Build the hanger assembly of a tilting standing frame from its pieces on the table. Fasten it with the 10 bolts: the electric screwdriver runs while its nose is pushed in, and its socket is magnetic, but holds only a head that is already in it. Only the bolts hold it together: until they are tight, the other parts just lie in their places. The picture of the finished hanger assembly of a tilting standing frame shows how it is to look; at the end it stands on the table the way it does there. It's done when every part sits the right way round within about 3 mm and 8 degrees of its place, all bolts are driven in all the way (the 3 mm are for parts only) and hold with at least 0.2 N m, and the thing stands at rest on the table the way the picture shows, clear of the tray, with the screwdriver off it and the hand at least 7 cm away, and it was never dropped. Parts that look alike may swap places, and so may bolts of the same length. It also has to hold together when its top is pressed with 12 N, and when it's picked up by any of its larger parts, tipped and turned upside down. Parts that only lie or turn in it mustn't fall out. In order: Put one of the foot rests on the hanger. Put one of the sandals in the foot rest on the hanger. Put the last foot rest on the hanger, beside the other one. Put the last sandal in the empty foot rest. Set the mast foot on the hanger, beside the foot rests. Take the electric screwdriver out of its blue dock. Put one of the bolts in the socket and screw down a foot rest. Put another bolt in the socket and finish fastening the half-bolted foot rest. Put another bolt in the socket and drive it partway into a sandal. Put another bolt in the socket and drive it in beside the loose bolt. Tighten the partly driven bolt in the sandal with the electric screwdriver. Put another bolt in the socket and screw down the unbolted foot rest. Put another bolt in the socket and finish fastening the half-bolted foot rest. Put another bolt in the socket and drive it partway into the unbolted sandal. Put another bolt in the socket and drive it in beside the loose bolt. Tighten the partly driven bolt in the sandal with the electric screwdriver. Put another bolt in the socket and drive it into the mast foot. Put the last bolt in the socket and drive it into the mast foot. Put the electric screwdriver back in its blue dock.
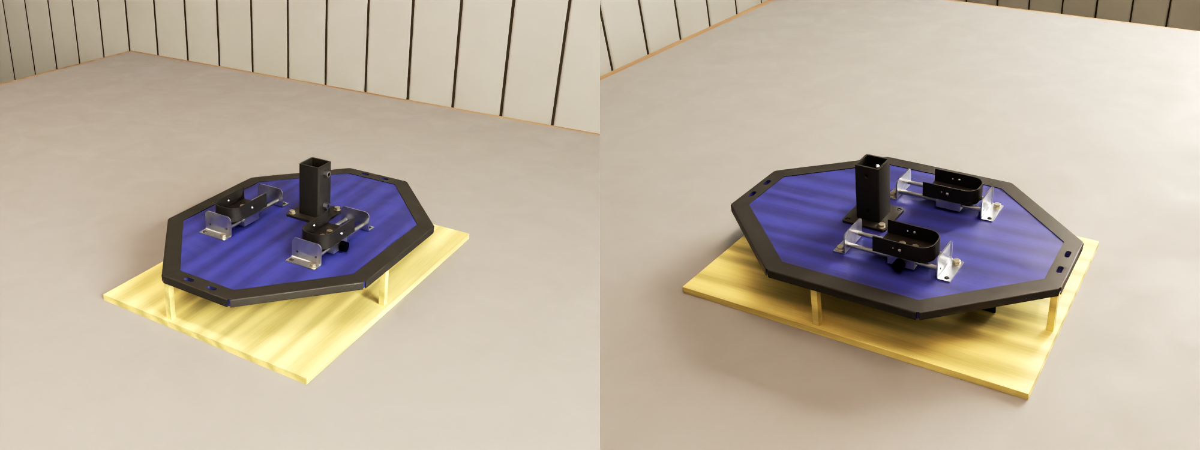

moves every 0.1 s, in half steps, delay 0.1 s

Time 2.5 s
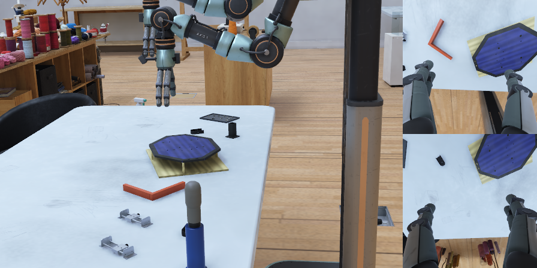C515 R458562775505600500487501401126t500425646i512574647m488574647e532528774 L472588684503600497512502599126t500575645i512426647m488426647e546554671

R502498501 L502498501
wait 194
B500503500
B501513500
B503528500
B504542499
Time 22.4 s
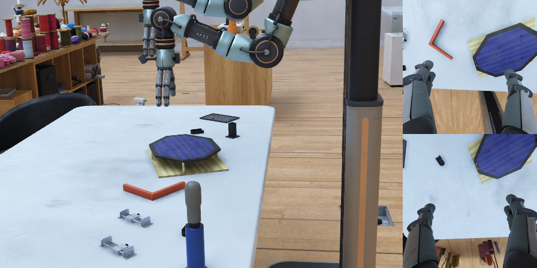C515 R458562773505600500487500401126t500425646i512574647m488574647e531528769 L472588682503600497512503599126t500575645i512426647m488426647e545554666

B504551499
B504553500
B504548500
B504537499
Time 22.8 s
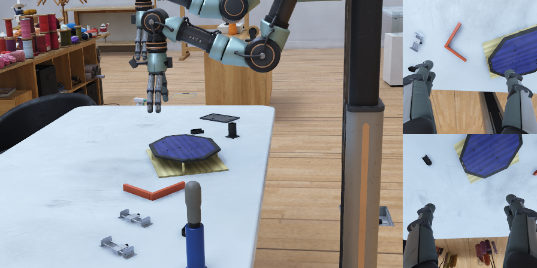C515 R452562749505600501487501401126t500425646i512574647m488574647e525528747 L466588659503600498512502599126t500575645i512426647m488426647e539554645

B502521499
hold
hold
hold
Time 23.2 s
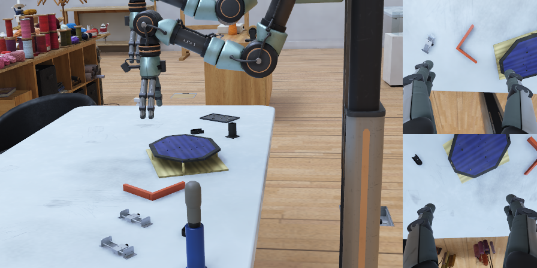C515 R450562743505600501487501401126t500425646i512574647m488574647e524528743 L464588652503600498512502599126t500575645i512426647m488426647e538554640

hold
hold
hold
hold
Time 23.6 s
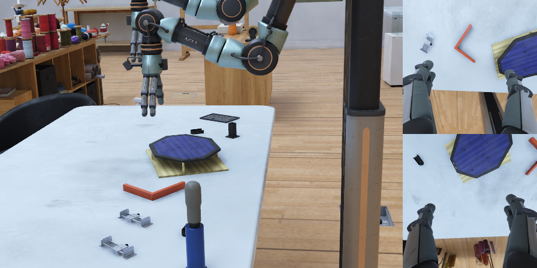C515 R450562743505600500487501401126t500425646i512574647m488574647e524528743 L464588653503600497512502599126t500575645i512426647m488426647e538554640

hold
hold
hold
hold
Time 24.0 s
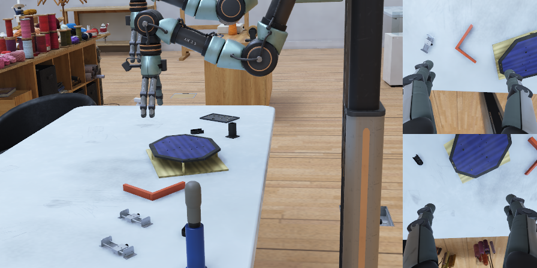C515 R450562743505600500487501401126t500425646i512574647m488574647e524528743 L464588653503600497512502599126t500575645i512426647m488426647e538554640

R501502498 L501504498
R502514499e497514503 L501516498e496516501
R502530501e497532503 L502530499e496534501
R502544501e496546501 L502542501e496548501
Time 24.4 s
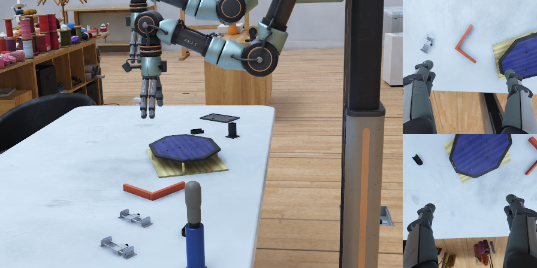C515 R450564743505600501487501401126t500425646i512574647m488574647e524532743 L464591652503600497512502599126t500575645i512426647m488426647e538558640

R502552501e496552501 L501550502e496554501
R502558501e496560501 L502558501e496562501
R504558501e494564502 L504558501e494568502
R502550499e492562502 L502550501e492568502
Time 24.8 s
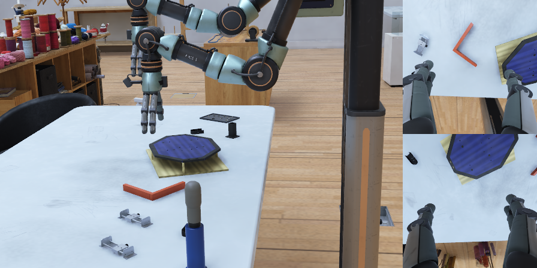C515 R450575743505600500487501401126t500425646i512574647m488574647e525540743 L464602653503600497512502599126t500575645i512426647m488426647e538565640

R502542499e492556500 L502544501e490564501
R502530501e490546501 L502530499e490554501
R502514501e490528501 L502514499e490536501
R502500499
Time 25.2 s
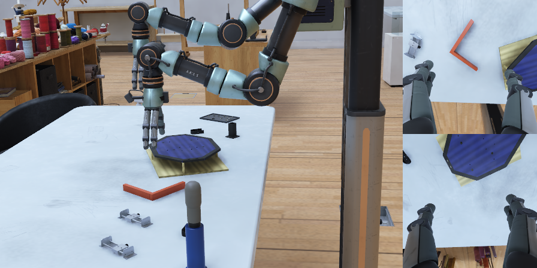C515 R450586743505600500487501401126t500425646i512574647m488574647e524551743 L464612653503600497512502599126t500575645i512426647m488426647e538577640

hold
hold
hold
hold
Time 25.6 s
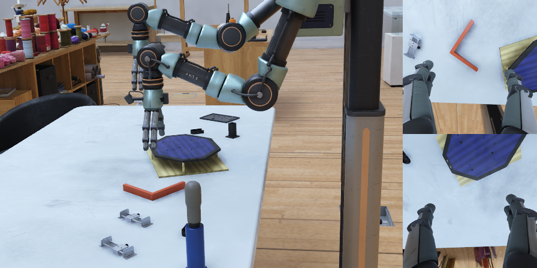C515 R450585743505600500487501401126t500425646i512574647m488574647e524552743 L464612653503600497512502599126t500575645i512426647m488426647e538578640

hold
hold
hold
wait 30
L500500494500498500500
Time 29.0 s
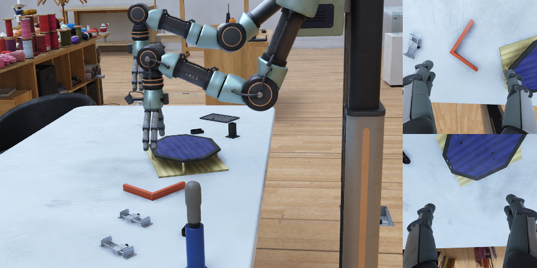C515 R450585743505600500487501401126t500425646i512574647m488574647e524552743 L464612653503600497512502599126t500575645i512426647m488426647e538578640

L497506484500492500500
L491512465500484500500
L486520441498474499500
L482528420498464499500
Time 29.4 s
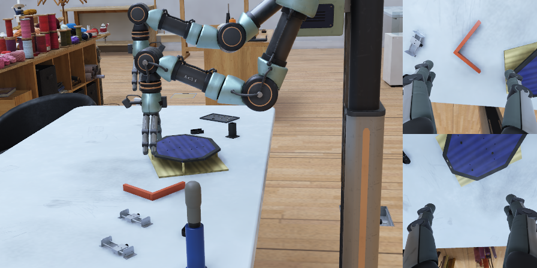C515 R450585743505600500487501401126t500425646i512574647m488574647e524552743 L462615645504600497500503600126t500575645i512426647m488426647e536577632

L480536406499458498500
L479540402500452500500
L478538406498450501500
L478538406498448501500
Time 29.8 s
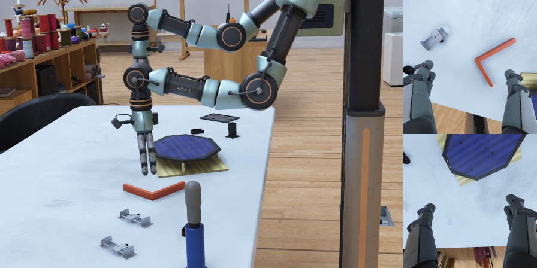C515 R450585743505600500487501401126t500425646i512574647m488574647e524552743 L456624625506600498466504594126t500575645i512426647m488426647e533573617

L476536407499446502500
L478532413499446504500
L482528420499450504500
L487522437499462504500
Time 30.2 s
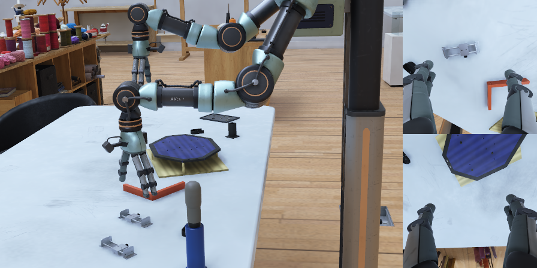C515 R450585743505600500487501401126t500425646i512574647m488574647e524552743 L451632606505600501432503573126t500575645i512426647m488426647e529567607

L492514461499476502500
L498506480501486502500
hold
hold
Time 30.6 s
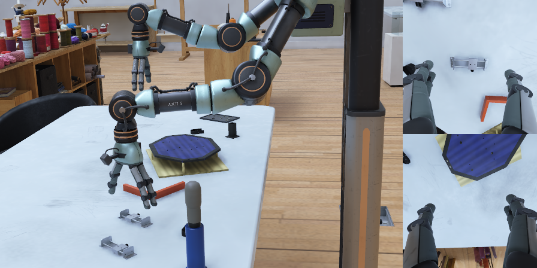C515 R450585743505600500487501401126t500425646i512574647m488574647e524552743 L449634600504600502423502564126t500575645i512426647m488426647e528565606

hold
hold
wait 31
L502500501
L505504503
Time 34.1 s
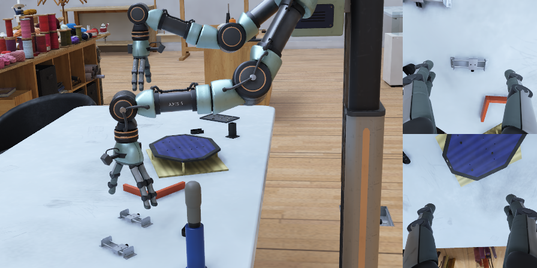C515 R450585743505600501487501401126t500425646i512574647m488574647e524552743 L449634600504600502423502564126t500575645i512426647m488426647e528565605

L506514506
L509526508498498501500
L509534508
L509538508
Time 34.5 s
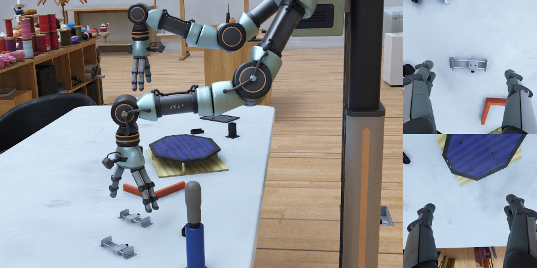C515 R450585743505600501487501401126t500425646i512574647m488574647e524552743 L450639601504600501423502564126t500575645i512426647m488426647e528567607

L504534505
L502528501
L502518501
L503510503
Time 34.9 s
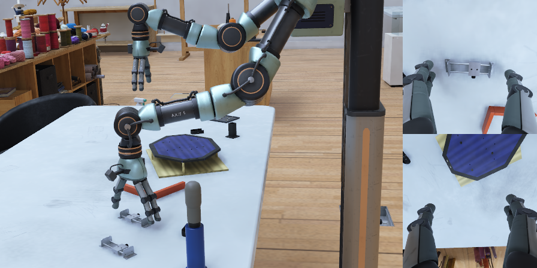C515 R450585743505600501487501401126t500425646i512574647m488574647e524552743 L451646601504600501423502564126t500575645i512426647m488426647e527567610

hold
L502498501
hold
hold
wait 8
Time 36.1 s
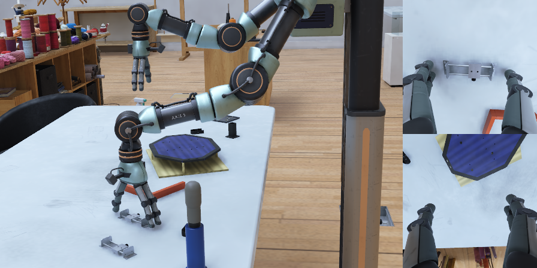C515 R450585743505600501487501401126t500425646i512574647m488574647e524552743 L451648602504600501423502564126t500575645i512426647m488426647e527567610

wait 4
Lt500493500i500507500m500507500
Lt500488500i500512500m500512500
Lt500489500i500512500m500512500
Lt500491500i500511500m500511500
Lt500493500i500511500m500511500
Lt500494500i500511500m500511500
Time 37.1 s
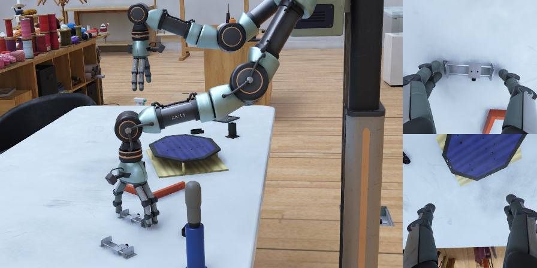C515 R450585743505600501487501401126t500425646i512574647m488574647e524552743 L451648602504600501423502564103t500561646i512441647m488441647e527567610

Lt500494500i500511500m500511500
Lt500494500i500511500m500511500
Lt500493500i500511500m500511500
Lt500492500i500511500m500511500
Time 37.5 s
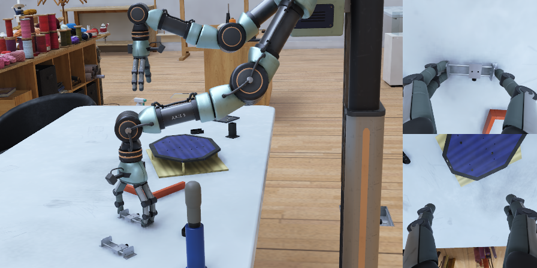C515 R450585743505600501487501401126t500425646i512574647m488574647e524552743 L451648602504600501423502564083t500554646i512454647m488454647e527567610

Lt500502500i500500499m500500499
Lt500497500i500502499m500502499
Lt500491500i500505499m500505499
Lt500488500i500507500m500507500
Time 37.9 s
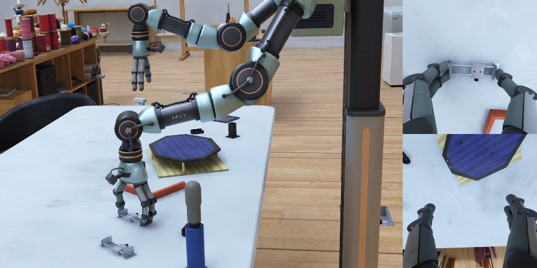C515 R450585743505600501487501401126t500425646i512574647m488574647e524552743 L451647602503600501423502564081t500554646i512456646m488456646e527567610

Li500507500m500507500
Lt500486500i500512500m500512500
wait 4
L502494501
L502492501
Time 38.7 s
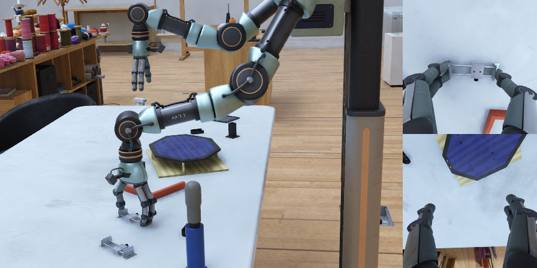C515 R450585743505600501487501401126t500425646i512574647m488574647e524552743 L451648602504600501423502564079t500553646i512457647m488457647e527567610

L504482501
L504468501
L504454501i500511499
L503438503
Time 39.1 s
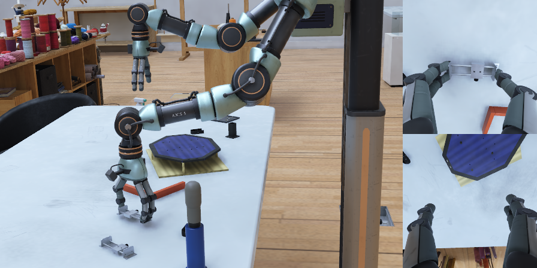C515 R450585743505600501487501401126t500425646i512574647m488574647e524552743 L451643601503600501423502564079t500553646i512457647m488457647e529567608

L502424501
L502414501
L500418500m500511499
L500428500
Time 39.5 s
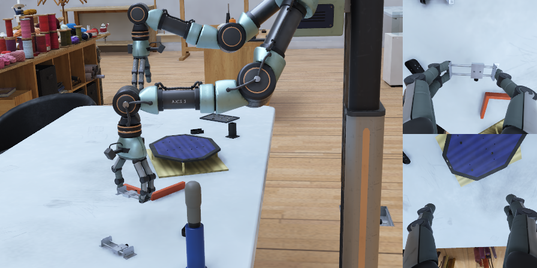C515 R450585743505600500487501401126t500425646i512574647m488574647e524552743 L451627602503600501423502564079t500553646i512457647m488457647e531566602

L500444500
L501464502
L501480502
L501490502
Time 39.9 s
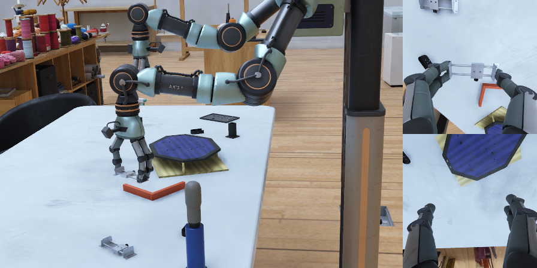C515 R450585743505600501487501401126t500425646i512574647m488574647e524552743 L451617601503600501423502563079t500553646i512457647m488457647e530564600

hold
hold
hold
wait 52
B498496500
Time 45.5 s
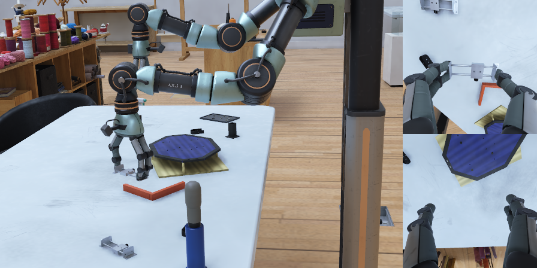C515 R450585743505600501487501401126t500425646i512574647m488574647e524552743 L450616601504600501423502564079t500553646i512457647m488457647e530564600

B495488500
B491478500
B487468500
B483458500
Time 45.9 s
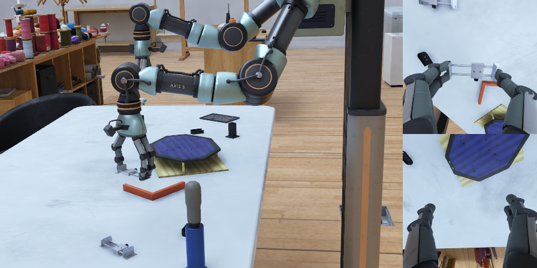C515 R452586746505600501487502401126t500425646i512574647m488574647e527552747 L453617605504600501423502564079t500553646i512457647m488457647e533564605

B480452500
B478446500
B476443500
B475439500
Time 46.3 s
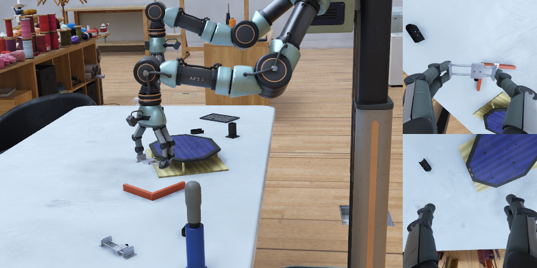C515 R465585766505600500487501401126t500425646i512574647m488574647e538552766 L465616625503600501423502564079t500553646i512457647m488457647e544564623

B475439500
B475439499
B476442499
B478447500
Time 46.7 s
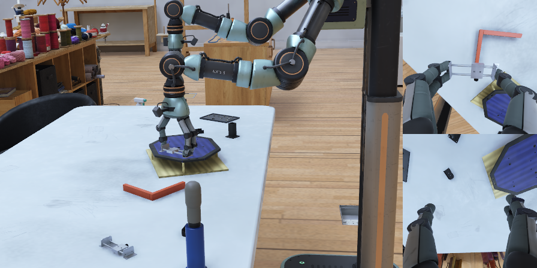C515 R480585790505600500487501401126t500425646i512574647m488574647e554552790 L480616649504600501423502564079t500553646i512457647m488457647e559564648

B481452500
B485461500
B487469500
B491479500
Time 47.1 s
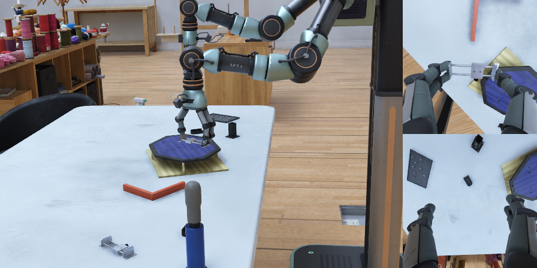C515 R492585810505600500487501401126t500425646i512574647m488574647e566551809 L492616669503600501423502564079t500553646i512457647m488457647e571564667

B495489500
L503500495
hold
hold
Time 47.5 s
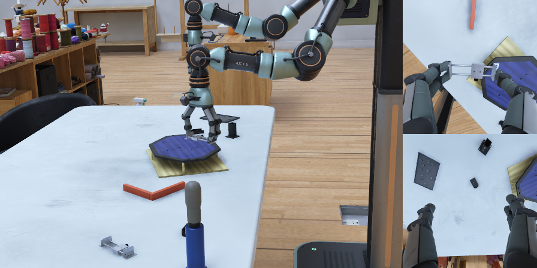C515 R495585816505600500487501401126t500425646i512574647m488574647e569551815 L496616674503600501423502564079t500553646i512457647m488457647e575564672

hold
hold
hold
hold
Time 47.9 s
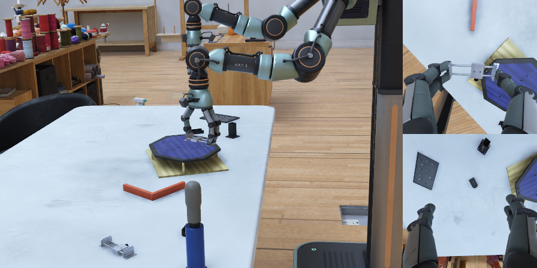C515 R495585815505600500487501401126t500425646i512574647m488574647e569552815 L495616673503600501423502564079t500553646i512457647m488457647e575564672

hold
hold
hold
hold
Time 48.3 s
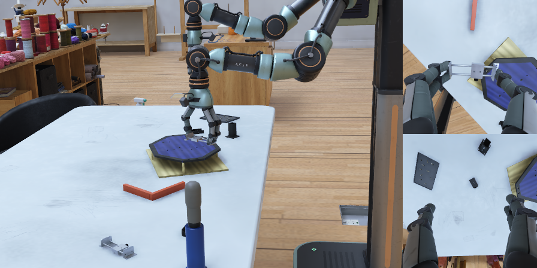C515 R495585815505600501487501401126t500425646i512574647m488574647e569552815 L495617673504600501423502564079t500553646i512457647m488457647e575564672

hold
hold
hold
hold
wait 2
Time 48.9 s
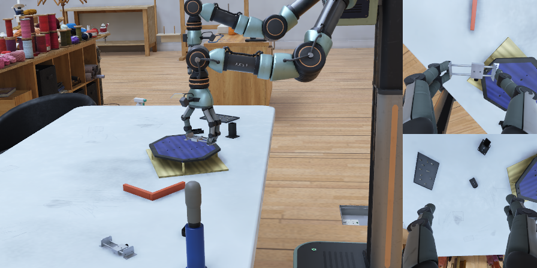C515 R495585815505600501487501401126t500425646i512574647m488574647e569552815 L495616673504600501423502564079t500552646i512457647m488457647e575564672

hold
hold
hold
hold
hold
hold
hold
hold
hold
hold
hold
hold
Lt500486500
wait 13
L503498510500502500500
L503500522500506500500
L501502544500512500500
L498504561499518498500
L497504580499522498500
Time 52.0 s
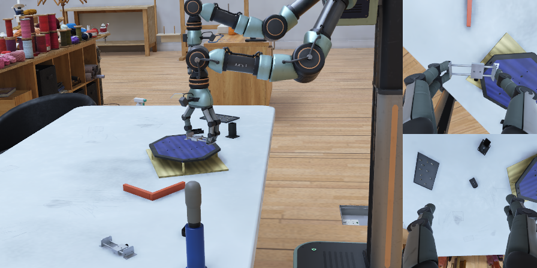C515 R495585815505600501487501401126t500425646i512574647m488574647e569552815 L495617678504600501426502567079t500552646i512457647m488457647e575565675

L496506595499526498500
L498506603499530498500
L497504601500532500500
L499506599500532500500
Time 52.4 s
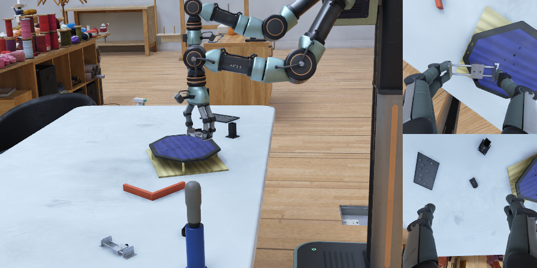C515 R495585815505600501487501401126t500425646i512574647m488574647e569552815 L494619700506600500443504582079t500552646i512457647m488457647e572571695

L499508599500530500500
L497512599498530501500
L496514597498530501500
L497518580500524500500
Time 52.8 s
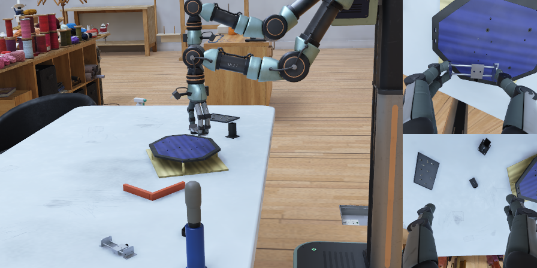C515 R495585815505600501487501401126t500425646i512574647m488574647e569552814 L494622722505600497464504593079t500552646i512457647m488457647e570571713

L499524557500518500500
L499530532
L500530513501504502500
L501524502
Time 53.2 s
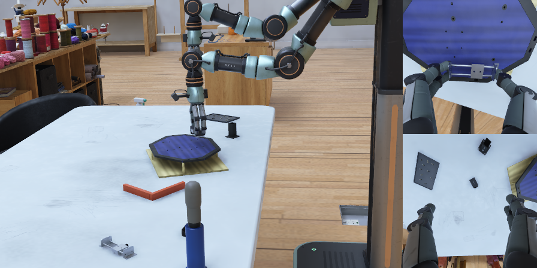C515 R495585815505600500487501401126t500425646i512574647m488574647e569552814 L493628732505600496475505597079t500552646i512457647m488457647e570571719

L502516499
hold
L502500501
hold
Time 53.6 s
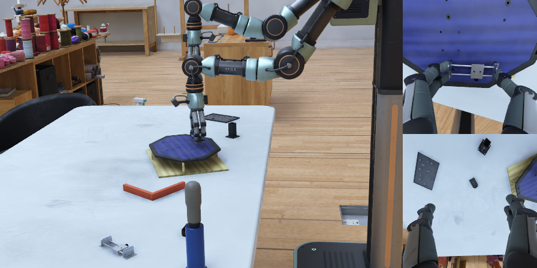C515 R495585815505600500487501401126t500425646i512574647m488574647e569552814 L493631732505600497475504597079t500552646i512457647m488457647e570571719

hold
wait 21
L502500501
L502504501
L503506503501498502500
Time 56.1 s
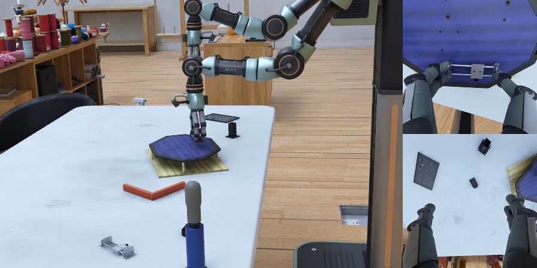C515 R495585815505600500487501401126t500425646i512574647m488574647e569552814 L493632732505600497475504597079t500552646i512457647m488457647e570571719

L503506503
L502508501501500502500
L502506499
L504506499
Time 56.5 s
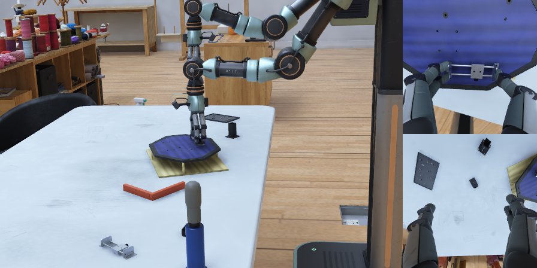C515 R495585815505600500487501401126t500425646i512574647m488574647e569552814 L493634733504600497475504597079t500552646i512457647m488457647e570571719

L504504499
L502504501
L502504501
L502506499
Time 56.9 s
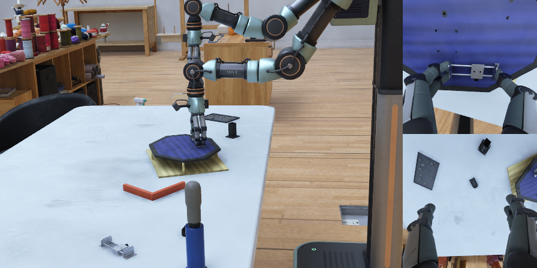C515 R495585815505600500487501401126t500425646i512574647m488574647e569552814 L493635733504600497475504597079t500552646i512457647m488457647e570571719

L502496499
Li500512499m500512499
L502496501t500487500
hold
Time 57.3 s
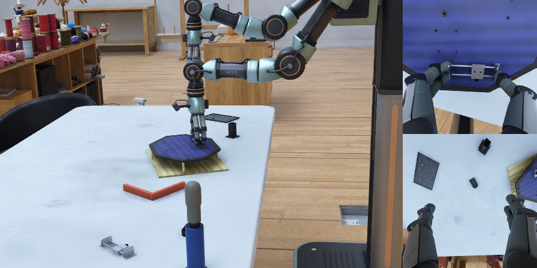C515 R495586815505600500487501401126t500425646i512574647m488574647e569552815 L493635733504600497475504597075t500551646i512459647m488459647e570571719

hold
hold
Lt500488500m500510499
L502498499t500494500i500505500m500505500
Lt500501500i500499500m500499500
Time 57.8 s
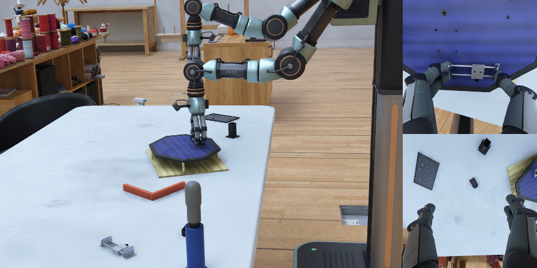C515 R495585815505600500487501401126t500425646i512574647m488574647e569552814 L493635733504600497475504597075t500551646i512459647m488459647e571571719

Lt500502500i500498500m500498500
Lt500503500i500497500m500497500
Lt500503500i500496500m500496500
Lt500507500i500489500m500489500
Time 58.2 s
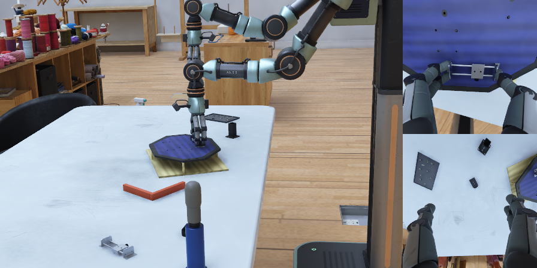C515 R495585815505600500487501401126t500425646i512574647m488574647e569552814 L493635733504600497475504597081t500554646i512456647m488456647e571571719

Lt500505500i500488500m500488500
Lt500502500
hold
Lt500499500
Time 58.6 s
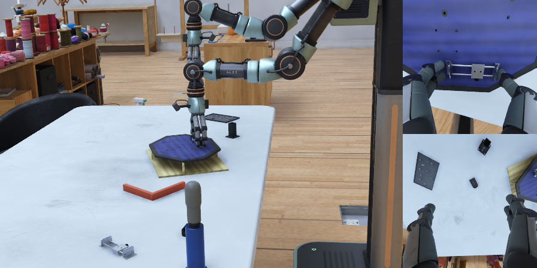C515 R495585815505600500487501401126t500425646i512574647m488574647e569552814 L493635733504600497475504597096t500557646i512444647m488444647e571571719

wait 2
L502494501
L502490501
L502478499
L502466499t500501500i500499500m500499500
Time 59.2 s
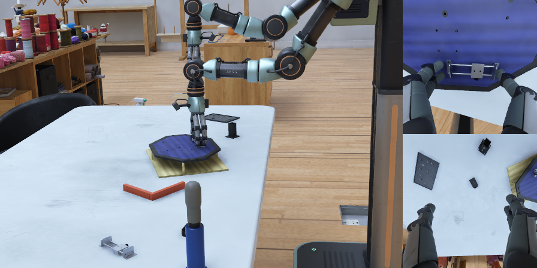C515 R495585815505600500487501401126t500425646i512574647m488574647e569552814 L493634733504600497474504597096t500557646i512444647m488444647e571571719

L500448500t500504500i500495500m500495500
L501434502
L501426502
L501428502
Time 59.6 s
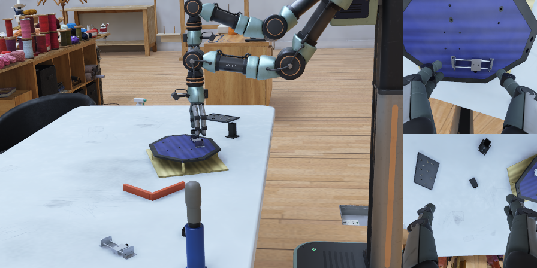C515 R495585815505600500487501401126t500425646i512574647m488574647e569552814 L493622733503600497474503597103t500560646i512440647m488440647e570571719

L501442502t500501500
L501464502
L502480499
hold
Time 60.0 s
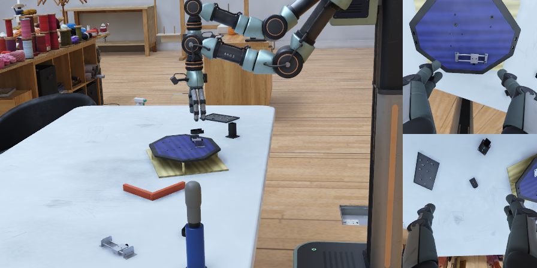C515 R495585815505600500487501401126t500425646i512574647m488574647e569552815 L492612733503600497474504597105t500561646i512440647m488440647e569570719

hold
hold
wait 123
B501501500
B504507500
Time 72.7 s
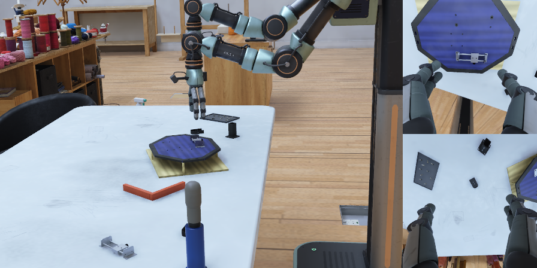C515 R495585815505600500487501401126t500425646i512574647m488574647e569552814 L492611733504600497474504597105t500562646i512440647m488440647e568570719

B510517500
B516528500
L496502493 B522537501
B527545501
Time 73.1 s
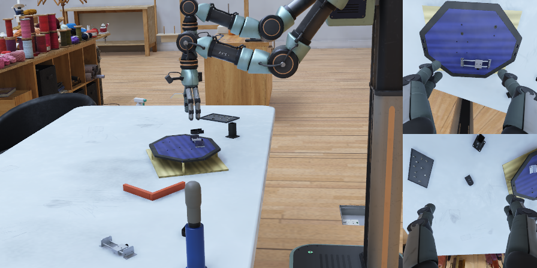C515 R487585806505600500487501401126t500425646i512574647m488574647e561551805 L485611724504600497474504597105t500562646i512440647m488440647e560569710

B531552501
B531553500
B532555500
B530551501
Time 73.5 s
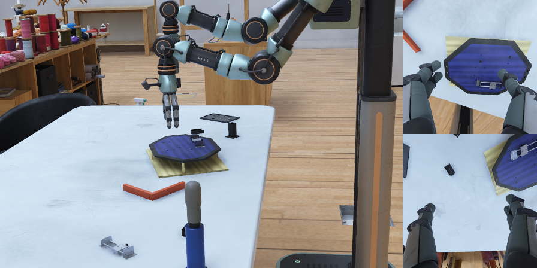C515 R469586785505600501487501401126t500425646i512574647m488574647e543552784 L467611702504600497474504597105t500562646i512440647m488440647e543570689

B528546501
B523539500
B518530500
B512521500
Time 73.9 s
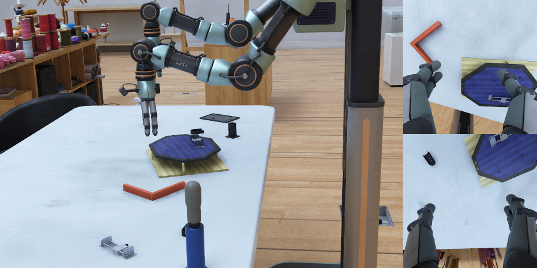C515 R456586768505600501487501401126t500425646i512574647m488574647e530552768 L453612686504600498474503597105t500562646i512440647m488440647e530570673

B505509500
hold
hold
hold
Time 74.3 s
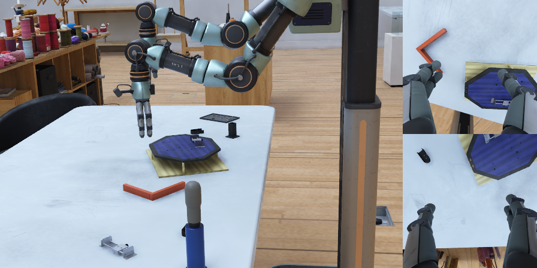C515 R455585767505600500487501401126t500425646i512574647m488574647e529552766 L453611685504600497474504597105t500562646i512440647m488440647e528570672

hold
hold
hold
hold
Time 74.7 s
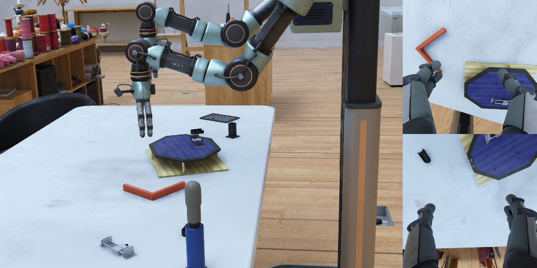C515 R454586767505600501487501401126t500425646i512574647m488574647e528552766 L452612684504600497474504597105t500562646i512440647m488440647e528570671

hold
hold
hold
hold
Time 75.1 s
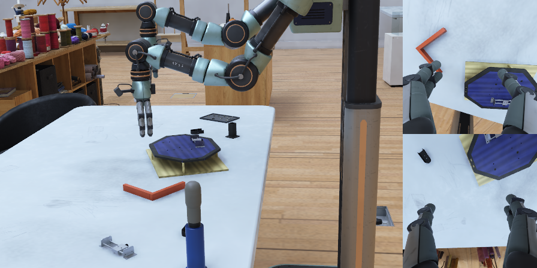C515 R455585767505600500487501401126t500425646i512574647m488574647e528552766 L452611685504600497474504597105t500562646i512440647m488440647e528570671

hold
hold
hold
hold
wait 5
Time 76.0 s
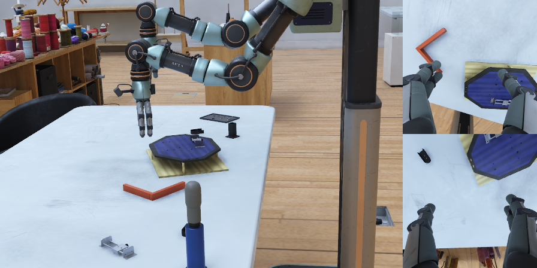C515 R455585767505600500487501401126t500425646i512574647m488574647e528552766 L452611685504600497474504597105t500562646i512440647m488440647e528570671

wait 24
L503498497t500494500i500505500m500505500
L507500488500498500500t500488500i500511500m500511500
L513504473501494498500i500511500m500511500
L520510450501488498500t500492500i500511500m500511500
L525516430501484498500t500496500i500511500m500511500
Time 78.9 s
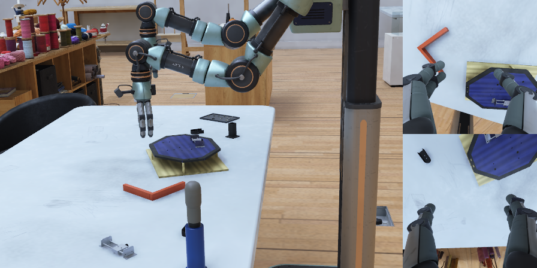C515 R455585767505600500487501401126t500425646i512574647m488574647e528552766 L453612681505600498471503596085t500551646i512449647m488450647e530571666

L528518414503480497500t500496500i500511500m500511500
L530520407503476495500t500495500i500510500m500510500
L533520402503476495500t500492500i500505500m500505500
L533518404501476496500t500491500i500504500m500504500
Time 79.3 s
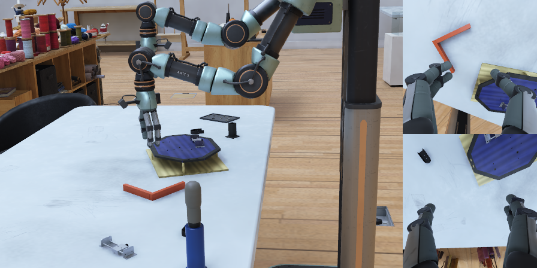C515 R455585767505600500487501401126t500425646i512574647m488574647e528552766 L459617662508600501456503590068t500546646i512461647m488461647e535573648

L532516407501474498500t500501500i500501500m500501500
L532518405501472498500t500499499i500505499m500505499
L534518406501474498500t500495499i500507499m500507499
L536518405499474498500t500489499i500510499m500509499
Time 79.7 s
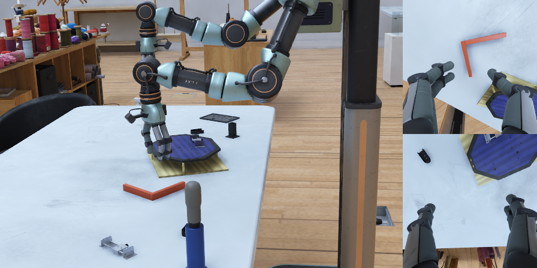C515 R455585767505600500487501401126t500425646i512574647m488574647e528552766 L466621641510599503440503580060t500542645i512465646m488465646e542570629

L533518402499472498500t500490499i500506499
L530516405500472500500t500500501i500495501m500495501
L532516405498472501500
L535518403496470501500t500504501i500493501
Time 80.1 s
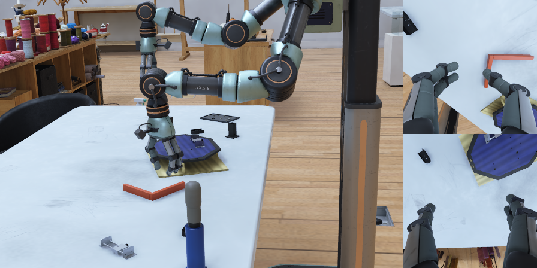C515 R455585767505600500487501401126t500425646i512574647m488574647e528552766 L472625620510599505424504565049t500534645i512469646m488469646e549562612

L533520404497470503500m500497500
L532520405497470503500
L532518405497472503500
L532516407495472504500
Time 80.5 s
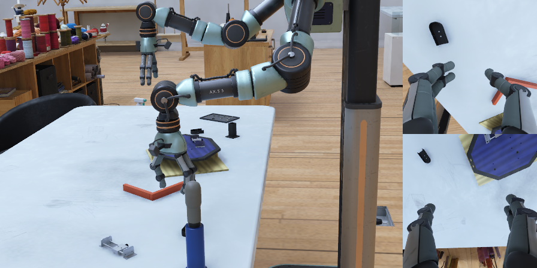C515 R455585767505600500487501401126t500425646i512574647m488574647e528552767 L478630601507600505413504549056t500537646i512464647m488464647e553556604

L529516416495474506500
L525512432495480506500
L519508452497486503500
L511502476498492501500
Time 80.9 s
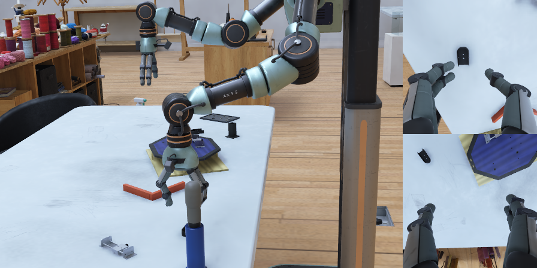C515 R455585767505600501487501401126t500425646i512574647m488574647e528552767 L483634582503600503405502532056t500537646i512464647m488464647e557549598

L505498490498496501500
L503498497
hold
hold
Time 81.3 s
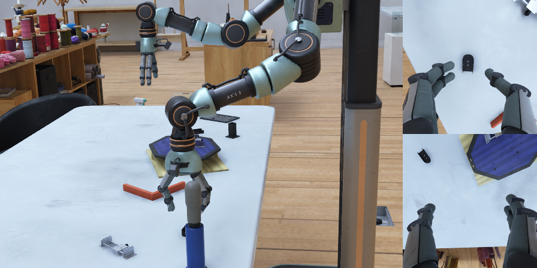C515 R455585767505600501487501401126t500425646i512574647m488574647e528551767 L484635579503600503404502528056t500537646i512464647m488464647e557549597

L503496503
hold
hold
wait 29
L506502505
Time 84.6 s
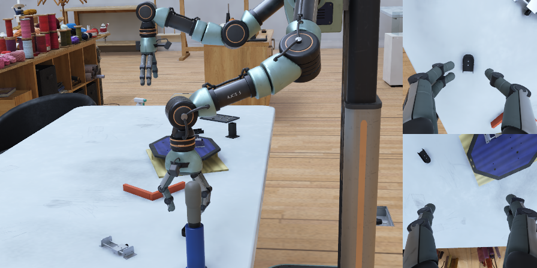C515 R455585767505600501487501401126t500425646i512574647m488574647e528552767 L484635579503600503404502528056t500537646i512464647m488464647e557549597

L508508506
L509520510
L508530514
L507538517500498500500
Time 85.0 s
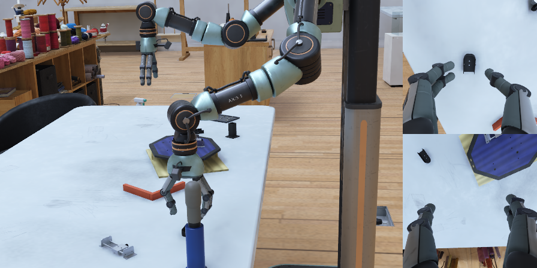C515 R455585767505600501487501401126t500425646i512574647m488574647e528552767 L486639581503600503404502528056t500537646i512464647m488464647e557551599

L506540513
L505534509
L504526505
L502514501
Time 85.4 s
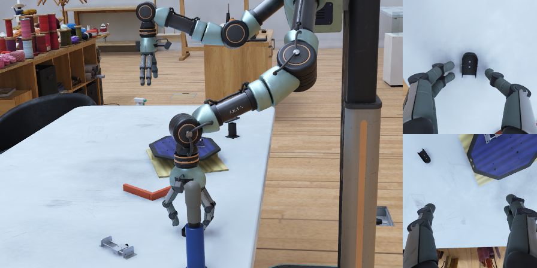C515 R455585767505600501487501401126t500425646i512574647m488574647e528551767 L486647582503600503404502527056t500537646i512464647m488464647e556556604

L502506501
hold
hold
hold
hold
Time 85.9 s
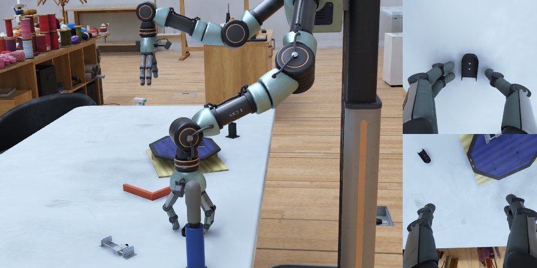C515 R455585767505600501487501401126t500425646i512574647m488574647e528552767 L486648582503600503404502527056t500537646i512464647m488464647e555557604

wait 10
Lt500495500i500505500m500505500
hold
Lt500495500i500505500m500505500
Lt500495500i500505500m500505500
Lt500494500i500505500m500505500
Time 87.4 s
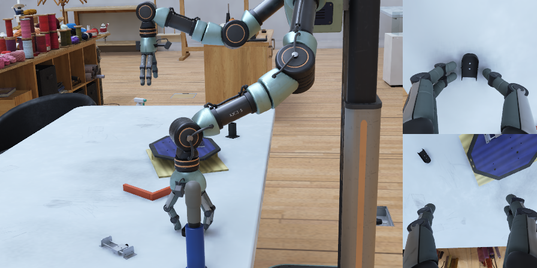C515 R455585767505600501487501401126t500425646i512574647m488574647e528551767 L486648582503600503404502527046t500531646i512469647m488468647e555557604

Lt500494500i500505500m500505500
Lt500494500i500505500m500505500
Lt500494500i500505500m500505500
Lt500494500i500505500m500505500
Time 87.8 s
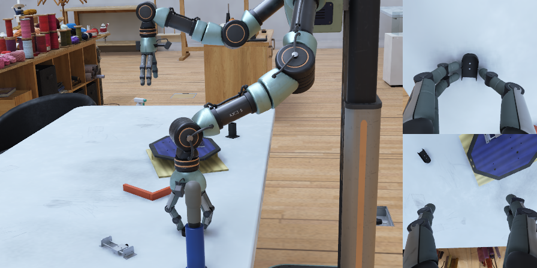C515 R455585767505600501487501401126t500425646i512574647m488574647e528551767 L486648582503600503404502527033t500524646i512474647m488474647e555557604

Lt500494500i500505500m500505500
Lt500494500i500505500m500505500
Lt500498499i500501499m500501499
Lt500495498i500504499m500503499
Lt500494497i500505498m500505498
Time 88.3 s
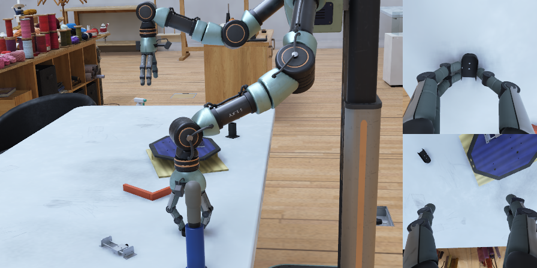C515 R455585767505600501487501401126t500425646i512574647m488574647e528551767 L486648582503600503404502527028t500521646i512476647m488476647e555557604

hold
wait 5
L502494501
L504490499
L504476499
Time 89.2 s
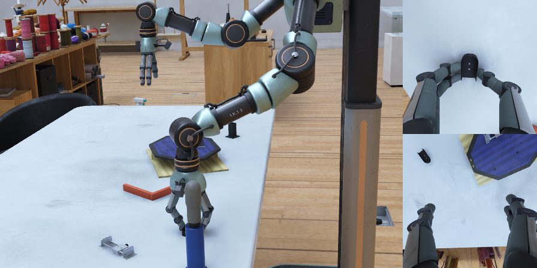C515 R455585767505600501487501401126t500425646i512574647m488574647e528551767 L486648582503600503404502527026t500520645i512477646m488477646e555557604

L502456499
L501434502
L501416504
L501412504
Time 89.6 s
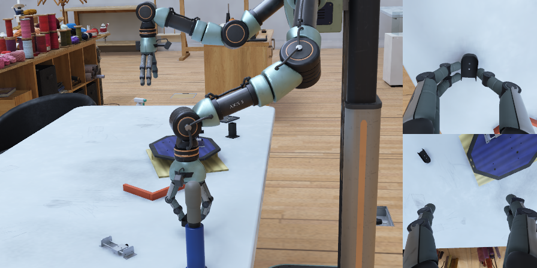C515 R455585767505600501487501401126t500425646i512574647m488574647e528552767 L486638582503600502404502527026t500520645i512477646m488477646e559548596

L501412504
L503432503
L502452501
L502474501
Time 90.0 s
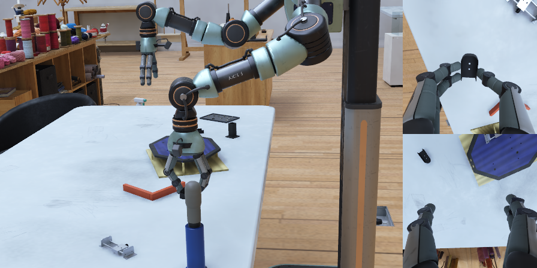C515 R455585767505600500487501401126t500425646i512574647m488574647e528551767 L486622583503600502404502527026t500520645i512477646m488477646e560533588

L502488501
hold
hold
hold
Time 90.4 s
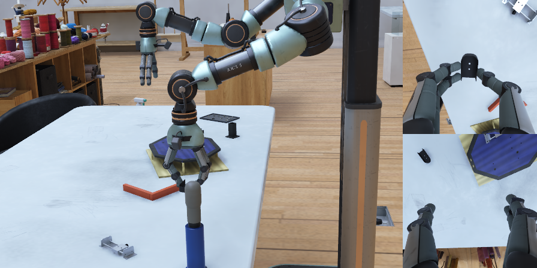C515 R455585767505600501487501401126t500425646i512574647m488574647e528551767 L486620583503600503404502527026t500520645i512477646m488477646e560532587

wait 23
B499499500
B495493500
B489482500
L508492506 B482470500
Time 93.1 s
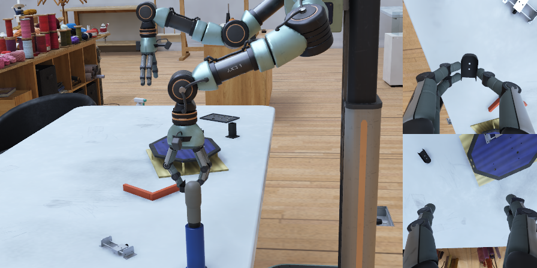C515 R456586767505600501487502401126t500425646i512574647m488574647e531552770 L487621584503600503404502527026t500520645i512477646m488477646e563532590

B476460500
B471454500
B468449501
B466446501
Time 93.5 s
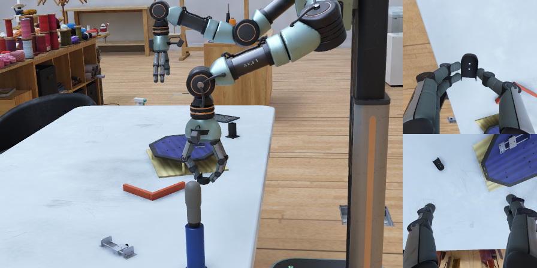C515 R470585784505600500487501401126t500425646i512574647m488574647e546552787 L501619600503600503404502527026t500520645i512477646m488477646e578531607

B468448500
B470451500
B473457500
B477464500
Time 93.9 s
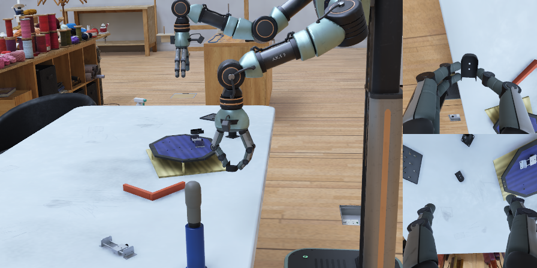C515 R487585804505600500488501401126t500425646i512574647m488574647e563551805 L519619620503600503404502527026t500520645i512477646m488477646e595532626

B484474500
Li500505499 B491485500
hold
hold
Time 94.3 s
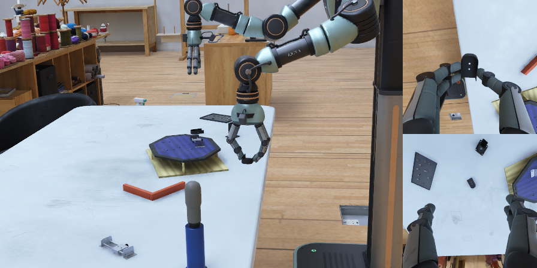C515 R496585813505600500488501401126t500425646i512574647m488574647e568551812 L527619629503600502404502527026t500520645i512477646m488477646e601532633

hold
hold
hold
hold
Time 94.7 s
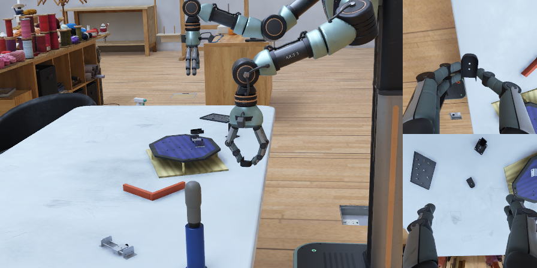C515 R494585811505600501488501401126t500425646i512574647m488574647e568552812 L526620628503600503404502527026t500520645i512477647m488477646e600532633

hold
hold
hold
hold
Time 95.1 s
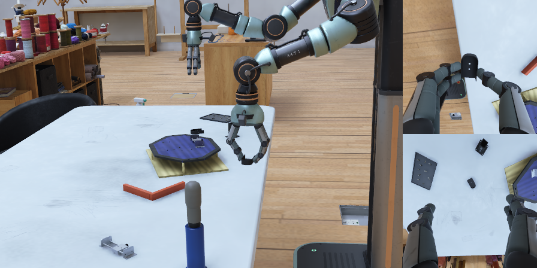C515 R495585812505600500488501401126t500425646i512574647m488574647e568551812 L527620628503600503404502527026t500520645i512477647m488477646e600532633

hold
Lt500495499
hold
hold
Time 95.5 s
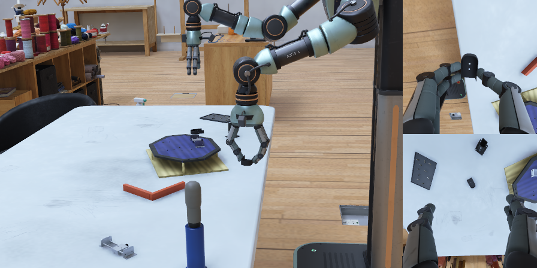C515 R495585812505600501488501401126t500425646i512574647m488574647e568552812 L526620628503600503404502527027t500520645i512477647m488477646e600532633

Lt500494498
hold
hold
hold
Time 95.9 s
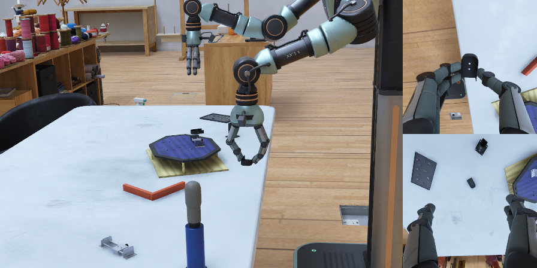C515 R495585812505600501488501401126t500425646i512574647m488574647e568551812 L526620628503600503404502527026t500520646i512477647m488477646e600532633

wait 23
L502496506500502500500
L498496515500510500500
L493496533500522500500
L488498556500536500500
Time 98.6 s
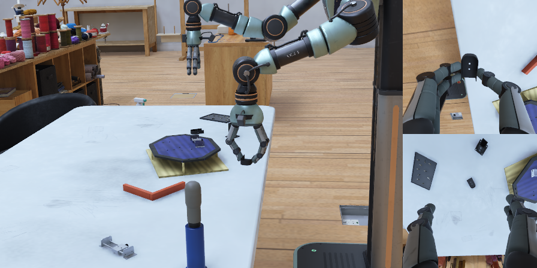C515 R495585812505600501488501401126t500425646i512574647m488574647e568551812 L526620630503600503405502532026t500520645i512477647m488477646e600534634

L479498575501548502500
L472500592502560501500
L468500602502566499500
L465500605502568499500
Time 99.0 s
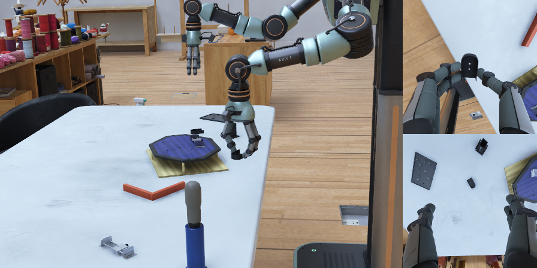C515 R495585812505600501488501401126t500425646i512574647m488574647e568551812 L521620647504600503424501566026t500520645i512477647m488477646e598549643

L465500605502570501500
L468500606502572501500
L469498605501570502500
L469498604501570502500
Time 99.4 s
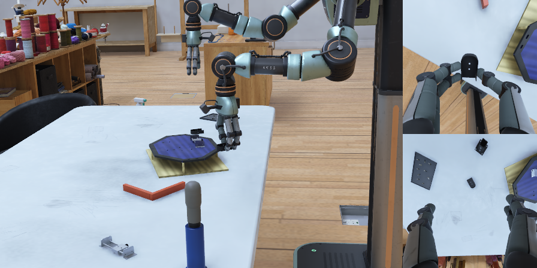C515 R495585812505600501488501401126t500425646i512574647m488574647e568552812 L513621670505600501468500595026t500520645i512477647m488477646e590565661

L469496604502572499500
L469498604502574501500
L469498604501574502500
L472498601499574502500
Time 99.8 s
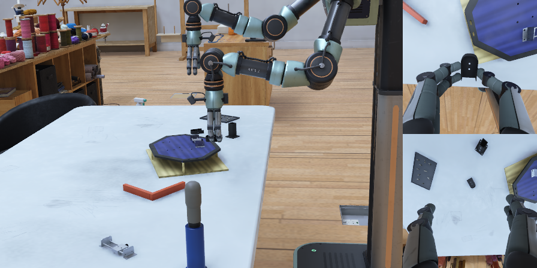C515 R495585812505600501488501401126t500425646i512574647m488574647e569552812 L506621691505600500522499598026t500520645i512477647m488477646e582573683

L473496602501574504500
L471496603501574504500
L471500603499574502500
L470502599497574503500
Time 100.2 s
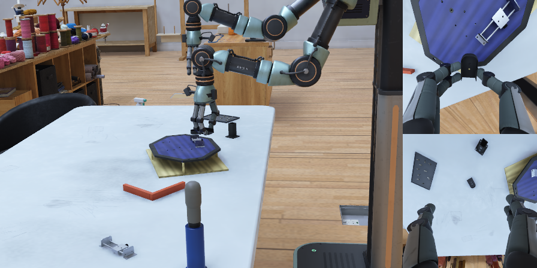C515 R495585812505600501488501401126t500425646i512574647m488574647e569552812 L500620710502600498565500576026t500520645i512477647m488477646e577575699

L471506590497568505500
L480516571499552504500
L488524550499536502500
L494530527499522502500
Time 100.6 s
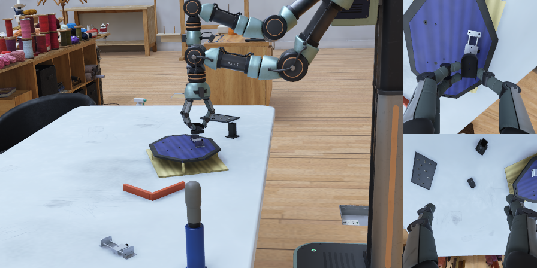C515 R495585812505600500488501401126t500425646i512574647m488574647e569552812 L493624730499600496594502533026t500520645i512477647m488477646e571571718

L499532511501510502500
L501524504
L502512499
L502504499
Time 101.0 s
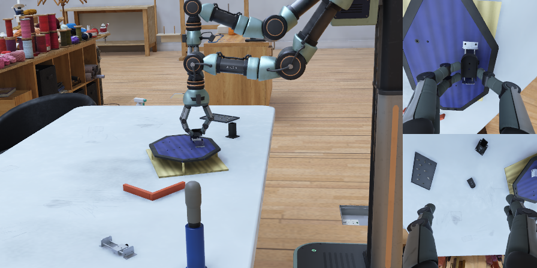C515 R495585812505600500488501401126t500425646i512574647m488574647e569552812 L493629733498600496596503526026t500520645i512477647m488477646e571571719

hold
hold
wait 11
Lm500504500
hold
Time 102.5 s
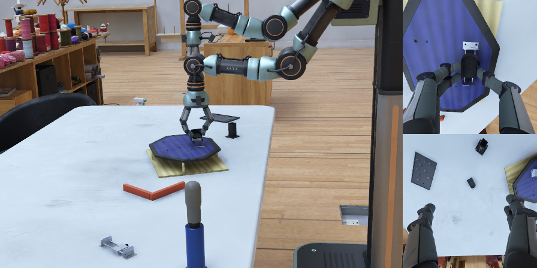C515 R495585812505600500488501401126t500425646i512574647m488574647e569552812 L492630733498600496596503526026t500520645i512477647m488477646e571571718

hold
Lm500504499
hold
hold
hold
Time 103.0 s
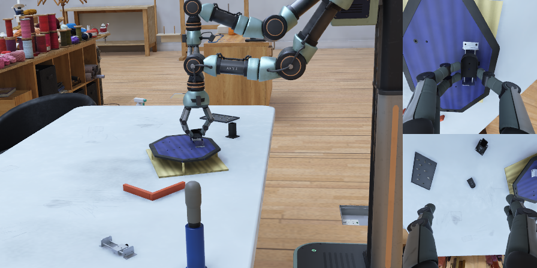C515 R495585812505600500488501401126t500425646i512574647m488574647e569552812 L492630733498600496596503526026t500520645i512477647m488477647e571571718

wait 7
L504500499
L504502499
L502504499499502498500
L501508502
L501508502
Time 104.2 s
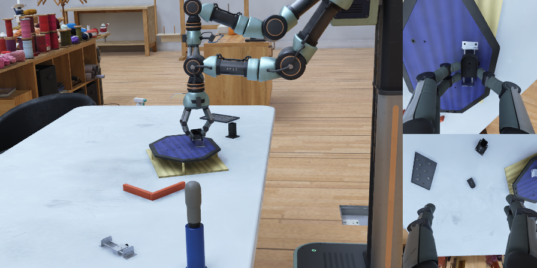C515 R495585812505600500488501401126t500425646i512574647m488574647e569552812 L493632733499600496597502526026t500520645i512477647m488477647e570571718

L501508502
L502506501
L502504501t500495499
L502504499
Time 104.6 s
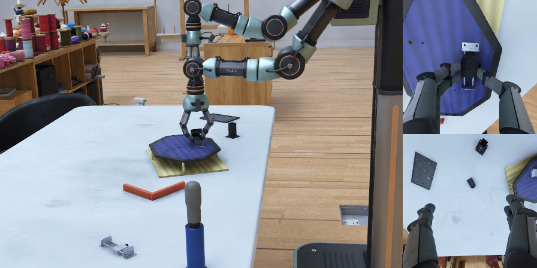C515 R495585812505600500488501401126t500425646i512574647m488574647e569552812 L492633733499600496597502526026t500520645i512477647m488477647e570571719

L502502499t500494498
L504506499m500504499
L504508501
L504508499
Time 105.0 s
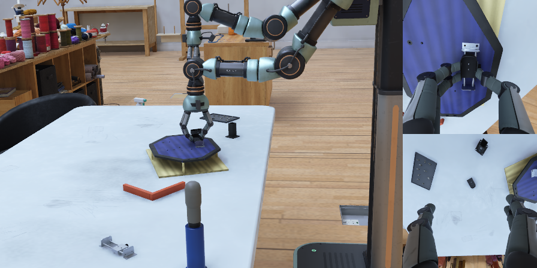C515 R495585812505600500488501401126t500425646i512574647m488574647e569552812 L492634733498600496597503526020t500516644i512479646m488479646e570570719

L502496499
Lt500498500
L501498502
Lt500496499
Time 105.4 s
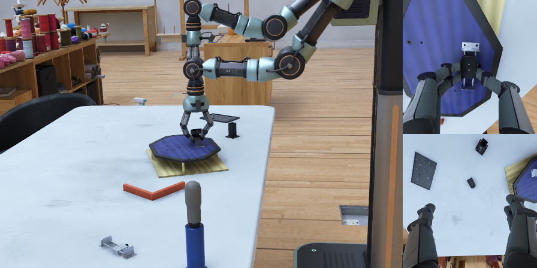C515 R495585812505600500488501401126t500425646i512574647m488574647e569552812 L492634733499600496597502526021t500517645i512479646m488480646e570571718

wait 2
Lt500497499
Lt500499500i500501500m500501500
Lt500501500i500499500m500499500
Lt500502500i500498500m500498500
Lt500504500i500497500m500497500
Lt500505500i500496500m500496500
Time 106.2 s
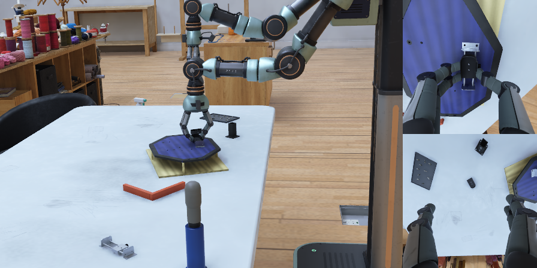C515 R495585812505600500488501401126t500425646i512574647m488574647e569552812 L492634733499600496597502526023t500518644i512477646m488478646e570571719

Lt500512501i500493500m500493500
Li500496500m500495500
hold
Li500499500
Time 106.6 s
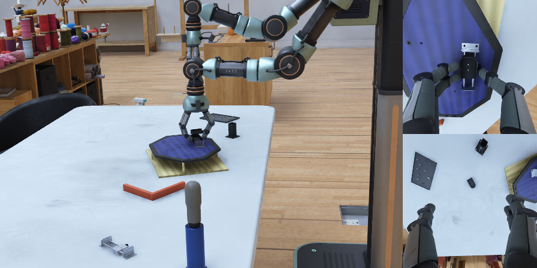C515 R495585812505600500488501401126t500425646i512574647m488574647e569552812 L492634733499600496597502526038t500527645i512472646m488473646e570571719

Lm500499500
L502494499
L502488499
L504476499
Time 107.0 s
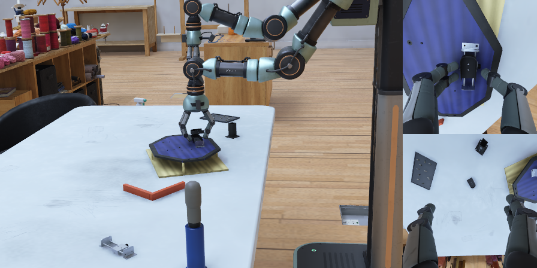C515 R495585812505600500488501401126t500425646i512574647m488574647e569552812 L492633733498600496597503526041t500530645i512471646m488471646e570571719

L504462501t500503500i500497500m500497500
L502444501t500507500i500493500m500493500
L501428502t500507500m500493500
L500426500
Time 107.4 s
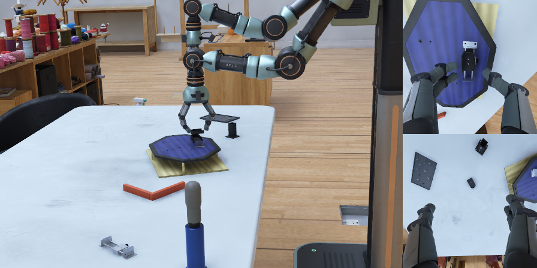C515 R495585812505600500488501401126t500425646i512574647m488574647e569552812 L492622733498600496597503526052t500535645i512466646m488466646e570571719

L500432500
L502448501
L505466503
L504482501
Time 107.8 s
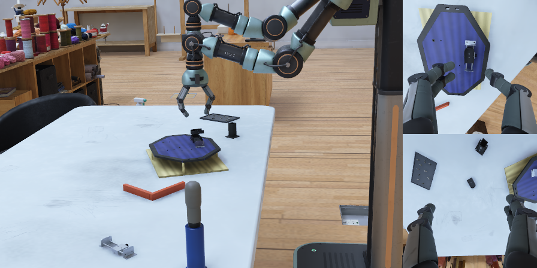C515 R495585812505600500488501401126t500425646i512574647m488574647e569552812 L493611733498600496597503526055t500537645i512465646m488464646e569570720

L502492499
hold
hold
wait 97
B500501500
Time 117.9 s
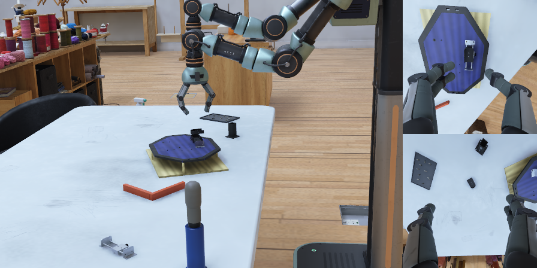C515 R495585812505600500488501401126t500425646i512574647m488574647e569552812 L493610733499600496597502526056t500537645i512465646m488464646e569569720

B502505500
B504513500
B506522500
B508531500
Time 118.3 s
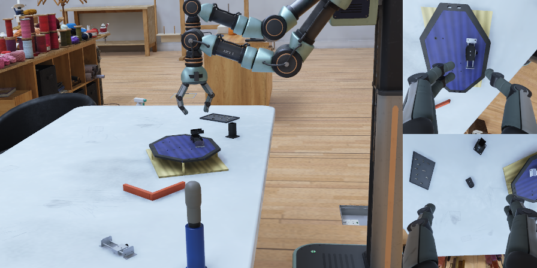C515 R493585808505600500488501401126t500425646i512574647m488574647e566552807 L491610729498600495597503526056t500537645i512465646m488464646e566569715

B511538501
B513545501
B514550500
B516556500
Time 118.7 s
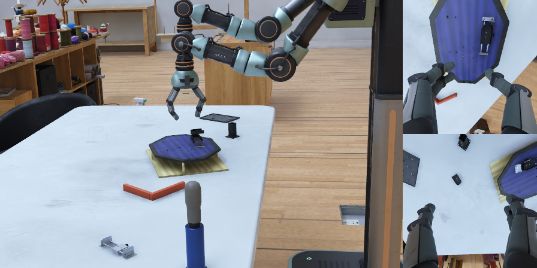C515 R484585789505600500488501401126t500425646i512574647m488574647e558551789 L482610710499600496597502526056t500537645i512465646m488464646e558569697

B517560500
B518562501
B519566501
B519568501
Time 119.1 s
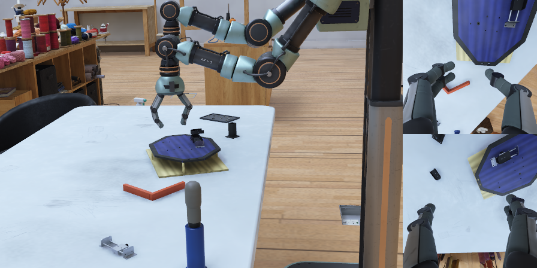C515 R472585764505600500488501401126t500425646i512574647m488574647e545552763 L470610685498600496597503526056t500537645i512465646m488464646e546569671

B519566501
B519565501
B519564500
B517561500
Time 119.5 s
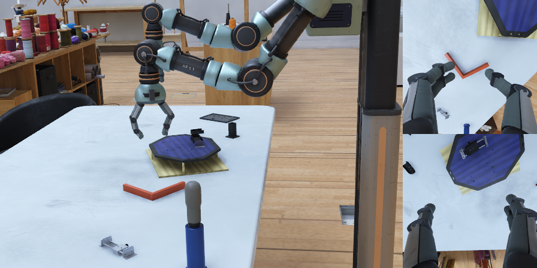C515 R460585739505600501488501401126t500425646i512574647m488574647e536552743 L459610660499600496596502526056t500537645i512465646m488464646e536569651

B516557500
B515552501
B513547501
B511539500
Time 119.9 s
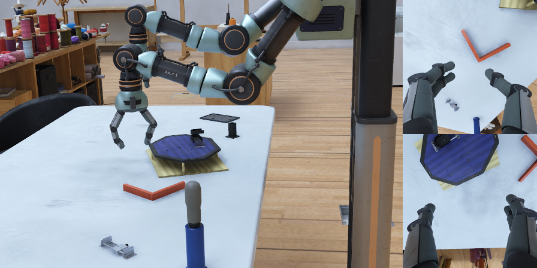C515 R449585716505600501488501401126t500425646i512574647m488574647e525552719 L448610637499600496596502526056t500537645i512465646m488464646e525569627

B509533500
B507524500
B504516500
B502508500
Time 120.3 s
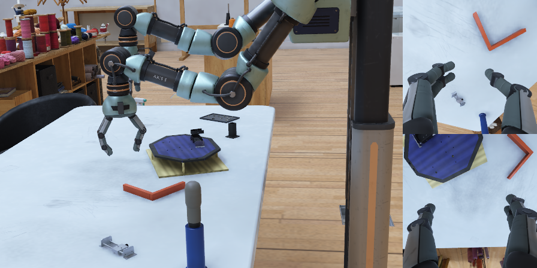C515 R443585703505600501488501401126t500425646i512574647m488574647e518552704 L442610624499600496596502526056t500537645i512465646m488464646e518569612

hold
hold
hold
hold
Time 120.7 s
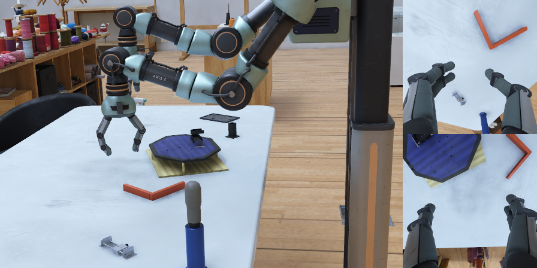C515 R444585703505600500488501401126t500425646i512574647m488574647e518552703 L442610624499600496596503526056t500537645i512465646m488464646e518569611

hold
hold
hold
hold
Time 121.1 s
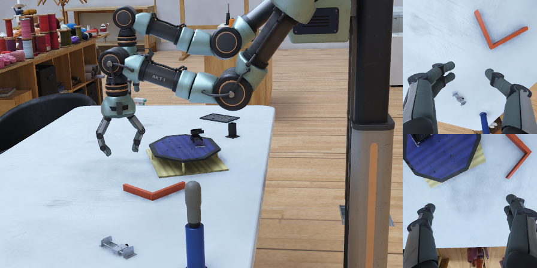C515 R443585703505600501488501401126t500425646i512574647m488574647e517552703 L442610624499600496596502526056t500537645i512465646m488464646e518569611

hold
hold
hold
hold
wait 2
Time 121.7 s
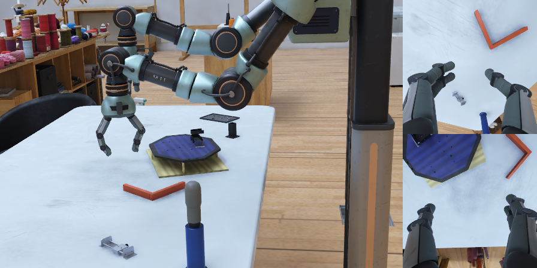C515 R444585703505600500488501401126t500425646i512574647m488574647e517552703 L442610624499600496596502526056t500537645i512465646m488464646e518569611

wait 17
L503500495500502500500t500507500i500493500m500493500
L504504486500506500500t500515500i500484500m500485500
L505510469500514500500t500522500i500477500m500477500
L506516450500526500500i500481500m500481500
L508524431500536500500t500512500
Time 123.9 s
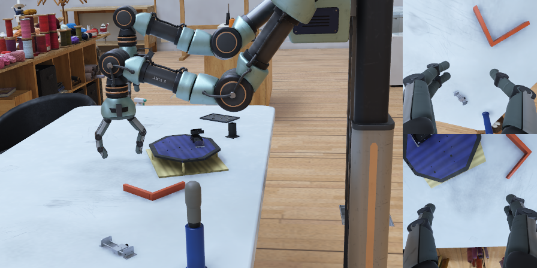C515 R444585703505600500488501401126t500425646i512574647m488574647e517552703 L442612619498600496598502519090t500554646i512447647m488447647e519571606

L510530415501542498500
L509532405501544498500
L508534403502546499500
L511534400500546500500
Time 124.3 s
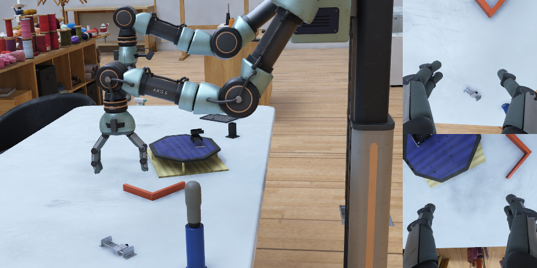C515 R444585703505600500488501401126t500425646i512574647m488574647e517552703 L443619600499600497599501486105t500562646i512440647m488440647e521572590

L513534404501544502500
L512536402501546502500
L514536402501546502500
L512530409501540502500
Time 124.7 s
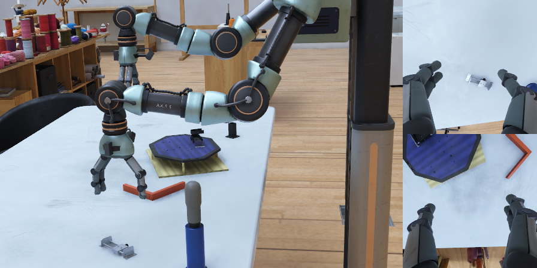C515 R444585703505600500488501401126t500425646i512574647m488574647e517552703 L445627578497600498588502453105t500562646i512440647m488440647e525570574

L510526417499536502500
L509522433499530502500
L507516456498520501500
L505508475498512501500
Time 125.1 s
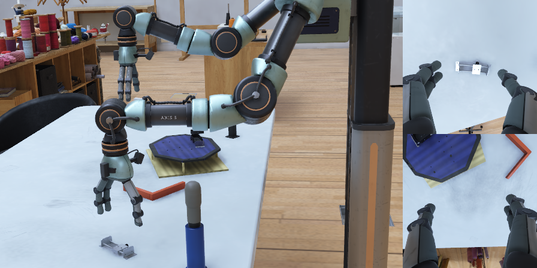C515 R444585703505600501488501401126t500425646i512574647m488574647e517552703 L446633562496600499574502433105t500562646i512440647m488440647e526567566

L503500491
hold
hold
hold
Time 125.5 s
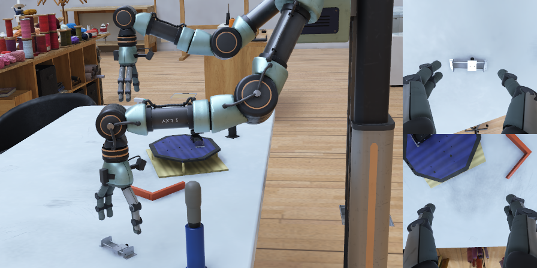C515 R443585703505600501488501401126t500425646i512574647m488574647e517552703 L446634559496600499572502430105t500562646i512440647m488440647e526567565

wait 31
L502498501
L498502501
L496510499500498500500
L494520495500496500500
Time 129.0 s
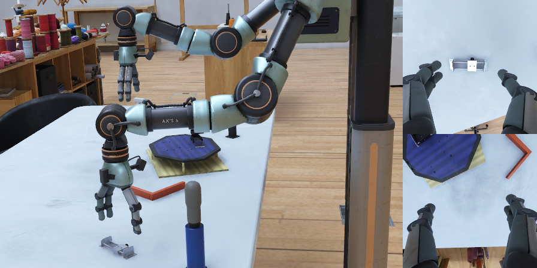C515 R444585703505600501488501401126t500425646i512574647m488574647e517552703 L446635559496600499572502431105t500562646i512440647m488440647e525567566

L492530494501496502500
L492538494499496502500
L494540495
L498532499
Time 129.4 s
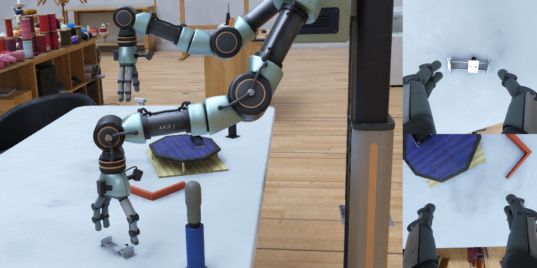C515 R443585703505600501488501401126t500425646i512574647m488574647e517552703 L444643558495600498574502433105t500562646i512440647m488440647e522566569

L502522501
L503512503
L503504503
hold
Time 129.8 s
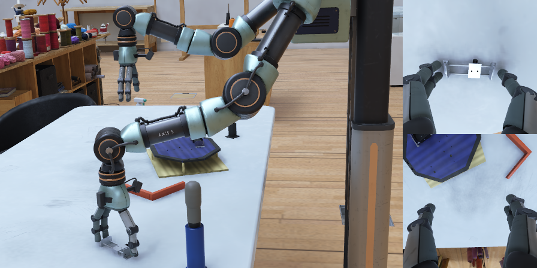C515 R443585703505600501488501401126t500425646i512574647m488574647e517552703 L444647558495600498574502433105t500562646i512440647m488440647e520566571

L502498501
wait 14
Lt500498500i500501500m500501500
Lt500489500i500509500m500509500
Lt500487500i500512500m500512500
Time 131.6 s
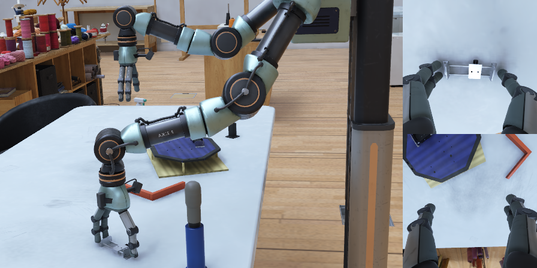C515 R444585703505600501488501401126t500425646i512574647m488574647e517552703 L444648558495600498574502433100t500559646i512442647m488442647e520566571

Li500512500m500512500
Lt500494500i500512500m500512500
Li500512500m500512500
Lt500505500i500501500m500501500
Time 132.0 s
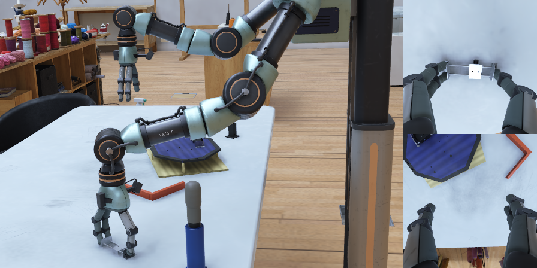C515 R444585703505600501488501401126t500425646i512574647m488574647e517552703 L443648558495600498574502433081t500551646i512453647m488453647e520566571

Lt500499501i500502500m500501500
Lt500491501i500503500m500503500
Li500504500
Lt500486499i500510499m500510499
hold
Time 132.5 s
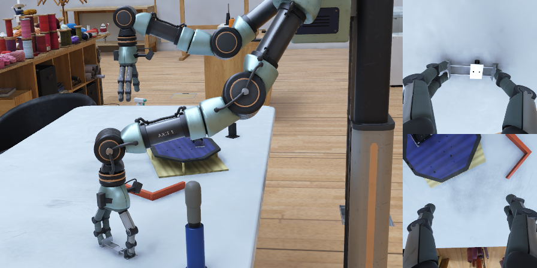C515 R443585703505600501488501401126t500425646i512574647m488574647e517552703 L444648558495600498574502433079t500551646i512455646m488455646e520566571

Li500511499m500511499
Lt500488500m500510500
Lt500489500i500510500
L502492501
L502488501t500488500
L502476501
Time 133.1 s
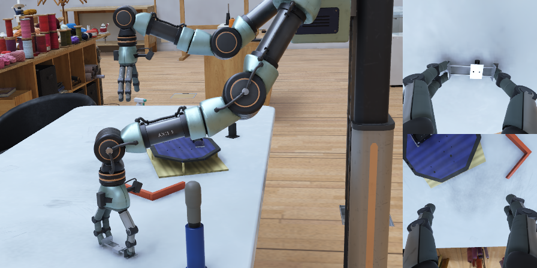C515 R443585703505600501488501401126t500425646i512574647m488574647e517552703 L443647558495600498574502433079t500551646i512455647m488455647e520566571

L502462501
L501444502
L501430502
L504420501
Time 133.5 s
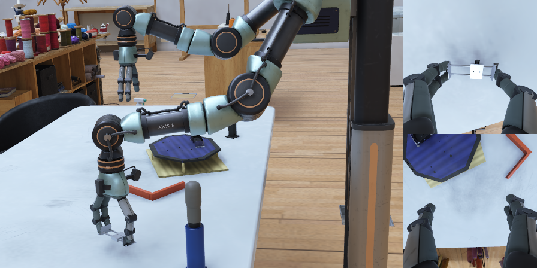C515 R444585703505600501488501401126t500425646i512574647m488574647e517552703 L443636558495600498574502433079t500551646i512455647m488455647e523566567

L506416500
L504424499
L502434501
L501450504
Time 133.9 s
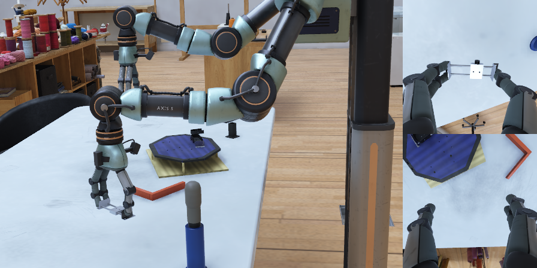C515 R444585703505600501488501401126t500425646i512574647m488574647e517552703 L444620558495600498574502433079t500551646i512455647m488455647e525564562

L501468502
L501484502
hold
hold
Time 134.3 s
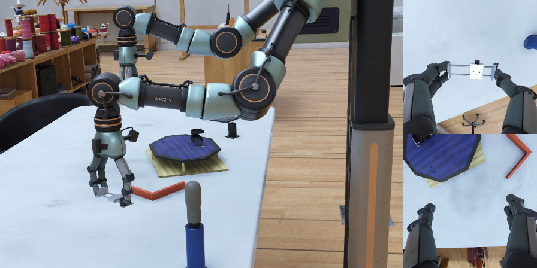C515 R443585703505600501488501401126t500425646i512574647m488574647e517552703 L444616558495600498574502433079t500551646i512455647m488455647e524563561

hold
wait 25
B500497500
B499490500
B498481500
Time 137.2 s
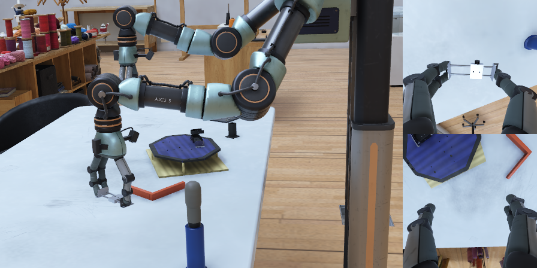C515 R444585704505600501488501401126t500425646i512574647m488574647e518552705 L444617559495600498574503433079t500551646i512455647m488455647e525563562

B496471500
B495462500
B495454500
B494448500
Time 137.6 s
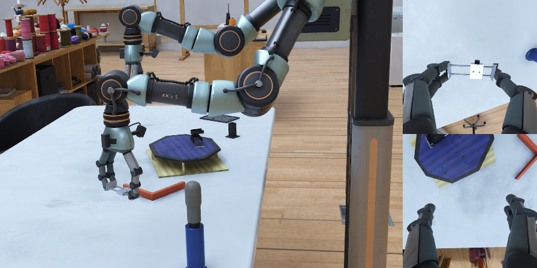C515 R448585720505600501488501401126t500425646i512574647m488574647e522552720 L448616575495600498574502433079t500551646i512455647m488455647e529563578

L502496501 B493443500
B493438500
B492433500
B492432500
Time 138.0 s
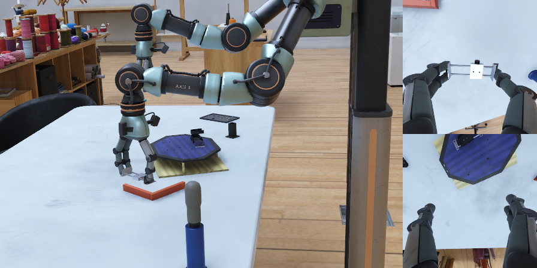C515 R454585741505600501488501401126t500425646i512574647m488574647e527552739 L455617597495600498574503433079t500551646i512455647m488455647e535563596

B492433499
B492432499
B492435500
B493439501
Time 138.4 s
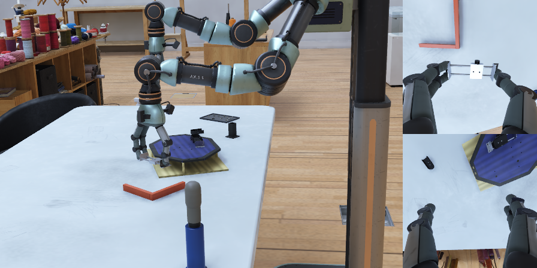C515 R464585774505600500488501401126t500425646i512574647m488574647e538552774 L464616629495600498574502433079t500551646i512455647m488455647e545563632

B494444500
B494451500
B495457500
B496465500
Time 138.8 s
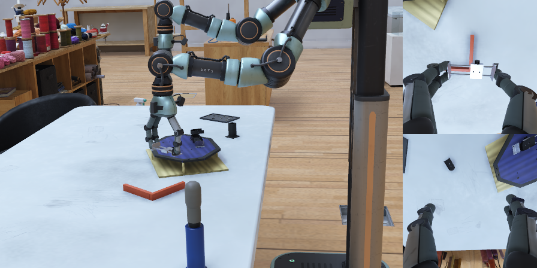C515 R469586794505600500488501401126t500425646i512574647m488574647e542552791 L469616649495600498574502433079t500551646i512455647m488455647e549563649

B497474500
B498485500
B499494500
hold
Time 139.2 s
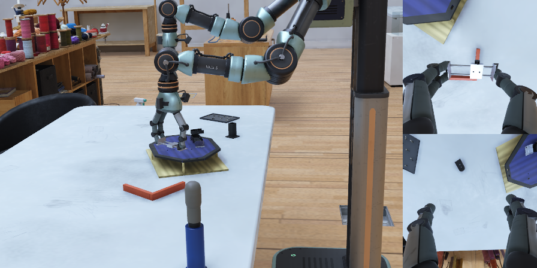C515 R472585804505600500488501401126t500425646i512574647m488574647e546552803 L472616659495600498574502433079t500551646i512455647m488455647e553563660

hold
hold
hold
hold
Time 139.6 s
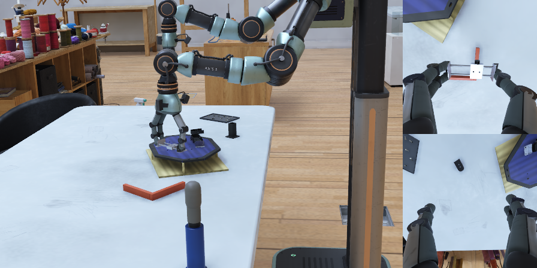C515 R472585802505600501488501401126t500425646i512574647m488574647e546552803 L472616657495600498574502433079t500551646i512455647m488455647e553563660

hold
hold
hold
hold
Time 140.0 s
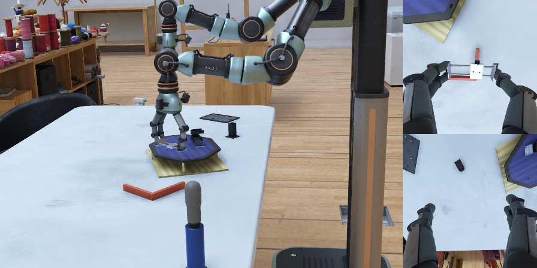C515 R472585803505600501488501401126t500425646i512574647m488574647e546552803 L472616658495600498574502433079t500551646i512455647m488455647e553563660

hold
hold
hold
hold
hold
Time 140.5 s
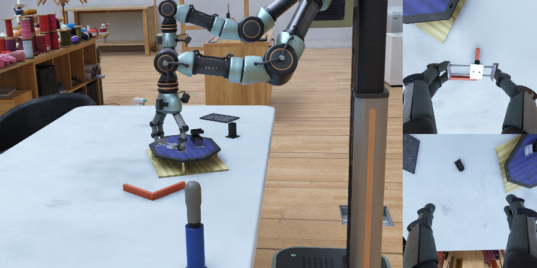C515 R472585803505600501488501401126t500425646i512574647m488574647e546552803 L472616658495600498574502433079t500551646i512455647m488455647e553563660

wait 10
L502498508500494500500
L501500516500482500500
L500502534500464500500
L498504549500448500500
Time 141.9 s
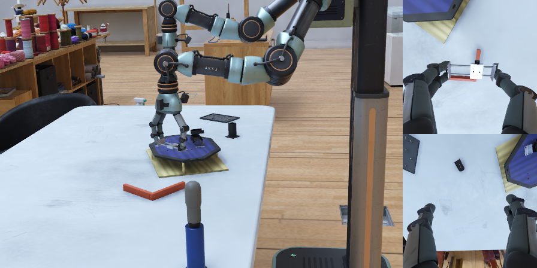C515 R472585802505600501488501401126t500425646i512574647m488574647e546552803 L472617660495600498580502440079t500551646i512455647m488455647e552564663

L498504568502430499500
L497504578501418498500
L497504585499410498500
L497502585499408498500
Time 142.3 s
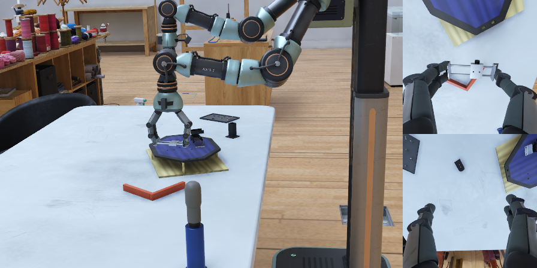C515 R472585803505600501488501401126t500425646i512574647m488574647e546552803 L471618675498600497600502491079t500551646i512455647m488455647e550569674

L497502585499408498500
L497504585499408498500
L495506587499406498500
L495506585499408498500
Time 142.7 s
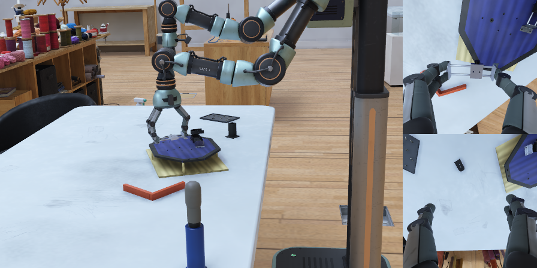C515 R472585803505600501488501401126t500425646i512574647m488574647e546552803 L471620694502600497582500557079t500551646i512455647m488455647e548571689

L495504585498408499500
L497504587498408499500
L497506585498412501500
L495508581498414501500
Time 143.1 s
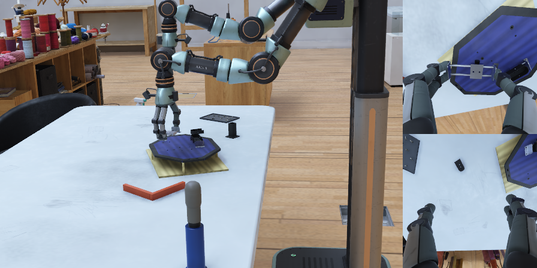C515 R472585803505600501488501401126t500425646i512574647m488574647e546552803 L470622713505600498527500596079t500551646i512455647m488455647e546570703

L500516567498428499500
L501524550498448501500
L501530529498468501500
L502532514500484500500
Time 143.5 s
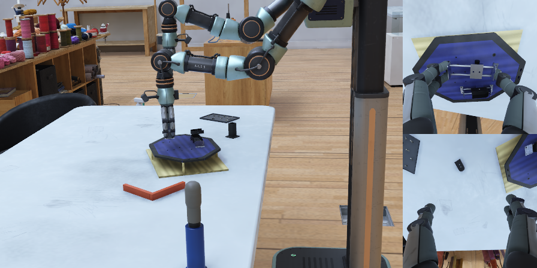C515 R472585803505600500488501401126t500425646i512574647m488574647e546552803 L469625726506600499482502598079t500551646i512455647m488455647e545569710

L501526504501494502500
L501516502
L502508501
hold
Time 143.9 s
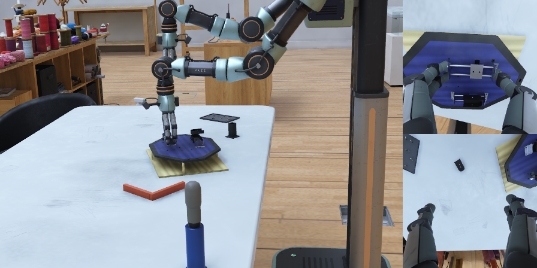C515 R472585803505600501488501401126t500425646i512574647m488574647e546552803 L469631728506600499475502597079t500551646i512455647m488455647e545568711

hold
hold
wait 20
L500498500500498500500
L499500498
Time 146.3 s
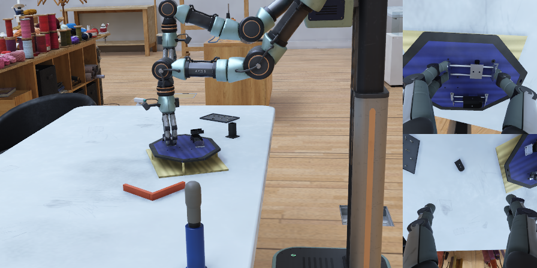C515 R472585803505600500488501401126t500425646i512574647m488574647e546552803 L469632728506600499475502597079t500551646i512455647m488455647e545568711

L499504498
L500506500
L501506502
L502506501
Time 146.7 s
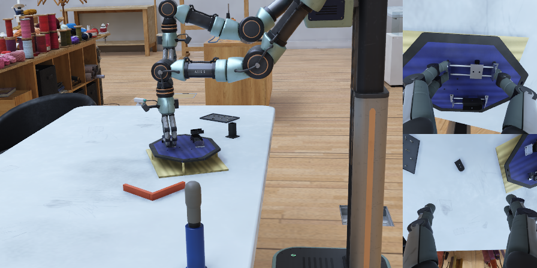C515 R472585803505600501488501401126t500425646i512574647m488574647e546552803 L468633728506600499474502597079t500551646i512455647m488455647e544568711

L502504501
L504504499
L502502499
L504502499
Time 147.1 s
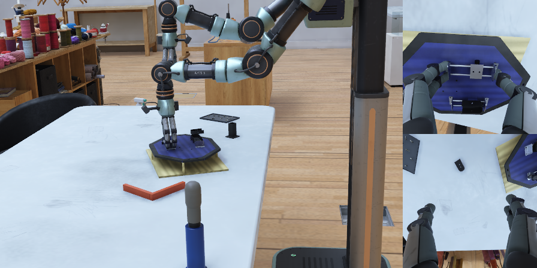C515 R472585803505600500488501401126t500425646i512574647m488574647e546552803 L468635728506600499474502597079t500551646i512455647m488455647e544568711

L502502501
L502504501
L502496501
Lt500487500
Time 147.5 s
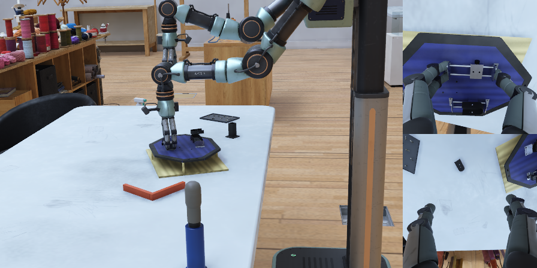C515 R472585803505600500488501401126t500425646i512574647m488574647e546552803 L468635728506600499474502597079t500551646i512455647m488455647e544568711

Lt500488500
hold
Lt500487500
hold
hold
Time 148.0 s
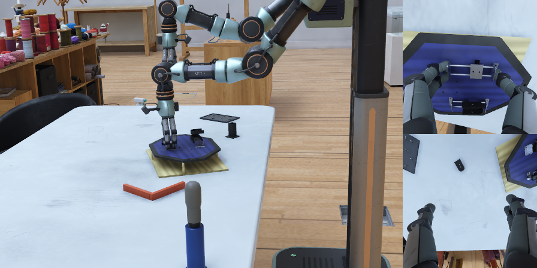C515 R472585803505600501488501401126t500425646i512574647m488574647e546552803 L468635728506600499474502597081t500552646i512454647m488454647e544568711

Lt500493500i500506500m500505500
Lt500499500i500501500m500501500
Lt500502500i500499500m500499500
Lt500503500i500497500m500497500
Lt500504500i500496500m500496500
Lt500506500i500492500m500492500
Lt500504500i500492500m500492500
Lt500502500
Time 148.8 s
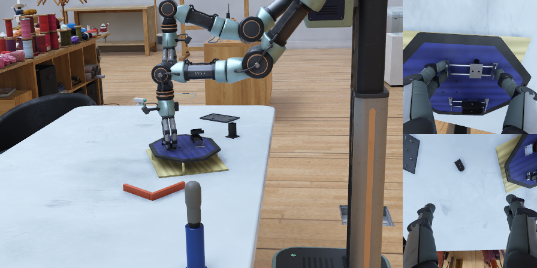C515 R472585803505600500488501401126t500425646i512574647m488574647e546552803 L468635728506600499474502597094t500557646i512447647m488447647e544568711

hold
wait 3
L504496499
L504490499
L502482499
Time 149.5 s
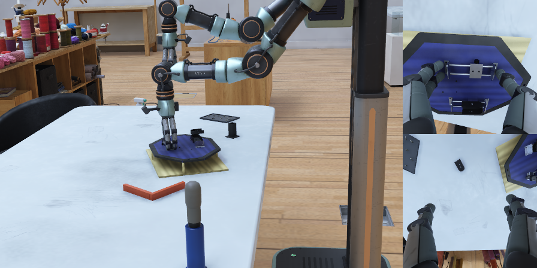C515 R472585803505600500488501401126t500425646i512574647m488574647e546552803 L468635728506600499474502597096t500557646i512444647m488444647e544568711

L502468499
L502452501t500504500i500495500m500495500
L502436501
L502426501
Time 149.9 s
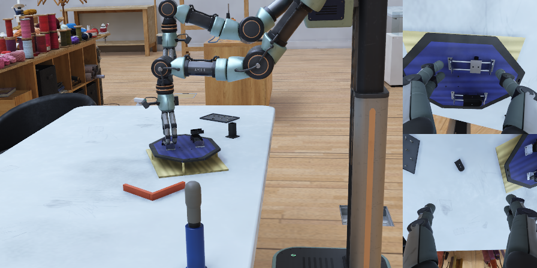C515 R472585803505600500488501401126t500425646i512574647m488574647e546552803 L468627728506600500474502597100t500559646i512442647m488442647e545568712

L502430499
L502442499
L500460500
L500476500
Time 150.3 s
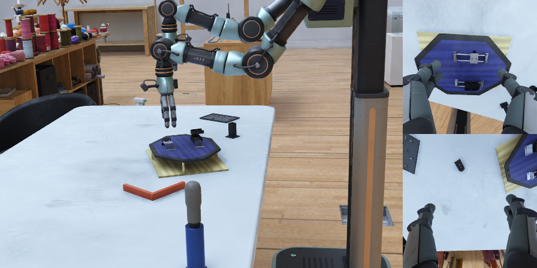C515 R472585803505600500488501401126t500425646i512574647m488574647e546552803 L468614728505600500474502597105t500561646i512440647m488440647e544567712

hold
hold
hold
hold
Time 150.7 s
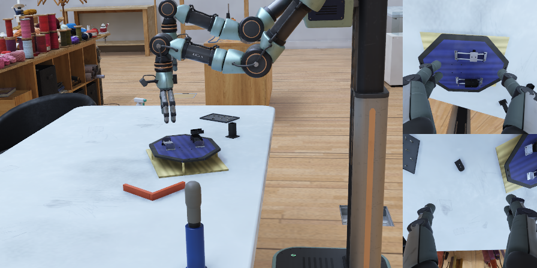C515 R472585803505600500488501401126t500425646i512574647m488574647e546552803 L468612728506600499474502597105t500561646i512440647m488440647e543567712

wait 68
B500501500
B500510500
B500525500
B501539500
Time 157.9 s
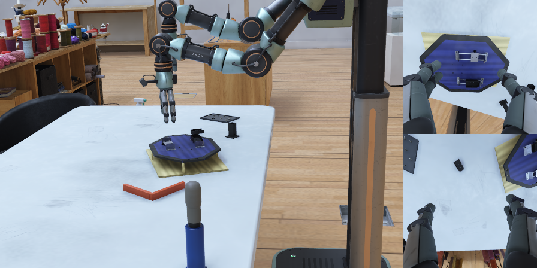C515 R471586800505600500488500401126t500425646i512574647m488574647e545552798 L468611725506600499474503597105t500561646i512440647m488440647e543567707

B501546500
B501544500
B500534500
B500518500
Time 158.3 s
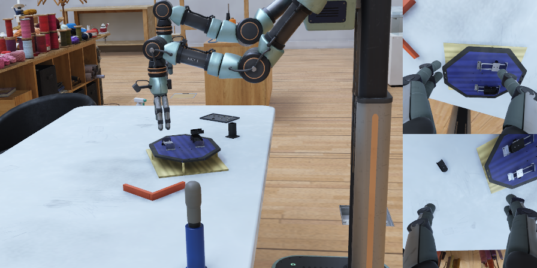C515 R468585780505600501488502401126t500425646i512574647m488574647e542551784 L464612705506600500474501597105t500561646i512440647m488440647e540567693

hold
hold
hold
hold
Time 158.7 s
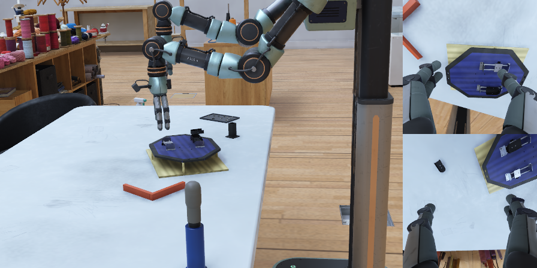C515 R468586781505600500488501401126t500425646i512574647m488574647e542552780 L464612706506600499474502597105t500561646i512440647m488440647e539567689

hold
hold
hold
L504496505
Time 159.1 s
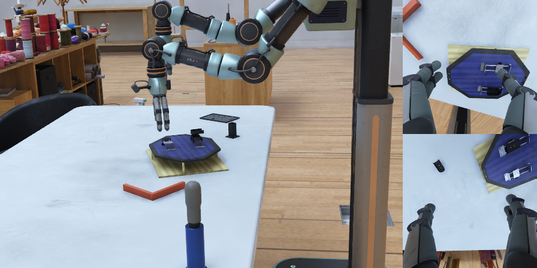C515 R468585778505600501488501401126t500425646i512574647m488574647e542552779 L464612704506600500474502597105t500561646i512440647m488440647e539567688

hold
hold
hold
hold
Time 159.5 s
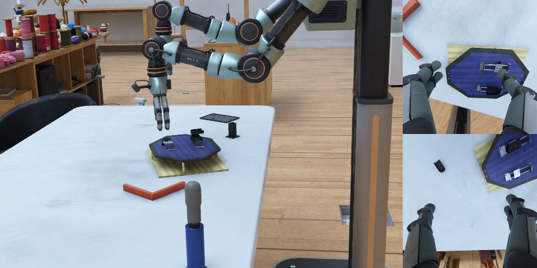C515 R468585779505600500488501401126t500425646i512574647m488574647e542552779 L464612704506600499474502597105t500561646i512440647m488440647e539567689

hold
hold
hold
hold
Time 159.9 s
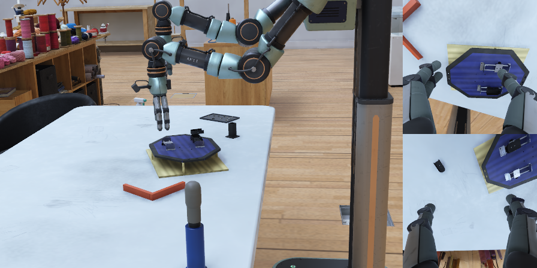C515 R468585779505600500488501401126t500425646i512574647m488574647e542552779 L464612704506600499474502597105t500561646i512440647m488440647e539567689

hold
hold
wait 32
R505502503t500507500i500493500m500493500 L504496499
R509508508500498500500t500512500i500488500m500488500 L509492495501500502500
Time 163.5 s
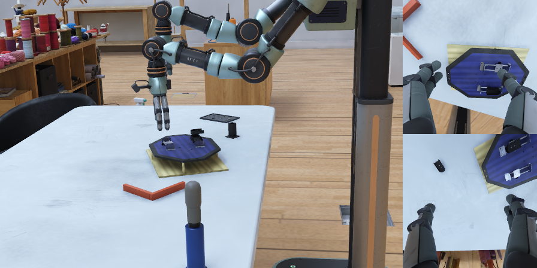C515 R468586779505600500488501401126t500427646i512572647m488572647e542552779 L464612704506600499474502597105t500561646i512440647m488440647e539567689

R518520518498494501500t500511500i500489500m500489500 L515488489500498506500
R527534527498490501500t500509499i500490499m500490499 L523484480499496511500
R536550537498486501500t500507500i500489500m500489500 L532478474498496513500
R545562545498484501500t500506500i500489500m500489500 L540470467497496518500
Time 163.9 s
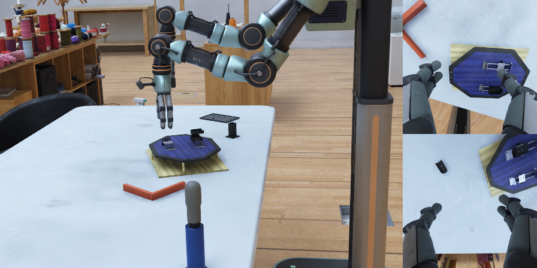C515 R473593785505600500495500400100t500440646i512557647m488557647e547558782 L468609700498600499472500596105t500561646i512440647m488440647e546572687

R549570550500482500500t500506500i500488500m500488500 L545466461498498520500
R549572552500480500500t500507500i500489500m500489500 L548464458496498522500
R547572551500480500500t500507500i500489500m500489500 L548464458494500523500
R549572550500482500500t500508500i500489500m500489500 L548464458494500523500
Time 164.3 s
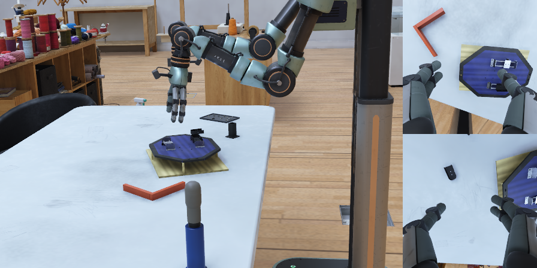C515 R483609796505600500510499400079t500448646i512544647m488544647e558568789 L478601691482598496471498596105t500561646i512440647m488440647e560579681

R551570549501480502500t500508500i500495500m500495500 L547466456496502522500
R551574551502478501500t500509500i500495500m500495500 L545468455496504520500
R546568549502480501500t500509500 L540472459495504518500
R542556542502482501500t500498500i500499500m500499500 L532478467496504516500
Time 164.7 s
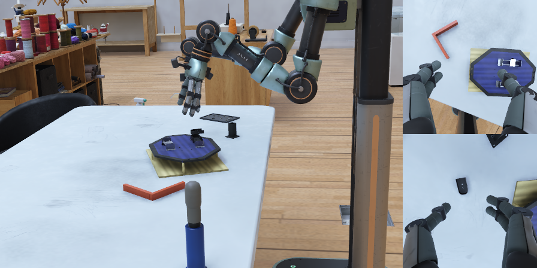C515 R493624806505600501523500403064t500456646i512538647m488538647e567574795 L486595683468594494473497596105t500561646i512440647m488440647e571582674

R534544536502486501500t500502499i500495499m500495499 L525482478497502511500
R524530524500490500500t500507499i500493499m500493499 L517486487498502507500
R515518514t500512499i500491499m500491499 L510490493499502504500
Rt500510499 L505496496
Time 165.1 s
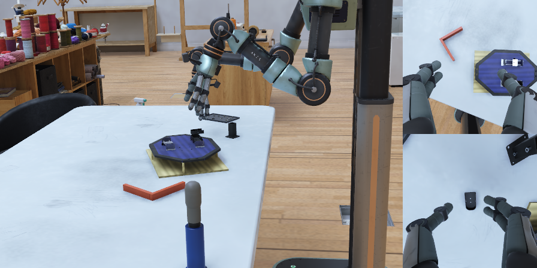C515 R499633814504600502532501405050t500464645i512531646m488531646e575577800 L490591678460591493476496597105t500561646i512440647m488440647e579582664

Rt500499501i500505501m500505501
Rt500496501
hold
Rt500498500i500503500m500503500
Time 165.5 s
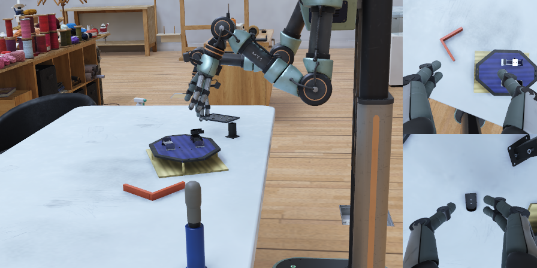C515 R499633814504600502532501405054t500463646i512535647m488535647e575577800 L490591678460591494476496597105t500561646i512440647m488440647e579582663

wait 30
R499500498
R495506497
R490514495
R488524493
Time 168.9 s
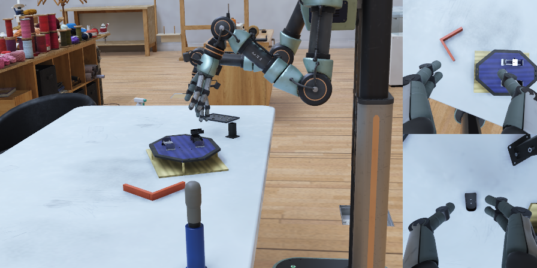C515 R498634813504600502532501405056t500463646i512536647m488536647e573576800 L490591678460591494476496597105t500561646i512440647m488440647e579582663

R489534491
R489540491
R492536494
R498530499
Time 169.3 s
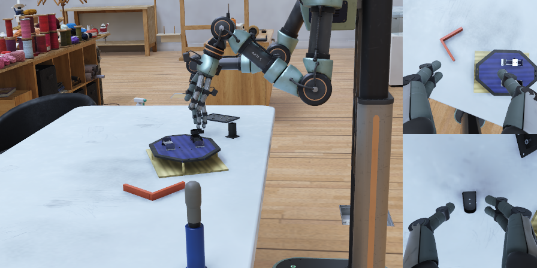C515 R495642812505600502532501405056t500463646i512536647m488536647e570575799 L490591678460591494476496597105t500561646i512440647m488440647e579582663

R502520501
R502512501
hold
hold
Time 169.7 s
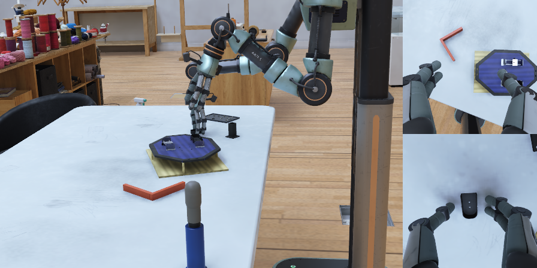C515 R495646812504600502532501405056t500463646i512536647m488536647e569575799 L490591678460591494476496597105t500561646i512440647m488440647e579582663

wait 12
Rt500502500i500498500m500498500
Rt500505500i500495500m500495500
Rt500505500
Rt500505500i500495500m500495500
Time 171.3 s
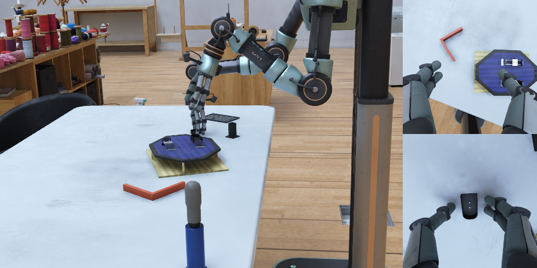C515 R495646812504600502532501405049t500466646i512532647m488532647e569575799 L490591678460591494476496597105t500561646i512440647m488440647e579582663

Rt500505500i500495500m500495500
Rt500505500i500495500m500495500
Rt500506500i500494500m500494500
Rt500506500i500494500m500494500
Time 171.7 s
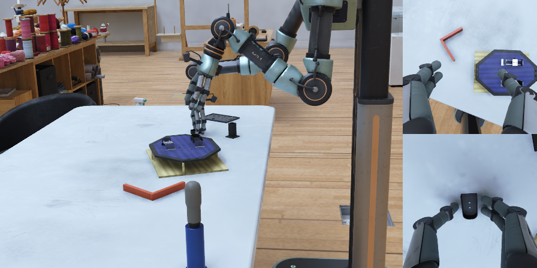C515 R495646812504600502532501405038t500472646i512527647m488527647e569575799 L490591678460591494476496597105t500561646i512440647m488440647e579582663

Rt500506500i500495500m500495500
Rt500506500i500494500m500494500
Rt500506500i500494500m500494500
Rt500502499i500499499m500498499
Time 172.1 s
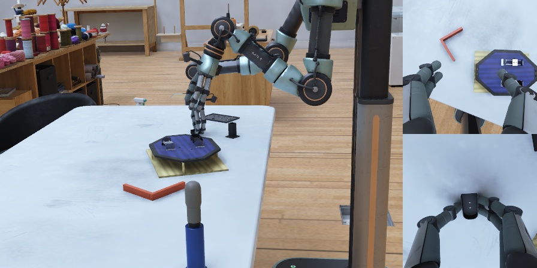C515 R495646812504600502532501405028t500477646i512522647m488522647e569575799 L490591678460591494476496597105t500561646i512440647m488440647e579582663

R502500499t500505498i500497498m500496498
Rt500506497i500496498
Rt500507498m500495499
hold
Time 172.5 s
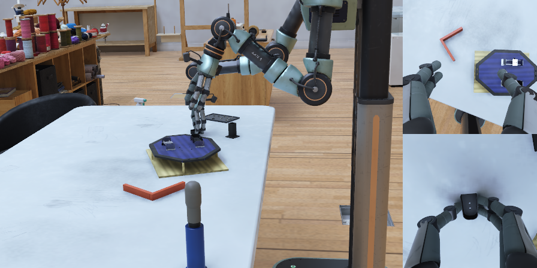C515 R495646812504600502532501405027t500478645i512521646m488522647e569575799 L490591678460591494476496597105t500561646i512440647m488440647e579582663

hold
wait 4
R502496499
R502490499
R502476499
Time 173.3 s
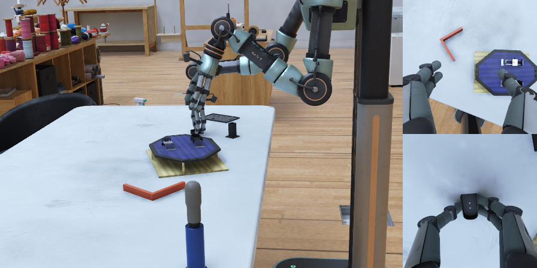C515 R495646811504600502532501405027t500478645i512521646m488522647e570575799 L490591678460591494476496597105t500561646i512440647m488440647e579582663

R502462501
R502448501
R501434502
R500422500
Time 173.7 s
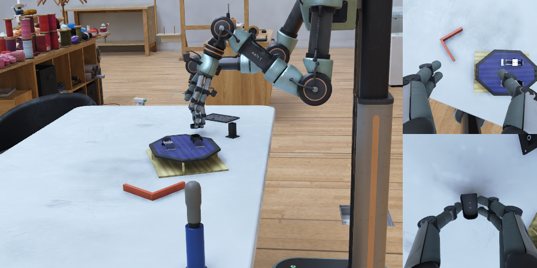C515 R495637812504600502532501405027t500478645i512521646m488522647e571575799 L490591678460591494476496597105t500561646i512440647m488440647e579582663

R502414499
R504424499m500494498
R504438499
R502456499
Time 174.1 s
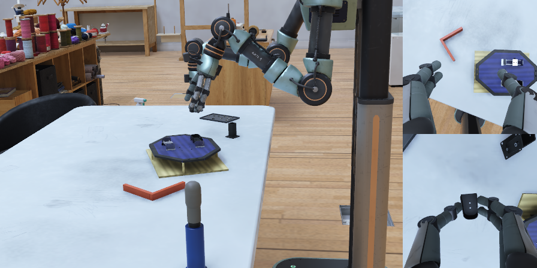C515 R495622812504600503532501405027t500478645i512521646m488522647e570575799 L490591678460591494476496597105t500561646i512440647m488440647e579582663

R501472502
R501484502
hold
hold
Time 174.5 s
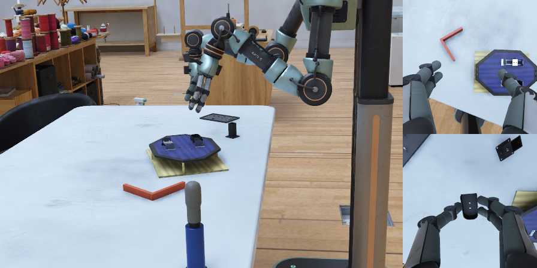C515 R495615812504600502532501405027t500478646i512521646m488522647e569575799 L490591678460591494476496597105t500561646i512440647m488440647e579582663

hold
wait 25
B500503500
B499511500
B498522500
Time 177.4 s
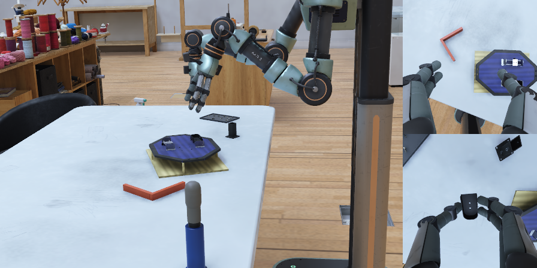C515 R495615811504600502532501405027t500478646i512521646m488522647e569575799 L490591678460591493476496597105t500561646i512440647m488440647e579582663

Ri500497500 B497532500
B496541501
R501496491 B496550501
R503498497502500499500 B495556501
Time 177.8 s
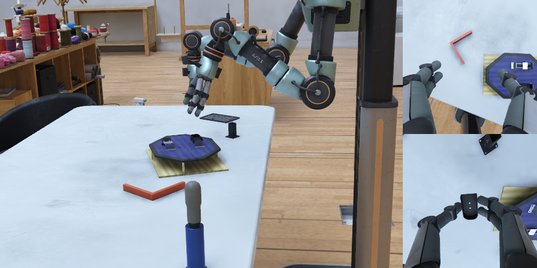C515 R494615793504600502532501405027t500478646i512521647m488522647e568575780 L489591659460591493475496597105t500561646i512440647m488440647e578582643

B495561500
R502498499 B494565500
B494566501
B494567501
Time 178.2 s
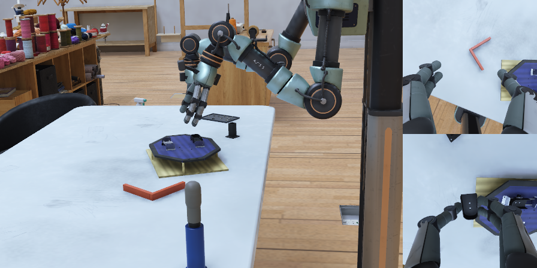C515 R492615765505600503533501405027t500478646i512521647m488522647e566575752 L487591631460591493475496597105t500561646i512440647m488440647e576582616

B494564501
B494561501
B495554500
B496549500
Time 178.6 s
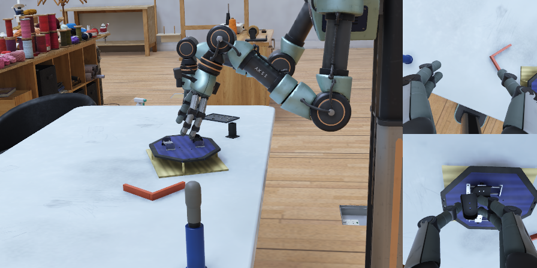C515 R490615740505600503533502406027t500478646i512521647m488522647e564575731 L486592606460591494475496597105t500561646i512440647m488440647e575582595

B497539500
B497530501
B498520501
B499510500
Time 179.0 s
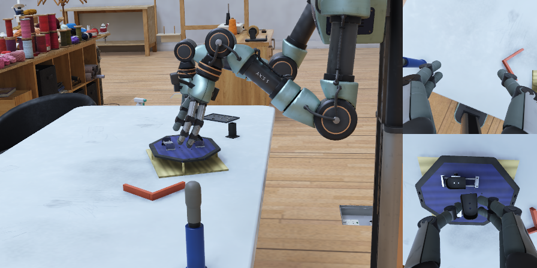C515 R489615722505600503533502406027t500478646i512521647m488522647e563575711 L484592589460591494475496597105t500561646i512440647m488440647e573582575

hold
hold
hold
Ri500496499
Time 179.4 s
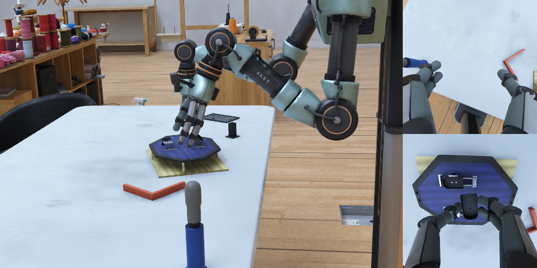C515 R489615723505600503533501406027t500478646i512521647m488522647e563575711 L485591590460591493475496597105t500561646i512440647m488440647e573582574

hold
hold
hold
hold
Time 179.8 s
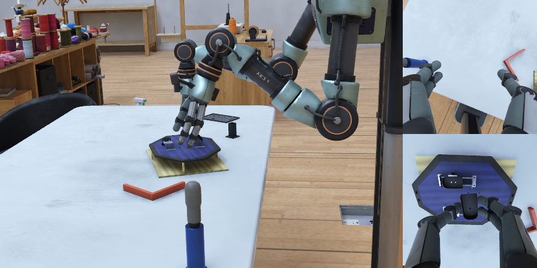C515 R489615722505600503533501406027t500478646i512521647m488522647e563575710 L485591589460591493475496597105t500561646i512440647m488440647e573582574

hold
hold
hold
hold
hold
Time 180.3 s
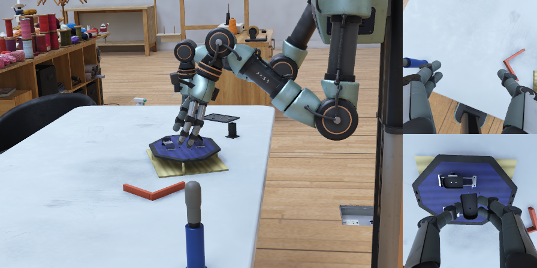C515 R489615722505600503533501406027t500478646i512521647m488522647e563575710 L485591589460591493475496597105t500561646i512440647m488440647e573582574

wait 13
Rm500495499
hold
hold
hold
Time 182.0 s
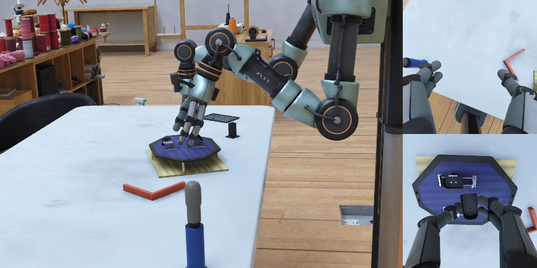C515 R489615723505600503533501406027t500478646i512521647m488522647e563575710 L485591589460591493475496597105t500561646i512440647m488440647e573582574

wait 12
R502498499500502500500
R498500501500510500500
R492500502500524500500
R483502507500546500500
R476504509502566501500
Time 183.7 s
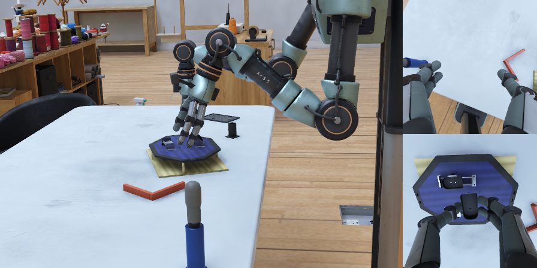C515 R487615722505600502520501402027t500478646i512521647m488522647e561574711 L485591589460591493475496597105t500561646i512440647m488440647e573582574

R468504512502582501500
R466504510502592501500
R464504513502598501500
R466506510501596502500
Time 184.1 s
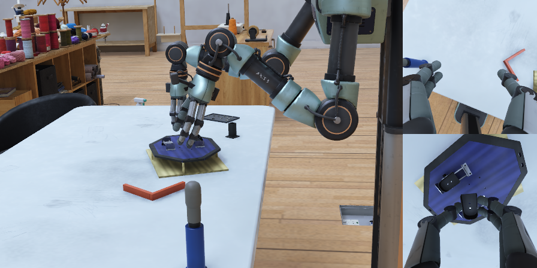C515 R479617723506600501458503409027t500478646i512521647m488522647e554569712 L484591589460591493475496597105t500561646i512440647m488440647e573582574

R464506513501596504500
R467508514503592503500
R474514510502576501500
R481522506501558502500
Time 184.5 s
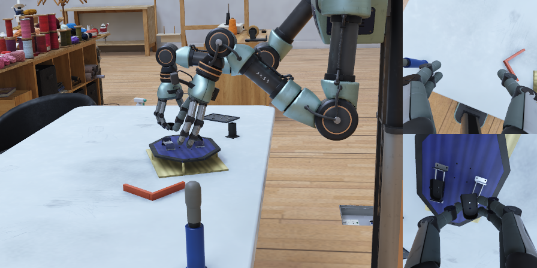C515 R469619725504600499410503457027t500478646i512521647m488522647e546564714 L485591589460591493475496597105t500561646i512440647m488440647e573582574

R490528503501534502500
R496532501501518502500
R500524500
R500514500
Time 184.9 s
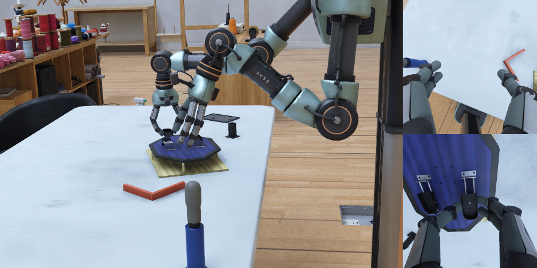C515 R466626726503600498402503479027t500478646i512521647m488522647e544562714 L485591589460591493475496597105t500561646i512440647m488440647e573582574

R500506500t500505498
hold
hold
hold
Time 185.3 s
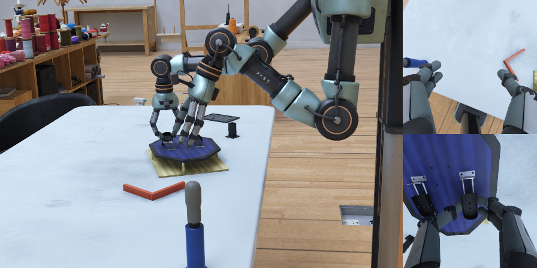C515 R466628726503600498402502479027t500478645i512521647m488522647e544561714 L485591589460591493475496597105t500561646i512440647m488440647e573582574

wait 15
Rt500505499
hold
hold
Rm500495498
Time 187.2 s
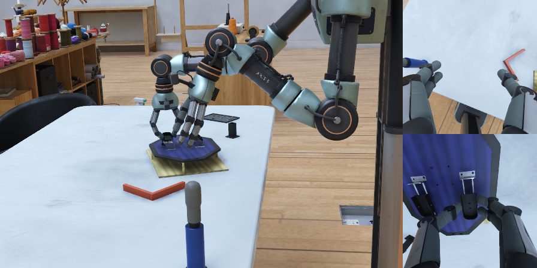C515 R466628726503600498402502479027t500478646i512521647m488522647e544561714 L485591589460591493475496597105t500561646i512440647m488440647e573582574

hold
hold
hold
hold
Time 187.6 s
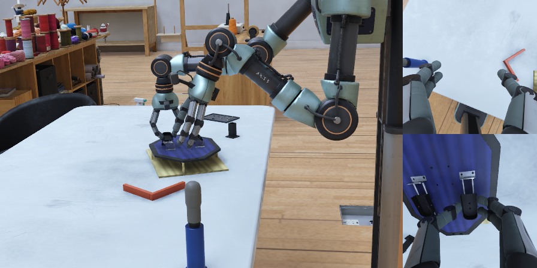C515 R466628726503600498402502479027t500477646i512521647m488522646e544561714 L485591589460591493475496597105t500561646i512440647m488440647e573582574

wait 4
R504500501t500506498
R504502501
R504504501
R504506499501500502500m500495499
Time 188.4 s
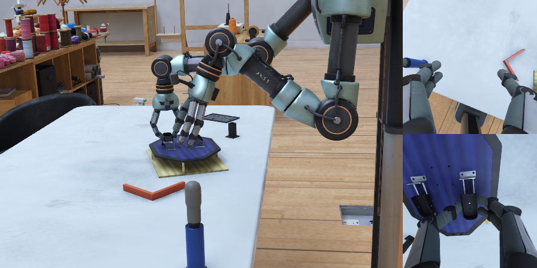C515 R466628726503600498402502479027t500478645i512521647m488522646e544562714 L485591589460591493475496597105t500561646i512440647m488440647e573582574

R502508499
R502508499
R502506499
R502504499
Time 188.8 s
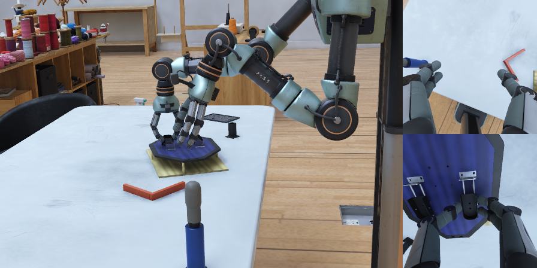C515 R466631726502600498402502479027t500478645i512521647m488522646e545562714 L485591589460591493475496597105t500561646i512440647m488440647e573582574

R502504499
R502504501
R502504499
R502504499
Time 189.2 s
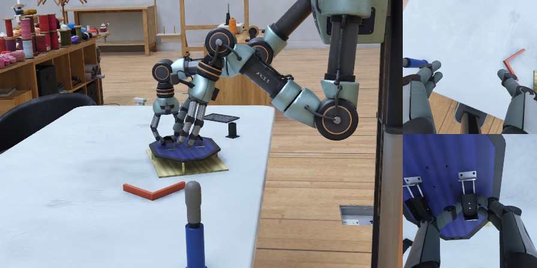C515 R466632726502600498402502479027t500478645i512521647m488522646e544562714 L485591589460591493475496597105t500561646i512440647m488440647e573582574

R502498499i500496499
hold
Rt500504499
hold
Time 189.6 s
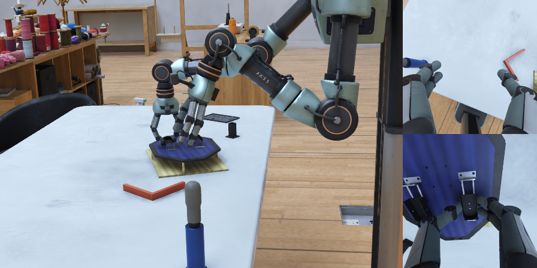C515 R466632726502600498402502479024t500479645i512520646m488521646e544562714 L484592589460591493475496597105t500561646i512440647m488440647e573582574

R504496501
hold
hold
R502498499t500502499i500498499m500498499
Rt500501500i500499500m500499500
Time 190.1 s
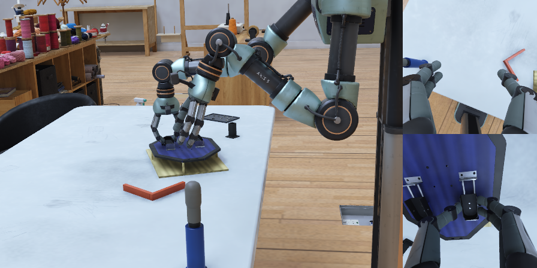C515 R466632726502600498402502479024t500479645i512520646m488521646e544562714 L485591589460591493475496597105t500561646i512440647m488440647e573582574

Rt500499500i500502500m500501500
Rt500497500i500503500m500503500
Rt500496500i500504500m500504500
Rt500493500i500507500m500507500
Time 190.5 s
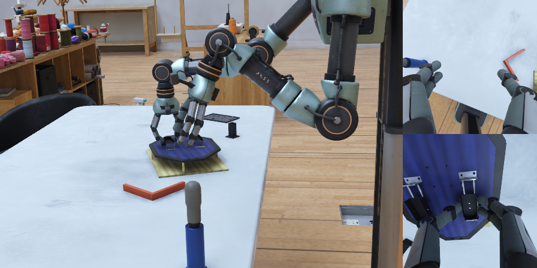C515 R466632726502600498402502479030t500476645i512522646m488523646e544562714 L485591589460591493475496597105t500561646i512440647m488440647e573582574

Rm500505500
hold
Ri500502500
Rm500501500
R502494499
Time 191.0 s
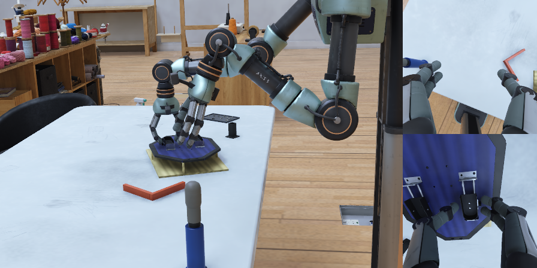C515 R466632726502600498402502479041t500471645i512528647m488528646e544562714 L485591589460591493475496597105t500561646i512440647m488440647e573582574

R502490499
R504482501
R502468501
R501452502t500492500i500508500m500507500
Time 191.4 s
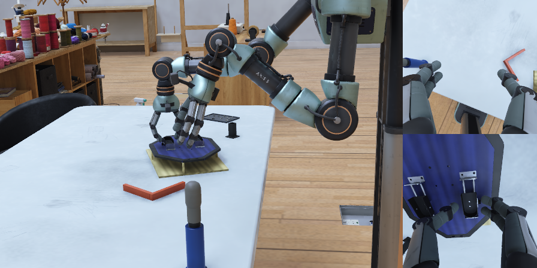C515 R466628726502600498402502479041t500470645i512528647m488528646e545562714 L485591589460591493475496597105t500561646i512440647m488440647e573582574

R501436502
R503428503t500494500
R505428503m500503500
R506442500
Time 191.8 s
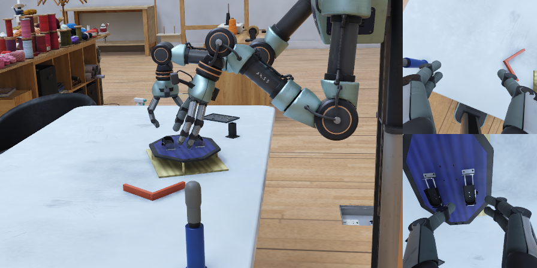C515 R466614727502600498402501479055t500463645i512535647m488535646e546563715 L485591589460591493475496597105t500561646i512440647m488440647e573582574

R504458499
R501476498
hold
hold
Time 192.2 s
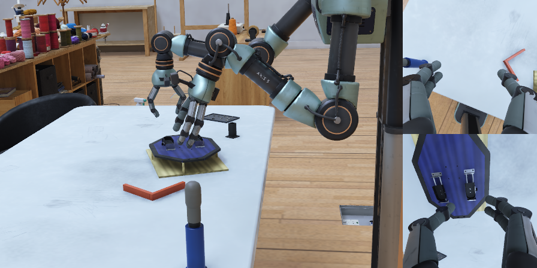C515 R466608727502600498402502479055t500463645i512536647m488535646e545562714 L484591589460591493475496597105t500561646i512440647m488440647e573582574

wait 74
R505498503
R509500510498498501500
R521504521498496501500
R538508536498494501500
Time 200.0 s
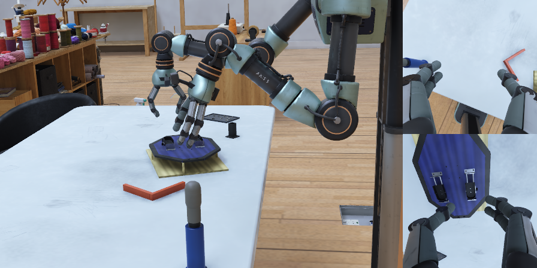C515 R467608727502600498402501478055t500463645i512536647m488535646e546563715 L484591589460591493475496597105t500561646i512440647m488440647e573582574

R554512553496490501500
R567514568496488501500
R572514572498486501500
R577514573498484501500
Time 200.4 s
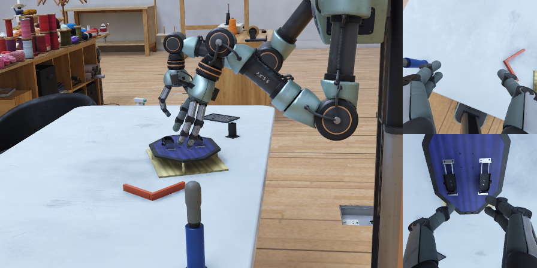C515 R477611738501600496404500472055t500463645i512536647m488535646e555568724 L485591589460591493475496597105t500561646i512440647m488440647e573582574

R574516572498484501500
R572516570498482501500
R572516570500482500500
R575516573500480500500
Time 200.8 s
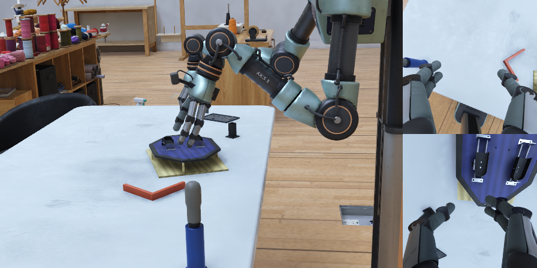C515 R496615756501600495409499458055t500463645i512536647m488535646e576569743 L485591589460591493475496597105t500561646i512440647m488440647e573582574

R573516570500478500500
R573518570502478499500
R572518570502478499500
R572516570500476500500
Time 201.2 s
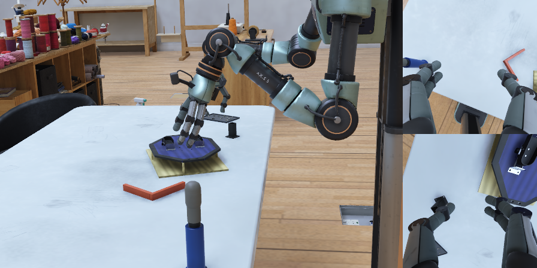C515 R512619771502600496417500444055t500463645i512536647m488535646e592563757 L485591589460591493475496597105t500561646i512440647m488440647e573582574

R568512567500476500500
R562510559499478498500
R550510547499482498500
R532506530500488500500
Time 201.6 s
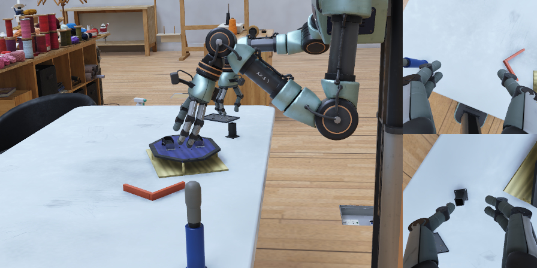C515 R527623786504600496428500430055t500463645i512536647m488535646e602553766 L485591589460591493475496597105t500561646i512440647m488440647e573582574

R519502515502494499500
R508498506
hold
R501496498500500500500
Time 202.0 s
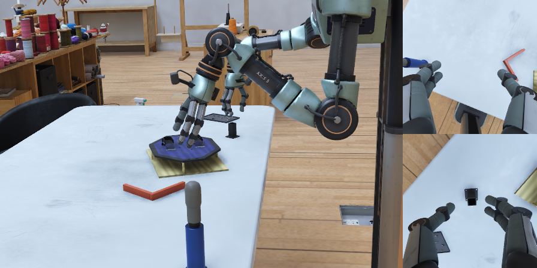C515 R530623789504600497431501427055t500463645i512536647m488535646e603551767 L485591589460591493475496597105t500561646i512440647m488440647e573582574

hold
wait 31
R502500499
R499506498
R496514499
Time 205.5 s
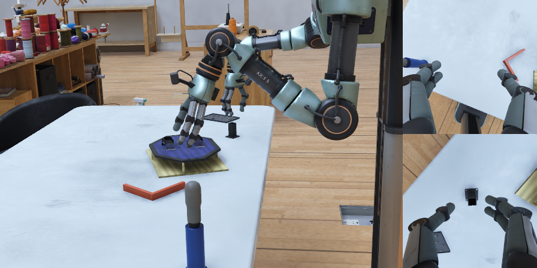C515 R530624789504600497431501427055t500463645i512536647m488535646e603552767 L485591589460591493475496597105t500561646i512440647m488440647e573582574

R492524502500498500500
R489532505
R490538503
R492538502
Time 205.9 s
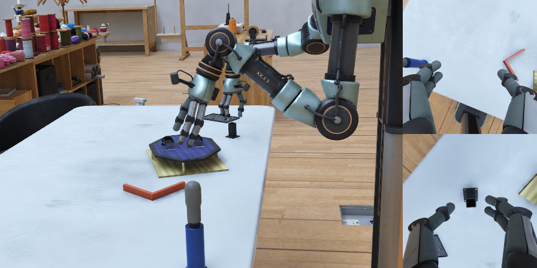C515 R528631790505600496432500427055t500463645i512536647m488535646e598557762 L485591589460591493475496597105t500561646i512440647m488440647e573582574

R496530499502500499500
R499522498
R501512498
R502506499
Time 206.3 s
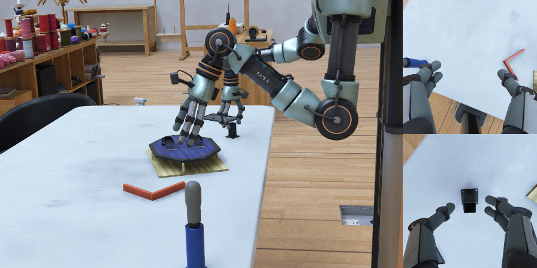C515 R527637790505600497432501427055t500463645i512536647m488535646e595560759 L485591589460591493475496597105t500561646i512440647m488440647e573582574

hold
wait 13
Rt500505500i500495500m500495500
hold
Rt500505500i500495500m500495500
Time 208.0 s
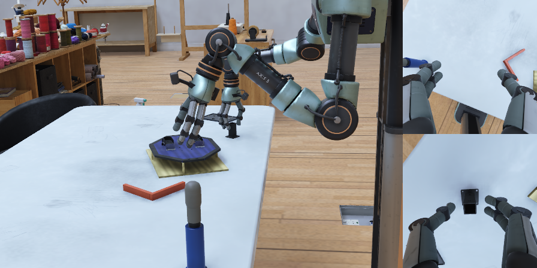C515 R527637791505600497432501427049t500466645i512533647m488533646e595561759 L485591589460591493475496597105t500561646i512440647m488440647e573582574

Rt500505500i500495500m500495500
Rt500505500i500495500m500495500
Rt500505500i500495500m500495500
Rt500505500i500495500m500495500
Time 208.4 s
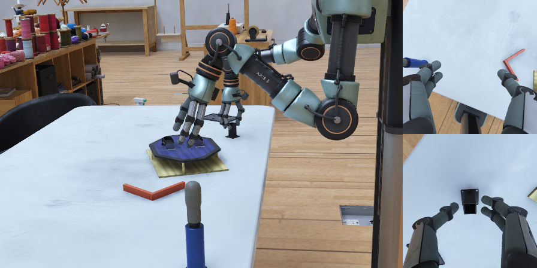C515 R527637791505600497432501427038t500472645i512528647m488527646e595561759 L485591589460591493475496597105t500561646i512440647m488440647e573582574

Rt500505500i500495500m500495500
Rt500505500i500495500m500495500
Rt500505500i500495500m500495500
Rt500505500i500495500m500495500
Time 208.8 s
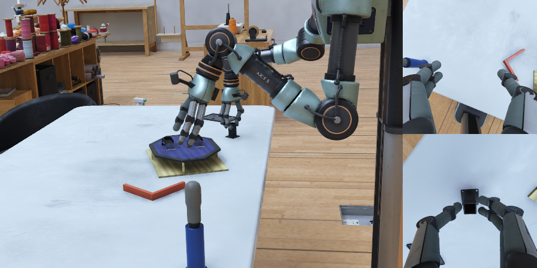C515 R527637791505600497432501427027t500478645i512522647m488521646e595561759 L485591589460591493475496597105t500561646i512440647m488440647e573582574

Rt500505500i500495500m500495500
Rt500505500i500495500m500495500
Rt500499500i500495500m500500501
Rt500502499i500499499m500498499
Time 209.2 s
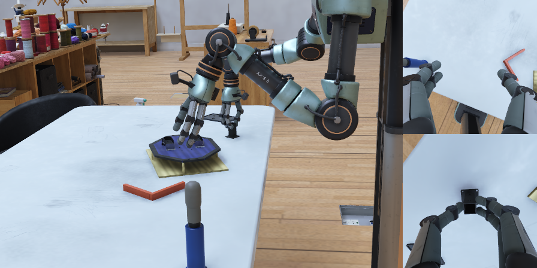C515 R527637791505600497432501427020t500481646i512518647m488518647e595560759 L485591589460591493475496597105t500561646i512440647m488440647e573582574

Rt500507497i500496498m500495498
Rt500512496i500494497m500492497
Rt500512496i500492497m500492497
hold
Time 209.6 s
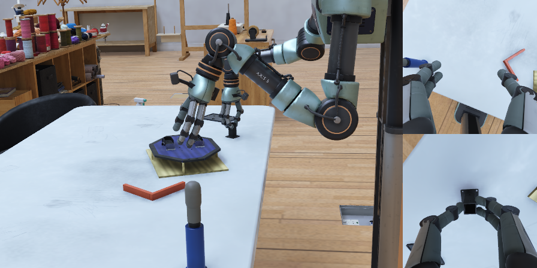C515 R527638791505600497432501427018t500482645i512517646m488518646e595561759 L485591589460591493475496597105t500561646i512440647m488440647e573582574

R501496498
R501494498
R501492498
R501482498
R501468498
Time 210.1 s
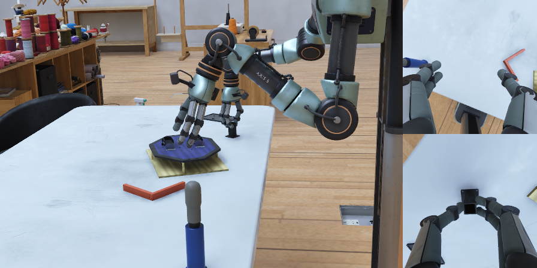C515 R527637790505600497432501427018t500482645i512517646m488518646e595560759 L485591589460591493475496597105t500561646i512440647m488440647e573582574

R502450499
R501434498
R501422498
R502418499
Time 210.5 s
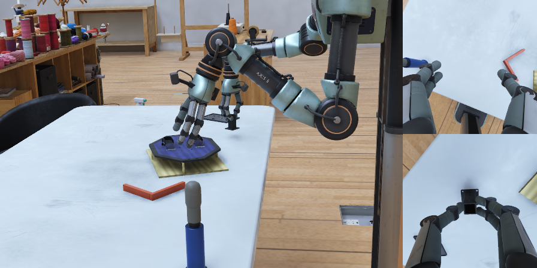C515 R527627790505600497432501427018t500482645i512517646m488518646e598556764 L485591589460591493475496597105t500561646i512440647m488440647e573582574

R501418502
R502430499
R502444499
R504462499m500492497
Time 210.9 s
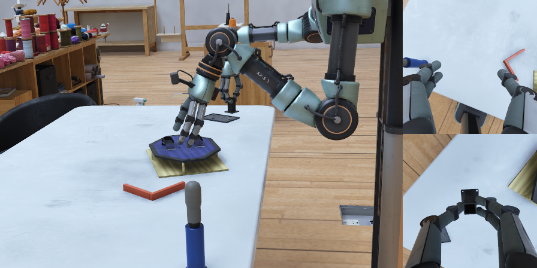C515 R527610791505600498432501427018t500482645i512517646m488518646e602544772 L485591589460591493475496597105t500561646i512440647m488440647e573582574

R504480499
hold
hold
R501496498
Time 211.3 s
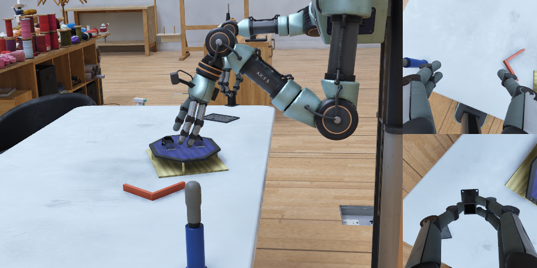C515 R527606791505600497432501427018t500482645i512517646m488518646e602542773 L485591589460591493475496597105t500561646i512440647m488440647e573582574

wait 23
R501494498 L501496498
R501484498 L501486498e498488501
R501468498e498474499 L501472498e500470500
R504454499e498460499 L503456497e502456501
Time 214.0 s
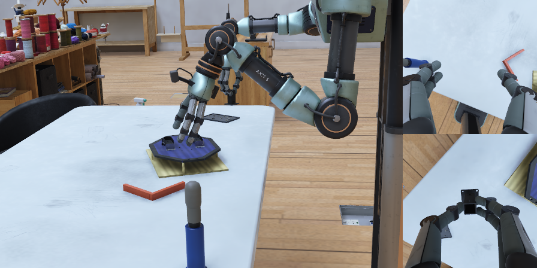C515 R527603791505600497432501427018t500482645i512517646m488518646e602539773 L484588589460591493475496597105t500561646i512440647m488440647e573579574

R503446497e498452499 L503448497e502446501
R503440497e497446497 L503442497e501440502
R501442498e497446497 L501444498e502440501
R501450498e496452495 L501452498e505442503
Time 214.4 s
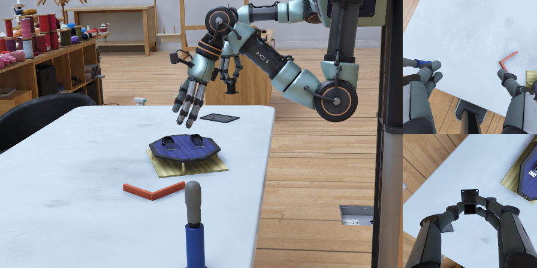C515 R527593791505600497432501427018t500482645i512517646m488518646e602531774 L485578589460591493475496597105t500561646i512440647m488440647e573571574

R501464498e496464493 L501466498e507452502
R503480497 L501484498
R503492497
hold
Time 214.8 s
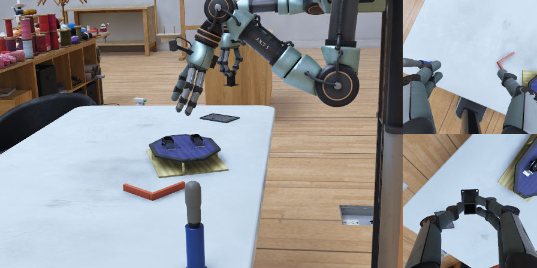C515 R527587791505600497432501427018t500482645i512517646m488518646e602523774 L485572589460591493475496597105t500561646i512440647m488440647e573563574

hold
hold
hold
hold
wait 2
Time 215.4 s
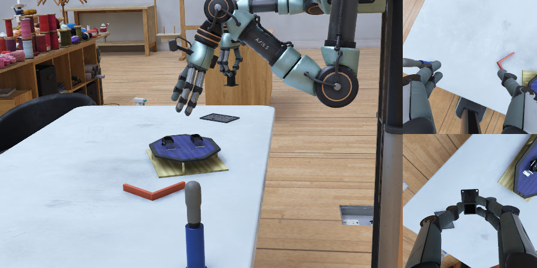C515 R527587791505600497432501427018t500482645i512517646m488518646e602523774 L485572589460591493475496597105t500561646i512440647m488440647e573563574

R497498490500498500500
R491498478500494500500
R481502460501488502500
R475506445501484502500
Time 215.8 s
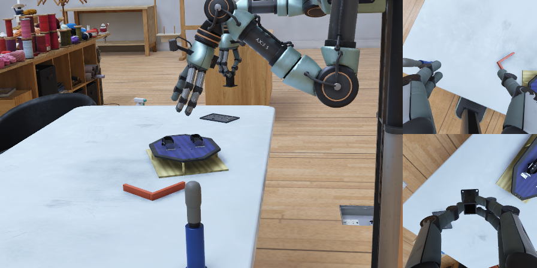C515 R526587788505600497434501425018t500482645i512517646m488518646e602525773 L485572589460591493475496597105t500561646i512440647m488440647e573563574

R463512428501478502500
R458516419501476502500
R453520414501472502500
R452520416501472502500
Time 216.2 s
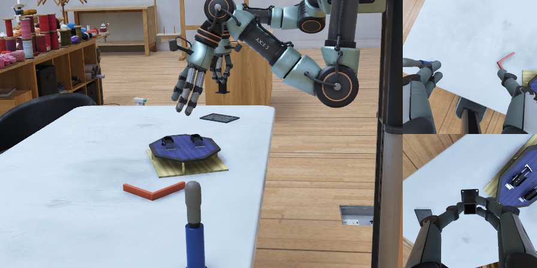C515 R517591773504600498448500415018t500482645i512517646m488518646e596537764 L485572589460591493475496597105t500561646i512440647m488440647e573563574

R452520416499470502500
R453520416500470500500
R455522415500468500500
R454524412500468500500
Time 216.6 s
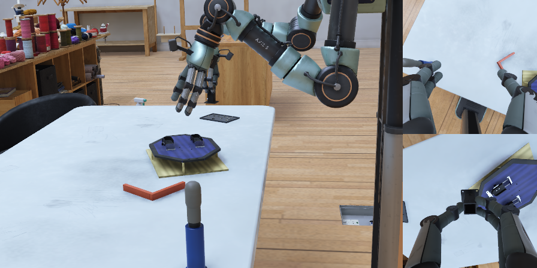C515 R507596756504600498468500405018t500482645i512517646m488518646e585550747 L484572589460591493475496597105t500561646i512440647m488440647e573563574

R453526414500466500500
R452526416500466500500
R452532416500464500500
R455534420502464499500
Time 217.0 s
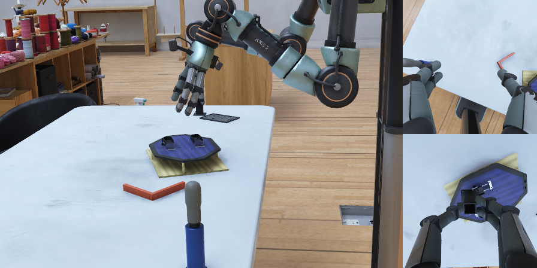C515 R495604735505600499497499400018t500482645i512517646m488517646e570557723 L484572589460591493475496597105t500561646i512440647m488440647e573563574

R458534423502466501500
R462534424501468502500
R472538442500474500500
R480542460500480500500
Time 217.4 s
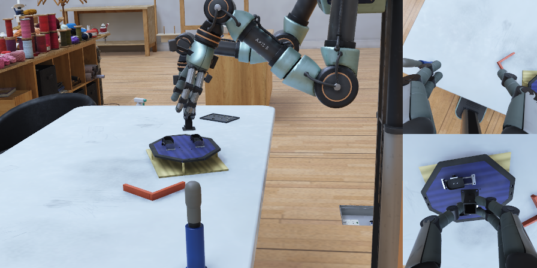C515 R488611722505600501519500402018t500482645i512517646m488517646e564556712 L484572589460591493475496597105t500561646i512440647m488440647e573563574

R487540479501488502500
R498534492501496502500
R502524501
R502514501
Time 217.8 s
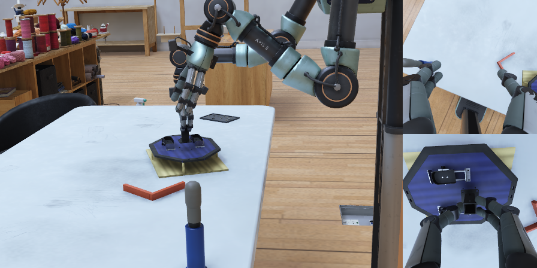C515 R485620718505600502526501403018t500482645i512517646m488517646e561555707 L484572589460591493475496597105t500561646i512440647m488440647e573563574

R502506501
hold
hold
hold
hold
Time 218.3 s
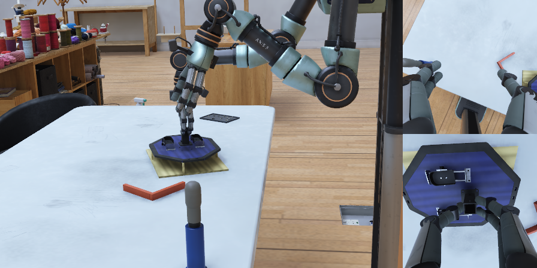C515 R485621718505600502526501403018t500482645i512517646m488517646e561555708 L484572589460591493475496597105t500561646i512440647m488440647e573563574

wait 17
R502500499
R502504501
R501506502500498500500
R501506502
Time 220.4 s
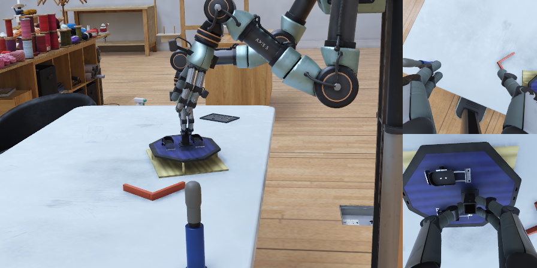C515 R485622719505600502526501404018t500482645i512517646m488517646e560555708 L484572589460591493475496597105t500561646i512440647m488440647e573563574

R502506499
R502506499
R504504499
R504504499
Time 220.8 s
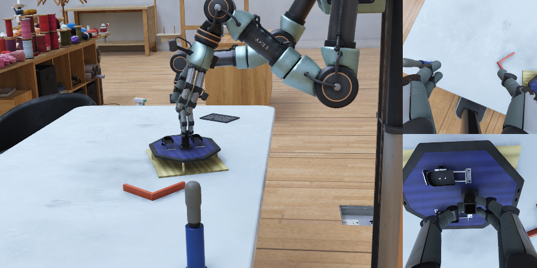C515 R485624719505600502527501404018t500482645i512517646m488517646e560555708 L484572589460591493475496597105t500561646i512440647m488440647e573563574

R504504499
R502504499
R502504499i500493498
R502504499
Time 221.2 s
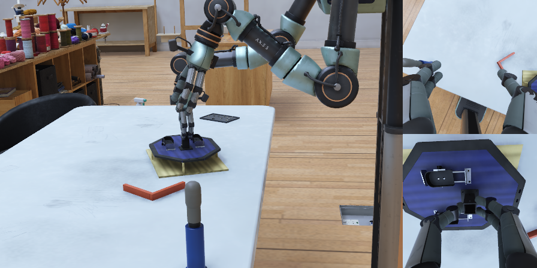C515 R485625718504600502527501404018t500482645i512517646m488517646e560555708 L485572589460591493475496597105t500561646i512440647m488440647e573563574

R502496499
hold
hold
hold
hold
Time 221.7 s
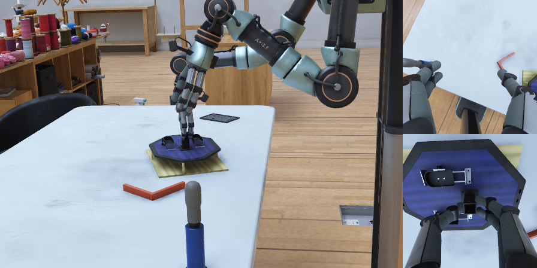C515 R485625718505600502527501404018t500482645i512517646m488517646e560555708 L484572589460591493475496597105t500561646i512440647m488440647e573563574

hold
Rt500509497
Rt500504499i500497499m500497499
Rt500499500i500501500m500501500
Rt500498500i500502500m500502500
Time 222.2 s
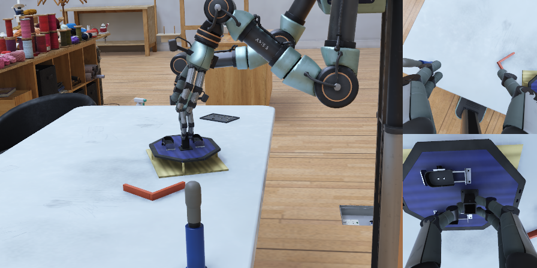C515 R485625718505600502527501404019t500482645i512518646m488518646e560555708 L484572589460591493475496597105t500561646i512440647m488440647e573563574

Rt500497500i500503500m500503500
R504498501t500497500i500504500m500504500
Rt500494500i500506500m500506500
hold
Rt500496500
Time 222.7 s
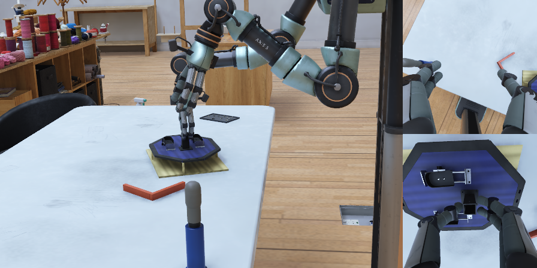C515 R486625718505600502527501404030t500476646i512523646m488523646e560555708 L485572589460591493475496597105t500561646i512440647m488440647e573563574

hold
Ri500501500
R500494500
R501490502
R502478501
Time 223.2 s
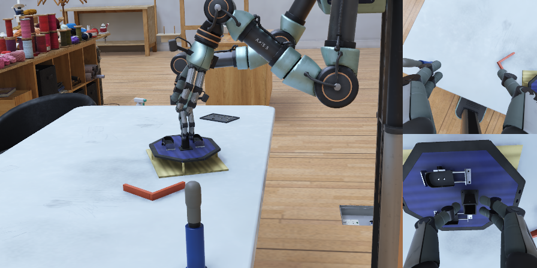C515 R485625719505600502527501404035t500474646i512525646m488525646e560555708 L484572589460591493475496597105t500561646i512440647m488440647e573563574

R504464499t500498500i500502500m500502500
R504446499t500490500i500510500m500510500
R502432501t500490500i500510500m500510500
R502430501m500508500
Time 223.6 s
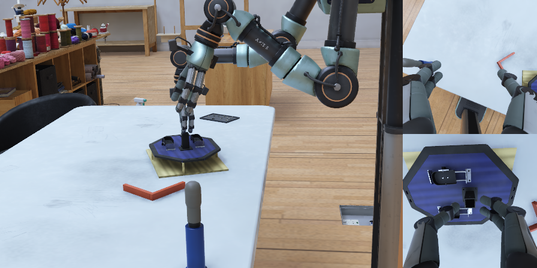C515 R485615719504600502527501404045t500468646i512530647m488530646e562555708 L484572589460591493475496597105t500561646i512440647m488440647e573563574

R501434502
R501446502
R501464502
R502482499
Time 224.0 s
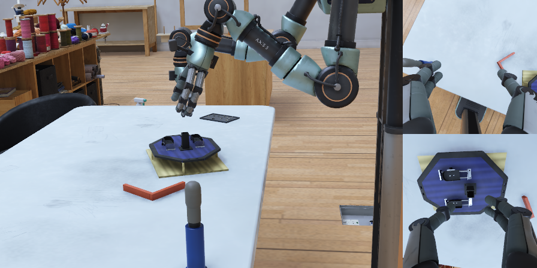C515 R485603719504600502527501404055t500464646i512535646m488535646e561555708 L484572589460591493475496597105t500561646i512440647m488440647e573563574

R502492499
hold
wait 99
Rt500497501i500503501m500503501
Rt500487503i500513503m500513503
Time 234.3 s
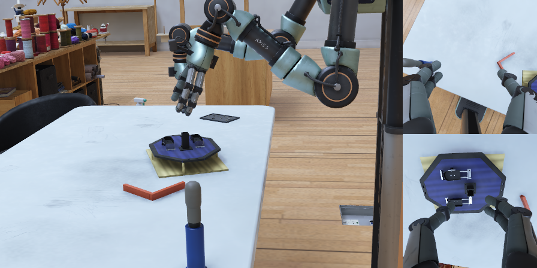C515 R485602719505600502527501404056t500463646i512536647m488536647e560555708 L484572589460591493475496597105t500561646i512440647m488440647e573563574

Rt500476503i500526503m500526503
Rt500468499i500528500m500529500
Rt500474497i500526497m500526497
Rm500516497
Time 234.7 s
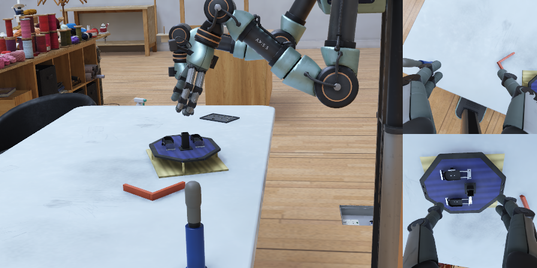C515 R485602719505600502527501404117t500432647i512565649m488566649e560555708 L484572589460591493475496597105t500561646i512440647m488440647e573563574

hold
Rt500497499
hold
hold
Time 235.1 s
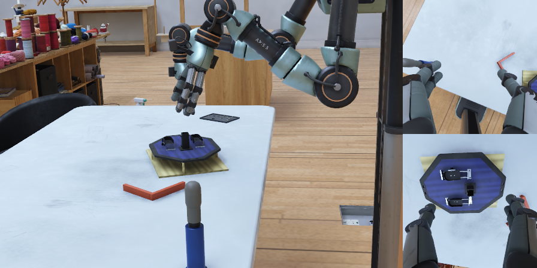C515 R485602719505600502527501404126t500426646i512573647m488574647e560555708 L484572589460591493475496597105t500561646i512440647m488440647e573563574

hold
Lt500501500i500499500m500499500
Lt500504500i500496500m500496500
Lt500508500i500491500m500491500
Lt500511500i500489500m500490500
Lt500507501i500491500m500491500
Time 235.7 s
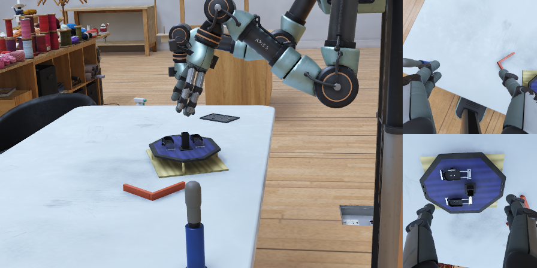C515 R485602719505600502527501404126t500425645i512573647m488574647e560555708 L484572589460591493475496597117t500567646i512433647m488433647e573563574

Lt500504500i500495500
Lt500503500m500497500
Lm500499500
hold
hold
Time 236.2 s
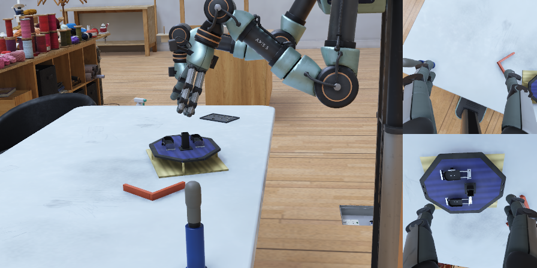C515 R485602719505600502527501404126t500425645i512573647m488574647e560555708 L484572589460591493475496597126t500575646i512426647m488426647e573563574

Rt500509500i500493500m500492500 L503498497498504499500t500492500i500507500m500508500
R506494500t500513500i500488500m500488500 L504500493495512497500t500488500i500512500m500512500
R509492503502502501500t500512500i500489500m500489500 L505504484490526495500m500511499
R514490506503502503500t500509500i500489499m500490499 L506510471483544493500t500492499i500510499m500510499
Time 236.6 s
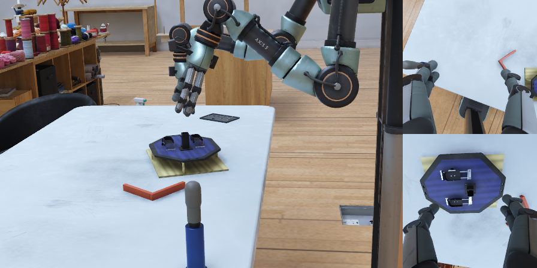C515 R486601719504600503526501403110t500436645i512563647m488563647e561555708 L485573587461592493485501599111t500565646i512437647m488437647e572562569

R519488509504500505500t500507500i500489500m500490500 L506514456478560488500t500493499i500510499m500511499
R525484513504500507500t500506500i500489500m500489500 L505516448473572485500t500494500i500511500m500512500
R528484517506502506500t500506500i500488500m500489500 L505518442472580483500t500494500i500511500m500511500
R528482517506502506500t500506500i500488497m500489499 L507520441474582483500t500493500i500506500m500506500
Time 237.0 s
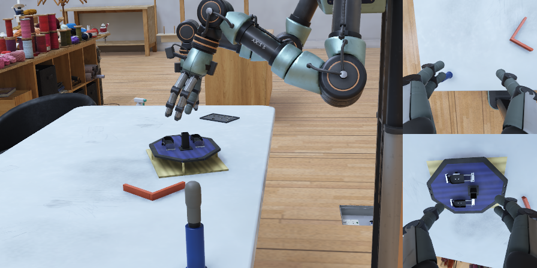C515 R491598722500600506525506403089t500444646i512550647m488551647e567558709 L486577576468594493536519591091t500557646i512449647m488450646e571553546

R531482518506500506500t500507500i500488492m500489494 L507520439475586480500t500492500i500505500m500504500
R531482518506500506500t500508500i500487486m500488489 L506518444478584482500t500492500
R531482518506500506500t500509498i500489487m500487486 L507520439480584481500t500501500i500504500m500504500
R529482518506500506500t500509494i500490491m500489489 L507520435482586482500t500497500i500507500m500507500
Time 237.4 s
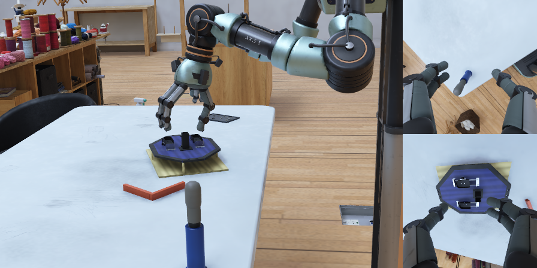C515 R497595726494599511524512404064t500453645i512533634m488535637e575561710 L487581562478597494586523546079t500550646i512454647m488454646e569540529

R529484518506500506500t500509491i500490497m500490494 L509520434487586483500t500492500i500510500m500509500
R531484518506500506500t500510488i500490499m500491498 L509524433488586483500t500490500i500507500
R531484518506498506500t500511489i500488500m500487499 L509526433490586482500t500499499i500495500m500495500
R529482518506498506500t500509493i500489500m500487500 L509526428493588483500
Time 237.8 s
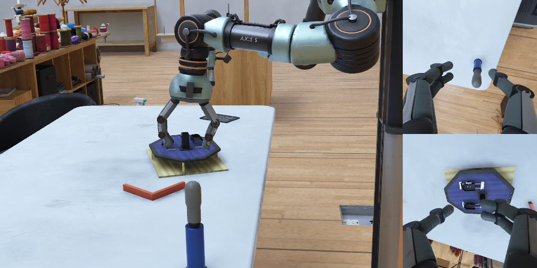C515 R503591729489598516524518405038t500467633i512521631m488523631e583562713 L488587546488599496598511482065t500543646i512461647m488461646e568530521

R526484517506498506500t500507497i500495500m500495500 L508524431496584487500t500504500i500493500
R523488514504498505500t500505499i500495500m500495500 L507522435497574490500m500497500
R517490509503500503500t500505500 L506516450498558494500
R512492507t500511500 L506510465499542496500
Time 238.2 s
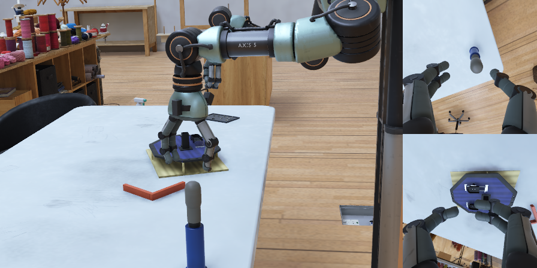C515 R507589732485597519524522406023t500474630i512514631m488515631e589563716 L488592533495600499575503433076t500547646i512454647m488454646e567525518

R508496506501500502500t500503499i500499499m500499499 L503506482499524496500
Rt500504498i500497498m500497498 L503500495499510498500
Rt500504498i500496498m500495498
R502498501t500506498i500495498m500495498
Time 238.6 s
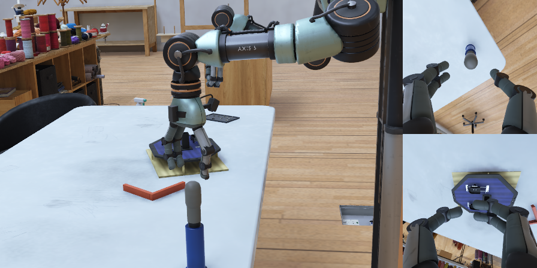C515 R508589733485597519524523406014t500481628i512511630m488512629e590563717 L488593530496600499566502425076t500547646i512454647m488454646e567525518

Rt500505498
Rt500504499i500498499
Rt500502502i500504502m500504502
Ri500505502 L502498501
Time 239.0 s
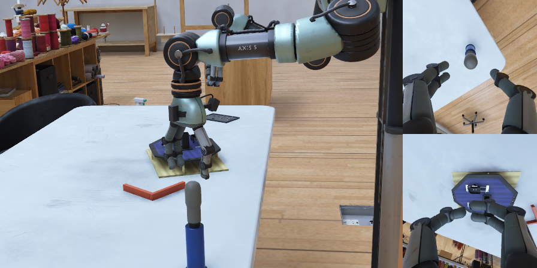C515 R508588733485597519524523406006t500486627i512509629m488509629e590563716 L488593530496600499567502425076t500547646i512454647m488454646e567525518

Rt500500502
hold
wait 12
L502500501
L504508501
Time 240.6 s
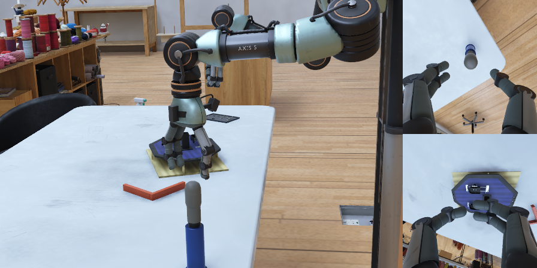C515 R508588733485597519524523406010t500486629i512513630m488513630e590563716 L488593530496600499567502425076t500547646i512454647m488454646e567525518

L506522500
L504540501
L504556501
L504572499
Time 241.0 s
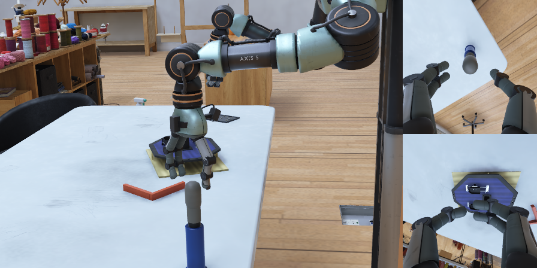C515 R508588733485597519524523406010t500486629i512513630m488513630e590563716 L489602530496600499567502425076t500547646i512454647m488454646e568532523

L502574499
L502572499
L502558499
L502544501
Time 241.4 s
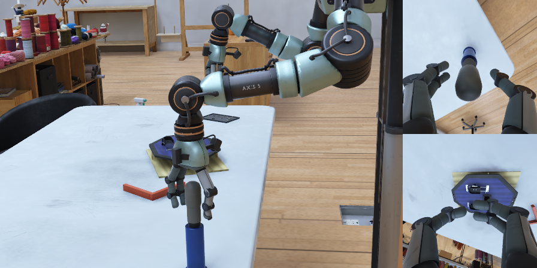C515 R508588733485597519524523406010t500486629i512513630m488513630e590563716 L489618529496600500567502425076t500547646i512454647m488454646e567542531

L502528501
L502516501
L502506501
hold
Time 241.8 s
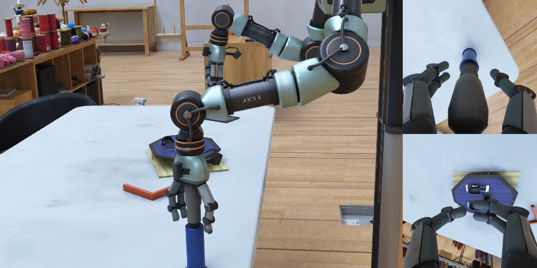C515 R508588733485597519524523406010t500486629i512513630m488513630e590563716 L489623529496600499567502425076t500547646i512454647m488454646e566544534

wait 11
L502498501
L501500504499500502500
L501502504
L503504503
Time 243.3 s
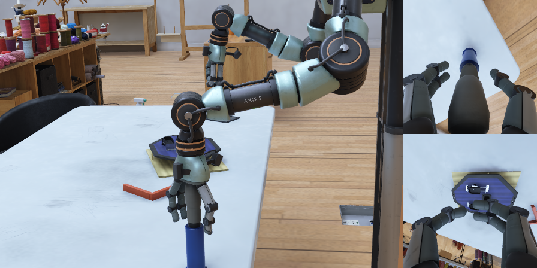C515 R508588733485597519524523406010t500486629i512513630m488513630e590563716 L489623530495600499567502425076t500547646i512454647m488454646e567544534

L502506501
L502506501
L502504499
L502498501
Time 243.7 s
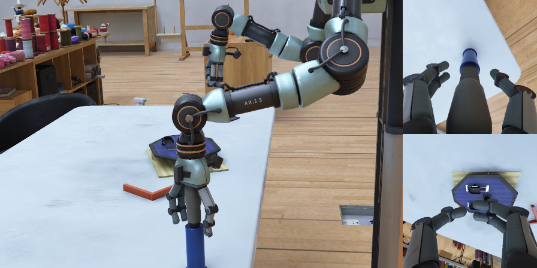C515 R508588733485597519524523406010t500486629i512513630m488513630e590563716 L489624530495600499567502425076t500547646i512454647m488454646e567545535

hold
L502498499
hold
hold
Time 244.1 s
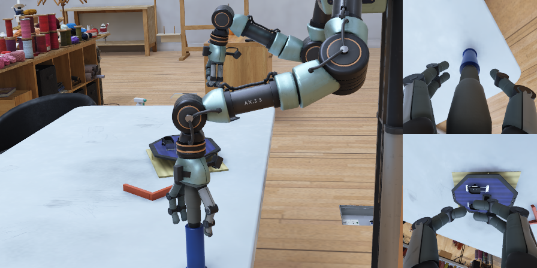C515 R508588733485597519524523406010t500486629i512513630m488513630e590563716 L489624530495600499567502425076t500547646i512454647m488454646e567545535

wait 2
Lt500495496i500505496m500505496
hold
Lt500494494i500506493m500506493
Lt500495493i500505493m500505493
Lt500496493i500504493m500505493
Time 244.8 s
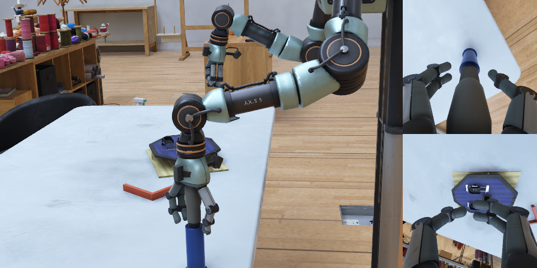C515 R508588733485597519524523406010t500486629i512513630m488513630e590563716 L489624530495600499567502425063t500541641i512461641m488461641e567545535

Lt500497495i500504493m500505493
Lt500498497i500504493m500504493
Li500505495m500504495
Lt500499498i500505498m500504498
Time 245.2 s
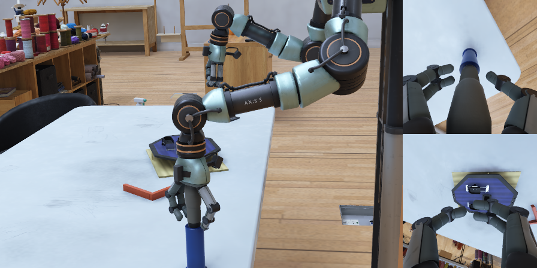C515 R508588733485597519524523406010t500486629i512513630m488513630e590563716 L489624530495600499567502425052t500536634i512467632m488467632e567545535

Lt500497496i500505499m500505499
Lt500496496i500505500m500505500
Lt500496498i500505500m500505500
Lt500496499i500505500m500505500
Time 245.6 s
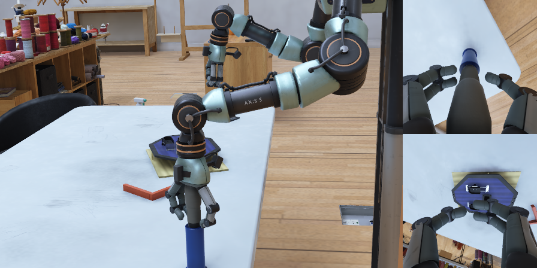C515 R508588733485597519524523406010t500486629i512513630m488513630e590563716 L489624530495600499567502425044t500533630i512472631m488473631e567545535

Li500505500m500505500
Lt500495500i500505500m500505500
Lt500494500i500505500m500505500
Li500505500m500505500
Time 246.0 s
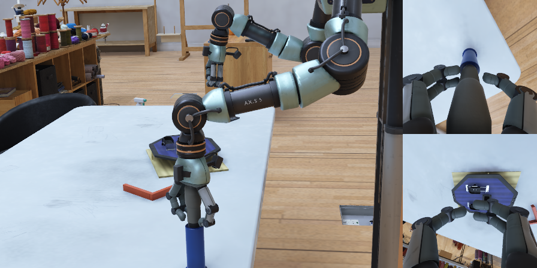C515 R508588733485597519524523406010t500486629i512513630m488513630e590563716 L489624530495600499567502425033t500528630i512478631m488478631e567545535

Lt500496500i500505500m500505500
Lt500496500i500500499m500505500
Lt500496500i500499499m500505500
Lt500495500m500500499
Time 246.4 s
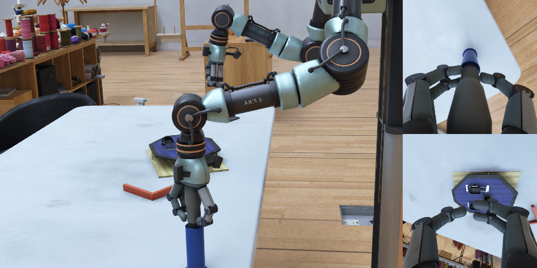C515 R508588733485597519524523406010t500486629i512513630m488513630e590563716 L489624530495600499567502425024t500523630i512480631m488483631e567545535

Lt500498499i500503499m500502499
Lt500494496i500508497m500507496
Lt500489493i500512495m500512494
Lt500488493i500512495m500512494
Lt500487493i500513495m500512494
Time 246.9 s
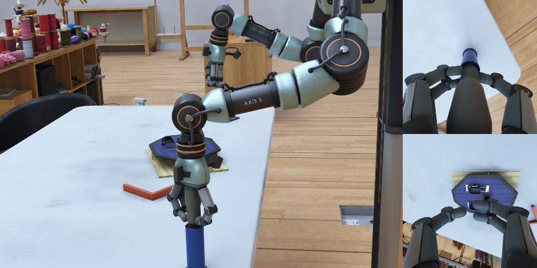C515 R508588733485597519524523406010t500486629i512513630m488513630e590563716 L489624530495600499567502425020t500520629i512482630m488485630e567545535

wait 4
L504494501
L502490501
L502478501m500512494
L502464501
L501448502
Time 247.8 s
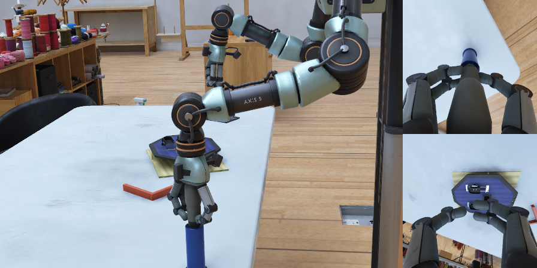C515 R508588733485597519524523406010t500486629i512513630m488513630e590563716 L489621530495600499567502425020t500521629i512482631m488485630e568543533

L501436502i500512494
L501428502
L502422501
L502424501
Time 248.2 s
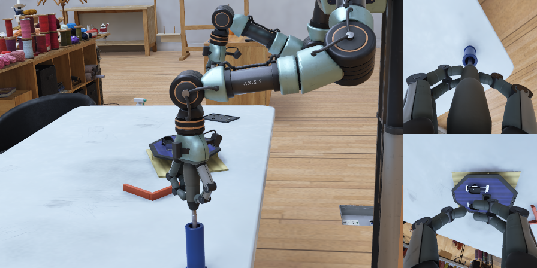C515 R508588733485597519524523406010t500486629i512513630m488513630e590563716 L489610530495600498567502425020t500521629i512482631m488485630e568537527

L504428501
L505446503
L503462503
L503478503
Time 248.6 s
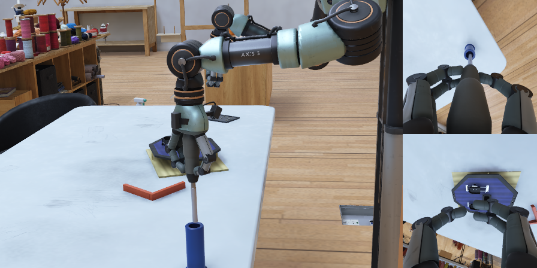C515 R508588733485597519524523406010t500486629i512513630m488513630e590563716 L489595530495600499567502425020t500521629i512482631m488485630e568525518

hold
hold
hold
hold
hold
hold
hold
hold
hold
hold
hold
hold
hold
hold
hold
hold
hold
hold
Li500513493
Lt500487493
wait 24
B500499500
B501494500
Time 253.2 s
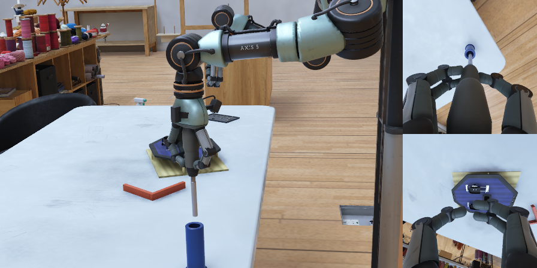C515 R508588733485597519524523406010t500486629i512513630m488513630e590563717 L489594530495600499567502425020t500521629i512482630m488485630e568524517

B502486500
B503478500
B503470500
B504464500
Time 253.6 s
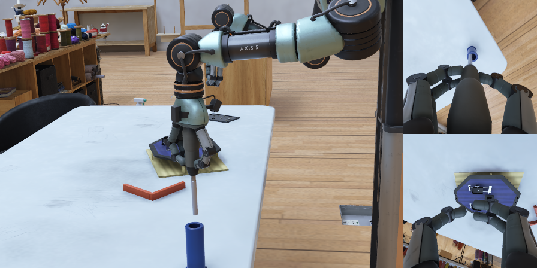C515 R508588737485597520524523406010t500486629i512513630m488513630e590563722 L489594534495600499567503426020t500521629i512482630m488485630e568524523

B506458500
B507451501
Lt500487494 B507445501
B507442500
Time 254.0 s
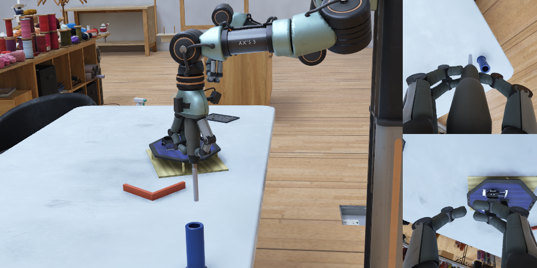C515 R509588759485597519524523406010t500486629i512513630m488513630e591563746 L490594556495600499567502426020t500521629i512482630m488485630e569524547

B508436500
B508435501
B508432500
B509431500
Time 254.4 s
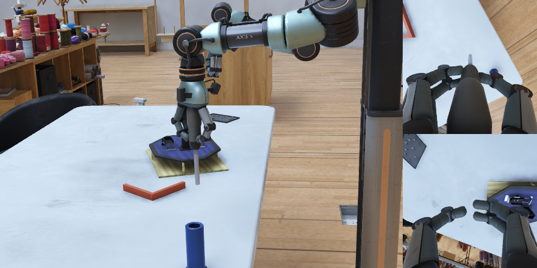C515 R509588788485597519525523406010t500486629i512513630m488513630e591563776 L491594585495600499567502426020t500521630i512482631m488485631e570524576

B509430501
B509429501
B509431500
B509431500
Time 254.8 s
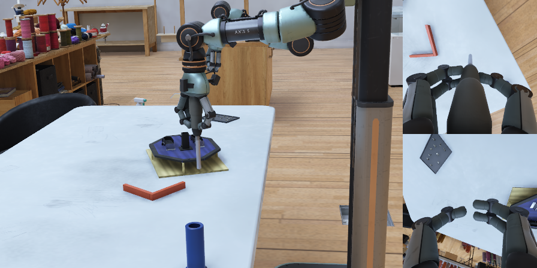C515 R510588818485597519525523406010t500486629i512513630m488513630e592563806 L492594615495600499567502426020t500521630i512482631m488485631e571524607

B508434500
L504496499 B507437501
B507443501
B507448500
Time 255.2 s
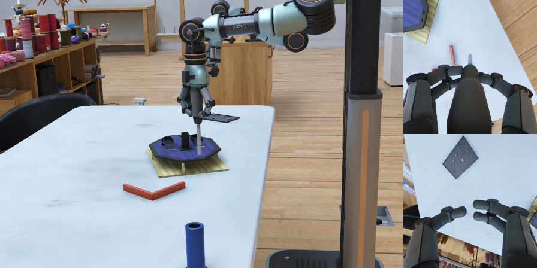C515 R511589847484597519525522406010t500486629i512513630m488513630e593563833 L493593644495600498567502426020t500521630i512482631m488485631e572524634

B506453500
B505459500
B504466500
B504474500
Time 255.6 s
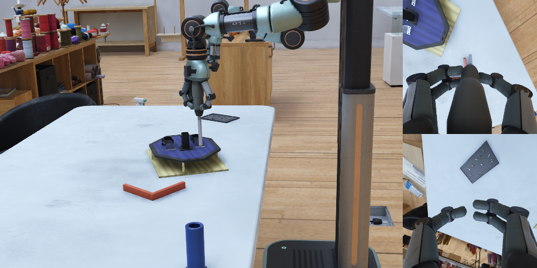C515 R511589864484597519525522406010t500486629i512513630m488513630e593563848 L493594662495600498567502426020t500521630i512482631m488485631e572524649

B503481500
B501489500
hold
Li500513492
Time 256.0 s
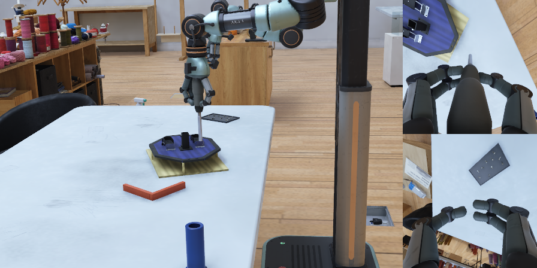C515 R511589874484597519525522406010t500486629i512513630m488513630e593563858 L493593671495600498567502426020t500521630i512482631m488485631e572524658

hold
hold
hold
hold
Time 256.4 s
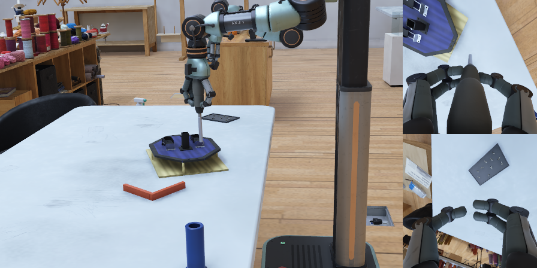C515 R511588873484597519525523406010t500486629i512513630m488513630e593563857 L493594670495600499567502426020t500521630i512482630m488485630e572524658

hold
hold
hold
hold
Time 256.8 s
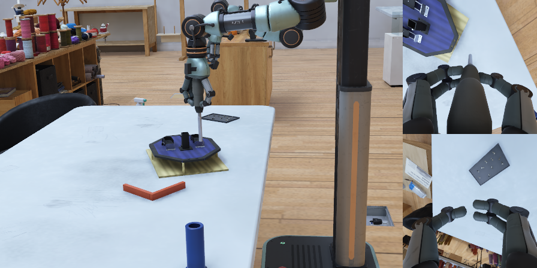C515 R511588873484597519525523406010t500486629i512513630m488513630e593563857 L493594670495600499567502426020t500521630i512482630m488485630e572524658

hold
Lm500511495
hold
hold
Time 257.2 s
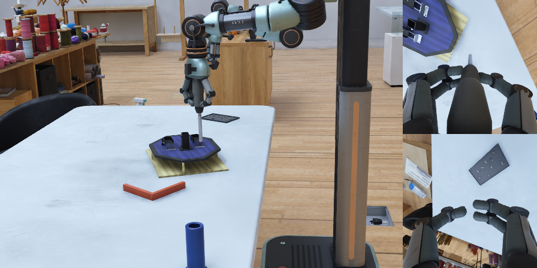C515 R511588873484597519525523406010t500486629i512513630m488513630e593563857 L493594670495600499567502426020t500521630i512482630m488485631e572524658

Lm500511494
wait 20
R502500501498504501500
R502504501496512501500
R504510501494526502500
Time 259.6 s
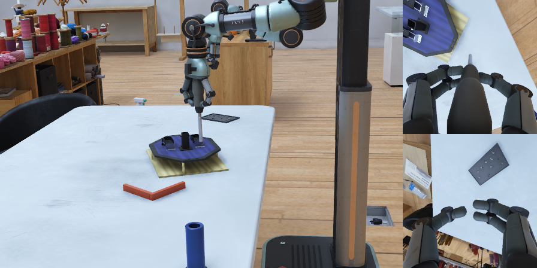C515 R511589873485597519521522405010t500486629i512513630m488513630e593563857 L493594670495600499567502426020t500521630i512482630m488485631e572524658

R508518498489546503500
R509524495483564505500
R511530495481580506500
R515534493481590506500
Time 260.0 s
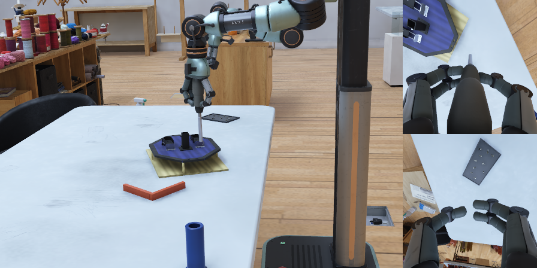C515 R512594870489598514476511404010t500486629i512513630m488513630e594563857 L493594670495600499567502426020t500521630i512482630m488485631e572524658

R515536493480592504500
R514536492480594504500
R513534494482596503500
R513534494484594501500
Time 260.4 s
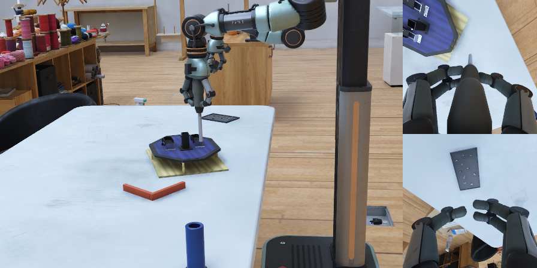C515 R512602867493600506418498442010t500486629i512513630m488513630e595563856 L493594670495600499567502426020t500521630i512482630m488485631e572524658

R513534494485592500500
R513536494487596500500
R513536494489596497500
R513532494489590497500
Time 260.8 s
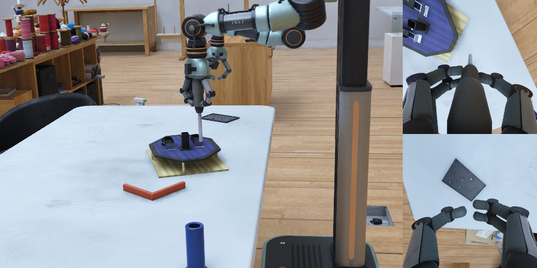C515 R513610866496600500400496509010t500486629i512513630m488513630e595563856 L493594670495600499567502426020t500521630i512482630m488485631e572524658

R513528494491584497500
R512524498494568495500
R506516500497548497500
R504510501498530499500
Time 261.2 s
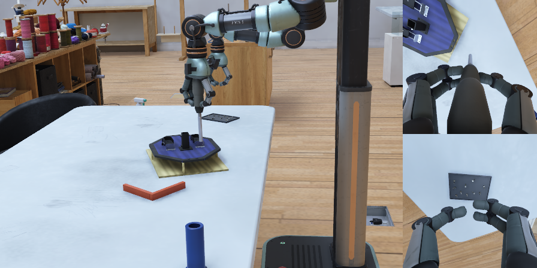C515 R513615866498600496418501557010t500486629i512513630m488513630e595563856 L493594670495600499567502426020t500521630i512482630m488485631e572524658

R502502499498512501500
hold
hold
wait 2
R503500503
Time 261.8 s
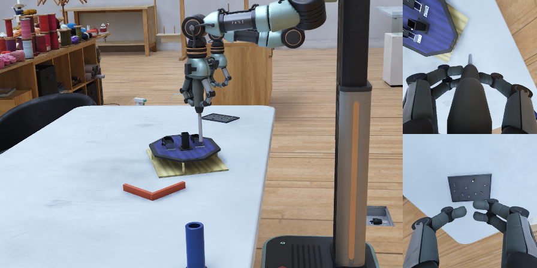C515 R513615866498600496421501561010t500486629i512513630m488513630e595563856 L493594670495600499567502426020t500521630i512482630m488485631e572524658

hold
hold
hold
R502498501
hold
hold
hold
hold
hold
hold
hold
hold
hold
hold
hold
hold
hold
hold
hold
hold
hold
hold
hold
hold
hold
hold
hold
hold
hold
hold
hold
hold
Li500513493
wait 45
L502500501
L502508501
L503520503
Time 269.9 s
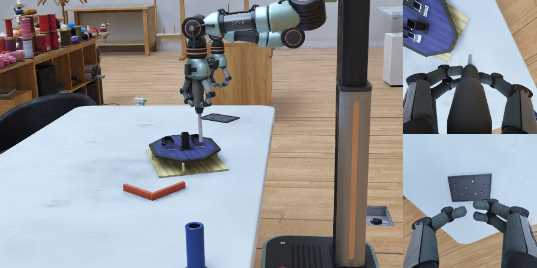C515 R513615866498600496421501561010t500486629i512513630m488513630e595563856 L493595670495600499567502426020t500521630i512482630m488485631e572525658

L505540503
L505558503
L504572501499500502500
L504574501
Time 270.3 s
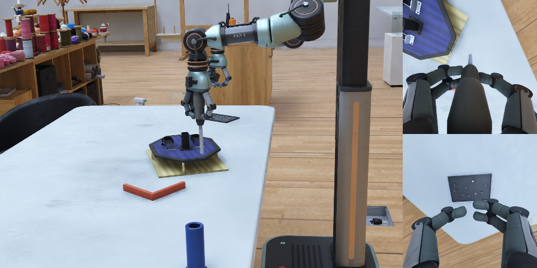C515 R513615866498600496421501561010t500486629i512513630m488513630e595563856 L494608670495600499567503426020t500521630i512482630m488485631e573535665

L505568503
L503556503501500502500
L501540502
L502526501
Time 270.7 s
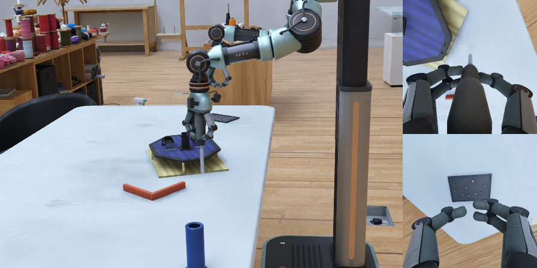C515 R513615866498600496421501561010t500486629i512513630m488513630e595563856 L494621670494600499567503426020t500521630i512482630m488485631e573543673

L502514501
L502504501
L502500501
hold
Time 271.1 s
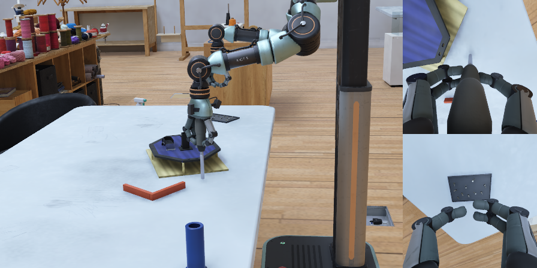C515 R513615866498600496421501561010t500486629i512513630m488513630e595563856 L494624670494600499567503426020t500521630i512482630m488485631e573544674

hold
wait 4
L501498502m500512493
L501500502
L502500501
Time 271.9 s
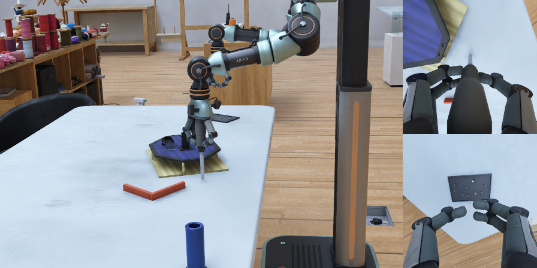C515 R513615866498600496421501561010t500486629i512513630m488513630e595563856 L494624670494600499567503426020t500521630i512482630m488485631e572544675

L504500501
L504500501
L502500501
L502500501
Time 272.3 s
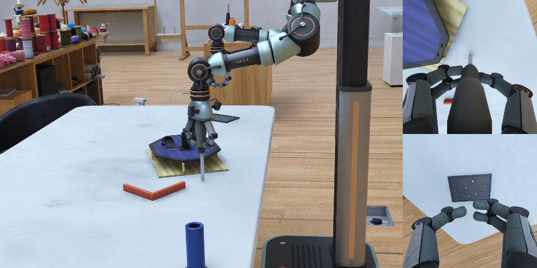C515 R513615866498600496421501561010t500486629i512513630m488513630e595563856 L494625670494600499567503426020t500521630i512482630m488485631e572545675

L501500502
L501500502
L502502501
L502496501
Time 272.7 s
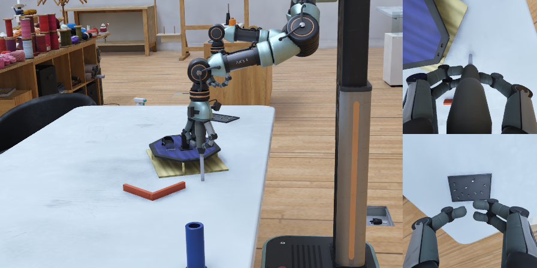C515 R513615866498600496421501561010t500486629i512513630m488513630e595563856 L494626670494600499567503426020t500521629i512483630m488486630e572545676

Lm500511494
hold
L502496499
hold
hold
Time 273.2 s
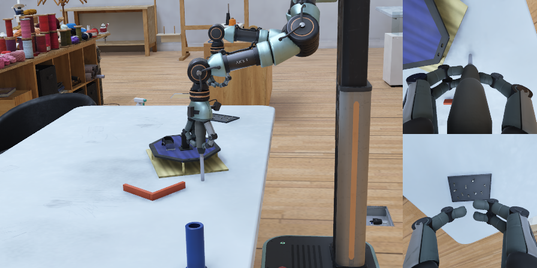C515 R513615866498600496421501561010t500486629i512513630m488513630e595563856 L494625670494600499567503426020t500521630i512482630m488486631e572545675

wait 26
L502498501
L502500501
hold
hold
hold
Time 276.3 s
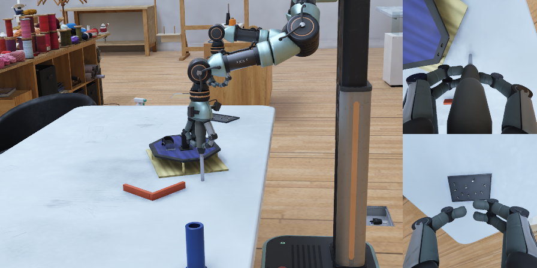C515 R513615866498600496421501561010t500486629i512513630m488513630e595563856 L494626670494600499567503426020t500521630i512482630m488486630e572545675

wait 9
L502502499t500489495i500512494m500510495
Lt500495498i500506498m500505498
L502500501t500501500i500500501m500500501
Lt500502500i500498500m500498500
Lt500503500i500497500m500497500
Lt500503500i500496499m500496499
Lt500503501i500496500m500496500
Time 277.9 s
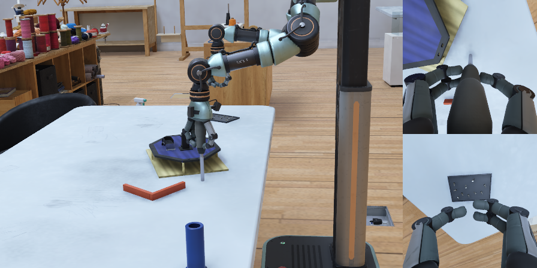C515 R513616866498600496421501561010t500486629i512513630m488513630e595563856 L494626670494600499567503426025t500524630i512480631m488483631e572545676

Lt500501500i500498500m500496500
Lt500499500i500499500m500496500
hold
Lm500498500
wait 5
L505500503501500498500
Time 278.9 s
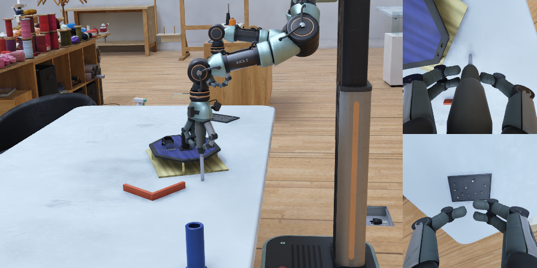C515 R513616866498600496421501561010t500486629i512513630m488513630e595563856 L494626670494600499567503426030t500524630i512477630m488477631e572545676

hold
hold
Lt500498500i500501500m500502500
Lt500494500i500505500m500505500
hold
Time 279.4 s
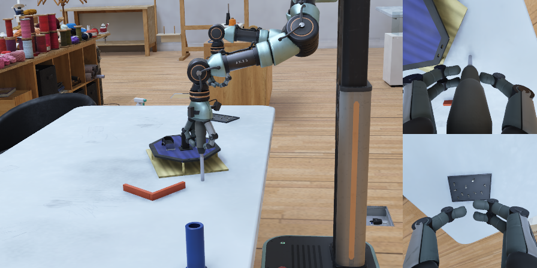C515 R513616866498600496421501561010t500486629i512513630m488513630e595563856 L494626670495600499567503426029t500523630i512478630m488478631e572545676

Lt500500499i500505500m500505500
Lt500502499i500500501m500505500
Lt500500499i500501500m500501500
Lt500493497i500505498m500504498
Lt500487494i500509495m500507495
L502500501t500485492i500511494m500510494
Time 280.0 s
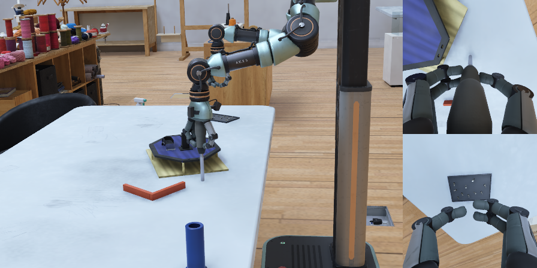C515 R513616866498600496421501561010t500486629i512513630m488513630e595563856 L494626670495600499567503426022t500522629i512482631m488483631e572545676

Lt500487493
Lt500486493i500511495m500511495
hold
hold
hold
hold
hold
hold
hold
hold
hold
hold
Li500512494
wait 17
Lt500486493
hold
hold
hold
hold
hold
hold
hold
hold
hold
hold
Lt500487494
hold
hold
Lm500511494
hold
hold
hold
hold
hold
hold
hold
hold
hold
hold
hold
Li500512493
hold
hold
hold
hold
R501502502
R500508506500498500500 L502496501
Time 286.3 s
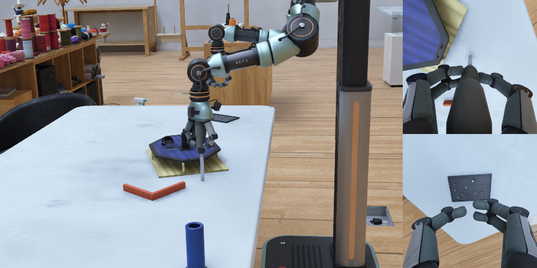C515 R513616866498600496421501561010t500486629i512513630m488513630e595563856 L494626671495600499567503426021t500521629i512483630m488484630e572545676

R499516509502494499500 L502486501
R496526514504490501500 L500470500
R493538519504486501500 L500452500
R492550523504482499500 L503432503
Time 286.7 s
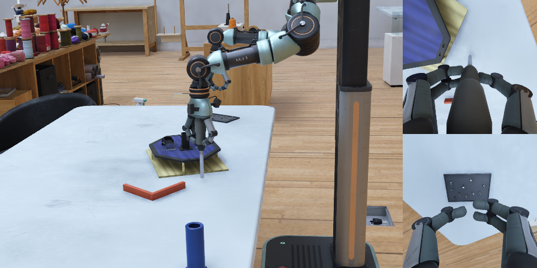C515 R512621868498600498418500557010t500486629i512513630m488513630e594563856 L494622670495600499567503426021t500521630i512483630m488484630e572544674

R492556528506478498500 L502418501
R490560530508478500500 L502414499
R490556530506480500500 L500418500
R493546525506482498500 L502428499
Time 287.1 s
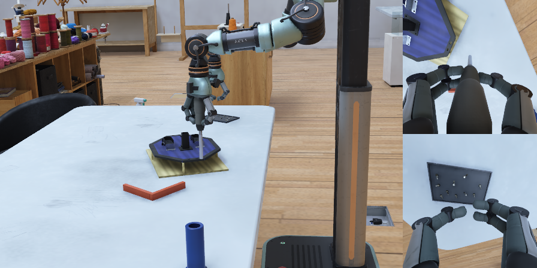C515 R510633873500600502410499543010t500486629i512513630m488513630e590562857 L494605670495600499567503426021t500521630i512483630m488484630e574535665

R495532518504486501500 L502442501
R497522511502490501500 L502460501
R500512508 L502474501502500499500
hold
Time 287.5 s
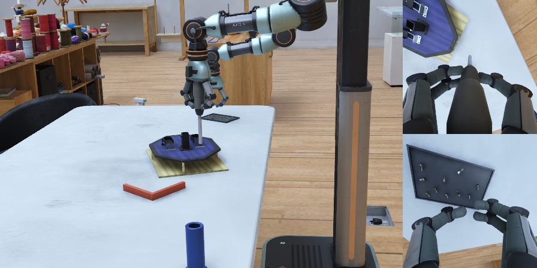C515 R509640876500600504406499534010t500486629i512513630m488513630e585562858 L494595670495600500567503426021t500521630i512483630m488484630e573524658

hold
hold
hold
hold
hold
hold
hold
hold
hold
hold
Lt500487494
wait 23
R502504501
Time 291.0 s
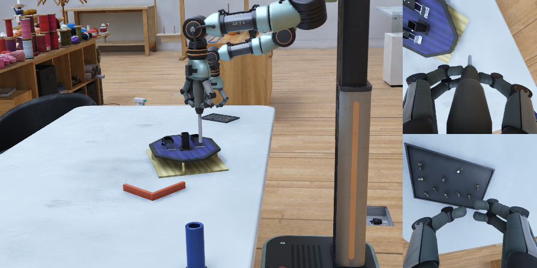C515 R509641876500600505406499534010t500486629i512513630m488513630e586562858 L494595670495600500567503426021t500521630i512483630m488484630e573523658

R503512503
R503520503
R502526501500498500500
R502528501
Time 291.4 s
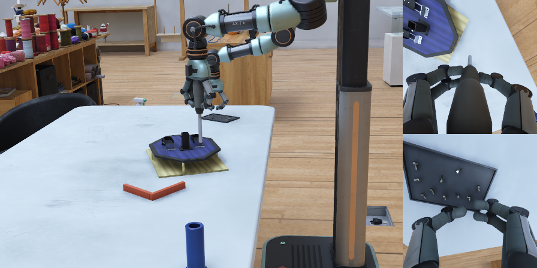C515 R509645876500600505406499534010t500486629i512513630m488513630e584561858 L494595670495600500567503426021t500521630i512483630m488484630e573523658

R502524501
R502516501
R502508501
R502502501 Li500513492
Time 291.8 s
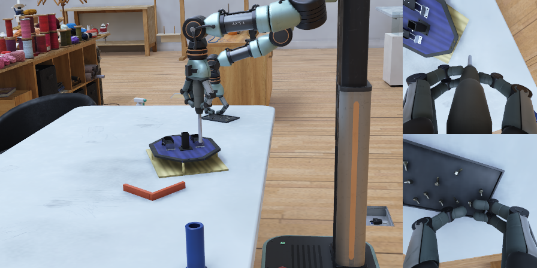C515 R509649877500600505406499534010t500486629i512513630m488513630e582561857 L494595670495600500567503426021t500521630i512483630m488484630e573523658

R502500501
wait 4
R502502501 Lm500512493
R502504499
R502504499
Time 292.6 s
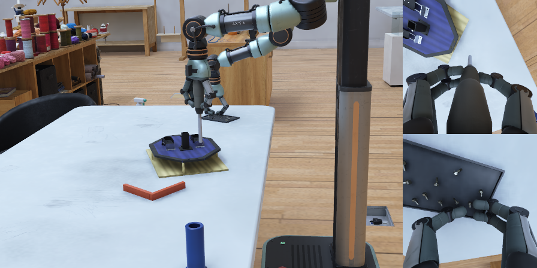C515 R509650877500600505406499534010t500486629i512513630m488513630e582561857 L494595670495600500567503426021t500521630i512483630m488484630e573523658

R500502500
R501504502
Lt500487495
R502498501
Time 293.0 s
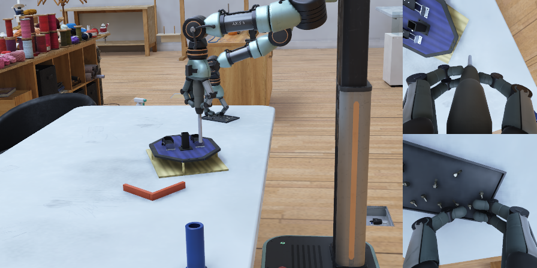C515 R509650876500600505406499534010t500486629i512513630m488513630e581561857 L494595670495600500567503426021t500521630i512483630m488484630e573523658

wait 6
Rt500506500i500496500m500495500
hold
Ri500496500
Rt500504500i500496500m500495500
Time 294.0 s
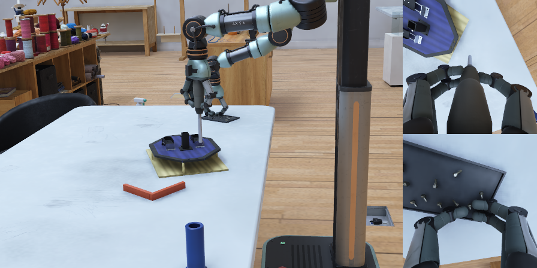C515 R509650876500600505406499534003t500490629i512510630m488510630e582561857 L494595670495600500567503426020t500520630i512483630m488484630e573523658

Rt500503500i500496500m500496500
Rt500503500i500496500
Rt500500499i500500499m500500499
Rt500501498i500499499m500500499
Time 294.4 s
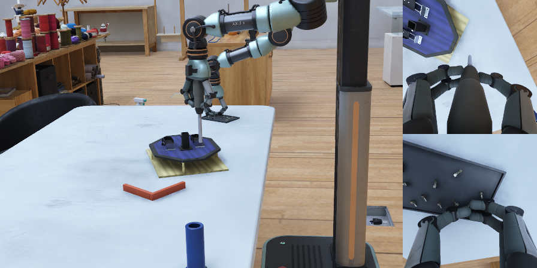C515 R509650876500600505406499534000t500494629i512507631m488505630e582561857 L494595670495600500567503426020t500520630i512483630m488484630e573523658

Rt500502498i500497499m500498499
R503494503
R501488504
R501484502500502500500
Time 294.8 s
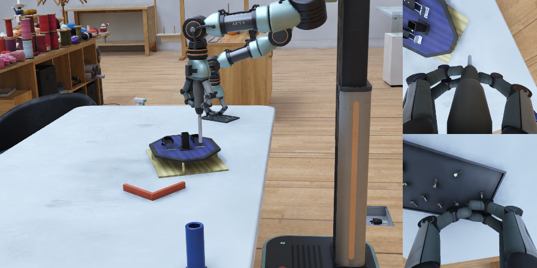C515 R509650876500600505406499534000t500494628i512505630m488505630e582561857 L494595670495600500567503426020t500520630i512483630m488484630e573523658

R502484501
R502486501
R502490501
R502494501
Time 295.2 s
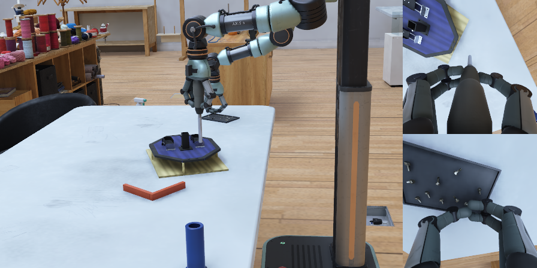C515 R509647877500600505406499534000t500494628i512505630m488504630e583561857 L494595670495600500567503426020t500520630i512483630m488484630e573523658

hold
hold
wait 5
R501496502 L502494512
R500492500 L499492523502498501500
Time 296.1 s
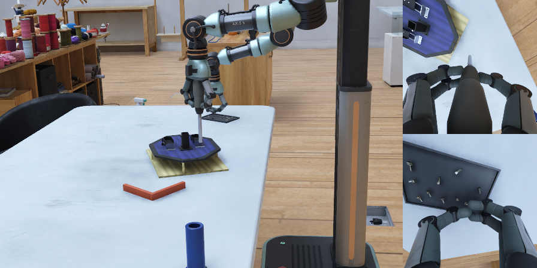C515 R509646877501600505406499534000t500494628i512505630m488504630e583561857 L494595670495600500567503426020t500520630i512483630m488484630e573524658

R498488494496502501500 L492488542505498503500
R496484487492504502500 L485486561507498502500
R490478480488508502500 L478486580511498503500
R485474471484510503500 L474484592513498502500
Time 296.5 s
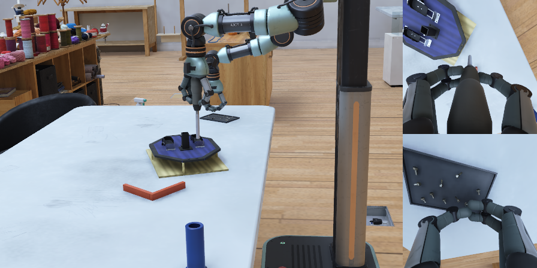C515 R508643874500600501407499537000t500494628i512505630m488504630e584561858 L491593681494600505568507427020t500520630i512483630m488484630e570532664

R478470461480514504500 L475484596513500502500
R475470451474516504500 L475486597513502502500
R470472444472518504500 L478490599515504500500
R470476444471520502500 L479492596516506499500
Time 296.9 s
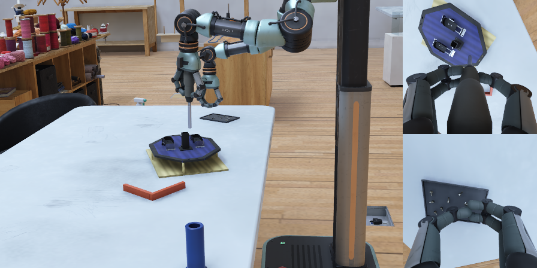C515 R502637865496599485411504546000t500494628i512505630m488504630e581561857 L485591702493599515568516428020t500520630i512483630m488484630e564546679

R467476441470522503500 L478494599516508499500
R467476441469520501500 L474496600516510499500
R469478440469520501500 L474496600516512499500
R470480442471522501500 L475496597516514497500
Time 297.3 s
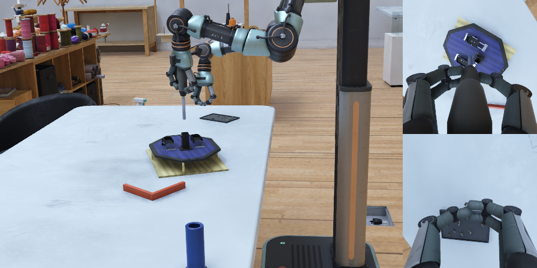C515 R494631852491593465419514557000t500494628i512505630m488504630e577560856 L479591724495596528563524426020t500520630i512483630m488484630e556554698

R472482442471522501500 L475496597516516497500
R471482438468522499500 L474496600516518499500
R471484440470522497500 L473498596515520500500
R468484443470522497500 L474498594515524500500
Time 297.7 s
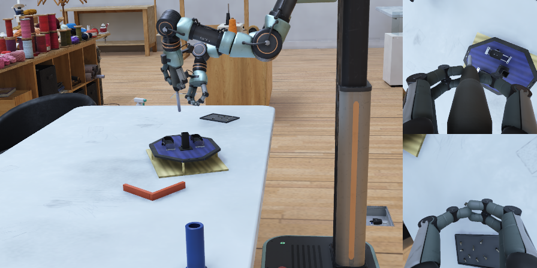C515 R488628841485585449429527565000t500494628i512505630m488504630e574559855 L474591743501593538555531423020t500520630i512483630m488484630e549555712

R469484438470520497500 L475498596515526500500
R469484438470520497500 L475498596513526500500
R468484437469522495500 L475498597513528502500t500487494
R469486438471522494500 L476502593511530503500
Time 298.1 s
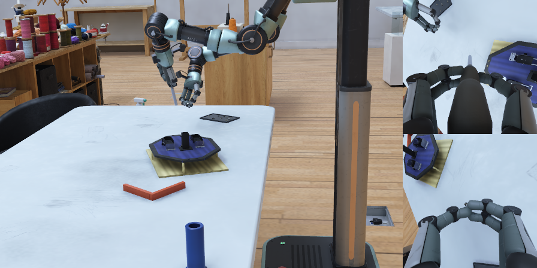C515 R479625827477570432442546567000t500494628i512504630m488504630e567556851 L467591767511587547538540417020t500521630i512483630m488484630e537549732

R471488438471520494500 L480510586509528503500
R473492446473518494500 L485516576507522502500
R480494454479516494500 L494518554505514503500
R485496463484514495500 L501518537503510503500i500512493
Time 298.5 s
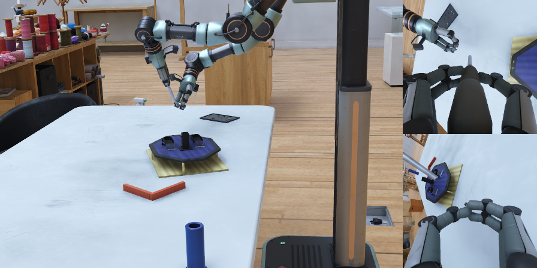C515 R472623815470556423454563563000t500494628i512504630m488504630e561553848 L463595786520584550521546414020t500521630i512483630m488484630e528540742

R492496475489508497500 L505514517
R497496482491506499500 L505508511
R500496492 L503502503
R501498498
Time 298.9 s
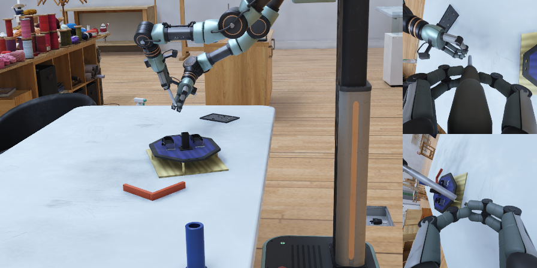C515 R470623810466550420460569561000t500494628i512504630m488504630e558552847 L463598790520584550518547414020t500521630i512483630m488484630e528539744

hold
hold
hold
hold
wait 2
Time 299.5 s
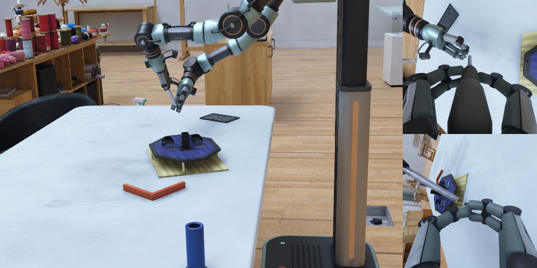C515 R470624810466551421460569561000t500494628i512504630m488504630e558552847 L463598790520584550518547414020t500521630i512483630m488484630e528539744

hold
hold
L504496499
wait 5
L501500510
L500502519
L501498518
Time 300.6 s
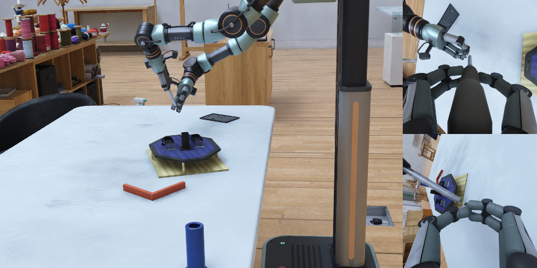C515 R470624810466551421460569561000t500494628i512504630m488504630e558552847 L463599792520584550518547414020t500521630i512483630m488484630e527538745

L503498516
L505498509
R504494499 L505500503500500500500
hold
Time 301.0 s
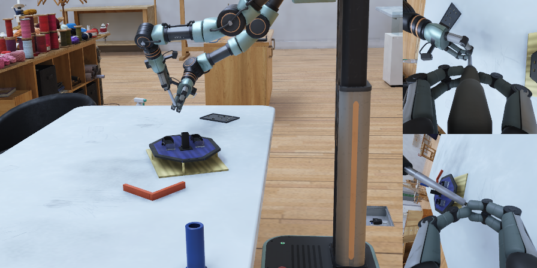C515 R470623810466551421460569561000t500494628i512504630m488504630e558552847 L463600794520584550518547414020t500521630i512483630m488484630e527537746

L502498501501504502500
L502498499510532518500
L504498499520566538500
L504496499525582549500
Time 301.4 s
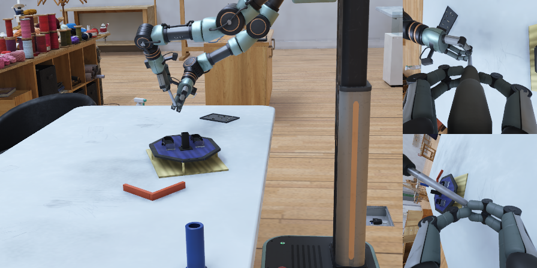C515 R470623810466551421460569561000t500494628i512504630m488504630e558552847 L463600795521584551499552415020t500521630i512483630m488484630e526536746

Rt500502499 L504496499524576543500
L502496499506520513500
L502496501486454475500
Rm500498499 L504496501476422455500
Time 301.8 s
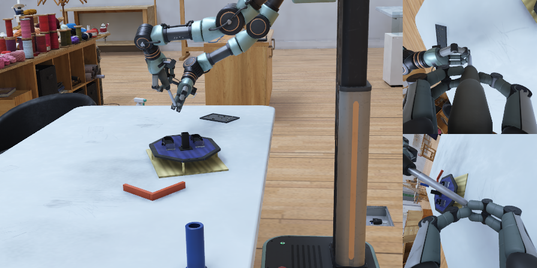C515 R470623810466551421460569561000t500495628i512505630m488504630e558552847 L463600795522583552472556422020t500521630i512483630m488484630e526536746

L504496501473414452500
L504496501475414451500
L506496500475414453500
L504496499473414452500
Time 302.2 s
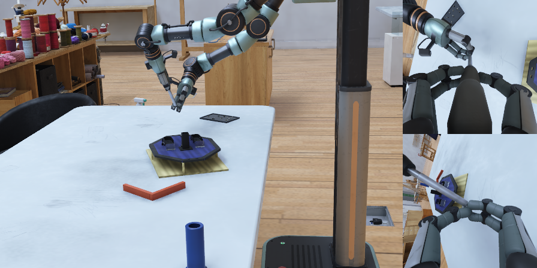C515 R470623810466551421460569561000t500495628i512505630m488504630e558552847 L463600795520585549537540416020t500521630i512483630m488484630e526536747

L502496501476424457500
R502498499 L502496499494478487500
L503498497514546527500
L503498497524578545500
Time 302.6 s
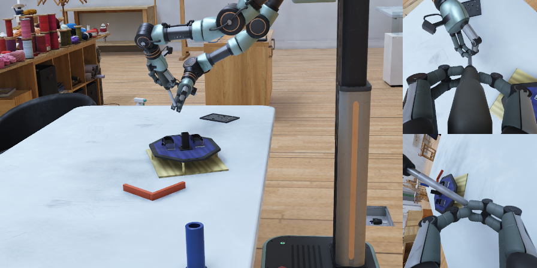C515 R470624810466550421460569561000t500495628i512505630m488504630e558552847 L463600794520586547559528424020t500521630i512483630m488484630e526537747

L504496499527584548500
L504496499524580545500t500487493
L504496499521572542500
L501494498514544525500
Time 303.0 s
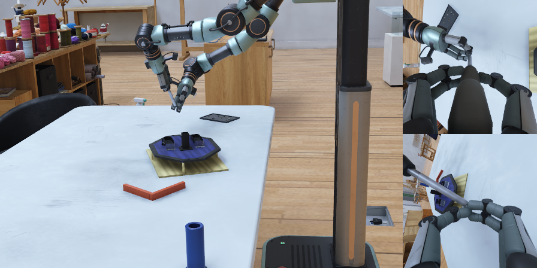C515 R470624810466551421460569561000t500495628i512505630m488504630e558552847 L463600795521584551496553415020t500521630i512483630m488484630e526537746

hold
L503494497501502502500
hold
hold
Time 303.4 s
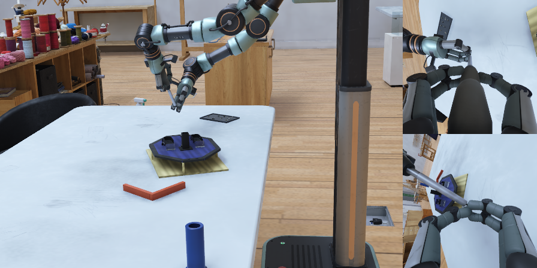C515 R470624810466551421460569561000t500495628i512505630m488504630e558552847 L463600795521583551488554417020t500521630i512483630m488484630e526537746

Rt500502499i500498499
Rt500503499m500498499
Rt500503498m500497499
Rt500504498i500497499
Ri500497498m500496498
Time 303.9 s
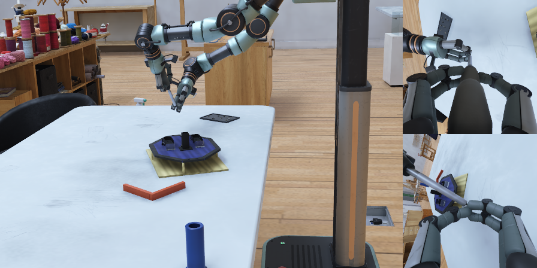C515 R470624810466551421460569561000t500495628i512504630m488503630e558552847 L463600795521583551488554417020t500521630i512483630m488484630e526537746

Rt500505497i500496498
Rm500496498
hold
hold
hold
hold
hold
hold
hold
hold
hold
hold
hold
Li500511494
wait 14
Rt500502498i500498499m500499499
Rt500496500i500503500m500505500
Rt500492501i500508501m500509501
Rt500491502i500509501m500509501
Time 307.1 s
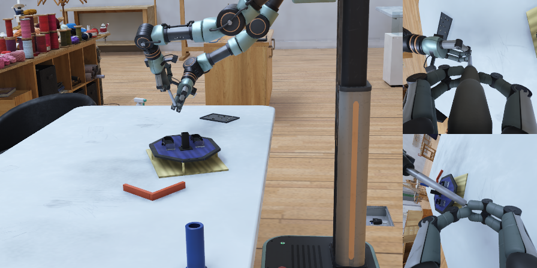C515 R470624810466551421460569561000t500492628i512507630m488506630e558552847 L463600795521583551488554417020t500521630i512483630m488484630e526537746

Rt500493501
hold
Rt500499500i500501500
hold
R507494502 L503492495
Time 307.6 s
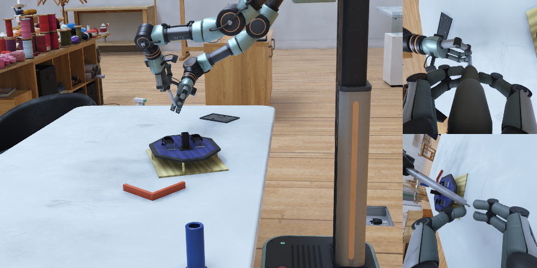C515 R470624810466551421460569561010t500486629i512513631m488513631e558552847 L463600795521583551488554417020t500521630i512483630m488484630e526537746

R513492509502498501500 L501484491
R522494525509492503500 L501474477498496501500
R529498539517486507500 L502468460494492500500
R542504554528480510500 L505468436490488501500
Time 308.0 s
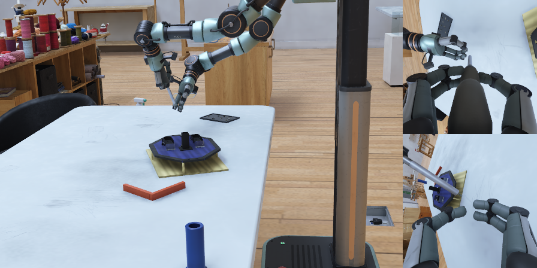C515 R474623815469555423454563563010t500486630i512513631m488513631e563555848 L462595790520584550491552415020t500521630i512483630m488484630e528539744

R553510563537474512500 L510472417485484500500
R557512570541468512500 L513482404481478500500
R558514574543466512500 L513490398480476502500
R559516576545464511500 L513496392478476503500
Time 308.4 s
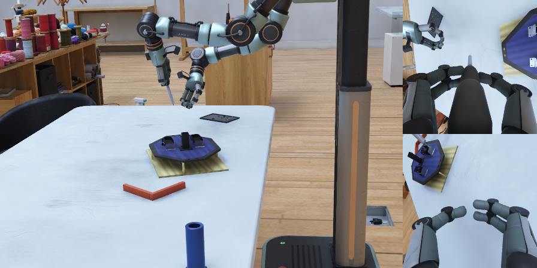C515 R485626830479575437435538566010t500486630i512513631m488513631e574559852 L464592769512590541504541409020t500521630i512483630m488484630e535547735

R558518574547464509500 L513498392476476503500
R558520572546464507500 L514504395476478503500
R561522569545464503500 L517510397476480503500
R562522573546464501500 L518514394476480503500
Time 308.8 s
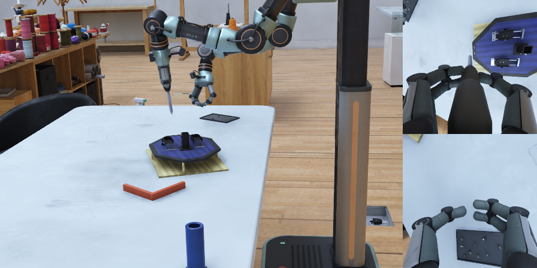C515 R499631845489592461417513554010t500486630i512513631m488513631e584562852 L467593745503597526519525405020t500521630i512483630m488484630e541552723

R559520576546464501500 L517518397476480505500
R559522576546464499500 L516526403476482505500
R556526573545468497500 L515532412478484504500
R551524566543472495500 L511534428482486503500
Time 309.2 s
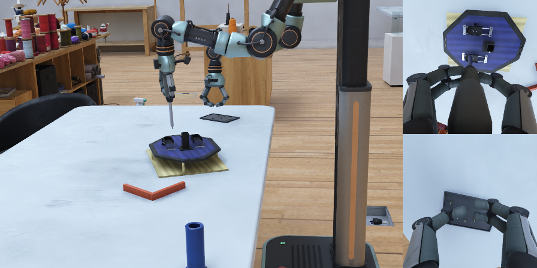C515 R511637861496600492406499533010t500486630i512513631m488513631e593563852 L469599724497600509532510406020t500521630i512483630m488484630e548554711

R545516557536474495500 L510532443485490505500
R534510542526482496500 L507524467490494503500
R523508527518488497500 L505514488496498501500
R512504513510494499500 L501504498
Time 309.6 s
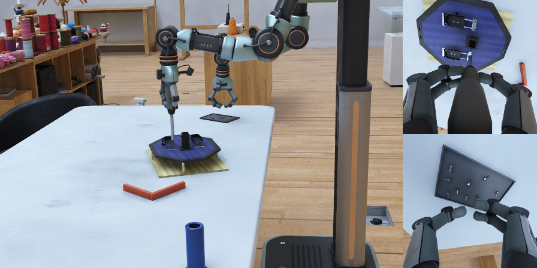C515 R519640869499599511402497519010t500486630i512513631m488513631e597564851 L471605715496600502536504407020t500521630i512483630m488484630e551555708

R506500505
L502496501
R502500499
hold
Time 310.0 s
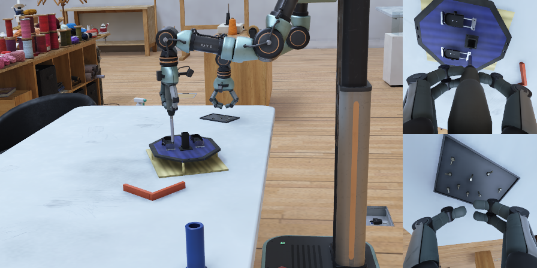C515 R520640870499599514402496517010t500486630i512513631m488513631e599564850 L470606715495600502536503407020t500521630i512483630m488484630e551555708

hold
hold
hold
hold
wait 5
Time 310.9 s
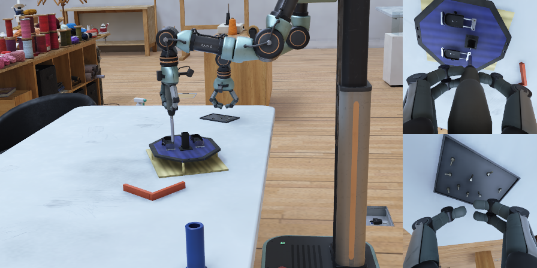C515 R520641870499599514402496517010t500486630i512513631m488513631e598564850 L471606715495600502536503407020t500521630i512483630m488484630e551555708

Lt500486493
hold
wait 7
Li500511495
L502498501
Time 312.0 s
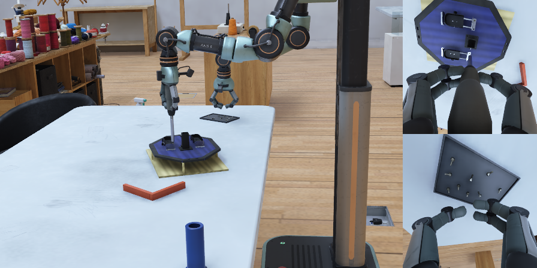C515 R520641870499599514402496517010t500486630i512513631m488513631e598564850 L471606715495600502536503407020t500520630i512483630m488484630e551555708

L505500503
L506502505
L505506503
L505508503
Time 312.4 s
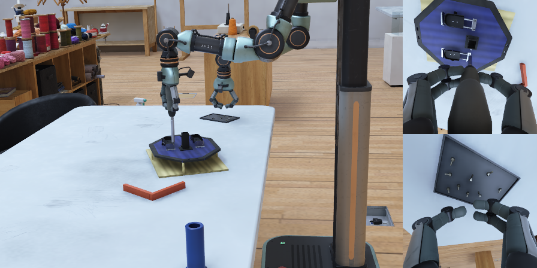C515 R520641870499599514402496517010t500486630i512513631m488513631e598564850 L471607715495600502536503407020t500520630i512483630m488484630e551555708

L503508503t500486492
L501508504
L501506502
L502502499
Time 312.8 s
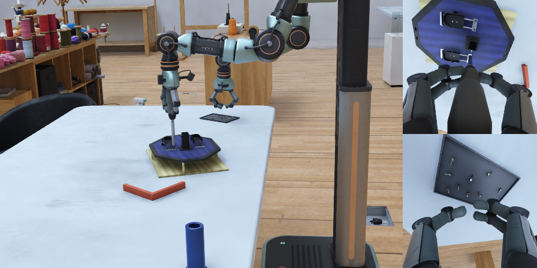C515 R520641870499599514402496517010t500486630i512513631m488513631e598564850 L471610716495600502536503407020t500520630i512483630m488484630e552556709

hold
L504498499
hold
hold
L502496501
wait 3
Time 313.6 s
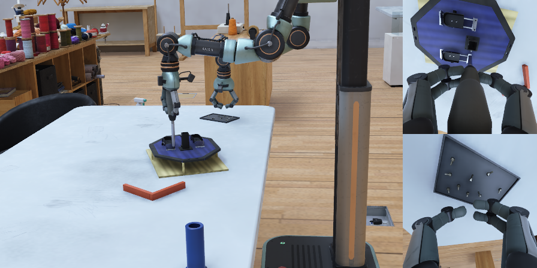C515 R520641870499599514402496517010t500486630i512513631m488513631e598564850 L471610716495600502536503407020t500520630i512483630m488484630e552556709

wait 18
L502500501
L501504502
L501504502
L502502501
L504500499
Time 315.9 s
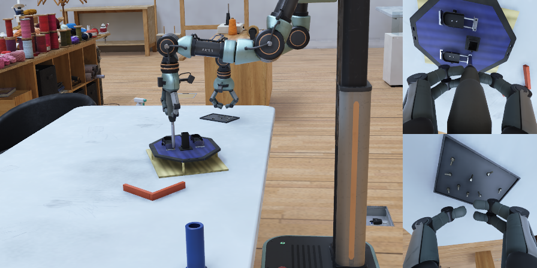C515 R520641870499599514402496517010t500486630i512513631m488513631e598564850 L471611716495600502536503407020t500520630i512483630m488484630e552556710

hold
L502498499
hold
hold
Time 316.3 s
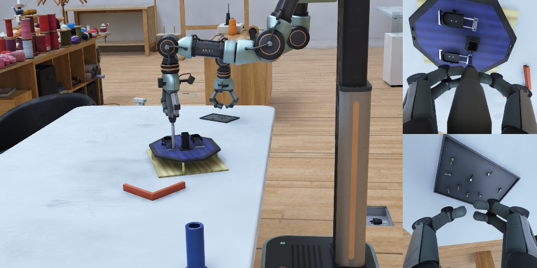C515 R520641870499599514402496517010t500486630i512513631m488513631e598564850 L471612716495600502536503407020t500520630i512483630m488484630e552556710

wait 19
L502502501
L504506501
L504510501
L502512501
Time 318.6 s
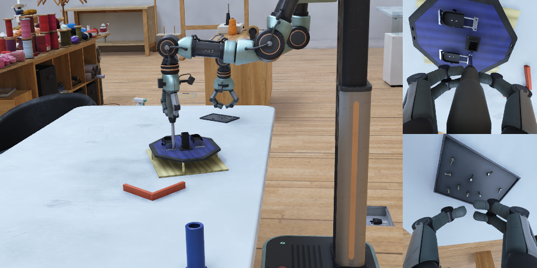C515 R520641871499599514402496517010t500486630i512513631m488513631e598564850 L471612716495600502536504407020t500520630i512483630m488484630e552556710

hold
L502508499i500510495
L503508497m500511494
hold
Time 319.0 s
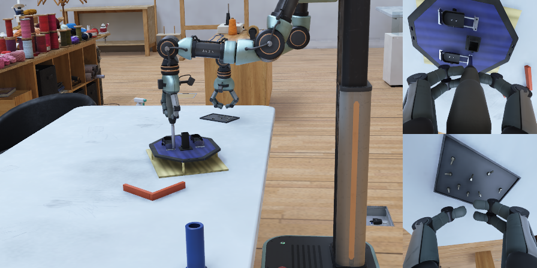C515 R520641871499599514402496517010t500486630i512513631m488513631e598564850 L471613716495600502536503407020t500520630i512483630m488484630e551556710

hold
L506506498
L506508498
L504508501
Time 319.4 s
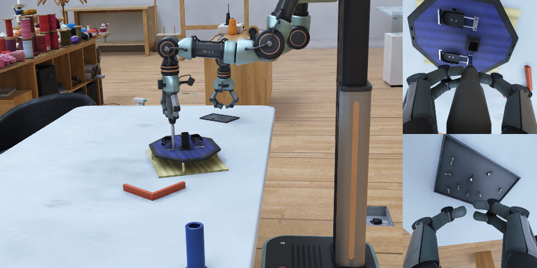C515 R520641871499599514402496517010t500486630i512513631m488513631e598564850 L471613716495600502536504407020t500520630i512483630m488484630e552556710

L504508501
hold
L504508499
hold
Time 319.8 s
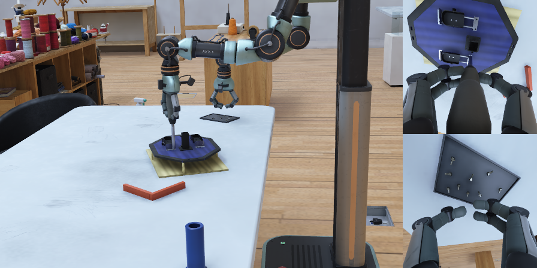C515 R520641871499599514402496517010t500486630i512513631m488513631e598564850 L471613716495600502536503407020t500520630i512483630m488484630e552556710

hold
L504508499
hold
hold
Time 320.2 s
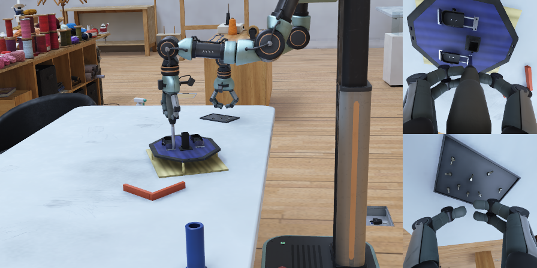C515 R520641871499599514402496517010t500486630i512513631m488513631e598564850 L471613716495600502536503407020t500520630i512483630m488484630e552556710

hold
hold
L504508499
hold
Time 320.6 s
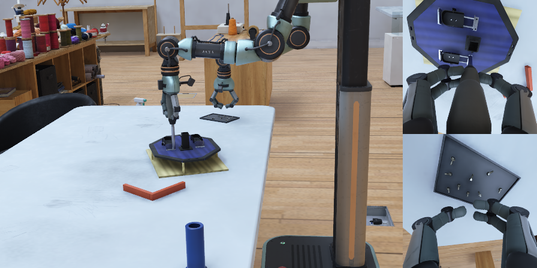C515 R520641871499599514402496517010t500486630i512513631m488513631e598564850 L471613716495600502536503407020t500520630i512483630m488484630e552556710

hold
hold
hold
L504508499
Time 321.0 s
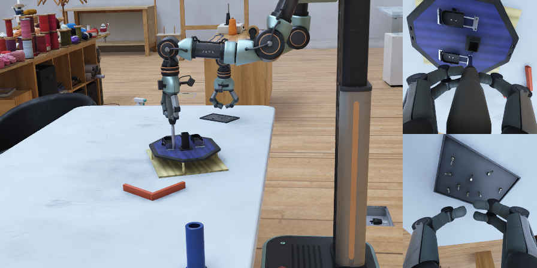C515 R520641871499599514402496517010t500486630i512513631m488513631e598564850 L471614716495600502536503407020t500520630i512483630m488484630e552556710

hold
L504508499
hold
hold
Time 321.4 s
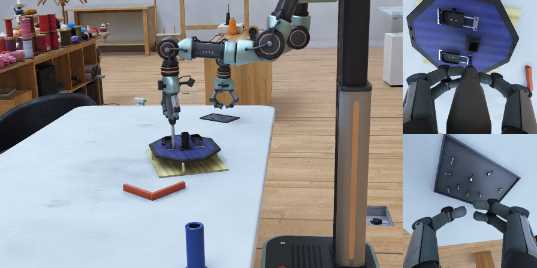C515 R520641871499599514402496517010t500486630i512513631m488513631e598564850 L471614716495600502536504407020t500520630i512483630m488484630e551556710

L504508499
hold
hold
hold
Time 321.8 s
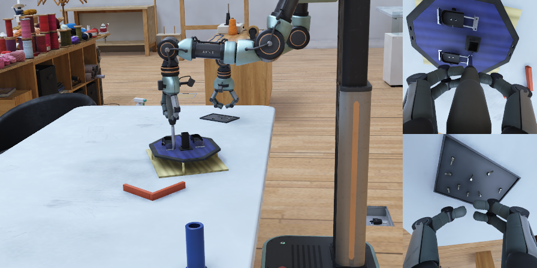C515 R520641871499599514402496517010t500486630i512513631m488513631e598564850 L471614716495600502536504407020t500520630i512483630m488484630e551556710

Li500512495
L506506500
R502498499 L506500498t500487493
L506496498
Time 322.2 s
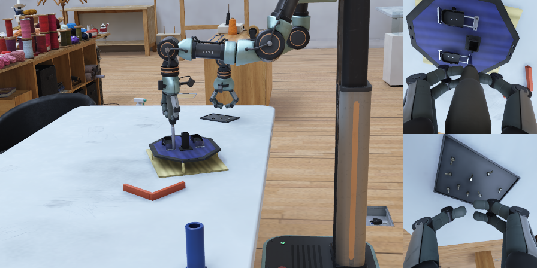C515 R520641871499599514402496517010t500486630i512513631m488513631e598564850 L471614716495600502536504407020t500520629i512482630m488484630e552556710

hold
hold
hold
hold
hold
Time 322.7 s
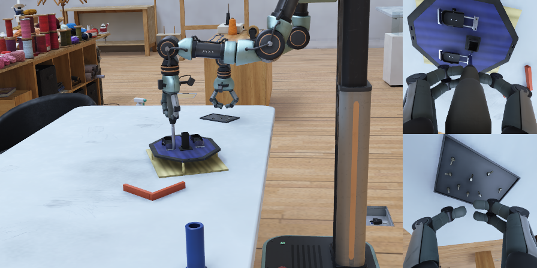C515 R520641871499599514402496517010t500486630i512513631m488513631e598564850 L471613716495600502536504407020t500520630i512482630m488484630e552556710

hold
hold
hold
hold
hold
hold
hold
hold
hold
hold
hold
Li500512494
hold
hold
hold
hold
hold
hold
hold
hold
hold
hold
hold
hold
hold
hold
Lm500510495
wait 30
Li500513493
hold
hold
hold
hold
hold
hold
hold
hold
hold
hold
hold
hold
hold
hold
hold
hold
hold
hold
hold
hold
hold
hold
R502500499
R504504499 L504500501500498500500
R504508499 L504500501500496500500
R504512499500502500500 L504498499499496498500
R502514499 L504496499499496498500
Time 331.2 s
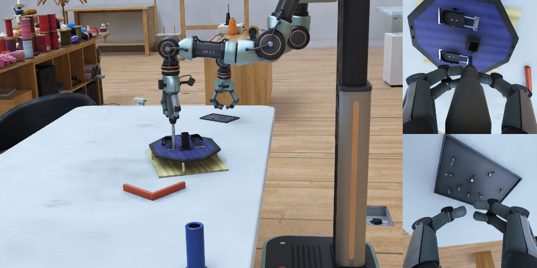C515 R520642870499599514402496517010t500486630i512513631m488513631e598564850 L471613716494600502538504408020t500520630i512482630m488484630e552556710

R502518499 L502494501
R502518499 L502490501t500487493
R504518501500502500500 L502486499m500510495
R504518501 L502480499
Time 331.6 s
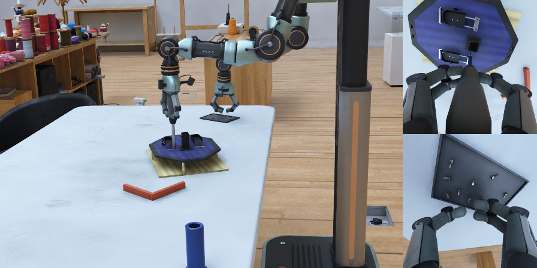C515 R520646870499599514402497518010t500486630i512513631m488513631e597564850 L471613716495600502539503408020t500520630i512482630m488484630e552556710

R502516501 L502476501
R502514501 L502474501
R501508502 L502472499500502500500
R501504502 L503472497
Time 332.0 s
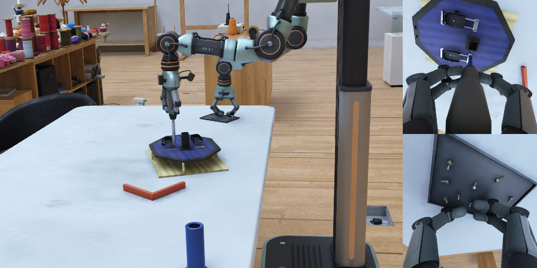C515 R520650870499599514402497519010t500486630i512513631m488513631e595564850 L471608716495600501539503408020t500520630i512482630m488484630e552555709

L503476497
R502500499 L504486499
hold
L502494501
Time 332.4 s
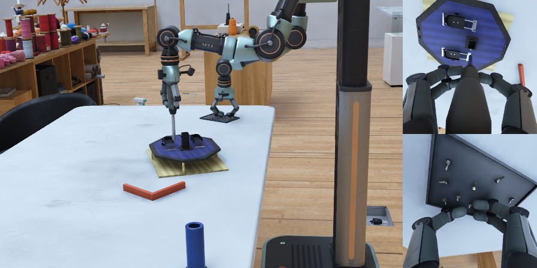C515 R520650870499599514402497519010t500486630i512513630m488513631e595564850 L471604715495600502538503408020t500520630i512482630m488484630e552555708

R502500501t500505500i500496501m500496500
Rm500495500
Rt500505500i500496501m500495500
Rt500504500i500495501m500495500
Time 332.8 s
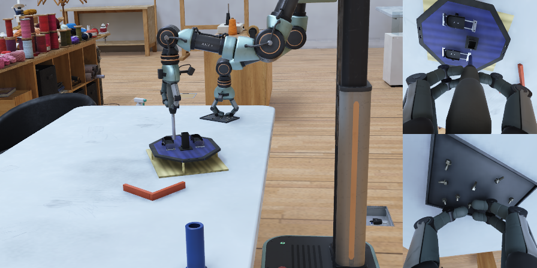C515 R520650870499599514402497519003t500490630i512510630m488509631e595564850 L471604715495600502538503408020t500520630i512482630m488484630e552555708

Rt500504500i500495500m500495500
Rt500499499i500500501m500499499
Rt500501498i500499499m500499498
R504496501m500499498
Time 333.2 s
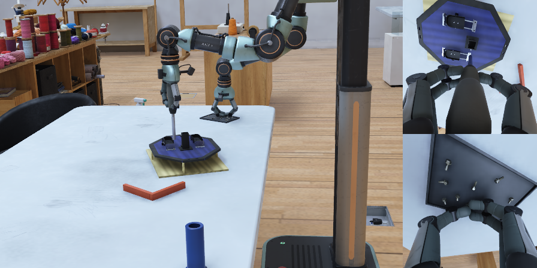C515 R520650870499599514402497519000t500492629i512506630m488505630e595564850 L471604715495600502538503408020t500520630i512482630m488484630e552555708

R504492501t500504498i500497499m500497499
R502486501
R501484502t500503499i500497499m500497499
R500484500t500503499m500497499
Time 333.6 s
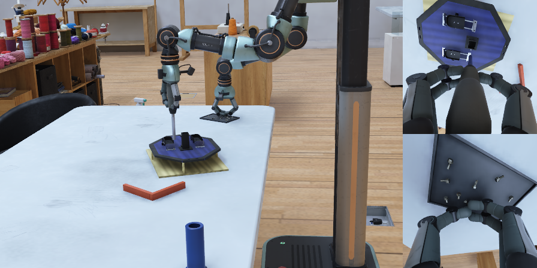C515 R520649870499599514402497519000t500494628i512505629m488504629e596564850 L471604715495600502538503408020t500520630i512482630m488484630e552555708

R502488499i500498499
Rt500504498i500497499m500496499
R502496501
Rt500504498m500496498
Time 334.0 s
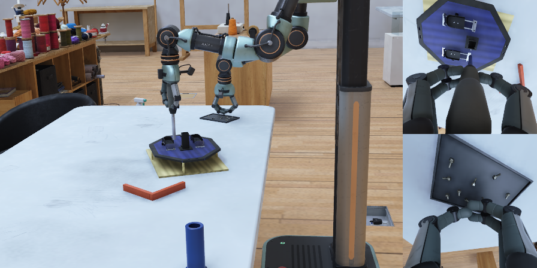C515 R520647870499599514402497519000t500495628i512504629m488503629e597564850 L471604715495600502538503408020t500520630i512482630m488484630e552555708

Rt500504498
Ri500497498
Rt500504498m500496498
R500498500
R499494498t500500499i500501499m500500499
R499486498t500494501i500506501m500506501
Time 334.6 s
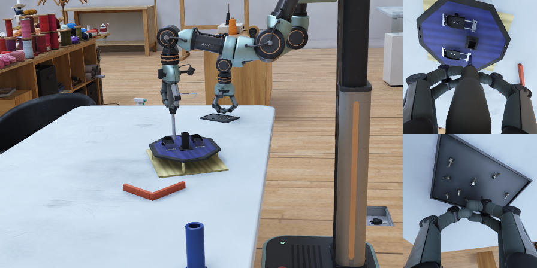C515 R520646870499599514402497519000t500496628i512503629m488503630e597564850 L471604715495600502538503408020t500520630i512482630m488484630e552555708

R502480499t500490502i500509502m500510501
R502476499
R502478499t500495501i500505501
R502484501
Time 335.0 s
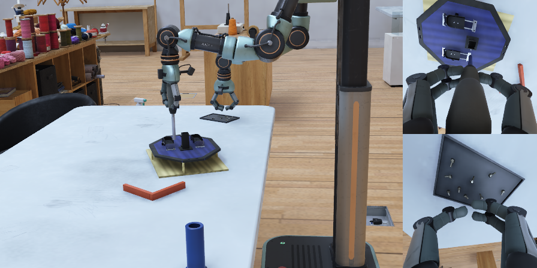C515 R520642870499599514402497519008t500487630i512512631m488512631e598564850 L471604715495600502538503408020t500520630i512482630m488484630e552555708

hold
hold
hold
hold
R502498499 Li500513492
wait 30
R502502499
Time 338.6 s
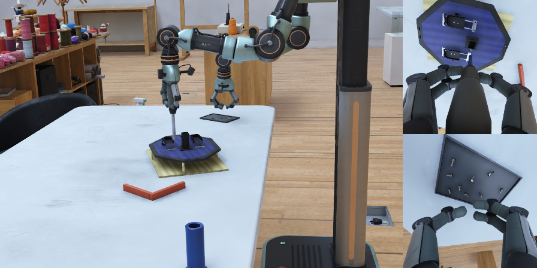C515 R520641870499599514402497519010t500486630i512513631m488513631e598564850 L471604715495600502538503408020t500520630i512482630m488484630e552555708

R502506499500502500500
R502512499500504500500
R504518501501506502500
R506524500499506502500
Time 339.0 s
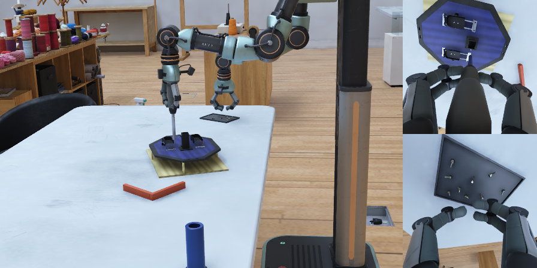C515 R520644870499599514402496521010t500486630i512513631m488513631e598564849 L471604715495600502538503408020t500520630i512482630m488484630e552555708

R506528500498504501500
R502524501500502500500
R502518499500502500500
R502510499
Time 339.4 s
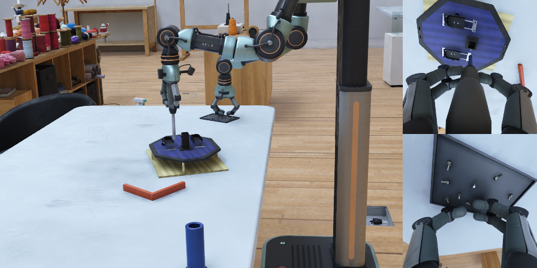C515 R521649870500599514403497524010t500486630i512513631m488513631e596564850 L471604715495600502538503408020t500520630i512482630m488484630e552555708

R502506501
hold
hold
Rt500506500i500495500m500495500
hold
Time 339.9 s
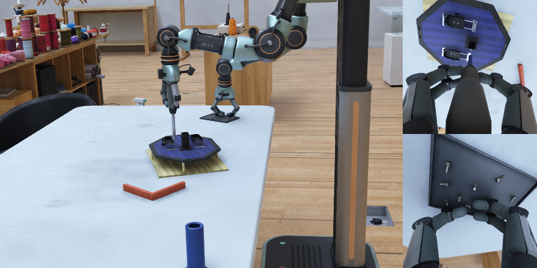C515 R521650870500599514403496524008t500487630i512512630m488512631e596564850 L471604715495600502538503408020t500520630i512482630m488484630e552555708

Ri500495500m500495500
Rt500504500i500495500m500495500
Rt500500499i500499500m500499499
Rt500502498i500498499m500498498
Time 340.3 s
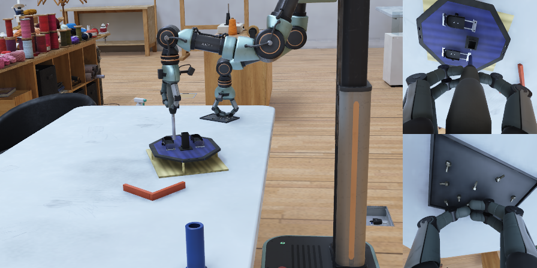C515 R521650870500599514403496524000t500493630i512506630m488506631e596564850 L471604715495600502538503408020t500520630i512482630m488484630e552555708

Rt500505497i500496498m500496498
Rt500506497i500495498m500495498
Rt500504498i500497499
R502494499t500502499m500498499
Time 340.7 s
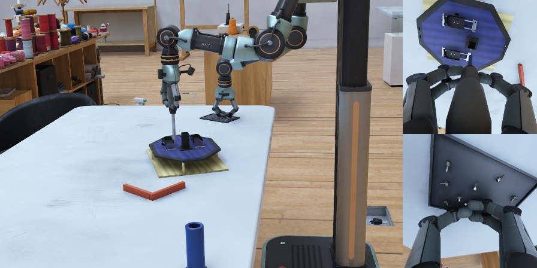C515 R521650870500599514403496524000t500495628i512504629m488504629e596564850 L471604715495600502538503408020t500520630i512482630m488484630e552555708

R502488499t500501500i500499500m500499500
R502484501t500502499
R502484501t500501499
R502486501
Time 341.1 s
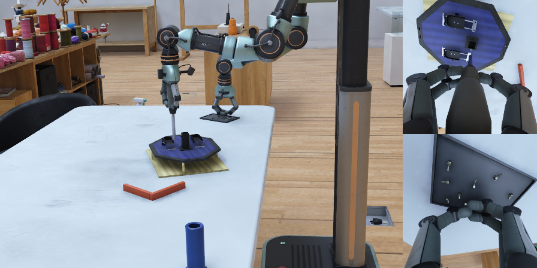C515 R521647870500599514403496524000t500495628i512504630m488504630e597564850 L471604715495600502538503408020t500520630i512482630m488484630e552555708

R502488499
Rt500502499
hold
hold
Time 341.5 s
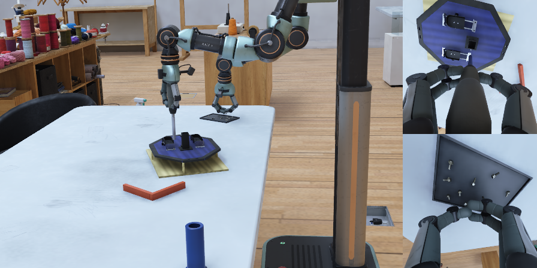C515 R521646870500599514403496524000t500495628i512504630m488504630e597564850 L471604715495600502538503408020t500520630i512482630m488484630e552555708

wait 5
R502494499 L500492506502500499500
R498486494498502501500 L497484518504500499500
R488478483490506501500 L495474537508502498500
R475470472482512503500 L492468557513504496500
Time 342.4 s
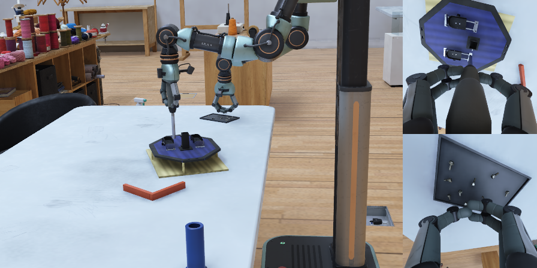C515 R520644869500599512403497525000t500495628i512504630m488504630e597564849 L471603718496600504538505408020t500520630i512482630m488484630e550555710

R462464457472518504500 L491462574517506495500m500509496
R453462441462524505500 L491460586521506494500
R445462431457528505500 L490464591521508494500
R441466424457530503500 L491468593523508493500
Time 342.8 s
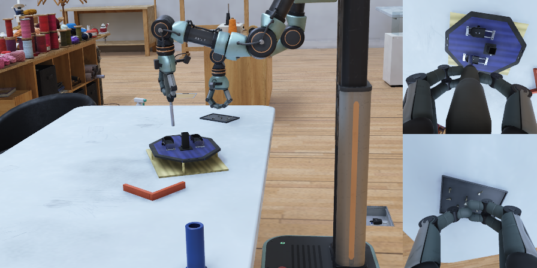C515 R510636859496599490408501540000t500495628i512504630m488504630e590563851 L469595735501599517535516408020t500520630i512482630m488484630e544553719

R441468422454532501500i500498499 L490472597523510493500
R443468423454532501500m500498499 L487478600523510493500
R444472425454532499500t500503498i500497499 L489486600521512494500
R441476424453534498500m500497499 L490490597521512494500
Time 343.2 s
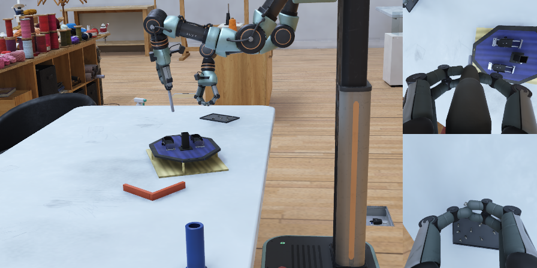C515 R498630844491592463418514556000t500495628i512504630m488504630e583562851 L466591754507595531530528409020t500520630i512482630m488484630e538550727

R441478424455534495500t500504497i500497498 L490496597521512494500
R443480423454534493500t500505497i500496498m500496498 L489502595521514494500
R445482423455534491500 L492512584517512495500
R444484421455536489500 L497520572514510498500
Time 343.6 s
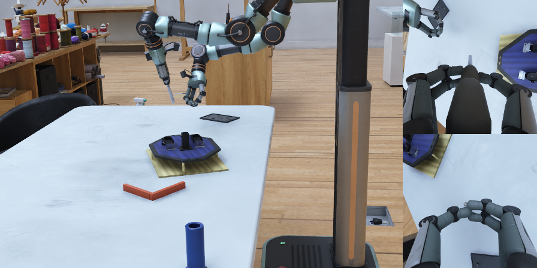C515 R485625828481576437435538566000t500495628i512504630m488503630e573559850 L464591776516588544523540411020t500520630i512483630m488485630e532544738

R449488430460532491500 L501524552508506500500
R455490436464526492500 L505524536506504500500
R468494456475518493500 L508518519
R481498472486512496500 L506510506
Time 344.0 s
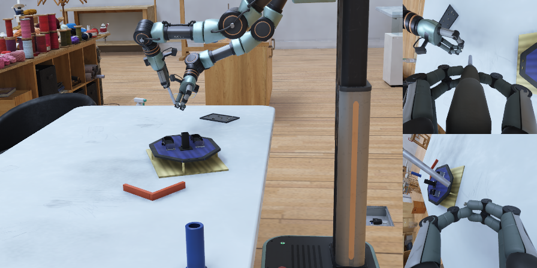C515 R472623813469554422456565562000t500495628i512504630m488503630e559552847 L463598789521584550518547413020t500520630i512483630m488485630e528539744

R493498485493508498500 L505504503
hold
hold
R504498501
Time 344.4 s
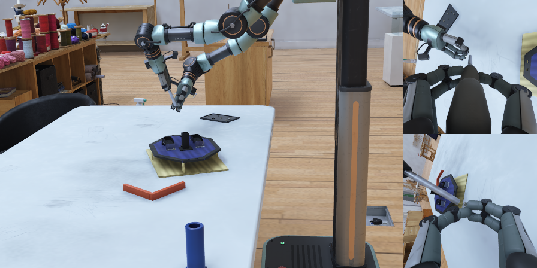C515 R470623810466551421460569561000t500495628i512504630m488503630e558552847 L464599790520584550518547414020t500520630i512483630m488485630e528539744

hold
hold
hold
hold
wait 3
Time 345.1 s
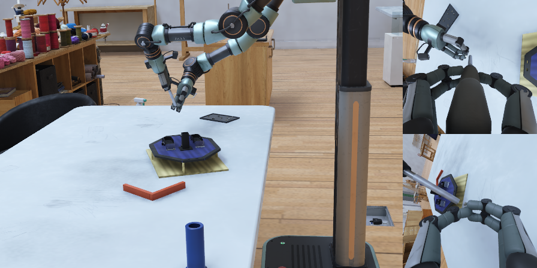C515 R470624810466551421460568561000t500495628i512504630m488503630e558552847 L463599790520584550518547414020t500520630i512483630m488485630e528539744

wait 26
L501490496
L499484490498500501500
L499478475494498502500
L499476456490496503500
L499478435483492505500
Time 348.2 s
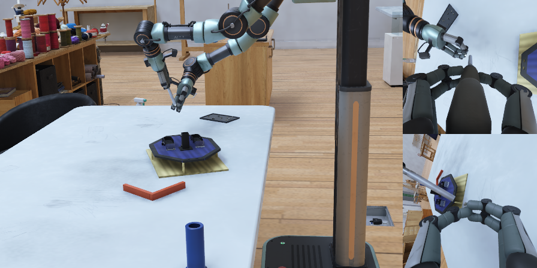C515 R470624810466551421460569561000t500495628i512504630m488503630e558552847 L463596786519586548519545412020t500520630i512483630m488485630e529541742

L499484421477490507500
L500492410472488511500
L501504408468486512500
L499514406467486510500
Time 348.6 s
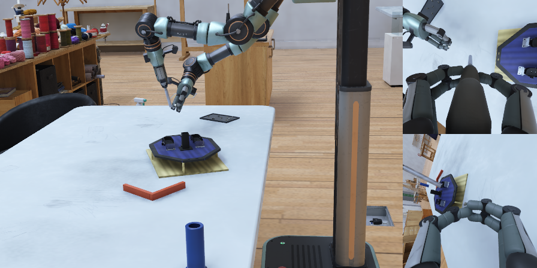C515 R470624810466551421460568561000t500495628i512504630m488503630e558552847 L462594768510594533524530408020t500520630i512483630m488485630e534546736

L497520407467486510500
L498526413470486511500
L499528421472488511500
L501530435478490509500
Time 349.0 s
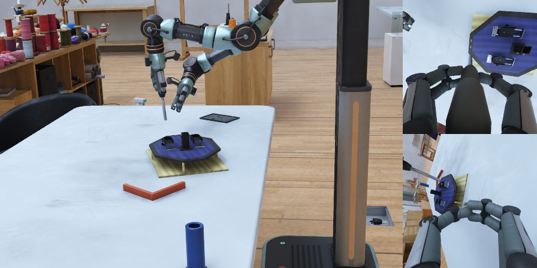C515 R470624810466551421460568561000t500495628i512504630m488503630e558552847 L460600748500599511532511406020t500520630i512483630m488485630e538550731

L501526454485492507500m500509495
L503518474490496503500
L503510489
L504502499498500501500
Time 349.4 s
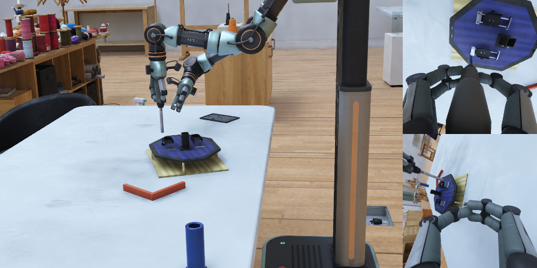C515 R470623810466551421460568561000t500495628i512504630m488503630e558552847 L460605739496600501536502407020t500520630i512483630m488485630e540551729

hold
L502496501
hold
hold
hold
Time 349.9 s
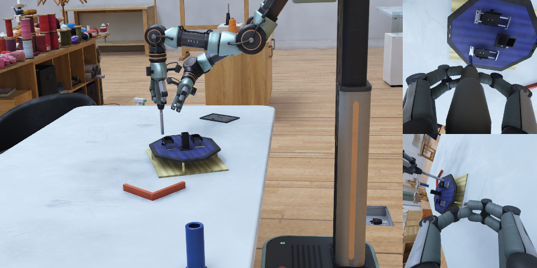C515 R470623810466551421460568561000t500495628i512504630m488503630e558552847 L460606739496600501536502407020t500520630i512483630m488485630e540552729

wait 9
Li500513493
hold
hold
L504498501
L504502501
L502506501
L502510499
L501510498
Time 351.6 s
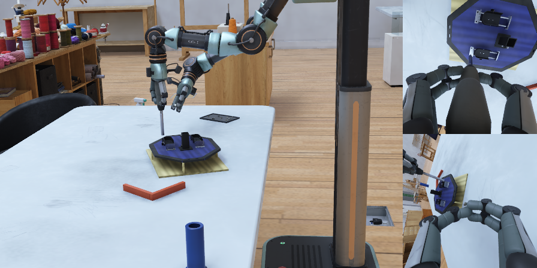C515 R470623810466551421460568561000t500495628i512504630m488503630e558552847 L460607739496600501536502407020t500520630i512483630m488485630e540552729

L503508497
L504506499
L504504501
Lm500510495
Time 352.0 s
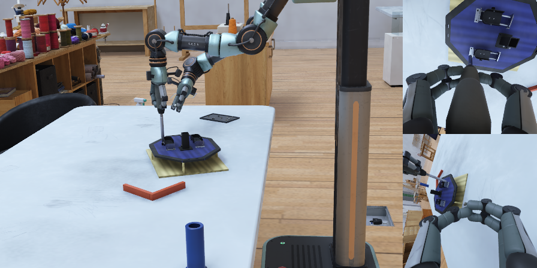C515 R470624810466551421460568561000t500495628i512504630m488503630e558552847 L460610738496600501536502407020t500520630i512483630m488485630e541552729

hold
L502496501
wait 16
L500500500
L500504500
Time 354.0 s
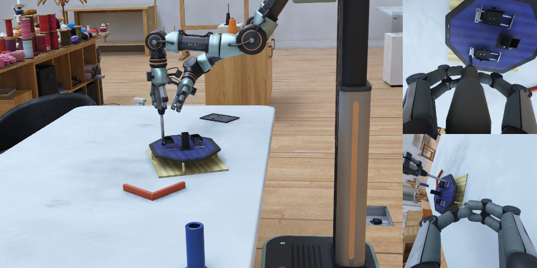C515 R470623810466551421460568561000t500495628i512504630m488503630e558552847 L460610739496600501536502407020t500520630i512483630m488485630e541552729

L502504499
L504502499
hold
hold
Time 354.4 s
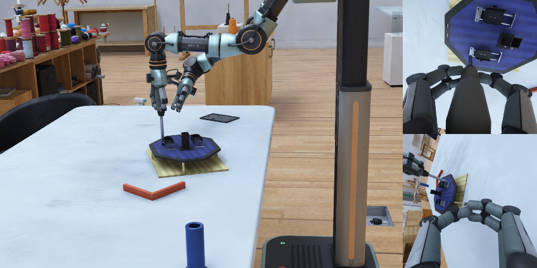C515 R470624810466551421460568561000t500495628i512504630m488503630e558552847 L460612739496600501536502407020t500520630i512483630m488485630e541552729

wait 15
L502498501
L502504501
L502506501
L502506499
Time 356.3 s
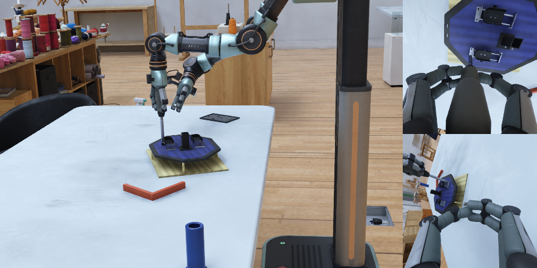C515 R470623810466551421460568561000t500495628i512504630m488503630e558552847 L460613739496600500536502407020t500520630i512483630m488485630e541552729

L502504499
L504504499
L504506499
hold
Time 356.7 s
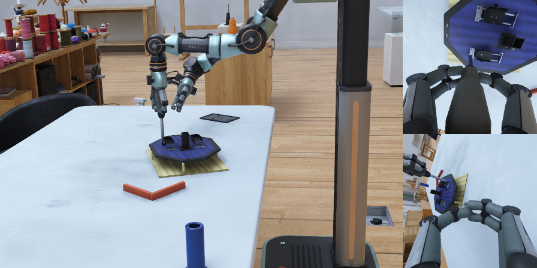C515 R470623810466551421460568561000t500495628i512504630m488503630e558551847 L460613739496600501536502407020t500520630i512483630m488485630e540552729

hold
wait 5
L504506501
hold
hold
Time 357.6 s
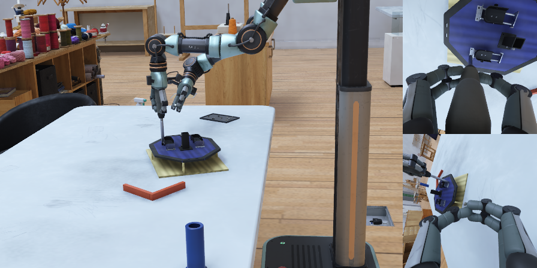C515 R470623810466551421460568561000t500495628i512504630m488503630e558551847 L460614739496600501536502407020t500520630i512483630m488485630e540552730

L504504499
hold
hold
L506506498
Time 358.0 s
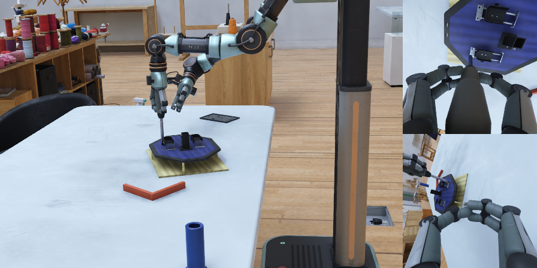C515 R470623810466551421460568561000t500495628i512504630m488503630e558551847 L460613739495600501536502407020t500520630i512483630m488485630e540551729

hold
hold
hold
hold
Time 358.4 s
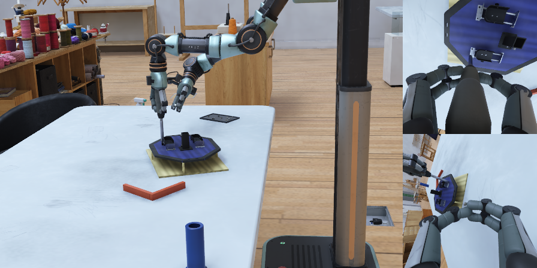C515 R470623810466551421460568561000t500495628i512504630m488503630e558551847 L460614739495600501536502407020t500520630i512483630m488485630e540552729

hold
hold
L506508498
hold
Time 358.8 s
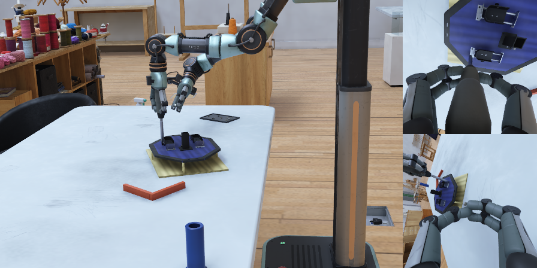C515 R470623810466551421460568561000t500495628i512504630m488503630e558551847 L460614739495600501536502407020t500520630i512483630m488485630e540552729

hold
L508506498
hold
hold
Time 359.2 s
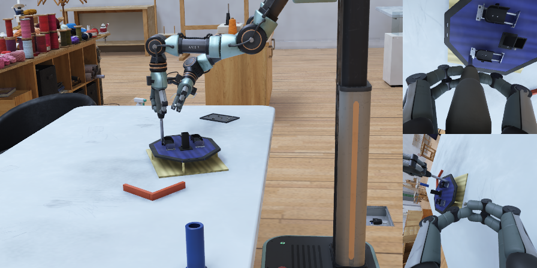C515 R470623810466551421460568561000t500495628i512504630m488503630e558551847 L460614739495600501536503407020t500520630i512483630m488485630e540552729

L506508498
hold
Lt500487494
hold
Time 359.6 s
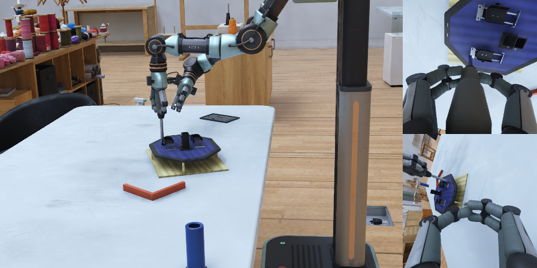C515 R470623810466551421460568561000t500495628i512504630m488503630e558551847 L460614739495600501536503407020t500520630i512482630m488485630e540552729

hold
L505504496
L505498496
L506496498
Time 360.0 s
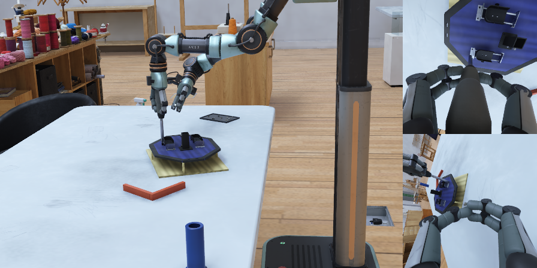C515 R470623810466551421460568561000t500495628i512504630m488503630e558551847 L460613739495600501536503407020t500520630i512482630m488485630e540552729

hold
hold
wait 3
L504502499
L502506499
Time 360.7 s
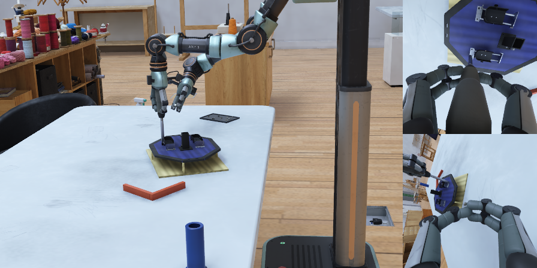C515 R470623810466551421460568561000t500495628i512504630m488503630e558552847 L460613739495600501536502407020t500520630i512482630m488485630e541552729

L501508498
L503508497
L504508499
L504508499
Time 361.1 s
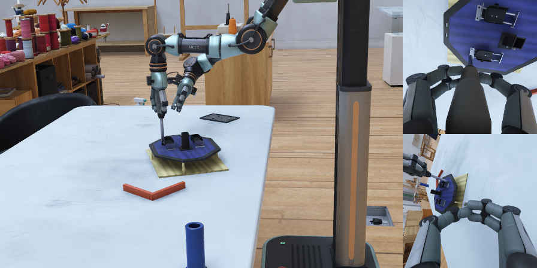C515 R470623810466551421460568561000t500495628i512504630m488503630e558551847 L460614739495600501536502407020t500520630i512482630m488485630e540552729

hold
hold
hold
hold
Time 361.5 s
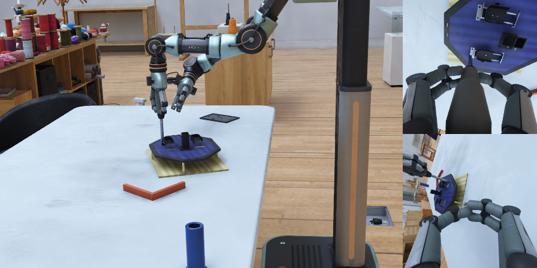C515 R470623810466551421460568561000t500495628i512504630m488503630e558551847 L460614739495600501536503407020t500520630i512482630m488485630e540551729

L505502496
L506496498
L504496499
L504498499
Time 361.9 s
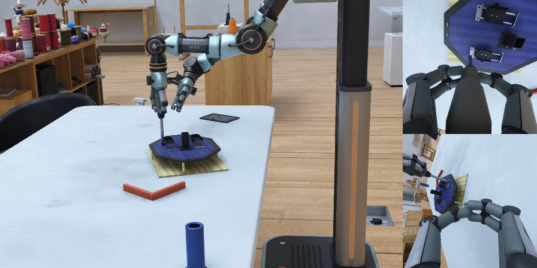C515 R470623810466551421460568561000t500495628i512504630m488503630e558551847 L460613739495600501536502407020t500520630i512482630m488485630e540552729

hold
hold
hold
hold
hold
hold
hold
hold
hold
hold
hold
hold
hold
hold
hold
hold
hold
hold
hold
Lt500487493
hold
hold
Li500512494
hold
hold
Lm500510494
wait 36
R504498501 L502498499
R507498502 L502494501
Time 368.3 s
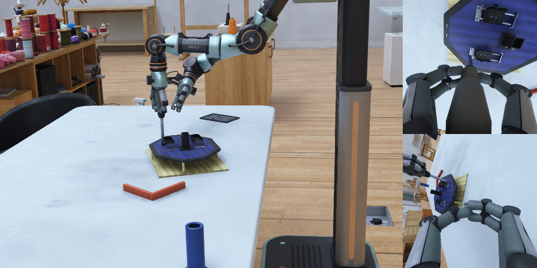C515 R470623810466551421460568561000t500495628i512504630m488503630e558552847 L460613739496600501536502407020t500520630i512482630m488485630e541552729

R509498503 L502486501
R508500506 L501476504
R507500508498502501500 L502466512502502499500
R507502510 L503460522506502498500
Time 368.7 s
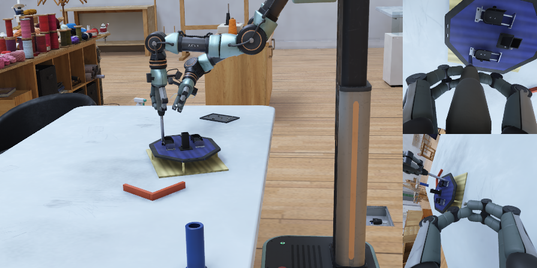C515 R471624811466550421460569561000t500495628i512504630m488503630e559552848 L460610739496600501536502407020t500520630i512482630m488485630e540552730

R510504512500502500500 L505462543511506497500
R508506514500504500500 L509472562515510493500
R511506515 L511480583520514492500
R513506517500502500500 L512488593524514491500
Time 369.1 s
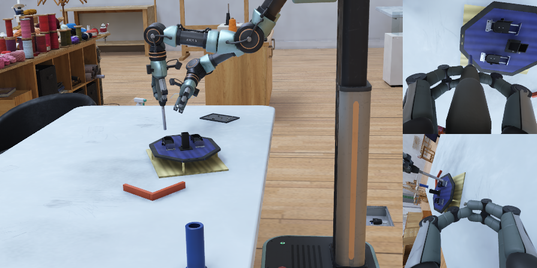C515 R473626814464550421461569561000t500495628i512504630m488503630e561553849 L461604752501599512530511405020t500520630i512482630m488485630e538550734

R513508517500504500500 L513492598526516490500
R512508517 L511490599526516490500
R512508517500504500500 L511490597526516490500
R512508517 L511492597526516490500
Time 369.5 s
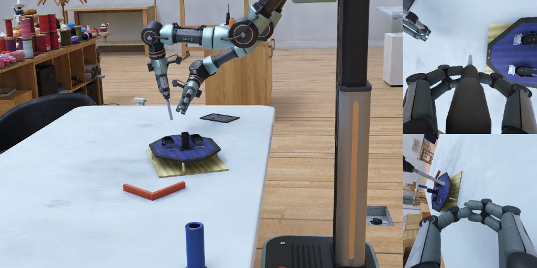C515 R475628818462550422463569562000t500495628i512504630m488503630e563554851 L464603774511595530520528406020t500520630i512482630m488485630e534546742

R513508517500502500500 L511492597526514490500
R510504514501502502500 L510492593522514491500
R510504512501504502500 L511496584521512494500
R509502510 L513502569517508495500
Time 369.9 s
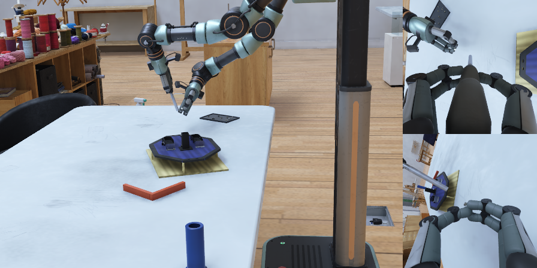C515 R476630821461550423464569563000t500495628i512504630m488503630e564555852 L466602793521588543513541410020t500520630i512482630m488485630e529539747

R508502506 L513510548511506497500
R507502504 L512514532506504498500
R505500503500502500500 L511512515
R504500501 L508506506
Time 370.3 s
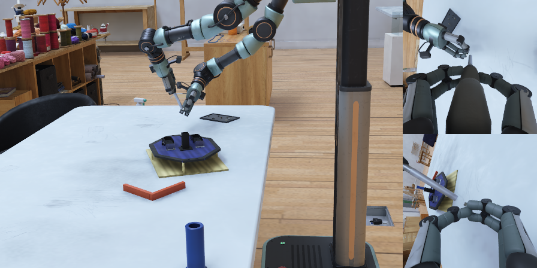C515 R477631823460550423465569564000t500495628i512504630m488503630e566556853 L468606804525584548511547412020t500520630i512482630m488485630e524532752

L508502500
hold
L503496497
hold
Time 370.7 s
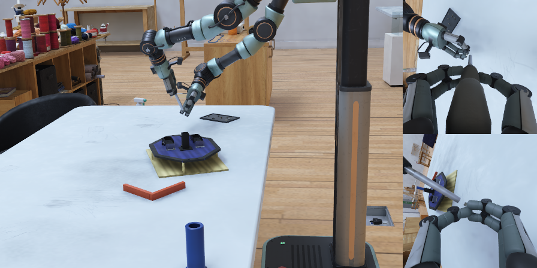C515 R478631823459550424465569564000t500495628i512504630m488503630e566556853 L468607804525584548511547412020t500520630i512482630m488485630e524532752

hold
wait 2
R504496499
hold
hold
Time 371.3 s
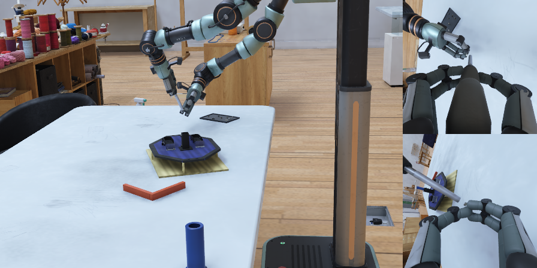C515 R478631823460550424465569564000t500495628i512504630m488503630e566556853 L468607804525584548511547412020t500520630i512482630m488485630e524532752

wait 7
L505494503
L505494511
L507496515
L507496515
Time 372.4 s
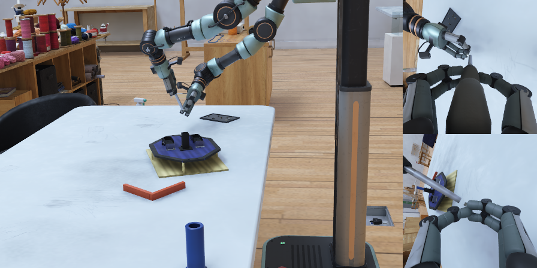C515 R478631823460550424465569564000t500495628i512504630m488503630e566556853 L468607806525584548511547412020t500520630i512482630m488485630e524531753

L505498509
R502496499 L505498503
L506498500
Rt500504498 L504498501502502501500
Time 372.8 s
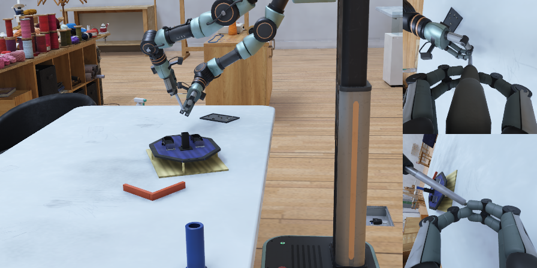C515 R478631823460550424465569564000t500496628i512504630m488503630e566556853 L469607808525584548511547412020t500520630i512482630m488485630e523529754

Rm500497499 L504498499511530515500
L506496498521562535500
Rt500503498i500497498 L508496500528580544500
R504496499 L508496500528582544500
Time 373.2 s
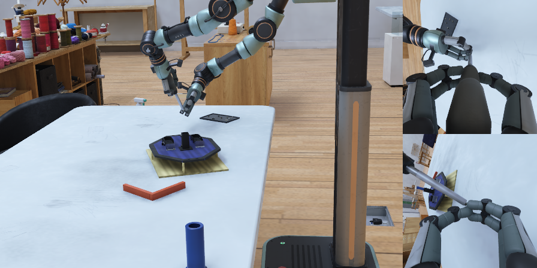C515 R477631823460550424465569564000t500496629i512504630m488503630e566556853 L469607809526583549476555420020t500520630i512482630m488485630e521526754

L506494498509528516500
L506496498487460479500
L503498497473424458500
L503496495470416455500e496494499
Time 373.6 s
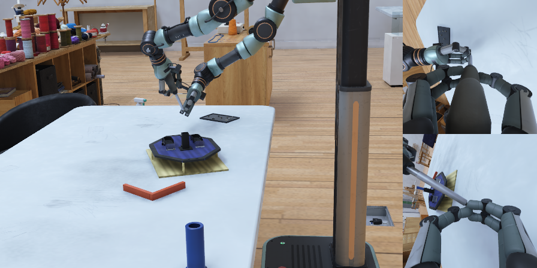C515 R478631823460550424465569564000t500496629i512504630m488503630e566556853 L469607809527583549473556421020t500520630i512482630m488485630e519523754

L505496496470414455500
L510498497471414454500
L508494498470412455500
L508496498472416456500
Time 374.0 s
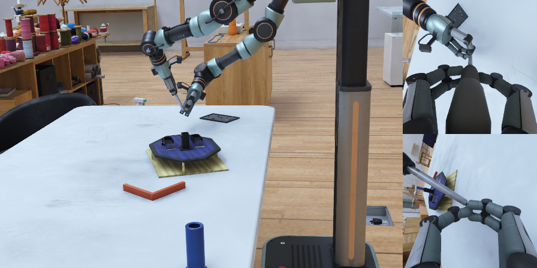C515 R478631823460550424465569564000t500496629i512504630m488503630e566556853 L469608808525585547535538414020t500520630i512483630m488485630e522528754

L504496499492472486500
L503496497513540521500
L503496497527576542500
L506496498531586547500
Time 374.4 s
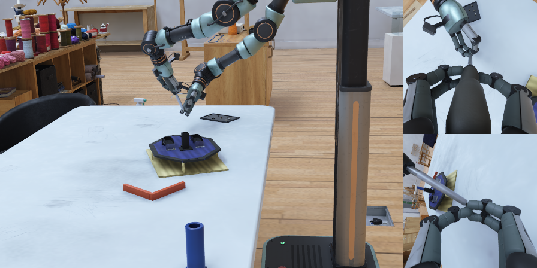C515 R478631823459550424465569564000t500496629i512504630m488503630e566556853 L469608808524585547548531418020t500520630i512482630m488485630e523529754

L506496498528582544500
L504494501525574541500
L506494498516548526500
L505494496
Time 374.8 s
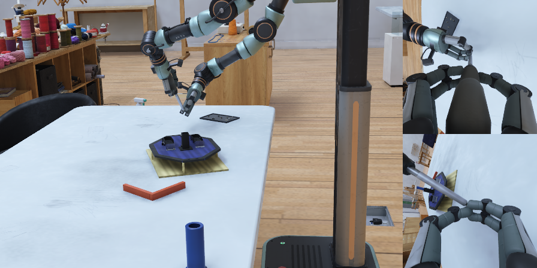C515 R478631823459550424465569564000t500496629i512504630m488503630e566556853 L469607809526583549485554417020t500520630i512483630m488485630e521527754

L505492496
hold
hold
hold
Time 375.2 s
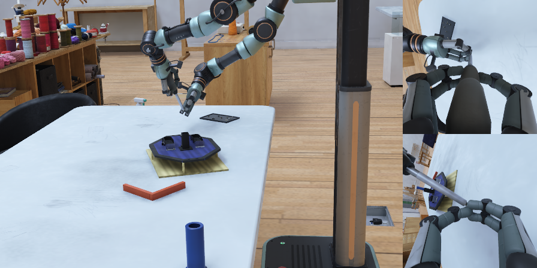C515 R478631823460550424465569564000t500496629i512504630m488503630e566556853 L469607809526583549481554418020t500520630i512483630m488485630e522528754

hold
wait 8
L505494496
L505490494
L501488491499498498500
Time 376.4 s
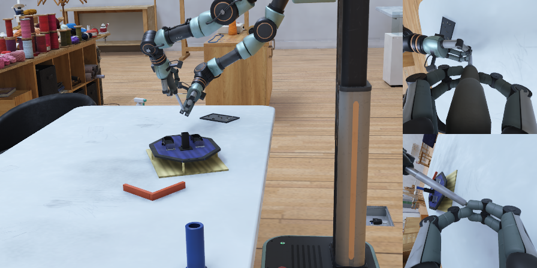C515 R478631823460550424465569564000t500496629i512504630m488503630e566556853 L469607808526583549482554418020t500520630i512483630m488485630e523529754

L501488489497492497500
L500490487494486494500
L504498486493480490500
L504498486492476488500
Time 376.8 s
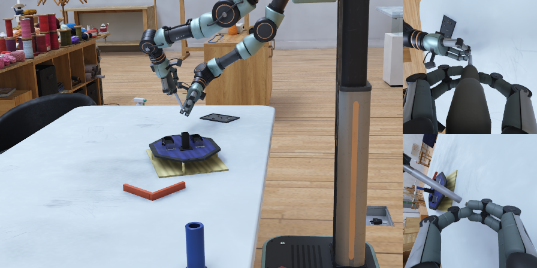C515 R478631823460550424465569564000t500496629i512504630m488503630e566556853 L468606806526583549492552415020t500520630i512483630m488485630e523530753

L507500488492476486500
L503500491493480490500
L504500493496486493500
hold
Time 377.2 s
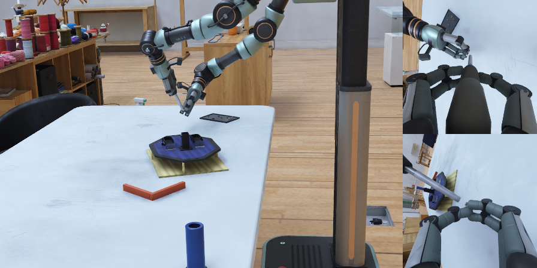C515 R478631823460550424465569564000t500496629i512504630m488503630e566556853 L468607804525584548509548413020t500520630i512483630m488485630e524532752

L503496497498498501500
hold
L506496498500500500500
hold
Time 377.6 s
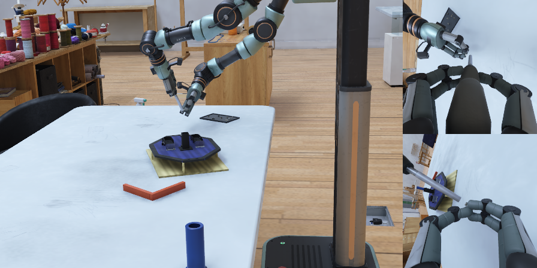C515 R478631823460550424465569564000t500496629i512504630m488503630e566556853 L468607804525584548510547412020t500520630i512483630m488485630e524532752

hold
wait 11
L503494503
L502494514
L503494518
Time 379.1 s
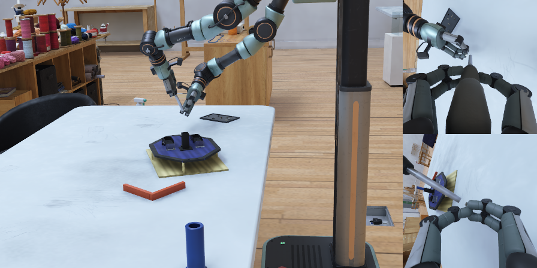C515 R478631823460550424465569564000t500496629i512504630m488503630e566556853 L468607805525584548510547412020t500520630i512483630m488485630e523530753

L505494515
L507496510
L506496505
L506498500
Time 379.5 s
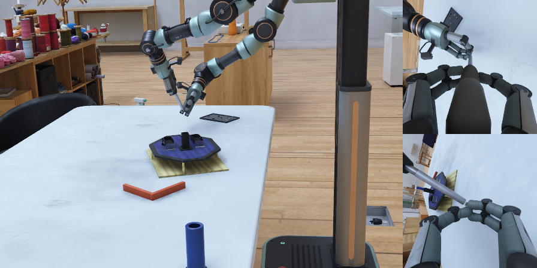C515 R478631823460550424465569564000t500496629i512504630m488503630e566556853 L468607808525584548510547412020t500520630i512483630m488485630e522527754

L506498500
L506498500507518510500e484474501
L506498498519554530500
L507496496524568539500
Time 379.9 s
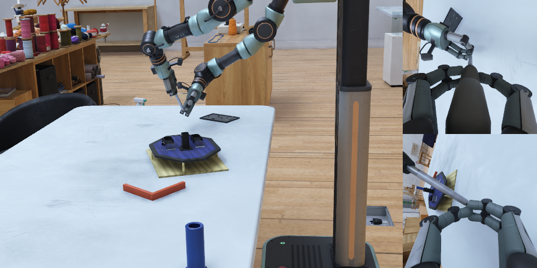C515 R478631823460550424465569564000t500496629i512504630m488503630e566556853 L468608809526584549504549413020t500520630i512483630m488485630e520524754

L510496497521562533500
L510494497517552528500
Ri500496498 L508494500516544524500e488480502
L506496500503508503500
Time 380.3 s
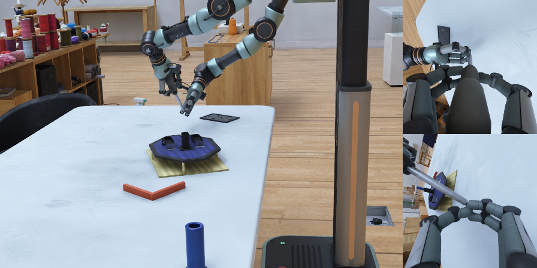C515 R478631823460550424465569564000t500496629i512504630m488503630e566555853 L469607809528582550450556434020t500520630i512483630m488485630e519523754

Rt500505497i500495498m500496498 L504494499486464481500m500510495e498496501
L506498498481444470500
Ri500495497 L505496496477432465500e499500498
Ri500494497 L507498496473424460500e506512498
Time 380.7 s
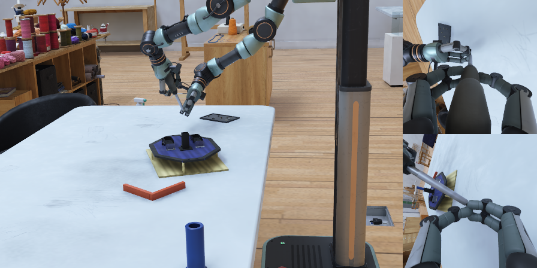C515 R478631823460550423465569564000t500496629i512504631m488503630e566555853 L468607809526583549477555420020t500520630i512483630m488485630e519522754

Rt500501499i500497499m500499499 L505498496472418456500e512522498
L508498498471414454500
Rt500505497i500494497m500495498 L508496498469412453500
Rm500495497 L508496500473422458500
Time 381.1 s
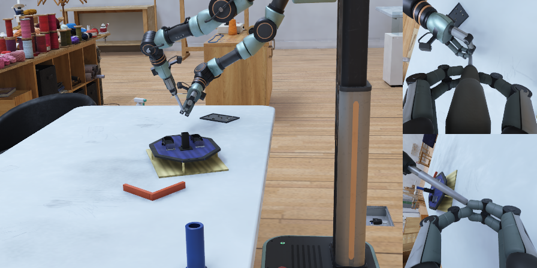C515 R478631823460550424465569564000t500496629i512504631m488504630e566556853 L469608808524585547545533417020t500520630i512483630m488485630e522528754

L506496498493478490500
Rt500505496 L506496498516544524500
L504496499527578542500
L504496499530586545500
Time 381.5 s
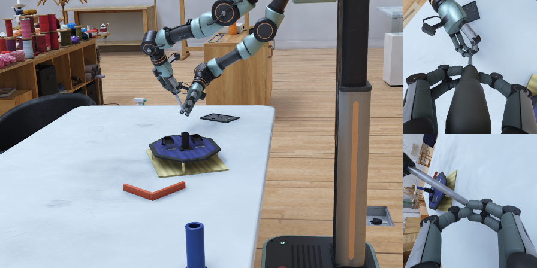C515 R478631823460550424465569564000t500496629i512504631m488503630e566556853 L469608808524585547545533417020t500520630i512482630m488485630e522527754

L506496498528580544500
L506496500524570539500e490482501
L508494498516544524500
L505492496505516511500e496492501
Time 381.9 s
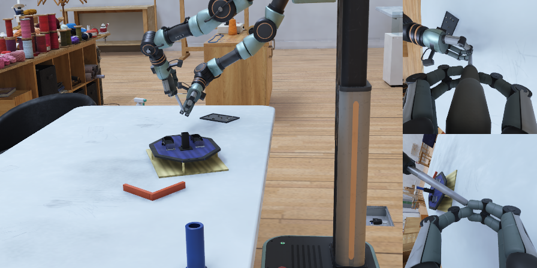C515 R478631823460550424465569564000t500496629i512504631m488503630e566556853 L468608809526583549489553416020t500520630i512482630m488485630e520524754

Le496492501
Le496492501
Re496502501 L506496498500500500500e498500501
L506494498
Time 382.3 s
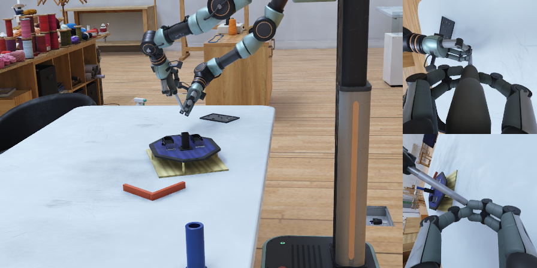C515 R477631823459550424465569564000t500496629i512504631m488503630e565555853 L468607809526583549481554418020t500520630i512482630m488485630e520524754

hold
hold
hold
hold
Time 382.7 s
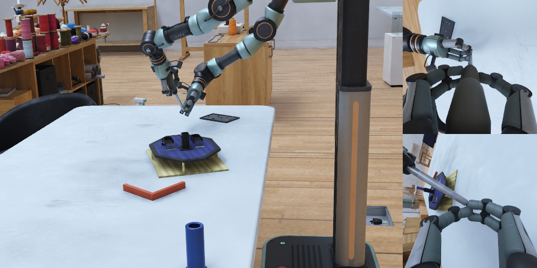C515 R478631823460550424465569564000t500496629i512504631m488503630e566555853 L468607809526583549480554418020t500520630i512483630m488485630e520525754

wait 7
L505494496
L504492493
L503490491498496499500
L503488489496490495500
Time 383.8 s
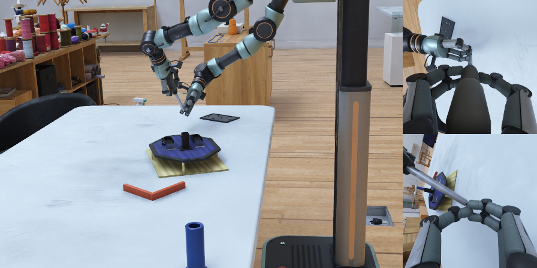C515 R477631823460550424465569564000t500496629i512504631m488503630e566555853 L468607808526583549481554418020t500520630i512483630m488485630e521527754

L504490486495484491500
L504494484493478490500
L504498486492476488500
L505502490492478488500
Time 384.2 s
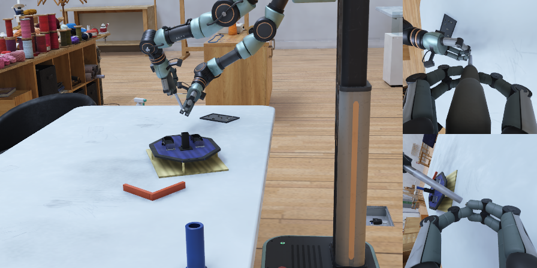C515 R478631823460550424465569564000t500496629i512504631m488503630e566555853 L468606806525584549496551414020t500520630i512483630m488485630e524531752

L503500491493482490500
L502498493496488495500
L503498497499494498500
hold
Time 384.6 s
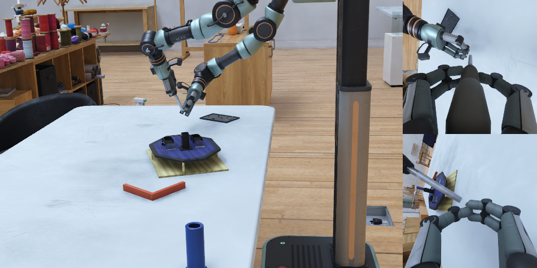C515 R478631823460550424465569564000t500496629i512504631m488503630e566555853 L468607805525584548509548413020t500520630i512483630m488485630e523531752

L505494496
hold
hold
L504496499
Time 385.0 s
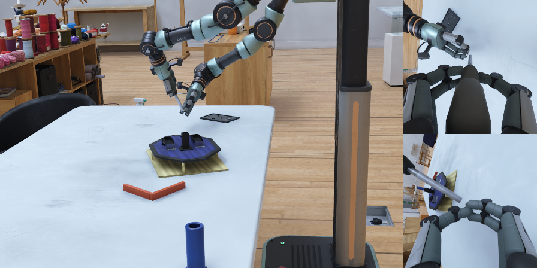C515 R478631823460550424465569564000t500496629i512504631m488503630e566555853 L468607804525584549510548413020t500520630i512483630m488485630e524531752

hold
hold
hold
hold
hold
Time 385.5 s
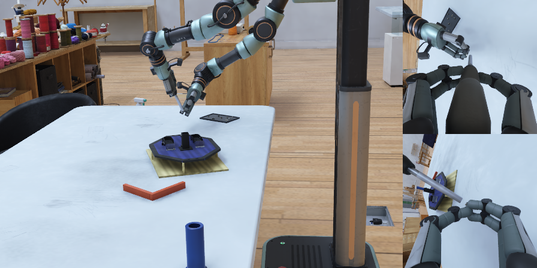C515 R478631823460550424465569564000t500496629i512504631m488503630e566555853 L468607805525584549510548413020t500520630i512483630m488485630e524531752

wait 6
R504498501
R509496510504496499500 L505494494
R515494523510492499500
R525494541519488500500 L505494494
R534496557527484498500 L505492496
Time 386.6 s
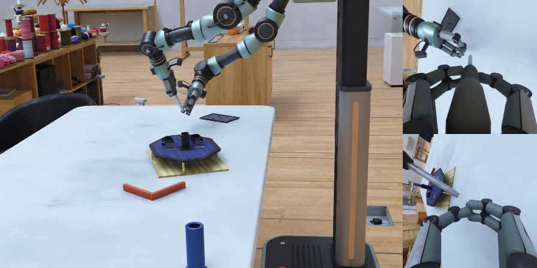C515 R479631827463554425463565566000t500496629i512504631m488503630e567556854 L468607804525584549509548413020t500520630i512483630m488485630e524532752

R543500573535480498500 L503490497
R546504582539476497500 L501490496
R547508586543476495500 L501490496
R542508583542478493500t500501499i500498499m500499500 L501490496
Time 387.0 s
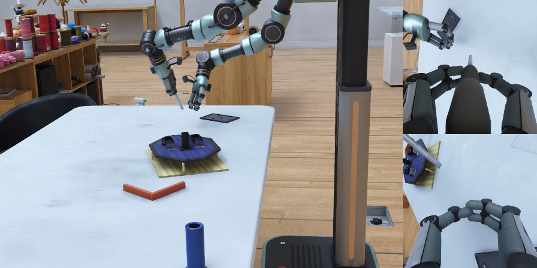C515 R490632845477577440451544575000t500496629i512504631m488503630e576559860 L468606804525584549509548413020t500520630i512483630m488485630e524532751

R542514581542480493500 L503490495
R540516582544480493500 L503490495
R545518585546482492500t500502499 L500490494
R545518580544484493500 L500490494
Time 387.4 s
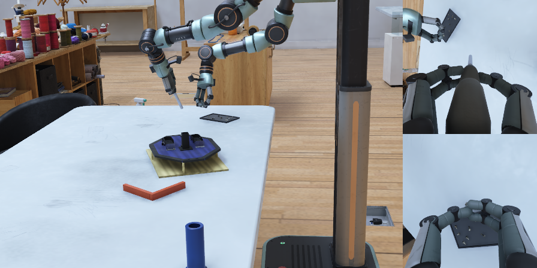C515 R499636863488593465442522578000t500496629i512504631m488503631e581559863 L467605803525584549510548413020t500520630i512483630m488485630e524532751

R543522573541486492500 L503490495
R536524562538488493500 L505490494
R527524548529492493500 L503490495
R520528532520494496500 L500490494
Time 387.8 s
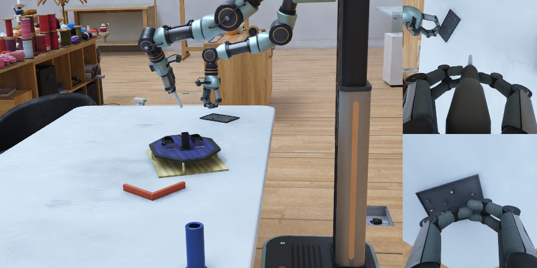C515 R506642877496599491436504576000t500496629i512504631m488503631e584560863 L467604802525584549510548413020t500520630i512483630m488485630e525533751

R511528515512496498500 L500490494
R506524505 L501490496
R502518499 L503492495
R502516499
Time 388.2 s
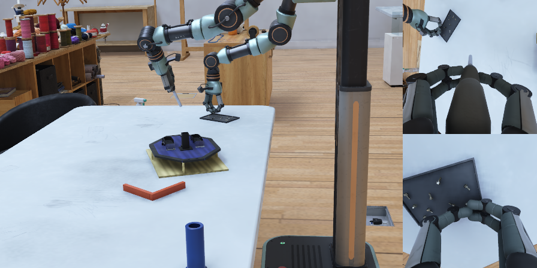C515 R508648880497600496434501575000t500496629i512504631m488503631e582560862 L467602802525584549510548413020t500520630i512483630m488485630e525533750

R502510499 L503494497
R504506499m500499499
Rt500499499i500501499m500502499
Rt500494500i500506500m500507500
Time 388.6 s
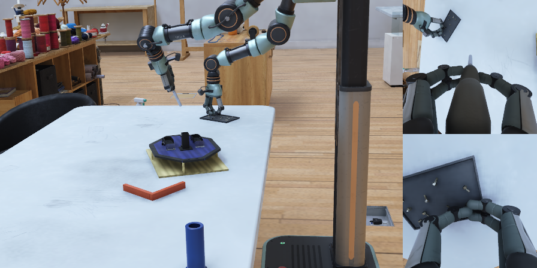C515 R508650880497600496434501575000t500495629i512504631m488504630e581560862 L467602801525584549510548413020t500520630i512483630m488485630e525533750

Rt500491501i500509500m500509500
Rt500492501
Ri500507501m500507501
R502500499i500505501m500505501
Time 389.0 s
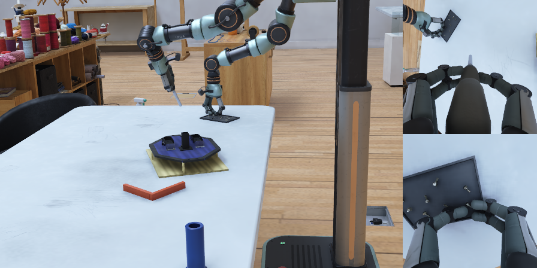C515 R508650880497600496434501575008t500487630i512512630m488512630e581560862 L467602801525584549510548413020t500520630i512483630m488485630e525533750

Ri500505501m500504501
R502498499m500504501
R502494499
R502488499
R502478499i500501501m500501501
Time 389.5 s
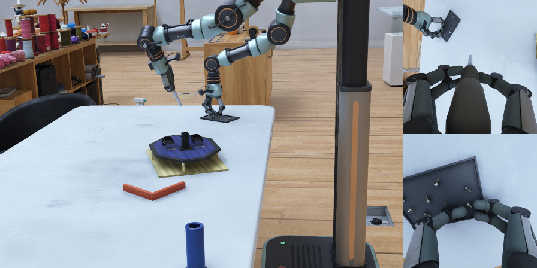C515 R508649879497600496434501575012t500486630i512515631m488515630e582560862 L467602801525584549510548413020t500520630i512483630m488485630e525533750

R502468499i500498500m500499501
R501466498m500498500
R501468498m500497500
R501476498
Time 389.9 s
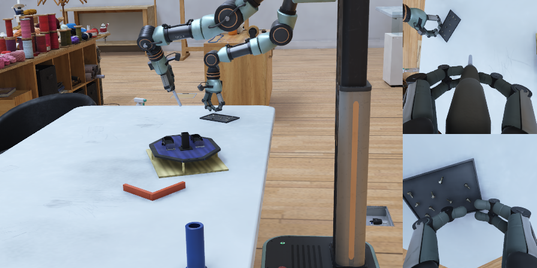C515 R508644880496600496434501575012t500486630i512515631m488515631e584560862 L467602801525584549510548413020t500520630i512483630m488485630e525533750

R502484499i500499500
R502492499
hold
hold
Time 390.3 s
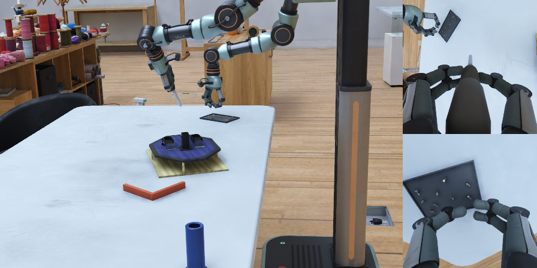C515 R508641879497600496434501575010t500486630i512513631m488513631e585560862 L467602801525584549510548413020t500520630i512483630m488485630e525533750

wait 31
R502496499
R502490499502496499500
R501482498504488499500
R499480498508470500500
R499482498514454498500
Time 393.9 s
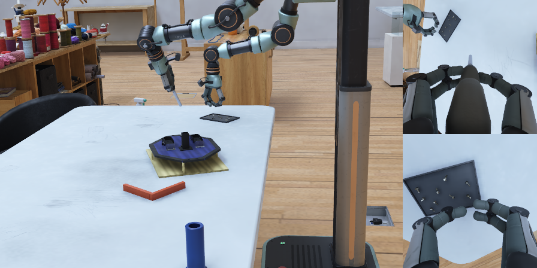C515 R508639879497600498429500571010t500486630i512513631m488513631e586561862 L467602802525584549510548413020t500520630i512483630m488485630e525533750

R499498498517444495500
R498520501519440494500
R498536501517450495500
R500546500511464495500
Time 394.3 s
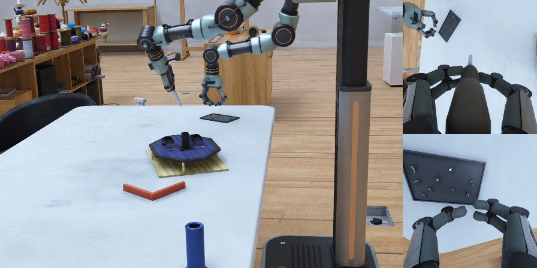C515 R508641879499600510407496536010t500486630i512513631m488513631e584561856 L467602801525584549510548413020t500520630i512483630m488485630e525533750

R499540498506478498500
R499526498
R504516499502498499500
R504508499
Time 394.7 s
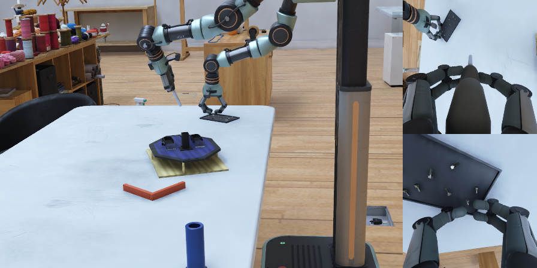C515 R508649878500599514403497522010t500486630i512513631m488513631e581561855 L467602801525584549510548413020t500520630i512483630m488485630e525533750

R501502498
Rt500501500i500498500m500498500
Rt500505500i500495500m500494500
hold
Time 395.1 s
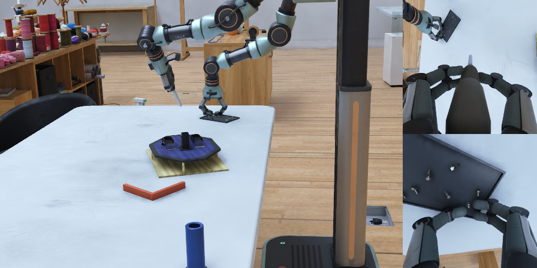C515 R508650878500599514403497522009t500487630i512512630m488512631e581561855 L467602801525584549510548413020t500520630i512483630m488485630e525533750

Rt500505499i500495500m500494499
Rt500504499i500495500m500495499
Rt500504500i500496500
Rt500500499i500499500m500499500
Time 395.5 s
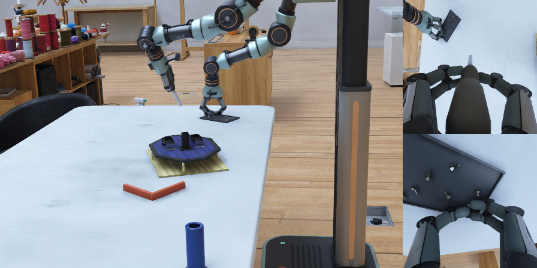C515 R508650878500599514403497522000t500492629i512507631m488505630e581561855 L467602801525584549510548413020t500520630i512483630m488485630e525533750

Rt500503498i500497498m500497498
Rt500505496i500496497m500495497
R502494499i500495498
R502490499t500503499i500498499m500497499
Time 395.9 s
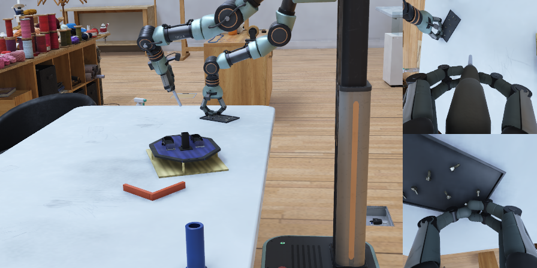C515 R508650878500599514403497522000t500495628i512504629m488503629e581561855 L467602801525584549510548413020t500520630i512483630m488485630e525533750

R502486499t500501500i500499500m500499500
R504484499m500498500
R504484499
R504486499
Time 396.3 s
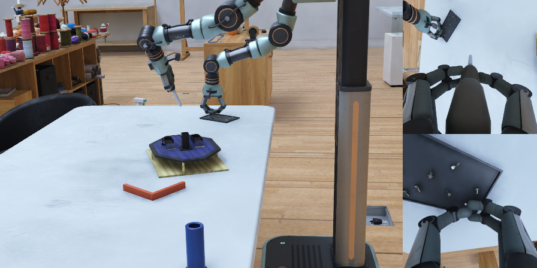C515 R508648878500599514403497522000t500494628i512504630m488503630e582561855 L467602801525584549510548413020t500520630i512483630m488485630e525533750

R502492499
hold
Rt500502499
R502496499
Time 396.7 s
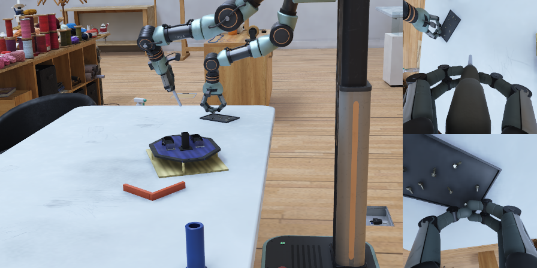C515 R508646878500599514403497522000t500494628i512504630m488503630e583561855 L467602801525584549510548413020t500520630i512483630m488485630e525533750

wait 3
Ri500498499
hold
R501496498
R500490494498502501500
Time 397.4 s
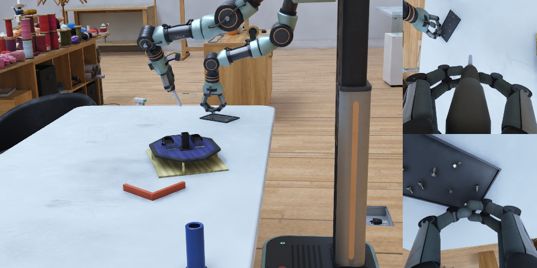C515 R508646878500599514403497522000t500494629i512504630m488503630e583561855 L467602801525584549510548413020t500520630i512483630m488485630e525533750

R497484489494504502500
R492478480487508504500
R484472467478516504500 L506498498
R477468451468522504500
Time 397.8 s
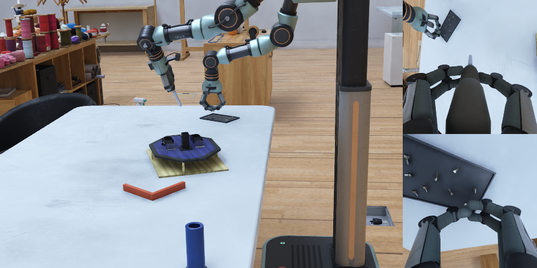C515 R506643875499600507404497527000t500494629i512504630m488503630e583561856 L467602801525584549510548413020t500520630i512483630m488485630e525533750

R469468440459526504500 L506500500
R467470433456532505500 L504502501498498501500
R466474431455534503500 L507504502
R468478428454536501500 L507502502
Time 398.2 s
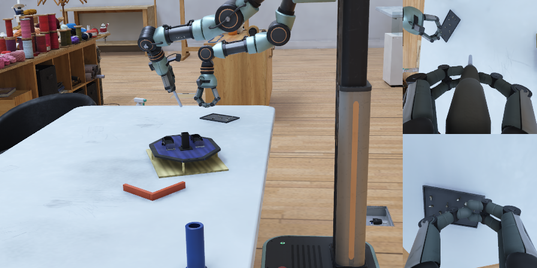C515 R499636862494597478412505547000t500494629i512504630m488503630e579560858 L467603802525584548510547412020t500520630i512483630m488485630e526534751

R467478426452536500500 L507502502
R467480426454536499500 L504502501
R465484427455538497500 L504502501
R463486421453540496500 L504500501
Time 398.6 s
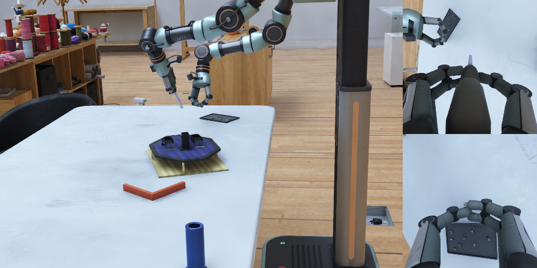C515 R490631847484585449428525564000t500494629i512504630m488503630e575558858 L468605803525584548510547412020t500520630i512483630m488485630e526534751

R465490425452538494500m500499499 L504502501499500498500
R465494425451540492500m500498499 L504502501
R469498432458538492500t500503498i500498499 L504500499
R475500439464532492500m500497498 L504500501
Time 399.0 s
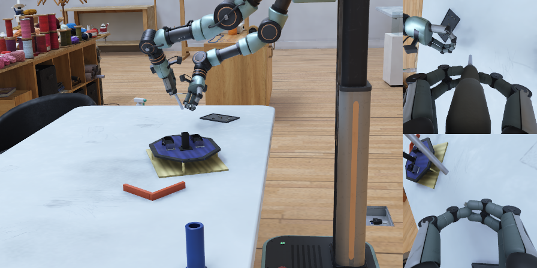C515 R483630834472566431447550569000t500494629i512504630m488503630e570557856 L468606803525584548511547412020t500520630i512483630m488485630e524532751

R482500453471524494500t500504498i500497499
R488498468480516496500
R494498481489510497500t500504497i500497498m500497498 L506496498
hold
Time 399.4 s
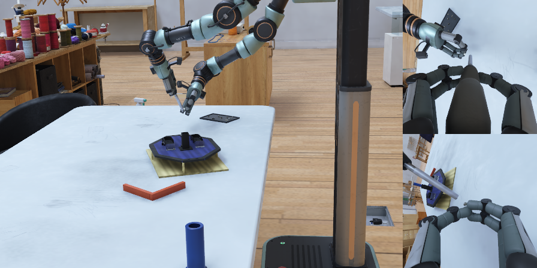C515 R477631824461551424464568564000t500495629i512503630m488503630e565555853 L468607804525584548511547412020t500520630i512483630m488485630e524532752

Rt500504497i500497498
hold
hold
hold
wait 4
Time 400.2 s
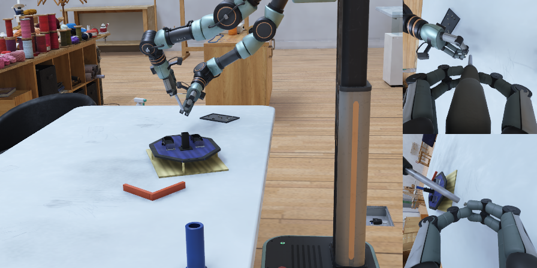C515 R477631823460551424465569564000t500495628i512503630m488502630e565555853 L468607804525584548511547412020t500520630i512483630m488485630e524532752

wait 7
L503494503
L502492512
L503492518
L505494517
L506496513
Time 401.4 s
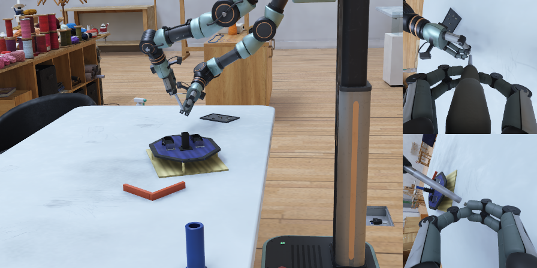C515 R477631823460551424465569564000t500495628i512503630m488502630e565555853 L468606807525584548511547412020t500520630i512483630m488485630e522528753

R504496499 L506498506
L507500502
L506498498
L506498498507516510500
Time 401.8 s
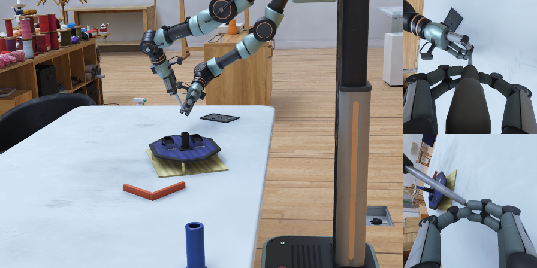C515 R478631823460551424465569564000t500495628i512503630m488502630e566555853 L468607809525584548511547412020t500520630i512483630m488485630e521525754

L508498498519550528500
Rt500504498 L508496498525574542500
L508494500529582546500
L508496500518554530500
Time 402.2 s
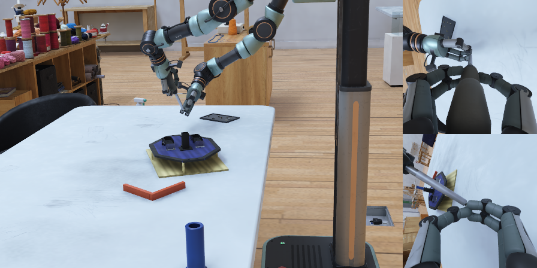C515 R477631823460551424465569564000t500495628i512504630m488503630e566555853 L469607809526583550465556425020t500520630i512482630m488485630e522527754

Rt500503498 L504496499494486494500
L503498497477434465500
L503498495471416454500
L505498494471414454500
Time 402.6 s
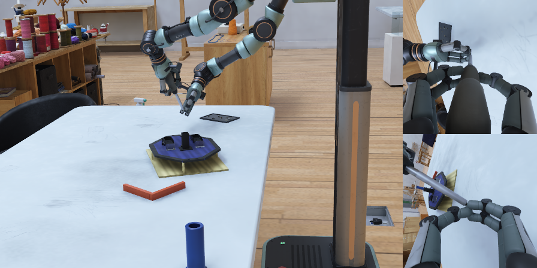C515 R478631823460551424465569564000t500496628i512504630m488503630e566555853 L469607809526583549475555420020t500520630i512482630m488485630e521526754

L505496496470414455500
L508496498469414453500
L506496498471414452500
L506498498483446472500
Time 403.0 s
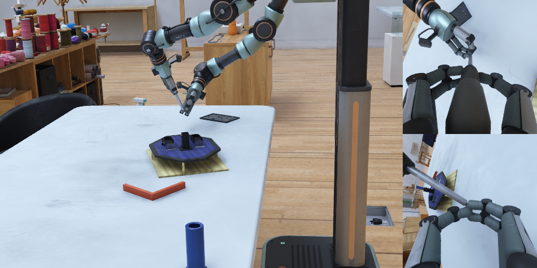C515 R477631823460551424465569564000t500496628i512504630m488503630e566555853 L469607808525585546553528420020t500520630i512482630m488485630e521527754

L503498497505512509500
L504496499522566537500
L506494498529584546500
L508494500529582546500
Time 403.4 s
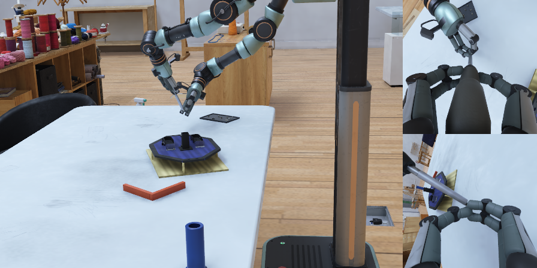C515 R477631823460551424465569564000t500496628i512504630m488503630e566555853 L468608808524585547536537415020t500520630i512482630m488485630e521526754

L506494500527576542500
L506494500521560533500
Rt500504497i500495497m500495498 L504494499509528516500
L505494496
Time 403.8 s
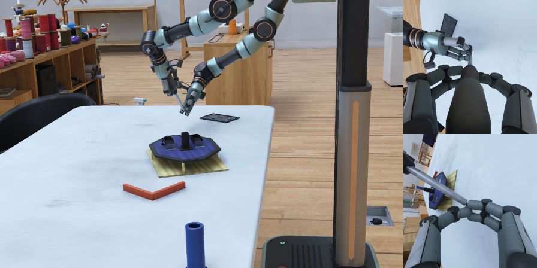C515 R477631823460550424465569564000t500496628i512504630m488503630e566555853 L468607809526583549485554417020t500520630i512482630m488485630e521527754

hold
L505496496500500500500
hold
hold
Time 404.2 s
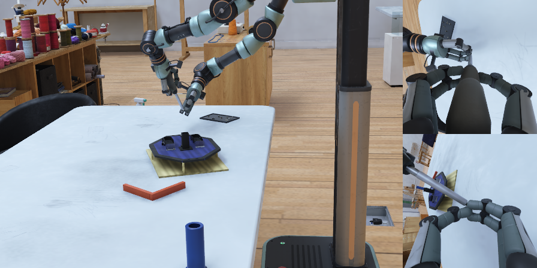C515 R477631823460551424465569564000t500495628i512504630m488502630e566555853 L468607809526583549481554418020t500520630i512482630m488485630e521526754

hold
hold
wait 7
L505492496
L504488493
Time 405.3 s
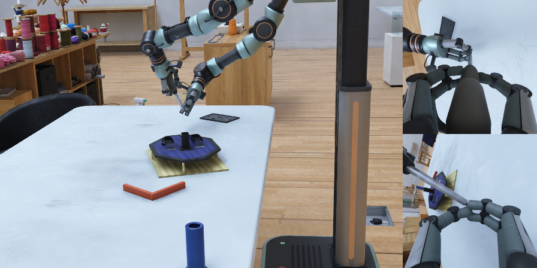C515 R477631823460551424465569564000t500495628i512504630m488502630e566555853 L468607809526583549481554418020t500520630i512482630m488485630e521526754

L503488491498496499500
L503490489497492497500
L502492487496486493500
L504496486494478487500
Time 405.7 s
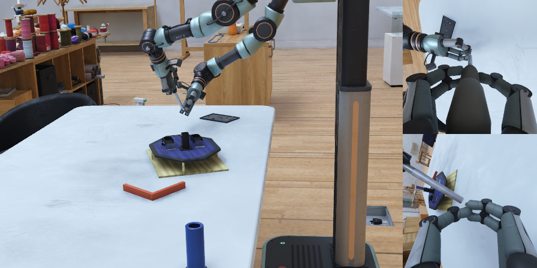C515 R477631823460551424465569564000t500495628i512504630m488502630e566555853 L468606807526583549488553416020t500520630i512482630m488485630e523530753

L504500486492476486500
L504500486492476488500
L503500489493480490500
L506500492496488493500
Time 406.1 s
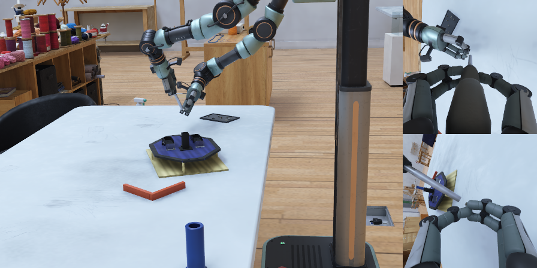C515 R477631823460551424465569564000t500495628i512504630m488502630e566555853 L468607804525584549507548413020t500520630i512482630m488485630e524531752

L505496494499492496500
hold
hold
hold
hold
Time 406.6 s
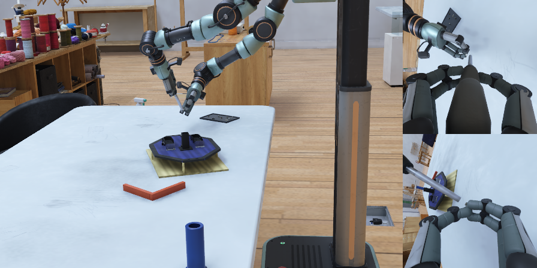C515 R477631823460551424465569564000t500495628i512504630m488502630e566555853 L468607804525583549511548413020t500520630i512482630m488485630e524532751

hold
hold
hold
Li500512495
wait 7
L506496505i500512494
L506496513
L507496517
L506496513
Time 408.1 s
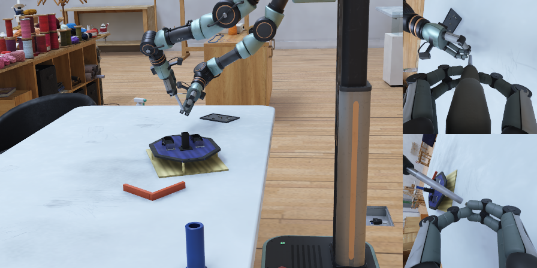C515 R477631823460551424465569564000t500495628i512504630m488502630e566555853 L469607807525583549511548413020t500520630i512483630m488485630e523530753

L504496507
L505498503
L504498501
L504498501501502502500
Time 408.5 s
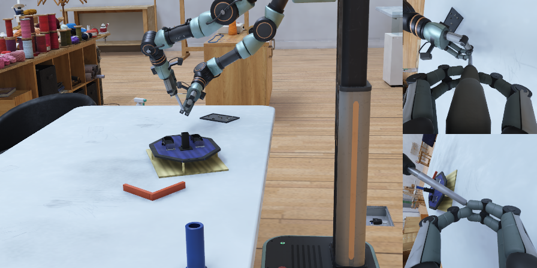C515 R478631823460551424465569564000t500495628i512504630m488502630e566555853 L469608808525583549511548413020t500520630i512483630m488485630e522527753

Ri500496498m500496498 L506496500508526514500
Rt500503499i500497499m500497499 L506496500521560533500
Rt500502499m500498499 L506496500528580544500
L508496500529582546500
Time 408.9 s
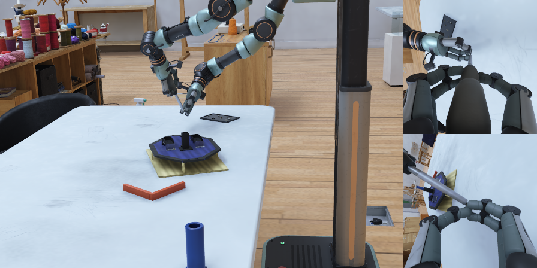C515 R478631823460551424465569564000t500495629i512504630m488502630e566555853 L468607809526583550478555420020t500520630i512483630m488485630e520525754

L508496500512536519500
L508498498488468483500e498498501
L506496498473426460500e504508499
L507498496470418455500e510518499
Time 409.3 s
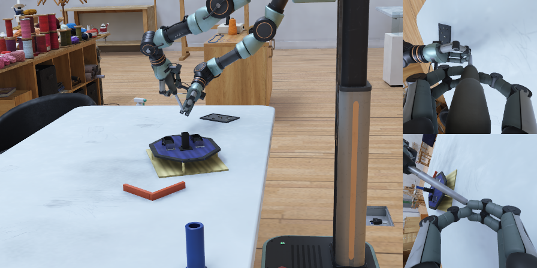C515 R478631823460551424465569564000t500495629i512504631m488502631e566555853 L468607809527582550470556423019t500520630i512483630m488485630e519523754

Rm500497498 L508498498471416454500
Rt500503498 L508496498471414454500
Ri500496498m500496498 L510496497470414455500
L508498498470414455500
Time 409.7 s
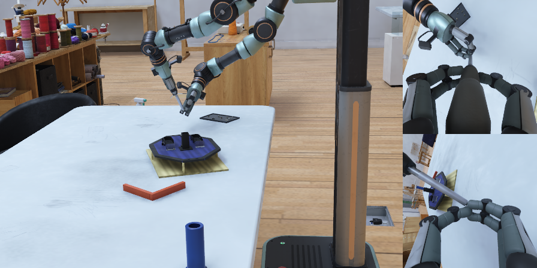C515 R477631823460550423465569564000t500495629i512504631m488502630e566556853 L469608808524585547550530419020t500520630i512483630m488485630e523530754

Rt500502499i500497499m500497499 L504496499487460479500
Rt500503498i500497498m500497498 L504496499511528515500
Ri500496498 L503496497525572541500
L506498498529584546500
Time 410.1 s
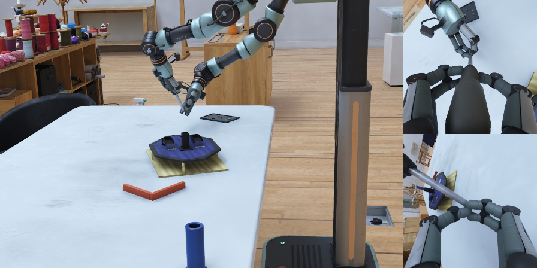C515 R477631823460551424465569564000t500495629i512504631m488502631e566556853 L469608808524585547543534416019t500520630i512483630m488485630e523529754

Rt500502498i500497498 L506496498529584546500
L504496501527574540500
L504496499519552530500
Rm500497499 L503494497508524514500
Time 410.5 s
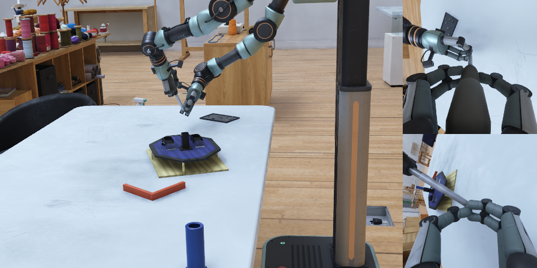C515 R477631823460550424465569564000t500495629i512504631m488502630e566556853 L468608809526583550484555418019t500520630i512483630m488485630e520526754

L505494496
hold
hold
hold
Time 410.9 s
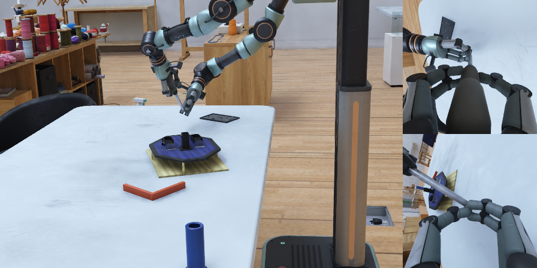C515 R477631823460551424465569564000t500495629i512504630m488502631e566556853 L469608809526583550481555418019t500520630i512483630m488485630e521526754

hold
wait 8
L506494498501500502500
L505492496
L505492496
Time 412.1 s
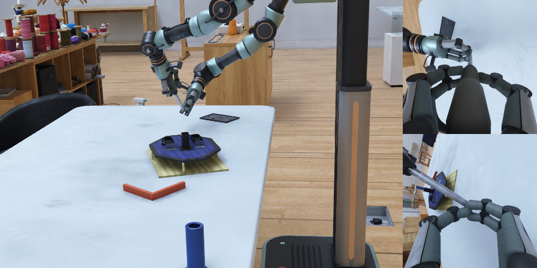C515 R477631823460551424465569564000t500495629i512504630m488502631e566556853 L469607809526583550481555419019t500520630i512483630m488485630e522527754

hold
hold
hold
hold
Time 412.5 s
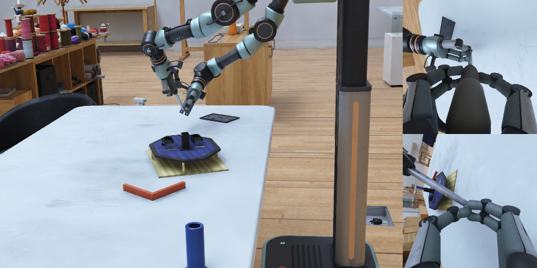C515 R477631823460551424465569564000t500495629i512503630m488502631e566556853 L469607809526583550481555419019t500520630i512483630m488485630e523529754

L503494497
hold
hold
hold
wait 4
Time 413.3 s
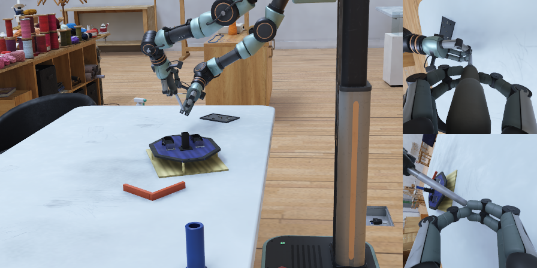C515 R477631823460551424465569564000t500495629i512503630m488502631e566556853 L469607809526583550481555419019t500520630i512483630m488485630e522529754

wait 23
Ri500498499
Rt500500499i500501499m500501499
Rt500495500i500506500m500507500
Rt500492501i500509500m500510500
Rt500492501i500509501m500510500
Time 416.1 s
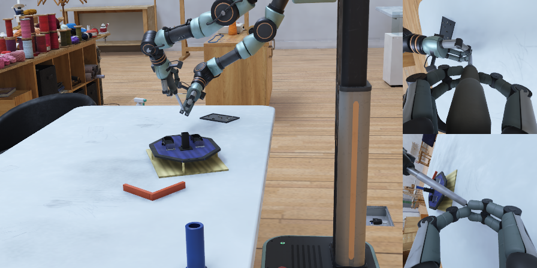C515 R477631823460551424465569564000t500491629i512508630m488507630e566556853 L469607809526583550481555419019t500520630i512483630m488485630e522529754

hold
Rt500498500
Ri500501500
L505494496
R507494502499502498500 L502488493
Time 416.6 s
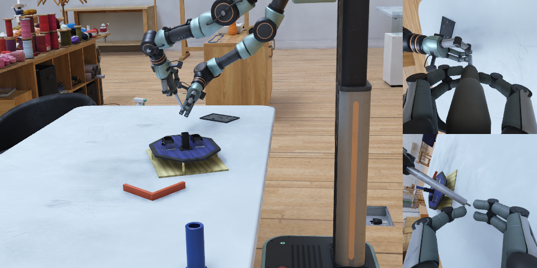C515 R477631823460551424465569564010t500486630i512513631m488513630e566556853 L469607809526583550481555419019t500520630i512483630m488485630e523529754

R512490511500504494500 L498480486
R523486527502508480500 L498474471496496499500
R534486542503512468500 L497472455492492500500
R542490554506522452500 L496470432486486502500
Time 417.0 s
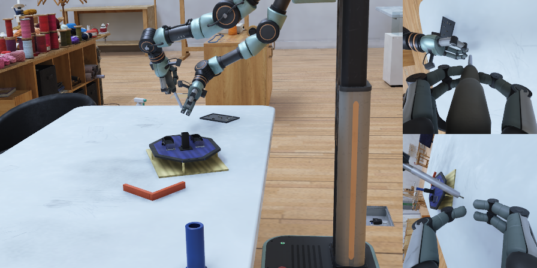C515 R480630827461554425472571565011t500486630i512513631m488513630e570558854 L467604806525583549482554418019t500520630i512483630m488485630e525532752

R548496563509530441500 L494474412480480504500
R550500562513536440500 L493482402476476503500
R550506562517542438500 L491488396474474504500
R550508562522548441500 L490492392473472506500
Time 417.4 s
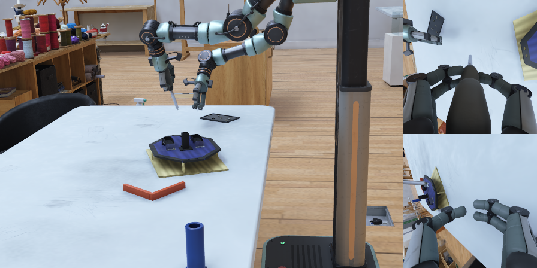C515 R490630840472572436515569571011t500486630i512513631m488513630e579560858 L465599788517590540493542409019t500520630i512483630m488485630e532542746

R546508563524552447500 L491494394473470506500
R548514561527556450500 L492500398473470506500
R547518559528558456500 L493506402473470506500
R547522559530560462500 L491512402473470506500
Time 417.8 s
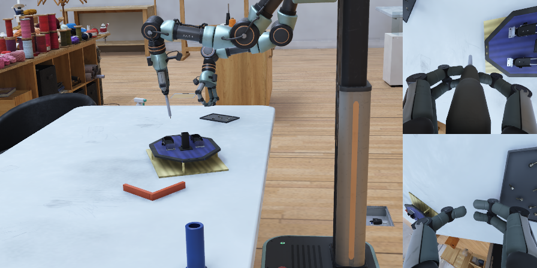C515 R503634857487592462570535562011t500486630i512513631m488513630e585561861 L462599761504598521516520403019t500520630i512483630m488485630e538549736

R545526559532562467500 L492516406473472508500
R541526552532558474500 L494516420478478509500
R535522546529552479500 L498516440483484505500
R526516530521536487500 L500512465490490503500
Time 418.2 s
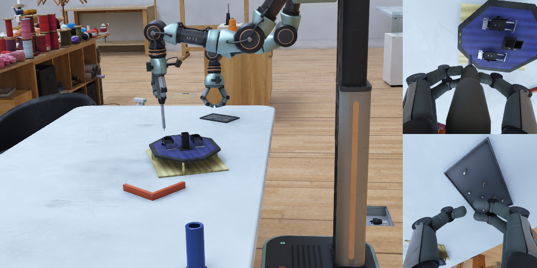C515 R512638868496599485594508533011t500486630i512513631m488513630e588562860 L461603744497600505532506405019t500520630i512483630m488485630e540551731

R516510518513522494500 L502508485
R509504508507512496500 L503502495
hold
hold
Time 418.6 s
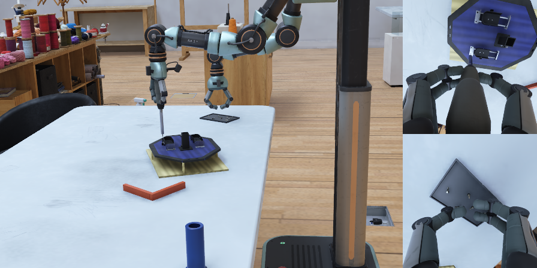C515 R517641873502600496599499513011t500486630i512513631m488513630e589562859 L460605739496600501536502407019t500520630i512483630m488485630e540552729

hold
hold
hold
hold
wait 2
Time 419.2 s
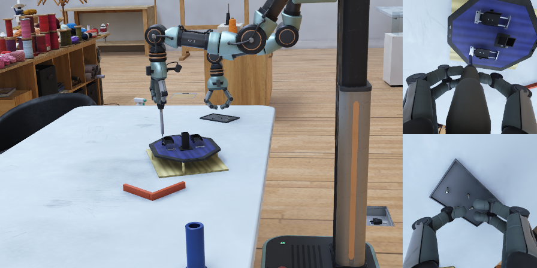C515 R517641873502600496599499514011t500486630i512513631m488513630e589562859 L460605739496600501536502407019t500520630i512483630m488485630e540552729

hold
hold
hold
hold
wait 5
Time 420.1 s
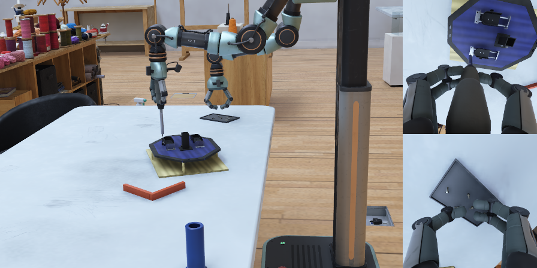C515 R517641873502600496599499514011t500486630i512513631m488513630e589562859 L460605739496600501536502407019t500520630i512483630m488485630e540552729

hold
L502498499
L502500499
L502502499
L504506499
L504510499
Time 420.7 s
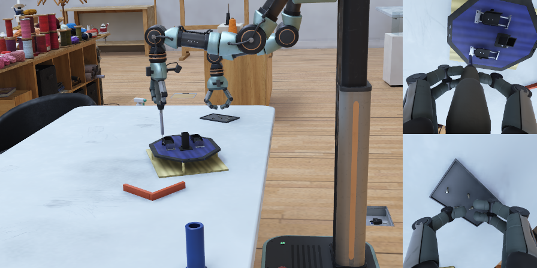C515 R517641873502600496599499514011t500486630i512513631m488513630e589562859 L460606739496600501536502407019t500520630i512483630m488485630e540552729

L504510499
L503508497
L503506497
L502504499
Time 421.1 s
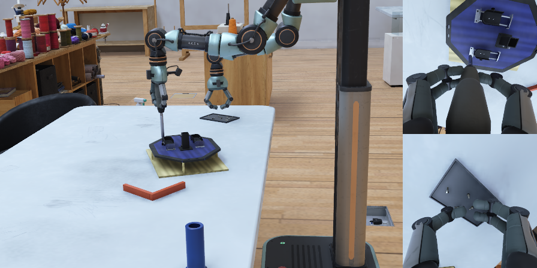C515 R517641873502600496599499514011t500486630i512513631m488513630e589562859 L460609738496600501536502407019t500520630i512483630m488485630e541552729

L502500501
L502498499
hold
hold
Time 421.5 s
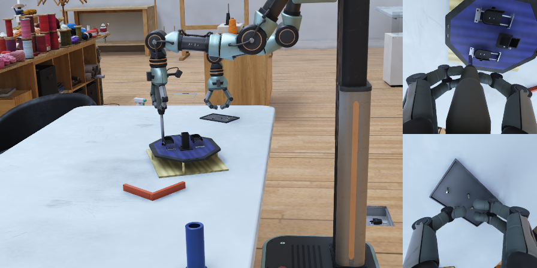C515 R517641873502600496599499514011t500486630i512513631m488513630e589562859 L460610738496600501536502407019t500520630i512483630m488485630e541552729

hold
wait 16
L502500501
L503504503
L502504501
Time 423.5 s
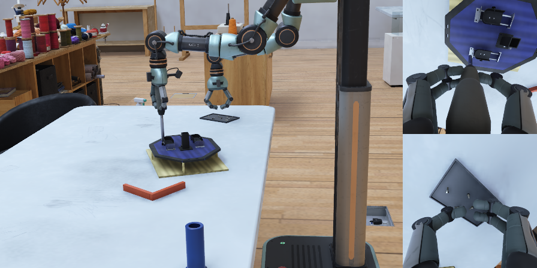C515 R517641873502600496599499514011t500486630i512513631m488513630e589562859 L460611739496600501536502407019t500520630i512483630m488485630e541552729

L502504499
hold
hold
hold
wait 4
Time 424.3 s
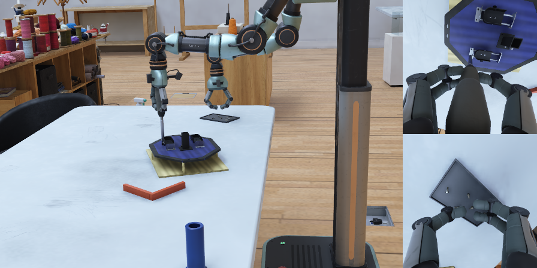C515 R517641873502600496599499514011t500486630i512513631m488513630e589562859 L460612739496600501536502407019t500520630i512483630m488485630e541552729

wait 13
L502500499
L501504498
L503508497m500509495
R500498500 L504512499
R500498500
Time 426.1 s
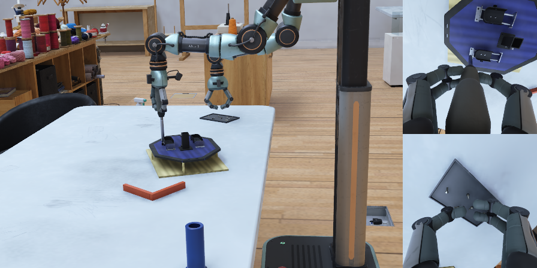C515 R517641873502600496599499514011t500486630i512513631m488513630e589562859 L460613739495600501536503407019t500520630i512483630m488485630e540552729

hold
L504508499
hold
hold
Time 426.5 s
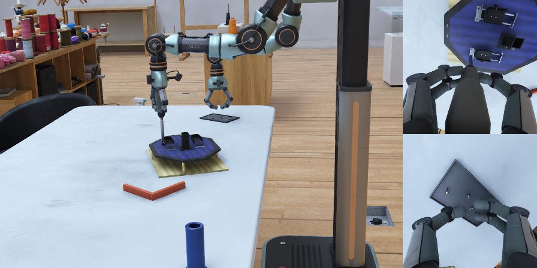C515 R517641873502600496599499514011t500486630i512513631m488513630e589562859 L460613739496600501536502407019t500520630i512483630m488485630e540552729

L503508497
hold
hold
L504508499
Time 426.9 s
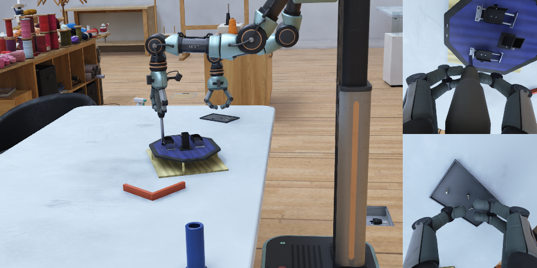C515 R517641873502600496599499514011t500486630i512513631m488513630e589562859 L460613739496600501536502407019t500520630i512483630m488485630e540552729

hold
hold
hold
hold
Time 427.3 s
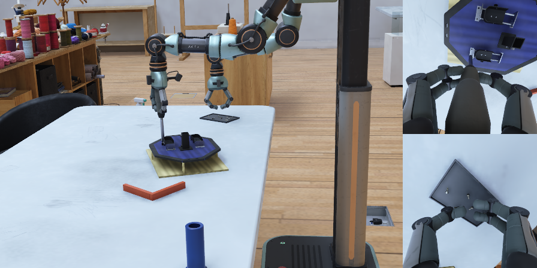C515 R517641873502600496599499514011t500486630i512513631m488513630e589562859 L460613739496600501536502407019t500520630i512483630m488485630e540552729

hold
hold
hold
L504508499
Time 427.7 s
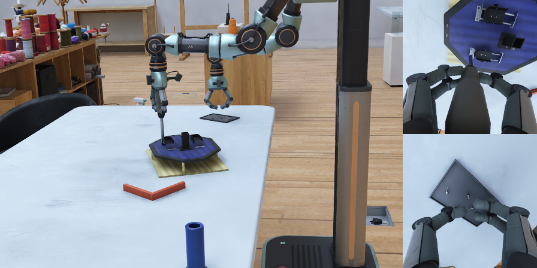C515 R517641873502600496599499514011t500486630i512513631m488513630e589562859 L460613739496600501536502407019t500520630i512483630m488485630e540552729

hold
L504508499
hold
L506508498
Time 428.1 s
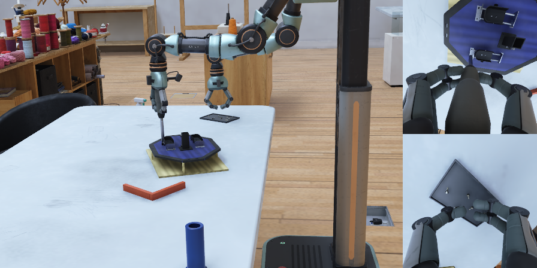C515 R517641873502600496599499514011t500486630i512513631m488513630e589562859 L460613739496600501536502407019t500520630i512483630m488485630e540552729

hold
hold
L503508497
hold
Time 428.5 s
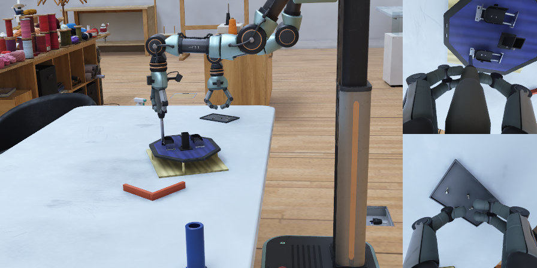C515 R517641873502600496599499514011t500486630i512513631m488513630e589562859 L460613739495600501536502407019t500520630i512483630m488485630e540552729

hold
hold
hold
L504508499
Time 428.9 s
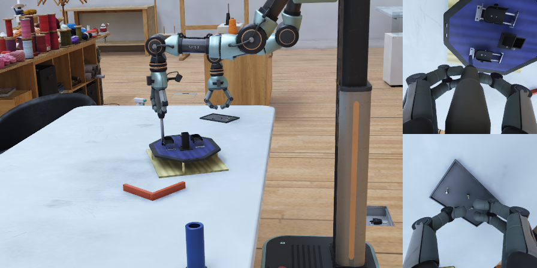C515 R517641873502600496599499514011t500486630i512513631m488513630e589562859 L460614739496600501536503407019t500520630i512483630m488485630e540552729

hold
hold
hold
Lm500508496
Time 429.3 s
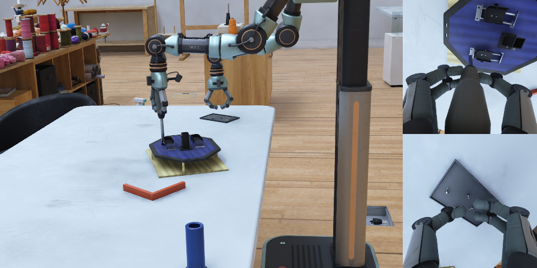C515 R517641873502600496599499514011t500486630i512513631m488513630e589562859 L460614738495600501537502407019t500520629i512482630m488486629e540552729

hold
L504502499
L504498499
L504498499
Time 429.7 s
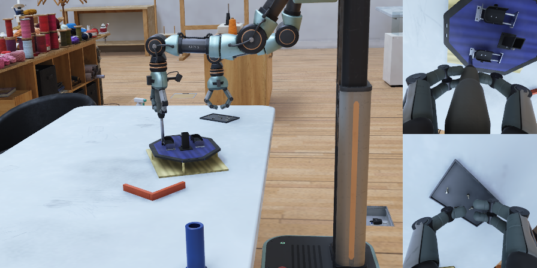C515 R517641873502600496599499514011t500486630i512513631m488513630e589562859 L460613739496600501536502407019t500520629i512482630m488485630e540552729

L504500499
hold
hold
hold
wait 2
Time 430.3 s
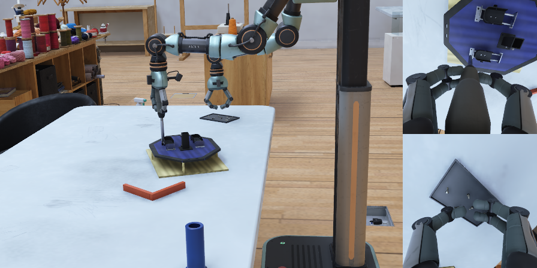C515 R517641873502600496599499514011t500486630i512513631m488513630e589562859 L460613739496600501536502407019t500520629i512482630m488485630e540552729

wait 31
Li500512494
hold
hold
hold
hold
hold
hold
hold
hold
hold
hold
hold
hold
hold
hold
hold
hold
R500500500 L502500499500498500500
R500502500
R500506500 L502498499500496500500i500513493
R502512499500498500500 L504496499
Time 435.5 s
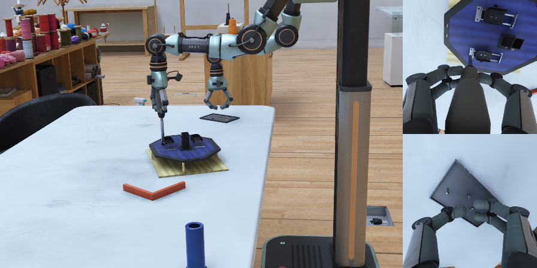C515 R517641873502600496599499514011t500486630i512513631m488513630e589562859 L460613739496600501537502407019t500520630i512482630m488485630e541552729

R502514499 L504494499
R504516499 L502492499500498500500
R504518499501498502500 L502488499m500508496
R502520501 L502486499
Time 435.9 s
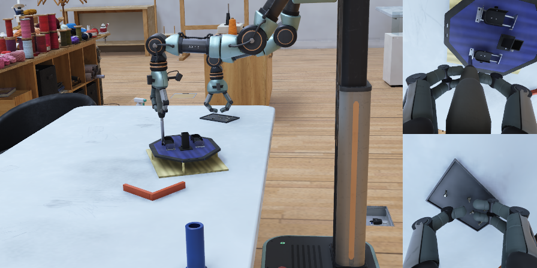C515 R517646873502600496599499515011t500486630i512513631m488513630e587562859 L461612738496600501539502408019t500520630i512482630m488485630e541552729

R502518501 L502482501
R502516501 L502478501
R502510499 L501474502
R502506499 L501472502
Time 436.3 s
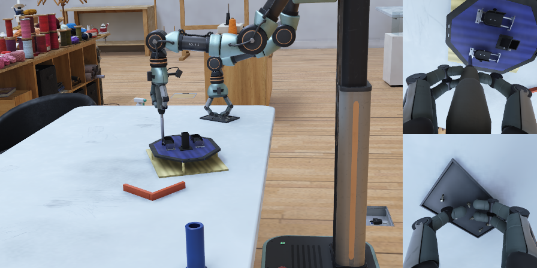C515 R517649874501600496599499515011t500486630i512513631m488513630e586562859 L461608739496600501539502408019t500520630i512482630m488485630e541552729

L501472502
R504502499 L502476501
L502484501
hold
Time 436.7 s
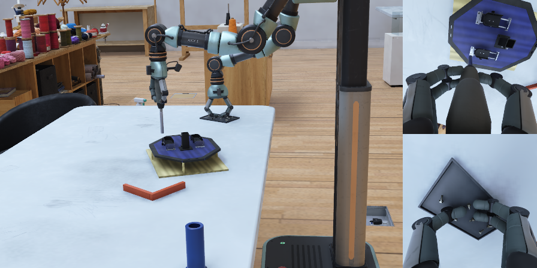C515 R517650873501600497599499515010t500486630i512513630m488513630e586562858 L460604739496600501539502408019t500520630i512482630m488485630e540552729

hold
Rt500505500i500495500m500495500
hold
Rt500505500
Rt500504500i500495500m500495500
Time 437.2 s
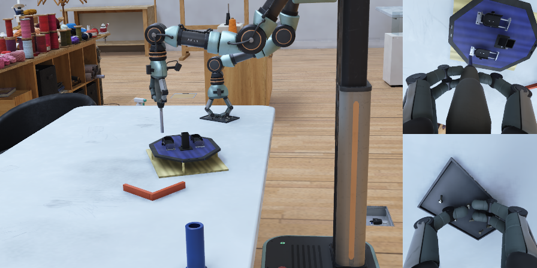C515 R517650873501600497599499515003t500490630i512509630m488510630e586562858 L460604739496600501539502408019t500520630i512482630m488485630e540552729

Rt500504500i500495500m500495500
Rt500499500i500500501m500499500
Rt500501498i500499499m500500499
Rt500503498i500497499m500498499
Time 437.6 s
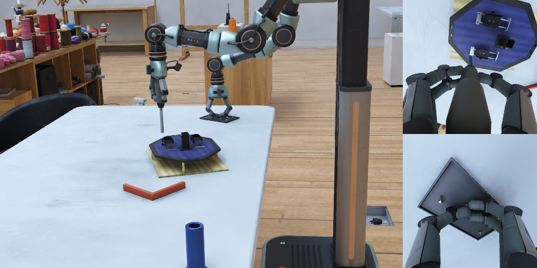C515 R517650873501600497599499515000t500492630i512506630m488506630e586562858 L460604739496600501539502408019t500520630i512482630m488485630e540552729

Rt500505498m500497499
Ri500497499
Rt500502499
hold
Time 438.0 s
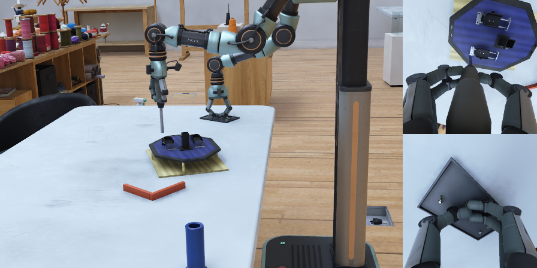C515 R517650873501600497599499515000t500495629i512504630m488505630e586562858 L460604739496600501539502408019t500520630i512482630m488485630e540552729

hold
R502494499
R502488499
R502484499
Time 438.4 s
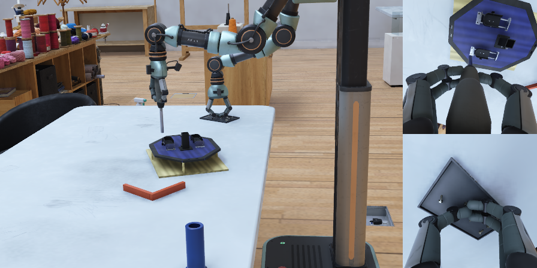C515 R517650873501600497599499515000t500495628i512504630m488504630e586562858 L460604739496600501539502408019t500520630i512482630m488485630e540552729

R502482499
R502484499
R502488499
hold
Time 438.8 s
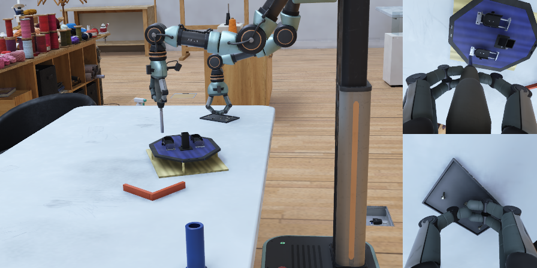C515 R517647873501600497599499515000t500495628i512504630m488504630e587562859 L460604739496600501539502408019t500520630i512482630m488485630e540552729

hold
hold
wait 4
R502496499498498501500 L502496501501502502500
R501490498498496501500 L503496511502504499500
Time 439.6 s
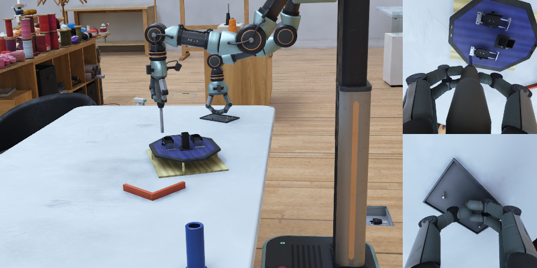C515 R517646873501600496599499515000t500495628i512504630m488504630e588562859 L460604739496600501539502408019t500520630i512482630m488485630e540552729

R496484493496492501500 L506494525508504498500
R488476481489482505500 L505492544513508496500
R476470470481468512500 L507492563517512493500
R468468457472452519500 L511492583522514491500
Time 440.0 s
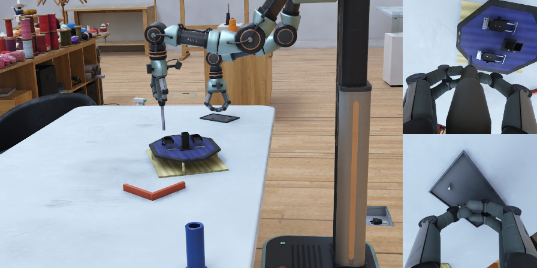C515 R513642869498599488595505529000t500495628i512504630m488504630e587562859 L461604749499600509533509406019t500520630i512482630m488485630e539551733

R461470449468442524500 L512490593526516490500
R462472443468442531500 L512490593526516490500
R460474439469442537500 L512490595524516491500
R457476436471442542500 L512494595524516491500
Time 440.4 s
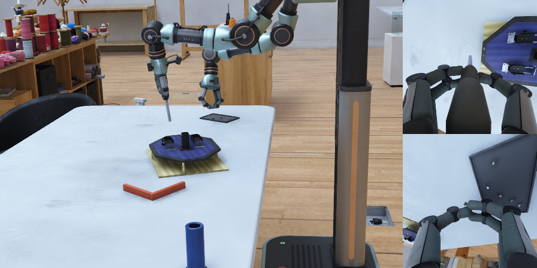C515 R503637857488592463570535562000t500495628i512504630m488504630e583561860 L464603770509596527523524406019t500520630i512482630m488485630e535547740

R452478433471444549500 L509494598527516492500
R452482433475448554500 L510494593527516492500
R452484431478452559500 L510494589525516492500
R452488431481456562500 L513500578519512494500
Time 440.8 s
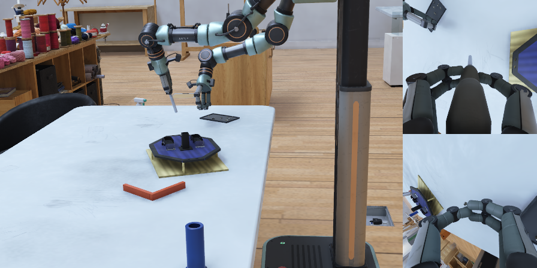C515 R492633843476577441529563572000t500495628i512504630m488504630e579560859 L465603789519589541515539409019t500520630i512482630m488485630e531542745

R451490429486462563500 L513506565515508495500
R457494434489470560500 L514512546510504497500
R467498445493476552500 L511514528504502499500
R478500461497484539500 L510512514502502499500
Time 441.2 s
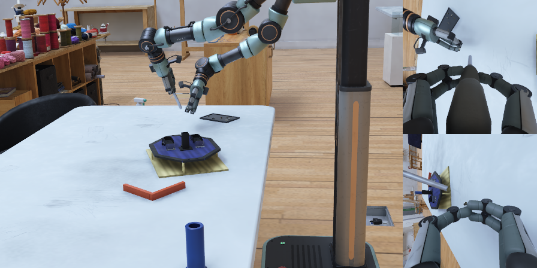C515 R481631828464557426480572566000t500495628i512504630m488504630e571558855 L468605802524584548511547412019t500520630i512483630m488485630e526535750

R486500475499492523500 L508506506
R495498489499498511500
Lm500508497
hold
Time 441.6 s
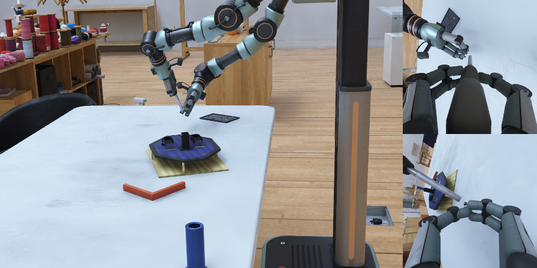C515 R478631823460550423465569563000t500495628i512504630m488504630e566556853 L469607804525584548511547413019t500520630i512483630m488485630e525533752

hold
hold
Lt500486492
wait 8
L504494501
L505490509
L505488517
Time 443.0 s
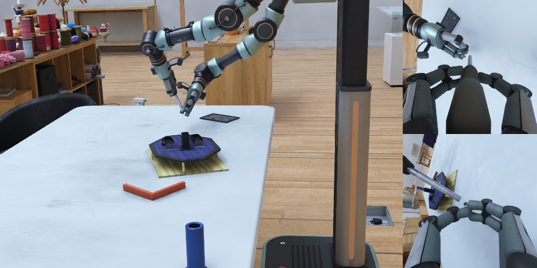C515 R478631823460550423465569564000t500495628i512504630m488504630e566556853 L469607804525584548511547413019t500520630i512483630m488485630e525533752

L507490517
L508496512
R504496499 L506498506
L503498503
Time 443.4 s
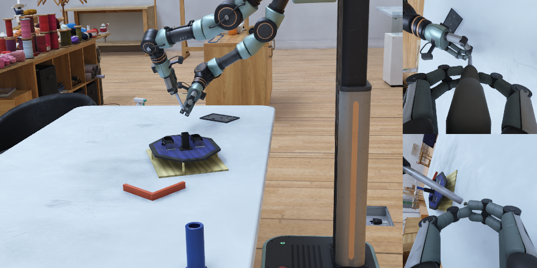C515 R478631823460550423465569564000t500495628i512504630m488504630e566556853 L469606808525584548511547412019t500520630i512483630m488485630e525532754

hold
L506498498504510507500
Rm500498499 L504498499516542524500
Rt500502499i500498499 L506500498524572539500
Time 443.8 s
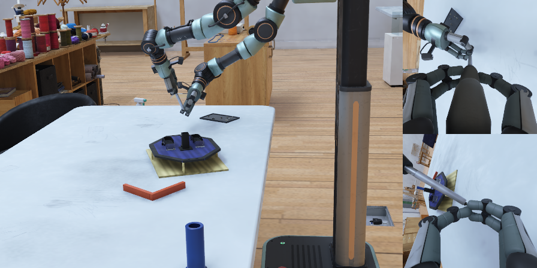C515 R478631823460550423465569564000t500495628i512504630m488504630e567556853 L469607808525584549502550413019t500520630i512483630m488485630e524531754

Rt500503498m500497499 L504496499528584544500
Ri500497499 L504496499523564533500
Rt500504497m500497498 L503496497501502502500
Ri500496498m500496498 L505496496478442469500
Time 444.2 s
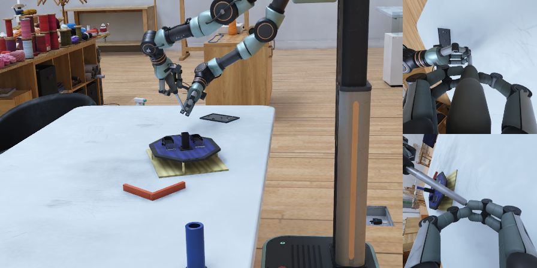C515 R478631824460550423465569564000t500495628i512504630m488504630e567556853 L469607809528582550451557434019t500520630i512483630m488485630e522528754

Rt500505497 L508494498470416457500
L508494498470412455500
L508496498471414454500
L506494498471412454500
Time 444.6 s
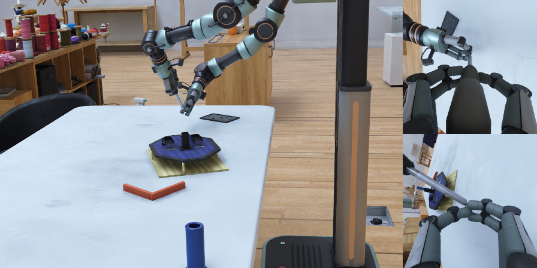C515 R478631823460550423465569564000t500495628i512504630m488503630e567556853 L469607808525584548507548413019t500520630i512483630m488485630e525531754

L506496498470414455500
L504496499477436465500
L502496499500500500500
L501496498520558532500
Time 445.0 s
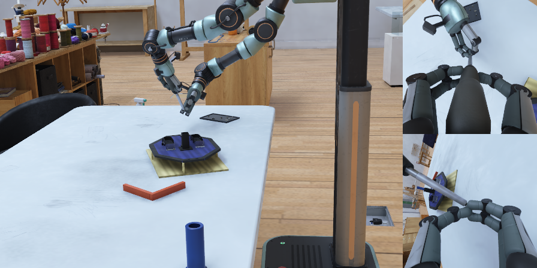C515 R478631823460550423465569564000t500495628i512504630m488503630e567556853 L470607808524586545567519428019t500520630i512483630m488485630e526532754

L503496497529582546500
L503496497530584545500
L503496497527578542500
L501494498523566535500
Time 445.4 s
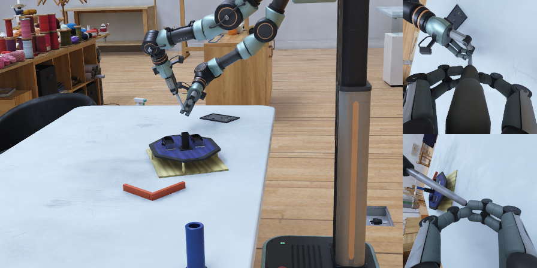C515 R478631823460550423465569564000t500495628i512504630m488503630e567556853 L469607808525584549507549413019t500520630i512483630m488485630e524531754

L503494497512536519500
hold
L506496498
hold
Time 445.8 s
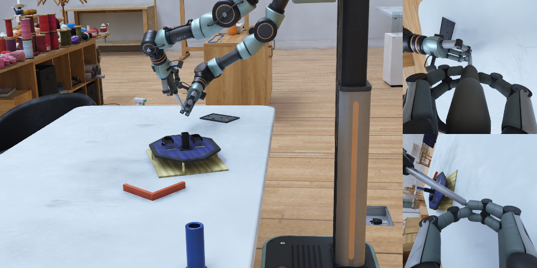C515 R478631823460550423465569563000t500495628i512504630m488503630e567556853 L469607808526583549481555418019t500520630i512483630m488485630e523530754

hold
hold
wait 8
L503494497
L503492495
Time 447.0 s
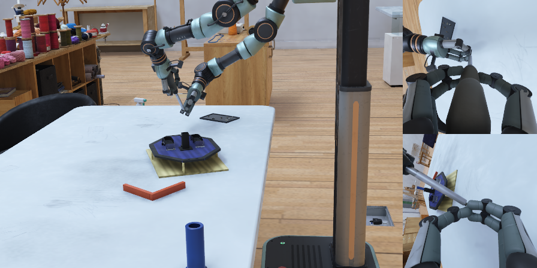C515 R478631823460550423465569564000t500495628i512504630m488503630e567556853 L469607809526583549481554418019t500520630i512483630m488485630e523530754

L502490493500498500500
L503490491499494498500
L501490489496490495500
L502492487493484490500
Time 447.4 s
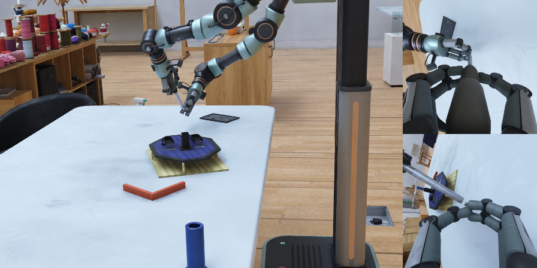C515 R478631823460550423465569564000t500495628i512504630m488503630e567556853 L469606807526583549486554417019t500520630i512483630m488485630e524531753

L502496487490478486500
L503500489490476486500
L503500491493478490500
L504498493495484491500
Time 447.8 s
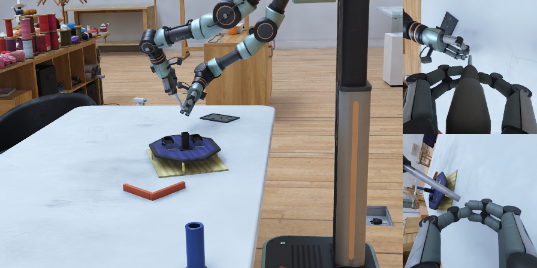C515 R478631823460550423465569564000t500495628i512504630m488503630e567556853 L468606805525584548505548413019t500520630i512483630m488485630e524532752

L505498494496490495500
hold
hold
L504494499
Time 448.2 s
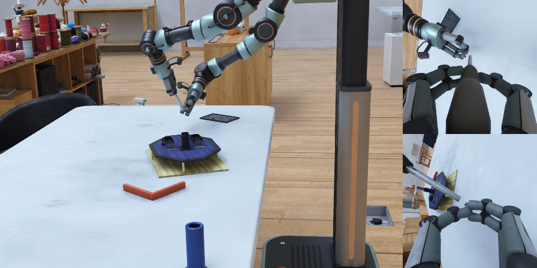C515 R478631823460550423465569564000t500495628i512504630m488503630e567556853 L468606804525584548510547412019t500520630i512483630m488485630e524532752

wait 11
L504496501
L507496508
L508494514
L509496516
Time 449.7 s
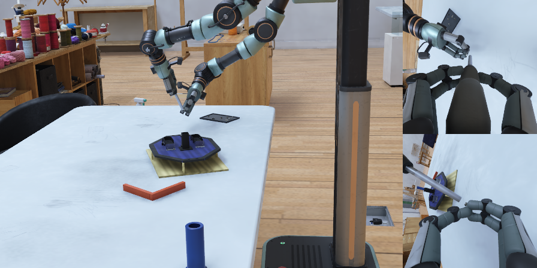C515 R478631823460550423465569564000t500495628i512504630m488503630e567556853 L469607805525584548510547412019t500520630i512483630m488485630e524531752

L506496513
L506496506
L505498503
L506500500
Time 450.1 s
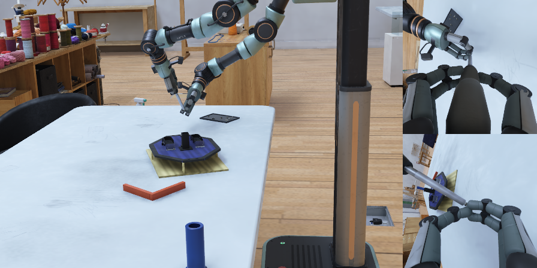C515 R478631823460550423465569563000t500495628i512504630m488503630e567556853 L469607808525584548510547412019t500520630i512483630m488485630e523530754

L504496499503508503500
L506498498513540521500
L506496498524570539500
L506496500530584545500
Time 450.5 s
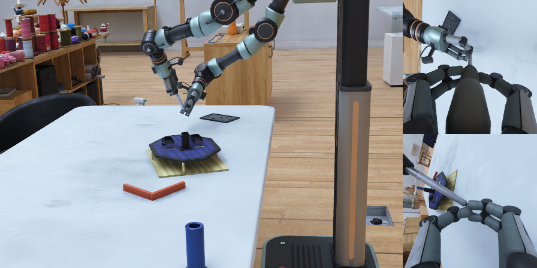C515 R478631824460550423465569564000t500496628i512504630m488503630e567556853 L469607809526584548487552416019t500520630i512482630m488485630e523528754

L506494500524568537500
L504494499501506504500
Rt500503499i500497499m500498499 L503496497481446472500
Rt500502499i500498499m500499499 L503496497473420458500
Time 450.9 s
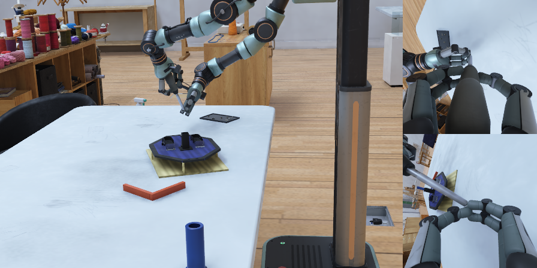C515 R478631824460550423465569563000t500495628i512504630m488503630e567556853 L469607810527583548461556427019t500520630i512483630m488485630e522527755

L505496496471414454500
L505496496471412454500
Rm500498499 L505496496469412453500
L505494496470414455500
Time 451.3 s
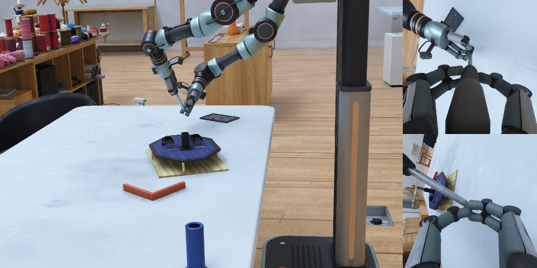C515 R478631823460550423465569563000t500495629i512504630m488504630e567556853 L469608808525585547532538413019t500520630i512483630m488485630e523528754

L504494499477432465500
L506496498499492496500
L503496497519554530500
L505496496528580544500
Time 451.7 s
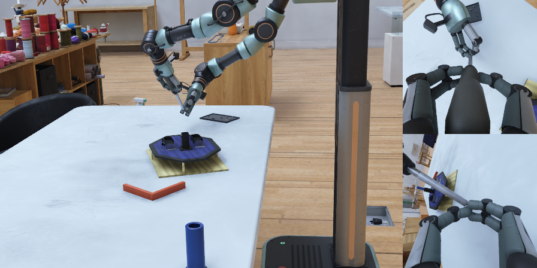C515 R478631824460550423465569563000t500495629i512504630m488504630e567556853 L470607808525585546557526422019t500520630i512483630m488485630e523529754

L506496498530586545500
L506494498527580542500
L504494499523566535500
L504494499515540521500
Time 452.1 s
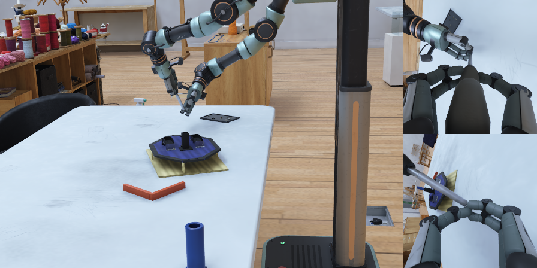C515 R478631823460550423465569564000t500495629i512504630m488504630e567556853 L469607809526584548493551414019t500520630i512483630m488485630e522527754

L503492497
Lt500487493
hold
hold
hold
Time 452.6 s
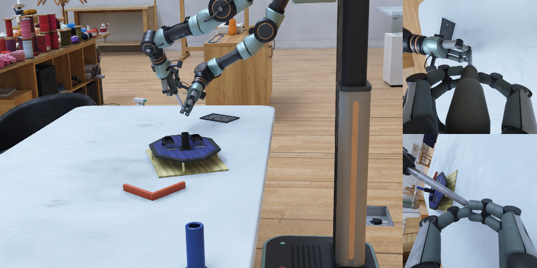C515 R478631823460550423465569564000t500495629i512504630m488504630e567556853 L469607809527583549480554418019t500520630i512483630m488485630e521525754

L505494496501500502500
hold
hold
hold
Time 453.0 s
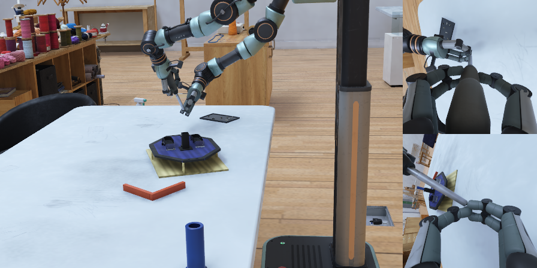C515 R478631823460550423465569564000t500495629i512504630m488504630e567556853 L469607809527583549480554418019t500520630i512483630m488485630e522528754

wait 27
Rt500502499
Rt500499500i500501500m500501500
Rt500494500i500506500m500506500
Rt500491501i500509501m500509501
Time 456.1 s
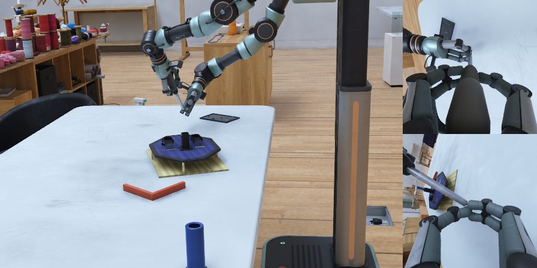C515 R478631823460550423465569564000t500495629i512505630m488504630e567556853 L469607809527583549480554418019t500520630i512483630m488485630e522528754

R501498498i500508501
hold
Rt500498500i500502500m500502500
hold
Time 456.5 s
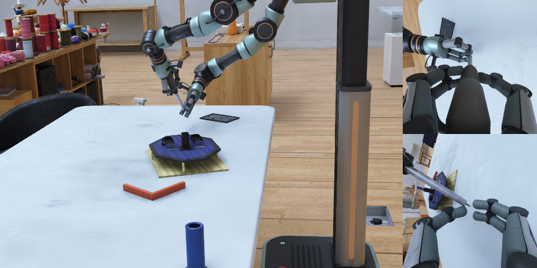C515 R478631823460550423465569564010t500486630i512513631m488513631e566556853 L469607809527583549480554418019t500520630i512483630m488485630e522528754

R504496499
R505494503502498501500 L505492496
R507492508506494505500 L506486492
R513492515510486514500 L504482484498498501500
R519496521519476521500 L501482475496496501500
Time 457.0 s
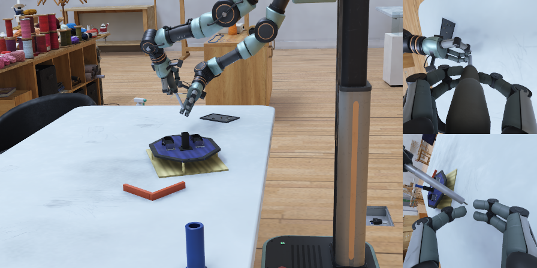C515 R478630825461551424461566564010t500486630i512513631m488513631e567556853 L469606808526583549480554418019t500520630i512483630m488485630e523530754

R525500528528466531500 L498480459494494500500
R526500530535456540500 L496482447492490500500
R529502533538448543500 L497486434490486501500
R531504532541444544500 L499492423486482502500
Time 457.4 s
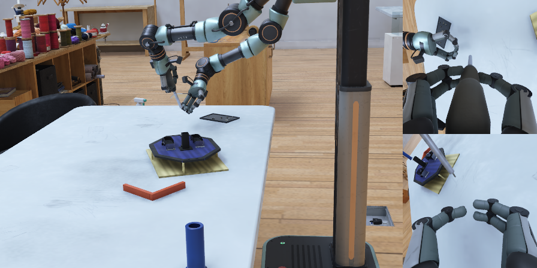C515 R483630830468559426430538561010t500486630i512513631m488513631e572558855 L468602799523586546485550414019t500520630i512483630m488485630e528537751

R531506532541440544500 L503494420484482503500
R531506532540438542500 L505494419484480503500
R531506532538440541500 L503492420484480503500
R531506534537438539500 L501492420484482503500
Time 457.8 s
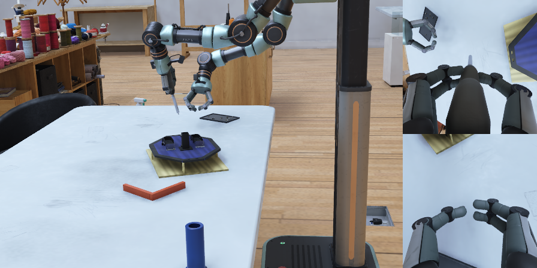C515 R492631837479574436403491521010t500486630i512513631m488513631e578560857 L467602779514592537499538407019t500520630i512483630m488485630e537547742

R531506532538434536500 L501494420482482503500
R529506533538432535500 L500496418482480501500
R530508531535434531500 L501494420482480503500
R533508532536432529500 L502494418482480503500
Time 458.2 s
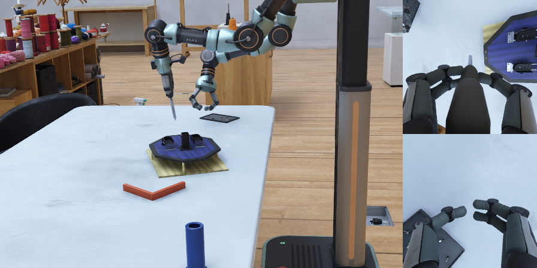C515 R500634843487586450412468467010t500486630i512513631m488513631e583561857 L467601760507596526513525404019t500520630i512483630m488485630e540551734

R535506531535432525500 L501494422483482505500
R535506533536428522500 L501494420481482506500
R533508532533428519500 L499494423481482506500
R535512531534426517500 L499496421482482503500
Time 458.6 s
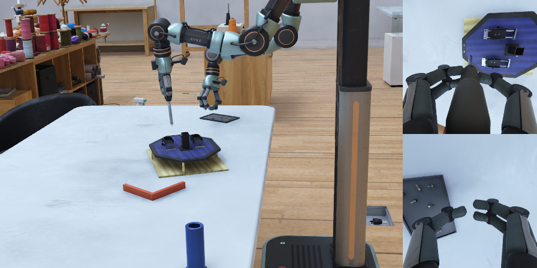C515 R509637851494595469448470420010t500486630i512513631m488513631e589563856 L466600743500599514525513404019t500520630i512483630m488485630e543554726

R533510534534428515500 L500500431485484505500
R533508534533430511500 L503504443487486504500m500508496
R528506531530438508500 L504504459489490503500
R522506525525448505500 L500502473493494504500
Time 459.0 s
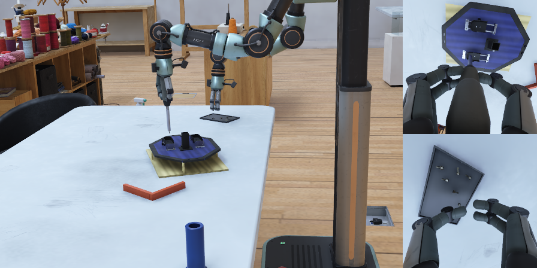C515 R516640859496599490497490401010t500486630i512513631m488513631e595564853 L466601730497600504535505406019t500520630i512483630m488485630e545554720

R518504518518462503500 L500504485
R512502511511476503500 L503504495498498501500
R506500505504490501500
hold
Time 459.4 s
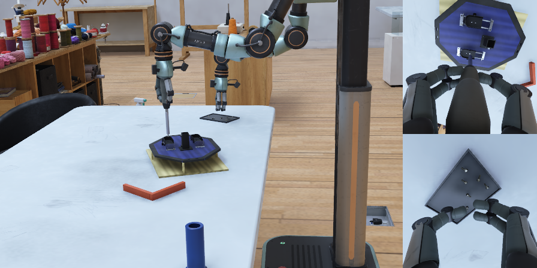C515 R519641862496600498518499402010t500486630i512513631m488513631e597564852 L466603728495600502537503407019t500520630i512483630m488485630e546555719

hold
hold
hold
hold
hold
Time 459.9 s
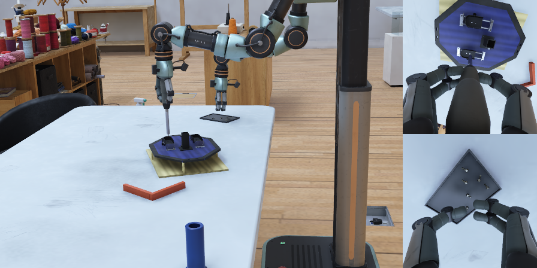C515 R519641862496600498517499402010t500486630i512513631m488513631e597564852 L466603728495600502537503407019t500520630i512483630m488485630e546555719

hold
hold
hold
hold
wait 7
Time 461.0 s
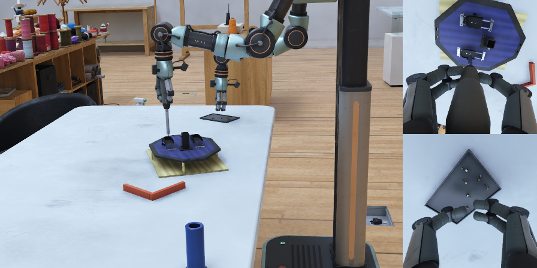C515 R519641862496600498517499402010t500486630i512513631m488513631e597564852 L466603728495600502537503407019t500520630i512483630m488485630e546555719

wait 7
L502498501
L501502502
L501506502
L502508501
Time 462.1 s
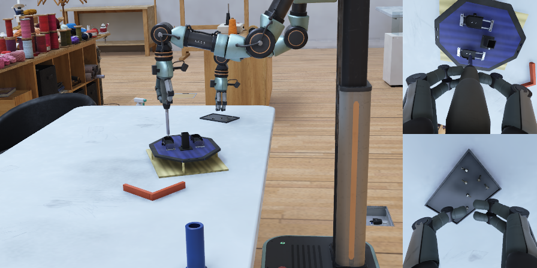C515 R519641862496600498517499402010t500486630i512513631m488513631e597564852 L466603728495600502537503407019t500520630i512483630m488485630e546555720

L504508501
L504508501
L502506499
L502504499
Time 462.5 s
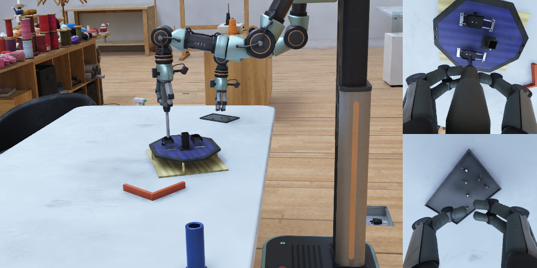C515 R519641862496600498517499402010t500486630i512513631m488513631e597564852 L466606728496600502537503407019t500520630i512483630m488485630e546555720

L502502499
hold
hold
hold
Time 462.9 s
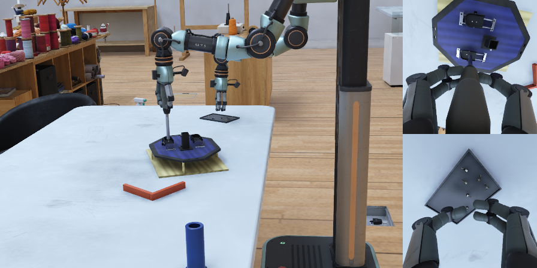C515 R519641862496600498517499402010t500486630i512513631m488513631e597564852 L466607728495600502537503407019t500520630i512483630m488485630e546555720

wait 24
L502498501
L502504501
L502506499
L501500498
L499496498
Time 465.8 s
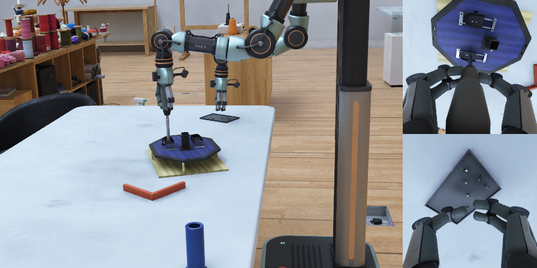C515 R519641862496600498517499402010t500486630i512513631m488513631e597564852 L466608728496600502537503407019t500520630i512483630m488485630e546555720

L500498500
L502500499
hold
hold
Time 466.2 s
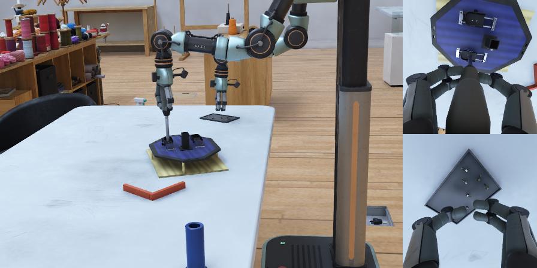C515 R519641862496600498517499402010t500486630i512513631m488513631e597564852 L465609728495600502537503407019t500520630i512483630m488485630e546555720

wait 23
L502498501
L502502501
L501506502
L502508501
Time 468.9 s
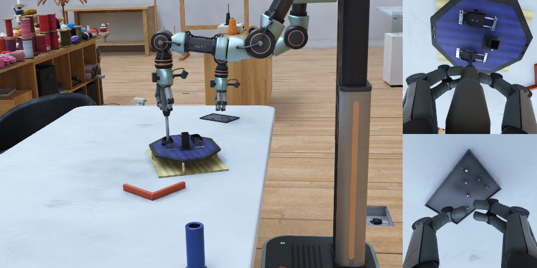C515 R519641862496600498517499402010t500486630i512513631m488513631e597564852 L465609728495600502537503407019t500520630i512483630m488485630e546555720

L504510499
L503510497
hold
hold
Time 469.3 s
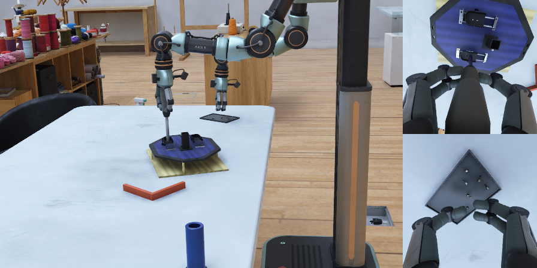C515 R519641863496600498517499402010t500486630i512513631m488513631e597564852 L465610728495600502536503407019t500520629i512483630m488485630e546555720

hold
hold
L506506498
hold
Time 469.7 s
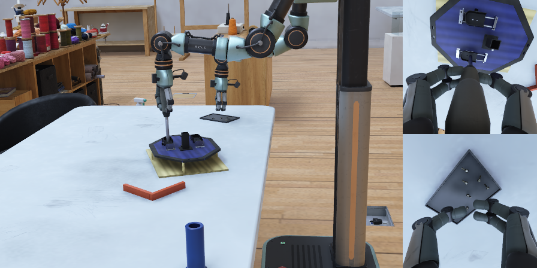C515 R519641863496600498517499402010t500486630i512513631m488513631e597564852 L465610728495600502536503407019t500520629i512483630m488485630e546555720

hold
L504506499
L502506499
hold
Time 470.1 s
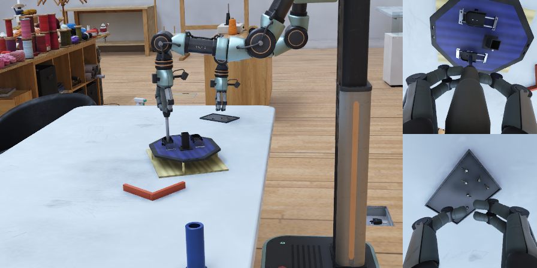C515 R519641862496600498517499402010t500486630i512513631m488513631e597564852 L465610728495600502537503407019t500520629i512483630m488485630e546555720

hold
hold
hold
hold
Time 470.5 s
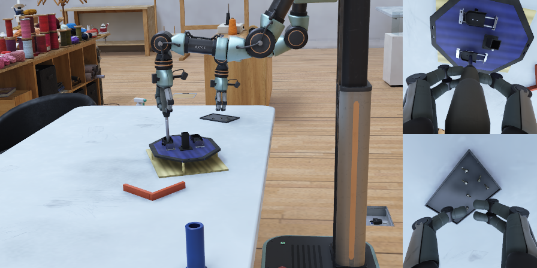C515 R519641862496600498517499402010t500486630i512513631m488513631e597564852 L465610728495600502537503407019t500520629i512483630m488485630e546555720

hold
hold
hold
hold
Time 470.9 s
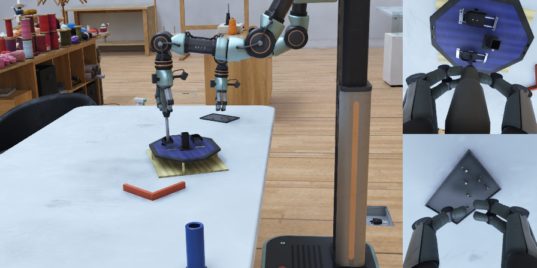C515 R519641862496600498517499402010t500486630i512513631m488513631e597564852 L465610728495600502537503407019t500520629i512483630m488485630e546555720

hold
hold
L503504497
L503502497
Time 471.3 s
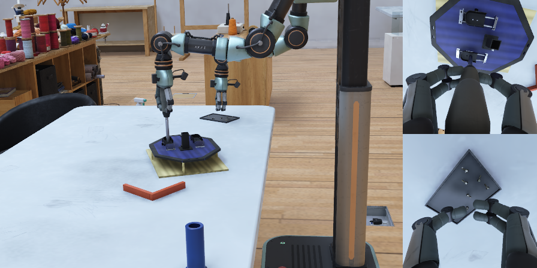C515 R519641862496600498517499402010t500486630i512513631m488513631e597564852 L465610728495600502537503407019t500520629i512483630m488485630e546555720

L504500499
L504500499
hold
hold
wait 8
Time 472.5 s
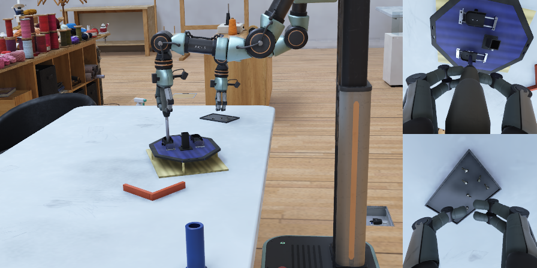C515 R519641862496600498517499402010t500486630i512513631m488513631e597564852 L465610728495600502536503407019t500520629i512483630m488485630e546555720

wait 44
R501502498
R501506498 L504500499500498500500
R502508499500498500500 L504498499500496500500
R502510499 L504496499500496500500
R504514499500498500500 L504494499
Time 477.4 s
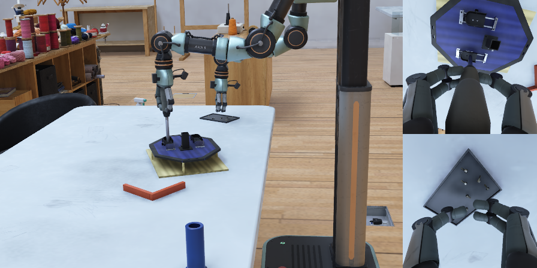C515 R519642862496600498518499402010t500486630i512513631m488513631e597564852 L466610728495600502538504408019t500520629i512483630m488485630e546555720

R504518499500498500500 L502492499
R502518501501498502500 L502490499
R502518501501498502500 L500486500
R504516499500498500500 L502478499
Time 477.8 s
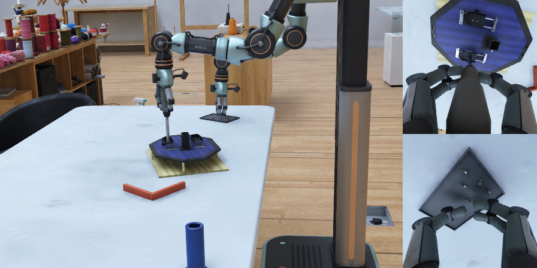C515 R519646862496600498519499402010t500486630i512513631m488513631e596564852 L466609728496600502539503408019t500520630i512482630m488485630e546555720

R504512499500498500500 L502474501
R502508499 L502472501
R502506499 L502470501
R500504500 L502474501
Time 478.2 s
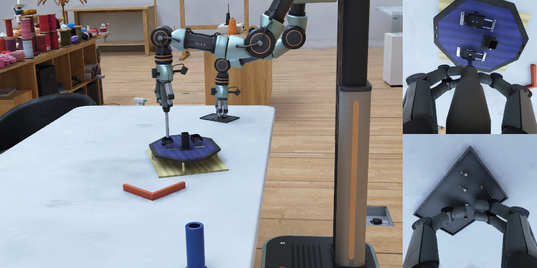C515 R519649862496600498521499402010t500486630i512513631m488513631e595564852 L466604728495600502539503408019t500520630i512483630m488485630e546555719

L504482501
R502500501
L502494499
hold
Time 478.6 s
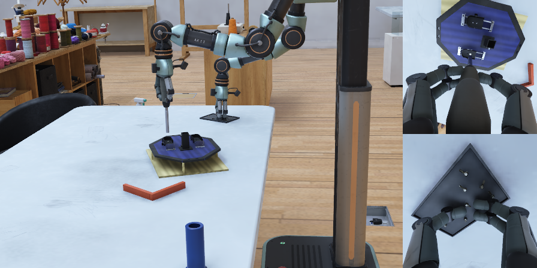C515 R519650862496600498521499402010t500486630i512513631m488513631e594564852 L466601728495600502539504408019t500520630i512483630m488485630e545554719

hold
Rt500506500i500495500m500495500
hold
Ri500495500m500495500
Rt500504500i500495500m500495500
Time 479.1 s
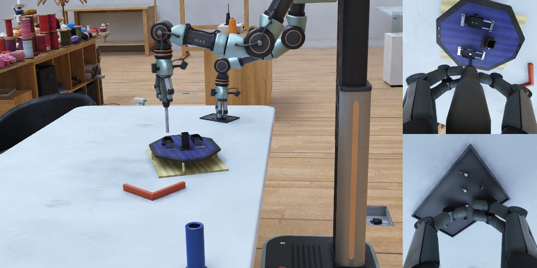C515 R519650862496600498521499402002t500491630i512510631m488509631e594564852 L466601728495600502539503408019t500520630i512483630m488485630e545554719

Rt500501500i500498500m500498500
Rt500501499i500498499m500498499
Rt500504497i500496498m500496498
Rt500506496i500495497m500495497
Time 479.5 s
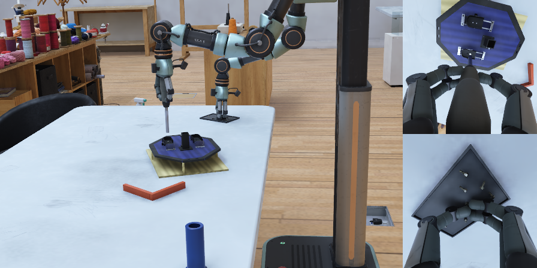C515 R519650862496600498521499402000t500493629i512506630m488506630e594564852 L466601728495600502539503408019t500520630i512483630m488485630e545554719

R502496499
R502494499t500502499i500498499m500498499
R502490501t500503499i500497499m500498499
R502486501t500503498
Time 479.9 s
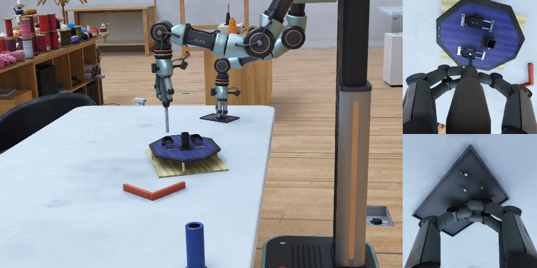C515 R519649862496600498521499402000t500495628i512504629m488504629e595564852 L466601728495600502539503408019t500520630i512483630m488485630e545554719

R502482499t500504498m500497499
R502484499i500496498m500496498
R502488499
Rt500505497 Li500513492
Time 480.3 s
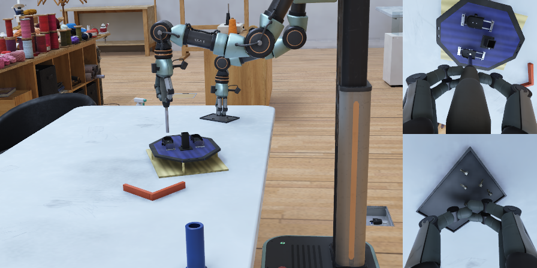C515 R519646862496600498521499402000t500495628i512504630m488503629e596564852 L466601728495600502539503408019t500520630i512483630m488485630e545554719

hold
hold
hold
hold
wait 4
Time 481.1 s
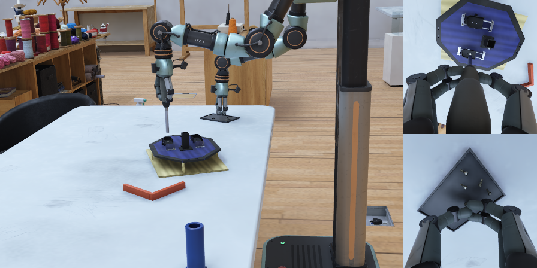C515 R519646862496600498521499402000t500495628i512504630m488503629e596564852 L466601728495600502539503408019t500520630i512483630m488485630e545554719

R502498501
hold
R502494499 L503496503
R499490498498504501500 L502496508502502499500
R495484491494514500500 L503494516506504498500
R490478482489528497500 L504490526508504498500
R483474472480544496500 L505488538511506495500
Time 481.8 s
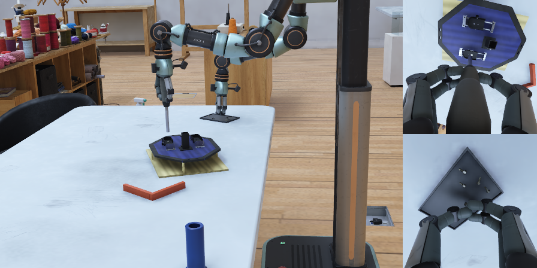C515 R518644861496600495513496401000t500495628i512504630m488503629e596564852 L466601731496600505537506407019t500520630i512483630m488485630e545554721

R476472463473562494500 L507488550515508493500
R472474456467574489500 L508488560519508494500
R471478452464576486500 L508490569521508494500
R471482454466576483500 L507492571519510494500
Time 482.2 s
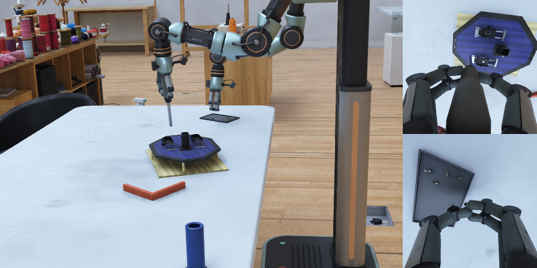C515 R512638851495597476466476409000t500495628i512504630m488503629e591563853 L467599742502599516532515407019t500520630i512483630m488485630e543553725

R471482452464578479500 L506494574521510494500
R471482452465578475500 L508496573520510492500
R470484451464578471500 L507498571521510494500
R470486451463576467500 L506500569521510494500
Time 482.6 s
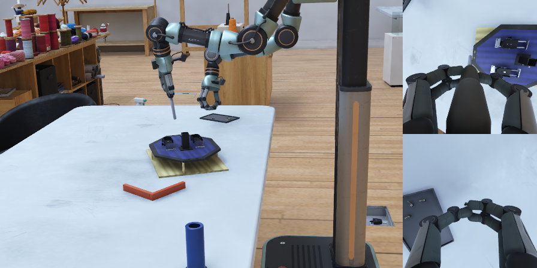C515 R503634840491589456419468451000t500495628i512504630m488503629e585562852 L468599759509595530526527407019t500520630i512483630m488485630e540551732

R470488451462574465500 L508504569521510494500
R473490452464570463500 L508504569521510494500
R472492450461570462500 L508508569521508494500
R472494450462570457500 L507512565517508495500
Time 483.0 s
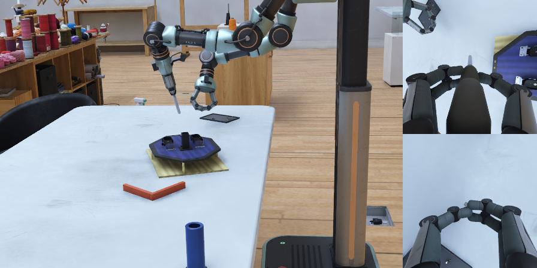C515 R495631829484577439401488509000t500496628i512504630m488503629e579561851 L470601775517588544521540411019t500520630i512483630m488485630e537549737

R473492452461568453500 L507514556513506496500
R473492452461564453500 L508514548512504498500m500508497
R472496448460564450500 L510516539510504499500
R472496450462558451500 L511516528506502498500
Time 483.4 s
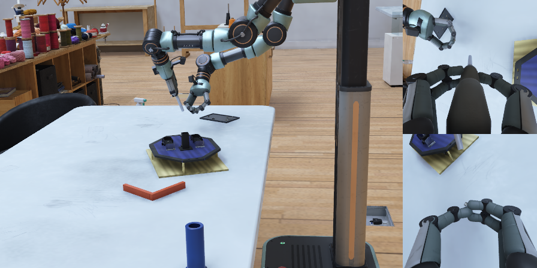C515 R486630820475564427421530554000t500496628i512504630m488503629e573559849 L471605787521583552519549415019t500520630i512483630m488485630e535546742

R477498459466548456500 L509512516
R483500465472538463500 L509510510
R489500478482526476500 L507506504
R496500487490516486500 L507502502
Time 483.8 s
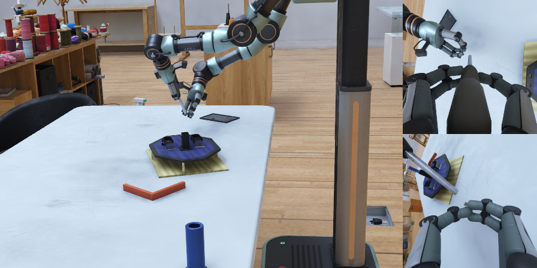C515 R481631813469556423453561563000t500496628i512504630m488503629e568557847 L472608791522582553519550415019t500520630i512483630m488485630e535546743

hold
hold
hold
L502496499
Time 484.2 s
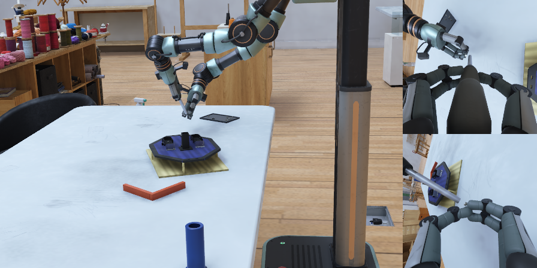C515 R480632812467554423461567563000t500496628i512504630m488503629e567557847 L473609791522582553519550415019t500520630i512483630m488485630e535546743

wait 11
L502496499
L500494508
L501492516
L501494518
L504498513i500513493
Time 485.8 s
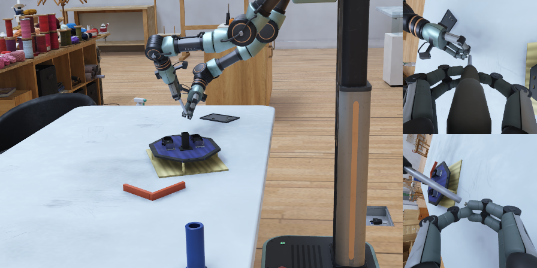C515 R480632812467554423461567563000t500496628i512504630m488503629e567557847 L473608793522582553519550415019t500520630i512483630m488485630e535545745

R502496499 L504500507
hold
L502498501
L504500501503506503500
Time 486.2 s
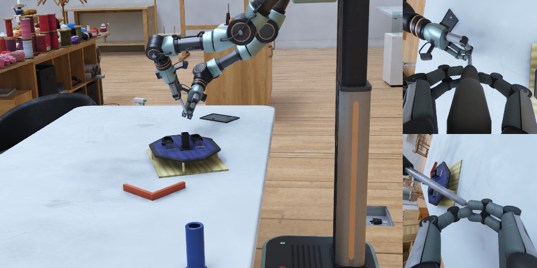C515 R480632812467554423461567563000t500496628i512504630m488503629e567557847 L473609795522582553519550415019t500520630i512483630m488485630e535545746

L504498499513536521500
L504498499521566542500
L504498501526580551500
L504496501524574545500
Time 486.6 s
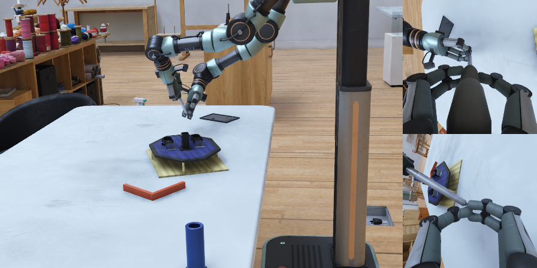C515 R480632812467554423461567563000t500496628i512504630m488503629e567557847 L473609795523581554489558419019t500520630i512483630m488485630e534545745

L502496501505514509500
L502496499484452469500
L504498499475422451500
L503496497472418450500
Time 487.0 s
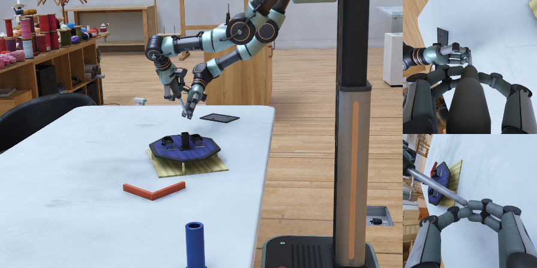C515 R480632812467554423461567563000t500496628i512504630m488503629e567557847 L473609796524580555484559421019t500520630i512483630m488485630e534545746

L506496498472416448500
L506496498472416448500
L504496499474418449500
L502496499476426455500
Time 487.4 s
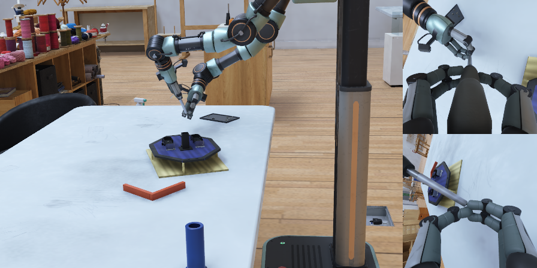C515 R480632812467554423461567563000t500496628i512504630m488503629e567557847 L474609795522583552553534423019t500520630i512483630m488485630e535545746

L502496499495484489500
L502496499515548529500
L502496499525578549500
L502496499528582552500
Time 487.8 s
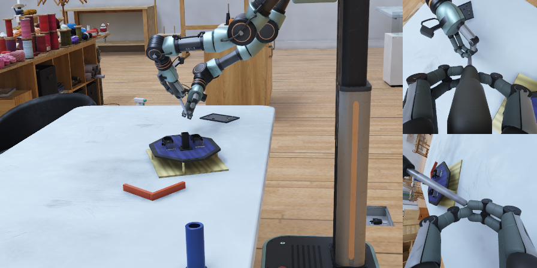C515 R480632812467554423461567563000t500496628i512504630m488503629e567557847 L473609795522583552551535422019t500520630i512483630m488485630e535545746

L502496499527578548500
L502496501521566542500
L502494499511540524500
L504494499504514507500
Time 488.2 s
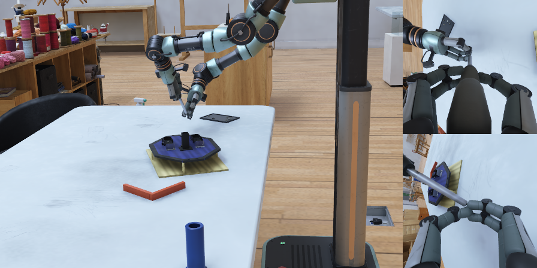C515 R480632812467554423461567563000t500496628i512504630m488503629e567557847 L473609796523581554495556418019t500520630i512483630m488485630e534545746

hold
hold
hold
hold
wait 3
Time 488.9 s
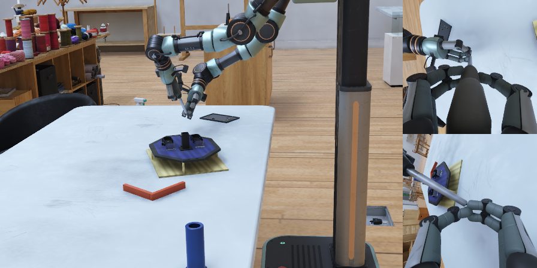C515 R480632812467554423461567563000t500496628i512504630m488503629e567557847 L473609796524581554488558419019t500520630i512483630m488485630e534545746

L501494498
hold
hold
Rt500504498m500497499
hold
hold
hold
Rt500503498
hold
hold
Rt500504498
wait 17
Ri500497498
Rt500501499i500499499m500499499
Rt500496500i500504500m500505500
Rt500491501i500508500m500509500
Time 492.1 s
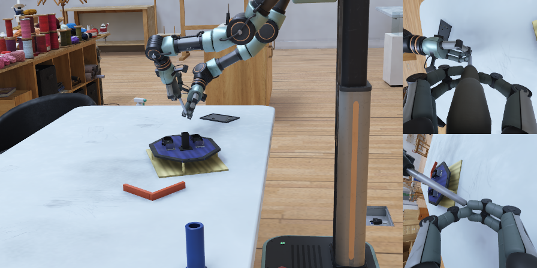C515 R480632812467554423461567563000t500495629i512504630m488503630e567557847 L473609796524581554488558419019t500520630i512483630m488485630e534544746

Rt500491502i500509501m500509501
Rt500494501
hold
Ri500501500
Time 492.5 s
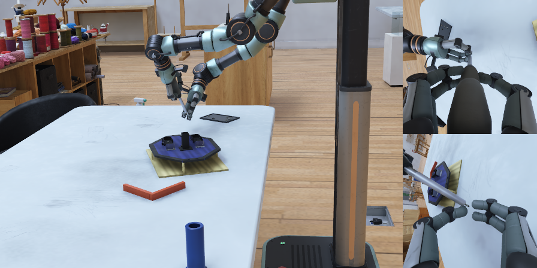C515 R480632812467554423461567563009t500486630i512513631m488512631e567557847 L473608796524581554488558419019t500520630i512483630m488485630e534544746

hold
R505496503 L501494496
R509494510502498499500 L500490492
R518494524508496498500 L496482480496498501500
R528494537513492496500 L495478464492494502500
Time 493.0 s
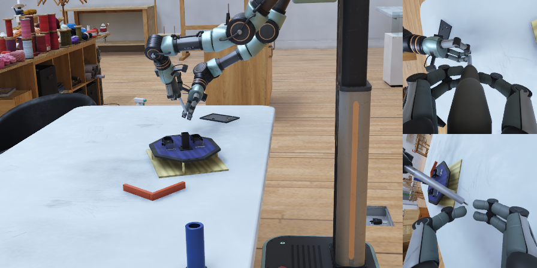C515 R481632814468555423461566564010t500486630i512513631m488513631e569558848 L472607794524581554489558419019t500520630i512483630m488485630e534545745

R542498554522488491500 L495476443486488502500
R552502568530484489500 L494478425480484502500
R558506574536482487500 L492482412474480504500
R560510574540484486500 L493488408472476504500
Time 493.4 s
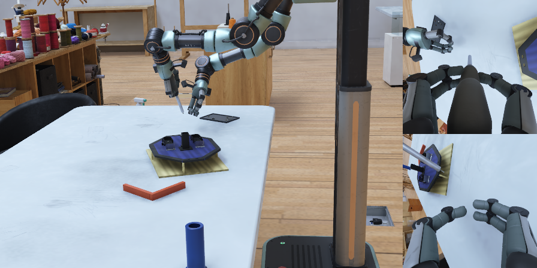C515 R489632824478568430459558570010t500486630i512513631m488513631e575560850 L470604783518586547495549413019t500520630i512483630m488485630e537548741

R560512574541486483500 L494492404471476502500
R559512576543488483500 L492492400470474503500
R559510576545492484500 L492490400470474505500
R561510578545494484500 L493490402471474507500
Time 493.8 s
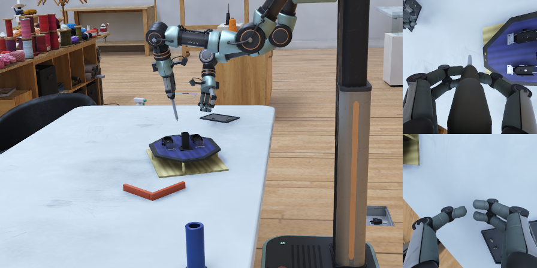C515 R503635843495590456457537582010t500486630i512513631m488513631e584562852 L468602758507596528513527404019t500520630i512483630m488485630e542552731

R561512576545496484500 L494492406471474509500
R563516575548498485500 L496494411471474509500
R555516565544500487500 L497498428477480507500
R547514552538500488500 L498502444483484505500
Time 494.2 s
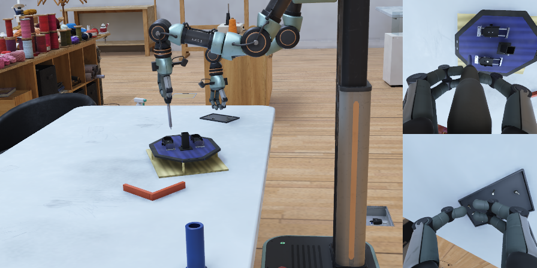C515 R515638857505599485458515589010t500486630i512513631m488513631e590563851 L466601740499600510529510405019t500520630i512483630m488485630e544554726

R533508538529500493500 L500506466490490503500
R522504525520502496500 L499504484494496502500
R510500514510502499500 L501500496
R506500505504500499500
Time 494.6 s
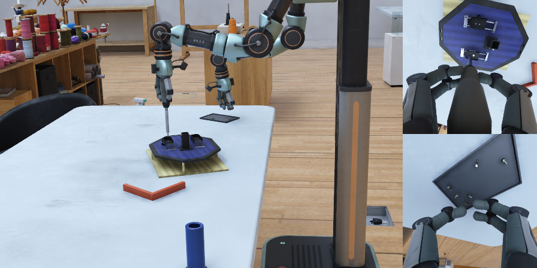C515 R523641867511599508459497591010t500486630i512513631m488513631e594564849 L465603731496600501536502407019t500520630i512483630m488485630e545554723

hold
hold
hold
hold
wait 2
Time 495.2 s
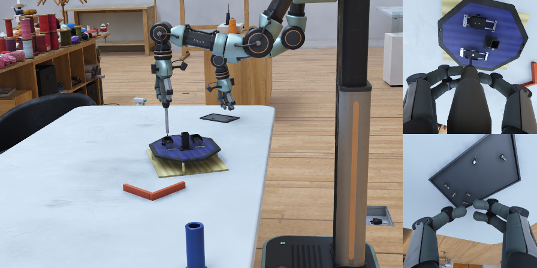C515 R523641867511599509459497591010t500486630i512513631m488513631e594564848 L465603731496600501536502407019t500520630i512483630m488485630e545554723

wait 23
L502498499
L501500498
L501504498
L501508498
L502510499
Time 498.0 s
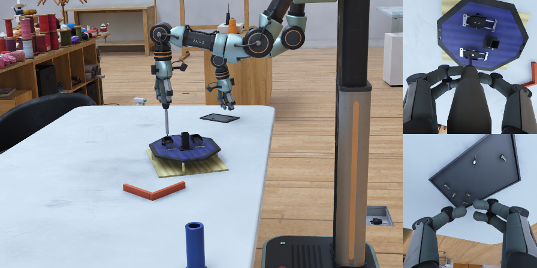C515 R523641867511599509459497591010t500486630i512513631m488513631e594564848 L465604731496600501536502407019t500520630i512483630m488485630e545554722

L502510499
L502508499
L502504499
L502502501
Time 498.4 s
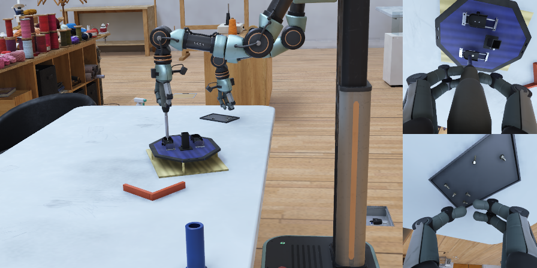C515 R523641867511599509459497591010t500486630i512513631m488513631e594564848 L465607730496600501536502407019t500520630i512483630m488485630e545554722

hold
hold
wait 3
L502498499
hold
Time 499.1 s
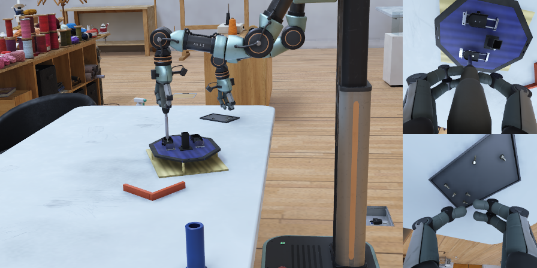C515 R523641867511599509459497591010t500486630i512513631m488513631e594564848 L465607731496600501536502407019t500520630i512483630m488485630e545554723

hold
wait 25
L504498501
L505502503
L504504501
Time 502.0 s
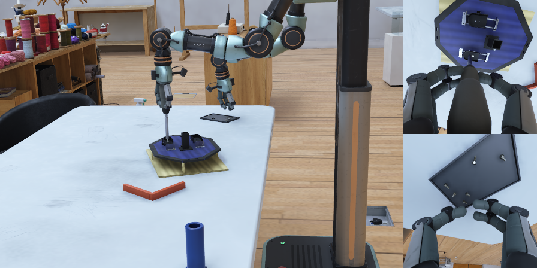C515 R523641867511599509459497591010t500486630i512513631m488513631e594564848 L465608731496600501536502407019t500520630i512483630m488485630e545555723

L502502499
L502500499
hold
hold
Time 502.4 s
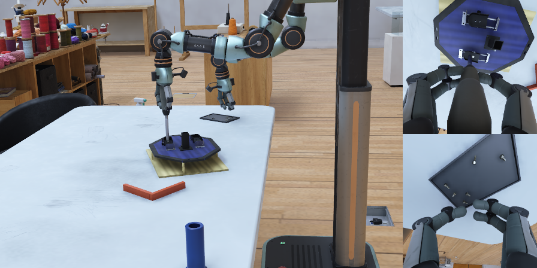C515 R523641867511599509459497591010t500486630i512513631m488513631e594564848 L465609731496600501536502407019t500520630i512483630m488485630e545555723

L502496499
Lm500508496
hold
hold
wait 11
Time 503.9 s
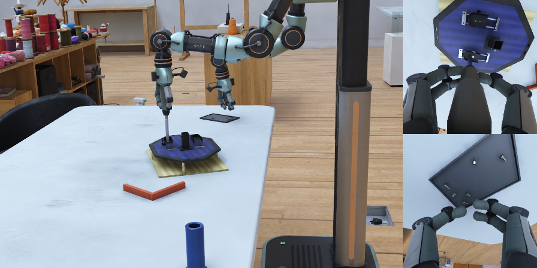C515 R523641867511599509459497591010t500486630i512513631m488513631e594564848 L465609731496600501536502407019t500520630i512483630m488485630e545555723

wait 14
L502498499
L502502499
L502506499
L504510501i500512493
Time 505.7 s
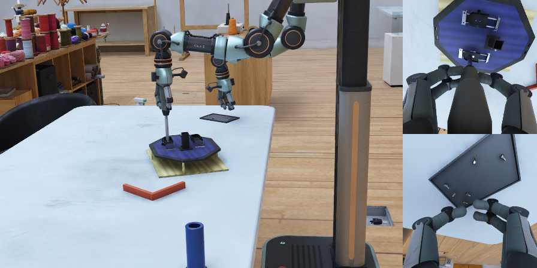C515 R523641867511599509459497591010t500486630i512513631m488513631e594564848 L465609731495600501536502407019t500520630i512483630m488485630e545555723

L504512499
L502510499
hold
L501508498i500512494
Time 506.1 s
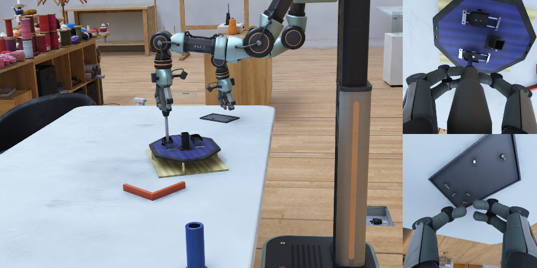C515 R523641867511599509459497591010t500486630i512513631m488513631e593564848 L465610731495600501536502407019t500520629i512483629m488485629e545554723

L503508497
hold
L506508498
hold
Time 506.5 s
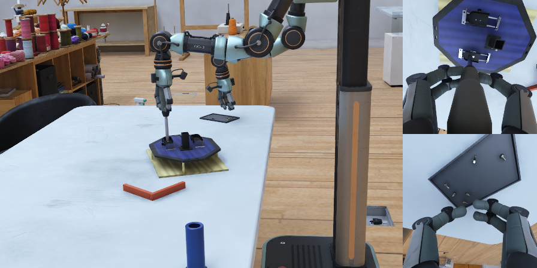C515 R523641867511599509459497591010t500486630i512513631m488513631e593564848 L465610731495600501536503407019t500520629i512483629m488485629e545554723

L506508500
L504508501
hold
hold
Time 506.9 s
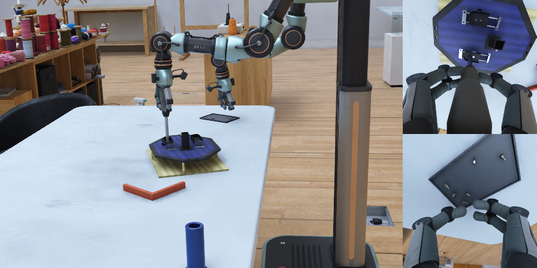C515 R523641867511599509459497591010t500486630i512513631m488513631e593564848 L465610731495600501536502407019t500520629i512483629m488485629e545554723

L504508499
hold
hold
hold
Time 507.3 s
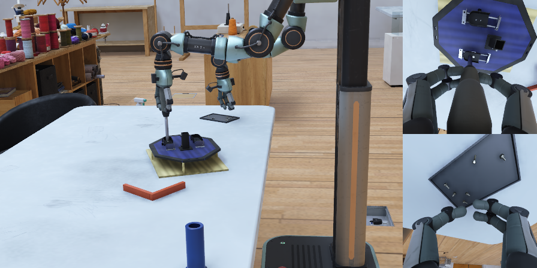C515 R523641867511599509459497591010t500486630i512513631m488513631e593564848 L465610731495600501536502407019t500520629i512483629m488485629e545554723

L504508499
hold
L503508497
hold
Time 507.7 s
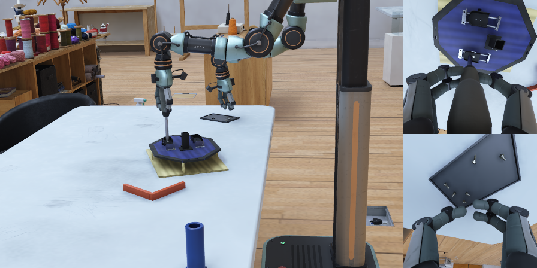C515 R523641867511599509459497591010t500486630i512513631m488513631e593564848 L465611731495600501536502407019t500520629i512483629m488485629e545554723

hold
hold
hold
hold
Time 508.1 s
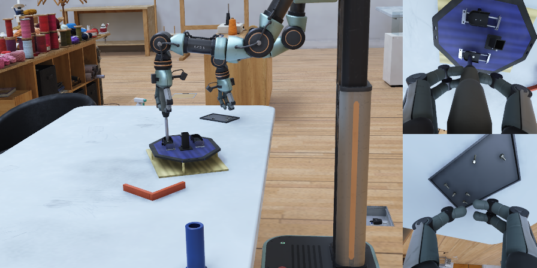C515 R523641867511599509459497591010t500486630i512513631m488513631e593564848 L465611731495600501536503407019t500520629i512483629m488485629e545554723

L504508499
hold
hold
L504508499
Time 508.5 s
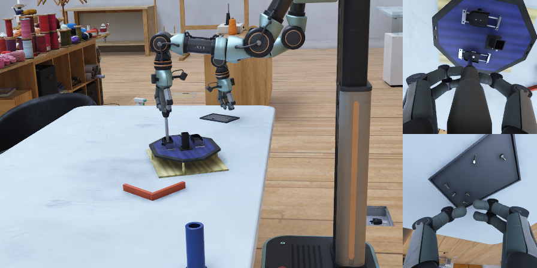C515 R523641867511599509459497591010t500486630i512513631m488513631e593564848 L465611731495600501536503407019t500520629i512483629m488485629e545554723

hold
hold
hold
hold
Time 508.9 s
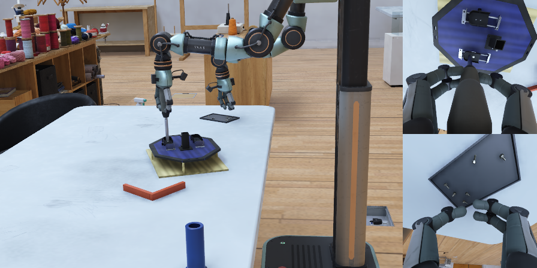C515 R523641867511599509459497591010t500486630i512513631m488513631e593564848 L465611731495600501536503407019t500520629i512483629m488485629e545554723

hold
hold
L504506499
L504500499t500487493i500512495
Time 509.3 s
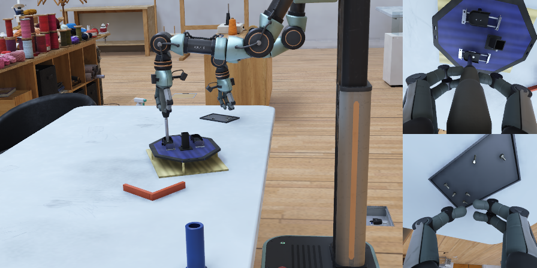C515 R523641867511599509459497591010t500486630i512513631m488513631e593564848 L465611731495600501536502407019t500520629i512483629m488485629e545554723

L504496499
L504498499
hold
Lm500508497
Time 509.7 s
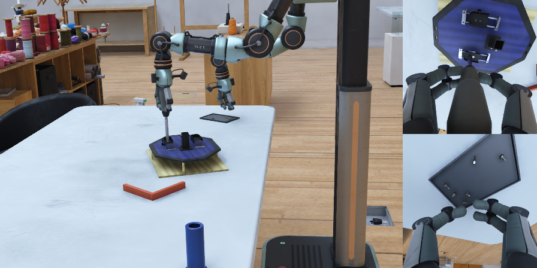C515 R523641867511599509459497591010t500486630i512513631m488513631e593564848 L465610731496600501536502407019t500520629i512483629m488485630e545554723

hold
hold
L502500499500498500500
L502500499500494500500
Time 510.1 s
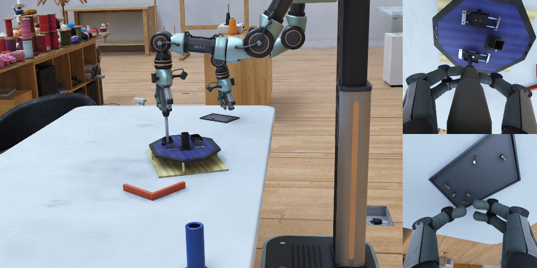C515 R523641867511599509459497591010t500486630i512513631m488513631e593564848 L465610731495600501536502407019t500520629i512483629m488485630e545555723

L502498499500492500500
L502496499
L502492499
L502490499500502500500
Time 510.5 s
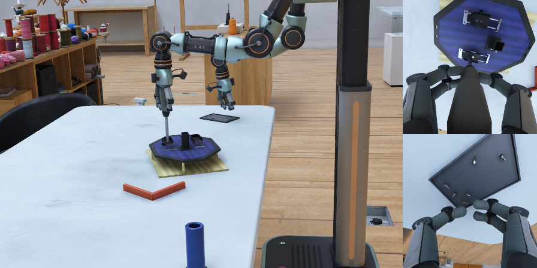C515 R523641867511599509459497591010t500486630i512513631m488513631e593564848 L465610730496600501540502408019t500520630i512483630m488485630e545555723

L502488501
L502484501501502502500i500512494
L504486499
L505490494
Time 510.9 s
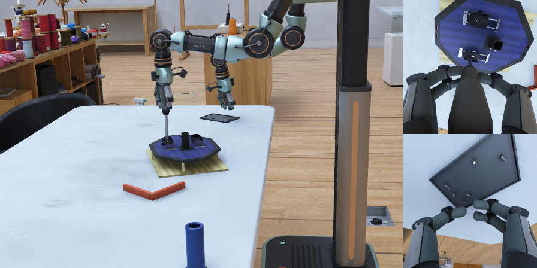C515 R523641867511599509459497591010t500486630i512513631m488513631e594564848 L465608730495600501538503408019t500520630i512483630m488485630e545555722

L503492491
L505494488
L505498490
L505500494
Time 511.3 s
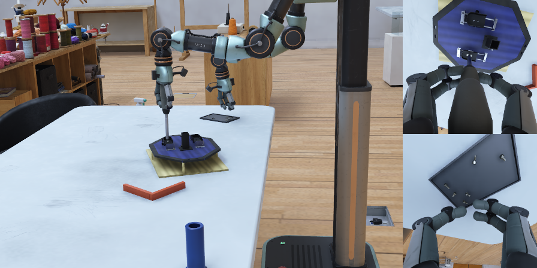C515 R523641867511599509459497591010t500486630i512513631m488513631e594564848 L465607728495600501538503408019t500520630i512483630m488485630e546555721

L503502497
L504504499
L502506499
L502506499
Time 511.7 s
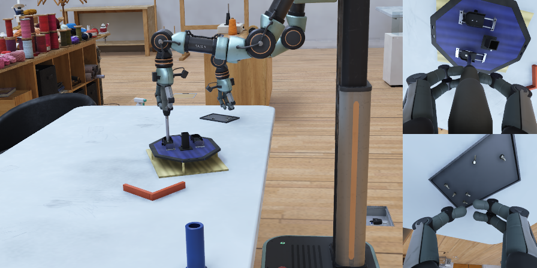C515 R523641867511599509459497591010t500486630i512513631m488513631e594564848 L466609728495600501538503408019t500520630i512483630m488485630e546555720

L502506499
L504510499
L502512499
L504512499
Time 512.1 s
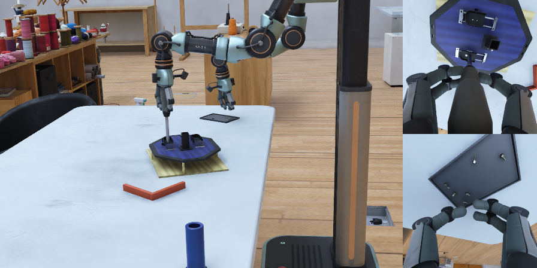C515 R523641867511599509459497591010t500486630i512513631m488513631e593564848 L466610728495600501538503408019t500520630i512483629m488485630e546555720

L504512499
hold
L504510499i500511495
L504510499
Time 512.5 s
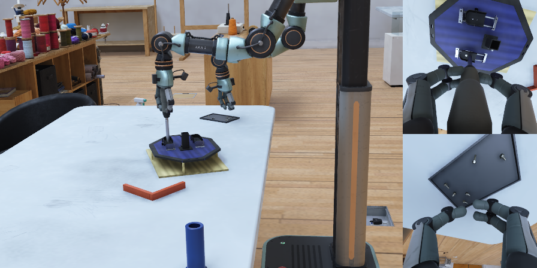C515 R523641867511599509459497591010t500486630i512513631m488513631e593564848 L465610728495600501538503408019t500520629i512483629m488485629e546555720

L504510499
hold
hold
hold
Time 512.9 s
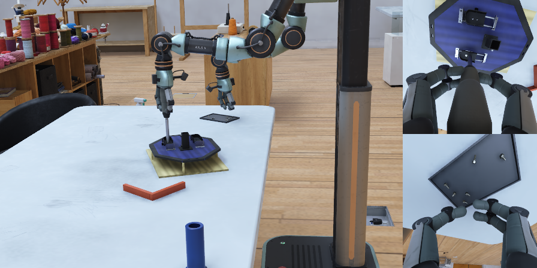C515 R523641867511599509459497591010t500486630i512513631m488513631e593564848 L465611728495600501538503408019t500520629i512483629m488485629e546555720

hold
hold
hold
hold
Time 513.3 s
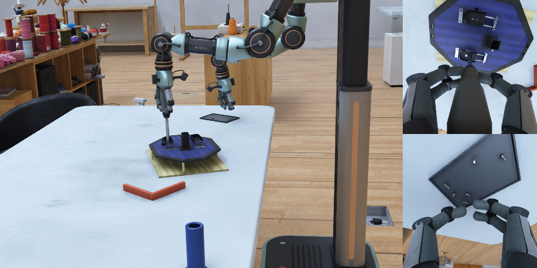C515 R523641867511599509459497591010t500486630i512513631m488513631e593564848 L465611728495600501538503408019t500520629i512483629m488486629e546555720

hold
hold
L504504499
L502498499
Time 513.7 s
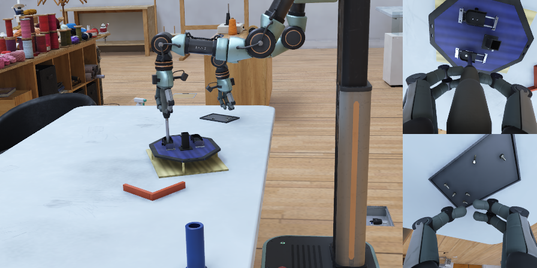C515 R523641867511599509459497591010t500486630i512513631m488513631e593564848 L465611728495600501538503408019t500520629i512483629m488485629e546555721

L502496499
hold
Lt500486492
hold
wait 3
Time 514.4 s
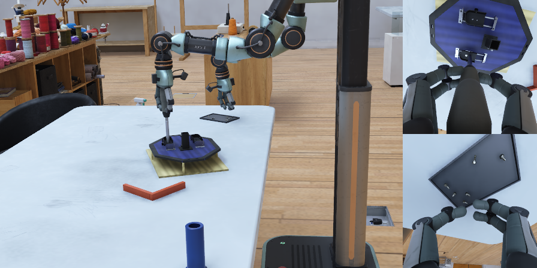C515 R523641867511599509459497591010t500486630i512513631m488513631e593564848 L465610728495600501538503408019t500520629i512483629m488485630e546555720

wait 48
R502500499
R502502499 L504498499500498500500
R502506499 L504498499500496500500
R502510499 L502496499i500511495
R502514499 L502494499500498500500
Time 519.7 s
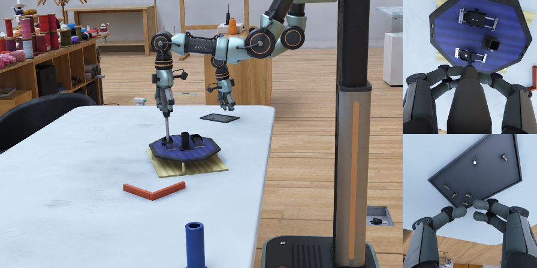C515 R523642867511599509459497591010t500486630i512513631m488513631e593564848 L466610728495600501540503408019t500520629i512483629m488485630e546555720

R500516500 L502492501500498500500
R500516500 L502488501
R502518501 L502486501
R502518501 L502482499
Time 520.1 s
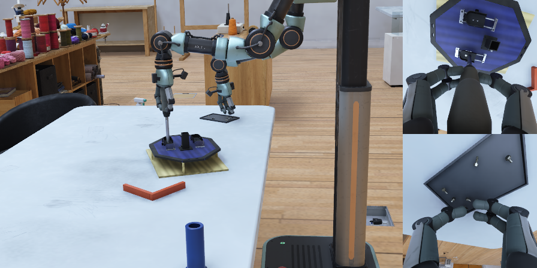C515 R523646867511599509459497591010t500486630i512513631m488513631e592564848 L466609728496600501541502409019t500520629i512483630m488485630e546555720

R502516501 L504478499
R502510501 L502474499
R502506499 L502472499
R502504499 L502474499
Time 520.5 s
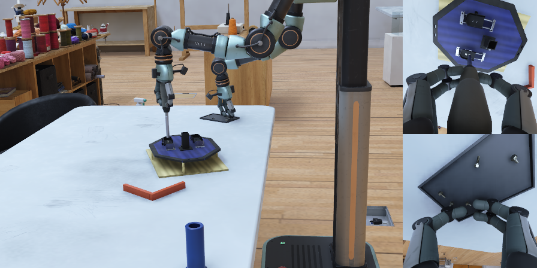C515 R523650867511599509459497591010t500486630i512513631m488513631e590564849 L466604727495600501541502409019t500520629i512483630m488485630e546555720

R502502499 L502478501
R502502501 L502484501
L502490501
hold
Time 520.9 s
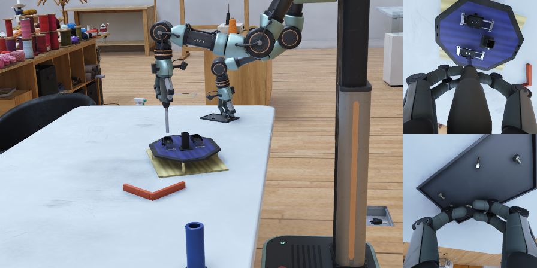C515 R523650867511599509459497591010t500486630i512513630m488513631e590564849 L466601727495600501541502409019t500520629i512483630m488485630e545554720

Rt500505500i500496501m500496500
Rm500495500
Rt500505500i500495500m500495500
Rt500504500i500495500m500495500
Rt500504500i500495500m500495500
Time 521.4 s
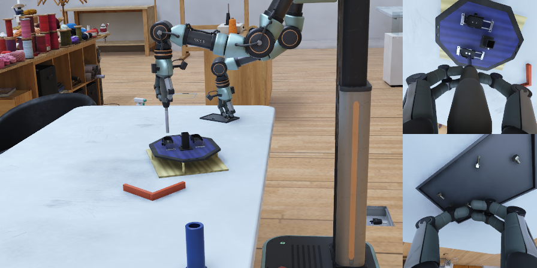C515 R523650867511599509459497591000t500491630i512508630m488508631e590564849 L466601728496600501541502409019t500520629i512483630m488485630e545554720

Rt500500499i500499500m500499499
Rt500503498i500498499m500497498
Rt500503498i500497499m500497498
Rt500504498i500497499
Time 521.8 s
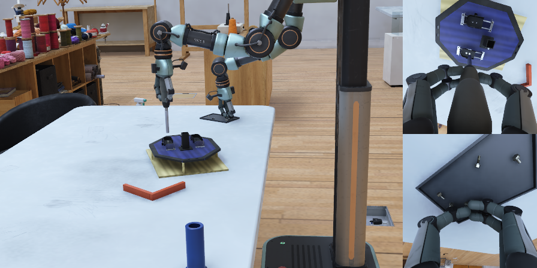C515 R523650867511599509459497591000t500494629i512505630m488505630e590564849 L466601728496600501541502409019t500520629i512483630m488485630e545554720

R500494500t500502499i500499500
R500488500i500499500
R502486499
R504484499
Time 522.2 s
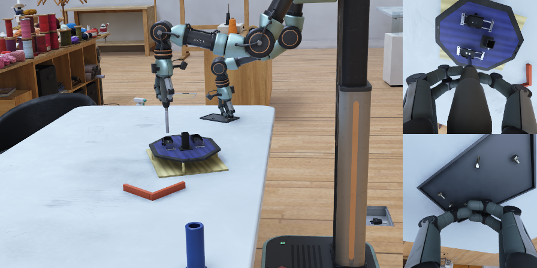C515 R523649867511599509459497591000t500495628i512504630m488504630e591564849 L466601728496600501541502409019t500520629i512483630m488485630e545554720

R504486499
R502488499
hold
hold
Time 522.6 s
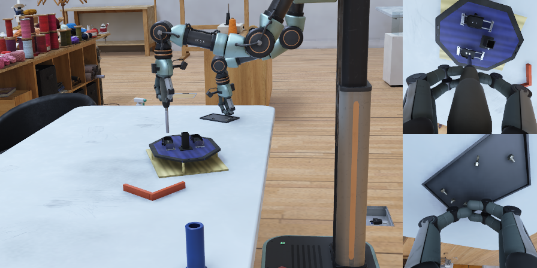C515 R523646867511599509459497591000t500495629i512504630m488504630e592564848 L466601728496600501541502409019t500520629i512483630m488485630e545554720

hold
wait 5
L502496501
R500494500498500501500 L503494510502502499500
R497488497496500501500 L502492520506504498500
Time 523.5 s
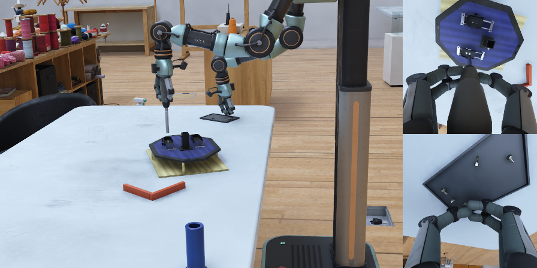C515 R523646867511599508459497591000t500495629i512504630m488504630e592564849 L466601728496600501540503408019t500520629i512483630m488485630e545554720

R489478485489498503500 L504490541511506497500
R479470471480498504500 L505488559517508495500
R465468452469498507500 L509486577520512492500
R452470437461498510500 L512488586524514491500
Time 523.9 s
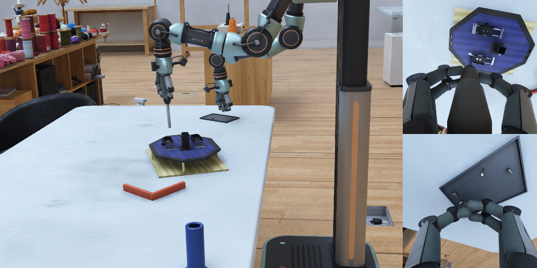C515 R518641860508600494458509590000t500495628i512504630m488504630e590564850 L467600741501599513535512407019t500520629i512483630m488485630e543553725

R445470429456500513500 L514488594527514492500
R443474423452502515500 L514490594529514491500
R443480423452504515500 L512498595529514491500
R443482423453508516500 L509504598529514491500
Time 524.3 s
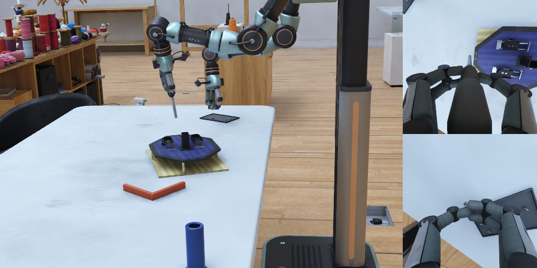C515 R507636846499594465456531585000t500495628i512504630m488504630e585563851 L469599759509595530527527408019t500520629i512483630m488485630e541552731

R443484421455510518500 L508508594527514492500
R442486419457512517500 L508510589525512492500
R442490419459514517500 L509514579521510494500
R442494419459518517500t500502499i500498499m500498499 L510520568517508495500
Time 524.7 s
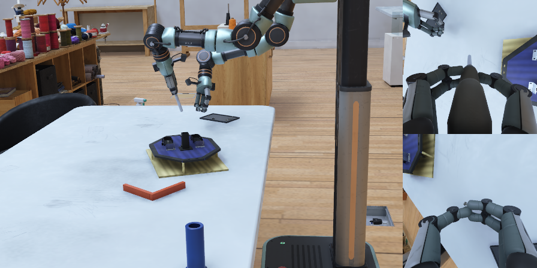C515 R492632827483574435458554573000t500495628i512504630m488504630e576560850 L471602782520586547520544412019t500520629i512483630m488485630e537548740

R448498426464518513500t500503498m500497499 L511524549511506497500
R458500438472516511500 L510520533508502500500
R470500455480512508500t500504498i500497499m500497499 L507514517
R483500472487510506500i500497498m500496498 L506508506
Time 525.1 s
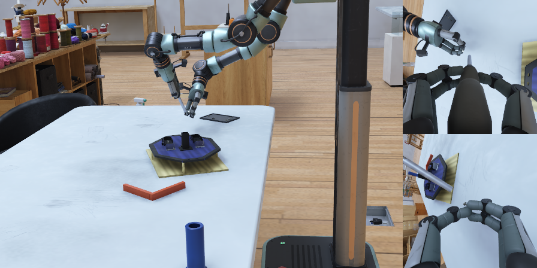C515 R481632814470556423461566564000t500495628i512504630m488503630e567557848 L472607791522582552519549415019t500520629i512483630m488485630e535546743

R493498485t500505497i500496498 L505502503
Ri500497498
hold
Rt500504498
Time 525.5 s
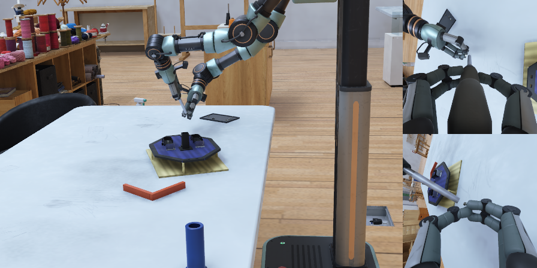C515 R480632812467554423461567563000t500495628i512503630m488503630e566556847 L473608791522582552519549415019t500520629i512483630m488485630e535546744

R502498499
hold
Rm500497499
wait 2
Rt500503498i500497499
Lm500509496
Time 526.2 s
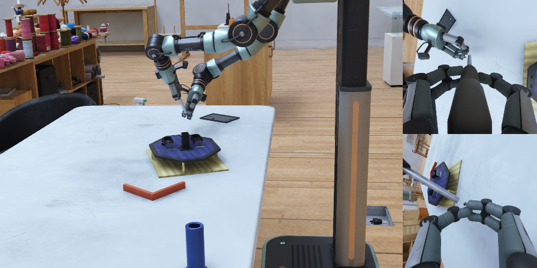C515 R480632812467554423461567563000t500496629i512504630m488503630e566556847 L473608791522582552519549415019t500520629i512483630m488485630e535546744

hold
Rm500498499
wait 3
L501496502
L501496510
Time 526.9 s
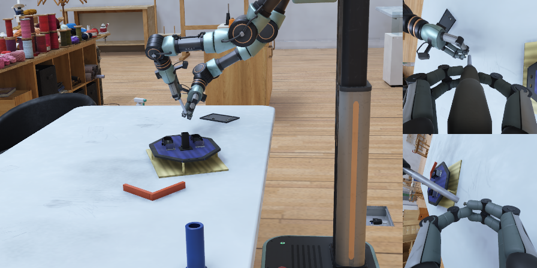C515 R480632812467554423461567563000t500495629i512503630m488503630e566556847 L473608791522582552519549415019t500520629i512483630m488485630e535546744

L500496515
L502498514
L503498510
L504498505
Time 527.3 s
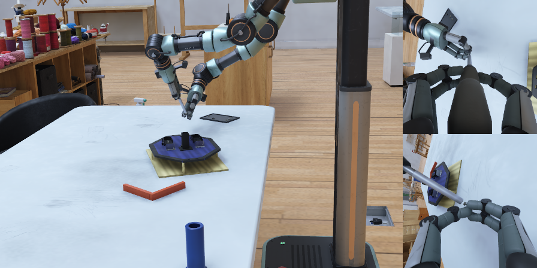C515 R480632812467554423461567563000t500495629i512503630m488503630e566556847 L472608794522582552518549415019t500520629i512483630m488485630e535545745

L503498503
L504500501
L504500499507522515500
L504498499519556534500
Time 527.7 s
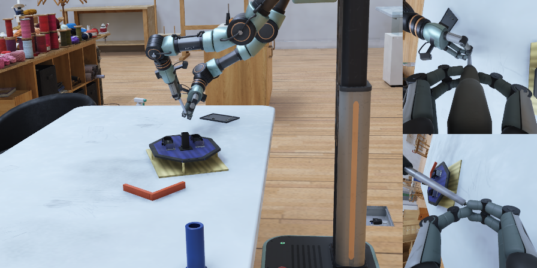C515 R480632812467554423461567563000t500495629i512503630m488503630e566556847 L472609795522582553510552415019t500520629i512483630m488485630e535545746

L502498501525576547500
R502496499 L502498501526580551500
L502498501512540526500
L502498499490472482500
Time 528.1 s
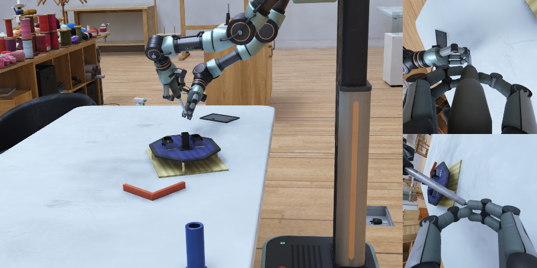C515 R480632812467554423461567563000t500495629i512503630m488503630e566556847 L472609796524581554457559431019t500520629i512483630m488485630e534545746

L504496499476430457500
L503496497472418450500
L504496499472416450500
L506496500472416448500
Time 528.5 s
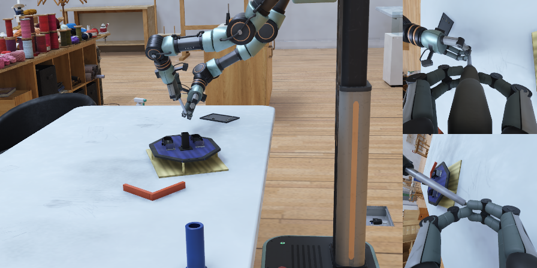C515 R480632812467554423461567563000t500495629i512503630m488503630e566556847 L473609795522583552522547415019t500520629i512483630m488485630e534545746

L506496500474416447500
L504496501474418449500
Rt500503498 L502496499486460475500
L501496498510528518500
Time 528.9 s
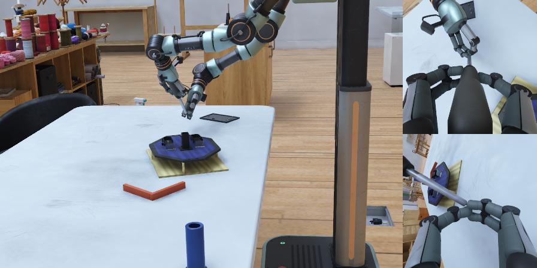C515 R480632812467554423461567563000t500495629i512503630m488503630e566556847 L474609795523584549573519434019t500520629i512483630m488485630e535545746

L501498498524570543500
L501496498526582551500
L502496499526580551500
L502496499524572545500
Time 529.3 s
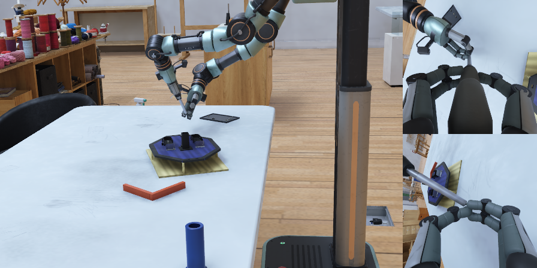C515 R480632812467554423461567563000t500495629i512503630m488503630e566556847 L473609795522583552524547415019t500520629i512483630m488485630e534544746

L502496499518552532500
L501494498508522514500
hold
hold
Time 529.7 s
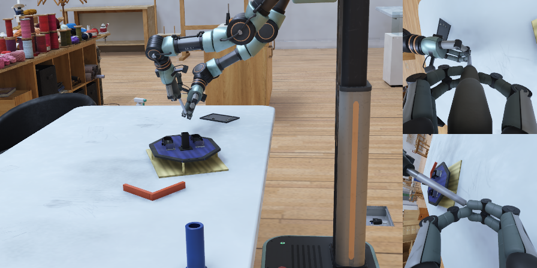C515 R480632812467554423461567563000t500495629i512503630m488503630e566556847 L473609795523581554488557419019t500520629i512483630m488485630e534545746

hold
Lt500487492
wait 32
Rt500502499i500499499
Rt500499499i500502499m500502499
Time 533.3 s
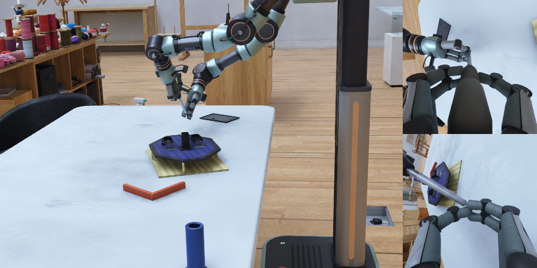C515 R480632812467554423461567563000t500495629i512503630m488503630e566556847 L473609795523581553489557418019t500520629i512483630m488485630e534545746

Rt500493500i500507500m500507500
Rt500491501i500509500m500509500
Ri500508501m500508501
L504496499
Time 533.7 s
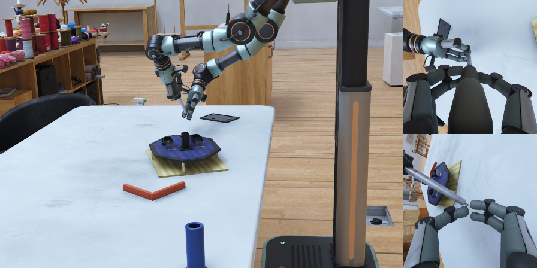C515 R480632812467554423461567563007t500487630i512511630m488511630e566556847 L472609795523581554489557419019t500520629i512483630m488485630e534545746

hold
hold
L501494498
R505494503 L500488494
R511492509501500498500 L497478484499500502500
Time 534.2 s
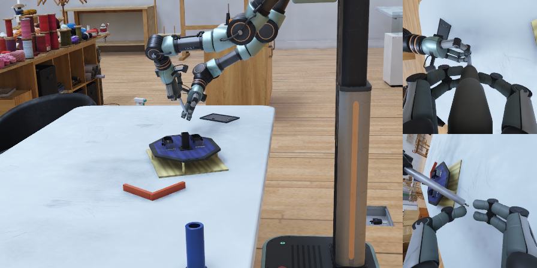C515 R480632813467554423461567563010t500486630i512513631m488513631e567557847 L472608795523581554489557419019t500520629i512483630m488485630e534545745

R521492521504498493500 L499470469496498501500
R528488531509498487500 L502468451492494502500
R541488544514500479500 L506468431489490503500
R551490549519502473500 L511472413484488503500
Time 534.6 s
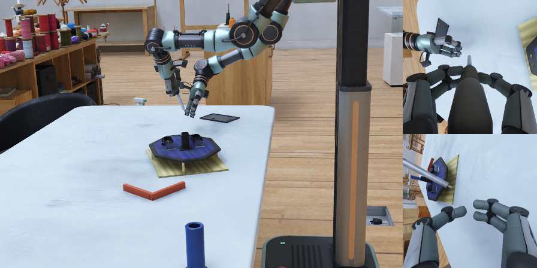C515 R486630819473562426468566567010t500486630i512513631m488513631e573559849 L472602785519584550491552415019t500520629i512483630m488485630e538549741

R556496554524504470500 L515476399480486504500
R559500557527506467500 L519482396480484504500
R560502559529508466500 L525488396478486504500
R560506561532510467500 L531492396478488504500
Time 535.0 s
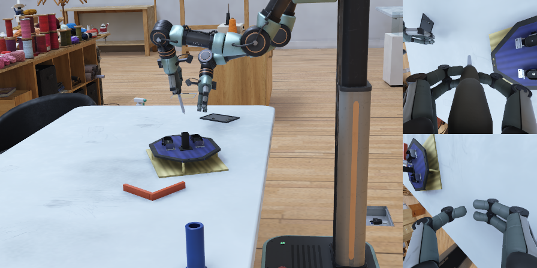C515 R498631832487580441486557581010t500486630i512513631m488513631e581562851 L475598762511592539500539408019t500520629i512483630m488485630e546555730

R561510563534514469500 L537494397477488507500
R562514560535518471500 L541496400475488508500
R562516559537520472500 L546500402475490506500
R557516556539522476500 L550504410475492508500
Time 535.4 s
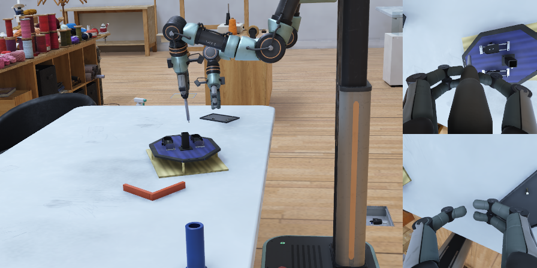C515 R512635846501594465509535593010t500486630i512513631m488513631e588563851 L483598740503597522506522403019t500520629i512483630m488485630e557559716

R552518555539524478500 L553512413475492508500
R549522550538524482500 L552516424475494508500
R540520542531520486500 L542520445481496506500
R533516534524516491500 L529522466487498504500t500487493
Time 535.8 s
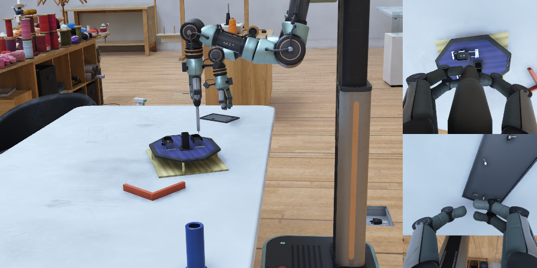C515 R523639857510599490528507596010t500486630i512513631m488513631e593564849 L493602723497600506510506401019t500520629i512483630m488485630e570560705

R524512524517512493500 L518518484492498502500
R514506512511506495500 L509510495
R508502506506502498500 L504502499498500501500
hold
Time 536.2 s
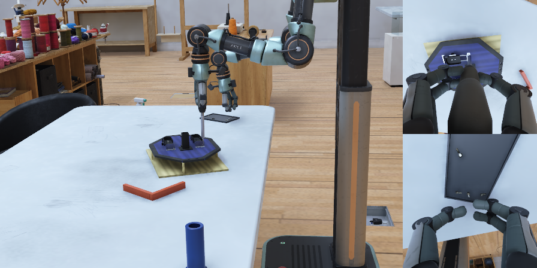C515 R526641861514599498534497594010t500486630i512513631m488513631e594564848 L496605720496600502511503401019t500520629i512483630m488485630e574561704

L502496501
hold
hold
hold
hold
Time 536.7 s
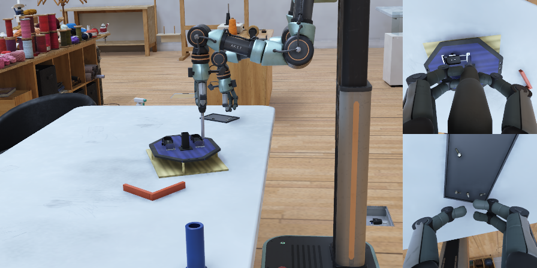C515 R526641861513599499534497594010t500486630i512513631m488513631e594564848 L496605720496600502511502401019t500520629i512483630m488485630e574561705

hold
hold
hold
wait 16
L502500501
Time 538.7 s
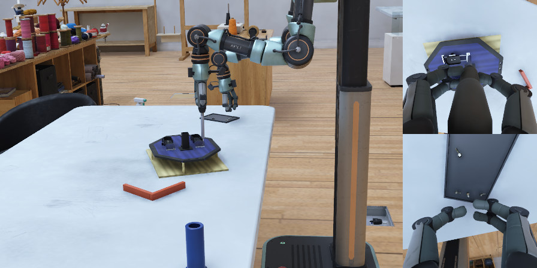C515 R526641861513599499534497594010t500486630i512513631m488513631e594564848 L496605720496600502511502401019t500520629i512483630m488485630e574561705

L503504503i500512494
L503508503
L501510502
L502510501
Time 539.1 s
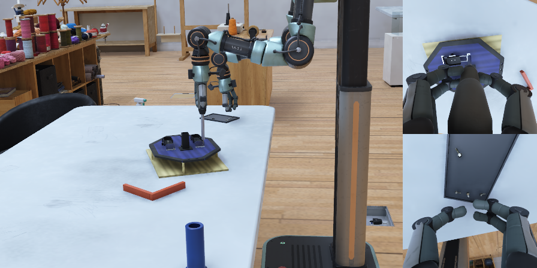C515 R526641861513599499534497594010t500486630i512513631m488513631e594564848 L496607721496600502511502401019t500520629i512483630m488485630e574561706

L502508501
L502506501
L502502501
L502500501
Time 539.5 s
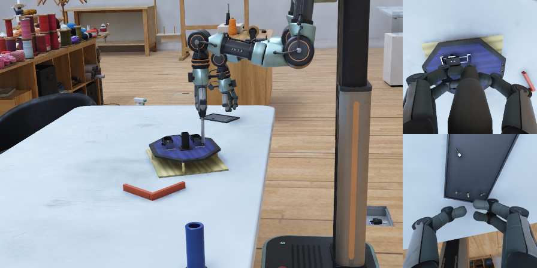C515 R526641861513599499534497594010t500486630i512513631m488513631e594564848 L496609721496600502511502401019t500520629i512483630m488485630e575561706

L502500499
hold
L502496499
hold
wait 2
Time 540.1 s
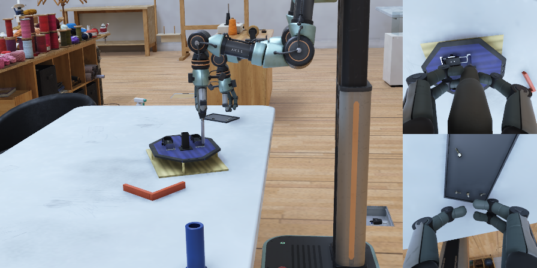C515 R526641861513599499534497594010t500486630i512513631m488513631e594564848 L496610721496600502511502401019t500520629i512483630m488485630e575561706

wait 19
L502500501
L503504503
L503506503
L502504501
hold
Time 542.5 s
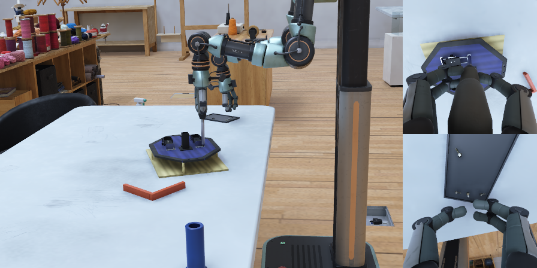C515 R526641861513599499534497594010t500486630i512513631m488513631e594564848 L496611721496600502511502401019t500520629i512483630m488485630e575562707

hold
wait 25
L502500499
L502506499
L502508501
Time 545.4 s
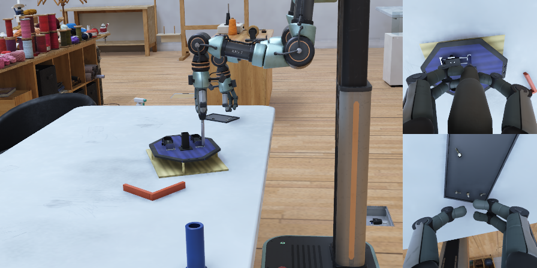C515 R526641861513599499534497594010t500486630i512513631m488513631e594564848 L496612721495600502511502401019t500520629i512483630m488485630e575562707

L504512501
L502510499
hold
L503508497
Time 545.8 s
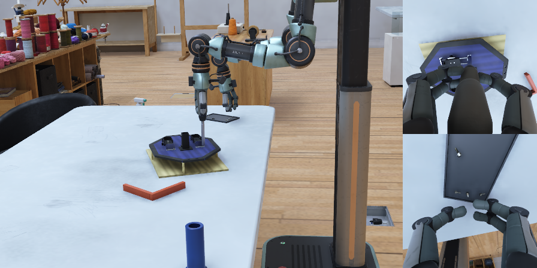C515 R526641861513599499534497594010t500486630i512513631m488513631e594564848 L495613721495600502511502401019t500520629i512483629m488485630e575562708

hold
hold
L506506498
hold
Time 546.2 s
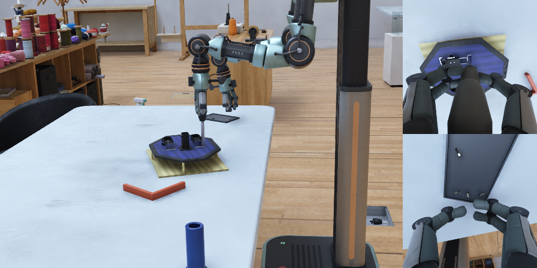C515 R526641861513599499534497594010t500486630i512513631m488513631e594564848 L495613721495600502511503401019t500520629i512483629m488485630e575562707

hold
L504508501
hold
hold
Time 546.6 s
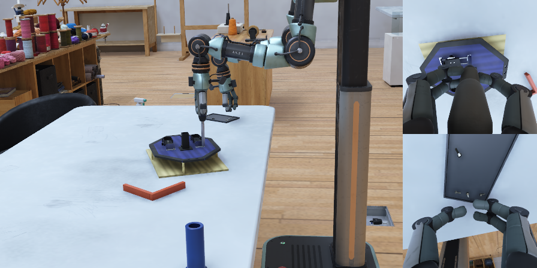C515 R526641861513599499534497594010t500486630i512513631m488513631e594564848 L496613721495600502511503401019t500520629i512483629m488485629e575562708

L504506499
L503508497
hold
hold
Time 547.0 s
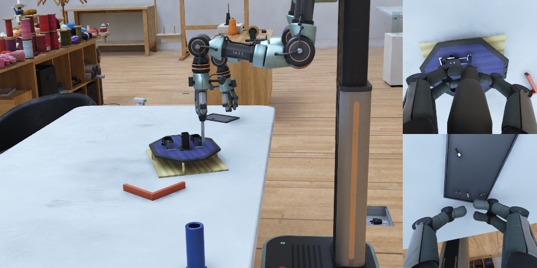C515 R526641861513599499534497594010t500486630i512513631m488513631e594564848 L495613721495600502511502401019t500520629i512483629m488485629e575562708

L504508499
hold
hold
hold
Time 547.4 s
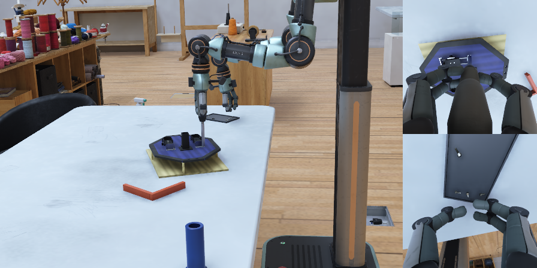C515 R526641861513599499534497594010t500486630i512513631m488513631e594564848 L495613721495600502511502401019t500520629i512483629m488485629e575562708

hold
hold
hold
hold
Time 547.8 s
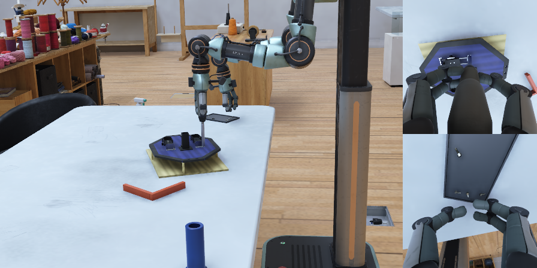C515 R526641861513599499534497594010t500486630i512513631m488513631e594564848 L495613721495600502511502401019t500520629i512483629m488485629e575562708

hold
hold
hold
hold
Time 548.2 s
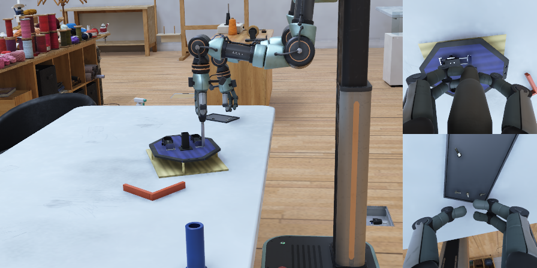C515 R526641861513599499534497594010t500486630i512513631m488513631e594564848 L495613721495600502511502401019t500520629i512483629m488485629e575562708

hold
hold
hold
hold
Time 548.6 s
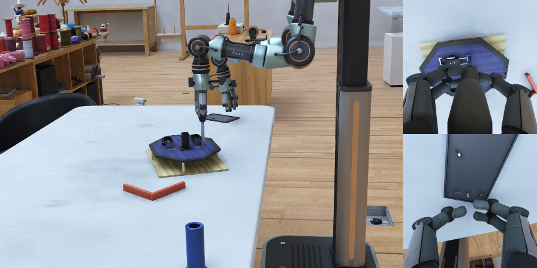C515 R526641861513599499534497594010t500486630i512513631m488513631e594564848 L495613721495600502511502401019t500520629i512483629m488485629e575562708

hold
Lm500508496
hold
L503502497
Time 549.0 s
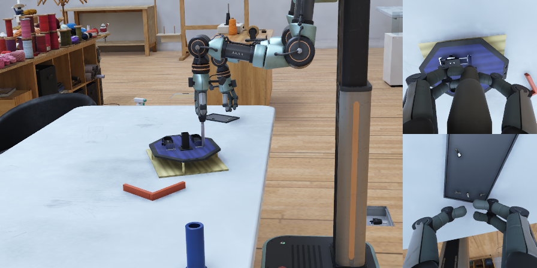C515 R526641861513599499534497594010t500486630i512513631m488513631e594564848 L496614721495600502511502401019t500520629i512483629m488485629e575562708

L503498497
L504498499
L504500499
hold
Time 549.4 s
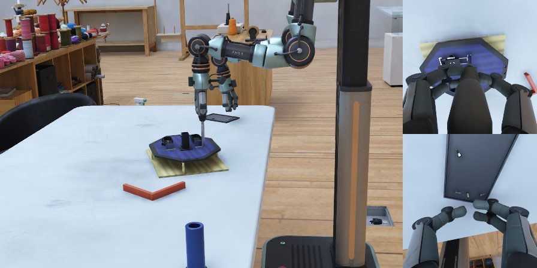C515 R526641861513599499534497594010t500486630i512513631m488513631e594564848 L496613721495600502511503401019t500520629i512483629m488485629e575562707

hold
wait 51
R502502499 L502500499500498500500
R502504499
R499508498 L502498499500496500500
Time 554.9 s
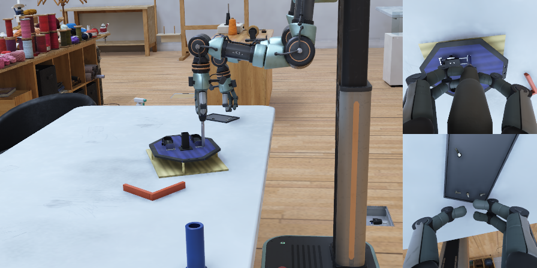C515 R526641861513599499534497594010t500486630i512513631m488513631e594564848 L496613721495600502511503401019t500520629i512483629m488485629e575562707

R499512498 L502496499
R500516500 L502492499500498500500
R501516502 L502490499500498500500
R502516501 L502488501
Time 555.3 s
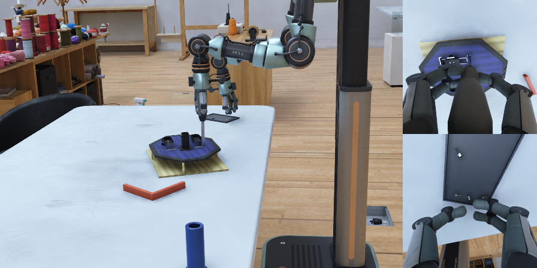C515 R526645861514599499534497594010t500486630i512513631m488513631e592564848 L496613721496600502514503401019t500520629i512483630m488485630e575562707

R502518501 L502484501
R502518501 L502480499500502500500
R502512501 L502476499
R502510499 L501472498
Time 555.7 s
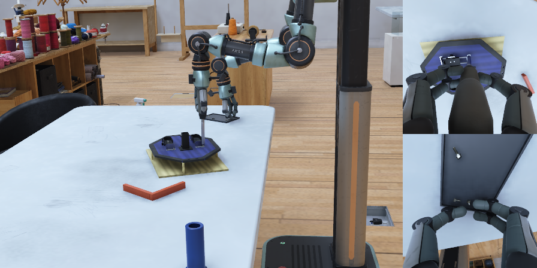C515 R526648861513599499534497594010t500486630i512513631m488513631e591564848 L496610721495600502513503401019t500520629i512483630m488485630e575561706

R500506500 L503470497
R502504501 L504476499
L504482499
L502488499
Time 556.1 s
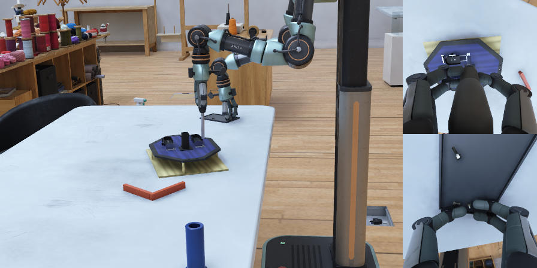C515 R526650861513599499534497594010t500486630i512513631m488513631e590564848 L496605720496600502513503401019t500520629i512483630m488485630e574561704

hold
hold
Rt500505500i500496500m500496500
Rt500506500i500495500m500495500
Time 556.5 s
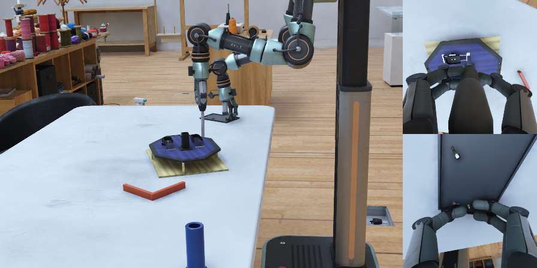C515 R526650861513599499534497594009t500487630i512512631m488512631e591564848 L496604720496600502513503401019t500520629i512483630m488485630e574560704

Ri500495500m500495500
Rt500504500i500495500m500495500
Rt500502500i500498500m500498500
Rt500501498i500498499m500498499
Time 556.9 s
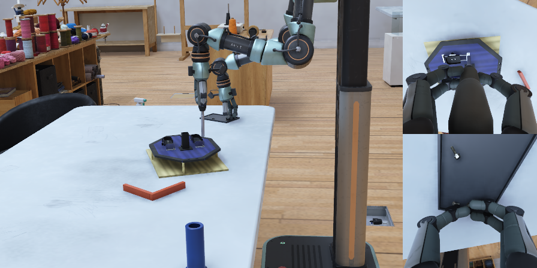C515 R526650861513599499534497594000t500492630i512507631m488507631e591564849 L496604720496600502513503401019t500520629i512483630m488485630e574560704

Rt500503497i500497498m500497498
Rt500505496i500496497m500496497
Rt500502499i500498499m500498499
R502494499t500501500i500499500
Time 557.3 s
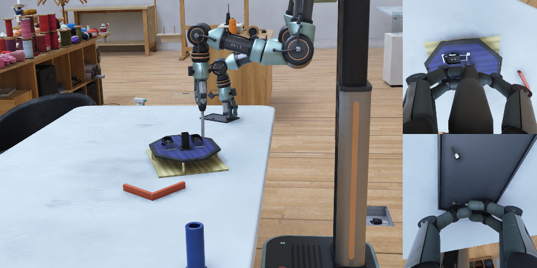C515 R526650861513599499534497594000t500495628i512505629m488504629e591564849 L496604720496600502513503401019t500520629i512483630m488485630e574561704

R501490498
R502488499
R502486499i500499500
R502486501
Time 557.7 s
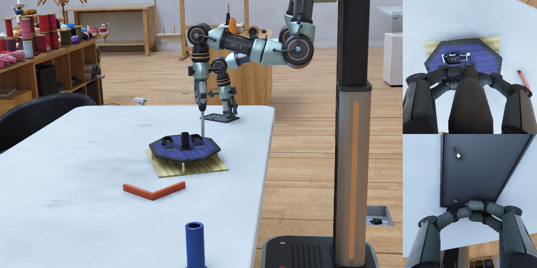C515 R526648861513599499534497594000t500495628i512505630m488505629e591564848 L496604720496600502513503401019t500520629i512483630m488485630e574561704

R504488499
hold
hold
R501498502
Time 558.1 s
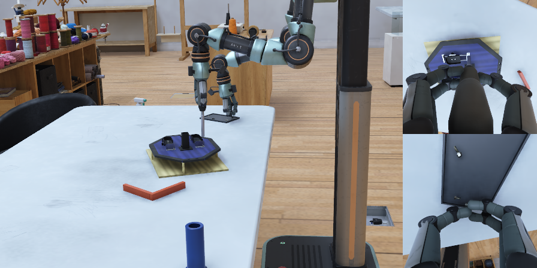C515 R526646861513599499534497594000t500494628i512505630m488505629e592564848 L496604720496600502513503401019t500520629i512483630m488485630e574561704

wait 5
R502498499
hold
hold
R502496499 L499494504502500499500
R500490500498500501500 L493490512504498499500
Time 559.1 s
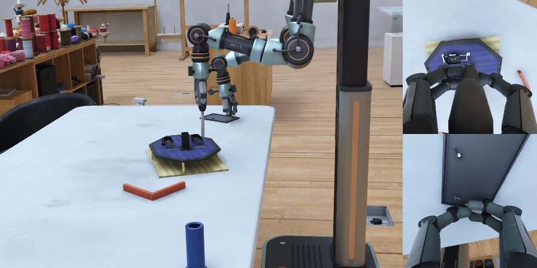C515 R526646861513599499534497594000t500494628i512505630m488505629e592564848 L496604721496600503513503401019t500520629i512483630m488485630e573560704

R494484494494496502500 L481484527508498498500
R487480485489492503500 L469480543513496494500
R475474474480486508500 L460476562519496492500
R466472462472482511500 L456476576522496491500
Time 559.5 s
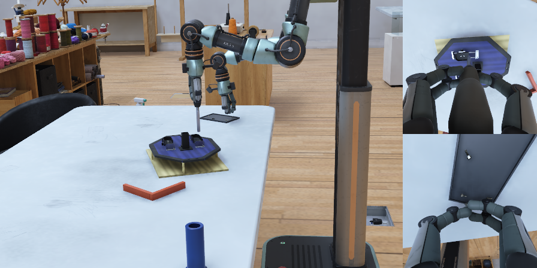C515 R522642857510599490528506596000t500494628i512505630m488505629e592564849 L489601730500599512516512402019t500520629i512483630m488485630e564560711

R459472454465478515500 L456482582524496489500
R452472446460476520500 L457488586524498489500
R448476445461476522500 L462494587522500491500
R445480442461478524500 L465496592522502491500
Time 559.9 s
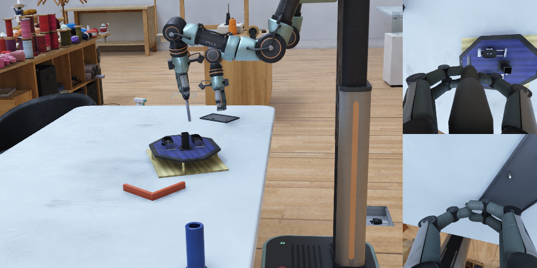C515 R511637845501594465508535593000t500494628i512505630m488505629e587563851 L480599749508595529519527406019t500520629i512483630m488485630e552558723

R442482440463480528500 L470498593522502491500
R442484440464484532500 L473500596520504492500
R446490439466488531500 L479504594518504490500
R447492435468490533500 L481506596519504492500
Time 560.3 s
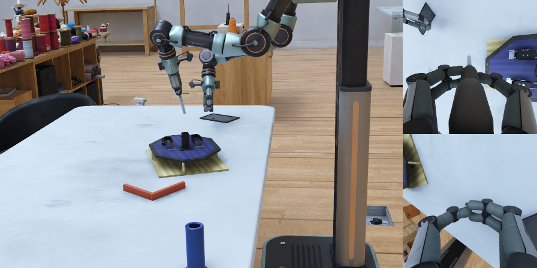C515 R498634832488580441487558581000t500494628i512505630m488505629e580561851 L474600770516589543519539410019t500520629i512483630m488485630e542552734

R444494433471492534500 L488514590517506493500
R447496437475496535500 L496522576513506494500
R453498441478498532500 L502526560510504497500
R462498451483500526500 L505524538506502498500
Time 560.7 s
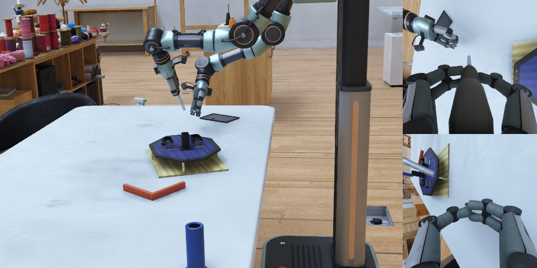C515 R486633818474562426468566567000t500494628i512505630m488505629e572559848 L472605788523583550518547414019t500520629i512483630m488485630e535546742

R472496463487502521500 L508520520
R483496478493502512500 L507510510
R492498488496500507500 L507504504
L504500501
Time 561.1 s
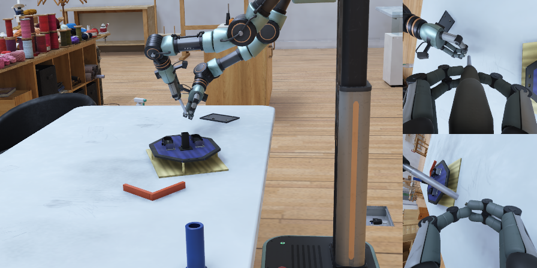C515 R481632812467554422461567563000t500494628i512505630m488505629e567557847 L473608791523583551518548414019t500520629i512483630m488485630e535546744

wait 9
Lm500508496
hold
hold
hold
hold
L502496501
L503496510
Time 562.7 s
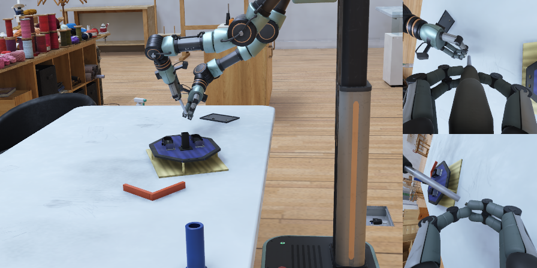C515 R481632812467554422461567563000t500494628i512505630m488505629e567557847 L473609791523583551518548414019t500520629i512483630m488485630e535546744

L503498516
L503498518
L504498513
R502496499 L504498505
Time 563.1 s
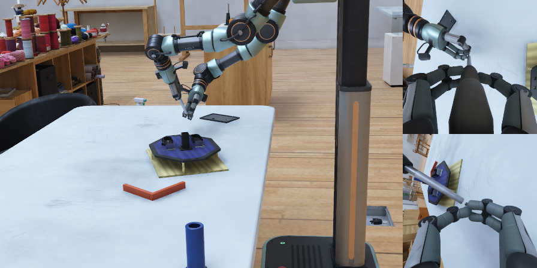C515 R481632812467554422461567563000t500494628i512505630m488505629e567557847 L473609794523583551518548414019t500520629i512483630m488485630e534545746

L502498501
L502498501
L502498501504510507500
L504498501514542527500
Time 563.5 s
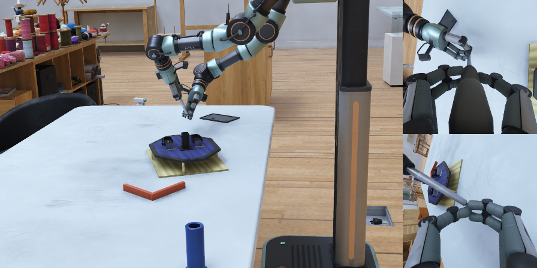C515 R481632812467554422461567563000t500495628i512505630m488505629e567557847 L473609795523583551517549414019t500520629i512483630m488485630e534544746

L504498499522570544500
L502498499526580551500
L502496501520562540500
L502496499501500502500
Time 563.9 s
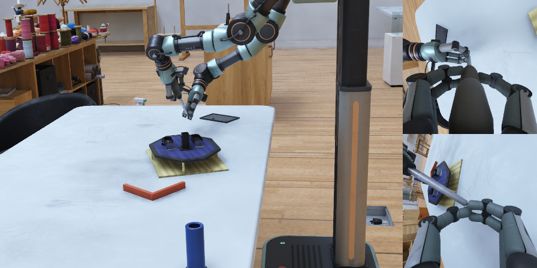C515 R481632812467554422461567563000t500495628i512505630m488505629e567557847 L473609796524581553460558429019t500520629i512483630m488485630e535545746

L504498499481444464500
L504498499475420451500
L504496499474416449500
L506496498474418449500
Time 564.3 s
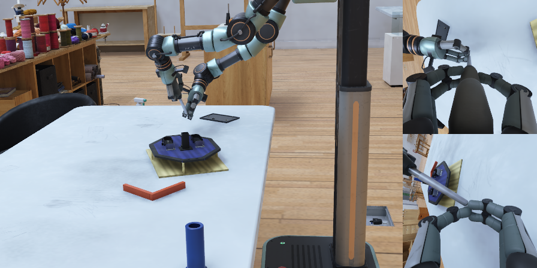C515 R481632812467554422461567563000t500495628i512505630m488505629e567557847 L473610795523583552506552415019t500520629i512483630m488485630e535545746

L504494499474418449500
L504496501474416449500
L504496501480436460500
L504498499500502500500m500508497
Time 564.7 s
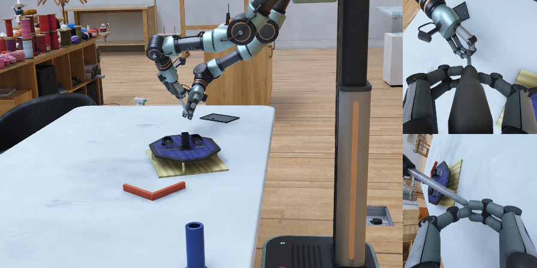C515 R481632812467554422461567563000t500495628i512505630m488505629e567557847 L474610795523584550565525428019t500520629i512483630m488485630e535545746

L502498499519558536500
L502498499526580551500
L504498499526582551500
L502498499525576547500
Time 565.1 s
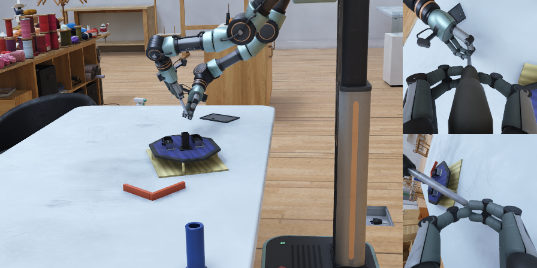C515 R481632812467554422461567563000t500495628i512505630m488505629e567557847 L474610795523583551530544415019t500520629i512483630m488485630e535545746

L502496499520562538500
L501496498511534522500
hold
L503496497
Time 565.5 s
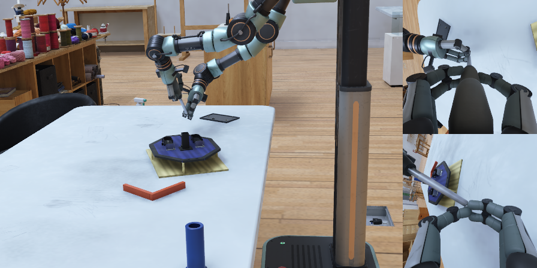C515 R481632812467554422461567563000t500495628i512505630m488505629e567557847 L473609795523582552488556418019t500520629i512483630m488485630e535545746

hold
hold
L502496499
hold
hold
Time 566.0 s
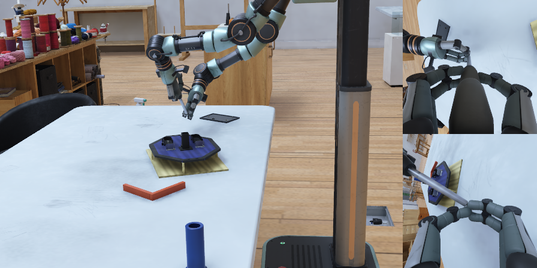C515 R481632812467554422461567563000t500495628i512505630m488505629e567557847 L473609795523582552488556418019t500520629i512483630m488485630e535545746

hold
hold
hold
hold
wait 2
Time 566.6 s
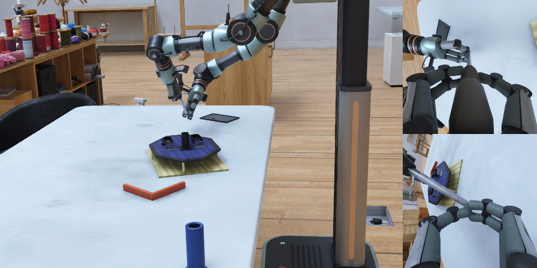C515 R481632812467554422461567563000t500495628i512505630m488505629e567557847 L473609795523582552488556418019t500520629i512483630m488485630e535545746

hold
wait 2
L501494498
hold
hold
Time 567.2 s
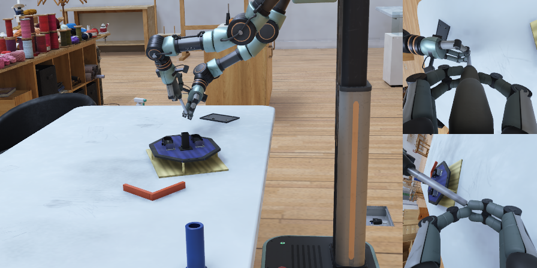C515 R481632812467554422461567563000t500495628i512505630m488505629e567557847 L473609795523582552488556418019t500520629i512483630m488485630e535545746

Rt500502499i500498499m500498499
hold
Rt500503498
Ri500497499m500497499
Rt500504498
Ri500496498
Rt500505497m500497498
hold
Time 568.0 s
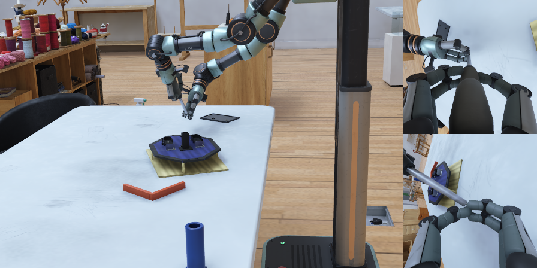C515 R481632812467554422461567563000t500495628i512504630m488503629e567557847 L473609795523582552488556418019t500520629i512483630m488485630e535545746

hold
hold
hold
hold
hold
Rm500497499
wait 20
R504498499t500503498i500497499m500498499
Rt500498500i500502500m500503500
Rt500492501i500507501m500508501
Rt500491501i500509501m500509501
hold
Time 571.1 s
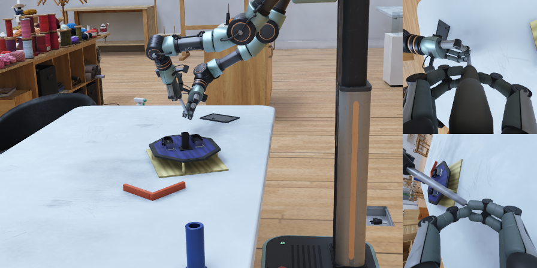C515 R481632812467554422461567563000t500491629i512508630m488507630e567557847 L473609795523582552488556418019t500520629i512483630m488485630e535545746

hold
Rm500502500
hold
R503496503 L503494497
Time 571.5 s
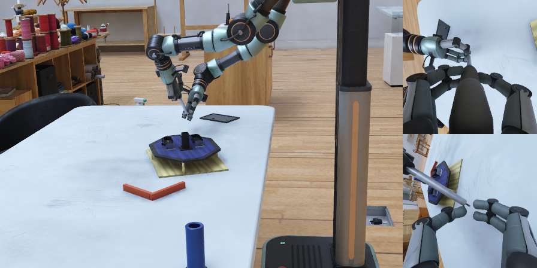C515 R481632812467554422461567563010t500486629i512513631m488513631e567557847 L473609795523582552488556418019t500520629i512483630m488485630e535545746

R503492510502498501500 L503490495
R508492525510492505500 L500484487498500501500
R515494543519484509500 L501478477494498502500
R523498562531474513500 L507472462488494502500
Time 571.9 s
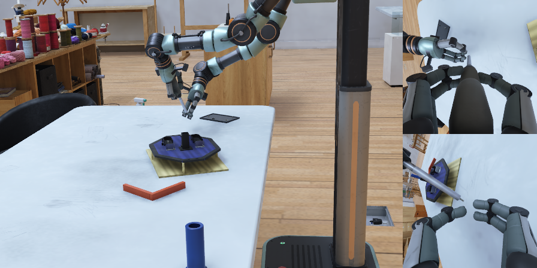C515 R482631817470559425454560565010t500486629i512513631m488513631e570558849 L473606792523583551488554417019t500520629i512483630m488485630e536546745

R528504577543464518500 L511470448482488501500
R528508584548458519500 L516474435476484503500
R528512584549454516500 L521478425472480504500
R525510582553452515500 L525482417468476504500
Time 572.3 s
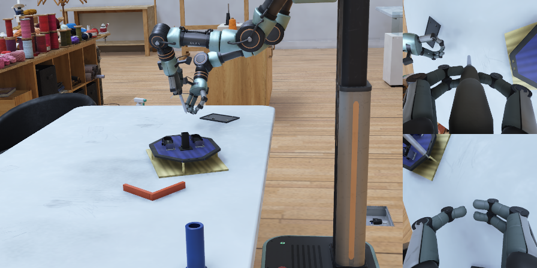C515 R488633832480576438432534564010t500486629i512513631m488513631e573559852 L475602781516590540496542409019t500520629i512483630m488485630e541550743

R526510580552454513500 L527488417466474504500
R529510583551454510500 L528492414466472506500
R532510584552454505500 L528498414467470508500
R530508585553454503500 L526506419467468508500
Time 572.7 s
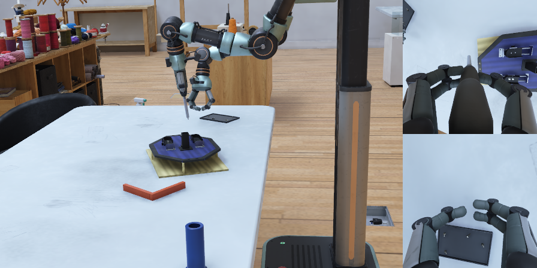C515 R495636851491595471408503540010t500486629i512513631m488513631e578560853 L481600759504598517517516403019t500520629i512483630m488485630e554558738

R528510579551456501500 L523514430473472506500
R526510578548458498500 L520518442476478505500
R525510568543464495500 L514516458483484505500
R521508554534472496500 L509512474489488503500
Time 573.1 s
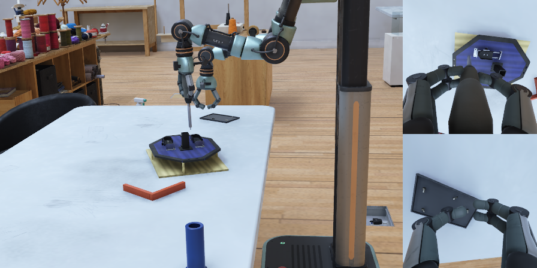C515 R500639866496600500401496512010t500486629i512513631m488513631e580561853 L484603747499600501532501405019t500520629i512483630m488485630e560560736

R515504535522482497500 L505506488
R508502519512490498500 L503504497
L504500499500500500500
R502498499
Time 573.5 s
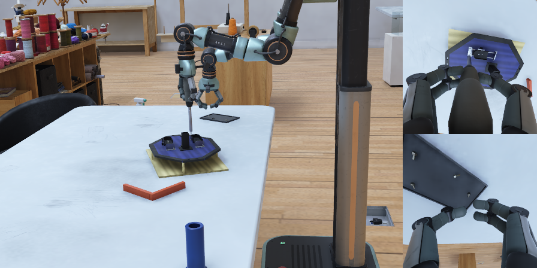C515 R503641873497599514400497499010t500486629i512513631m488513631e582562852 L485605744498600498536498407019t500520629i512483630m488485630e562561735

hold
hold
R502498499
hold
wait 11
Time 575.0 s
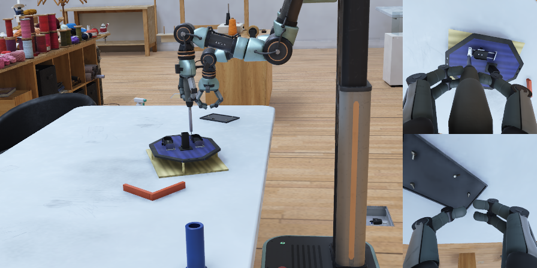C515 R503641873497599514400497500010t500486629i512513631m488513631e582562852 L485605744498600498536498407019t500520629i512483630m488485630e562561735

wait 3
L500500500
L498502501
L500506500
L502508499
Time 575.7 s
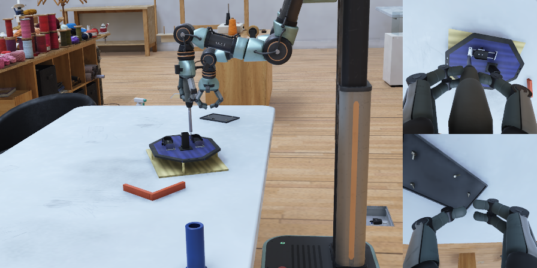C515 R503641873497599514400497500010t500486629i512513631m488513631e582562852 L485606744498600498536498407019t500520629i512483630m488485630e562561735

L504510499
L504510499
L504506499
L502504499
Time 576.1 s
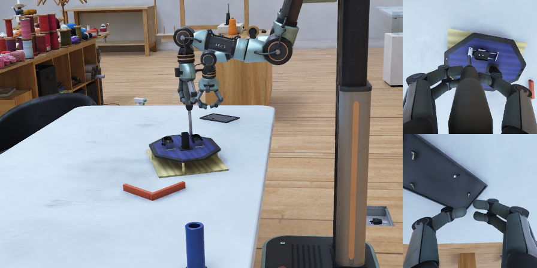C515 R503641873497599514400497500010t500486629i512513631m488513631e582562852 L485609744498600498536498407019t500520629i512483630m488485630e563561735

hold
L502498499
hold
hold
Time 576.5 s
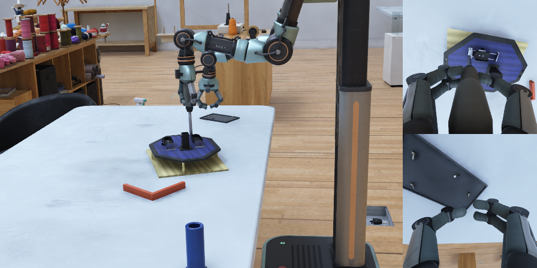C515 R503641873497599514400497500010t500486629i512513631m488513631e582562852 L485610744498600498536498407019t500520629i512483630m488485630e563561735

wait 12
Lm500509496
hold
hold
hold
hold
hold
L502500499
L501504498
L501506498
L502504499
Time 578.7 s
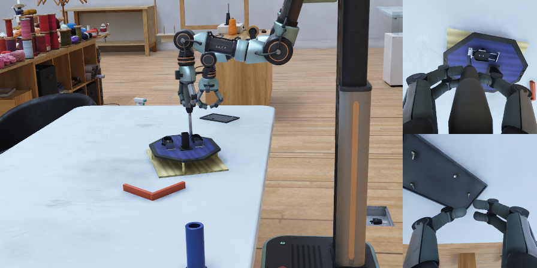C515 R503641873497599514400497500010t500486629i512513631m488513631e582562852 L485611744498600498536499407019t500520629i512483630m488485630e563561734

L504502499
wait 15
Li500512493
hold
hold
hold
L502500501
L501504502
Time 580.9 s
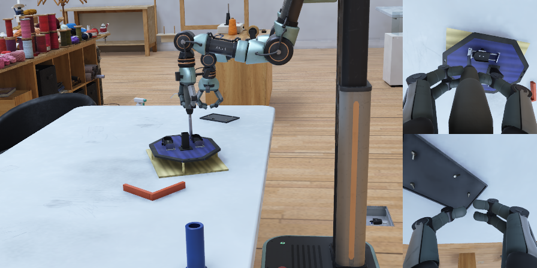C515 R503641873497599514400497500010t500486629i512513631m488513631e582562852 L485612744498600498536499407019t500520629i512483630m488485630e563561734

L502508499
L503512497i500512494
L503510497
L503508497
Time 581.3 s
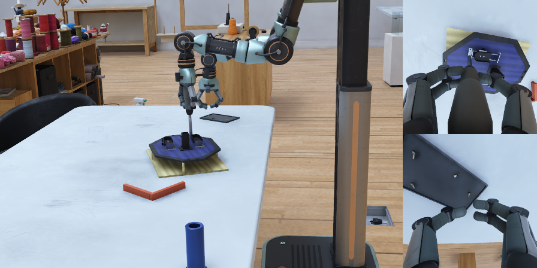C515 R503641873497599514400497500010t500486629i512513631m488513631e582562852 L485613744498600498536499407019t500520629i512483629m488485629e563561734

L504508499
hold
hold
hold
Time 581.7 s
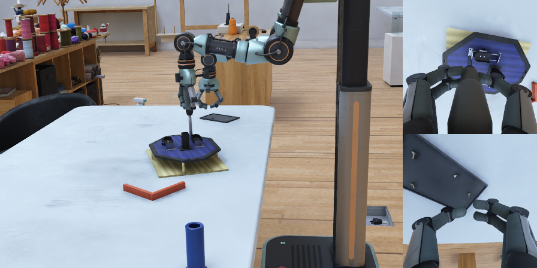C515 R503641873497599514400497500010t500486629i512513631m488513631e582562852 L485613744498600498536499407019t500520629i512483629m488485629e563561734

hold
hold
hold
L503508497
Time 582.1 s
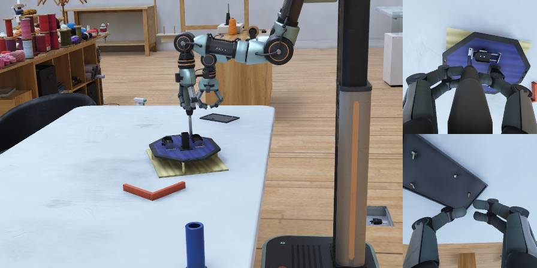C515 R503641873497599514400497500010t500486629i512513631m488513631e582562852 L485613744498600498536499407019t500520629i512483629m488485629e563561734

hold
hold
hold
hold
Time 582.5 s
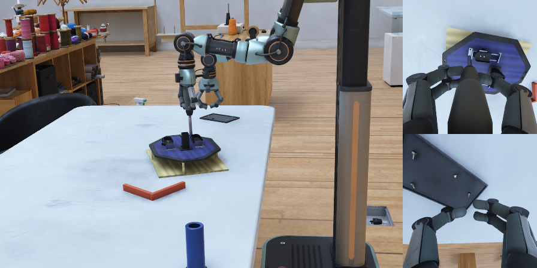C515 R503641873497599514400497500010t500486629i512513631m488513631e582562852 L485613744498600498536499407019t500520629i512483629m488485629e563561734

hold
L504508499
hold
hold
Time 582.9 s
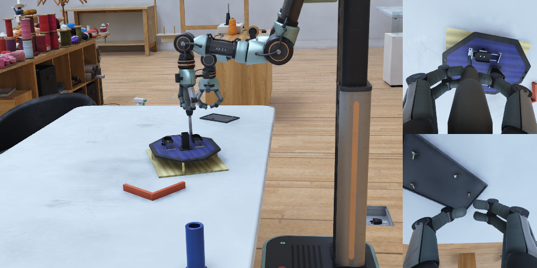C515 R503641873497599514400497500010t500486629i512513631m488513631e582562852 L485613744498600498536499407019t500520629i512483629m488485629e563561734

hold
L504508499
hold
hold
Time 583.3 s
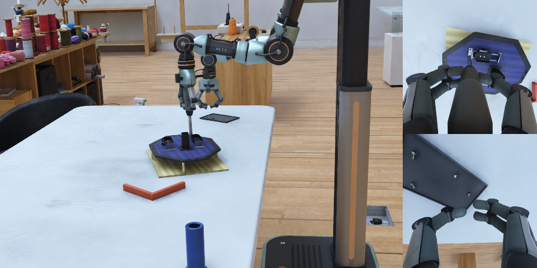C515 R503641873497599514400497500010t500486629i512513631m488513631e582562852 L485613744498600498536499407019t500520629i512483629m488485629e563561734

hold
hold
L504508499
hold
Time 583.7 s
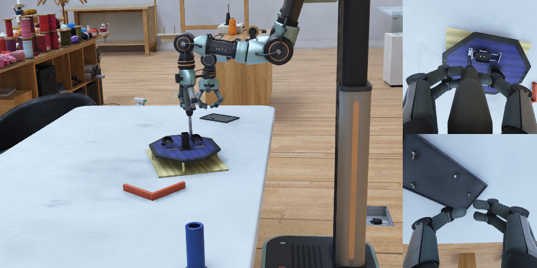C515 R503641873497599514400497500010t500486629i512513631m488513631e582562852 L485614744498600498536499407019t500520629i512483629m488485629e563561734

hold
hold
L503508497
hold
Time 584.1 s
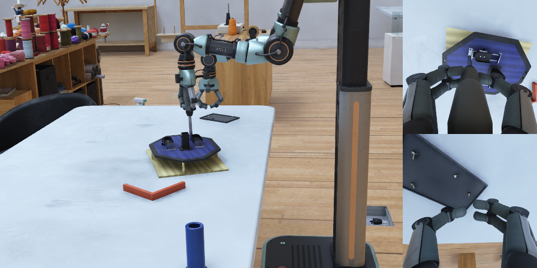C515 R503641873497599514400497500010t500486629i512513631m488513631e582562852 L485614744498600498536499407019t500520629i512483629m488485629e563561734

hold
hold
Lm500508497
hold
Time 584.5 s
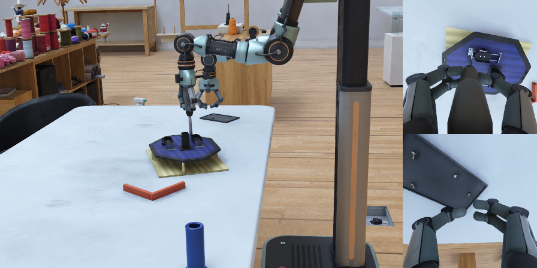C515 R503641873497599514400497500010t500486629i512513631m488513631e582562852 L485614744498600498537499407019t500520629i512482629m488486629e563561734

L504502499
L504496499
L503496497
hold
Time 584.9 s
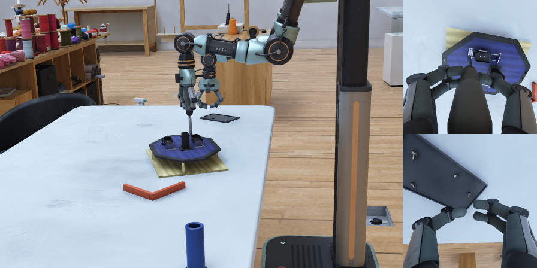C515 R503641873497599514400497500010t500486629i512513631m488513631e582562852 L485613744498600498536499407019t500520629i512483629m488485629e563561734

L504500499
hold
hold
hold
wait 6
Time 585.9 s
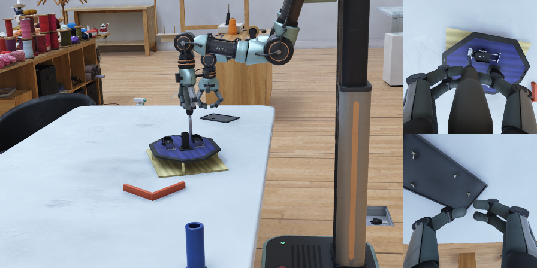C515 R503641873497599514400497500010t500486629i512513631m488513631e582562852 L485613744498600498536499407019t500520629i512483629m488485630e563561734

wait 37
Lm500509496
hold
hold
hold
hold
hold
R502500499
R502502501 L502500499500498500500
R502506501 L502498499500496500500
R502510499 L502498499500496500500
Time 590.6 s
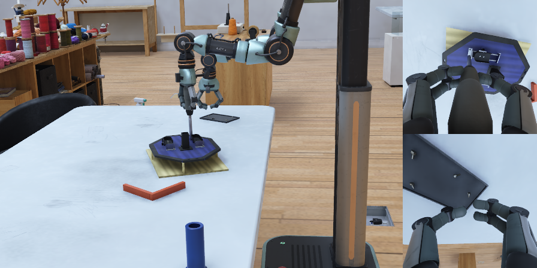C515 R503641873497599514400497500010t500486629i512513631m488513631e582562852 L485613744498600498537499407019t500520629i512483629m488485630e563561734

R502514499 L502496499
R501516498 L502492499500498500500
R502520499 L501490502
R500520500 L501488502
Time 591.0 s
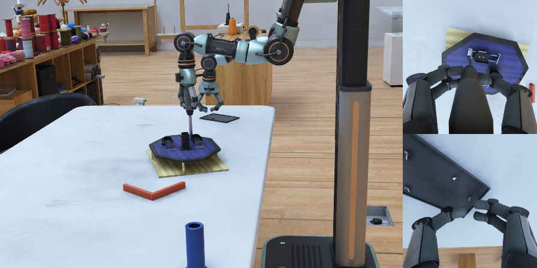C515 R503646873497599514400497499010t500486629i512513631m488513631e581561852 L485613744498600497539498408019t500520629i512483630m488485630e563561734

R501516502 L501482502
R502514501 L502478501
R504512501 L502474499
R502508499 L502470501500502500500
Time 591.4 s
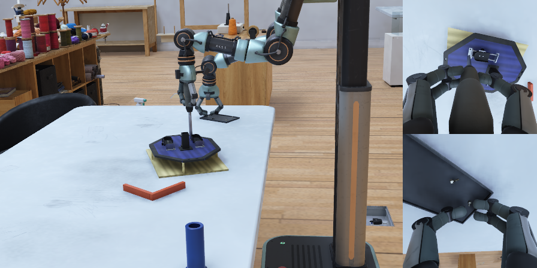C515 R503649873497599514400497499010t500486629i512513631m488513631e579561852 L485609744498600497539499408019t500520629i512483630m488485630e563561735

R502504499 L502472501
L501476502
L502484499
L502492499
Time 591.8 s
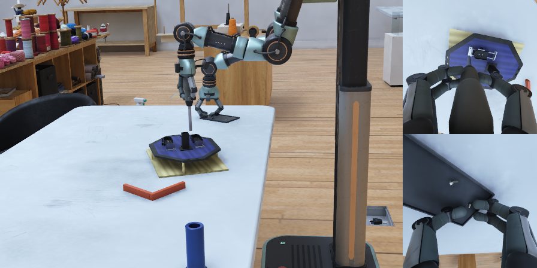C515 R503650873497599514400497500010t500486629i512513631m488513631e578561852 L485604744498600497538498408019t500520629i512483630m488485630e562561735

hold
Rt500505500i500496500m500496500
Ri500495500m500495500
Rt500505500i500495500m500495500
Rt500504500i500495500m500495500
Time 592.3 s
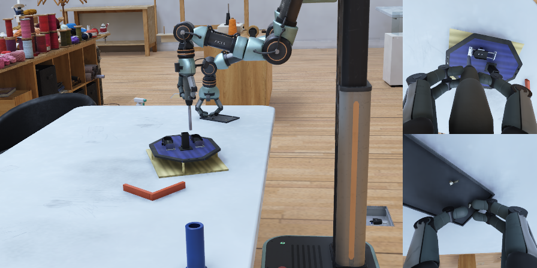C515 R503650873497599514400497499003t500490629i512510631m488510631e578561852 L485604744498600497538498408019t500520629i512483630m488485630e562561735

Rt500504500i500495500m500495500
Rt500501500i500499500m500499500
Rt500500499i500499499m500499499
Rt500503498i500497499m500497499
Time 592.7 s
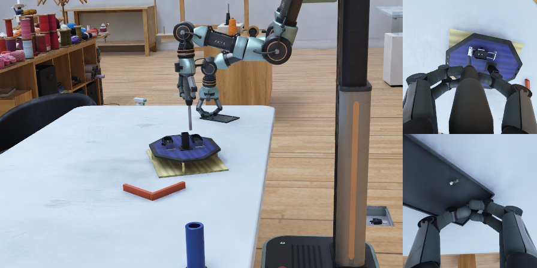C515 R503650873497599514400497499000t500493630i512506631m488506631e578561852 L485604744498600497538498408019t500520629i512483630m488485630e562561735

Ri500496499m500497499
R502494499t500504498i500497499m500497499
R502490499t500502499
R502486501
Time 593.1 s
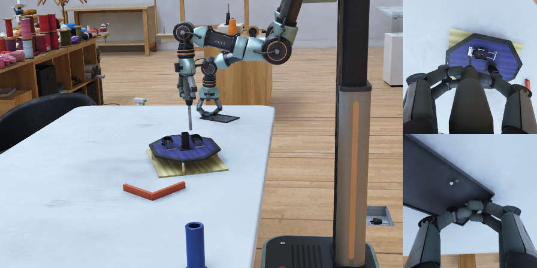C515 R503650873497599514400497499000t500494628i512504630m488504630e579561852 L485604744498600497538498408019t500520629i512483630m488485630e562561735

R502484501
R502486499
R502488499
R502492499
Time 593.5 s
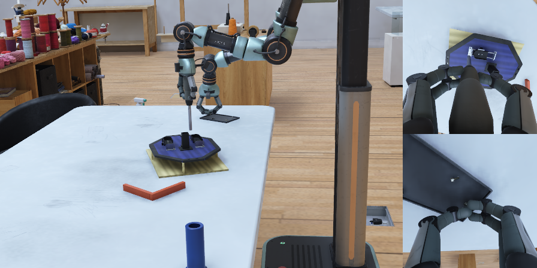C515 R503647873497599514400497499000t500494629i512504630m488504630e580561852 L485604744498600497538498408019t500520629i512483630m488485630e562561735

hold
hold
hold
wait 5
R501494498498502501500 L501496504502500499500
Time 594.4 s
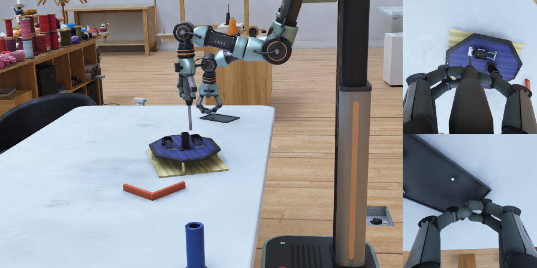C515 R503646873497599514400497500000t500494629i512504630m488504630e580561852 L485604744498600497538498408019t500520629i512483630m488485630e562561735

R500488494 L497492511504502499500
R497480482492508502500 L494490523510506497500
R490472466480516504500 L492488534513510496500
R482468449470526503500 L487484548519512494500
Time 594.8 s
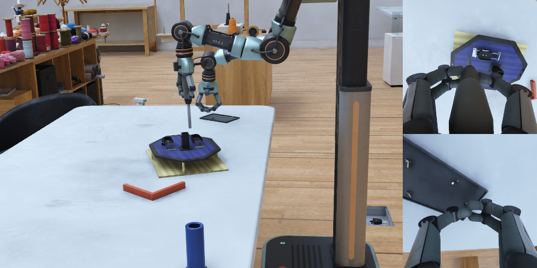C515 R502643869496600506400495506000t500494629i512504630m488504630e581561852 L483603749500600504534503406019t500520629i512483630m488485630e559560736

R479466431459534504500 L481480562524514491500
R476470422452540502500 L475484570528514489500
R474474416449544499500 L475490575531514491500
R473478412449546497500 L475494577533514490500
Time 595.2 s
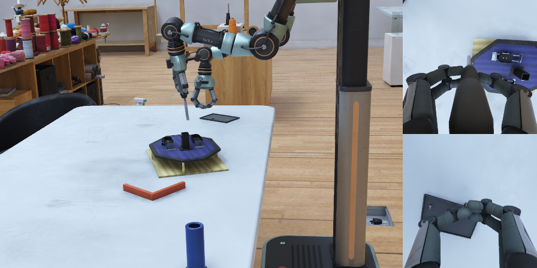C515 R495635853492597475407501536000t500494629i512504630m488504630e578560853 L478601765509597523525520405019t500520629i512483630m488485630e550556739

R471480413448546495500 L477496574533514490500
R473484410447548491500t500502499i500498499m500498499 L480502571531512491500
R473486410448548489500t500503499 L483510568529508491500
R475490409450546486500t500503498i500497499m500497499 L488516558524506495500
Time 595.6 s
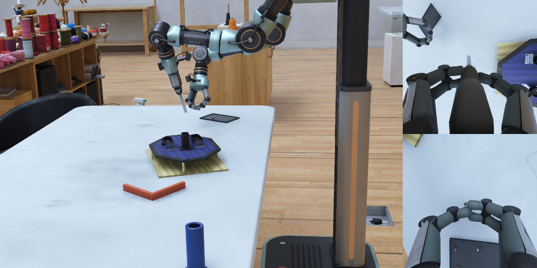C515 R488632835483582445425526561000t500495629i512504630m488504630e574559852 L474602781520588543519539410019t500520629i512483630m488485630e539549742

R475492409449546482500t500504497i500497498m500497498 L494518548518504497500
R474494414450544482500t500504497i500496498m500496498 L498520536512502498500
R477498423455540484500 L501518525506502500500
R482500441465530488500t500505497 L504514513
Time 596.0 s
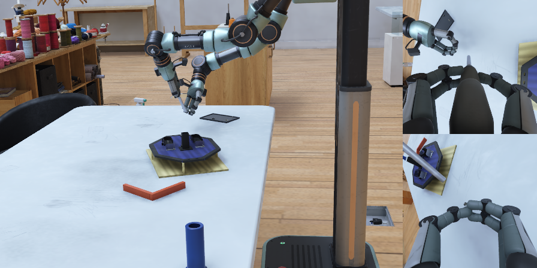C515 R482631820473563428449554567000t500495628i512503630m488503630e570558849 L473607790523584550518547414019t500520629i512483630m488485630e536546743

R492500461478518490500 L504506505502500499500
R497498478488510495500 L504502501
Rt500504498
hold
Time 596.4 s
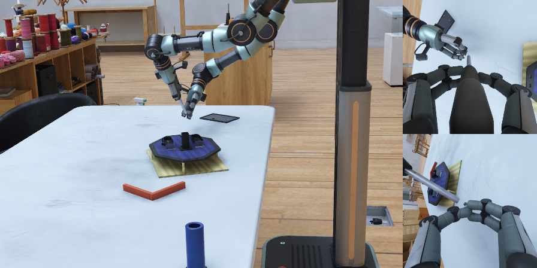C515 R480632812467554422461567563000t500495629i512503630m488503630e566556847 L473609791523583551518548414019t500520629i512483630m488485630e535545744

R502498499500500500500
hold
R502496499m500497499
hold
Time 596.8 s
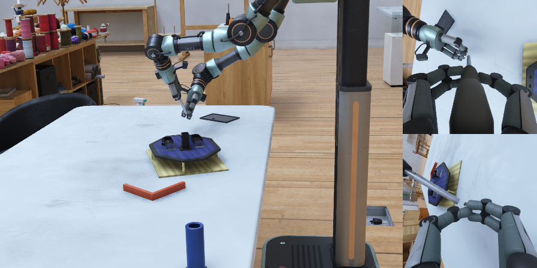C515 R480632813467554422461567563000t500495629i512503630m488503630e566556847 L473609791523583551518548414019t500520629i512483630m488485630e535545744

Rt500503498
Ri500497498
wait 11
L501496504
L498494513
L497492518
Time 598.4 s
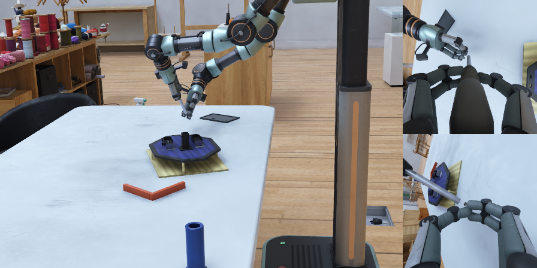C515 R480632812467554422461567563000t500495629i512503630m488503630e566556847 L472608793523583551518548414019t500520629i512483630m488485630e534545745

L500496515498500501500
L502498508
L505498503
L504498501
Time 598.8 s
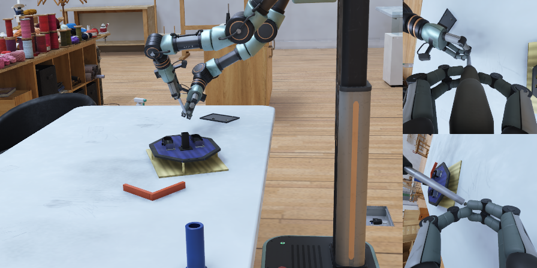C515 R480632813467554422461567563000t500495629i512503630m488503630e566556847 L472608795523583550518547414019t500520629i512483630m488485630e533544746

L504500501501502502500
L502500501509524516500
L502498499519558536500
L502498499525578549500
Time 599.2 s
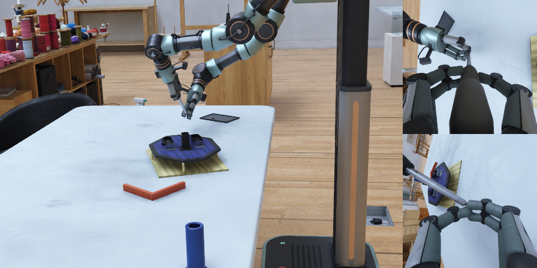C515 R480632813467554422461567563000t500495629i512503630m488503630e566556847 L472609795523583552494554416019t500520629i512483630m488485630e534544746

L502496499528582550500
L502496501511534522500
L502496499488468481500
L504496499476428455500
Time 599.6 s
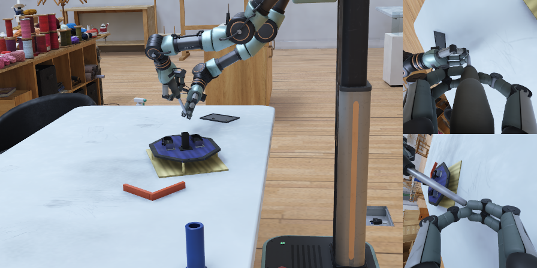C515 R480632812467554422461567563000t500495629i512503630m488503630e566556847 L472609796523582552462557427019t500520629i512483630m488485630e534544746

L506496498474416449500
L506496498472416450500
L506496498472416448500
L504494501472416448500
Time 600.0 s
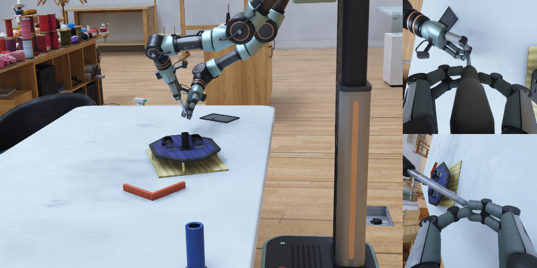C515 R480632812467554422461567563000t500495629i512503630m488503630e566556847 L473609795523584550541538417019t500520630i512483630m488485630e534544747

L504496501474420449500
L502496501490466480500
L501498498511534522500
L501498498524572545500
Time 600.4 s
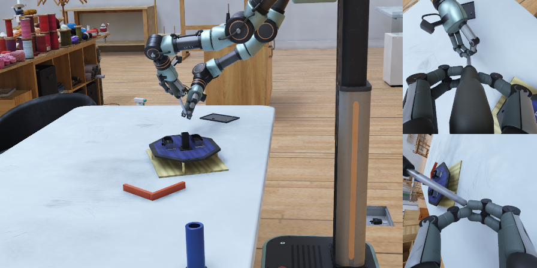C515 R480632813467554422461567563000t500495629i512504630m488503630e566556847 L473609795524584549562526426019t500520629i512483630m488485630e533543747

L503498497528582552500
L504498499525578549500
L502496499524572545500
L500496500516550531500
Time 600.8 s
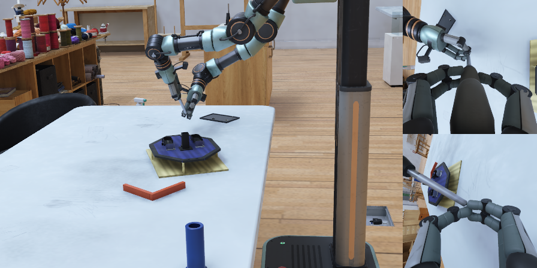C515 R480632813467554422461567563000t500495629i512504630m488503630e566556847 L473609795523583551506551414019t500520629i512483630m488485630e534544746

L502494499506522513500
hold
hold
hold
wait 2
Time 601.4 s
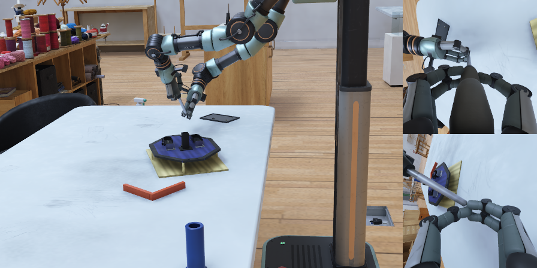C515 R480632813467554422461567563000t500495629i512503630m488503630e566556847 L472609796523582552488555417019t500520629i512483630m488485630e534544747

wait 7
L501496498
hold
L501494496
L501492496
hold
R504498501
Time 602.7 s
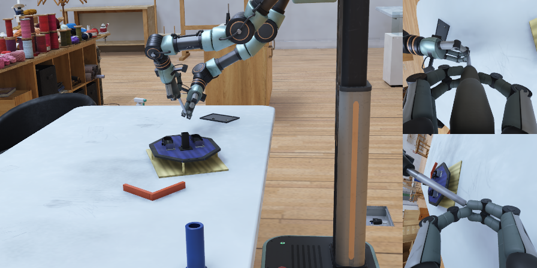C515 R480632812467554422461567563000t500495629i512503630m488503630e566556847 L472609795523582552488555417019t500520630i512483630m488485630e534544746

hold
hold
hold
hold
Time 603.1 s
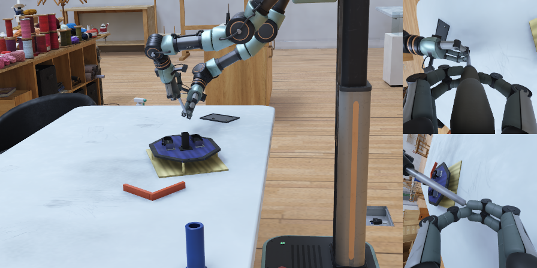C515 R480632813467554422461567563000t500495628i512503630m488503630e566556847 L472609795523582552488555417019t500520630i512483630m488485630e534544746

Rt500504498i500496498m500497498
Rt500501499i500498499m500498499
Rt500501500
hold
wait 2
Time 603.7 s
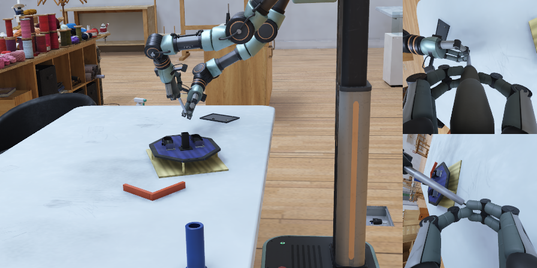C515 R480632813467554422461567563000t500496628i512503630m488503630e566556847 L472608795523582552488555418019t500520630i512483630m488485630e533544746

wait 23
Rt500501499i500499499m500499499
Rt500496501i500504500m500503500
Rt500492501i500509500m500508500
Rt500491501i500510500m500509500
R502498499
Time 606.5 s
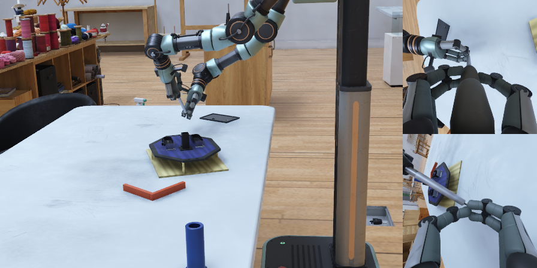C515 R480632813467554422461567563000t500491629i512508630m488507630e566556847 L472608795523582552488555417019t500520630i512483630m488485630e534544746

hold
hold
Rt500499500
R507496502 L501492496
R512494505502500499500 L500486492
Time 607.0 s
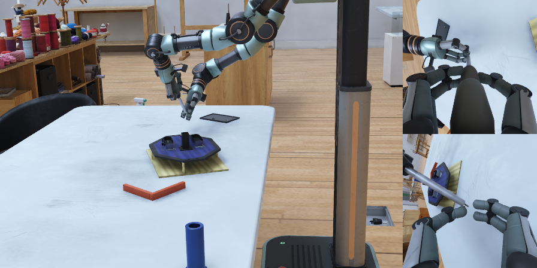C515 R480632813467554422461567563010t500486629i512513630m488513630e566556847 L472608795523582552488555418019t500520630i512483630m488485630e534544746

R522494516506496498500 L501482483498498501500
R531494532511494495500 L505478469494496502500
R543496552520490492500 L513476452489496503500
R554502567528486487500 L522478435483494505500
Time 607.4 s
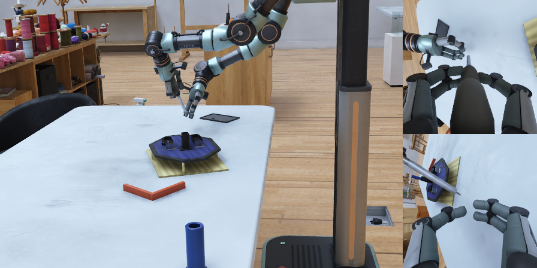C515 R485631818471560425461564566010t500486629i512513630m488513630e573559849 L472605790522584550489553416019t500520630i512483630m488485630e537547744

R564506574533486484500 L529482418479490506500
R567510576537488483500 L532488407475488508500
R568512573540488481500 L533494402471486509500
R568510573542490481500 L532494405471486509500
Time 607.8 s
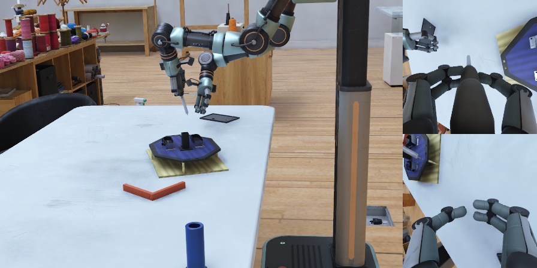C515 R498634834486579441461550577010t500486629i512513630m488513630e582562852 L478602772513592536493537407019t500520630i512483630m488485630e549556738

R566510574542494481500 L532494405471486509500
R566512572543498483500 L532496407471486509500
R566514572545500482500 L535496408471486509500
R566516572547502484500 L532496413473486508500
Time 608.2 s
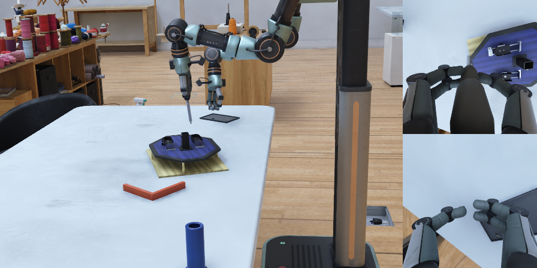C515 R513637850499595469464529589010t500486629i512513630m488513630e591563852 L484602750503599517502517401019t500520630i512483630m488485630e559561729

R563514569545502484500 L527498425475488508500
R555512556540504488500 L520500444481490506500
R543508543533504490500 L514504464489494503500
R528504531523502493500 L509504481494496502500
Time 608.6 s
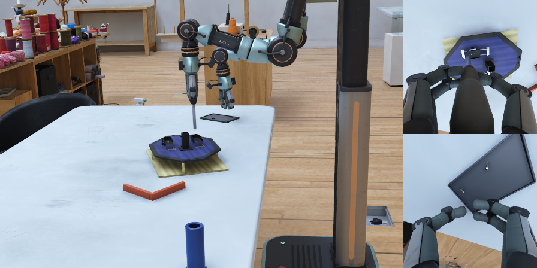C515 R525640864509600500468503595010t500486629i512513630m488513630e597564850 L489602735497600501510501401019t500520630i512483630m488485630e566562724

R515500516511500497500 L504502493496498501500
R508500506
hold
hold
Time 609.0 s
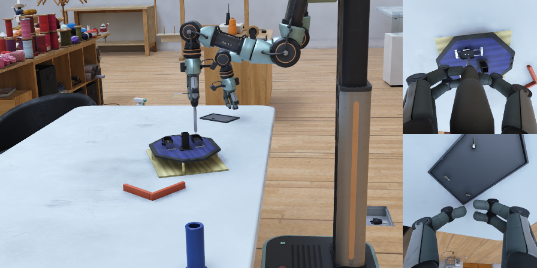C515 R528640867512599507469497595010t500486629i512513630m488513630e598564849 L489603733497600499511499401019t500520630i512483630m488485630e567563723

hold
hold
hold
hold
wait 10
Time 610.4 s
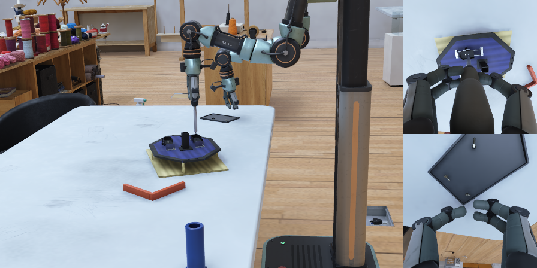C515 R528641867512599507469497595010t500486629i512513630m488513630e598564849 L489603733497600499511499401019t500520630i512483630m488485630e567563723

hold
hold
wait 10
L504500499
L504504499
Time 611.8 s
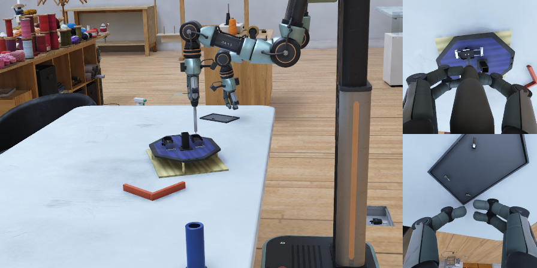C515 R528641867512599507469497595010t500486629i512513630m488513630e598564849 L490603733497600499511499401019t500520630i512483630m488485630e567563723

L502506499
L502508499
L502510499
L504510499
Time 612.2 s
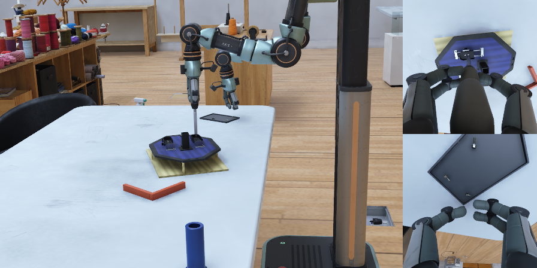C515 R528641867512599507469497595010t500486629i512513630m488513630e598564849 L490605733497600499511499401019t500520630i512483630m488485630e567563723

L502506499
L502502501
L502500501
hold
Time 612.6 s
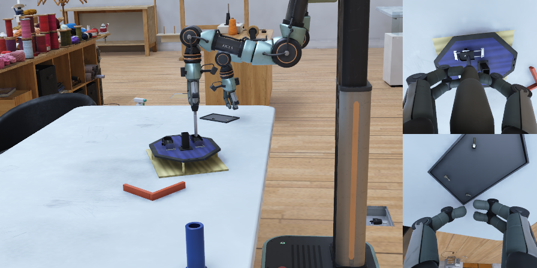C515 R528641867512599507469497595010t500486629i512513630m488513630e598564849 L490607733497600499511499401019t500520630i512483630m488485630e568563723

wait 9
Lm500508497
hold
hold
hold
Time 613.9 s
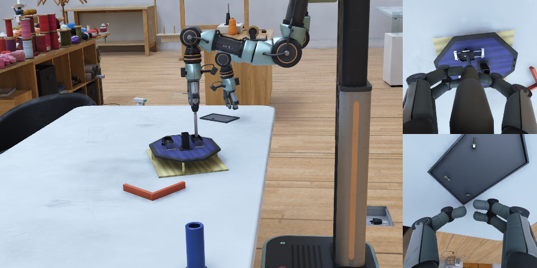C515 R528641867512599507469497595010t500486629i512513630m488513630e598564849 L490607733497600499511499401019t500520630i512483630m488485630e568563723

hold
hold
hold
Lm500509496
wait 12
L502498499
L502502499
L502506499
L504504501
L505498503
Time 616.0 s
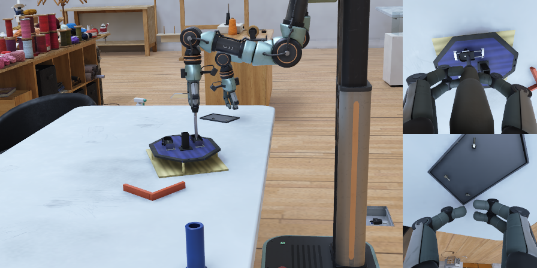C515 R528641867512599507469497595010t500486629i512513630m488513630e598564849 L490608733497600499511499401019t500520630i512483630m488485630e568563723

L505498503
hold
hold
L502498499
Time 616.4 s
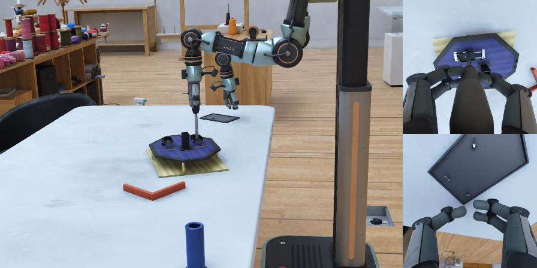C515 R528641867512599507469497595010t500486629i512513630m488513630e598564849 L490609733497600499511499401019t500520629i512483630m488485630e569563724

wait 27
L502500499
L501504502
L500508500
L500512500
R500498500 L501512498
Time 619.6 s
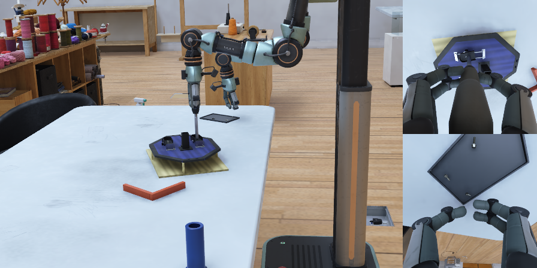C515 R528641867512599507469497595010t500486629i512513630m488513630e598564849 L490609734497600499511499401019t500520629i512483629m488485630e568563724

Li500511495
hold
hold
L504506499
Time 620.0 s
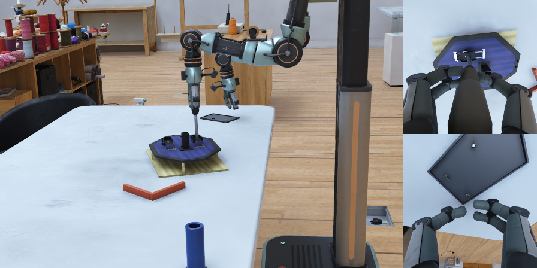C515 R528641867512599507469497595010t500486629i512513630m488513630e598564849 L490610733496600499511499401019t500520629i512483629m488485629e568563724

L506506498
hold
L506506500
hold
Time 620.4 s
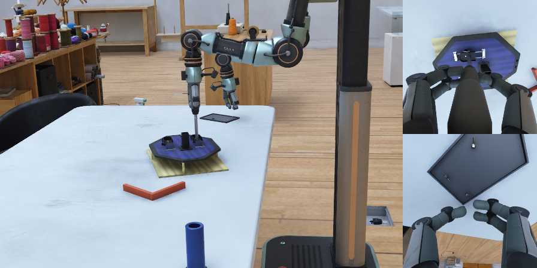C515 R528641867512599507469497595010t500486629i512513630m488513630e598564849 L490610733496600499511499401019t500520629i512483629m488485629e569563724

L504506501
L502506501
hold
L504506499
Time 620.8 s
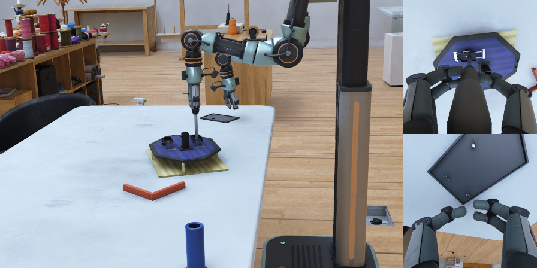C515 R528640867512599507469497595010t500486629i512513630m488513630e598564849 L490610734496600498511499401019t500520629i512483629m488485629e569563724

hold
hold
hold
hold
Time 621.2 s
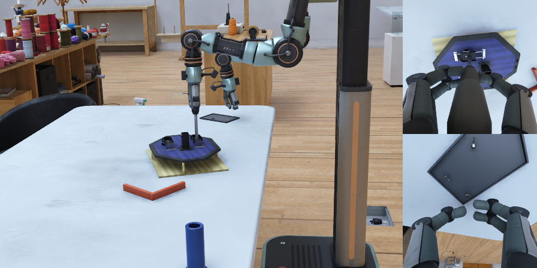C515 R528640867512599507469497595010t500486629i512513630m488513630e598564849 L490610734496600498511499401019t500520629i512483629m488485629e569563724

hold
hold
hold
hold
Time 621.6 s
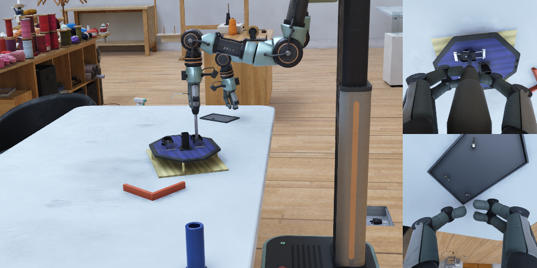C515 R528640867512599507469497595010t500486629i512513630m488513630e598564849 L490610734496600498511499401019t500520629i512483629m488485629e569563724

hold
hold
L504504499
L504502499
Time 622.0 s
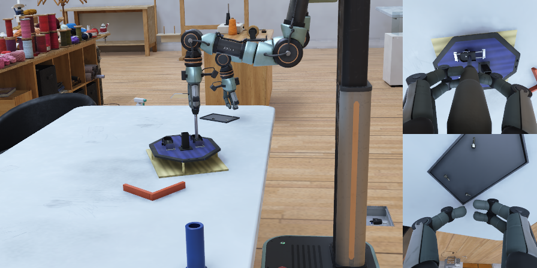C515 R528640867512599507469497595010t500486629i512513630m488513630e598564849 L490610734496600498511499401019t500520629i512483629m488485629e569563724

hold
hold
hold
hold
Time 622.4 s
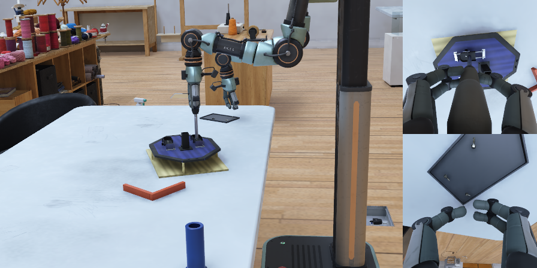C515 R528640867512599507469497595010t500486629i512513630m488513630e598564849 L490610734496600498511499401019t500520629i512483629m488485629e569563724

hold
L504504499
L504500499
L504504499
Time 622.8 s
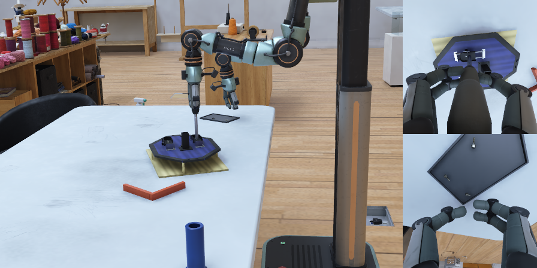C515 R528640867512599507469497595010t500486629i512513630m488513630e598564849 L490609734496600498511499401019t500520629i512483629m488485629e569563724

L504510499
L502510499
L502508499
L502508499
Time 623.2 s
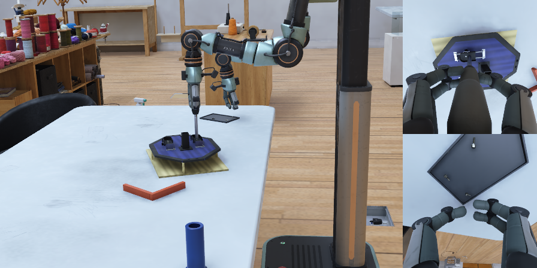C515 R528640867512599507469497595010t500486629i512513630m488513630e598564849 L490610734496600498511499401019t500520629i512483629m488485629e568563724

L501508498
L503508497
L506508498
hold
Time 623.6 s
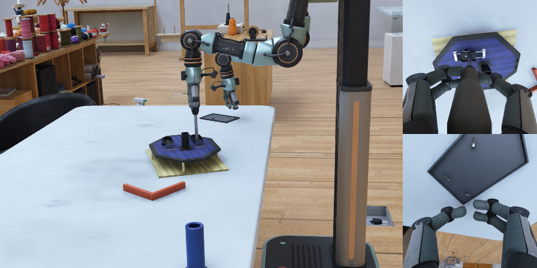C515 R528640867512599507469497595010t500486629i512513630m488513630e598564849 L490610733496600499511499401019t500520629i512483629m488485629e568563724

L506506500
L504506501
L502508501
hold
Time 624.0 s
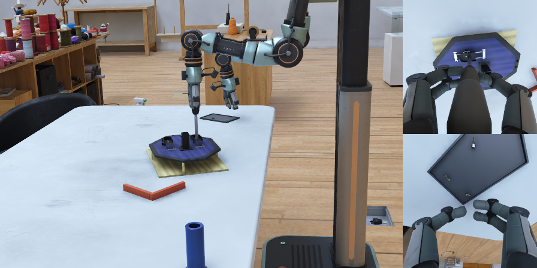C515 R528640867512599507469497595010t500486629i512513630m488513630e598564849 L490610734496600498511499401019t500520629i512483629m488485629e569563724

L504506499
L503506497
hold
hold
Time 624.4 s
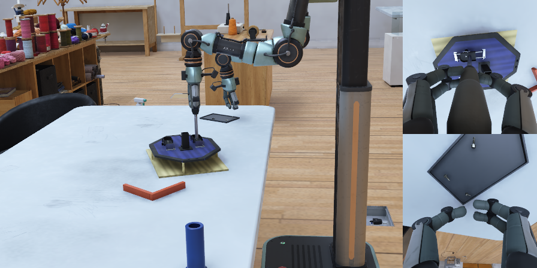C515 R528640867512599507469497595010t500486629i512513630m488513630e598564849 L490610734496600498511499401019t500520629i512483629m488485629e569563724

Lm500509496
L504508499
hold
hold
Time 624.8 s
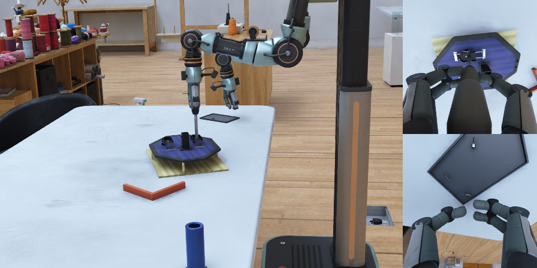C515 R528640867512599507469497595010t500486629i512513630m488513630e598564849 L490610734496600498511499401019t500520629i512483629m488485629e569563724

hold
hold
hold
L504504499
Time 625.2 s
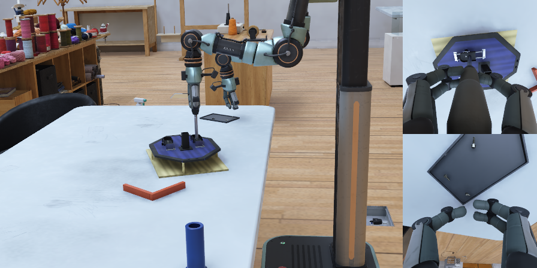C515 R528640867512599507469497595010t500486629i512513630m488513630e598564849 L490610734496600498511499401019t500520629i512483629m488485629e569563724

L504502499
L503502497
hold
L504504499
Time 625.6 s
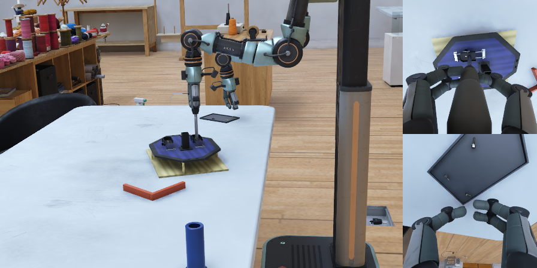C515 R528640867512599507469497595010t500486629i512513630m488513630e598564849 L490610733496600499511499401019t500520629i512483629m488485629e568563724

hold
hold
hold
hold
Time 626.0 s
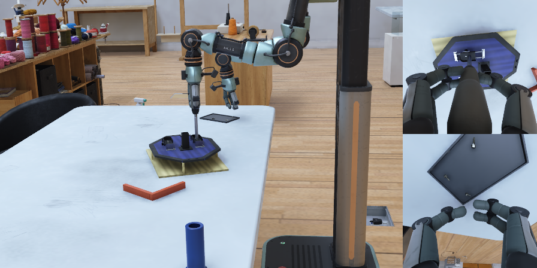C515 R528640867512599507469497595010t500486629i512513630m488513630e598564849 L490609733496600499511499401019t500520629i512483629m488485629e569563724

L502502499
L502496499
L502492499
L502486499
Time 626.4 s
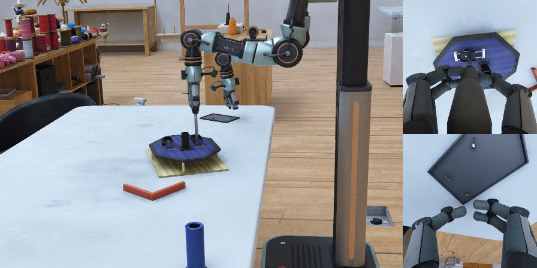C515 R528641867512599507469497595010t500486629i512513630m488513630e598564849 L490609733497600499511499401019t500520629i512483630m488485630e568563724

L500476500
L500472500
L502474499
L501478498
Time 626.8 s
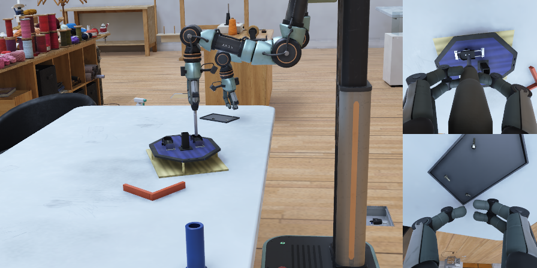C515 R528640867512599507469497595010t500486629i512513630m488513630e598564849 L490605733497600499511499401019t500520629i512483630m488485630e567563724

L501486498
L502490499
L502494499501500502500
hold
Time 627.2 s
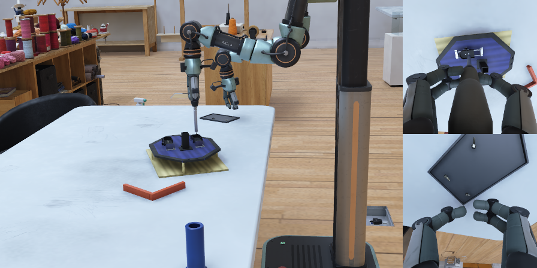C515 R528640867512599507469497595010t500486629i512513630m488513630e598564849 L490602733497600499511499401019t500520629i512483630m488485630e567563723

hold
hold
hold
hold
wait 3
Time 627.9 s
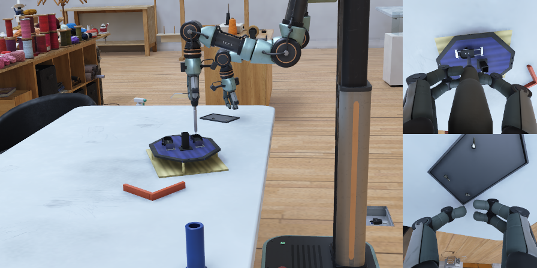C515 R528640867512599507469497595010t500486629i512513630m488513630e598564849 L490603733496600499511499401019t500520629i512483630m488485630e567563723

hold
hold
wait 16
L502498501
L504500501
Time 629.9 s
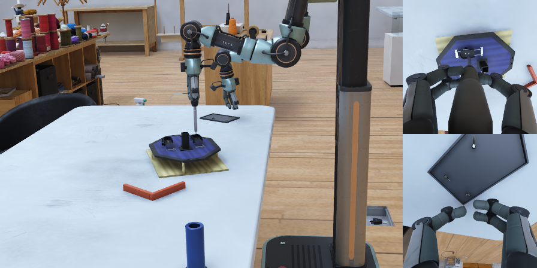C515 R528640867512599507469497595010t500486629i512513630m488513630e598564849 L490603733496600499511499401019t500520629i512483630m488485630e567563723

L506502500
L506504500
L504508501
L502510499
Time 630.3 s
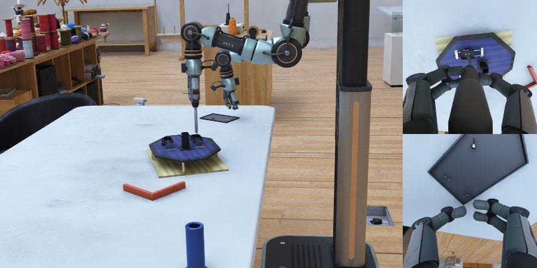C515 R528640867512599507469497595010t500486629i512513630m488513630e598564849 L490604733496600499511499401019t500520629i512483630m488485630e568563723

L502508499
L502506499
L502504499
hold
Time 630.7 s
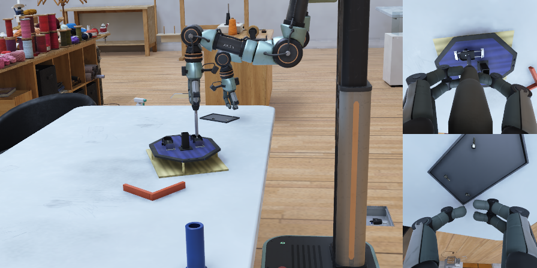C515 R528640867512599507469497595010t500486629i512513630m488513630e598564849 L490606733496600499511499401019t500520629i512483630m488485630e569563723

L502500501
hold
hold
L502496499
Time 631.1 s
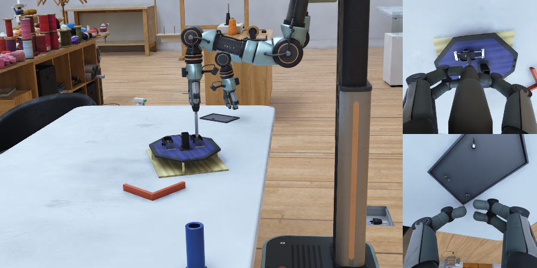C515 R528640867512599507469497595010t500486629i512513630m488513630e598564849 L490607733496600499511499401019t500520629i512483630m488485630e569563723

hold
hold
hold
hold
hold
hold
hold
Lm500510495
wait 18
L501502502
L501506502t500488494
L501504502
L503500503
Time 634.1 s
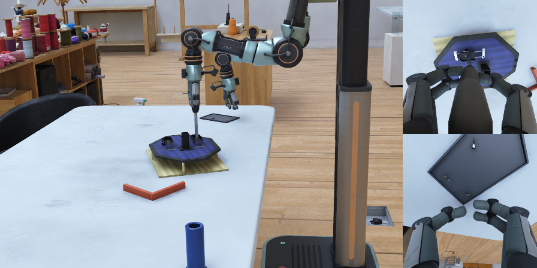C515 R528640867512599507469497595010t500486629i512513630m488513630e598564849 L490608733496600499511499401019t500520629i512483630m488485630e569563724

hold
L502498499
hold
L502498499
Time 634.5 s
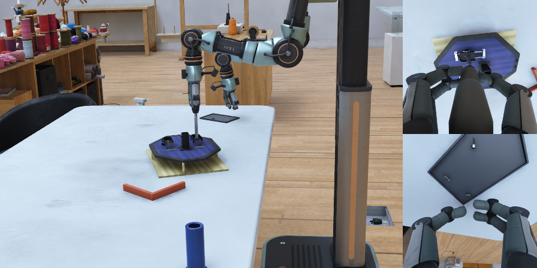C515 R528640867512599507469497595010t500486629i512513630m488513630e598564849 L490609734496600499511499401019t500520629i512483630m488485630e569563724

hold
hold
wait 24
L502500499
L504504499
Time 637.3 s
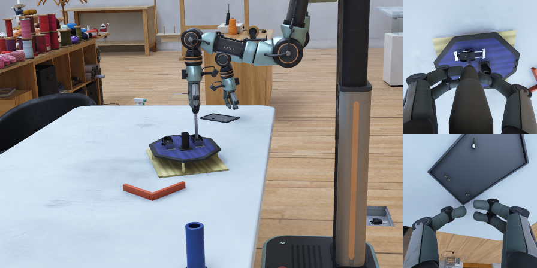C515 R528640867512599507469497595010t500486629i512513630m488513630e598564849 L490609734496600499511499401019t500520629i512483630m488485630e569563724

L504506499
L502510499
L502512499
L502508499
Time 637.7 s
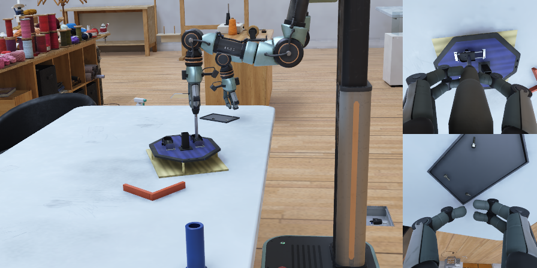C515 R528640867512599507469497595010t500486629i512513630m488513630e598564849 L490610734496600499511499401019t500520629i512483629m488485629e569563724

hold
hold
L503506497
hold
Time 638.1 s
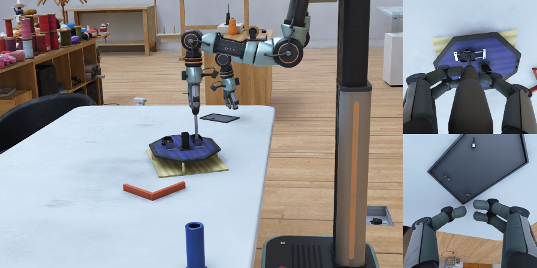C515 R528641867512599507469497595010t500486629i512513630m488513630e598564849 L490610734496600499511499401019t500520629i512483629m488485629e569563724

L506506498
hold
L504506501
hold
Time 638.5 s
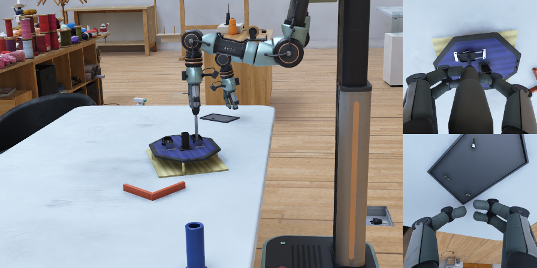C515 R528641867512599507469497595010t500486629i512513630m488513630e598564849 L490610734496600499511500401019t500520629i512483629m488485629e569563724

L502504499
L501504498t500487494
hold
hold
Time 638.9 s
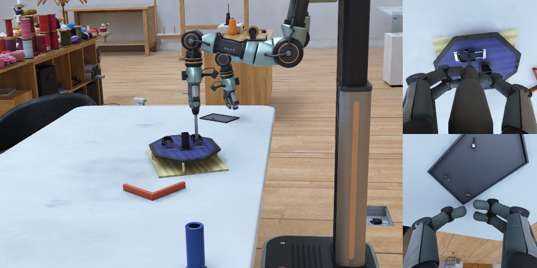C515 R528640867512599507469497595010t500486629i512513630m488513630e598564849 L490610734496600499511499401019t500520629i512483629m488485629e569563724

hold
hold
hold
hold
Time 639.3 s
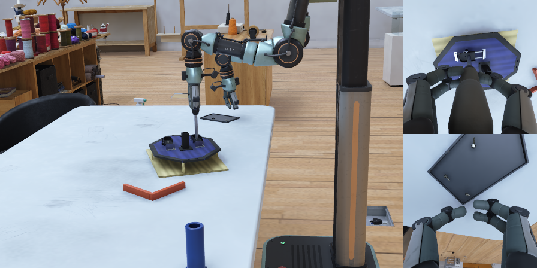C515 R528640867512599507469497595010t500486629i512513630m488513630e598564849 L490610734496600499511499401019t500520629i512483629m488485629e569563724

hold
hold
hold
hold
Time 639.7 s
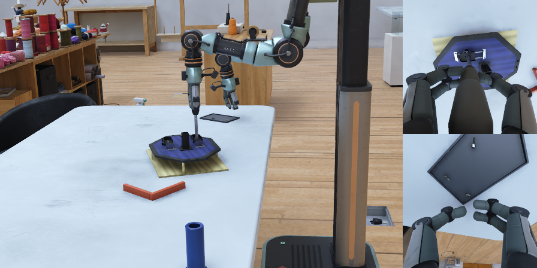C515 R528640867512599507469497595010t500486629i512513630m488513630e598564849 L490610734496600499511499401019t500520629i512483629m488485629e569563724

hold
L504500499
hold
L502502499
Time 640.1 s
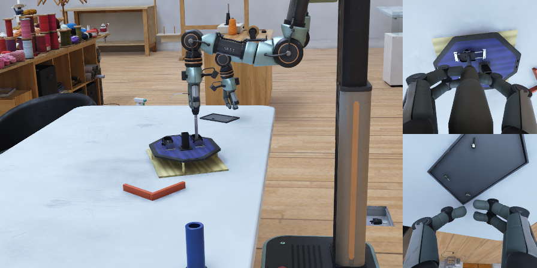C515 R528640867512599507469497595010t500486629i512513630m488513630e598564849 L490610734496600499511499401019t500520629i512483629m488485629e569563724

L502502499
hold
hold
hold
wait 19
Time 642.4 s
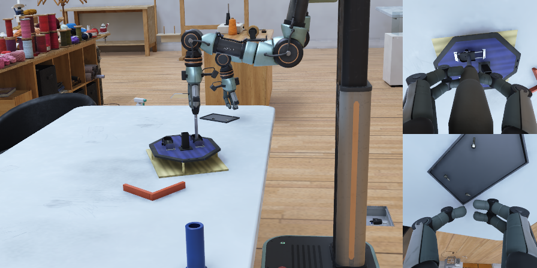C515 R528640867512599507469497595010t500486629i512513630m488513630e598564849 L490610734496600499511499401019t500520629i512483629m488485629e569563724

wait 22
Lt500487493
hold
hold
hold
hold
hold
hold
hold
R500498500500494500500
R496498499498484501500 Li500511496
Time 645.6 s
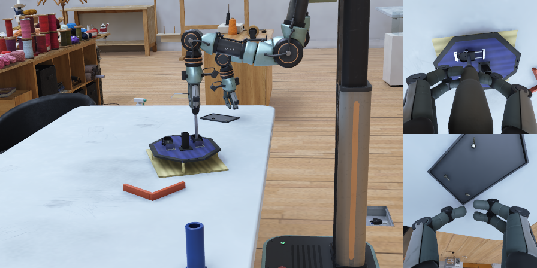C515 R528640867512599507467497594010t500486629i512513630m488513630e598564849 L490610734496600499511499401019t500520629i512483629m488485629e569563724

R489494497494466502500 L501500498500498500500
R484490496489444503500 L501500498500496500500
R480488498487426504500 L502500499
R479488500487412504500 L502498499500498500500
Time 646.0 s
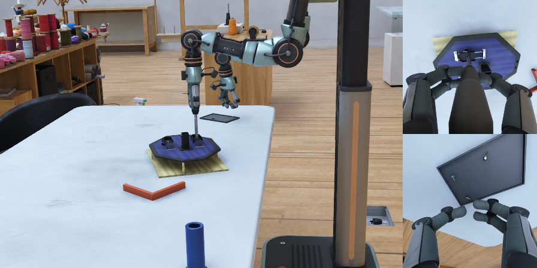C515 R525639866508600504434502575010t500486629i512513630m488513630e598564850 L490610734496600499513500401019t500520629i512483629m488485630e569563724

R478488496487406504500 L502496499500498500500
R477490494487404506500 L502494499
R475492495490404507500 L504492499
R476494497492404509500 Li500511495
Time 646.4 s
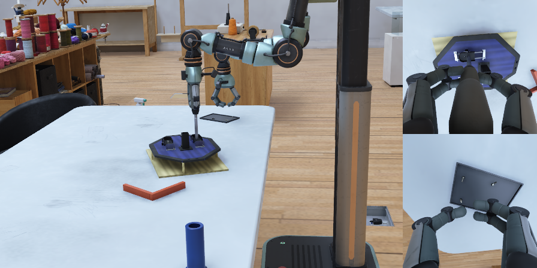C515 R520637863503600499401503514010t500486629i512513630m488513630e598564851 L490610733497600499514499401019t500520629i512483630m488485630e569563724

R476496497494404508500 L502490501
R478500496497404509500 L502488501
R478502496499406511500 L502484501
R478502496502406512500 L502482499
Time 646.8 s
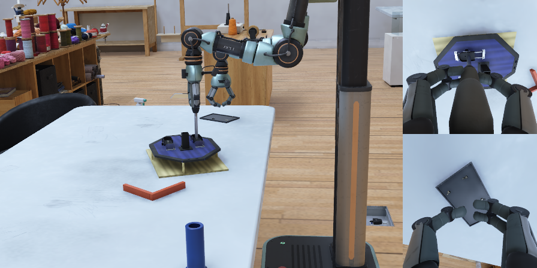C515 R517637862499600496412497452010t500486629i512513630m488513630e597564852 L490608734496600499514500401019t500520630i512483630m488485630e569563724

R476504497502404514500 L500480500
R474508497504402513500 L502478499
R476510497506410513500 L504478499
R480508496508422512500 L502480499
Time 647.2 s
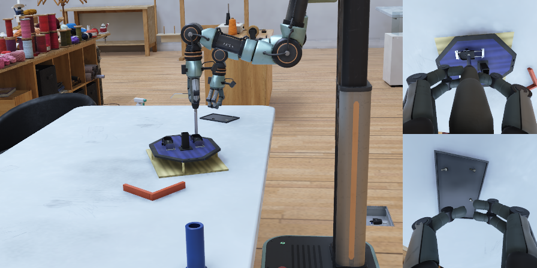C515 R513639862491600495473493404010t500486629i512513630m488513630e595564853 L490604734496600499514500401019t500520630i512483630m488485630e568563723

R486508496507440510500 L502482499
R493506496505460509500 L502486499
R497504497502478506500 L502490499
hold
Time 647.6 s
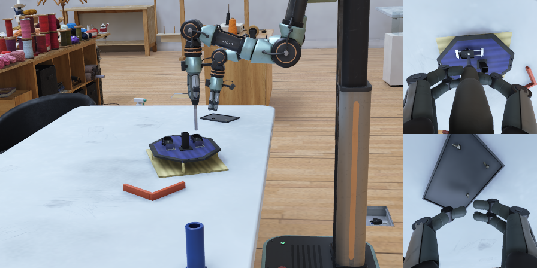C515 R511641862487599496506496400010t500486629i512513630m488513630e594564853 L490601734496600499514500401019t500520630i512483630m488485630e567563723

R502498499500498500500
hold
hold
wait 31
R501500502500498500500
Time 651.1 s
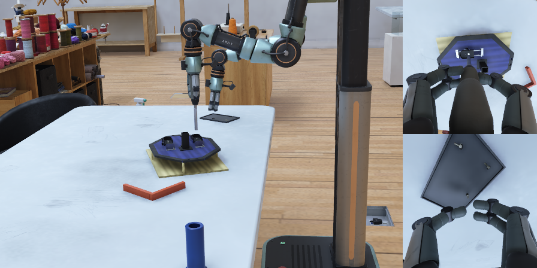C515 R511641862487599496507496400010t500486629i512513630m488513630e594564853 L490601734496600499514500401019t500520630i512483630m488485630e567563723

R501504502500496500500
R501510502500492500500
R500516500501486502500 Lt500487493
R500522500501482502500
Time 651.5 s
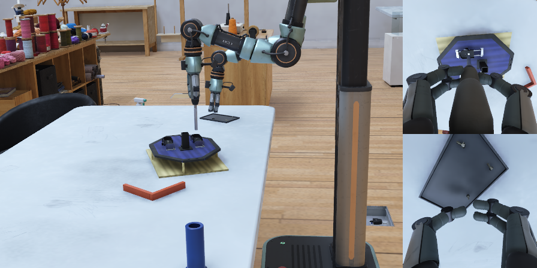C515 R511643863487599495513497401010t500486629i512513630m488513630e593563854 L490601734496600499514500401019t500520630i512483630m488485630e567563723

R500526500500482500500
R500524500500486500500
R501520498500492500500
R501512498500496500500
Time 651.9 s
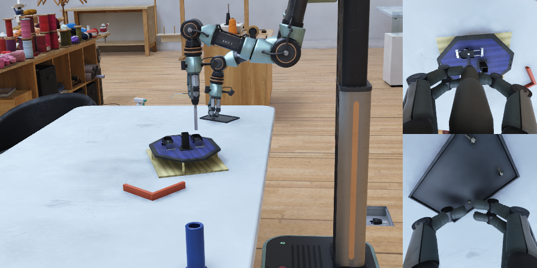C515 R511649863488599493523496403010t500486629i512513630m488513630e590563854 L490601734496600499514500401019t500520630i512483630m488485630e567563723

R501506498
R502504499
hold
hold
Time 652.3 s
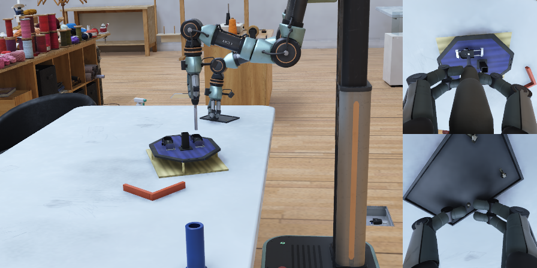C515 R511650863488599493524496403010t500486629i512513630m488513630e589563854 L490601733496600499514500401019t500520630i512483630m488485630e567563723

Rt500504500i500497500m500497500
Rt500505500i500496500m500495500
Rt500505500i500496500
Rt500504500i500496500m500495500
Rt500503500i500496500m500495500
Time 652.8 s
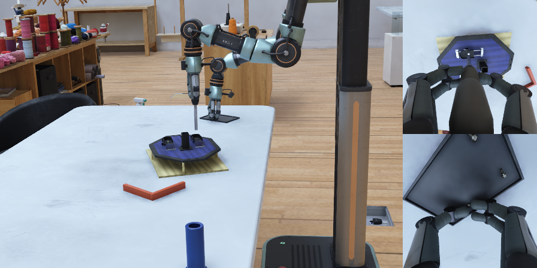C515 R511650863488599493524496403000t500491629i512509630m488508630e589563854 L490601734496600499514500401019t500520630i512483630m488485630e567563723

Rt500504500i500496500
Rt500500499i500500501m500499500
Rt500501498i500499499m500499499
hold
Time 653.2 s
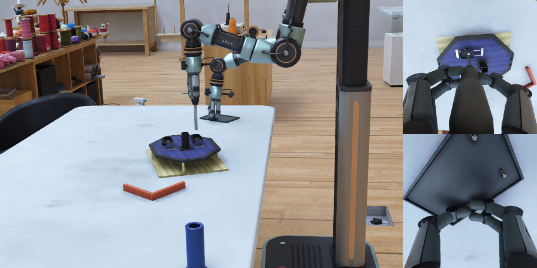C515 R511650863488599493524497403000t500493629i512507630m488505630e589563854 L490601734496600499514500401019t500520630i512483630m488485630e567563723

Rt500503499i500497499m500498499
Rt500503499m500497499
R502494499t500503499
R502490499t500501500i500499500m500498500
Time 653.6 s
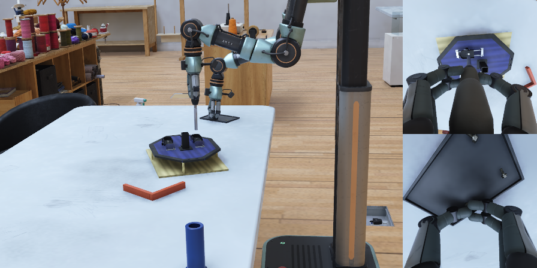C515 R511650863488599493524496403000t500495628i512505629m488504630e589563854 L490601734496600499514500401019t500520630i512483630m488485630e567563723

R502484499
R502482499t500502499
R502486501t500502499
R502488501
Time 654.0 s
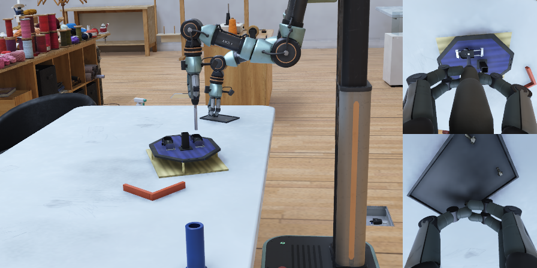C515 R511647863488599493524497403000t500495628i512505630m488504630e591563854 L490601734496600499514500401019t500520630i512483630m488485630e567563723

hold
Rm500498499
hold
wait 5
R500494500 L502496501
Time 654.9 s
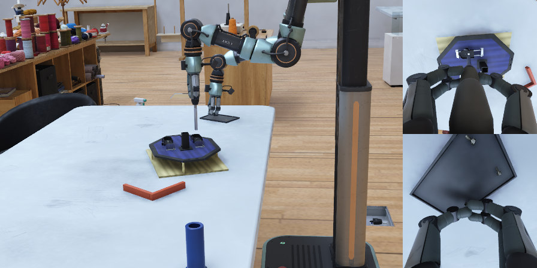C515 R511646863488599493524496403000t500495628i512505630m488504630e591563854 L490601734496600499514500401019t500520630i512483630m488485630e567563723

R499488498498504501500 L500496506502502499500
R498482494494512500500 L496496514504502499500
R495478485488526495500 L491496524508500498500
R488474474479544492500 L485494534511500495500
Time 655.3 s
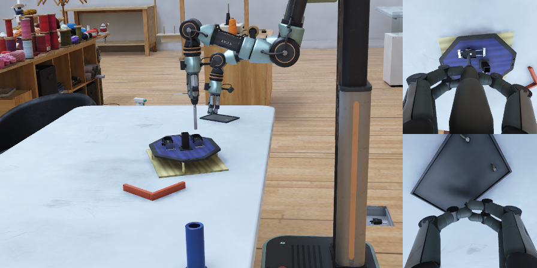C515 R510643861488599490514492401000t500495628i512505630m488504630e591563854 L489601737497600502513502401019t500520630i512483630m488485630e565562725

R482474462470560490500 L479494542515502493500i500512494
R480476454464570486500 L476494551517502493500
R483480451463574482500 L474496560519500492500
R482480449462578478500 L474496564520500492500
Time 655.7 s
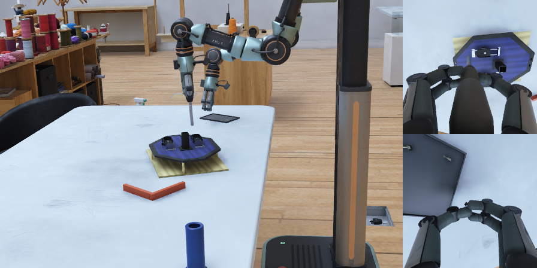C515 R504638850488595472463469412000t500495628i512505630m488504630e587563854 L484601748504599514513514402019t500520630i512483630m488485630e557560730

R480482450461576476500 L475496562520502492500
R478484448460576472500 L476496564520502492500
R480486450461576468500 L477498563520500492500
R480486450460574466500 L478498565520500492500
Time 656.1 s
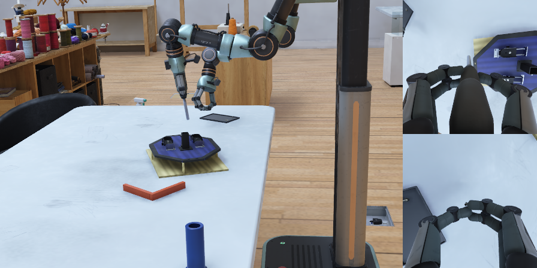C515 R499634840486588454422462451000t500495628i512505630m488504630e584562853 L479601761510596527513525404019t500520630i512483630m488485630e551557734

R479486450460572464500i500499499 L481498567520502492500
R479488450461572460500 L482500566519502492500
R479490450459570456500 L484502565518500490500
R479492452459566454500 L487504560516500491500
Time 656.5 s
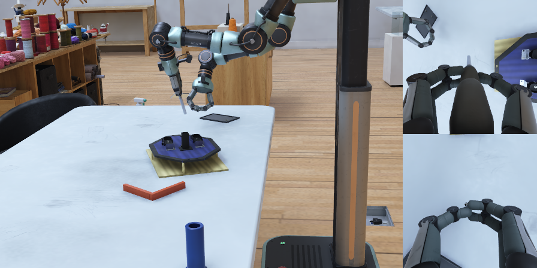C515 R491631828480575437402487516000t500495628i512505630m488504630e578561851 L474602778518589541515539409019t500520630i512483630m488485630e541551740

R480494450458566452500 L489508553515500493500
R480494450460564450500 L495512545511500495500
R480496450458562446500 L500514535507500496500
R482498453459558448500 L504514526506500498500
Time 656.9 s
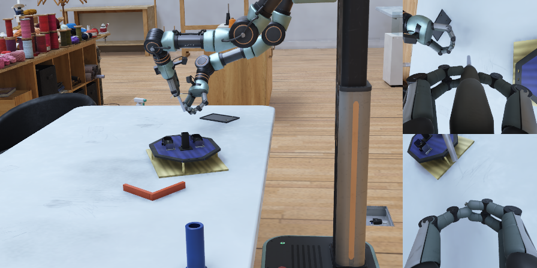C515 R484631819473563427425534557000t500495628i512505630m488504630e572559849 L472605788523584549517546413019t500520630i512483630m488485630e535546743

R486500460465550454500 L505512515
R490500466471540461500 L505508509
R492500475479526473500 L506506505
R498500486489514485500
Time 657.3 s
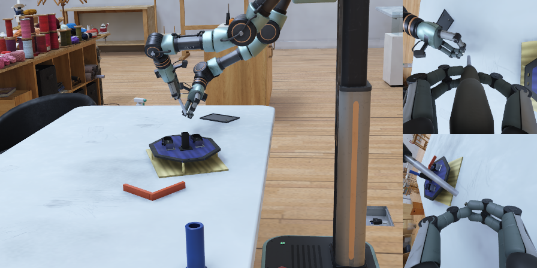C515 R481632813468555423457565563000t500495628i512505630m488504630e567557847 L473608791523584550517547413019t500520630i512483630m488485630e535545744

hold
hold
hold
hold
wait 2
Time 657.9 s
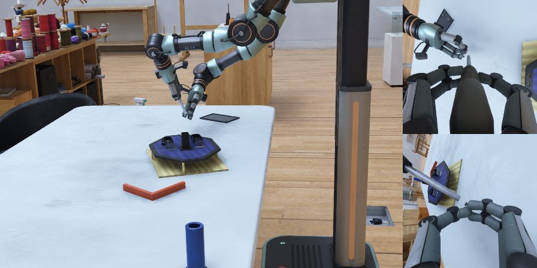C515 R481632812467554423461567563000t500495628i512505630m488504630e567557847 L473608791523584550517547413019t500520630i512483630m488485630e535546744

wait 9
L502496501
L505496511
L506496519
L506496519
L504496513
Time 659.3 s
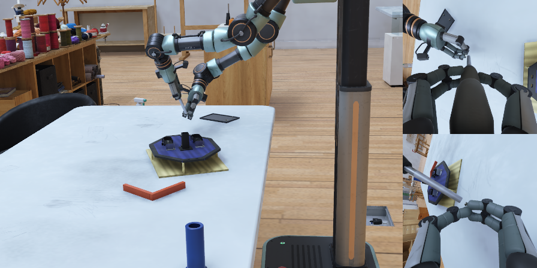C515 R481632812467554423461567563000t500495628i512505630m488504630e567557847 L473609794523584550517547413019t500520630i512483630m488485630e535545746

R502496499 L502498508
L503500503
hold
L504500501504508505500
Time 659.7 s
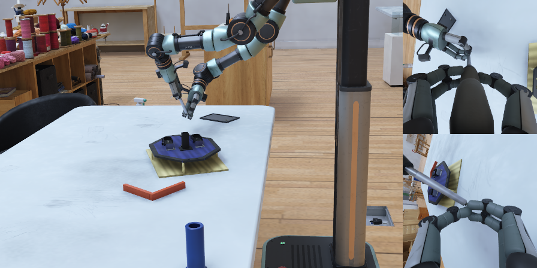C515 R481632812467554423461567563000t500495628i512505630m488504630e567557847 L473609796523584550517547413019t500520630i512483630m488485630e535545747

L504498501513538523500
L504498499521568542500
L504498499526580551500
L504496499524568543500
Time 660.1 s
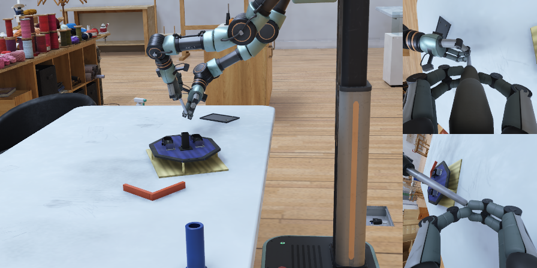C515 R481632812467554423461567563000t500495628i512505630m488504630e567557847 L473609796523583551477556420019t500520629i512483630m488485630e536545747

L502496499504506505500
L502496499482446468500
L502496499472420450500
L502496499474416447500
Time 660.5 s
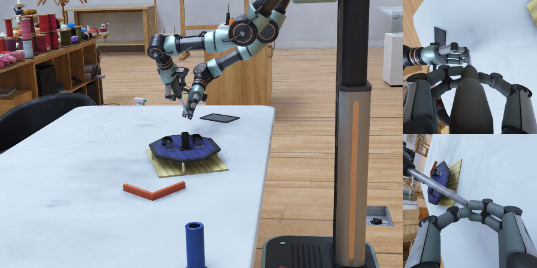C515 R481632812467554423461567563000t500495628i512505630m488504630e567557847 L473609796522583551485555418019t500520629i512483630m488485630e536545747

L502496499474418449500
L504496499472416448500
L504494501472416448500
L502496501479432458500
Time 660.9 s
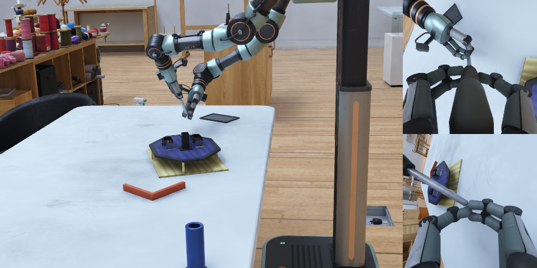C515 R481632812467554423461567563000t500495628i512505630m488504630e567557847 L474609795523584549547534419019t500520629i512483630m488485630e534544747

L502498499499494496500
L501498498518554532500
L504498499526580551500
L504496499526582553500m500509495
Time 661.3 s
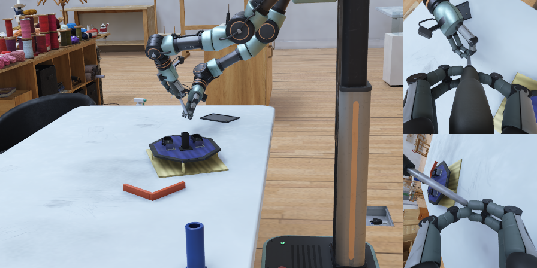C515 R481632812467554423461567563000t500495628i512505630m488504630e567557847 L474609795524584549549533419019t500520629i512483630m488485630e534544747

L504496499525578549500
L504496499520564540500
L503498497513538523500
L501496498
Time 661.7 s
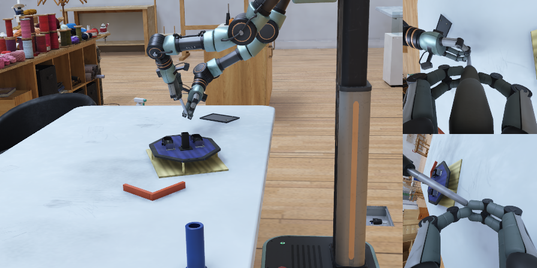C515 R481632812467554423461567563000t500495628i512505630m488504630e567557847 L474609796522583551490554417019t500520629i512483630m488485630e536545747

hold
hold
hold
hold
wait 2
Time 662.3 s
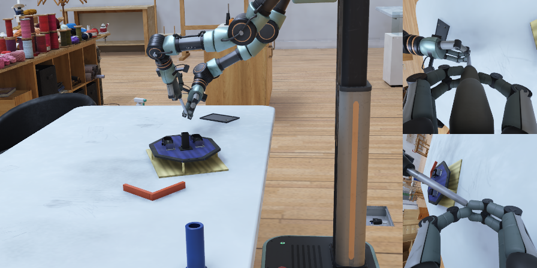C515 R481632812467554423461567563000t500495628i512505630m488504630e567557847 L473609796523583551488555417019t500520629i512483630m488485630e535545747

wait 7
L503494497
L503494497499500502500
L501494498
hold
hold
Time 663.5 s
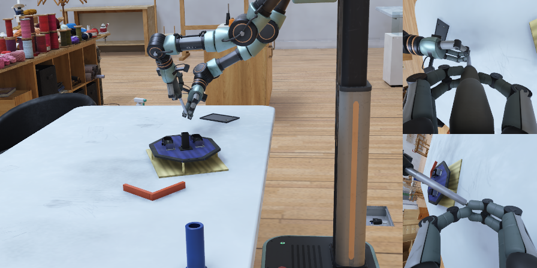C515 R481632812467554423461567563000t500495628i512505630m488504630e567557847 L473609796522583551487554417019t500520629i512483630m488485630e536546747

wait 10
L501494498
L501490496499500498500
L500488492499496496500
L501492489498490492500
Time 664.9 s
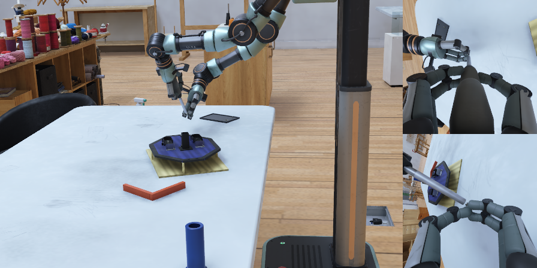C515 R481632812467554423461567563000t500495628i512505630m488504630e567557847 L473608795523583551488554417019t500520629i512483630m488485630e535545746

L503496489495482489500
L503500489492478486500
R504498499 L503504489493476483500
L501502491493478485500
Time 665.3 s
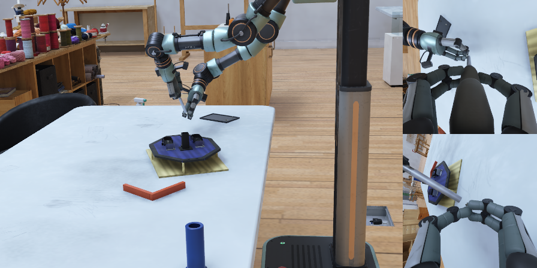C515 R481632812467554423461567563000t500495628i512505630m488504630e567557847 L473608793523583550505551414019t500520629i512483630m488485630e535545745

L502500493495486491500
L503500495496492495500
hold
hold
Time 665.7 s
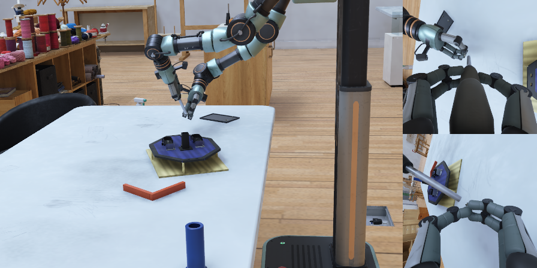C515 R481632812467554423461567563000t500495628i512505630m488504630e567557847 L473609791524583550517547413019t500520629i512483630m488485630e534545745

L504496499500500500500
hold
hold
L502496499
hold
Lm500509496
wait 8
R502496501
R507494508504498501500
R515494521511494501500 L501494498
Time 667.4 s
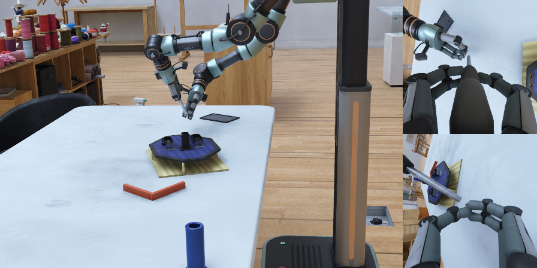C515 R481632813467554423461567563000t500495628i512505630m488504630e568557847 L473609791524583550517547413019t500520629i512483630m488485630e534545745

R525494541517490501500 L501492498
R537496560525486499500 L501492498
R546496576533482498500 L503492497
R549498585537480499500 L501492496
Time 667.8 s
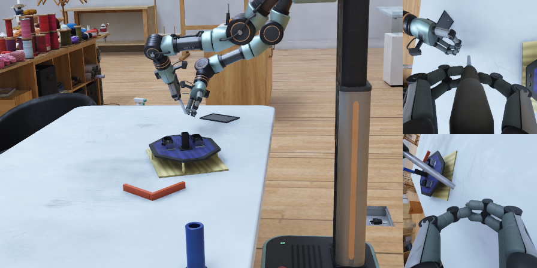C515 R486631821473564428456558568000t500495628i512505630m488504630e573559849 L473608791524583550517547413019t500520629i512483630m488485630e534545744

R550504587539480497500 L501492496
R549508585541480496500 L501492496
R548514584543482495500 L501492496
R548518582542484493500 L501490496
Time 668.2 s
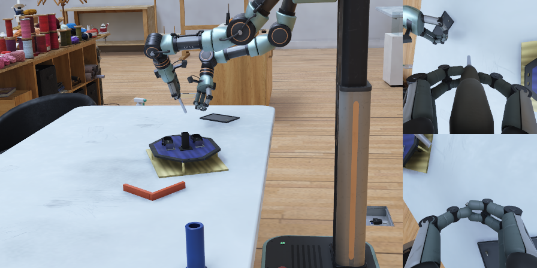C515 R496633839484583446446538575000t500495628i512505630m488504630e582562854 L472608790524583550517547413019t500520629i512483630m488485630e534545744

R548520584542484493500 L501490496
R547522580542486493500 L501492496
R547526578540488494500 L501492496
R542528569536490495500 L501490496
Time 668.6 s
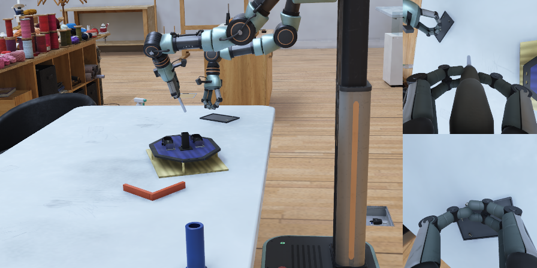C515 R506638857492596474439516577000t500495628i512505630m488504630e588563856 L472606790524583550517547413019t500520629i512483630m488485630e534545744

R530526551528492496500 L501490496
R521526533520496498500 L501492496
R512524517510498499500 L498492494
R507522504 L498490494
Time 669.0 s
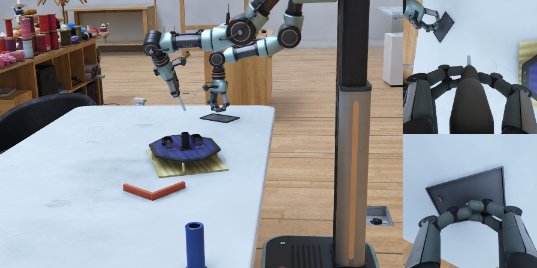C515 R514645869496600495435502576000t500495628i512505630m488504630e591563856 L472605789524583550517547413019t500520629i512483630m488485630e533545743

R502518499
R501516498 L501492498
R503512497
R503506497 L501494498
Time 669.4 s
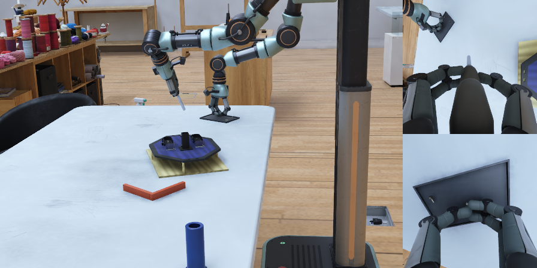C515 R514649870497600495434501575000t500495628i512505630m488504630e590563856 L471604789524583550517547413019t500520629i512483630m488485630e533545743

Rt500499500i500501500m500502499
R502498499t500494501i500505501m500506500
Rt500491501i500508501m500509500
Rm500508501 Lt500487494
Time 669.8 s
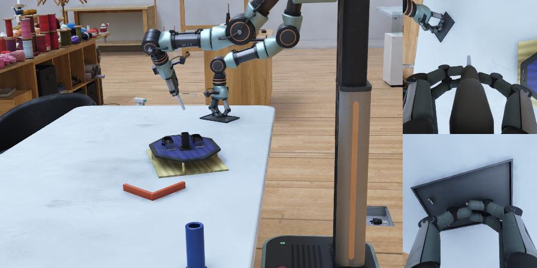C515 R514650869497600495434501575000t500492629i512507630m488507630e590563856 L471604788524583550517547413019t500520629i512483630m488485630e533545743

hold
Li500512493
Lt500487493
hold
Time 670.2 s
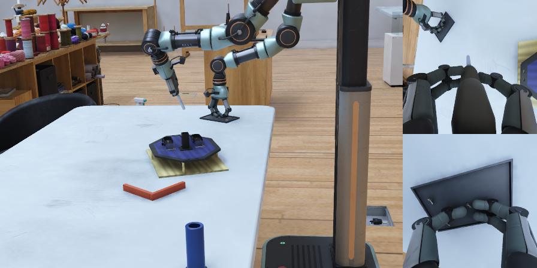C515 R514650869497600495434501575010t500486629i512513631m488513631e590563856 L471604788524583550517547413019t500520630i512483630m488485630e533545743

R502492499
R502486499
R504476499 Li500512494
R504468499
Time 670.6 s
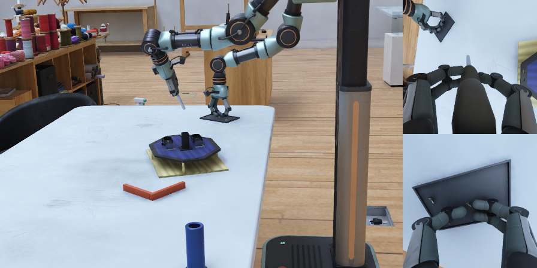C515 R514648869497600495434501575010t500486629i512513631m488513631e591563856 L471604788524583550517547413019t500520630i512483630m488485630e533545743

R502464499
R500468500
R502478499
R501486498
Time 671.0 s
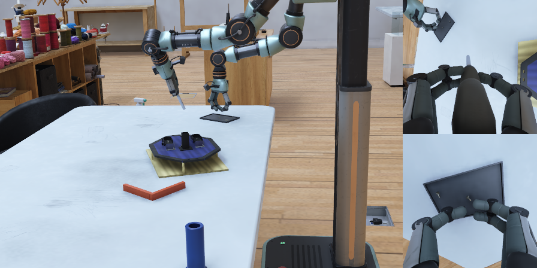C515 R514642869497600495434501575010t500486629i512513631m488513631e593563856 L471604788524583550517547413019t500520630i512483630m488485630e533545743

R501492498
R502496499
hold
hold
hold
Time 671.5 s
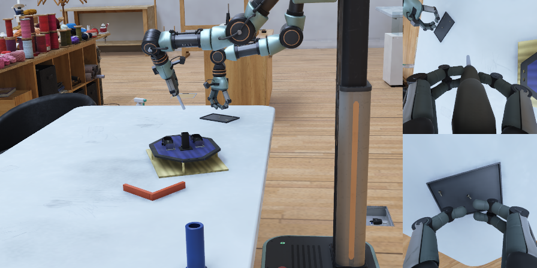C515 R514641869497600495434501575010t500486629i512513631m488513631e593563856 L471604788524583550517547413019t500520630i512483630m488485630e533545743

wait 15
Lt500486492
hold
hold
hold
hold
hold
hold
hold
hold
hold
hold
hold
hold
Li500511494
hold
R502502499504500499500
R499510498506500498500
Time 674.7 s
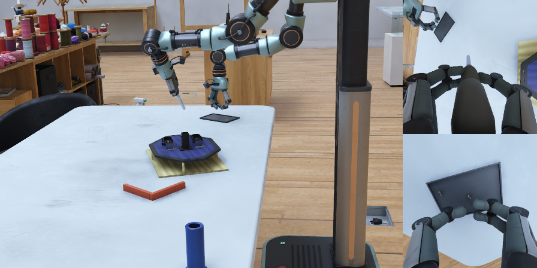C515 R514641870497600496434501575010t500486629i512513631m488513631e593563856 L471604788524583550517547413019t500520630i512483630m488485630e533545743

R499520496507500496500
R501530498508500493500
R502530499509500495500
R502526499507500496500
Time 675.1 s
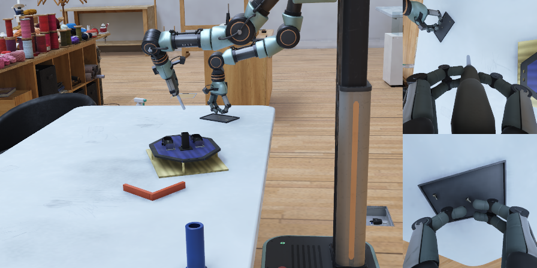C515 R514646869501600501434500575010t500486629i512513631m488513631e589563854 L471604788524583550517547413019t500520630i512483630m488485630e533545743

R500518500
R502510499
hold
hold
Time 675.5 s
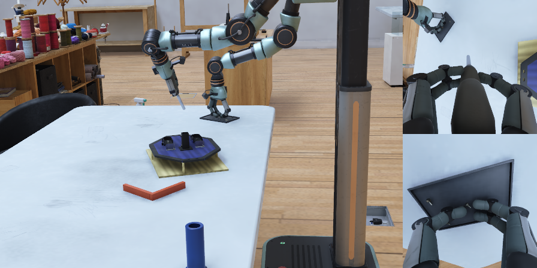C515 R514650869502600503434499575010t500486629i512513630m488513631e586563852 L471604788524583550517547413019t500520630i512483630m488485630e533545743

R502498499t500505500i500495500m500495500
hold
Rt500505500m500495500
Rt500504500i500495500m500495500
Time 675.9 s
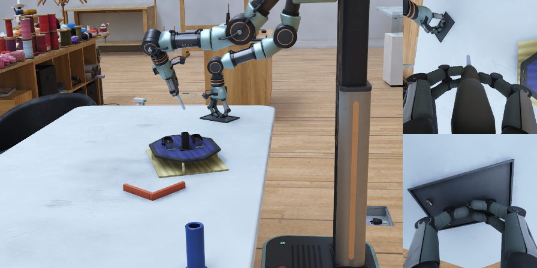C515 R514650869502600503434499575002t500490629i512509630m488509631e586563852 L471604788524583550517547413019t500520630i512483630m488485630e533545743

Rt500503500i500495500m500495500
Rt500503500
Rt500501499i500499499m500498499
Rt500504497i500497498m500496497
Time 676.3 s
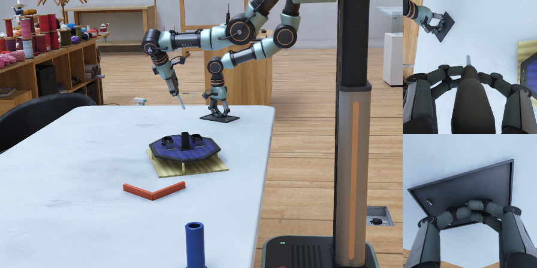C515 R514650869502600503434499575000t500493629i512504630m488505631e586563852 L471604788524583550517547413019t500520630i512483630m488485630e533545743

Rt500506496i500496497m500495497
R502494499t500505497i500496498
R502488499t500502500i500498500m500499500
R501484498
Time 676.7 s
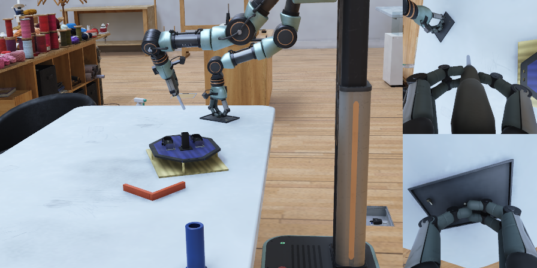C515 R514649869502600503434499575000t500495628i512504630m488503630e587563852 L471604788524583550517547413019t500520630i512483630m488485630e533545743

R501484498t500501499
R502486499i500499499
R502488499
hold
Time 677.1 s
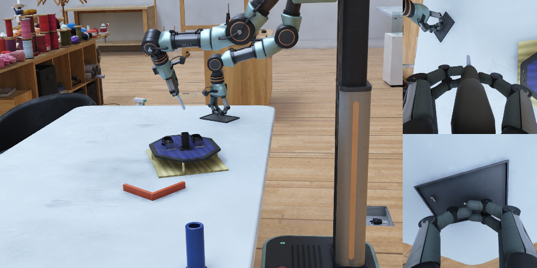C515 R514647869502600503434499575000t500494629i512504630m488503630e588563852 L471604788524583550517547413019t500520630i512483630m488485630e533545743

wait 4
Lm500508496
hold
R501492498
R498486494498500501500 L504496499
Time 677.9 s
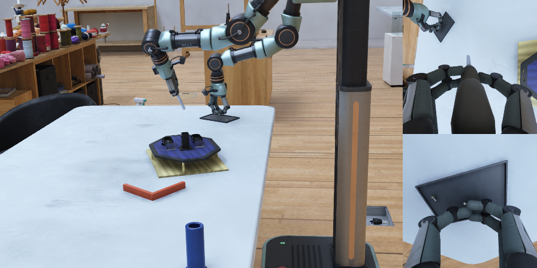C515 R514646869502600503434499575000t500494628i512504630m488503630e588563852 L471604788524583550517547413019t500520630i512483630m488485630e533545743

R491480484492502502500t500502499 L504498499
R482472470484504503500 L506498500
R472468450472506504500 L504500501
R466468435464508507500 L504502501499498498500
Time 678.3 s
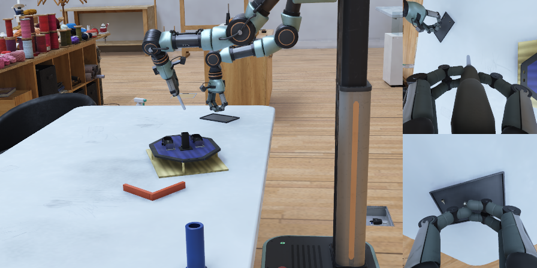C515 R510641863500600491436507577000t500495629i512504630m488503630e587563852 L472604789524583550517547413019t500520630i512483630m488485630e534545743

R460470424459510508500m500498499 L505504503i500511495
R457474419455512510500i500498499 L503504503
R453478416454514508500 L506504505
R453482416454516508500 L506502505
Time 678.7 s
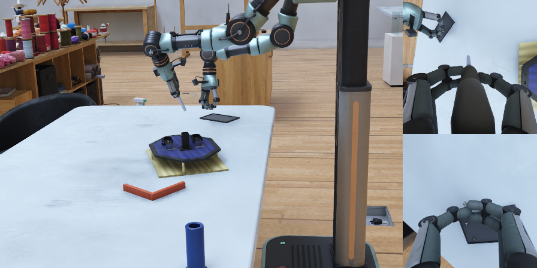C515 R500635846492592461442527577000t500495629i512504630m488503630e581562853 L472606790524583550518547413019t500520630i512483630m488485630e534545744

R455484415454520508500 L505502503
R456486417456520507500 L505504503
R455490415458522507500 L505504503
R457492415459522504500 L505504503
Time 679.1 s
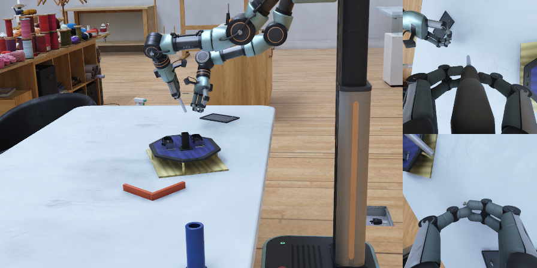C515 R490632830482576438450547573000t500495629i512504630m488503630e576560851 L473607790524583550518547414019t500520630i512483630m488485630e534545744

R461494420461522503500 L503502503
R466496431468520504500 L502500501
R477500453478514503500 L502498499
R487500472488510502500 L504498499
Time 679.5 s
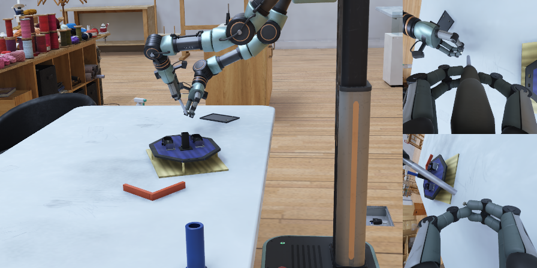C515 R481632814469556423460565564000t500495629i512503630m488503630e567557847 L473609791524583550518547414019t500520630i512483630m488485630e534545744

R496498487494506502500 L504498501
hold
R504498499
R502498499500500500500
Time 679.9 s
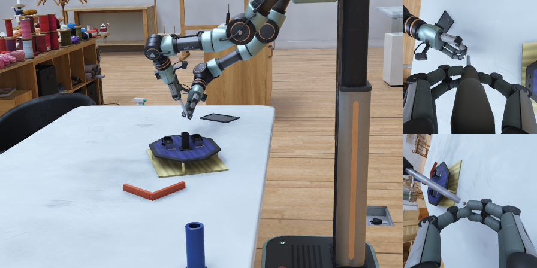C515 R480632812467554423461567564000t500495629i512503630m488503630e567557847 L473609791524583550518547414019t500520630i512483630m488485630e534545744

hold
hold
hold
hold
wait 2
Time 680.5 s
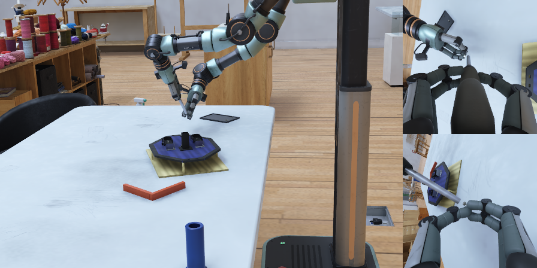C515 R480632812467554423461567564000t500495629i512503630m488503630e567557847 L473609791524583550518547414019t500520630i512483630m488485630e534545744

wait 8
L501494504
L499492509
L500490513
L502492512498500501500
L503498510
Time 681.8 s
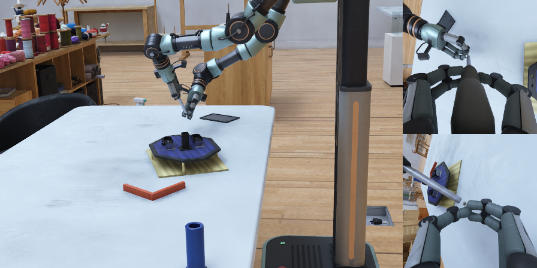C515 R480632812467554423461567564000t500495629i512503630m488503630e567557847 L472608793524583550518547413019t500520630i512483630m488485630e533543746

R504496499 L504500505
L505500503
L504498501501502502500
R502496499 L504498501509526516500
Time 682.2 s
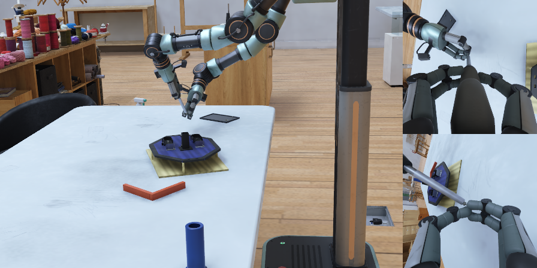C515 R480632812467554423461567564000t500495629i512503630m488503630e567557847 L472608795524583549518546413019t500520630i512483630m488485630e533543746

L502498501519558536500
L502498501525578549500
Rt500503499 L502496499528580550500
Rt500502499 L504496499513534521500m500508497
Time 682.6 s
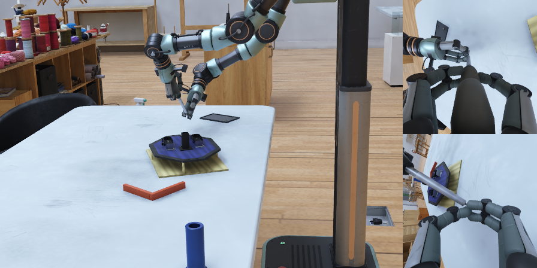C515 R480632812467554423461567564000t500495628i512504630m488503630e567557847 L472608796524583551466556425019t500520630i512483630m488485630e534544747

L502498499487466479500t500486492
L502498499476428455500
L503498497472418450500
Rt500502499 L505498496472418450500
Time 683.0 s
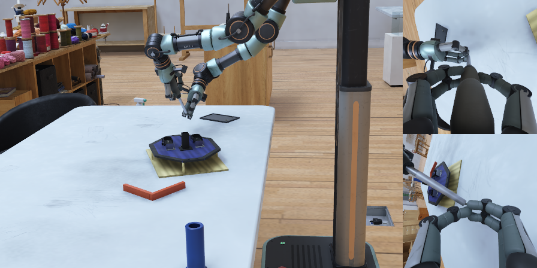C515 R480632812467554423461567564000t500495628i512504630m488503630e567557847 L472609795524583550496553415019t500520630i512483630m488485630e533543747

L506496498472416448500
L506496500472418448500
L504496501472420450500
L502496499490466480500
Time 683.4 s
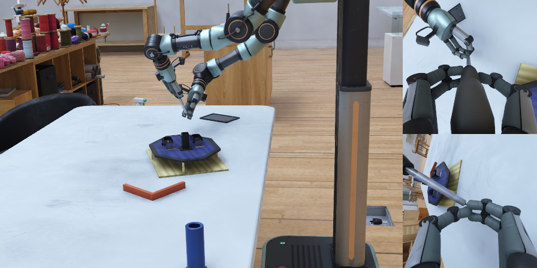C515 R480632812467554423461567564000t500495628i512504630m488503630e567557847 L473609794525584548557528422019t500520630i512483630m488485630e532543746

L501496498511534522500
L501498498524572545500
L504496499528582550500
L504496499525578549500
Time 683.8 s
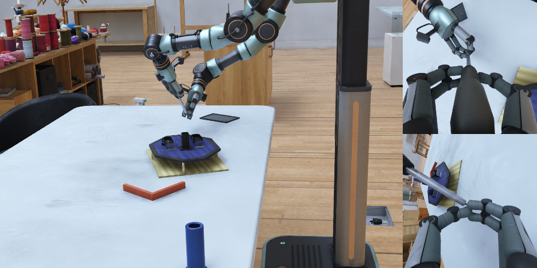C515 R480632812467554423461567564000t500495628i512504630m488503630e567557847 L473609794525584549546534418019t500520630i512483630m488485630e532543746

Ri500498499 L502496499522570545500
L500496500516548531500
L500496500506522513500
hold
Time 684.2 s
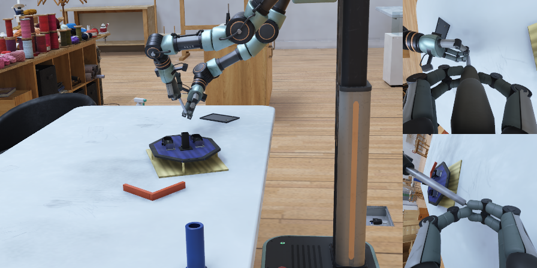C515 R480632812467554423461567564000t500495628i512504630m488503630e567557847 L472609795524583551488554417019t500520630i512483630m488485630e533543747

L502496499500500500500
hold
hold
L504496499
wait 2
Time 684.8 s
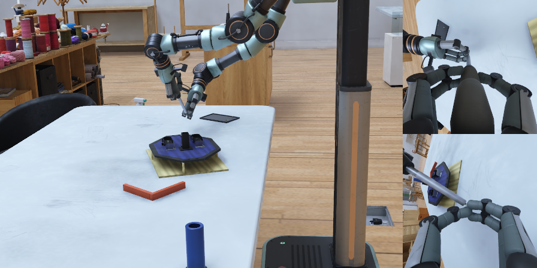C515 R480632812467554423461567564000t500495628i512504630m488503630e567557847 L472609795524583550488554417019t500520630i512483630m488485630e533543747

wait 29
R502498499t500501499i500499499m500499499
Rt500497500i500503499m500503500
Rt500493501i500507500m500508500
Rt500491502i500509501m500509501
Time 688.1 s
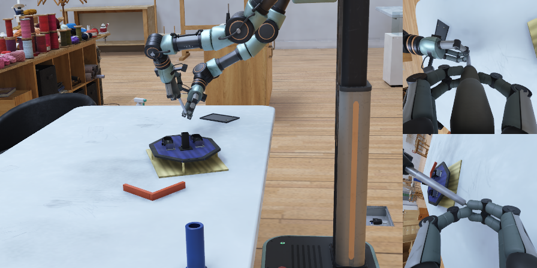C515 R480632812467554423461567564000t500495628i512504630m488504630e567557847 L472609795524583550488554417019t500520630i512483630m488485630e533543747

Rt500493501i500507501
hold
R504498499
hold
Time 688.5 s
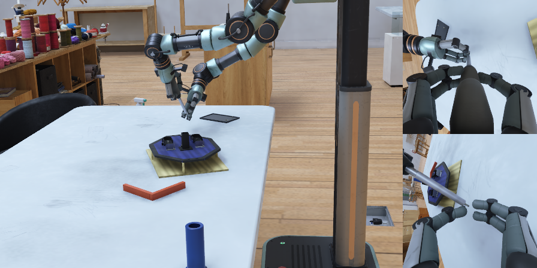C515 R480632812467554423461567564010t500486629i512513631m488513631e567557847 L472609795524583550488554417019t500520630i512483630m488485630e533543747

R504496501 L503492497
R508494506502498499500 L502488493
R516492518506496500500 L502484485498500501500
R527492534513492500500 L504478474494498502500
R540496550520486498500 L510476457491496505500
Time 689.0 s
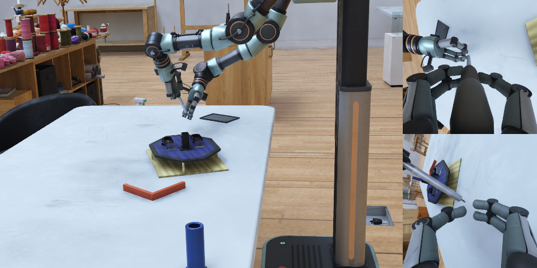C515 R482631815469557424460565565010t500486629i512513631m488513631e571559848 L472606793524584550488553416019t500520630i512483630m488485630e535545746

R553502563530480497500 L517478438485494507500
R561508569538476495500 L523482424479490506500
R566510572542474493500 L530486413473488508500
R566510572544476493500 L533490408471488509500
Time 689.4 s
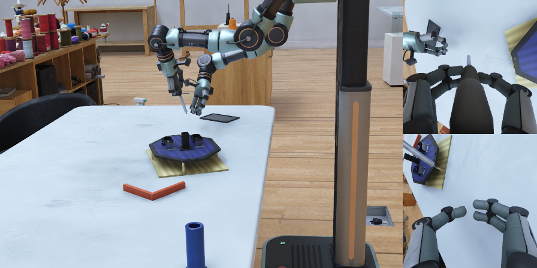C515 R494633829481575436451549572010t500486629i512513631m488513631e580561851 L475603779517590540491542410019t500520630i512483630m488485630e545553741

R564512574545478490500 L534490406471486509500m500509496
R563512575545480490500 L533490410471486509500
R566512578547482490500 L533492408469484509500
R564512574547484490500 L530494413471484509500
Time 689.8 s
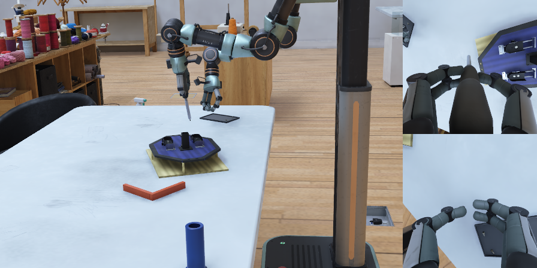C515 R508636845495593463442527577010t500486629i512513631m488513631e589563851 L482601758506598521499521402019t500520630i512483630m488485630e556559735

R566514572547486490500 L531498415471486509500
R565514568547490490500 L530500426475488508500
R555512558541492492500 L525502444483490505500
R544510547533494492500 L516504462489492503500
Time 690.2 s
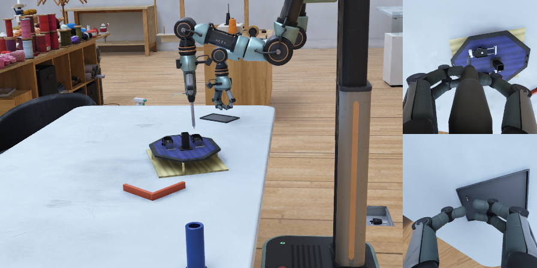C515 R522639860504600496436506577010t500486629i512513631m488513631e598564848 L488601740499600502508502400019t500520630i512483630m488485630e565562729

R531506534524496495500 L507506481492496502500
R518502519513498496500 L502504493496498501500
R509500508
R504500501502500499500 L502498499
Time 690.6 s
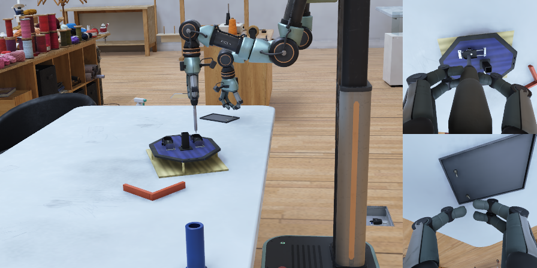C515 R527641866508599511434497575010t500486629i512513631m488513631e600564847 L489602736497600498511498401019t500520630i512483630m488485630e566562728

Lt500487492
hold
hold
hold
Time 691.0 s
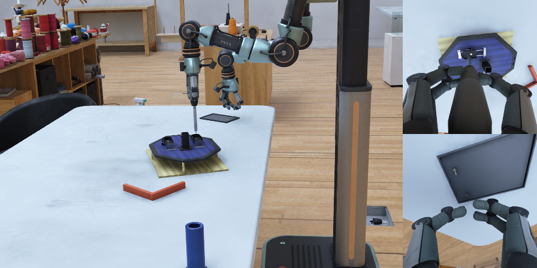C515 R528641866508599512434496575010t500486629i512513631m488513631e601564847 L489603736497600498511498401019t500520629i512483630m488485630e566562728

hold
Li500512494
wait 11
Lm500509495
hold
hold
hold
hold
hold
Lt500487493
hold
hold
hold
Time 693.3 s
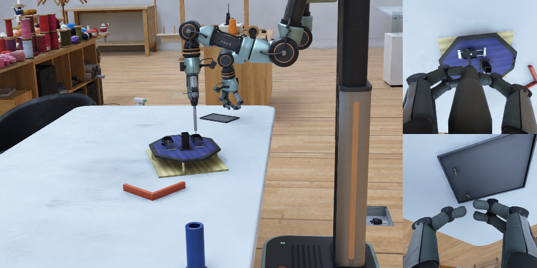C515 R528641866508599512434497575010t500486629i512513631m488513631e601564847 L489603736497600498511498401019t500520629i512483630m488485630e566562728

L503498503
L502502506
L501506504
L501508502
L502510501
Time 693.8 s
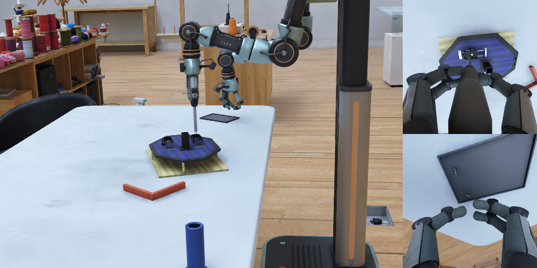C515 R528641866508599512434497575010t500486629i512513631m488513631e601564847 L489604737497600498511498401019t500520629i512483630m488485630e566563728

L502510501
L502506499
L502504499
hold
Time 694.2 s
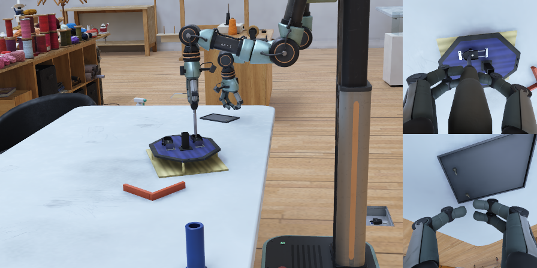C515 R528641866508599512434497575010t500486629i512513631m488513631e601564847 L489606737497600498511498401019t500520629i512483630m488485630e567563728

L502500499
hold
hold
hold
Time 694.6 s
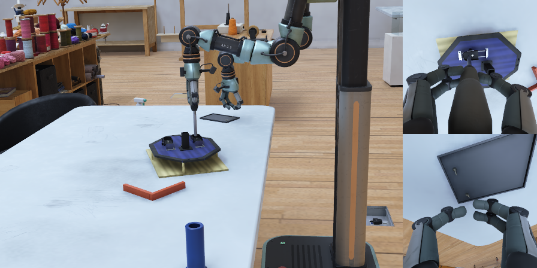C515 R528641866508599512434497575010t500486629i512513631m488513631e601564847 L489607737497600498511498401019t500520629i512483630m488485630e567563728

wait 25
Li500512493
L504500499
L504504499
L504506499
L502504499
hold
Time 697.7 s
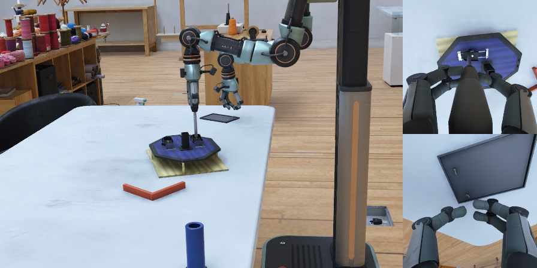C515 R528641866508599512434497575010t500486629i512513631m488513631e601564847 L489609737497600498511498401019t500520629i512483630m488485630e567563728

hold
hold
hold
hold
hold
Lm500510495
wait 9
Lt500488494
hold
hold
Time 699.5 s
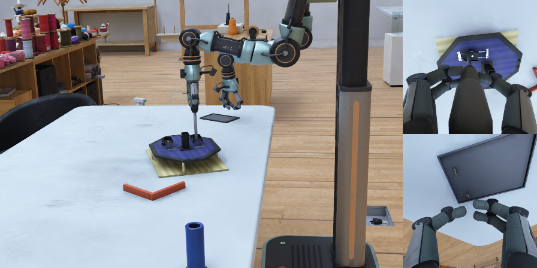C515 R528641866508599512434497575010t500486629i512513631m488513631e601564847 L489609737497600498511498401019t500520630i512483630m488485630e567563728

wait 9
L502498501
L502502499
L502508499
L502512499i500512494
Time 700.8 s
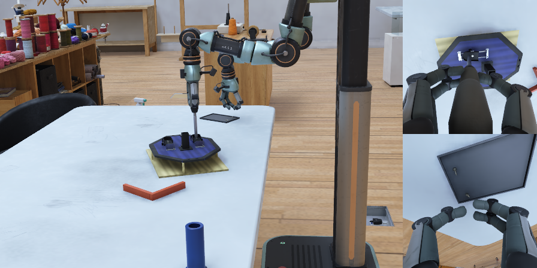C515 R528641867508599511434497575010t500486629i512513631m488513631e601564847 L489609737497600498511498401019t500520629i512483630m488485630e567563728

L502512499
hold
L501508498
hold
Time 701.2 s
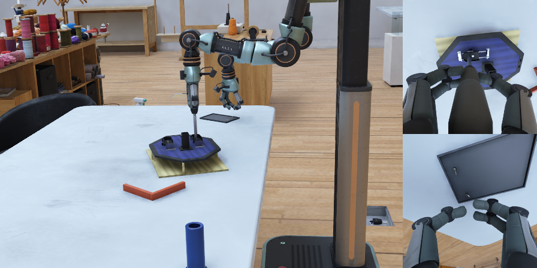C515 R528641867508599511434497575010t500486629i512513631m488513631e600564847 L489610737497600498511498401019t500520629i512483629m488485630e567563728

L503508497
L505508496
L506508498
hold
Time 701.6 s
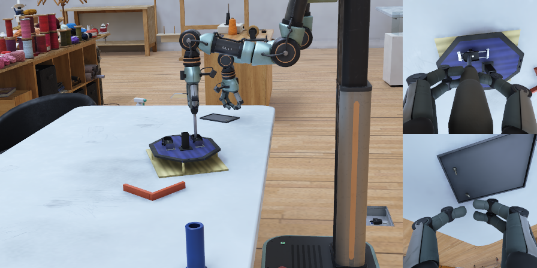C515 R528641867508599511434497575010t500486629i512513631m488513631e600564847 L489610737497600498511498401019t500520629i512483629m488485629e567563728

hold
L504506501
hold
L503506497i500511495
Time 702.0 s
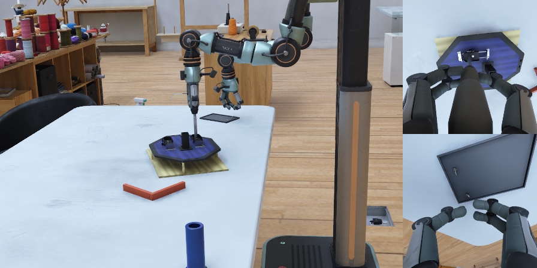C515 R528641867508599511434497575010t500486629i512513631m488513631e600564847 L489610737497600498511498401019t500520629i512483629m488485629e567563728

hold
hold
L504508499
hold
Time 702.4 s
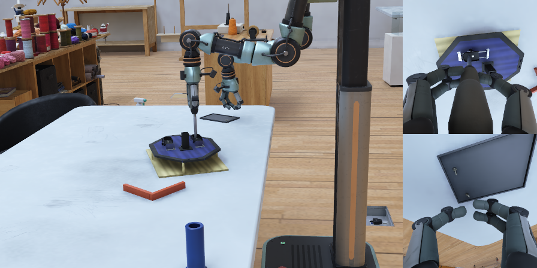C515 R528641867508599511434497575010t500486629i512513631m488513631e600564847 L489610737497600498511498401019t500520629i512483629m488485629e567563728

hold
hold
hold
L504508499
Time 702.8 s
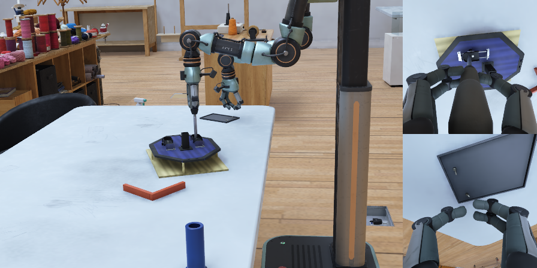C515 R528641867508599511434497575010t500486629i512513631m488513631e600564847 L489610737497600498511498401019t500520629i512483629m488485629e567563728

hold
hold
hold
hold
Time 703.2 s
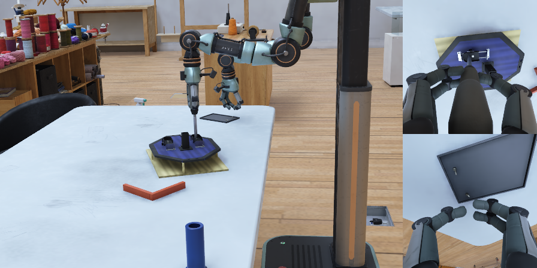C515 R528641867508599511434497575010t500486629i512513631m488513631e600564847 L489611737497600498511498401019t500520629i512483629m488485629e567563728

hold
L504508499
hold
hold
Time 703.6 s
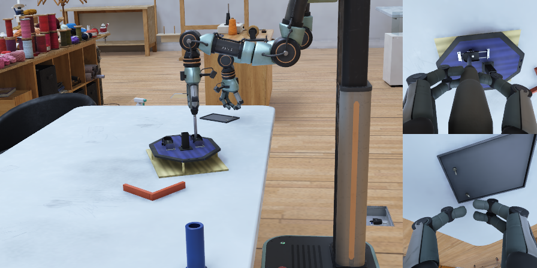C515 R528641867508599511434497575010t500486629i512513631m488513631e600564847 L489611737497600498511498401019t500520629i512483629m488485629e567563728

L504508499
hold
hold
L505506496
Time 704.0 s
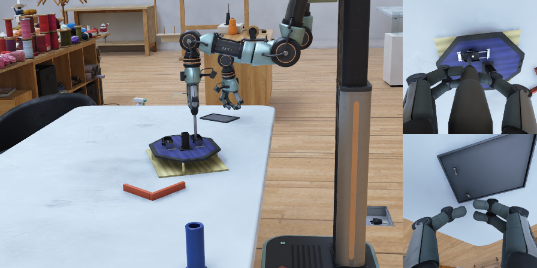C515 R528641867508599511434497575010t500486629i512513631m488513631e600564847 L489611737497600498511498401019t500520629i512483629m488485629e567563728

hold
Lm500508496
L504506499
L502500499
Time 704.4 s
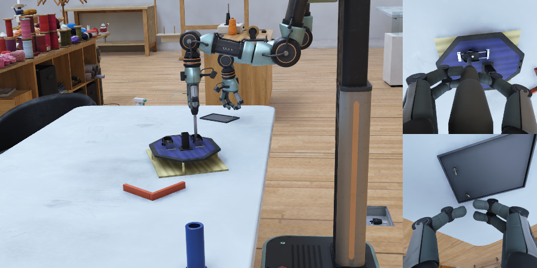C515 R528641867508599511434497575010t500486629i512513631m488513631e600564847 L489611737497600498511498401019t500520629i512483629m488485629e568563728

L502496499
L502498499
hold
hold
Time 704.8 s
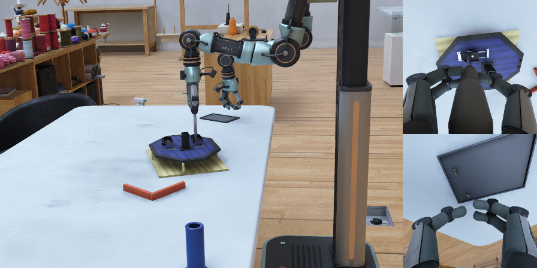C515 R528641866508599512434497575010t500486629i512513631m488513631e600564847 L489610737497600498511498401019t500520629i512483629m488485629e567563728

hold
hold
L502500499
L502500499500494500500
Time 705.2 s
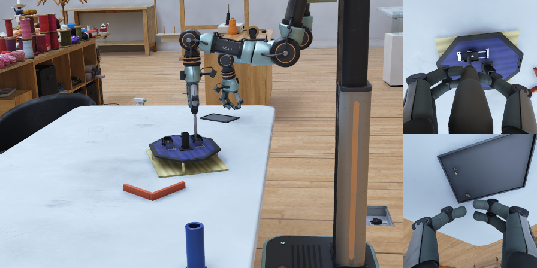C515 R528641867508599512434497575010t500486629i512513631m488513631e600564847 L489610737497600498511498401019t500520629i512483629m488485629e567563728

L502498499501492502500
L502496499
L502492499500500500500
L502490499m500509495
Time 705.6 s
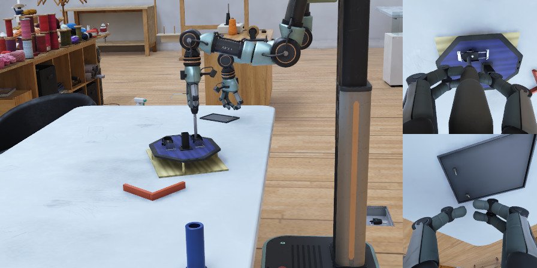C515 R528641866508599512434497575010t500486629i512513631m488513631e601564847 L489610737497600497515498401019t500520630i512483630m488485630e568563728

L501486502501502502500t500487493
L502484501
L504488499500502500500
L504492493
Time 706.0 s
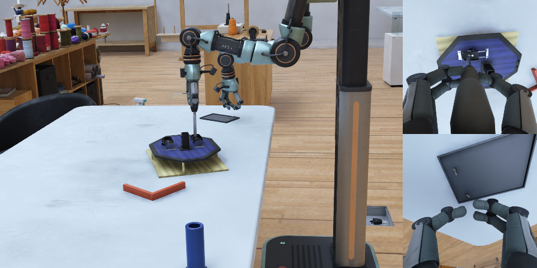C515 R528641866508599512434497575010t500486629i512513631m488513631e601564847 L489608737497600498514498401019t500520630i512483630m488485630e568563728

L503494489
L505496488
L505496490
L504500493
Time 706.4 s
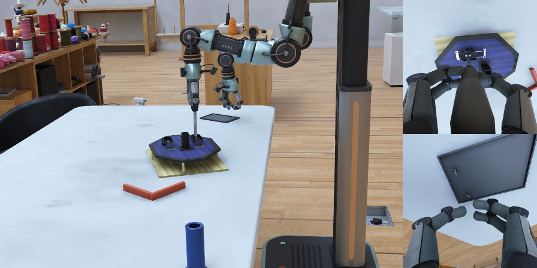C515 R528641866508599512434497575010t500486629i512513631m488513631e601564847 L490607734497600497513498401019t500520630i512483630m488485630e568563726

L503504495
L503506497
L502506499
L500506500
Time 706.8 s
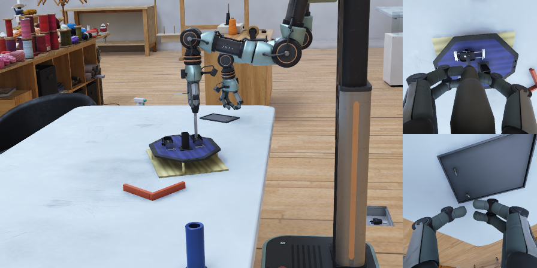C515 R528641866508599512434497575010t500486629i512513631m488513631e601564847 L490609734497600498513498401019t500520630i512483630m488485630e568563725

L500508500
L502512499
L504512499
L504512499m500509496
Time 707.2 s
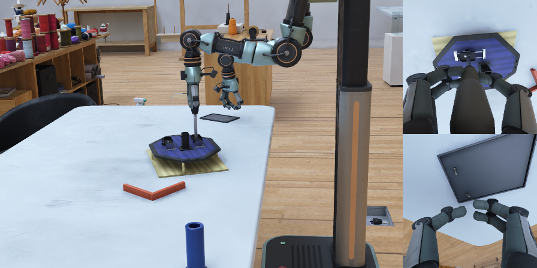C515 R528641867508599511434497575010t500486629i512513631m488513631e600564847 L489610734497600498513498401019t500520629i512483629m488485629e568563725

L504512499
L503512497
hold
L504508499
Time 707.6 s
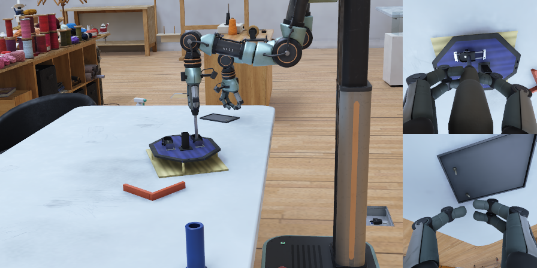C515 R528641867508599511434497575010t500486629i512513631m488513631e600564847 L490611734497600498513498401019t500520629i512483629m488485629e568563725

L504508499
hold
hold
hold
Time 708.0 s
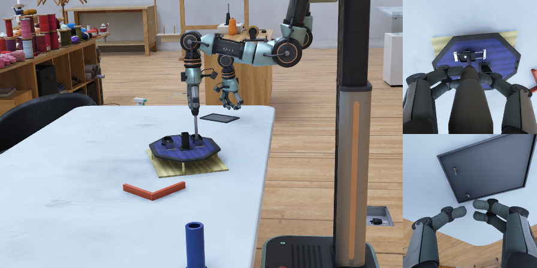C515 R528641867508599511434497575010t500486629i512513631m488513631e600564847 L490611734497600497513498401019t500520629i512483629m488485629e568563725

hold
hold
hold
hold
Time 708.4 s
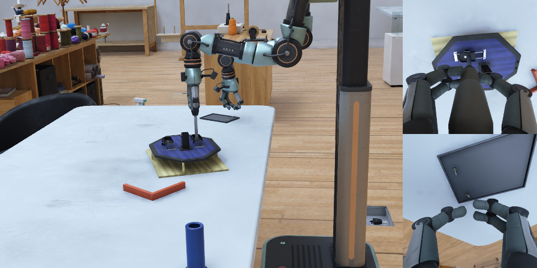C515 R528641867508599511434497575010t500486629i512513631m488513631e600564847 L490611734497600497513498401019t500520629i512483629m488485629e568563725

hold
hold
L504504499
L504498499
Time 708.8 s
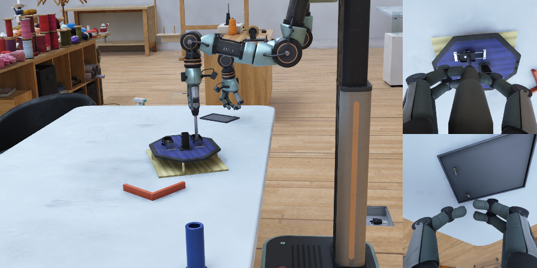C515 R528641867508599511434497575010t500486629i512513631m488513631e600564847 L490611734497600498513498401019t500520629i512483629m488485629e568563725

L504496499
hold
hold
hold
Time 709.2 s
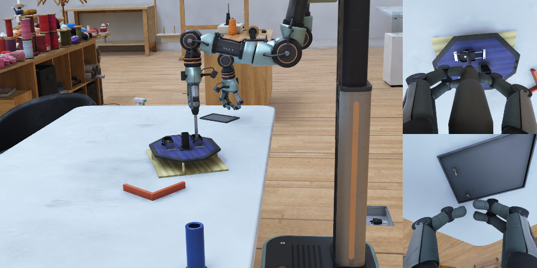C515 R528641866508599512434497575010t500486629i512513631m488513631e600564847 L490610734497600497513498401019t500520629i512483629m488485629e568563725

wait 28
Li500511496
hold
hold
hold
hold
hold
hold
hold
hold
hold
hold
hold
hold
hold
hold
hold
hold
hold
hold
hold
hold
hold
hold
hold
R502500501 L504500499500498500500
R502504501 L502498499500496500500
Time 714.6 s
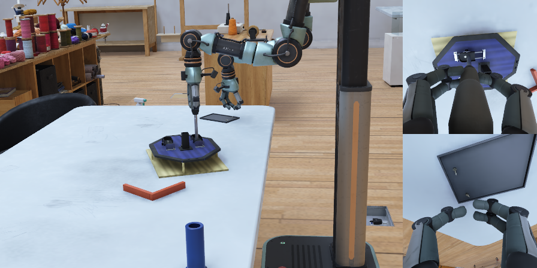C515 R528641867508599511434497575010t500486629i512513631m488513631e600564847 L490610734497600497513498401019t500520629i512483629m488485630e568563725

R504510499 L502498499500496500500
R502514499 L502496499
R502518499500502500500 L502494501500498500500
R502518501 L502492501
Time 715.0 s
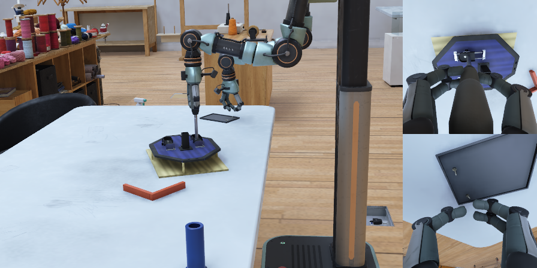C515 R528644867508599512435497576010t500486629i512513631m488513631e600564847 L490610734497600497516498401019t500520629i512483630m488485630e568563725

R502520501 L501488502
R502520501501502502500 L502484501
R502516499 L502478501
R501510498 L502476499
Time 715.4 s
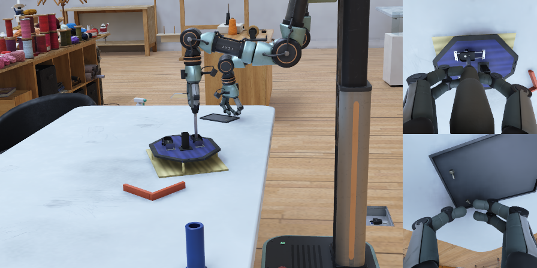C515 R528648867508599512436496577010t500486629i512513631m488513631e598564847 L490608734497600497516498401019t500520630i512483630m488485630e568563725

R502508499 L501470498
L502472499
R502502499 L502476501
L504482501
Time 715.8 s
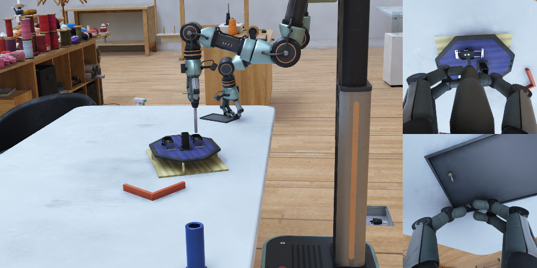C515 R528650867508599512436496577010t500486629i512513631m488513631e598564847 L490603734497600497516498401019t500520630i512483630m488485630e567563725

hold
Li500511495
Rt500503500i500497500m500497500
Rt500505500i500495500m500495500
Rt500505500i500495500m500495500
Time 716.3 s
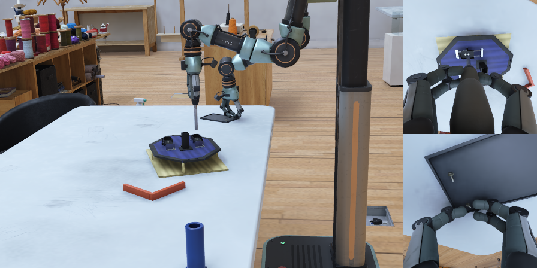C515 R528650867508599512436496577007t500487629i512512631m488512631e598564847 L490601734497600497516498401019t500520630i512483630m488485630e567563725

Rt500504500i500495500m500495500
Rt500504500i500495500m500495500
Rt500504500
Rt500500499i500499499m500499499
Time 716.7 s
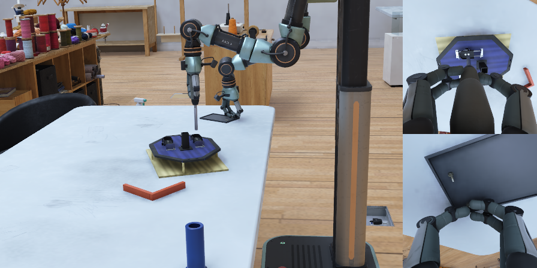C515 R528650867508599512436496577000t500492629i512507631m488506631e598564847 L490601734497600497516498401019t500520630i512483630m488485630e567563725

R502496501t500503498i500496498m500496498
R502492501t500505496i500495497m500494497
R502486499t500506497
R501484498t500503499i500498499m500498499
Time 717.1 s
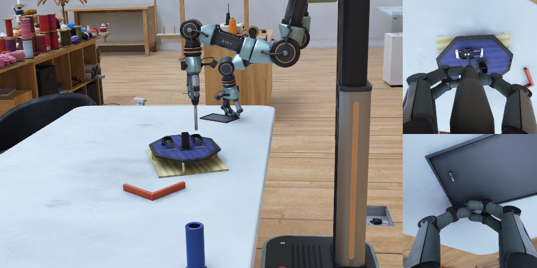C515 R528649867508599512436496577000t500494628i512503630m488503630e599564847 L490601734497600497516498401019t500520630i512483630m488485630e567563725

R502484499t500501500
R502488501t500502499
R502492501
R502496499i500498499
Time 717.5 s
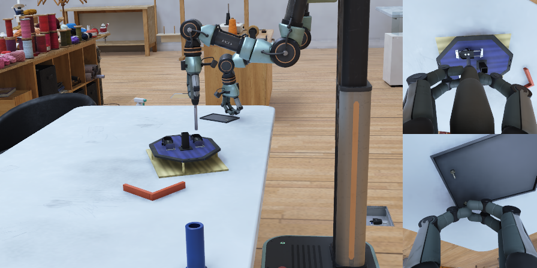C515 R528646867508599512436496577000t500495629i512504630m488503630e599564847 L490601734497600497516498401019t500520630i512483630m488485630e567563725

hold
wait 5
L501496502
R499494498498500501500 L496496507502502499500
R496488495496500501500 L493494517506502498500
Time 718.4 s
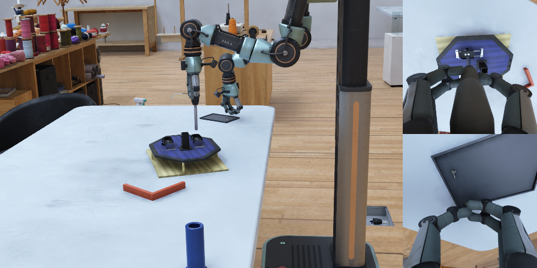C515 R528646866508599511436496577000t500495629i512504630m488503630e599564847 L490601734497600498516498401019t500520630i512483630m488485630e566563725

R485478484488500502500 L485494534511502497500
R471470467480502504500 L477494549517502493500
R456468451469506507500 L470494566522502491500
R445470437459508508500 L465496578526502490500
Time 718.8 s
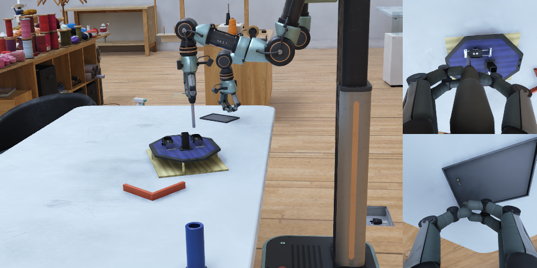C515 R523641861506600500437503577000t500495629i512504630m488503630e597564848 L486601743501600507514507401019t500520630i512483630m488485630e559560729

R437472431455510510500 L465496584526504490500
R436474426453512510500 L466496588528504489500
R439478424453514510500 L470498587528502489500
R436478421451516511500t500503498i500497499m500498499 L472498588528500487500
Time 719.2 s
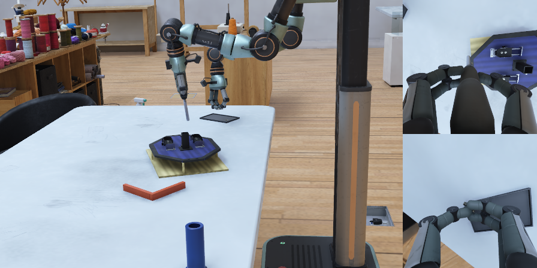C515 R509635846497594467442525577000t500495629i512503630m488503630e588563850 L478601762511596527513526404019t500520630i512483630m488485630e547555736

R437482425453518510500m500497499 L477500582526500488500
R433486424453522510500t500504498 L479504584526502488500
R434490422455524510500i500497498m500497498 L485510574520500492500
R435492417457524509500 L491514566517500493500
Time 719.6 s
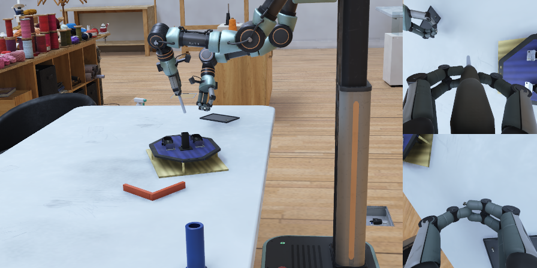C515 R496632832486580442449545573000t500495629i512503630m488503630e580561851 L473602779519589542516540410019t500520630i512483630m488485630e540550740

R444496425462524507500 L499518546511500497500
R453500435468522506500m500498499 L504518528508500498500
R467502454476518503500 L508514512
R479500467484512503500 L506508506
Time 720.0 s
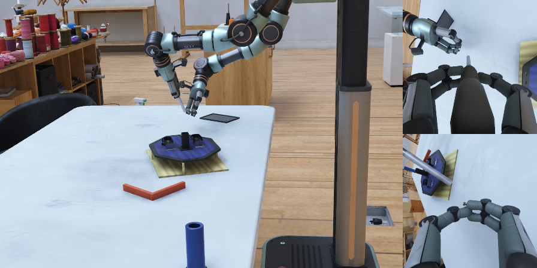C515 R483631816472560425458563566000t500495629i512503630m488503630e570558848 L472607790523583550518547413019t500520630i512483630m488485630e535546744

R493500483t500503498
R501498496498502501500i500498499
hold
hold
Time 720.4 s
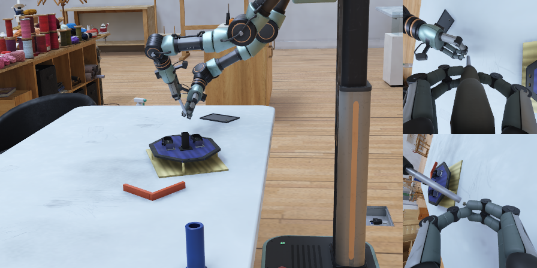C515 R480632812467554422461567563000t500495629i512503630m488503630e567557847 L473608791523583550517547414019t500520630i512483630m488485630e535545744

R502498499
hold
hold
hold
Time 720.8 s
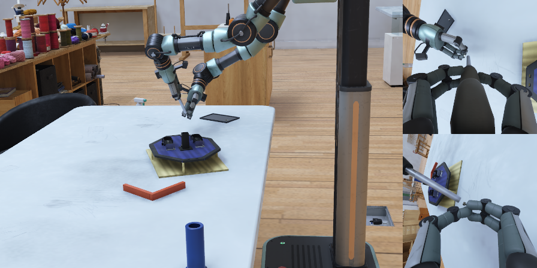C515 R480632812467554422461567563000t500495629i512503630m488503630e566557847 L473608791523583550517547414019t500520630i512483630m488485630e535545744

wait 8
L504496501
L504492507
L503490511
L504492513
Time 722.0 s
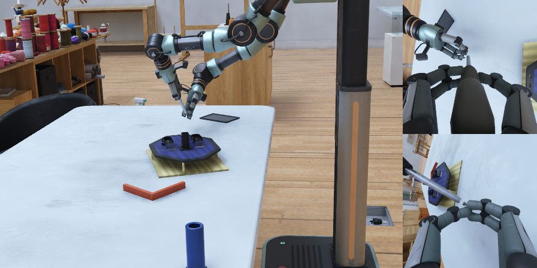C515 R480632812467554422461567563000t500495629i512503630m488503630e566557847 L473608792523583550518547414019t500520630i512483630m488485630e535545745

L503496511
L504498507
L503498503
L504500501
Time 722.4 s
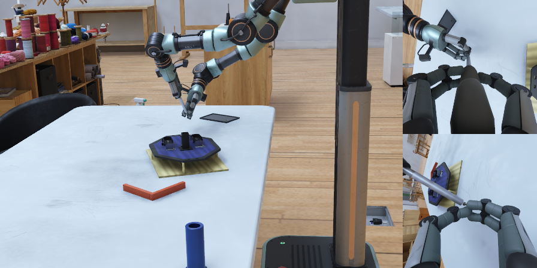C515 R480632812467554422461567563000t500495629i512503630m488503630e566557847 L473608794523583550517547414019t500520630i512483630m488485630e535545746

L502500501502510508500
L502500501514542527500
L502500499524570543500
L500498500526580551500
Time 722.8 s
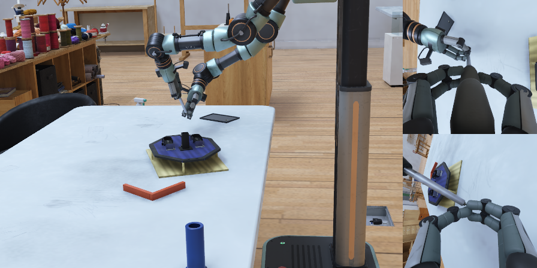C515 R480632812467554422461567563000t500495629i512503630m488503630e566557847 L473608795523583551492554416019t500520630i512483630m488485630e535545746

L501498502520562538500
L502496501500502500500
L504496499481442466500
L506496498473420452500
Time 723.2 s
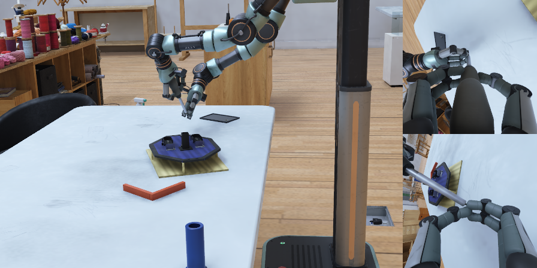C515 R480632812467554422461567563000t500495629i512503630m488503630e566557847 L473608795523582552469557424019t500520630i512483630m488485630e535545746

R504496499 L506496498472416448500
L504494501474418449500
L506496500474416449500
L504496501472414448500
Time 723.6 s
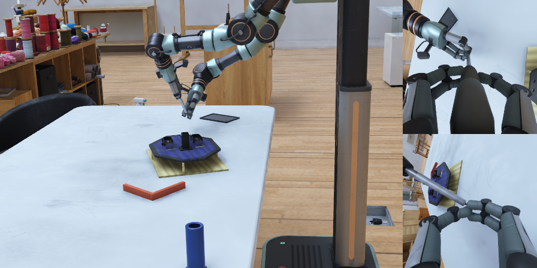C515 R480632812467554422461567563000t500495628i512503630m488503630e567557847 L474608795523584549540538417019t500520630i512483630m488485630e535545747

L504496501478436461500
L502496501500500500500
L502498499519556534500
Rt500501499 L503500497525580549500
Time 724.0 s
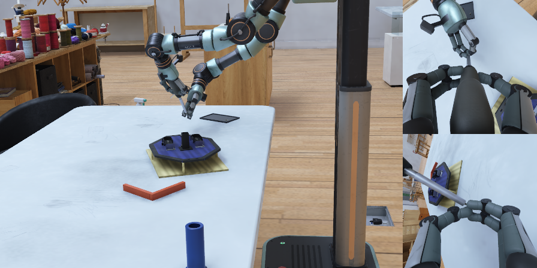C515 R480632812467554422461567563000t500496628i512503630m488503630e567557847 L474608795523584548562525426019t500520630i512483630m488485630e534544747

L503500497528582552500
L504498499525576547500
L502498499520562538500
L500496500511536522500
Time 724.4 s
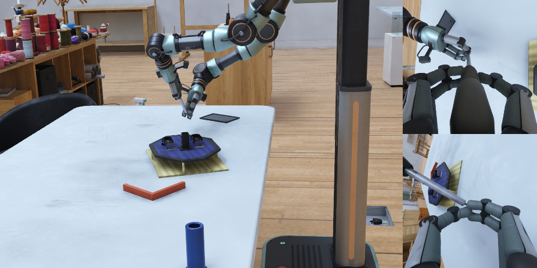C515 R480632812467554422461567563000t500495628i512503630m488503630e567557847 L473608795523583551499552415019t500520630i512483630m488485630e535545746

hold
L502496499
hold
hold
hold
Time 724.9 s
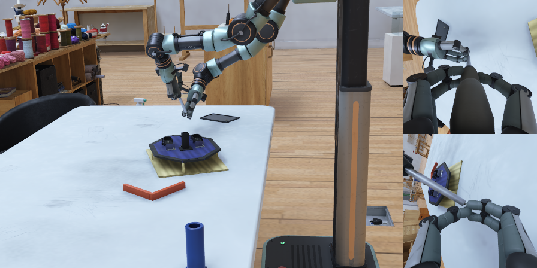C515 R480632812467554422461567563000t500495628i512503630m488503630e567557847 L473608795523583551487555417019t500520630i512483630m488485630e535545746

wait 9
L501494498
L501492496
L500490492499496498500
L499490490498492494500
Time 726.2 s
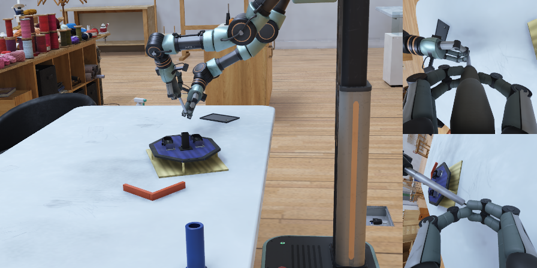C515 R480632812467554422461567563000t500495628i512502630m488503630e567557847 L473607795523583551488555417019t500520630i512483630m488485630e535545746

Rt500501500i500500499m500499499 L501492489495486491500
L503496489490480486500
R502498499t500502499 L503500491489476485500
Ri500499500m500498499 L501500491491478484500
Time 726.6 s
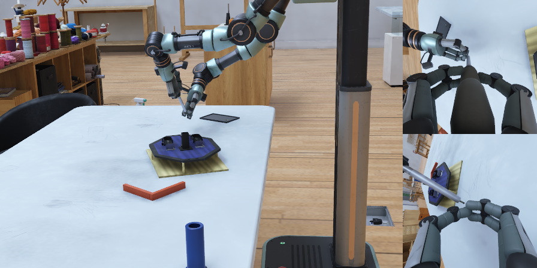C515 R480632812467554422461567563000t500495629i512502629m488503630e567557847 L472607792523583550500551414019t500520630i512483630m488485630e535545745

R502498499t500503498m500497498 L502500493492482488500
Rt500503498i500498500 L503498495494488494500
L504498499497494497500
Rt500502499i500499500 L504496499
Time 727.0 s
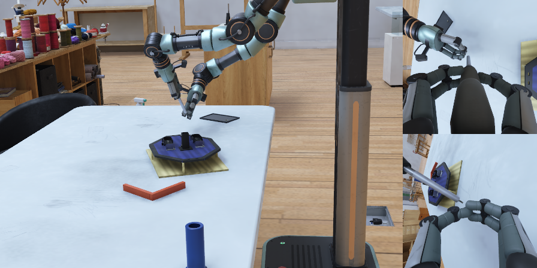C515 R480632812467554422461567563000t500496628i512501629m488503630e566557847 L473608791524584548517545412019t500520630i512483630m488485630e534544745

Rm500498499
Ri500501500
hold
hold
Ri500499500
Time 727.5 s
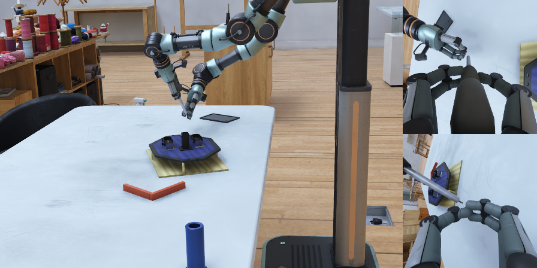C515 R480632812467554422461567563000t500496628i512502629m488503630e566557847 L473608791524584548517545413019t500520630i512483630m488485630e534544745

Rm500497499
hold
Rm500498499
Rt500501499i500501500
hold
Ri500500499
Rt500502499
Ri500499499m500497498
Rt500503499
Ri500499500
Rt500502499
Rm500498499
Rt500501499i500500501
Ri500501500
Rm500498499
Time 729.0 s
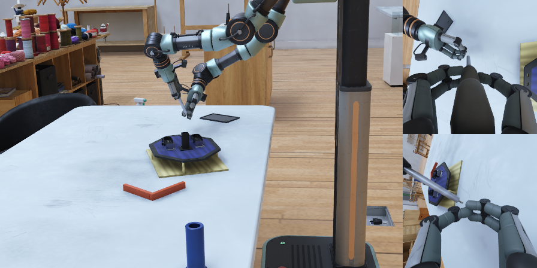C515 R480632812467554422461567563000t500496628i512502629m488503630e566557847 L473608791524584548517545412019t500520630i512483630m488485630e534544745

Ri500500499
Rt500502499i500499500
Ri500499500
hold
hold
Rt500501499
hold
hold
Rt500502499
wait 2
Rt500499499i500502500m500500499 Lt500487492
Rt500494500i500507501m500505500
Rt500490501i500511501m500509500
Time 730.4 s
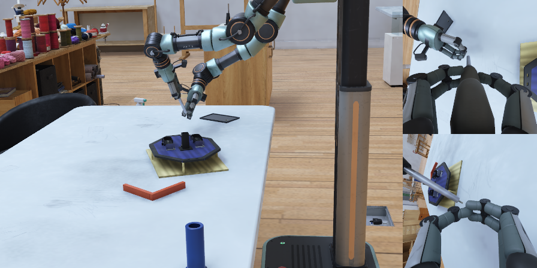C515 R480632812467554422461567563000t500495628i512502629m488504630e566557847 L473608791524584548517545412019t500520630i512483630m488485630e534544745

Rm500509501
Ri500506501
hold
hold
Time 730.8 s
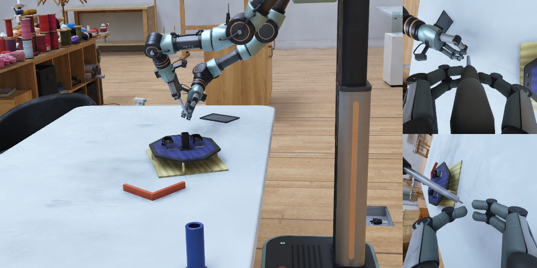C515 R480632812467554422461567563009t500486629i512512631m488513631e566557847 L473608791524584548517545412019t500520630i512483630m488485630e534544745

Li500511494m500509496
R507496502502500499500 L501490496
R511494507 L497484490
R520496519506498494500 L499476477497500503500
R529498533510496486500 L502468460493500504500
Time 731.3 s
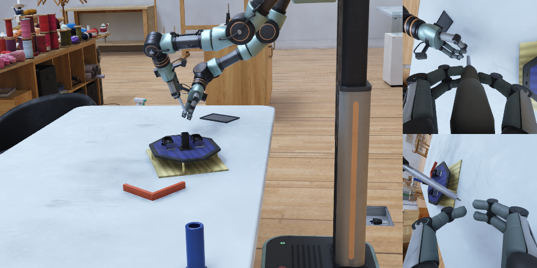C515 R481631813468555423462567564010t500486629i512513631m488513631e569558847 L472606790524584548517545412019t500520630i512483630m488485630e534545744

R542500548519496480500 L508466437488498508500
R553502557525496473500 L512466415485498511500
R560506561531498470500 L518474402481498512500
R561508563534500467500 L522484399477498513500
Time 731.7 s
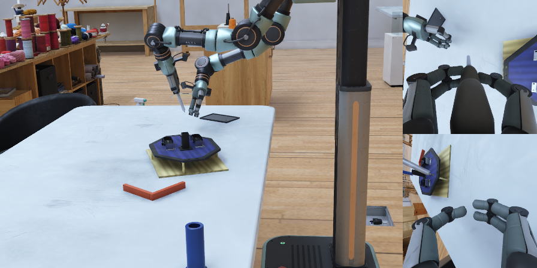C515 R491633824480571432471562573010t500486629i512513631m488513631e576560850 L473599774518590540515538409019t500520630i512483630m488485630e541552737

R560510561536504468500 L524492401474500512500
R559514564541508469500 L525496398472500513500
R558514560541512471500 L526500400472500513500
R557512556542516475500 L530502401472500513500
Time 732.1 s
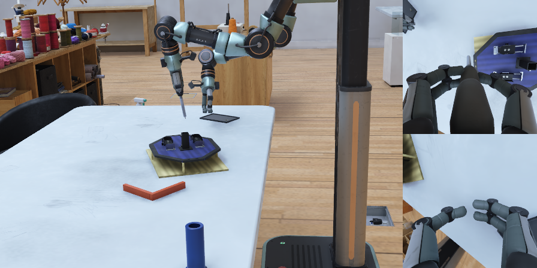C515 R502636837495588452485547587010t500486629i512513631m488513631e581562850 L477598755509597525513523404019t500520629i512483630m488485630e548556730

R559512555545518476500 L531506403472502513500
R558512553545520478500 L531512409474502510500
R553510549541520483500 L522518422478502509500
R544510541534518488500 L513522440483500507500
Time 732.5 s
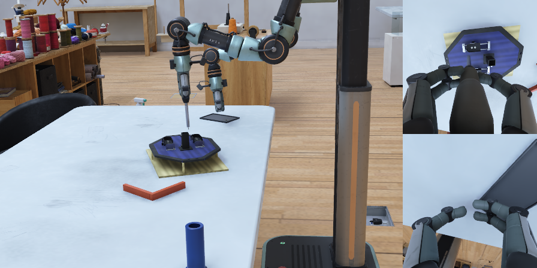C515 R516639851509599486507513599010t500486629i512513631m488513631e589563846 L483601731499600503511503401019t500520629i512483630m488485630e560560718

R531508526524512491500 L506518465490500503500t500487493
R517504516515508495500 L501512483
R509502508508504498500 L500504492
L501498498
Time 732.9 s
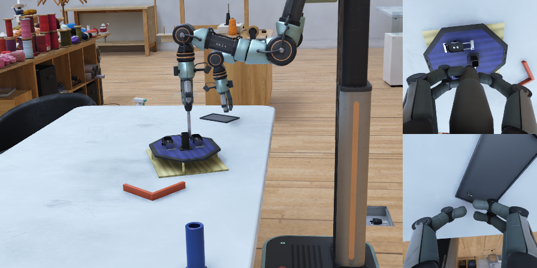C515 R522641857513599501516497599010t500486629i512513631m488513631e590564844 L484605724497600497511497401019t500520629i512483630m488485630e562560715

hold
hold
hold
hold
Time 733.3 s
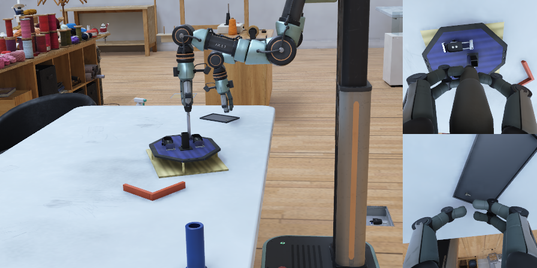C515 R522641857514599501516497599010t500486629i512513631m488513631e590564844 L484605723497600497511497401019t500520629i512483630m488485630e562561715

hold
hold
R502498501
hold
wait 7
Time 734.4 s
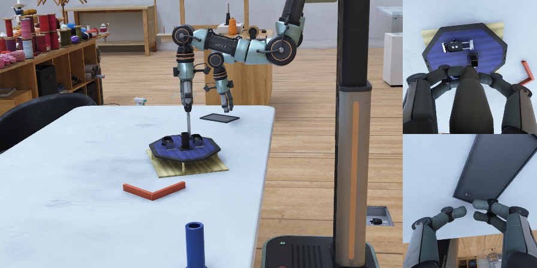C515 R522641857514599501516497599010t500486629i512513631m488513631e590564844 L484605723497600497511497401019t500520629i512483630m488485630e562561715

hold
hold
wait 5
L502498501
L501502502
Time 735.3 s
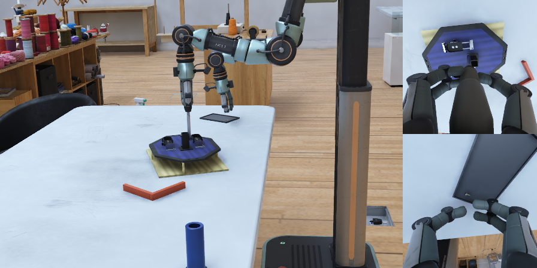C515 R522641857514599501516497599010t500486629i512513631m488513631e590564844 L484605723497600497511497401019t500520629i512483630m488485630e562561715

L501506502
L502506499
L502508499
L502510499
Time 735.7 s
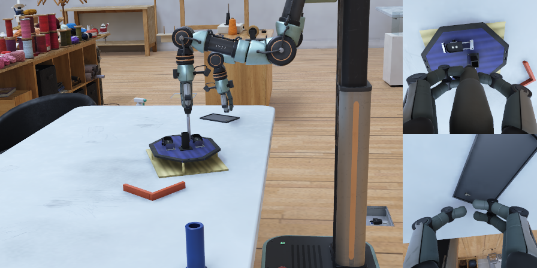C515 R522641857514599501516497599010t500486629i512513631m488513631e590564844 L484607723497600497511497401019t500520629i512483630m488485630e562561715

L502508499
L502506499
L502502499
L502500499
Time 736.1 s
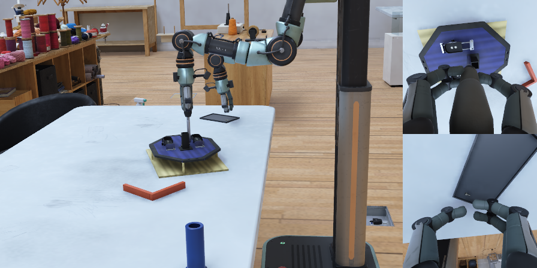C515 R522641857514599501516497599010t500486629i512513631m488513631e590564844 L484609723497600497511497401019t500520629i512483630m488485630e562561715

hold
hold
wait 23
L501500502
L501504504
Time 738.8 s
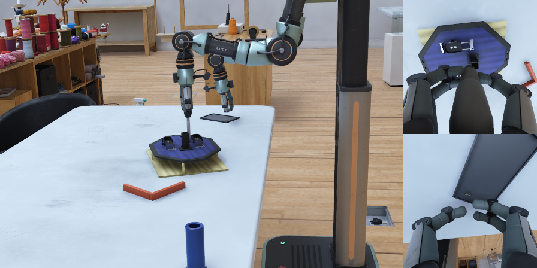C515 R522641857514599501516497599010t500486629i512513631m488513631e590564844 L484610723497600497511497401019t500520629i512483630m488485630e562561715

L503504503
L504504501
hold
hold
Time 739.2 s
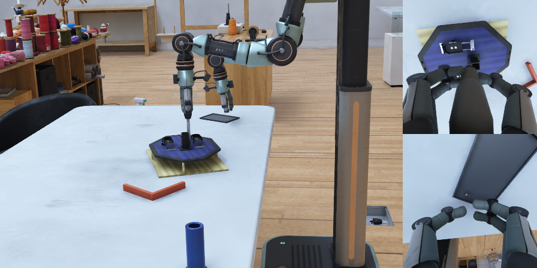C515 R522641857514599501516497599010t500486629i512513631m488513631e590564844 L484611724497600497511497401019t500520629i512483630m488485630e563561716

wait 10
Lm500509495
hold
hold
hold
hold
Li500512494
hold
hold
hold
hold
hold
hold
hold
L502500499
L502506499
L502508499
L504512499m500509496
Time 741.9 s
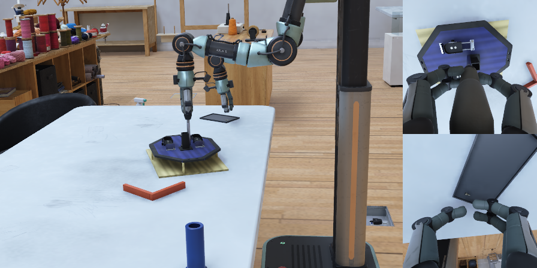C515 R522641857514599501516497599010t500486629i512513631m488513631e590564844 L484612724497600497511497401019t500520629i512483630m488485630e563561716

L502510499
L501508498
L501508498
L503508497
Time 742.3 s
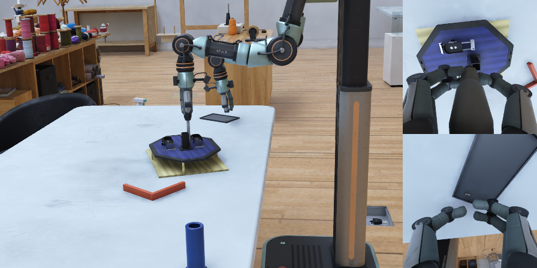C515 R522641857514599501516497599010t500486629i512513631m488513631e590564844 L483612724497600497511498401019t500520629i512483629m488485629e562561716

L506508498i500511495
hold
L506508498
L506508500
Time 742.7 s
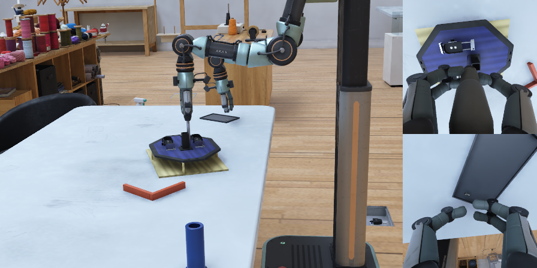C515 R522641857514599501516497599010t500486629i512513631m488513631e590564844 L483613724497600497511498401019t500520629i512483629m488485629e562561716

hold
hold
L504508499
hold
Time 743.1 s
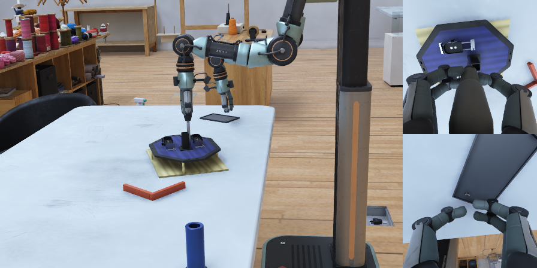C515 R522641857514599501516497599010t500486629i512513631m488513631e590564844 L483613724497600497511497401019t500520629i512483629m488485629e563561716

hold
hold
hold
hold
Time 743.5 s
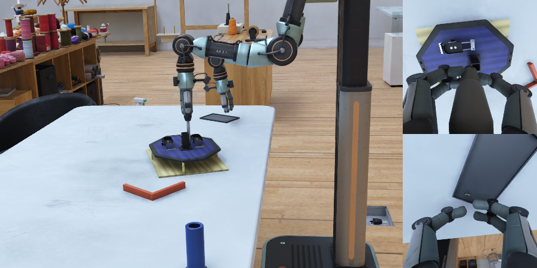C515 R522641857514599501516497599010t500486629i512513631m488513631e590564844 L483613724497600497511497401019t500520629i512483629m488485629e563561716

L504508499
hold
hold
L505508496
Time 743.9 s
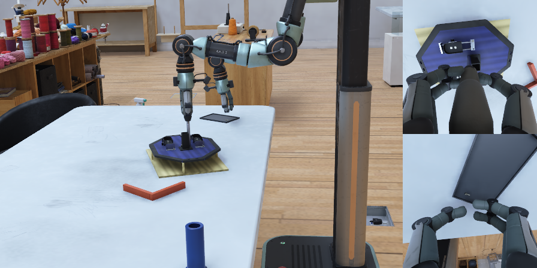C515 R522641857514599501516497599010t500486629i512513631m488513631e590564844 L483613724497600497511497401019t500520629i512483629m488485629e563561716

hold
hold
hold
L504508499
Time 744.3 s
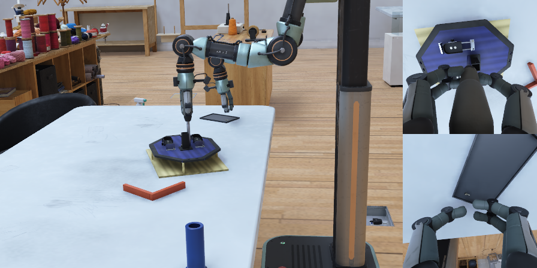C515 R522641857514599501516497599010t500486629i512513631m488513631e590564844 L483613724497600497511498401019t500520629i512483629m488485629e563561716

hold
hold
hold
L506508498
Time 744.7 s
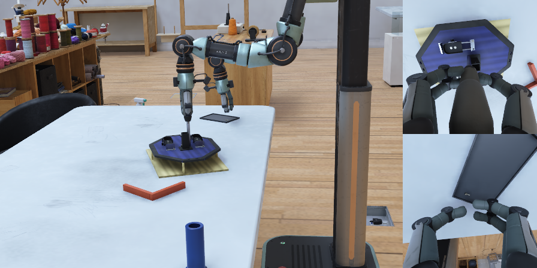C515 R522641857514599501516497599010t500486629i512513631m488513631e590564844 L483613724497600497511498401019t500520629i512483629m488485629e563561716

hold
hold
hold
hold
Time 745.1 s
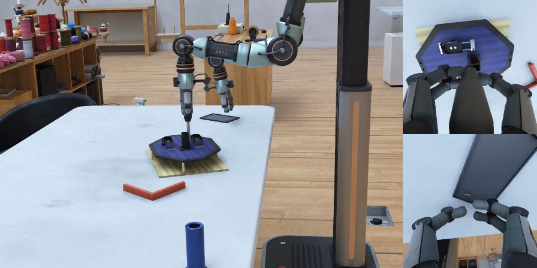C515 R522641857514599501516497599010t500486629i512513631m488513631e590564844 L483613724497600497511498401019t500520629i512483629m488485629e563561716

hold
hold
L504502501
L504496501
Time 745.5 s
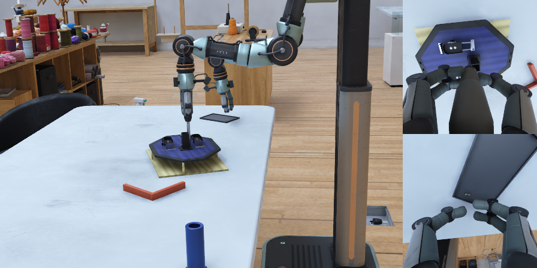C515 R522641857514599501516497599010t500486629i512513631m488513631e590564844 L484613723497600497511498401019t500520629i512483629m488485629e563561716

hold
L504500499
hold
hold
hold
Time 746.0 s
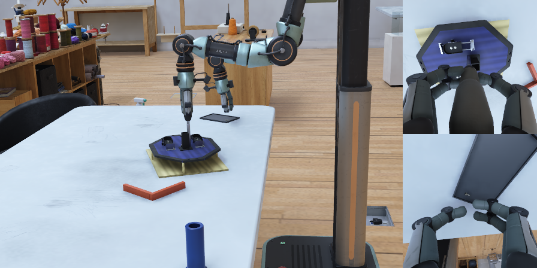C515 R522641857514599501516497599010t500486629i512513631m488513631e590564844 L484613723497600497511497401019t500520629i512483629m488485629e563561716

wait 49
Rt500499500i500501500m500501500
R500492500501500502500t500498500i500502500 L502500501500498500500
R499484498499500504500 L502498501500496500500
R499484496499500511500m500501500 L504496499500496500500
R497490497499500517500 L502494499500496500500
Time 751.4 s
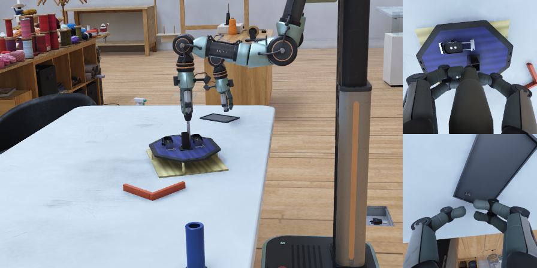C515 R522639857511599501516497599013t500484629i512514631m488514631e593564843 L484612724497600497513497401019t500520629i512483630m488485630e563561716

R495508497498500521500 L502492501
R496530499498500520500 L502488501
R498542499500500515500 L502486501500502500500
R500540500500500508500 L502486501
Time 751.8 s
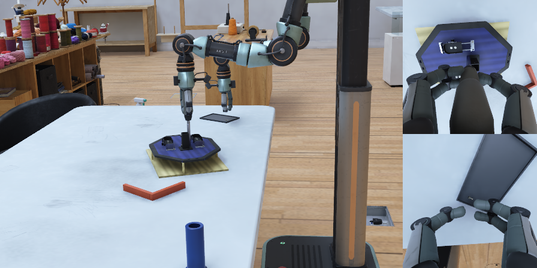C515 R520642856498600500516500599013t500484629i512514631m488514631e598564843 L484611723497600497514497401019t500520629i512483630m488485630e563561716

R502530499499500504500 L503480503
R500520500 L506470506
R502514499 L507466510
R502508501 L507470510
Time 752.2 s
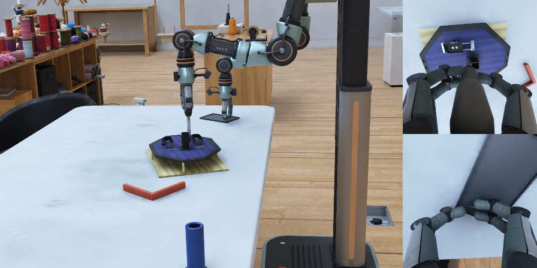C515 R520648856495600500516501599013t500484629i512514631m488515631e597564844 L484607724497600497513497401019t500520629i512483630m488485630e563561716

R503504503 L506480506
R502500508 L505490503
R503500510 L502496501
R504502513
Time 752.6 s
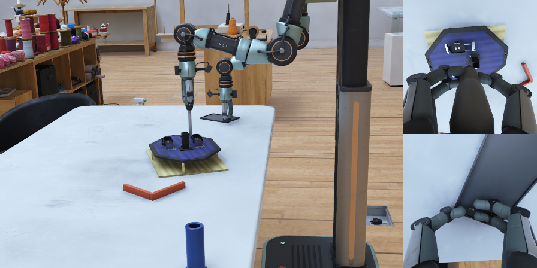C515 R520649857495600500516501599013t500484629i512514631m488515631e597564845 L485604725497600497513497401019t500520629i512483630m488485630e563561717

R506502513
R505498509
R504492505
R502486501t500502500i500499500m500499500
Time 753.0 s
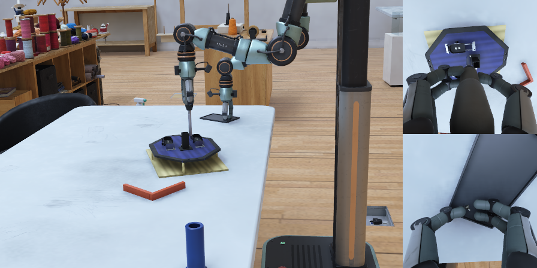C515 R521650859495600500516501599013t500484629i512514631m488515631e597564846 L485604726497600497513497401019t500520629i512483630m488485630e563561717

R506472498t500502499i500498499m500498499
R510458499t500504498i500497498m500497498
R513458500t500500501i500499500m500499500
R511468503t500500501
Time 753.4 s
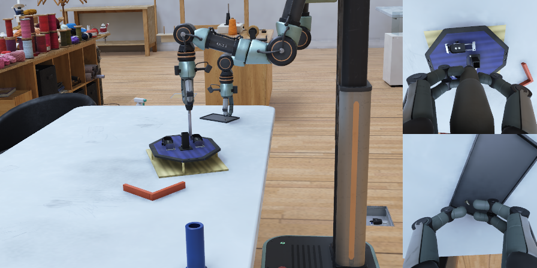C515 R522643859495600500516501599009t500487628i512513630m488513630e601564846 L485604726497600497513497401019t500520629i512483630m488485630e563561717

R507482502
hold
R502498499
hold
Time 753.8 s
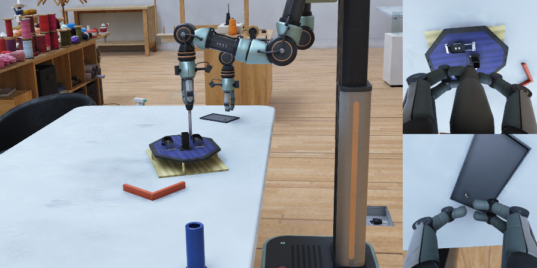C515 R523640859495600500516501599010t500486629i512513631m488513631e602564846 L485604726497600497513497401019t500520629i512483630m488485630e563561717

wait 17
Li500512494
hold
hold
hold
hold
hold
hold
hold
hold
hold
hold
hold
hold
hold
hold
R502500499
R499504498499498498500
R497512497501498496500
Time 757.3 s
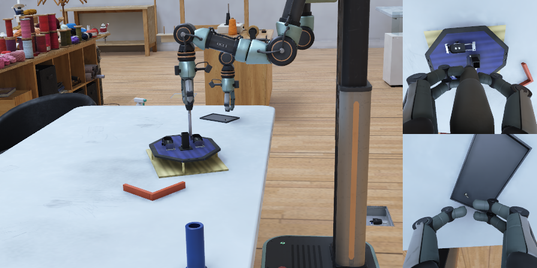C515 R523640859495600500516501599010t500486629i512513631m488513631e602564846 L485604726497600497513497401019t500520629i512483630m488485630e563561717

R495520497501498491500
R497526497501498489500
R497528497501498491500
R499526498
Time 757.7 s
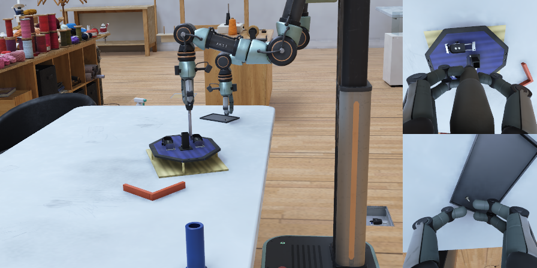C515 R522646858502600500514499599010t500486629i512513631m488513631e595564845 L485604726497600497513497401019t500520629i512483630m488485630e563561717

R502518499499500498500
R502510499499500498500
R502506501
R502504499
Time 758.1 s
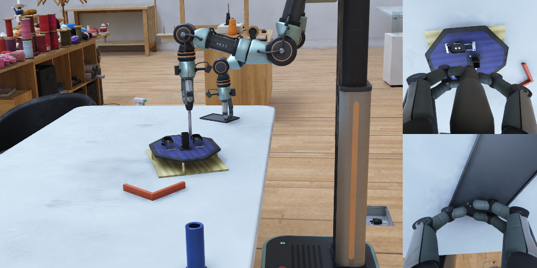C515 R522649858504600501514499599010t500486629i512513631m488513631e593564845 L485604726497600497513497401019t500520629i512483630m488485630e563561717

hold
hold
Rt500505500i500495500m500495500
hold
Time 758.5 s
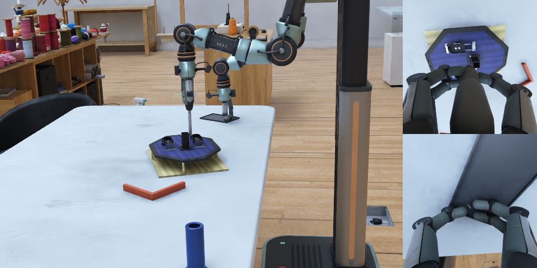C515 R522650858504600501514499599008t500487629i512512631m488512631e593564845 L485604726497600497513497401019t500520629i512483630m488485630e563561717

Ri500495500m500495500
Rt500504500i500495500m500495500
Rt500504500i500495500m500495500
Rt500499500i500499500m500499500
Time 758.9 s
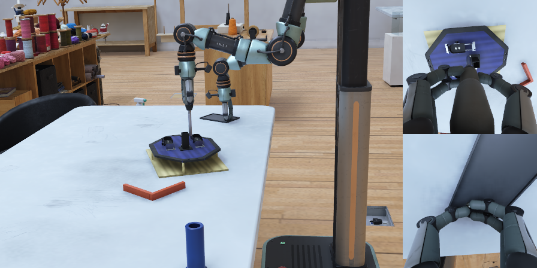C515 R522650858504600501514499599000t500493630i512506631m488506631e593564845 L485604726497600497513497401019t500520629i512483630m488485630e563561717

Rt500502499i500498499m500497499
Rt500504497i500496498m500496498
Rt500507496i500495497m500494497
R501494502t500505497m500496498
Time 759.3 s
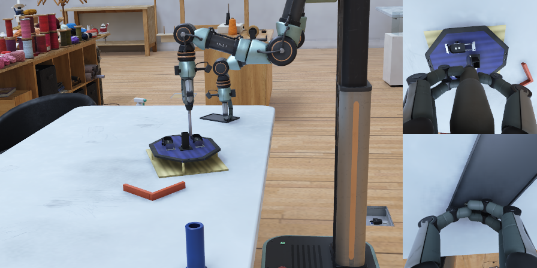C515 R522650858504600501514499599000t500495628i512504630m488503630e593564845 L485604726497600497513497401019t500520629i512483630m488485630e563561717

R502488501t500502499i500498499m500498499
R502484499t500503499i500497499
R502484499m500498499
R502486499t500504498m500497498
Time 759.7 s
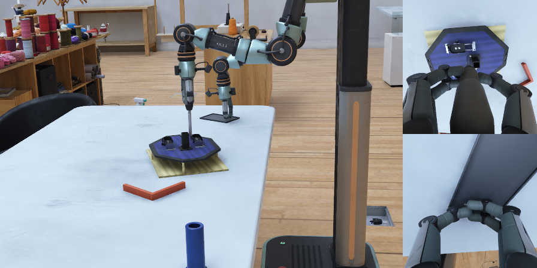C515 R522648858504600501514499599000t500495629i512504630m488503630e593564845 L485604726497600497513497401019t500520629i512483630m488485630e563561717

R502488499
hold
Ri500496498
hold
hold
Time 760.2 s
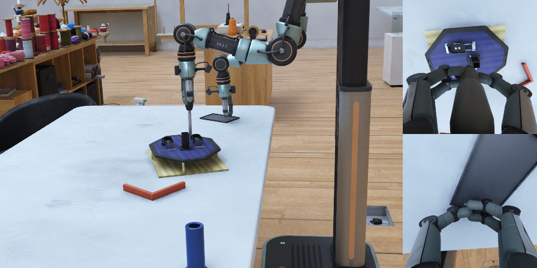C515 R522646858504600501514499599000t500495629i512504630m488503630e594564845 L485604726497600497513497401019t500520629i512483630m488485630e563561717

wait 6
R500494500 L498492507502500499500
R498490499498498501500 L490488516504500499500
R491484490492496502500 L476480530510500497500
R482476482485492505500 L465474548515500495500
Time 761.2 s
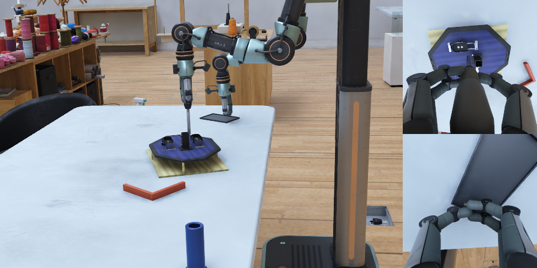C515 R521644857503600498512501599000t500495629i512504630m488503630e594564845 L482602729499600501513501401019t500520629i512483630m488485630e559560719

R470472469475486508500 L457472565520500492500
R462470457467482510500 L457474578524500489500
R452470446460480514500 L458476590526500490500
R448472439457478517500 L467484596528500489500
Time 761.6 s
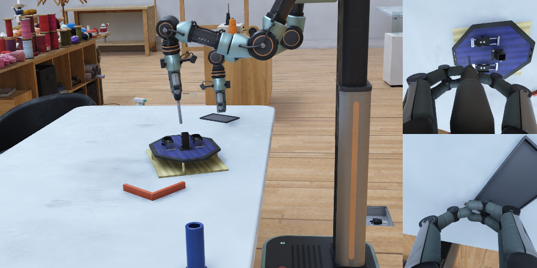C515 R512638847498597476499524597000t500495629i512504630m488503630e590564848 L473598746506598518514517402019t500520629i512483630m488485630e546555727

R445476435458480521500 L476490599528500487500
R443478436459484523500 L485496601526502488500
R442480434458488525500 L494504602526502490500
R443484436460490527500i500497498 L503514599526502488500
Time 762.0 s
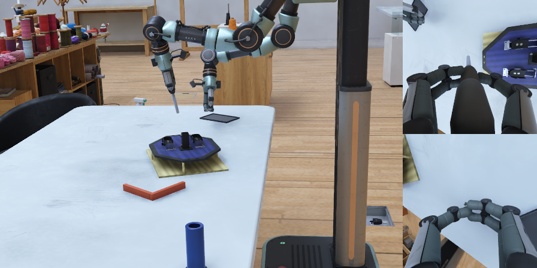C515 R498634833487583446480551584000t500495629i512503630m488503630e582562849 L469598769516592536516534407019t500520629i512483630m488485630e537549736

R444488433463494528500 L512522593522502489500
R444492431465498529500 L516528581519502492500
R450496440473502527500 L521530561513502494500
R457498448478504523500 L519528542508500498500
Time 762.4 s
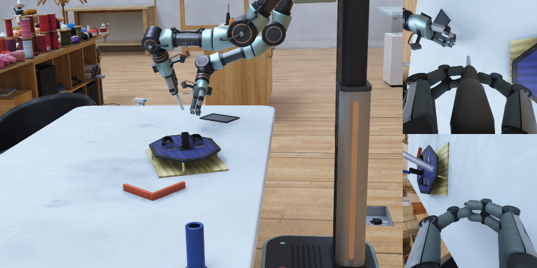C515 R487632820476565428467564570000t500495629i512503630m488503630e574560849 L471603786523585548517545412019t500520629i512483630m488485630e535546742

R469500461484504517500 L514522525
R484500476491502511500 L510514512
R494500487494502506500 L505504503500500500500
hold
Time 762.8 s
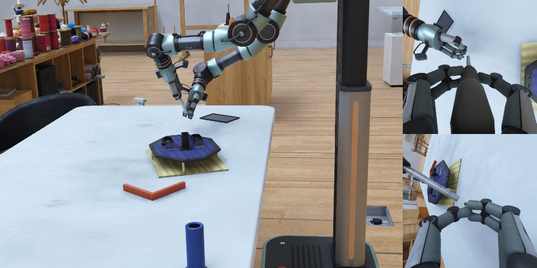C515 R481632812467554422461567563000t500495629i512503630m488503630e567557847 L474608791524584549517546413019t500520629i512483630m488485630e535546745

R502498499
hold
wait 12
L501496504
L501496510
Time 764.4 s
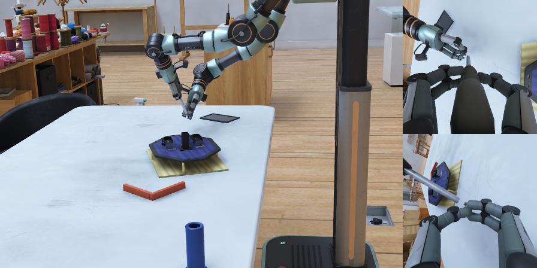C515 R481632812467554422461567563000t500495629i512503630m488503630e567557847 L473608791524584549517546413019t500520629i512483630m488485630e535545745

L500496515
L500498515
L503498511
R504496499 L506498506
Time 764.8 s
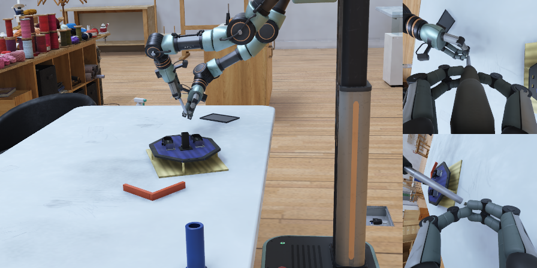C515 R481632812467554422461567563000t500495629i512503630m488503630e567557847 L473608794524584549517546413019t500520629i512483630m488485630e534544747

L505498503
L502498501
L502498499505514509500
L502498499515546529500
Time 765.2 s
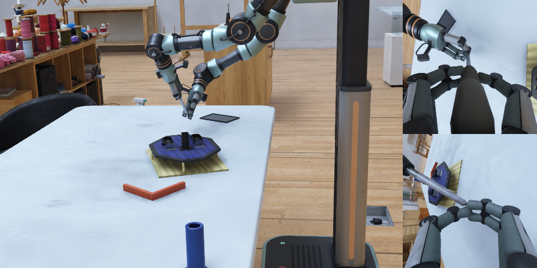C515 R481632812467554422461567563000t500495629i512503630m488503630e567557847 L473609795524584549516547413019t500520629i512483630m488485630e534544747

L502498499524572545500
L502498501528582550500
L502496501519558536500
Rt500503498 L502496499497492497500
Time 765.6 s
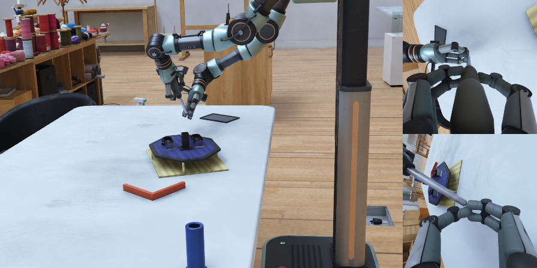C515 R481632812467554422461567563000t500495629i512503630m488503630e567557847 L473609796523582551464557426019t500520629i512483630m488485630e535545747

L502496499480440462500
L502496499472418450500
L504496499472416450500
L506494498472416450500
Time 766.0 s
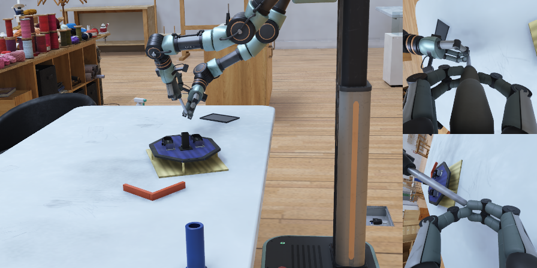C515 R481632812467554422461567563000t500495629i512503630m488503630e567557847 L473609795523584549507549413019t500520629i512483630m488485630e534544747

L506494498474416449500
L504494501474416449500
L502496501481442464500t500487494
L502498499501506504500i500512493
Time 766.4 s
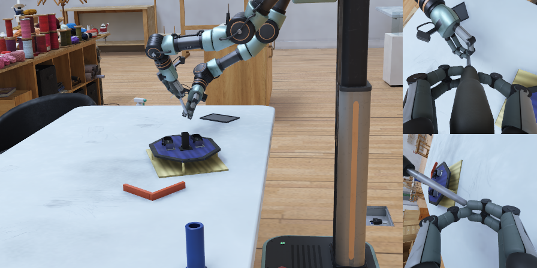C515 R481632812467554422461567563000t500495629i512503630m488503630e567557847 L474609795525584548569519430019t500520629i512483630m488485630e533543747

L502498499520560538500
L504498499527580548500
R502496499 L504498499528582550500
L501498498525574547500
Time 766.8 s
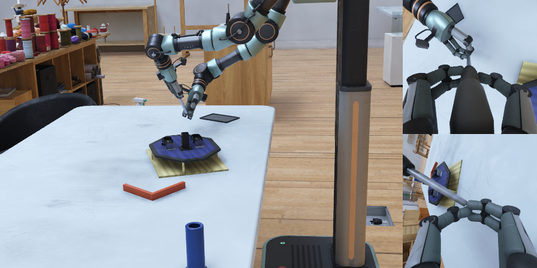C515 R481632812467554422461567563000t500495629i512503630m488503630e567557847 L474609795524584549536539415019t500520630i512483630m488485630e534544747

L499496498520560538500
L500496500510532520500t500487493
L502494499
hold
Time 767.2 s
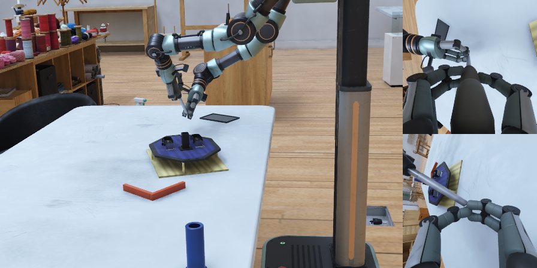C515 R481632812467554422461567563000t500495629i512503630m488503630e567557847 L473609796523583551487554417019t500520630i512483630m488485630e535544747

hold
hold
hold
L501496498
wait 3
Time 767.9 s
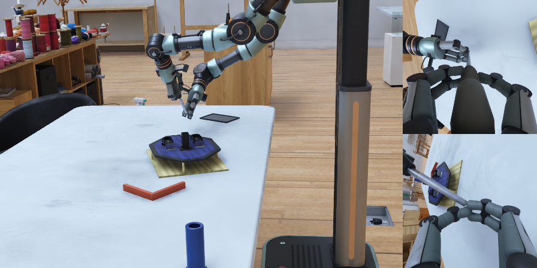C515 R481632812467554422461567563000t500495629i512503630m488503630e567557847 L473609796523583551487554417019t500520630i512483630m488485630e535544747

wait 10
Rt500503498i500498499m500498499
Rt500499499i500502500m500502500
Rt500493500i500507500m500507500
Rt500491501i500510501m500509501
R502498499i500509501m500508501
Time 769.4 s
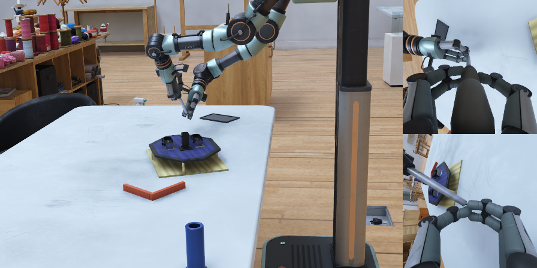C515 R481632812467554422461567563000t500492629i512506630m488506630e567557847 L473609796523583551487554417019t500520630i512483630m488485630e535544747

Ri500505501
hold
hold
hold
R504494501 L500490494
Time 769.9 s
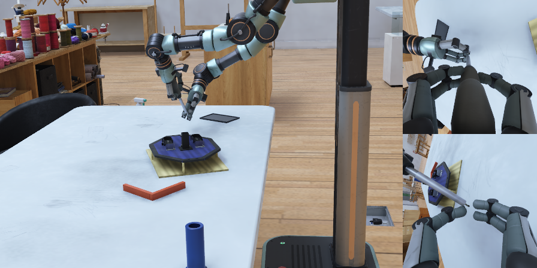C515 R481632813467554422461567563010t500486630i512513631m488513631e567557847 L473609795523583551487554417019t500520630i512483630m488485630e535544747

R506490506502498501500 L496484487
R509482516507494504500 L487478477498500501500
R513474529512490505500 L476474463495500504500
R519466540516486505500 L467474447494500506500
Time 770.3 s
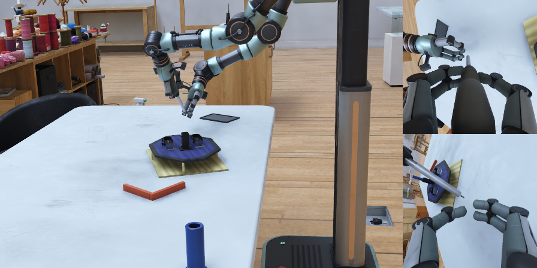C515 R482629816469557424457563565010t500486630i512513631m488513631e571558848 L470605791522584549486553416019t500520630i512483630m488485630e533544745

R520458552521482508500 L463476432492500509500
R523456556526478511500 L462480422488500510500
R525454561530478510500 L462482411487502512500
R525452561534478508500 L471484406485504513500
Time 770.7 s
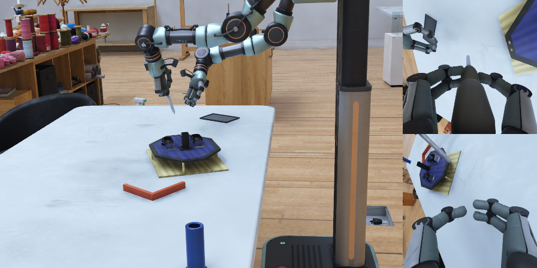C515 R487620828475569432444547568010t500486630i512513631m488513631e579561852 L460601774516589543482545413019t500520630i512483630m488485630e529542737

R525452561536480508500 L479488404483504513500
R526454559535482506500 L488488405483504512500
R525454561535486504500 L497490403483504512500
R526454563537488503500 L507494400481506512500
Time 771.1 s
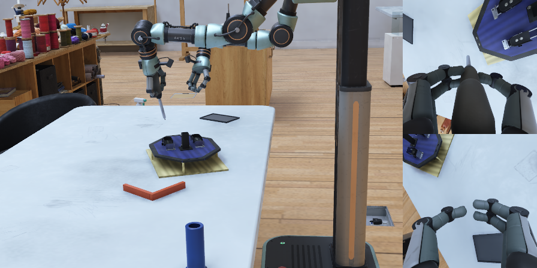C515 R491611839479582447434528570010t500486630i512513631m488513631e583562854 L457599756510594532477534409019t500520630i512483630m488485630e529543731

R526454565539490503500 L520498400480508510500
R526456565539492503500 L529500403480508510500
R525456561539494503500 L537502407480508510500
R526454563539498503500 L544504411480510508500
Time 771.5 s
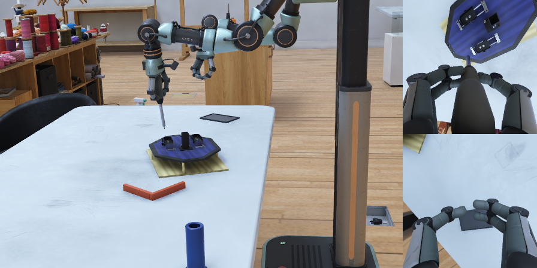C515 R497600855479594475428503570010t500486630i512513631m488513631e588562857 L462600731502599516469516406019t500520630i512483630m488485630e539550718

R527454563538500501500 L549506420481510508500
R526454559536502502500 L554508431483510507500
R524460551532504503500 L554510444485508505500
R519468542528506502500 L545510463489506503500
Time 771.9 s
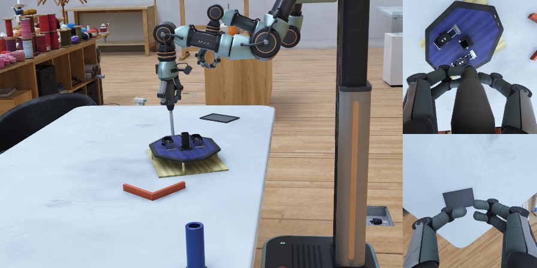C515 R502592866478597498429485569010t500486630i512513631m488513631e591563858 L471602717498600505462504408019t500520630i512483630m488485630e549554709

R514476533521504500500 L533510479
R511484522513502500500 L519510494498502501500
R507492515509502501500 L509506501
L506500505
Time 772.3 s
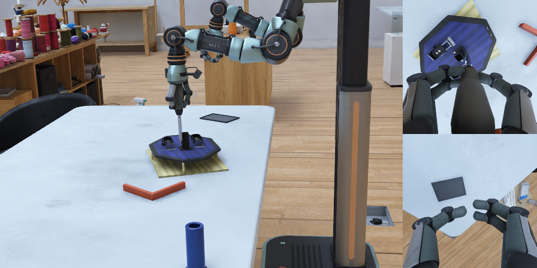C515 R505588872477597511431475568010t500486630i512513631m488513631e593563858 L477605713497600501460500409019t500520630i512483630m488485630e556556705

R502498501
hold
hold
hold
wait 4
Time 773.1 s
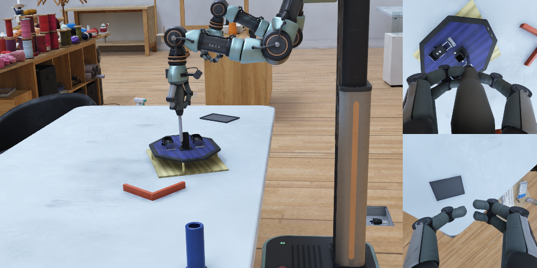C515 R505588873477596513432475568010t500486630i512513631m488513631e593563857 L477605713497600501460500408019t500520630i512483630m488485630e557557705

hold
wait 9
L500500500
L499502502
L501504504
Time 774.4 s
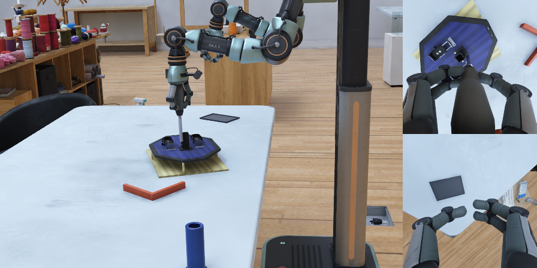C515 R505588873477596513432475568010t500486630i512513631m488513631e593563857 L477606713497600501460500408019t500520630i512483630m488485630e557557705

R502498501 L502508501
L504510501
L505508503
L502506501
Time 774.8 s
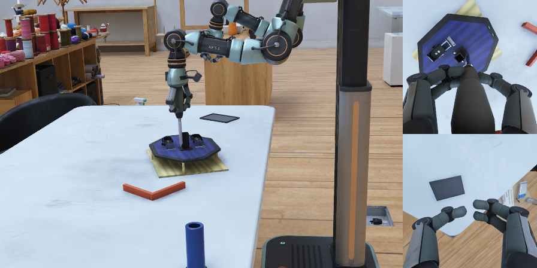C515 R505588873477596513432475568010t500486630i512513631m488513631e593563857 L477608714497600501460500408019t500520630i512483630m488485630e557557706

L502504499
L502502499
hold
hold
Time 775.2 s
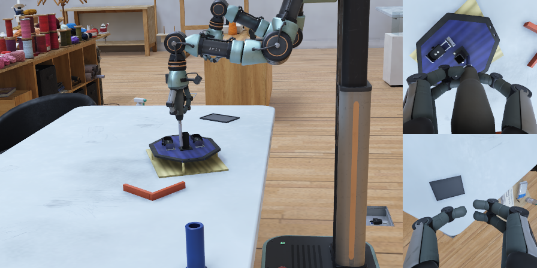C515 R505588873477596513432475568010t500486630i512513631m488513631e593563857 L477610714497600501460500408019t500520630i512483630m488485630e557557706

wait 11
Li500511494
hold
hold
hold
hold
hold
hold
L502498501
L502502501
L502506501
L502506499
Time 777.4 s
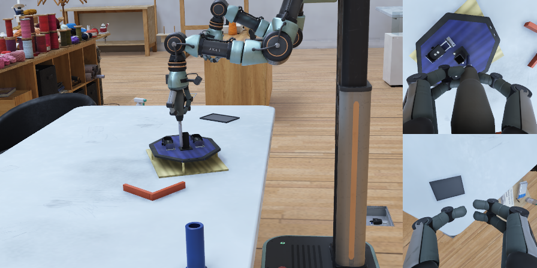C515 R505588873477596513432475568010t500486630i512513631m488513631e593563857 L477610714497600501460500408019t500520630i512483630m488485630e557557707

L502502499
hold
hold
hold
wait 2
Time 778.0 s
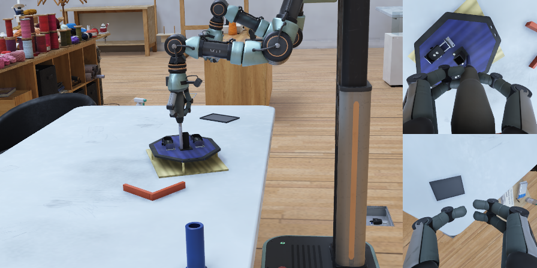C515 R505588873477596513432475568010t500486630i512513631m488513631e593563857 L477611714497600501460500408019t500520630i512483630m488485630e557557707

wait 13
L502498501
L502502501
L502506501
L502512499
L502514499
hold
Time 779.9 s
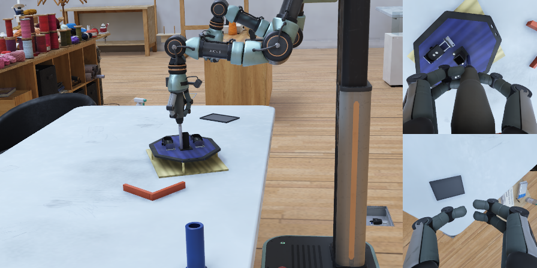C515 R505588873477596513432475568010t500486630i512513631m488513631e593563857 L477612714497600501460499409019t500520629i512483629m488485629e557557707

hold
hold
L504508499
hold
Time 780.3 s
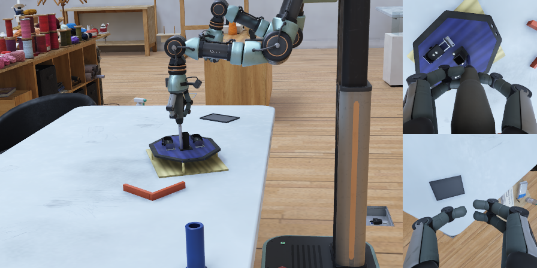C515 R505588873477596513432475568010t500486630i512513631m488513631e593563857 L476613714497600501460499409019t500520629i512483629m488485629e557557707

hold
hold
L504508499
hold
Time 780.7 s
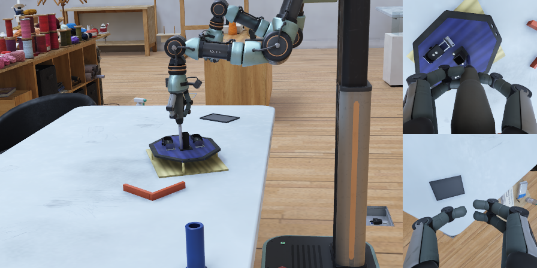C515 R505588873477596513432475568010t500486630i512513631m488513631e593563857 L476613714497600501460499409019t500520629i512483629m488485629e557557707

L504508499i500511495
hold
L504510499
hold
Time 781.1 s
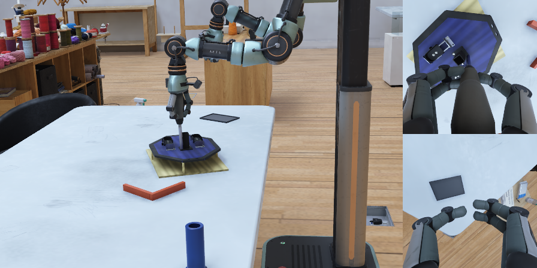C515 R505588873477596513432475568010t500486630i512513631m488513631e593563857 L476613714497600501460499409019t500520629i512483629m488485629e557557707

hold
hold
hold
Lt500487493
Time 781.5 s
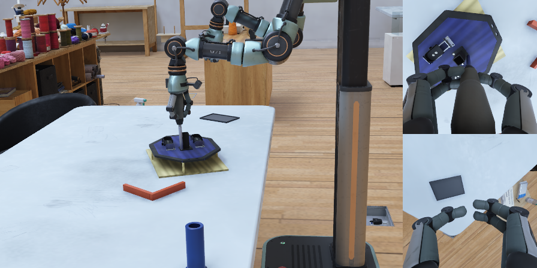C515 R505588873477596513432475568010t500486630i512513631m488513631e593563857 L476613714497600501460499409019t500520629i512483629m488485629e557557707

hold
L505508496
hold
L504508499
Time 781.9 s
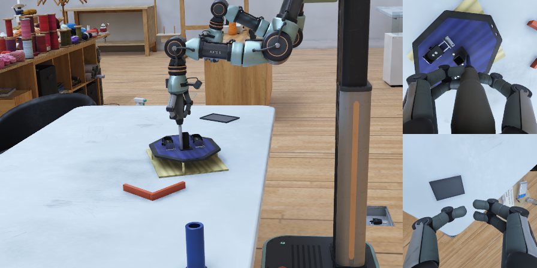C515 R505588873477596513432475568010t500486630i512513631m488513631e593563857 L477613714497600501460500409019t500520629i512483629m488485629e557557707

hold
hold
L504508499
hold
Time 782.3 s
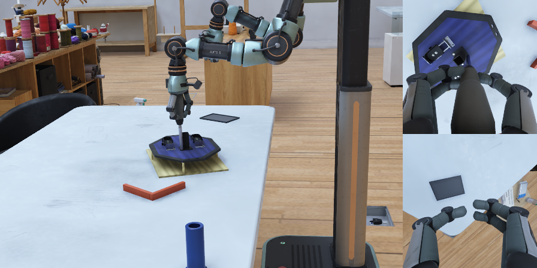C515 R505588873477596513432475568010t500486630i512513631m488513631e593563857 L477613714497600501460499409019t500520629i512483629m488485629e557557707

hold
L504508499
hold
hold
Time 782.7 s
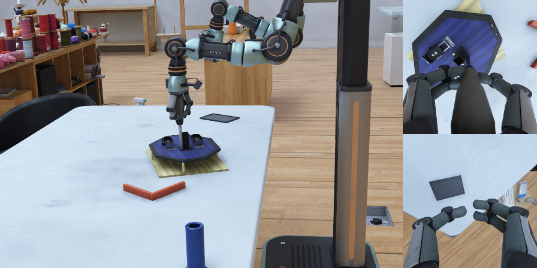C515 R505588873477596513432475568010t500486630i512513631m488513631e593563857 L477613714497600501460499409019t500520629i512483629m488485629e557557707

L506508498
hold
Li500510496
Lm500508497
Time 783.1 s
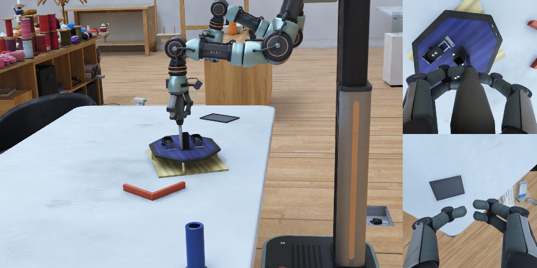C515 R505588873477596513432475568010t500486630i512513631m488513631e593563857 L477613714496600501460499408019t500520629i512483629m488485629e557558707

L504506499
L503500497
L503496497
hold
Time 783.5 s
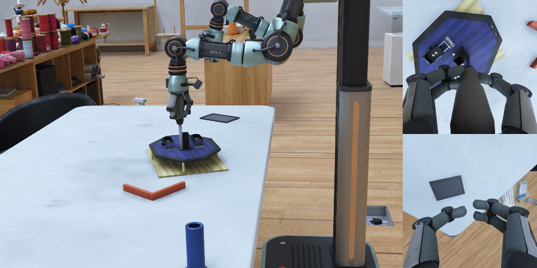C515 R505588873477596513432475568010t500486630i512513631m488513631e593563857 L477613714497600501460500409019t500520629i512483629m488485629e557557707

hold
L504502499
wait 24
Lt500487492
hold
hold
hold
hold
hold
hold
hold
Rt500494500i500506500m500506500
Rt500486501i500514500m500515500 L504502499498498501500
Rt500480503i500522505m500522505 L504500499498496501500
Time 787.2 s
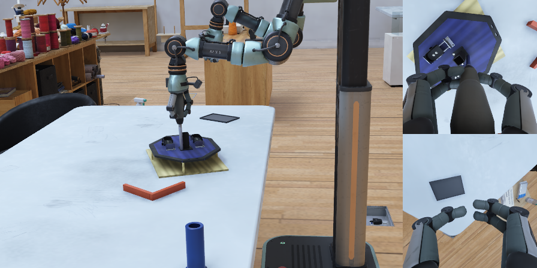C515 R505588873477596513432475568012t500485630i512514631m488514631e593563857 L477613714497600501460500409019t500520629i512483629m488485629e557557707

Rt500480508i500518507m500520508 L504498499499496498500
Rt500487506i500513506m500513506 L501496498499496498500
Ri500506503m500506503 L502492499
Rt500498501i500503502 L504490499
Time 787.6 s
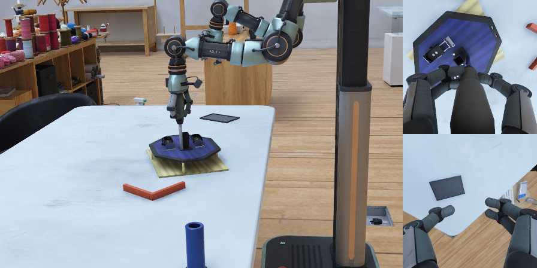C515 R505588873477596513432475568057t500462637i512536637m488537638e593563857 L477612713498600500462499407019t500520629i512483630m488484630e557557707

L502486501m500509496
L502480499
L499472496
L496462495
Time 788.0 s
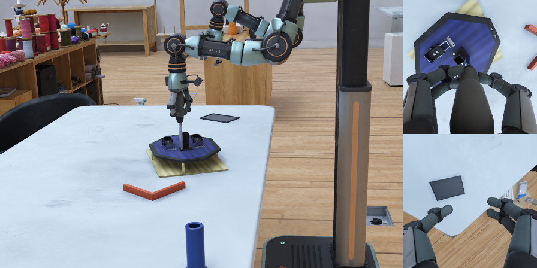C515 R505587873477596513432475568060t500461638i512538639m488538639e593563857 L477610713497600500462499407019t500520629i512483630m488484630e557557707

L496452493
L498444492
L500442494
L501450498
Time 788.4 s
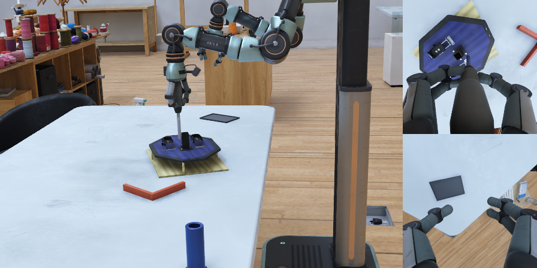C515 R504588873477596513432475568060t500461637i512538639m488538639e593563857 L476600711497600500462499407019t500520629i512483630m488484630e555555703

L501462502
L501476502
L502488499
hold
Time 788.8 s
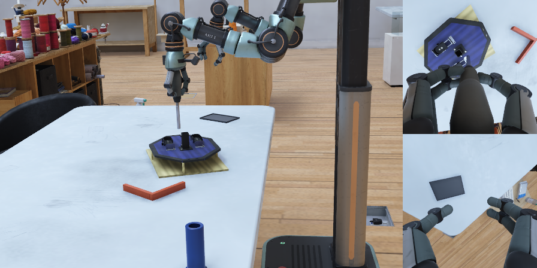C515 R505587873477596513432475568060t500461637i512538639m488538639e593563857 L475593712497600500462499407019t500520629i512483630m488484630e553554702

hold
hold
hold
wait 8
B500502500
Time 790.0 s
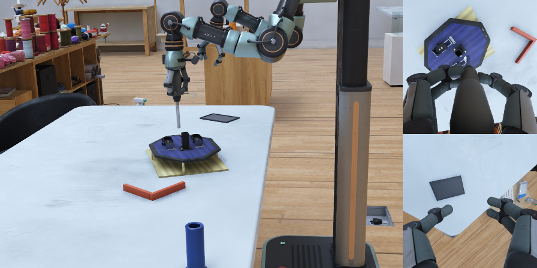C515 R505588873477596513432475568060t500461637i512538639m488538639e593563857 L475593711497600500462499407019t500520629i512483630m488484630e553554702

B498508500
B497516500
B495523500
Li500511495 B494530500
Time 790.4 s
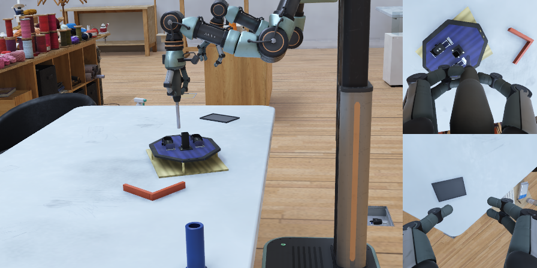C515 R505588867477596512432475568060t500461637i512538639m488538639e593563851 L476593706497600500462499407019t500520629i512483630m488484630e553554696

B493537500
L503498497 B492543501
B490548501
B489553500
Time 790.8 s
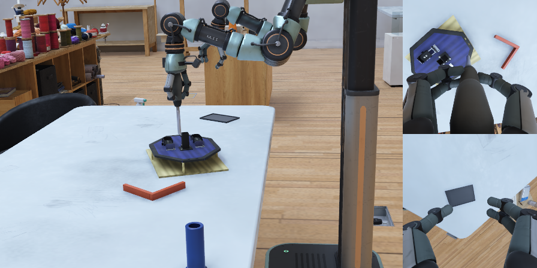C515 R506588848477596512431475568060t500461637i512538639m488538639e594563833 L477593687497600500463499407019t500520629i512483630m488484630e555554677

B489558500
B488562501
B487566501
B487568500
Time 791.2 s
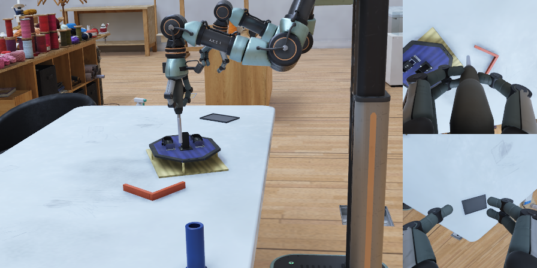C515 R507588821477596512431475568060t500461637i512538639m488538639e595563806 L478593660497600500463499407019t500520629i512483630m488484630e556554650

B487570500
B486570500
B486570501
B486570501
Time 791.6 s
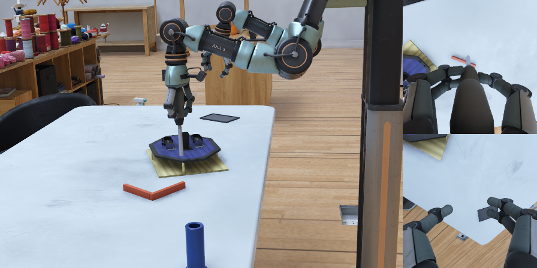C515 R508588789477596513431475568060t500461637i512538639m488538639e597563774 L480593628497600500463499407019t500520629i512483630m488484630e558554619

B487568500
B487566500
B487563501
B488559501
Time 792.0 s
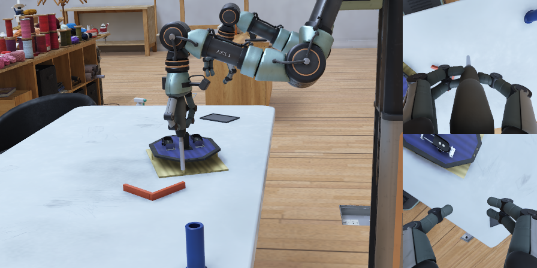C515 R510587759477596513431474568060t500461637i512538639m488538639e598563745 L481593598497600500463499407019t500520629i512483630m488484630e559554589

B490554500
B491550500
B491544500
B492537500
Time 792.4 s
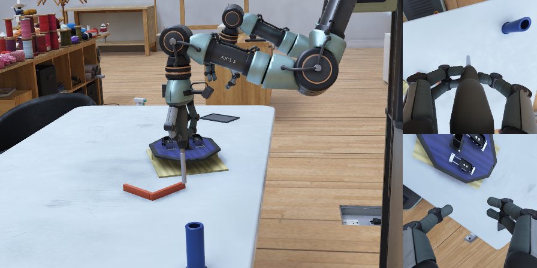C515 R511587737477596513431474568060t500461637i512538639m488538639e599563722 L482593575497600500463499407019t500520629i512483630m488484630e560554567

B494531500
B496524500
B497517500
B498510500
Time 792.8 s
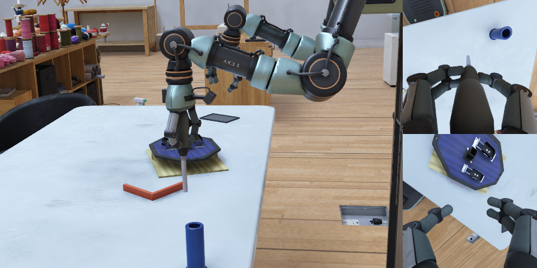C515 R511587725477596513431474568060t500461637i512538639m488538639e600563711 L483593564497600500463499407019t500520629i512483630m488484630e561554556

hold
hold
hold
hold
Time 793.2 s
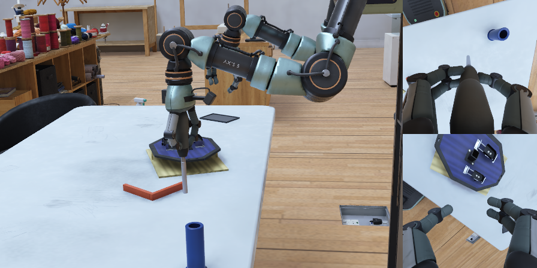C515 R511588725477596513431475568060t500461637i512538639m488538639e600563710 L483593564497600500463499407019t500520629i512483630m488484630e561554555

hold
hold
hold
hold
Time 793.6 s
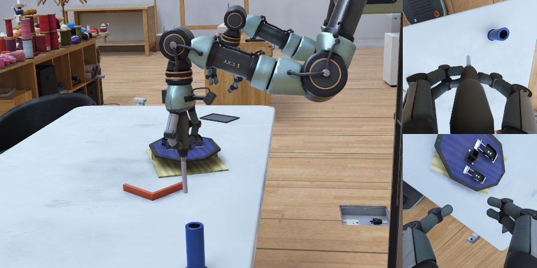C515 R511587725477596513431474568060t500461637i512538639m488538639e600563710 L483593563497600500463499407019t500520629i512483630m488484630e561554555

hold
hold
hold
hold
hold
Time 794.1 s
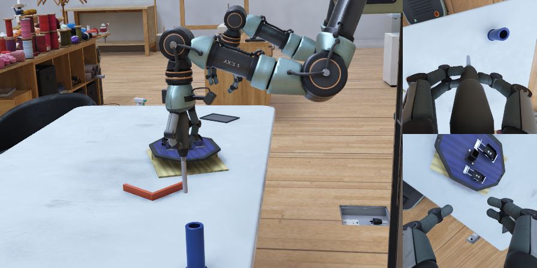C515 R511588725477596512431475568060t500461637i512538639m488538639e600563710 L483593564497600500463499407019t500520629i512483630m488484630e561554555

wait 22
Lt500487493
hold
hold
hold
hold
hold
hold
hold
L503494497500496500500
L507490488500486500500
L508486470500468500500
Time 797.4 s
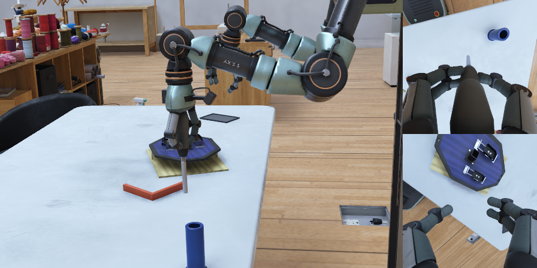C515 R511588725477596513431475568060t500461637i512538639m488538639e600563710 L483593563498600500465499406019t500520629i512483630m488484630e561554553

L511484448498448501500
L514488429498430501500
L514494414498414501500
L512502410498410501500
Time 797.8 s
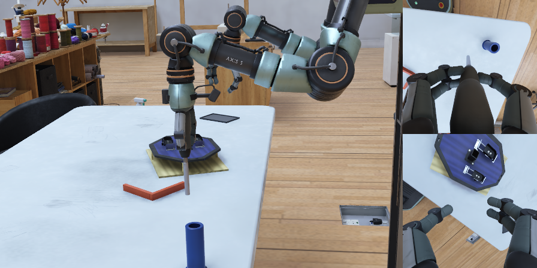C515 R511588725477596512431475568060t500461637i512538639m488538639e600563710 L485591553498600498500498400019t500520629i512483630m488484630e562550544

L513508421499418502500
L510510438497434503500
L507510462498456501500
L503506482498476501500
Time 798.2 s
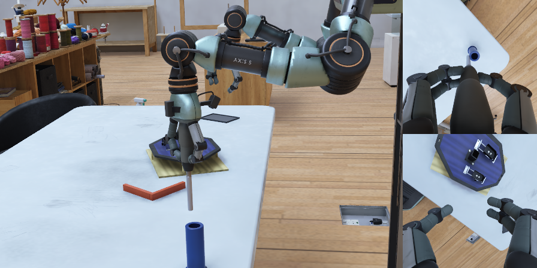C515 R511587725477596513431474568060t500461637i512538639m488538639e600563710 L488594533498600496559497420019t500520629i512483630m488484630e566543531

L502500493498490501500
hold
L502494501501500502500
hold
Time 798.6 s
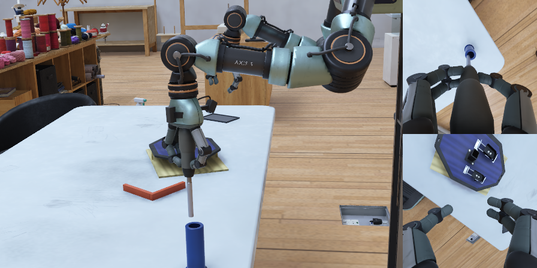C515 R511588725477596513431475568060t500461637i512538639m488538639e600563710 L488594532499600495565497424019t500520629i512483630m488484630e566542530

hold
hold
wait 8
L504498501
L504500501
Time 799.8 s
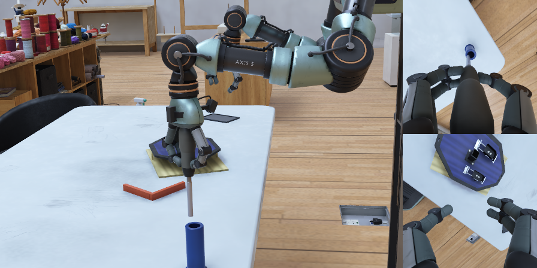C515 R511587725477596513431475568060t500461637i512538639m488538639e600563710 L488594532498600495565498424019t500520629i512483630m488484630e566542530

L506504498
L506514494
L508524491
L508536491
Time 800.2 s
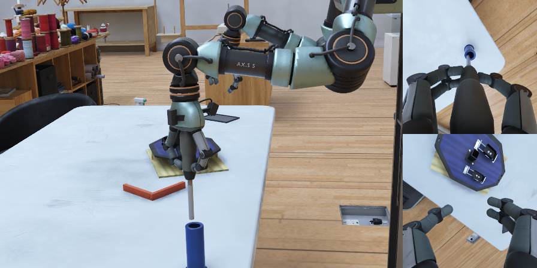C515 R511587725477596513431475568060t500461637i512538639m488538639e600563710 L488597531498600495565498424019t500520629i512483630m488484630e567543530

L506544494
L504554499
L502558501
L502552501
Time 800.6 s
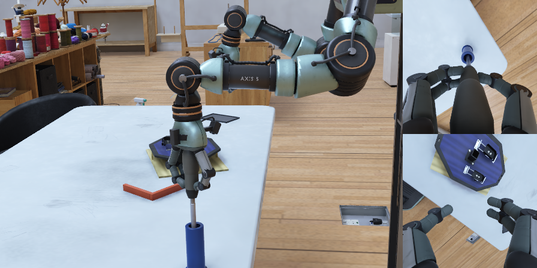C515 R511587725477596513431474568060t500461637i512538639m488538639e600563710 L489609529499600496565498424019t500520629i512483630m488484630e568546534

L502544501
L502534501
L502524501
L502514501
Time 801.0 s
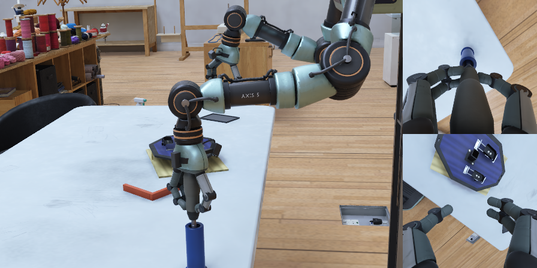C515 R511587725477596513431474568060t500461637i512538639m488538639e600563710 L489619529498600495565498424019t500520629i512483630m488484630e567548538

L502506501
hold
L502496501
hold
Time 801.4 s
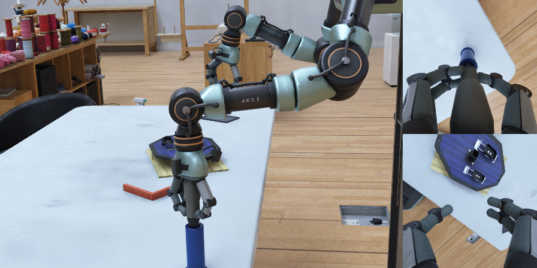C515 R511587725477596513431474568060t500461637i512538639m488538639e600563710 L489621529498600495565498424019t500520629i512483630m488484630e567549538

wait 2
L502498501
L502500501
L502502501
L502504501
L502506501i500511494
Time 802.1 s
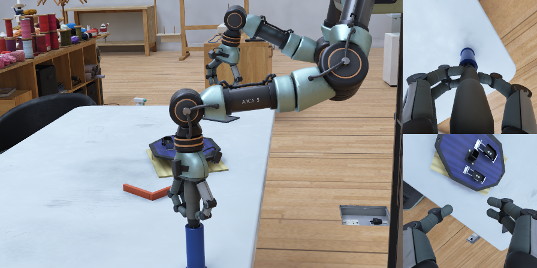C515 R511587725477596513431475568060t500461637i512538639m488538639e600563710 L489622529498600495565498424019t500520629i512483630m488484630e567549539

L502506501
L502494499
hold
hold
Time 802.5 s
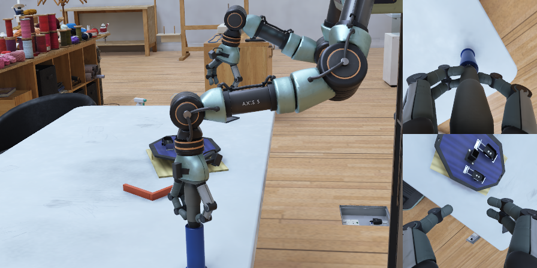C515 R511588725477596513431475568060t500461637i512538639m488538639e600563710 L489622529498600495565498424019t500520629i512483630m488484630e567549539

hold
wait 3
Lt500492496i500507497m500506498
Lt500499500i500501500m500501500
Lt500501500i500499500m500499500
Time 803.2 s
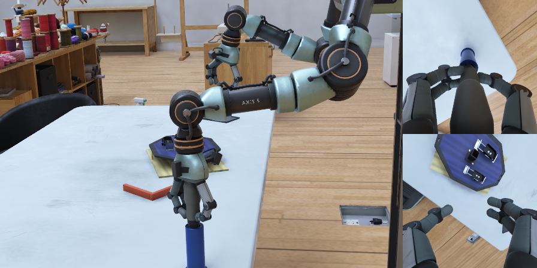C515 R511587725477596513431475568060t500461637i512538639m488538639e600563710 L489622529498600495565498424019t500520630i512483630m488484630e567549539

Lt500502499i500497500m500497500
Lt500503499i500496500m500496500
L501498502t500505499i500493500m500492500
Lt500512501i500483503m500483502
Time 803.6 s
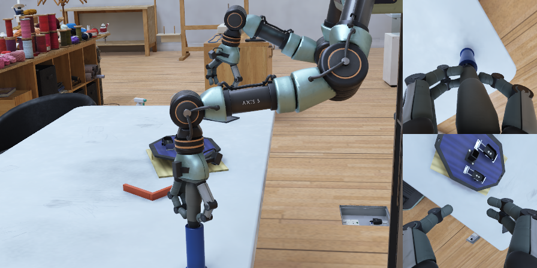C515 R511587725477596513431474568060t500461637i512538639m488538639e600563710 L489622529498600495565497424024t500522630i512481630m488483630e567549539

Lt500514507i500471514m500469513
Lt500518515i500469517m500467516
Lt500515514i500487511m500483512
Li500499505m500497505
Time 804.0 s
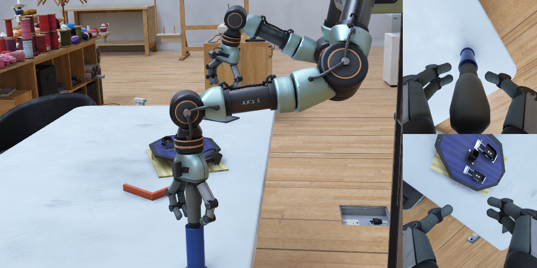C515 R511588725477596513431475568060t500461637i512538639m488538639e600563710 L489622529498600495565498424073t500541640i512451644m488451644e566549539

Lm500505502
Li500503501
Li500502500
hold
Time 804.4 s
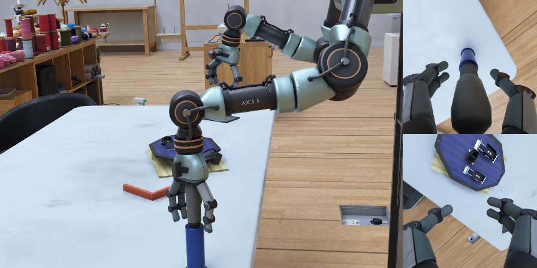C515 R511587725477596513431474568060t500461637i512538639m488538639e600563710 L489622529498600495565498424076t500547646i512454647m488454647e567549539

hold
L502494501
L502488501
L504476501
L504462501
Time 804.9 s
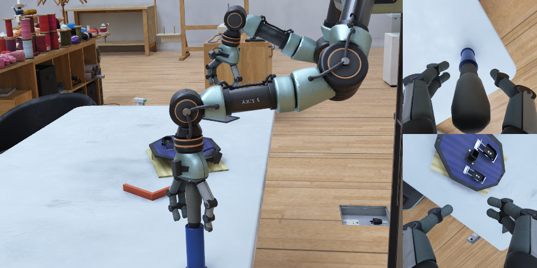C515 R511588725477596513431475568060t500461637i512538639m488538639e600563710 L489621529498600495565498424076t500547646i512454647m488454647e567549538

L504450501
L502436501
L502426501
L502424501
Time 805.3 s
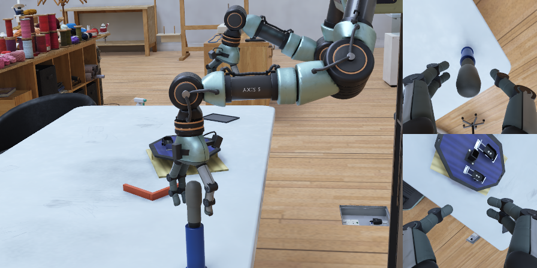C515 R511587725477596513431475568060t500461637i512538639m488538639e600563710 L490609530498600495565498424076t500547646i512454647m488454647e569545532

L502428501
L500436500
L500448500
L501464502
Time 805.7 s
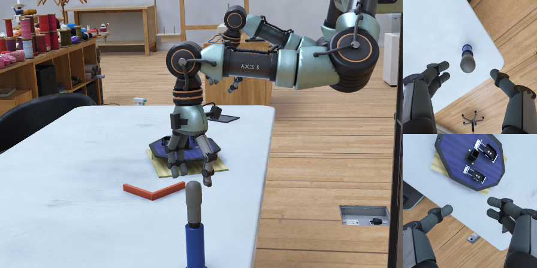C515 R511587725477596513431474568060t500461637i512538639m488538639e600563710 L489596530498600495565498424076t500547646i512454647m488454647e568541528

L501478504
L502490501
hold
hold
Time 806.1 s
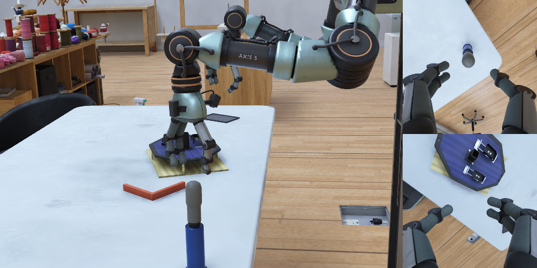C515 R511587725477596513431475568060t500461637i512538639m488538639e600563710 L489591530498600495565498424076t500547646i512454647m488454647e568539526

hold
hold
hold
hold
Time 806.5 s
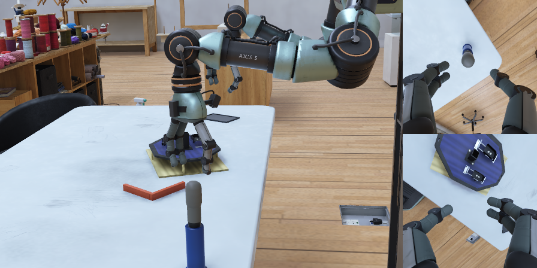C515 R511587725477596513431474568060t500461637i512538639m488538639e600563710 L489591530498600495565498424076t500547646i512454647m488454647e568539526

L502496501
hold
hold
hold
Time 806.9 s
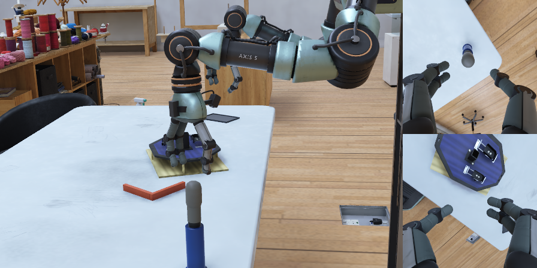C515 R511587725477596513431475568060t500461637i512538639m488538639e600563710 L489591530498600495565498424076t500547646i512454647m488454647e568539526

done
